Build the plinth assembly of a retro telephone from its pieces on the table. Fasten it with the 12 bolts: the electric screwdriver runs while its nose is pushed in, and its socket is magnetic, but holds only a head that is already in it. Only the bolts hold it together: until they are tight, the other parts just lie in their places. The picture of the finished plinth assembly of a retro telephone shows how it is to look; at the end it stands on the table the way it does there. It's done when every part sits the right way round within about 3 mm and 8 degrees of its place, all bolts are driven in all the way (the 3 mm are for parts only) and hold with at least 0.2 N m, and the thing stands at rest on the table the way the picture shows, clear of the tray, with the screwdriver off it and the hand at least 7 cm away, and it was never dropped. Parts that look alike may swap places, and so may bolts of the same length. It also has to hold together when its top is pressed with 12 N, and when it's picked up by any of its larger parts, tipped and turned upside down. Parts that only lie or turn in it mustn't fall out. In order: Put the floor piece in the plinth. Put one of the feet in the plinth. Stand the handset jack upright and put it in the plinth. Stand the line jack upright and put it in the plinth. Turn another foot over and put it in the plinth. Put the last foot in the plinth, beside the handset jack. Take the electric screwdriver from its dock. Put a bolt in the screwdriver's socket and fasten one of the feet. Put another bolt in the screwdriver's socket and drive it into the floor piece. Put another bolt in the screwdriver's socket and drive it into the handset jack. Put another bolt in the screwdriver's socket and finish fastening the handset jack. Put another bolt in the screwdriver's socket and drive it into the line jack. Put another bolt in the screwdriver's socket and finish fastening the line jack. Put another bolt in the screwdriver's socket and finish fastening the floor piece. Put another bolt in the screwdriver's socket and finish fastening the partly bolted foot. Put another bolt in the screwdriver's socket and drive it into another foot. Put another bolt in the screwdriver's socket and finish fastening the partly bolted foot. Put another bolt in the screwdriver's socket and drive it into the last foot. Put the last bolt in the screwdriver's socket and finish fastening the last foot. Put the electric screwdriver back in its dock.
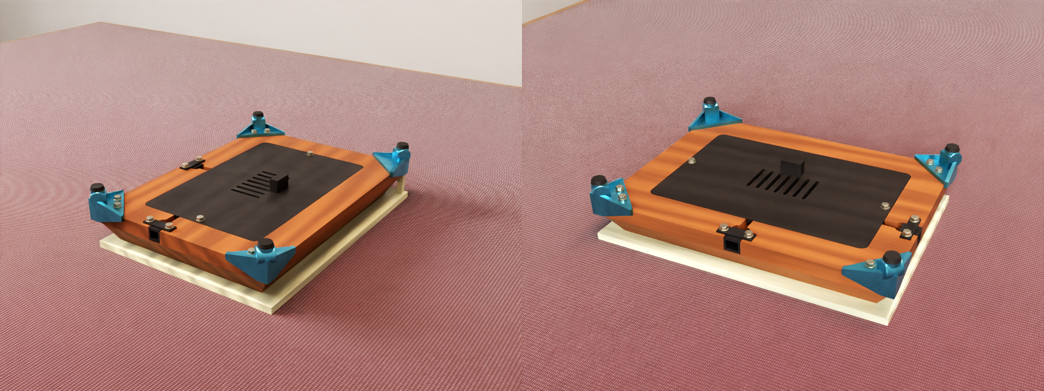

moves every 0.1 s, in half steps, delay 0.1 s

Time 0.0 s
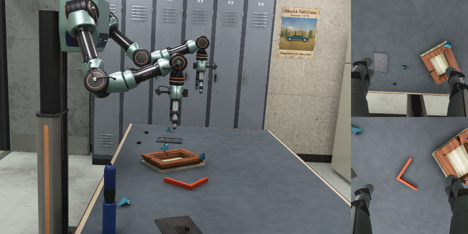C511 R503580614500600498497502600126t500425646i512574647m488574647e428546611 L534561733501600499502499400126t500575645i512426647m488426647e459526742

R498498502 L498498502
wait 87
L501500516
L512504547
L520506572
L521506578
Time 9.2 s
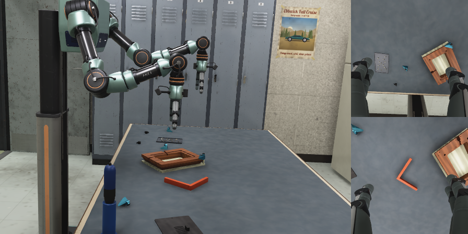C511 R503580613500600499497501600126t500425646i512574647m488574647e428546611 L536562739501600499502499400126t500575645i512426647m488426647e461526748

L522506574
L520504566
L517500558
L514500551
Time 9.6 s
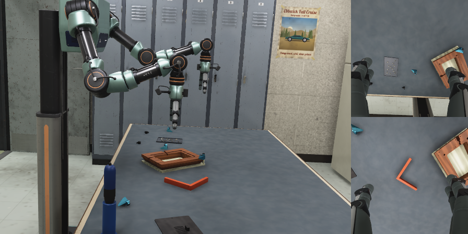C511 R503580614500600498497502600126t500425646i512574647m488574647e428546611 L541563754500600499502499400126t500575645i512426647m488426647e465523758

L511500539
L504500520
hold
hold
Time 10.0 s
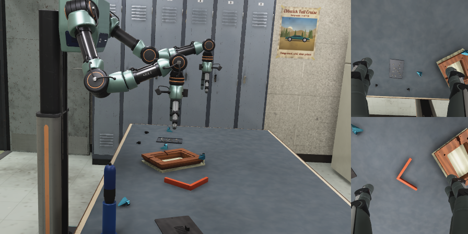C511 R503580614500600498497502600126t500425646i512574647m488574647e428546611 L544564761500600498502498400126t500575645i512426647m488426647e466521761

hold
hold
hold
hold
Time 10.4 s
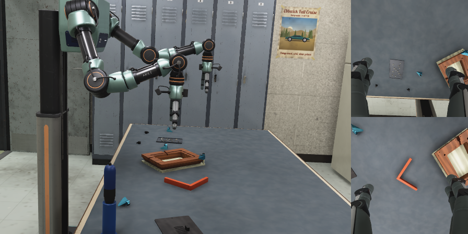C511 R503580614500600498497502600126t500425646i512574647m488574647e428546611 L544564761501600499502499400126t500575645i512426647m488426647e466521761

hold
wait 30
B499495500
B498486500
B496475500
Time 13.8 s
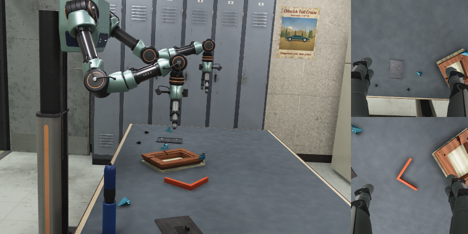C511 R503580613500600498497502600126t500425646i512574647m488574647e427546609 L544564760501600498502498400126t500575645i512426647m488426647e466521759

B493465500
B491454500
B491448500
B490442500
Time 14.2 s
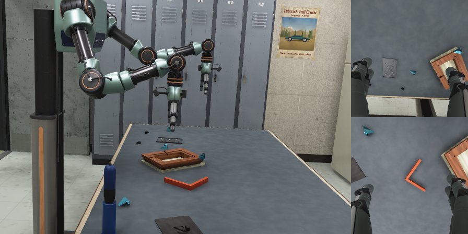C511 R500580596500600498497502600126t500425646i512574647m488574647e424546590 L541564743501600498502498400126t500575645i512426647m488426647e463522740

B489438500
B489435500
B489434500
B489437500
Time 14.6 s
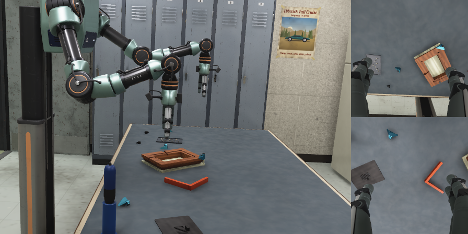C511 R496580568500600498497502600126t500425646i512574647m488574647e420546562 L536564715501600499502499400126t500575645i512426647m488426647e458521712

B489438500
B490445500
B491450500
B493459500
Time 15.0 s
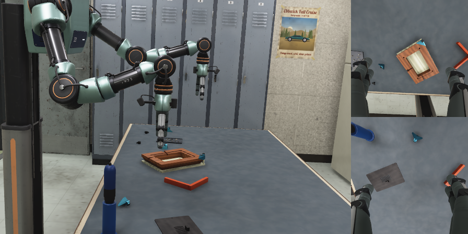C511 R492580542500600499497501600126t500425646i512574647m488574647e416546538 L532564688501600499502499400126t500575645i512426647m488426647e454521687

B495469500
B496480500
B498490500
hold
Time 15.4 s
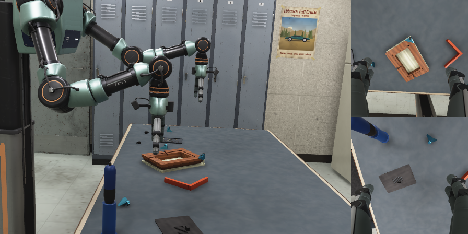C511 R490580529500600499497501600126t500425646i512574647m488574647e415546528 L530564676501600499502499400126t500575645i512426647m488426647e453521677

hold
hold
hold
hold
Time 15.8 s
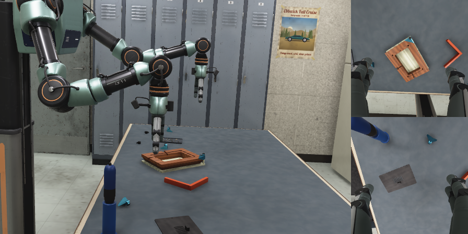C511 R490580531500600498497502600126t500425646i512574647m488574647e415546528 L530564678501600498502498400126t500575645i512426647m488426647e453521677

hold
hold
hold
hold
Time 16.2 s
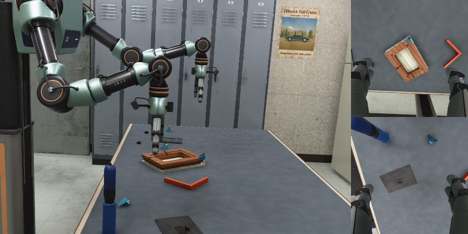C511 R490580530500600498497502600126t500425646i512574647m488574647e414546527 L530564676501600499502499400126t500575645i512426647m488426647e453521677

hold
hold
L496498500
R498504500 L496504500
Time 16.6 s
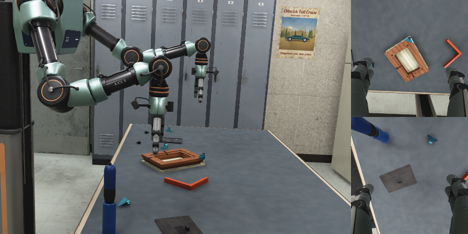C511 R490580530500600498497502600126t500425646i512574647m488574647e414546528 L530564677501600499502499400126t500575645i512426647m488426647e453521677

R498516502e504518502 L496516502e504514500
R496530502e504536502 L498530502e504530500
R498540502e504546502 L498542502e504542500
R500548500e504552502 L498548502e504548500
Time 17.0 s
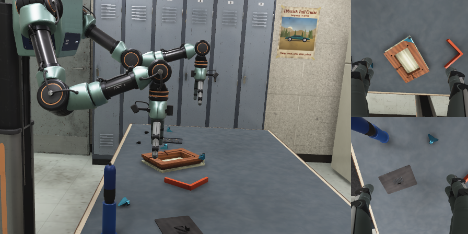C511 R490585530500600498497502600126t500425646i512574647m488574647e414552528 L530569677501600499502499400126t500575645i512426647m488426647e453528677

R498556500e504560502 L498556500e504556500
R496562502e504568500 L498562500e504564500
R498564502e506578499 L496564502e506572501
R498564502e510586497 L498564502e508578501
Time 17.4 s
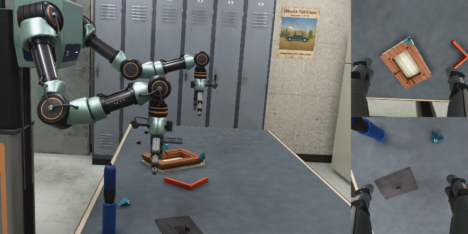C511 R490599530500600498497502600126t500425646i512574647m488574647e414563529 L530583677501600499502499400126t500575645i512426647m488426647e452539677

R498564502e510592495 L498564502e512582501
R498558500e513596491 L500558500e514584499
R498550500e515594487 L500550500e516580499
R498540500e517588487 L500540500e518576500
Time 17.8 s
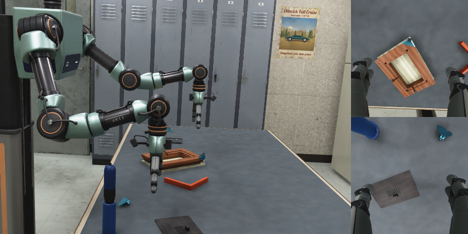C511 R490613530500600498497502600126t500425646i512574647m488574647e413574529 L530596677502600499502499400126t500575645i512426647m488426647e451551677

R498530500e517580487 L500530502e518566500
R498514500e517564487 L500516502e518550500
Re515546489 Le516534499
Re513528493 Le512518499
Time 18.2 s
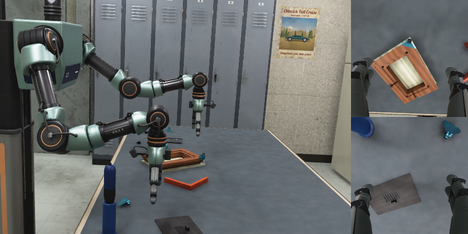C511 R490618530500600498497502600126t500425646i512574647m488574647e414583528 L530603677501600499502499400126t500575645i512426647m488426647e452559677

R498498502
hold
hold
hold
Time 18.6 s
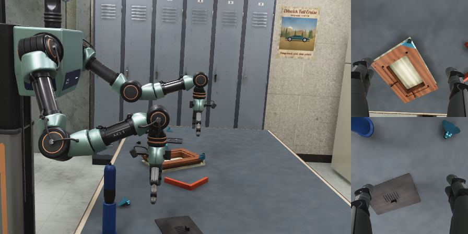C511 R490618530500600498497502600126t500425646i512574647m488574647e415584528 L530602677501600499502499400126t500575645i512426647m488426647e453560677

R498500500
R506502495500508500500t500508500i500492500m500492500
R521508486500522500500t500512500i500488500m500488500
R532514481500536500500t500511500i500489500m500489500
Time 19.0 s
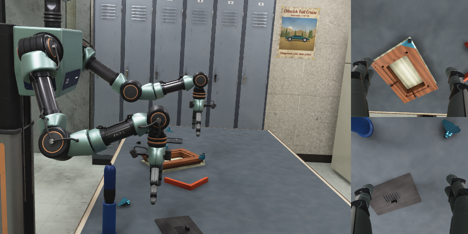C511 R491619529500600498501502600121t500430646i512569647m488569647e416583528 L530602677501600499502499400126t500575645i512426647m488426647e453560677

R538516479500546500500t500508499i500490499m500490499
R538514479498554500500t500507500i500489500m500489500
R538514479498562498500t500506500i500489500m500489500
R538514479500564498500t500506500i500488500m500488500
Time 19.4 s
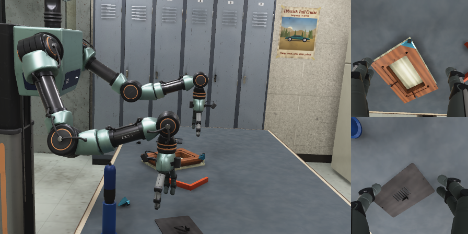C511 R500623525499600498538502592096t500442646i512554647m488554647e424581529 L530602677501600499502499400126t500575645i512426647m488426647e453560677

R538514481500562498500t500507500i500489496m500489496
R538516483498562500500t500508499i500489491m500489491
R538516481498560500500t500508500i500487485m500487485
R538516481500554498500t500509497i500488488m500488488
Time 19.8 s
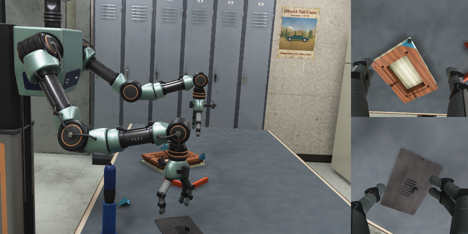C511 R508627520498600498576503565071t500450645i512539641m488539641e432576531 L530602677501600499502499400126t500575645i512426647m488426647e453560677

R534516481500546498500t500509493i500489493m500489493
R527518484498536498500t500509489i500490497m500490497
R519522490498522498500t500512487i500488499m500488499
R510520495498510500500t500511491i500495500m500495500
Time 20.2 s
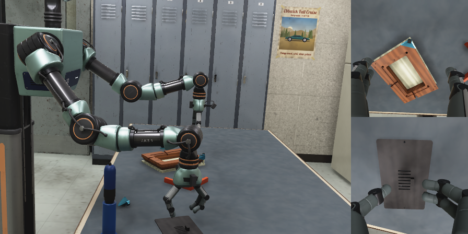C511 R516631517498600499593502538045t500463637i512525631m488525631e439571533 L530602677501600499502499400126t500575645i512426647m488426647e453560677

R504508498500504500500t500508495i500495500m500495500
Rt500506499i500497500m500497500
Rt500505500
Rt500509500
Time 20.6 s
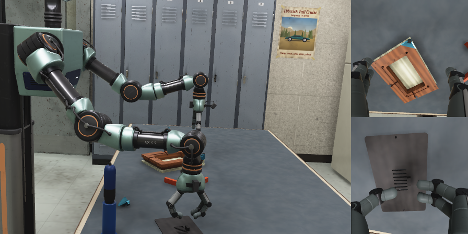C511 R517633516498600499594502535028t500473630i512518631m488518631e440570533 L530602677501600499502499400126t500575645i512426647m488426647e453560677

Rt500506500
Rt500505500
Rt500500499i500498499m500498499
Rt500504497i500495498m500495498
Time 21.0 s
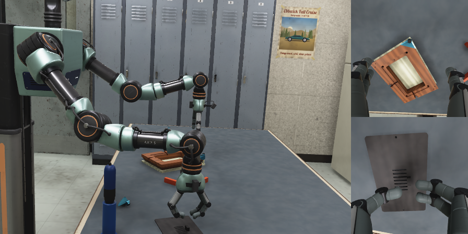C511 R517634516498600499594502535019t500481630i512517630m488517630e440570533 L530602677501600499502499400126t500575645i512426647m488426647e453560677

Rt500507496i500493497m500493497
Rt500501501i500501501m500501501
hold
hold
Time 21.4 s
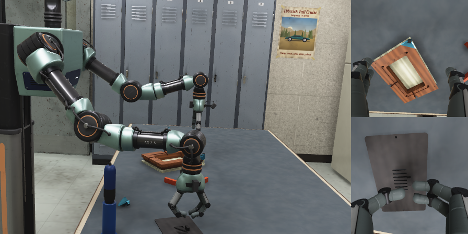C511 R517633516498600499594502535014t500483629i512515630m488515630e440570533 L530602677501600499502499400126t500575645i512426647m488426647e453560677

hold
Ri500501500m500501500
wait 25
R496504502
R496520500
R496532498
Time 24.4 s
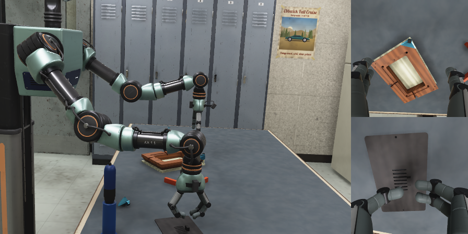C511 R517635516498600499594502535017t500482630i512517630m488517630e440570533 L530602677501600499502499400126t500575645i512426647m488426647e453560677

R496534500
R498530502
R498522502
R498512502
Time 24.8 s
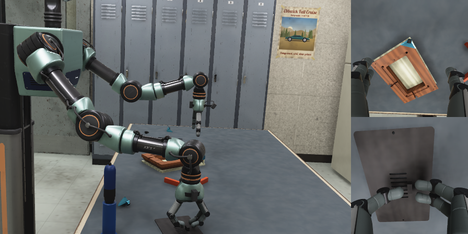C511 R517642516498600499594502535017t500482630i512517630m488517630e442569535 L530602677501600499502499400126t500575645i512426647m488426647e453560677

R498504502
hold
R496498500
Rt500503500i500498500m500498500
Rt500505500i500495500m500495500
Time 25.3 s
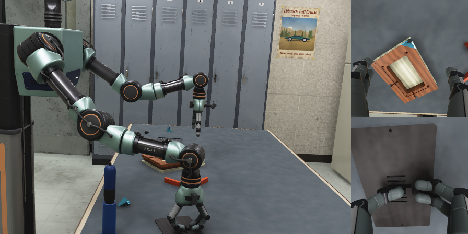C511 R517644516498600499594502535017t500483630i512516630m488516630e442569535 L530602677501600499502499400126t500575645i512426647m488426647e453560677

Rt500505500
Rt500504500i500495500m500495500
Rt500503500i500495500m500495500
Rt500503500i500495500m500495500
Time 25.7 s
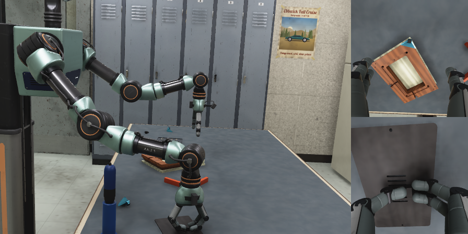C511 R517644516498600499594502535006t500488630i512511631m488511631e442569535 L530602677501600499502499400126t500575645i512426647m488426647e453560677

Rt500499500i500499500m500499500
Rt500502497i500498498m500498498
Rt500505496i500496497m500496497
Rt500508494i500494496m500494496
hold
Rt500508496i500494497m500494497
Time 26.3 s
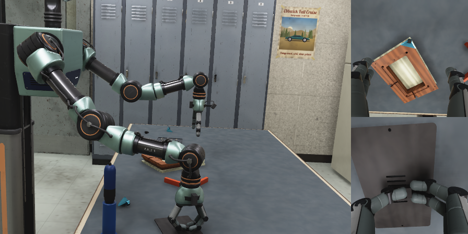C511 R517644516498600499594502535003t500489628i512509630m488509630e442569535 L530602677501600499502499400126t500575645i512426647m488426647e453560677

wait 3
Rt500507496m500493497
hold
hold
R498492502
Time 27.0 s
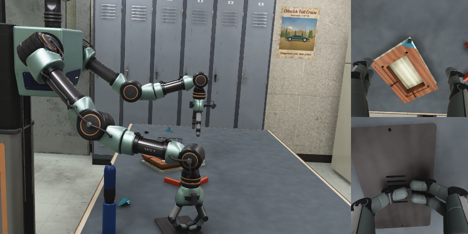C511 R517644516498600499594502535003t500489629i512509630m488509630e442569535 L530602677501600499502499400126t500575645i512426647m488426647e453560677

R498472504500502500500
R499454512500506500500
R503450534500518500500
R505458557500528500500
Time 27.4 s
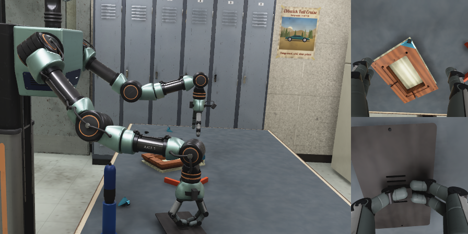C511 R517638518498600499595502531002t500489629i512509630m488509630e440571535 L530602677501600499502499400126t500575645i512426647m488426647e453560677

R508468571498538500500
R510476575498544500500
R507482577500548498500
R506484575500550498500m500493496
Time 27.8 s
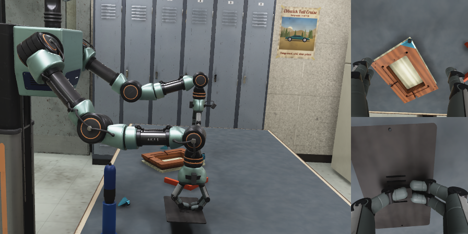C511 R520632533498600498600502502002t500489629i512509630m488509630e440574544 L530602677501600499502499400126t500575645i512426647m488426647e453560677

R506486575500550500500
R508486575500552500500
R506488573500552498500
R506488571500550498500i500493497
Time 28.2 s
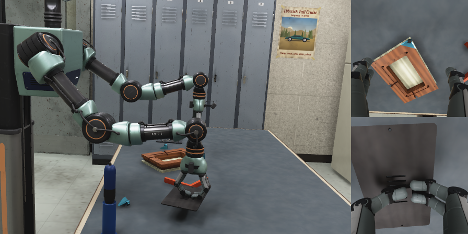C511 R522629549499600499593501463002t500489629i512509630m488509630e442575554 L530602677501600499502499400126t500575645i512426647m488426647e453560677

R506486573500548500500
R508486575500548500500
R506488571500542498500
R504488567500536498500
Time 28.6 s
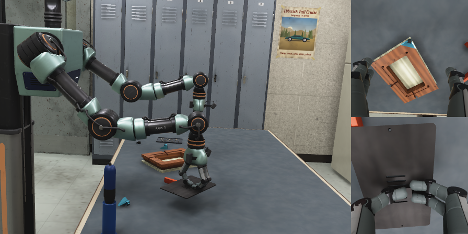C511 R524627565499600499574500433002t500489629i512509630m488509630e444573564 L530602677501600499502499400126t500575645i512426647m488426647e453560677

R505488561500528500500
R504488551500520500500
R501492530500512500500t500507497
hold
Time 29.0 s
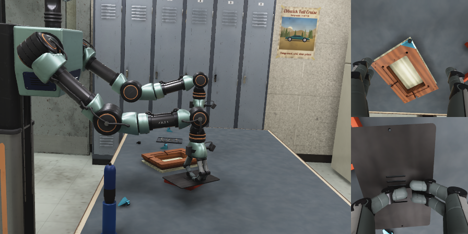C511 R526625578499600499560499420002t500489629i512509630m488509630e445571571 L530602677501600499502499400126t500575645i512426647m488426647e453560677

hold
Rt500507496
Ri500493496
hold
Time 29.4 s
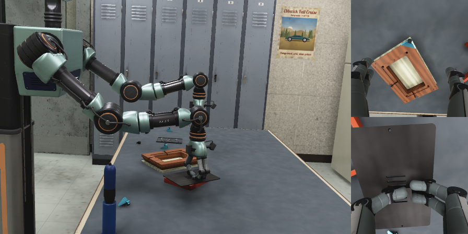C511 R526625578499600499559499419002t500489629i512509630m488509630e445571571 L530602677501600499502499400126t500575645i512426647m488426647e453560677

B500503500
B498510500
B497519500
B495529500
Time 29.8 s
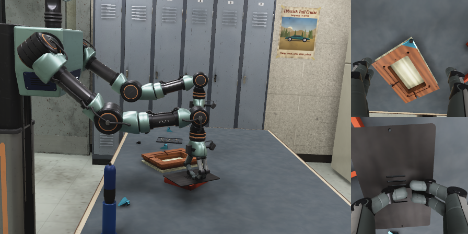C511 R525625581499600499559500419002t500489629i512509630m488509630e444571575 L530602680501600499502499400126t500575645i512426647m488426647e452560682

B494538500
B493547500
B492553500
B491558500
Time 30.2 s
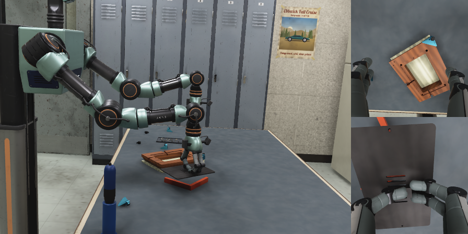C511 R522625601499600499559500419002t500489629i512509630m488509630e441571595 L526602701501600499502499400126t500575645i512426647m488426647e448560701

B490562500
B489565500
B489567500
B490566501
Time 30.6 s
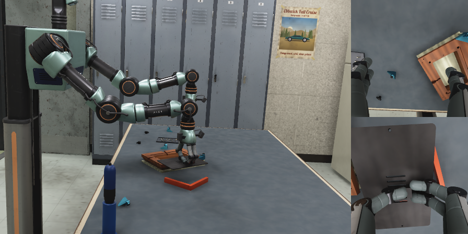C511 R516625630499600499559500419002t500489629i512509630m488509630e436571623 L521602729501600499502499400126t500575645i512426647m488426647e443560729

B490564501
B490563500
B491558500
B492552500
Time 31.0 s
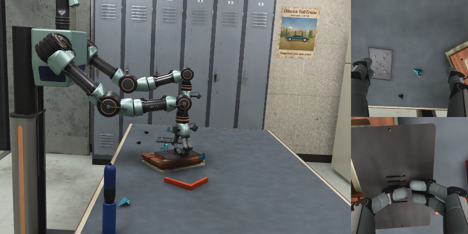C511 R512625658499600498559499419002t500489629i512509630m488509630e431571650 L516603757501600498502498400126t500575645i512426647m488426647e439560757

B492546500
B494537500
B495530500
B497520500
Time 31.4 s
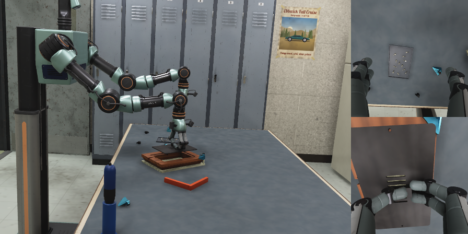C511 R509625675499600498559499419002t500489629i512509630m488509630e428571667 L513602774501600498502498400126t500575645i512426647m488426647e436560774

B499509500
hold
Rt500506497
hold
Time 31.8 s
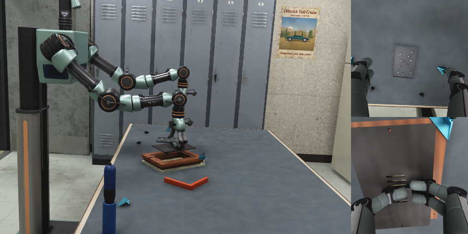C511 R509625676499600499559500419002t500489629i512509630m488509630e428571670 L513602776501600499502499400126t500575645i512426647m488426647e435560776

hold
hold
hold
hold
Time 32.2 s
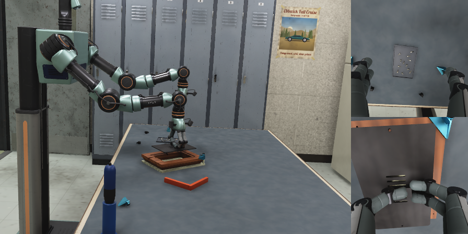C511 R508625677499600499559499419002t500489629i512509630m488509630e428571670 L513602776501600499502498400126t500575645i512426647m488426647e435560776

hold
hold
hold
Ri500493495
R498498500
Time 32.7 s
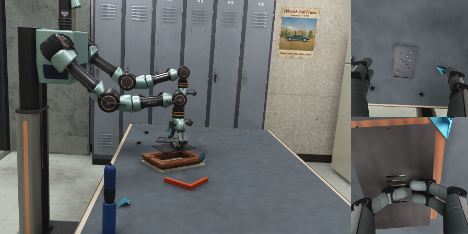C511 R508625677499600499559499419002t500489629i512509630m488509630e428571670 L513602776501600499502499400126t500575645i512426647m488426647e435560776

R500510498
R502522496
R500528496
R498528498
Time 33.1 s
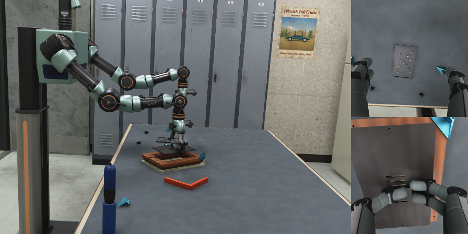C511 R509629676499600499559500419002t500489629i512509630m488509630e429570669 L513602776501600499502499400126t500575645i512426647m488426647e435560776

R498518498
hold
hold
hold
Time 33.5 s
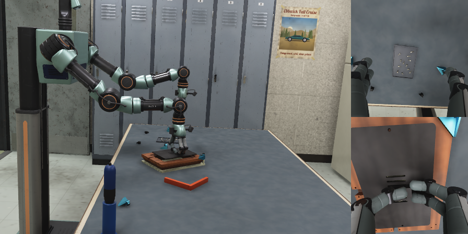C511 R509632676499600499559499419002t500489629i512509630m488509630e429570669 L513602776501600499502499400126t500575645i512426647m488426647e435560776

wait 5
Rm500493495
hold
hold
hold
R496498500
R490500497
R485502493500502498500
R487506491
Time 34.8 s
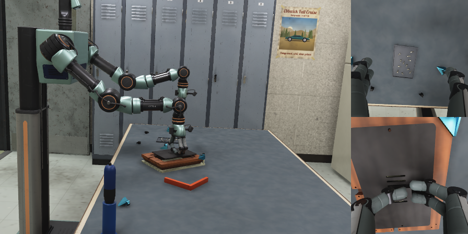C511 R508632676499600499559499419002t500489629i512509630m488509630e427572669 L513602776501600499502499400126t500575645i512426647m488426647e435560776

R492508495
R496506500
hold
hold
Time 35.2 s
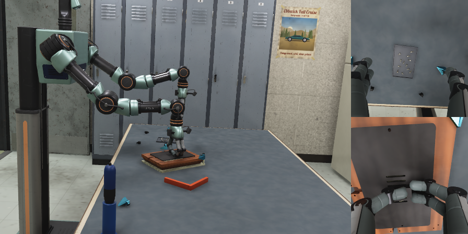C511 R507634675500600499558499419002t500489629i512509630m488509630e426573668 L513602776501600499502499400126t500575645i512426647m488426647e435560776

hold
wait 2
R498498500
R498500500
R498502500
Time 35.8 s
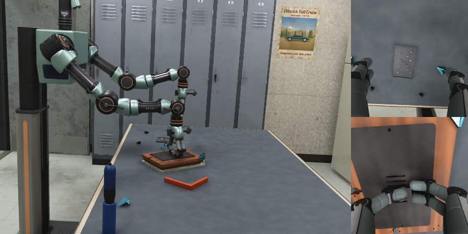C511 R507634675500600499558499419002t500489629i512509630m488509630e426573668 L513602776501600499502499400126t500575645i512426647m488426647e435560776

R498500498
hold
R498498500
R498498504
R496498504
R495498506
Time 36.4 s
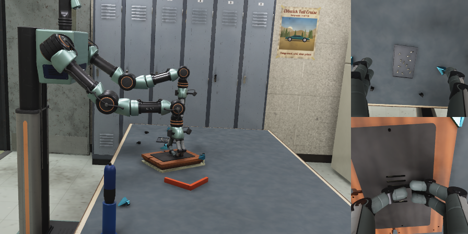C511 R507635675500600499558499419002t500489629i512509630m488509630e426573668 L513602776501600499502499400126t500575645i512426647m488426647e435560776

R494500503
hold
R494498501
R494498499
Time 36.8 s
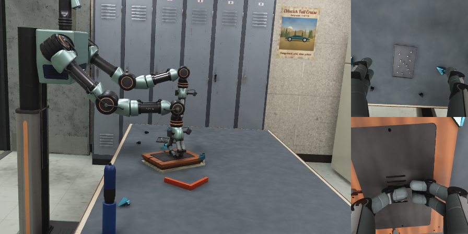C511 R507635675500600499558499419002t500489629i512509630m488509630e426573668 L513602776501600499502499400126t500575645i512426647m488426647e435560776

R494498497
R496500498
R498500498
hold
R500498500
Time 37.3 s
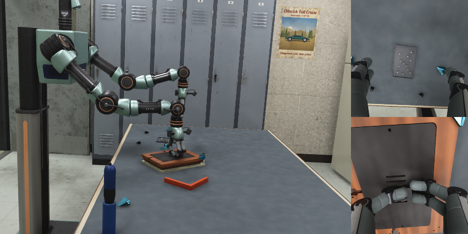C511 R507635675500600499559499419002t500489629i512509630m488509630e426573668 L513602776501600499502499400126t500575645i512426647m488426647e435560776

hold
R496498502
R496498502
R496500502
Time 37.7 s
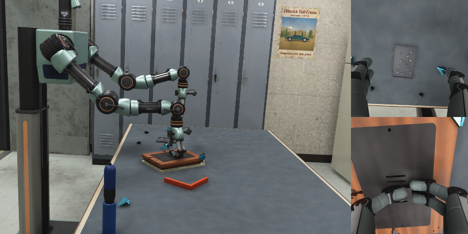C511 R507635675500600499558499419002t500489629i512509630m488509630e426573668 L513602776501600499502499400126t500575645i512426647m488426647e435560776

hold
R496500500
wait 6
Rt500505498i500493496m500493496
R498500500t500502499i500497498m500497498
Rt500499500i500501500m500501500
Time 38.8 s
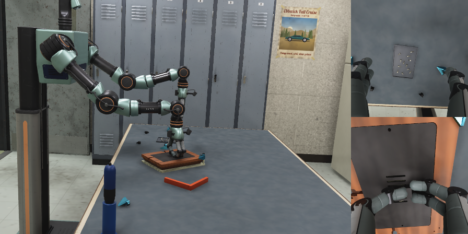C511 R507635675500600499558499419003t500489629i512509630m488509630e426572668 L513602776501600499502499400126t500575645i512426647m488426647e435560776

Rt500498500i500502500m500502500
Rt500497500i500503500m500503500
R498500500t500496500i500504500m500504500
Rt500495501i500505500m500505500
Rt500495502i500506501m500506501
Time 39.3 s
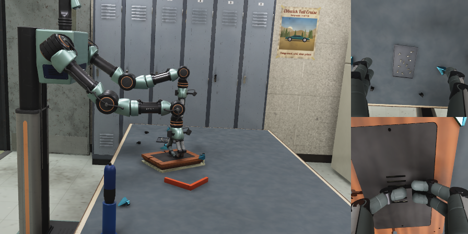C511 R507636675500600499558499419009t500486628i512512630m488512630e427572668 L513602776501600499502499400126t500575645i512426647m488426647e435560776

Rt500495502i500505501m500505501
Rm500503501
Rt500496502i500502501
R498484500
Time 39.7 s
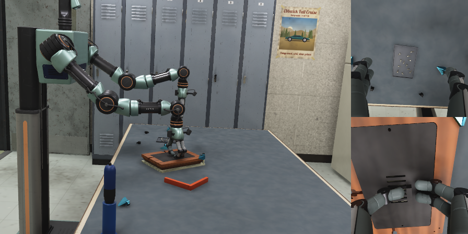C511 R507636675500600499558499419017t500483629i512517630m488517630e427572668 L513602776501600499502499400126t500575645i512426647m488426647e435560776

R498464500t500497502m500500501
R498452500t500501500i500499500m500499500
R498450500i500498500
R498456500t500503499
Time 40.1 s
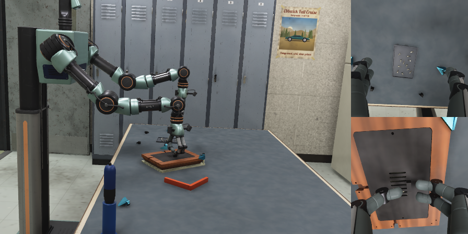C511 R507628675500600499558499419019t500481630i512517631m488517631e426573669 L513602776501600499502499400126t500575645i512426647m488426647e435560776

R498460500
R498472498
hold
hold
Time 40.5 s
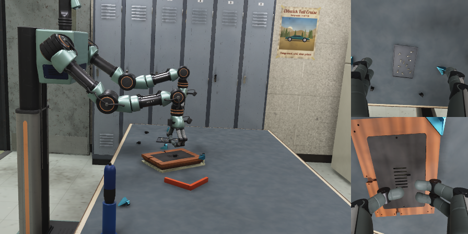C511 R507621675500600499558499419016t500483629i512516631m488517631e427572669 L513602776501600499502499400126t500575645i512426647m488426647e435560776

hold
hold
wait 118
B501493500
B504480500
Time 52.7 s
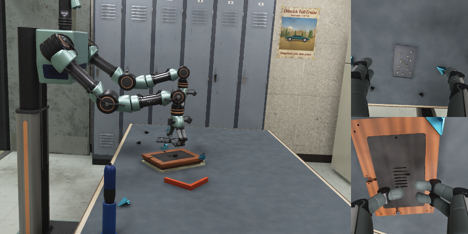C511 R507622675500600499558499419016t500483629i512516631m488517631e427572668 L513602776501600499502498400126t500575645i512426647m488426647e435560775

B507466500
B509454499
B509446499
B510444499
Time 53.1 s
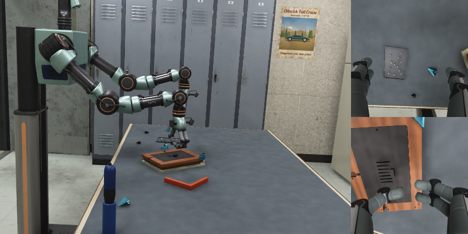C511 R511622658500600498558499419016t500483629i512516631m488517631e431572649 L516603759501600498502498400126t500575645i512426647m488426647e439560756

B510446499
R496496506 B509453500
B507463500
B504477500
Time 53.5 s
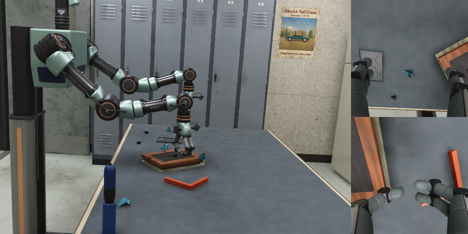C511 R515622635500600499558499419016t500483629i512516631m488517631e435572628 L521602736501600499502499400126t500575645i512426647m488426647e444560736

hold
R495494508498500500500
hold
hold
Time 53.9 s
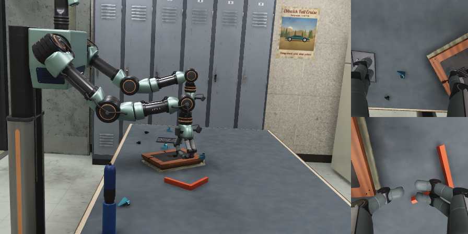C511 R515621632500600499558499419016t500483629i512516631m488517631e435572626 L521602733501600499502499400126t500575645i512426647m488426647e444560734

hold
hold
hold
hold
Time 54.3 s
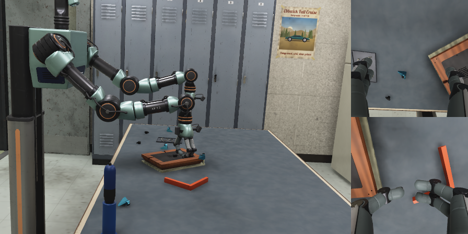C511 R516622632500600499558499419016t500483629i512516631m488517631e435572626 L522602733501600499502499400126t500575645i512426647m488426647e444560734

hold
hold
hold
hold
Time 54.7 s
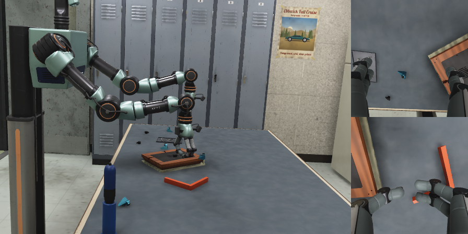C511 R516621632500600498558499419016t500483629i512516631m488517631e435572626 L521602733501600499502499400126t500575645i512426647m488426647e444560734

L490502501500510498500t500492500i500508500m500508500
L478512504502528496500t500488500i500512500m500512500
L467524507503546494500t500489500i500511500m500511500
L463526507503558492500t500491500i500511500m500511500
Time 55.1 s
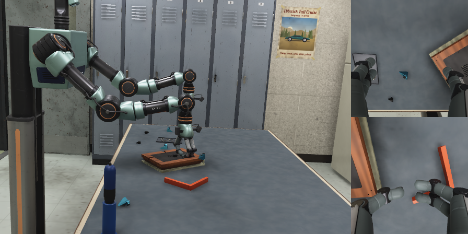C511 R516622632500600498558499419016t500483629i512516631m488517631e435572626 L519605734503600499487500401113t500566646i512436647m488436647e439566734

L465526509503566492500t500493500i500511500m500511500
L467526507503572492500t500494500i500511500m500511500
L469524507503576490500t500494500i500511500m500511500
L469522507505576490500t500494499i500511496m500511496
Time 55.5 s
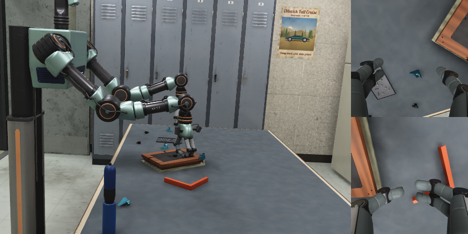C511 R516621632500600498558499419016t500483629i512516631m488517631e435572626 L512611736508600498440504420091t500557646i512449647m488449647e430576735

L469522507505576490500t500493499i500511492m500511492
L469524505503576490500t500492500i500513486m500513486
L469524507503576490500t500491497i500512488m500512488
L467524507505578490500t500491493i500511492m500511492
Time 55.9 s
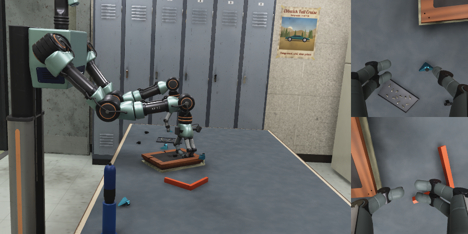C511 R516621632500600498558499419016t500483629i512516631m488517631e435572626 L506616737514599495407512466065t500548645i512466636m488466636e420583738

L469522507505576490500t500491490i500510497m500510497
L471522508503574490500t500488487i500506499m500506499
L471524508503574490500t500489490i500506499m500506499
L471524506503570492500t500492495i500505500m500505500
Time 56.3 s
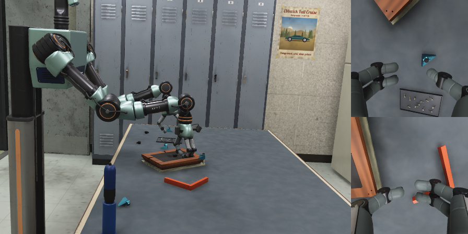C511 R516621632500600498558499419016t500483629i512516631m488517631e435572626 L500622739517598489404519522040t500533633i512476631m488476631e412587744

L469526505503568492500t500494499
L471526508503562492500t500495500i500502500m500502500
L475528506503550492500t500493500
L482530502502534496500t500495499i500502499m500502499
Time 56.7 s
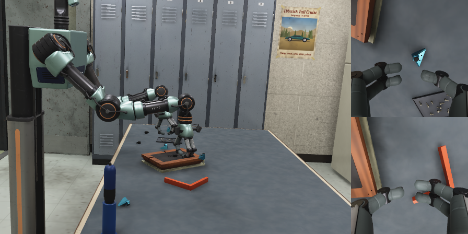C511 R516621632500600498558499419016t500483629i512516631m488517631e435572626 L495628740516597483427523564028t500525630i512480631m488480631e406589749

L488526499500520498500t500494498i500504498m500504498
Lt500492496i500507497m500507497
Lt500500501i500498501m500498501
hold
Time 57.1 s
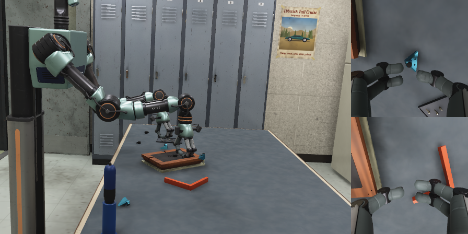C511 R516621632500600498558499419016t500483629i512516631m488517631e435572626 L493632740515597481436524573015t500517627i512485629m488485629e404590749

hold
hold
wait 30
L498502498
L500516496
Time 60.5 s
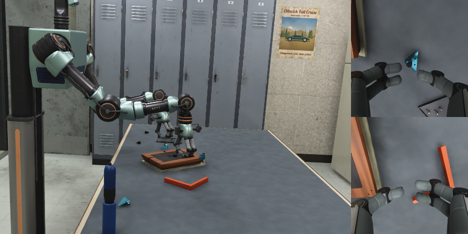C511 R516621632500600498558499419016t500483629i512516631m488517631e435572626 L493632740515597481436524573024t500521630i512480631m488480631e404590749

L501532494500498500500
L503536492
L505534492
L504524494
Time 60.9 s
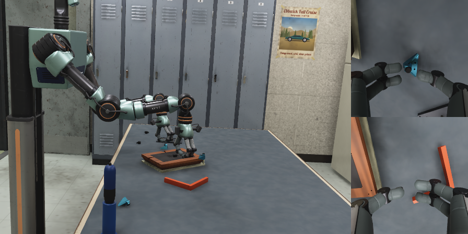C511 R516621632500600498558499419016t500483629i512516631m488517631e435572626 L494639739515597481435524572024t500521630i512480631m488480631e404590747

L502516496
hold
L498500500
Lt500495500i500504500m500504500
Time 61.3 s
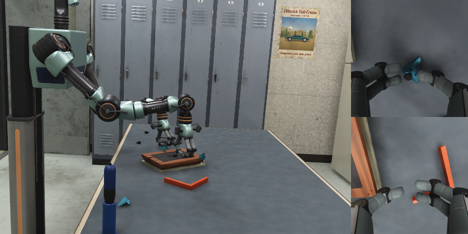C511 R516621632500600498558499419016t500483629i512516631m488517631e435572626 L495642738515597481435524572024t500521630i512480631m488480631e405590746

Li500505500m500505500
Lt500495500i500505500m500505500
Lt500497500i500505500m500505500
Lt500497500i500505500m500505500
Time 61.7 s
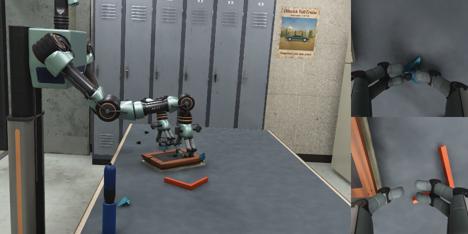C511 R516621632500600498558499419016t500483629i512516631m488517631e435572626 L495642739515597481435524572014t500515630i512485631m488485631e405590746

Li500505500m500505500
Lt500497500i500499500m500506500
Lt500500499i500501499m500501499
Lt500498498i500503498m500502498
Lt500496496i500506497m500504497
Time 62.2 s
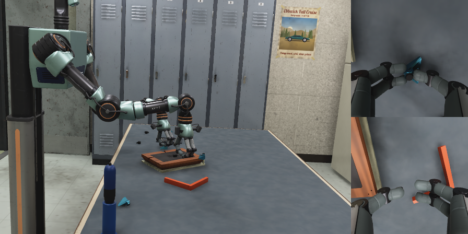C511 R516621632500600498558499419016t500483629i512516631m488517631e435572626 L495642739515597481435524572009t500514630i512487631m488489631e405590746

Lt500495496
Lt500494497i500505498m500505498
Lt500495498i500505498
hold
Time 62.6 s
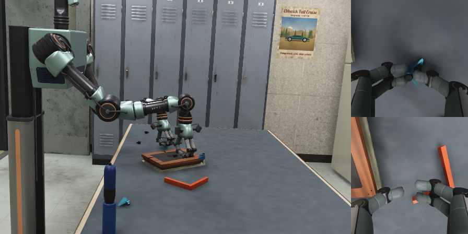C511 R516621632500600498558499419016t500483629i512516631m488517631e435572626 L495642739515597481435524572006t500512628i512489630m488490630e405590746

Li500506497m500504498
Lt500495498
hold
hold
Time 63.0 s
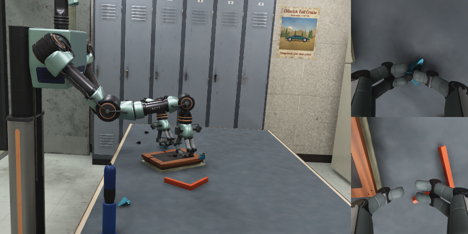C511 R516621632500600498558499419016t500483629i512516631m488517631e435572626 L495642739515597481435524572005t500512628i512489630m488491630e405590746

hold
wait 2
L500488498500498500500
L500466498500492500500
L505452492500480504500
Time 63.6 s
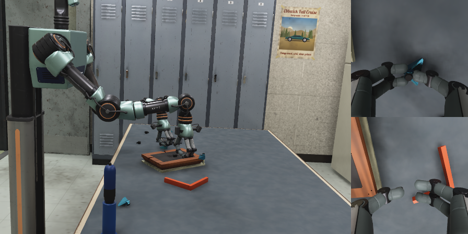C511 R516621632500600498558499419016t500483629i512516631m488517631e435572626 L495641738515597481434524572005t500512628i512489630m488491630e405590746

L511452485497458508500i500507497
L518462475497440512500
L520474472497430514500
L523478470497426514500t500495498
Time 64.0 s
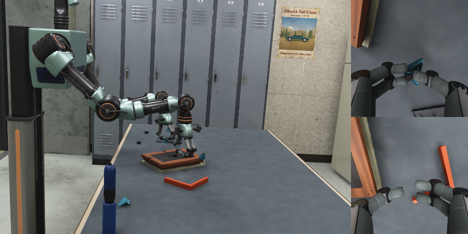C511 R516621632500600498558499419016t500483629i512516631m488517631e435572626 L498632735515598485412520544005t500512628i512489631m488491630e410589740

L523480470497424514500
L522482472495424514500
L520484474495424514500
L520484476497422514500
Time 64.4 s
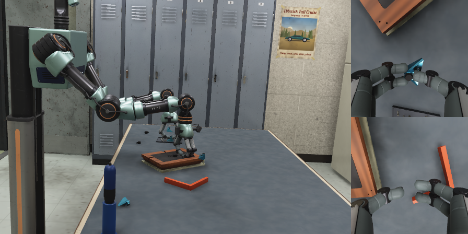C511 R516621632500600498558499419016t500483629i512516631m488517631e435572626 L503629729511599489401510489005t500512629i512489631m488491630e418585733

L520486474497422514500
L520486472495422514500
L520486472495424514500
L520486472497428512500
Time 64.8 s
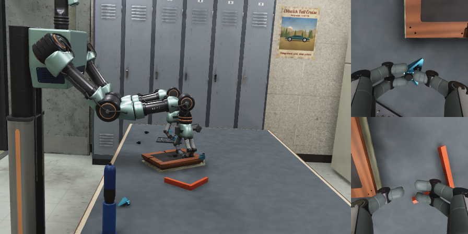C511 R516621632500600498558499419016t500483629i512516631m488517631e435572626 L507626723506599491424499435005t500512629i512489631m488491630e426579728

L522486472497430512500
L525488470495432512500
L525494468495438510500i500507496
L522504472497452508500
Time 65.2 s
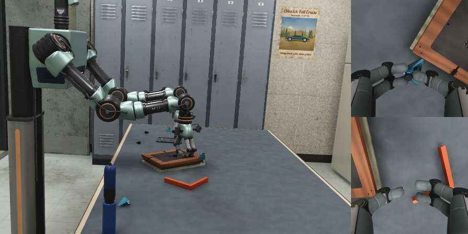C511 R516621632500600498558499419016t500483629i512516631m488517631e435572626 L512624716501600491466491406005t500512629i512489631m488491630e434572725

L516520481500474504500
L507526493
L500514498
hold
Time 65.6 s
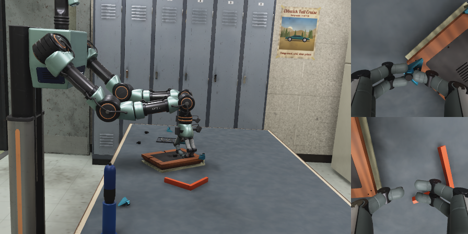C511 R516622632500600498558499419016t500483629i512516631m488517631e435572626 L515628712500600490483490402005t500512629i512489631m488491630e437568724

hold
hold
hold
Lm500503499
hold
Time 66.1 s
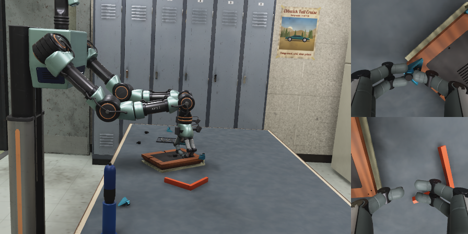C511 R516622632500600498558499419016t500483629i512516631m488517631e435572626 L516629712500600490483490402005t500512629i512489631m488491630e437568724

hold
hold
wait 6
L498500500500496500500
L498508502506490499500
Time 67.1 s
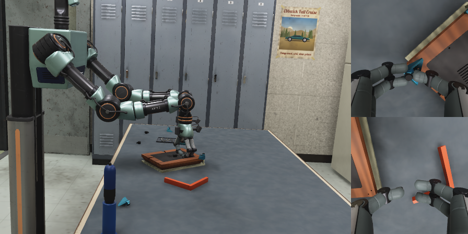C511 R516621632500600498558499419016t500483629i512516631m488517631e435572626 L515629712500600490483490402005t500512629i512489631m488491630e437568724

L496518504512484497500
L496522502510488497500t500496498
L498518498504494498500
L496512496502496498500
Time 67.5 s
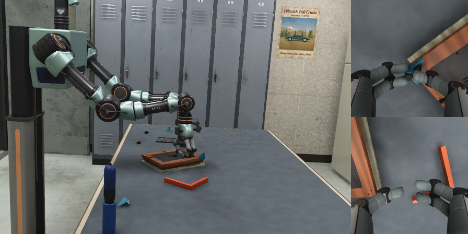C511 R516621632500600498558499419016t500483629i512516631m488517631e435572626 L515633713502600496491497400005t500512629i512489631m488491630e436569723

L497504494
L497500494
L497498494
Li500507495
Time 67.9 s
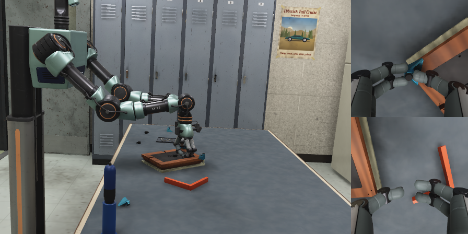C511 R516621632500600498558499419016t500483629i512516631m488517631e435572626 L515634712503600497493497400005t500512629i512489631m488491630e435569722

hold
hold
Li500507496
L498496498
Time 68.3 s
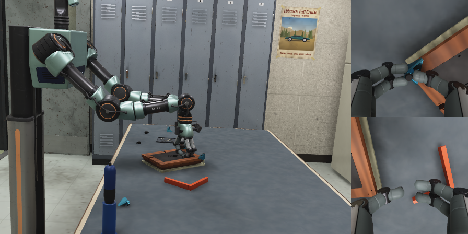C511 R516621632500600498558499419016t500483629i512516631m488517631e435572626 L515634712503600497493497400005t500512629i512490630m488491630e435569722

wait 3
L496498498
L496500498
L496502498
L496502498
L496502498
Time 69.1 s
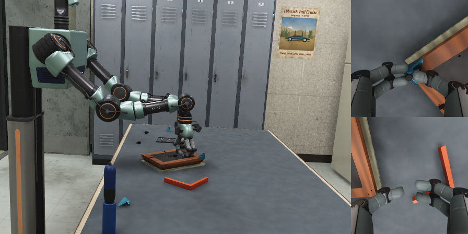C511 R516621632500600498558499419016t500483629i512516631m488517631e435572626 L515635712503600497493497400005t500512629i512490630m488491630e435569722

hold
hold
Lm500503498
hold
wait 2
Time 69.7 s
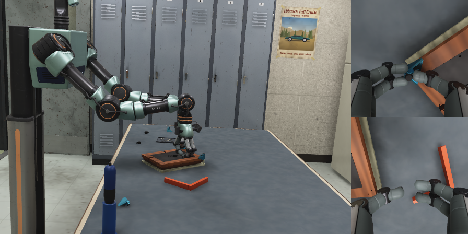C511 R516621632500600498558499419016t500483629i512516631m488517631e435572626 L515635712503600497493497400005t500512629i512490630m488491630e435569722

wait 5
Lt500496499i500506497m500503499
Lt500499500i500502499m500501500
Lt500501500i500499500m500499500
Lt500502500i500498500m500498500
Lt500504500i500498500m500497500
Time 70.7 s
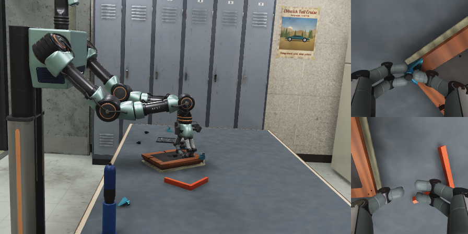C511 R516621632500600498558499419016t500483629i512516631m488517631e435572626 L515635711503600497493497400007t500513629i512488631m488490630e435569722

Lt500505500i500497500m500496500
Lt500506500i500493500m500490500
Lt500505500i500493499m500489500
Li500494499
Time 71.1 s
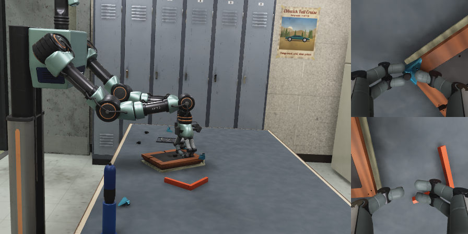C511 R516621632500600498558499419016t500483629i512516631m488517631e435572626 L515635711503600497493497400019t500519629i512482631m488483630e435569721

Li500498500m500498500
L498494502i500500501
L498476502m500502500
L498454500i500501500
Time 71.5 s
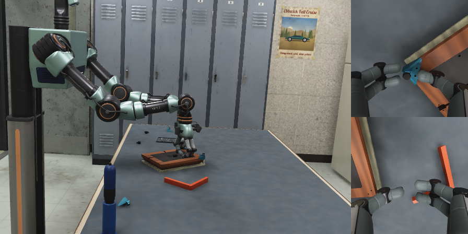C511 R516621632500600498558499419016t500483629i512516631m488517631e435572626 L515634711503600497493497400025t500521629i512479631m488479630e435570721

L498448500
L498452500
L498458502
L498464502
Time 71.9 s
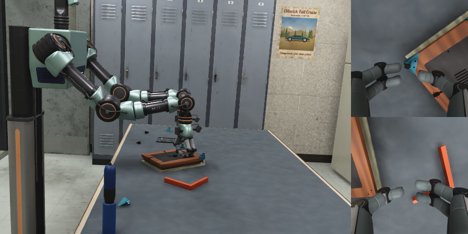C511 R516621632500600498558499419016t500483629i512516631m488517631e435572626 L515624711503600497493497400024t500521629i512479631m488480630e435569721

L498478502
hold
hold
hold
hold
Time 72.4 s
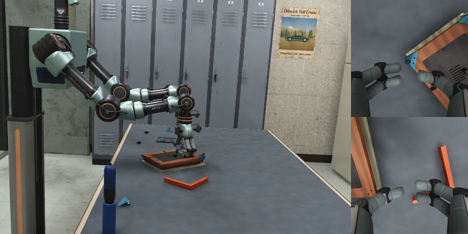C511 R516621632500600498558499419016t500483629i512516631m488517631e435572626 L515621711503600497493497400024t500521629i512479631m488480630e435569720

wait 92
Rt500497503i500503503m500502503
Rt500485512i500516512m500515512
Rt500463518i500537517m500537517
Rt500453513i500549512m500549512
Rt500462504m500536504
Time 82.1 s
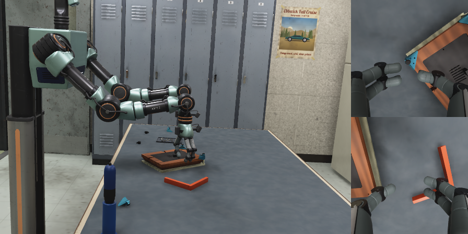C511 R516621632500600498558499419085t500449648i512551649m488551649e435572626 L515621711503600497493497400024t500521629i512479631m488480630e435569721

Rt500476498i500520499m500520499
Ri500510498m500510498
hold
hold
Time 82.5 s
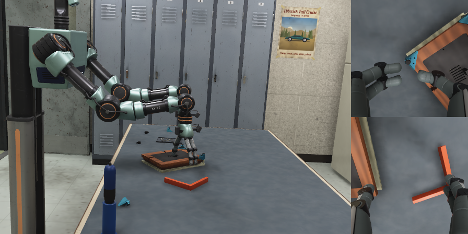C511 R516621632500600498558499419126t500425646i512573647m488573647e435572626 L515621711503600497493497400024t500521629i512479631m488480630e435569721

hold
hold
R498494500 L498494500
R498484500e504482498 L498482500e504482500
R498466500e504464498 L496466500e504464502
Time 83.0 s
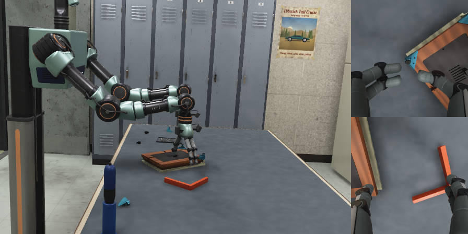C511 R516620632500600498558499419126t500425646i512574647m488573647e435571626 L515619711503600497493497400024t500521629i512479631m488480630e435568720

R496452500e504448498 L496452500e504448502
R496448500e504444498 L496450500e504444502
R496450500e504446498 L498450502e504444502
R498458500e502452498 L498458502e504450502
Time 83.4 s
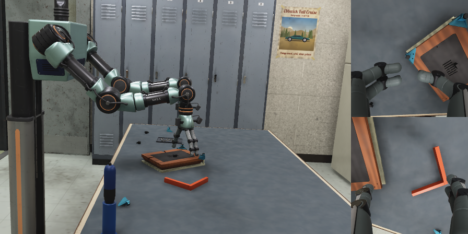C511 R516609632500600498558499419126t500425646i512574647m488573647e435561626 L515609711503600497493497400024t500521629i512479631m488480630e435558720

R498474500 L498472500
hold
hold
hold
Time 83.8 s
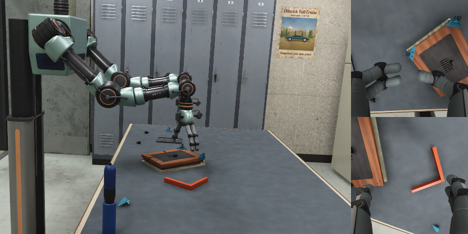C511 R516607632500600498558499419126t500425646i512574647m488574647e435558626 L515606711503600497493497400024t500521629i512479631m488480630e435555720

hold
hold
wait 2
B500503500
B501509500
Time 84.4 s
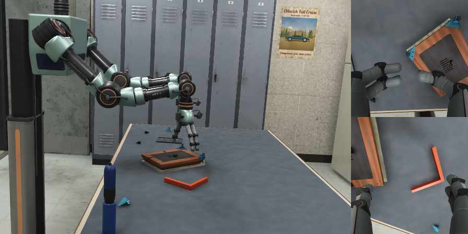C511 R516607632500600498558499419126t500425646i512574647m488574647e435558627 L515606711503600497493497400024t500521629i512479631m488480630e435555721

B501517500
B501525500
B502533500
B502540500
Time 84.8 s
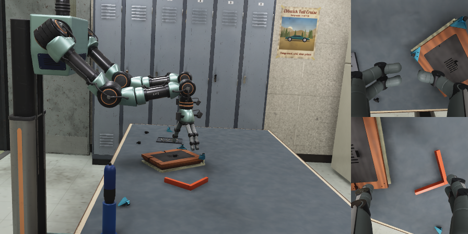C511 R516607640500600499558499419126t500425646i512574647m488574647e436558637 L515606719503600497493498400024t500521629i512479631m488480630e436555731

B502546500
B503551500
B503557500
B503561500
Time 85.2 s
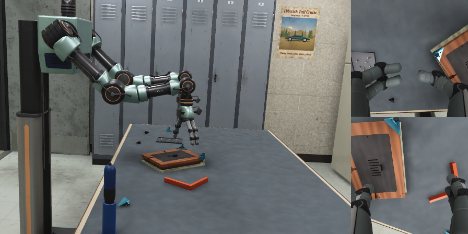C511 R517606661500600499558499419126t500425646i512574647m488574647e437558659 L516606740503600497493497400024t500521629i512479631m488480630e437555753

B503565500
B504568500
B504570500
B504572500
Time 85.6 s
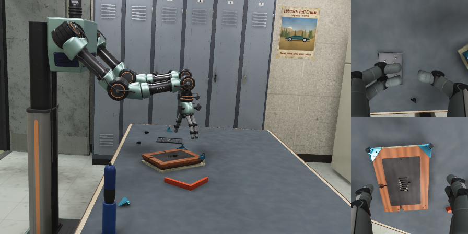C511 R518606689500600499558499419126t500425646i512574647m488574647e438558688 L517606769503600497493497400024t500521629i512479631m488480630e438555782

B504571500
B504568500
B503570500
B503566500
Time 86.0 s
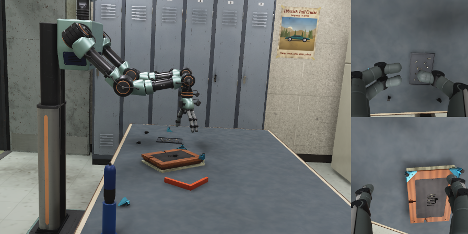C511 R519606721500600498558499419126t500425646i512574647m488574647e439558719 L519606800503600497493497400024t500521629i512479631m488480630e439555813

B503564500
B504560500
B503556500
B503551500
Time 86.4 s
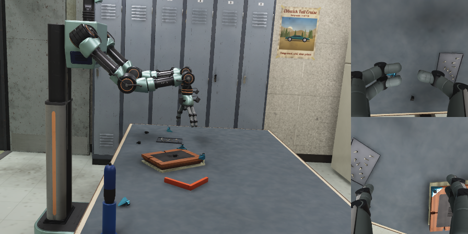C511 R520606748500600498558499419126t500425646i512574647m488574647e440558745 L520606828503600497493497400024t500521629i512479631m488480630e440555839

B502544500
L496496498 B502537500
B501531500
B501522500
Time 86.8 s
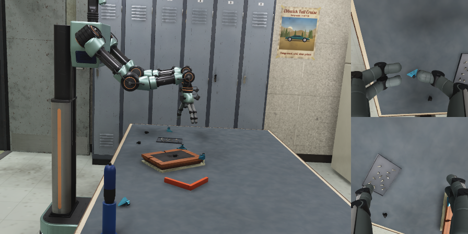C511 R521606767500600498558499419126t500425646i512574647m488574647e440558762 L520606847503600497493497400024t500521629i512479631m488480630e441555857

B501515500
B501508500
hold
hold
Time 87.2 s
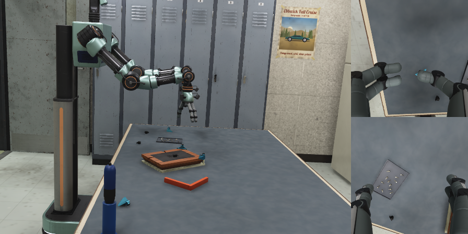C511 R521606773500600498558499419126t500425646i512574647m488574647e441558767 L521606852503600497493497400024t500521629i512479631m488480630e441555861

hold
hold
hold
hold
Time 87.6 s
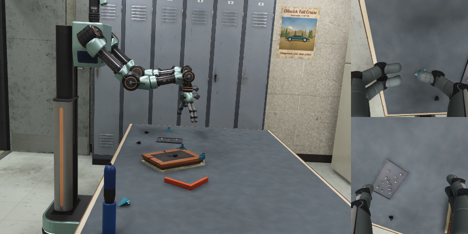C511 R521606772500600498558499419126t500425646i512574647m488574647e441558767 L521606852503600497493497400024t500521629i512479631m488480630e441555861

hold
hold
hold
hold
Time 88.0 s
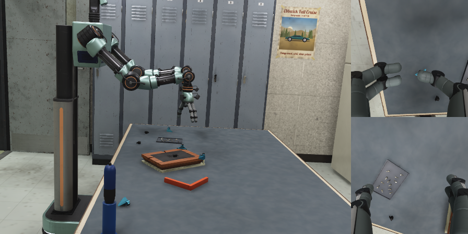C511 R521607772500600498558499419126t500425646i512574647m488574647e441558767 L521606852503600497493497400024t500521629i512479631m488480630e441555861

hold
R496498500500498500500t500503500i500497500m500497500
R478502496500488500500t500512500i500489500m500489500
R459508490500474500500i500489500m500489500
R443510487498460498500t500509499i500490499m500490499
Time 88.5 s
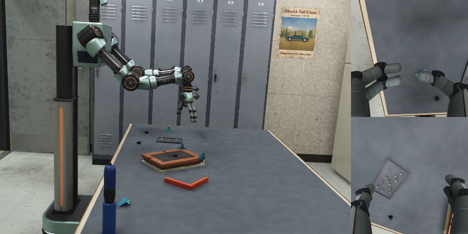C511 R518607772500600499563499423116t500433646i512566647m488566647e437562766 L521606852503600497493497400024t500521629i512479631m488480630e441555861

R437510489498450498500t500507499i500490499m500490499
R433512488498440500500t500506500i500489500m500489500
R435512488496436500500t500506500i500488500m500488500
R437514489496434500500t500506500i500488500m500488500
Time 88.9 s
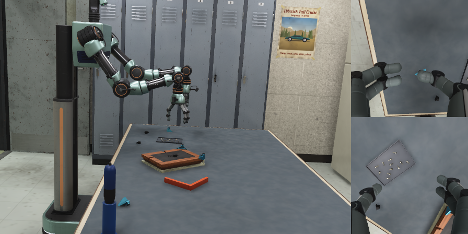C511 R505610769502600497589497454094t500442646i512553647m488553647e423571767 L521606852503600497493497400024t500521629i512479631m488480630e441555861

R437514489496432500500t500507500i500489500m500488500
R437512489494432499500t500508500i500488500m500488500
R437512491494430499500t500509500i500488500m500488500
R440512493494430499500t500509500i500488500m500488500
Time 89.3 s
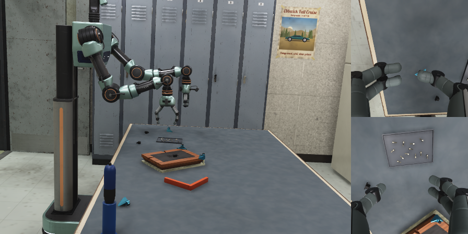C511 R491613766504600496600496504071t500451646i512539647m488538647e409577767 L521606852503600497493497400024t500521629i512479631m488480630e441555861

R443512489492430501500t500509500i500488500m500488500
R443512487492430501500t500509500i500488500m500488500
R441512489492430501500t500512500i500489500m500490500
R441510489492432501500t500512500i500494500m500495500
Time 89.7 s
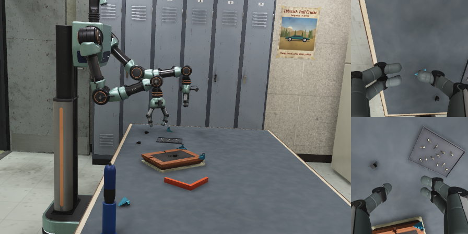C511 R478616763507600494584497554045t500462646i512524647m488524647e395581767 L521606852503600497493497400024t500521629i512479631m488480630e441555861

R439512491490434501500t500512500i500496500m500496500
R439512489490438501500t500507500m500499500
R439514487492442503500t500508498i500493498m500492498
R441514487492450503500t500517493i500485495m500485495
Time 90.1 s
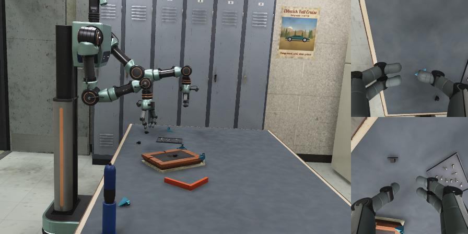C511 R465619761510599491549503587027t500475646i512519647m488520647e381581767 L521606852503600497493497400024t500521629i512479631m488480630e441555861

R443516489492458503500t500525489i500480492m500480492
R457518490496472502500t500499502i500506502m500506502
R470520493498482500500
R484514495
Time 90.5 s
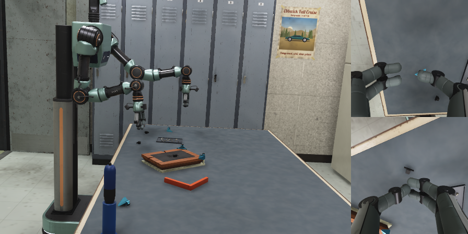C511 R454623758511599490523507597004t500488642i512510644m488510644e370580766 L521606852503600497493497400024t500521629i512479631m488480630e441555861

hold
R498500500i500502500
hold
hold
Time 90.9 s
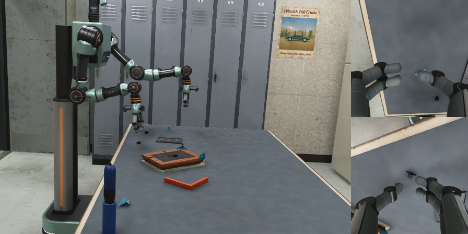C511 R453624757511599490521508597022t500480646i512519647m488519647e369580765 L521606852503600497493497400024t500521629i512479631m488480630e441555861

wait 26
R498502500
R498516500500498502500
R500532498498496502500
R504538498498494500500
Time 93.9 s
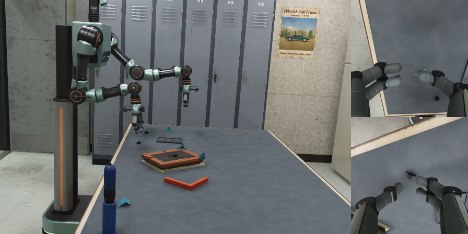C511 R453627757510599490520508598022t500480646i512519647m488519647e369580765 L521606852503600497493497400024t500521629i512479631m488480630e441555861

R504540498500494500500
R502540496500496500500
R502536494
R500526496
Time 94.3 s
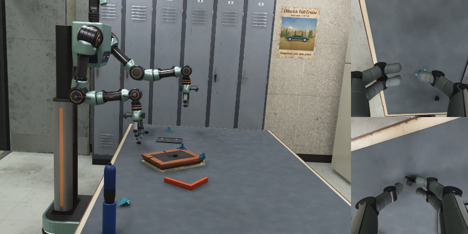C511 R454636756510599489517509598022t500480646i512519647m488519647e370581762 L521606852503600497493497400024t500521629i512479631m488480630e441555861

R500518498500498500500
R500508500
hold
hold
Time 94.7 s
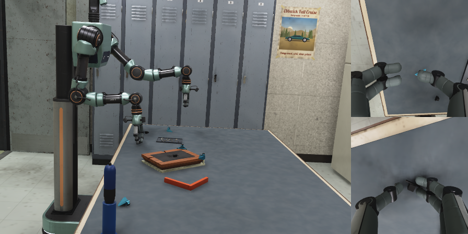C511 R455640756510599489516509598022t500480646i512519646m488519647e370581762 L521606852503600497493497400024t500521629i512479631m488480630e441555861

Rt500505500i500496500m500495500
hold
Rt500505500i500495500m500495500
Rt500505500i500495500m500495500
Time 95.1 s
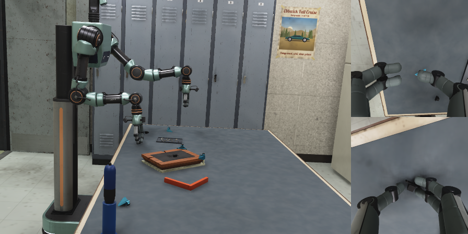C511 R455640756510599489516509598014t500484646i512516646m488515647e370581762 L521606852503600497493497400024t500521629i512479631m488480630e441555861

Rt500505500i500495500m500495500
Rt500505500i500495500m500495500
Rt500501500i500495500m500497500
Ri500495500m500499499
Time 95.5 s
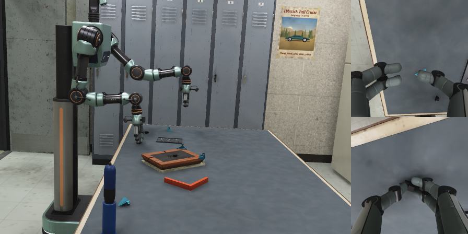C511 R455640756510599489516509598005t500489646i512510647m488511647e370581762 L521606852503600497493497400024t500521629i512479631m488480630e441555861

Ri500495500
Rt500504499i500499500m500496499
Rt500507497i500498498m500494498
Rt500510496i500497497m500491497
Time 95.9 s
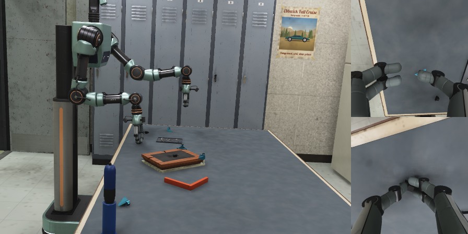C511 R455640756510599489516509598003t500489646i512506647m488511647e370581762 L521606852503600497493497400024t500521629i512479631m488480630e441555861

Ri500496498
Rm500490497
Ri500498499m500490496
hold
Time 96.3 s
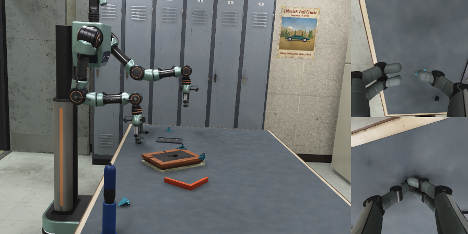C511 R455640756510599489516509598000t500491645i512504645m488511647e370581762 L521606852503600497493497400024t500521629i512479631m488480630e441555861

hold
hold
hold
R500494502504504502500
R500488502507508509500i500499500
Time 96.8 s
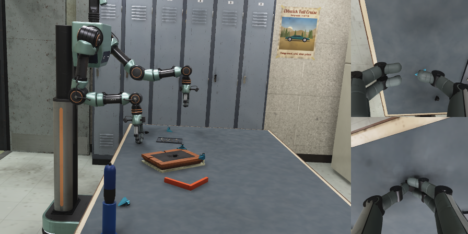C511 R455640756510599490516509598000t500491645i512504645m488511647e370581761 L521606852503600497493497400024t500521629i512479631m488480630e441555861

R502488498513512515500
R502492496520512522500
R504496494528514528500i500498499
R504498494532516531500t500507497
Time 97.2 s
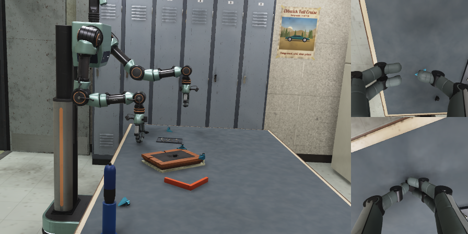C511 R455638756497600501524500597000t500491645i512505645m488511647e380582751 L521606852503600497493497400024t500521629i512479631m488480630e441555861

R502500494534516531500
R502500494536516531500m500489496
R503502492540516531500
R503504492540516529500i500499500
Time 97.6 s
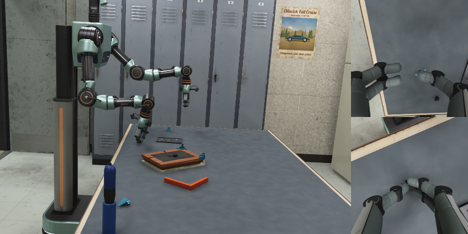C511 R456638756475593528538483591000t500491645i512504645m488511647e393579737 L521606852503600497493497400024t500521629i512479631m488480630e441555861

R501504494536514525500
R500504496534514523500
R500506498531512519500
R500508500525508514500m500489495
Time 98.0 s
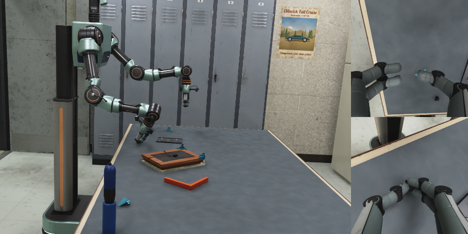C511 R456639755463575555552468579000t500491645i512505645m488511647e402576731 L521606852503600497493497400024t500521629i512479631m488480630e441555861

R498506500515506507500
Rm500490496
R498500502498500500500
hold
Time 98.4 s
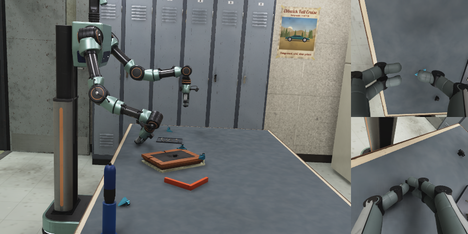C511 R456640755462568563557463574000t500491645i512505645m488511647e405575730 L521606852503600497493497400024t500521629i512479631m488480630e441555861

hold
hold
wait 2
R498500502498502502500t500505498m500493497
R498502502495506508500t500501499i500499500m500498499
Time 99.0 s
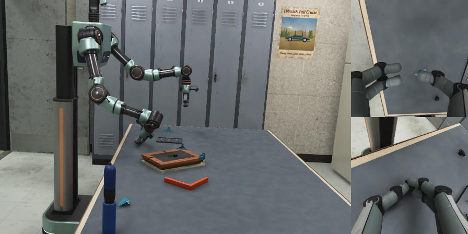C511 R456640755461568563557464574000t500491645i512505645m488511647e405575730 L521606852503600497493497400024t500521629i512479631m488480630e441555861

R500502502493510509500t500499500i500501500m500501500
R500502502493508507500t500498500i500503500m500502500
Rt500497500i500504500m500503500
R500502500t500496500i500506500m500504500
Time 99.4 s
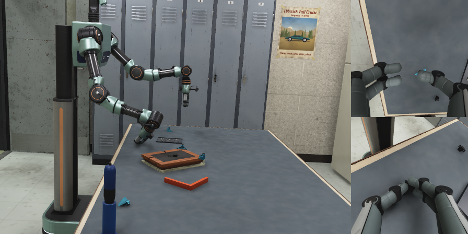C511 R456640755461567563562470572004t500488645i512507645m488513647e406574730 L520606852503600497493497400024t500521629i512479631m488480630e441555861

R500502498t500495500i500507501m500504500
R502502494t500494501i500506501
R503500490t500494501m500501500
R505500486t500493502m500499500
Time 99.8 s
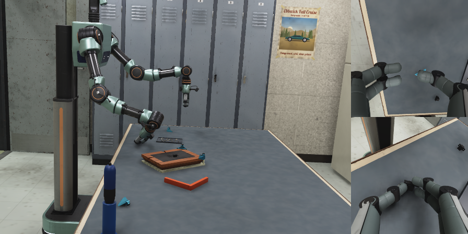C511 R457640754461567563563470572012t500486644i512513646m488517647e407574730 L521606852503600497493497400024t500521629i512479631m488480630e441555861

R505500486
R505500484t500494502
R505496484498502500500t500490502i500505501m500503500
R505482484494510501500t500489502
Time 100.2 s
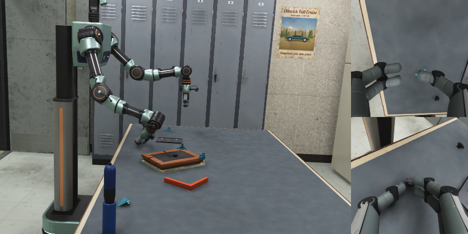C511 R459639750461567563563470571016t500482645i512515646m488516647e409573729 L521606852503600497493497400024t500521629i512479631m488480630e441555861

R503468488486522505500t500490501
R498468496475542510500t500499500i500502500
R494474503467560513500t500505499
R491480509463568515500
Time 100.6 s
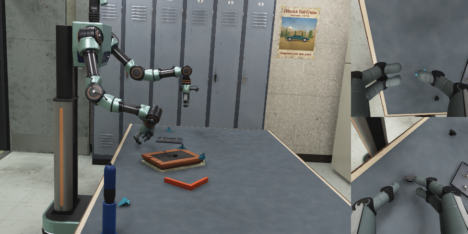C511 R460634749475576559584487553026t500476646i512519647m488519647e397573722 L521606851503600497493497400024t500521629i512479631m488480630e441555861

R491484513464568517500
R493488513464568517500
R493490515462568517500
R493490515462568517500
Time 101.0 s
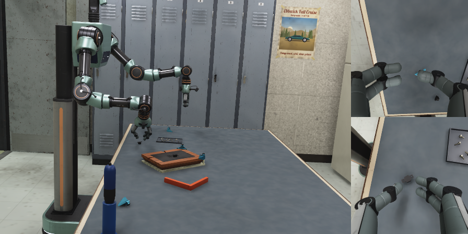C511 R459631752491589544600507506022t500479646i512519647m488519647e384574722 L521606852503600497493497400024t500521629i512479631m488480630e441555861

R493490515463568515500
R493490515463568515500
R493492515464568517500
R493492517464568517500
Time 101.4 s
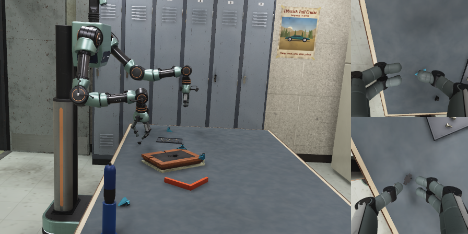C511 R458630754497598520588512453022t500479646i512519647m488519647e380579736 L521606852503600497493497400024t500521629i512479631m488480630e441555861

R492492519462566517500
R492492519465560515500
R493492517469552513500
R495494512481530508500
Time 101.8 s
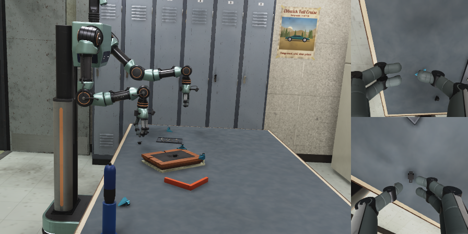C511 R457629758490599497556504417022t500479646i512519647m488519647e383582758 L521606852503600497493497400024t500521629i512479631m488480630e441555861

hold
hold
hold
hold
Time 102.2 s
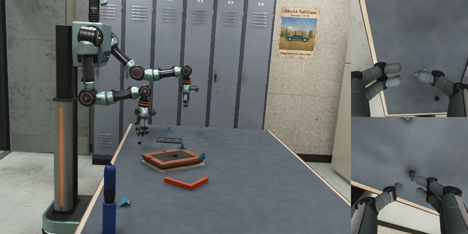C511 R457629758488599495553502415022t500479646i512519647m488519647e384582760 L521606852503600497493497400024t500521629i512479631m488480630e441555861

hold
Rt500497501i500504501m500504501
Rt500483505i500518504m500518504
Rt500465505i500533504m500533504
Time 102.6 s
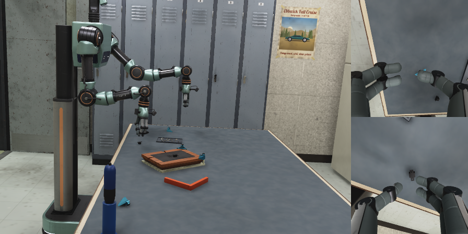C511 R457629758488599495553502415033t500474648i512525649m488524649e384582760 L521606852503600497493497400024t500521629i512479631m488480630e441555861

Rt500457500i500545499m500545499
Rt500463495i500535496m500535496
Rt500477494i500524495m500524495
Ri500511497
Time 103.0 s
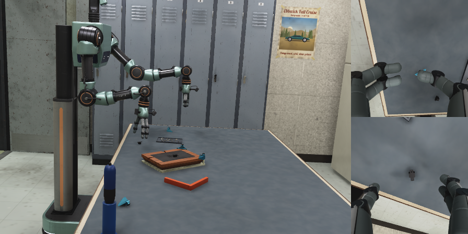C511 R457629758488599495553502415123t500428647i512569648m488569648e384582760 L521606852503600497493497400024t500521629i512479631m488480630e441555861

hold
Rt500499500
hold
hold
hold
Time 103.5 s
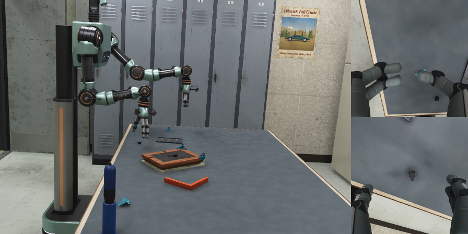C511 R457629758488599495553502415126t500425646i512574647m488574646e384582760 L521606852503600497493497400024t500521629i512479631m488480630e441555861

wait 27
Rt500502500i500498500m500498500
R500498498500494500500t500510500i500490500m500490500
R504498494500488500500t500512500i500488500m500488500
R506500495500488498500t500511500i500489500m500489500
Rt500508500i500489500m500489500
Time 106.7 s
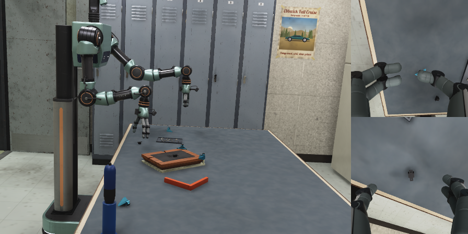C511 R458629757489599494557502418110t500435646i512563647m488563647e384582760 L521606852503600497493497400024t500521629i512479631m488480630e441555861

Rt500506500i500489500m500489500
Rt500505500i500489500m500489500
Rt500506499i500489499m500489499
Rt500507499i500489494m500488494
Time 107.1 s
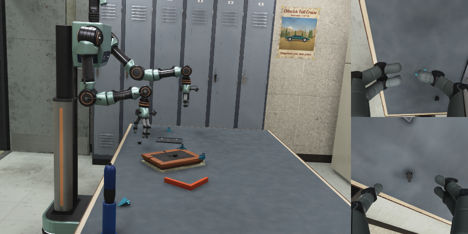C511 R458629757489599494559502419089t500443646i512550647m488550647e384582760 L521606852503600497493497400024t500521629i512479631m488480630e441555861

R498498500t500508499i500488489m500488489
Rt500509499i500487486m500487486
R496514500t500509496i500489490m500489490
R492536499t500509492i500490494m500490494
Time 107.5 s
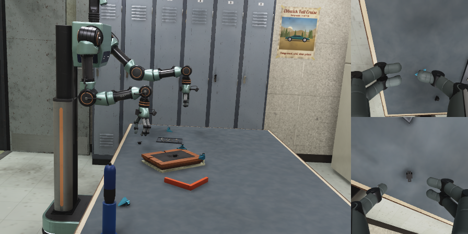C511 R458629757490599494559501419062t500454645i512533634m488533634e384582759 L521606852503600497493497400024t500521629i512479631m488480630e441555861

R492546497t500510489i500491498m500491498
R494548498500500500500t500512488i500494499m500494499
R496542498t500510492i500495500m500495500
R496530498t500507496i500495500m500495500
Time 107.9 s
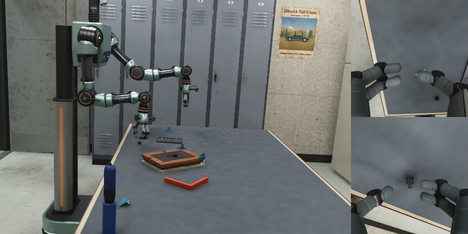C511 R457639757489599494559502419038t500468632i512523631m488523631e382582759 L521606852503600497493497400024t500521629i512479631m488480630e441555861

R496516500t500505499i500495500
R498504500t500505500i500497500m500497500
Rt500503500i500500499m500500499
Rt500504499i500499499m500499499
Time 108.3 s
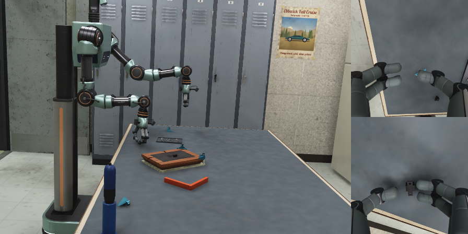C511 R457643756489599494559502419026t500475629i512518631m488519631e382582758 L521606852503600497493497400024t500521629i512479631m488480630e441555861

Rt500504499i500498499m500498499
Rt500505498i500497499m500497499
Rt500504499i500497499m500497499
Rt500503499i500497499m500497499
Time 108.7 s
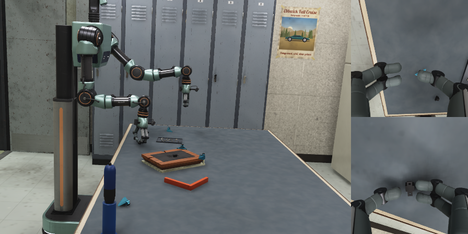C511 R457643756489599494559502419020t500480628i512517629m488517629e382582758 L521606852503600497493497400024t500521629i512479631m488480630e441555861

Rt500502500i500497500m500497500
Rt500502500
Rt500502500i500498500m500498500
Rt500503500i500498500m500497500
Ri500497500
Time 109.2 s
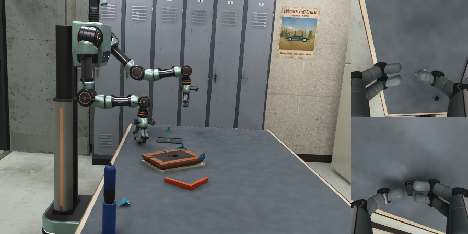C511 R457643756489599494559502419013t500483628i512513629m488513629e382582758 L521606852503600497493497400024t500521629i512479631m488480630e441555861

Rt500503500m500497500
Ri500497500
Rt500503500m500498500
Rt500503499i500496499m500498500
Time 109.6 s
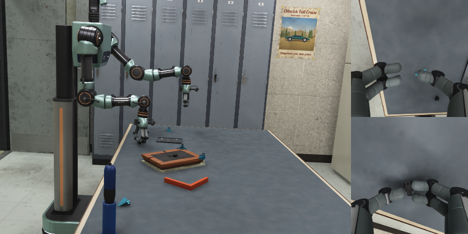C511 R457643756489599494559502419008t500485628i512511630m488510629e382582758 L521606852503600497493497400024t500521629i512479631m488480630e441555861

Rm500498500
Rt500504499m500497500
Rt500504498i500495498
hold
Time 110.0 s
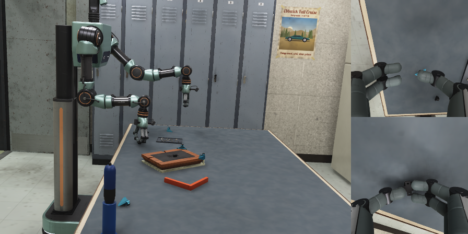C511 R457643756489599494559502419007t500486629i512511630m488509630e382582758 L521606852503600497493497400024t500521629i512479631m488480630e441555861

hold
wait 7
R498488498
R499466494500498500500
R502454474500490500500
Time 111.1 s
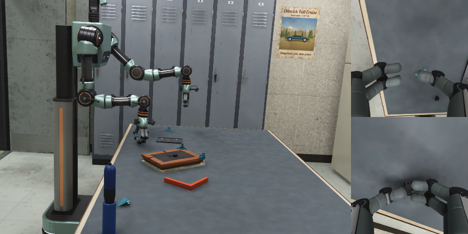C511 R457641756489599494559502419007t500486629i512511630m488509630e382582758 L521606852503600497493497400024t500521629i512479631m488480630e441555861

R509458445500480500500
R514466425500470502500
R519472417502464502500
R521480415502460502500
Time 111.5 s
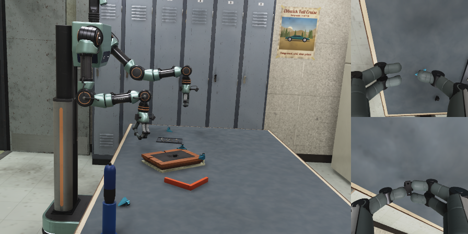C511 R459632743490599492572502431007t500486629i512511630m488509630e385580741 L521606852503600497493497400024t500521629i512479631m488480630e441555861

R521484417500456502500
R521484417500452500500
R519486419500452500500
R517488417500450500500t500505498i500494498m500498499
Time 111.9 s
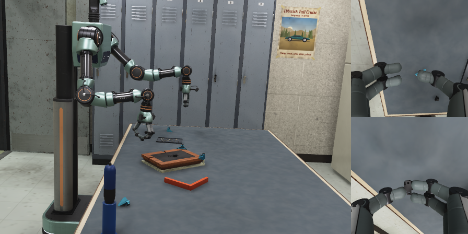C511 R464629725491599490591504459006t500486629i512511631m488508630e389575723 L521606852503600497493497400024t500521629i512479631m488480630e441555861

R517490419500450500500
R517490419500450502500i500493497
R515490419500450502500m500499500
R515490419500450500500i500492496
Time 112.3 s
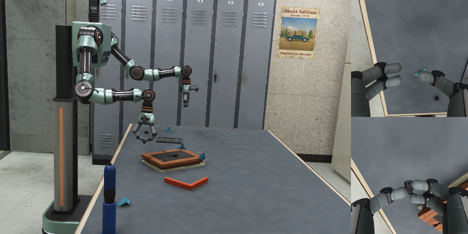C511 R468627707494599488600505496005t500487629i512512632m488506629e391567710 L521606852503600497493497400024t500521629i512479631m488480630e441555861

R517488419500452500500
R517488417500452500500
R515490419500454500500
R517492419498458500500
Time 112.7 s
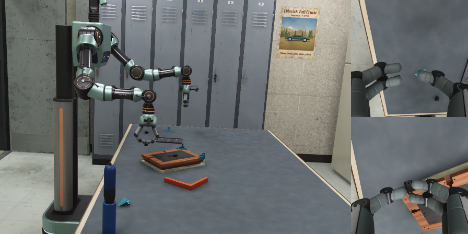C511 R472626688498599487595506532005t500487629i512512632m488506629e394559701 L521606852503600497493497400024t500521629i512479631m488480630e441555861

R517492419498462500500
R516496425500468500500i500492495
R514502435500476500500t500504498
R510512451498484500500
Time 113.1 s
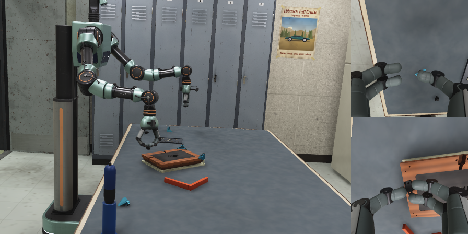C511 R476625671501599487583506555005t500487629i512512632m488506629e400555698 L521606852503600497493497400024t500521629i512479631m488480630e441555861

R506524474
R501522492
R498508500
hold
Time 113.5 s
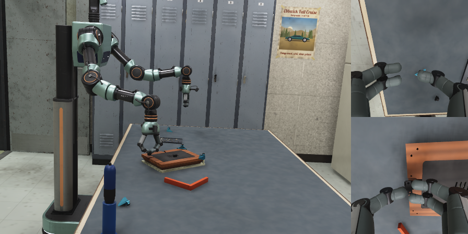C511 R477630665501599487580507559005t500487629i512511631m488506629e403556700 L521606852503600497493497400024t500521629i512479631m488480630e441555861

hold
R498498502
hold
hold
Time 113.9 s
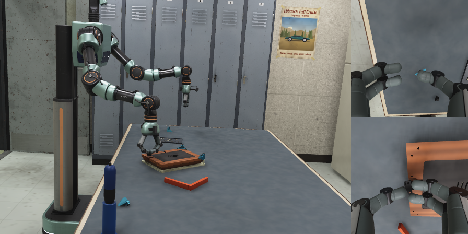C511 R477630665502599487580507559005t500487629i512511631m488506629e403556700 L521606852503600497493497400024t500521629i512479631m488480630e441555861

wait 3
Rt500504498
hold
hold
R498500502500502500500
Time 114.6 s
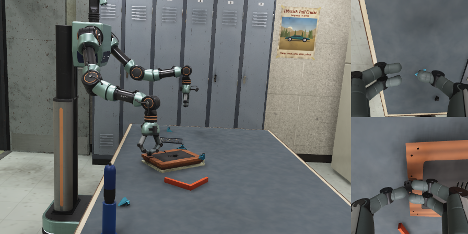C511 R477630665502599487580507559005t500486630i512511631m488506629e403556700 L521606852503600497493497400024t500521629i512479631m488480630e441555861

R500506502500508500500
R504510504500512500500
R502510502498508500500
R500508502498504500500
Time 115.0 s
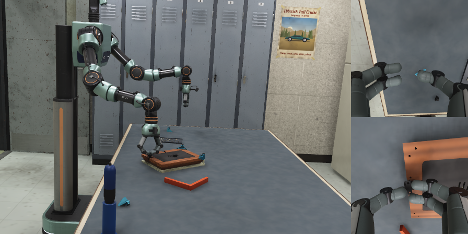C511 R478632665501599487584507554005t500486630i512511631m488506629e406557702 L521606852503600497493497400024t500521629i512479631m488480630e441555861

hold
R498498502
hold
hold
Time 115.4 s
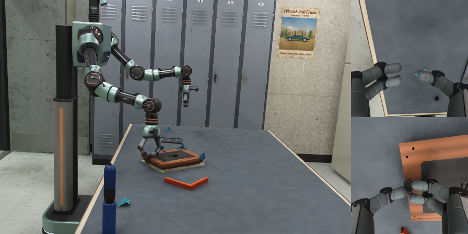C511 R478633665500599486584507553005t500486630i512511631m488506629e406557703 L521606852503600497493497400024t500521629i512479631m488480630e441555861

hold
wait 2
R498498502
R498500502
hold
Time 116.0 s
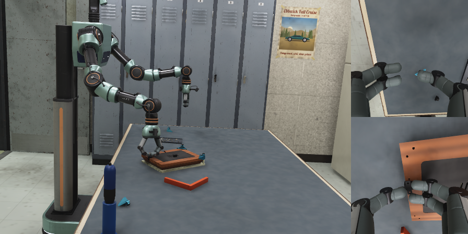C511 R478633665500599486584507554005t500486630i512511631m488506629e406557703 L521606852503600497493497400024t500521629i512479631m488480630e441555861

R498498500
R498498500
R500500500
R500500500
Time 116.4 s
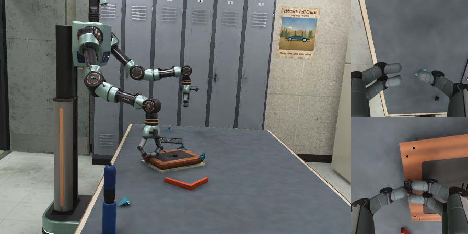C511 R478634665500599486584507554005t500486630i512511631m488506629e406557703 L521606852503600497493497400024t500521629i512479631m488480630e441555861

R500500498
hold
R500500498498500498500i500493497
R500498498494500496500
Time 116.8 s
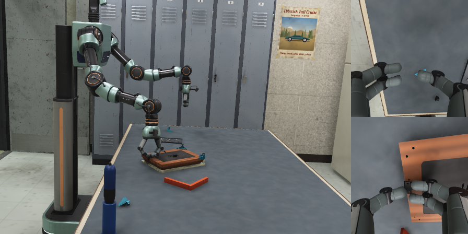C511 R478634665501599486584507554005t500486630i512511630m488506629e407557703 L521606852503600497493497400024t500521629i512479631m488480630e441555861

R498498500491500493500
R498500500491500493500
R496498502491500493500t500506497m500499500
R496498502491500493500
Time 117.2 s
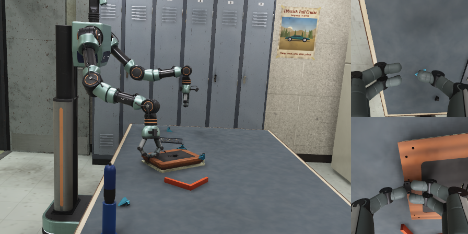C511 R478634665505598480584506553005t500486630i512510630m488506629e402558703 L521606852503600497493497400024t500521629i512479631m488480630e441555861

R496500502492500495500
hold
R498500502
hold
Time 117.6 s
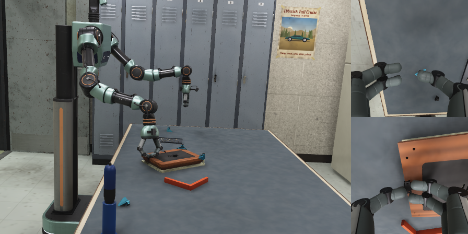C511 R478634665508597476584507553004t500486630i512510630m488505629e400559703 L521606852503600497493497400024t500521629i512479631m488480630e441555861

R500500502
hold
R500500504
R502500504
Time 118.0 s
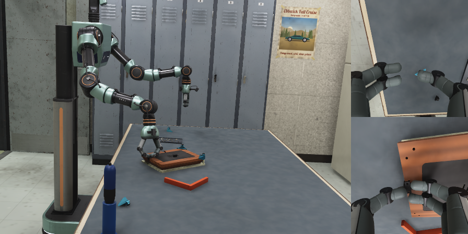C511 R478635665508597476584507553004t500486630i512510630m488505629e400559703 L521606852503600497493497400024t500521629i512479631m488480630e441555861

Rt500506496i500494498
hold
R500498502
hold
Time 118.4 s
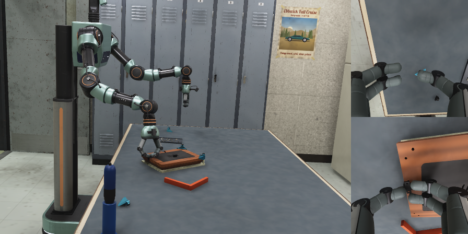C511 R478635665507597476584507553004t500486631i512510630m488505629e400559703 L521606852503600497493497400024t500521629i512479631m488480630e441555861

Ri500495498
hold
hold
hold
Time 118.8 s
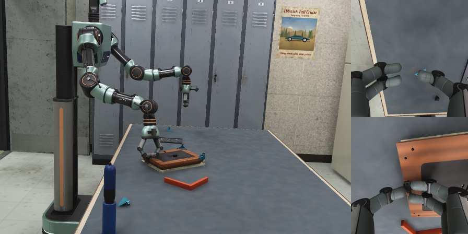C511 R478635665507597476584506553004t500486630i512510630m488505629e400559703 L521606852503600497493497400024t500521629i512479631m488480630e441555861

hold
R500500502
hold
R500502502
hold
Ri500495499
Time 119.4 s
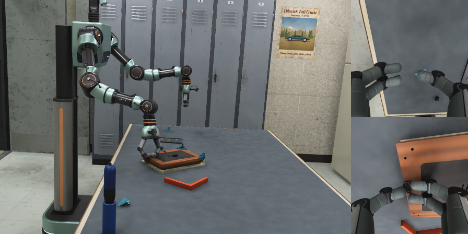C511 R478635665508597476584506553004t500486630i512510630m488505629e400559703 L520606852503600497493497400024t500521629i512479631m488480630e441555861

Rt500505497i500497499
Rt500501499i500499500
Rt500499500i500501500m500501500
Rt500498500i500503500m500503500
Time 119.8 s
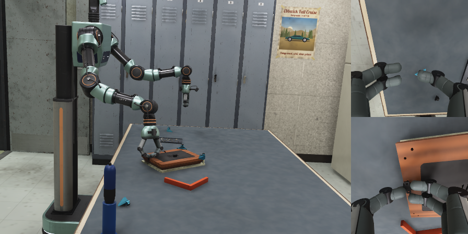C511 R478635665508597476584506553005t500485631i512509629m488505629e401559703 L521606852503600497493497400024t500521629i512479631m488480630e441555861

Rt500498500
hold
Rt500498500i500505502m500503500
Rt500499500i500506502m500502500
hold
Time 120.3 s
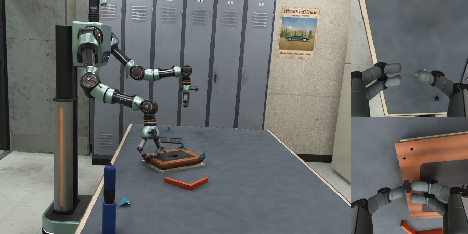C511 R478635665508597476584506553011t500482631i512512629m488509629e401559703 L521606852503600497493497400024t500521629i512479631m488480630e441555861

Ri500506503
Rt500498500i500508503m500505501
Rt500499499i500508503m500506501
Rt500500499i500508503m500506501
Ri500507503
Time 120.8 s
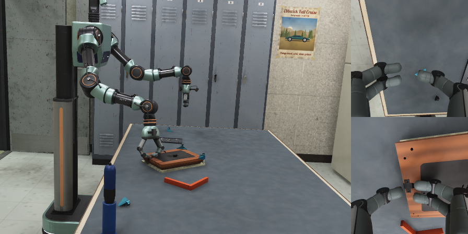C511 R478635665508597476584506553017t500482630i512516629m488514630e400559703 L521606852503600497493497400024t500521629i512479631m488480630e441555861

Ri500507504
Ri500505503
R498496502i500505504
R498476502
R500456502
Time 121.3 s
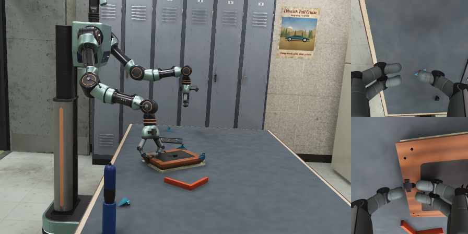C511 R478633665508597476584506553019t500482629i512520632m488516630e400558702 L521606852503600497493497400024t500521629i512479631m488480630e441555861

R498448502i500498499
R496450500i500496498
R498458500i500495498
R498466502
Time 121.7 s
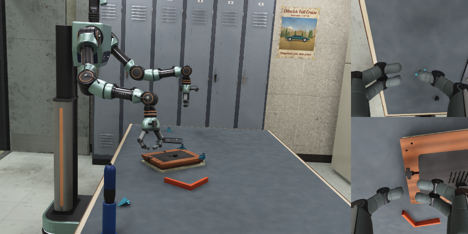C511 R478623665508597476584506553018t500482629i512518631m488516630e397555698 L521606852503600497493497400024t500521629i512479631m488480630e441555861

R498478502
hold
hold
hold
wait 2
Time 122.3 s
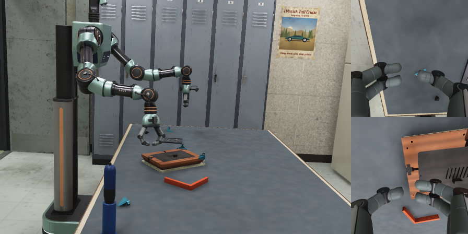C511 R478621665507597476585507553017t500482629i512516631m488516630e397553697 L521606852503600497493497400024t500521629i512479631m488480630e441555861

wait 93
Lt500503503i500498503m500497503
Lt500514512i500486512m500485512
Lt500533518i500466517m500465517
Lt500545512i500457512m500456512
Lt500534505i500463504m500463504
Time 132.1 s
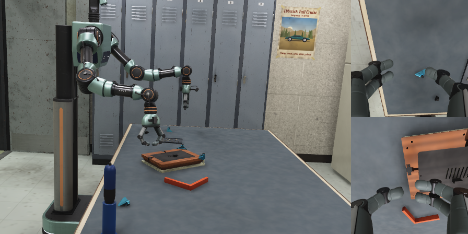C511 R478621665507597476585507553017t500482629i512516631m488516630e397553697 L521606852503600497493497400088t500553647i512448648m488448648e441555861

Lt500522498i500479499
Lt500510498i500491498m500491498
Lm500497499
hold
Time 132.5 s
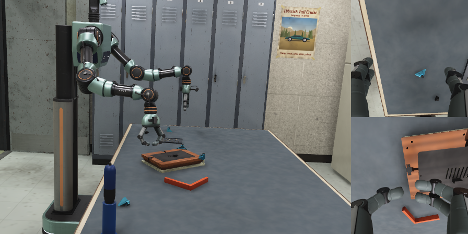C511 R478621665507597476585507553017t500482629i512516631m488516630e397553697 L521606852503600497493497400126t500575646i512427647m488427646e441555861

hold
hold
B500499500
B499495500
B499488500
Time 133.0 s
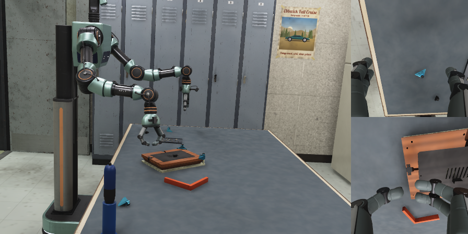C511 R478621665507597476585507553017t500482629i512516631m488516630e397553696 L521606851503600497493497400126t500575645i512426646m488426646e441555860

B498480500
R498500496 B497472500
B496465501
B496458501
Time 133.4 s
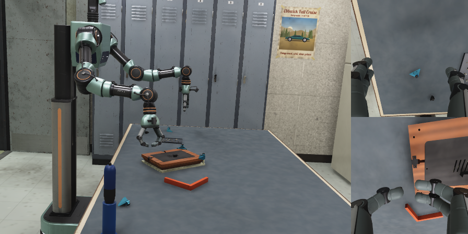C511 R478620656507597476585507553017t500482629i512516631m488516630e396553684 L520606842503600497493497400126t500575645i512426646m488426646e440555849

B496453500
B495447500
B494443501
B493439500
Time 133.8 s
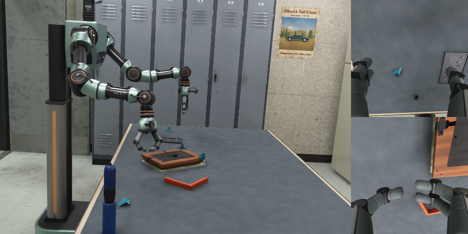C511 R476621634508597476584507553017t500482629i512516631m488516630e394553662 L518606820503600497493497400126t500575645i512426646m488426646e438555826

B493434500
B493432501
B493430501
B493431500
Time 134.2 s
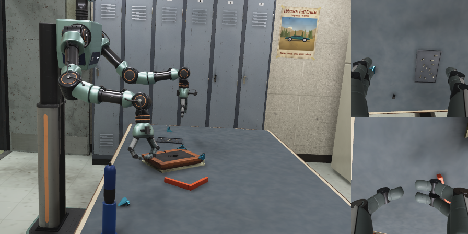C511 R474621605508597476584506553017t500482629i512516631m488516630e392553632 L515606791503600497493497400126t500575645i512426646m488426646e435555797

B493429500
B493431501
B493431501
B493436501
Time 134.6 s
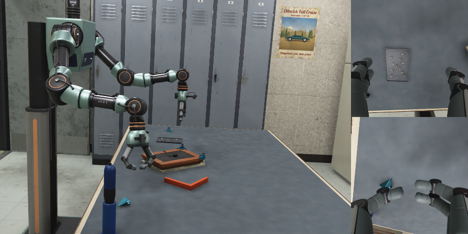C511 R472621574508597476584507554017t500482629i512516631m488516630e390553601 L513606761503600497493497400126t500575645i512426646m488426646e433555766

B494439500
B494441500
B495448500
B495453500
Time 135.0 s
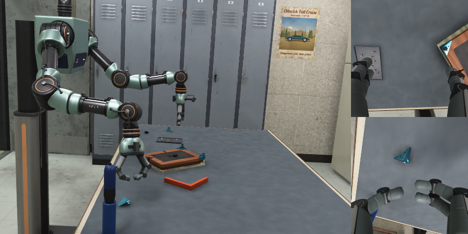C511 R469621547508597476584506554017t500482629i512516631m488516630e388553576 L510606734503600497493498400126t500575645i512426646m488426646e430555740

B496458501
B497466501
B497472500
B497480500
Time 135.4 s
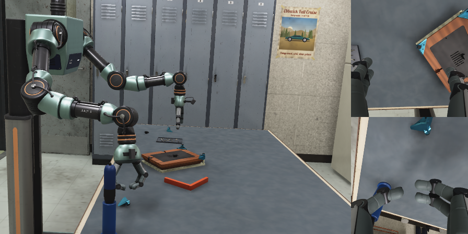C511 R468621530508597476584506554017t500482629i512516631m488516630e387553560 L509606717503600497494498400126t500575645i512426646m488426646e429555725

B498487500
B500494500
hold
hold
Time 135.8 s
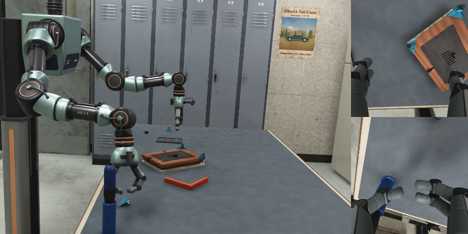C511 R468621525508597476584506554017t500482629i512516631m488516630e386553556 L508605712503600497494498400126t500575645i512426646m488426646e429555721

hold
hold
hold
hold
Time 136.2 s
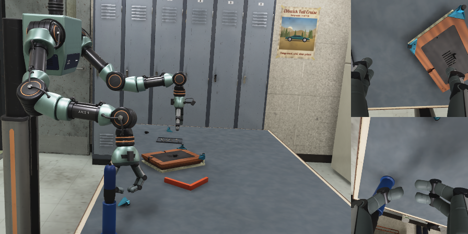C511 R468621526508597476584507554017t500482629i512516631m488516630e386553556 L509606712503600497494497400126t500575645i512426646m488426646e429555721

hold
hold
hold
hold
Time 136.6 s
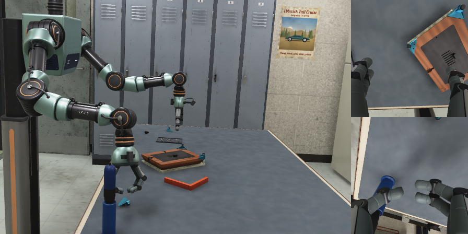C511 R468621526508597476584507554017t500482629i512516631m488516630e386553556 L509606712503600497494497400126t500575645i512426646m488426646e429555721

hold
L493500509t500493500i500507500m500507500
L485502529500496500500t500488500i500512500m500513500
L477506552498492502500t500488500i500512500m500512500
L471508570498488502500t500491500i500511500m500511500
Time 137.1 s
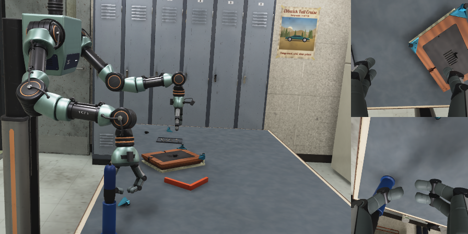C511 R468621526508597476584507554017t500482629i512516631m488516630e386553556 L507606716503600497496497400113t500566646i512436647m488436647e427558724

L466510583498484502500t500493500i500511500m500512500
L462510587498482502500t500495500i500512500m500512500
L462512587498480502500t500494500i500511500m500512500
L462512587498476504500t500493500i500512500m500512500
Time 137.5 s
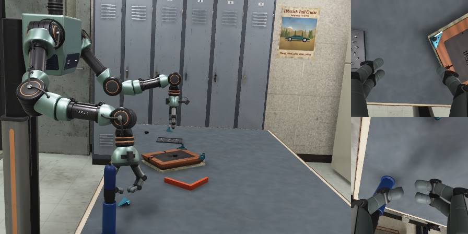C511 R468621526508597476584507554017t500482629i512516631m488516630e386553556 L500609734502600496508496400090t500557646i512450647m488450647e420564737

L460510589498474504500t500492500i500512500m500512500
L460508589498474504500t500491500i500512500m500512500
L460510589496474504500t500491500i500512500m500512500
L461510591496474504500t500491500i500512500m500512500
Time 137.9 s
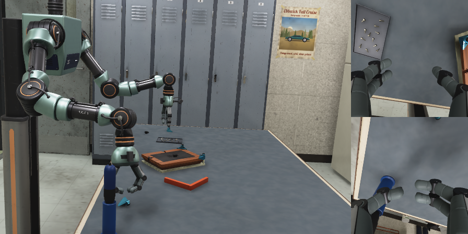C511 R468621526508597476584507554017t500482629i512516631m488516630e386553556 L491611752500600494527494404066t500547646i512464647m488464647e413567752

L461512591498474504500t500491500i500512500m500512500
L462514587498474504500t500489500i500512500m500511500
L462514589496472504500t500488500i500506500m500505500
L463512591496472504500t500487500i500505500m500504500
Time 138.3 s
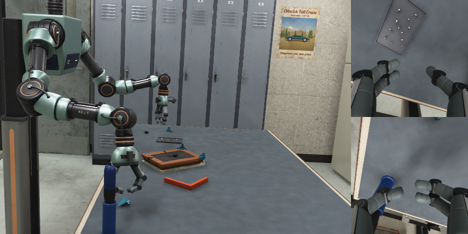C511 R468621526508597476584507554017t500482629i512516631m488516630e386553557 L483614772499600491546493412041t500535646i512478647m488478647e406566768

L465510593498474502500t500487500
L461512591498474502500t500494498i500507498m500507498
L460514589498474504500t500484494i500514495m500514495
L460516587498476504500t500498500i500499500m500499500
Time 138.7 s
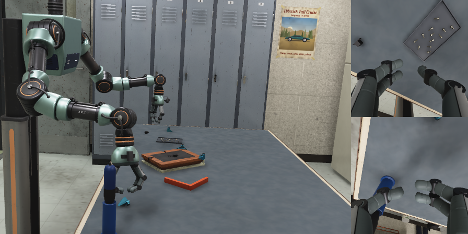C511 R468621526508597476584507554017t500482629i512516631m488516630e386553557 L476617791499599489563492423022t500522645i512484646m488483646e399561782

L462514585498480502500m500495502
L463514579498482502500t500504503
L465514575500484502500
L470514567500488502500
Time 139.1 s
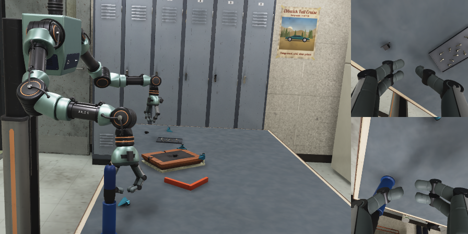C511 R468621526508597476584507554017t500482629i512516631m488516630e387553557 L468621809498599487575492434021t500520646i512482646m488482647e396555790

L475514554500492500500
L481516536500494500500
L484516521
L491508509
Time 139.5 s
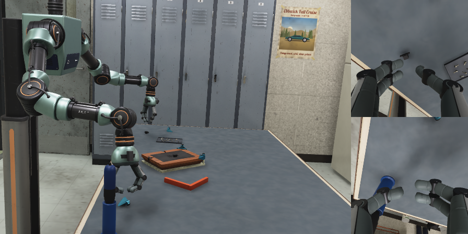C511 R468621526508597476584507554017t500482629i512516631m488516630e387553557 L463625820498599486578492438022t500520646i512481646m488481647e396553792

hold
hold
hold
hold
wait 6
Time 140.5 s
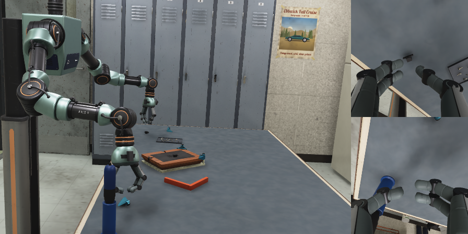C511 R468621526508597476584507554017t500482629i512516631m488516630e387553557 L463625820498599486578493438022t500520646i512481646m488481647e396553792

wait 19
L498502500
L498516498500502500500
L499530494500504498500
L499540492500506498500
L497542494
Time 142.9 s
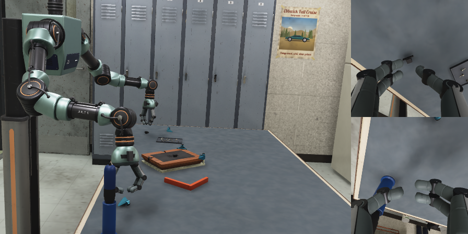C511 R468621526508597476584507554017t500482629i512516631m488516630e387553557 L463630820499599486577492437022t500520646i512481646m488481647e397555790

L499536494500502500500
L497532494500502500500
L496524496
L496516498
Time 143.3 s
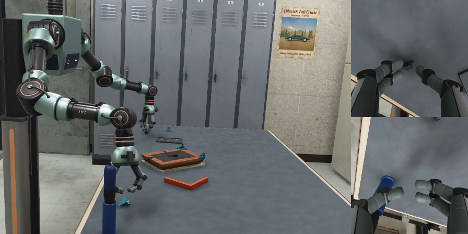C511 R468621526508597476584507554017t500482629i512516631m488516630e387553557 L462638818498599486576492435022t500520646i512481646m488481647e400556787

L496508500
hold
L498498500
Lt500494500i500504500m500505500
hold
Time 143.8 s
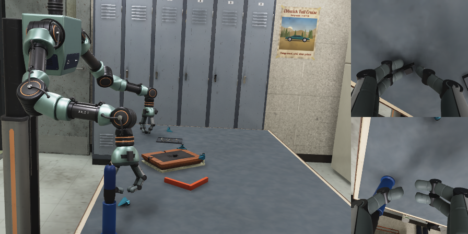C511 R468621526508597476584507554017t500482629i512516631m488516630e387553557 L462640818498599486576492435021t500520646i512481646m488481647e401556786

Lt500494500i500505500m500505500
Lt500494500i500505500m500505500
Lt500494500i500505500m500505500
Lt500499500i500505500m500501500
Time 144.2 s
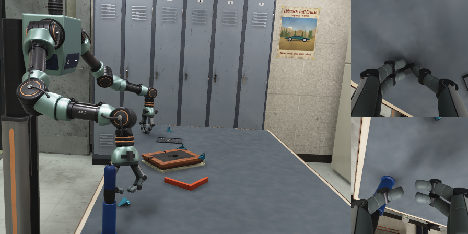C511 R468621526508597476584507554017t500482629i512516631m488516630e387553557 L462640818498599486576492435008t500512646i512487647m488487647e401556786

Lt500500499i500505500
Li500505500
Li500505500
Lt500497499i500501500m500503499
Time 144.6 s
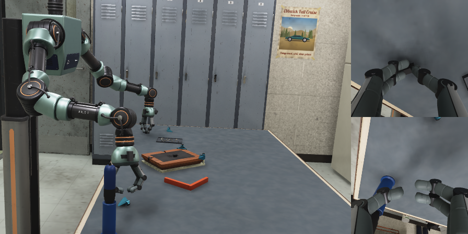C511 R468621526508597476584507554017t500482629i512516631m488516630e387553557 L462640818498599486576492435006t500512646i512493647m488486647e401556786

Lt500493498i500502499m500506498
Lt500490496i500504497m500508497
Li500505497m500508497
Lm500510497
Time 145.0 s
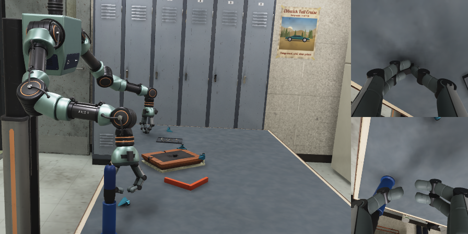C511 R468621526508597476584507554017t500482629i512516631m488516630e387553557 L462640818498599486576492435002t500510645i512495645m488487647e401556786

Li500503499m500510496
hold
Li500502499
L498496500506500497500
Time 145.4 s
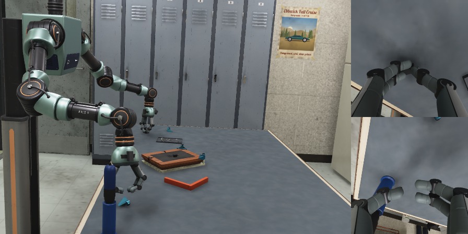C511 R468621526508597476584507554017t500482629i512516631m488516630e387553557 L462640818498599486576492435002t500510645i512495645m488487647e401556786

L498490498516500495500
L496488496527500494500
L497492494531500491500
L497496492535500489500
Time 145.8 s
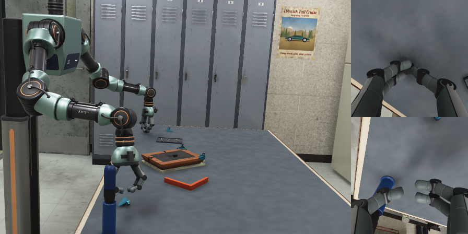C511 R468621526508597476584507554017t500482629i512516631m488516630e387553557 L462639818502600501576499435002t500510645i512495645m488487647e390560787

L497498492539500490500m500510496
L497500492543500490500
L497502492543500488500
L497504494543500488500
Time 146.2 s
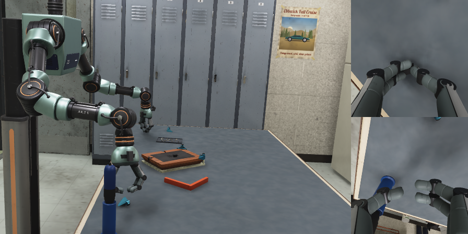C511 R468621526508597476584507554017t500482629i512516631m488516630e387554557 L462639817510595531576513436001t500510645i512495645m488487647e380567781

L497504494543500490500i500502500
L497504494541500490500
L496506496537500489500
L496508496533500491500
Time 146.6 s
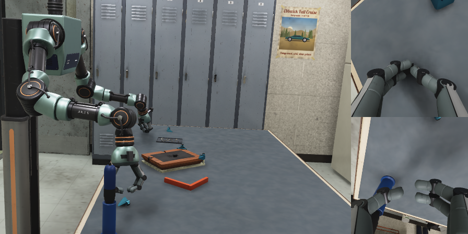C511 R468621526508597476584507554017t500482629i512516631m488516630e387554557 L462640817517579558578525442001t500510645i512495646m488487647e376574770

L498508498529500493500
L498508498520500496500m500511496
hold
Lm500510496
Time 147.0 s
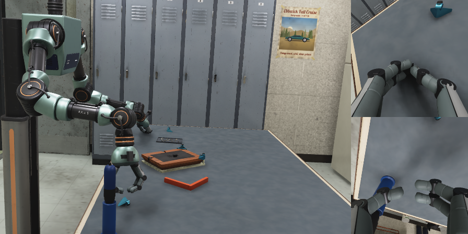C511 R468621526508597476584507554017t500482629i512516631m488516630e387554557 L462641817520567571579532448001t500510645i512496646m488487647e376577764

Li500501499
hold
hold
hold
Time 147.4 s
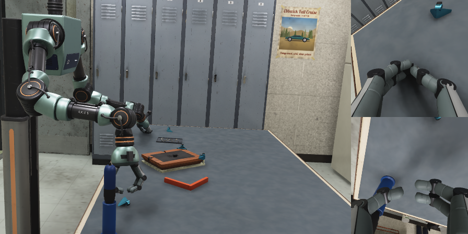C511 R468621526508597476584507554017t500482629i512516631m488516630e387554557 L462641817520567571579532448001t500510645i512495645m488487647e376577764

hold
L498500502500500498500t500494498m500508497
L498500504499496492500t500498499i500501500m500503499
L498500504497490488500t500501500i500499500m500499500
L496500504497490490500t500502500i500498500m500498500
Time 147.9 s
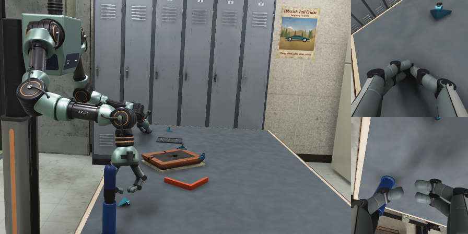C511 R468621526508597476584507554017t500482629i512516631m488516630e387554557 L462641817521566572581529449002t500510645i512495646m488486647e376577764

Lt500503500i500496500m500497500
L496502500t500503500i500496500m500496500
L496502498
L497500494t500502500i500498500m500496500
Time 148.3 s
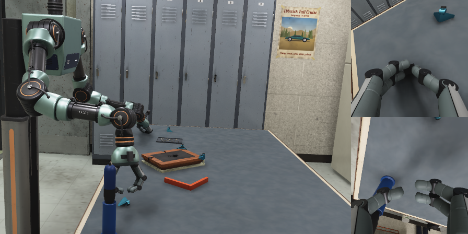C511 R468621526508597476584507554017t500482629i512516631m488516630e387554557 L462641817521566572584526452008t500513645i512492645m488484647e375577764

L495500491t500503500m500499500
L493498487m500502500
L493498485
L496498484
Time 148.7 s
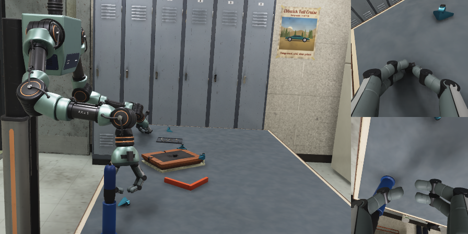C511 R468621526508597476584507554017t500482629i512516631m488516630e387554557 L461641814521566572584526452011t500515645i512490645m488483647e374577763

L496494484t500505500i500493500m500498500
L495480487495506506500t500507501i500492501m500497500
L495466491491516511500t500505501i500493501
L496466500482532522500t500501501i500496501
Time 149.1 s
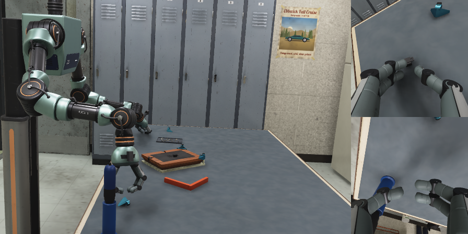C511 R468621526508597476584507554017t500482629i512516631m488516630e387554557 L460638811521569569581527448020t500520645i512484646m488482647e371577764

L499472508473548534500
L503476516466556541500t500499500
L506482521466556541500i500499500
L506486523466558541500
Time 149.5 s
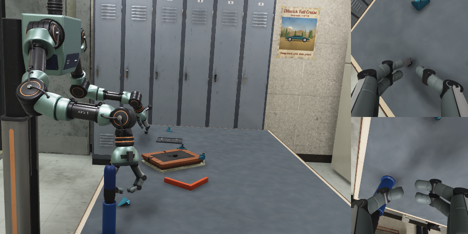C511 R468620526508597476584507554017t500482629i512516631m488516630e387554557 L460633812522586546550531419022t500520646i512482647m488481647e371568782

L506486523466558541500
L506488523466554539500
L506490523468552539500
L506490523471550535500
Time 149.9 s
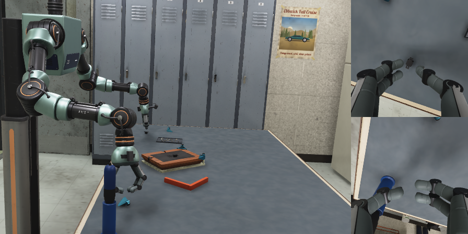C511 R468621526508597476584507554017t500482629i512516631m488516630e387554557 L461631816506599516503516401022t500520646i512481646m488481647e384560788

L506490519473544530500
L505492513482530520500
hold
hold
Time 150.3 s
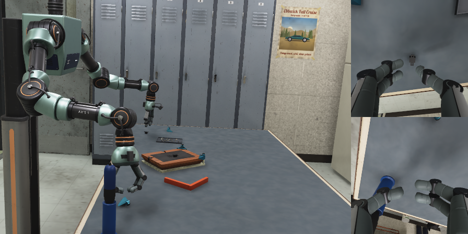C511 R468621526508597476584507554017t500482629i512516631m488516630e387553557 L462630819489599500475497403022t500520646i512481646m488481647e397557787

hold
hold
hold
Lt500502500i500498500m500499500
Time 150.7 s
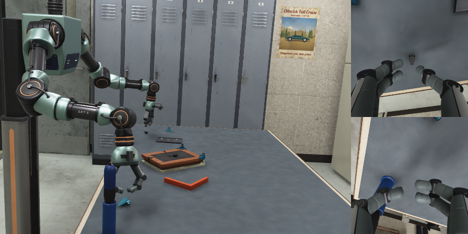C511 R468620526508597476584507554017t500482629i512516631m488516630e387553557 L462629819490599500475498403022t500520646i512481646m488481647e397558787

Lt500513504i500487504m500488503
Lt500528505i500468505m500470504
Lt500543502i500459502m500455501
Lt500539497i500462497m500462497
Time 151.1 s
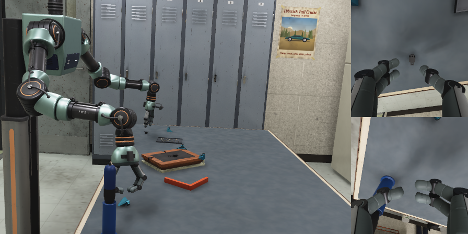C511 R468621526508597476584507554017t500482629i512516631m488516630e387553557 L462630819490599501475498403062t500540651i512460652m488461651e397558787

Li500473495m500473495
Lt500514496
hold
hold
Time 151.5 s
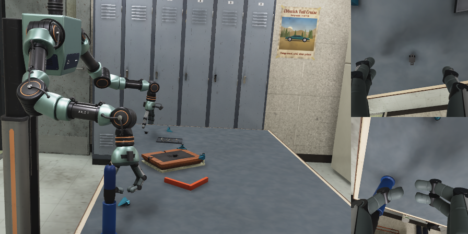C511 R468621526508597476584507554017t500482629i512516631m488516630e387553557 L462630819490599501475498403126t500573646i512427647m488427647e397558787

hold
hold
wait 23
Lt500496500i500503500m500503500
L494498495500498500500t500488500i500512500m500512500
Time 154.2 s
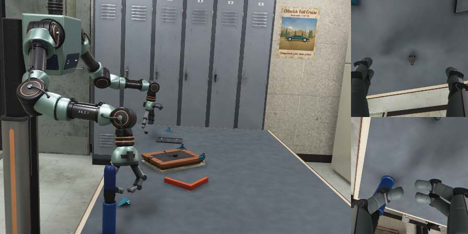C511 R468621526508597476584507554017t500482629i512516631m488516630e387553557 L462630819490599501475498403126t500575646i512426647m488426647e397558787

L493496491500494500500
L493496493t500491499i500510499m500511499
Lt500493499i500509499m500511499
Lt500494500i500510500m500511500
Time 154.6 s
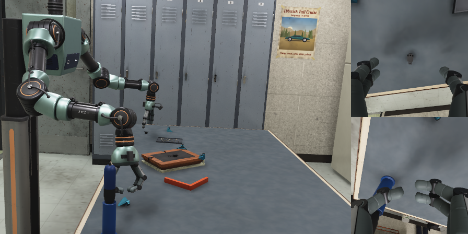C511 R468621526508597476584507554017t500482629i512516631m488516630e387553557 L461629818489599500478498402105t500562646i512440647m488441647e395558787

Lt500494500i500511500m500512500
Lt500493500i500512499m500513496
Lt500492500i500511495m500512492
Lt500492500i500512489m500514485
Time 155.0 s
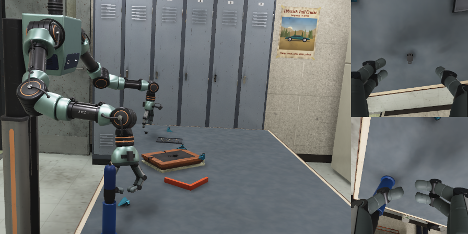C511 R468621526508597476584507554017t500482629i512516631m488516630e387553557 L461629818489599500478498402081t500554646i512454646m488457644e395558787

L498502500t500491499i500513486m500512488
L496520500t500491495i500511489m500511493
L494540499t500491491i500510494m500510498
L494550499t500490488i500509498m500511499
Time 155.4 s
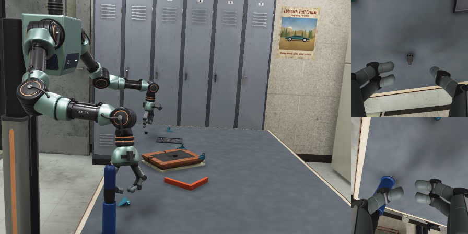C511 R468621526508597476584507554017t500482629i512516631m488516630e387553557 L461632818489599500478498403054t500543643i512470632m488472631e396559786

L494550501t500489488i500508499m500506499
L494538501t500490493m500505500
L494526501t500493497i500505500
L496514502t500494499m500502500
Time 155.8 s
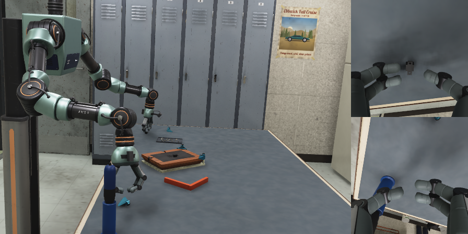C511 R468621526508597476584507554017t500482629i512516631m488516630e387553557 L460642818489599500478498402033t500529630i512479630m488481631e399560783

Lt500495500
Lt500497500i500500499
Lt500496499i500501499m500502499
Lt500495498i500503499m500504498
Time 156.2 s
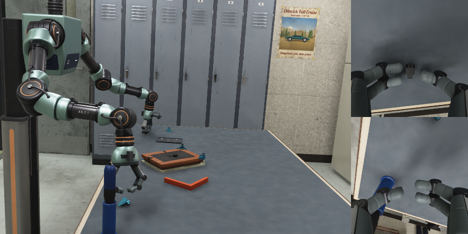C511 R468621526508597476584507554017t500482629i512516631m488516630e387553557 L460644818489599500478498402025t500524630i512481630m488482631e399560782

Lt500495498m500504498
Li500503499m500504499
Lt500497500i500503500m500503500
Lt500498500i500503500
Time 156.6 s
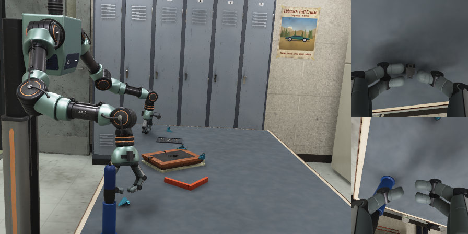C511 R468621526508597476584507554017t500482629i512516631m488516630e387553557 L460644818489599500478498402016t500519628i512484629m488486629e399560782

Lt500498500i500503500m500502500
Lt500497500i500503500m500503500
Lm500503500
Lt500497500i500503500m500503500
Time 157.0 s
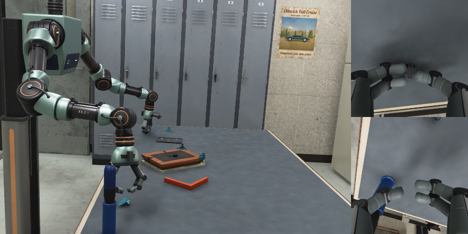C511 R468621526508597476584507554017t500482629i512516631m488516630e387553557 L459644818489599500478498402010t500516628i512488629m488489629e399560782

Lm500503500
Lt500497499i500503499
Lt500496499i500503499m500503500
Li500504499
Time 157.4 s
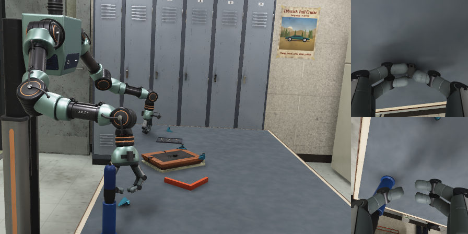C511 R468621526508597476584507554017t500482629i512516631m488516630e387553557 L459644818489599500478498402008t500515629i512489630m488491629e399560782

hold
Lt500496498m500503499
hold
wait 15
R498486502 L500488498500498500500
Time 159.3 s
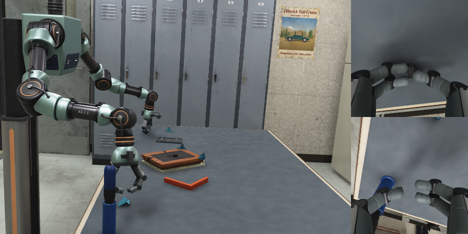C511 R468621526508597476584507554017t500482629i512516631m488516630e387553557 L460643818490599500478498402007t500515629i512489630m488492630e399560782

R498464502 L502466496t500495497
R496442500 L510450481500492498500
R496428502 L518450455498484500500
R498420502 L530458438498476500500
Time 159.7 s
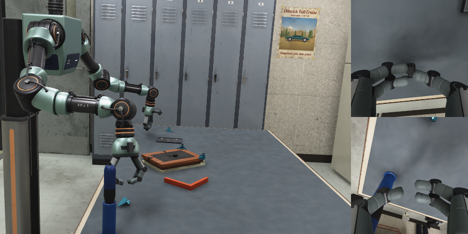C511 R468609526508597476584507554017t500482629i512516631m488516630e385548552 L462635813490599499484498401007t500515629i512489630m488492630e397560784

R498412500 L539468427498468500500
R498406500 L541476423498464500500
R498402500 L539480421498462500500t500495497i500504498
R498408500 L535482425498462500500
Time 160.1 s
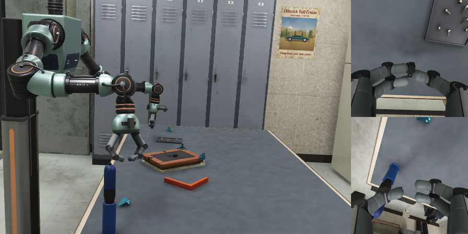C511 R468590526508597476584507554017t500482629i512516631m488516630e384534544 L471629797491599496511497401007t500514629i512489630m488492630e401563777

R496412500 L537482425496460500500
R496422500 L539484425496460500500
R496434500 L541484425498462500500
R496456500 L537484429498466500500
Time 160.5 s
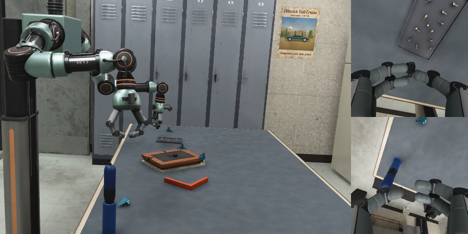C511 R468573526508597476584507554017t500482629i512516631m488516630e384523540 L480626780493599491539495408007t500514629i512489630m488492630e408565768

R496478502 L537484431498470500500
R496494502 L534486435498476500500
L532486441498482500500i500505498
L520490458498488500500
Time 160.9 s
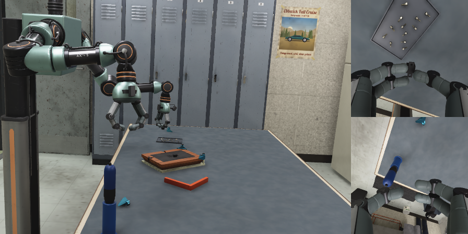C511 R468571526508597476584507554017t500482629i512516631m488516630e384521539 L488623765495599489556494417007t500514629i512489630m488492630e414565759

L508496481
L500498498
hold
hold
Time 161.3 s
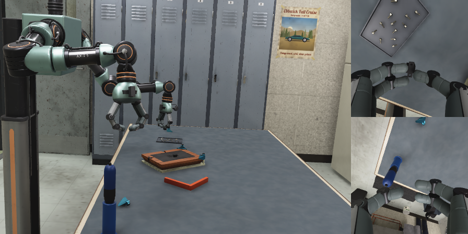C511 R468571526508597476584507554017t500482629i512516631m488516630e384521539 L489622762495599488558493419007t500514629i512489631m488492630e415565757

hold
hold
B500494500
Lm500502500 B500483500
B499470500
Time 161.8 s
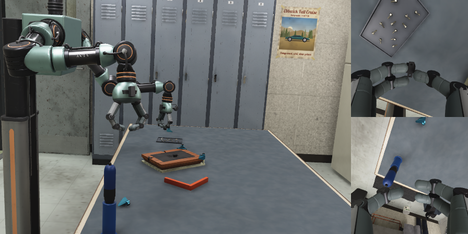C511 R468570525508597476584507554017t500482629i512516631m488516630e384521536 L490623762495599488558493419006t500514629i512489631m488492630e415565754

B499460499
B499450499
Lm500502499 B499443499
L498498500502500500500 B499437499
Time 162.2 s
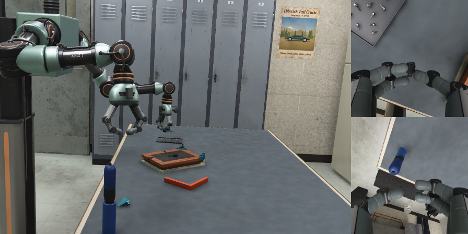C511 R468571505508597476584507553017t500482629i512516631m488516630e384521515 L490622742495599488557493418006t500514629i512489631m488493630e415565733

B499438499
B499438499
B499442500
L498500504 B499448500
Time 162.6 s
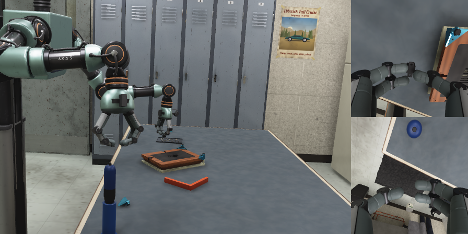C511 R467571477508597476584506553017t500482629i512516631m488516630e383521488 L490622713495599489557494418006t500514629i512489631m488493630e415565706

B499456499
B499467499
B500479500
B500491500
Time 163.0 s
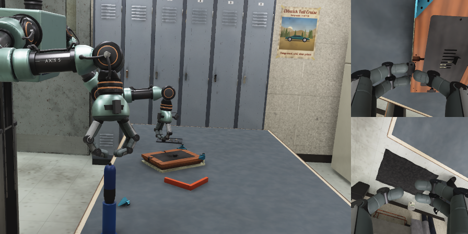C511 R467571458508597476584506553017t500482629i512516631m488516630e383521472 L490622695495599490557494418006t500514629i512489631m488493630e415565690

hold
hold
hold
hold
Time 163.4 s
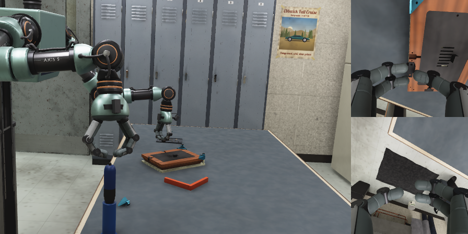C511 R467570459508597476584507553017t500482629i512516631m488516630e383521472 L490623696495599489557494418006t500514629i512489631m488493630e415565690

hold
hold
hold
hold
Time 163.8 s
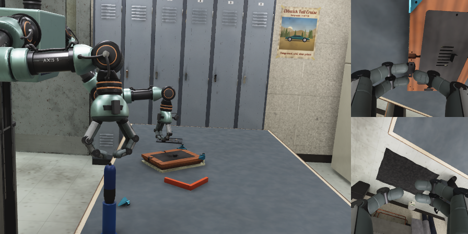C511 R467571458508597476584506553017t500482629i512516631m488516630e383521472 L490622694495599489557494418006t500514629i512489631m488493630e415565690

hold
hold
hold
L498504500
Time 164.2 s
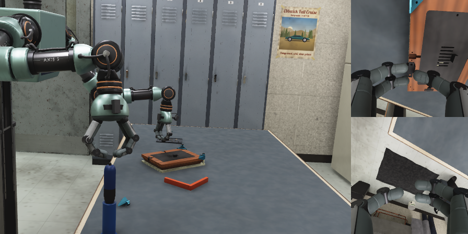C511 R467571458508597476584507553017t500482629i512516631m488516630e383521472 L490623695495599489557494418006t500514629i512489631m488493630e415565690

L500518500
L502530500
L500532502
L498524502
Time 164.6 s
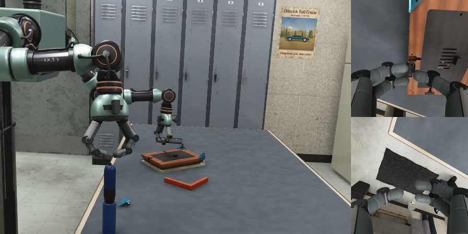C511 R467571458508597476584507553017t500482629i512516631m488516630e383521472 L491627695495599489557494418006t500514629i512489631m488493630e416564689

L498512502
hold
hold
hold
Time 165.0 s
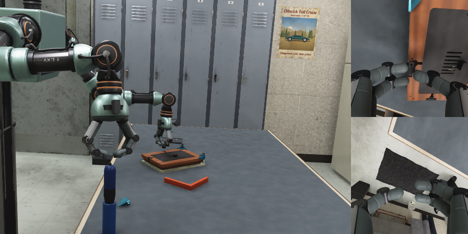C511 R467571458508597476584507553017t500482629i512516631m488516630e383521472 L491630695495599489557494418006t500514629i512489631m488493630e416564689

Lt500495498
hold
hold
Lt500495497
Li500506497
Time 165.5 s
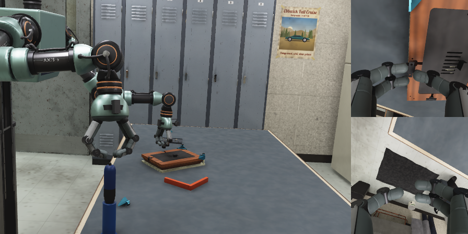C511 R467571458508597476584507553017t500482629i512516631m488516630e383521472 L491630695495599489557494418006t500514630i512489631m488493630e416564689

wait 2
L496502500502498496500
L496510498509492485500
L494514495512490479500
L494514495509492485500
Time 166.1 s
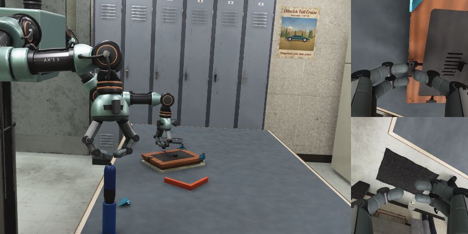C511 R467571458508597476584507553017t500482629i512516631m488516630e383521472 L491632694502600494560494420006t500514630i512489631m488493630e410569688

L498510500505496492500
L500506500
hold
hold
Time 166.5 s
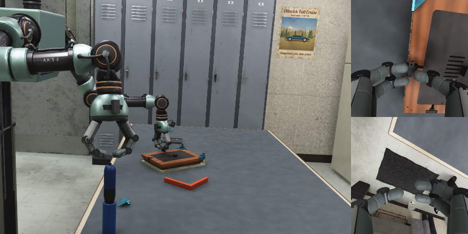C511 R467571458508597476584507553017t500482629i512516631m488516630e383521472 L491634694507600497561493421006t500514630i512489631m488493630e408570687

L496498502
hold
hold
hold
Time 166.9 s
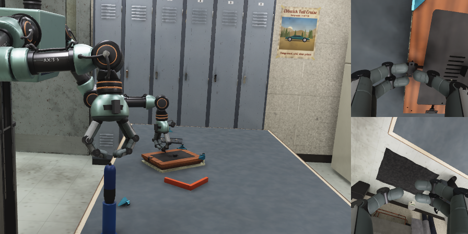C511 R467571458508597476584507553017t500482629i512516631m488516630e383521472 L490634694507600497561493421006t500514630i512489631m488493630e408570687

L498500500
L498502500
hold
L498500502
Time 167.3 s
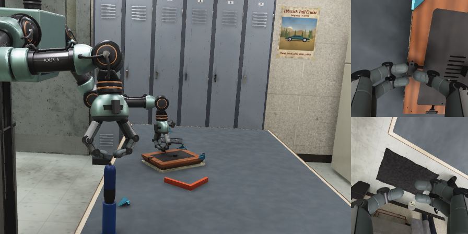C511 R467571458508597476584507553017t500482629i512516631m488516630e383521472 L490634694507600497561493421006t500514630i512489631m488493630e408570687

L496500502
L496502500
hold
L496500500m500501500
L496500500
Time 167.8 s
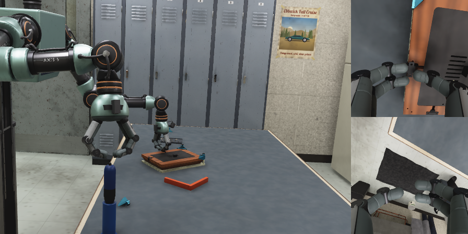C511 R467571458508597476584507553017t500482629i512516631m488516630e383521472 L490635694507600497561493421006t500514630i512489631m488493630e408571687

L496500500498500502500
L496500500495500506500
L498500500495500508500
L498500502493500509500
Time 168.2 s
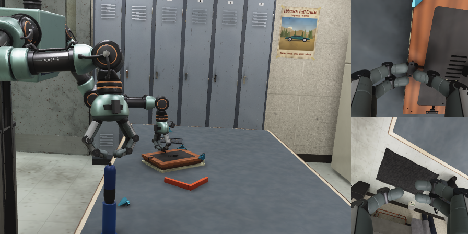C511 R467571458508597476584507553017t500482629i512516631m488516630e383521472 L490635694505600495562493422006t500514630i512489631m488493631e410569687

L500500502493500509500
L500500502493502509500
L500498502495502506500
L498498502498500502500
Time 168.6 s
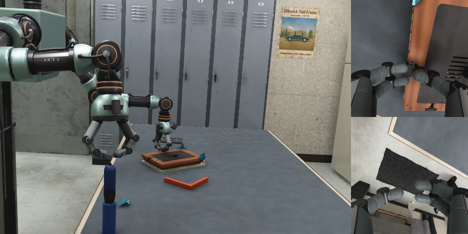C511 R467571458508597476584507553017t500482629i512516631m488516630e383521472 L490635694498600490562494421006t500514630i512489631m488493631e415566687

L498500502
L498502502
hold
L500500500
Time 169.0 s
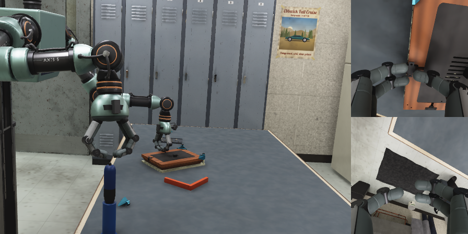C511 R467571458508597476584507553017t500482629i512516631m488516630e383521472 L490635694498599490562494422006t500514630i512489631m488493631e415566688

L500500500
L500500500
L498500500i500505497
L498500500
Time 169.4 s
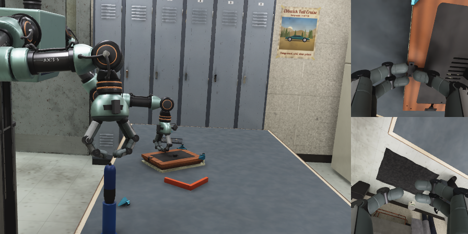C511 R467571458508597476584507553017t500482629i512516631m488516630e383521472 L490636693498599490562494422006t500514630i512489631m488493631e415566687

hold
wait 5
Lt500496498i500504498
Lt500499500i500501500
Lt500501500i500499500m500499500
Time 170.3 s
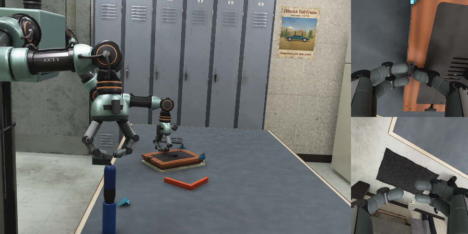C511 R467571458508597476584507553017t500482629i512516631m488516630e383521472 L491636693498599490562494422006t500514630i512489631m488493631e415566687

Lt500502500i500498500m500498500
hold
Lt500500499
Lt500501500i500497500m500497500
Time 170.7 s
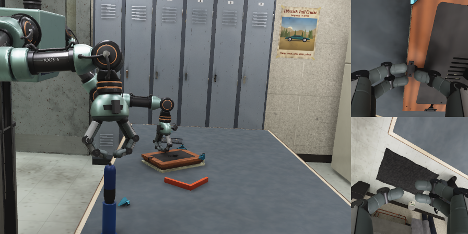C511 R467571458508597476584507553017t500482629i512516631m488516630e383521472 L491636693498599490562494422009t500516630i512488631m488491631e415566687

hold
Lm500495500
hold
Lt500501500i500498500m500495500
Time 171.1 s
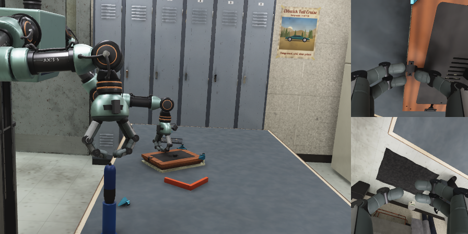C511 R467571458508597476584507553017t500482629i512516631m488516630e383521472 L490636693498599490562494422014t500516630i512485631m488487631e415566687

hold
hold
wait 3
L498494502
L498476502
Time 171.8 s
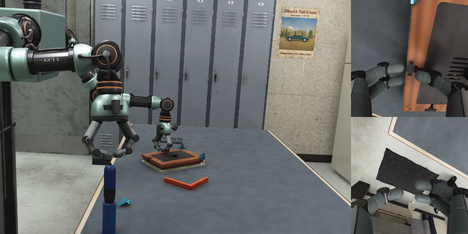C511 R467571458508597476584507553017t500482629i512516631m488516630e383521472 L490636693498599490562494422017t500517630i512483631m488483631e415566687

L498456502
L498450502
L498452502
L498458502
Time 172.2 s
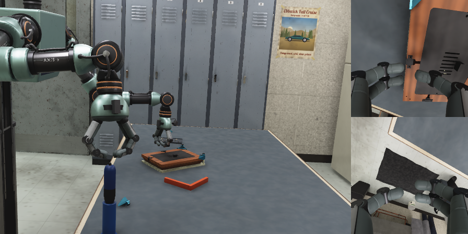C511 R467571458508597476584507553017t500482629i512516631m488516630e383521472 L490627693498599490562493422017t500517630i512483631m488483631e414566689

L498466502
L498480502
hold
hold
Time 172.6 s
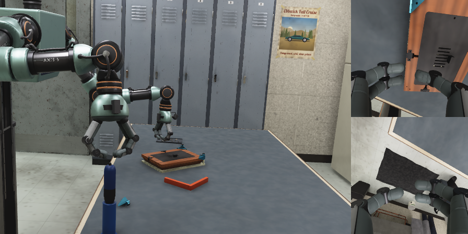C511 R467571458508597476584507553017t500482629i512516631m488516630e383521472 L490621693498599490562494422017t500517630i512483631m488483631e414566689

hold
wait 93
B499503500
B498512500
B495524500
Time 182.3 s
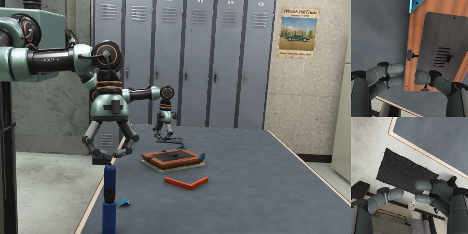C511 R467571459508597476584506553017t500482629i512516631m488516630e383521474 L490621694498599490562494422017t500517630i512483631m488483631e414566691

B493535500
B491544500
B489553500
B488559499
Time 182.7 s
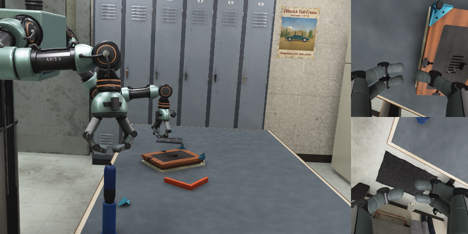C511 R463571476508597476584507553017t500482629i512516631m488516630e379521492 L487622711498599490562494422017t500517630i512483631m488483631e409566710

B487563499
B487564500
B487562500
B488558500
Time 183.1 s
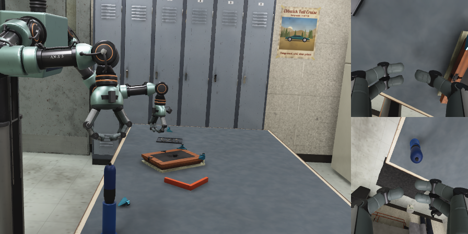C511 R457571503508597476585507553017t500482629i512516631m488516630e372521520 L481622738498599490562493422017t500517630i512483631m488483631e404566737

B489554500
B491545500
B493537500
B495525500
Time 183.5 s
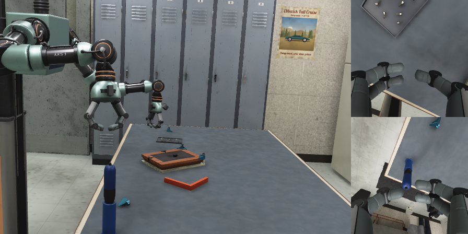C511 R452570526508597476585507553017t500482629i512516631m488516630e368521540 L476622761498599490562493422017t500517630i512483631m488483631e399566757

B497515500
hold
L499496494
hold
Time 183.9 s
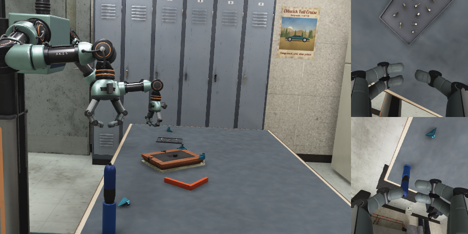C511 R451570531508597476585507553017t500482629i512516631m488516630e367521544 L475622766498599490562493422017t500517630i512483631m488483631e398566761

hold
hold
hold
hold
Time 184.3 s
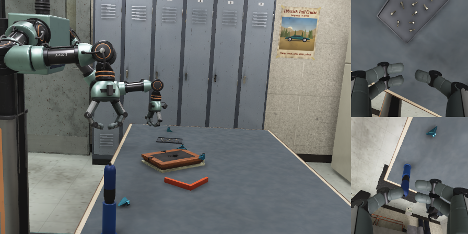C511 R451571530508597476585507553017t500482629i512516631m488516630e367521544 L475622765498599490562494421017t500517630i512483631m488483631e398566761

hold
hold
hold
hold
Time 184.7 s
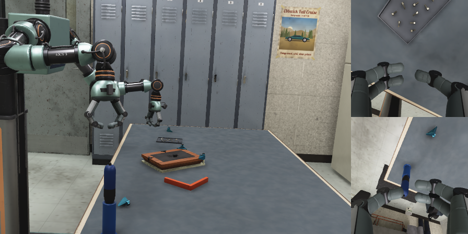C511 R451571530508597476585507553017t500482629i512516631m488516630e367521544 L475622765498599490562494421017t500517630i512483631m488483631e398566761

hold
R496502502 L498504502
R496516502e502526502 L498518502e502518500
R496534502e502544502 L498536502e502538500
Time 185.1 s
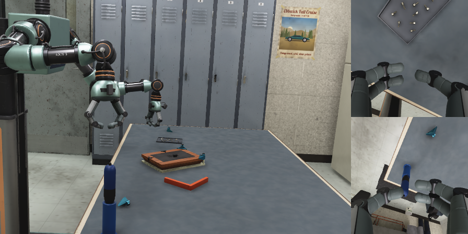C511 R451572530508597476585507553017t500482629i512516631m488516630e367523544 L475622765498599490562493421017t500517630i512483631m488483631e398567761

R496546502e502554500 L498546502e502550500
R498544502e502554500 L498546502e502550500
R496542502e502552500 L498544502e502548500
R496528502 L498530500e504536498
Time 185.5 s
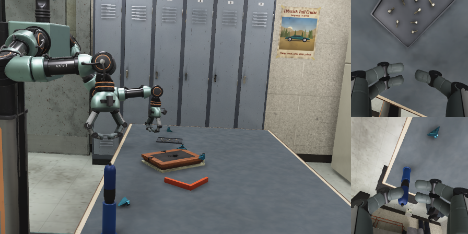C511 R451582530507597476585507553017t500482629i512516631m488516630e367533544 L475633765498599490562494421017t500517630i512483631m488483631e398578761

R496512502 L498512500
hold
hold
L498500502
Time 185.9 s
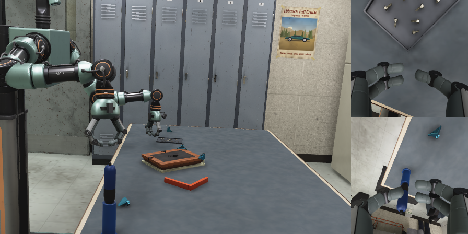C511 R451585530508597476585507553017t500482629i512516631m488516630e367535544 L475636765498599490562494421017t500517630i512483631m488483631e398580761

hold
hold
hold
R498504504500506500500t500499500i500501499m500501500
R505520512502520498500
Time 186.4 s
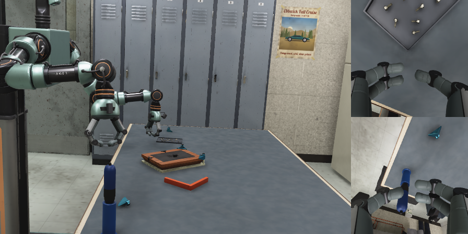C511 R451586530507597476585507551017t500482629i512516631m488516630e368537545 L475636765498599490562494421017t500517630i512483631m488483631e398580761

R512536523504536496500i500501500
R516544527504548494500m500501500
R518546530504558494500
R518546530504566494500
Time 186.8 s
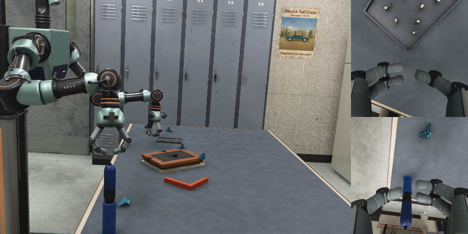C511 R455595536502598478598502520019t500481629i512517631m488517630e375553553 L475636765498599490562494421017t500517630i512483631m488483631e398580761

R520546528506570495500
R518544526507570493500
R516544525507572493500
R514542523507572493500
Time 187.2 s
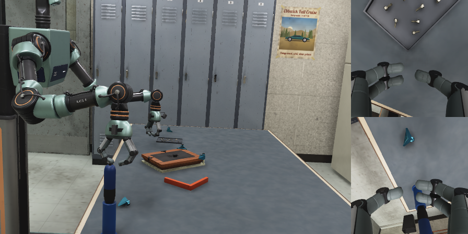C511 R459605542497599484594498467019t500481629i512517631m488518630e383563562 L475636765498599490562494421017t500517630i512483631m488483631e398580761

R514540523507572493500
R514538523506572495500
R516540523506572495500
R516540523505570492500
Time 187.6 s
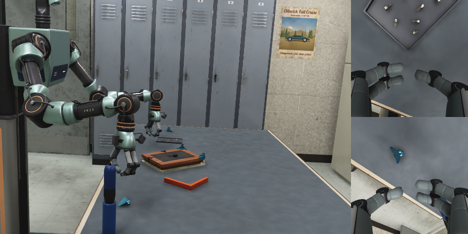C511 R464615547494599492562497422019t500481629i512517631m488518630e389567569 L475636765498599490562494421017t500517630i512483631m488483631e398580761

R514542523505568492500
R514542523507566493500
R514542523506560495500
R514544523504554494500
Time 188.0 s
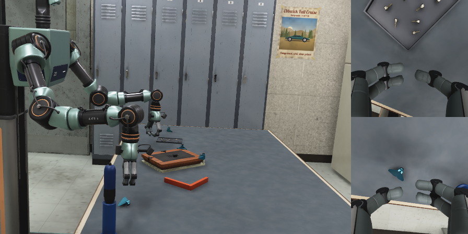C511 R468625551496600499517499402019t500481629i512517631m488518630e392570574 L475636765498599490562494421017t500517630i512483631m488483631e398580761

R512542521502542494500
R509538515502528496500
R503528510502516498500
R500512504
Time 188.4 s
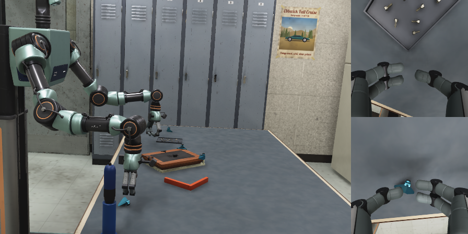C511 R470633555498600501494501400019t500481629i512517631m488518630e394572577 L475636765498599490562494421017t500517630i512483631m488483631e398580761

R498502502
hold
hold
hold
hold
R498498500
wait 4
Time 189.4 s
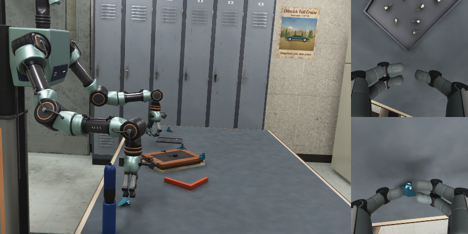C511 R470634555498600501494501400019t500481629i512517631m488518630e394572578 L475636765498599490562494421017t500517630i512483631m488483631e398580761

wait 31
R496508502
R492524503500502500500
R492534505
R496536504
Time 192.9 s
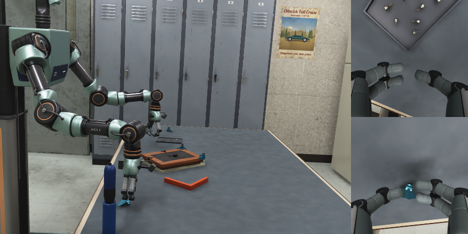C511 R469639555498600501493501400019t500481629i512517631m488518630e393573579 L475636765498599490562494421017t500517630i512483631m488483631e398580761

R498530504
R496522502
R496512500
hold
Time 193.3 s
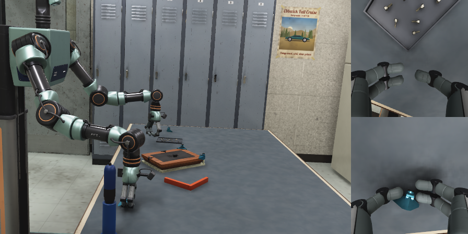C511 R469644555498600501493501400019t500481629i512517631m488518630e394574580 L475636765498599490562494421017t500517630i512483631m488483631e398580761

hold
Rt500505500i500495500m500495500
hold
Rt500505500i500495500m500495500
Rt500504500i500495500m500495500
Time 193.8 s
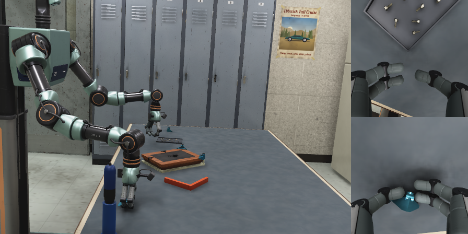C511 R469644555498600501493501400012t500485630i512514631m488514631e394574580 L475636765498599490562494421017t500517630i512483631m488483631e398580761

Rt500498500i500495500m500501500
Ri500495500m500501500
Ri500495500
Rt500501499i500500499m500499499
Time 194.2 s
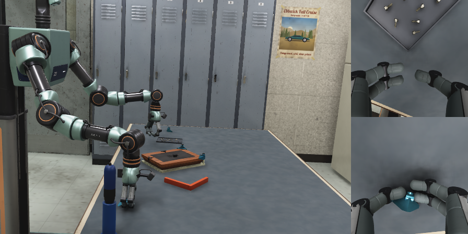C511 R469644555498600501493501400010t500484630i512508631m488514631e394574580 L475636765498599490562494421017t500517630i512483631m488483631e398580761

Rt500504499i500500499m500497499
hold
hold
Ri500499500
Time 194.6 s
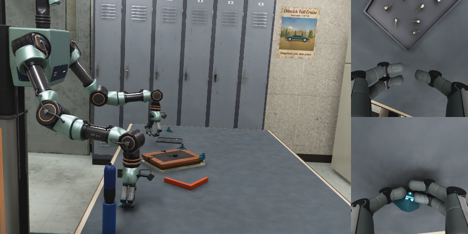C511 R469644555498600501493501400006t500487629i512506630m488512631e394574580 L475636765498599490562494421017t500517630i512483631m488483631e398580761

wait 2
Rm500497499
hold
Rt500502499
R498494502500496500500
R498490502500486498500
R498486502498478498500
R498486504498474498500i500499500
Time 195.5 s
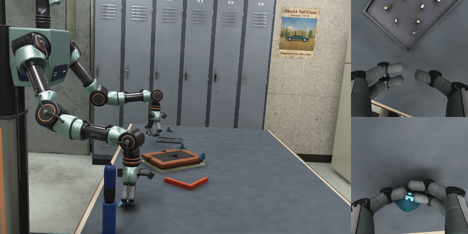C511 R469643556499600501502501400005t500487629i512506630m488512631e393574580 L475636765498599490562494421017t500517630i512483631m488483631e398580761

R498486504497468490500
R498488504494466477500
R496488504495464467500
R494486503495462459500
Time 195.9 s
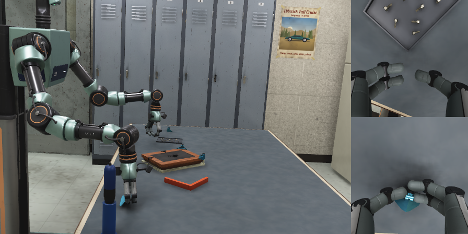C511 R469641556514599498527495404005t500487629i512506630m488512631e382576575 L475636765498599490562494421017t500517630i512483631m488483631e398580761

R496488504498460456500
R496490506502460452500
R496490506506462450500
R496490504508462449500
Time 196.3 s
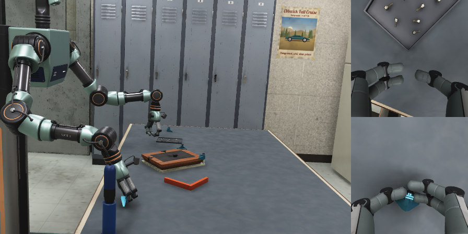C511 R469638558546588508551481416005t500487629i512506630m488512631e363572565 L475636765498599490562493421017t500517630i512483631m488483631e398580761

R496490500510468453500
R494492496511474461500
R494492498513478465500
R496492500513480465500
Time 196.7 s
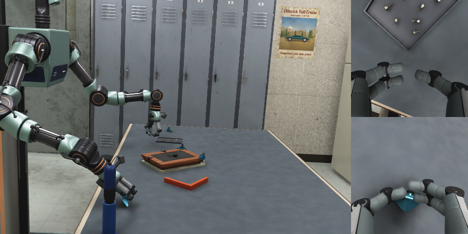C511 R469636559567569527560471426004t500487629i512506630m488512631e356568561 L475636765498599490562494421017t500517630i512483631m488483631e398580761

R496494500515480467500
R496494500515480467500
R498492502515482469500
R498492502512486475500
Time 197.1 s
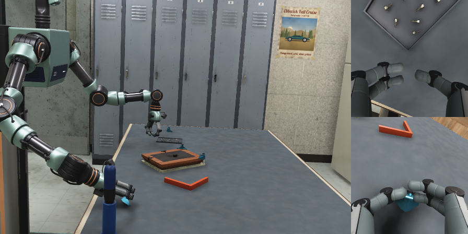C511 R468635558576548544563464431004t500487629i512506630m488512631e360571563 L475636765498599490562494421017t500517630i512483631m488483631e398580761

R498494502
hold
R498502502
R498508502
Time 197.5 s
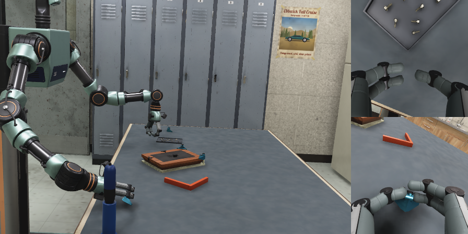C511 R468635558577542547563462432004t500487629i512506630m488512631e362573565 L475636765498599490562494421017t500517630i512483631m488483631e398580761

R498510502
R498506502
R498502502m500497499
Rt500501500
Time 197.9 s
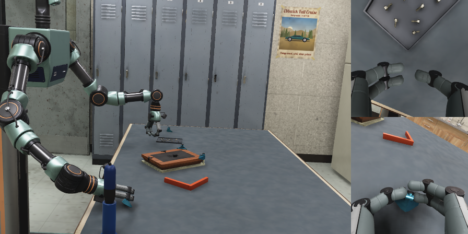C511 R468637559577542548563462432004t500488628i512506630m488512631e363573566 L475636765498599490562494421017t500517630i512483631m488483631e398580761

hold
hold
hold
hold
hold
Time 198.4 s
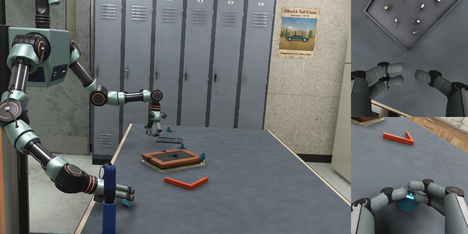C511 R468637559577543548563462432004t500488629i512506630m488512631e363573566 L475636765498599490562494421017t500517630i512483631m488483631e398580761

hold
Rm500498499
Rt500499500m500501500
Rt500498500i500502500m500502500
Rt500497500i500504500m500503500
R498498500500500498500t500496500i500505500m500504500
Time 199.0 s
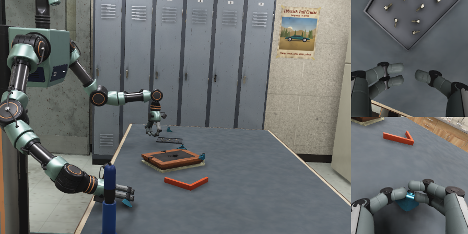C511 R468637559577543548563462432008t500486629i512507630m488515631e363574566 L475636765498599490562494421017t500517630i512483631m488483631e398580761

Rt500492500i500512500m500507499
Rm500504500
Rt500497501i500508501m500502500
hold
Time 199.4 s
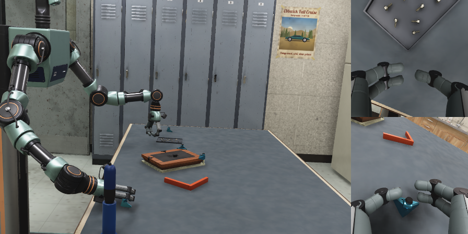C511 R468637559577542548563462432023t500479629i512518630m488520631e363574566 L475636765498599490562494421017t500517630i512483631m488483631e398580761

hold
R492486497500504504500
R485468493501510508500
R484464495503518512500
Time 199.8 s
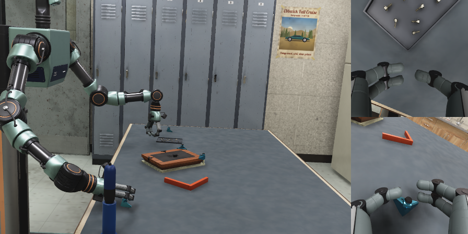C511 R467634558578544545561464430023t500480630i512519631m488520631e359571563 L475636765498599490562494421017t500517630i512483631m488483631e398580761

R490476499505526516500
R494486501504530518500
R496490504504530518500
R496490504506530519500t500499500
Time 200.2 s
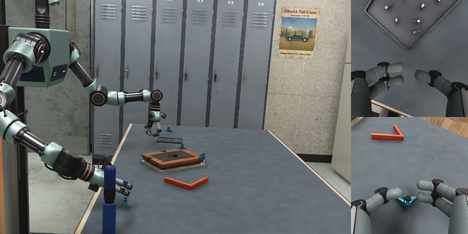C511 R466631557579554530549474417023t500480630i512519631m488520631e350564557 L475636765498599490562494421017t500517630i512483631m488483631e398580761

R496490502505526516500
R496492502505522514500
R498494502505522512500
R498492502505522512500
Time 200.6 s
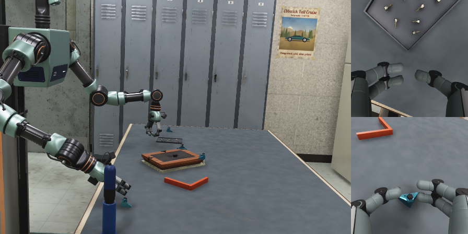C511 R465630557576562517535482408023t500479630i512519631m488520631e348560555 L475636765498599490562494421017t500517630i512483631m488483631e398580761

R498492502505522514500
R498494502503522514500
R498492500503526516500
R496492500506532521500
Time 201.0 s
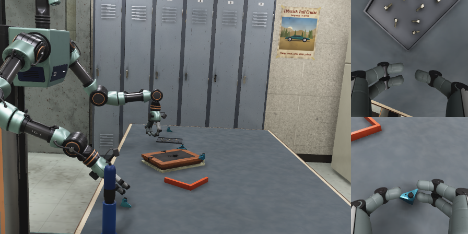C511 R465629557571570506521488403023t500479630i512519631m488520631e349559554 L475636765498599490562494421017t500517630i512483631m488483631e398580761

R498490500506538525500
R500490502506542527500
R502490502507548531500
R502490502509556535500
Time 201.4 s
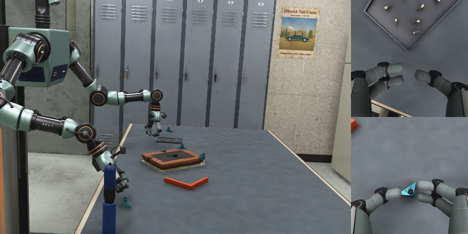C511 R465628556555583490491494401024t500479630i512519631m488520631e354565558 L475636765498599490562494421017t500517630i512483631m488483631e398580761

R506494501511564539500
R510500503512568545500
R511504507512568547500
R511508507512570547500
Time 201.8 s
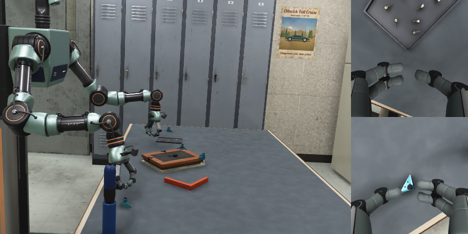C511 R467628555518596479446492416024t500479630i512519631m488520631e376577574 L475636765498599490562494421017t500517630i512483631m488483631e398580761

R511508507510564543500t500501500
R511506509509554535500
R509506507507546531500
R504504504504530520500
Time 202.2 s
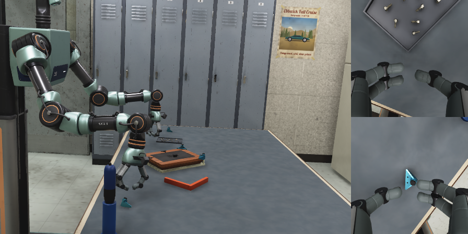C511 R469631556483598486420478445023t500480630i512519631m488520631e401572585 L475636765498599490562494421017t500517630i512483631m488483631e398580761

R500500504501512508500
hold
R498498500500500500500
hold
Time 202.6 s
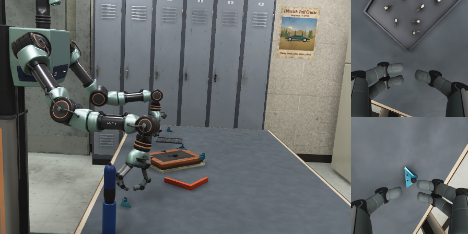C511 R469631557478597488418475449023t500480630i512519631m488520631e404570587 L475636765498599490562494421017t500517630i512483631m488483631e398580761

hold
hold
hold
hold
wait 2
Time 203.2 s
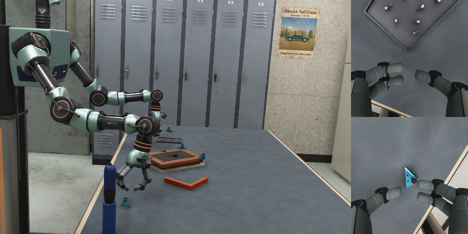C511 R469631557478597488418475449023t500480630i512519631m488520631e405570587 L475636765498599490562494421017t500517630i512483631m488483631e398580761

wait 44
R494502498t500499500
R487518493
R481530490
R481536492
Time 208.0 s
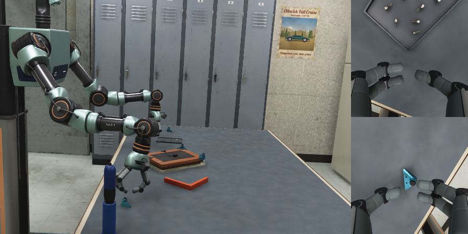C511 R467635555478597488418475449024t500479630i512519631m488520631e403571586 L475636765498599490562494421017t500517630i512483631m488483631e398580761

R484532495
R490524497
R492516497
R494506499
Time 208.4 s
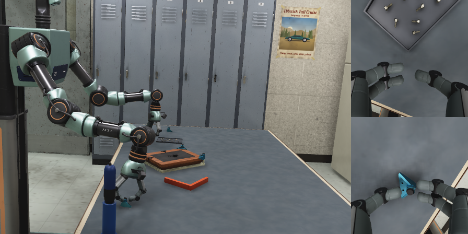C511 R465641554478597488418475449024t500479630i512519631m488520631e402572586 L475636765498599490562494421017t500517630i512483631m488483631e398580761

hold
hold
R498498500t500503500i500497500m500497500
Rt500506500i500495500m500495500
Ri500495500m500495500
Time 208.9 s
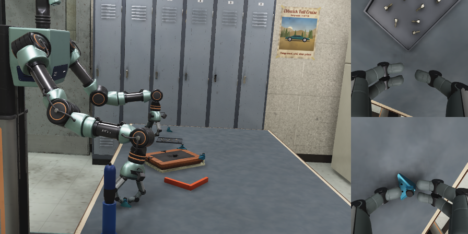C511 R464641554478597488418475449021t500480630i512518631m488518631e402572586 L475636765498599490562494421017t500517630i512483631m488483631e398580761

Rt500504500i500495500m500495500
Rt500503500i500495500m500495500
Rt500503500i500495500m500495500
Rt500503500i500495500m500495500
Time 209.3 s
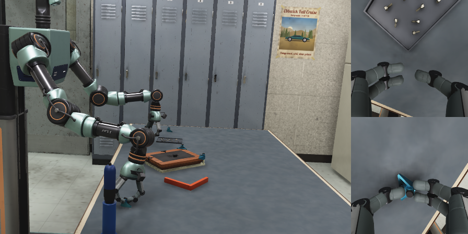C511 R465641554478597488418475449010t500486630i512512631m488512631e402572586 L475636765498599490562494421017t500517630i512483631m488483631e398580761

R498498502t500500499i500499499m500499499
Rt500502497i500498498m500498498
Rt500505496i500496497m500496497
hold
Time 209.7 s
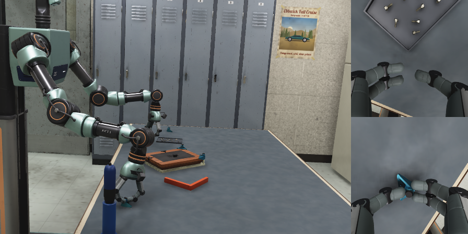C511 R465641554478597488418475449007t500486629i512511630m488511630e402572586 L475636765498599490562494421017t500517630i512483631m488483631e398580761

Rt500506498i500495498m500495498
Rt500505498
Ri500495498m500495498
hold
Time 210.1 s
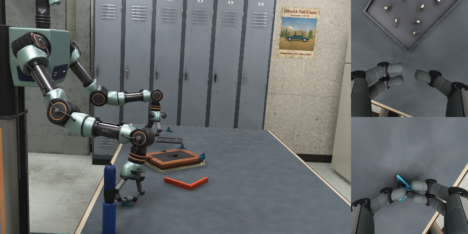C511 R465641554478597488418475449005t500487629i512510630m488510631e402572586 L475636765498599490562494421017t500517630i512483631m488483631e398580761

hold
Rm500494497
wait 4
R498494502
R499476506500498500500
R501456514
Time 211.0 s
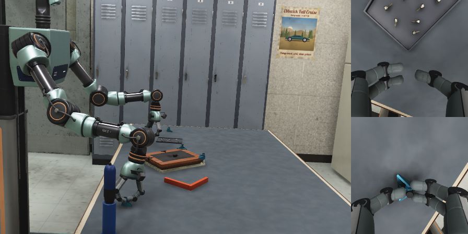C511 R465639555478597488418475448005t500487629i512510630m488510630e401572586 L475636765498599490562494421017t500517630i512483631m488483631e398580761

R511452539502492498500
R521458566506486497500
R525468586508480495500
R526476595508476495500
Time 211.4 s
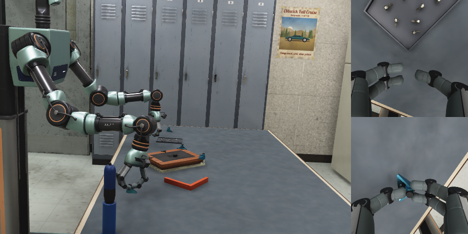C511 R469631568482598490423480440005t500487629i512510630m488510630e401575590 L475636765498599490562494421017t500517630i512483631m488483631e398580761

R526480595508474495500
R528480595511474493500
R528484593511472493500
R527488589511470493500
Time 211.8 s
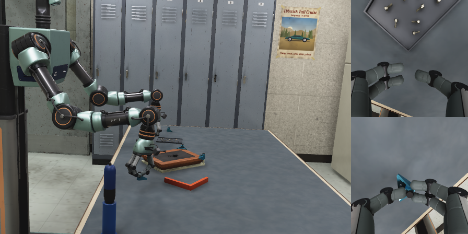C511 R476627588488599494436488424005t500487629i512509630m488510630e403578601 L475636765498599490562494421017t500517630i512483631m488483631e398580761

R526488591511470493500
R528486595513468493500t500505498i500495498
R528486593513468493500m500494497
R528488591511470493500i500496498
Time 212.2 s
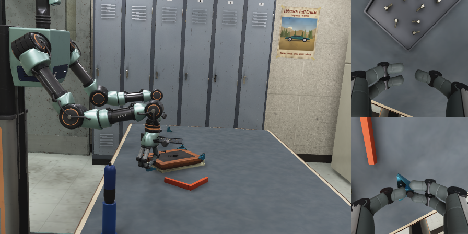C511 R482625609494600500456498410005t500487629i512509630m488510631e406578612 L475636765498599490562494421017t500517630i512483631m488483631e398580761

R524490590511472493500
R524488590511474493500
R526488591509476493500
R525492586506480495500
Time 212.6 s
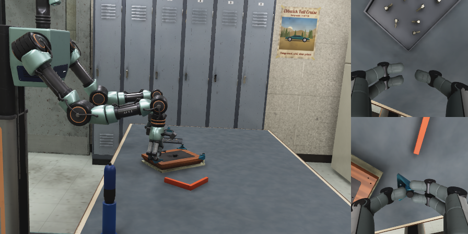C511 R489623629498600506475506403005t500487629i512508630m488510631e409576624 L475636765498599490562494421017t500517630i512483631m488483631e398580761

R522498576506484495500
R517506566506488497500
R509518541502494498500
R502528518
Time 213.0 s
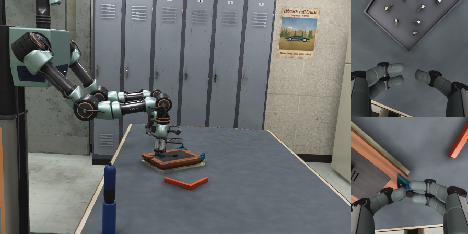C511 R493625643499600509484509402005t500487629i512508630m488510631e412573631 L475636765498599490562493421017t500517630i512483631m488483631e398580761

R499520506m500494496
hold
hold
hold
hold
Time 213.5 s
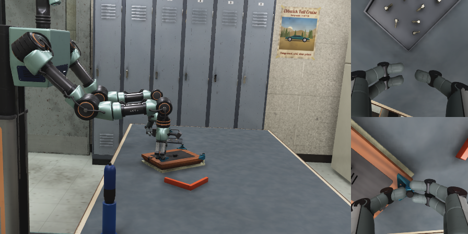C511 R493628644500600509484509402005t500487629i512508630m488510631e412573632 L475636765498599490562493421017t500517630i512483631m488483631e398580761

hold
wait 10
R498508498494494501500
R498518496484488501500m500493496
R498520498486490501500
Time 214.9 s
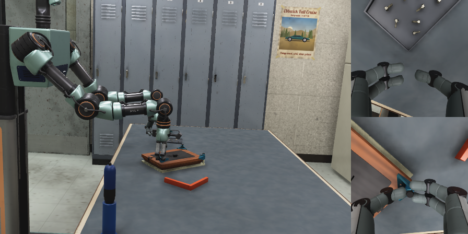C511 R493630643499600504488504401005t500487629i512508630m488510631e413572633 L475636765498599490562493421017t500517630i512483631m488483631e398580761

R498520500492496501500
R498514500496498500500
R498506504
R498498506
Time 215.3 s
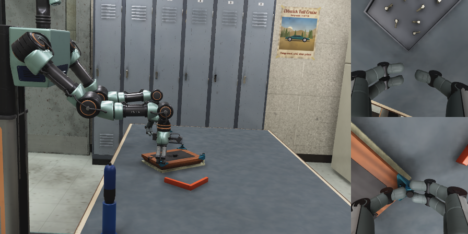C511 R493634644498600500491500400005t500487629i512508630m488510631e413571635 L475636765498599490562493421017t500517630i512483631m488483631e398580761

R498496506
hold
hold
Rm500493495
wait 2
Rt500505498
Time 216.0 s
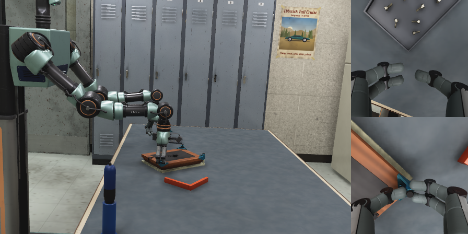C511 R493634644498600500490499400004t500488629i512509630m488510631e413571635 L475636765498599490562493421017t500517630i512483631m488483631e398580761

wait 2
R498498502
R498500502
hold
R498500502
Ri500497499
R498500502
hold
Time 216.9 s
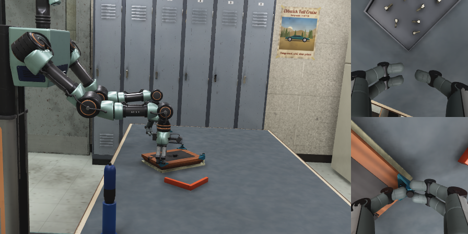C511 R493634644499600500490499400004t500488629i512509630m488510631e413571635 L475636765498599490562493421017t500517630i512483631m488483631e398580761

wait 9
Rt500504498
Rt500502499i500498499m500497498
Rt500499500i500501500m500501500
Rt500498500i500502500m500502500
Rt500497500i500503500m500503500
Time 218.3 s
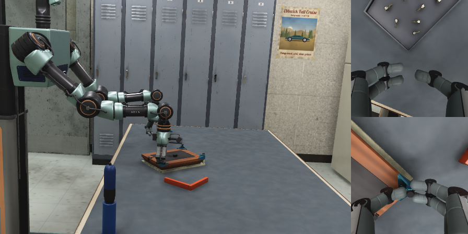C511 R493634645499600500490500400007t500487629i512510630m488512631e414571635 L475636765498599490562493421017t500517630i512483631m488483631e398580761

Rt500496500i500504500m500504500
Rt500493500i500510500m500508500
hold
Ri500505500
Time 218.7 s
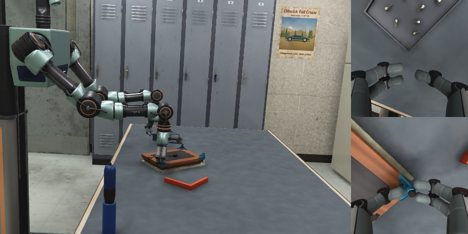C511 R493634645498600500491500400021t500480629i512518630m488519631e413571635 L475636765498599490562493422017t500517630i512483631m488483631e398580761

hold
hold
R498482500
R498462500
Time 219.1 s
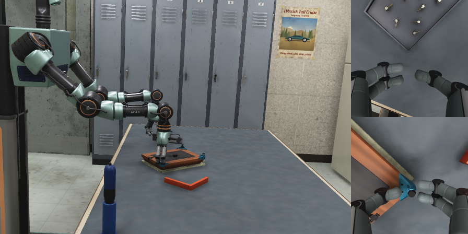C511 R493633645499600500490500400024t500479629i512520630m488520631e413571635 L475636765498599490562493421017t500517630i512483631m488483631e398580761

R496452498
R496452496
R498458498
R498462500
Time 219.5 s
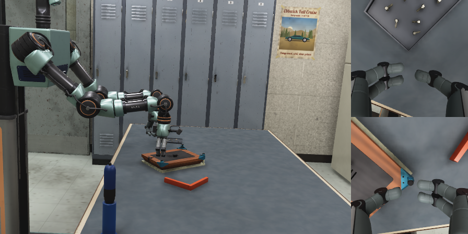C511 R493623645499600500491500400024t500479629i512520630m488520631e413571636 L475636765498599490562493421017t500517630i512483631m488483631e398580761

R498474500
hold
hold
R498498498
hold
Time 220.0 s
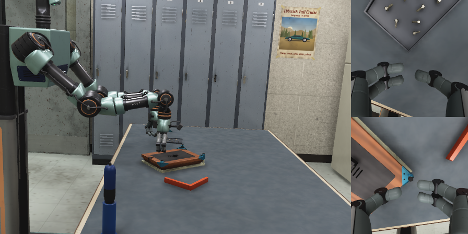C511 R493620645499600500490500400024t500479629i512520630m488520631e414570636 L475636765498599490562493421017t500517630i512483631m488483631e398580761

hold
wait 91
L498496500500506500500t500504500i500497500m500497500
L498494500498536496500
L500490502497566490500
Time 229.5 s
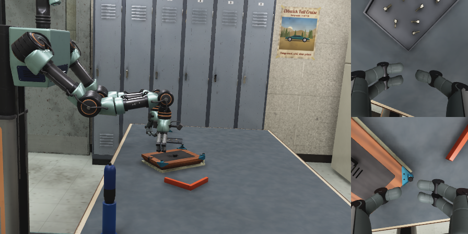C511 R493620645499600500490500400024t500479629i512520630m488520631e414570636 L475635765498599490552492415021t500520630i512482631m488481631e398580761

L500490502497582488500
L500490502499586490500
L498490502499584490500
L498490502499586488500
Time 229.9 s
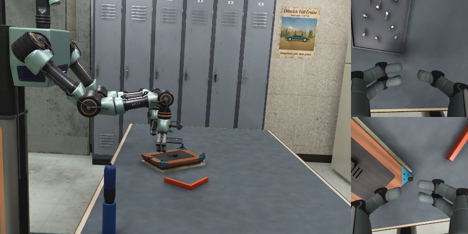C511 R493620645499600500490500400024t500479629i512520630m488520631e414570636 L475634766499599489492489401023t500521630i512481631m488480631e397580762

L498492502499588488500
L498492502499586490500
L498492500499584490500
L500492500499586488500
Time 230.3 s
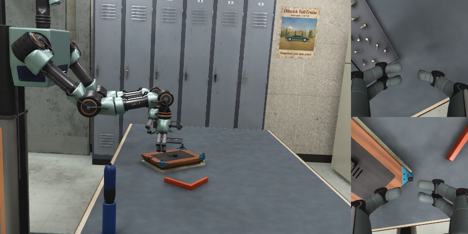C511 R493620645499600500490500400024t500479629i512520630m488520631e414570636 L475633767500599488433491427024t500521630i512481631m488480631e396581763

L500492500501586488500
L498492500501586488500
L498492500501586488500
L500492502503588488500
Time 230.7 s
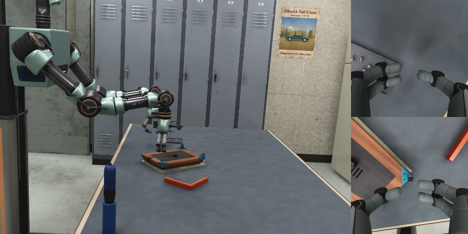C511 R493620645499600500490500400024t500479629i512520630m488520631e414570636 L476631768501599489401499483024t500521630i512481631m488480631e395581764

L500492502503586488500
L498492500503586488500
L498494500503584488500
L498494502505584488500
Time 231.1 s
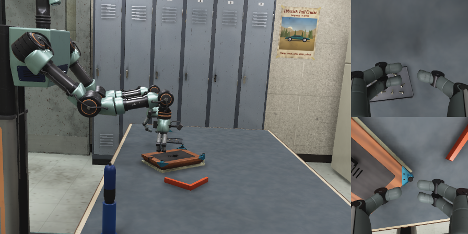C511 R493620645499600500490500400024t500479629i512520630m488520631e414570636 L476630768503599489411508546024t500521630i512481631m488480631e395581765

L500492502505586488500
L500492502505586488500
L500492502505586488500
L498492500505586488500
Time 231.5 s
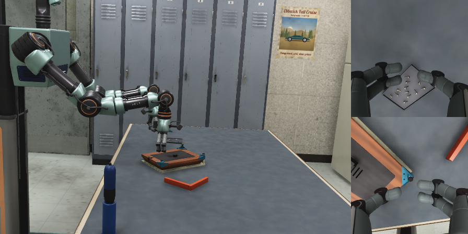C511 R493620645499600500490500400024t500479629i512520630m488520631e414570636 L477629769505599491459511590024t500521630i512481631m488480631e394581766

L498490500505584486500
L498490500507586487500
L498492500507586489500
L498492500507584489500
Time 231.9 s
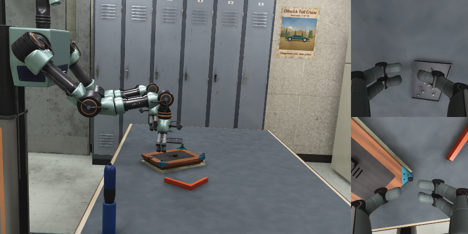C511 R493620645499600500490500400024t500479629i512520630m488520631e414570636 L477628769509599490522507597024t500521630i512481631m488480631e393581767

L500492502509584487500
L500492502509584487500
L498490502509584487500
L498488502507580489500
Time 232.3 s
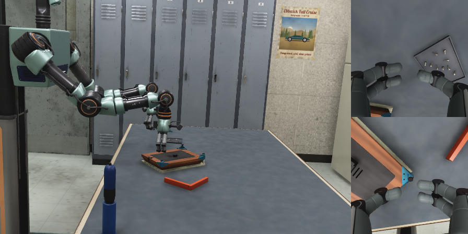C511 R493620645499600500490500400024t500479629i512520630m488520631e414570636 L478626769512599490576497564024t500521630i512481631m488480631e392581768

L498492502505548492500
L500496500502518496500
L498498498
hold
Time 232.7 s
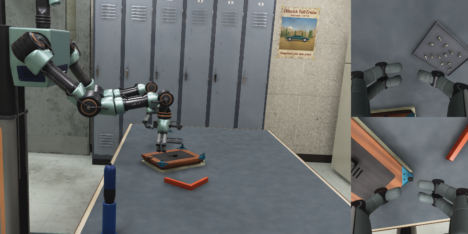C511 R493620645499600500490500400024t500479629i512520630m488520631e414570636 L478625769513599490589493546024t500521630i512481631m488480631e392581769

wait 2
B500501500
B502508500
L498498500 B506518500
B510530500
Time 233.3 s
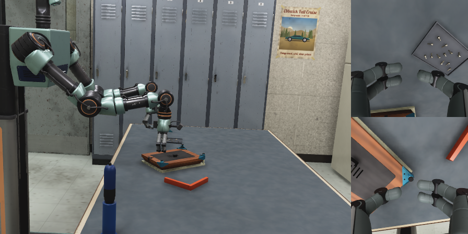C511 R494620646499600500490500400024t500479629i512520630m488520631e415570640 L478625770513599490588493546024t500521630i512481631m488480631e393581772

B513540500
B515549500
B517555500
B518559499
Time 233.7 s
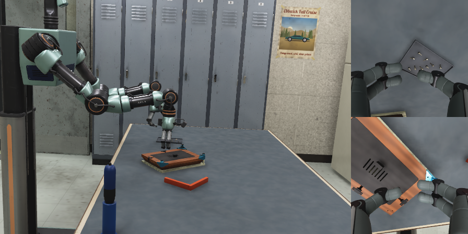C511 R500620665499600500490500400024t500479629i512520630m488520631e421570660 L484625790513599490588493546024t500521630i512481631m488480631e399581793

B519561499
B519562500
B518558500
B517554500
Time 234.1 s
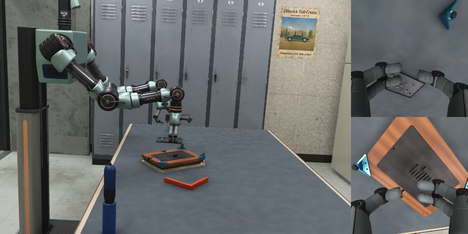C511 R507620692498600500490500400024t500479629i512520630m488520631e429570686 L492626817513599489588493546024t500521630i512481631m488480631e407581819

B515549500
B512539500
B509529500
B506518500
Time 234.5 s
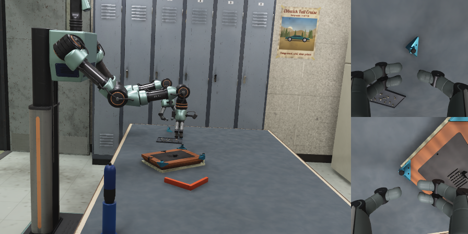C511 R513620713498600499490499400024t500479629i512520630m488520631e434570705 L498626837513599489589493546024t500521630i512481631m488480631e412581837

hold
hold
hold
hold
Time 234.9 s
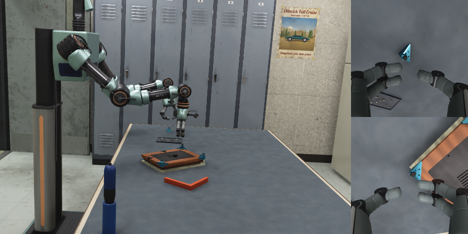C511 R514620714499600500490500400024t500479629i512520630m488520631e435570706 L499625839513599490589493546024t500521630i512481631m488480631e413581839

hold
hold
hold
hold
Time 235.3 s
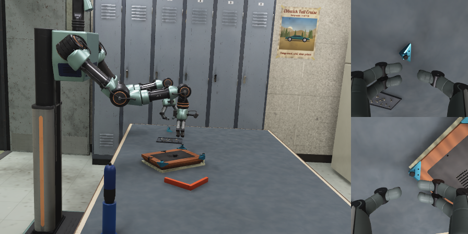C511 R514620715498600500490500400024t500479629i512520630m488520631e435570706 L499626839513599489589493546024t500521630i512481631m488480631e413581839

hold
hold
hold
hold
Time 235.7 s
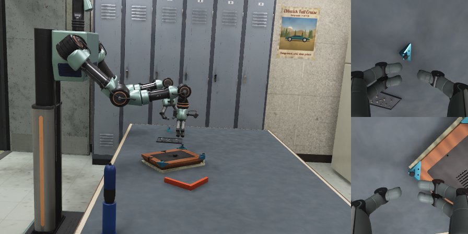C511 R514620715499600500490500400024t500479629i512520630m488520631e435570706 L499625839513599490589493546024t500521630i512481631m488480631e413581839

L500500500500500506500
L504508500500500524500
L508516501501500538500
L506520498501500540500
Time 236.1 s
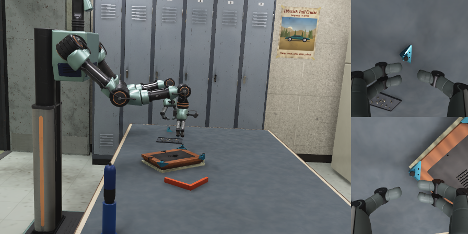C511 R514620715499600500490500400024t500479629i512520630m488520631e435570706 L499627840501599489589504546024t500521630i512481631m488480631e422576835

L500524496499500534500
L496522496500500524500
hold
hold
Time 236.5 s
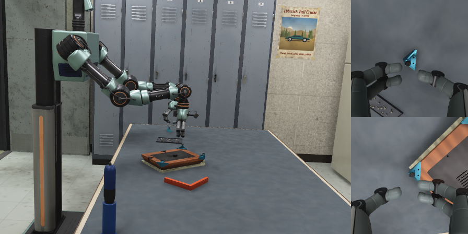C511 R514620715499600500490500400024t500479629i512520630m488520631e435570706 L499633839479597489585524546024t500521630i512481631m488480631e433568831

hold
hold
hold
hold
hold
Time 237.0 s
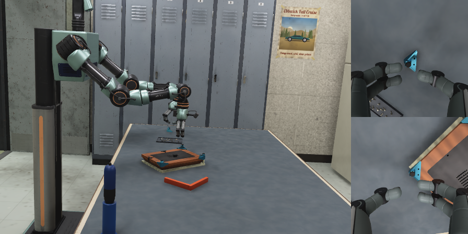C511 R514620715499600500490500400024t500479629i512520630m488520631e435570706 L499632839479597489586523546024t500521630i512481631m488480631e433568831

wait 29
L494506498
L488520497500498500500
L484530495
L486532495
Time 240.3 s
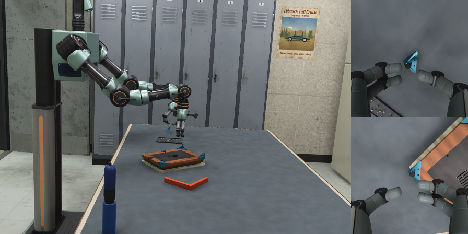C511 R514620715499600500490500400024t500479629i512520630m488520631e435570706 L498636839479597489585524547024t500521630i512481631m488480631e432570831

L490528495
L492522497
L494512498
hold
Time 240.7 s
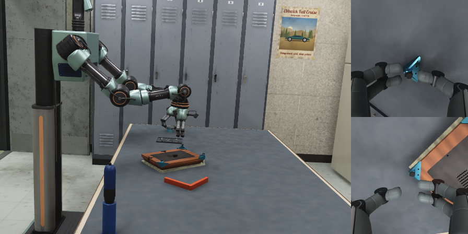C511 R514620715499600500490500400024t500479629i512520630m488520631e435570706 L496642838479597489585524547024t500521630i512481631m488480631e431570830

hold
Lt500495500i500504500m500503500
Lt500493500i500506500m500505500
Lm500505500
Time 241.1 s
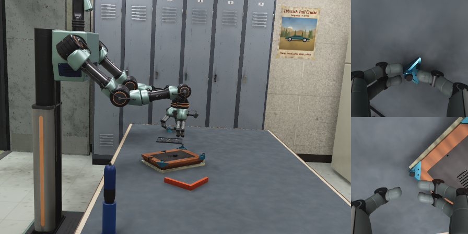C511 R514620715499600500490500400024t500479629i512520630m488520631e435570706 L496642838479597489585524547017t500517630i512483631m488483631e431570830

Lt500496500i500506500m500505500
Li500506500m500505500
Lt500502500i500506500m500505500
Lt500501499i500501499m500501499
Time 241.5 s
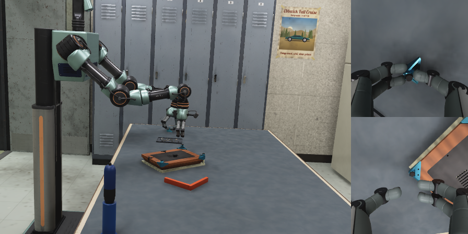C511 R514620715499600500490500400024t500479629i512520630m488520631e435570706 L496642838479597489585524547009t500515630i512489632m488487631e431570830

Lt500498498i500502498m500502498
Lt500494496i500502497m500503497
Lt500494497i500503498
Lt500494497i500504498m500504498
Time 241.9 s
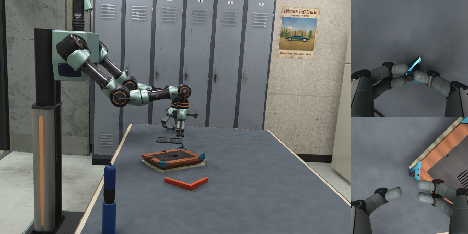C511 R514620715498600500490500400024t500479629i512520630m488520631e435570706 L496642838479597489585524547008t500514629i512490630m488488630e431570830

hold
L496498498i500503499m500505498
Lt500494497m500506498
hold
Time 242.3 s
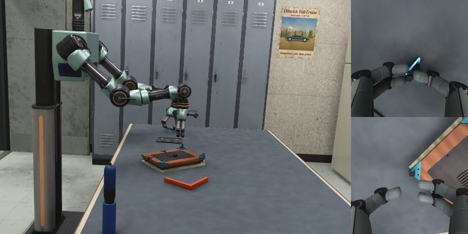C511 R514620715499600500490500400024t500479629i512520630m488520631e435570706 L496642838479597489585524547007t500513629i512491630m488488630e431571830

hold
hold
hold
L496492500
L496472500
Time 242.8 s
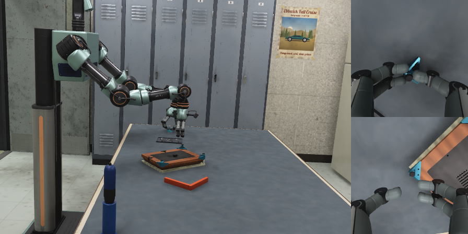C511 R514620715499600500490500400024t500479629i512520630m488520631e435570706 L496642838479597489585524547007t500513629i512491630m488488630e431571830

L490456501500502498500
L469452506502506494500
L449456510503510490500
L433462515503514488500
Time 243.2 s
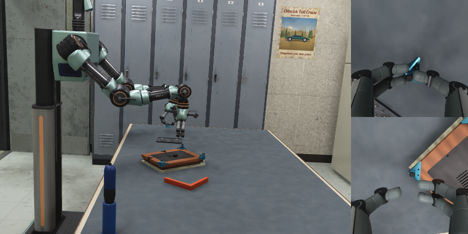C511 R514620715498600500490500400024t500479629i512520630m488520631e435570706 L490633840483598491588519543007t500513629i512491630m488488630e421578834

L424472516503518486500
L420476518505520484500t500494497i500504499m500507497
L418474517505522482500
L416476517505524482500
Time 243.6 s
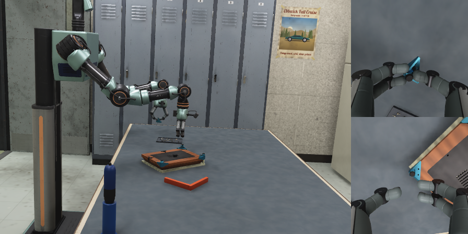C511 R514620715498600500490500400024t500479629i512520630m488520631e435570706 L474627844495600497595506530007t500513629i512491631m488488631e399584845

L414478517505524482500
L420480516503520484500
L428482516503516486500
L435484515503514490500
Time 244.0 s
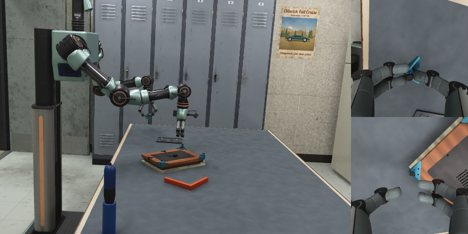C511 R514620715498600500490500400024t500479629i512520630m488520631e435570706 L457623848507600501599492515006t500513629i512492631m488489631e376575865

L445486510501510492500
L464490503
hold
hold
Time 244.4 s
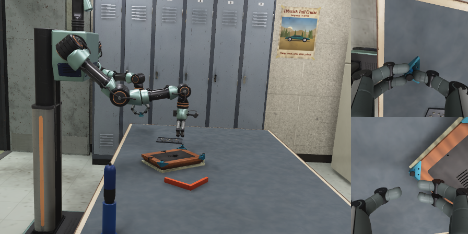C511 R514620715499600500490500400024t500479629i512520630m488520631e435570706 L449622849511599501599489510006t500513629i512492631m488489630e369559878

hold
L498496500500502500500
hold
hold
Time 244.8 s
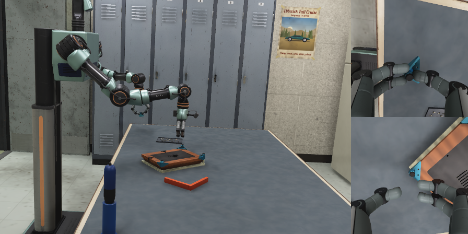C511 R514620715499600500490500400024t500479629i512520630m488520631e435570706 L449621849511599501599489510006t500513629i512492631m488489630e369559878

B500496499
B501488497
B502480494
B503473492
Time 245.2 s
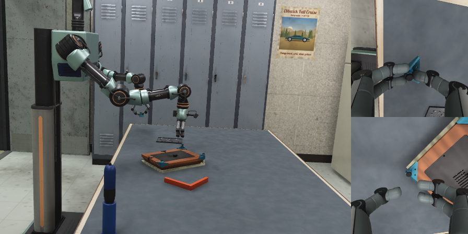C511 R514620710499600499489499401024t500479629i512520630m488520631e435570701 L451622844511599500599489509006t500513629i512492631m488489630e371559873

B503466491
L498498498 B503459489
B504453487
B505448485
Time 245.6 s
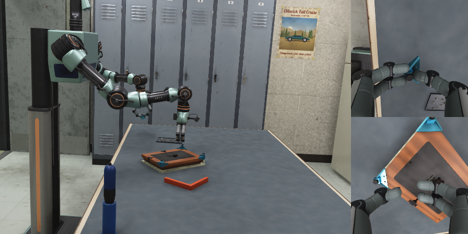C511 R514620687499600500486500401024t500479629i512520630m488520631e435570681 L455622823511599500599489505006t500513629i512492631m488489630e376559856

B505442483
B504439483
B505435482
B505431480
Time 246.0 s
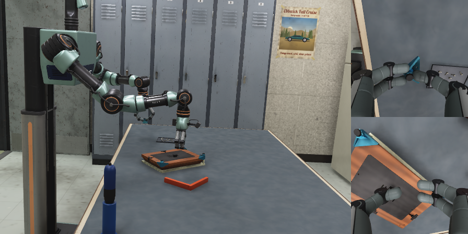C511 R513620652499600500481500402024t500479629i512520630m488520631e433570651 L461622792511599500599489500006t500513629i512492631m488489630e384559828

B505430480
B505430480
B506429480
B506429480
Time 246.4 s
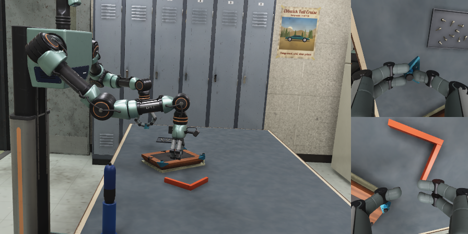C511 R509620612499600500475500403024t500479629i512520630m488520631e429570616 L466622754511599499599489494006t500513629i512492631m488489630e391559796

B506431480
B505434481
B505438482
B505441484
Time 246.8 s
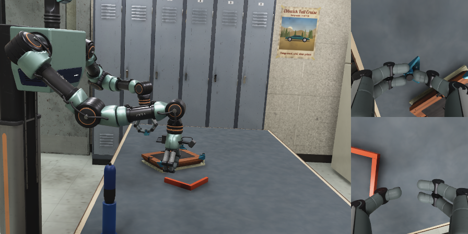C511 R503620573499600500469500405024t500479629i512520630m488520631e424570582 L468622718511599499599489488006t500513629i512492631m488489630e396559764

B504446485
B504451486
B504457487
B503463489
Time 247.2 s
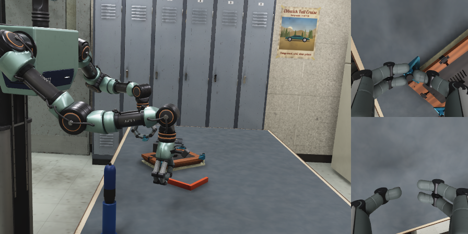C511 R497620546499600500465500406024t500479629i512520630m488520631e418570558 L469621692511599498598489484006t500513629i512492631m488489630e399559741

B502471492
B502478494
B501486496
B501493498
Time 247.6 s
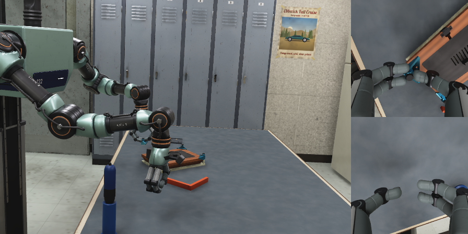C511 R494620533499600501463500407024t500479629i512520630m488520631e415570546 L468621679511599498598489482006t500513629i512492631m488489630e399559730

hold
hold
hold
hold
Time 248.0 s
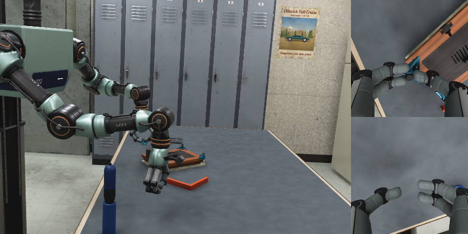C511 R494620533498600500463500407024t500479629i512520630m488520631e415570546 L469622679511599498598489482006t500513629i512492631m488489630e399559729

hold
hold
hold
hold
hold
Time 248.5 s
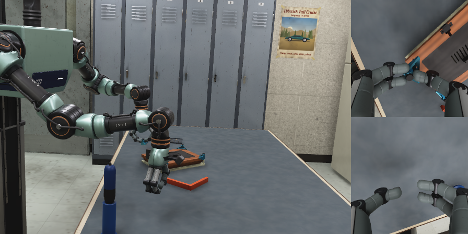C511 R494620533499600500463500407024t500479629i512520630m488520631e415570546 L469622679511599498598489482006t500513629i512492631m488489630e399559729

Li500503499m500506496
hold
L495500497
L495514493
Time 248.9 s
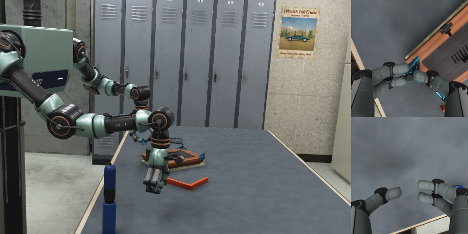C511 R494620533499600500463500407024t500479629i512520630m488520631e415570546 L469622679511599498598489482006t500513629i512492631m488489630e399560729

L492526491
L495530495
L496524499
L498512498i500503498
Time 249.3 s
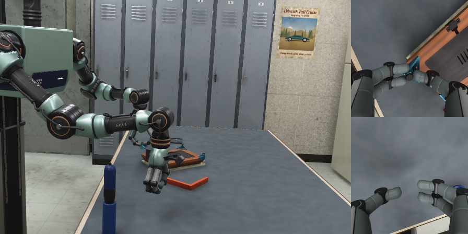C511 R494620532499600500463500407024t500479629i512520630m488520631e415570546 L468628678511599498598489482006t500513629i512492631m488489630e396567724

L498502498
hold
hold
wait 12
L496504499501504494500
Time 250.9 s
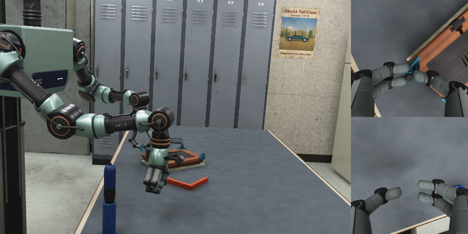C511 R494620533499600500463500407024t500479629i512520630m488520631e415570546 L468629678511599498598489482006t500513629i512492631m488489630e395568723

L493516497503512485500
L493520497503512485500
L496520499502508489500
L502514500
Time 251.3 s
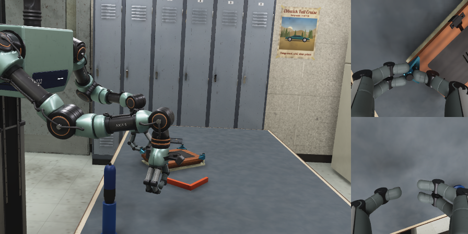C511 R494620533499600500463500407024t500479629i512520630m488520631e415570546 L467632678519598498595481475006t500513629i512492631m488489630e390569723

L504506499500500498500
L505502497
L505500497
Lm500506497
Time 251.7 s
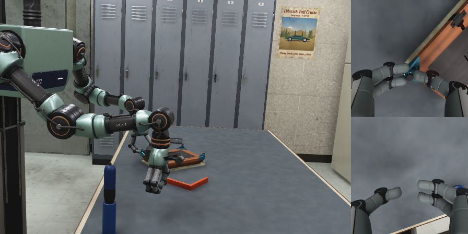C511 R494620533499600500463500407024t500479629i512520630m488520631e415570546 L469635678520598498595480475006t500513629i512491631m488489630e390571721

hold
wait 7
L500498498
L500500498
L500502498
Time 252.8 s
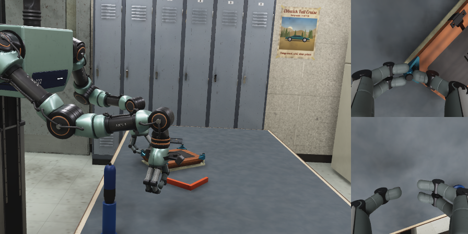C511 R494620533499600500463500407024t500479629i512520630m488520631e415570546 L469635678520598498595480475006t500513629i512491631m488488630e390571721

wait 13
Lt500497498i500502499m500504498
Lt500499500i500501500m500501500
Lt500502500i500498500m500499500
Lt500503500i500497500m500497500
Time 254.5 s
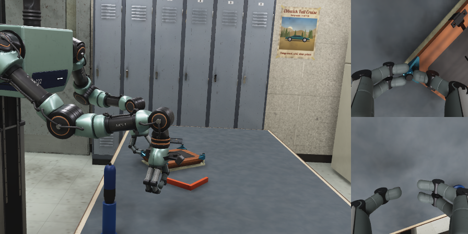C511 R494620533499600500463500407024t500479629i512520630m488520631e415570546 L469635678520598498595480475008t500513629i512490631m488487631e390572720

Lt500504500i500496500m500496500
Lt500507500i500489500m500492500
Li500488500m500492500
Lm500495500
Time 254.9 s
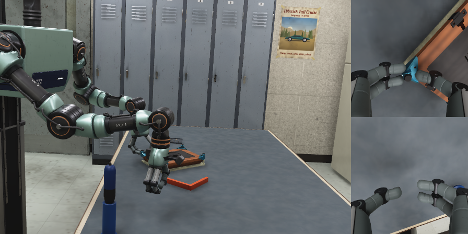C511 R494620532499600500463500407024t500479629i512520630m488520631e415570546 L469635677520598498595480475022t500520629i512481631m488480630e390572720

Lt500501500i500498500m500499500
Li500501500m500501500
L500486500i500502500
L500464498
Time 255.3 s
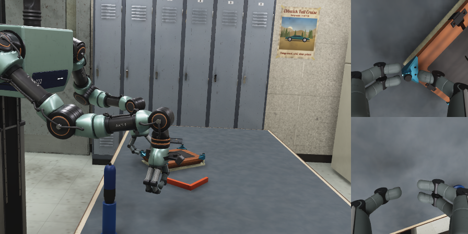C511 R494620532499600500463500407024t500479629i512520630m488520631e415570546 L469634678520598498595480475025t500521629i512479630m488479630e390571721

L498450498
L498448498
L498454498
L498460498
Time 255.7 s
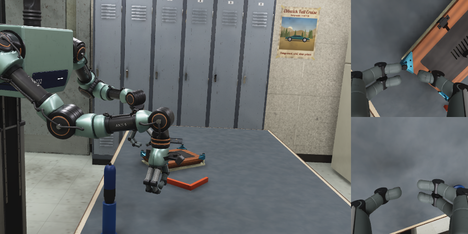C511 R494620533499600500463500407024t500479629i512520630m488520631e415570546 L469624677521598498595480475024t500521629i512480630m488480630e395562728

L496472499
L496486501
hold
hold
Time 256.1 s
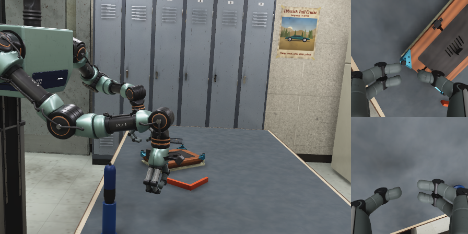C511 R494620533499600500463500407024t500479629i512520630m488520631e415570546 L469621677520598498595480475024t500521629i512480630m488480630e398556731

L498498498
hold
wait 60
Rt500494507i500506506m500506506
Rt500478516i500523515m500522515
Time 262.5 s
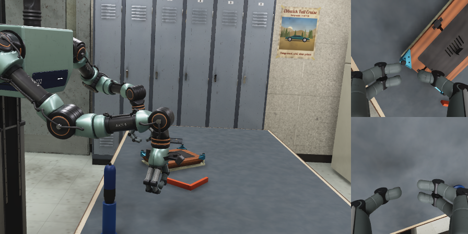C511 R494620533499600500463500407025t500479630i512520631m488521631e415570546 L469621677520598498595480475024t500521629i512480630m488480630e398557731

Rt500463517i500541516m500541516
Rt500459509i500545509m500545508
Rt500472502
Rt500482497i500515498m500515498
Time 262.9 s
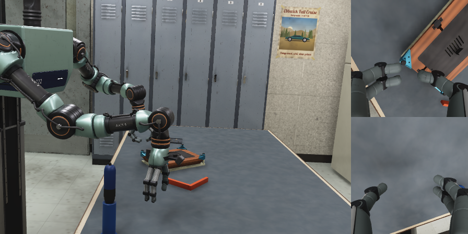C511 R494620533499600500463500407111t500437648i512565648m488565648e415570546 L469621677520598498595480475024t500521629i512480630m488480630e398557731

Rt500491498
hold
hold
hold
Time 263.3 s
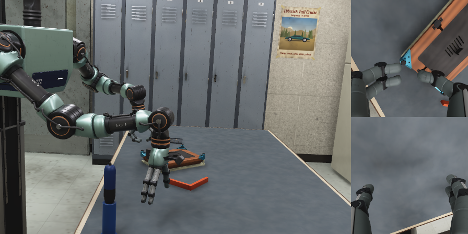C511 R494620533499600500463500407126t500425646i512574647m488574646e415570546 L469621677520598498595480475024t500521629i512480630m488480630e398557731

R498496498 L498496500
R498488498e502488500 L498488500e500496498
R498476498e502474500 L498476498e499484496
R498462498e502460500 L496462499e499470496
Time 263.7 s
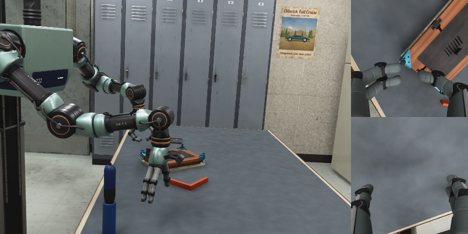C511 R494618532499600500463500407126t500425646i512574647m488574646e415568546 L469618677520598498595480475024t500521629i512480630m488480630e398554731

R496452499e502450500 L496450499e499458496
R496444499e502440500 L496442501e499448496
R498438498e502432500 L498436500e497444495
R498434498e500424500 L498432500e495440493
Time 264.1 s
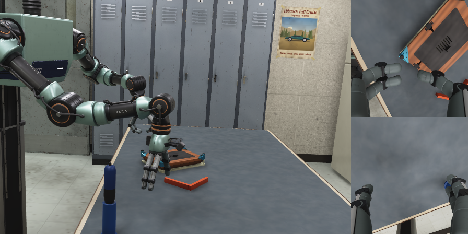C511 R494606532498600500463500407126t500425646i512574647m488574646e416557546 L469606677520598499595480475024t500521629i512480630m488480630e399542732

R496434501e498420500 L496432501e490438490
R496436499e496414499 L496434501e483438487
R498440498e494412499 L496438501e478442482
R496450499e492416500 L496446503e474452481
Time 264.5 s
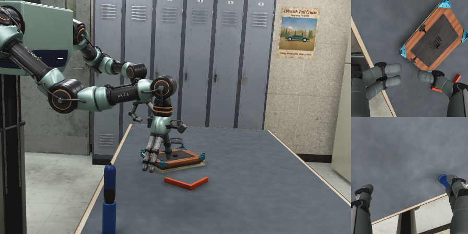C511 R494592532498600500463499407126t500425646i512574647m488574646e417546546 L469593677520598500595480475024t500521629i512480630m488480630e401529733

R494462499e490426500 L496458503e471462479
R494476499e490438500 L496472503e471476479
R496490499e492456500 Le474490481
hold
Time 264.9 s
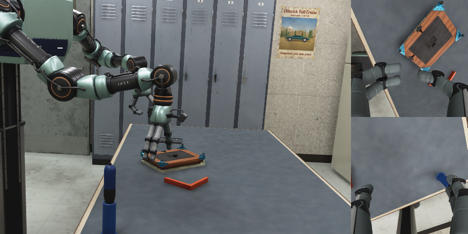C511 R494586533498600500463500407126t500425646i512574647m488574646e416537546 L469587677520598499595480475024t500521629i512480630m488480630e399523732

hold
L498496498
hold
hold
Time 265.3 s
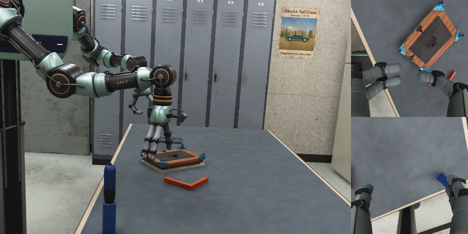C511 R494587533499600500463500407126t500425646i512574647m488574646e415537546 L469587677520598498595480475024t500521629i512480630m488480630e398523731

R496496499
B500501504
B499504517
B498509535
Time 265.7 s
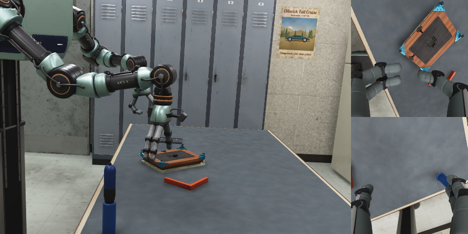C511 R495587535499600501465500406126t500425646i512574647m488574646e417537548 L468587680520598499595480477024t500521629i512480630m488480630e396523733

B497512550
B496515560
B496515561
B496514556
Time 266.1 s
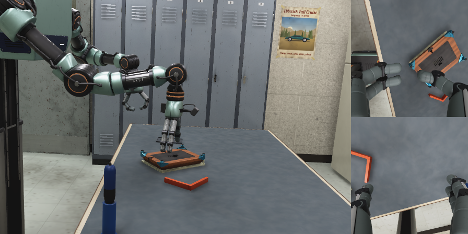C511 R506587567498600500481500402126t500425646i512574647m488574646e426537565 L455587705520598502598480493024t500521629i512480630m488480630e375523745

B497511545
B498507531
hold
hold
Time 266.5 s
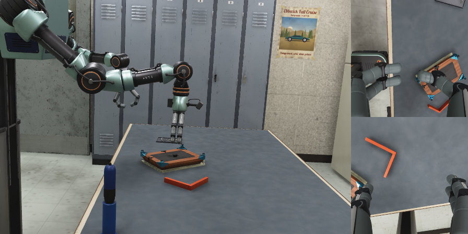C511 R509586585499600499491499400126t500425646i512574647m488574646e430537576 L444587717520598504598480502024t500521629i512480630m488480630e361523749

hold
hold
hold
hold
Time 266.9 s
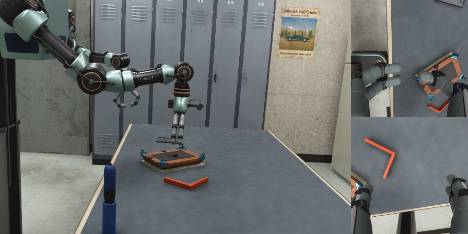C511 R509587584498600500491500400126t500425646i512574647m488574646e430537575 L445587716520598504598480502024t500521629i512480630m488480630e362523749

hold
hold
hold
hold
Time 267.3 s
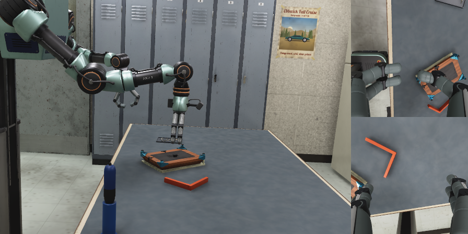C511 R509587584499600500491500400126t500425646i512574647m488574646e430537575 L445587717520598504598480502024t500521629i512480630m488480630e362523749

hold
hold
R491498493500496500500t500507500i500493500m500493500
R478498476502490500500t500512500i500488500m500488500
R468498457504482498500t500511500i500489500m500488500
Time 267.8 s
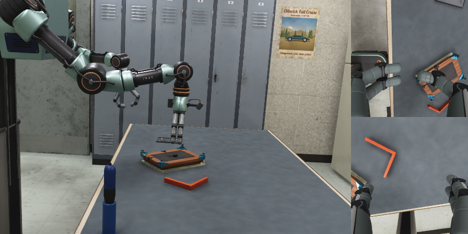C511 R508587584498600500493500400123t500429646i512569647m488570647e428539574 L445587717520598504598480502024t500521629i512480630m488480630e362523749

R457498442504472498500t500509499i500489499m500489499
R451498436504462498500t500507500i500489500m500489500
R449498435502454496500t500506500i500489500m500488500
R449498435501450494500t500506500i500488500m500488500
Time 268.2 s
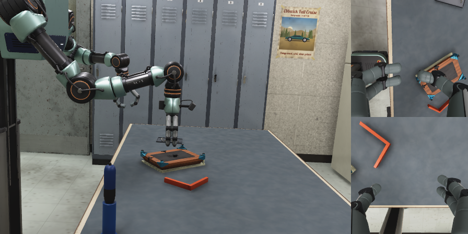C511 R499586572500600503517503401096t500441646i512554647m488554647e419548566 L445587716520598504598480502024t500521629i512480630m488480630e362523749

R449498437501446494500t500507500i500488500m500488500
R451498440498442496500t500508500i500488500m500488500
R453498442496442496500t500508500i500488500m500488500
R453498442494438495500t500509500i500495500m500495500
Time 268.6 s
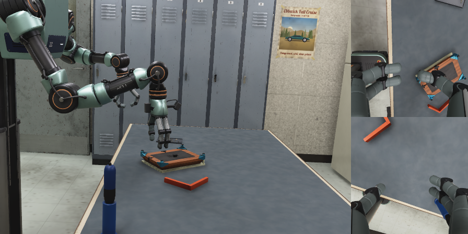C511 R488586559503600503555500417073t500450646i512540647m488540647e408554554 L445587717520598504598480502024t500521629i512480630m488480630e362523749

R456496446492438495500t500509500i500495500m500495500
R458496448492438495500t500509500
R460498448492436497500i500499500m500499500
R462500449492434497500t500506499i500493499m500493499
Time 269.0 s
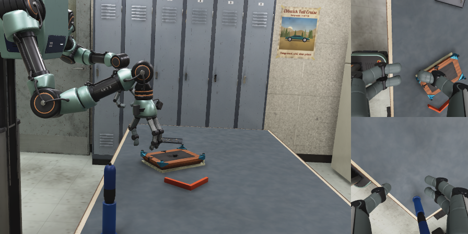C511 R478586547506600499587494452057t500460646i512534647m488534647e399556541 L445587716520598504598480502024t500521629i512480630m488480630e362523749

R464502451492434499500t500517496i500485497m500485497
R462502451492434501500t500528491i500478494m500478494
R462502453494434501500t500499501i500505501m500505501
R462502453494434503500
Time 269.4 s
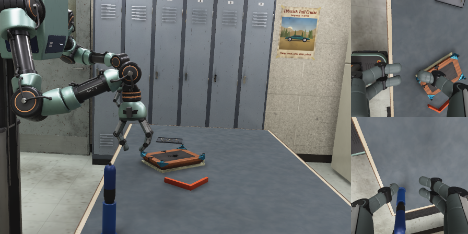C511 R470586536508600497600492500019t500481641i512518643m488518643e390553526 L445587716520598504598480502024t500521629i512480630m488480630e362523749

R462500453494434503500
R462498451496434504500t500494501
R460498448497438506500
R458498446497438508500
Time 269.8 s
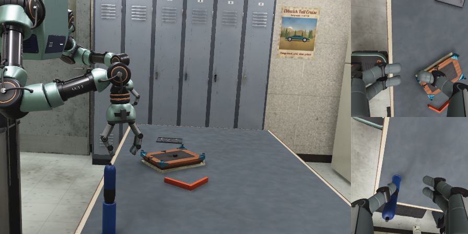C511 R462586526506600497588496548049t500467646i512532647m488532647e381545510 L445587716520598504598480502024t500521629i512480630m488480630e362523749

R460500448499442508500
R464502453499448506500
R466502457499456506500
R467504461501466506500
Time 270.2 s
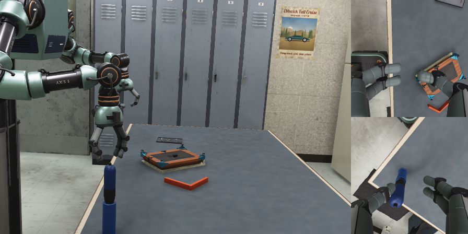C511 R454587514502600497560501580049t500466646i512533647m488533647e375531496 L445587716520598504598480502024t500521629i512480630m488480630e362523749

R475510470502478504500
R484512481500488502500
R491508491500494500500
hold
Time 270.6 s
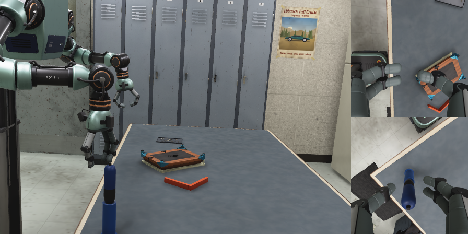C511 R449589509499600498547502588049t500466646i512533647m488533647e373524492 L445587716520598504598480502024t500521629i512480630m488480630e362523749

R498498500
hold
hold
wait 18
R506510495
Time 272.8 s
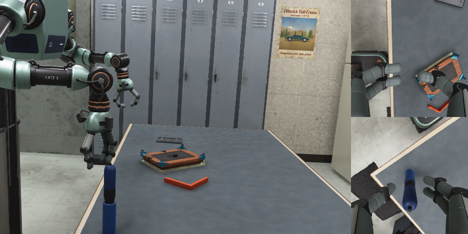C511 R449589508500600498547502588049t500466646i512533647m488533647e372524492 L445587716520598504598480502024t500521629i512480630m488480630e362523749

R517530485
R528546480
R530552478
R530552480500500500500
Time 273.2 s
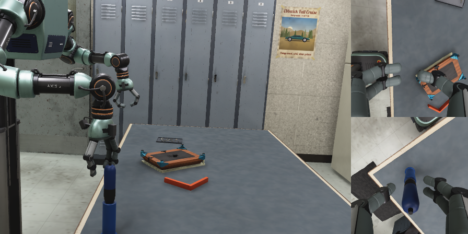C511 R454597505499600499547502588049t500466646i512533647m488533647e376536500 L445587716520598504598480502024t500521629i512480630m488480630e362523749

R525550484
R515542489500500500500
R506534495
R502522496
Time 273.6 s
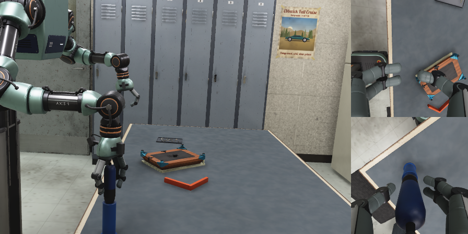C511 R459607502498600499547501588049t500466646i512533647m488533647e381542507 L445587716520598504598480502024t500521629i512480630m488480630e362523749

hold
hold
hold
hold
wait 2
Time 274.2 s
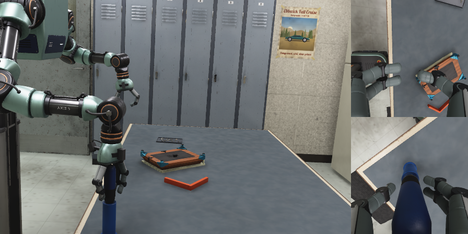C511 R459609502499600499547501588049t500466646i512533647m488533647e381543508 L445587716520598504598480502024t500521629i512480630m488480630e362523749

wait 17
R498500500
hold
R498502502
R498504502
R498504500
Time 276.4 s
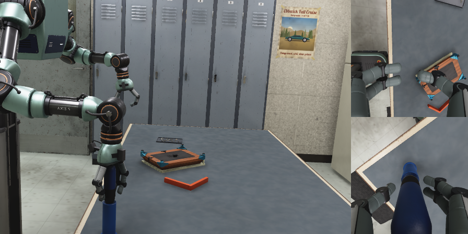C511 R459610502499600499547501588049t500466646i512533647m488533647e381543508 L445587716520598504598480502024t500521629i512480630m488480630e362523749

R498502500
R498502500
hold
hold
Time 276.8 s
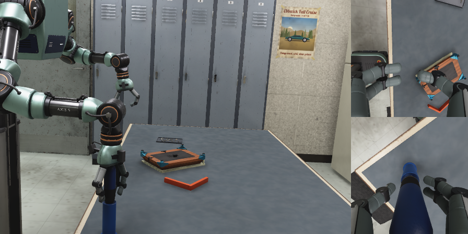C511 R459611502499600499547501588049t500466646i512533647m488533647e381543509 L445587716520598504598480502024t500521629i512480630m488480630e362523749

Rt500503500i500497500m500498500
Rt500505500i500495500m500495500
Rt500505500i500495500
Rt500505500i500495500m500495500
Rt500505500i500495500m500495500
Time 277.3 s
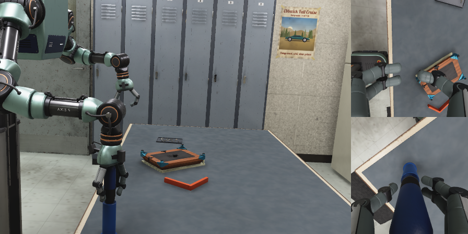C511 R459611502499600499547501588039t500471646i512528647m488528647e381543509 L445587716520598504598480502024t500521629i512480630m488480630e362523749

Rt500505500i500495500m500495500
Rt500505500i500495500m500495500
Rt500505500i500495500m500495500
Rt500505500i500498500m500495500
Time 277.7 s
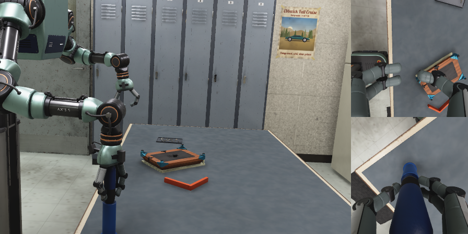C511 R459611502499600499547501588028t500477646i512523647m488522647e381543509 L445587716520598504598480502024t500521629i512480630m488480630e362523749

Rt500500499i500500499m500495500
Rt500511496i500491497m500493497
Rt500523490i500481494m500484494
Rt500533483i500473489m500476489
R498500500m500476489
Rt500532483
R498500500m500476490
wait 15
Rt500531484
hold
hold
hold
hold
hold
hold
hold
hold
R498480500
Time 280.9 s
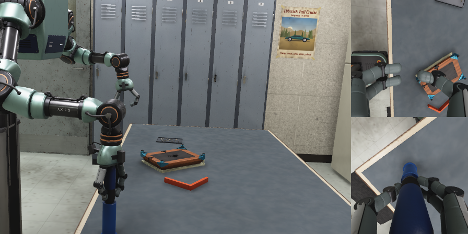C511 R459611502499600499547501588024t500479645i512521646m488520646e381544509 L445587716520598504598480502024t500521629i512480630m488480630e362523749

R498448500
R498426500
R496418502
R496420502
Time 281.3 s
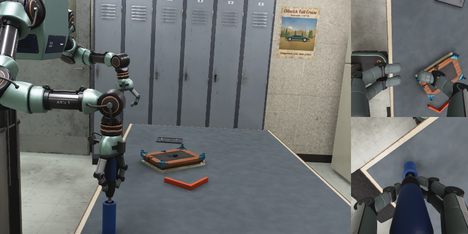C511 R459600502499600499547501588024t500479645i512521646m488520646e380537502 L445587716520598504598480502024t500521629i512480630m488480630e362523749

R498420500
R500428500500500500500
R502440502
R500460502
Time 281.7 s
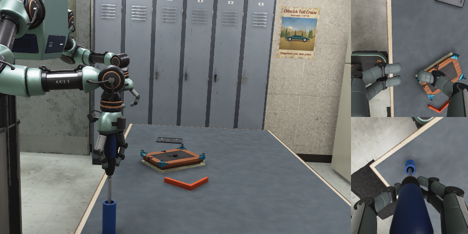C511 R459584502499600499547502588024t500479645i512521646m488520646e381528495 L445587716520598504598480502024t500521629i512480630m488480630e362523749

R498482502m500475489
hold
hold
hold
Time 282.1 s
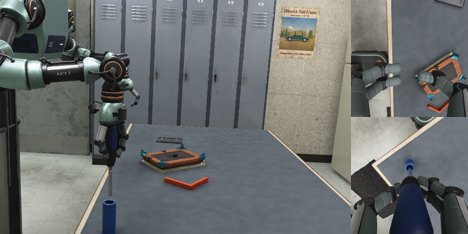C511 R459581502499600499547502588024t500479645i512521646m488520646e381527494 L445587716520598504598480502024t500521629i512480630m488480630e362523749

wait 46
R498490500
R496478500
R496466500
R498460500
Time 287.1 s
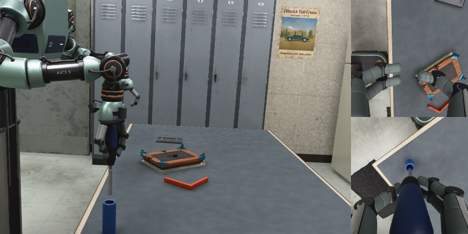C511 R459579502499600499547502588024t500479645i512521646m488520646e381525492 L445587716520598504598480502024t500521629i512480630m488480630e362523749

R500466500
R500480500
hold
hold
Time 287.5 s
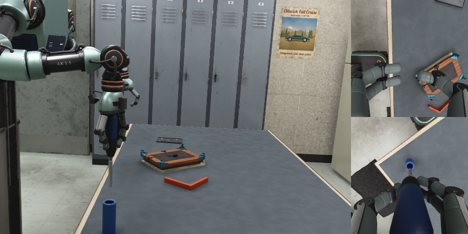C511 R459574502499600499547502588024t500479645i512521646m488520646e382522491 L445587716520598504598480502024t500521629i512480630m488480630e362523749

hold
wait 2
B500502500
B499507498
B498514495
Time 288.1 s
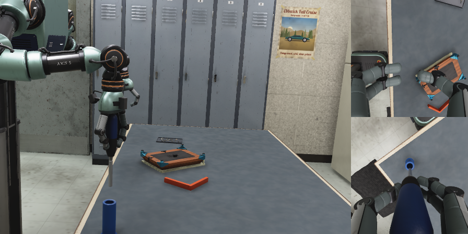C511 R459574502499600499547501588024t500479645i512521646m488520646e381522492 L445587717520598504598480502024t500521629i512480630m488480630e362523750

B497523493
B496531491
B495539488
Rt500531485 B494545486
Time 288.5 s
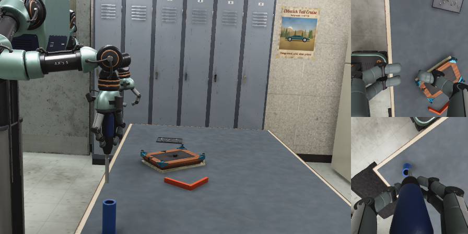C511 R454574512499600499550501587024t500479645i512521646m488520646e376522504 L446587727520598504598480499024t500521629i512480630m488480630e364523763

B494551484
B493556483
B493561481
B492563480
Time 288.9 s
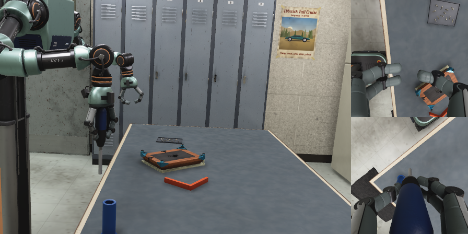C511 R445574532499600499554501584024t500479645i512521646m488520646e367522528 L448587746520598503598480494024t500521629i512480630m488480630e368523786

B492567479
B492568479
B492571478
B492569479
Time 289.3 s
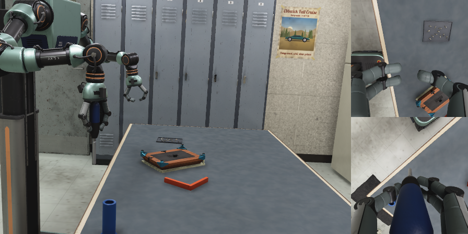C511 R435574556499600499559502580024t500479645i512521646m488520646e357522557 L453587770520598501597480488024t500521629i512480630m488480630e375523814

B492569479
B492565480
B493562480
B493559481
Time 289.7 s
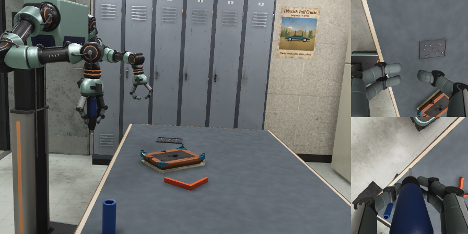C511 R427574581499600499564502576024t500479645i512521646m488520646e350522586 L459587793521598500596480481024t500521629i512480630m488480630e384523842

B494553483
B494548485
B495541488
B495536489
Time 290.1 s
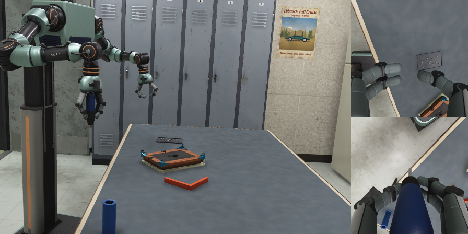C511 R423574599499600499568502573024t500479645i512521646m488520646e345522608 L464587810520598499595480477024t500521629i512480630m488480630e392523862

B496528491
B497520494
B499511497
hold
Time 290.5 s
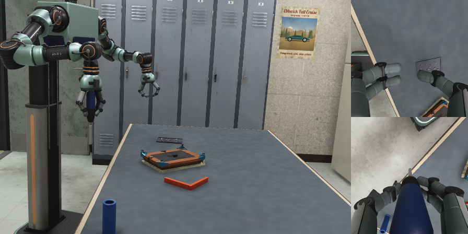C511 R421573607499600499569502572024t500479645i512521646m488520646e344522617 L466587817520598498595480475024t500521629i512480630m488480630e395523870

hold
hold
hold
hold
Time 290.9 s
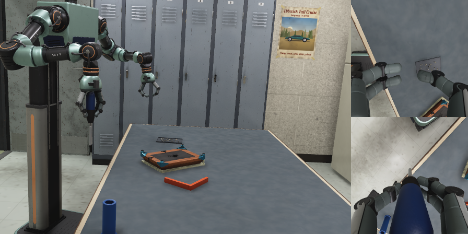C511 R421574606499600499569501572024t500479645i512521646m488520646e344522617 L466587816520598499595480475024t500521629i512480630m488480630e395523870

hold
hold
hold
hold
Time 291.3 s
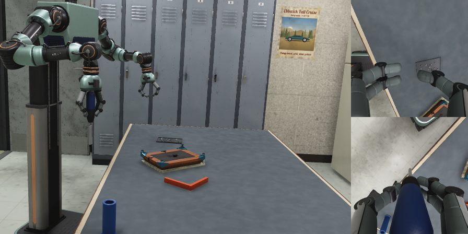C511 R421574607499600499569502572024t500479645i512521646m488520646e344522617 L466587817520598499595480475024t500521629i512480630m488480630e395523870

hold
hold
hold
L504504497500496500500t500508500i500492500m500492500
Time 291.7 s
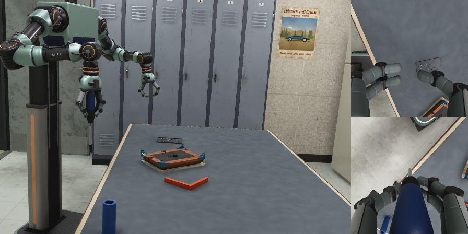C511 R421574606499600499569502572024t500479645i512521646m488520646e344522617 L466587816520598499595480475024t500521629i512480630m488480630e395523870

L513512485500488498500t500514504i500484507m500484507
L521520473500478498500t500517511i500481515m500481515
L526526466502468498500t500523515i500478514m500478514
L531532461502458498500t500519511
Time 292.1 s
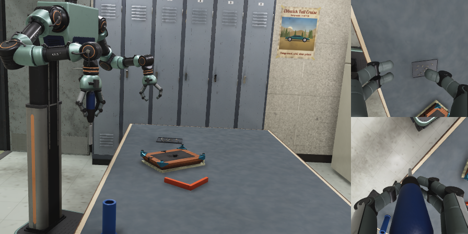C511 R421574606499600499569502572024t500479645i512521646m488520646e344522617 L471591811521598502597479490066t500541640i512458644m488458644e392544853

Rm500474488 L532534457502450498500i500489503m500489503
L532534457502444498500
L533532459501440496500
L535532459503438495500t500501500
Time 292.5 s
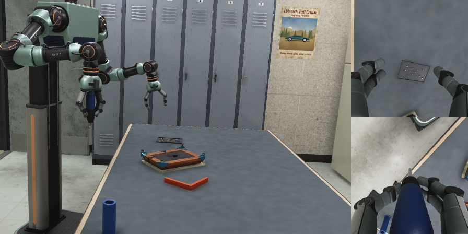C511 R421574606499600499569502572024t500479645i512521646m488520646e344522617 L479599802520597511593478530088t500553646i512448647m488448647e395560824

L533532461503440495500t500501500
L533532461501438496500
L534532463501438496500
L532530465501440496500
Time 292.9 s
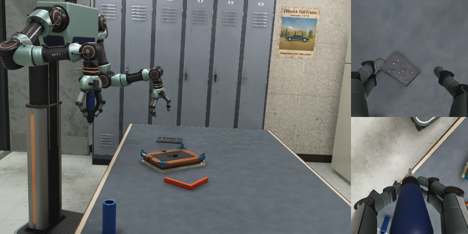C511 R421574606499600499569502572024t500479645i512521646m488520646e344522617 L487606793515597521569475568089t500554646i512448647m488447647e402561804

L534532463501440496500
L533532461501444496500
L535532459499446496500
L535532461499450496500
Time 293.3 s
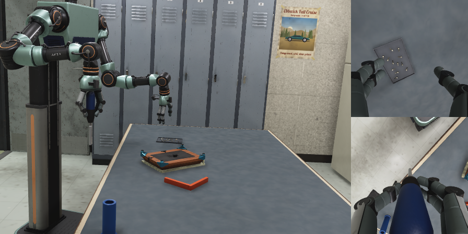C511 R421574606499600499569502572024t500479645i512521646m488520646e344522617 L495614785507596526533473591089t500554646i512448647m488447647e413558792

L530532466500460498500
L527532470500468498500
L519528480500478498500
L513526485500488498500
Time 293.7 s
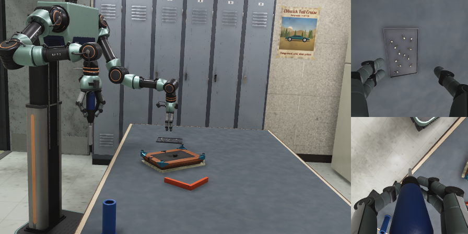C511 R421574606499600499569502572024t500479645i512521646m488520646e343522617 L501621778501596528509472596089t500554646i512448647m488447647e423552786

L505514495500496498500
L500502502498498498500
hold
hold
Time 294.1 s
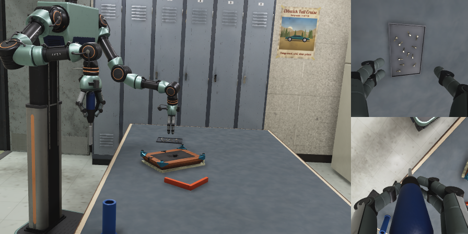C511 R421574606499600499569502572024t500479645i512521646m488520646e343522617 L502623777501596527506472596089t500554646i512448647m488447647e425550785

hold
hold
hold
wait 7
L498504502
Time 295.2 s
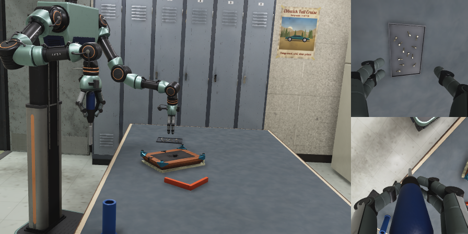C511 R421574606499600499569502572024t500479645i512521646m488520646e343522617 L501623777501596527506473596089t500554646i512448647m488447647e425550785

L499524504
L497542507
L497548507
L497544505
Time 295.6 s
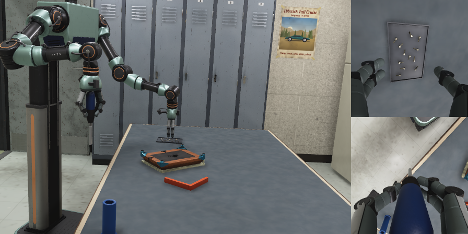C511 R421574606499600499569502572024t500479645i512521646m488520646e343522617 L501631778501596528506472596089t500554646i512448647m488447647e427549785

L499536504
L499526504500500498500
L498514502
hold
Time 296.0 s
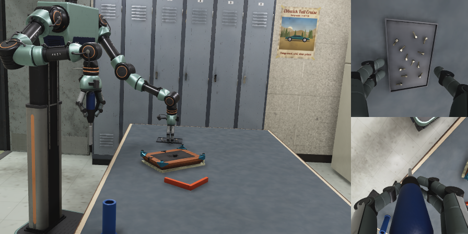C511 R421574606499600499569502572024t500479645i512521646m488520646e343522617 L501638778501596528506472596089t500554646i512448647m488447647e430547785

hold
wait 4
L497502505
L497504507
L497506507
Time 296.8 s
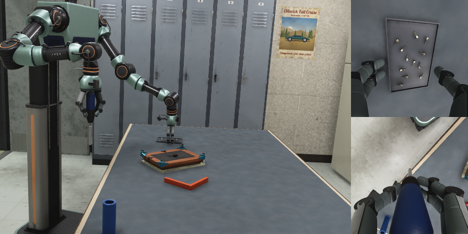C511 R421574606499600499569501572024t500479645i512521646m488520646e343522617 L501638778502596527506473596089t500554646i512448647m488447647e431547785

L497506507i500499500
hold
Lm500499500
L498504509i500498500
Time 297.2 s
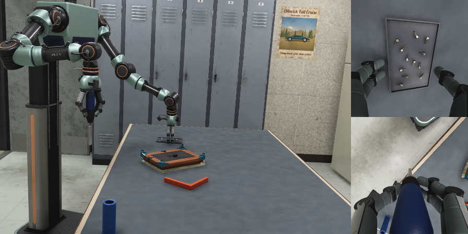C511 R421574606499600499569501572024t500479645i512521646m488520646e344522617 L501638778501596526506474596089t500554646i512448647m488448647e431546785

L496504511
L496504513
L497504517i500499500
L497504527504496499500m500501500
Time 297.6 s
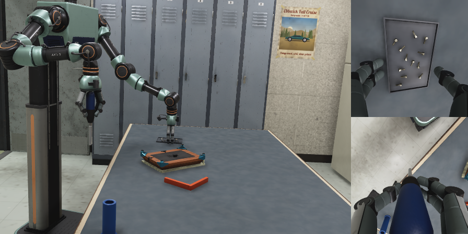C511 R421574606499600499569501572024t500479645i512521646m488520646e344522617 L502638779501597526506474596092t500554646i512445646m488445646e430547786

L497506537504494499500i500502500
L498506543502494502500m500502500
Rt500530485 L498504551504494501500i500506501m500506501
L499504557506494499500i500510502m500510502
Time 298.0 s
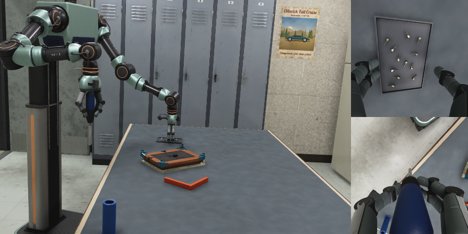C511 R421574606499600499569501572024t500479645i512521646m488520646e343522617 L502638784500597525503475597098t500554646i512438645m488438645e430548790

L497506558504494499500i500513502m500513502
L496506554504494501500i500512502m500512502
L494506554506492501500i500513502m500512502
L492506553506492501500i500513502m500512501
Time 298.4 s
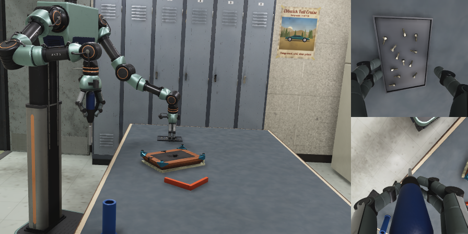C511 R421574606499600499569501572024t500479645i512521646m488520646e344522617 L502638793500597525498475597093t500554646i512443646m488444646e430549795

L492506554504494501500i500513502
L492506554504494501500i500513502m500510501
L493506556506494501500
L492506553504494501500i500512501
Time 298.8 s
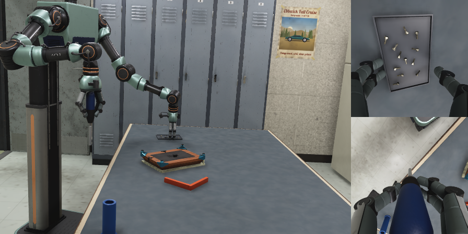C511 R421574606499600499569501572024t500479645i512521646m488520646e344522617 L502638802498597525494475596089t500554646i512446647m488450647e429550800

L490506553504494501500m500505500
L490506551506494501500m500504500
L490506551506494501500m500503500
L490506553504496501500m500502500
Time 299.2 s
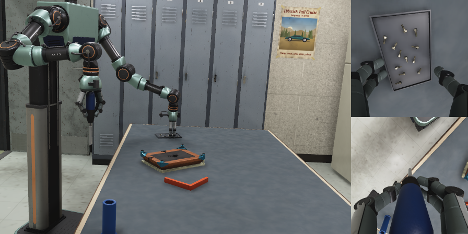C511 R421574606499600499569501572024t500479645i512521646m488520646e344522617 L501638810497597525489474596088t500554646i512447646m488451647e429550804

L490506555504496501500m500501500
L490506553504494501500m500499500
L488506553504494501500
L488506551504494501500m500499500
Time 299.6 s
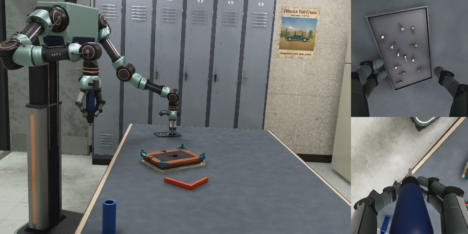C511 R421574606499600499569501572024t500479645i512521646m488520646e344522617 L500638818496597525486475596089t500554646i512446646m488450647e428550810

L486506552506494501500m500498500
L486506552506494501500
L486508554504494501500i500513502m500498500
L486508554504494501500i500515502m500498500
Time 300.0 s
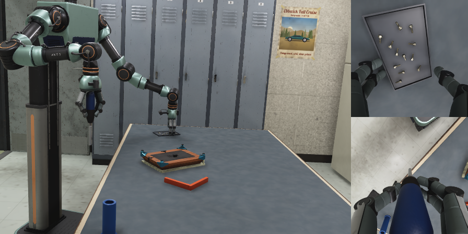C511 R421574606499600499569501572024t500479645i512521646m488520646e344522617 L499638826495597525481475595090t500554646i512444646m488449647e428550814

L484506554504494501500
L484508554i500517502
L484508552506496501500i500518502
L482508552507494503500
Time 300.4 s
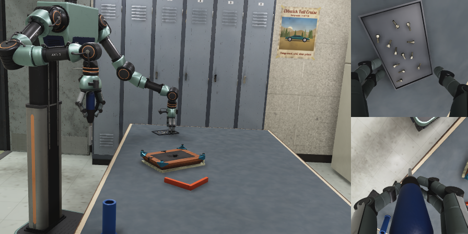C511 R421574606499600499569501572024t500479645i512521646m488520646e344522617 L498638834494597524478475594092t500554646i512443646m488447647e426549819

L482508554507494503500i500520502
L482508554504494501500i500520501
L480508553504494501500i500521501
L480506553507494503500
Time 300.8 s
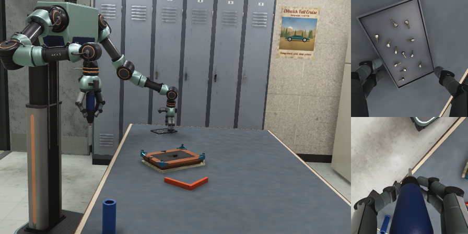C511 R421574606499600499569501572024t500479645i512521646m488520646e344522617 L496638843493597524473475593090t500554646i512446647m488447647e426548824

L479506551507494503500
L479506549504494501500
L479506549504496501500
L479506551504496501500
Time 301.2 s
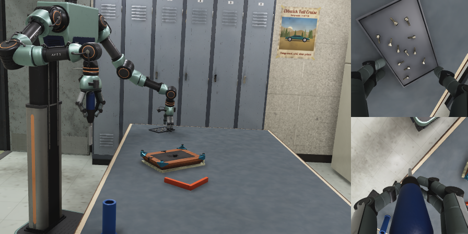C511 R421574606499600499569501572024t500479645i512521646m488520646e344522617 L493638851492597524469475592088t500554646i512450647m488447647e425547828

L479506549505494503500i500513501
L479506547505494503500
L480508543504496501500i500511501
L481508536i500510500
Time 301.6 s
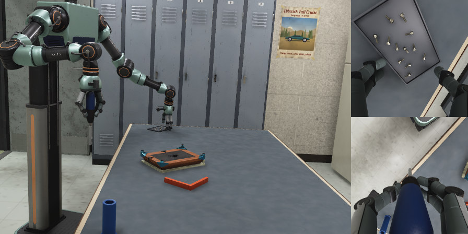C511 R421574606499600499569501572024t500479645i512521646m488520646e344522617 L491638858491597524466475590089t500554646i512452647m488443646e424546832

L483508530505498503500m500505501
Li500510500m500506501
Lm500506501
L487508517m500507501
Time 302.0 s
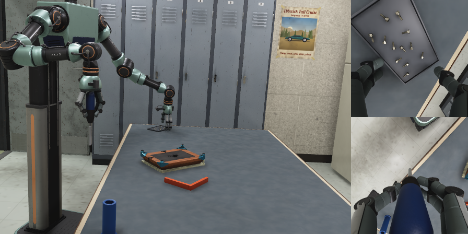C511 R421574606499600499569501572024t500479645i512521646m488520646e344522617 L490638860491597523465475590091t500554646i512447646m488445646e424545833

hold
hold
Lm500501500
L488492512i500515501m500498500
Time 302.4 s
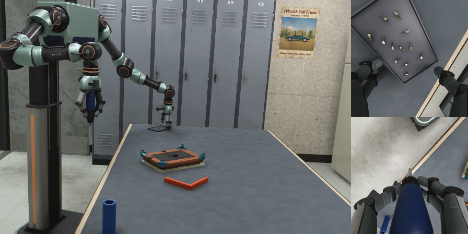C511 R421574606499600499569501572024t500479645i512521646m488520646e344522617 L490638860491597523465475590089t500554646i512445646m488450647e424545833

L486468513i500516501
L484454523505500503500m500498500
L480452534505500503500i500501501
L479456539i500491500
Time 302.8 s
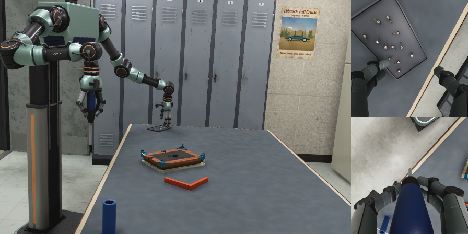C511 R421574607499600499569502572024t500479645i512521646m488520646e344522617 L487630865489596526465472589084t500554646i512458647m488448647e418545840

L481466538502500502500i500489500
L489478527i500492499
L496492511
Ri500474489
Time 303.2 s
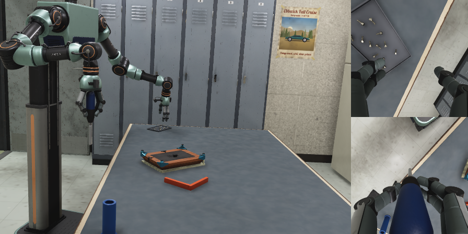C511 R421574606499600499569502572024t500479645i512521646m488520646e344522617 L485625871488596527465470589089t500554646i512448647m488448647e415543845

hold
hold
hold
hold
hold
hold
hold
hold
hold
hold
hold
hold
hold
Rm500474487
hold
hold
hold
hold
hold
hold
hold
hold
hold
hold
hold
hold
hold
hold
hold
hold
Rt500530486
hold
hold
hold
Rm500474488
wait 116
R499496504 L496498501500502500500t500495500i500503500m500502500
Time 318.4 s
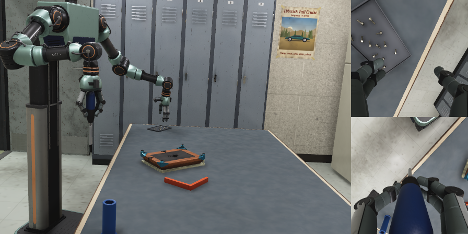C511 R421574606499600499569502572024t500479645i512521646m488519646e344522617 L485625870488595527465470589089t500554646i512447647m488448647e415543845

R510500518502498498500 L492506489496510499500t500493500i500505500m500504500
R523504534506496497500 L485514474490520500500i500505500
R535510552507496497500 L481520465485530499500t500498500i500505500m500504500
R545514563511494494500 L482520461481538498500i500505500m500504500
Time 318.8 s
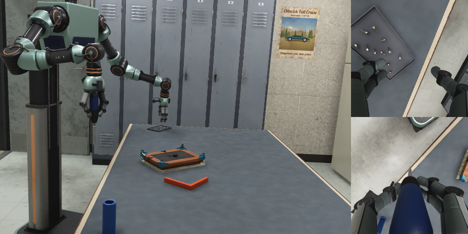C511 R426576613500600502568498573024t500479645i512521646m488519646e348530622 L483628865492597523478476595079t500548646i512452647m488452647e411545846

R551518576515490491500t500531485 L480522461477542498500t500499500i500505499m500504500
R552520578517488491500 L483522465477542498500t500498500i500505497m500504498
R552520581518488488500 L484522469479538498500t500497499i500506493m500504496
R554518581522488486500 L484522469483534497500t500497498i500505493m500505494
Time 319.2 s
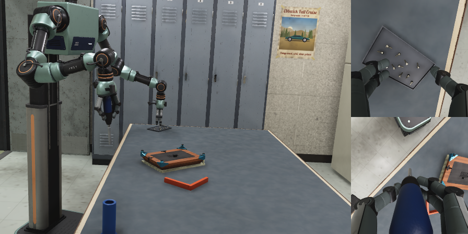C511 R438581630507599515561484578024t500479645i512521646m488519646e359544635 L479633856498600508508492599071t500546646i512459643m488457645e405545848

R552518580522486486500 L487522474487524498500t500497497i500504493m500505493
R550518578522486488500 L488520480492514500500t500495493i500504493m500505493
R554518577524486487500 L494512489496508499500t500495493i500504493m500504493
R553518575524484485500 Lt500495493i500505494m500504493
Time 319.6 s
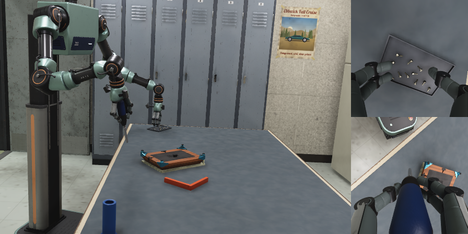C511 R450585648513593533550465579024t500479645i512521646m488519646e368551647 L477638852500600502521498598058t500540639i512466634m488464636e404547847

R554520577524484485500 L498498500t500497495i500505497m500504494
R554520577524486485500 Lt500497496i500505499m500505497
R553516575522486486500 Lt500497496i500505500m500505499
R554518579522486486500 Lt500497496i500505500
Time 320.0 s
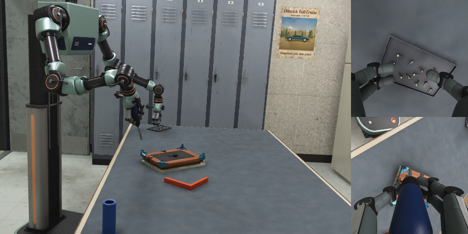C511 R463590665518584551536446576024t500479645i512520646m488519646e378554658 L477638852500600502521498598047t500535633i512472631m488470631e403547847

R554518577522488486500 Lt500496497i500505500m500505500
R556520577522488488500 Lt500496499i500505500m500505500
R551520572518488488500 Lt500496500i500505500m500505500
R551520572516490489500 Lt500496500i500505500m500505500
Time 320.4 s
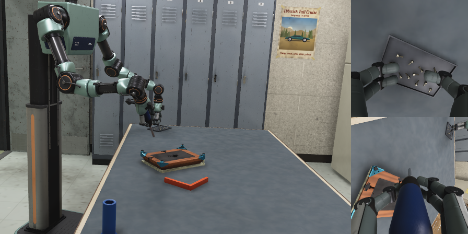C511 R476595682519573566523432569024t500479645i512520646m488519646e389553668 L477638852500600502521498598037t500530630i512478631m488476631e403547847

R543516563513492491500 Lt500494500i500505500m500505500
R537510556509494494500 Li500505500m500505500
R529506543507496495500 Lt500495500i500505500m500505500
R521504533 Lt500496500i500505500m500505500
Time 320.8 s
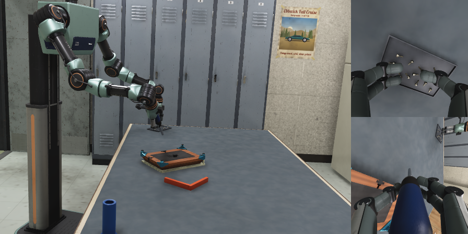C511 R485599695519566572516425564024t500479645i512520646m488519646e398549673 L477638852500600502521498598025t500525630i512483631m488481631e403547847

R507500517502498498500 Lt500495500i500505500m500505500
R501496504 Lt500495500i500505500m500505500
R496496499500500500500 Lt500495500m500505500
Lt500495499m500504500
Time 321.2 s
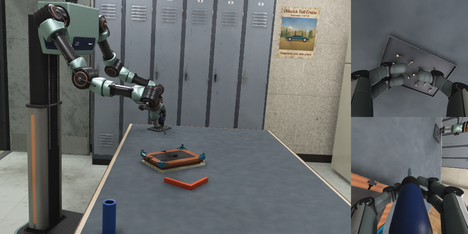C511 R486599698519566573515425564024t500479645i512520646m488519646e400548675 L477638852500600502521498598014t500519630i512489631m488487631e403547847

Lt500495499
R498498498 L498498498t500495500
Lt500498500
Lt500497498i500503498m500503498
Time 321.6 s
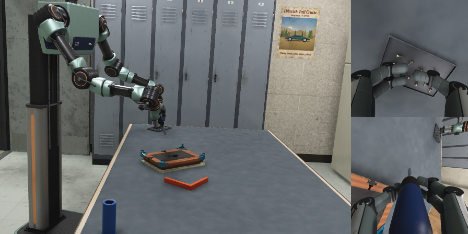C511 R486600698519566573515425564024t500479645i512520646m488519646e400548675 L477638852500600502521498598007t500513630i512490631m488490631e403547847

Lt500494496i500506497m500506497
Lt500493495i500507496m500507496
Lt500500501i500498501m500498501
hold
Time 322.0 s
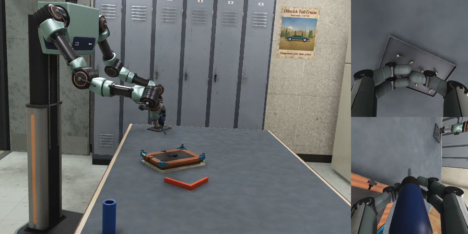C511 R486599698519566573515425564024t500479645i512520646m488519646e400548675 L477638852500600502521498598000t500508626i512495628m488495628e403547847

hold
hold
Li500499501
Lt500500501
hold
hold
Rm500475488
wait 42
L498510500500498500500
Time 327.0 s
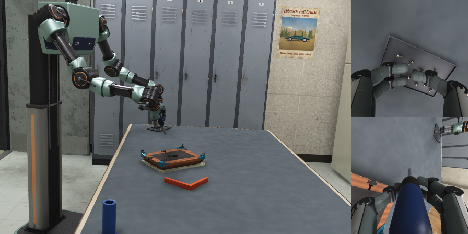C511 R486600698519566573515425564024t500479645i512520646m488519646e400548675 L477638852500600502521498598004t500511630i512490631m488490630e403547847

L498524500500496500500
L500528500
L498524500
L498512500
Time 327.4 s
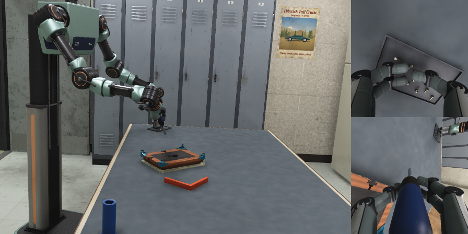C511 R486600698519566573515425564024t500479645i512520646m488519646e400548675 L478644852499600502520498598004t500511630i512490631m488490630e406548843

hold
hold
R496496499
L498498498
hold
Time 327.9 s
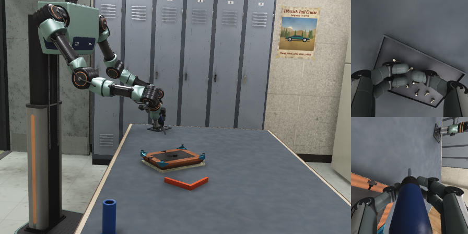C511 R486599698519566573515425564024t500479645i512520646m488519646e400548675 L477645852499600502520498598004t500511630i512490631m488490630e406548843

hold
L498498498
L498500498
L498500500
L498500500
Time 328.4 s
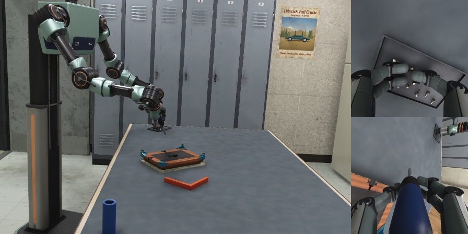C511 R486599698519566573515425564024t500479645i512520646m488519646e400548675 L478645852499600502520498598003t500511630i512490631m488490630e407548842

hold
Lt500501500
hold
Rm500475489 Lt500496500i500505500m500505500
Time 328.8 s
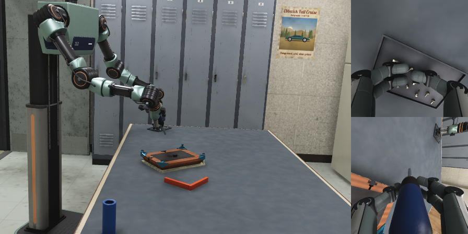C511 R486600698519566573515425564024t500479645i512520646m488519646e400548675 L478645852499600502520498598003t500511629i512490630m488490630e407548842

L498498498
Lt500496500i500505500
Lt500500499i500501500m500501500
Lt500498499i500502499m500502499
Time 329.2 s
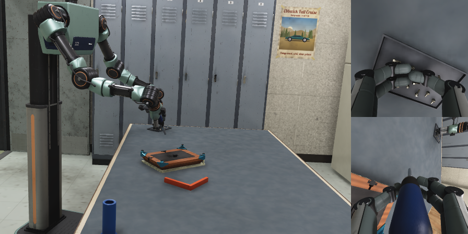C511 R486600698519566573515425564024t500479645i512520646m488519646e400548675 L478645852499600502520498598000t500507629i512495630m488495630e407548842

L498500500
hold
hold
hold
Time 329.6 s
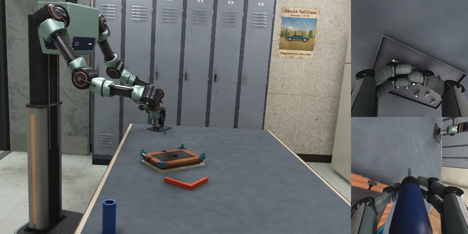C511 R486599698519566573515425564024t500479645i512520646m488519646e400548675 L478645852499600502520498598000t500506629i512496630m488496630e407548842

hold
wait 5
L498496498
L498490498
L498482500
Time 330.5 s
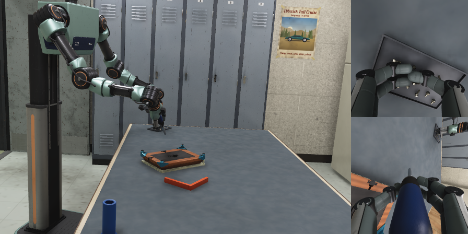C511 R486600698519566573515425564024t500479645i512520646m488519646e400548675 L478644852499600502520498598000t500506629i512496630m488496630e406548843

L498474500
L496472501
L498474500
L498482498
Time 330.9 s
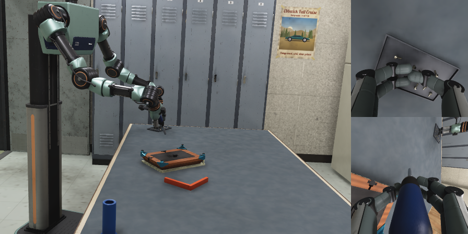C511 R486599698519566573515425564024t500479645i512520646m488519646e400548675 L478639852500600502520498598000t500506629i512496630m488496630e404547846

hold
hold
hold
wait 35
L498494492500496500500
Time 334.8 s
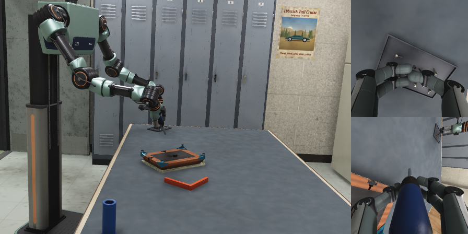C511 R486600698519566573515425564024t500479645i512520646m488519646e400548675 L478639852499600502520498598000t500506629i512496630m488496630e404547846

L501488473498492502500
L503484453497484507500
L507482433494476509500
L511486418492468514500
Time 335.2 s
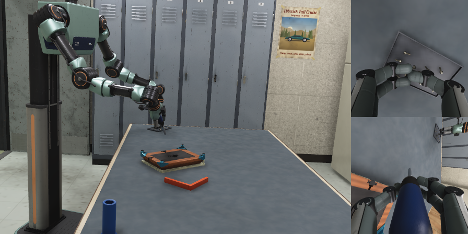C511 R486599698519566573515425564024t500479645i512520646m488519646e400548675 L478637845496600500511501599000t500506629i512496630m488496630e406549843

L514490416491462516500
L514492416489458518500
L513492418489456518500
L513492418489454518500
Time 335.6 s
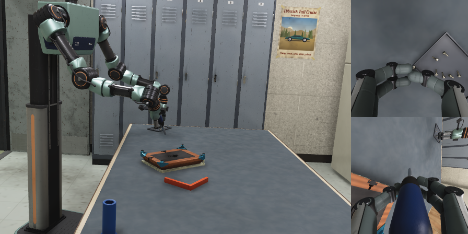C511 R486600698519566573515425564024t500479645i512520646m488519646e400548675 L482635827485598490481507598000t500506629i512496630m488496630e414551832

L513492420488452521500
L512494424488452521500
L510496427488450521500
L510496427488450521500
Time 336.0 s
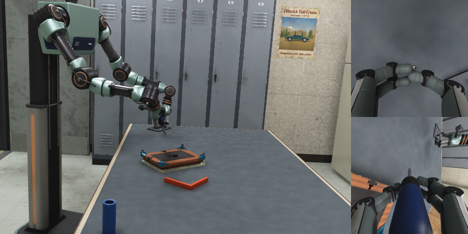C511 R486600698519566573515425564024t500479645i512520646m488519646e400548675 L484634810477594474446510584000t500506629i512496630m488496630e422551823

L510496427488448521500
L508496425488448521500
L508496425486448521500
L510494425486448521500
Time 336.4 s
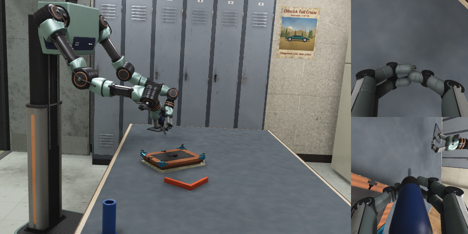C511 R486600698519566573515425564024t500479645i512520646m488519646e400548675 L487634793476587456417505556000t500506629i512496630m488496630e427549817

L508494425488448521500
L506494427488450521500
L506494427488450521500
L506492426488450521500
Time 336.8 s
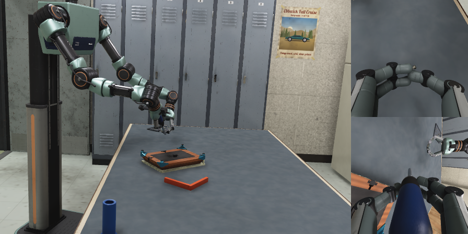C511 R486600698519566573515425564024t500479645i512520646m488519646e400548675 L489633776482578440402493520000t500506629i512496630m488496630e426551812

L506492426487450519500
L506492424489452518500
L507492421489454518500
L509492419489456516500
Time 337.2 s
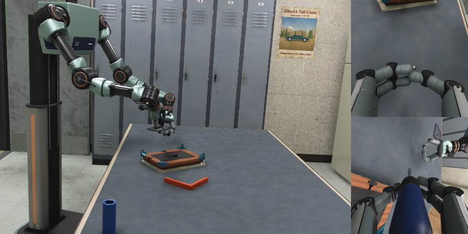C511 R486600698519566573515425564024t500479645i512520646m488519646e400548675 L491632759496571429404478484000t500506629i512496630m488496630e421554806

L507494421491460516500
R500498502 L507494423491466514500
R506506511 L507494431492472512500
R510512518 L507494442494476509500
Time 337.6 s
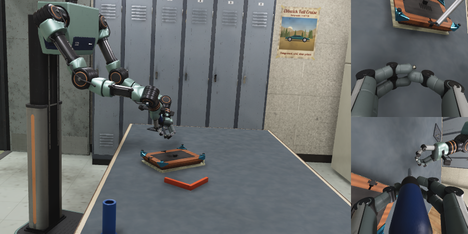C511 R487600698519566573515425564024t500479645i512520646m488519646e401547675 L494631741508565425415465461000t500506629i512496630m488496630e418556798

R508514519 L505496450495482507500
R503510514 L501496465499488504500
R500504508 L499496484
hold
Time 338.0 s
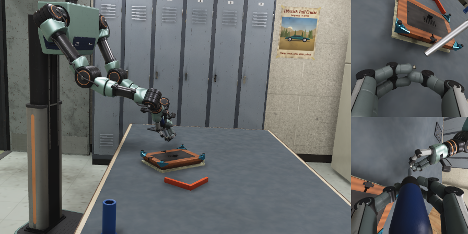C511 R489604702519566573515425564024t500479645i512520646m488519646e403546677 L495630731514564425422460451000t500506629i512496630m488496630e417556793

hold
hold
hold
hold
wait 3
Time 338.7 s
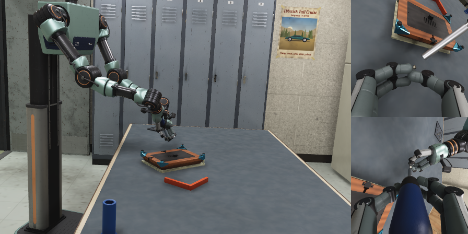C511 R489604702519566573515425564024t500479645i512520646m488519646e403546677 L495630731514564425422460451000t500506629i512496630m488496630e417556793

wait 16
R497498505499498496500
R496502511498492488500
R495506517495484483500
R495504517494480479500
R498502513493480477500 L498496500
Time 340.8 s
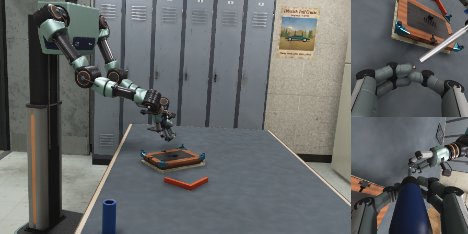C511 R488605704519566573502425566024t500479645i512520646m488519646e402546678 L495630731514564425422460451000t500506629i512496630m488496630e417556793

R498504509493480477500
R500502508493482477500
R500502508494484479500
R499502506495486485500
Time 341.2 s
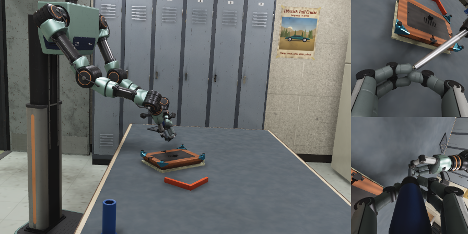C511 R489606706520566573480430569024t500479645i512520646m488519646e403546679 L495630731514564425422460451000t500506629i512496630m488496630e417556793

R498500502496488489500 Li500502499
R498498500498492490500 Lt500499499
R496498501498494492500
R496496501500500500500
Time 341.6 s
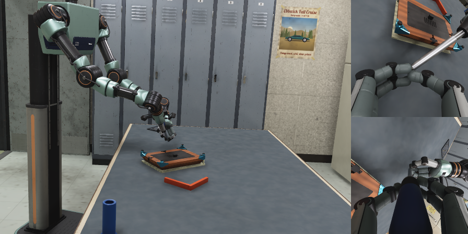C511 R489607706520565573469434568024t500479645i512520646m488519646e403546679 L495630732514564425422460451000t500506628i512495630m488496630e417556793

R498494498503512516500
R498494500507522525500
R496496501507524527500
R496498501507524527500
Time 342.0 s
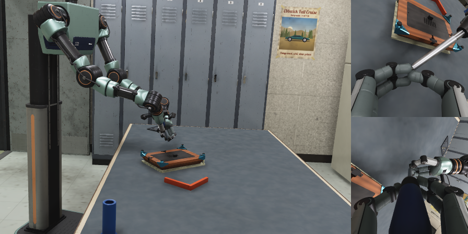C511 R489607706520566573484429568024t500479645i512520646m488519646e403546679 L495630731514564425422460451000t500506628i512495630m488496630e417556793

R496498501508524529500
R496496501508524529500
R496498501507524527500
R496498501507524527500
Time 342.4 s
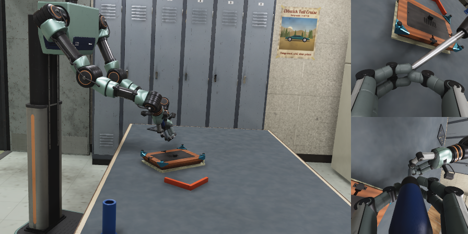C511 R489607706519566573513425565024t500479645i512520646m488519646e403546679 L495630731514564425422460451000t500506628i512495630m488496630e417556793

R496498499507524527500
R498498498507524527500
R498498500508524529500
R500496500508524529500
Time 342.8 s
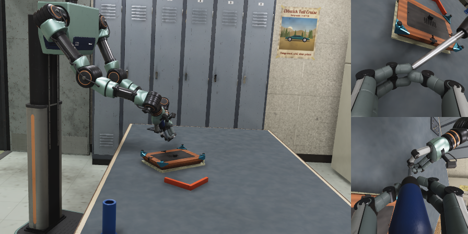C511 R489607706519566573540427555024t500479645i512520646m488519646e404545679 L495630731514564425422460451000t500506628i512495630m488496630e417556793

R500494500507524527500
R498494502
R496496503497494493500
R497496505493480477500
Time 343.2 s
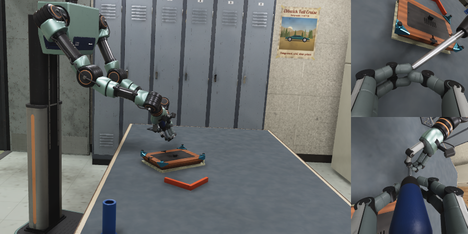C511 R489607706518565573556432547024t500479645i512520646m488519646e404545679 L495630731514564425422460451000t500506628i512495630m488496630e417556793

R496496503492476471500
R496496503492476471500m500476489
R494496503492474471500
R496498501492474471500
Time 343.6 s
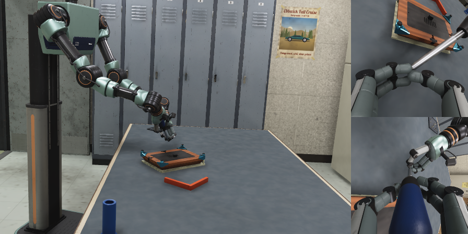C511 R489607707519566573532426559024t500479645i512520646m488519646e403546679 L495630732514564425422460451000t500506628i512495630m488496630e417556793

R496498501492476471500
R496498499492476471500
R496498499493476473500
R498498500493476473500
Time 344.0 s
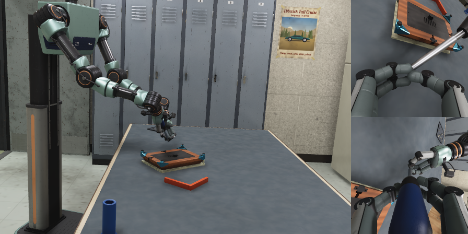C511 R489607706520565573504425566024t500479645i512520646m488519646e403546679 L495630732514564425422460451000t500506628i512496630m488496630e417556793

R500498500490476471500
R500496500490474471500
R498496502493476473500
R498496502497494493500
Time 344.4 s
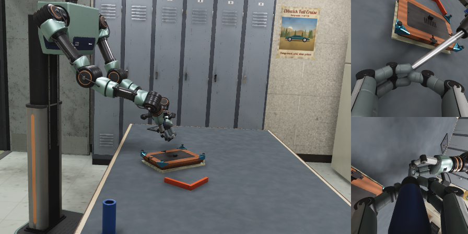C511 R489607706520565573475431568024t500479645i512520646m488519646e404545679 L495630731514564425422460451000t500506628i512496630m488496630e417556793

R498494500505522526500
R496494501511542549500
R496496501515548554500
R496498501515548554500
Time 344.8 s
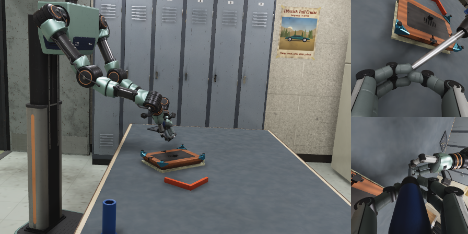C511 R489607706519566573503426567024t500479645i512520646m488519646e403546679 L495630731514564425422460451000t500506628i512496630m488496630e417556793

R496500503510534539500
R496500503503516518500
R496498503502506508500
R496496501
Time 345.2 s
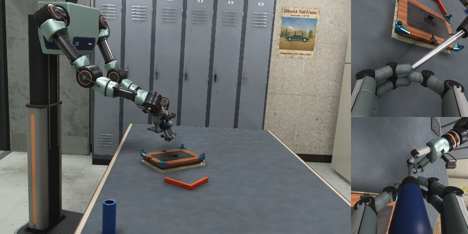C511 R489607707519566573534426558024t500479645i512520646m488519646e403546679 L495631732514564425422460451000t500506628i512496630m488496630e417556793

R498494498500500498500
R495494495499496494500
R495492493497492493500
R496488491496492491500
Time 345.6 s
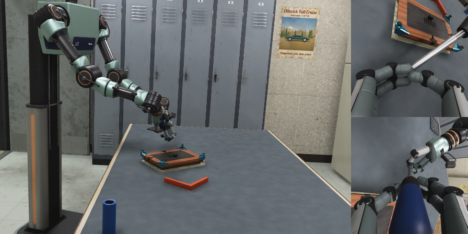C511 R489606706519565573531425559024t500479645i512520646m488519646e403546679 L495630731514564425422460452000t500506628i512496630m488496630e417556793

R495484485496492491500
R494482481496490491500t500531484
R496484480498490488500 L496498501
R499486482497490486500
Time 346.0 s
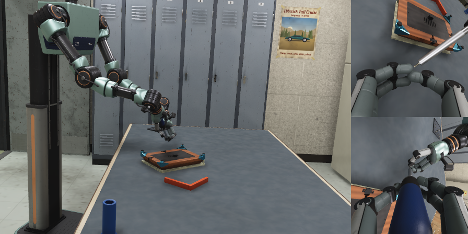C511 R488604703519566573522425562024t500479645i512520646m488519646e402546677 L495630731514564425422460451000t500506628i512497629m488496630e417556793

R496490491
R497492496499498496500 L498498500
hold
hold
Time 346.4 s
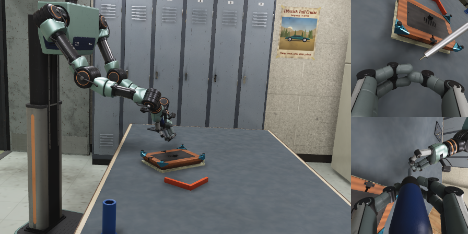C511 R488603700520566573515425564024t500479645i512520646m488519646e402546676 L495630731514564425422460451000t500506628i512497629m488496630e417556793

hold
hold
hold
hold
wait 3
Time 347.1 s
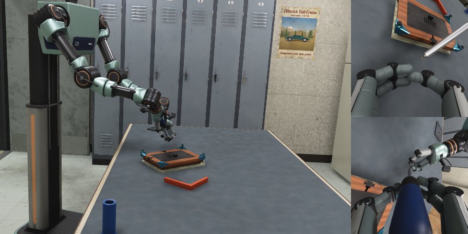C511 R488603701520566573515425564024t500479645i512520646m488519646e402546676 L495630731514564425422460451000t500506628i512497629m488496630e417556793

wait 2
R498494498498500500500 L496496503
R495488483494500503500 L492486520t500501500i500499500m500499500
R495480462491502504500 L488476543502502500500t500503501i500495501m500497501
R497476442481506508500 L483478569508504498500t500505501i500494501m500495501
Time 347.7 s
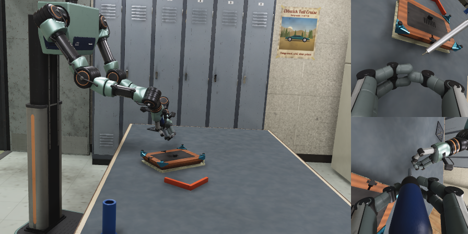C511 R488601696519569570517427567024t500479645i512520646m488519646e401546675 L494628736514565425422461451000t500507628i512496630m488495630e414558797

R499476431472508512500 L478484584512508498500i500494501m500495501
R504476426466510515500 L476494594514510499500
R504480428462510515500 L479500594516512499500
R504480428458510516500 L480504596520514498500
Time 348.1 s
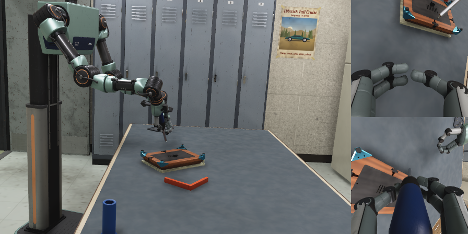C511 R489597680515585550529448580024t500479645i512520646m488519646e404544672 L489627756510573432418467453004t500511629i512490631m488490631e409559809

R502480428456512517500 L480506596522514498500
R502478426457512519500 L478504596522514498500
R500480429459512518500 L479502592524514497500
R500484429462510515500 L479504594526516497500
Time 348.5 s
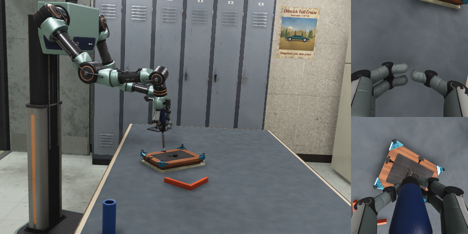C511 R490594663506598519541480589024t500479645i512520646m488519646e409539672 L485629777505583445413476457004t500511629i512490631m488490631e406558820

R499490433468508512500 L481506589524516497500
R502496438475506509500 L481506589526516499500
R504502446481504508500 L479504590526516499500
R501516465 L479504590526516497500
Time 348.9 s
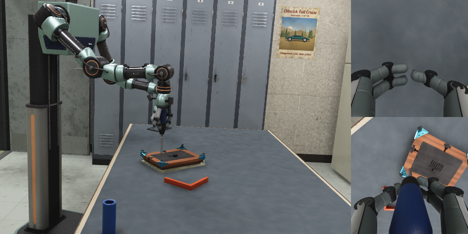C511 R490594649498600500547501588024t500479645i512520646m488519646e415532669 L481630798500592461408485465004t500511629i512490631m488490631e404556830

R497522486 L479504590526516497500
R495516497 L479506594524516499500
L481508593524514497500
L478510596524514497500
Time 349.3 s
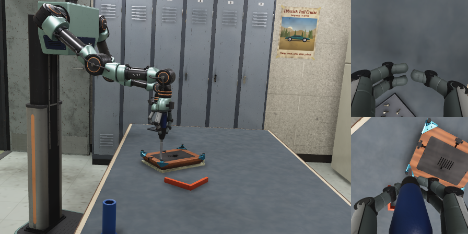C511 R490598647498600499547502588024t500479645i512520646m488519646e416531669 L477632819498598479404493473004t500511629i512490631m488490631e401552838

L477508594522514498500
L477508592520512498500
L480508583516510499500
L482508575512508500500
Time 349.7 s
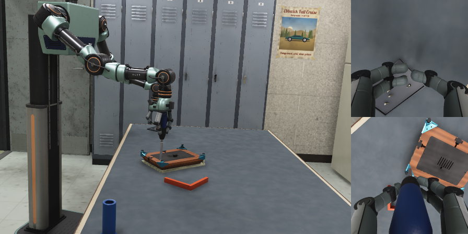C511 R490598648498600499547502588024t500479645i512520646m488519646e416531669 L473634839498600493402497482004t500511629i512490631m488490631e398548846

L486508564510506498500
L490512545508504498500
L492516532
L495510515502500500500
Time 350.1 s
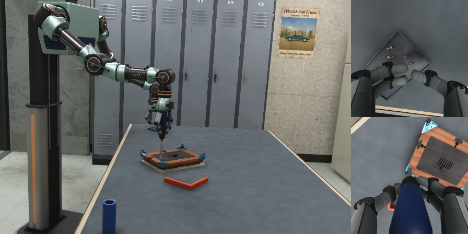C511 R490598648498600499547502588024t500479645i512520646m488519646e416531669 L471638850498600499401498485004t500511629i512490631m488490631e398546849

hold
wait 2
L498498498
hold
hold
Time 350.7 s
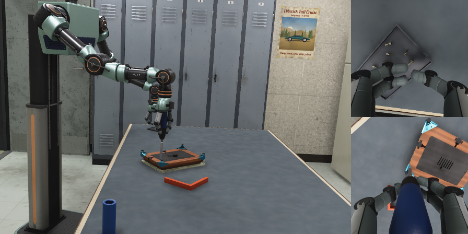C511 R491598648498600499547502588024t500479645i512520646m488519646e416531669 L471638851498600499401498485004t500511629i512490631m488490631e398546849

hold
hold
Rm500476490
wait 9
R498498498
hold
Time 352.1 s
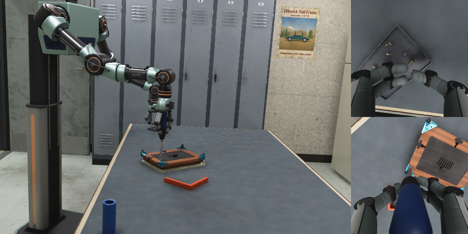C511 R491598648498600499547502588024t500479645i512520646m488519646e416531669 L471638851498600499401498485004t500511629i512490631m488490631e398546849

R497498496
R498500498
R496500501
R496500501
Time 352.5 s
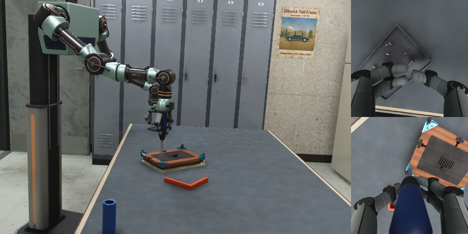C511 R491599647498600499547502588024t500479645i512520646m488519646e416530668 L471638851498600499401498485004t500511629i512490631m488490631e398546849

R496500501
R496498499
R496498499
R496500499
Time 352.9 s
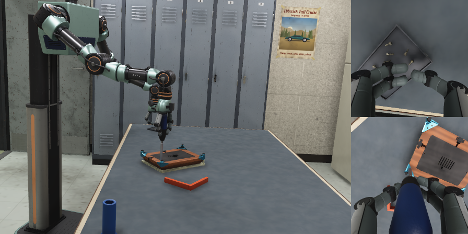C511 R491599647498600499547502588024t500479645i512520646m488519646e416530668 L471638851498600499401498485004t500511629i512490631m488490631e398546849

hold
R496498501
R496500501
hold
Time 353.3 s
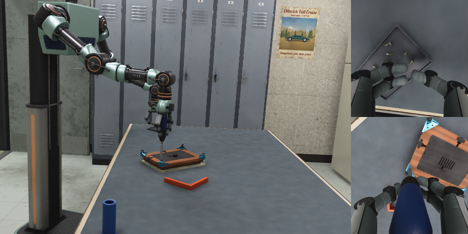C511 R491600647498600499547502588024t500479645i512520646m488519646e416530668 L471638851498600499401498485004t500511629i512490631m488490631e398546849

R496498499
hold
R496498499
hold
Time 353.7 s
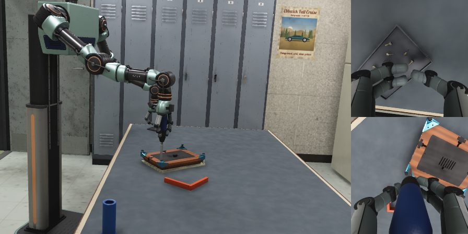C511 R491601647498600499547502588024t500479645i512520646m488519646e416530668 L471638851498600499401498485004t500511629i512490631m488490631e398546849

R496496501
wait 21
R496496501
R496496503
hold
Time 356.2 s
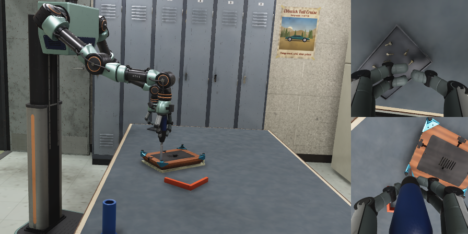C511 R491601647498600499547502588024t500479645i512520646m488519646e416530669 L471638851498600499401498485004t500511629i512490631m488490631e398546849

hold
hold
R496498499
R495498497
hold
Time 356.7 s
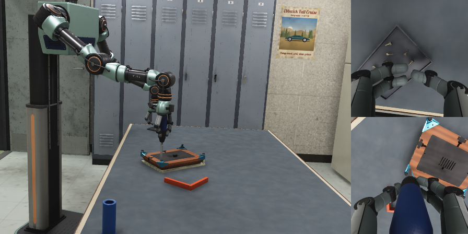C511 R491601647498600499547502588024t500479645i512520646m488519646e416530669 L471638851498600499401498485004t500511629i512490631m488490631e398546849

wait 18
R496498501
R494504499
R492512500t500520492i500484494m500485495
R488516500t500503499i500497499m500497499
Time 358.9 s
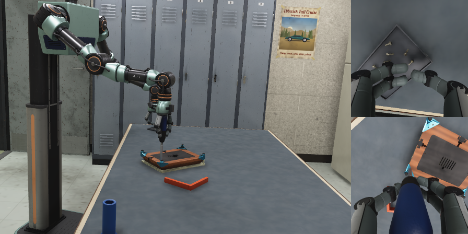C511 R490601647498600499547502588024t500479645i512520646m488519646e416530668 L471638851498600499401498485004t500511629i512490631m488490631e398546849

R488518500t500499500i500501500m500501500
R488520500m500499500
R486522501t500501500i500499500m500499500
R486524501i500499500m500500501
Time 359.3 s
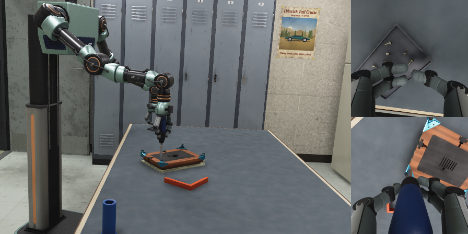C511 R490602648499600499547501588028t500477645i512522646m488521646e415532669 L471638851499600499401498485004t500511629i512490631m488490631e398546849

R485526499t500506498i500496499m500496499
R487528498t500511497i500492498m500493498
R488528500501502504500t500517494i500487496m500487496
R488528500t500527487i500479492m500479492
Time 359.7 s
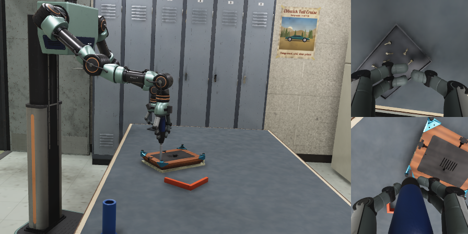C511 R489603648500600499547501588026t500478645i512521646m488521646e415532669 L471638851499600499401498485004t500511629i512490631m488490631e399547849

R488530500501500504500t500531484i500476490m500475490
Rt500531484i500475490m500475490
hold
hold
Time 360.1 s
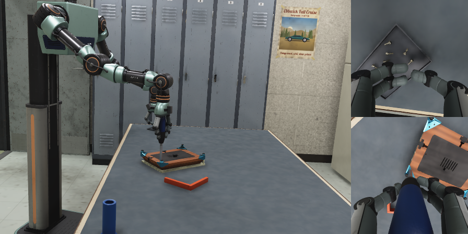C511 R489603648500600498547502588024t500479644i512520646m488521646e415532669 L471638851499600499401498485004t500511629i512490631m488490631e399547849

hold
R488530500
hold
hold
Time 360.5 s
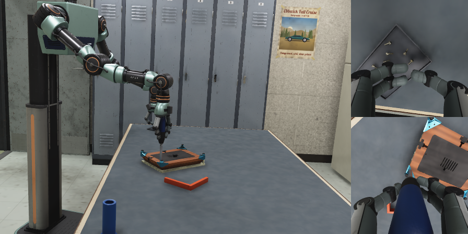C511 R489603648500600498547502588024t500479644i512520646m488520646e415531669 L471638851499600499401498485004t500511629i512490631m488490631e399547849

hold
hold
R488530500
hold
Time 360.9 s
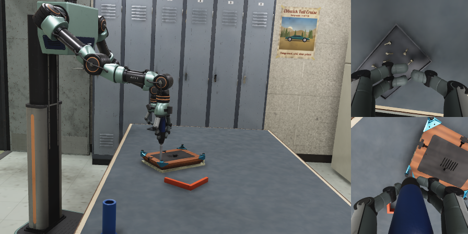C511 R489603648500600498547502588024t500479644i512520646m488520646e415531669 L471638851499600499401498485004t500511629i512490631m488490631e399547849

hold
hold
hold
R488530500
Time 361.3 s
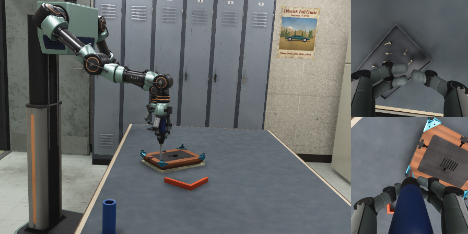C511 R489603648500600498547502588024t500479644i512520646m488520646e415531669 L471638851499600499401498485004t500511629i512490631m488490631e399547849

hold
hold
hold
R488530500
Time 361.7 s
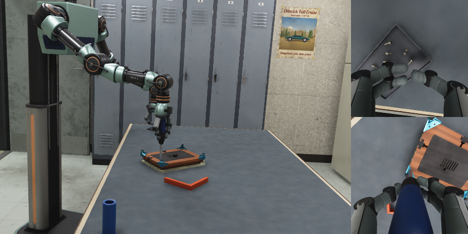C511 R489603648500600498547502588024t500479644i512520646m488520646e415531669 L471638851499600499401498485004t500511629i512490631m488490631e399547849

hold
hold
hold
hold
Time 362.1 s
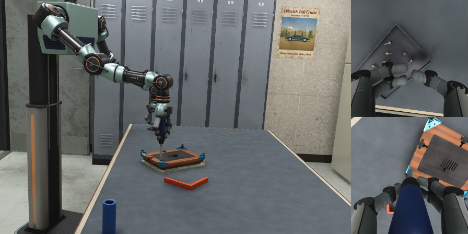C511 R490603648500600498547502588024t500479644i512520646m488520646e415531669 L471638851499600499401498485004t500511629i512490631m488490631e399547849

hold
hold
R488532500
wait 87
R488526500 L499508496500498500500
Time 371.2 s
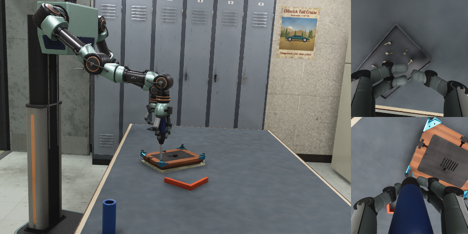C511 R490603648500600498547502588024t500479644i512520646m488520646e416531668 L471638851499600499401499485004t500511629i512490631m488490631e399547849

R492516500 L497522496500496500500
R493506497 L497528496
R495496497 L497524496
R496488499 L497514496
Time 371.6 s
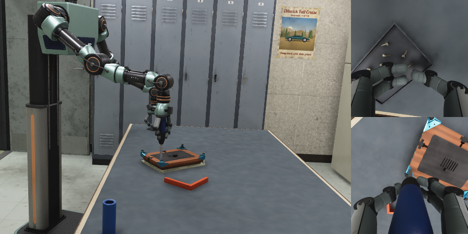C511 R490603647499600499547502588024t500479645i512520646m488520646e415531669 L471643851498600499401498483004t500511629i512490631m488490631e400548846

R496484501
R496478501
R496470499
R494464501
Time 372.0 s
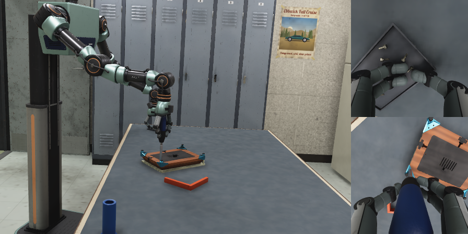C511 R490600647498600499547502588024t500479645i512520646m488520646e415532669 L471644850498600499401498483004t500511629i512490631m488490631e399549845

R497458505502500500500
R497466525509498496500
R493480550519494492500
R491494567529490490500
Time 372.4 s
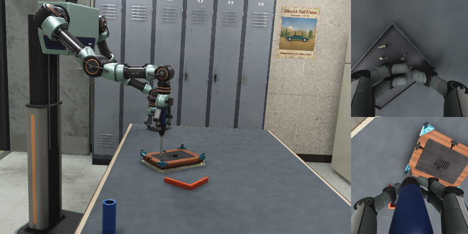C511 R489593651500600504546497589024t500479645i512520646m488520646e412536670 L470644850498600499401498483004t500511629i512490631m488490631e400549845

R489502571534490487500
R489508571540490486500
R489512569542488486500
R491512569544488483500
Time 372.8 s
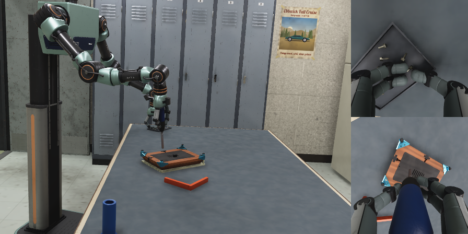C511 R488594668508595530537469588024t500479645i512520646m488520646e406541671 L470644850499600499401498483004t500511629i512490631m488490631e400549845

R491514569544488483500
R493512567540488484500
R495512566536490487500
R494508562532492488500
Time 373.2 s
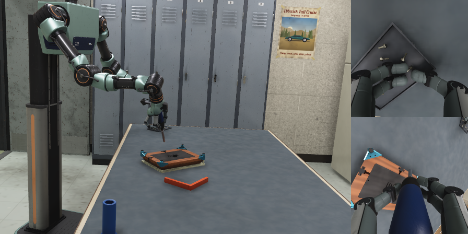C511 R487598684514580558524440577024t500479645i512520646m488520646e403545671 L470644850499600499401498483004t500511629i512490631m488490631e400549845

R492508554525492491500
R493508546519494492500
R495506538513496493500
R494504524507498497500
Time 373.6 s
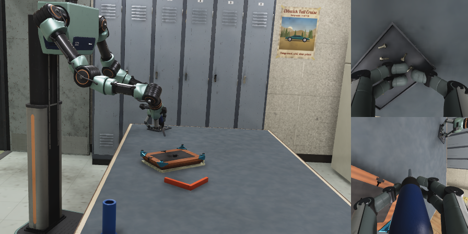C511 R486600696516568572516427566024t500479645i512520646m488520646e402546674 L470644850498600499401498483004t500511629i512490631m488490631e400549845

hold
hold
R498496498
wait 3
L496500499
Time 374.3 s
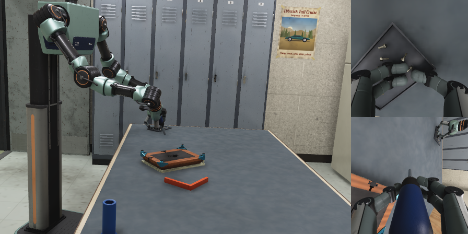C511 R486600698516566573515425564024t500479645i512520646m488520646e402546674 L470644850498600499401498483004t500511629i512490631m488490631e400549845

L496502499
hold
L498500500
hold
hold
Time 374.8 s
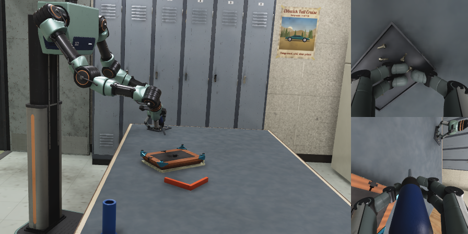C511 R486600698516566573515425564024t500479645i512520646m488520646e402546674 L470645850499600499401498483004t500511629i512490630m488490630e400549845

hold
Lt500496500i500504500m500504500
Lt500495500i500505500m500505500
L498498498
Lt500500499i500501500m500501500
Lt500498499i500501499m500502499
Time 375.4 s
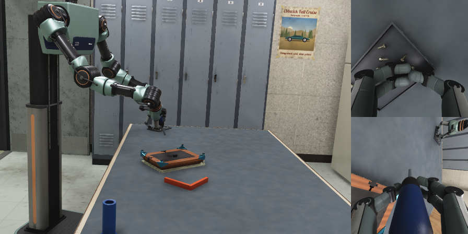C511 R486600698516566573515425564024t500479645i512520646m488520646e402546674 L470645850499600499401498483000t500506629i512494630m488494630e400549845

Li500502499
hold
L498500500
hold
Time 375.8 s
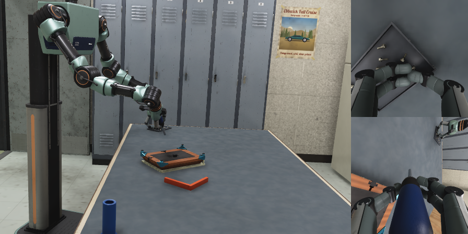C511 R486600698516566573515425564024t500479645i512520646m488520646e402546674 L470645850498600499401498483000t500506628i512495629m488495630e400549845

hold
hold
hold
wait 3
L498496498
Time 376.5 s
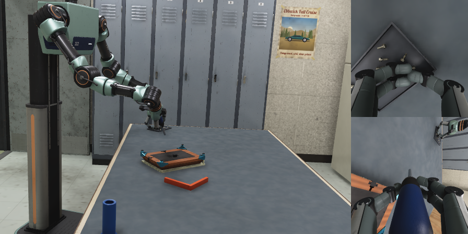C511 R486600698516566573515425564024t500479645i512520646m488520646e402546674 L470645850499600499401498483000t500506628i512495629m488495630e400549845

L498492498
L498486500
L496478501
L496474499
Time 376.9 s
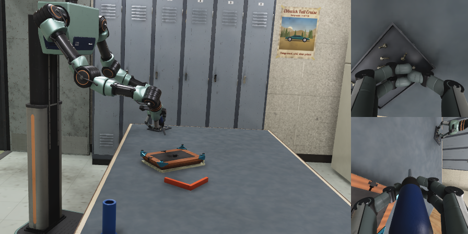C511 R486600698516566573515425564024t500479645i512520646m488520646e402546674 L470643850499600499401498483000t500505629i512495630m488495630e399548847

L496474499
L498478498
hold
hold
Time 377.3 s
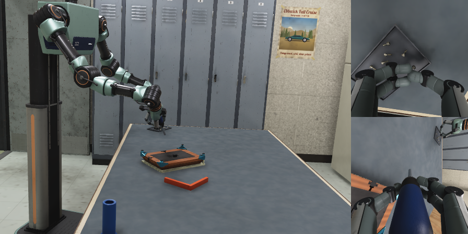C511 R486600698516566573515425564024t500479645i512520646m488520646e402546674 L470639850499600499401498483000t500505629i512495630m488495630e398546849

hold
hold
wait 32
L500492488
L504482469498498500500
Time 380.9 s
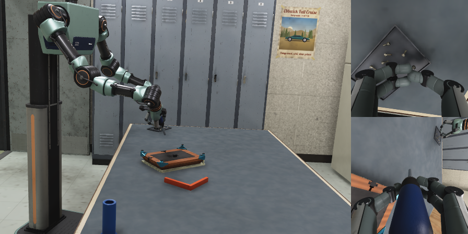C511 R486600698516566573515425564024t500479645i512520646m488520646e402546674 L470639850498600499401498483000t500505629i512495630m488495630e397547849

L508480446492494500500
L512484426488492500500
L516488413486492501500
L518490405482490501500
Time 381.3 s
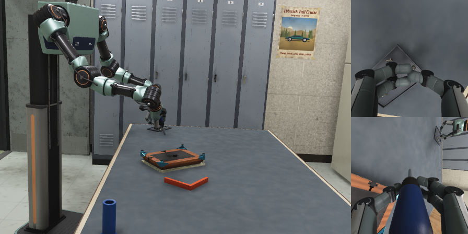C511 R486600698516566573515425564024t500479645i512520646m488520646e402546674 L473636837498600493402497479000t500505629i512495630m488495630e398550844

L518492403480488502500
L518494405480488502500
L518494405478486502500
L517494407476486501500
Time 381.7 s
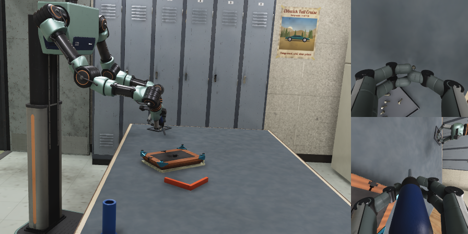C511 R486600698516566573515425564024t500479645i512520646m488520646e402546674 L477635816498598478405492471000t500505628i512495630m488495630e402554834

L519494409476486501500
L520494413476486501500
L519494411476486501500
L519494409474484501500
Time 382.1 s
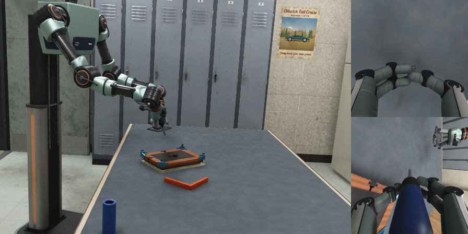C511 R486600698516566573515425564024t500479645i512520646m488520646e402546674 L482634795501592460408485463000t500505628i512495630m488495630e405557825

L517492407474486503500
L517492407476486503500
L517492407476486501500
L515496408476486501500
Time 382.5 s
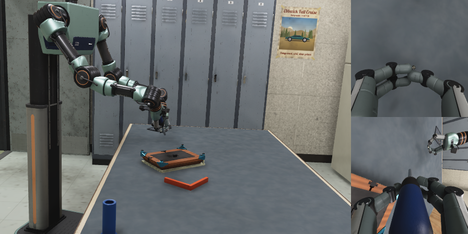C511 R486600698516566573515425564024t500479645i512520646m488520646e402546674 L486633774504583444413475457000t500505628i512495630m488495630e409558815

L516496405478486500500
L516496405480486500500
L517496407482488501500
L514496414482490501500
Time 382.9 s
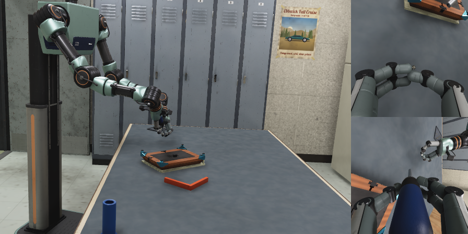C511 R486600698516566573515425564024t500479645i512520646m488520646e402546674 L490632753510573432418467453000t500505628i512495630m488495630e412558804

R501498504 L511494422486492501500
R509502513500502498500 L509494433490494500500
R510506518 L510494447492494500500
R506510519500502498500 L508496458494496499500
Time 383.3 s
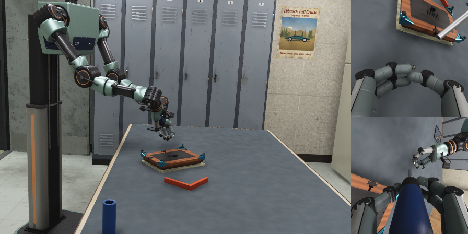C511 R488601700517566573515425564024t500479645i512520646m488520646e403545675 L494631736513566426421462452000t500505628i512495630m488495630e416557795

R503506516 L504496471496498499500
Ri500475489
R498496500
hold
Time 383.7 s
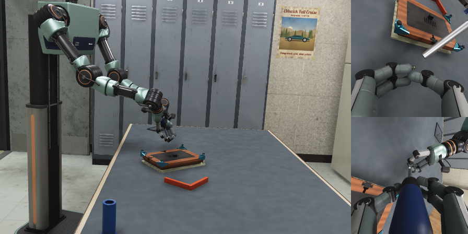C511 R489603702518566573515425564024t500479645i512520646m488520646e404545677 L495631731515564424422461452000t500505628i512495630m488495630e417556793

hold
hold
hold
hold
L498496500
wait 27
R497500507499496494500
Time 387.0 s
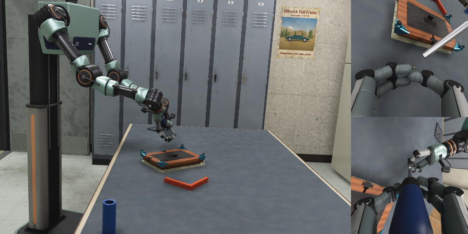C511 R489603702518566573515425564024t500479645i512520646m488520646e404545676 L495631731515564424422461452000t500505628i512495630m488495630e417556793

R496506513498490488500
R493508516495484483500
R495506515493480477500
R496506513493480475500
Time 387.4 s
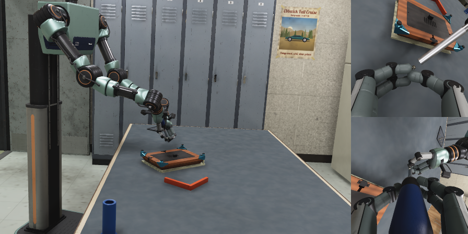C511 R488606705518566573499426567024t500479645i512520646m488520646e403545678 L495631731515564424422461452000t500505628i512495630m488495630e417556793

R498504511493480477500
R500504508494480479500
R502502508494482481500 L498496500
R499502506497488484500
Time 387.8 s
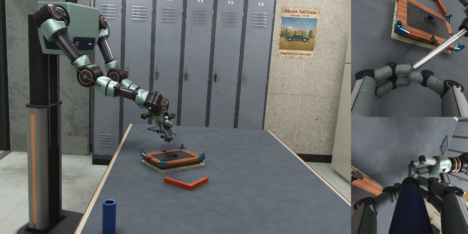C511 R489607706518566573477431569024t500479645i512520646m488520646e405545679 L495631731515564424422461452000t500505628i512495630m488495630e417556793

R497502505498490488500
R496498503498492490500
R496496501498494492500
R496496499501504504500
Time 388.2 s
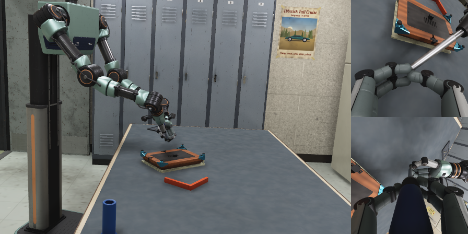C511 R489608706519566573467435568024t500479645i512520646m488520646e404545679 L495631731515564424422461452000t500505628i512495630m488495630e417556793

R498494498506516519500
R498494498507522527500
R496496501507524527500
R494496503508526529500
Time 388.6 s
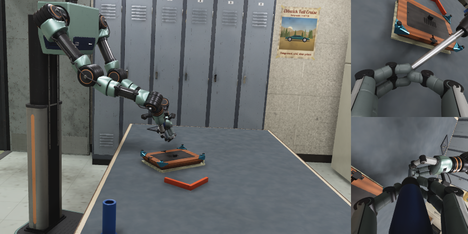C511 R489607706518566573489428568024t500479645i512520646m488520646e405545679 L495631731515564424422461452000t500505628i512495630m488495630e417556793

R494496501508524529500
R496498501507524527500
R496498501507524527500
R496498501507524527500
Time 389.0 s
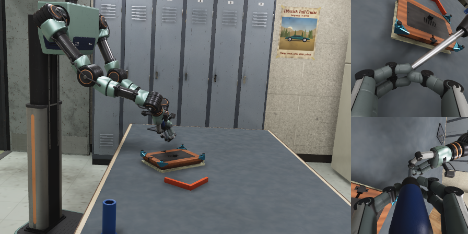C511 R489607706518566573518425564024t500479645i512520646m488520646e404545679 L495631731515564424422461452000t500505628i512495630m488495630e417556793

R498498498508524529500
R498498498507524527500
R498496500507524527500 Lt500499499
R498496500507524527500
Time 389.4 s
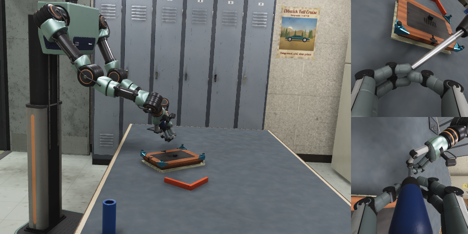C511 R489607706517565574545428553024t500479645i512520646m488520646e405544678 L495631731515564424422461452000t500505628i512495630m488495630e417556793

R498496502507524527500
R498496502502510512500
R498494502496490489500
R496494503493478473500
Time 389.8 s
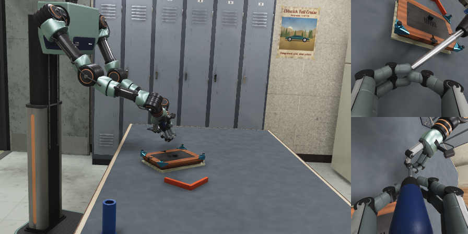C511 R489607707517565574553431549024t500479645i512520646m488520646e405544678 L495631731515564424422461452000t500505628i512495630m488495630e417556793

R496496503492476471500
R494498503492476471500
R494496501492476471500
R496498501492474471500
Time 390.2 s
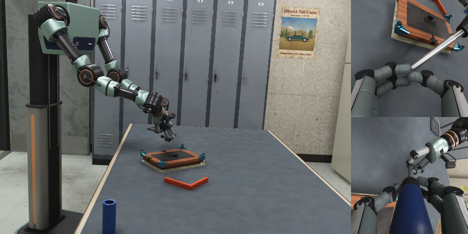C511 R489607707518566573527425561024t500479645i512520646m488520646e404545679 L495631731515564424422461452000t500505628i512495630m488495630e417556793

R498498500493474473500
R498498500493476473500
R498498500492476471500
R498498500493476473500
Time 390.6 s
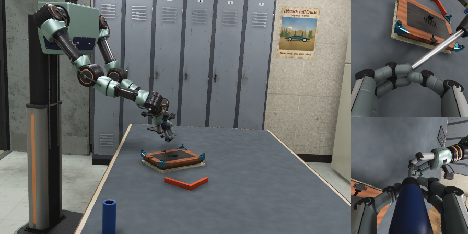C511 R489608706518566573498426567024t500479645i512520646m488520646e405545679 L495631731515564424422461452000t500505628i512495630m488495630e417556793

R498496500493476473500
R498496500492476471500
R498496500493478473500t500530485
R498496502498498498500
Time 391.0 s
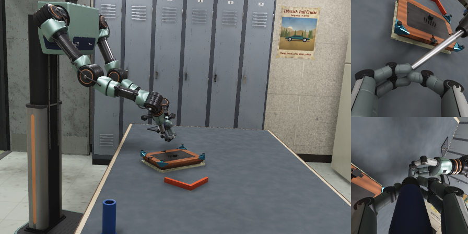C511 R489608706519566573471433568024t500479645i512520646m488520646e405544679 L495631731515564424422461452000t500505628i512495630m488495630e417556793

R498496502506528531500
R496496501512546551500
R496496501513550557500
R496496501512546553500
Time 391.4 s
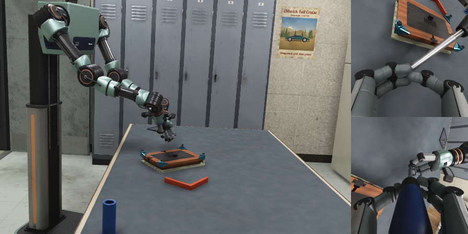C511 R489607706518567573513425565024t500479645i512520646m488520646e405545679 L495631731514564424422461452000t500505628i512495630m488495630e417556793

R496498503508530533500
R496500501507514513500
R496498501503506506500
R496496501
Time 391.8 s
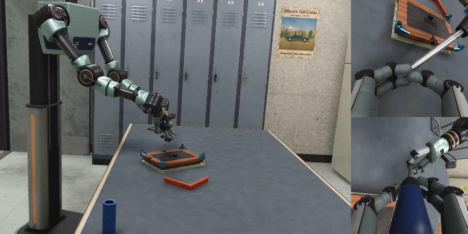C511 R489608707518565573535426558024t500479645i512520646m488520646e405545679 L495631731515564424422461452000t500505628i512495630m488495630e417556793

R496494499500498498500
R495492497499494494500
R495490493497492493500
R496486489496492491500
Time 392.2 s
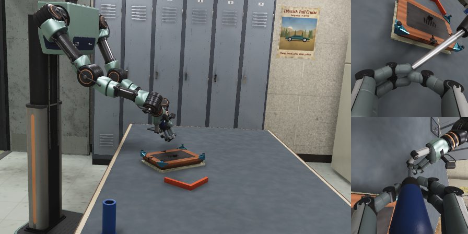C511 R489607706517566573530426559024t500479645i512520646m488520646e404545678 L495631731515564424422461452000t500505628i512495630m488495630e417556793

R495482485498492488500m500475489
R496480480498490488500
R499480482496490489500 L496498501
R499482486496490489500
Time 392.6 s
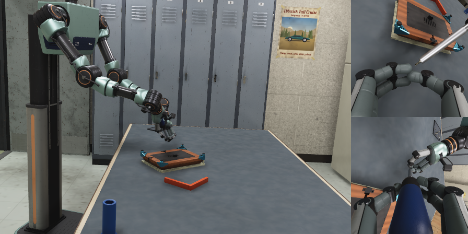C511 R489604702518566573520425563024t500479645i512520646m488520646e403545677 L495631731515564424422461452000t500505628i512496630m488495630e417556793

R499488494498492492500 L498498500
hold
hold
R496496501
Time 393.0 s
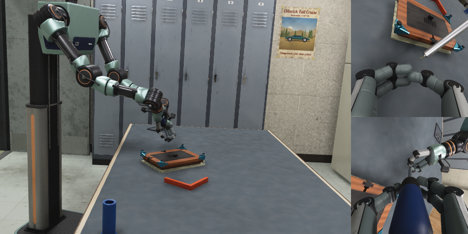C511 R489603701517566573515425564024t500479645i512520646m488520646e404545676 L495631731515564424422461452000t500505628i512496630m488495630e417556793

hold
hold
hold
hold
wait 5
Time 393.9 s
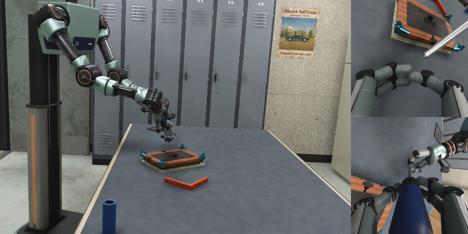C511 R489603701517566573515425564024t500479645i512520646m488520646e404545676 L495631731515564424422461452000t500505628i512496630m488495630e417556793

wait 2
R497494494498502500500 L498494509t500499500
R494484479493504503500 L494484530502498502500t500501500i500499500m500499500
R491476463483504507500 L490476555505496503500t500504501i500496501m500496501
R490472451472506512500 L491482577507492505500t500506501i500494501m500495501
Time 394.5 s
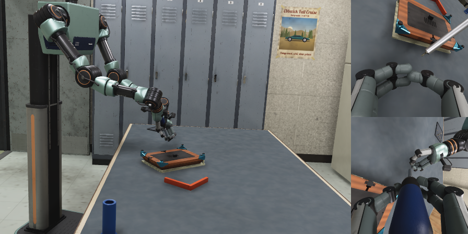C511 R488601698517569570518428567024t500479645i512520646m488520646e402546675 L495629735515565425422461450000t500506628i512495630m488495630e414558797

R490476449462510514500 L491490589510488508500
R492478449456512517500 L490496598514484511500
R493478444451514520500 L489500602517482513500i500499500
R495478444451514520500 L490500596519480515500
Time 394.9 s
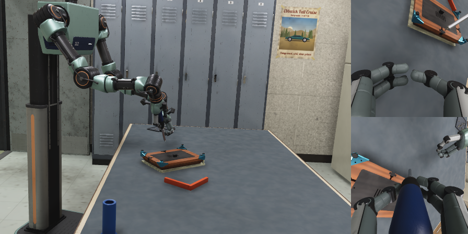C511 R487597686513588546531452582024t500479645i512520646m488520646e402546678 L493628755517573433431461439004t500511629i512490631m488490631e407560810

R495482444451514520500 L490502598521478514500
R495484444455512519500 L492502595521478514500
R494488446460510516500 L492504595521476516500
R495496452470508512500 L491504591521476516500
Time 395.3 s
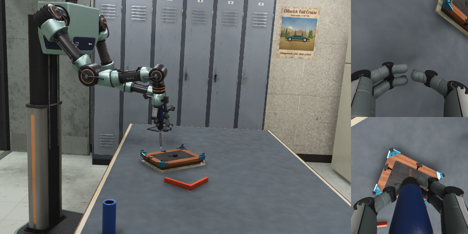C511 R486594673503599512544488589024t500479645i512520646m488520646e407543681 L491629777518584448446464423004t500511629i512490630m488490631e404558820

R496506458477506509500 L492504593524476518500
R497518474489504504500 L491502591524476518500
R498524490 L492500593524476518500
R497514496 L492502595523476516500
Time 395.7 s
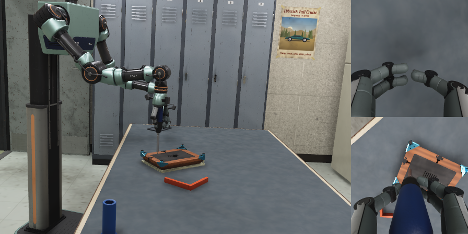C511 R485597665497600499548502588024t500479645i512520646m488520646e409541681 L490630798514593467466473410004t500511629i512490630m488490631e405556829

L492502595523476516500
L492502595523476516500
L494504595521478516500
L492506597521480516500
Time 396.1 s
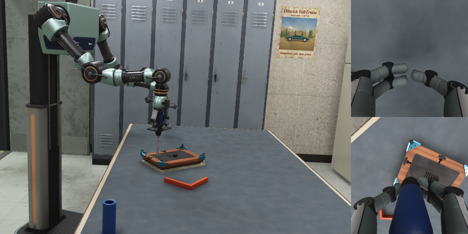C511 R485598665498600499548502588024t500479645i512520646m488520646e409541681 L488631820507599485486486402004t500511629i512490630m488490631e409552834

L490506594521480514500
L491506591518482511500
L490508587514484509500
L492510577512488508500
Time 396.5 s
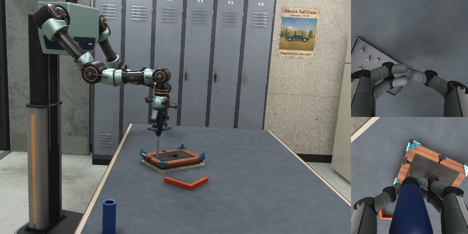C511 R486598665498600499547502588024t500479645i512520646m488520646e409541681 L487634841497600499501499400004t500511629i512490630m488490631e414548838

L492510565509492506500
L495514546507494505500
L496514529
L496508513
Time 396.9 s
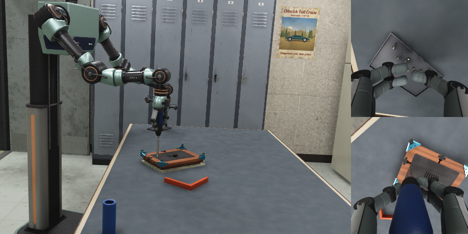C511 R485598665498600499547502588024t500479645i512520646m488520646e409541681 L486637854492600504508505400004t500511629i512490630m488490631e419546838

L496500503502500500500
hold
hold
hold
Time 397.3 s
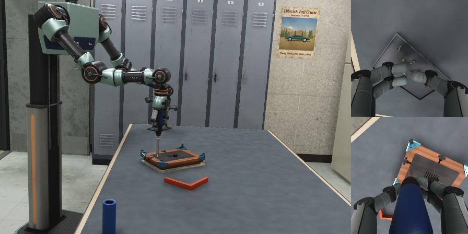C511 R485598665498600499547502588024t500479645i512520646m488520646e409541681 L485638855492600505508506400004t500511629i512490630m488490631e420546838

hold
hold
hold
hold
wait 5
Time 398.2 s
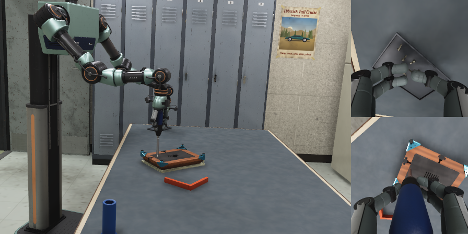C511 R485598665498600499547502588024t500479645i512520646m488520646e409541681 L485638855492600505507506400004t500511629i512490630m488490631e419546838

hold
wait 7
R496498499
R496500499
R496502499
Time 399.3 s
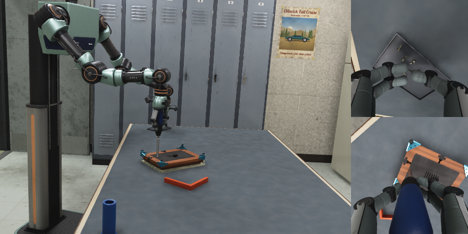C511 R485599665498600499547502588024t500479645i512520646m488520646e409541681 L485638855492600505507506400004t500511629i512490630m488490631e419546838

R496502499
R498502498
hold
R498498498
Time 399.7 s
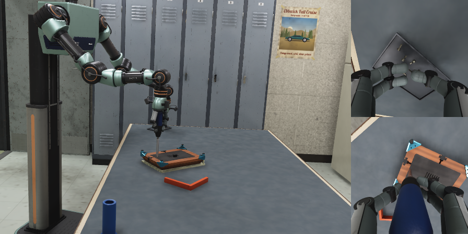C511 R485600665497600499547502588024t500479645i512520646m488520646e409541680 L485638855492600505507506400004t500511629i512490630m488490631e419546838

R496498499
R496498499
R496498499
hold
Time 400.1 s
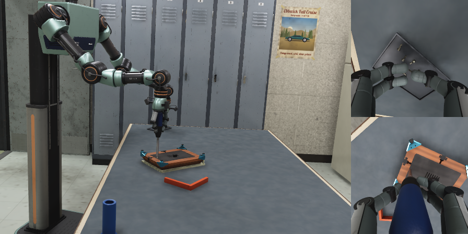C511 R485600665498600499547502588024t500479645i512520646m488520646e409541680 L485638855492600505507506400004t500511629i512490630m488490631e419546838

R496500499
R498500498
R498500500
hold
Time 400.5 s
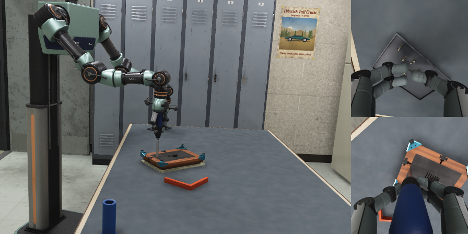C511 R485601665498600499547502588024t500479645i512520646m488520646e409541680 L485638855492600505507506400004t500511629i512490630m488490631e419546838

hold
R498496498
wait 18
R496498499
R496502499
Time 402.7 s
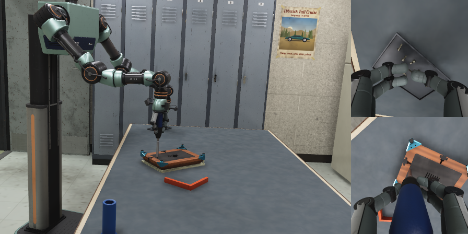C511 R485602665498600499547502588024t500479645i512520646m488520646e409541680 L485638855492600505507506400004t500511629i512490630m488490631e419546838

R494510499t500520492i500483494m500483494
R492512500t500505499i500496499m500496499
R490516500t500499500i500501500m500501500
R490520500
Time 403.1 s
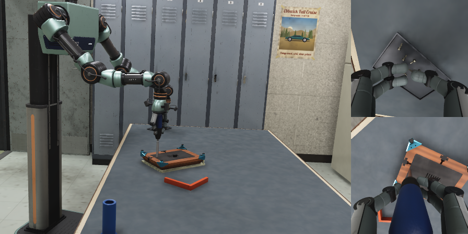C511 R485603665498600499547502588027t500478645i512521646m488521646e408542680 L485638855492600505507506400004t500511629i512490630m488490631e420546837

R490520500i500499500m500499500
R487522498t500502500
R489526498
Rm500498500 L500496498
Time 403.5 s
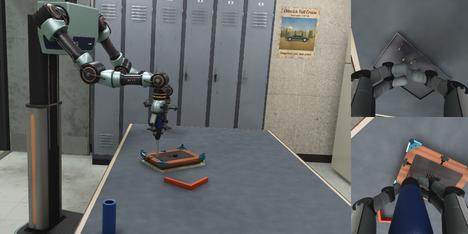C511 R485603665499600499547502588028t500477645i512522646m488522646e408542680 L485638855493600505507506400004t500511629i512490630m488490631e420546837

R490528500t500507498i500494499m500494499
Rt500519492i500485495m500485495
Rt500530485i500476490m500476490
R489528498t500531484i500475490m500475490
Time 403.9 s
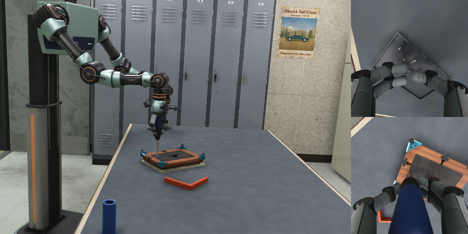C511 R485604665499600499547502588024t500479644i512520646m488521646e408542680 L485638855493600505507506400004t500511629i512490630m488490631e420546837

Rt500531484i500475490m500475490
hold
R490528500
hold
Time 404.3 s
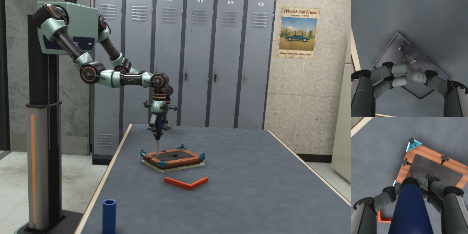C511 R485604665499600499547502588024t500479644i512520646m488520646e408542680 L485638855493600505507506400004t500511629i512490630m488490631e420546837

hold
R490528500
hold
R488528500
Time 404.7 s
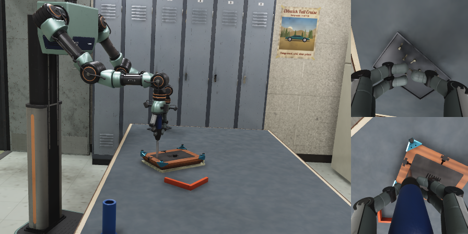C511 R485604665499600499547502588024t500479644i512520646m488520646e408542680 L485638855493600505507506400004t500511629i512490630m488490631e420546837

hold
R488530500
hold
hold
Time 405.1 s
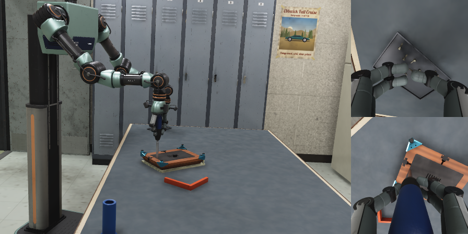C511 R485604665499600499547502588024t500479644i512520646m488520646e408542680 L485638855493600505507506400004t500511629i512490630m488490631e420546837

hold
hold
hold
hold
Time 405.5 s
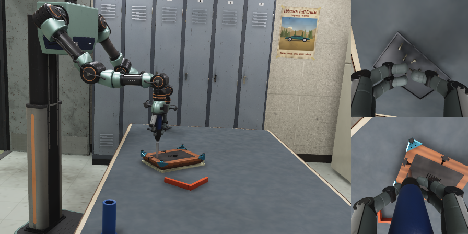C511 R485604665499600499547502588024t500479644i512520646m488520646e408542680 L485638855493600505507506400004t500511629i512490630m488490631e420546837

R490530500
hold
hold
R487530498
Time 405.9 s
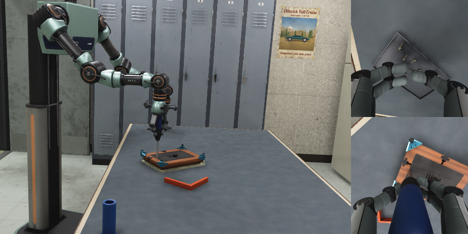C511 R485604665499600499547502588024t500479644i512520646m488520646e408541680 L485638855493600505507506400004t500511629i512490630m488490631e420546837

hold
hold
hold
hold
hold
hold
R488530500
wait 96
R490526500 L496498503500488498500
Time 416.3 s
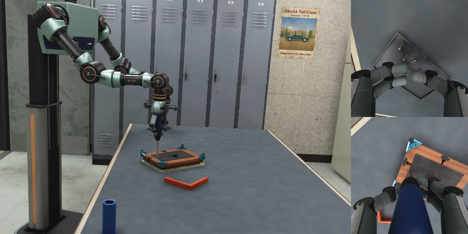C511 R485604665499600499548502588024t500479644i512520646m488520646e408542680 L485638855493600505507506400004t500511629i512490630m488490631e420546837

R491516498 L490496512499466496500
R494508499 L486494521499450494500
R496498499 L486492521498440492500
R498488498 L483492520498438490500
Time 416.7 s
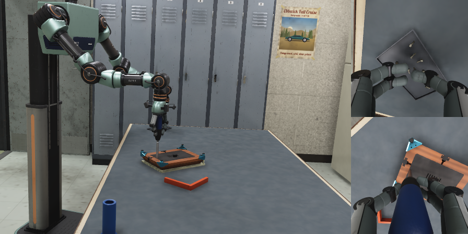C511 R485604665498600499547502588024t500479644i512520646m488520646e408542680 L483637859495600502540504409004t500511629i512490630m488490631e416545842

R498484498 L483494520498438490500
R498480500 L485498519497446493500
R498472500 L485504519497460494500
R496464503 L489506514499474496500
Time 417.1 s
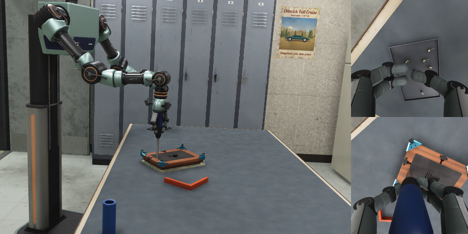C511 R485600665498600499547502588024t500479644i512520646m488520646e409541680 L481637863501600500573499432004t500511629i512490630m488490631e411543847

R497456507504498499500
R498462521515496495500
R500480541530492488500
R499498557542486484500
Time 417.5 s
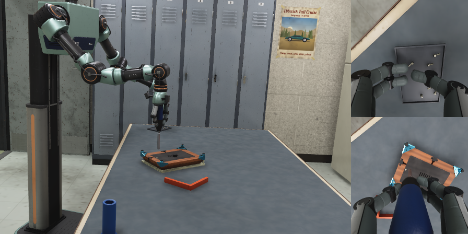C511 R486593671502599510544490589024t500479644i512520646m488520646e407543680 L480638864501600500576499435004t500511629i512490630m488490631e411543848

R498508564551484480500
R498516562555484479500
R497518560555484479500
R499516555551486480500
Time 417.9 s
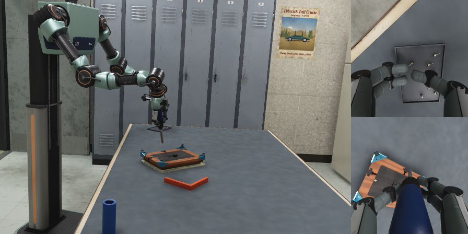C511 R486596685512587548529451582024t500479644i512520646m488520646e402546676 L480638864501600500576499435004t500511629i512490630m488490631e411543848

R500514553545488481500
R501512547538490485500
R500510541527492491500
R497506529517496493500
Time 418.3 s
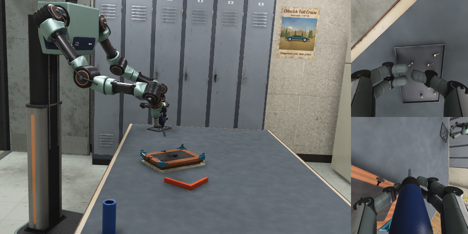C511 R487600696515569571517428567024t500479644i512520646m488520646e402546674 L480638864501600500576499435004t500511629i512490630m488490631e411543848

R496500513
R496498501
hold
hold
hold
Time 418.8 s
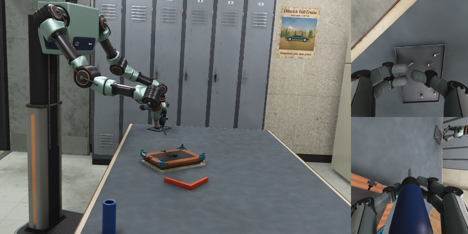C511 R487600698516566573515425565024t500479644i512520646m488520646e402546675 L480638864501600500576499435004t500511629i512490630m488490631e411543848

hold
hold
hold
hold
hold
hold
hold
hold
hold
hold
hold
hold
hold
hold
hold
hold
hold
hold
hold
hold
Ri500475489
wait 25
L498498498
L495510497500496500500
L495522493500490500500
L495526493500490500500
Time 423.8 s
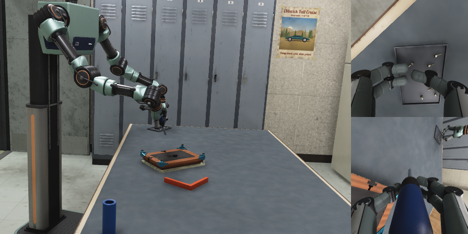C511 R487600698516566573515425565024t500479644i512520646m488520646e402546675 L480641863501600499578499438004t500511629i512490630m488490631e412544846

L497522496
L497512496
hold
hold
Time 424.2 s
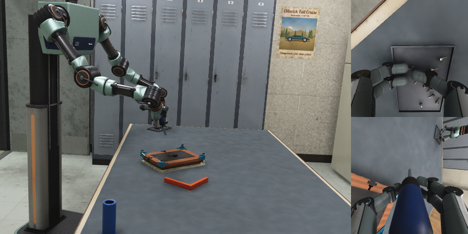C511 R487600698516566573515425565024t500479644i512520646m488520646e402546675 L480644862501600499580499439004t500511629i512490630m488490631e414545843

hold
Rt500530485
hold
L498498498
L498500498
L498500498
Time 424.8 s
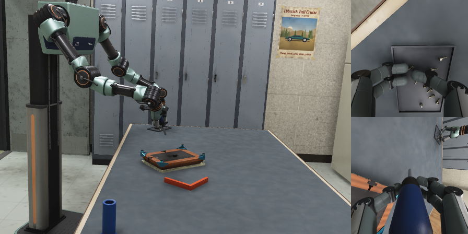C511 R487600698516566573515425565024t500479644i512520646m488520646e402546675 L480644863501600500580499439004t500511629i512490630m488490631e414545843

hold
L496498499
L496500499
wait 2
Lt500495500i500505500m500504500
hold
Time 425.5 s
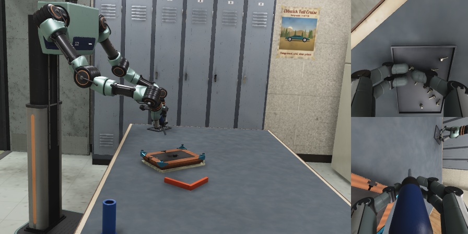C511 R487600698516566573515425565024t500479644i512520646m488520646e402546675 L480645863501600500579499439003t500511629i512490630m488491630e415545843

Li500505500m500505500
Lt500499500i500501500m500501500
Lt500498499i500502499m500502499
hold
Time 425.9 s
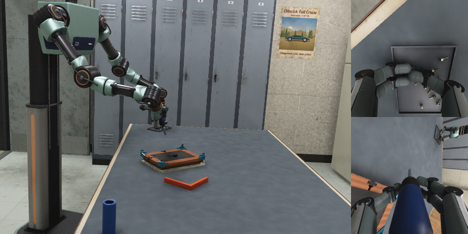C511 R487600698516566573515425565024t500479644i512520646m488520646e402546675 L480645863501600500580499439000t500507629i512495630m488495630e415545843

hold
hold
hold
hold
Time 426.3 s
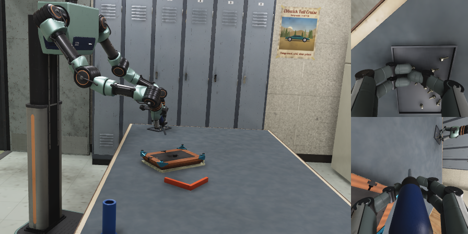C511 R487600698516566573515425565024t500479644i512520646m488520646e402546675 L480645863501600500580499439000t500506629i512495630m488495630e415545843

hold
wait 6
L498494498
L498490498
L498482500
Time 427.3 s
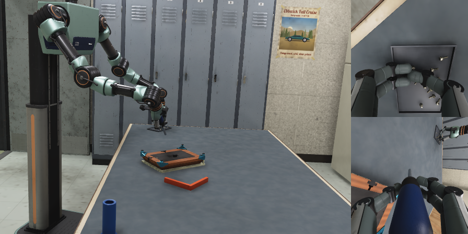C511 R487600698516566573515425565024t500479644i512520646m488520646e402546675 L480644862501600500580499439000t500506629i512495630m488495630e414545843

L498474500
L498472498
L496474499
L498482498
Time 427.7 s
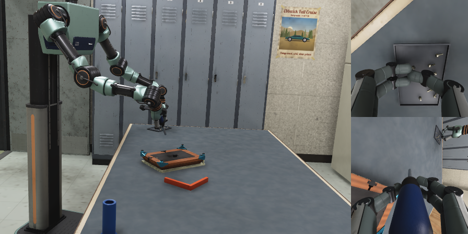C511 R487600698516566573515425565024t500479644i512520646m488520646e402546675 L480639862501600500580499439000t500506629i512495630m488495630e411544847

hold
L498496498
hold
hold
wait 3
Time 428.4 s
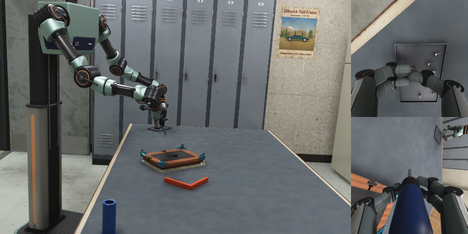C511 R487600698516566573515425565024t500479644i512520646m488520646e402546675 L480639862501600500580499439000t500506629i512495630m488495630e410544847

hold
hold
hold
hold
hold
hold
hold
hold
Rm500475489
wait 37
L499490486500502498500
L502482467499506496500
L503482444497512493500
L506488424494518489500
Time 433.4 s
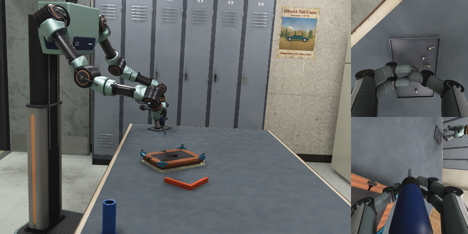C511 R487600698516566573515425565024t500479644i512520646m488520646e402546675 L481636856504600498576496436000t500506629i512495630m488495630e407545848

L506492413493524487500
L507492411493528485500
L507494409491530483500t500498499
L505494409489532484500
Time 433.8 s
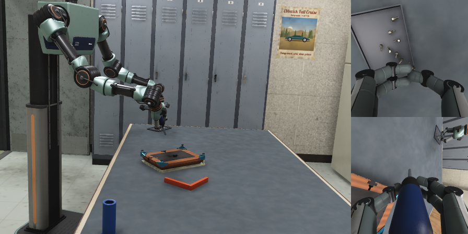C511 R487600698516566573515425565024t500479644i512520646m488520646e402546675 L483635836514599491561484422000t500505629i512495630m488495630e401549844

L506492413491532483500
L508492415490534482500
L506494415488536480500
L504496416488536480500
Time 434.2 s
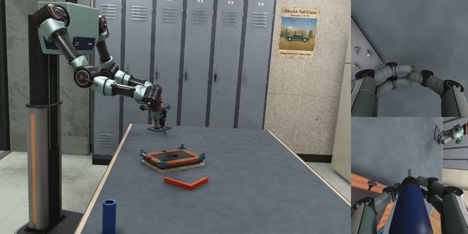C511 R487600698516566573515425565024t500479644i512520646m488520646e402546675 L485634817523595479536471411000t500505629i512495630m488495630e397553839

L506496415490538480500
L508494415488538480500
L508492415488538480500
L506492415488538478500
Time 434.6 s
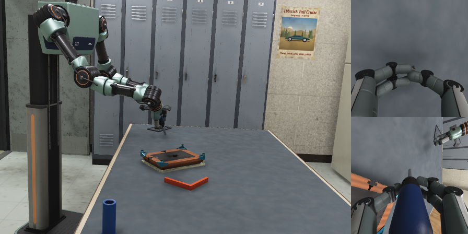C511 R487600698516566573515425565024t500479644i512520646m488520646e402546675 L487633798529589464504461408000t500505629i512495630m488495630e396557831

L504494416488538480500
L504496418490538480500
L508494417490538480500
L510494415488538480500
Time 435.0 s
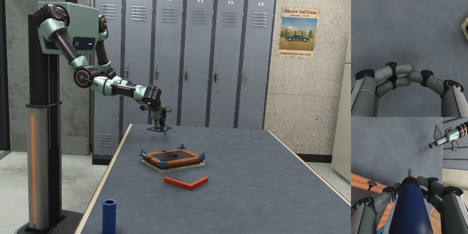C511 R487600698516566573515425565024t500479644i512520646m488520646e402546675 L489632780529581448472455415000t500505629i512495630m488495630e397560822

L511494412488538480500
L510496415490534482500
L508496415490532482500
L508496415490532482500
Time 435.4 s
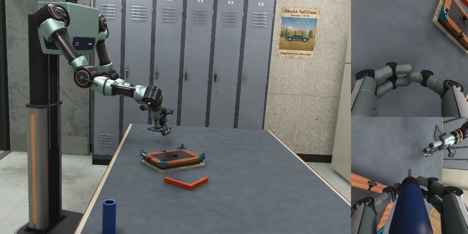C511 R487600698516566573515425565024t500479644i512520646m488520646e402546675 L492632760524572435445455430000t500505629i512495630m488495630e404560811

L508494415493530483500
L508490415493526487500
R501500504 L506492424494522489500
R506506511502500498500 L505494434494518491500
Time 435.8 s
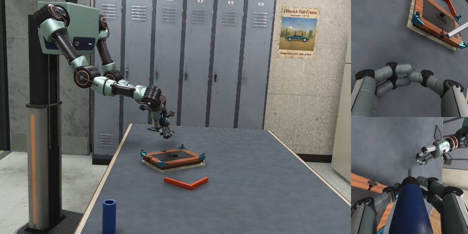C511 R487601698516566573516425565024t500479644i512520646m488520646e402546675 L493631742518566427427458445000t500505629i512495630m488495630e412559800

R509510515 L504496446497512493500
R505510515 L504496456497510494500
R500504512 L501498473
hold
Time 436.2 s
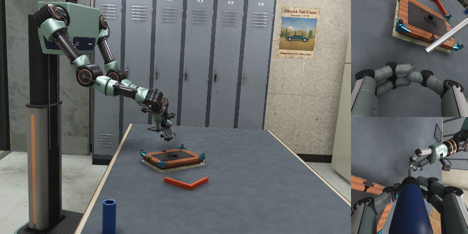C511 R489603701517566574515425564024t500479644i512520646m488520646e404544676 L495630732514563424422460452000t500505629i512495630m488495630e417556794

L498498500
hold
hold
hold
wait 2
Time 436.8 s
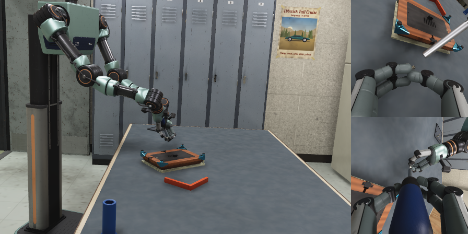C511 R489603702517566573515425564024t500479644i512520646m488520646e404544676 L495630732514563424422460452000t500505629i512495630m488495630e417556794

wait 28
R497498505499498496500
R496504513498490490500
R496506519497484484500
R498504519494482479500
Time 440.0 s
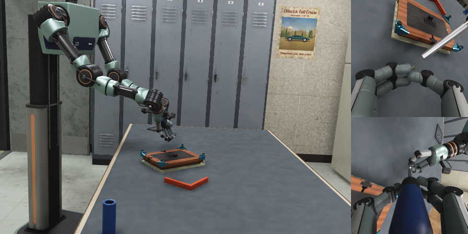C511 R489604703517565574508425565024t500479644i512520646m488520646e405544677 L495631732514563424422460452000t500505629i512495630m488495630e417556794

R497504515493480477500
R498504513493480477500 L496496501
R500504510493480477500
R499502506494482479500
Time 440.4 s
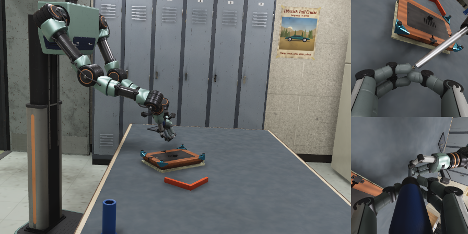C511 R489606706517566573485428568024t500479644i512520646m488520646e405544679 L495630732514563424422460452000t500505629i512495630m488495630e417556794

R499500504495486483500
R499500504495490487500 Li500502499
R498498502498492490500
R498496500498492492500
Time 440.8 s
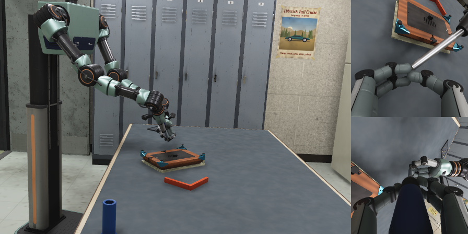C511 R490607707517566573470433568024t500479644i512520646m488520646e405544679 L495631732514564424422460452000t500505629i512494630m488495630e417556794

R498496498500500500500
R496494499503512514500
R496494499507522523500
R496496501507524527500 Li500502499
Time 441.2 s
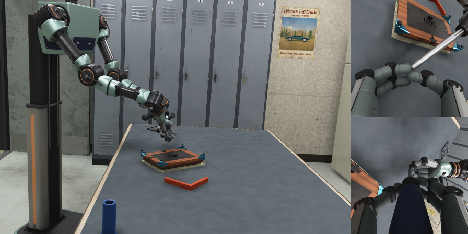C511 R490607707517566573476431568024t500479644i512520646m488520646e405544679 L495630732514563424422460452000t500505629i512495630m488495630e417556794

R496498501508526529500
R496496501508524529500
R496498499507524527500
R496498499507524527500
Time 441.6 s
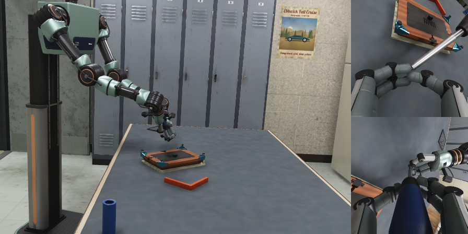C511 R489607707516566573504425566024t500479644i512520646m488520646e406544679 L495630732514563424422460452000t500505629i512495630m488495630e417556794

R496498499508524529500
R498498498508524529500
R498498500507524527500
R498498500507526527500
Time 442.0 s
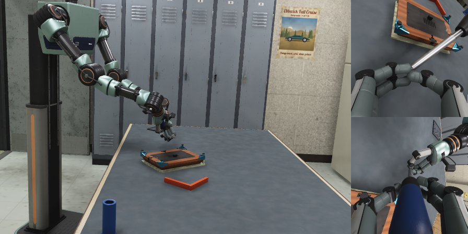C511 R489607707516565574532425559024t500479644i512520646m488520646e406543678 L495630732514563424422460452000t500505629i512495630m488495630e417556794

R498496500507526527500
R498496500507524527500
R498496502503514518500 Lm500502500
R498494502497496494500
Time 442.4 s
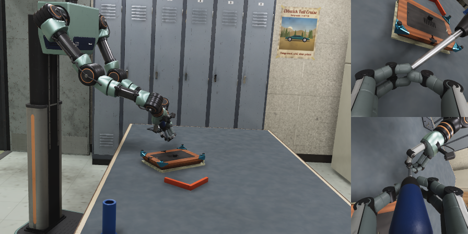C511 R489607707516564575556432547024t500479644i512520646m488520646e406543678 L495630732514563424422460452000t500505629i512495630m488495630e417556794

R496494503493482477500
R496494503492476471500
R496496503492476471500
R496496501492476471500
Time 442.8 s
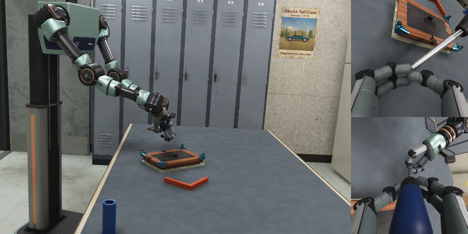C511 R489607707516565574538427556024t500479644i512520646m488520646e406544678 L495630732514563424422460452000t500505629i512495630m488496630e417556794

R496498501492474471500
R496498501492476471500 Li500502499
R496498501492476471500
R498498500493476473500
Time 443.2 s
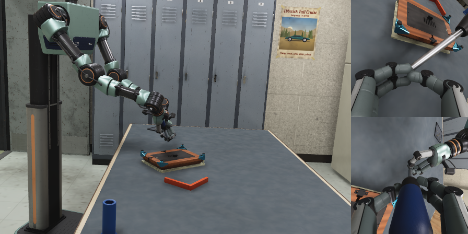C511 R489607707517566574511425565024t500479644i512520646m488520646e405544679 L495631732514563424422460452000t500505629i512495630m488496630e417556794

R500496500493476473500
R500496500492476471500
R498496500492476471500
R498494500493476473500
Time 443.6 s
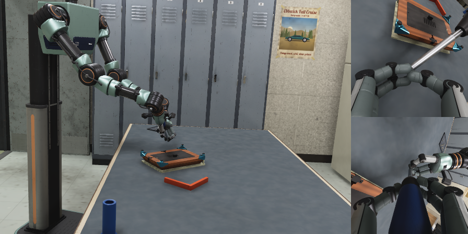C511 R490607707517566573482429568024t500479644i512520646m488520646e406544679 L495630732514563424422460452000t500505629i512495630m488496630e417556794

R498494502496490489500
R498494502504520522500
R496496501509542547500
R496496501513550555500
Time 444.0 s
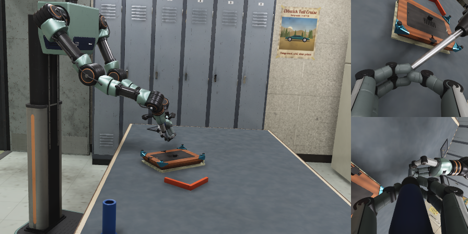C511 R490607707517566573487428568024t500479644i512520646m488520646e406544679 L495630732514563424422460452000t500505629i512495630m488496630e417556794

R496496501512548553500
R496498501510534539500
R496500501508518519500
R496502501505508507500
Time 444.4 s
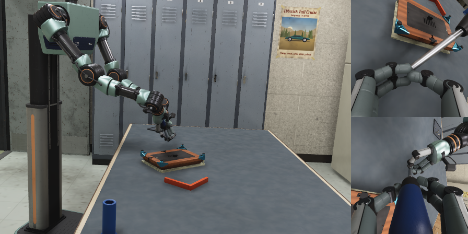C511 R489607707516566573531426560024t500479644i512520646m488520646e406544679 L495630732514563424422460452000t500505629i512495630m488496630e417556794

hold
R498494498
R495492497499496496500
R495490495496494491500
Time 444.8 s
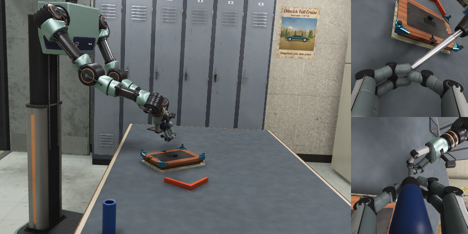C511 R489607707516565574533426558024t500479644i512520646m488520646e406543678 L495630732514563424422460452000t500505629i512495630m488496630e417556794

R495488493496492489500
R495484487498490490500
R496480478498490490500
R496482478496490489500
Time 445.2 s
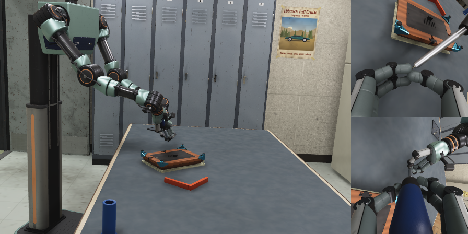C511 R489605705516565574524425561024t500479644i512520646m488520646e405544677 L495630732514563424422460452000t500505629i512496630m488496630e417556794

R497486482495490487500 L498498500i500501500
R498490490498492490500
R497492496
hold
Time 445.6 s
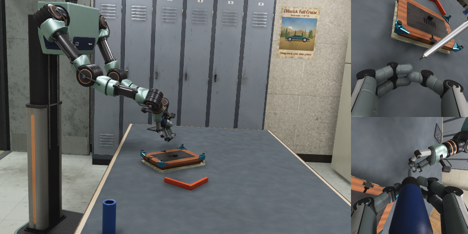C511 R489603701516565574514424564024t500479644i512520646m488520646e405544676 L495631732514563424422460452000t500505629i512497630m488496630e417556794

hold
hold
hold
hold
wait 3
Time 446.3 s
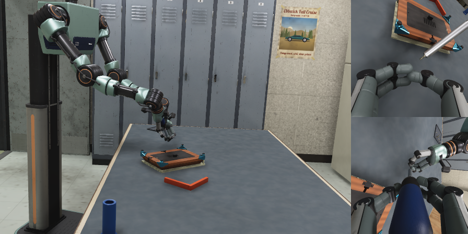C511 R489603701516565574514424564024t500479644i512520646m488520646e405544676 L495630732514563424422460452000t500505629i512497630m488496630e417556794

hold
R498496500
hold
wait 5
R495492493498500500500 L497492507
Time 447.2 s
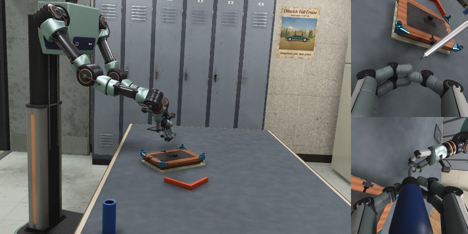C511 R489603701516565574514424564024t500479644i512520646m488520646e405544676 L495630732514563424422460452000t500505629i512497630m488496630e417556794

R491484475490498502500 L495482525502498502500t500501500i500498500m500499500
R486478458480496502500 L491476547503492504500t500505501i500495501m500496500
R484478448470492502500 L486482566504484509500t500506501i500494501m500494500
R481478443460488504500 L485490580505476515500
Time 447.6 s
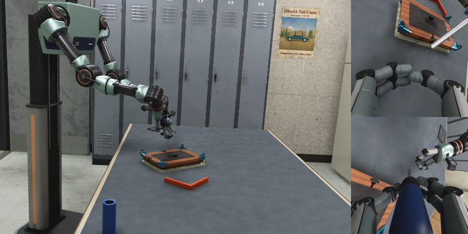C511 R487600694514573567514432572024t500479644i512520646m488520646e403545675 L494627739516565426425459448000t500508629i512494630m488494630e411559800

R483474442452486505500 L486496586508470519500i500497500
R483476444448486506500t500530486 L488500584510468520500
R483478444446484506500 L488502584510466522500
R481478447449486508500 L485502582511462524500
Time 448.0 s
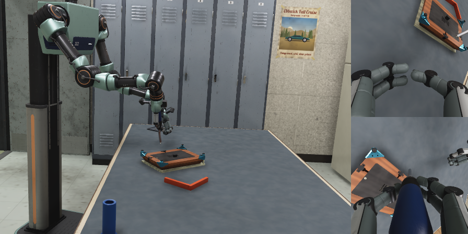C511 R483596681506592538507462592024t500479645i512520646m488520646e404545678 L491627758522573435446454430004t500511630i512490631m488490630e403561812

R483478444452486507500 L485502580511460526500
R483484444458488504500 L485502580511458526500
R484496450468490504500 L487504578511460526500
R486508460478494502500 L486504576512458528500
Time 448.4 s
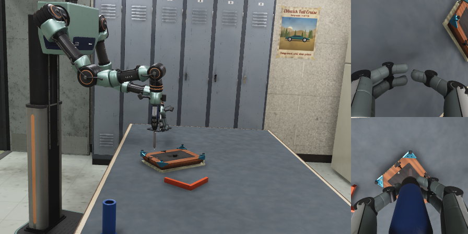C511 R480593668500600506499494600024t500479645i512520646m488520646e404546681 L489628776524582448479452415004t500511630i512490631m488490630e399560821

R491522475488496500500 L490504573512458528500
R494526489 L488504576514458528500
R498514498 L490504575513458526500
L491504579514456528500
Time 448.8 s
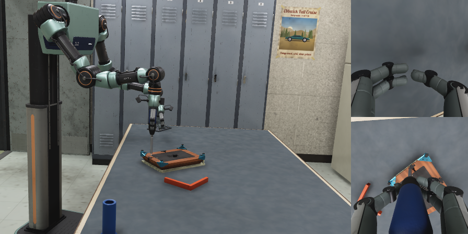C511 R479598663498600498497502600024t500479645i512520646m488520646e403546681 L486630793520591463517460410004t500511630i512490631m488490630e399557828

L489504578512458528500
Rt500530485 L488504576511460526500
L487504578513460526500
L489502578513462526500
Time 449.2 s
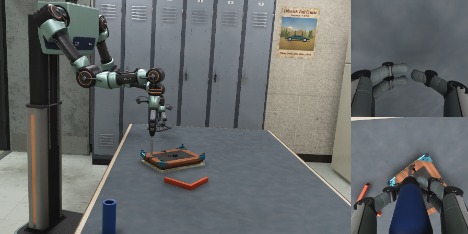C511 R479598663498600498497502600024t500479645i512520646m488520646e403546681 L484631810510597477552475418004t500511630i512490631m488490630e403554834

L489504582511462524500
L487508580510464522500
L488508576510470520500
L489506569508474519500
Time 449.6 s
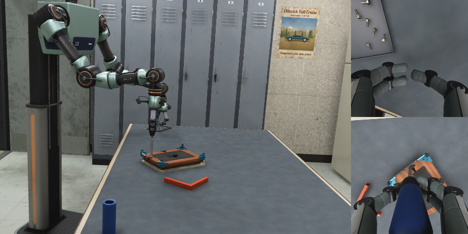C511 R479598663499600498497502600024t500479645i512520646m488520646e403546681 L482633828497599486575493435004t500511630i512490631m488490630e409550838

L490506565507478515500
L492508554506484509500
L492514542505490505500
L493514528503496504500
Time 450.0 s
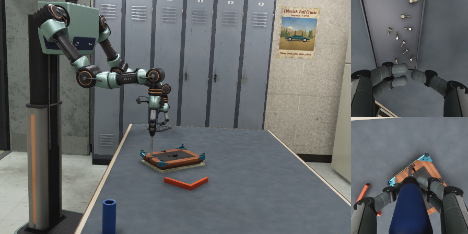C511 R479598663499600498497502600024t500479645i512520646m488520646e403546681 L480636842489599489585503447004t500511630i512490631m488490630e415547840

hold
L496500501
hold
hold
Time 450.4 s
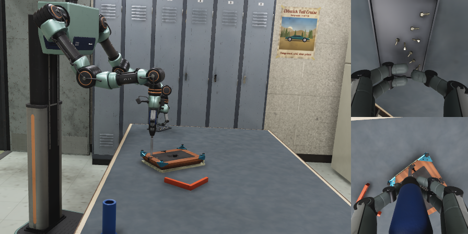C511 R479598663498600498497502600024t500479645i512520646m488520646e403546681 L480638844488599490585505448004t500511630i512490631m488490630e416547839

hold
hold
hold
hold
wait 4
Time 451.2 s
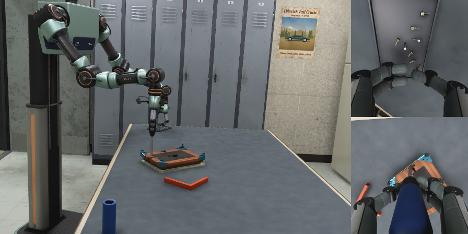C511 R479598663499600498497502600024t500479645i512520646m488520646e403546681 L480638844488599490585505448004t500511630i512490631m488490630e416547839

hold
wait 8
R496496499
R495498497
R495502497
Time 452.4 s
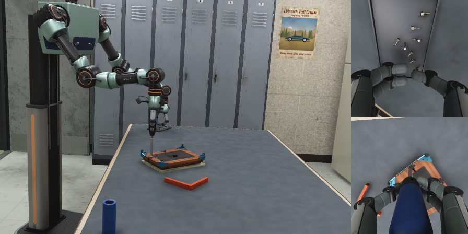C511 R479598663499600498497502600024t500479645i512520646m488520646e403546681 L480638844488599490585505448004t500511630i512490631m488490630e416547839

R497502496
R498500498
R498498498
hold
R496498499
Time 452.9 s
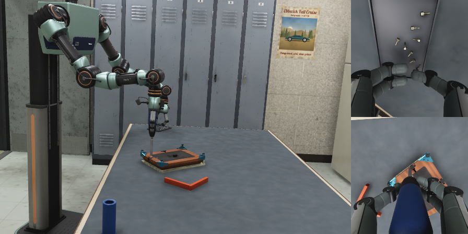C511 R479600663499600498497502600024t500479645i512520646m488520646e403547681 L480638844488599490585505448004t500511630i512490631m488490630e416547839

hold
R498500498
hold
R498500500
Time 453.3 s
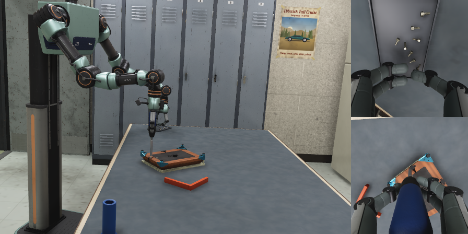C511 R479600663498600498497502600024t500479645i512520646m488520646e402547681 L480638844488599490585505448004t500511630i512490631m488490630e416547839

hold
R496500501
hold
R498498498
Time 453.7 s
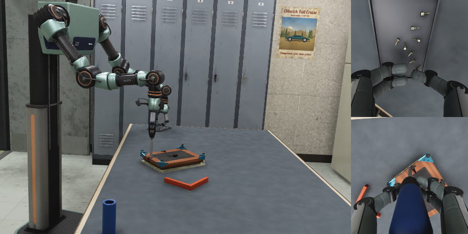C511 R479601663498600498497502600024t500479645i512520646m488520646e402547681 L480638844488599490585505448004t500511630i512490631m488490630e416547839

R498498498
R498498498
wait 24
R498496500
R500496500
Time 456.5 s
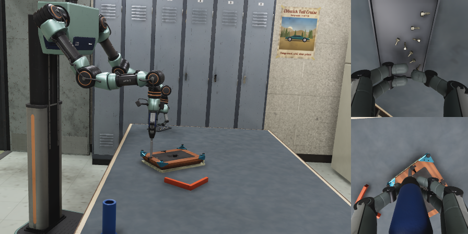C511 R479601663498600498497502600024t500479645i512520646m488520646e402547681 L480638844488599490585505448004t500511630i512490631m488490630e416547839

R500496500
R500496500
hold
R496496499
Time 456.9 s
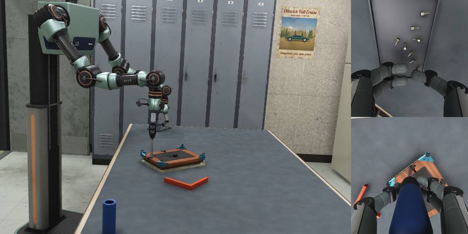C511 R479601663498600498497502600024t500479645i512520646m488520646e403546681 L480638844488599490585505448004t500511630i512490631m488490630e416547839

R493498497
R493498497
R493498497
hold
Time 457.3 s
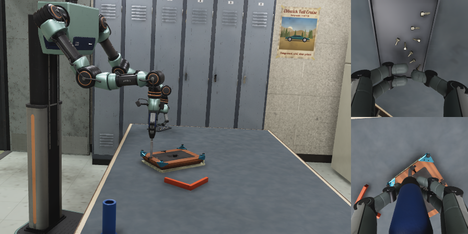C511 R479601663499600498497502600024t500479645i512520646m488520646e402547681 L480638844488599490585505448004t500511630i512490631m488490630e416547839

hold
hold
R498496498
R500498500
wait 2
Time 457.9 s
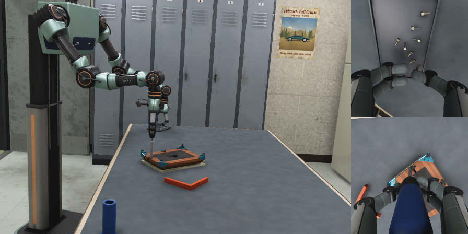C511 R479601663499600498497502600024t500479645i512520646m488520646e403546681 L480638844488599490585505448004t500511630i512490631m488490630e416547839

hold
hold
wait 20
R496502499
R494510499t500523490i500481493m500481493
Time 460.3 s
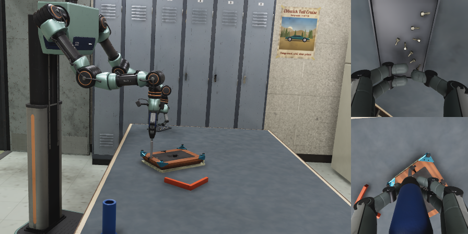C511 R479601663498600498497502600024t500479645i512520646m488520646e403546681 L480638844488599490585505448004t500511630i512490631m488490630e416547839

R492516500t500508497i500493498m500493498
R490518500t500499500i500501500m500501500
R490518500
R489522498t500501500m500499500
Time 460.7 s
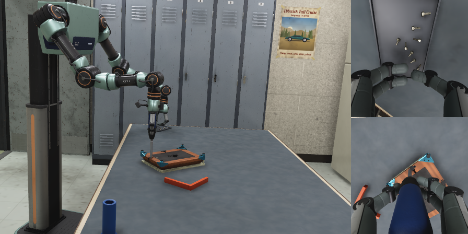C511 R478603663500600498497502600027t500477645i512521646m488521646e402547681 L479638844488599490585505448004t500511630i512490631m488490630e416547839

R489524498t500499500m500500501
R489526498t500504499i500496499m500497499
R489526498t500508498i500493498m500493498
R489526498t500514495i500489496m500489496
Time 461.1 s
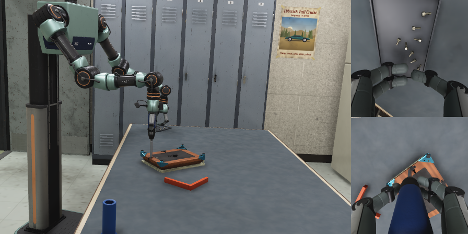C511 R478603664500600498497502600027t500477645i512521646m488521646e402547681 L479638844488599490585505448004t500511630i512490631m488490630e416547839

R491528498t500524490i500481493m500481493 L502496498
Rt500531485i500476490m500476490
R489528498i500476490m500476490
Rt500531484i500475490m500475490
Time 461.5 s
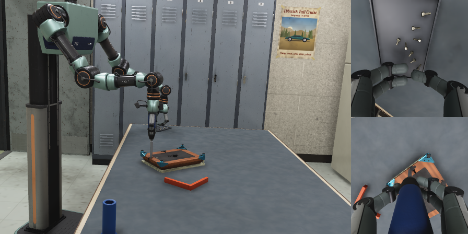C511 R478603663500600498497502600024t500479644i512520646m488520646e402547681 L479637844488599490585505448004t500511630i512490631m488490630e416547839

hold
hold
hold
R489528498
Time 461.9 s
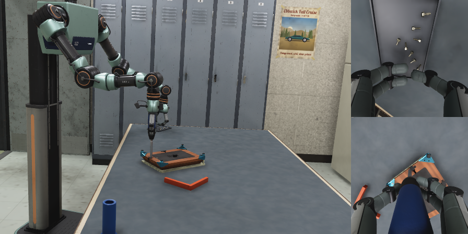C511 R478603663500600498497502600024t500479644i512520646m488520646e402547681 L479637844488599490585505448004t500511630i512490631m488490630e416547839

hold
hold
R490528500
hold
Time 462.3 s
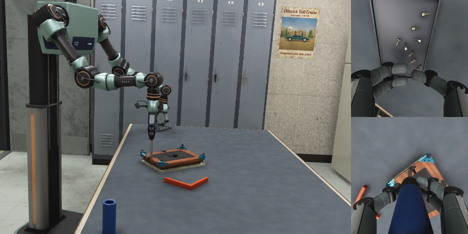C511 R478603663500600498497502600024t500479644i512520646m488520646e402547681 L479637844488599490585505448004t500511630i512490631m488490630e416547839

hold
R489528498
hold
hold
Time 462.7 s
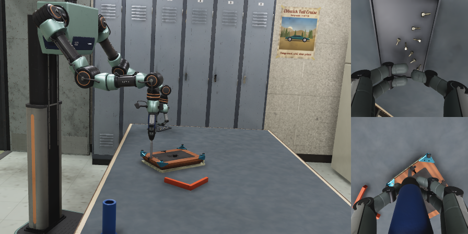C511 R478604663500600498497502600024t500479644i512520646m488519646e402547681 L479637844488599490585505448004t500511630i512490631m488490630e416547839

hold
R489528498
hold
hold
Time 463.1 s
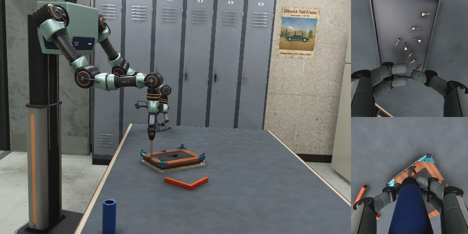C511 R478604663500600498497502600024t500479644i512520646m488519646e402547681 L479637844488599490585505448004t500511630i512490631m488490630e416547839

R490528500
hold
hold
R487528498
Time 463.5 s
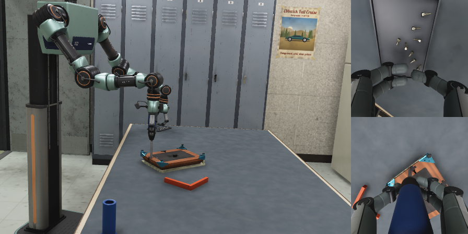C511 R478604663500600498496502600024t500479644i512520646m488519646e402547681 L479637844488599490585505448004t500511630i512490631m488490630e416547839

hold
hold
hold
R489530498
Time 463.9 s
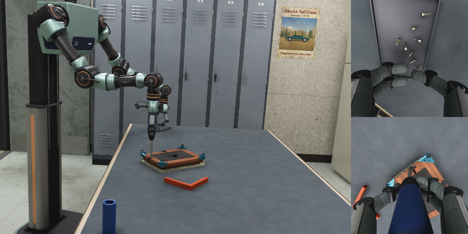C511 R478604663500600498497502600024t500479644i512520646m488519646e402547681 L479637844488599490585505448004t500511630i512490631m488490630e416547839

hold
hold
hold
hold
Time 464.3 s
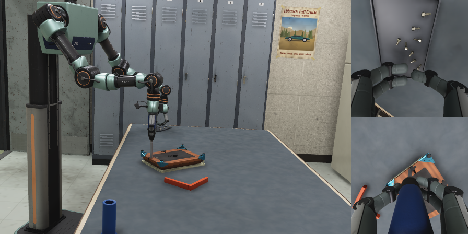C511 R478604663500600498497502600024t500479644i512520646m488519646e402547681 L479637845488599490585505448004t500511630i512490631m488490630e416547839

hold
hold
hold
hold
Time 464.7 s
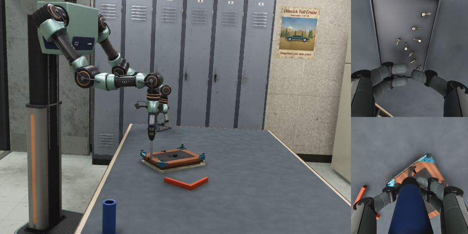C511 R478604663500600498497502600024t500479644i512520646m488519646e402547681 L479637844488599490585505448004t500511630i512490631m488490630e416547839

R489528498
R492516500
R496502499
R500486498
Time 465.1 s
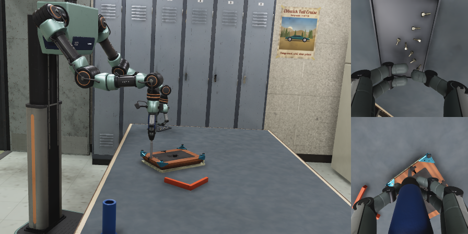C511 R478604663500600498497502600024t500479644i512520646m488519646e402547681 L480637844488599490585505448004t500511630i512490631m488490630e416547839

R500472498
R498464498
R498456500
R496462501
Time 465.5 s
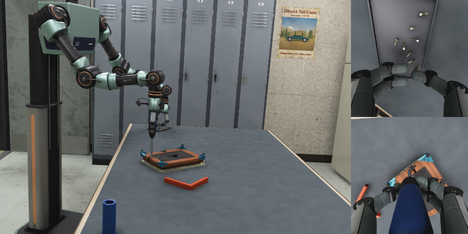C511 R479598663499600498497502600024t500479644i512520646m488519646e403547681 L480637844488599490585505448004t500511630i512490631m488490630e416547839

R496472499
R498484498
hold
hold
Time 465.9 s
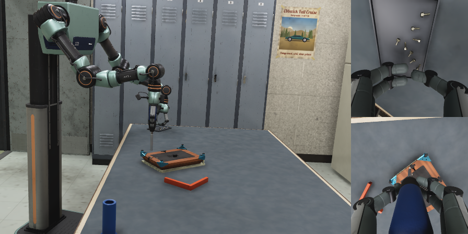C511 R479594663499600498497502600024t500479644i512520646m488519646e403546681 L480637844488599490585505448004t500511630i512490631m488490630e416547839

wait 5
L498498498
hold
hold
hold
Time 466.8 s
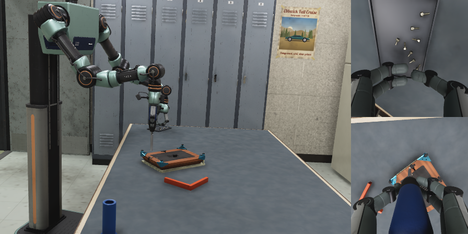C511 R479594663499600498497502600024t500479645i512520646m488519646e403546681 L480638844488599490585505448004t500511630i512490631m488490630e416547839

hold
hold
hold
hold
hold
hold
hold
hold
hold
hold
hold
hold
hold
hold
hold
hold
hold
hold
Rt500530485
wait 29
Ri500475489
hold
hold
hold
hold
hold
hold
hold
hold
hold
hold
hold
hold
hold
hold
hold
hold
hold
hold
hold
hold
Rm500475489
hold
hold
hold
hold
hold
R498496502502502500500 L498500498
R499498516510504500500 L497512496500504500500
R503502534520506498500 L497524494500508500500
R507504546532508496500 L497524496500506500500
R508506551542512494500 L500518498
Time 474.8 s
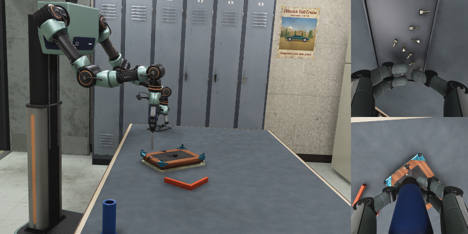C511 R480595669500600509500491600024t500479645i512520646m488519646e403546680 L480642844487599490583505445004t500511630i512490631m488490630e419547836

R509508555549516492500 L500508498
R509510557556516493500
R509510555556516493500
R510508553554516494500
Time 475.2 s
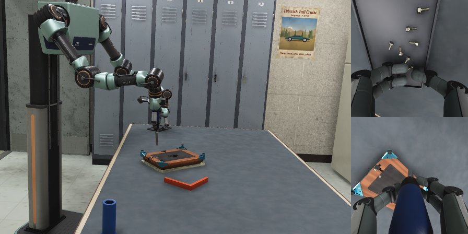C511 R483597682507589544509455589024t500479645i512520646m488519646e402546675 L480644844487599490583505444004t500511630i512490631m488490630e420547835

R510506551546514493500 L498498500
R510504551540512494500m500476489
R507504546530510496500
R505502536522506496500
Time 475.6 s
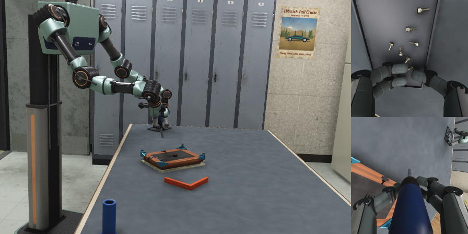C511 R485599695515571569515429569024t500479645i512520646m488519646e401547674 L480644844487599490583505444004t500511630i512490631m488490630e420547835

R500500520512502498500 L496496499
hold
hold
R498496498
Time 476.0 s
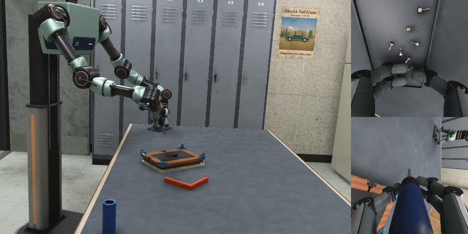C511 R486600699517565574516424563024t500479645i512520646m488519646e401547675 L480644844487599490583505444004t500511630i512490631m488490630e420547835

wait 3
L498500498
hold
L498500498
hold
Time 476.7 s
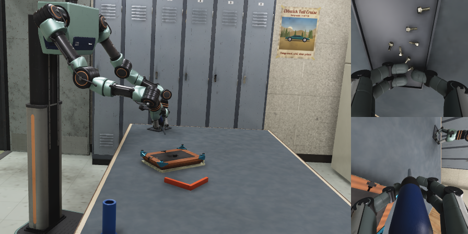C511 R486600699517565574515424563024t500479645i512520646m488519646e401547675 L480644844487599490583505444004t500511630i512490631m488490630e420547835

hold
hold
hold
Lt500495500i500505500m500505500
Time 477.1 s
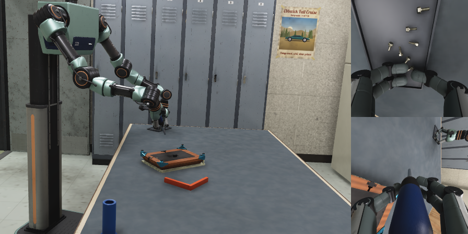C511 R486600699517565574515424563024t500479645i512520646m488519646e401547675 L480644844487599490583505444004t500511629i512490631m488490630e420547835

hold
Lt500495500i500505500m500505500
Lt500499500i500501500m500501500
Lt500498498i500502499m500502499
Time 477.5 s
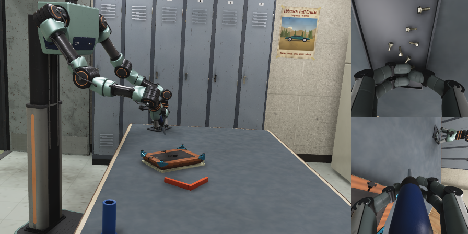C511 R486600699517565574515424563024t500479645i512520646m488519646e401547675 L480644844487599490583505444000t500506629i512495630m488494631e420547835

Lt500498498
hold
hold
hold
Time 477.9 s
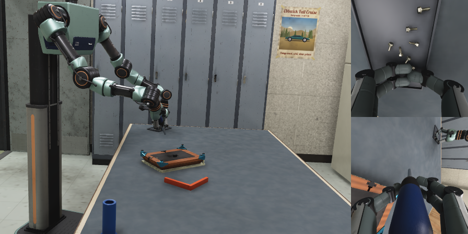C511 R486600699517565574515424563024t500479645i512520646m488519646e401547675 L480644844487599490583505444000t500505629i512495630m488495630e420547835

hold
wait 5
L498494498
L498490498
L498482498
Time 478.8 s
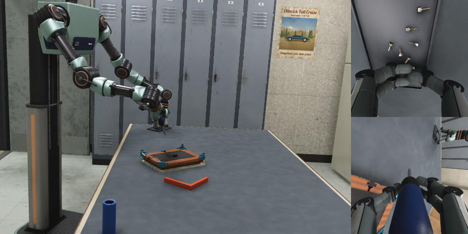C511 R486600699517565574515424563024t500479645i512520646m488519646e401547675 L480644844487599490583505444000t500505628i512495630m488495630e420547835

L498476500
L498474500
L496474499
L498480498
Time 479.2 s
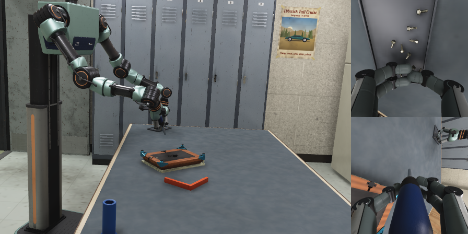C511 R486600699517565574515424563024t500479645i512520646m488519646e401547675 L480639844487599490583505444000t500505628i512495630m488495630e417547838

hold
L498496498
hold
hold
hold
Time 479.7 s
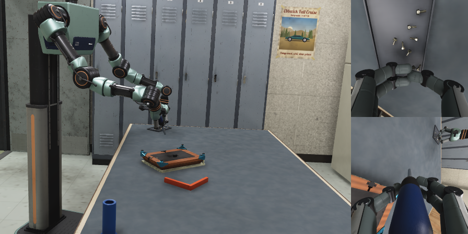C511 R486600699517565574515424563024t500479645i512520646m488519646e401547675 L480638844487599490583505444000t500505628i512495630m488495630e416547838

hold
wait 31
L500492488500504498500
L502486467499508494500
L503484444496514489500
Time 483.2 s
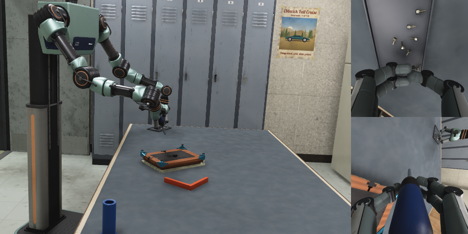C511 R486600699517565574515424563024t500479645i512520646m488519646e401547675 L480637842488599490582504443000t500505628i512495630m488495630e415548838

R496496499 L504486424493522485500
L506490413490528482500
L506492407490534478500
L507492409489536476500
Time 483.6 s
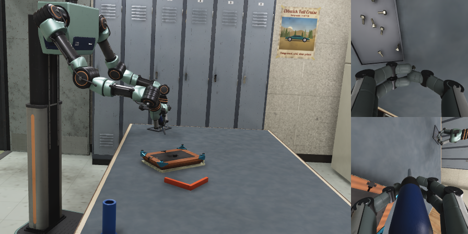C511 R486600699517565574515424563024t500479645i512520646m488519646e401547675 L482635825498599486570491429000t500505628i512495630m488495630e408552835

L507492411487538476500
L508492413487540474500
L508492415486540472500
L508494415486542472500
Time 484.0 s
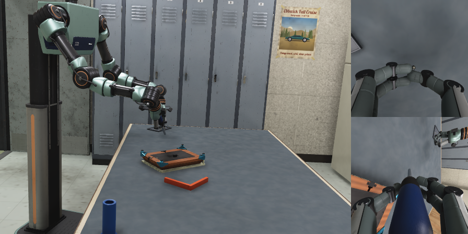C511 R486600699517565574515424563024t500479645i512520646m488519646e401547675 L485634806511596476543473414000t500505628i512495630m488495630e402556829

L508494417486544472500
L510494417486544470500
L508494417486544470500
L508496417486542470500
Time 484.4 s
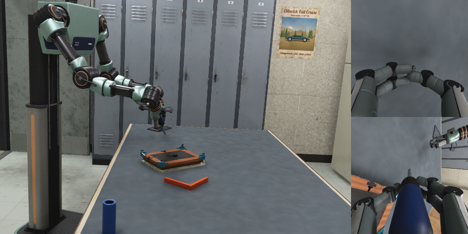C511 R486600699517565574515424563024t500479645i512520646m488519646e401547675 L487633787521590461506459409000t500505628i512495630m488495630e400559822

L511496418486542472500
L510496417486544470500
L509494419486542472500
L509494419486540472500
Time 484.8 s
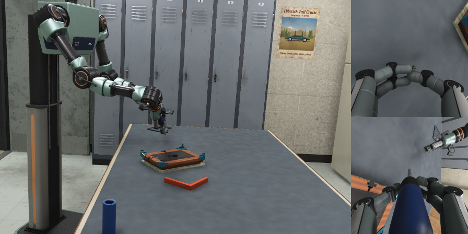C511 R486600699517565574515424563024t500479645i512520646m488519646e401547675 L490632768524580445468453418000t500505628i512495630m488495630e402561813

L509494421487540474500
L508494417489538476500
L508492415490534478500
R502500502 L507494419490530480500
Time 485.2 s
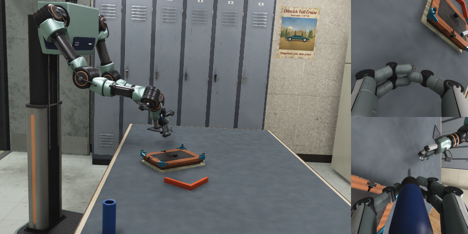C511 R486600699517565574515424563024t500479645i512520646m488519646e401547675 L492631750520570432438455436000t500505628i512496630m488495630e409560803

R512504508 L508494427493524483500
R513506514 L506494438496518489500
R509510517 L504494448496512491500
R503508514 L501496465497508494500
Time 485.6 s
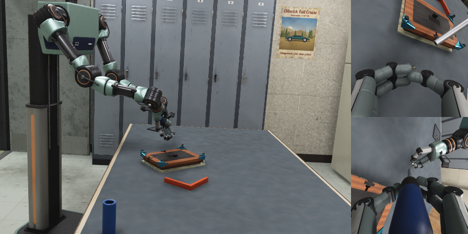C511 R489602700517565574515424563024t500479645i512520646m488519646e404544676 L494631734515564425423460450000t500505628i512496630m488495630e415557795

hold
L496496499
hold
hold
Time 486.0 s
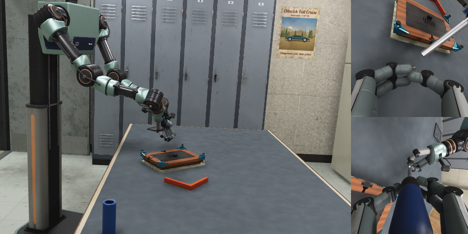C511 R489603702517565574515424563024t500479645i512520646m488519646e404544676 L494630731514564424422461452000t500505628i512496630m488495630e416556794

hold
hold
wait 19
R498498500500500498500
R495502507499496494500
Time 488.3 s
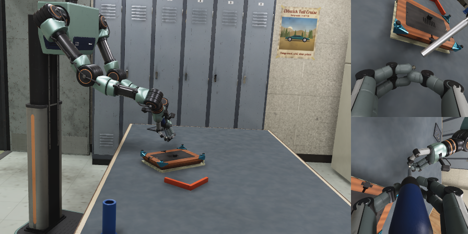C511 R489603702517565574515424563024t500479645i512520646m488519646e404544676 L494631731514564424422461452000t500505628i512496630m488495630e416556794

R492506514498488488500
R491506518494482481500
R493504516493480477500
R494504513493480477500 L498496500
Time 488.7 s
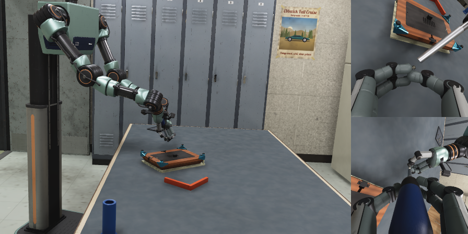C511 R488605705517565574501425566024t500479645i512520646m488519646e404545678 L494631731514564424422461452000t500505628i512496630m488495630e416556794

R498504511493480477500
R500504508494482479500
R499502506494484481500
R499502506497488484500
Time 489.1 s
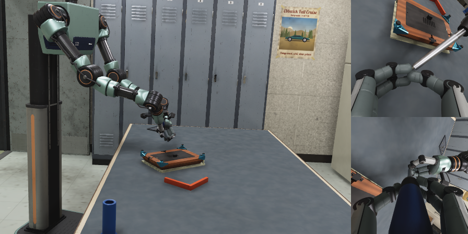C511 R489607706517566573479430568024t500479644i512520646m488519646e404545679 L494630731514564424422461452000t500505628i512495630m488495630e416556794

R499502504498490488500
R496498503498492492500 Li500503499
R496496501499496494500 Li500503499
R496496499501506506500
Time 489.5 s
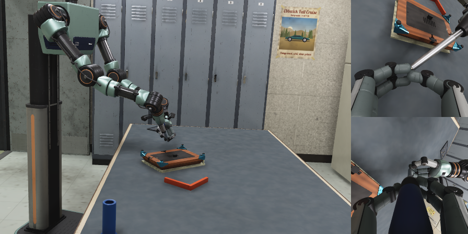C511 R489607707518565574468433567024t500479645i512520646m488519646e404545679 L494631732514564424422461452000t500505628i512494630m488495630e416556794

R498494498504518522500
R498496500507524527500 Li500502499
R496496501508524529500
R496498501508524529500
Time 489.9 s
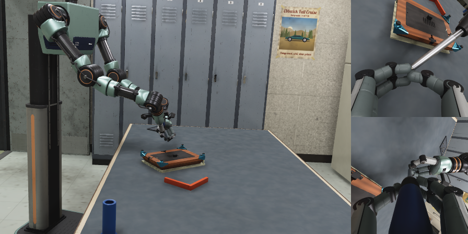C511 R489607706518565574488427568024t500479644i512520646m488519646e405544679 L494630731514564424422461452000t500505628i512495630m488495630e416556794

R496498501507524527500
R494498501507524527500
R494498499507524527500
R496498499508524529500
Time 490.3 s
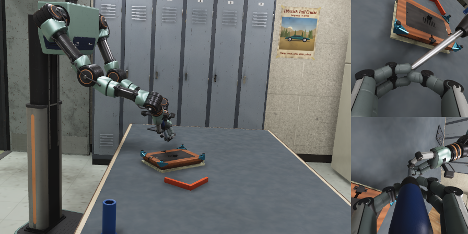C511 R488607707517565574516424563024t500479644i512520646m488519646e404545678 L494630731514564424422461452000t500505628i512495630m488495630e416556794

R498498500508524529500
R500498500507524527500
R498498500507524527500
R498496500507524527500
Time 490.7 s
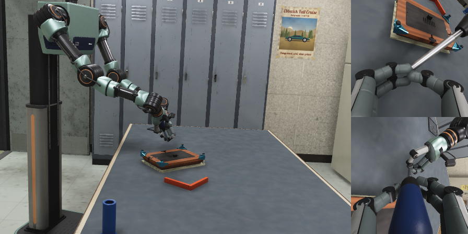C511 R489607706517564575543427553024t500479644i512520646m488519646e405544678 L494630731514564424422461452000t500505628i512495630m488495630e416556794

R498496502505522526500
R498496502499506506500
R496494503495486485500
R496494503493478473500
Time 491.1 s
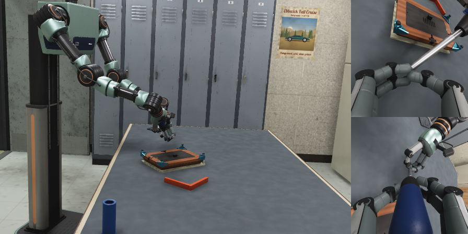C511 R489607707517564575555431547024t500479644i512520646m488519646e405544678 L494630731514564424422461452000t500505628i512495630m488495630e416556794

R496496503492476471500
R494498503492476471500
R496496503492476471500
R496498501492474471500
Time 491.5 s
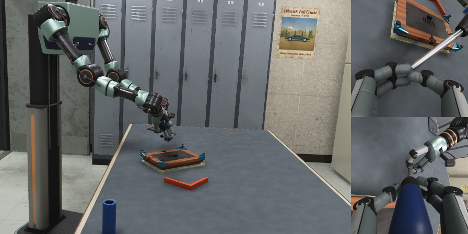C511 R488607707518565574530425559024t500479644i512520646m488519646e404545679 L494630731514564424422461452000t500505628i512495630m488495630e416556794

R496498501493474473500
R498498500493476473500
R498498500492476471500
R498496500490476471500
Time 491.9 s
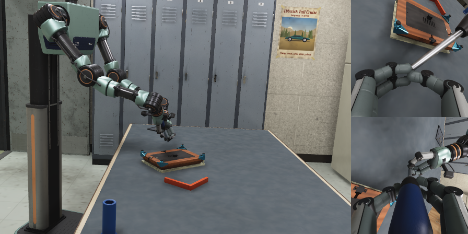C511 R489607706517565574502425566024t500479644i512520646m488519646e405544678 L494630731514564424422461452000t500505628i512495630m488495630e416556794

R498496500490476471500
R498496502493476473500
R498496502493478477500
R498496500499504504500
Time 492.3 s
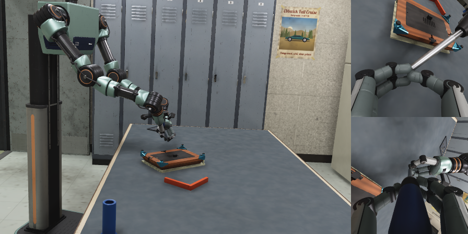C511 R489607706518565574474431567024t500479644i512520646m488519646e405544679 L494630731514564424422461452000t500505628i512495630m488495630e416556794

R498496500507532537500
R496496501512546553500t500530486
R496496501513550557500
R496498501511542549500
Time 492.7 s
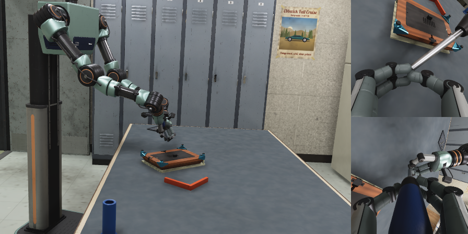C511 R489607707517566574509425565024t500479645i512520646m488519646e405544679 L494630731514564424422461452000t500505628i512495630m488495630e416556794

R496500501507526527500
R496500501504512511500t500530485
R496500503503504506500
R498496500
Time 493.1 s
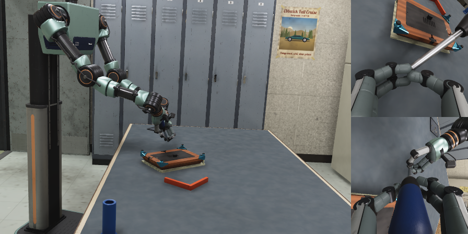C511 R489607707517565574534425557024t500479645i512520646m488519646e405544678 L494631731514564424422461452000t500505628i512495630m488495630e416556794

R496494499500498498500
R495490495497496493500
R495488493496492491500
R496486489498490490500
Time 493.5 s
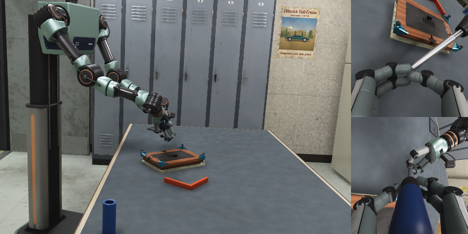C511 R488607706517565574532425558024t500479645i512520646m488519646e404545678 L494630731514563424422460452000t500505629i512495630m488495630e416556794

R499482482498490490500
R498480480496492489500
R500480482495490487500
R502486487496490489500
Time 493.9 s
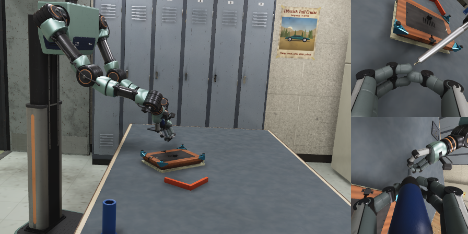C511 R488604702518565574521424562024t500479645i512520646m488519646e404545676 L494630731514564424422461452000t500505628i512496630m488495630e416556794

R501490496
R498494500500498498500
R498496500
L498498500
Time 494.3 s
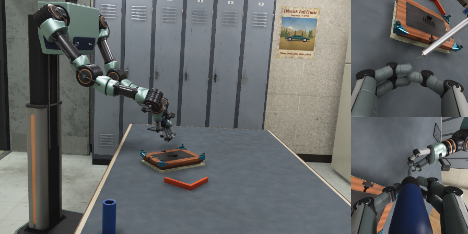C511 R489602701517565574516424563024t500479645i512520646m488519646e405544676 L494630731514564424422461452000t500505628i512496630m488495630e416556794

hold
hold
hold
hold
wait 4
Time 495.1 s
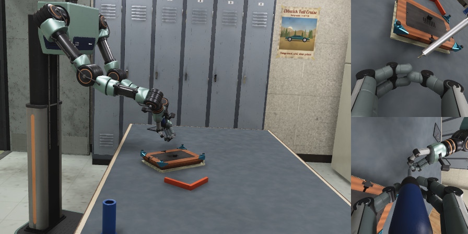C511 R489603701517565574516424563024t500479645i512520646m488519646e405544675 L494630731514564424422461452000t500505628i512496630m488495630e416556794

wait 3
R492490491496502501500 L494492513
R487480476491504504500 L493480536502502498500t500502500i500498500m500498500
R481474463481506508500 L489476561507504497500t500505501i500495500m500496500
R475474456470508512500 L489482580512506498500t500506502i500494501m500495501
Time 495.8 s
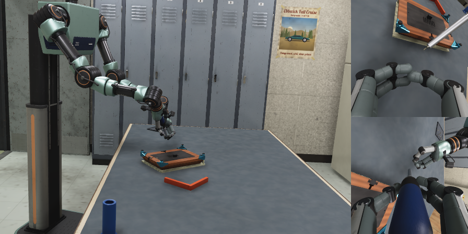C511 R487600696517571568520430568024t500479645i512520646m488519646e401547675 L494628739514565426420463452000t500507628i512494630m488494630e412558799

R474476452460510516500i500474488 L487492592516510497500t500504501
R478476449453512519500 L489498600520512496500
R480476451451512520500 L488502598524512497500m500499500
R480476451451514520500 L491502602526514497500
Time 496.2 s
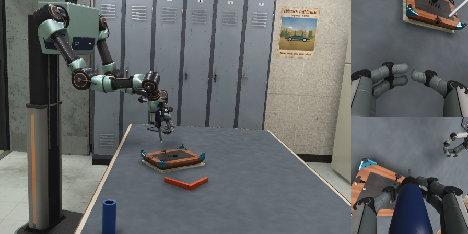C511 R482596684511591539534459585024t500479645i512520646m488519646e399549679 L491627760510576435416472454004t500511629i512490630m488490631e410559810

R478480451454514517500 L490504598527516495500
R476482452456512517500 L489502600529516494500
R477490456462510515500 L488504596529516494500
R479498455470508512500 L488504598531518494500
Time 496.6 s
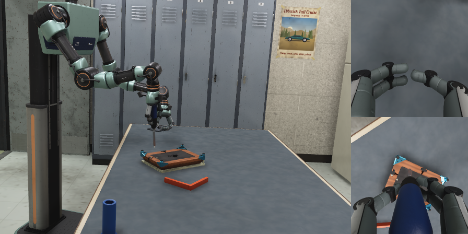C511 R478593673502600508546492589024t500479645i512520646m488519646e400548684 L489629782507587452410485460004t500511629i512490631m488490631e408557821

R483512465481504508500 L488506594531516494500
R490524480 L489506592529516494500
R496522491 L489504592532518496500
R498510498 L490504596532516496500
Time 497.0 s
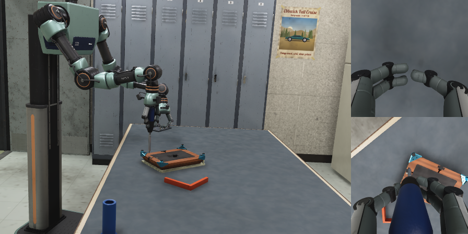C511 R476597668498600500547501588024t500479645i512520646m488519646e400549684 L487631804505596472405497470004t500511629i512490631m488490631e406555829

R498500500498500500500 L490504596531516494500
L488506596529516494500
R496496501500500500500 L488506598529516494500
L489506600527514495500
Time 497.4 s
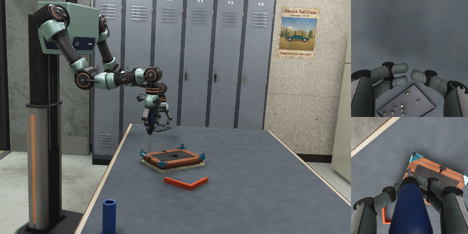C511 R476598668498600499547501588024t500479645i512520646m488519646e400549684 L486632826507599493402506482004t500511629i512490631m488490631e404553836

R498496498 L488508598526514495500
L490508594522512496500
L490506583518510497500
L492506573516508497500
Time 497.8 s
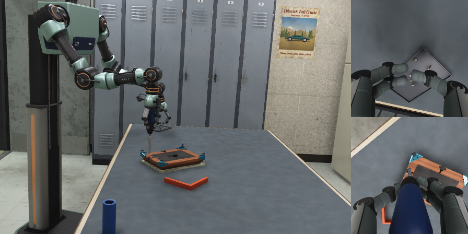C511 R476598668498600500547501588024t500479645i512520646m488519646e400549684 L484634847510599509401511492004t500511629i512490631m488490631e402549844

L493508558512504498500
L494514542508502498500
L496512523504502497500
hold
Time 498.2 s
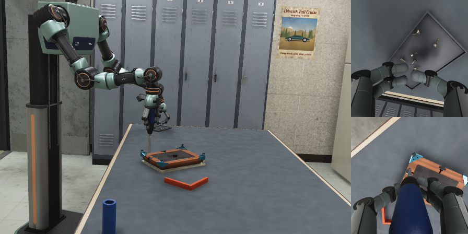C511 R476598668498600500547501588024t500479645i512520646m488519646e400549684 L483637857512598514401513496004t500511629i512490631m488490631e402548845

L498498500
hold
L498498498
hold
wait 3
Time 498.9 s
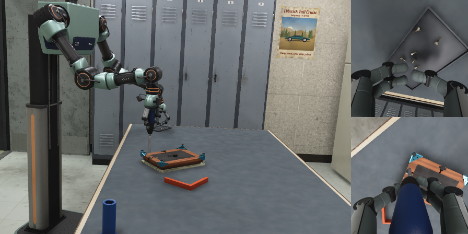C511 R476598668498600500547501588024t500479645i512520646m488519646e400549684 L483638857512598514401513496004t500511629i512490631m488490631e402548845

hold
hold
hold
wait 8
R495500497
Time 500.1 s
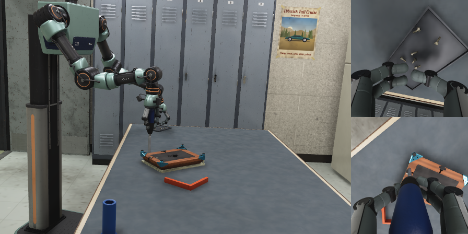C511 R476598668498600500547501588024t500479645i512520646m488519646e400549684 L483638857512598514401513496004t500511629i512490631m488490631e402548845

R495504497
R495506497
R498506498
R498504498
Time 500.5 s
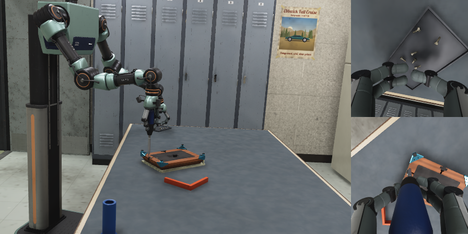C511 R476600668498600500547501588024t500479645i512520646m488519646e400549684 L483638857512598514401513496004t500511629i512490631m488490631e402548845

hold
R496498499
R496500499
R496500499
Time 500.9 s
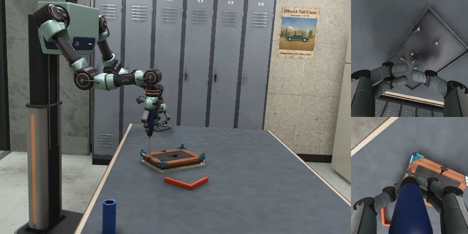C511 R476600668498600500547501588024t500479645i512520646m488519646e399549684 L483638857512598514401513496004t500511629i512490631m488490631e402548845

R498496498
R498496498
hold
hold
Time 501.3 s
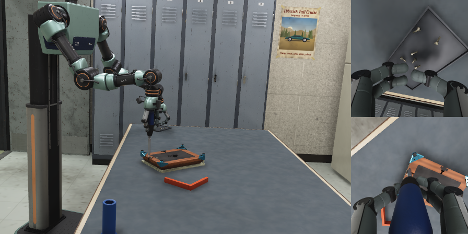C511 R476600668498600500547501588024t500479645i512520646m488519646e400549684 L484638857512598514401513496004t500511629i512490631m488490631e402548845

R496496499
hold
hold
hold
hold
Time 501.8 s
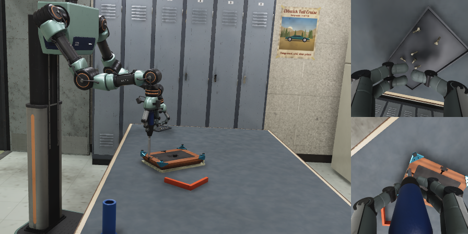C511 R476600668498600500547501588024t500479645i512520646m488519646e399549684 L483638857512598514401513496004t500511629i512490631m488490631e402548845

hold
hold
hold
hold
hold
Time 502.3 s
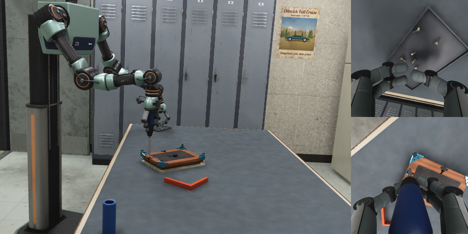C511 R476600668498600500547501588024t500479645i512520646m488519646e399549684 L483638857512598514401513496004t500511629i512490631m488490631e402548845

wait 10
R498498498
hold
hold
R498496500
hold
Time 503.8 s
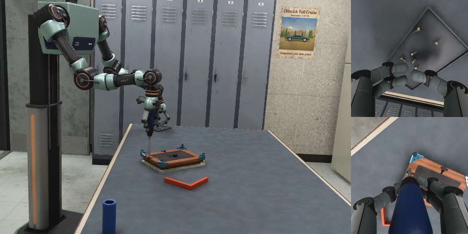C511 R476600668498600500547501588024t500479645i512520646m488519646e399549684 L483638857512598514401513496004t500511629i512490631m488490631e402548845

R496496501
hold
R496498499
R496498499
hold
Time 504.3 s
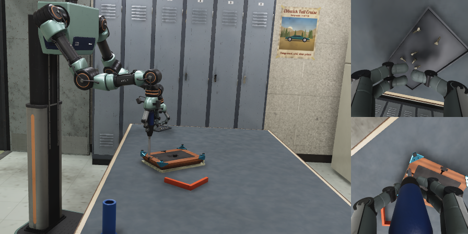C511 R475600668498600499547501588024t500479645i512520646m488519646e399549684 L483638857512598514401513496004t500511629i512490631m488490631e402548845

R495496497
hold
R497498496
hold
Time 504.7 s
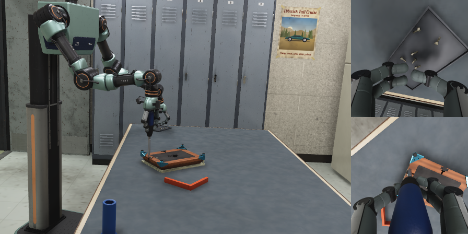C511 R475601668498600500547501588024t500479645i512520646m488519646e399549684 L483638857512598514401513496004t500511629i512490631m488490631e402548845

R499496496
hold
R500498498
R498498500
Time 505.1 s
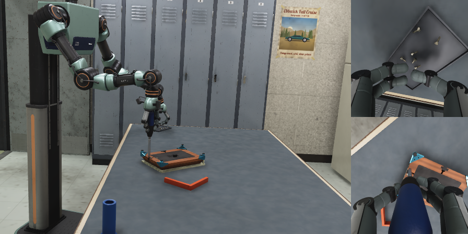C511 R476601667498600500547501588024t500479645i512520646m488519646e400549683 L483638857512598514401513496004t500511629i512490631m488490631e402548845

hold
hold
R496498499
hold
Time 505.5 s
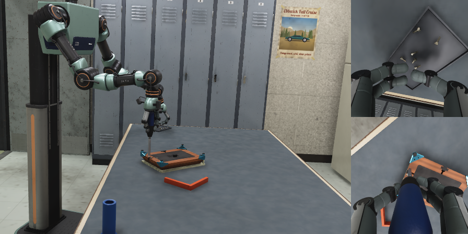C511 R476601668498600500547501588024t500479645i512520646m488519646e400549684 L483638857512598514401513496004t500511629i512490631m488490631e402548845

hold
R496496499
hold
hold
hold
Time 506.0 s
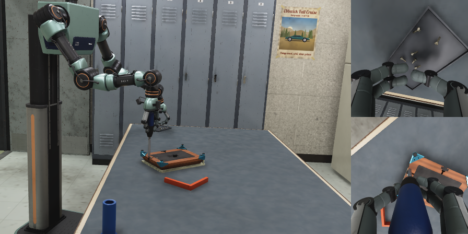C511 R476601668498600500547501588024t500479645i512520646m488519646e399549684 L483638857512598514401513496004t500511629i512490631m488490631e402548845

hold
hold
hold
hold
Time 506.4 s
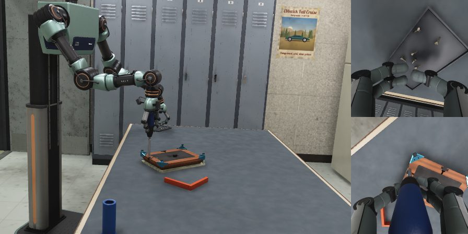C511 R476601668498600500547501588024t500479645i512520646m488519646e399549684 L483638857512598514401513496004t500511629i512490631m488490631e402548845

hold
hold
hold
hold
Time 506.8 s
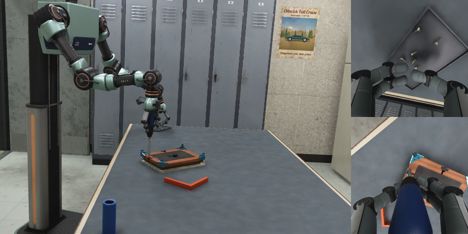C511 R476601668498600500547501588024t500479645i512520646m488519646e399549684 L483638857512598514401513496004t500511629i512490631m488490631e402548845

hold
hold
hold
hold
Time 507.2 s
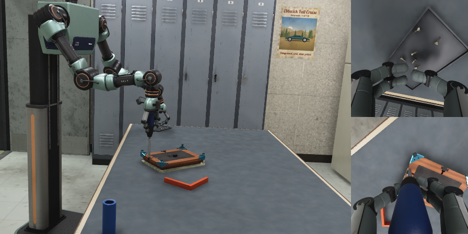C511 R476601668498600500547501588024t500479645i512520646m488519646e399549684 L483638857512598514401513496004t500511629i512490631m488490631e402548845

hold
hold
R496502499
R494508499t500526488i500478490m500480491
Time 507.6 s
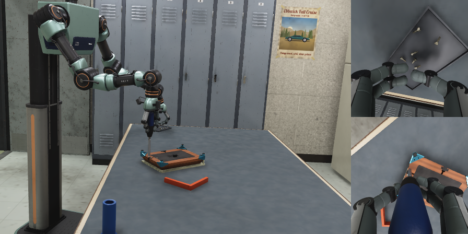C511 R476601668498600500547501588024t500479645i512520646m488519646e399549684 L483638857512598514401513496004t500511629i512490631m488490631e402548845

R492512500t500511496i500490497m500491497
R490516500t500499500i500501500m500501500
R490518500
R490520500t500501500i500499500m500499500
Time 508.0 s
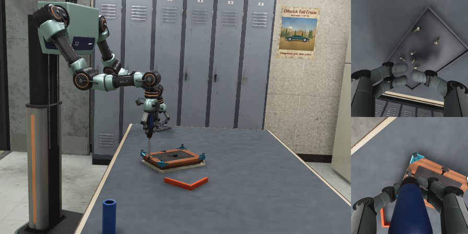C511 R475603668499600499547501588027t500477645i512521646m488521646e398550684 L483638857512598514401513496004t500511629i512490631m488490631e402548845

R490522500t500499500i500501500m500501500
R489524498t500503499i500497499m500497499
R489526498t500508497i500494498m500493498
Rt500514496i500489497m500489497
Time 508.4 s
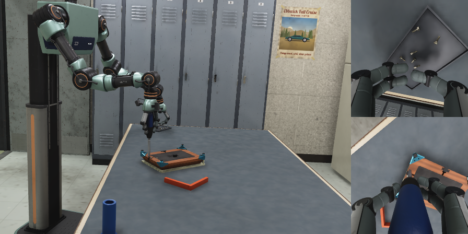C511 R475603668500600499547501588028t500477645i512521646m488521646e398550684 L483638857513598514401513496004t500511629i512490631m488490631e402548845

R491526498t500523491i500482494m500482494
R491528498t500531485i500476490m500475490
Ri500476490
Ri500476490m500475490
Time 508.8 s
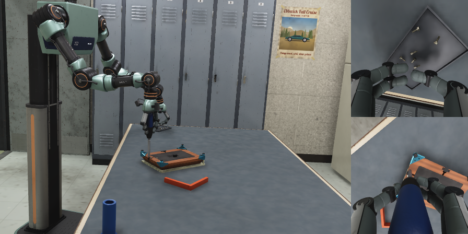C511 R475603668499600499547501588024t500479644i512520646m488520646e398550684 L483638857513598514401513496004t500511629i512490631m488490631e402548845

hold
hold
hold
R490528500
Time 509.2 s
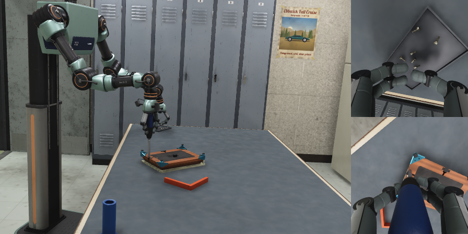C511 R475603668499600499547501588024t500479644i512520646m488520646e398550684 L483638857513598514401513496004t500511629i512490631m488490631e402548845

hold
hold
hold
hold
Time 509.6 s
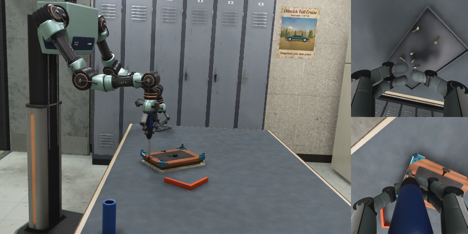C511 R475603668500600499547501588024t500479644i512520646m488520646e398550684 L483638857513598514401513496004t500511629i512490631m488490631e402548845

hold
hold
R490528500
hold
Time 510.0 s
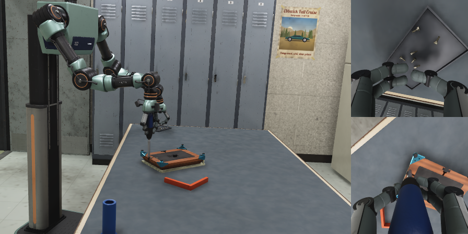C511 R475604668500600499547501588024t500479644i512520646m488520646e398550684 L483638857513598514401513496004t500511629i512490631m488490631e402548845

hold
hold
R492528500
hold
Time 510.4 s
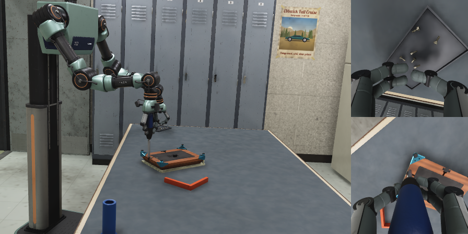C511 R475604668500600499547501588024t500479644i512520646m488520646e398550684 L483638857513598514401513496004t500511629i512490631m488490631e402548845

R490528500
hold
hold
hold
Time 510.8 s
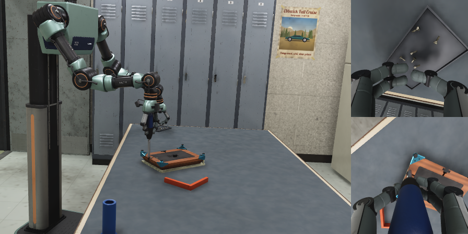C511 R475604668499600499547501588024t500479644i512519646m488520646e398550684 L483638857513598514401513496004t500511629i512490631m488490631e402548845

hold
hold
hold
hold
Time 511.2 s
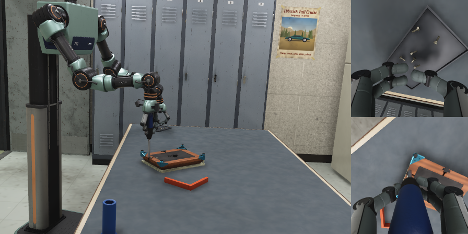C511 R475604668499600499547501588024t500479644i512519646m488520646e398550684 L483637857513598514401513496004t500511629i512490631m488490631e402548845

hold
hold
hold
hold
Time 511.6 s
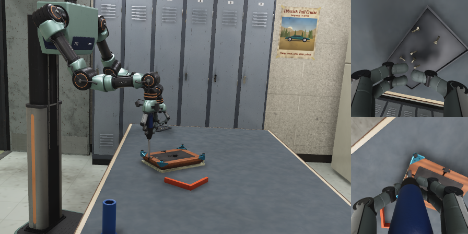C511 R475604668499600499547501588024t500479644i512519646m488520646e398550684 L483638857513598514401513496004t500511629i512490631m488490631e402548845

hold
hold
hold
hold
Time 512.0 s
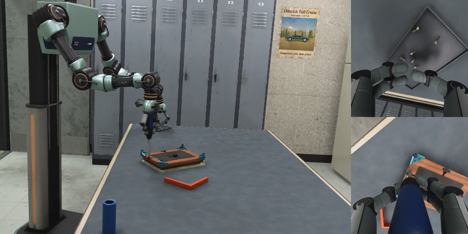C511 R475604668499600499547501588024t500479644i512519646m488520646e398550684 L483637857513598514401513496004t500511629i512490631m488490631e402548845

hold
R494518499
R496504499
R498490498
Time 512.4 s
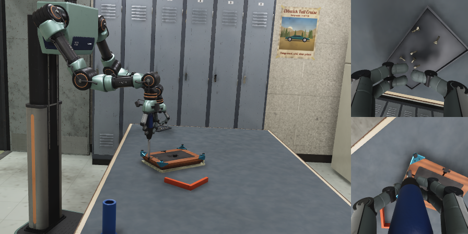C511 R475604668499600499547501588024t500479644i512519646m488520646e398550684 L483638857512598514401513496004t500511629i512490631m488490631e402548845

R500478498i500476490
R498468498
R498454498
R496458501
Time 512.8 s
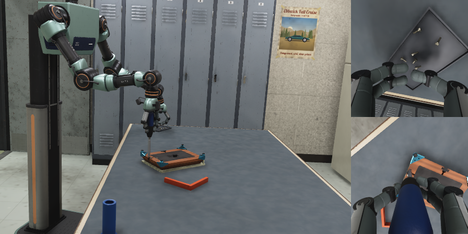C511 R475599667498600500547501588024t500479644i512519646m488520646e399549684 L484638857512598514401513496004t500511629i512490631m488490631e402548845

R498468500
R498482500
hold
hold
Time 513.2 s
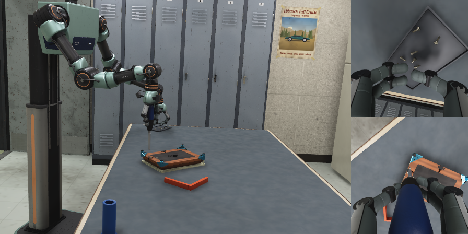C511 R475593668498600500547501588024t500479644i512519646m488520646e400549684 L483638857512598514401513496004t500511629i512490631m488490631e402548845

hold
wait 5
R498496498
hold
hold
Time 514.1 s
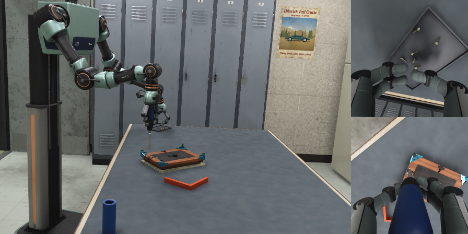C511 R475594668498600500547501588024t500479644i512519646m488520646e400549684 L483638857512598514401513496004t500511629i512490631m488490631e402548845

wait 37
L500488490
L505474475
Rm500475489 L511476451
L516488428
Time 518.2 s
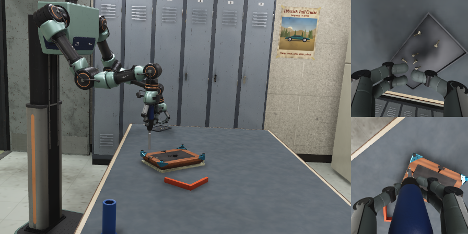C511 R475594668498600500547501588024t500479644i512519646m488520646e400549684 L485635854512598515401513496004t500511629i512490631m488490631e402549844

L520496413
L522498406
L524500402
L526502401
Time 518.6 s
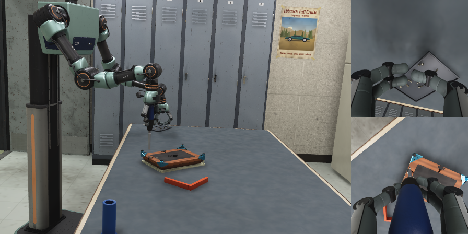C511 R475594668498600500547501588024t500479644i512519646m488520646e400549684 L490634834512598514401513496004t500511629i512490631m488490631e405555830

L526504403
L524504406
L523504406
L522506404
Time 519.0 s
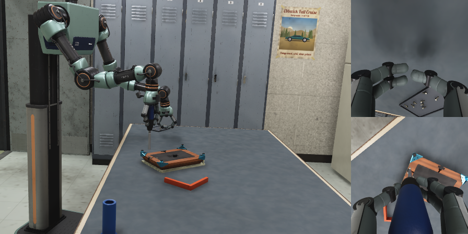C511 R475594668498600500547501588024t500479644i512519646m488520646e400549684 L496636813512598514401513496004t500511629i512490631m488490631e412558813

L521506408
L522504412
L518502427
L514502438
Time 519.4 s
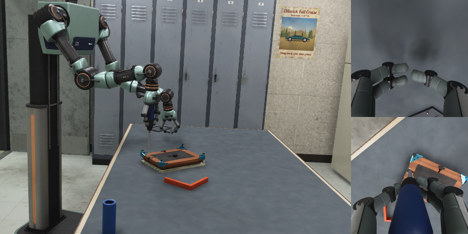C511 R475594668498600500547501588024t500479644i512519646m488520646e400549684 L501637794512598514401513496004t500511629i512490631m488490631e419556798

L507502462
L501498484
hold
hold
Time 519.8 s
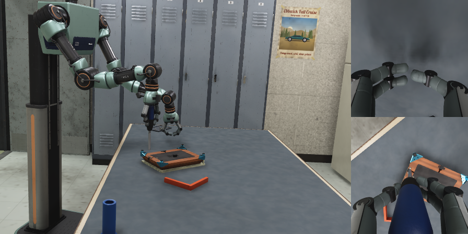C511 R475594668498600500547501588024t500479644i512519646m488520646e400549684 L503638787512598515401513496004t500511629i512490631m488490631e421554795

hold
hold
hold
B502507509
B506520525
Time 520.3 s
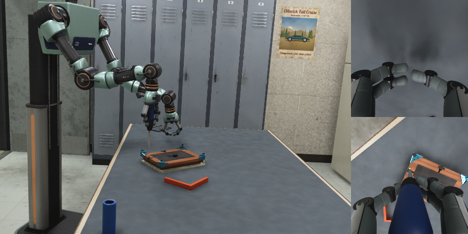C511 R475594668498600500547501588024t500479644i512519646m488520646e401549686 L503638787512598515401513496004t500511629i512490631m488490631e421554796

B510533541
B512543553
B513549560
B512548559
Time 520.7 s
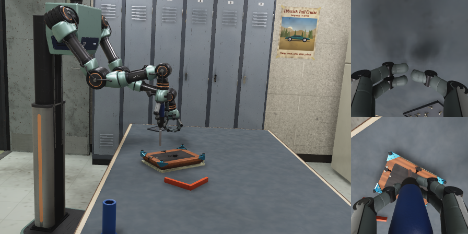C511 R493594699498600500535501594024t500479644i512519646m488520646e419548710 L504638821510598516402513482004t500511629i512490631m488490631e422554822

B511541551
B508530538
B504515521
hold
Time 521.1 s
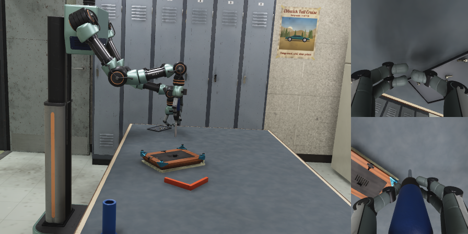C511 R506593736498600498522502598024t500479644i512519646m488520646e429549730 L500638857508598516406513469004t500511629i512490631m488490631e419555842

hold
hold
Ri500476489
hold
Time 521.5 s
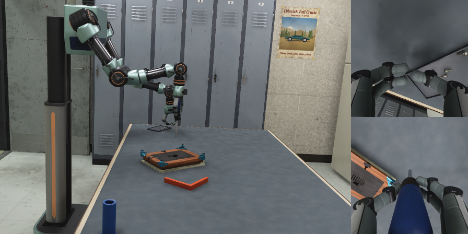C511 R506594733498600499521501598024t500479644i512519646m488520646e430549729 L500637855508598518406513469004t500511629i512490631m488490631e419554841

hold
hold
hold
hold
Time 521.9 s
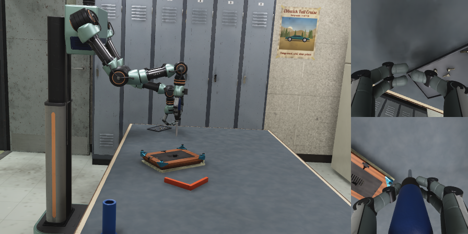C511 R506594735498600499521501598024t500479644i512519646m488520646e430549730 L500638857508598517406513469004t500511629i512490631m488490631e419554842

hold
hold
hold
hold
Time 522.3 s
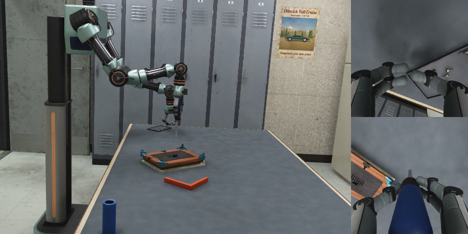C511 R506594734498600499521501598024t500479644i512519646m488520646e430549730 L500638856508598517406513469004t500511629i512490631m488490631e419554842

hold
hold
hold
hold
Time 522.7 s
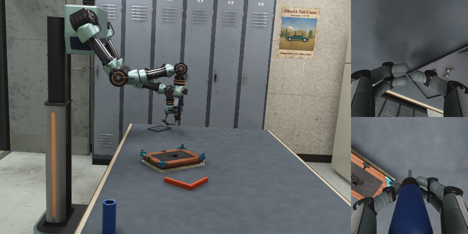C511 R506594734498600499521501598024t500479644i512519646m488520646e430549730 L500638856508598517406513469004t500511629i512490631m488490631e419554842

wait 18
Ri500475489
hold
hold
hold
hold
hold
hold
hold
hold
R497496508504498498500 L490496501500504500500
R498500524512496499500 L474494502500510500500
R499504540524494498500 L458494502500516500500
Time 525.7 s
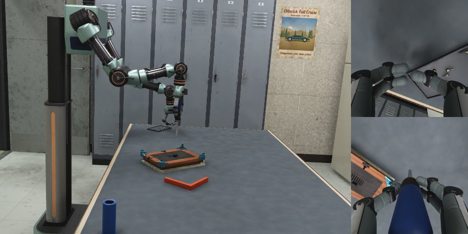C511 R507594736499600502520499598024t500479644i512519646m488520646e429549730 L499638857508598517405513471004t500511629i512490631m488490631e416556842

R500504548536492497500 L449492504500524500500
R500506550545488496500 L448490503500528500500
R501508552551486494500 L452492502500526500500
R503508554555484493500 L460496502500520500500
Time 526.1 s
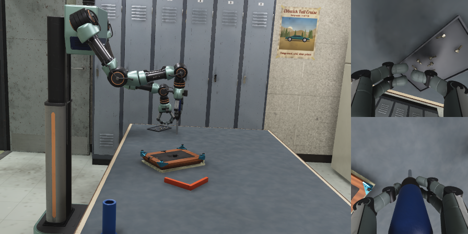C511 R507596747499596529512471595024t500479644i512519646m488520646e429550725 L489636857511598515402513488004t500511629i512490631m488490631e402561844

R504504551555486495500 L470504501500512500500
R504504549551488494500 L480508502500506500500
R504506547543488494500i500476489 L492504501
R504506545535490495500 L496500500
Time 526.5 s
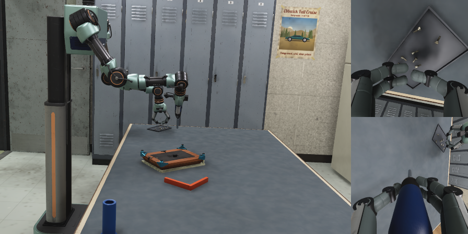C511 R508598759498578563502437578024t500479644i512519646m488520646e431549721 L483637858512598514401513496004t500511629i512490631m488490631e397562845

R502504540526494496500
R500502528518496498500
R497498512
hold
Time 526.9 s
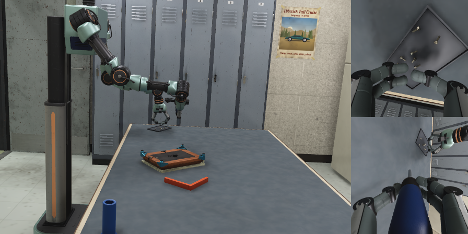C511 R509600767496565576497424565024t500479644i512519646m488520646e434547721 L483637857512598514401513496004t500511629i512490631m488490631e397562845

L498498500
hold
hold
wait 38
L496508498
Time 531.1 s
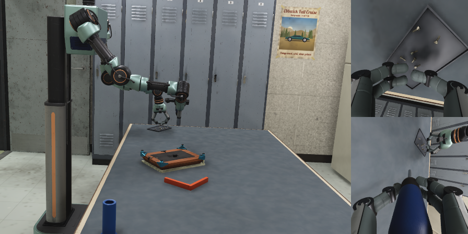C511 R509599767496566575497424565024t500479644i512519646m488520646e433547721 L483637858512598514401513496004t500511629i512490631m488490631e397562845

L492522495
L492528495
L496524498
L500514500
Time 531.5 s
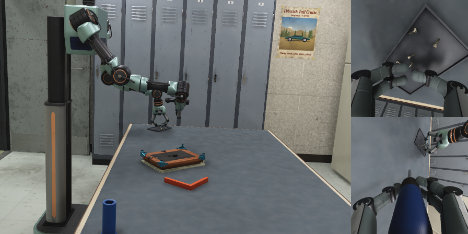C511 R509599767496566575497424565024t500479644i512519646m488520646e433547721 L482642857512598514401513496004t500511629i512490631m488490631e398562844

hold
hold
L496498500
Rt500530486
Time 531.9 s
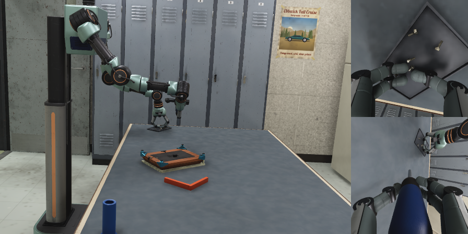C511 R509599767496566575497424565024t500479644i512519646m488520646e433547721 L483644857512598514401513496004t500511629i512490631m488490631e398562844

hold
hold
L498500500
hold
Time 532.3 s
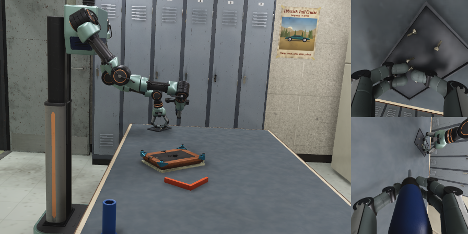C511 R509599767496566575497424565024t500478645i512519646m488520646e433547721 L482644857512598514401513496004t500511629i512490631m488490631e398562844

L498500500
hold
L498500498
Lt500501501
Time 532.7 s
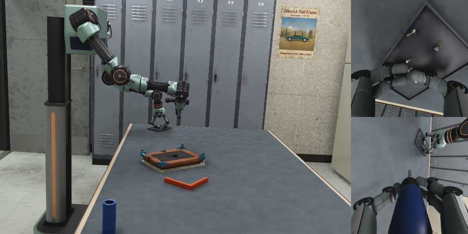C511 R509599767496566575497424565024t500478645i512519646m488520646e433547721 L482644857512598514401513496004t500511629i512490631m488490631e399561844

hold
Lt500498501i500503500m500503500
Lt500496501i500505500m500505500
Lm500505500
L498498500t500501500i500501500m500501500
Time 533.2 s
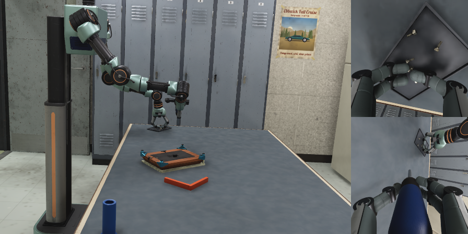C511 R509599767496566575497424565024t500478645i512519646m488520646e434547721 L482644857512598514401513496000t500508629i512493630m488493631e399561844

Lt500498498i500502499m500502498
Li500502499
L498500500t500497499m500502499
hold
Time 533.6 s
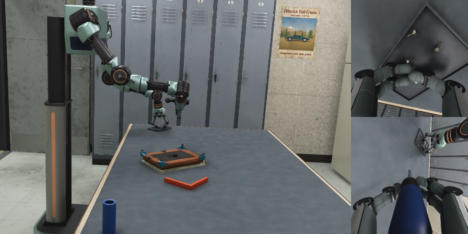C511 R509599767496566575497424565024t500478645i512519646m488520646e433547721 L483644857512598514401513496000t500506628i512495630m488495629e399561844

hold
hold
hold
hold
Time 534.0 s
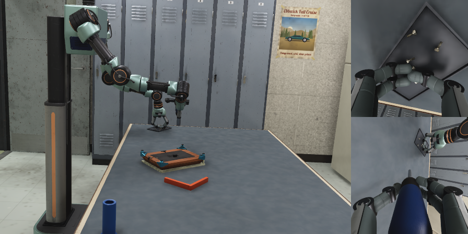C511 R509599767496566575497424565024t500478645i512519646m488520646e433547721 L483645857512598514401513496000t500506628i512495629m488495630e399561844

hold
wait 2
L498498500
L498492502
L498486502
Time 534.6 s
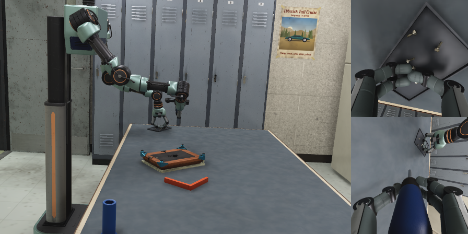C511 R509599767496566575497424565024t500478645i512519646m488520646e433547721 L482644857512598514401513496000t500506628i512495629m488495630e398562844

L498478500
L498474500
L498474500
L498478500
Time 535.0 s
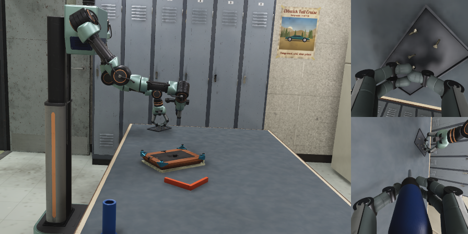C511 R509599767496566575497424565024t500478645i512519646m488520646e433547721 L482640857512598514401513496000t500506628i512495630m488495630e397562844

hold
hold
hold
hold
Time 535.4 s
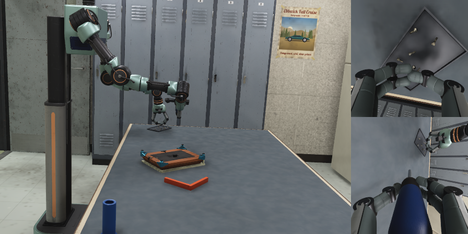C511 R509599767496566575497424565024t500478645i512519646m488520646e433547721 L482638857512598514401513496000t500506628i512495630m488495630e397562844

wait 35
L500494496
L508486483494496499500
L515478467486490501500
L520480454478484502500
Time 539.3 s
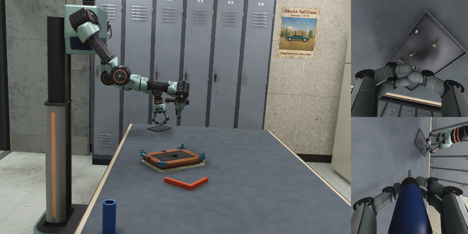C511 R509599767496566575497424565024t500478645i512519646m488520646e433547721 L484637854512599511401513494000t500506628i512495630m488495630e398562843

L525486442470478501500
L527490440464472501500
L529492438460468502500
L527492440458466502500
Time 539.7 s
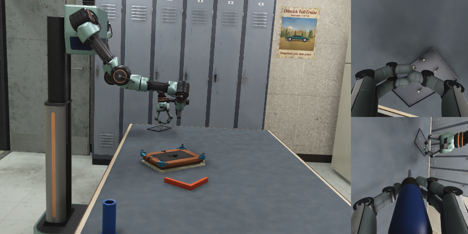C511 R509599767496566575497424565024t500478645i512519646m488520646e433547721 L490634841511599490404508473000t500506628i512495630m488495630e405560843

L529492440456466500500
L527492442454466500500
L525492442454466502500
L525494442456466502500
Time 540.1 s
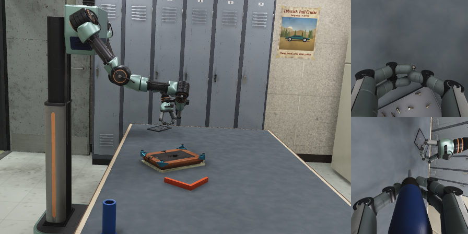C511 R509599767496566575497424565024t500478645i512519646m488520646e433547721 L496633827516591461414493449000t500506628i512495630m488495630e410558845

L525496442458468500500
L525496440460470500500
R498498502 L525494442464474501500
R503506508 L523494446470478501500
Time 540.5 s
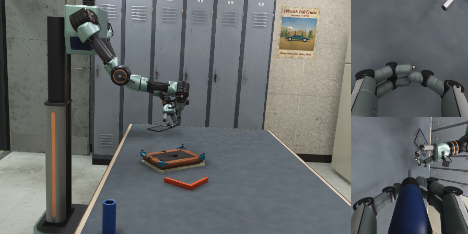C511 R509600767496566575497425566024t500478645i512519646m488520646e433547721 L503632813526576440428473435000t500506628i512496630m488495630e414557843

R507512517 L520494454476482500500
R502514518 L518494459482486498500
R499510516500500500500 L513494467488490499500
R495504510 L506494480494494499500
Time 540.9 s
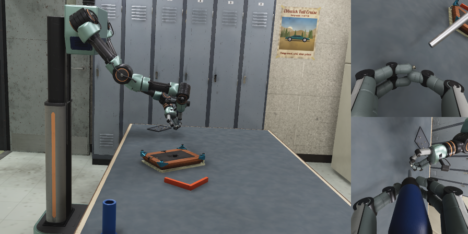C511 R510603771496565575497424565024t500478645i512519646m488520646e436544723 L508631803534565432437462432000t500505628i512496630m488495630e417556840

hold
hold
hold
hold
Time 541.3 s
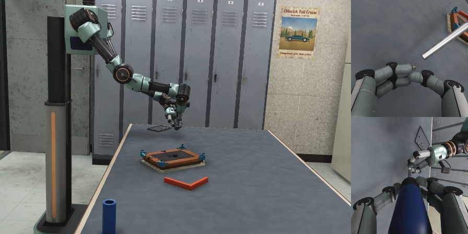C511 R510603772496565576497424565024t500478645i512519646m488520646e436544723 L508631801535564432438461432000t500505628i512496630m488495630e416556839

hold
hold
hold
hold
hold
hold
hold
hold
hold
R498496500
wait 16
R496498502500498498500
R493502507501492492500
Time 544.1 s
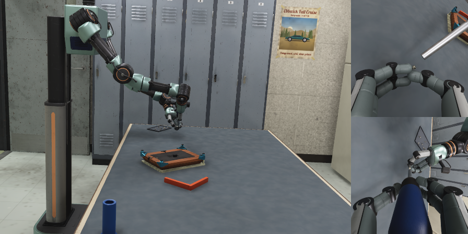C511 R510604772496565576496424565024t500478645i512519646m488520646e436544723 L508631801535564432438461432000t500505628i512496630m488495630e416556839

R493506511499486484500
R493506513500482478500
R493506511500480476500
R493504509500480476500
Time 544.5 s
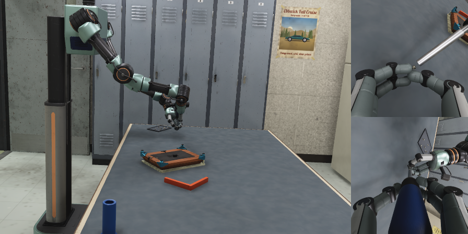C511 R509606774496566575477426563024t500478645i512519646m488520646e436544725 L508631801535564432438461432000t500505628i512496630m488495630e416556839

R495504508500480476500
R497504506500484478500
R499502506502486482500 L498496500
R497502506501488486500
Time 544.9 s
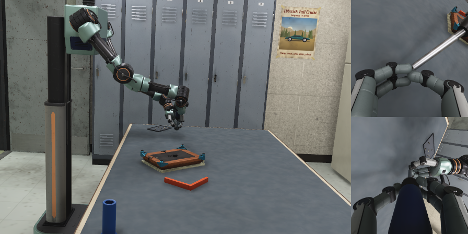C511 R509608776496566575457431559024t500478645i512519646m488520646e436544726 L508631802535564432438461432000t500505628i512495630m488495630e416556840

R498500504501490490500
R496498500501492492500
R496496498500498498500
R496494498499510512500
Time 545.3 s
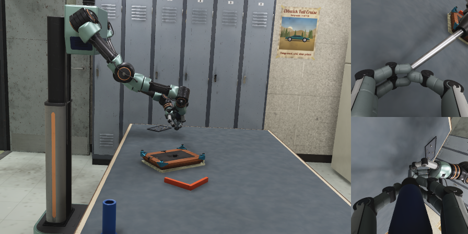C511 R510608776496566575451433556024t500478645i512519646m488520646e437543726 L508631802535564432438461432000t500505628i512495630m488495630e416556840

R496494500498520524500
R496494500500524528500
R496496502500526528500
R496496500499526530500
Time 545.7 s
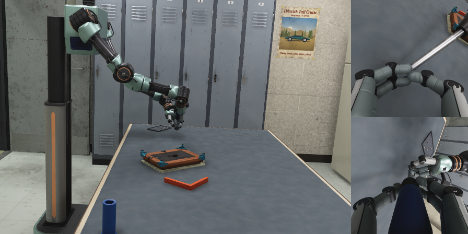C511 R509607776496566575474427563024t500478645i512519646m488520646e437544726 L508631801535564431438461432000t500505628i512495630m488495630e416556839

R496496500499524530500
R496498500500524528500
R496498498500524528500
R496496498500524528500
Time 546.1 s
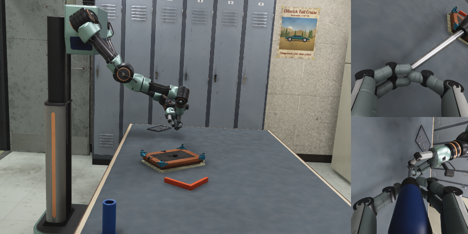C511 R509608776496565576503424565024t500479645i512519646m488520646e437544726 L508631801535564431438461432000t500505628i512495630m488495630e416556839

R498496500499524530500 Li500502499
R498498500499524530500
R498496500500524528500
R498496500498524528500
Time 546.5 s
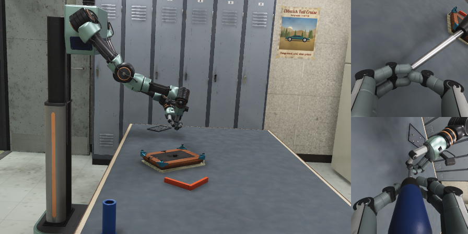C511 R509607776495564577532428562024t500479645i512519646m488520646e437543725 L508631801535564431438461432000t500505628i512495630m488495630e417556839

R498496502498518520500
R498494502500500498500
R496494502500484480500
R496496502500476472500
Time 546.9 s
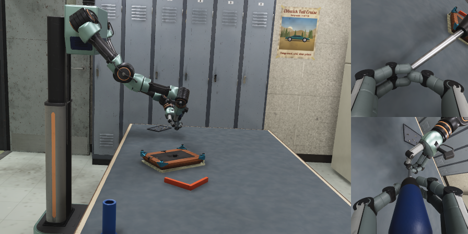C511 R509607776495564576534429562024t500478645i512519646m488520646e437544725 L509631801535564431438461432000t500505628i512495630m488495630e417556839

R496496502501474470500
R496496500501476468500
R494498499501476470500
R496500500500476472500
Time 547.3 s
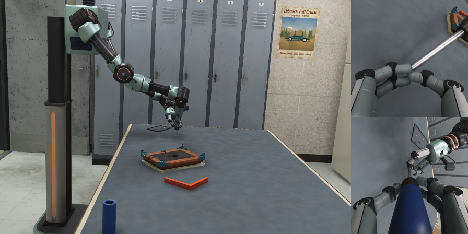C511 R509607776496565576506424565024t500479645i512519646m488520646e437544726 L508631801535564432438461432000t500505628i512495630m488495630e416556839

R498498500501474470500
R498498498501474470500
R498498498500476472500
R498498500498476472500
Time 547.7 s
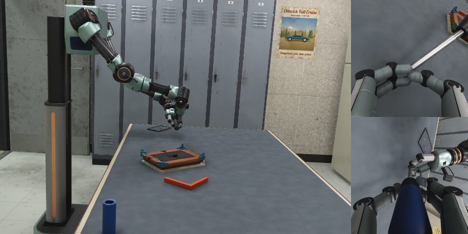C511 R509608776496565576476426563024t500479645i512519646m488520646e437543726 L508631801535564431438461432000t500505628i512495630m488495630e416556839

R498496500498476472500
R498496502501476470500
R498496502
R496494500499514514500
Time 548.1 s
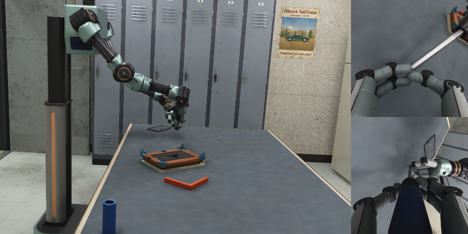C511 R510608776496566575454432557024t500479645i512519646m488520646e437543726 L508631801535564432438461432000t500505628i512495630m488495630e417556839

R496494500496538544500
R496496500495548556500
R498498500497550556500
R496498502498540544500
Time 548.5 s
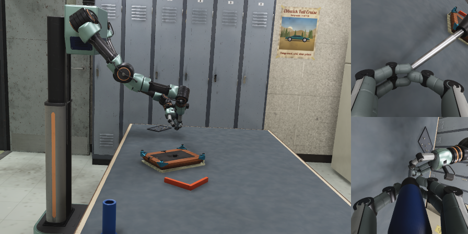C511 R509607776496566575502425566024t500479645i512519646m488520646e437544726 L508631801535564432438461432000t500505629i512495630m488495630e417556839

R496498502502520524500 Lt500499499
R496498502503508510500 Lm500502500
R496496500500504504500
R496494498500500500500
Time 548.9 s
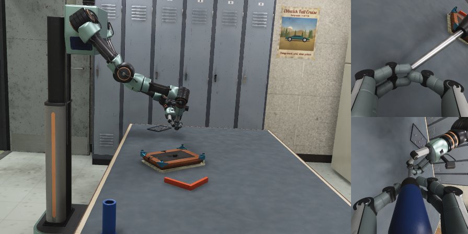C511 R509607776496565576518426565024t500479645i512519646m488520646e437544726 L508631801535564431438461432000t500505628i512495630m488496630e417556839

R496494498500496496500
R499492494499494492500
R499488490499492490500
R499484484501492490500 Lm500501499
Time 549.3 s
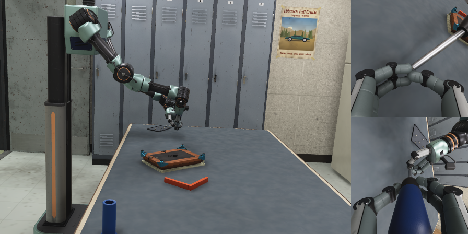C511 R509606775495565576511425565024t500479645i512519646m488520646e437544725 L508631801535564431438461432000t500506628i512495630m488496630e416556839

R500480480501492488500
R500480482499490488500
R501482484499488488500 L496498500i500501500
R501486488501492490500
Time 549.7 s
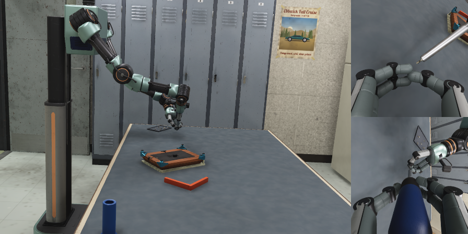C511 R510603771495565576500424565024t500479645i512519646m488520646e436544723 L508631801535564432438461432000t500505628i512496629m488496630e416556839

hold
hold
hold
hold
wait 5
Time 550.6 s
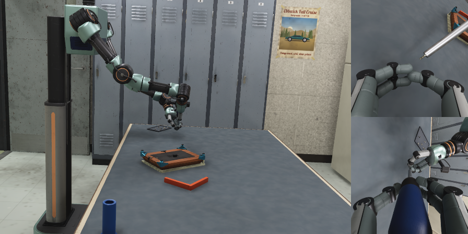C511 R510603770496565576498424565024t500479645i512519646m488520646e436545723 L508631801535564432438461432000t500505628i512497630m488496630e416556839

hold
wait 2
R493490485496500500500 L493490511500498502500t500499500i500499500
R489484463492498499500 L483478529502494504500t500502500i500497500m500498500
R483480440486498499500 L472476544505480512500t500505501i500494501m500495501
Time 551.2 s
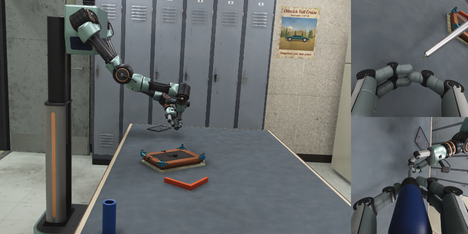C511 R510602768496567574498425567024t500479645i512519646m488520646e434546721 L508630803535564432439460431000t500505628i512496630m488496630e413557841

R479478422480500498500 L463484553506464521500t500505501m500494501
R476480412474500500500 L461494557508454529500
R478480408468500499500 L463502555509448533500i500498500m500498500
R478480410464500499500 L465506553511442535500t500501500
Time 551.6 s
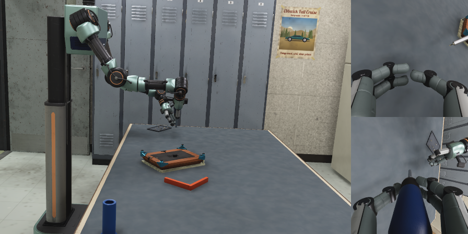C511 R505598751496578562497438578024t500479645i512519646m488520646e428550714 L500627815540574446468457416003t500510629i512491631m488490631e399561843

R478482410460500501500 L467508551511440537500
R478484412460500501500 L470508546511440537500
R478482412460498501500 L470508544513440537500
R478484412462498501500 L470508544513440537500
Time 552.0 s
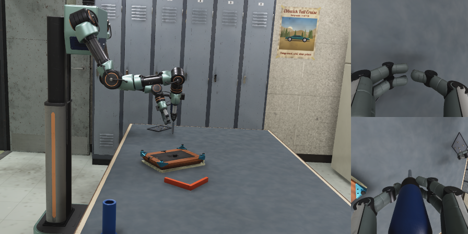C511 R501595730497593537497463593024t500479645i512519646m488520646e424552709 L494630826536589471520462410004t500511629i512490630m488490631e395562841

R480484410462500499500 L472508544511442535500
R478486410464500499500 L470510546511444535500
R478488412468500499500 L470512548511446535500
R481494420476500500500 L472510548510452529500
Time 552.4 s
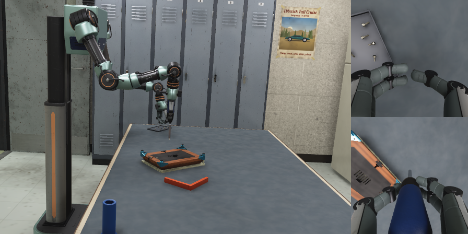C511 R496593710497599511496489599024t500479645i512519646m488520646e421553703 L487633837519598491564481426004t500511629i512490630m488490631e399562841

R482502430482500500500 L472510548508460525500
R484514450488500501500 L476514540506470519500
R492526475494500499500 L483518531505482512500
R495524492 L488516517501492506500
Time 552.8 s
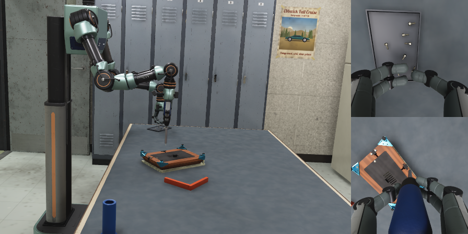C511 R494595696497600499497501600024t500479645i512519646m488520646e418553698 L482636846503600499584497445004t500511629i512490630m488490631e403560844

L493508507
hold
hold
hold
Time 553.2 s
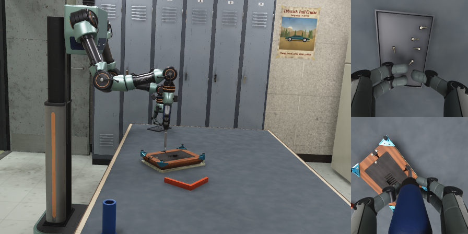C511 R493598696497600498497502600024t500479645i512519646m488520646e417553698 L481638848502600500585499447004t500511629i512490630m488490631e403560845

R498496500
hold
hold
hold
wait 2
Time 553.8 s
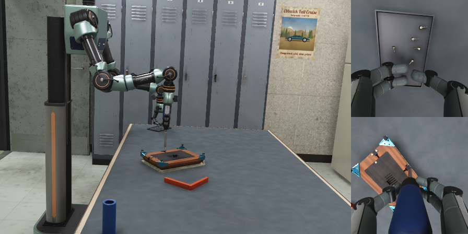C511 R493598696497600498497502600024t500479645i512519646m488520646e417553698 L481638848502600500585498447004t500511629i512490630m488490631e403560845

hold
hold
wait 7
R500498500
R502502500
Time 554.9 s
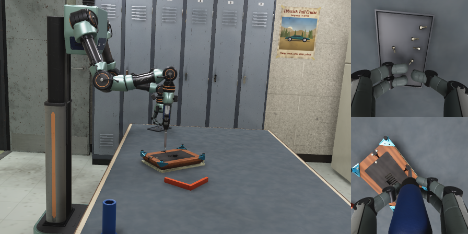C511 R493598695497600498497502600024t500479645i512519646m488520646e417553698 L481638848502600500585498447004t500511629i512490630m488490631e403560845

R500504500
R498502500
R498500502
R498500502
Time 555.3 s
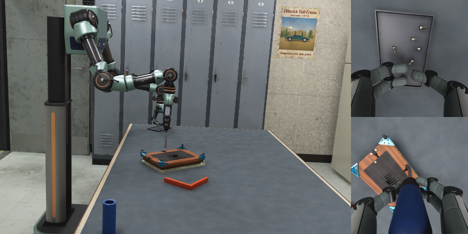C511 R494599695497600498497502600024t500479645i512519646m488520646e418553699 L481638848502600500585498447004t500511629i512490630m488490631e403560845

hold
R498498500
R498498500
R498498500
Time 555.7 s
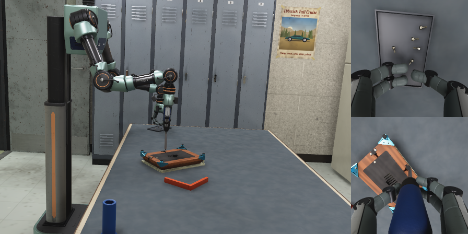C511 R494600695497600498497502600024t500479645i512519646m488520646e418553699 L481638848502600500585498447004t500511629i512490630m488490631e403560845

R498498500
R498500500
hold
R498500502
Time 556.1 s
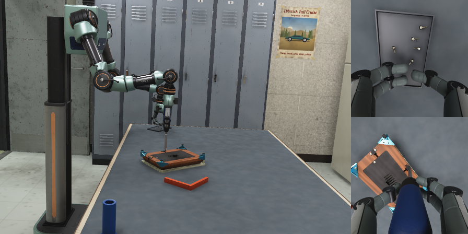C511 R494601695497600498497502600024t500479645i512519646m488520646e418553699 L481638848502600500585498447004t500511629i512490630m488490631e403560845

hold
R498498502
R498498500
hold
R498496502
hold
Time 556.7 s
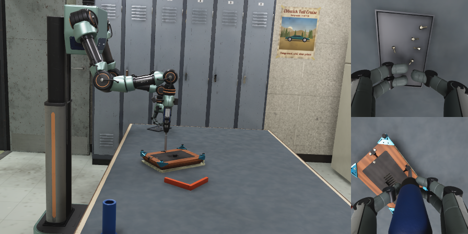C511 R494601695497600498497502600024t500479645i512519646m488520646e418553699 L481638848502600500585498447004t500511629i512490630m488490631e403560845

hold
hold
hold
hold
hold
hold
hold
R498496500
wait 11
R498496502
hold
R496496504
hold
hold
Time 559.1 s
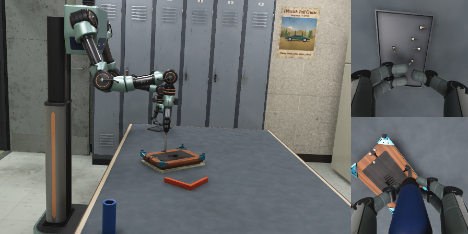C511 R494601696497600498497502600024t500479645i512519646m488520646e417554699 L481638848502600500585499447004t500511629i512490630m488490631e403560845

hold
R498498500
R500498498
hold
R500496498
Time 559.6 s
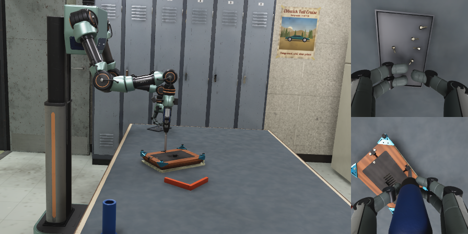C511 R494601695497600498497502600023t500479645i512519646m488520646e418553699 L481638848502600500585498447004t500511629i512490630m488490631e403560845

hold
hold
R496496502
hold
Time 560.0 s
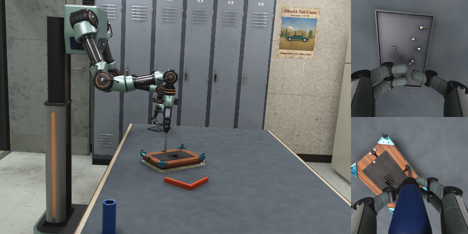C511 R494601695497600498497501600023t500479645i512519646m488520646e418553699 L481638848502600500585498447004t500511629i512490630m488490631e403560845

hold
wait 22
R498500502
R498508500t500527487i500478490m500477490
R496514500t500513496i500490497m500489497
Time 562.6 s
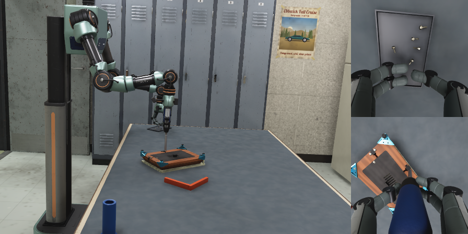C511 R494602695497600498497502600024t500479645i512519646m488520646e417553699 L481638848502600500585498447004t500511629i512490630m488490631e403560845

R496516500t500499500i500501500m500501500
R496516500
R496518498
R496522498500500502500i500499500m500499500
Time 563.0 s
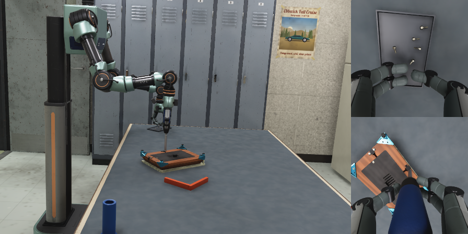C511 R494603695498600498496502600027t500477645i512521646m488522646e418553699 L480638848502600500585498447004t500511629i512490630m488490631e403560845

Ri500500501
R494524499t500505499i500496499m500495499
Rt500510497i500492498m500491498
R492526497t500520493i500485495m500484495
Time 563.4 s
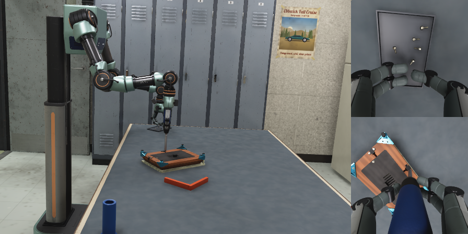C511 R494603695497600498496502600026t500477645i512520646m488521646e418553699 L480638848502600500585498447004t500511629i512490630m488490631e404560845

Rt500530486i500477491m500477491
Rt500530485i500476490m500476490
Rt500531484i500475490m500475490
R494526499
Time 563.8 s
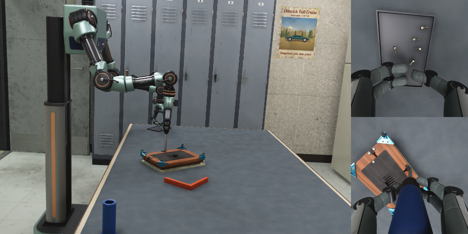C511 R494603695497600498496502600024t500479644i512520646m488520646e418553699 L480638848502600500585498447004t500511629i512490630m488490631e404560845

hold
hold
hold
R492526497
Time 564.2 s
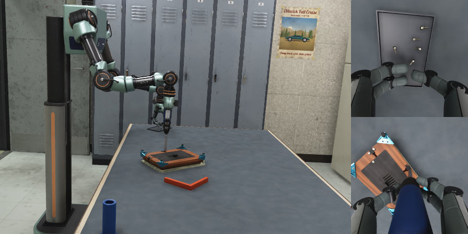C511 R494603695497600498496502600024t500479644i512519646m488520646e418553699 L480638848502600500585498447004t500511629i512490630m488490631e404560845

hold
hold
R494526499
hold
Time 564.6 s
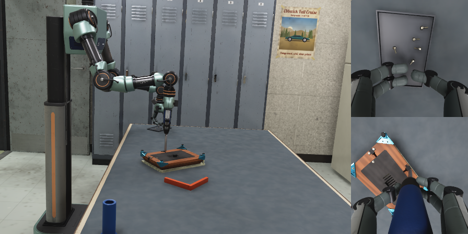C511 R494604695497600498496502600024t500479644i512519646m488520646e418553699 L480638848502600500585498447004t500511629i512490630m488490631e404560845

R492526497
R492526497
hold
hold
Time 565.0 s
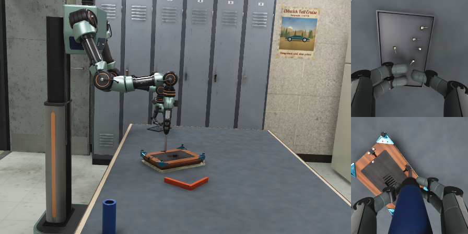C511 R494604695497600498496502600024t500479644i512519646m488520646e418553699 L480638848502600500585498447004t500511629i512490630m488490631e404560845

R492528499
hold
hold
R494526497
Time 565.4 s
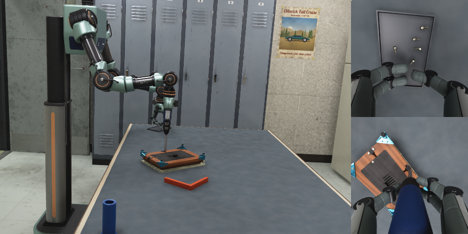C511 R494604695497600498496502600024t500479644i512519646m488520646e418553699 L480638848502600500585498447004t500511629i512490630m488490631e404560845

hold
R494528497
hold
hold
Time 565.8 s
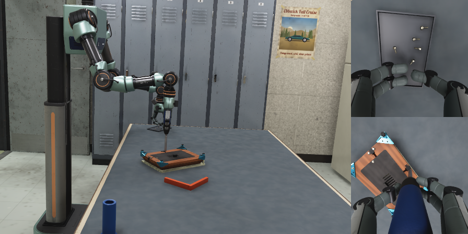C511 R494604695497600498496502600024t500479644i512519646m488520646e418553699 L480638848502600500585498447004t500511629i512490630m488490631e404560845

hold
hold
hold
hold
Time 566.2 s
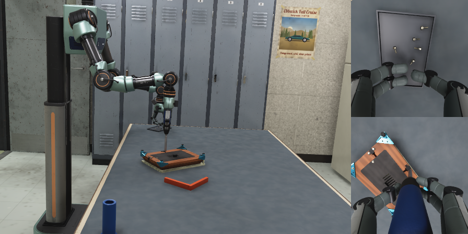C511 R494604695497600498496502600024t500479644i512519646m488520646e418553699 L480638848502600500585498447004t500511629i512490630m488490631e404560845

hold
hold
hold
hold
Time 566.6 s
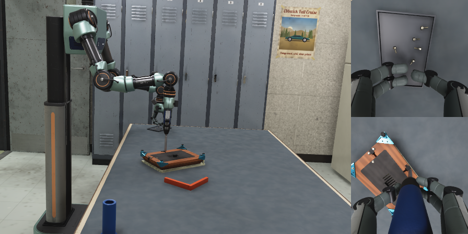C511 R494604695497600498496502600024t500479644i512519646m488520646e418553699 L480638848502600500585498447004t500511629i512490630m488490631e404560845

hold
hold
hold
hold
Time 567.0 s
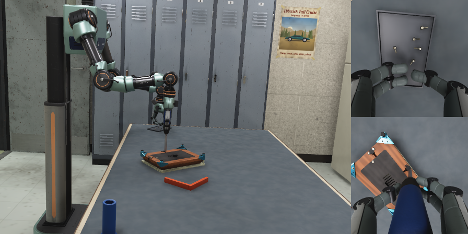C511 R494604695497600498496502600024t500479644i512519646m488520646e418553699 L480638848502600500585498447004t500511629i512490630m488490631e404560845

hold
hold
R492526499
hold
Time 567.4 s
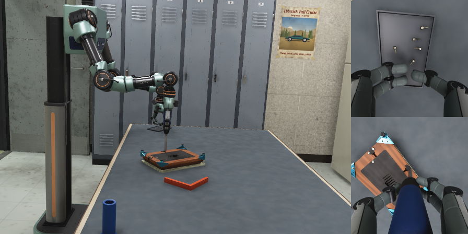C511 R494604695497600498496502600024t500479644i512519646m488520646e418553699 L480638848502600500585498447004t500511629i512490630m488490631e404560845

hold
hold
hold
hold
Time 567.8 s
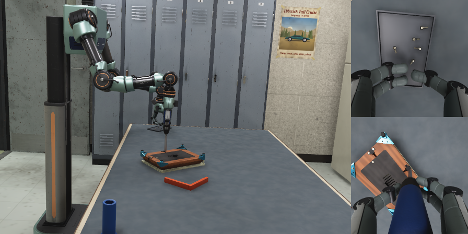C511 R494604695497600498496502600024t500479644i512519646m488520646e418553700 L480638848502600500585498447004t500511629i512490630m488490631e404560845

hold
hold
hold
hold
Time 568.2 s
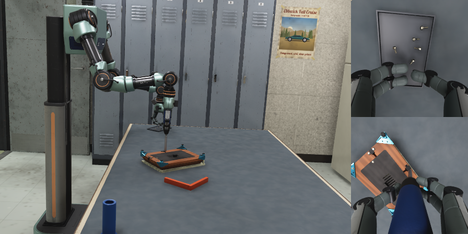C511 R494604695497600498496502600024t500479644i512519646m488520646e418553700 L480638848502600500585498447004t500511629i512490630m488490631e404560845

hold
hold
hold
hold
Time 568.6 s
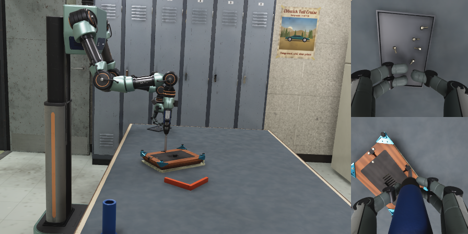C511 R494604695497600498496502600024t500479644i512519646m488520646e418553700 L480638848502600500585498447004t500511629i512490630m488490631e404560845

hold
hold
hold
hold
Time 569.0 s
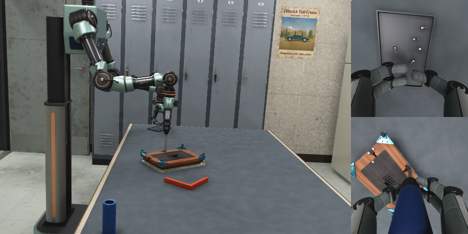C511 R494604695497600498496502600024t500479644i512519646m488520646e418553700 L480638848502600500585498447004t500511629i512490630m488490631e404560845

hold
hold
hold
hold
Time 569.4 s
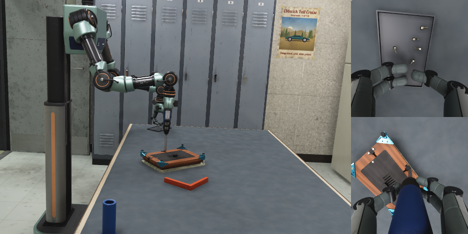C511 R494604695497600498496502600024t500479644i512519646m488520646e418553700 L480638848502600500585498447004t500511629i512490630m488490631e404560845

hold
hold
hold
hold
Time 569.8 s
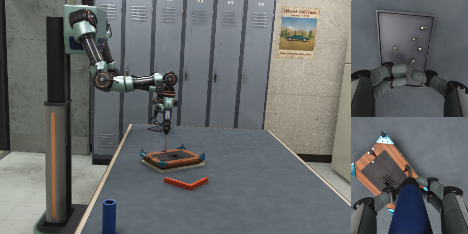C511 R494604695497600498496502600024t500479644i512519646m488520646e418553700 L480638848502600500585498447004t500511629i512490630m488490631e404560845

hold
hold
hold
hold
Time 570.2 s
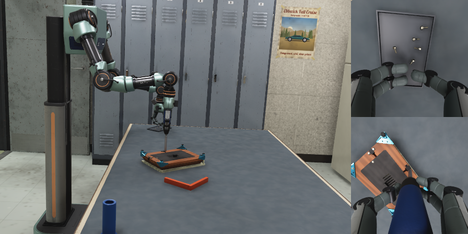C511 R494604695497600498496502600024t500479644i512519646m488520646e418553700 L480638848502600500585498447004t500511629i512490630m488490631e404560845

hold
hold
hold
hold
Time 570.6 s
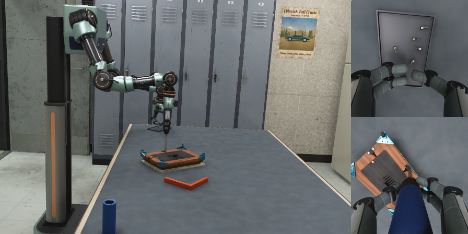C511 R494604695497600498496502600024t500479644i512519646m488520646e418553700 L480638848502600500585498447004t500511629i512490630m488490631e404560845

hold
hold
hold
hold
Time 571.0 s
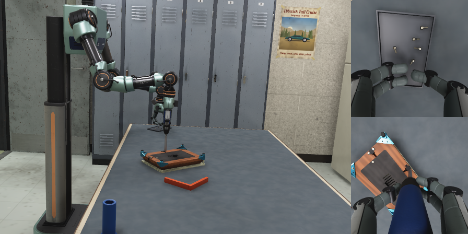C511 R494604695497600498496502600024t500479644i512519646m488520646e418553700 L480638848502600500585498447004t500511629i512490630m488490631e404560845

hold
hold
hold
hold
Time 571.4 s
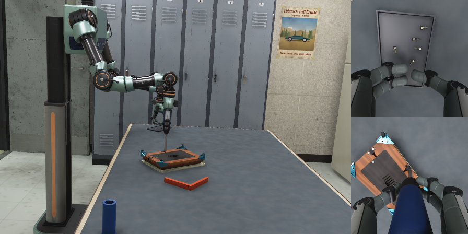C511 R494604695497600498496502600024t500479644i512519646m488520646e418553700 L480638848502600500585498447004t500511629i512490630m488490631e404560845

hold
hold
hold
hold
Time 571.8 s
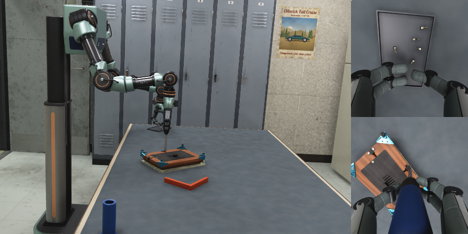C511 R494604695497600498496502600024t500479644i512519646m488520646e418553700 L480638848502600500585498447004t500511629i512490630m488490631e404560845

hold
hold
hold
hold
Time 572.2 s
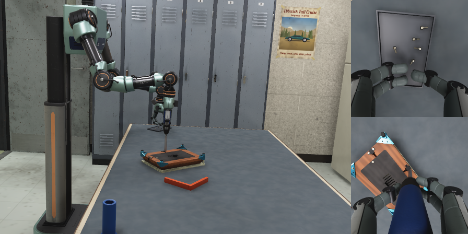C511 R494604695497600498496502600024t500479644i512519646m488520646e418553700 L480638848502600500585498447004t500511629i512490630m488490631e404560845

hold
hold
hold
hold
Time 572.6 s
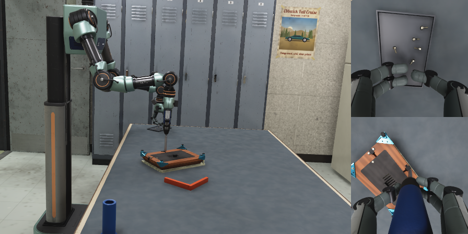C511 R494604695497600498496502600024t500479644i512519646m488520646e418553700 L480638848502600500585498447004t500511629i512490630m488490631e404560845

hold
hold
hold
hold
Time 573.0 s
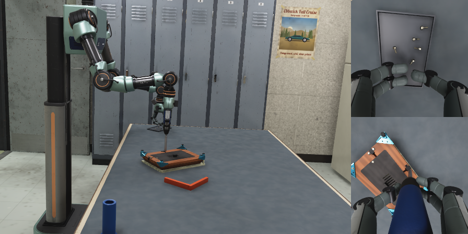C511 R494604695497600498496502600024t500479644i512519646m488520646e418553700 L480638848502600500585498447004t500511629i512490630m488490631e404560845

hold
hold
hold
hold
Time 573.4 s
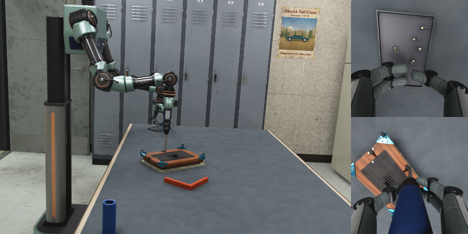C511 R494604695497600498496502600024t500479644i512519646m488520646e418553700 L480638848502600500585498447004t500511629i512490630m488490631e404560845

hold
hold
hold
hold
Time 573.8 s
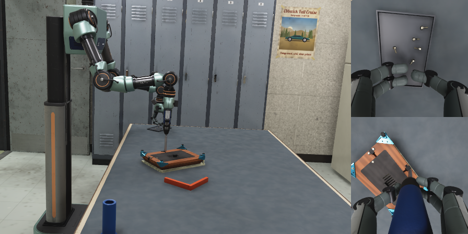C511 R494604695497600498496502600024t500479644i512519646m488520646e418553700 L480638848502600500585498447004t500511629i512490630m488490631e404560845

hold
hold
hold
hold
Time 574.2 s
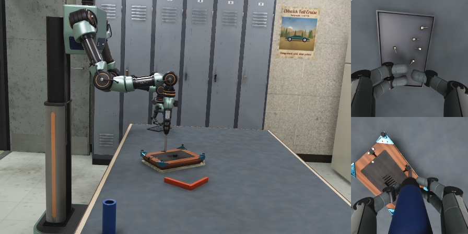C511 R494604695497600498496502600024t500479644i512519646m488520646e418553699 L480638848502600500585498447004t500511629i512490630m488490631e404560845

hold
L500502498
R494518497 L502514496500504500500
R496508500 L503526494500508500500
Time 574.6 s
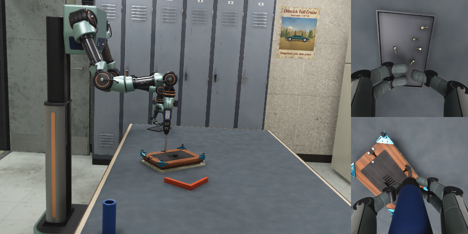C511 R494604695497600498496502600024t500479644i512519646m488520646e418553699 L480639848502600499584498446004t500511629i512490630m488490631e404560845

R498498500 L502528496500508500500
R498490500 L498522500
R496484500
R496480502i500475489m500475489 L496502500
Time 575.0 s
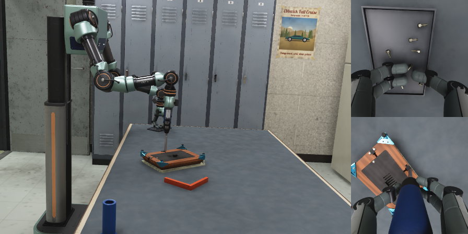C511 R494602695496600498496502600024t500479645i512519646m488520646e418553699 L481644847501600499582498443004t500511629i512490630m488490631e405560844

R498472502
R498470502
R499464506
R500458518504500500500
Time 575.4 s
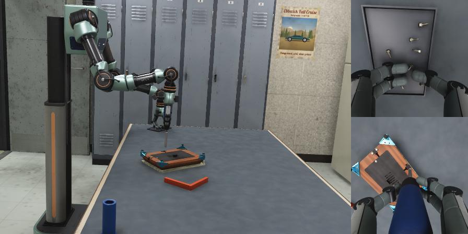C511 R494596696497600498496502600024t500479645i512519646m488520646e419553699 L481644847502600499582498443004t500511629i512490630m488490631e405560844

R506470547512500499500
R512486573518500500500
R512496587526500500500
R514498590532500501500
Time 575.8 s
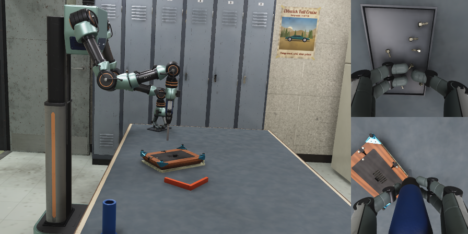C511 R497593710497599511496489599024t500479644i512519646m488520646e422552704 L481644847502600499582498443004t500511629i512490630m488490631e405560844

R518502590536500499500
R518504588538500499500
R516508588538500499500
R516510590540500500500
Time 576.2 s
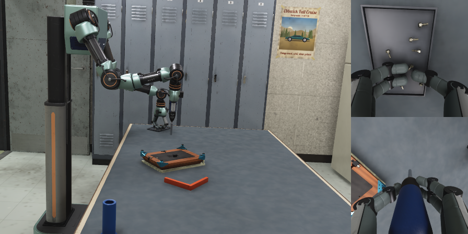C511 R501594730496592538496462592024t500479644i512519646m488520646e425552709 L481644847502600499582498443004t500511629i512490630m488490631e405560844

R516512588540500499500
R514512588538500499500
R515510584536502499500
R513510579530502501500
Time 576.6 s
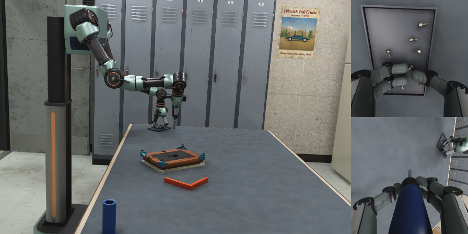C511 R505597750496578563497437578024t500479644i512519646m488520646e428550714 L481644847502600499582498443004t500511629i512490630m488490631e405560844

R512510571524500500500
R511506563520500498500
R508502551514500499500
R504500541508500499500
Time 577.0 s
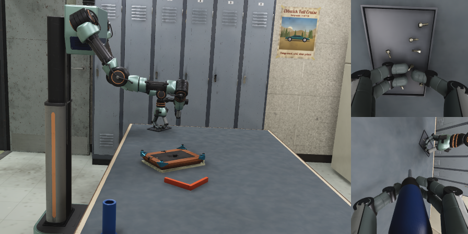C511 R508599765496567574497426567024t500479644i512519646m488520646e432547720 L481644847502600499582498443004t500511629i512490630m488490631e405560844

R502500522
hold
hold
R496496498
hold
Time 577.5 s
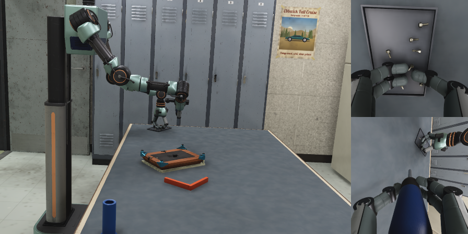C511 R509600768496566575497425566024t500479644i512519646m488520646e433547721 L481644847502600499582498443004t500511629i512490630m488490631e405560844

hold
hold
L498500500
L498502500
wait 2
L498498500
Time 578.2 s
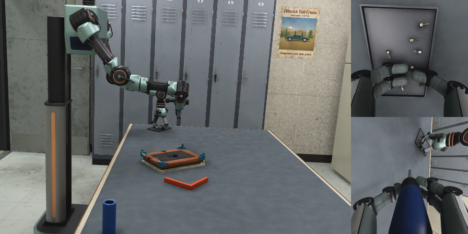C511 R509600768496566575497425566024t500479644i512519646m488520646e433547721 L481645847502600499582498443004t500511629i512490630m488490631e405560844

L498500500
hold
Lt500495500i500505500m500505500
L498500500
Li500505500m500505500
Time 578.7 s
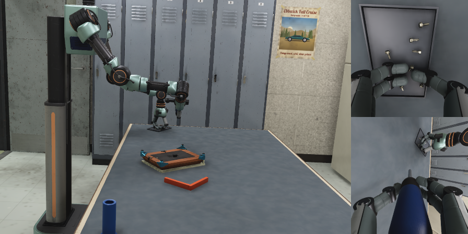C511 R509600768496566575497425566024t500479644i512519646m488520646e433547721 L481645848502600499582498443000t500509629i512492630m488492630e406560844

Lt500499500i500501500m500501500
Lt500498499i500502499m500502499
hold
hold
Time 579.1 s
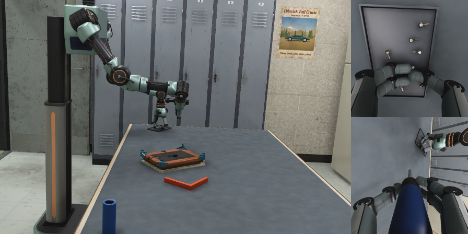C511 R509600768496566575497425566024t500479644i512519646m488520646e433547721 L481645848502600499582498443000t500506629i512495630m488495630e406560844

hold
L496498500
hold
L498498500
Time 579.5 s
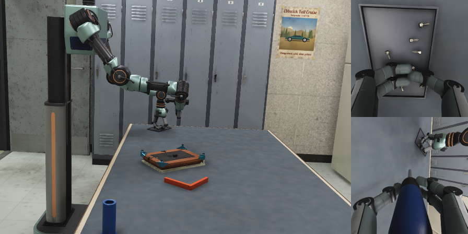C511 R509600768496566575497425566024t500479644i512519646m488520646e433547721 L481645847502600499582498443000t500506629i512495630m488496630e405560844

hold
hold
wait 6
L498494500
L498490500
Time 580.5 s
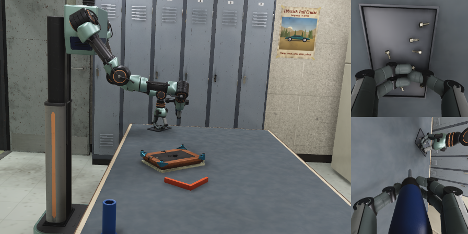C511 R509600768496566575497425566024t500479644i512519646m488520646e433547721 L481645847502600499582498443000t500506629i512495630m488496630e405560844

L498482500
L498476500
L498474500
L496476500
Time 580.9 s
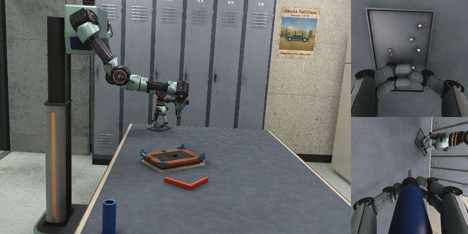C511 R509600768496566575497425566024t500479644i512519646m488520646e433547721 L481640847502600499582498443000t500506629i512495630m488496630e404560844

L496482500
hold
hold
hold
hold
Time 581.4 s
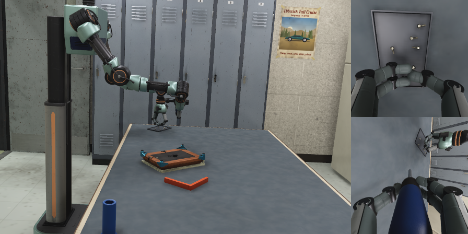C511 R509600768496566575497425566024t500479645i512519646m488520646e433547721 L481639847502600499582498443000t500506629i512495630m488496630e403560845

hold
hold
hold
hold
hold
hold
hold
hold
hold
hold
hold
Rt500530485
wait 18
L500496496500502498500
L507486485499508494500
L517480471497518488500
L522482458494530481500
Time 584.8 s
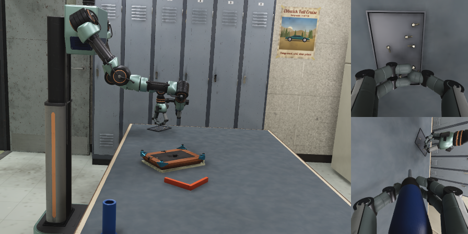C511 R509600768496566575497425566024t500479645i512519646m488520646e433547721 L483636844506600498578494438000t500506629i512495630m488496630e402561843

L527486448492540475500
L527490446491548469500
L527492446489552467500
L528492452487552467500
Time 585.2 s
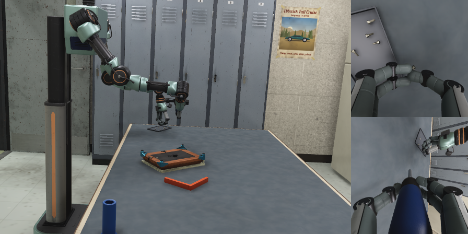C511 R509600768496566575497425566024t500479645i512519646m488520646e433547721 L490634833524596486549475416000t500506629i512495630m488496630e398562839

L528492452487554465500
L528494452487556463500
L526494454487554465500
L528492454487554465500t500498499
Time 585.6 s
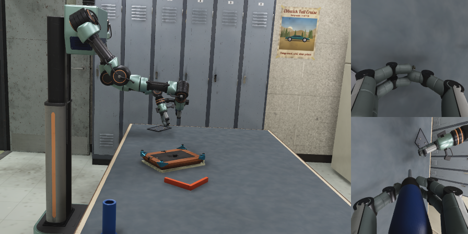C511 R509600768496566575497425566024t500479645i512519646m488520646e433547721 L496633822538585464504460409000t500506629i512495630m488496630e398562840

L528492452489552465500
L526492454489548467500
R500498500502500500500 L524492454491546469500
R505502507 L524492456492542473500
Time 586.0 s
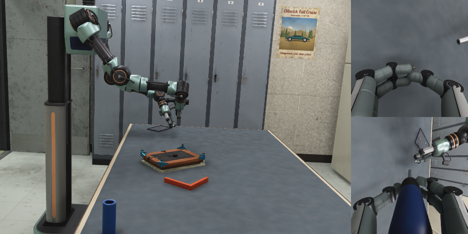C511 R509600768496566575497425566024t500479645i512519646m488520646e433547721 L503632811540572443461457419000t500505629i512495630m488496630e405560841

R511506513 L526494458492536477500
R507508517 L523494462493528483500
R501508516500502500500 L519496470497518488500
R497504510 L508496483499510494500
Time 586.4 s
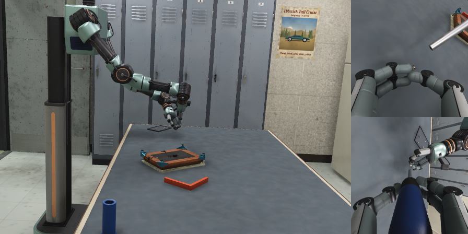C511 R511602771496565576497424565024t500479645i512519646m488520646e436544723 L508631802536564432439461431000t500505629i512495630m488496630e416556840

R496498504
hold
hold
hold
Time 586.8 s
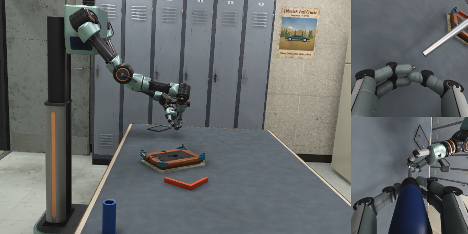C511 R511603772497565576498424565024t500479645i512519646m488520646e436544723 L508631802535564431438461432000t500505629i512495630m488496630e417556840

hold
hold
hold
hold
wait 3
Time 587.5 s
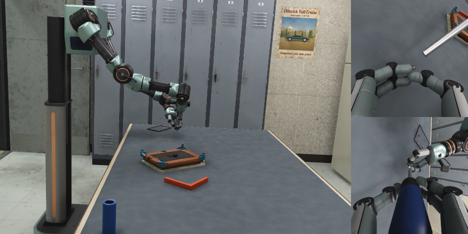C511 R511603772497565576498424565024t500479645i512519646m488520646e436544723 L508631802535564431438461432000t500505629i512495630m488496630e417556840

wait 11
Rm500474489
hold
R496498502500498498500
R491506507501492490500
R489510513501486484500
R489510515500482478500
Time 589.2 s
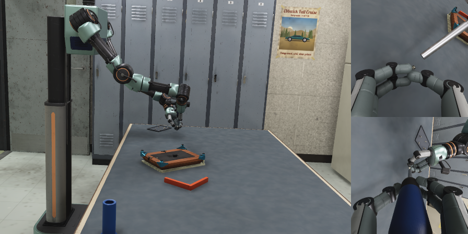C511 R510605773496565576489424564024t500479645i512519646m488520646e436545724 L508631802535564431438461432000t500505629i512495630m488496630e417556840

R491506513500480476500
R493506509500480476500 L498496500
R497504508500480476500
R497504508500482478500
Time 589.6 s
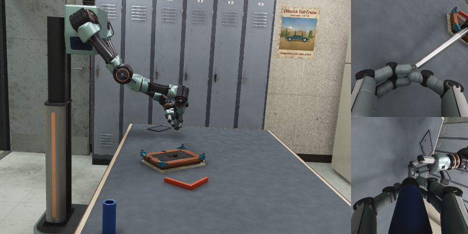C511 R509607776497565576466428561024t500479645i512519646m488520646e436545726 L508631802535564431438461432000t500505629i512495630m488496630e417556840

R497502506502486482500
R497502506501490486500
R498500504501492490500m500475489
R496498500501492492500
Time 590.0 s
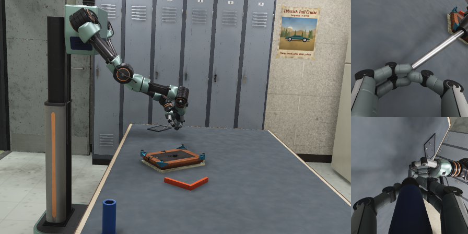C511 R510608776497565576453432557023t500479645i512519646m488520646e436544726 L508631802535564431438461432000t500505628i512494630m488496630e417556840

R496494498500498498500 Li500503499
R498494498499510512500
R496494498500520524500
R496494500499524530500
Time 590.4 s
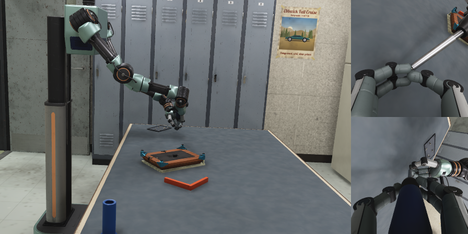C511 R509608776497565576462429560023t500479645i512519646m488520646e436544726 L509631802535564431438461432000t500505629i512495630m488496630e417556840

R496496502499524530500
R496496502499524530500
R494496499500524528500
R494496497500524528500
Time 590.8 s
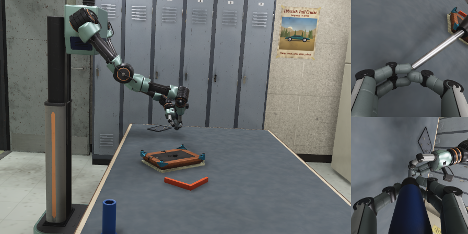C511 R509607776497565576490424565023t500479645i512519646m488520646e436544726 L509631802535564431438461432000t500505629i512495630m488496630e417556840

R496498498500524528500
R496498500499524530500
R498498500499524530500
R498496500500524528500 L498496500
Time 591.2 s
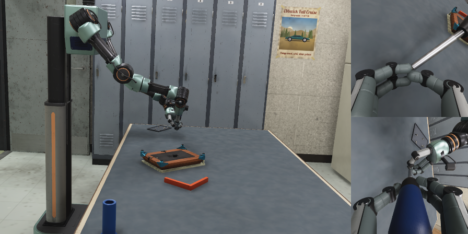C511 R509607776496565576520426564023t500479645i512519646m488520646e436544726 L508631802535564431438461432000t500505629i512495630m488496630e417556840

R498496500500524528500
R498496502500526528500
R498494500498516518500
R498494500500496496500
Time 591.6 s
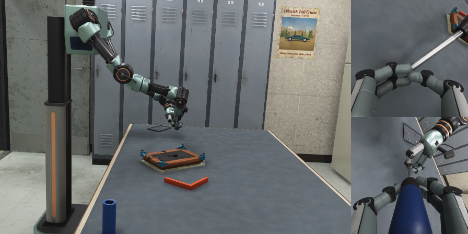C511 R509607776496564576543432559023t500479645i512519646m488520646e436544726 L508631802535564431438461432000t500505629i512495630m488496630e417556840

R498494502500482478500
R496494502501476470500 Lm500502499
R494496501501476470500
R494498499501476470500
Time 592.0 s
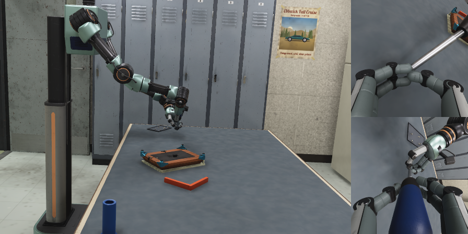C511 R509607777497565576520426564023t500479645i512519646m488520646e436545726 L508631802535564431438461432000t500505629i512495630m488496630e417556840

R496498500501476470500
R496498498501476470500
R498500498501476470500
R498500498500476472500
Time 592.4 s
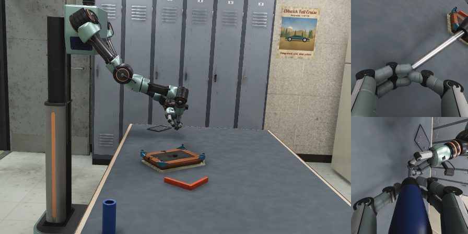C511 R509608776497565576491424564023t500479645i512519646m488520646e436545726 L508631802535564431438461432000t500505629i512495630m488496630e417556840

R500498500500476472500
R500496500498476472500
R500496500499476470500
R498494500501476470500
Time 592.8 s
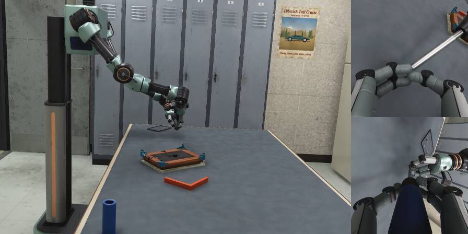C511 R510608776497565576463429560023t500479645i512519646m488520646e437544726 L508631802535564431438461432000t500505629i512495630m488496630e417556840

hold
R498496500498516518500
R498496502496540546500
R496496500497548558500
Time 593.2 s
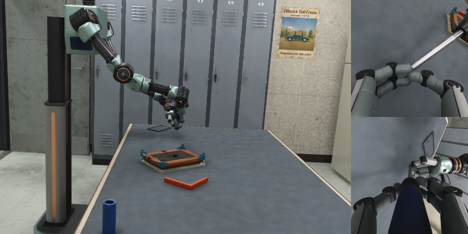C511 R510608776497566575475426563023t500479645i512519646m488520646e436544726 L508631802535564431438461432000t500505629i512495630m488496630e417556840

R496496500497548558500
R496498500498536542500
R496498502500520522500
R496498502501508508500
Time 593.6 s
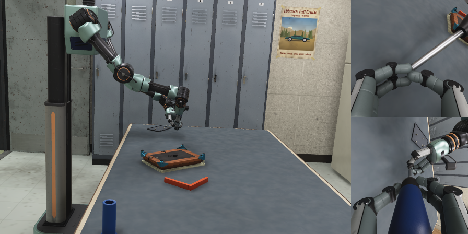C511 R509607776496565576516425565023t500479645i512519646m488520646e436544726 L508631802535564431438461432000t500505629i512495630m488496630e417556840

R496496500500504504500
R496494498500500500500
R496492496501496494500
R497490494501494492500
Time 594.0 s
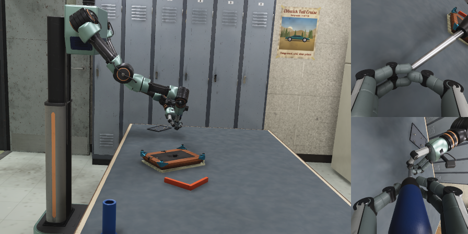C511 R509607776496565576516425564023t500479645i512519646m488520646e436544726 L508631802535564431438461432000t500505629i512496630m488496630e417556840

R497488490499492490500
R499484484499492488500
R502480480501492488500
R504478482501490488500 L498498500
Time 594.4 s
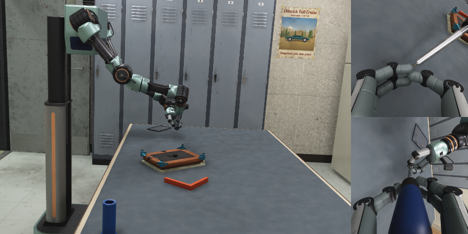C511 R509605773497565576507424565023t500479645i512519646m488520646e435545724 L508631802535564431438461432000t500505629i512497630m488496630e417556840

R507480485499488488500
R505486490499492490500
hold
R496496500
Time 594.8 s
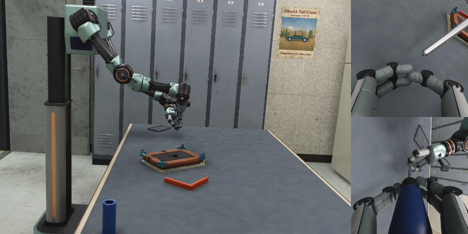C511 R511603771497565576498424565023t500479645i512519646m488520646e436545723 L509631802535564431438461432000t500505629i512497630m488496630e417556840

hold
hold
hold
hold
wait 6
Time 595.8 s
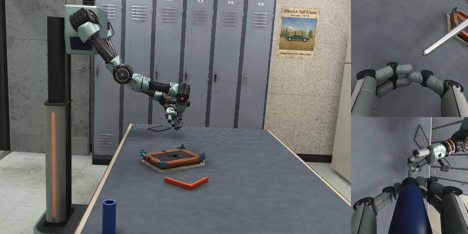C511 R511603771497565576498424565023t500479645i512519646m488520646e436545723 L508631802535564431438461432000t500505629i512497630m488496630e417556840

hold
R495492490 L493492507502502498500m500501500
R491486469496500500500 L486480521505508492500t500502500i500498500m500498500
R485482446490500499500 L479476532512520483500t500505501i500495501m500495501
R480480432484500501500 L473482534521536472500t500506501i500494501m500495501
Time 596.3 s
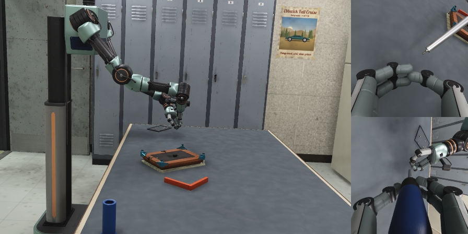C511 R510601767497567574498426567023t500479645i512519646m488520646e433547720 L507629805534564432433465434000t500506629i512496630m488495630e413557842

R475482422478498500500 L473490532527548464500
R471484415472498500500 L473498530532556461500m500498500
R471484415470500499500 L476502526532558461500
R473482415468500501500 L474502526530560460500
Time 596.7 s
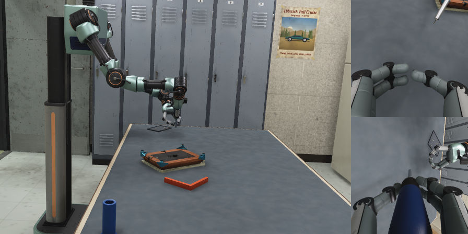C511 R505598749497579561497439579023t500479645i512519646m488520646e426551713 L501628812527570434408499460003t500511630i512491631m488491631e409558845

R475482418466500501500 L474500524530562460500
R475482420464500499500 L476500522530564460500
R475482416464498499500 L478500522527566462500
R477486414466498501500 L476502522527566464500
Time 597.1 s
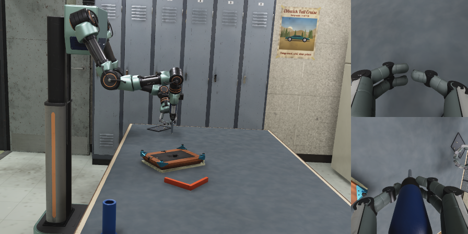C511 R500595730498592539497461592023t500479645i512519646m488520646e422553708 L497628818520577440405531509004t500511629i512490631m488490631e408559847

R478488412466500501500 L478502522527566464500
R476490412466500501500 L478504520525568464500
R473492413470500499500 L478504520525570466500
R473492421474500500500 L476504522525570470500
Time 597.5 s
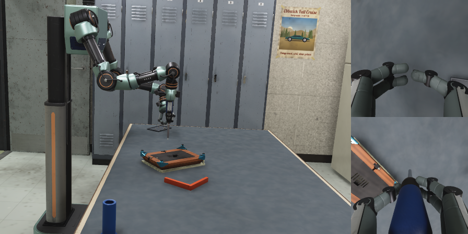C511 R495593710497599514497486599023t500479645i512519646m488520646e419553701 L492630823513584448434547559004t500511629i512490631m488490631e406559848

R476494430478498500500 L478502520523570472500
R478500436482498500500 L480502522521572472500
R484510454490500499500 L478504520520572474500
R490522473 L476504522520572476500
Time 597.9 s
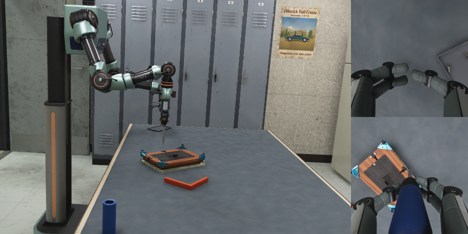C511 R490594695497600500497500600023t500479644i512519646m488520646e414553694 L488631827506590458485543589004t500511629i512490631m488490631e405559848

R495522490498500500500 L476504522518572479500
R496510498 L476504524516572481500
L476504524516572481500
L474506526516572483500
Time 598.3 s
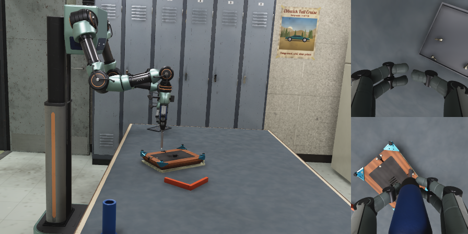C511 R489598692497600498497501600023t500479644i512519646m488520646e413554694 L483632832500595468541529587004t500511629i512490631m488490631e403560847

R496496502 L472508526513568487500
L469508527511564491500
L474512526511554493500
L480518522507536495500
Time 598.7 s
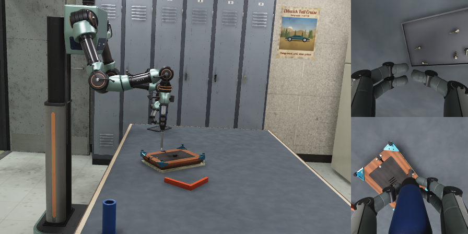C511 R489598692497600498497501600023t500479644i512519646m488520646e413554694 L477634838496598479580516558004t500511629i512490631m488490631e401561848

L485520515504522496500
hold
L498502500500502500500
hold
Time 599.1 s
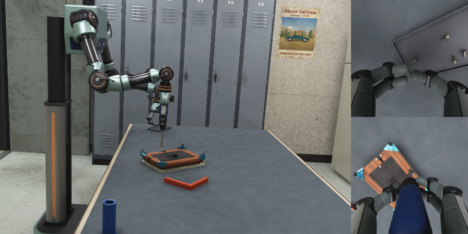C511 R489598692497600498497502600023t500479644i512519646m488520646e413554694 L474637840495598482588513546004t500511629i512490631m488490631e400561848

L498498500
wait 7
Rm500474488
hold
hold
hold
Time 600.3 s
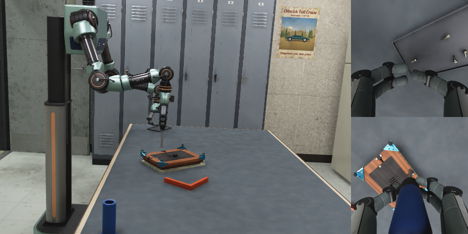C511 R489598692497600498497502600023t500479644i512519646m488520646e413554694 L475637840495598482587513547004t500511629i512490631m488490631e400561848

hold
hold
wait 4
R500498500
R502502500
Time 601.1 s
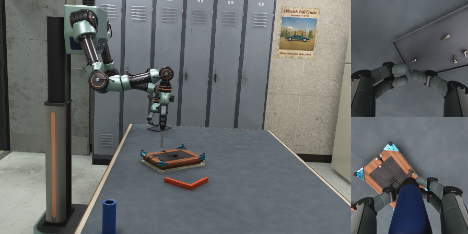C511 R489598692497600498497502600023t500479644i512519646m488520646e413554694 L475637840495598482587513547004t500511629i512490631m488490631e400561848

R500504500
R500504500
hold
R498498502
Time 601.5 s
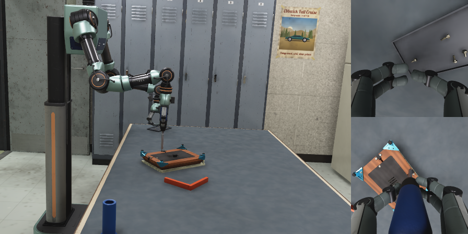C511 R490600692497600498497502600023t500479644i512519646m488520646e414554695 L475637840495598482587513547004t500511630i512490631m488490631e400561848

R498498502
R498500502
hold
R498496500
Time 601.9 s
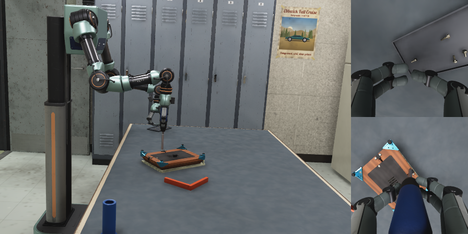C511 R490600692497600498497502600023t500479644i512519646m488520646e414554695 L474638840495598482587513547004t500511629i512490631m488490631e400561848

hold
hold
hold
R496496502
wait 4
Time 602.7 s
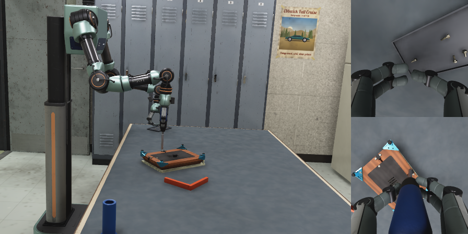C511 R490600692497600498497502600023t500479644i512519646m488520646e413554695 L475637840495598482587513547004t500511629i512490631m488490631e400561848

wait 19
R496496502
hold
R496498500
hold
hold
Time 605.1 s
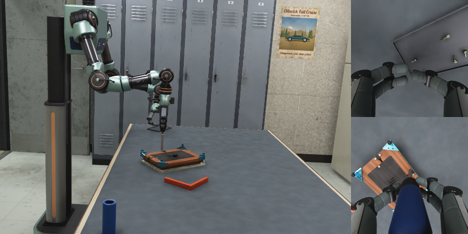C511 R490600692497600499497501600023t500479644i512519646m488520646e413554695 L475637840495598482587513547004t500511629i512490631m488490631e400561848

R498496500
R500496500
R500496500
hold
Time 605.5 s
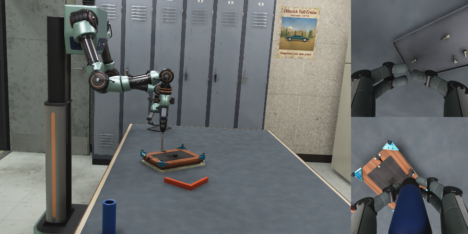C511 R490600692497600499497501600023t500479644i512519646m488520646e413554695 L475637840495598482587513547004t500511629i512490631m488490631e400561848

R500498502
hold
hold
R498496504
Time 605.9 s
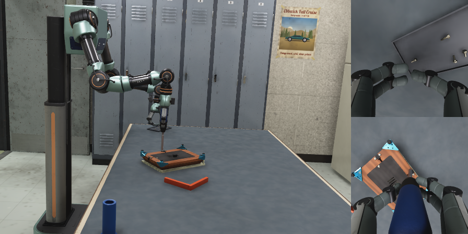C511 R490601692497600499497501600023t500479644i512519646m488520646e414554695 L475637840495598482587513547004t500511629i512490631m488490631e400561848

R496496504
hold
R496498502
R494498499
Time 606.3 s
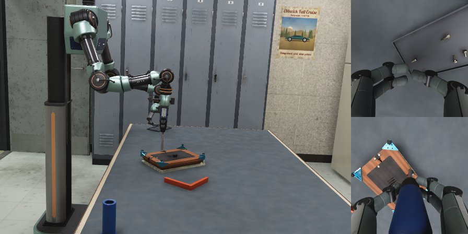C511 R490601693497600498497502600023t500479644i512519646m488520646e413554695 L475637840495598482587513547004t500511629i512490631m488490631e400561848

hold
hold
R498498500
R500498500
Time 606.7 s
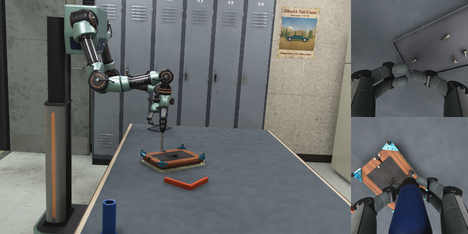C511 R489601692497600498497502600023t500479644i512519646m488520646e413554695 L475637840495598482587513547004t500511629i512490631m488490631e400561848

hold
hold
Ri500475488
hold
hold
Rt500530486
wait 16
R498500500
R498508500t500526489i500479491m500478491
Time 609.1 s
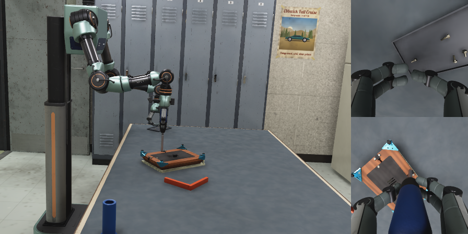C511 R490601692497600498497501600023t500479645i512519646m488520646e413554695 L475637840495598482587513547004t500511629i512490631m488490631e400561848

R498512500t500511496i500491497m500490497
R498516500t500499500i500501500m500501500
R498516500
R496518498i500499500m500499500
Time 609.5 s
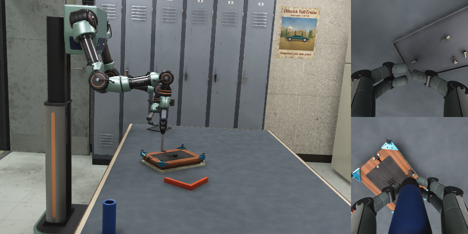C511 R490603692498600498497502600027t500477645i512520646m488522646e414554695 L474637841495598482588513547004t500511629i512490631m488490631e400561848

R496520498
R496522498i500499500
R496524498t500505499i500496499m500495499
Rt500510497i500492498m500492498
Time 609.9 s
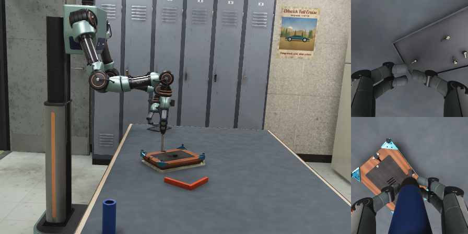C511 R490603692498600498496502600027t500477645i512521646m488521646e414554695 L474637841495598482588513547004t500511629i512490631m488490631e400561848

R494524497t500520493i500484495m500484495
Rt500530485i500476490m500476490
R494526497t500531485i500476490m500476490
Rt500531484i500475489m500475489
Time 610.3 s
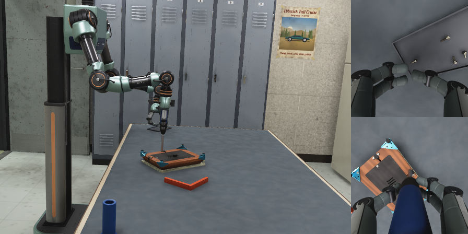C511 R490603692498600498496502600024t500479644i512519646m488520646e414554696 L474637841495598482588513547004t500511629i512490631m488490631e400561848

hold
hold
hold
hold
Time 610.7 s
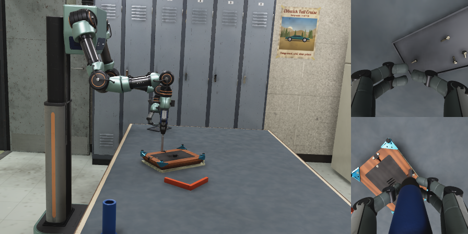C511 R490603692498600498496502600024t500479644i512519646m488520646e414554696 L474637841495598482588513547004t500511629i512490631m488490631e400561848

R494526497
hold
hold
hold
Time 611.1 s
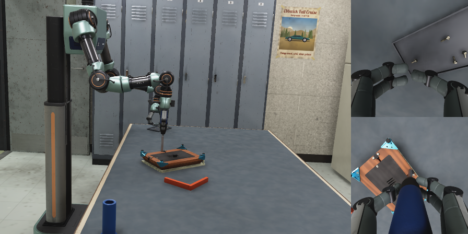C511 R490604692498600498496502600024t500479644i512519646m488520646e414554696 L474637841495598481588513547004t500511629i512490631m488490631e400561848

R494526497
hold
hold
R494526497
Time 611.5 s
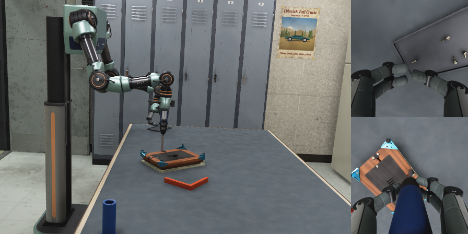C511 R490604692498600498496502600024t500479644i512519646m488520646e414554696 L474637841495598482588513547004t500511629i512490631m488490631e400561848

hold
hold
R494526497
hold
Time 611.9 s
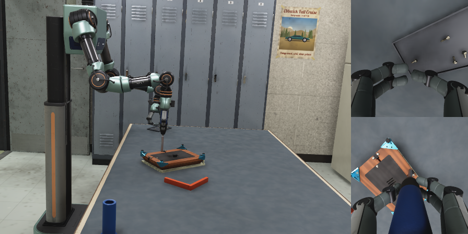C511 R490604692498600498496502600024t500479644i512519646m488520646e414554696 L474637841495598482588513547004t500511629i512490631m488490631e400561848

hold
R494528497
hold
R494526497
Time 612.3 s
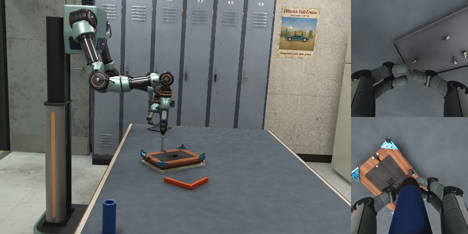C511 R490604692498600498496502600024t500479644i512519646m488520646e414554696 L474637841495598481588513547004t500511629i512490631m488490631e400561848

hold
hold
hold
hold
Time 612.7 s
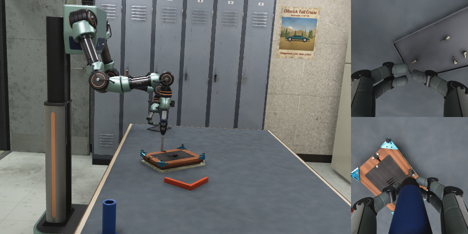C511 R490604692498600498496502600024t500479644i512519646m488520646e414554696 L474637841495598482588513547004t500511629i512490631m488490631e400561848

hold
hold
hold
hold
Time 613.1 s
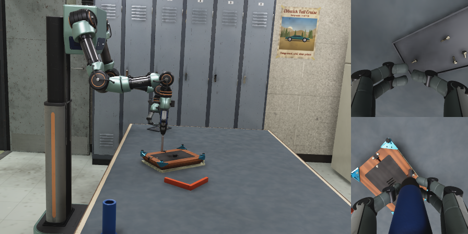C511 R490604692498600498496502600024t500479644i512519646m488520646e414554696 L474637841495598482588513547004t500511630i512490631m488490631e400561848

hold
hold
hold
hold
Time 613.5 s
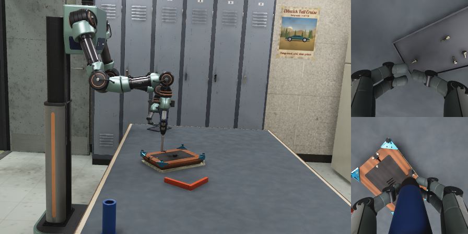C511 R490604692498600498496502600024t500479644i512519646m488520646e414554696 L474637841495598482588513547004t500511629i512490631m488490631e400561848

hold
R496516498
R496504498
R498488498
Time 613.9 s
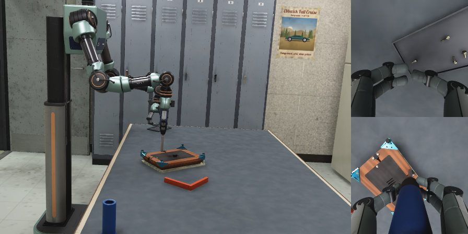C511 R490604692497600498497502600024t500479644i512519646m488520646e414554696 L474637840495598482588513547004t500511629i512490631m488490631e400561848

R498474500
R496466502
R496456502
R496460502
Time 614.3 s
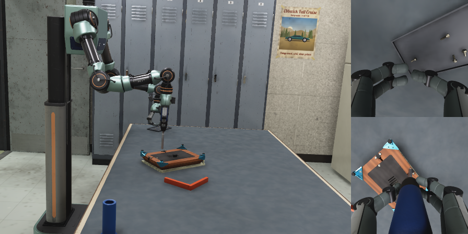C511 R490597692497600499497501600024t500479644i512519646m488520646e414553694 L475637840495598482587513547004t500511629i512490631m488490631e400561848

R498470500
R498482500
hold
hold
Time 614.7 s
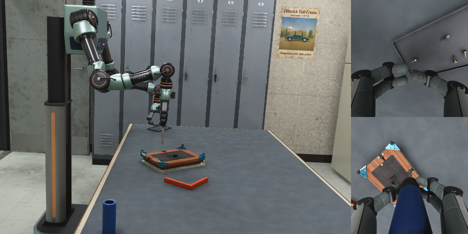C511 R490593692497600498497502600024t500479644i512519646m488520646e415553693 L475637840495598482587513547004t500511629i512490631m488490631e400561848

hold
hold
hold
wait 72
R503496512502500500500 L498508502500502500500
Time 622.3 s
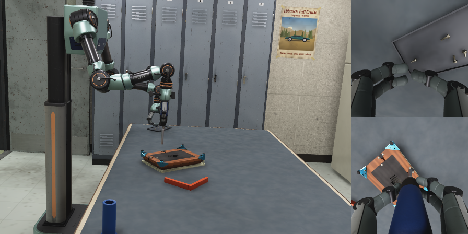C511 R490594692497600498497502600024t500479644i512519646m488520646e415553693 L475637840495598482587513547004t500511629i512490631m488490631e400561848

R509498533506500501500 L500522502500506500500
R513500553512500499500 L502528502
R516504572518500500500 L502526504
R517504582524500500500 L498516502
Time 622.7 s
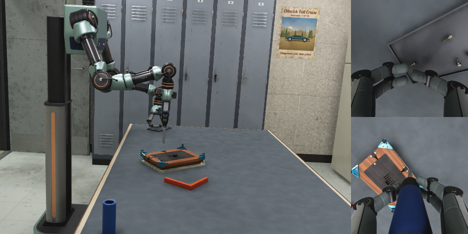C511 R493594701497600505497495600024t500479644i512519646m488520646e418553700 L475642840494598482589513544004t500511629i512490631m488490631e403560847

R520502590530500499500
R520504592534502499500
R520504588536502499500
R521504586538500499500
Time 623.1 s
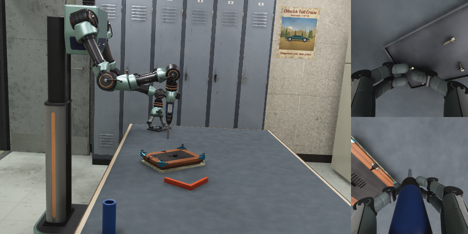C511 R498596721497596528497472596024t500479644i512519646m488520646e422553706 L475644841494598482589513544004t500511629i512490631m488490631e403560847

R521506586538500499500
R520504590538500499500
R520504594538500499500
R518502590534502499500 L498498502
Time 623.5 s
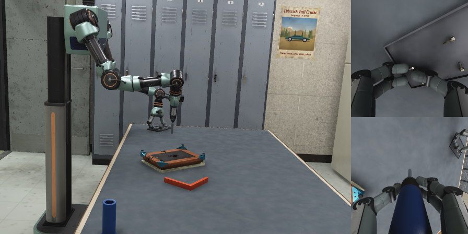C511 R503598741497584554497446584024t500479644i512519646m488520646e426551712 L475644841494598482589513544004t500511629i512490631m488490631e403560847

R517502584530502499500
R515500576526500498500
R514502567520500498500
R511502553514500499500
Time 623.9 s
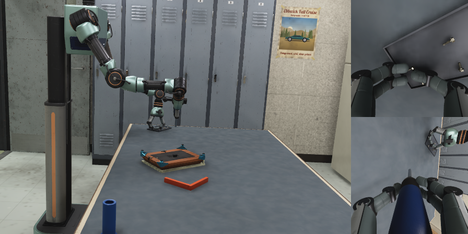C511 R507599759497571571497429571024t500479644i512519646m488520646e430549718 L475644841494598482589513544004t500511629i512490631m488490631e403560847

R508502545510500499500
R504498528506502499500
R499498512
hold
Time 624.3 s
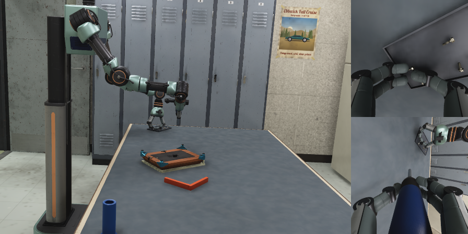C511 R509600768498566575498425566024t500479644i512519646m488520646e432548721 L475644841494598482589513544004t500511629i512490631m488490631e403560847

hold
hold
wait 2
L498500500
hold
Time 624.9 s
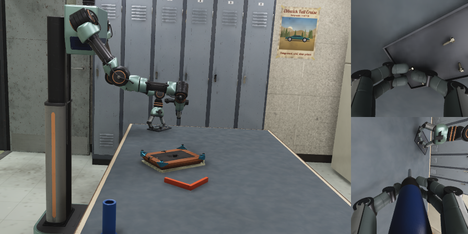C511 R509600768498566575498425566024t500479644i512519646m488520646e432548721 L475644841494598482589513544004t500511629i512490631m488490631e403560847

L498500498
hold
L498500500
hold
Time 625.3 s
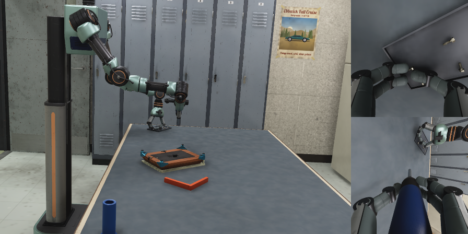C511 R509600768498566575498425566024t500479644i512519646m488520646e432548721 L475644841494598482589513544003t500511629i512490631m488490631e403560847

hold
Lt500495501i500505500m500505500
hold
Lm500505500
Lt500499499i500501499m500502499
Lt500498498i500502499m500502498
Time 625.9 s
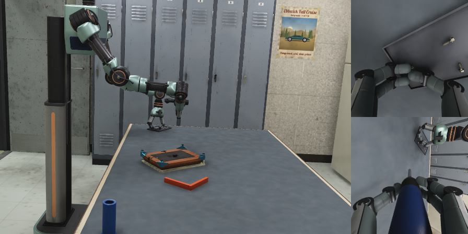C511 R509600768498566575498425566024t500479644i512519646m488520646e432548721 L475644841494598482589513544000t500506630i512495630m488495631e403560847

Li500502499
Lm500502499
hold
hold
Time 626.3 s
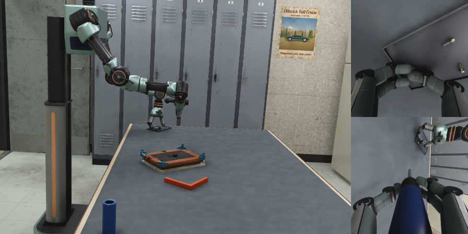C511 R509600768498566575498425566024t500479644i512519646m488520646e432548721 L475644841494598482589513544000t500506629i512495630m488496630e403560847

hold
hold
hold
hold
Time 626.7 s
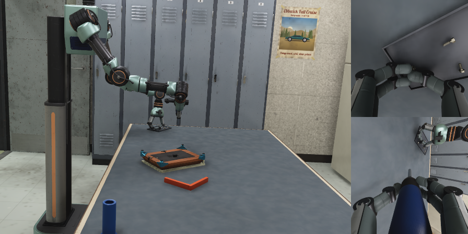C511 R509600768498566575498425566024t500479644i512519646m488520646e432548721 L475644841494598482589513544000t500506629i512495630m488496630e403560847

hold
hold
L498494500
L498490500
L498484500
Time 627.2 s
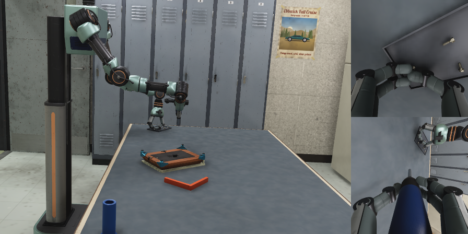C511 R509600768498566575498425566024t500479644i512519646m488520646e432548721 L475644841494598482589513544000t500506628i512496630m488496630e403560847

L496478500
L496474500
L498474500
L498480500500502500500
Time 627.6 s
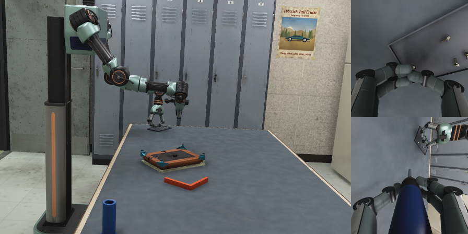C511 R509600768498566575498425566024t500479644i512519646m488520646e432548721 L475639841495598482589513544000t500506628i512496630m488496630e401561848

hold
hold
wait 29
L498496500
L505490492498488500500
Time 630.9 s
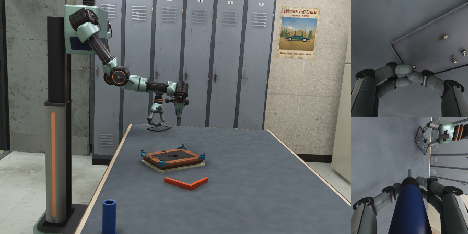C511 R509600768498566575498425566024t500479644i512519646m488520646e432548721 L475638841494598482589513544000t500506628i512496630m488496630e401561848

L514484481496472502500
L523484472493456505500
L527486470491444509500
L525490470487436511500
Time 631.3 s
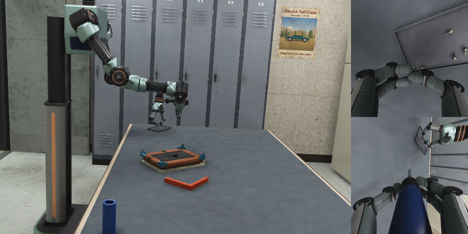C511 R509600768498566575498425566024t500479644i512519646m488520646e432548721 L479635836497597477575518564000t500506628i512496630m488496630e403560847

L523494470487430513500
L521494472485428515500
L518494474484428517500
L520494478484428519500
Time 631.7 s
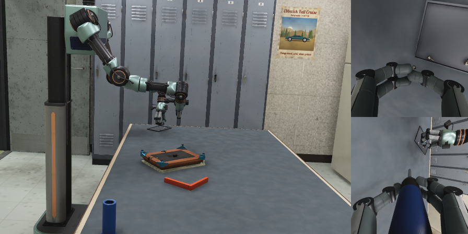C511 R509600768498566575498425566024t500479644i512519646m488520646e432548721 L484634830501594466531532590000t500506628i512496630m488496630e405560846

L520494478482428521500
L520494478480430522500
L518496477480430524500
L518496479480430526500
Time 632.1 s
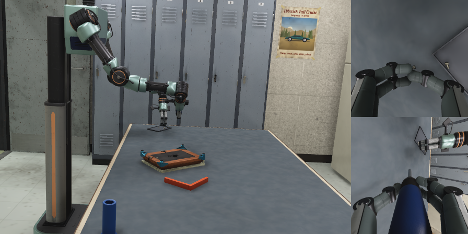C511 R509600768498566575498425566024t500479644i512519646m488520646e432548721 L489634825507589456475545586000t500506628i512496630m488496630e407559847

L516494477479432528500
L516494477477434530500
L518496477475434530500
L518496477477434532500
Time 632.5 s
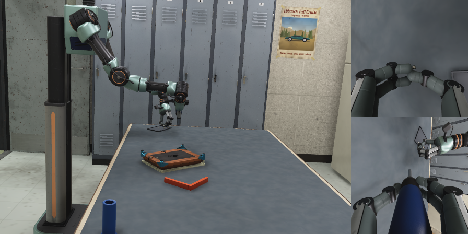C511 R509600768498566575498425566024t500479644i512519646m488520646e432548721 L494633820513584447427545552000t500506628i512496630m488496630e409558846

L516494477475436534500
L516496477475438534500
L518496477473438536500
L518496475473440536500
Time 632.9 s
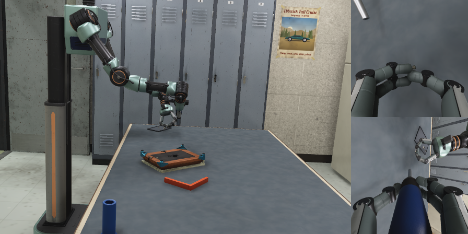C511 R509600768498566575498425566024t500479644i512519646m488520646e432548721 L498633815520577439404527503000t500506628i512496630m488496630e411558845

L518496475473440536500
L520494474473442536500
L520494474473446536500
R502498502500498500500 L518494474473452534500
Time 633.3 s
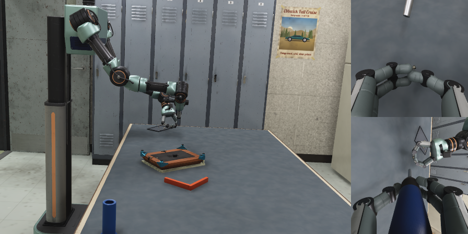C511 R509600768498566575498425566024t500479644i512519646m488520646e432548721 L503632809528570434409497458000t500506628i512496630m488496630e413557843

R507502509 L518494474473454534500
R507506515 L520494474477460530500
R501510516 L520494474480466524500
R497506512 L512496483487480515500
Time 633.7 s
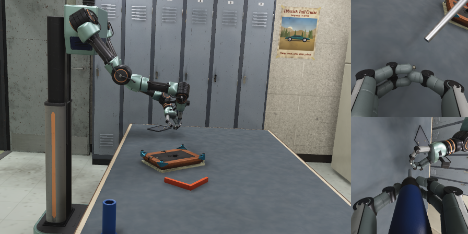C511 R510602770497566575497425566024t500479644i512519646m488520646e435545723 L507631803533565431432467435000t500506628i512496630m488496630e417556840

L503496494495492506500
hold
hold
hold
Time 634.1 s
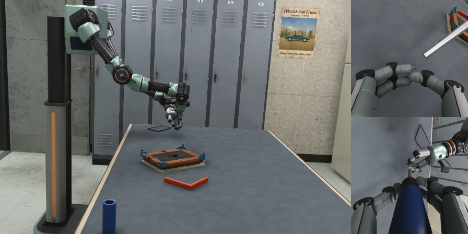C511 R510603771498566575497425566024t500479644i512519646m488520646e435545723 L509631802535564431438461432000t500506628i512496630m488496630e417555840

hold
hold
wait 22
R496496500500498500500
R493500505501494494500
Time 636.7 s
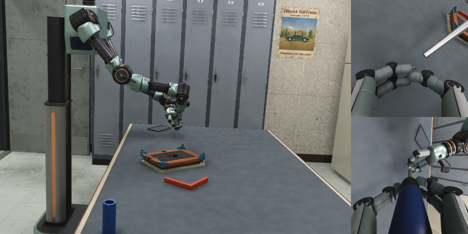C511 R510603771497566575497425566024t500479644i512519646m488520646e435545723 L509631802535564431437461432000t500506628i512496630m488496630e417555840

R493506511501490486500
R491510515500484480500
R493508513500480476500
R495506512500480476500
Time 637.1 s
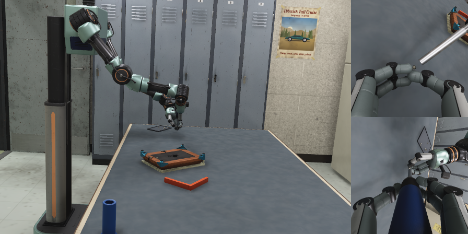C511 R509605774497566575479426564024t500479644i512519646m488520646e435546725 L509631802535564431437461432000t500506628i512496630m488496630e417555840

R495504510500480476500
R497502508500482478500
R497502506500484480500
R497502506499486484500
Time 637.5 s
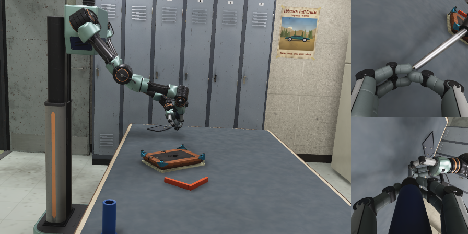C511 R509607776498566575459431559024t500479644i512519646m488520646e435545726 L509631802535564431437461432000t500505628i512495630m488496630e417555840

R497504506501490488500
R498500502501492490500 L498494498i500502499
R496496498501494494500
R496494498499504506500
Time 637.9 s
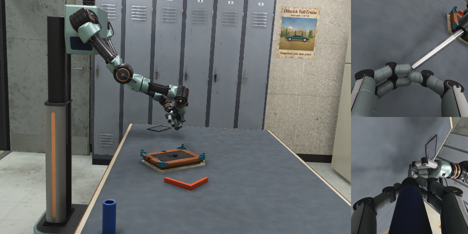C511 R510608776498566575450434556023t500479644i512519646m488520646e436545726 L509631802535564431437461432000t500505628i512495630m488496630e417555840

R496494498500518520500
R496494500500524528500
R496496502499524530500
R496496502499524530500
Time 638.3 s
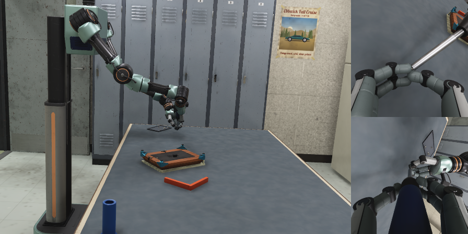C511 R510607776498566575472428563023t500479644i512519646m488520646e436545726 L509631802535564431437461432000t500505628i512495630m488496630e417555840

R494496499500524528500
R494498499500524528500
R496498498499524530500
R496498498500524528500
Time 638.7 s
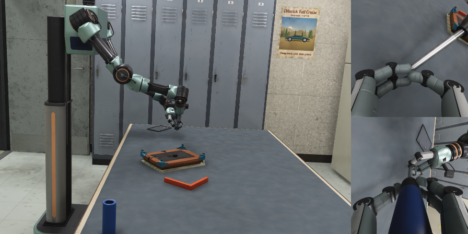C511 R509607776497566575500425566023t500479644i512519646m488520646e436545726 L509631802535564431437461433000t500505628i512495630m488496630e417555840

R498498500500524528500
R498496500500524528500
R500494500499524530500
R498496500499524530500
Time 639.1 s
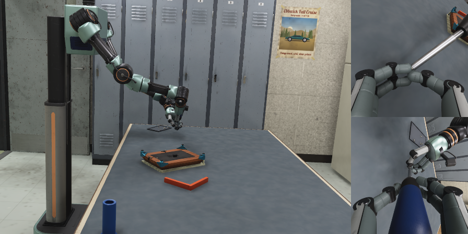C511 R509607776497565576529428563023t500479644i512519646m488520646e436544726 L509631802535564431437461432000t500505628i512495630m488496630e417555840

R498496500500522528500
R498496502499508508500
R496494502499488484500
R496494502500476472500
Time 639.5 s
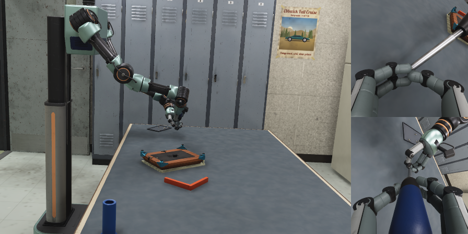C511 R509607776497566575537431562023t500479644i512519646m488520646e436544726 L509631802535564431437461432000t500505628i512495630m488496630e417555840

R494494501501474470500
R494496499501476470500
R494500499501476470500 L498498498
R496500500500476472500 L498498498
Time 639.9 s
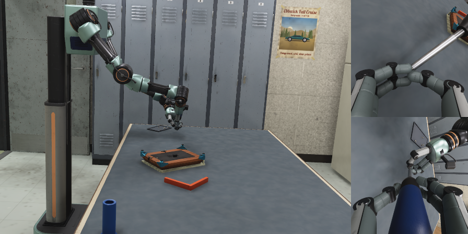C511 R509607776498566575508425566023t500479644i512519646m488520646e435545726 L509631802535564431437461432000t500505628i512495630m488496630e417555840

R496498500500476472500
R498498498500474472500
R498498498500474472500
R498498500500476472500
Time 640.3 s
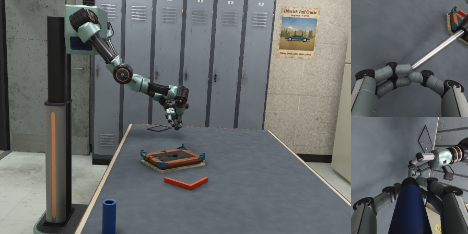C511 R509607776497566575480426564023t500479644i512519646m488520646e436544726 L509631801535564431437461433000t500505628i512495630m488496630e417555840

R498498500501476470500
R498496500501476470500
R498494500500478474500
R498496502498500502500
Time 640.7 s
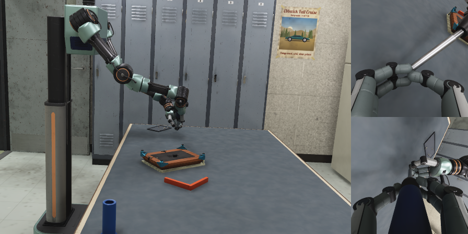C511 R510608776498566575453433557023t500479644i512519646m488520646e436545726 L509631801535564431437461433000t500505628i512495630m488496630e417555840

R498496502497530536500
R496496500497546554500
R496496498499550558500
R496496500499544552500
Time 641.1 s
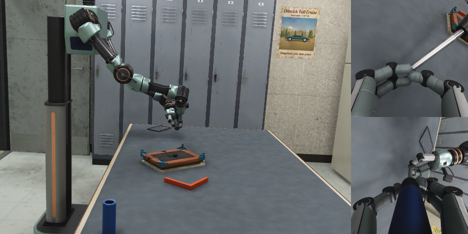C511 R509607776497566575496425566023t500479644i512519646m488520646e436544726 L509631801535564431437461433000t500505628i512495630m488496630e417555840

R496496502499528532500
R496498502501512514500
R496498502499506506500
R496496502500502502500
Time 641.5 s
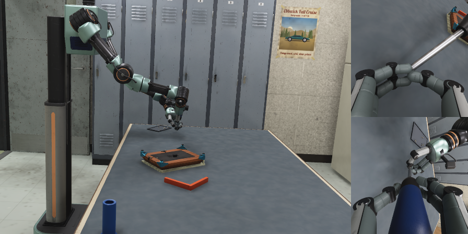C511 R509607776497566575517426565023t500479644i512519646m488520646e436545726 L509631802535564431437461433000t500505628i512495630m488496630e417555840

R496494498500498498500
R497492494501494494500
R497490492501492490500
R497486488499492490500
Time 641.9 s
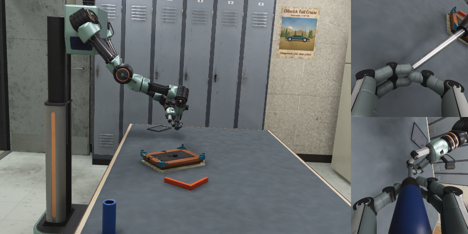C511 R509607775497565576512425565023t500479644i512519646m488520646e435545725 L509631801535564431437461433000t500506628i512496630m488496630e417555840

R500480482499490490500
R502478480501490488500
R503480484501490486500
R501484486499490488500
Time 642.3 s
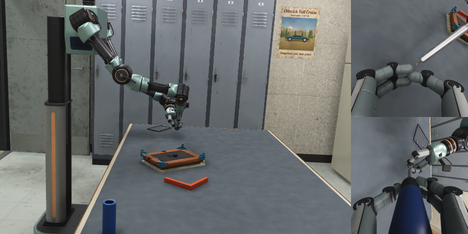C511 R510603772497566575501425566023t500479644i512519646m488520646e435546724 L509631801535564431437461432000t500505628i512497629m488496630e417555840

hold
R498494498500498498500
hold
hold
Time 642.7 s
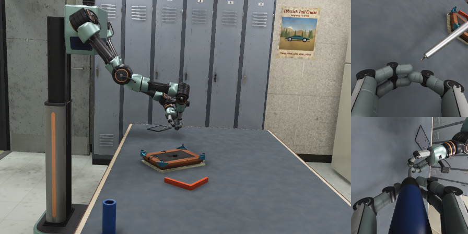C511 R510602771497566575497425566023t500479644i512519646m488520646e435545723 L509631801535564431437461432000t500505628i512497629m488496630e417555840

hold
hold
hold
R498496500
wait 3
R496494496 L496496504
R498488478496500500500 L488484519502498502500t500501500i500499500m500499500
R502484458492500499500 L479474538507496507500t500503501i500496501m500496501
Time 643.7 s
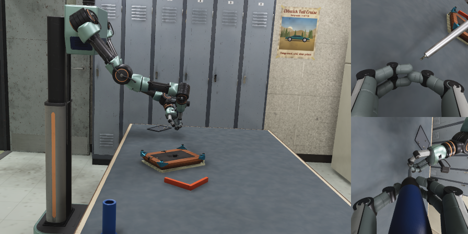C511 R510602770497566575497425566023t500479644i512519646m488520646e435546722 L508630802535564431438461432000t500505628i512497629m488496630e415556840

R504482436486500499500 L471478558517492512500t500505501i500494501m500494501
R505484422482500500500 L468488565526486520500t500505501
R507484414476500500500 L468496569534482527500
R512484411470500499500 L470502572538480529500
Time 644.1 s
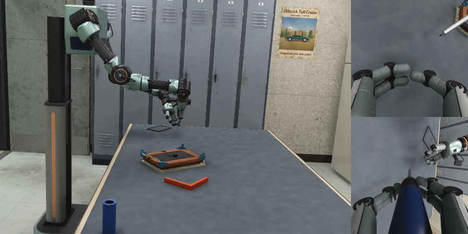C511 R512599755497574567497433574023t500479644i512519646m488520646e435545716 L502627815531577445448465422002t500510629i512491630m488491631e407559844

R516482411468500499500 L470508572541478534500i500499500
R513482415466500499500 L472508568541476534500
R512484413464500499500 L472510568543476534500
R509484418466500499500 L472512566541478534500
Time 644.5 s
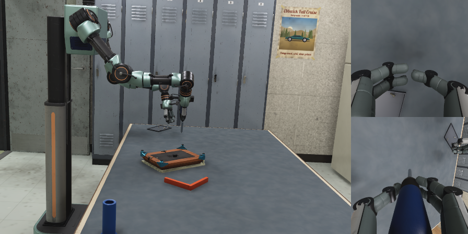C511 R515597735498589546497453588023t500479644i512519646m488520646e438543711 L496630832517595475470481407004t500511629i512490630m488490631e408559842

R507484414466500499500 L472512566539480532500
R506486414466500499500 L472512564536482529500
R506486410466500499500 L473514562530484525500
R508486412468500499500 L475514554525488518500
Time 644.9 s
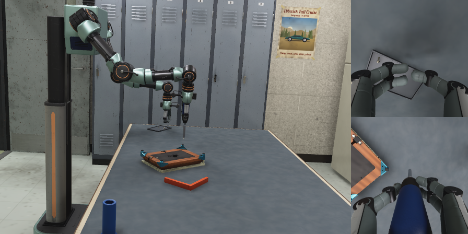C511 R517594716498597523496477597023t500479644i512519646m488520646e440540707 L489633847496600503486503401004t500511630i512490630m488490631e415556842

R509490416472500500500 L480518540517492514500
R509496422476500500500 L488520525509496507500
R508500430482500498500 L493512511
R505504440486500499500
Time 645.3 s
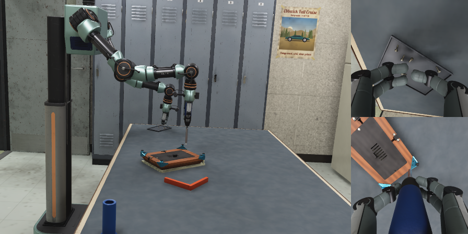C511 R520594697498600503496497600023t500479644i512519646m488520646e442536703 L486637855487598514491513401004t500511629i512490630m488490631e418555843

R501514460 L496498502500500500500
R499522484
R500514496
hold
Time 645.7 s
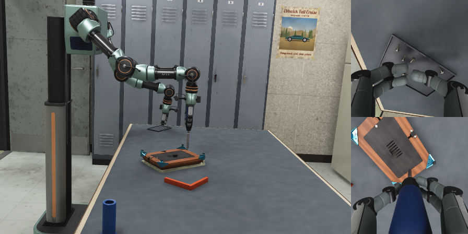C511 R521598690499600499496501600023t500479644i512519646m488520646e444534702 L485637855487598514491513401004t500511630i512490630m488490631e418555843

L498498500
hold
hold
hold
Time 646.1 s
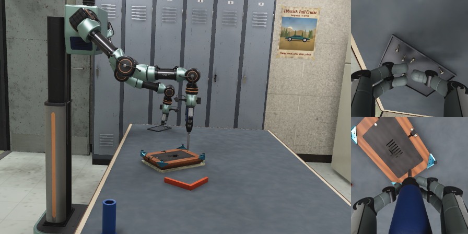C511 R521598690499600499496501600023t500479644i512519646m488520646e444534702 L485637855487598514491513401004t500511630i512490630m488490631e418555843

hold
R496494502
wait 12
R496496502
R498500502
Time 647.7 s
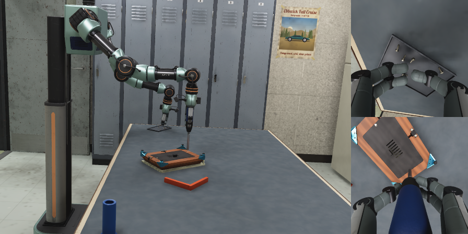C511 R521598690499600499496501600023t500479644i512519646m488520646e444535702 L485637855487598514491513401004t500511630i512490630m488490631e418555843

R498502502
R498502502
R498502504
R498500504
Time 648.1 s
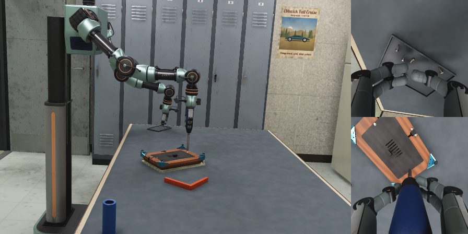C511 R521600690499600499496501600023t500479644i512519646m488520646e444534702 L485637855487598514491513401004t500511630i512490630m488490631e418555843

R498498502
R498498502
R496498502
R496494502
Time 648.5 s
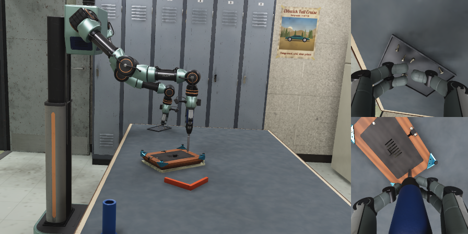C511 R521600690499600499496501600023t500479644i512519646m488520646e444534703 L485637855487598514491513401004t500511630i512490630m488490631e418555843

hold
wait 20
R496496500
R496496498
hold
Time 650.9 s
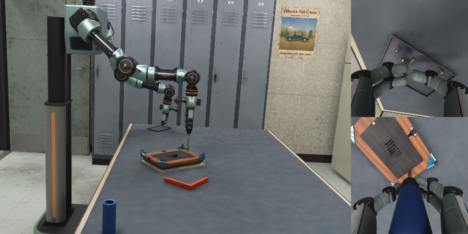C511 R521600690499600499496501600023t500479644i512519646m488520646e444534702 L485637855487598514491513401004t500511630i512490630m488490631e418555843

R498496498
hold
R498496502
hold
R498496502
R498496502
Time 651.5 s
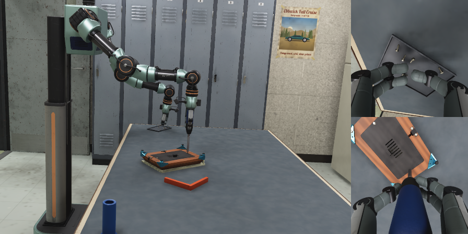C511 R521601690498600499496501600023t500479644i512519646m488520646e444534702 L485637855487598514491513401004t500511630i512490630m488490631e418555843

R498496504
hold
R496496504
hold
R496496502
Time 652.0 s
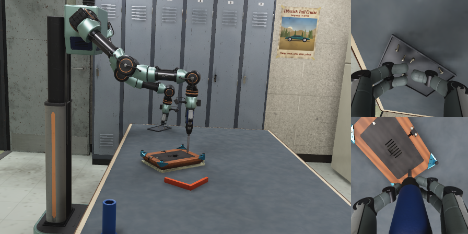C511 R521601690499600499496501600023t500479644i512519646m488520646e444534703 L485637855487598514491513401004t500511630i512490630m488490631e418555843

R494496499
hold
R496496500
R498496498
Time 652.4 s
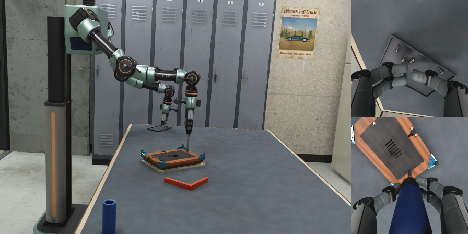C511 R521601690499600499496501600023t500479644i512519646m488520646e444534702 L485637855487598514491513401004t500511630i512490630m488490631e418555843

R498496498
R498496500
hold
R498496502
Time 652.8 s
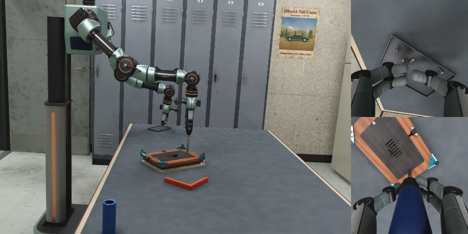C511 R521602690499600499496501600023t500479644i512519646m488520646e444534702 L485637855487598514491513401004t500511630i512490630m488490631e418555843

hold
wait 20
R496500502
R496506502t500528487i500478491m500477491
R496510502t500513496i500490497m500489497
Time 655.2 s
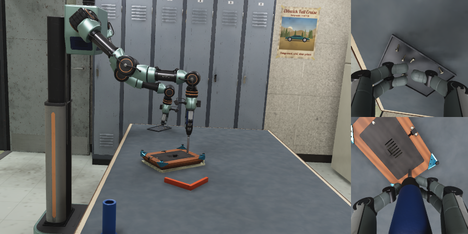C511 R521602690499600499496501600023t500479644i512519646m488520646e445534702 L485637855487598514491513401004t500511630i512490630m488490631e418555843

R494516501t500499500i500501500m500501500
R494518499i500500499m500500499
R494520499t500501500i500499500m500499500
R494522499t500498501i500502501m500501501
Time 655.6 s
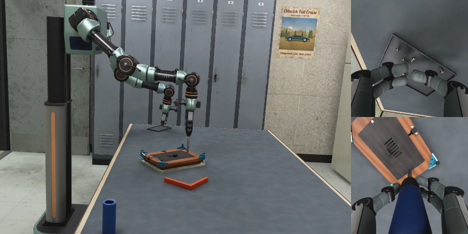C511 R521603690499600499496501600027t500477645i512521646m488521646e445533703 L485637855487598514491513401004t500511630i512490630m488490631e418555843

R492524499t500502500i500498500m500498500
R492526499t500507498i500495499m500494498
R490528499t500511497i500492498m500492498
R490528499t500519493i500485495m500485495
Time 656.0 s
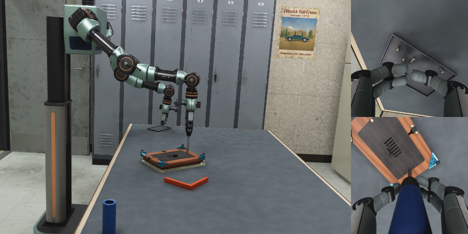C511 R522603690500600499496501600026t500477645i512521646m488521646e446532703 L485637855487598514491512401004t500511630i512490630m488490631e418555843

Rt500529486i500477491m500477491
R490530499t500531484i500475490m500476490
Rt500531483i500474489m500475489
Rt500531484
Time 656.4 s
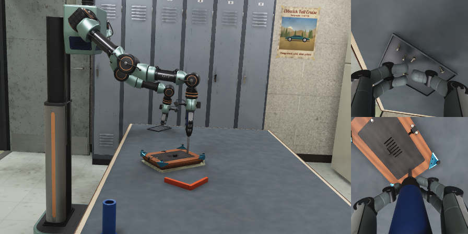C511 R522604690500600499496501600024t500479645i512520646m488520646e446532703 L485637855487598514491512401004t500511630i512490630m488490631e418555843

hold
R490530501
hold
hold
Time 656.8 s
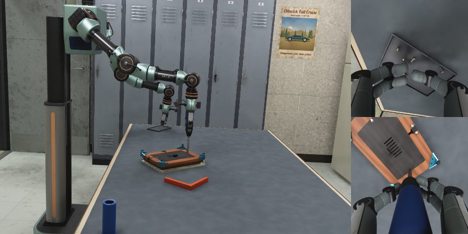C511 R522604690500600498496502600024t500479645i512520646m488520646e446532703 L485637855487598514491512401004t500511630i512490630m488490631e418555842

hold
R490530499
hold
hold
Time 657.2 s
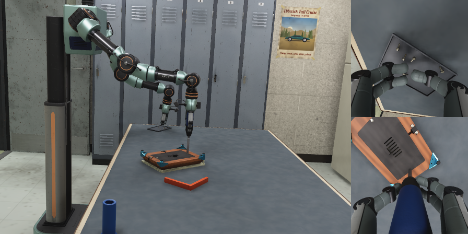C511 R522604690500600498496502600024t500479645i512520646m488520646e446532703 L485637855487598514491512401004t500511630i512490630m488490631e418555842

R490530499
hold
hold
hold
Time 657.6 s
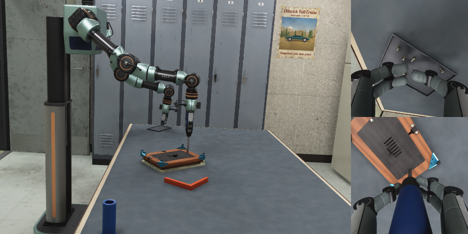C511 R522604690500600499496501600024t500479645i512520646m488520646e446532703 L485637855487598514491512401004t500511630i512490630m488490631e418555843

R490530501
hold
hold
R490530499
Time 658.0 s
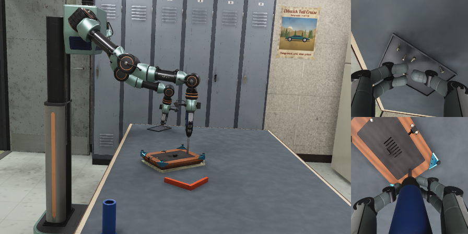C511 R522604690500600498496502600024t500479645i512520646m488520646e446532703 L485637855487598514491512401004t500511630i512490630m488490631e418555843

hold
hold
hold
R490530499500502502500
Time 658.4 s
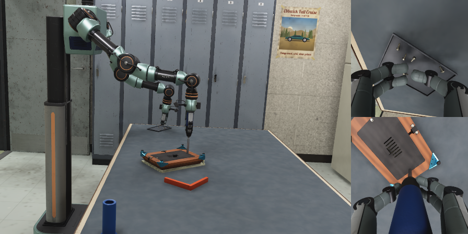C511 R522604690500600498496502600024t500479645i512520646m488520646e446532703 L485637855487598514491512401004t500511630i512490630m488490631e418555843

hold
hold
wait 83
R492528499 L500504496
R492520499 L501518494500498500500
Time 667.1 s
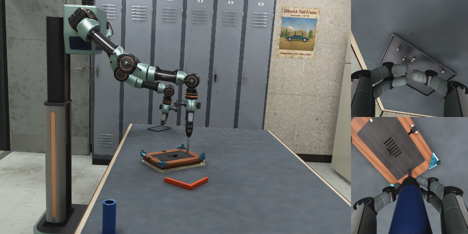C511 R522604690500600498497502600024t500479645i512520646m488520646e446531703 L485637855487598514491512401004t500511630i512490630m488490631e418555842

R494510501 L501530494500496500500
R498500502 L498528496
R498492502 L498518498
R498486502 L496508500
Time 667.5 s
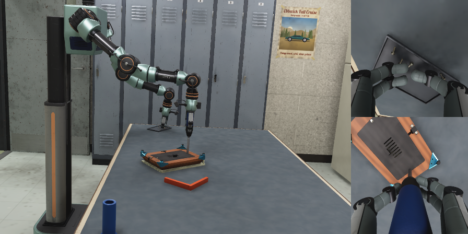C511 R522603690498600498497502600024t500479645i512520646m488520646e446532703 L485643855487598513492512401004t500511630i512490630m488490631e421554842

R496482502
R498472502
R496464504
R493460507502500498500
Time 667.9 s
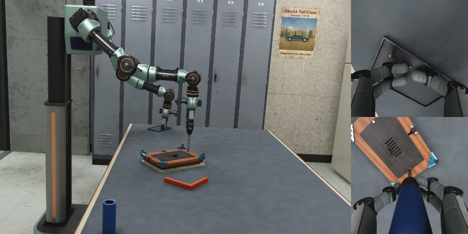C511 R522600690499600498497502600024t500479645i512520646m488520646e445533703 L485644854487598513492512401004t500511630i512490630m488490631e420554842

R492460521506500499500
R490472547510500501500
R486486571516500501500
R483496585524500500500
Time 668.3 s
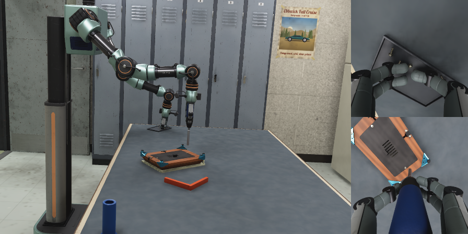C511 R521593697499600504497496600024t500479645i512520646m488520646e442537705 L485644854487598513492513401004t500511630i512490630m488490631e420554842

R482502589528500500500
R482502589530500501500
R483502585532500501500 L498498500
R481506585534500501500
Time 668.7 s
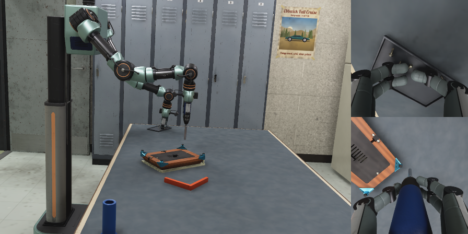C511 R518594717499597525497475597024t500479645i512520646m488520646e439541708 L485644855487598513492512401004t500511629i512490630m488490631e421554842

R483508583536500499500
R483508585536500499500
R483510583534500499500
R482510587534500501500
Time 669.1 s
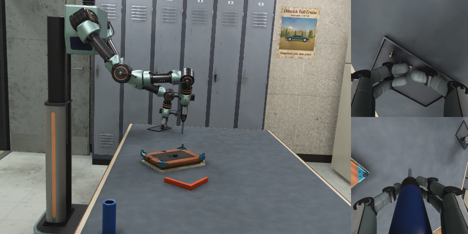C511 R514597736499587549497451587024t500479645i512519646m488520646e436544712 L485644854487598513492512401004t500511630i512490630m488490631e421554842

R485508581532500501500
R485506579530500501500
R484506571524500500500
R484506565518500500500
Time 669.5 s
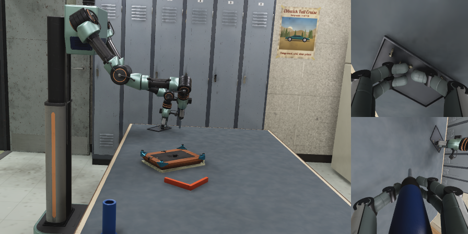C511 R512599755498573568497432573024t500479645i512519646m488520646e434546717 L485644855487598513492512401004t500511630i512490630m488490631e421554842

R487504555514500499500
R488500545510500499500
R491498533506500499500
R495498516
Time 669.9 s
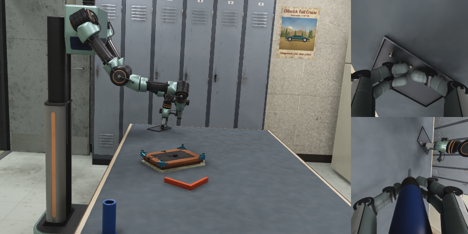C511 R509600766498566575497425566024t500479645i512519646m488520646e432548721 L485644855487598513492512401004t500511630i512490630m488490631e421554842

hold
hold
R498496498
hold
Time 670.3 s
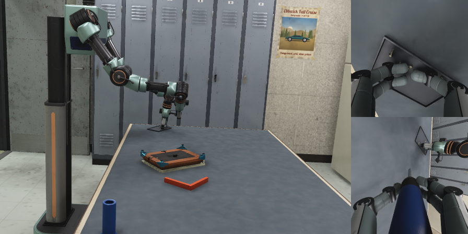C511 R509600768498566575497425566024t500479645i512519646m488520646e432548721 L485644855487598513492512401004t500511630i512490630m488490631e421554842

hold
hold
L498500500
L498502500
hold
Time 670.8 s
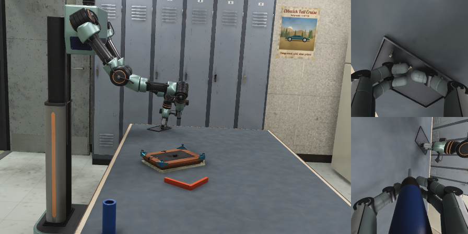C511 R509600768498566575497425566024t500479645i512519646m488520646e432547721 L485644855487598513492512401004t500511629i512490630m488490631e421553842

L496500500
hold
hold
Lt500498501i500502500m500503500
Lt500496501i500505500m500505500
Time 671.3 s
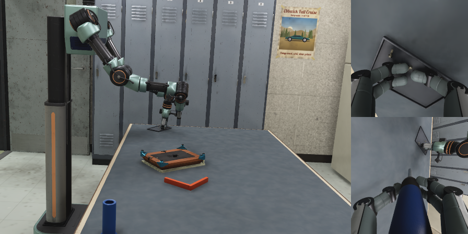C511 R509600768498566575497425566024t500479645i512519646m488520646e432547721 L485644854487598513492512401003t500510629i512490630m488490631e421553842

Lt500496501m500505500
Lt500498500i500502500m500501499
Lt500499499i500501500m500502499
L498498500t500498498i500502499m500503498
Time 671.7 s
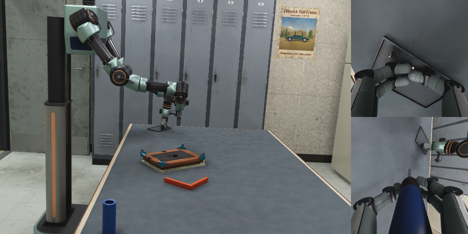C511 R509600768498566575497425566024t500479645i512519646m488520646e432547721 L485644855487598513492512401000t500507629i512494630m488494630e421553842

Lm500503499
L498498500
hold
hold
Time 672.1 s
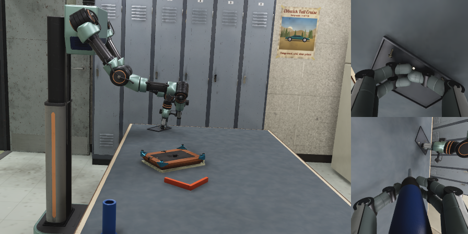C511 R509600768498566575497425566024t500479645i512519646m488520646e432547721 L485645855487598513492512401000t500506628i512495629m488496630e421553842

hold
hold
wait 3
L498496500
L496492500
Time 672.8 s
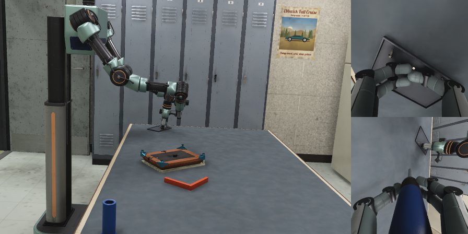C511 R509600768498566575497425566024t500479645i512519646m488520646e432547721 L485644855487598513492512401000t500506628i512495629m488496630e421553842

L496486500
L496480500
L498474500
L498474500
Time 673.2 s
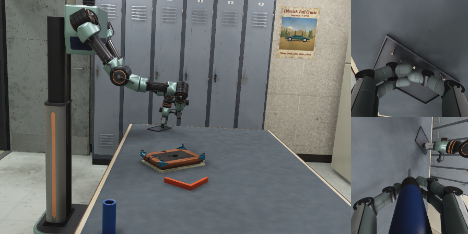C511 R509600768498566575497425566024t500479645i512519646m488520646e432547721 L485641855487598513492512401000t500506628i512495629m488496630e419555842

L498478500
L498486500
hold
hold
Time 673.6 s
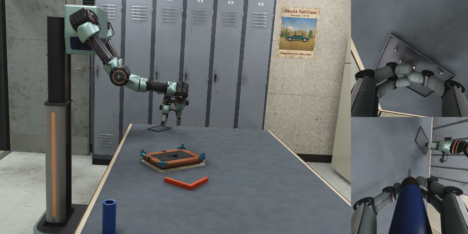C511 R509600768498566575497425566024t500479645i512519646m488520646e432547721 L485638855487598513492512401000t500506628i512495629m488496630e418555842

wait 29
L503490488496502496500
L513482471491504493500
L518482451483508486500
L522486438476514480500
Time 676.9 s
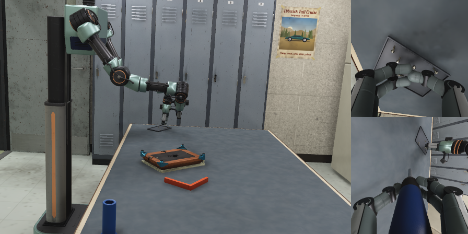C511 R509600768498566575497425566024t500479645i512519646m488520646e432547721 L487636850491599509491508401000t500506628i512495629m488496630e416556841

L522490430468518475500
L526492430464520471500
L528490430461520466500
L526490434461520466500
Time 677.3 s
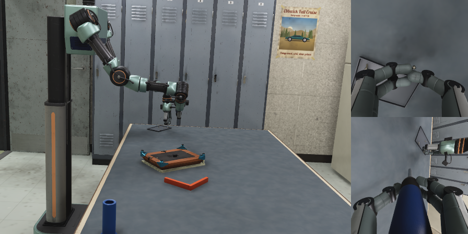C511 R509600767498566575497425566024t500479645i512519646m488520646e432547721 L494634834510598485477488404000t500506628i512496629m488496630e410558840

L526492434459522466500
L526494432461522468500
L524494436462520471500
L525492440466518471500
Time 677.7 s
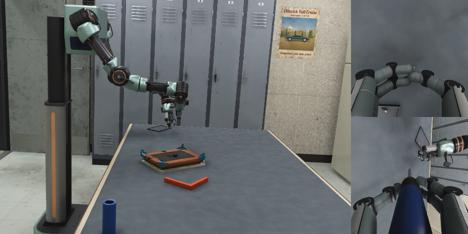C511 R509600768498566575497425566024t500479645i512519646m488520646e432547721 L500633818527585454456469416000t500506628i512496629m488496630e409559842

R501498506 L525492446472516475500
R507502515 L523494446476514480500
R506506519 L518496453481510484500
R502508518500502500500 L515494461487506489500
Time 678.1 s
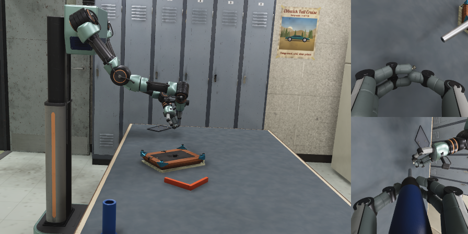C511 R510601770498566575497425566024t500479645i512519646m488520646e435546723 L506632806534568435442462429000t500506628i512496629m488496630e415557840

R497506512 L508494477493504493500
hold
hold
hold
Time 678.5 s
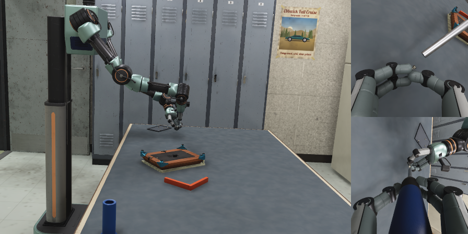C511 R511603772499566575498425566024t500479645i512519646m488520646e434546724 L508631802535564431438461432000t500506628i512496629m488496630e417556840

hold
hold
hold
hold
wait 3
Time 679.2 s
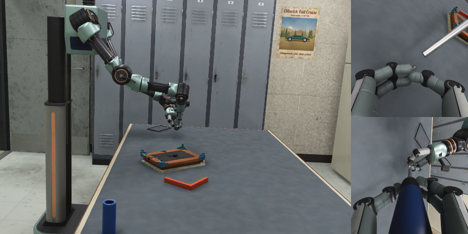C511 R511603772499566575498425566024t500479645i512519646m488520646e434546724 L508631802535564432438461432000t500506628i512496629m488496630e417556840

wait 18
R496498502500498496500
R493504509501492490500
R489508513501486484500
R489508513500484480500
R489508513500480476500
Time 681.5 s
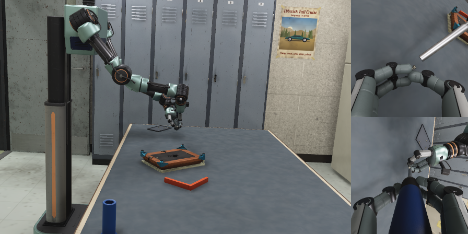C511 R510605774499565576486425565024t500479645i512519646m488520646e433546725 L508631802535564432438461432000t500506628i512496629m488496630e417556840

R493506511500478474500 L498496500
R497504508500480476500
R499502506500484480500
R499502506499486484500
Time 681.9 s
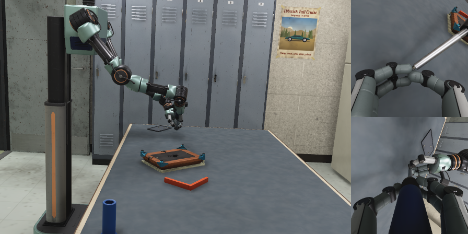C511 R509607776499565576463430561024t500479645i512519646m488520646e434546726 L508631802535564432438461432000t500506628i512496629m488496630e417556840

R497502506501488486500 Lt500499500
R496502504501492488500
R496498502501494492500
R496494500500498498500
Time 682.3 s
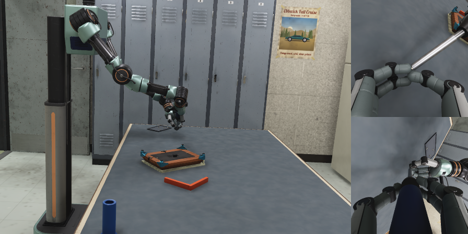C511 R509608776500566576452434557024t500479645i512519646m488520646e434546726 L508631802535564432438461432000t500505628i512494630m488496630e417556840

R498492498501510512500
R498494500500520526500
R496496500499526530500
R496496502500526528500
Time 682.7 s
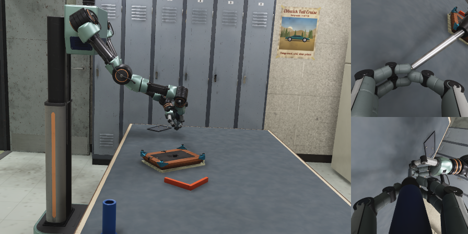C511 R509607776499566575465429561024t500479645i512519646m488520646e434546726 L508631802535564432438461432000t500506628i512495630m488496630e417556840

R494496499500524528500
R494496499500524528500
R496498498501526530500
R496498498501524530500
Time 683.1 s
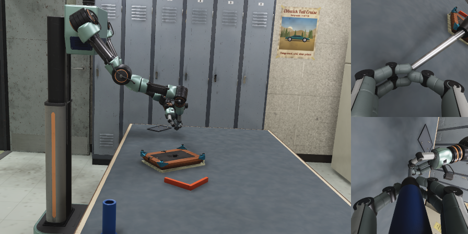C511 R509607776499566575494425566024t500479645i512519646m488520646e434546726 L508631802535564431438461432000t500505628i512495630m488496630e417556840

R498498500500524528500
R498496500500524528500
R498496500500524528500
R498496500500524528500
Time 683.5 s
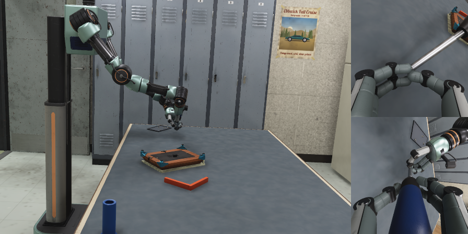C511 R509607776499566576523427564024t500479645i512519646m488520646e434546726 L508631802535564431438461432000t500505628i512495630m488496630e417556840

R500496502500524528500
R500494502498516518500
R498494502498498496500
R496496500500482478500
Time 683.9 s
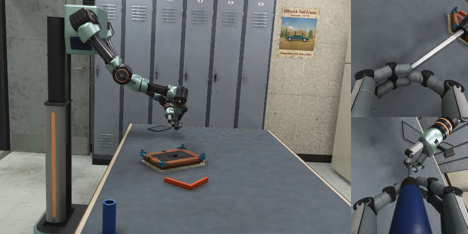C511 R509607777498566575542432560024t500479645i512519646m488520646e434546726 L508631802535564431438461432000t500506628i512495630m488496630e417556840

R496496500500476472500
R494496499501476470500
R494496499501474470500
R496498500501476470500
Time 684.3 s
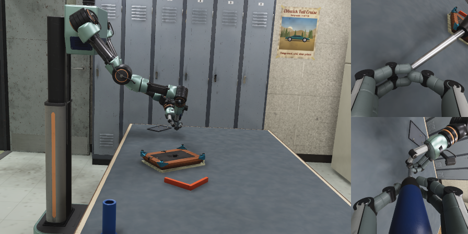C511 R509607777499566575516426565024t500479645i512519646m488520646e434546726 L508631802535564431438461432000t500505628i512495630m488496630e417556840

R496498500501476470500
R496500500500476472500
R498498498500476472500
R500498498501474470500
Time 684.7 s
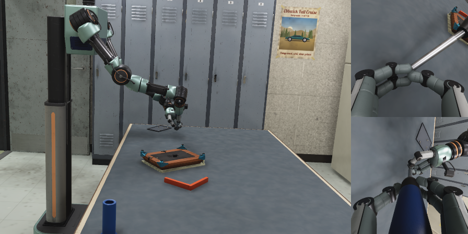C511 R509608776499566575488425565024t500479645i512519646m488520646e434546726 L508631802535564431438461432000t500505628i512495630m488496630e417556840

R500498498501474470500
R500496500501476470500
R498496500500476472500
R498496502499488486500
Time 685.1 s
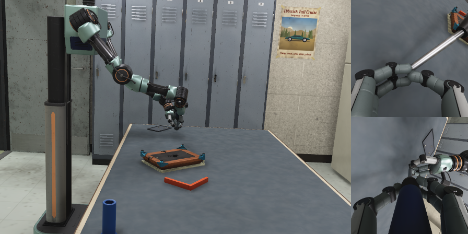C511 R510608776500565576459431559024t500479645i512519646m488520646e435545726 L508631802535564431438461432000t500506628i512495630m488496630e417556840

R498496502498516518500
R496496500498540546500
R496496500499550558500
R496496500499550558500
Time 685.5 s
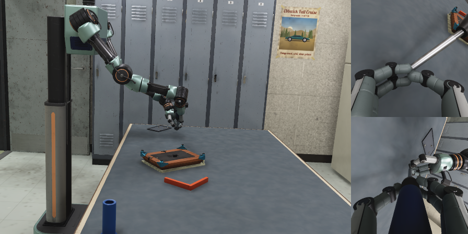C511 R509608776499566575483426565024t500479645i512519646m488520646e434546726 L508631802535564431438461432000t500506628i512495630m488496630e417556840

R496496500499534540500
R496496502500518520500
R496496504499508508500
R496498502500504504500
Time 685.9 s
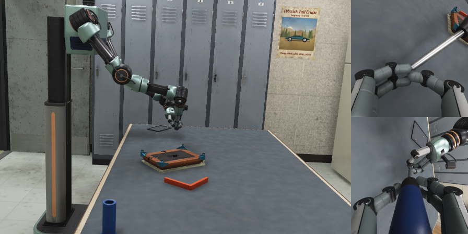C511 R509607777499566575517426565024t500479645i512519646m488520646e434546726 L508631802535564431438461432000t500505628i512495630m488496630e417556840

R496496500500500500500
R498492496500496496500
R499490492501494492500
R497490490501492490500
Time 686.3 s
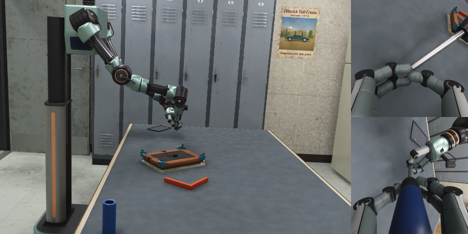C511 R509607776498566575516426565024t500479645i512519646m488520646e434546726 L508631802535564431438461432000t500505628i512495630m488496630e417556840

R499486486499490488500
R502480482499490488500
R504478482501490488500
R505482484501490488500
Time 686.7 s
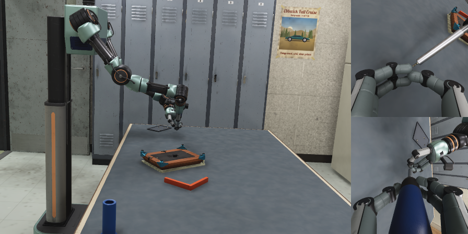C511 R509604773499566575505425566024t500479645i512519646m488520646e434546724 L508631802535564431438461432000t500506628i512496629m488496630e417556840

R505486488501492490500
L498498500
hold
hold
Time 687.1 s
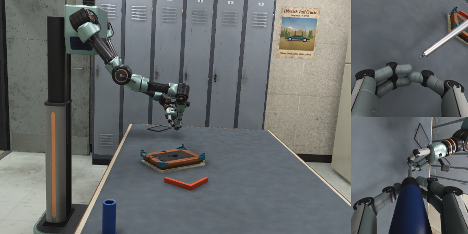C511 R511603771499565576498424565024t500479645i512519646m488520646e434546723 L508631802535564432438461432000t500506628i512496629m488496630e417556840

hold
hold
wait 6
R498494496 L496496502
R496488478496500500500 L488486517502504498500t500500499i500499500m500499500
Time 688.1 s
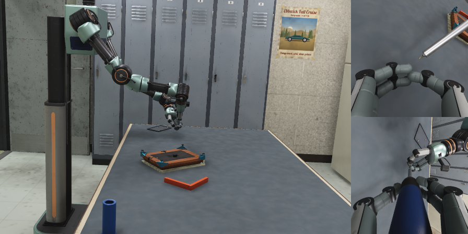C511 R511603771499565576498424565024t500479645i512519646m488520646e434546723 L508631802535564431438461432000t500506628i512496629m488496630e417556840

R494482451494500499500 L481474534505512494500t500503501i500497501m500497501
R488480427492500499500 L478476550511530489500t500505501i500495501m500495501
R484480410488500499500 L477486556518546481500t500505501i500495501m500495500
R483482400484500501500 L483494559522558478500
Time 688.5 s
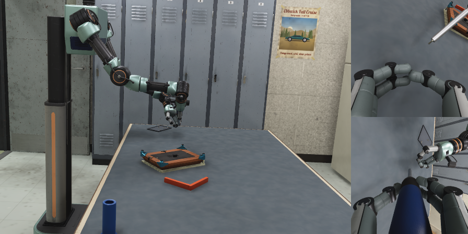C511 R509600759499569572497428569024t500479645i512519646m488520646e431548716 L505627810528566431426469440000t500509629i512492630m488493631e415556846

R483484398482500500500 L485500555524562476500m500498500
R485486398480500500500 L488500551526564474500
R484488402478500500500 L484504547528566474500
R484488402476500500500 L484504545528566474500
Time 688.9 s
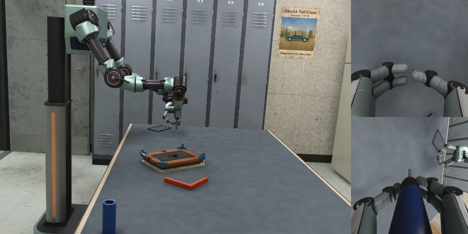C511 R506597737499579561498439579024t500479645i512519646m488520646e427549705 L501628822510576435403493478004t500511629i512490631m488490630e422552850

R485490398474500500500 L484502545526568474500
R484488402476498500500 L486502543526566474500
R484488404476498500500 L488504543528566474500
R484486402474500500500 L484504545528568474500
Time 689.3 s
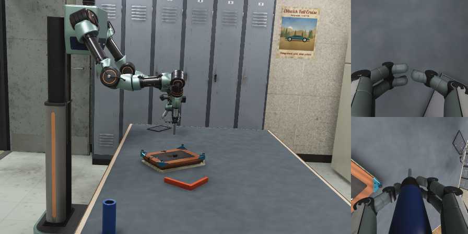C511 R503596715499589546497454589024t500479645i512519646m488520646e425548695 L499630833496587451405512528004t500511629i512490631m488490630e425550851

R482486404472500500500 L482504545526568474500
R482488406474500500500 L480506544526566474500
R482488406474500500500 L480506544526564474500
R484488406476500498500 L482508545526560476500
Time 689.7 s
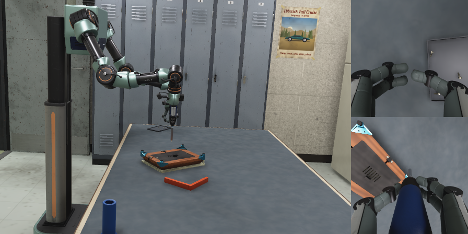C511 R500594693499596527497473596024t500479645i512519646m488520646e422545686 L496631843495596473435518574004t500511629i512490631m488490630e419553851

R486488404476500498500 L484508547524558478500
R487490400476500500500 L482510547522554480500
R484494402480500500500 L482512545518546481500
R482494402482500500500 L485518537513534487500
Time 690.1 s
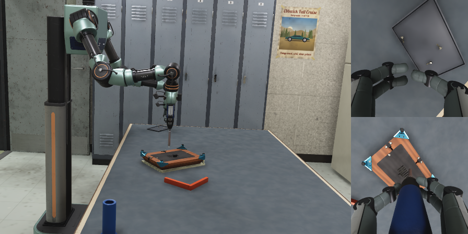C511 R498592671500599510497490599023t500479645i512519646m488520646e420542677 L493634853503599490473510596004t500511629i512490631m488490630e411557852

R482492406484500501500 L489520529509520491500
R485498420486500499500 L495514516504508496500
R486504435488500499500
R490516457
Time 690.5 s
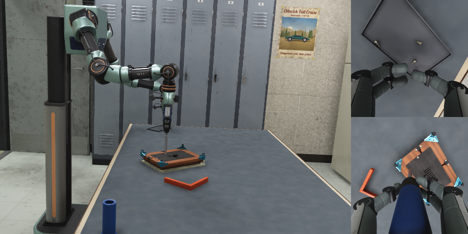C511 R494593651500600500497500600023t500479645i512519646m488520646e418538671 L491637858507600495487506599004t500511629i512490631m488490630e409557853

R494524477
R497516494
R498504500
L496498502
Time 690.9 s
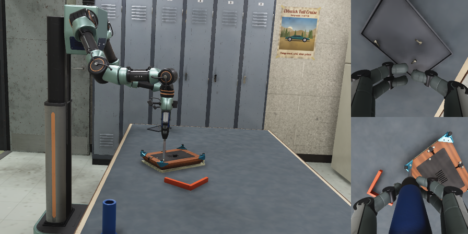C511 R494597646499600498497502600023t500479645i512519646m488520646e418537671 L491637858507600495487506599004t500511629i512490631m488490630e409557853

R498494504
hold
hold
hold
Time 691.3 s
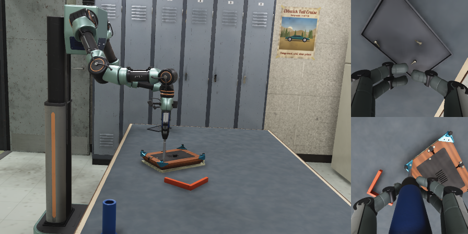C511 R494597647500600498497502600023t500479645i512519646m488520646e418537671 L491637858507600495487506599004t500511629i512490631m488490630e409557853

hold
hold
hold
hold
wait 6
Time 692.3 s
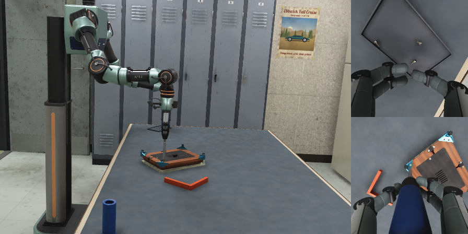C511 R494597647500600498497502600023t500479645i512519646m488520646e418537671 L491637858507600495487506599004t500511629i512490631m488490630e409557853

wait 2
R498496502
R500500502
R500502502
R500502502
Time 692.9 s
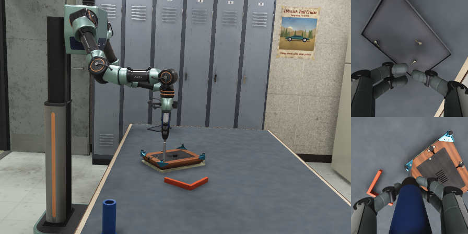C511 R494598647500600498497502600023t500479645i512519646m488520646e419538671 L491637858507600495487506599004t500511629i512490631m488490630e409557853

R498502502
hold
R496498502
R498498502
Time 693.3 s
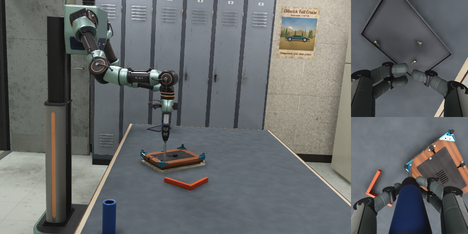C511 R494599647500600498497502600023t500479645i512519646m488520646e419538672 L491637858507600495487506599004t500511629i512490631m488490630e409557853

R498500502
hold
R498496502
hold
hold
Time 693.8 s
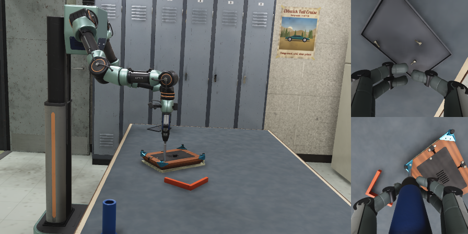C511 R494600647500600498497502600023t500479645i512519646m488520646e419538672 L491637858507600495487506599004t500511629i512490631m488490630e409557853

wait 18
R496496502
hold
R496494502
R496496502
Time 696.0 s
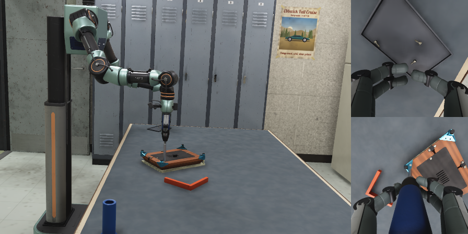C511 R494600647500600498497502600023t500479645i512519646m488520646e419538672 L491637858507600495487506599004t500511629i512490631m488490630e409557853

R496496500
hold
hold
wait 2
R500496502
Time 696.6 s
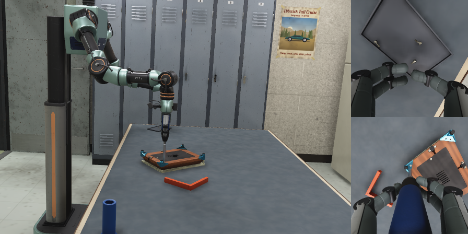C511 R494600646500600498497502600023t500479645i512519646m488520646e419538672 L491637858507600495487506599004t500511629i512490631m488490630e409557853

hold
hold
R498496504
hold
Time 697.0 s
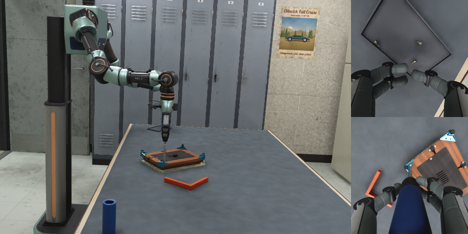C511 R494600646499600498497502600023t500479645i512519646m488520646e419538672 L491637858507600495487506599004t500511629i512490631m488490630e409557853

R498496504
R496496504
hold
R496496502
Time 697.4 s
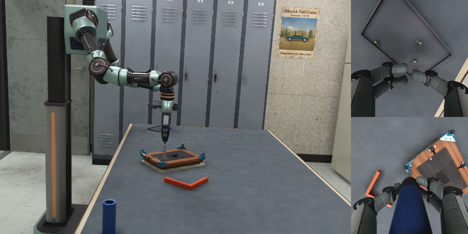C511 R494600647500600498497502600023t500479645i512519646m488520646e419538672 L491637858507600495487506599004t500511629i512490631m488490630e409557853

R496496500
R496496500
R496496500
hold
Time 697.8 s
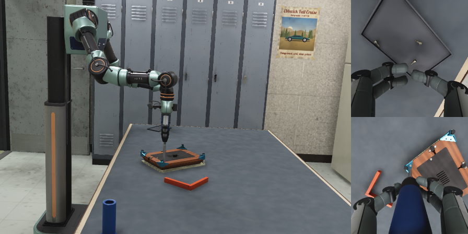C511 R494601646500600498497502600023t500479645i512519646m488520646e419538672 L491637858507600495487506599004t500511629i512490631m488490630e409557853

R498496502
hold
R500496502
hold
hold
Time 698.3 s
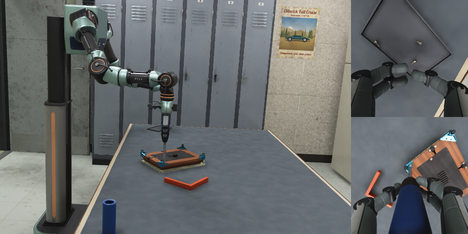C511 R494601646500600498497502600023t500479645i512519646m488520646e419538672 L491637858507600495487506599004t500511629i512490631m488490630e409557853

hold
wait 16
R498496502
R496502502
R496508502t500522490i500482493m500482493
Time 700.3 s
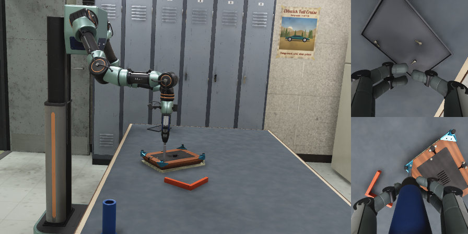C511 R494601646500600498497502600023t500479645i512519646m488520646e419538672 L491637858507600495487506599004t500511629i512490631m488490630e409557853

R496512502t500507498i500494499m500494499
R498516502t500499500i500501500m500501500
R498518500
R496518500t500501500i500499500m500499500
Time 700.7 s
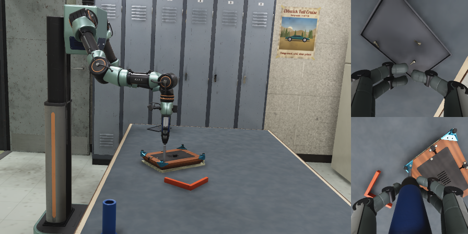C511 R494602646500600498497502600027t500477645i512521646m488522646e420538673 L491637858507600495487506599004t500511629i512490631m488490630e409557853

R496522502
R496524502i500498500
R494526499
R494526499t500506499i500495499m500495499
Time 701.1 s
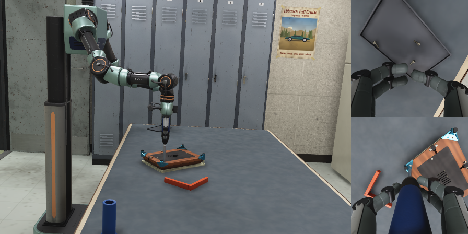C511 R494602647500600497497503600027t500477645i512521646m488521647e421538673 L491637859507600495487506599004t500511629i512490631m488490630e409557853

R494528499t500518493i500485495m500485495
Rt500529486i500477491m500476491
Rt500531484i500475489m500475489
R494528499t500531484i500475489m500475489
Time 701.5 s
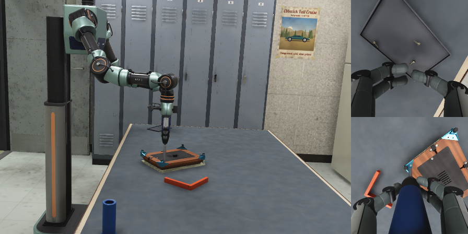C511 R494603646500600498497502600024t500479644i512520646m488520646e421538673 L491637859507600495487506599004t500511629i512490631m488490630e409557853

hold
hold
hold
R494528499
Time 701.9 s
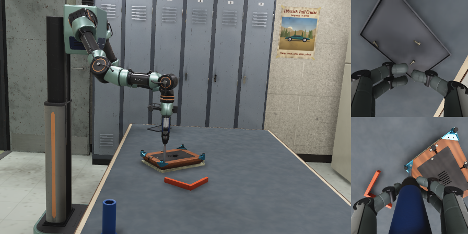C511 R494603646500600498497502600024t500479644i512520646m488520646e421538673 L491637859507600495487506599004t500511629i512490631m488490630e409557853

hold
R494528501
hold
hold
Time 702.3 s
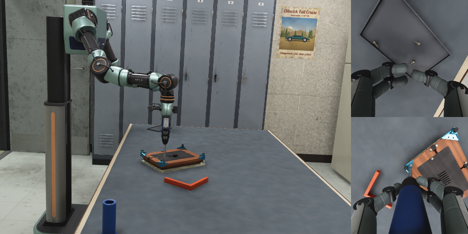C511 R494603646500600497497503600024t500479644i512520646m488520646e421538673 L491637859507600495487506599004t500511629i512490631m488490630e409557853

R494528499
hold
R494528499
hold
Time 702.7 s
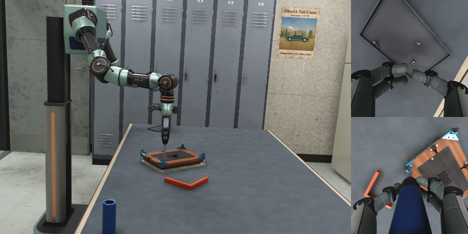C511 R494603646500600498497502600024t500479644i512520646m488520646e421538674 L491637859507600495487506599004t500511629i512490631m488490630e409557853

R494528499
hold
R494528501
hold
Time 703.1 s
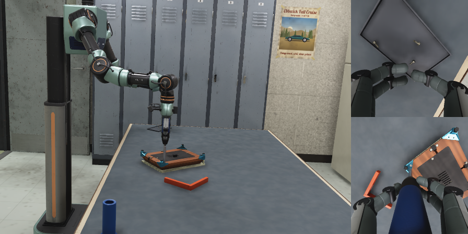C511 R494603646500600498497502600024t500479644i512520646m488520646e421538674 L491637859507600495487506599004t500511629i512490631m488490630e409557853

R494528499
R494530499
hold
R494528499i500475490
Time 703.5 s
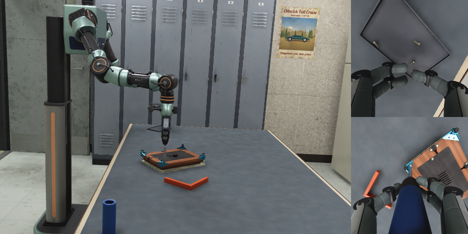C511 R494603646500600497496503600024t500479644i512520646m488520646e421538674 L491637859507600495487506599004t500511629i512490631m488490630e409557853

hold
hold
hold
R494530499
hold
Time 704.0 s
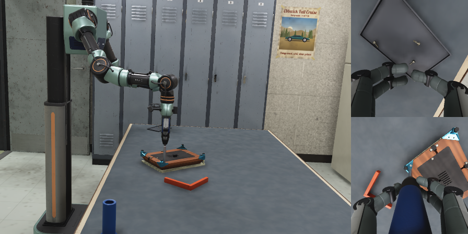C511 R494603646500600498497502600024t500479644i512520646m488520646e421538674 L491637859507600495487506599004t500511629i512490631m488490630e409557853

hold
hold
hold
hold
hold
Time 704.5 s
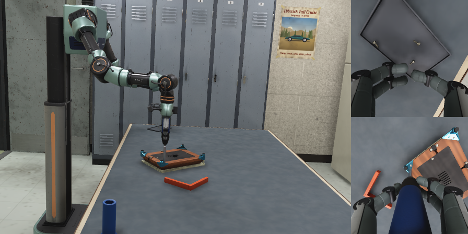C511 R494603646500600498497502600024t500479644i512520646m488520646e421538674 L491637859507600495487506599004t500511629i512490631m488490630e409557853

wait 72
R494524501 L502508498500504500500
R494516501 L502524500500508500500
R496506500 L502530500502508500500
R496496500 L500526498
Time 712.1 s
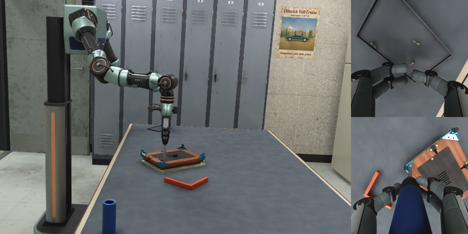C511 R494603646500600498497502600024t500479644i512519646m488520646e421538673 L491641859507600494490506599004t500511629i512490631m488490630e411557853

R496488500 L498516500500502500500
R496484502 L496506502
R496478502
R496470502i500475489
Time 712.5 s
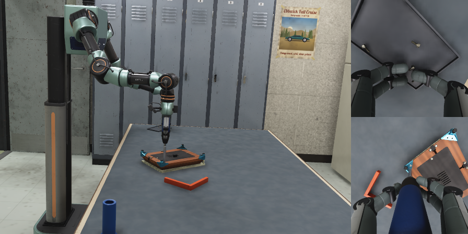C511 R494601646499600498497502600024t500479644i512519646m488520646e419538672 L492644859507600495492506600004t500511629i512490631m488490630e412556853

R497466506 L496500502
R501458512
R507464537504500498500
R510480567510500499500
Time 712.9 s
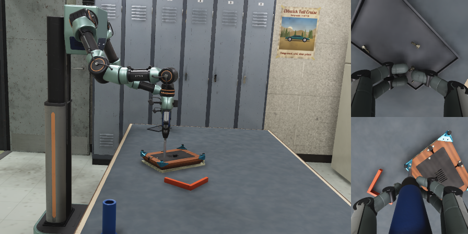C511 R495594648500600498497502600024t500479644i512519646m488520646e419537671 L491644859507600495492506599004t500511629i512490631m488490630e412556853

R510490591514500501500
R510490597516500501500
R511494603518500500500
R509500601520500500500
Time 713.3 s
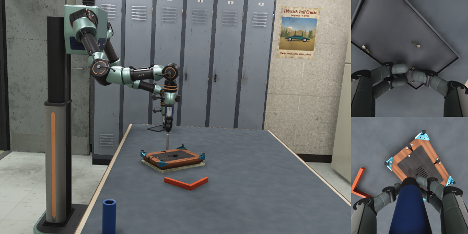C511 R497592667500600509497491600024t500479644i512519646m488520646e420542678 L491644859507600495492506599004t500511629i512490631m488490630e412556853

R509504601524500500500
R509504599524500500500
R509504599524500500500
R510504595526500500500
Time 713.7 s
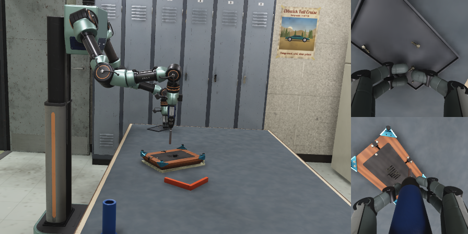C511 R500594690500597525497475597024t500479644i512519646m488520646e423546686 L491644859507600495492506599004t500511629i512490631m488490630e412556853

R510506597526500500500
R510506595526500500500
R510506597526500498500
R512502597526500498500
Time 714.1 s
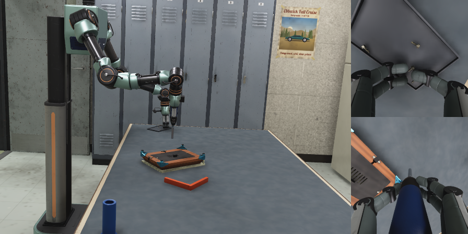C511 R503596711499590544497456590024t500479644i512519646m488520646e425548695 L491644859507600495492506599004t500511629i512490631m488490630e412556853

R510502595524500500500
R507504599524500500500
R505506601524500500500
R509504599522500500500
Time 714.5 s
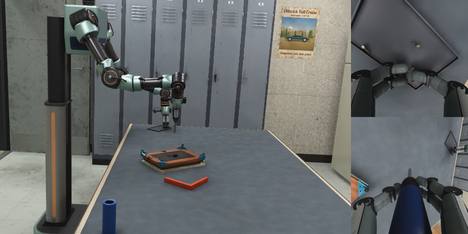C511 R505598733499580559497441580024t500479644i512519646m488520646e427550705 L491644859507600495492506599004t500511629i512490631m488490630e412556853

R511504599520500500500
R510502593518500500500
R507500583516500499500
R504500571512500499500
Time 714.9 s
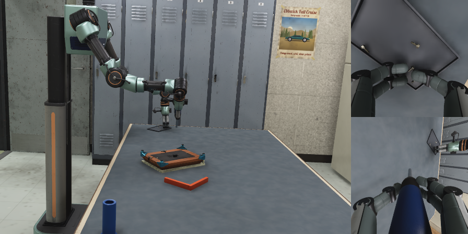C511 R508599755499571571497429571024t500479644i512519646m488520646e430549715 L491644859507600495492506599004t500511629i512490631m488490630e412556853

R501502558508500499500
R502502546506500499500
R502500528
R499498512
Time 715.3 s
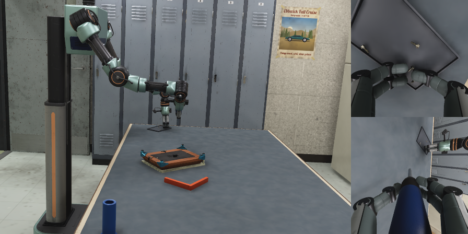C511 R509600767499566575497425566024t500479644i512519646m488520646e432548721 L491644859507600495492506599004t500511629i512490631m488490630e412556853

hold
R496496498
hold
hold
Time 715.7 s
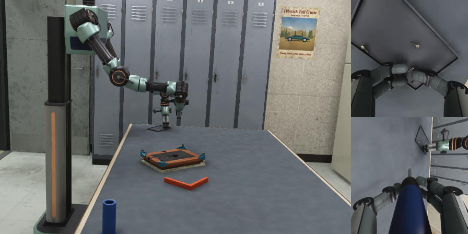C511 R509600768499566575497425566024t500479644i512519646m488520646e432548721 L491644859507600495492506599004t500511629i512490631m488490630e412556853

hold
L498500500
hold
L498500500
L498500500
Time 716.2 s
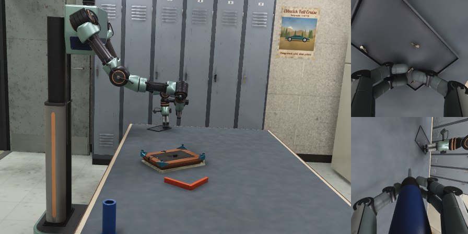C511 R509600768499566575497425566024t500479644i512519646m488520646e432548721 L491645859507600495492506599004t500511629i512490631m488490630e412556853

hold
L498500500
hold
Lt500496501i500504500m500504500
Li500505500m500505500
Lt500496500m500505500
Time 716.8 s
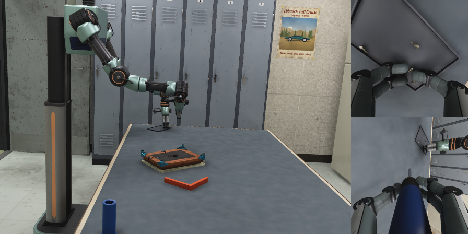C511 R509600768499566575497425566024t500479644i512519646m488520646e432548721 L491645859507600495492506599000t500509629i512492630m488492631e413556853

Lt500500499i500501500m500501500
L496498498t500498499i500502499m500502499
hold
L498498500
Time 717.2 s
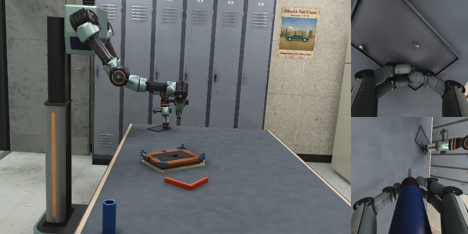C511 R509600768499566575497425566024t500479644i512519646m488520646e432548721 L491645859506600495492506599000t500506628i512495630m488495630e412556853

hold
L498498500
hold
hold
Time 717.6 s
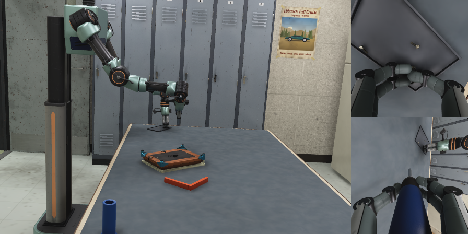C511 R509600768499566575497425566024t500479644i512519646m488520646e432548721 L491645859507600495492506599000t500506628i512495630m488495630e412556853

hold
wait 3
L498496500
L498492500
L498484500
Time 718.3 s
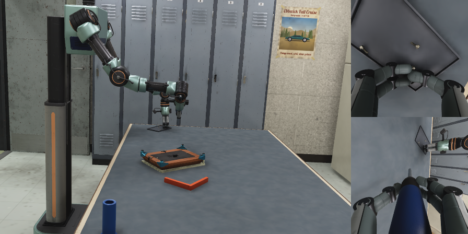C511 R509600768499566575497425566024t500479644i512519646m488520646e432548721 L491644859507600495492506599000t500506628i512495630m488495630e412556853

L498476500
L496474500
L498474500
L498480498
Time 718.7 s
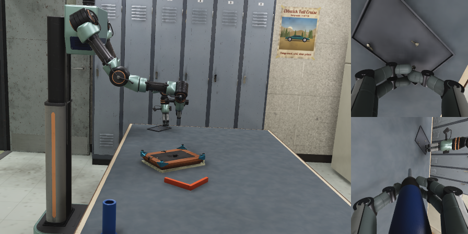C511 R509600768499566575497425566024t500479644i512519646m488520646e432548721 L491639859507600495492506599000t500506628i512495630m488495630e410557853

hold
hold
L498498500
hold
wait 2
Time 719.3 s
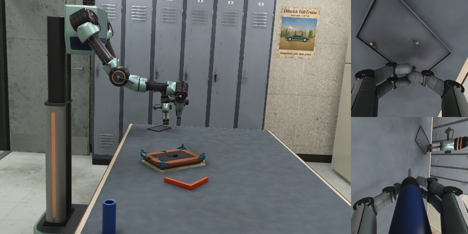C511 R509600768499566575497425566024t500479644i512519646m488520646e432548721 L491639859507600495492506599000t500506628i512495630m488495630e410557854

hold
hold
hold
hold
hold
Rm500475490
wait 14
L501492492498494502500
L506484476493484505500
L511482461489472511500
L516484451484458517500
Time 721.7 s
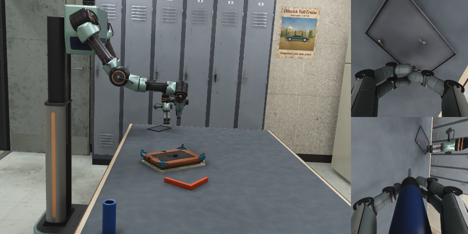C511 R509600768499566575497425566024t500479644i512519646m488520646e432548721 L493637854503600491480510597000t500506628i512495630m488495630e413556852

L517488447480448520500t500499499
L517490447478440522500
L516492451476438524500
Rm500475489 L514492453474438526500
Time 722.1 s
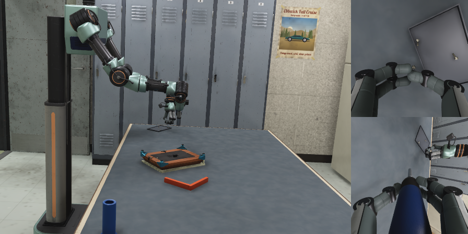C511 R509600768499566575497425566024t500479644i512519646m488520646e432548721 L496635843494596474439517577000t500506628i512495630m488495630e423551849

L512492455476436526500
L512492455476434526500
L510494457474434524500
L510494457474434524500
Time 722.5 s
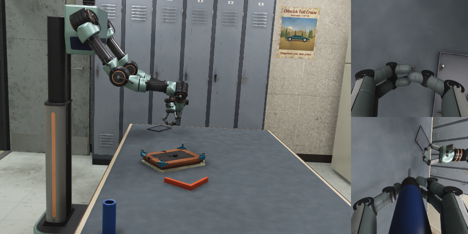C511 R509600768499566575497425566024t500479644i512519646m488520646e432548721 L499634832494588453407513536000t500506628i512495629m488495630e430547850

L510494457476434526500
L510492455476434526500
L510494453474436524500
L510494451476438522500
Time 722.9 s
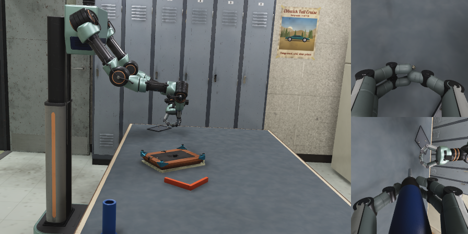C511 R509600768499566575497425566024t500479644i512519646m488520646e432548721 L502633822506577437401496486000t500506628i512495629m488495630e429548849

L510492451476440522500
L508492453478442522500
R502498502 L510494453478444522500
R507504511 L512494451480450518500
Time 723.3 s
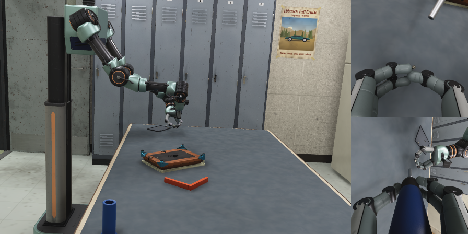C511 R509600768499566575497425566024t500479644i512519646m488520646e432548721 L505632811523568431419474448000t500506628i512495629m488495630e422553845

R507508517 L512494455485458515500
R502510518 L510492459487466513500
R499508514 L505494470491478509500
L499494486496490502500
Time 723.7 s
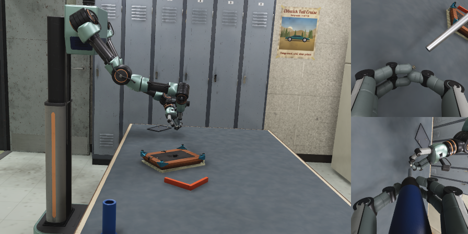C511 R511603771499566575497425566024t500479644i512519646m488520646e434546723 L508631802534564431437461433000t500506628i512495629m488495630e417555840

hold
L496498500
hold
hold
hold
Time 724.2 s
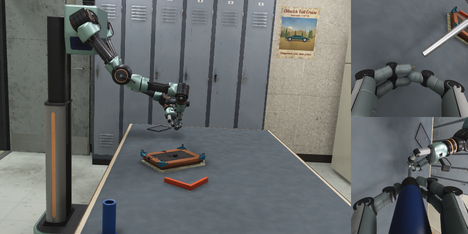C511 R511603771499566575497425566024t500479644i512519646m488520646e434546724 L508631802535564431438461432000t500506628i512495629m488495630e416556840

hold
hold
R496496500
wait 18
R496498504500498496500
R491504511501492488500
R489508515500486482500t500530485
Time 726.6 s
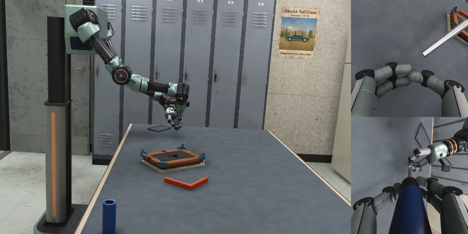C511 R510603772499566575494425566024t500479644i512519646m488520646e434546724 L508631802535564431438461432000t500506628i512495629m488495630e416556840

R489508513500482478500
R491504511500480476500
R493504511500478476500 L498496500
R497502510500480478500
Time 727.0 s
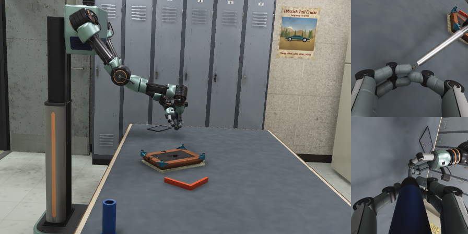C511 R509606775500566575472428563024t500479644i512519646m488520646e433547726 L508631802535564431438461432000t500506628i512495629m488495630e416556840

R499502506500484480500
R499504506502486482500
R497504506501490486500
R496500504501492490500 Lt500499500
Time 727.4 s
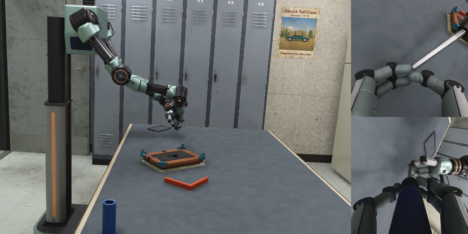C511 R509608777500566576455433558024t500479644i512519646m488520646e434546726 L508631802535564432438461432000t500505628i512495630m488495630e416556840

R496498502501492492500
R498496500500500502500
R496494498499514516500
R496494498500522526500
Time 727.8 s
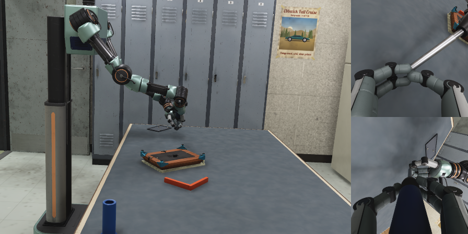C511 R509608777500566575453433558024t500479644i512519646m488520646e434546726 L508631802535564431438461432000t500505628i512495630m488495630e416556840

R496496500499524530500
R496496500499526530500 L498496500
R494496499499526530500
R494498499500524528500
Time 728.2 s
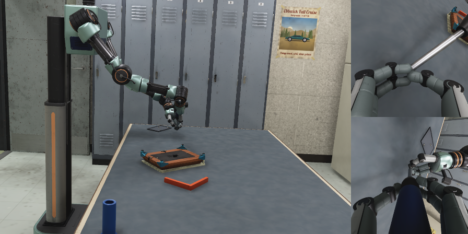C511 R509607777499566575480426565023t500479644i512519646m488520646e433546726 L508631802535564431438461432000t500505628i512495630m488495630e416556840

R496498500500524528500
R498498498499524530500
R498498498499524530500
R498496500500524528500i500475488
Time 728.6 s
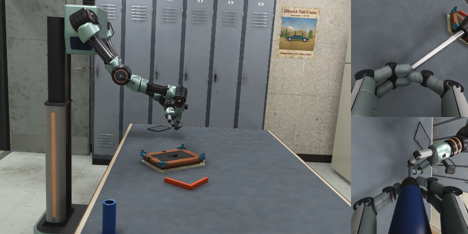C511 R509607777499566575509425566023t500479644i512519646m488520646e434546726 L508631802535564431438461432000t500505628i512495630m488495630e416556840

R498496500500524528500 Lm500502499
R498496500498524528500
R498496500497524530500
R498496502 Li500502499
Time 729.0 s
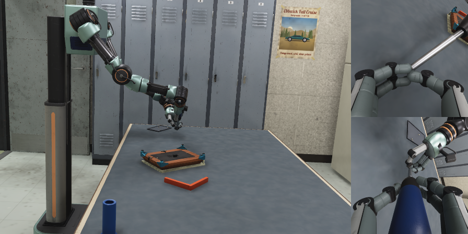C511 R509607777498566575537431562023t500479644i512519646m488520646e434546726 L508631802535564431438461432000t500505628i512495630m488496630e416556840

R498496502501494490500
R496494502500480474500
R496494500499476470500
R496496500501476470500
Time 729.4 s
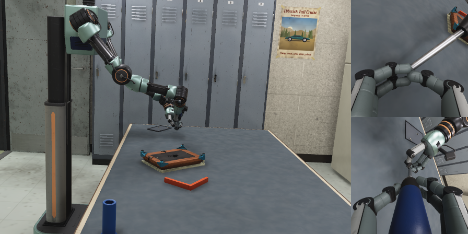C511 R509607777499566575528428564023t500479644i512519646m488520646e434546726 L508631802535564431438461432000t500505628i512495630m488496630e416556840

R494498499500476472500
R496498500500474472500
R496498500501474470500
R496498498501476470500
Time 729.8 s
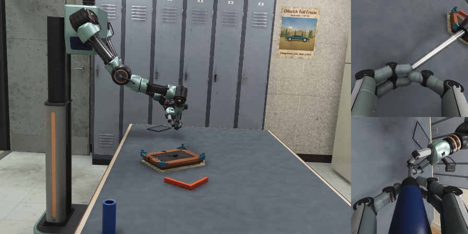C511 R509607777499566575499425566023t500479644i512519646m488520646e434546726 L508631802535564431438461432000t500505628i512495630m488496630e416556840

R496498498500476472500
R498498498500476472500
R500498500501476470500
R500496500499476470500
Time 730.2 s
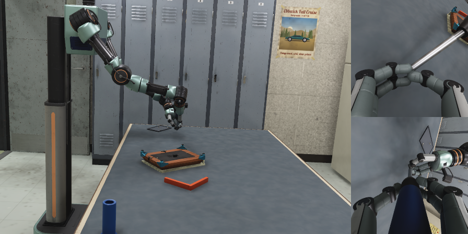C511 R509607776500565576471427563023t500479644i512519646m488520646e434546726 L508631802535564431438461432000t500505628i512495630m488496630e416556840

R500494500498476472500
R498496500499492492500 Lt500499499
R498496500500522526500
R496496500500542550500
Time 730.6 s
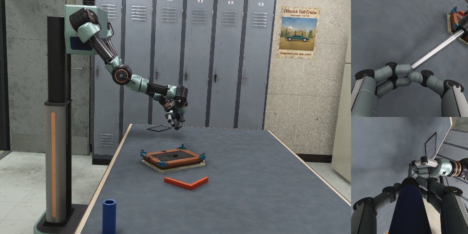C511 R509607776500566575458431560023t500479644i512519646m488520646e434546726 L508631802535564431438461432000t500505628i512495630m488496630e416556840

R496496500499550556500
R496496500497548554500
R496498502499532538500
R498498504500516518500
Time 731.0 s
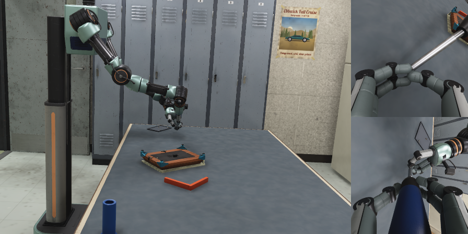C511 R509607777499566575510425566023t500479644i512519646m488520646e434546726 L508631802535564431438461432000t500505628i512495630m488496630e417556840

R498500504499506508500
R496498502
R496494498
R496492496501496494500i500475489
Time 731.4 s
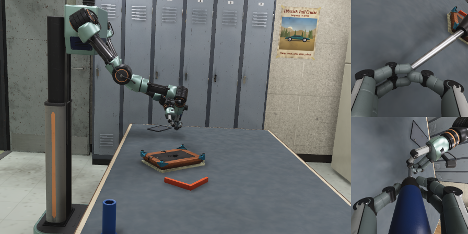C511 R509607777498566575517426565023t500479644i512519646m488520646e434546726 L508631802535564431438461432000t500505628i512495630m488496630e416556840

R497490492501492490500
R497490490499492490500
R501486486499492490500
R504480480499490488500
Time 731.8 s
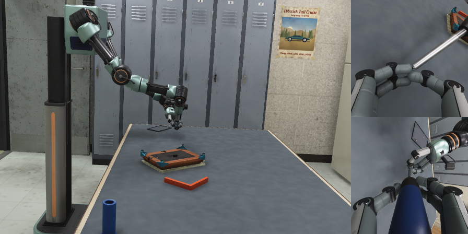C511 R509606775499566575510425566023t500479644i512519646m488520646e433547725 L508631802535564431438461432000t500505628i512495630m488496630e416556840

R506478480501490488500 L498498500
R505482484501490488500
R503490490499492490500
R498494496
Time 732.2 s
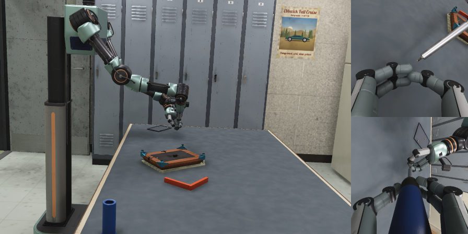C511 R511603771499566575498425566023t500479644i512519646m488520646e434546723 L508631802535564431438461432000t500505628i512496629m488496630e417556840

R496496500500500500500
R496496500
hold
hold
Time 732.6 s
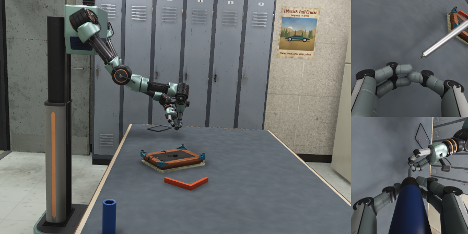C511 R511603771499566575497425566023t500479644i512519646m488520646e434546723 L508631802535564431438461432000t500505628i512496629m488496630e417556840

hold
hold
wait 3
R498496496 L496496502
R498488478496500500500 L489486515504504496500t500501500i500499500m500499500
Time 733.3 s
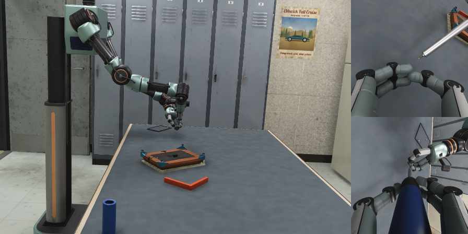C511 R511603771499566575497425566023t500479644i512519646m488520646e434546723 L508631802535564431438461432000t500505628i512496629m488496630e416556840

R500480456490500499500 L481476528509512493500t500503501i500496501m500497500
R502476434480500498500 L477478538518526481500t500505501i500494501m500495500
R503476422472500500500 L476484540525540470500t500505501m500495501
R506478414464500499500 L476492540529548464500
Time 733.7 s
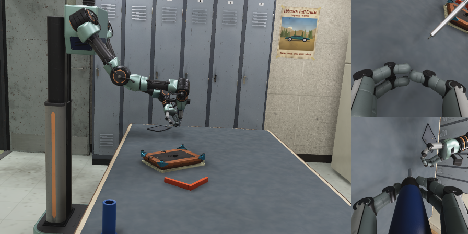C511 R511599758499576565497435576023t500479644i512519646m488520646e433547719 L504627810531568434422479441001t500510629i512491630m488492630e411558844

R508480412460500500500 L479498536531552463500
R506480410456500500500 L479502536533558463500
R504480412454500500500 L481502534533558463500
R504480414456500500500 L481500532533558463500
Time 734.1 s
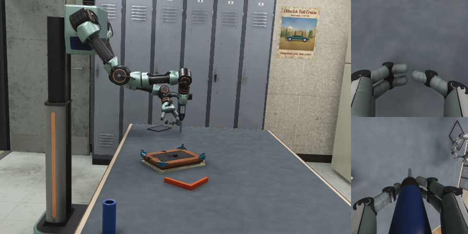C511 R513596738500593538497462593023t500479644i512519646m488520646e434546716 L500628818525576440404514478004t500511629i512490630m488490631e408559847

R506478414456500498500 L479502532533560465500
R507482414460500499500 L481502530531562467500
R509488418464500499500 L481502530531564469500
R509494424470500499500 L483502529531566471500
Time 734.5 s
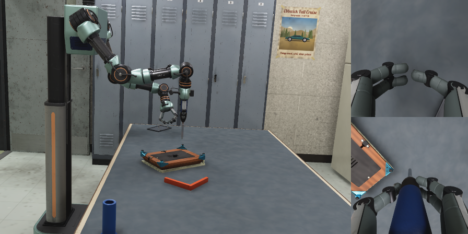C511 R515593718500600509497491600023t500479644i512519646m488520646e436544714 L496629825519584449412538529004t500511629i512490630m488490631e407559849

R504502434478500500500 L484502527531566473500
R502514454488500501500 L483500529529568472500
R498526480 L481502528528568476500
R497518494 L483502529528568476500
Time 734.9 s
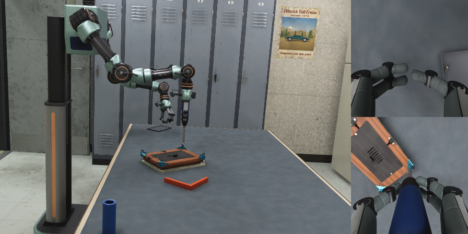C511 R516597708500600499497501600023t500479644i512519646m488520646e437543711 L493630832513591460448541575004t500511629i512490630m488490631e406559850

R496504498498500498500 L483504529526570478500
R498496500 L481504532526570482500
L479504532525572484500
L479506530525572486500
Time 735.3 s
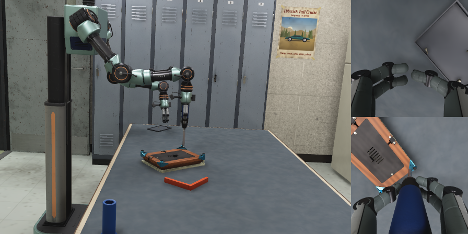C511 R516598707500600498497502600023t500479644i512519646m488520646e437543712 L490631839509596472501528596004t500511629i512490630m488490631e405559850

L479506530525572488500
L481504530523570490500
L479504532523570492500
L477504534520568496500
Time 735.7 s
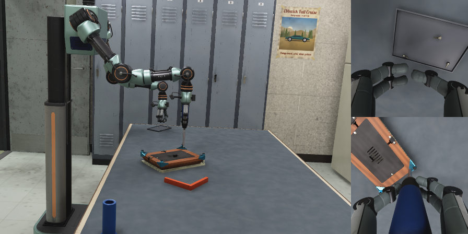C511 R516598707500600498497502600023t500479644i512519646m488520646e437543712 L486632846505599486552509585004t500511629i512490630m488490631e403560850

L475506536520566498500
L477508538518562500500
L477510538516554501500
L481514530512538501500
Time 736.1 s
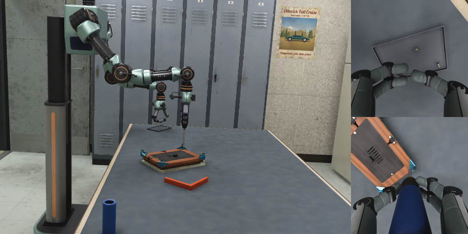C511 R516598708500600498497502600023t500479644i512519646m488520646e437543712 L481635854502600498585500553004t500511629i512490630m488490631e401560851

L486518521506524501500
L491514511502512500500
hold
L496498500
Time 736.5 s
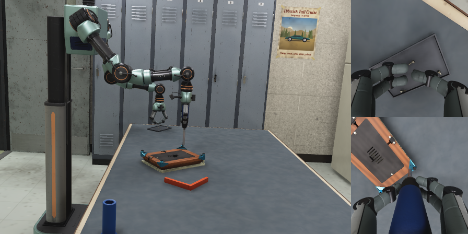C511 R516598708500600498497502600023t500479644i512519646m488520646e437543712 L479638857501600501590499543004t500511629i512490630m488490631e400560852

hold
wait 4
Rm500474488
hold
hold
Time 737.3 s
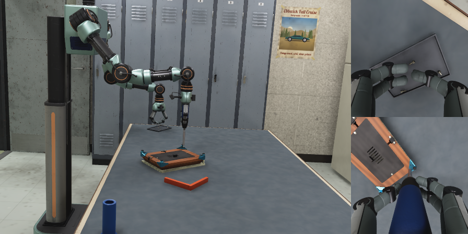C511 R516598708500600498497502600023t500479644i512519646m488520646e437543712 L479638857501600501590498543004t500511629i512490630m488490631e400560852

hold
hold
hold
hold
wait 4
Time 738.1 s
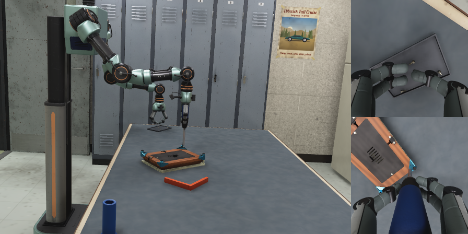C511 R516598708500600498497502600023t500479644i512519646m488520646e437543712 L479638857501600501590498543004t500511629i512490630m488490631e400560852

hold
hold
hold
R498498502
R498500502
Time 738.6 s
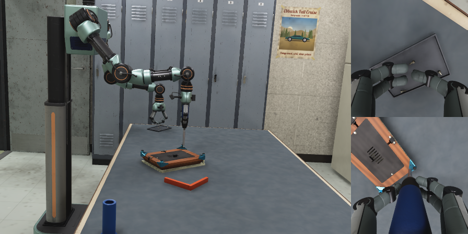C511 R516598708500600498497502600023t500479644i512519646m488520646e437543712 L479638857501600501590498543004t500511629i512490630m488490631e400560852

R500502502
R498502500
R498500500
hold
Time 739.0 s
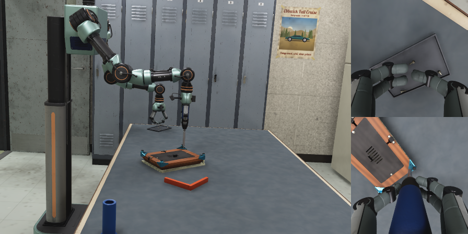C511 R516599708500600498497502600023t500479644i512519646m488520646e437543712 L479638857501600501590498543004t500511629i512490630m488490631e400560852

R498498500
hold
R496498500
R496498500
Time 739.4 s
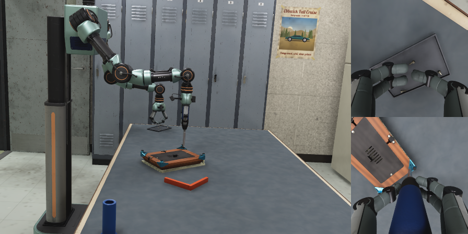C511 R516600708500600498497502600023t500479644i512519646m488520646e437543712 L479638857501600501590498543004t500511629i512490630m488490631e400560852

R496500500
R498502500
R498496500
hold
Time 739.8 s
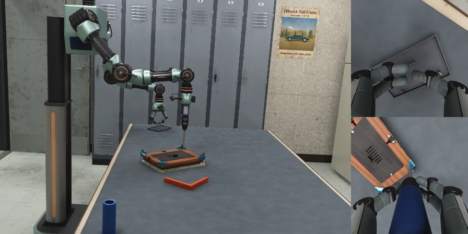C511 R516600708500600498497502600023t500479644i512519646m488520646e437543712 L478638857501600501590498543004t500511629i512490630m488490631e400560852

R498496500
hold
hold
hold
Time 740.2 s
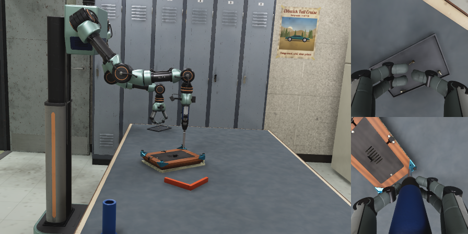C511 R516600708500600498497502600023t500479644i512519646m488520646e437543712 L479638857501600501590498543004t500511629i512490630m488490631e400560852

hold
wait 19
R498496500
hold
R498496500
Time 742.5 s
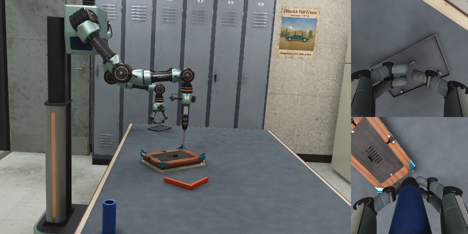C511 R516600708500600498497502600023t500479644i512519646m488520646e437543712 L479638857501600501590498543004t500511629i512490630m488490631e400560852

R498498500
R498498502
hold
R496496502
hold
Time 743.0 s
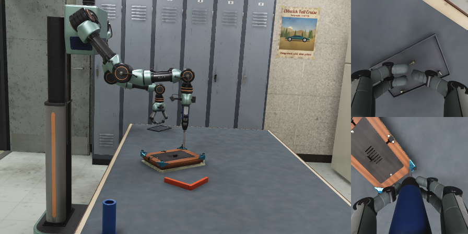C511 R517600708500600498497502600023t500479644i512519646m488520646e437543712 L479638857501600501590499543004t500511629i512490630m488490631e400560852

hold
R496496500
hold
R496498498
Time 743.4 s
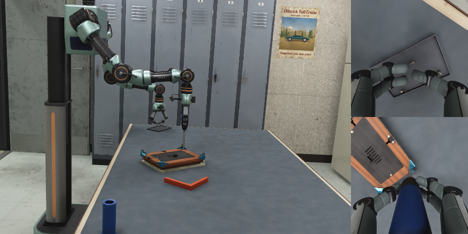C511 R516600708500600498497502600023t500479644i512519646m488520646e437543712 L479638857501600501590498543004t500511629i512490630m488490631e400560852

hold
R498496498t500530486
R498496498
R500496498
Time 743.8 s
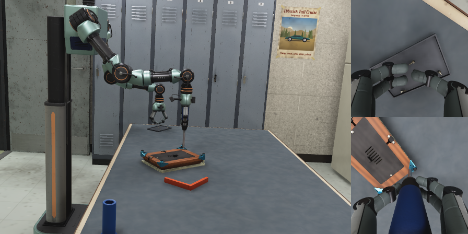C511 R516600707500600498497502600023t500479645i512519646m488520646e437543712 L479638857501600501590498543004t500511629i512490630m488490631e400560852

R500496500
R500496500
R500496502500500500500
R498496502
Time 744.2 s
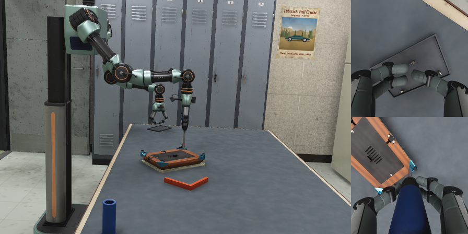C511 R517601707500600498497502600023t500479645i512519646m488520646e438543712 L479638857501600501590498543004t500511629i512490630m488490631e400560852

R496498502
hold
hold
R496496500
hold
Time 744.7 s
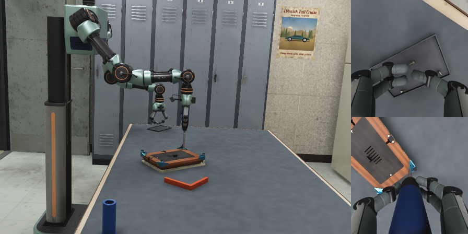C511 R516601708500600498497502600023t500479645i512519646m488520646e437543712 L479638857501600501590498543004t500511629i512490630m488490631e400560852

hold
hold
hold
hold
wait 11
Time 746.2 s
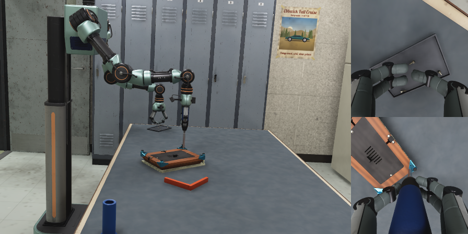C511 R516601708500600498497502600023t500479645i512519646m488520646e437543712 L479638857501600501590498543004t500511629i512490630m488490631e400560852

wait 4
R498496500
R496498498
hold
hold
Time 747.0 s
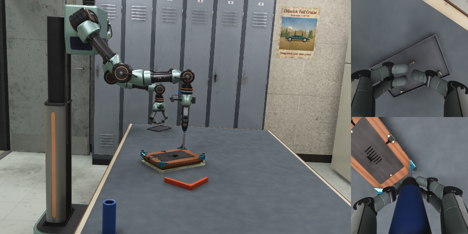C511 R516601707500600498497502600023t500479645i512519646m488520646e437543712 L479638857501600501590498543004t500511629i512490630m488490631e400560852

hold
R498498500
R498498502
R498496502
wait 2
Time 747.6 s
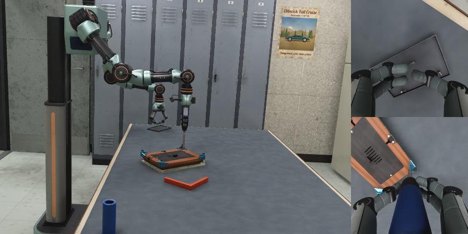C511 R516601708500600498497502600023t500479645i512519646m488520646e437543712 L479638857501600501590498543004t500511629i512490630m488490631e400560852

hold
hold
Rt500530485
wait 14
R498498500
R498504500
R496512500t500519493i500485494m500484494
R496516500t500503499i500497499m500497499
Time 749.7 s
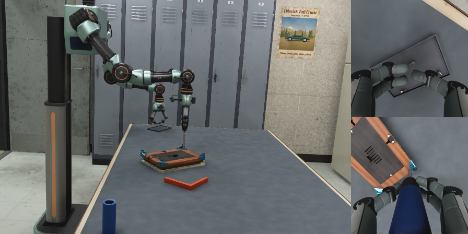C511 R516601708500600498497502600023t500479645i512519646m488520646e437543712 L478638857501600501590498543004t500511629i512490630m488490631e400560852

R496518500t500499500i500501500m500501500
R496520500i500499500m500499500
R494522499t500501500i500499500m500499500
R492524499t500501500
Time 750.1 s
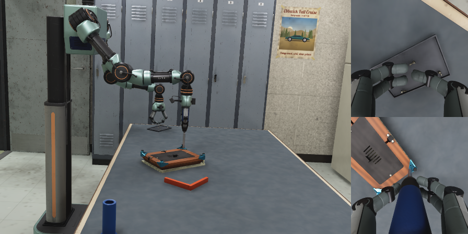C511 R517602708501600498497502600027t500476645i512520646m488521646e438542712 L478637857502600501590498543004t500511629i512490630m488490631e401560852

R494526497t500505499i500496499m500496499
R494528497t500510497i500493498m500492498
Rt500516494i500488496m500487496
R492528497t500526488i500480492m500480492
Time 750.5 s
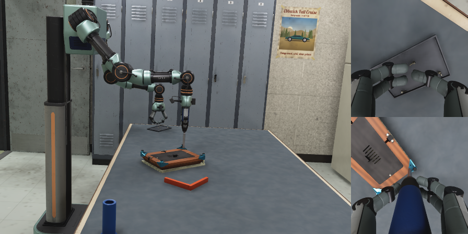C511 R517603708501600498497502600026t500477645i512520646m488520646e438542712 L478638857502600500590498543004t500511629i512490630m488490631e401560852

Rt500531485i500476490m500476490
R492528497
Ri500476490m500476490
Rt500530485
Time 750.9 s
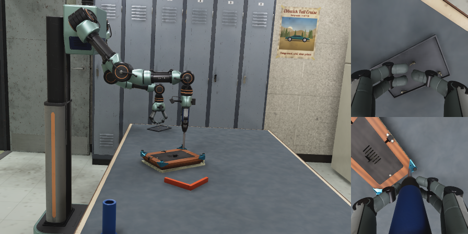C511 R517603708501600498497502600024t500478644i512519646m488519646e438542712 L478638857502600500590498543004t500511629i512490630m488490631e401560852

R492528499
hold
R492530497
hold
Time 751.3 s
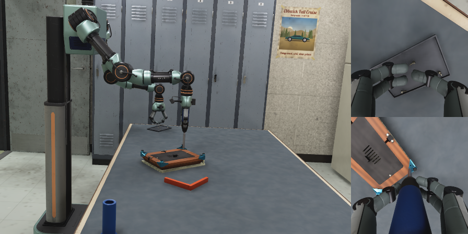C511 R517603708501600498497502600024t500478644i512519646m488519646e438542712 L478637857502600500590498543004t500511629i512490630m488490631e401560852

hold
R492528497
hold
hold
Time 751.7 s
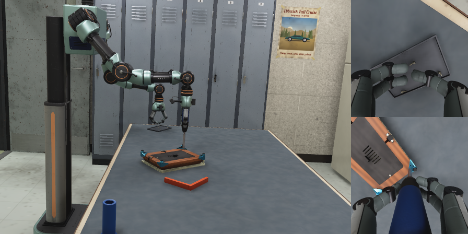C511 R517603708501600498497502600024t500478644i512519646m488519646e438542712 L478637857502600500590498543004t500511629i512490630m488490631e401560852

R492528497
hold
R492530499
hold
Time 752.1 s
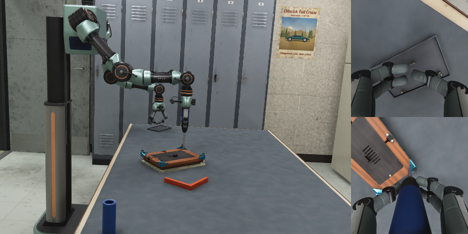C511 R517603708501600498497502600024t500478644i512519646m488519646e438542712 L478637857502600500590498543004t500511629i512490630m488490631e401560852

R492528497
R492528497
hold
hold
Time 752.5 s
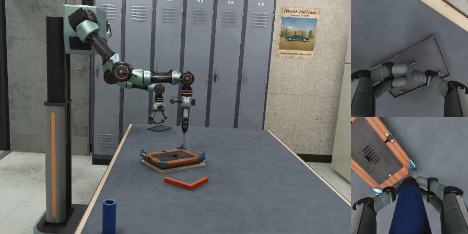C511 R517603708501600498497502600024t500478644i512519646m488519646e438542712 L478637857502600500590498543004t500511629i512490630m488490631e401560852

R492530497
hold
hold
R492528497
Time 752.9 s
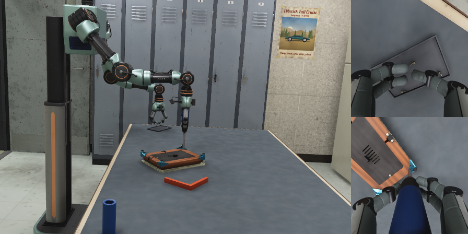C511 R517603708501600498497502600024t500478644i512519646m488519646e438542712 L478637857502600500590498543004t500511629i512490630m488490631e401560852

hold
R492530497
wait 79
R492526499 L502506498
R494518499 L506520497500496500500
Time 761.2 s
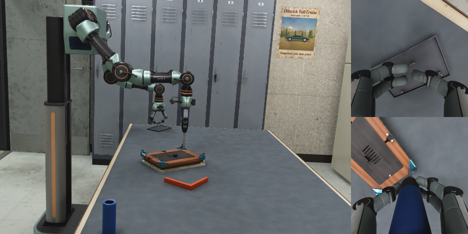C511 R517603708501600498497502600024t500478644i512519646m488519646e438542712 L478638857502600500590498543004t500511629i512490630m488490631e401560852

R496508500 L506530497
R498500500 L504526498
R498490500 L498516500
R498484500 L496506500
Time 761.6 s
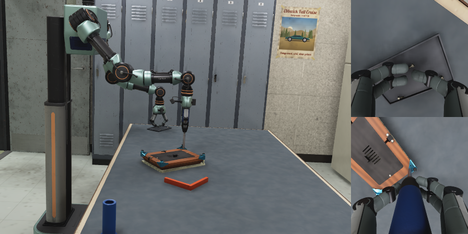C511 R517603708500600498497502600024t500478644i512519646m488519646e438542712 L480643857501600500589499545004t500511629i512490630m488490631e403560851

R496480500
R498472500
R496468502
R495458508502500500500
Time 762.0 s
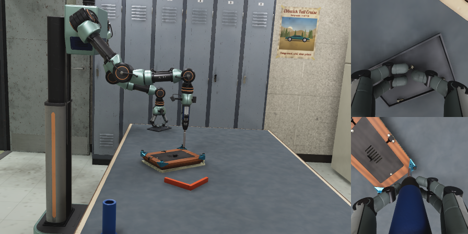C511 R517599708500600498497502600024t500478644i512519646m488519646e438543712 L479644857501600501589498545004t500511629i512490630m488490631e403560851

R494460526508500501500
R489476553518500500500
R488492573528500500500
R487502583534500501500
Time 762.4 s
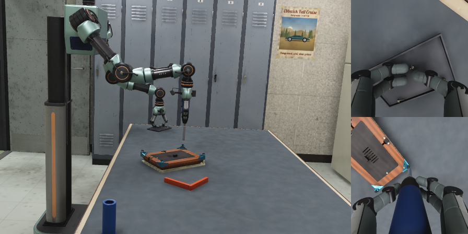C511 R516593716500600507497493600024t500478644i512519646m488519646e437544713 L479644857501600501589498545004t500511629i512490630m488490631e403560851

R487506585540500500500
R487508583544500500500
R487510583546500500500
R485512585546500500500
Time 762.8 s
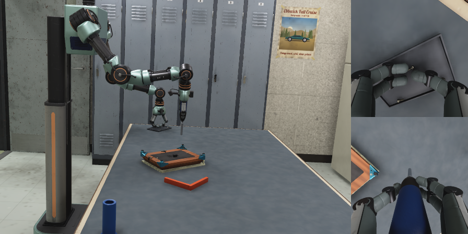C511 R513595735500593537497463593024t500478644i512519646m488519646e434546715 L479644857502600500589498545004t500511629i512490630m488490631e403560851

R483514585544500500500
R485512581540500500500
R485510575536500499500
R486510567528500498500
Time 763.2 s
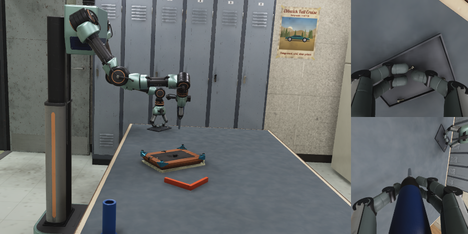C511 R511598754499577564497436577024t500478644i512519646m488519646e432548717 L479644857502600500589498545004t500511629i512490630m488490631e403560851

R487510559522500500500
R490506547516500499500
R493502534510500499500
R495498516
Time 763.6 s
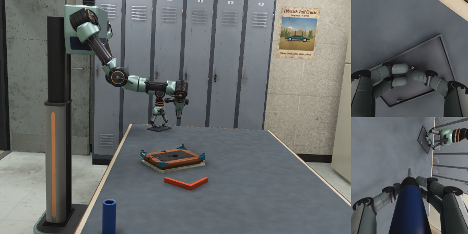C511 R509600767500566575497425566024t500478644i512519646m488519646e431549721 L479644857501600500589498545004t500511629i512490630m488490631e403560851

hold
hold
hold
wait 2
L498500500
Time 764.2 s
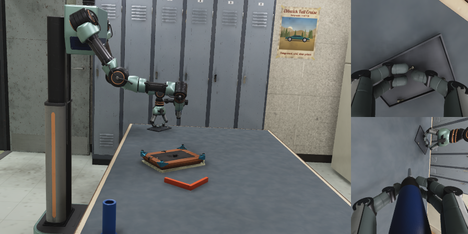C511 R509600768500566575497425566024t500478644i512519646m488519646e431549721 L479644857501600500589498545004t500511629i512490630m488490631e403560851

L498502500
hold
L498500500
hold
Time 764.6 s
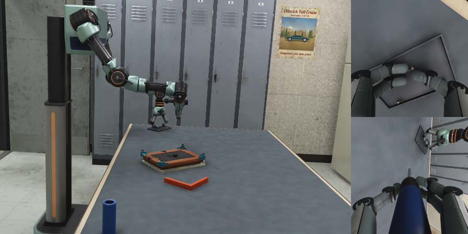C511 R509600768500566575497425566024t500478644i512519646m488519646e431549721 L479645857501600500589498545004t500511629i512490630m488490631e403560851

L498500500
hold
L498500498t500497500i500502500m500503500
Lt500495500i500505500m500505500
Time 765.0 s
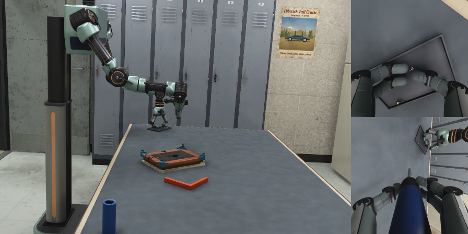C511 R508600768500566575497425566024t500478644i512519646m488519646e431549721 L479645857502600500589498545003t500511629i512490630m488491631e403560851

L498500500t500495500m500505500
Lt500500499i500500501m500501500
Lt500498499i500501499m500502499
Lt500498499i500501499
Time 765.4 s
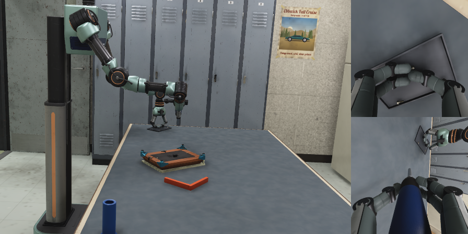C511 R508600768500566575497425566024t500478644i512519646m488519646e431549721 L479645857501600500589498545000t500507629i512494630m488495630e403560851

hold
L498498500
Li500501500
hold
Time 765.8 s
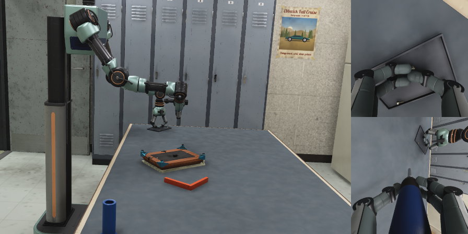C511 R509600768500566575497425566024t500478644i512519646m488519646e431549721 L479645857501600500589498545000t500506628i512495629m488495630e403560851

hold
hold
hold
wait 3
L498492500
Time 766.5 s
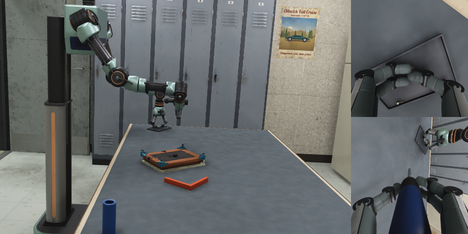C511 R509600768500566575497425566024t500478644i512519646m488519646e431549721 L479645857501600500589498545000t500506628i512495630m488495630e403560851

L496486500
L496480500
L498474500
L498474500
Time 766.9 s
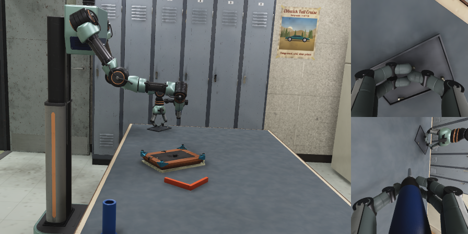C511 R509600768500566575497425566024t500478644i512519646m488519646e431549721 L479641857502600500589498545000t500506628i512495630m488495630e402560851

L498478500
hold
hold
hold
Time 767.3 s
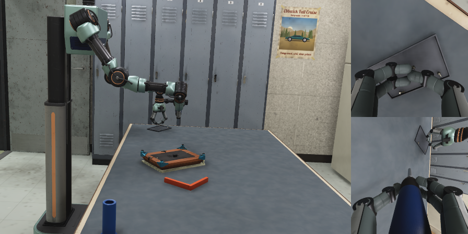C511 R509600768500566575497425566024t500478644i512519646m488519646e431549721 L479639857501600500589499545000t500506628i512495630m488495630e401560852

hold
L498496500
hold
hold
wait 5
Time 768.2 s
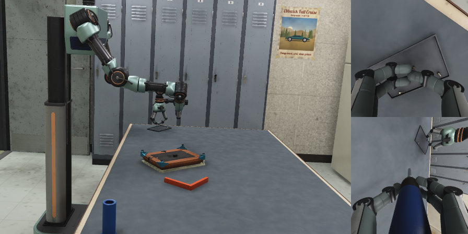C511 R509600768500566575497425566024t500478644i512519646m488519646e431549721 L479639857501600500589498545000t500506628i512495630m488495630e401560852

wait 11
L501496494500494500500
L508486483496480500500
L515480469490466499500
L519482462486450499500
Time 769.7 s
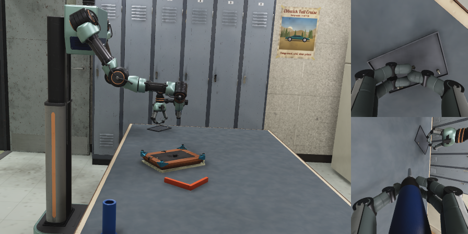C511 R509600768500566575497425566024t500478644i512519646m488519646e431549721 L481636853502600497582500557000t500506628i512495630m488495630e402560851

L522488458482438500500
L522492458480430502500
L519492462478428504500
L517492463477428506500
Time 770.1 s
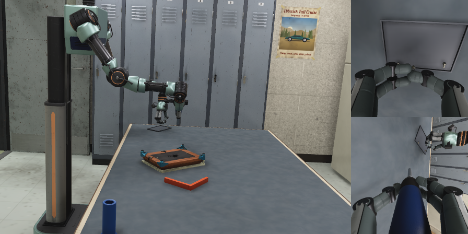C511 R509600768500566575497425566024t500478644i512519646m488519646e431549721 L487635844505599484544512589000t500506628i512495630m488495630e405559849

L517492463477426510500
L517492465475426512500
L517494467475426514500
L517494467475426516500
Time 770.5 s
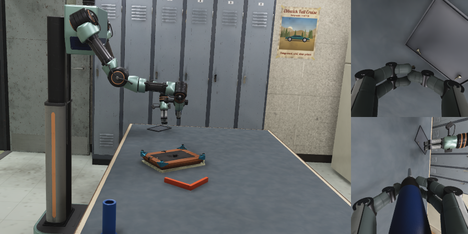C511 R509600768500566575497425566024t500478644i512519646m488519646e431549721 L491634837509595471489530595000t500506628i512495630m488495630e407559849

L515496465472426520500
L513496469472430522500
L515496467470428523500
L515496469470430525500
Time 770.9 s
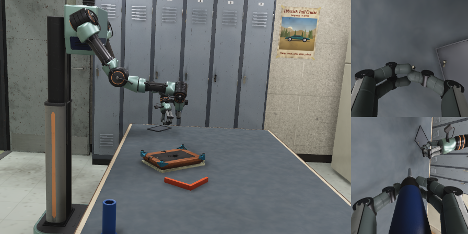C511 R509600768500566575497425566024t500478644i512519646m488519646e431549721 L495633829514589457437542566000t500506628i512495630m488495630e408558848

L515496469469432527500
L515494469469432529500
L515496469469434531500
L515496467469436533500
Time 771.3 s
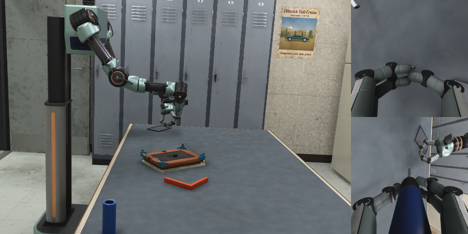C511 R509600768500566575497425566024t500478644i512519646m488519646e431549721 L498633822520582446407533515000t500506628i512495630m488495630e410558847

L515496465469436533500
L515494465467438535500
L517494465467442535500
L519494464469444535500
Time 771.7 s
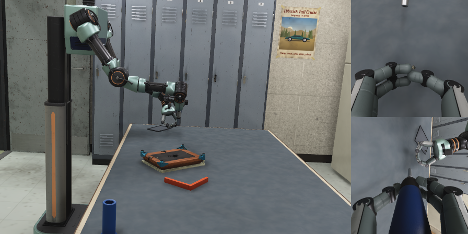C511 R509600768500566575497425566024t500478644i512519646m488519646e431549721 L502632814527573437406505466000t500506628i512495630m488495630e412557845

R500498502 L517496461469448535500
R507502509 L515494461469452533500
R513504515 L517492461473458530500
R509508517 L515494465478466524500
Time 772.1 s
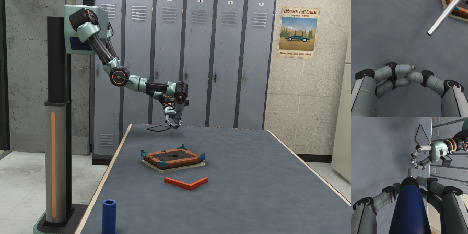C511 R510601769500566575497425566024t500478644i512519646m488519646e433547722 L507631805533566432427472437000t500506628i512495630m488495630e415556841

R503508516 L513494471482474519500
R497502510 L507494485491486509500
hold
R496496500500500500500 L496496500500500500500
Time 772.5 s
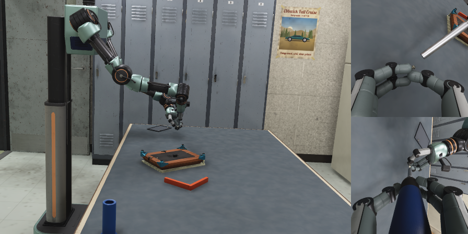C511 R511603772500566575497425566024t500478644i512519646m488519646e434546724 L509630801535563431438460432000t500506628i512495630m488495630e417556840

L496498500
hold
hold
hold
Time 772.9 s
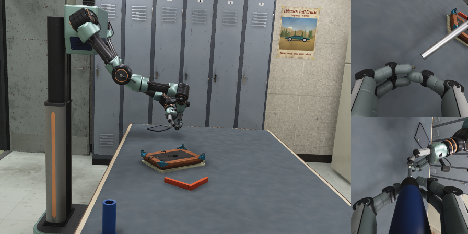C511 R511603772499566575497425566024t500478644i512519646m488519646e434546724 L509630801535563431438460432000t500506628i512495630m488495630e417556840

hold
hold
Ri500476489
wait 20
Rm500475489
hold
hold
hold
hold
R496500504501494494500
R493504509501488486500
R491506513500484480500
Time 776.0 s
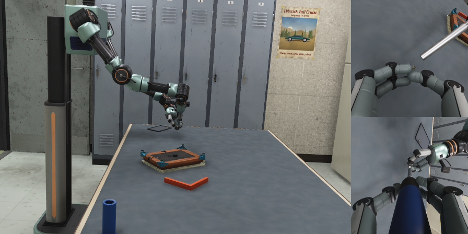C511 R511604773499565576490425565024t500478644i512519646m488519646e435546724 L509630801535564431438460432000t500506628i512495630m488495630e417556840

R489506513500482478500
R491506511500480476500 L496496500
R495504510500480476500
R497504508500480478500 L498496500
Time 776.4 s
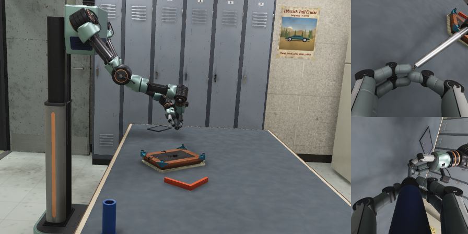C511 R510606775499565576468428562024t500478644i512519646m488519646e434546726 L509630801535564431438460432000t500506628i512495630m488495630e417556840

R497502506500484480500
R498502504499488484500
R497502506501490488500 Lm500502500
R498500502501492490500
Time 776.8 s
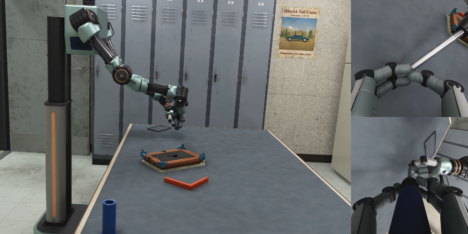C511 R510607776500565576453433558024t500478644i512519646m488519646e435545726 L509631802535564431438460432000t500505628i512494630m488495630e417556840

R496498500501494494500 L498496496
R496496498499504506500 Lt500499499i500502499
R498494498498516520500 Lm500501499
R496494498500522528500
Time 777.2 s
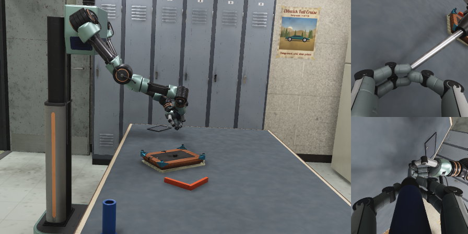C511 R510607776500565576458431559024t500478644i512519646m488519646e435545726 L509630801535563431438460432000t500505628i512494630m488496630e417556840

R496494500500524528500
R496496502499526530500
R496498502499524530500
R496496500500524528500
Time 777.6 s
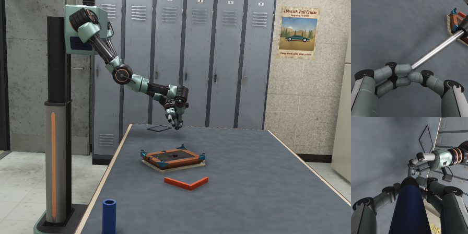C511 R510607776499565576486425565024t500478644i512519646m488519646e435545726 L509630801535563431438460432000t500505628i512495630m488496630e417556840

R496496498500524528500
R496498500500524528500
R498498500500524528500
R498498500499524530500
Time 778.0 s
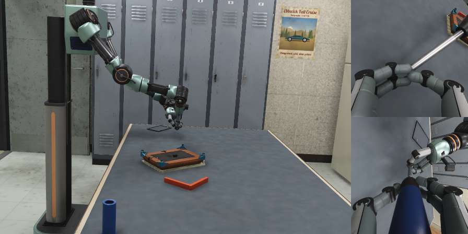C511 R510607776499566576515425565024t500478644i512519646m488519646e435545726 L509630801535563431438460432000t500505628i512495630m488496630e417556840

R500496500499524530500
R498496500500524528500
R498496500498524526500
R498496502499508508500
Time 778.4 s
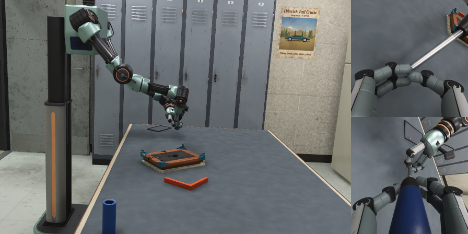C511 R510607776498566575542432560024t500478644i512519646m488519646e435545726 L509630801535563431438460432000t500505628i512495630m488496630e417556839

R496494502499488486500
R496494502500478472500
R496496502501476470500
R496498500501476470500
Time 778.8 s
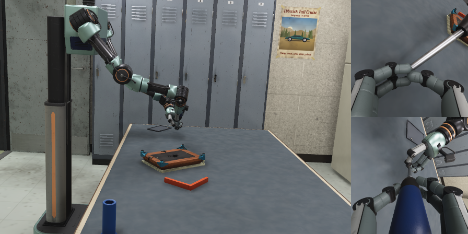C511 R510606776499566575523427564024t500478644i512519646m488519646e435545726 L509630801535563431438460432000t500505628i512495630m488496630e417556840

R494496499501474470500
R494498499501474470500
R496498500501476470500
R498500500500476472500
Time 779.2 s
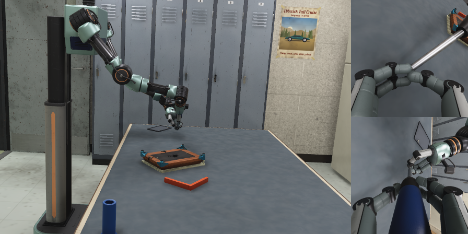C511 R510607776499566575493425565024t500478644i512519646m488519646e434546726 L509630801535563431438460432000t500505628i512495630m488496630e417556840

R498498498500476472500
R498498498501476470500
R500498500501476470500
R500496500500476472500
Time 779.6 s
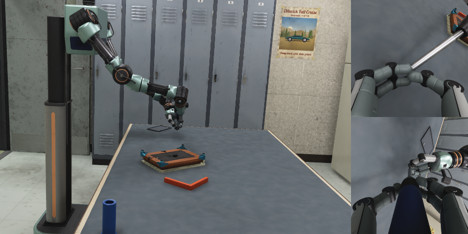C511 R510607776500565576466428561024t500478644i512519646m488519646e435545726 L509630801535563431438460432000t500505628i512495630m488496630e417556839

R500494500498478474500
R498496502498500500500
R496496502499530534500
R496496500499546554500
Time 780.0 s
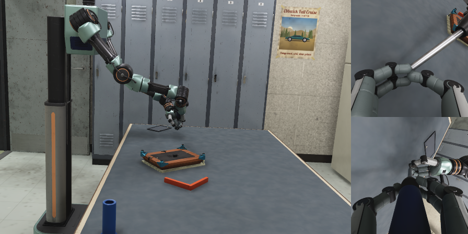C511 R510607776499565576468428562024t500478644i512519646m488519646e435545726 L509630801535563431438460432000t500505628i512495630m488496630e417556839

R496496500499548558500
R496496500499544552500
R496498502499528532500
R496498502499512514500
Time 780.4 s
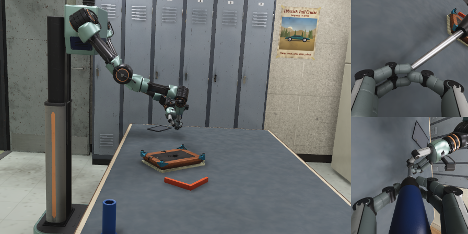C511 R510607776499565576514425565024t500478644i512519646m488519646e435545726 L509630801535563431438460432000t500505628i512495630m488496630e417556840

R496498502499504506500
R496496502500502502500 L498496500
R496494498500500496500
R497492494501496494500
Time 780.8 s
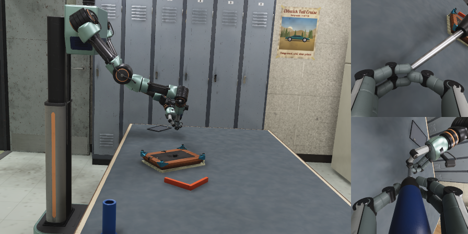C511 R510607776499566576517426565024t500478644i512519646m488519646e434546726 L509630801535563431438460432000t500505628i512495630m488496630e417556840

R499490492499492492500
R499486488499490490500
R502482482499490488500
R502480480501492488500
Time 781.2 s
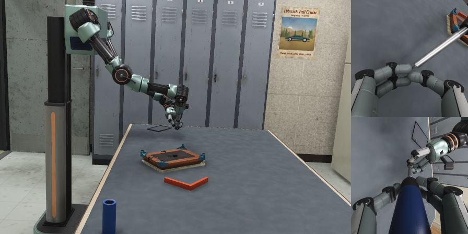C511 R510605774499566575507425566024t500478644i512519646m488519646e434546725 L509630801535563431438460432000t500505628i512495629m488496630e417556839

R502480482501490486500 Li500501500
R501484486499490488500
hold
R498494500500498498500
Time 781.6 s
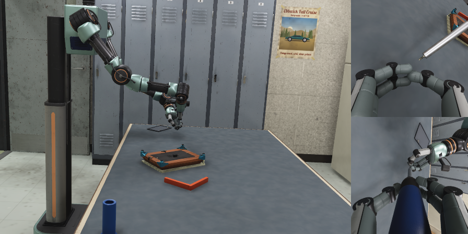C511 R511602771499566575498425566024t500478644i512519646m488519646e434546723 L509630801535563431438460432000t500505628i512496630m488496630e417556840

hold
R498496500
hold
hold
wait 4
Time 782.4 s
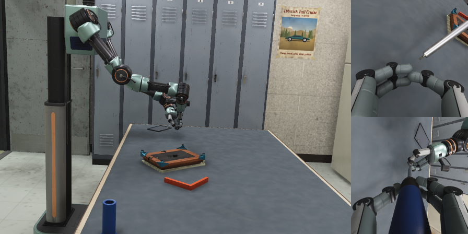C511 R511602771499566575497425566024t500478644i512519646m488519646e434546723 L509630801535563431438460432000t500505628i512496630m488496630e417556840

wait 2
R497490486498500500500 L491490511502504498500t500499500i500499500
R499482464492500499500 L483478531504510496500t500502500i500497500m500498500
R499480440482500498500 L480478548511524491500t500505501i500495501m500495501
R499480424474500500500 L483484557518542483500t500505501i500495501m500495501
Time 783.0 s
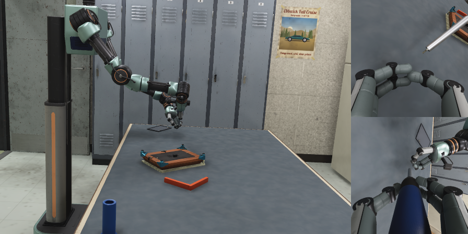C511 R511600766499569573497427569024t500478644i512519646m488519646e433547720 L507628806533565431434463434000t500506628i512494630m488495630e414557843

R499480416466500499500 L487492561524554478500t500504501
R502478412460500499500 L487500559528560476500m500498500
R502478412456500500500 L487504555528564474500
R501478416456500500500 L489504551528564474500
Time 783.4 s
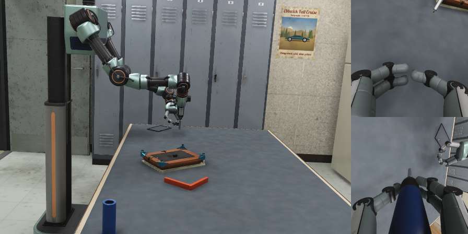C511 R512597746500586552497448586024t500478644i512519646m488519646e433547716 L504628819516573434408487463004t500511629i512490631m488491631e421552849

R501478416454500498500 L490502547530566475500
R501482416456500498500 L490502545530566475500
R501484416458500500500 L490502545531566473500
R501488416462500501500 L490504545533566473500
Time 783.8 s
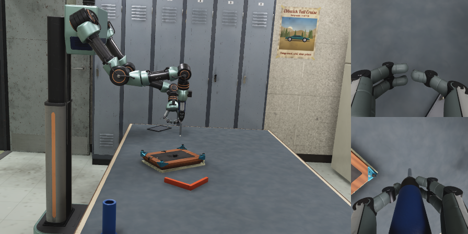C511 R512594727501598521497479598024t500478644i512519646m488519646e434546715 L502629830502585448401509512004t500511629i512490631m488490631e426549851

R499494424470500499500 L488506543532566475500
R496500429476500498500 L488504543530566475500
R497510448484500499500 L488504545531566473500
R496524474492500499500t500530486 L488508547531566473500
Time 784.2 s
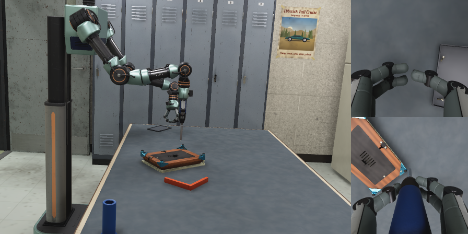C511 R513594711501600500497500600024t500478644i512519646m488519646e434546712 L500631841499595469423519560004t500511629i512490631m488490631e423552850

R497522492 L488510547528562476500
R498508498 L490508549526558476500
L489508551524554478500
L487510551524548480500
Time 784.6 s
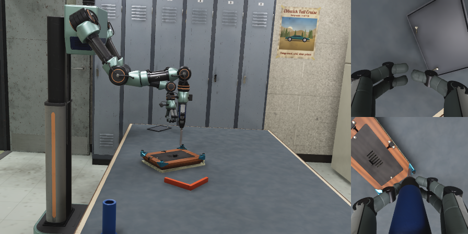C511 R513598708501600498497502600024t500478644i512519646m488519646e433546711 L499633852507599488462514591004t500511629i512490631m488490631e415555851

L490512541517536485500
L491520531511524491500
L494518520507512495500
hold
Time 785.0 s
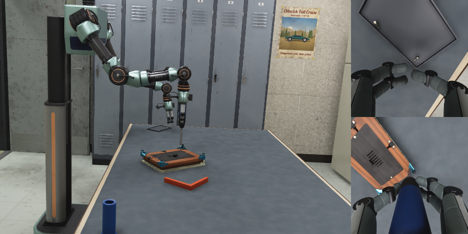C511 R513598708501600498497502600024t500478644i512519646m488519646e433546711 L498637860515599497486505599004t500511629i512490631m488490631e411556854

L498500502
hold
hold
hold
hold
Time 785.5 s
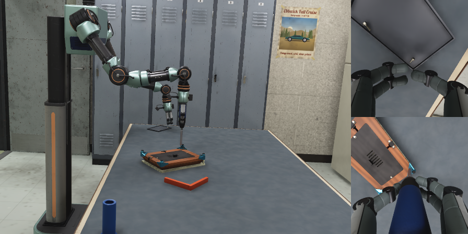C511 R513598708501600498497502600024t500478644i512519646m488519646e433546711 L498638861516599498487504599004t500511629i512490631m488490631e411556854

hold
hold
hold
hold
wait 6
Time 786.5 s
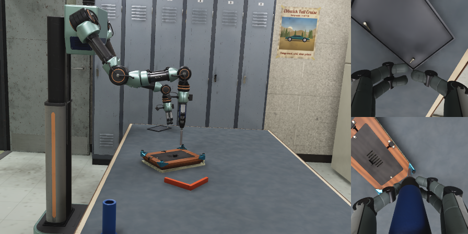C511 R513598708501600498497502600024t500478644i512519646m488519646e433546711 L498638861515599498487505599004t500511629i512490631m488490631e411556854

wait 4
R498498500
R498500500
R498502500
R498502500
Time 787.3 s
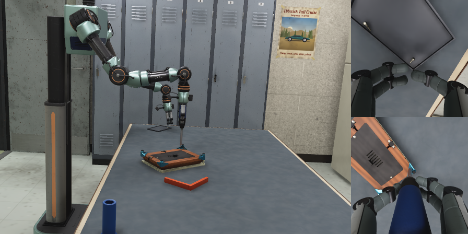C511 R513599708501600498497502600024t500478644i512519646m488519646e433546711 L498638861515599498487505599004t500511629i512490631m488490631e411556854

hold
R498498500
R496498500
R496500502
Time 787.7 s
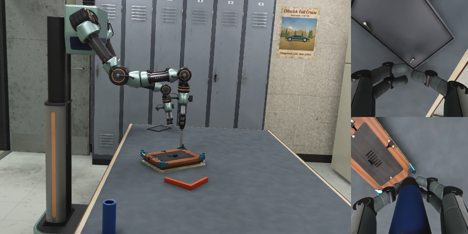C511 R513599708501600498497502600024t500478644i512519646m488519646e433546711 L498638861515599498487505599004t500511629i512490631m488490631e411556854

hold
R498498500
R498498500
R498498500
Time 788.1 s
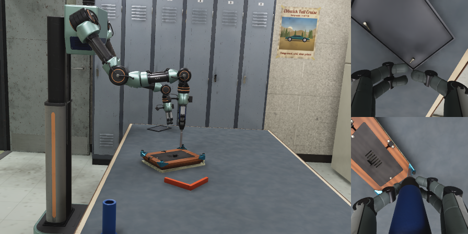C511 R513600708501600498497502600024t500478644i512519646m488519646e433546712 L498638861515599498487505599004t500511629i512490631m488490631e411556854

R498500500
hold
hold
R498496500
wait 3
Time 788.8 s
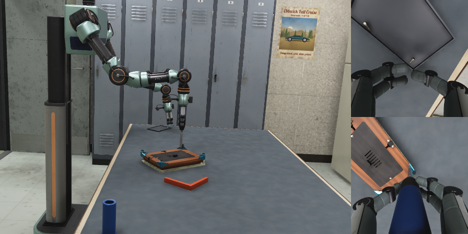C511 R513601708501600498497502600024t500478644i512519646m488519646e433546712 L498638861515599498487505599004t500511629i512490631m488490631e411556854

hold
hold
hold
hold
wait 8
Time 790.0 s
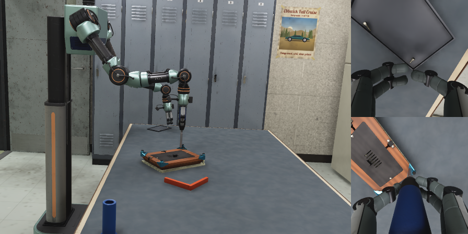C511 R513601708501600498497502600024t500478644i512519646m488519646e433546712 L498638861515599498487505599004t500511629i512490631m488490631e411556854

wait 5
R498498500
R498504500
R498510500t500516494i500487495m500487495
R496516500t500499500i500499500m500499500
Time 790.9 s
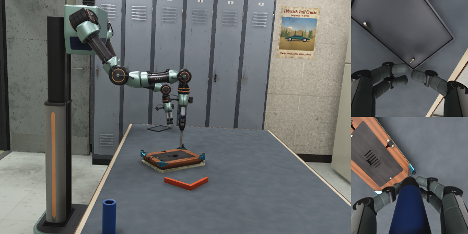C511 R513601708501600498497502600024t500478644i512519646m488520646e434546712 L497638861516599498487505599004t500511629i512490631m488490631e411556854

R496518498i500501500m500501500
R496518498i500499500m500499500
R494522497i500499500m500499500 L500498498
R494524497t500499500i500501500m500499500
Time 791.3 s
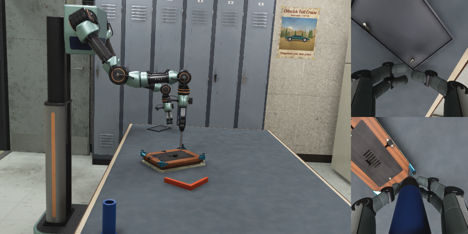C511 R513602708502600498497502600027t500476645i512520646m488521646e434546712 L497637861516599497487505599004t500511629i512490631m488490631e411556854

R492526497t500503500i500498500m500497500
R492528497t500507498i500495499m500494498
Rt500516495i500488497m500487496
R492528497t500526488i500480492m500479491
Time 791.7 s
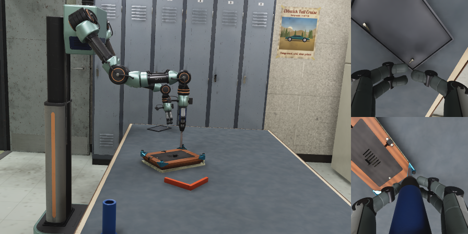C511 R514602709502600498497502600026t500477645i512520646m488520646e434546712 L497637861516599497487505599004t500511629i512490631m488490631e411556854

R492530497t500530485i500476490m500475490
Rt500531484i500475489m500475489
R490528497
hold
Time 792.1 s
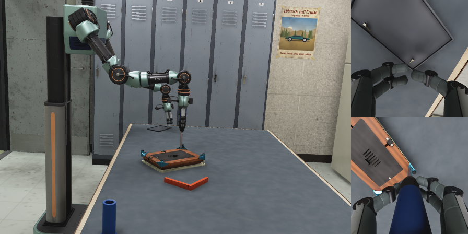C511 R514603708502600498497502600024t500478644i512520646m488519646e434546712 L497637861516599497487505599004t500511629i512490631m488490631e411556853

R490530497
Rt500530485
hold
hold
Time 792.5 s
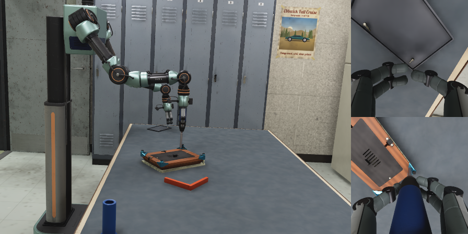C511 R514603708502600498497502600024t500478644i512520646m488519646e434546712 L497637861516599497487505599004t500511629i512490631m488490631e411556853

hold
hold
hold
R490530497
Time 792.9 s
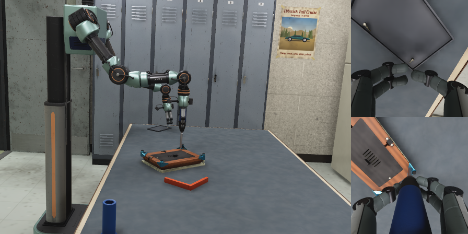C511 R514603708502600498497502600024t500478644i512520646m488519646e434546712 L497637861516599497487505599004t500511629i512490631m488490631e411556854

hold
hold
hold
hold
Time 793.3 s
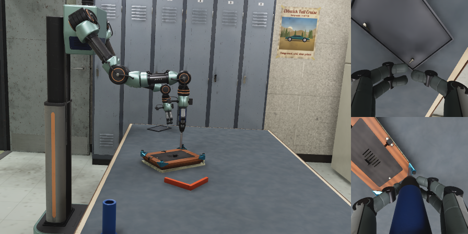C511 R514603708502600498497502600024t500478644i512520646m488519646e434546712 L497637861516599497487505599004t500511629i512490631m488490631e411556854

R490530497
hold
hold
hold
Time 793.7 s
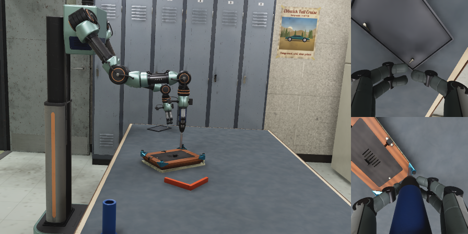C511 R514603708502600498497502600024t500478644i512520646m488519646e434546712 L497637861516599497487505599004t500511629i512490631m488490631e411556854

R490530497
R490530497
hold
hold
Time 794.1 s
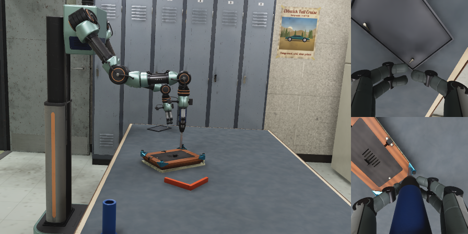C511 R514603708502600498497502600024t500479644i512520646m488519646e434546712 L497637861516599497487505599004t500511629i512490631m488490631e411556854

R490530497
hold
hold
hold
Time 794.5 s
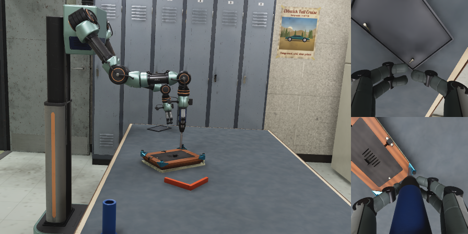C511 R514603708502600498496502600024t500479644i512520646m488519646e434546712 L497637861516599497487505599004t500511629i512490631m488490631e411556854

hold
hold
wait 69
R490526497 L500504498
R492518499 L500518496500498500500
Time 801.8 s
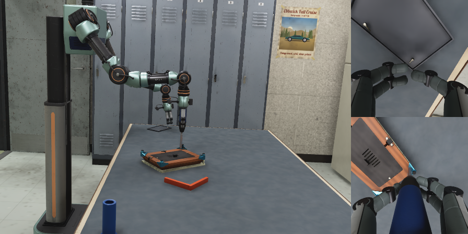C511 R514603708502600498497502600024t500478644i512520646m488519646e434546712 L497638861516599497487505599004t500511629i512490631m488490631e412556854

R496510500 L498528496
R498500500 L498528498500498500500
R500490500 L496520498
R500486500 L495506492
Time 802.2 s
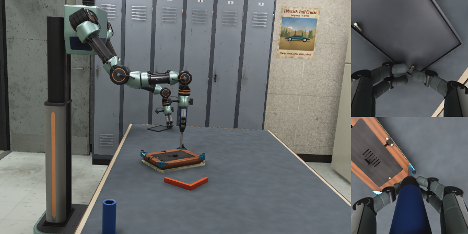C511 R514602708501600498497502600024t500478644i512520646m488519646e435545712 L497644861515599497485505599004t500511629i512490631m488490631e413556853

R498480500 L493494491
R498470502 L496478498
R496464504 L500468504
R495460508502500500500 L500468504
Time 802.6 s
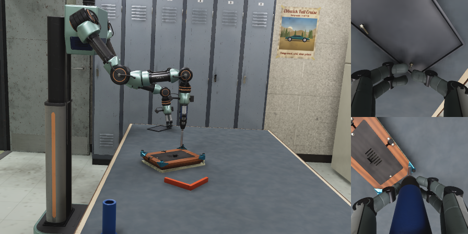C511 R514598709501600498497502600024t500478644i512520646m488519646e435545712 L497640860516599498485505599004t500511629i512490631m488490631e411557853

R498460522508500501500 L500474502
R496474548516500499500 L498486500
R492490570526500500500
R491502584534500501500
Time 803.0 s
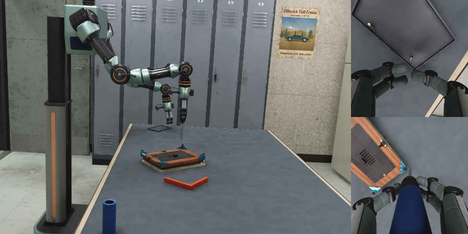C511 R514593718501600510497490599024t500478644i512520646m488519646e435545713 L497637860516599498485505599004t500511629i512490631m488490631e410557853

R491506585540500500500
R491510584544500500500
R489510579546500500500
R489512581546500500500
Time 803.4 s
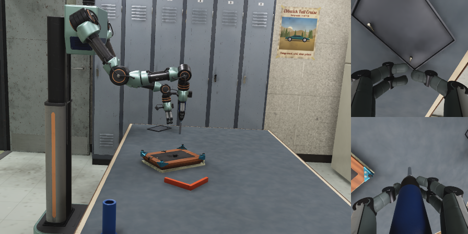C511 R512595738501591541497459591024t500478644i512520646m488519646e433547715 L497637860516599497485505599004t500511629i512490631m488490631e410557853

R491514582544500500500
R493514582540500500500
R492514574534502499500
R490512565530502501500
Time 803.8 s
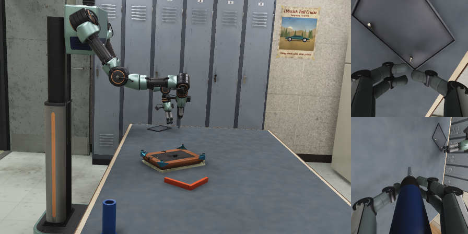C511 R511598756501575566497434575024t500478644i512520646m488519646e432548717 L497637860516599497485505599004t500511629i512490631m488490631e410557853

R491510557524500500500
R494506548516500499500
R493504534510500499500
R494500518
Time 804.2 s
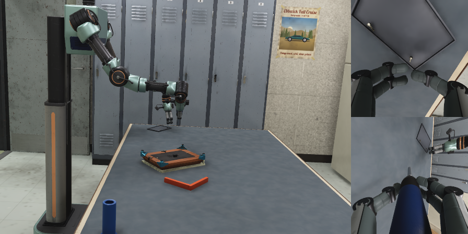C511 R510600767501566576497424565024t500478644i512520646m488519646e432548721 L497637860516599497485505599004t500511629i512490631m488490631e410557853

R496498504
hold
hold
hold
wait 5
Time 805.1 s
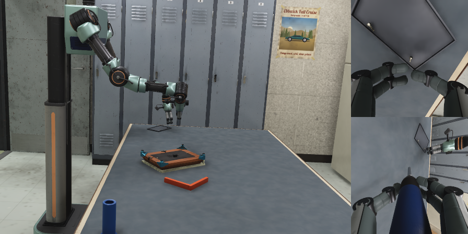C511 R510601768501565576497424565024t500478644i512520646m488519646e431548721 L497637860516599497485505599004t500511629i512490631m488490631e410557853

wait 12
L496498498500496500500
L487496485498482498500
L477496470498464498500
L471496461496448498500
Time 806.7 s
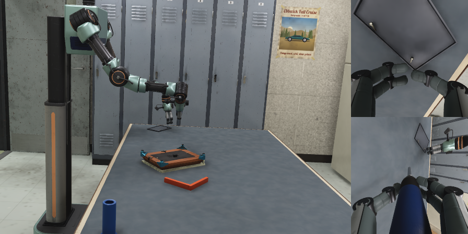C511 R510601768501565576497424565024t500478644i512520646m488519646e431548721 L496637858516599498476506597004t500511629i512490631m488490631e406559851

L473494460494438497500
L475494464496434498500
L475496464496434498500
L475496464494438497500
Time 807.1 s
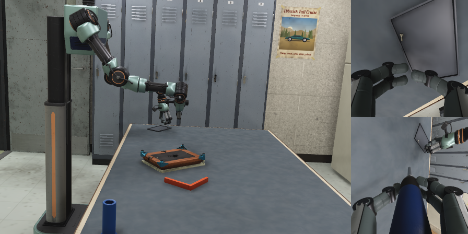C511 R510601768501565576497424565024t500478644i512520646m488519646e431548721 L490636850518598503435509575004t500511629i512490631m488490631e399561844

L475496466496444498500
L477502470498456498500
L482508474498470498500
L489506485498486500500
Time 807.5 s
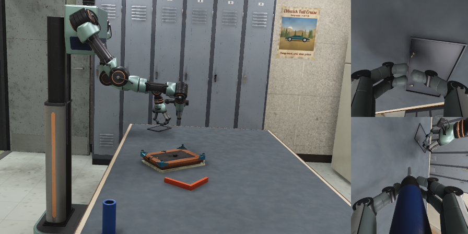C511 R510601768501565576497424565024t500478644i512520646m488519646e432548721 L485637843518598507412512546004t500511629i512490631m488490631e395562837

hold
hold
hold
hold
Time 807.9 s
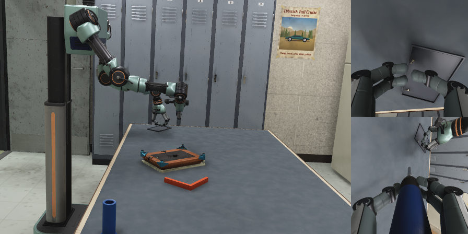C511 R510601768501565576497424565024t500478644i512520646m488519646e432548721 L484637842517598507410512543004t500511629i512490631m488490631e395562836

hold
hold
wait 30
Rm500476490 L496508504500490498500
L492522505500476498500
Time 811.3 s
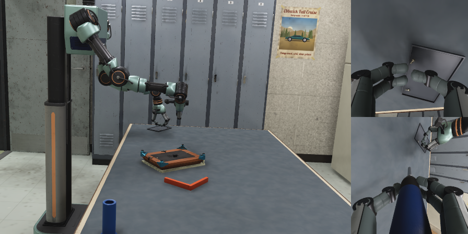C511 R510601768501565576497424565024t500478644i512520646m488519646e432548721 L484637842517598507410513542004t500511629i512490631m488490631e395562836

L492528505500476500500
L496526504500486500500
L496516504
L493504505500498500500
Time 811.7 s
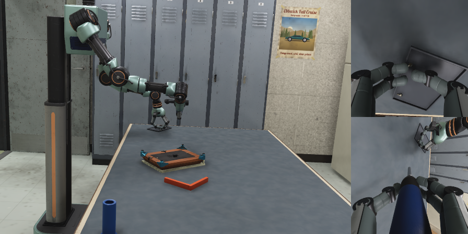C511 R510601768501565576497424565024t500478644i512520646m488518646e432548721 L483644844516598510405513529004t500511629i512490630m488490631e396562836

L493500507
L493500509
L491500509
L491502507
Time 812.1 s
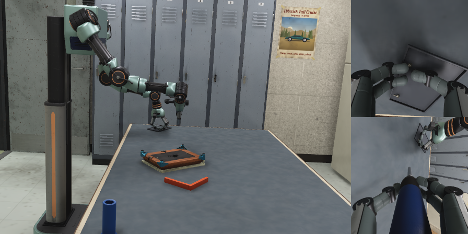C511 R510601768501565576497424565024t500478644i512520646m488518646e432548721 L482644845516598510405513529004t500511629i512490630m488490631e395562838

L493500507
L493498507
L496488504
L502474496
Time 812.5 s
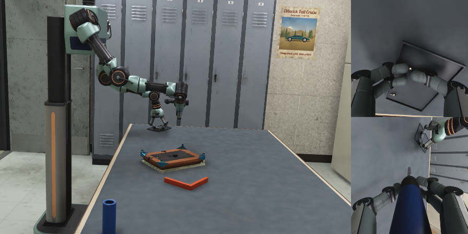C511 R510601768501565576497424565024t500478644i512520646m488518646e432548721 L481644847516598510405513529004t500511629i512490630m488490631e394562839

L505466492
L503466494
L500478498
hold
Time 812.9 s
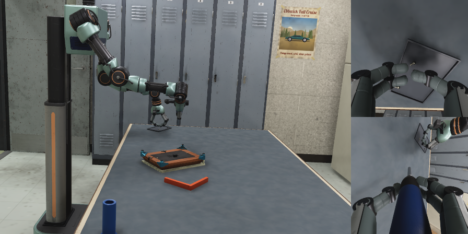C511 R510601768501565576497424565024t500478644i512520646m488518646e432548721 L482638846516598510405513529004t500511629i512490630m488490631e393563838

hold
L498498500
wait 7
Ri500475490
hold
hold
Rm500476489
hold
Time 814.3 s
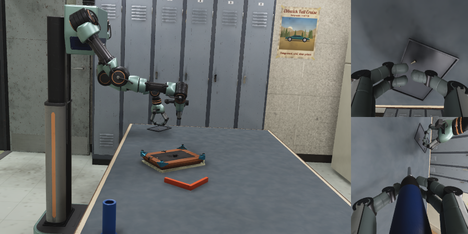C511 R510601768501565576497424565023t500478644i512519646m488518646e432548721 L482637846516598510405513529004t500511629i512490630m488490631e393563838

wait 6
L498498500500502500500
L498508502500514500500
L496522504500530500500
Ri500475489 L496528504500528500500
L498526504500514500500
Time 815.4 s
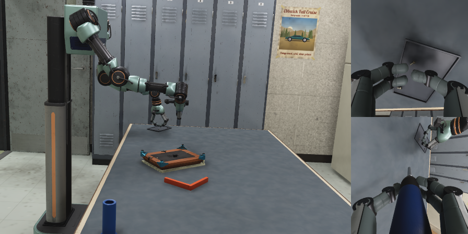C511 R510601768501565576497424565023t500478644i512519646m488518646e432548721 L482641846517598508410512542004t500511629i512490630m488490631e394563839

L498514502
L498502500500502498500
hold
hold
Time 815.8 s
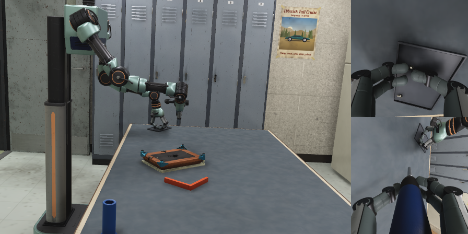C511 R510601768501565576497424565023t500478644i512519646m488518646e432548721 L482644846518598507412513545004t500511629i512490630m488490631e394562840

hold
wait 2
L498500500
L498502500
L498502500
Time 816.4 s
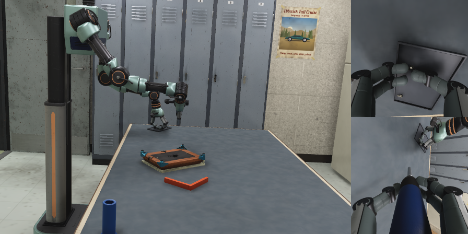C511 R510601768501565576497424565023t500478644i512519646m488518646e432548721 L482644846518598507412513545004t500511629i512490630m488490631e394562840

hold
L498500500
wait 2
Lt500495501i500505500m500505500
hold
Li500505500m500505500
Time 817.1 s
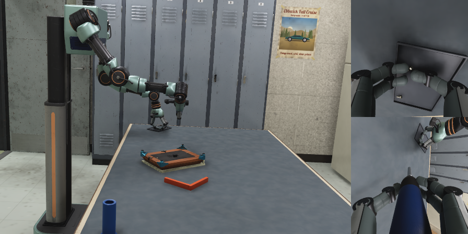C511 R510601768501565576497424565023t500478644i512519646m488518646e432548721 L482644846518598507412513545000t500508629i512492630m488492631e394562840

Lt500499499i500501500m500501499
Lt500498498i500502499m500502498
Lm500502498
Lt500498499m500502499
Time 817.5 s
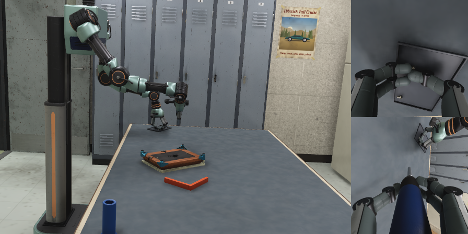C511 R510601768501565576497424565023t500478644i512519646m488518646e432548721 L482644846518598507412513545000t500506629i512495630m488495630e394562840

hold
hold
hold
hold
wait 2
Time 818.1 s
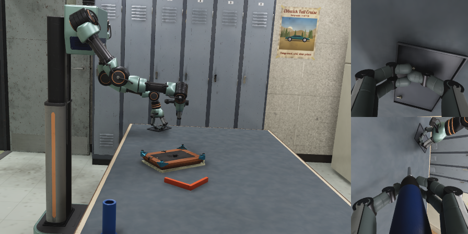C511 R510601768501565576497424565023t500478644i512519646m488518646e432548721 L482644846518598507412513545000t500505629i512495630m488496630e394562840

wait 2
L498496500
L500492500
L500484500
L498476502
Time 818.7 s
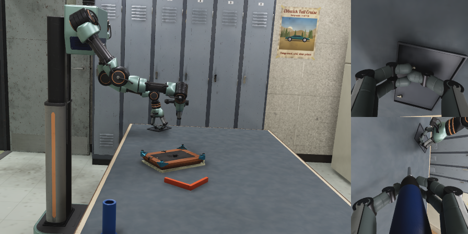C511 R510601768501565576497424565023t500478644i512519646m488518646e432548721 L482643846518598507412513545000t500505629i512495630m488496630e394563840

L496474502
L496474500
L498480500
hold
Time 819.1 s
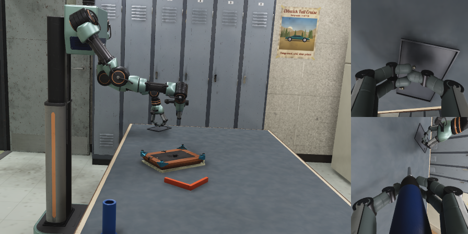C511 R510601768501565576497424565023t500478644i512519646m488518646e432548721 L482638846518598507412513545000t500505629i512495630m488496630e392563840

hold
L498498500
hold
hold
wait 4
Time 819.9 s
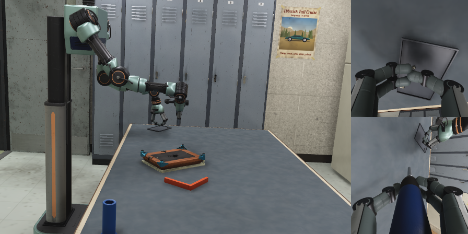C511 R510601768501565576497424565023t500478644i512519646m488518646e432548721 L482638847518598507412513545000t500505629i512495630m488496630e392563840

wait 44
L501494494498496502500
L510484483492490503500
L519478470484482505500
L526484458475470508500
L530490450467462509500
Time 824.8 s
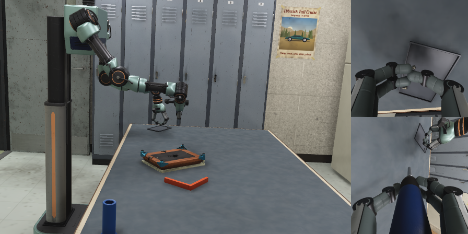C511 R510601768501565576497424565023t500478644i512519646m488518646e432548721 L485635842515599500407514534000t500505629i512495630m488496630e398562839

L530492450463456511500
L530494452459452512500
L528492454457452512500
L526492458457452512500
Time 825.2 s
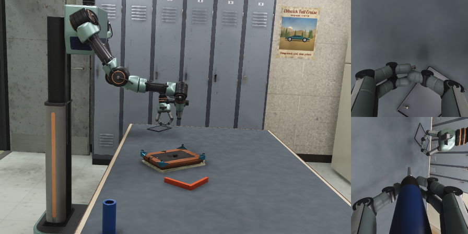C511 R510601768501565576497424565023t500478644i512519646m488518646e431548721 L492635830510597476400510498000t500505629i512495630m488496630e408559841

L526492456457450512500
L526492458459452512500
L526494458459452512500
L526494456459452510500
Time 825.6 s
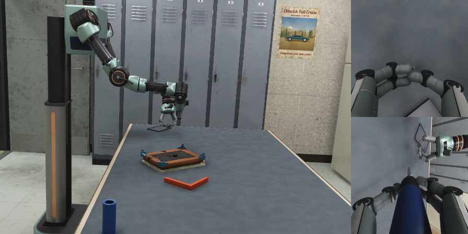C511 R510601768501565576497424565023t500478644i512519646m488518646e431548721 L498633819515586451408493461000t500505629i512496630m488496630e413557844

L524494456461456511500
R498496502 L524494454465458509500
R501500510500500498500 L522494456469464507500
R505502516500502498500 L520494458475470508500
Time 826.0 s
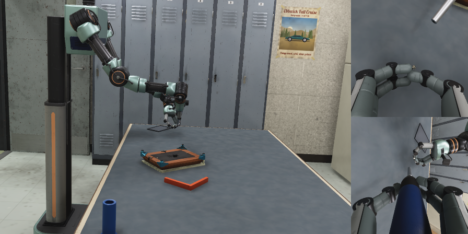C511 R510601768501565576497424565023t500478644i512519646m488518646e432548722 L504632809527571435427472438000t500505629i512496630m488496630e415556842

R501506516 L519492464481478506500
R497508514 L515494471488484503500
L505496486494492499500
hold
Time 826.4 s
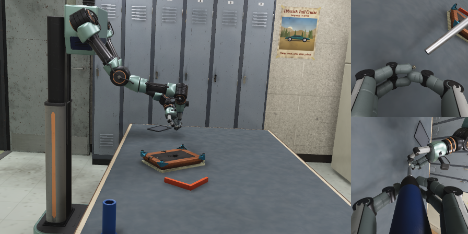C511 R511603772502565576497424565023t500478644i512519646m488518646e432547723 L509631801535564431438461432000t500505629i512496630m488496630e417556839

hold
L496498500
hold
hold
hold
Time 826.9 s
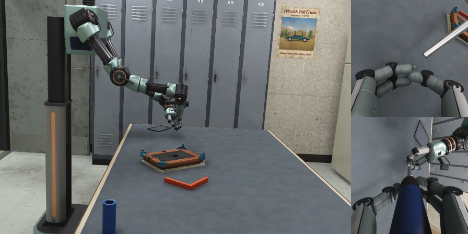C511 R511603772502565576497424565023t500478644i512519646m488518646e432548723 L508631801535564431438461432000t500505629i512496630m488496630e417556840

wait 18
Ri500474488
hold
hold
hold
hold
hold
R496498502500498496500
R493504509499492490500
R491510513499486484500
R491510513500482480500
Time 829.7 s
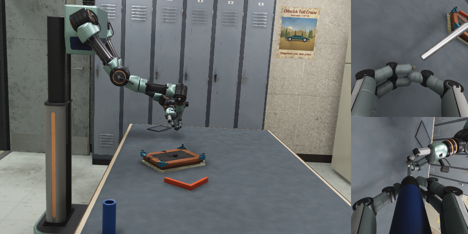C511 R510605773502565576488425565023t500478644i512519646m488518646e432548724 L508631801535564431438461432000t500505629i512496630m488496630e417556840

R493508511500480476500
R495504510500480474500 L498496500
R495504508500480476500
R497504508500482480500
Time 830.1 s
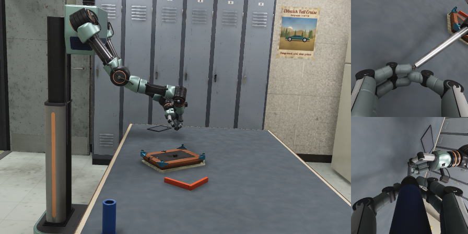C511 R509607775502564576465429561023t500478644i512519646m488518646e432548725 L508631801535564431438461432000t500505629i512496630m488496630e417556840

R499502506502486482500
R498502504501490486500
R498498502499492490500
R496496500499492492500
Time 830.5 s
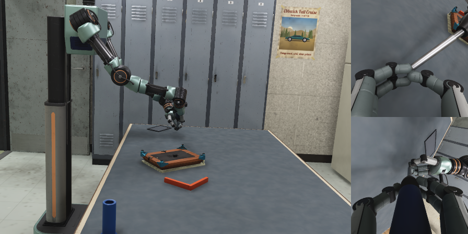C511 R510608776502564577453433557023t500478644i512519646m488518646e433547726 L508631802535564431438461432000t500505628i512495630m488496630e417556840

R498496498500498498500
R498496498501510512500
R498494498500520524500
R496494500499524530500
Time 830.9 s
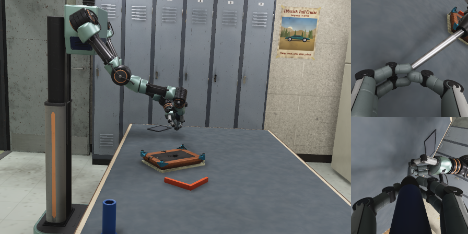C511 R510607776502564577461430560023t500478644i512519646m488518646e433547725 L508631801535564431438461432000t500505628i512495630m488496630e417556840

R496496502499524530500
R496496502500524528500
R496496500500524528500
R496498498500524528500
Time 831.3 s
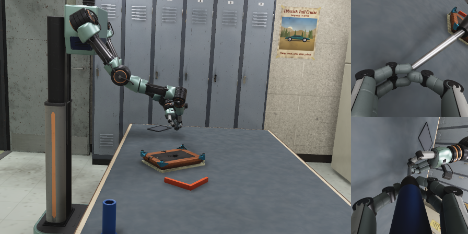C511 R509607776502565576489424565023t500478644i512519646m488518646e432547726 L508631801535564431438461432000t500505628i512495630m488496630e417556840

R496498498499526530500
R496498498500524528500
R498498500500524528500
R500498500497524530500
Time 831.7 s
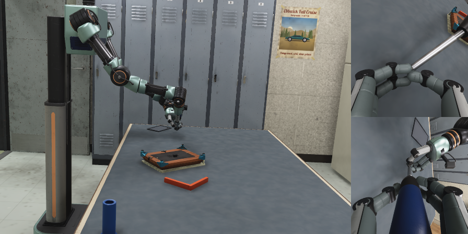C511 R509608776502565576518425564023t500478644i512519646m488518646e432547726 L508631801535564431438461432000t500505628i512495630m488496630e417556840

R500498502497524530500t500530486
R498496502500524528500
R498496500500518518500
R498494500500498496500
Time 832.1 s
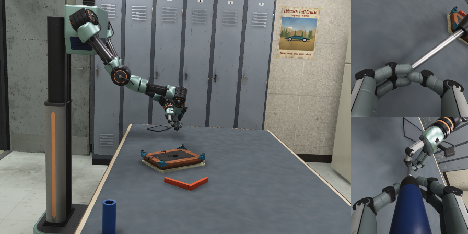C511 R510607776501566575543432559023t500478644i512519646m488518646e432547726 L508631802535564431438461432000t500505629i512495630m488496630e417556840

R496494502500482478500
R496496502498476472500
R496498502501476470500
R496496500501476470500
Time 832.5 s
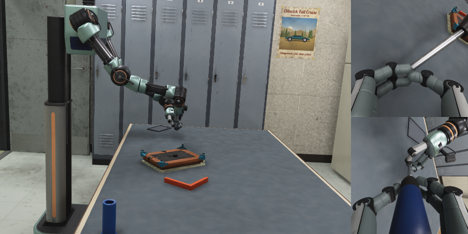C511 R509607776502566575519426564023t500478644i512519646m488518646e432547726 L508631802535564431438461432000t500505628i512495630m488496630e417556840

R494498497500476472500
R496498500501474470500
R496498500501476470500
R498498498500476472500
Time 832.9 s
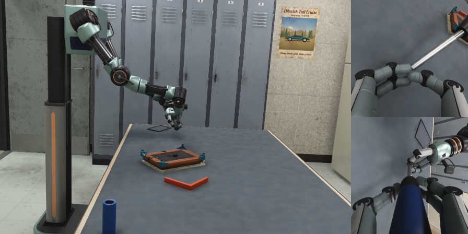C511 R509608776503565576490424565023t500478644i512519646m488518646e432548726 L508631801535564431438461432000t500505629i512495630m488496630e417556840

R498498498500476472500
R500498500501476470500
R500496500499474470500
R500494502498476472500
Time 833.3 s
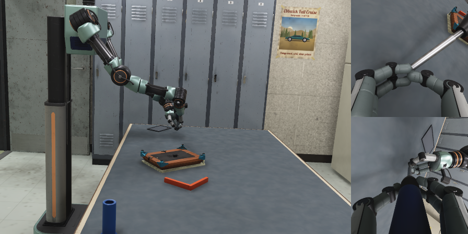C511 R510608776502564577462429560023t500478644i512519646m488518646e433547725 L508631801535564431438461432000t500505629i512495630m488496630e417556840

hold
R496496502500516518500
R496496500500538548500
R496496500501546558500
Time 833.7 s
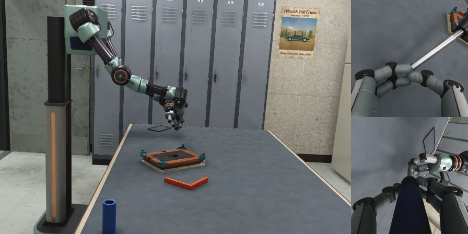C511 R510608776502564577475426563023t500478644i512519646m488518646e433546726 L508631801535564431438461432000t500505629i512495630m488496630e417556840

R496496500501546556500
R496498502500538544500
R496498502498520522500
R496496502497508508500
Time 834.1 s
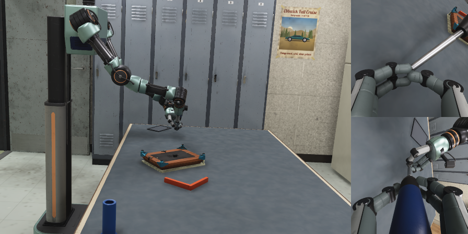C511 R509608776502565576515425564023t500478644i512519646m488518646e433547726 L508631802535564431438461432000t500505628i512495630m488496630e417556840

R496496502498504504500
R496496498498500500500
R498494496500496496500t500530485
R499492492501494492500
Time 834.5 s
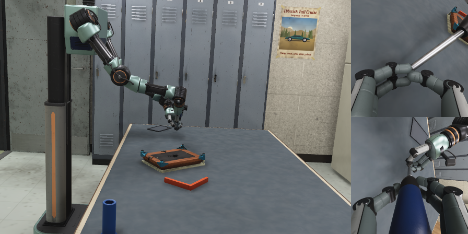C511 R509607776502566575516425565023t500478644i512519646m488518646e432547726 L508631801535564431438461432000t500505629i512495630m488496630e417556840

R497488490501492490500
R499484484499490488500
R502478480499490488500
R502478482501490488500
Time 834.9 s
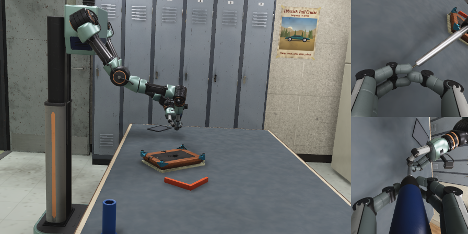C511 R510605773502566575506425565023t500478644i512519646m488518646e432548724 L508631801535564431438461432000t500505628i512496630m488496630e417556839

R503480486501490488500
R501486492499492490500
hold
R498496500
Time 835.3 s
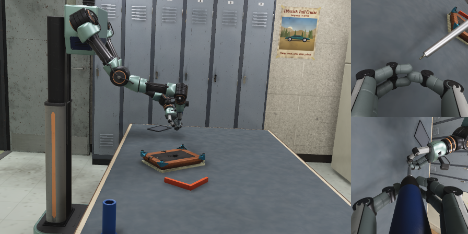C511 R511603771502566575497425566023t500478644i512519646m488518646e432548723 L508631801535564431438461432000t500505628i512496630m488496630e417556840

R498496500
hold
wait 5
R496494496 L496496502
R490488477498500500500 L491482515t500501500i500499500m500499500
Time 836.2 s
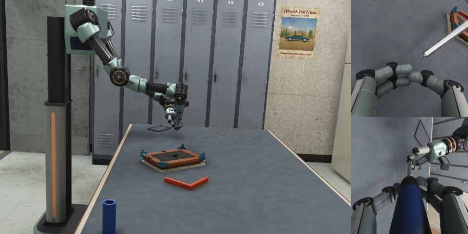C511 R511602771502566575497425566023t500478644i512519646m488518646e432548723 L508631802535564431438461432000t500505628i512496630m488496630e416556840

R480484454494500499500 L483466529t500504501i500496501m500497501
R470480431488500501500 L476450540t500506501i500494501m500495501
R465480419484500501500 L472438544
R461482412480500500500 L474436542m500497500
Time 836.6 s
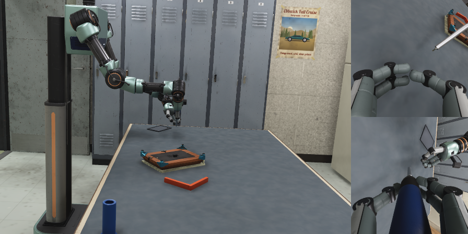C511 R505599757502572570497430572023t500478644i512519646m488518646e425552716 L504621810535564432438461432002t500510629i512491630m488492631e407559845

R458486408476500500500 L476438540
R458486408472500500500 L481444536
R458486408472498500500 L483452531
R460486408472498500500 L484462523
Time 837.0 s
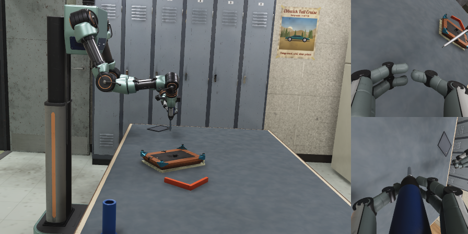C511 R497597737503584554497446584023t500478644i512519646m488518646e416555706 L500609817535564432438461432004t500511630i512490631m488490630e400560852

R458486406470500499500 L484468517
R458486410470500499500 L491482509
R458488408468500501500 L496492504
R460488410470500501500
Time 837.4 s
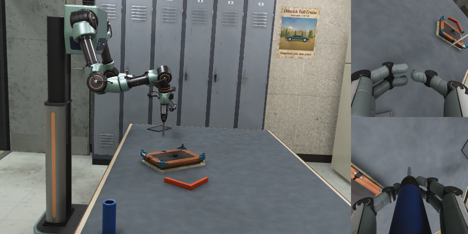C511 R488595716503594534497466594023t500478644i512519646m488518646e409556695 L498605820535564431438461432004t500511630i512490631m488490630e398560855

R460488408470500499500
R458490408472500500500
R460492410474500500500
R460492410476500500500
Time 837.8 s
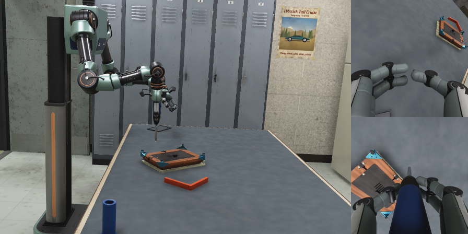C511 R479593695503599513497487599023t500478644i512519646m488518646e400552681 L498605820535564431438461432004t500511630i512490631m488490630e398560855

R461494416480500500500
R466498425484500501500
R471504437488500501500
R481516462
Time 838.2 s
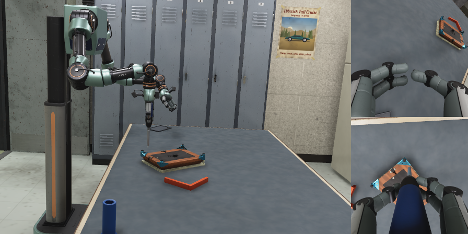C511 R472594678503600500497500600023t500478644i512519646m488518646e393544668 L498605820535564431438461432004t500511630i512490631m488490630e398560855

R489526483498500500500
R495518493
hold
hold
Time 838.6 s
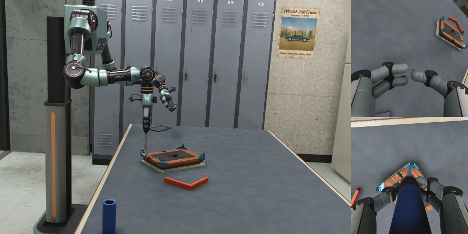C511 R471598675503600499497501600023t500478644i512519646m488518646e391544667 L498606820535564431438461432004t500511630i512490631m488490630e398560855

hold
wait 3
R498496502
hold
hold
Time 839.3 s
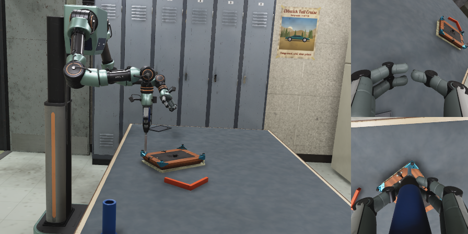C511 R471598675503600499497501600023t500478644i512519646m488518646e391544667 L498605820535564431438461432004t500511630i512490631m488490630e398560855

hold
hold
hold
hold
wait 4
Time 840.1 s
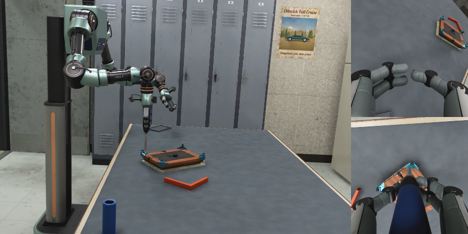C511 R471598675503600499497501600023t500478644i512519646m488518646e391544667 L498605820535564431438461432004t500511630i512490631m488490630e398560855

hold
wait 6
R498498504
R496500504
R496500504
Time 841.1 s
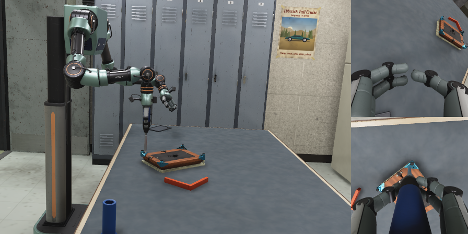C511 R471598675503600499497501600023t500478644i512519646m488518646e391544668 L498605820535564431438461432004t500511630i512490631m488490630e398560855

R498500502
hold
R498498502
R498498502
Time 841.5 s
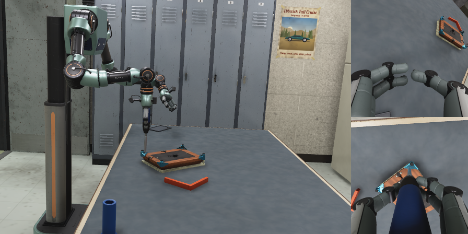C511 R471599676503600499497501600023t500478644i512519646m488518646e391545668 L498605820535564431438461432004t500511630i512490631m488490630e398560855

R498498502
R498498502
R498500502
hold
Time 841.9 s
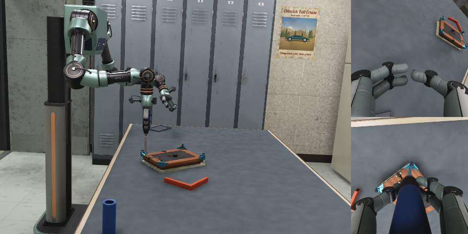C511 R471600676503600499497501600023t500478644i512519646m488518646e391545669 L498605820535564431438461432004t500511630i512490631m488490630e398560855

R498496502
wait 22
R496496502
R496496500
hold
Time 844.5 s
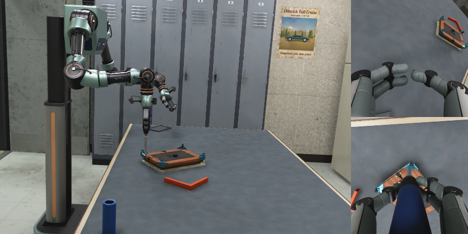C511 R471600676503600499497501600023t500478644i512519646m488518646e390545668 L498605820535564431438461432004t500511630i512490631m488490630e398560855

hold
R498496500
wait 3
R500498502
hold
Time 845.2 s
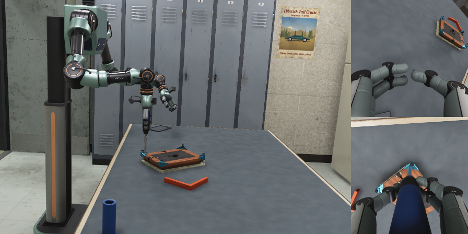C511 R471600675503600499497501600023t500478644i512519646m488518646e391545668 L498605820535564431438461432004t500511630i512490631m488490630e398560855

hold
R498496504
R496494504
hold
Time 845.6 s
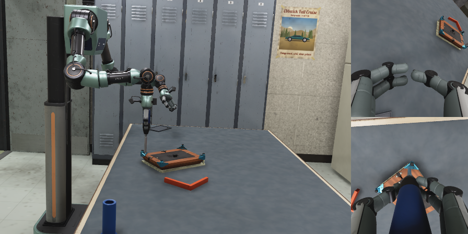C511 R471600676503600499497501600023t500478644i512519646m488518646e391545669 L498606820535564431438461432004t500511630i512490631m488490630e398560855

R494496501
hold
R496498500
R496498498
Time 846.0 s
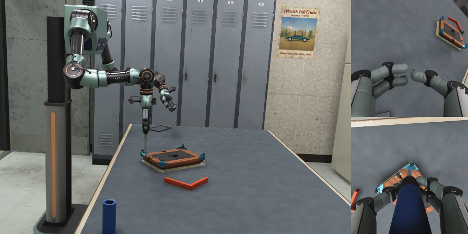C511 R471600676503600499497501600023t500478644i512519646m488518646e390545668 L498605820535564431438461432004t500511630i512490631m488490630e398560855

hold
R498496498
R500496500
hold
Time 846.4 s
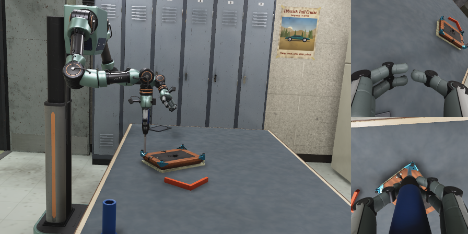C511 R470600675503600499497501600023t500478644i512519646m488518646e390545668 L498605820535564431438461432004t500511630i512490631m488490630e398560855

hold
R500496504
hold
hold
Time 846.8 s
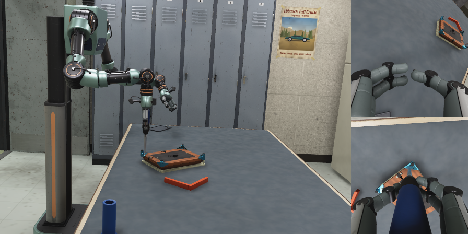C511 R471600675503600499497501600023t500478644i512519646m488518646e390545669 L498605820535564431438461432004t500511630i512490631m488490630e398560855

hold
hold
hold
hold
hold
hold
hold
Rm500477490
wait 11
R496500502
R496502502
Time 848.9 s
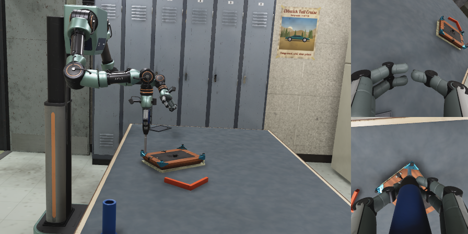C511 R471601675503600499497501600023t500478644i512519646m488518646e390545669 L498605820535564431438461432004t500511630i512490631m488490630e398560855

R498500500
R500498500
hold
R500496502
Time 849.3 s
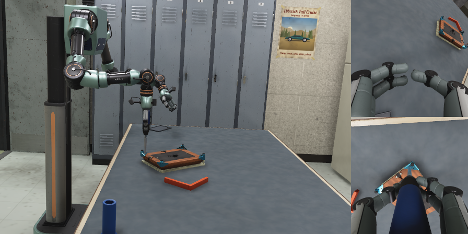C511 R471601675503600499497501600023t500478644i512519646m488518646e391545669 L498605820535564431438461432004t500511630i512490631m488490630e398560855

hold
hold
R496496502
R494496501
hold
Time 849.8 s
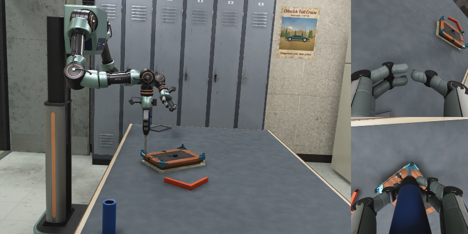C511 R471601676503600499497501600023t500478644i512519646m488518646e390545669 L498605820535564431438461432004t500511630i512490631m488490630e398560855

hold
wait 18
R498498500
R498504500
R498510502t500519493i500484494m500485495
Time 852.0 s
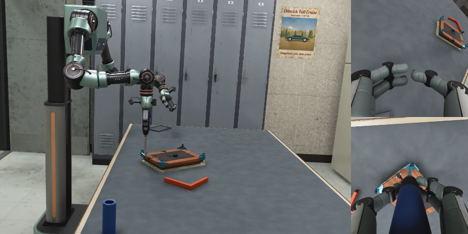C511 R471601675503600499497501600023t500478644i512519646m488518646e390545669 L498605820535564431438461432004t500511630i512490631m488490630e398560855

R496514502t500503499i500497499m500497499
R496514500t500499500i500501500m500501500
R496516498
R496518498t500501500i500499500m500499500
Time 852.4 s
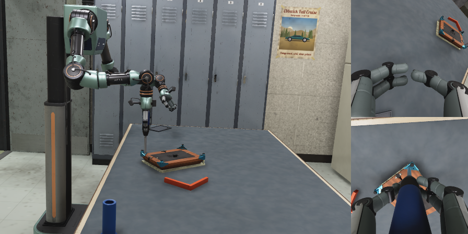C511 R471602676504600499497501600027t500476645i512521646m488520646e390546670 L498605820535564431438461432004t500511630i512490631m488490630e398560855

R496520498m500499500
R496522498t500501500i500499500
Rt500505499i500496499m500496499
Rt500512496i500490497m500491497
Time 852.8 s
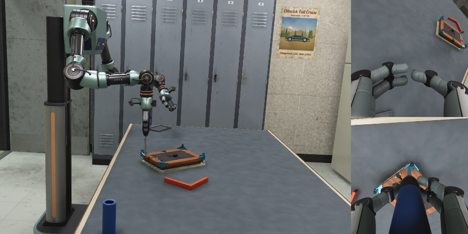C511 R471602676504600499497501600027t500476645i512521646m488520646e391546670 L498605820535564431438461432004t500511630i512490631m488490630e399560855

R494524495t500522491i500482493m500482493
Rt500530485i500475490m500476490
Rt500530485m500476490
Rt500530485i500475490m500476490
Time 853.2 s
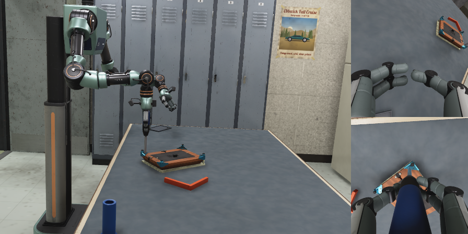C511 R471602676504600499497501600023t500478644i512520646m488518646e391546670 L498605820535564431438461432004t500511630i512490631m488490630e399560855

hold
R492524497
hold
hold
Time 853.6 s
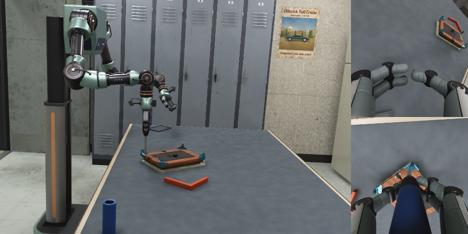C511 R471602676504600499497501600023t500478644i512520646m488518646e390546670 L498605820535564431438461432004t500511630i512490631m488490630e399560855

hold
hold
hold
R494526495
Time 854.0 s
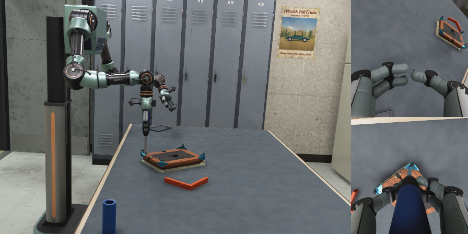C511 R471602676504600499497501600023t500478644i512520646m488518646e390546670 L498605820535564431438461432004t500511630i512490631m488490630e399560855

hold
hold
R494524497
hold
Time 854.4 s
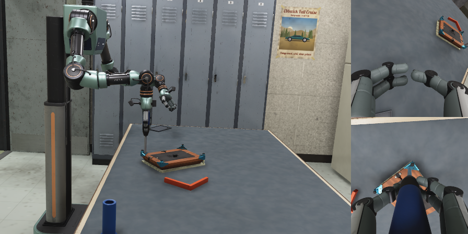C511 R471602676504600499497501600023t500478644i512520646m488518646e391546670 L498605820535564431438461432004t500511630i512490631m488490630e399560855

hold
hold
hold
R492526495
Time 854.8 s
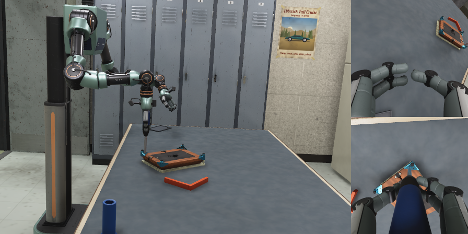C511 R471602676504600499497501600023t500478644i512520646m488518646e391546670 L498605820535564431438461432004t500511630i512490631m488490630e399560855

hold
hold
R494524497
hold
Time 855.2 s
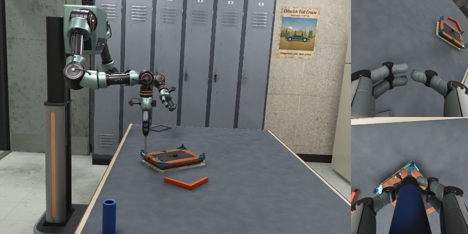C511 R471602676504600499497501600023t500478644i512520646m488518646e391546670 L498605820535564431438461432004t500511630i512490631m488490630e399560855

hold
R494526495
hold
R492524495
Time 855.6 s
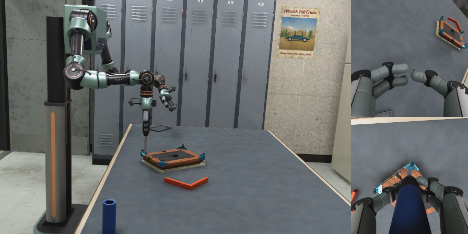C511 R471602676504600499497501600023t500478644i512520646m488518646e391546670 L498605820535563431438461432004t500511630i512490631m488490630e399560855

hold
hold
hold
hold
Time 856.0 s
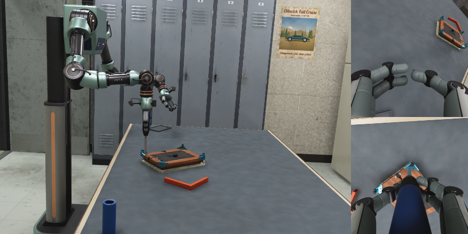C511 R471602676504600499497501600023t500478644i512520646m488518646e390546670 L498605820535564431438461432004t500511630i512490631m488490630e399560855

hold
hold
hold
hold
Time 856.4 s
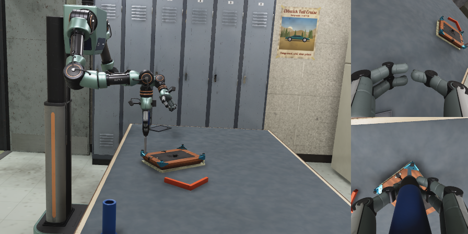C511 R471602676504600499497501600023t500478644i512520646m488518646e390546670 L498605820535564431438461432004t500511630i512490631m488490630e399560855

hold
hold
hold
hold
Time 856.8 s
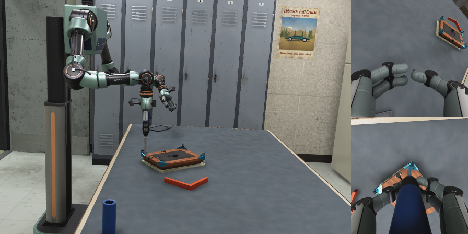C511 R471602676504600499497501600023t500478644i512520646m488518646e390546670 L498605820535564431438461432004t500511630i512490631m488490630e399560855

hold
hold
hold
hold
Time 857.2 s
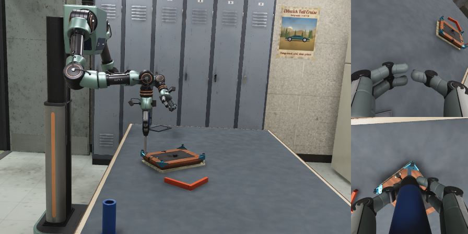C511 R471602676504600499497501600023t500478644i512520646m488518646e390546670 L498605820535564431438461432004t500511630i512490631m488490630e399560855

hold
hold
hold
hold
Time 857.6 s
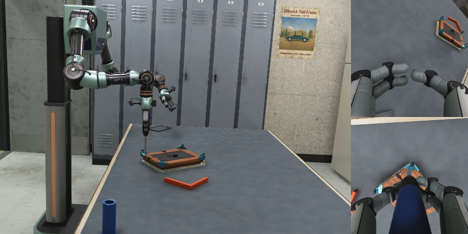C511 R471602676504600499497501600023t500478644i512520646m488518646e390546670 L498605820535564431438461432004t500511630i512490631m488490630e399560855

hold
R494518497
R496510498
R498504498
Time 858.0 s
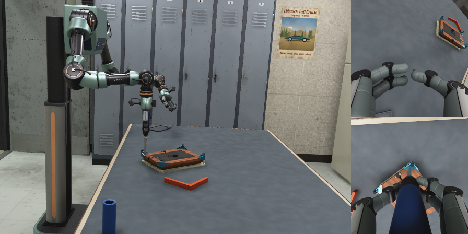C511 R471602676504600499497501600023t500478644i512520646m488518646e390546670 L498605820535564431438461432004t500511630i512490631m488490630e399560855

R498502498
R498502500
R498502500
R498502500
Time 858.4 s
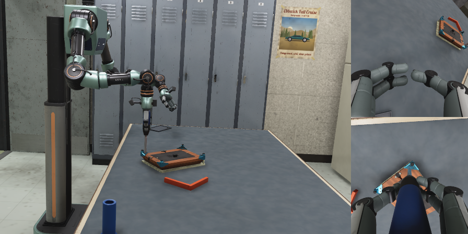C511 R471602676503600500497500600023t500478644i512520646m488518646e391546670 L498605820535564431438461432004t500511630i512490631m488490630e398560855

R498500500
hold
hold
hold
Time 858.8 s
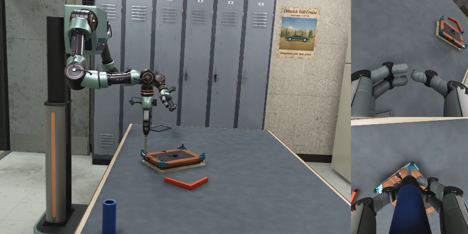C511 R471601676503600500497501600023t500478644i512520646m488518646e391546670 L498605820535564431438461432004t500511630i512490631m488490630e398560855

R496500500
hold
hold
hold
Ri500475489
R498502500
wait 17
Rm500476489
hold
R498498500
R500498498
R502498498
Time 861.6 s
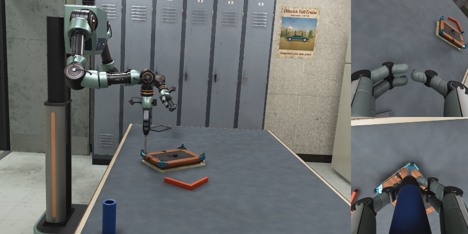C511 R471601676503600500497501600023t500478644i512520646m488518646e391546670 L498605820535564431438461432004t500511630i512490631m488490630e398560855

hold
R498496502
hold
R496496502
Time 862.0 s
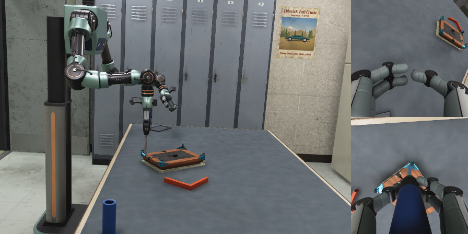C511 R472601675503600499497501600023t500478644i512520646m488518646e391546670 L498605820535564431438461432004t500511630i512490631m488490630e398560855

R494496501
hold
hold
hold
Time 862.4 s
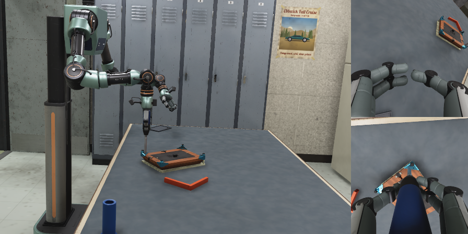C511 R471601676503600499497501600023t500478644i512520646m488518646e391546669 L498605820535564431438461432004t500511630i512490631m488490630e398560855

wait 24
R498500502
R496508502t500527487i500477490m500478490
R496512502t500513496i500489497m500490497
R494514499t500499500i500501500m500501500
R494516499
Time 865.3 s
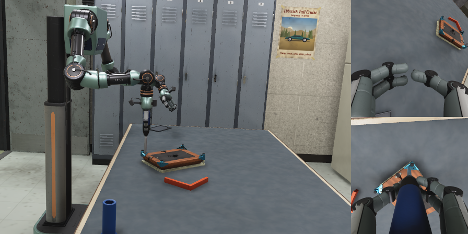C511 R471602676504600499497501600025t500477645i512520646m488518646e391546670 L498605820535564431438461432004t500511630i512490631m488490630e398560855

R494516499
R494520497i500499500m500499500
R494522497t500502500
hold
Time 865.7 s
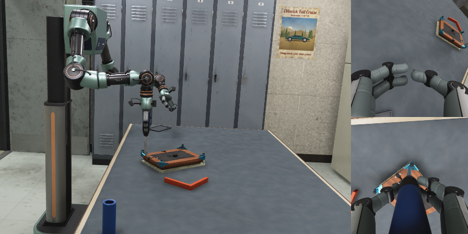C511 R471602676504600499497501600028t500476645i512521646m488519646e390546670 L498605820535564431438461432004t500511630i512490631m488490630e399560855

R494522497t500500501
R494524497t500513496i500489497m500490497
Rt500525490i500480493m500481493
Rt500531484i500475489m500475489
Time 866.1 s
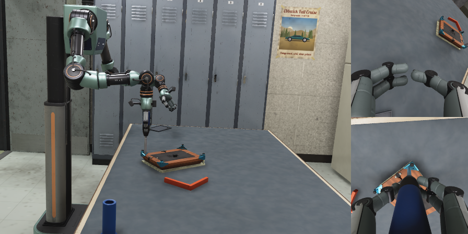C511 R471603676504600499497501600025t500477645i512520646m488518646e391546670 L498605820535564431438461432004t500511630i512490631m488490630e399560855

hold
Rt500531484i500474489m500475489
R494524497
hold
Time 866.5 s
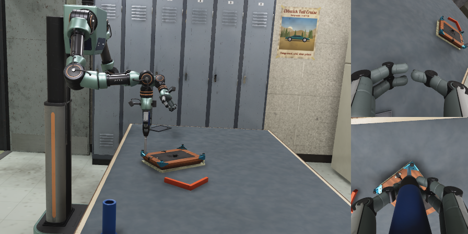C511 R471603676504600499497501600023t500478644i512519646m488517646e391547671 L498605820535564431438461432004t500511630i512490631m488490630e399560855

hold
hold
R492524497
hold
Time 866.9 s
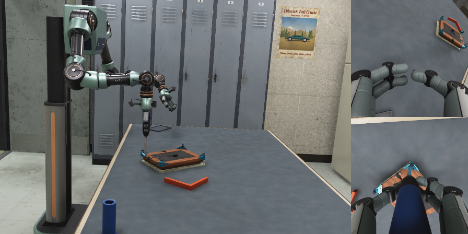C511 R471603676504600499497501600023t500478644i512519646m488517646e391547671 L498605820535564431438461432004t500511630i512490631m488490630e399560855

hold
R494524497
hold
hold
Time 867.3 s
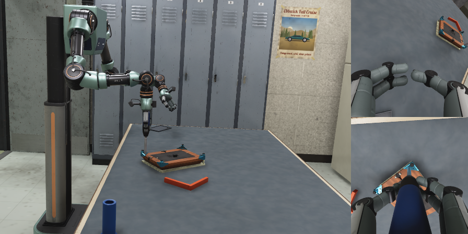C511 R471603676504600499497501600023t500478644i512519646m488517646e391547671 L498605820535564431438461432004t500511630i512490631m488490630e399560855

hold
R494524497
hold
R492524497
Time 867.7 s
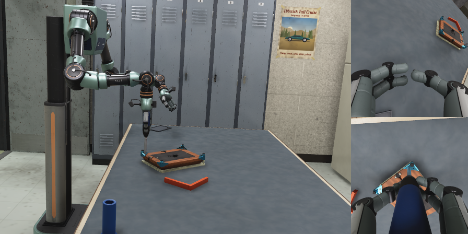C511 R471603676504600499497501600023t500478644i512519646m488517646e391547671 L498605820535564431438461432004t500511630i512490631m488490630e399560855

hold
hold
R494524497
Ri500475489
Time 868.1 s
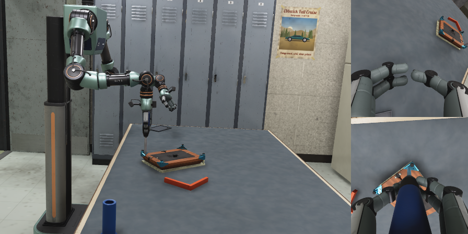C511 R471603676504600499496501600023t500478644i512519646m488517646e391547671 L498605820535564431438461432004t500511630i512490631m488490630e399560855

hold
hold
R492526497
hold
R492524497
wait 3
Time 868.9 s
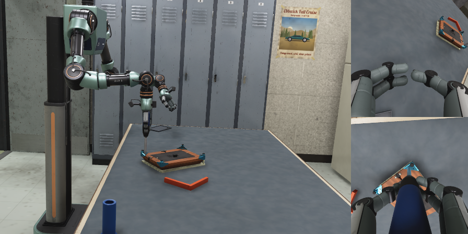C511 R471603676504600499497501600023t500478644i512519646m488517646e390547671 L498605820535564431438461432004t500511630i512490631m488490630e399560855

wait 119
R494520497 L499506508506508497500
R496512498 L498520524515520493500
R496502498 L499528536523532488500
R498492500 L500530540530542483500
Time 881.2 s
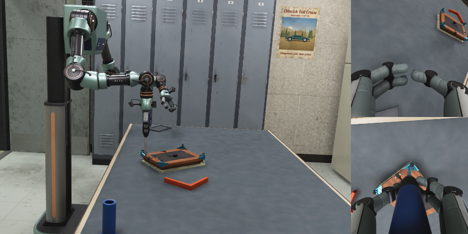C511 R471603676504600499497501600023t500478644i512519646m488517646e391547670 L498609825529569433427471438004t500511630i512490631m488490630e402559857

R498486502 L498528542534548479500
R498484502 L494528544536552479500
R498476502 L492530543538556477500
R498470502 L494530542540558477500
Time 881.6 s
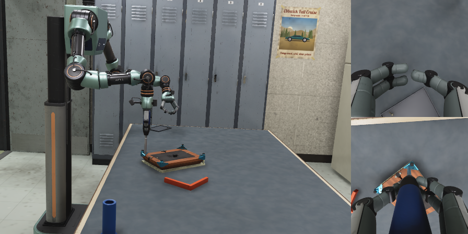C511 R471600676503600499497501600023t500478644i512519646m488517646e391545669 L497616835517581444406498467004t500511630i512490631m488490630e408557858

R500466504 L495530540540556477500
R503460510502500500500 L497530540542556476500
R513464531506500501500 L495532540540556477500
R525476558512500501500 L495530540540556477500
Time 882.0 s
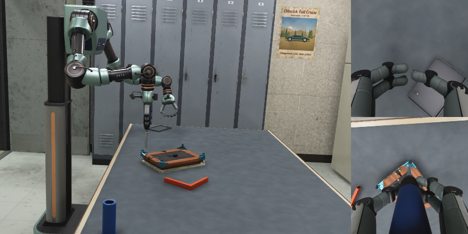C511 R473593679503600501497499600023t500478644i512519646m488517646e393545668 L497624844513593465402518512004t500511630i512490631m488490630e410556856

R531490579516500499500 L495530540538554479500
R534498589520500500500 L494530542536552479500
R534502593524500500500 L494532542534546481500
R532502591528500500500 L495530540530540483500
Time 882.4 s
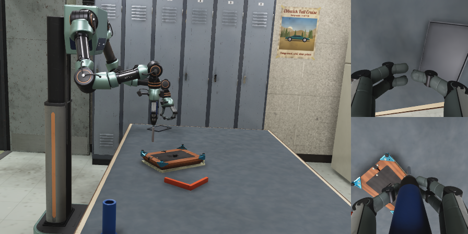C511 R481593697503599516497484599023t500478644i512519646m488517646e402552682 L497630854518597485418523553004t500511630i512490631m488490630e407558854

R536504591530500501500 L493530536523532486500
R538504590530500499500 L494530528515522491500
R538504590530500499500 L494522518508512495500
R538504590530500501500 L497508508
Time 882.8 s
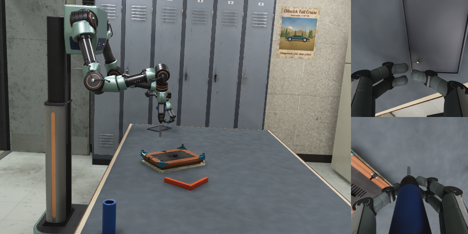C511 R489594718502592538497462592023t500478644i512519646m488517646e410555695 L496637860523597493431521569004t500511630i512490631m488490630e404558855

R538506592532500501500
R532506591532500499500
R532508591530500499500
R535508587528500498500
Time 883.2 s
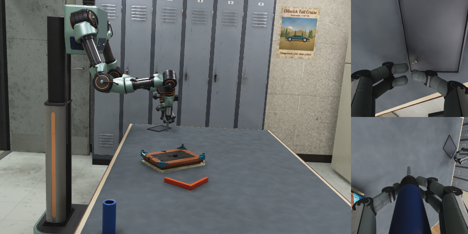C511 R497597739502581559497441581023t500478644i512519646m488517646e418555706 L496637860523597494431521569004t500511630i512490631m488490630e404558855

R537508586526500500500
R535508583522500500500
R529506577518502500500
R522504566514502499500
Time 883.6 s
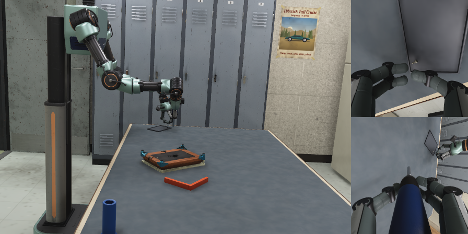C511 R505599757501569572498428569023t500478644i512519646m488517646e426552716 L496637860523597494431521569004t500511630i512490631m488490630e404559855

R519502554512500499500
R516500546508500499500
R510498529504500498500
hold
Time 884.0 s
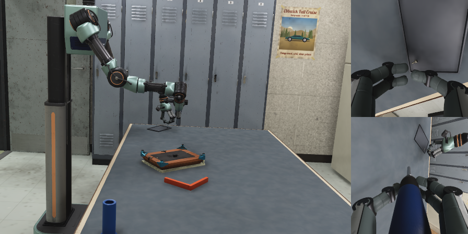C511 R509600768501565576497424565023t500478644i512519646m488517646e430549721 L496637860523597494431521569004t500511630i512490631m488490630e404559855

hold
hold
Rt500531485
hold
hold
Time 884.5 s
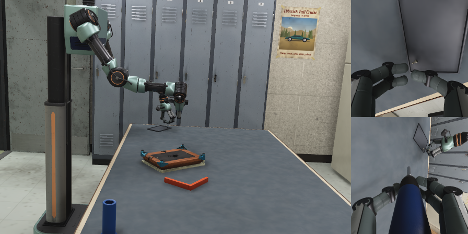C511 R509600768502565576497424565023t500478645i512519646m488517646e430549721 L496637860523597494431521569004t500511630i512490631m488490630e404559855

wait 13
L498504502502508500500
L495518506504522498500
L495526506506524499500
L498528504504516498500
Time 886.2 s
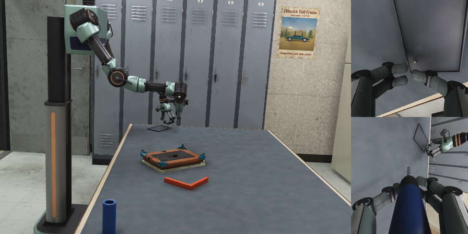C511 R509600768502564576497424565023t500478645i512519646m488517646e430549721 L496640861523597494439520576004t500511630i512490631m488490630e405558855

L498520500
L498508498500502500500
hold
hold
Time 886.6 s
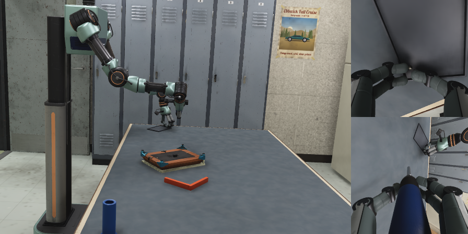C511 R509600768502565576497424565023t500478645i512519646m488517646e430549721 L496644861523597493443519580004t500511630i512490631m488490630e407558855

hold
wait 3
L498500500
L498502500
hold
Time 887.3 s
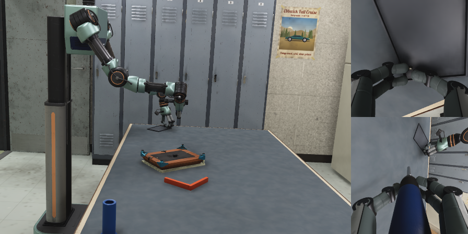C511 R509600768502564576497424565023t500478645i512519646m488517646e430549721 L496644861523597493443519580004t500511629i512490631m488490630e407558855

hold
L496500500
hold
Lt500497500i500503500m500503500
Lt500495501i500505500m500505500
Li500505500
Lt500501500i500500499m500500499
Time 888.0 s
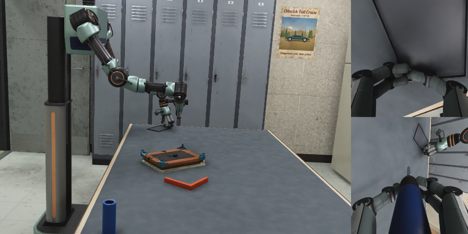C511 R509600768502564576497424565023t500478645i512519646m488517646e430549721 L496644861523597493443519580000t500507629i512492631m488493631e407558855

Lt500500498i500502498m500500499
hold
Lt500498499m500501499
Lm500501500
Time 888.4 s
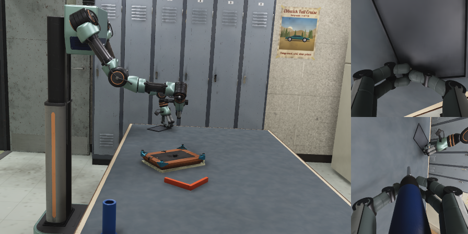C511 R509600768502564576497424565023t500478645i512519646m488517646e430549721 L496644861523597493443519580000t500507628i512493630m488494630e407558855

hold
hold
hold
hold
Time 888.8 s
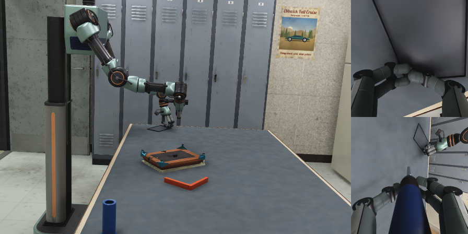C511 R509600768502564576497424565023t500478645i512519646m488517646e430549721 L496644861523597493443519580000t500506628i512493630m488494630e407558855

Li500502500
hold
Lm500501500
L498498500i500502499
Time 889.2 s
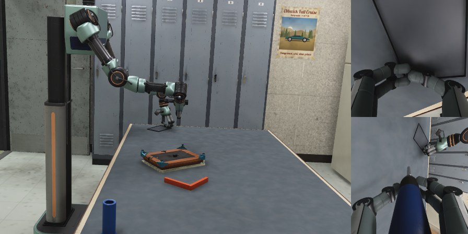C511 R509600768502564576497424565023t500478645i512519646m488517646e430549721 L496644861523597493443519580000t500506628i512494630m488494630e407558855

L498494500t500499500
L498486500
L498478500
L500472500
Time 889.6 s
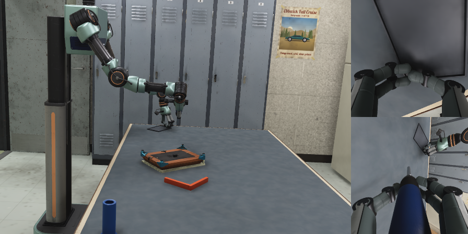C511 R509600768502564576497424565023t500478645i512519646m488517646e430549721 L496643861523597493443519580000t500506628i512495630m488495630e406558855

L500472500i500501500
L498478500t500499500
L498488500
Lm500501500
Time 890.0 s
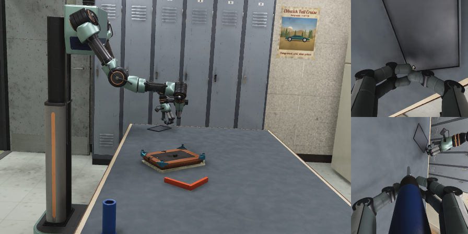C511 R509600768502564576497424564023t500478645i512519646m488517646e430549721 L496638861523597494443519580000t500506628i512495630m488495630e405558856

hold
Lt500499499i500501499
hold
hold
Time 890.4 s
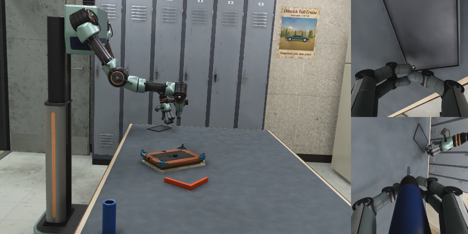C511 R509600768502564576497424565023t500478645i512519646m488517646e430549721 L496638861523597493443519580000t500506628i512495630m488495630e405558856

Li500501500m500501499
hold
hold
hold
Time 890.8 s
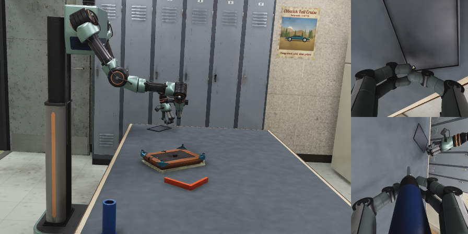C511 R509600768502564576497424565023t500478645i512519646m488517646e430549721 L496638861523597493443519580000t500506628i512496630m488495630e405558856

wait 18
L498496498
L501488484496492502500
L503482466489482507500
L508482453481472512500
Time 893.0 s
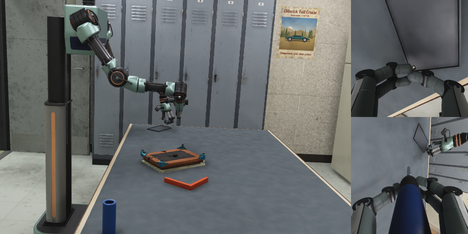C511 R509600768502565576497424565023t500478645i512519646m488517646e430549721 L496637859522597492439520577000t500506628i512496630m488495630e406558854

L511486443475462516500
L513490441470454519500
L513492441468448521500
L513492441466446521500
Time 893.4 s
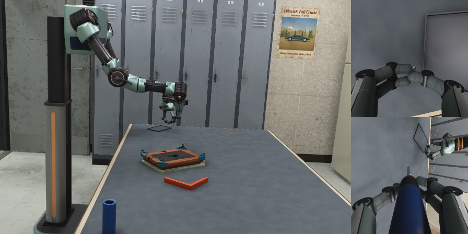C511 R509600768502564576497424565023t500478645i512519646m488517646e430549721 L499635847514597478417523550000t500506628i512496630m488495630e413556851

L511492443464446523500
L509492447464446523500
L509492447466444523500
L509492447466444523500
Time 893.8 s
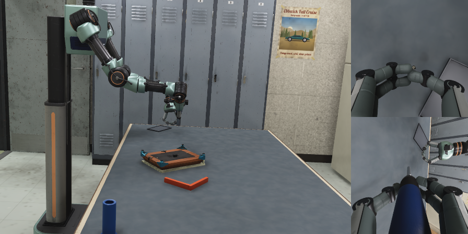C511 R509600768502565576497424565023t500478645i512519646m488517646e430549721 L501634833511590458401514505000t500506628i512496630m488495630e419554849

L509494447464446521500
L509496447464444521500
L509494449466448521500
L509494445468450521500
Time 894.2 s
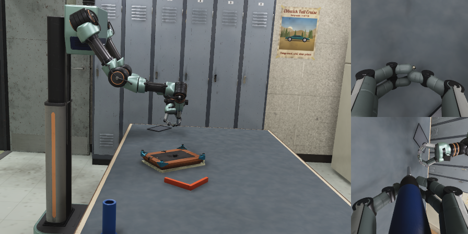C511 R509600768502564576497424565023t500478645i512519646m488517646e430549721 L504633821518579441407493463000t500506628i512496630m488495630e420554847

R498498500 L509496443470452519500
R505502506500502500500 L507496444472456518500
R511504515 L507494448477462514500
R508506519500502498500 L506492452481472510500
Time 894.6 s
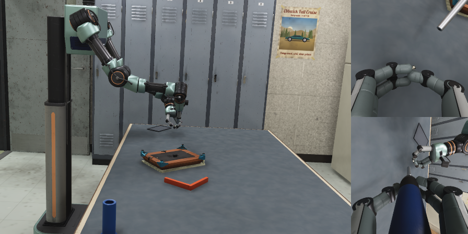C511 R510601769502564577498424564023t500478645i512519646m488517646e432548722 L506632808529568433428470438000t500506628i512496630m488495630e417555842

R500510518 L505494462487480507500
R497506512 L502496476492488503500
hold
hold
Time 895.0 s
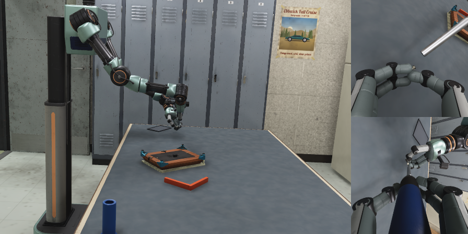C511 R511603772503564577498423564023t500478645i512519646m488517646e432547723 L508631801535564431438461432000t500506628i512496630m488495630e416556839

hold
hold
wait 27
R494502503499496494500
R489508509499490486500
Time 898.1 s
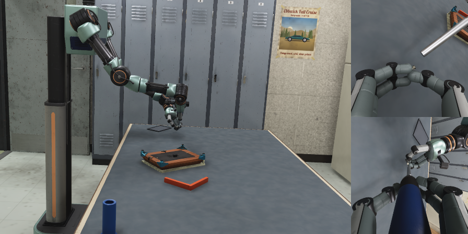C511 R511603772503564576497424564023t500478645i512519646m488517646e432548724 L508631801535564431438461432000t500506628i512496630m488495630e416556839

R485510513502484482500
R487510513502480478500
R491506509500480476500 L498496500
R495502508500480476500
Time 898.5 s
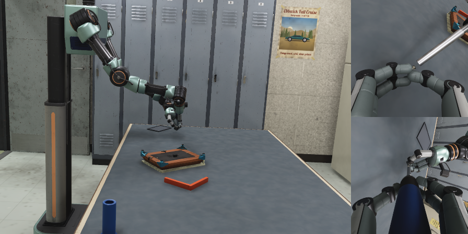C511 R509606775503563577478425562023t500478645i512519646m488517646e431548725 L508631801535564431438461432000t500506628i512496630m488495630e416556839

R495504508500482478500
R497502506500484480500
R497502506499486484500
R498502504501490488500
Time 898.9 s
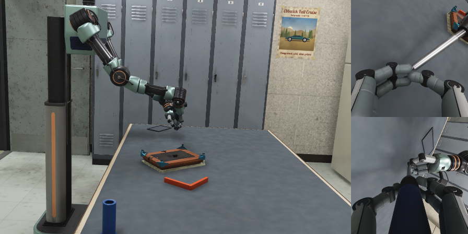C511 R509607776503563578458430558023t500478645i512519646m488517646e432547725 L508631801535564431438461432000t500506628i512495630m488495630e416556840

R498498502501492490500
R498496498501494494500
R496494498499504506500
R496494498498516520500
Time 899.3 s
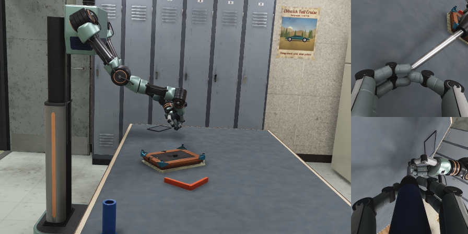C511 R510608776502562578451432555023t500478645i512519646m488517646e433547725 L508631801535564431438461432000t500506628i512495630m488495630e416556839

R496494500500524528500
R496496502500524528500
R496498502499524530500
R496498500499524530500
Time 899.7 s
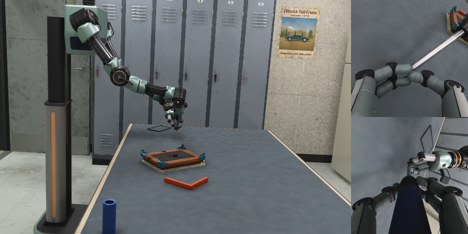C511 R509607776503564577476426562023t500478645i512519646m488517646e432548726 L508631801535564431438461432000t500506628i512495630m488495630e416556839

R496498500500524528500
R496498500500524528500
R496498498499524530500
R498498498499524530500
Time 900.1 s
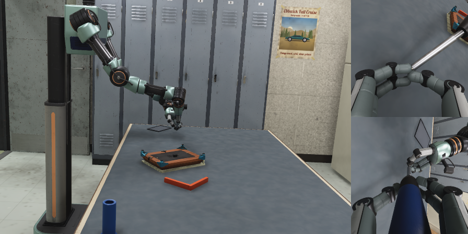C511 R509607776503565576504424565023t500478645i512519646m488517646e431548726 L508631801535564431438461432000t500506628i512495630m488495630e416556839

R498498500499526530500
R500498500500524528500
R498496500500524528500
R498496500500522528500
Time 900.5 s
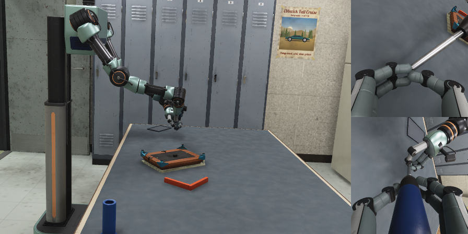C511 R509607776503565576533428561023t500478645i512519646m488517646e431548726 L508631801535564431438461432000t500506628i512495630m488495630e416556839

R498496502499508510500
R498494502499488486500
R496494502500478472500
R496496502501474470500
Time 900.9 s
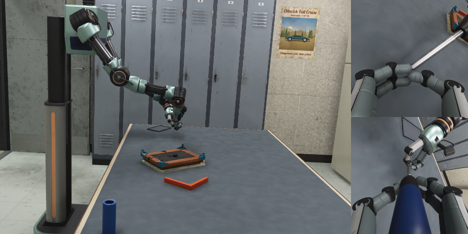C511 R509607776503566575534429561023t500478645i512519646m488517646e431548726 L508631801535564431438461432000t500506628i512495630m488495630e416556839

R496498502501474470500
R496498500501476470500 Li500502499
R494498499500476472500 Lt500499500
R496498500500476472500
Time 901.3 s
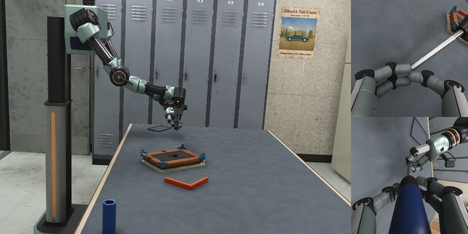C511 R509607776503565576506424565023t500478645i512519646m488517646e431548726 L508631801534564431438461432000t500506628i512495630m488495630e416556840

R496498498501474470500
R498498498500474472500
R498496500500476472500
R498496500500476472500 Lm500501500
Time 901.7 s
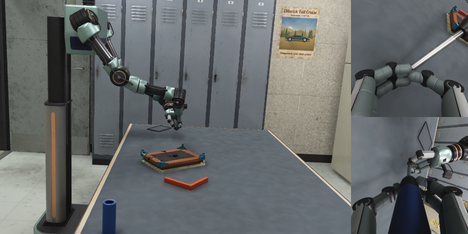C511 R509608776503563577477425562023t500478645i512519646m488517646e432547725 L508631801535564431438461432000t500505629i512495630m488495630e416556839

R498496502500476472500
R498496502498478474500
R498496502500500502500 Lt500499499
R498496500501528536500
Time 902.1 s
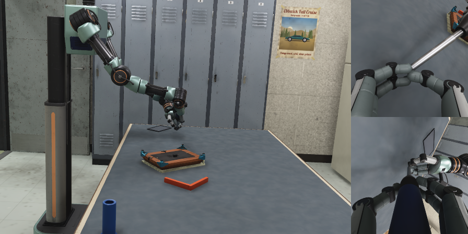C511 R510608776502563578454431556023t500478645i512519646m488517646e433547725 L508631801535564431438461432000t500505628i512495630m488495630e416556839

R496496500501544554500
R496496500501548560500
R496496502499542554500
R496496502497528534500
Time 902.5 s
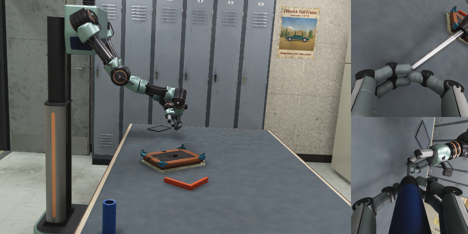C511 R509607776502563577504422563023t500478645i512519646m488517646e432547725 L508631801535564431438461432000t500505628i512495630m488495630e416556840

R496498502497512512500
R496498502498506504500
hold
R496496498500498498500
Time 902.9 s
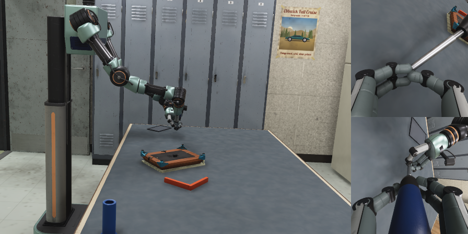C511 R509607776503565576518425563023t500478645i512519646m488517646e431548726 L508631801535564431438461432000t500505628i512495630m488495630e416556840

R497492494501494494500
R499490490499492492500
R499488488499492490500
R501482484499492488500
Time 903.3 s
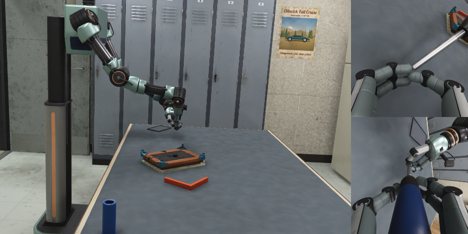C511 R509606775503565576512424564023t500478645i512519646m488517646e431548725 L508631801535564431438461432000t500506628i512496630m488496630e416556839

R504478482499490488500
R507476487501488488500
R509480489501490488500
hold
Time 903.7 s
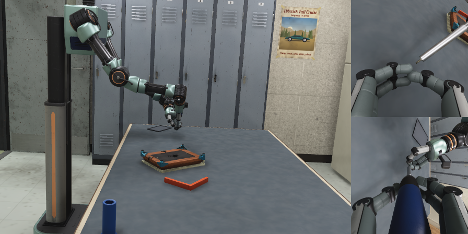C511 R511603772503564577500423564023t500478645i512519646m488517646e432548723 L508631801535564431438461432000t500505628i512496630m488496630e416556839

R498494498
L496498500
hold
hold
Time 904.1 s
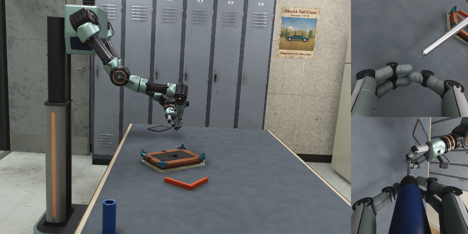C511 R511602771503564577498423564023t500478645i512519646m488517646e432548723 L508631801535564431438461432000t500505628i512496630m488496630e416556839

hold
hold
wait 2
R495494493 L495492506t500499500
R488488473496500500500 L490480519t500501500i500498500m500499500
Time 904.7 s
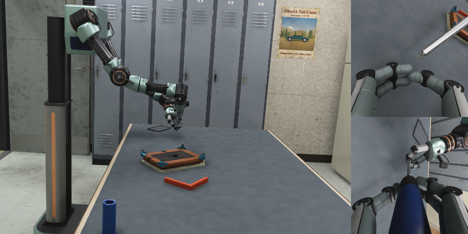C511 R511602771503564577498423564023t500478645i512519646m488517646e432548723 L508631802535564431438461432000t500505628i512496630m488496630e416556840

R480484448492500499500 L481468530t500504501i500495501m500496500
R470482429486500499500 L475452538t500506501i500494501m500495500
R463482416482500498500 L472440540
R460482410478498500500 L474436544
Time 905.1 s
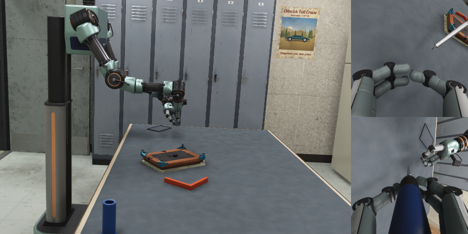C511 R506599756504572570498430572023t500478645i512519646m488517646e424553716 L504621810535564432438461432002t500510629i512491630m488491630e406559845

R461482412476498500500 L476440540
R461484412472500500500 L481446534
R461484414472500500500 L485454529
R459484416470500499500 L488460525
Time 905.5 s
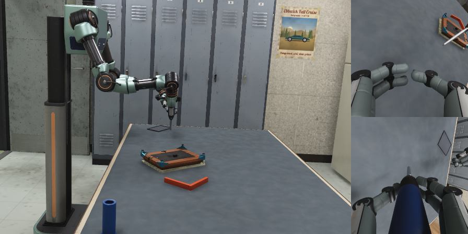C511 R497596737504584554497446584023t500478645i512519646m488517646e416555706 L500609817535564432438461432004t500511629i512490631m488490630e400560852

R459486414468500501500 L488470517
R458488412468500501500 L493484509
R458490412470498499500
R458490412470498499500
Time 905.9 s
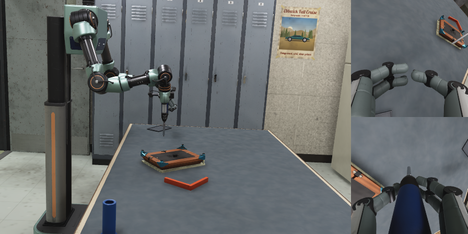C511 R488594717504594533497467594023t500478645i512519646m488517646e409556696 L498606820535564431438461432004t500511629i512490631m488490630e399560855

R458488412470500499500
R456488412472500500500 L498496500
R458492412474500500500
R459494414476500500500
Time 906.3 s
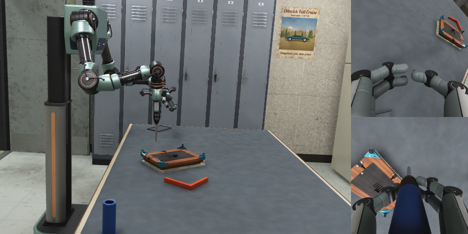C511 R479593697504599512497488599023t500478644i512519646m488517646e400553683 L498605820535564431438461432004t500511629i512490631m488490630e399560855

R463496420480500500500
R466502431486500501500
R473510445490500501500
R481520468
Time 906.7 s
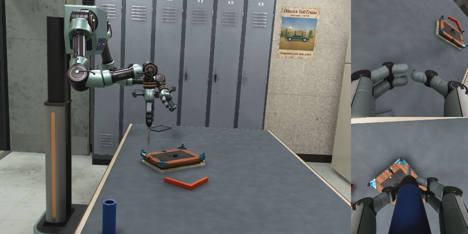C511 R473594681504600500497500600023t500478644i512519646m488517646e393546671 L498605820535564431438461432004t500511629i512490631m488490630e399560855

R489526487
R494516497
hold
hold
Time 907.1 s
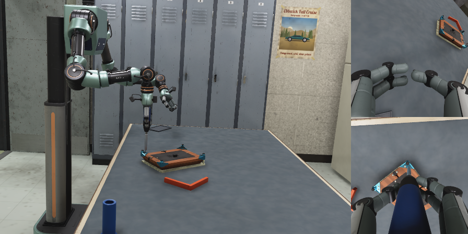C511 R471598679504600500497500600023t500478644i512519646m488517646e391546670 L498606820535564431438461432004t500511629i512490631m488490630e399560855

hold
hold
hold
hold
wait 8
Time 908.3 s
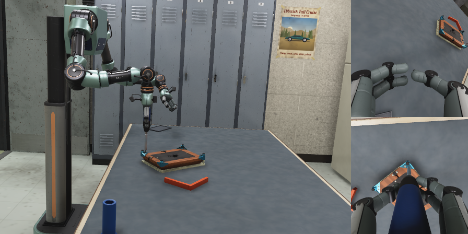C511 R471598679504600500497500600023t500478644i512519646m488517646e391546670 L498606820535564431438461432004t500511629i512490631m488490630e399560855

hold
hold
hold
Rm500475488
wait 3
R500498502
R504500502
R502500502
R500500502
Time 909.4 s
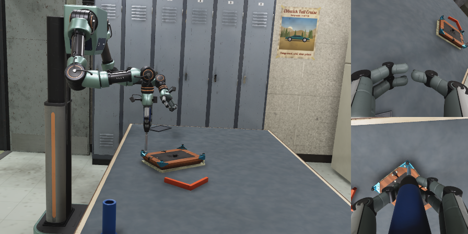C511 R472599679504600500497500600023t500478644i512519646m488517646e392547671 L498605820535564431438461432004t500511629i512490631m488490630e399560855

R498500500
hold
R498498500
R498498502
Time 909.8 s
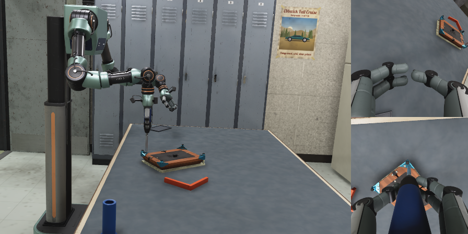C511 R472599679504600500497500600023t500478644i512519646m488517646e392547672 L498605820535564431438461432004t500511629i512490631m488490630e399560855

R498498502
R498498502
R496500502
R498496502
hold
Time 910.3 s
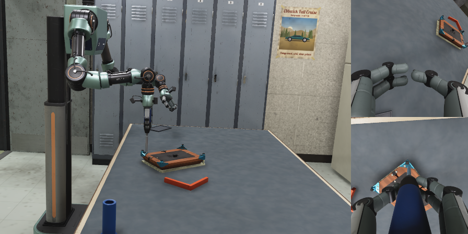C511 R472600679504600500497500600023t500478644i512519646m488517646e392547672 L498606820535564431438461432004t500511629i512490631m488490630e399560855

hold
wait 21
R496496500
R494496499
hold
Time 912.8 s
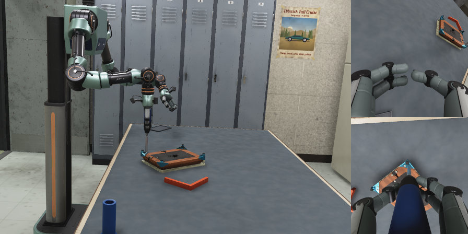C511 R472600679504600500497500600023t500478644i512519646m488517646e391547671 L498606820535564431438461432004t500511629i512490631m488490630e399560855

R496496500
hold
hold
R498498500
hold
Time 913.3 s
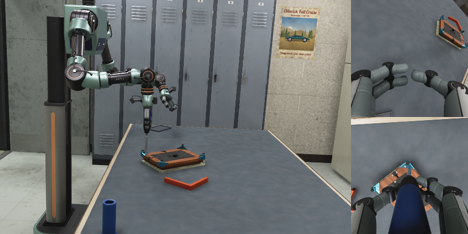C511 R472600679504600500497500600023t500478644i512519646m488517646e391547671 L498605820535564431438461432004t500511629i512490631m488490630e399560855

hold
R500496502
hold
hold
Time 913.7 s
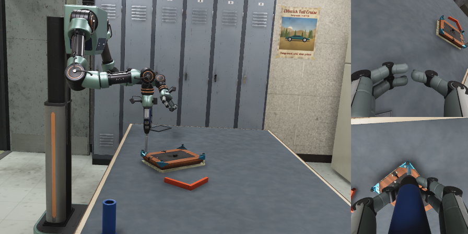C511 R472600679504600500497500600023t500478644i512519646m488517646e391547672 L498605820535564431438461432004t500511629i512490631m488490630e399560855

R498498504
hold
R496496502
R496496502
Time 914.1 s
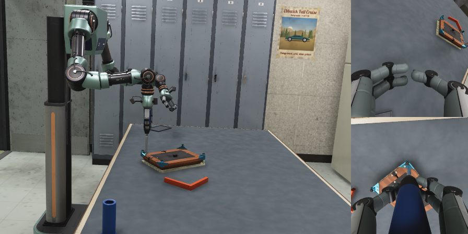C511 R472600679504600500497500600023t500478644i512519646m488517646e391547672 L498605820535564431438461432004t500511629i512490631m488490630e399560855

R494496501
hold
R496498500
R496498498
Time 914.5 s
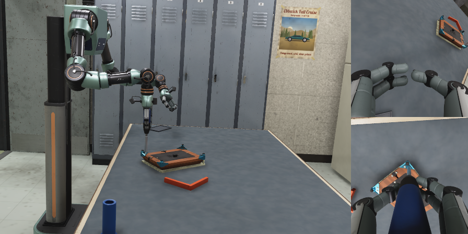C511 R472600679504600500497500600023t500478644i512519646m488517646e391547672 L498605820535564431438461432004t500511629i512490631m488490630e399560855

hold
R498496500
R500496502
R500496502
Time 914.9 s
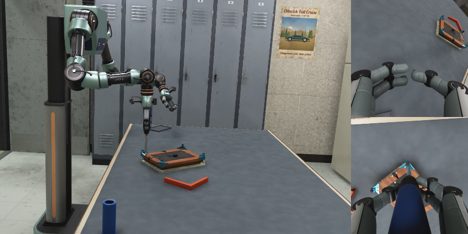C511 R472601679504600500497500600023t500478644i512519646m488517646e391547671 L498605820535564431438461432004t500511629i512490631m488490630e399560855

hold
hold
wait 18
R498498502
R496502502
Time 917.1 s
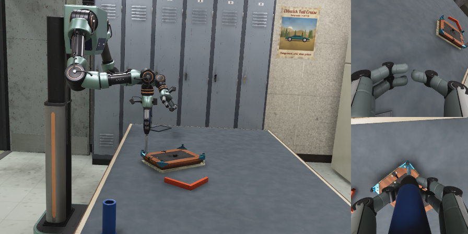C511 R472601679504600500497500600023t500478644i512519646m488517646e391547672 L498605820535564431438461432004t500511629i512490631m488490630e399560855

R496510500t500522490i500482493m500482492
R494512499t500507498i500495498m500495498
R494514499t500499500i500501500m500501500
R494516499
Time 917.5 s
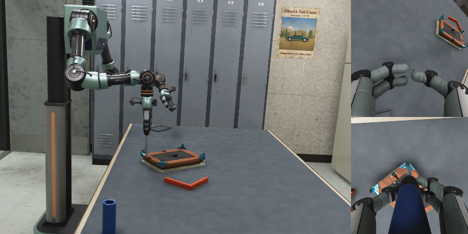C511 R472602679505600500497500600026t500476645i512520646m488518646e391548672 L498605820535564431438461432004t500511629i512490631m488490630e399560855

R492516499t500501500i500499500m500499500
R492518497
R492520497i500498500
R494522497500500502500t500506499i500495499m500495499
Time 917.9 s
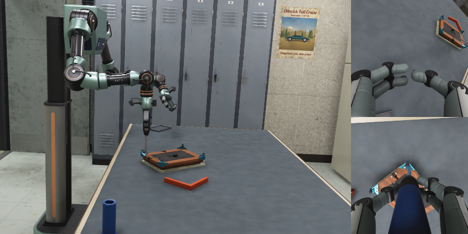C511 R471603679505600499496501600027t500476645i512521647m488519646e390548672 L498605820535564431438461432004t500511629i512490631m488490630e399560855

R494522497t500512496i500490497m500491497
Rt500522491i500482493m500483493
R494522497t500531485i500475489m500476489
R492524497
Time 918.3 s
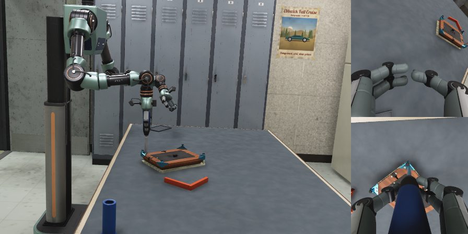C511 R471603679505600499496501600024t500478644i512519646m488517646e390548673 L498605820535564431438461432004t500511629i512490631m488490630e399560855

Rm500476490
Rt500530485
hold
Ri500475489
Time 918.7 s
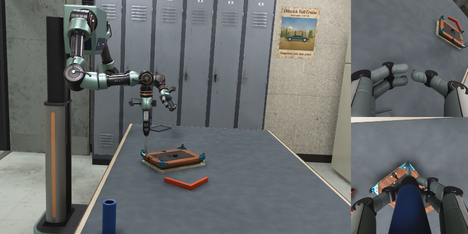C511 R471603679506600499496501600023t500478644i512519646m488517646e390548673 L498605820535564431438461432004t500511629i512490631m488490630e399560855

Rm500476489
R494524497
hold
hold
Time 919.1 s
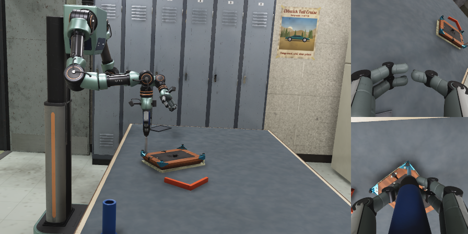C511 R471603679505600499496501600023t500478644i512519646m488517646e390548673 L498605820535564431438461432004t500511629i512490631m488490630e399560855

hold
hold
hold
R492524497
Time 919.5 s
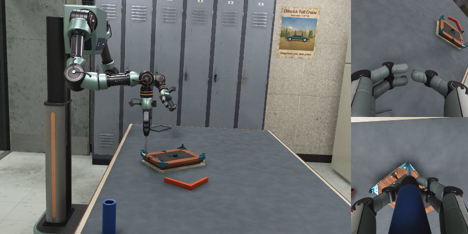C511 R471603679505600499496501600023t500478644i512519646m488517646e390548673 L498605820535564431438461432004t500511629i512490631m488490630e399560855

hold
hold
hold
hold
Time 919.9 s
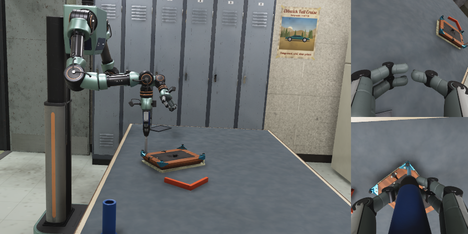C511 R471603679505600499496501600023t500478644i512519646m488517646e390548673 L498605820535564431438461432004t500511629i512490631m488490630e399560855

R494524497
hold
hold
hold
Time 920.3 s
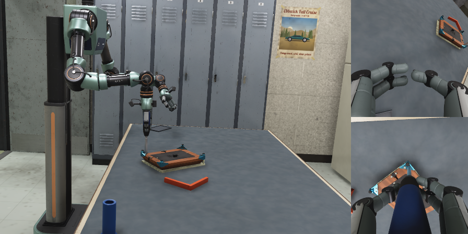C511 R471603679505600499496501600023t500478644i512519646m488517646e390549673 L498605820535564431438461432004t500511629i512490631m488490630e399560855

hold
hold
hold
hold
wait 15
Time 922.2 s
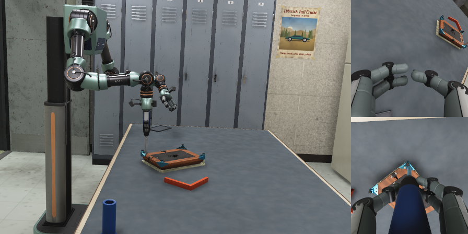C511 R471603679505600499496501600023t500478644i512519646m488517646e390549673 L498605820535564431438461432004t500511629i512490631m488490630e399560855

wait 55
R494520497
R494512497
R496504498
R498494498
R498486500
R498482502
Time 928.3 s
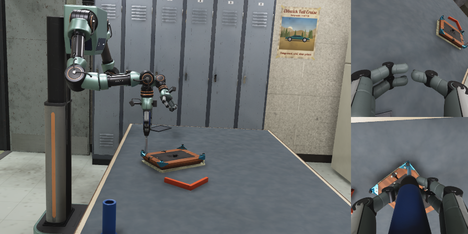C511 R472602679504600500496501600023t500478644i512519646m488517646e391548672 L499605820535564431438461432004t500511629i512490631m488490630e399560855

R500474502
R500466502
R498464502
R498460502
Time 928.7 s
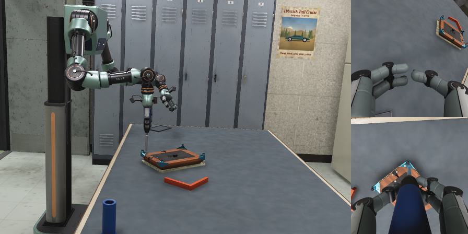C511 R472597679504600499496501600023t500478644i512519646m488517646e392546670 L498605820535564431438461432004t500511629i512490631m488490630e399560855

R498460502
R498460500
R498464500
R496470500
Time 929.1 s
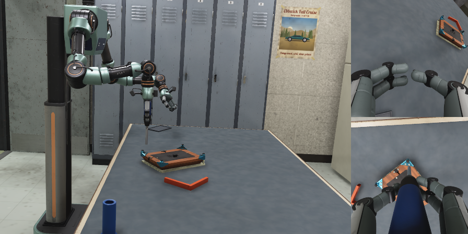C511 R472589679504600499496501600023t500478644i512519646m488517646e393543666 L498605820535564431438461432004t500511629i512490631m488490630e399560855

R498480502
R498490502
hold
hold
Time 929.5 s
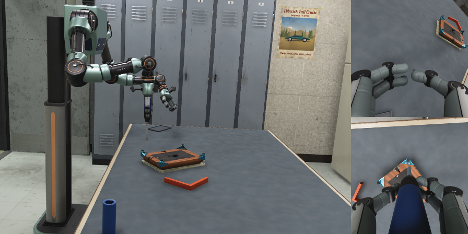C511 R472586679504600499496501600023t500478644i512519646m488517646e393542665 L498605820535564431438461432004t500511629i512490631m488490630e399560855

hold
hold
R498496502
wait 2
R499486494500502500500
R504470482500504500500
R511462461500510500500
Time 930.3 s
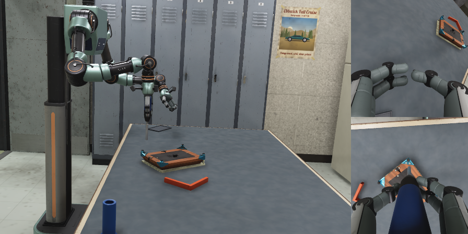C511 R472584677504600499498501600023t500478644i512519646m488517646e394539663 L498605820535564431438461432004t500511629i512490631m488490630e399560855

R518466435500518500500
R523474418500526500500
R526478412500530500500
R526480410498534500500
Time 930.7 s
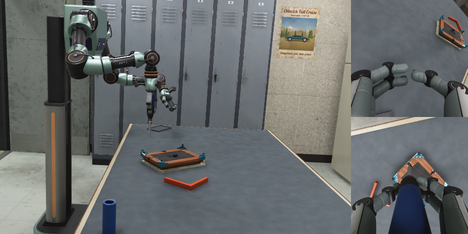C511 R478578661503600499516500599023t500478644i512519646m488517646e398530655 L498605820535564431438461432004t500511629i512490631m488490630e399560855

R524482412498534500500
R521482416498532500500
R519484417498528498500
R519484423498524498500
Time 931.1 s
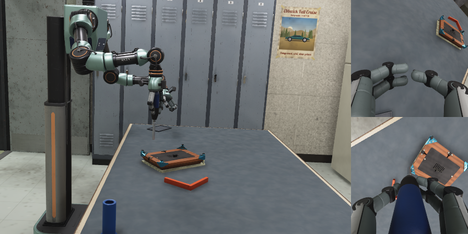C511 R483576641503600498539501592023t500478644i512519646m488517646e404526654 L498605820535564431438461432004t500511629i512490631m488490630e399560855

R516486435498516500500
R512488455498510500500
R503492484
hold
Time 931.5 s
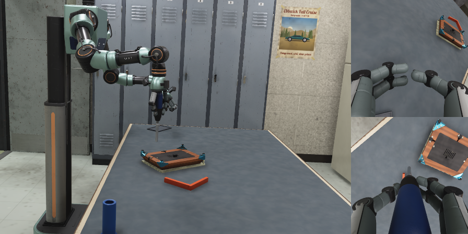C511 R486574631503600498547501588023t500478644i512519646m488517646e409524655 L499606820535564432438461432004t500511629i512490631m488490630e399560855

R496496504498500500500
hold
hold
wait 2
B499496500
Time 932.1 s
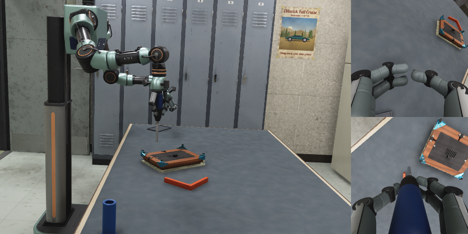C511 R486574631503600497547501588023t500478644i512519646m488517646e409524655 L498606820535564432438461432004t500511629i512490631m488490630e399560855

B497489500
B496481500
B494473500
B492465500
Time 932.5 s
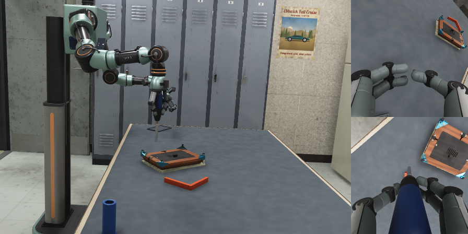C511 R485574626503600496547502588023t500478644i512519646m488517646e407524647 L497606815535564431438461432004t500511629i512490631m488490630e397560848

B490458500
B489452500
B488447500
B487442500
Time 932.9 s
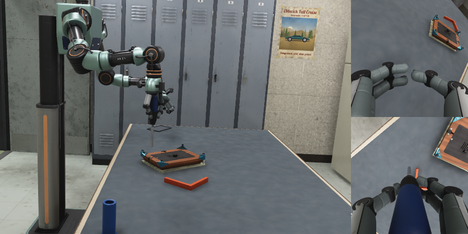C511 R481574607503600497547502588023t500478644i512519646m488517646e403524627 L493606795535564431438461432004t500511629i512490631m488490630e393560827

B486439500
B485435500
B484432500
B484431499
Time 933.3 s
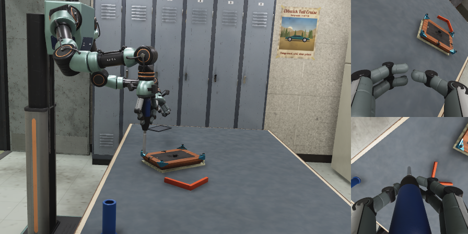C511 R475574579503600497547502588023t500478644i512519646m488517646e397524599 L487606768535564431438461432004t500511629i512490631m488490630e387560799

B484432499
B484432500
B485434500
R497492506 B486435500
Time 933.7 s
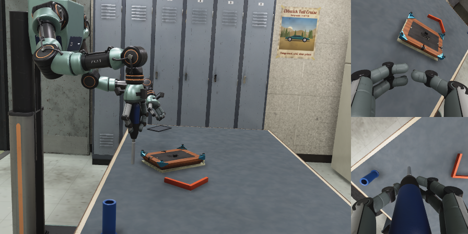C511 R468574548503600497547501588023t500478644i512519646m488517646e390524569 L481605737535564431438461432004t500511629i512490631m488490630e380560769

B486440500
B487443500
B488448500
B489454500
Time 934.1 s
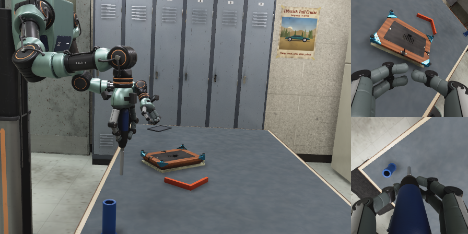C511 R463574522503600497547501588023t500478644i512519646m488517646e385524543 L475605710535564431438461432004t500511629i512490631m488490630e375560744

B491462500
B493468500
B495475500
B496483500
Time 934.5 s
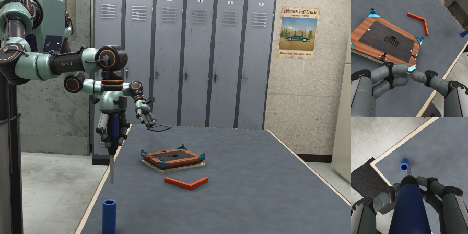C511 R459574506503600497547501588023t500478644i512519646m488517646e382524529 L472605694535564432438461432004t500511629i512490631m488490630e372560729

B498490500
hold
hold
hold
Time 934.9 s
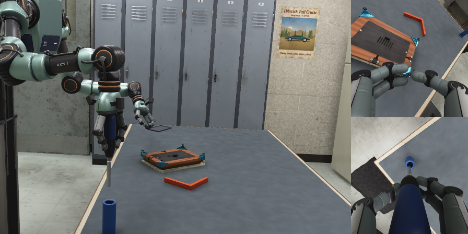C511 R459574502503600497547501588023t500478644i512519646m488517646e382524526 L471605691535564432438461432004t500511629i512490631m488490630e372560727

hold
hold
hold
hold
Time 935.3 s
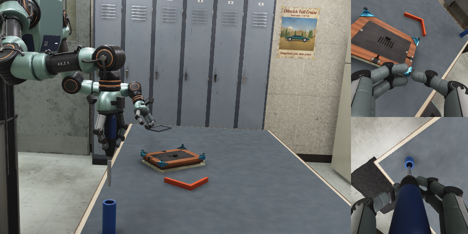C511 R459574502503600497547501588023t500478644i512519646m488517646e382524526 L471605691535564431438461432004t500511629i512490631m488490630e372560726

hold
hold
hold
L498498502
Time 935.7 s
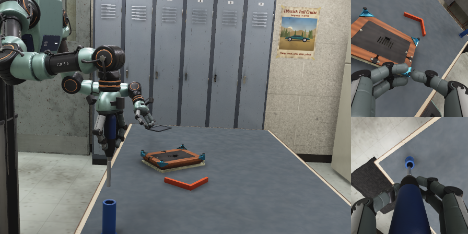C511 R459574502503600497547501588023t500478644i512519646m488517646e382524526 L471606691534564431438461432004t500511629i512490631m488490630e372560726

hold
R498504504
R499520506
R497528506
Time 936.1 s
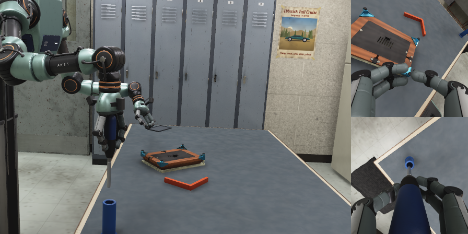C511 R459577503503600497547501588023t500478644i512519646m488517646e382526527 L471605691535564431438461432004t500511629i512490631m488490630e372560726

R498526504
R496516504
hold
hold
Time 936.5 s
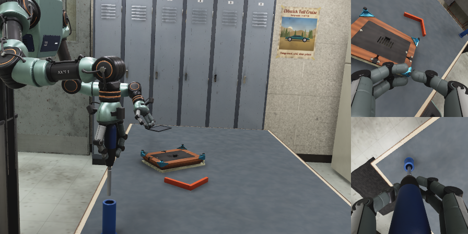C511 R459582503503600497547501588023t500478644i512519646m488517646e382527528 L471605691535564431438461432004t500511629i512490631m488490630e372560726

hold
R498494502
hold
hold
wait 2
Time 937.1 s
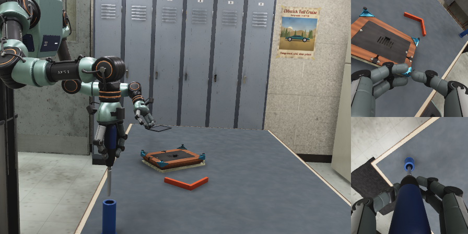C511 R459581503503600497547501588023t500478644i512519646m488517646e382527528 L471605691535564431438461432004t500511629i512490631m488490630e372560726

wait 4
R498496502
R498512504
R500532504
R500548504
R500554504
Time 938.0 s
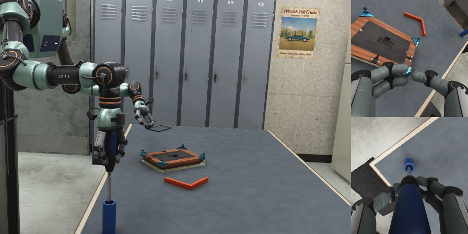C511 R459589503503600497547501588023t500478644i512519646m488517646e383530531 L471605691535564431438461432004t500511629i512490631m488490630e372560726

R500554502
R498552502
R498546502
R496538502
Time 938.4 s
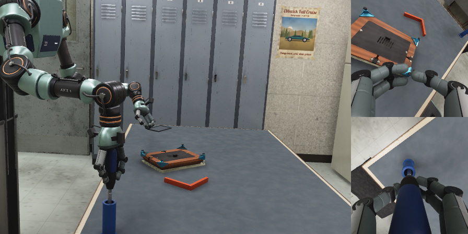C511 R459601503502600497547501588023t500478644i512519646m488517646e386534535 L471605691535564431438461432004t500511629i512490631m488490630e372560726

R498528504
R498522502
R498510504
R498500502
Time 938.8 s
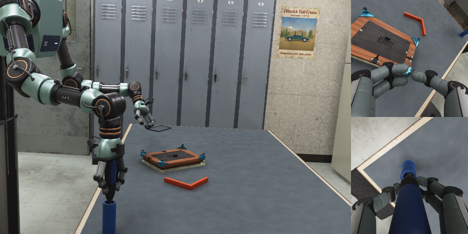C511 R459607503503600497547501588023t500478644i512519646m488517646e387535537 L471605691535564431438461432004t500511629i512490631m488490630e372560726

hold
hold
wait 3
R498498504
R498500504
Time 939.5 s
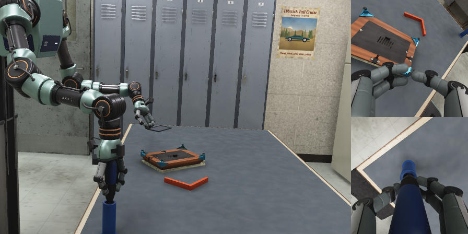C511 R459607503503600497547501588023t500478644i512519646m488517646e387535537 L471606691535564431438461432004t500511629i512490631m488490630e372560726

R498502502
R498504502
R498504504
R498504504
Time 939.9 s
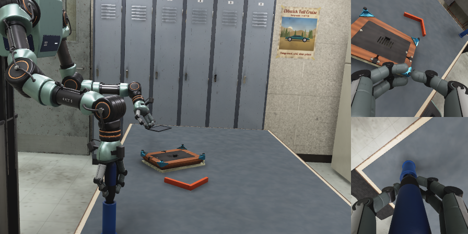C511 R459609503503600497547501588023t500478644i512519646m488517646e388536538 L471605691535564431438461432004t500511629i512490631m488490630e372560726

R498504502
R498504504
R498504504
hold
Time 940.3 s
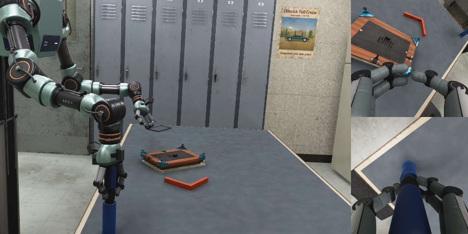C511 R459611503503600497547502588023t500478644i512519646m488517646e388536539 L471605691535564431438461432004t500511629i512490631m488490630e372560726

R497498506
hold
R497496506
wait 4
Rt500529486i500476490m500477490
R497498506t500515495i500488496m500489496
Rt500499500i500501500m500501500
Rt500499500i500502500m500502500
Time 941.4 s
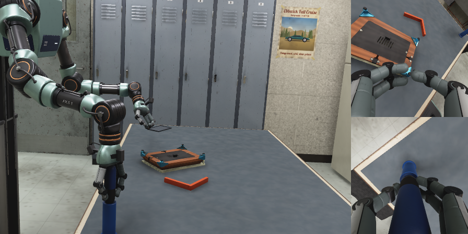C511 R459611503503600497547502588025t500476645i512520646m488517646e388536539 L471605691535564431438461432004t500511629i512490631m488490630e372560726

Rt500498500i500503500m500503500
R498500504500500500500t500498500i500504500m500503500
Rt500492500i500510500m500512500
Rt500484500i500515500m500518500
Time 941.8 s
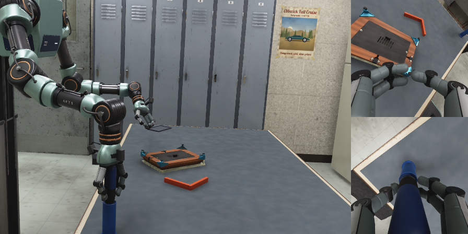C511 R459611503503600497547502588035t500471645i512525646m488522646e389536539 L471605691535564431438461432004t500511629i512490631m488490630e372560726

Rt500486500i500513500
Rt500494500m500509500
Rt500501500
Rt500502500
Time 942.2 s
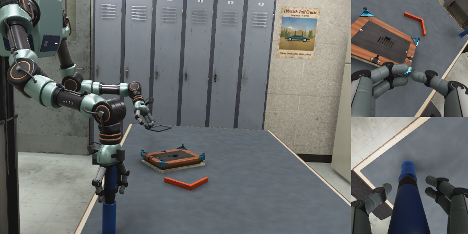C511 R459611503503600497547501588060t500461645i512537646m488537646e389536539 L471605691535564431438461432004t500511629i512490631m488490630e372560726

hold
R488484505
R475460512
R466444517
R462438519
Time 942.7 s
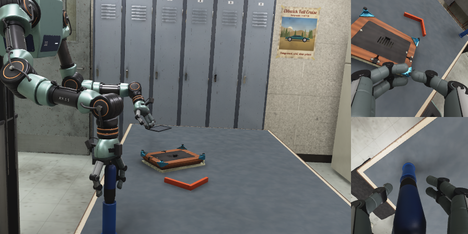C511 R456604505503600496547502588060t500461645i512538646m488537646e380535534 L471606691534564431438461432004t500511629i512490631m488490630e372560726

R464442519
R466444517
R473454514
R479460512
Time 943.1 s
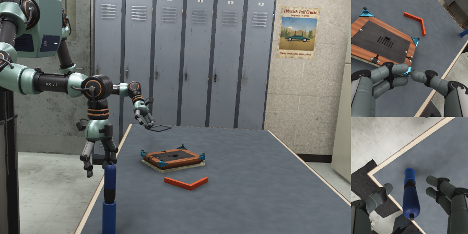C511 R449593509503600496547502588060t500461645i512538646m488537646e370529526 L471605691535564431438461432004t500511629i512490631m488490630e372560726

R485474511
R492488505
hold
hold
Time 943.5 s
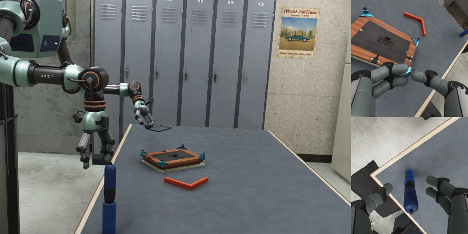C511 R447590510503600496547502588060t500461645i512538646m488537646e367525523 L471605691535564431438461432004t500511629i512490631m488490630e372560726

hold
hold
hold
hold
hold
hold
hold
R498496502
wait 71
L495498508t500506500i500494500m500494500
L489500531t500514501i500486500m500485500
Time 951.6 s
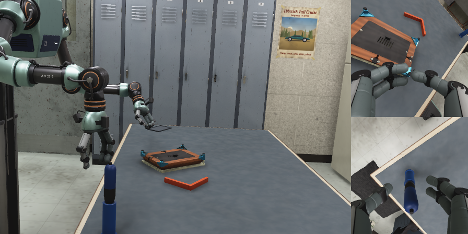C511 R447590510503600497547502588060t500461645i512538646m488537646e367525523 L471605691535564431438461432005t500512629i512490631m488490630e371560727

L483500557t500520502i500479501m500479501
L478500574t500521507i500477508m500478508
L475500582
L475500578m500491505
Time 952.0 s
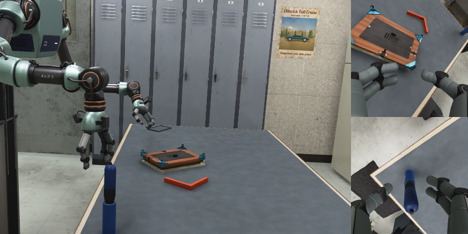C511 R447590510503600497547502588060t500461645i512538646m488537646e367525523 L468606703534564432438461432050t500534634i512467636m488467635e368557738

L478498568m500497502
L483498553
L489498537
L492498519
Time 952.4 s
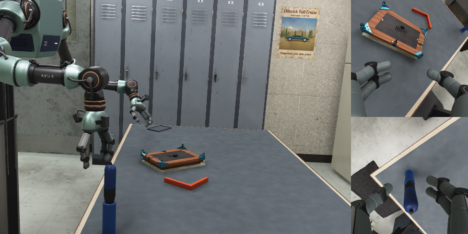C511 R447589510503600497547502588060t500461645i512538646m488537646e367525523 L464606717535564431438461432059t500538637i512462639m488462639e365553747

Lt500501500
Lt500501501
hold
hold
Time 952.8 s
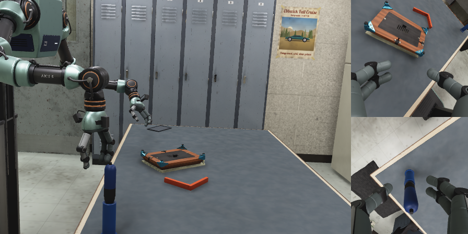C511 R447590510503600497547502588060t500461645i512538646m488537646e367525523 L463606718535564431438461432060t500539637i512462639m488462639e365553748

hold
hold
hold
hold
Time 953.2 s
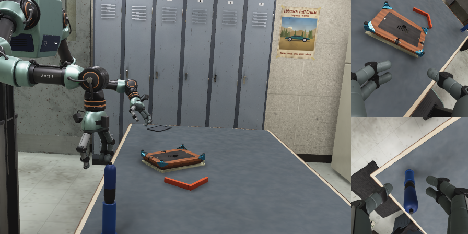C511 R447590510503600497547502588060t500461645i512538646m488537646e367525523 L463606718535564431438461432060t500539638i512462639m488462639e365553748

hold
hold
hold
hold
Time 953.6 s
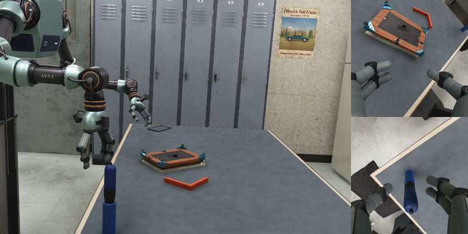C511 R447590510503600497547502588060t500461645i512538646m488537646e367525523 L463606718535564431438461432060t500539638i512462639m488462639e365553748

done
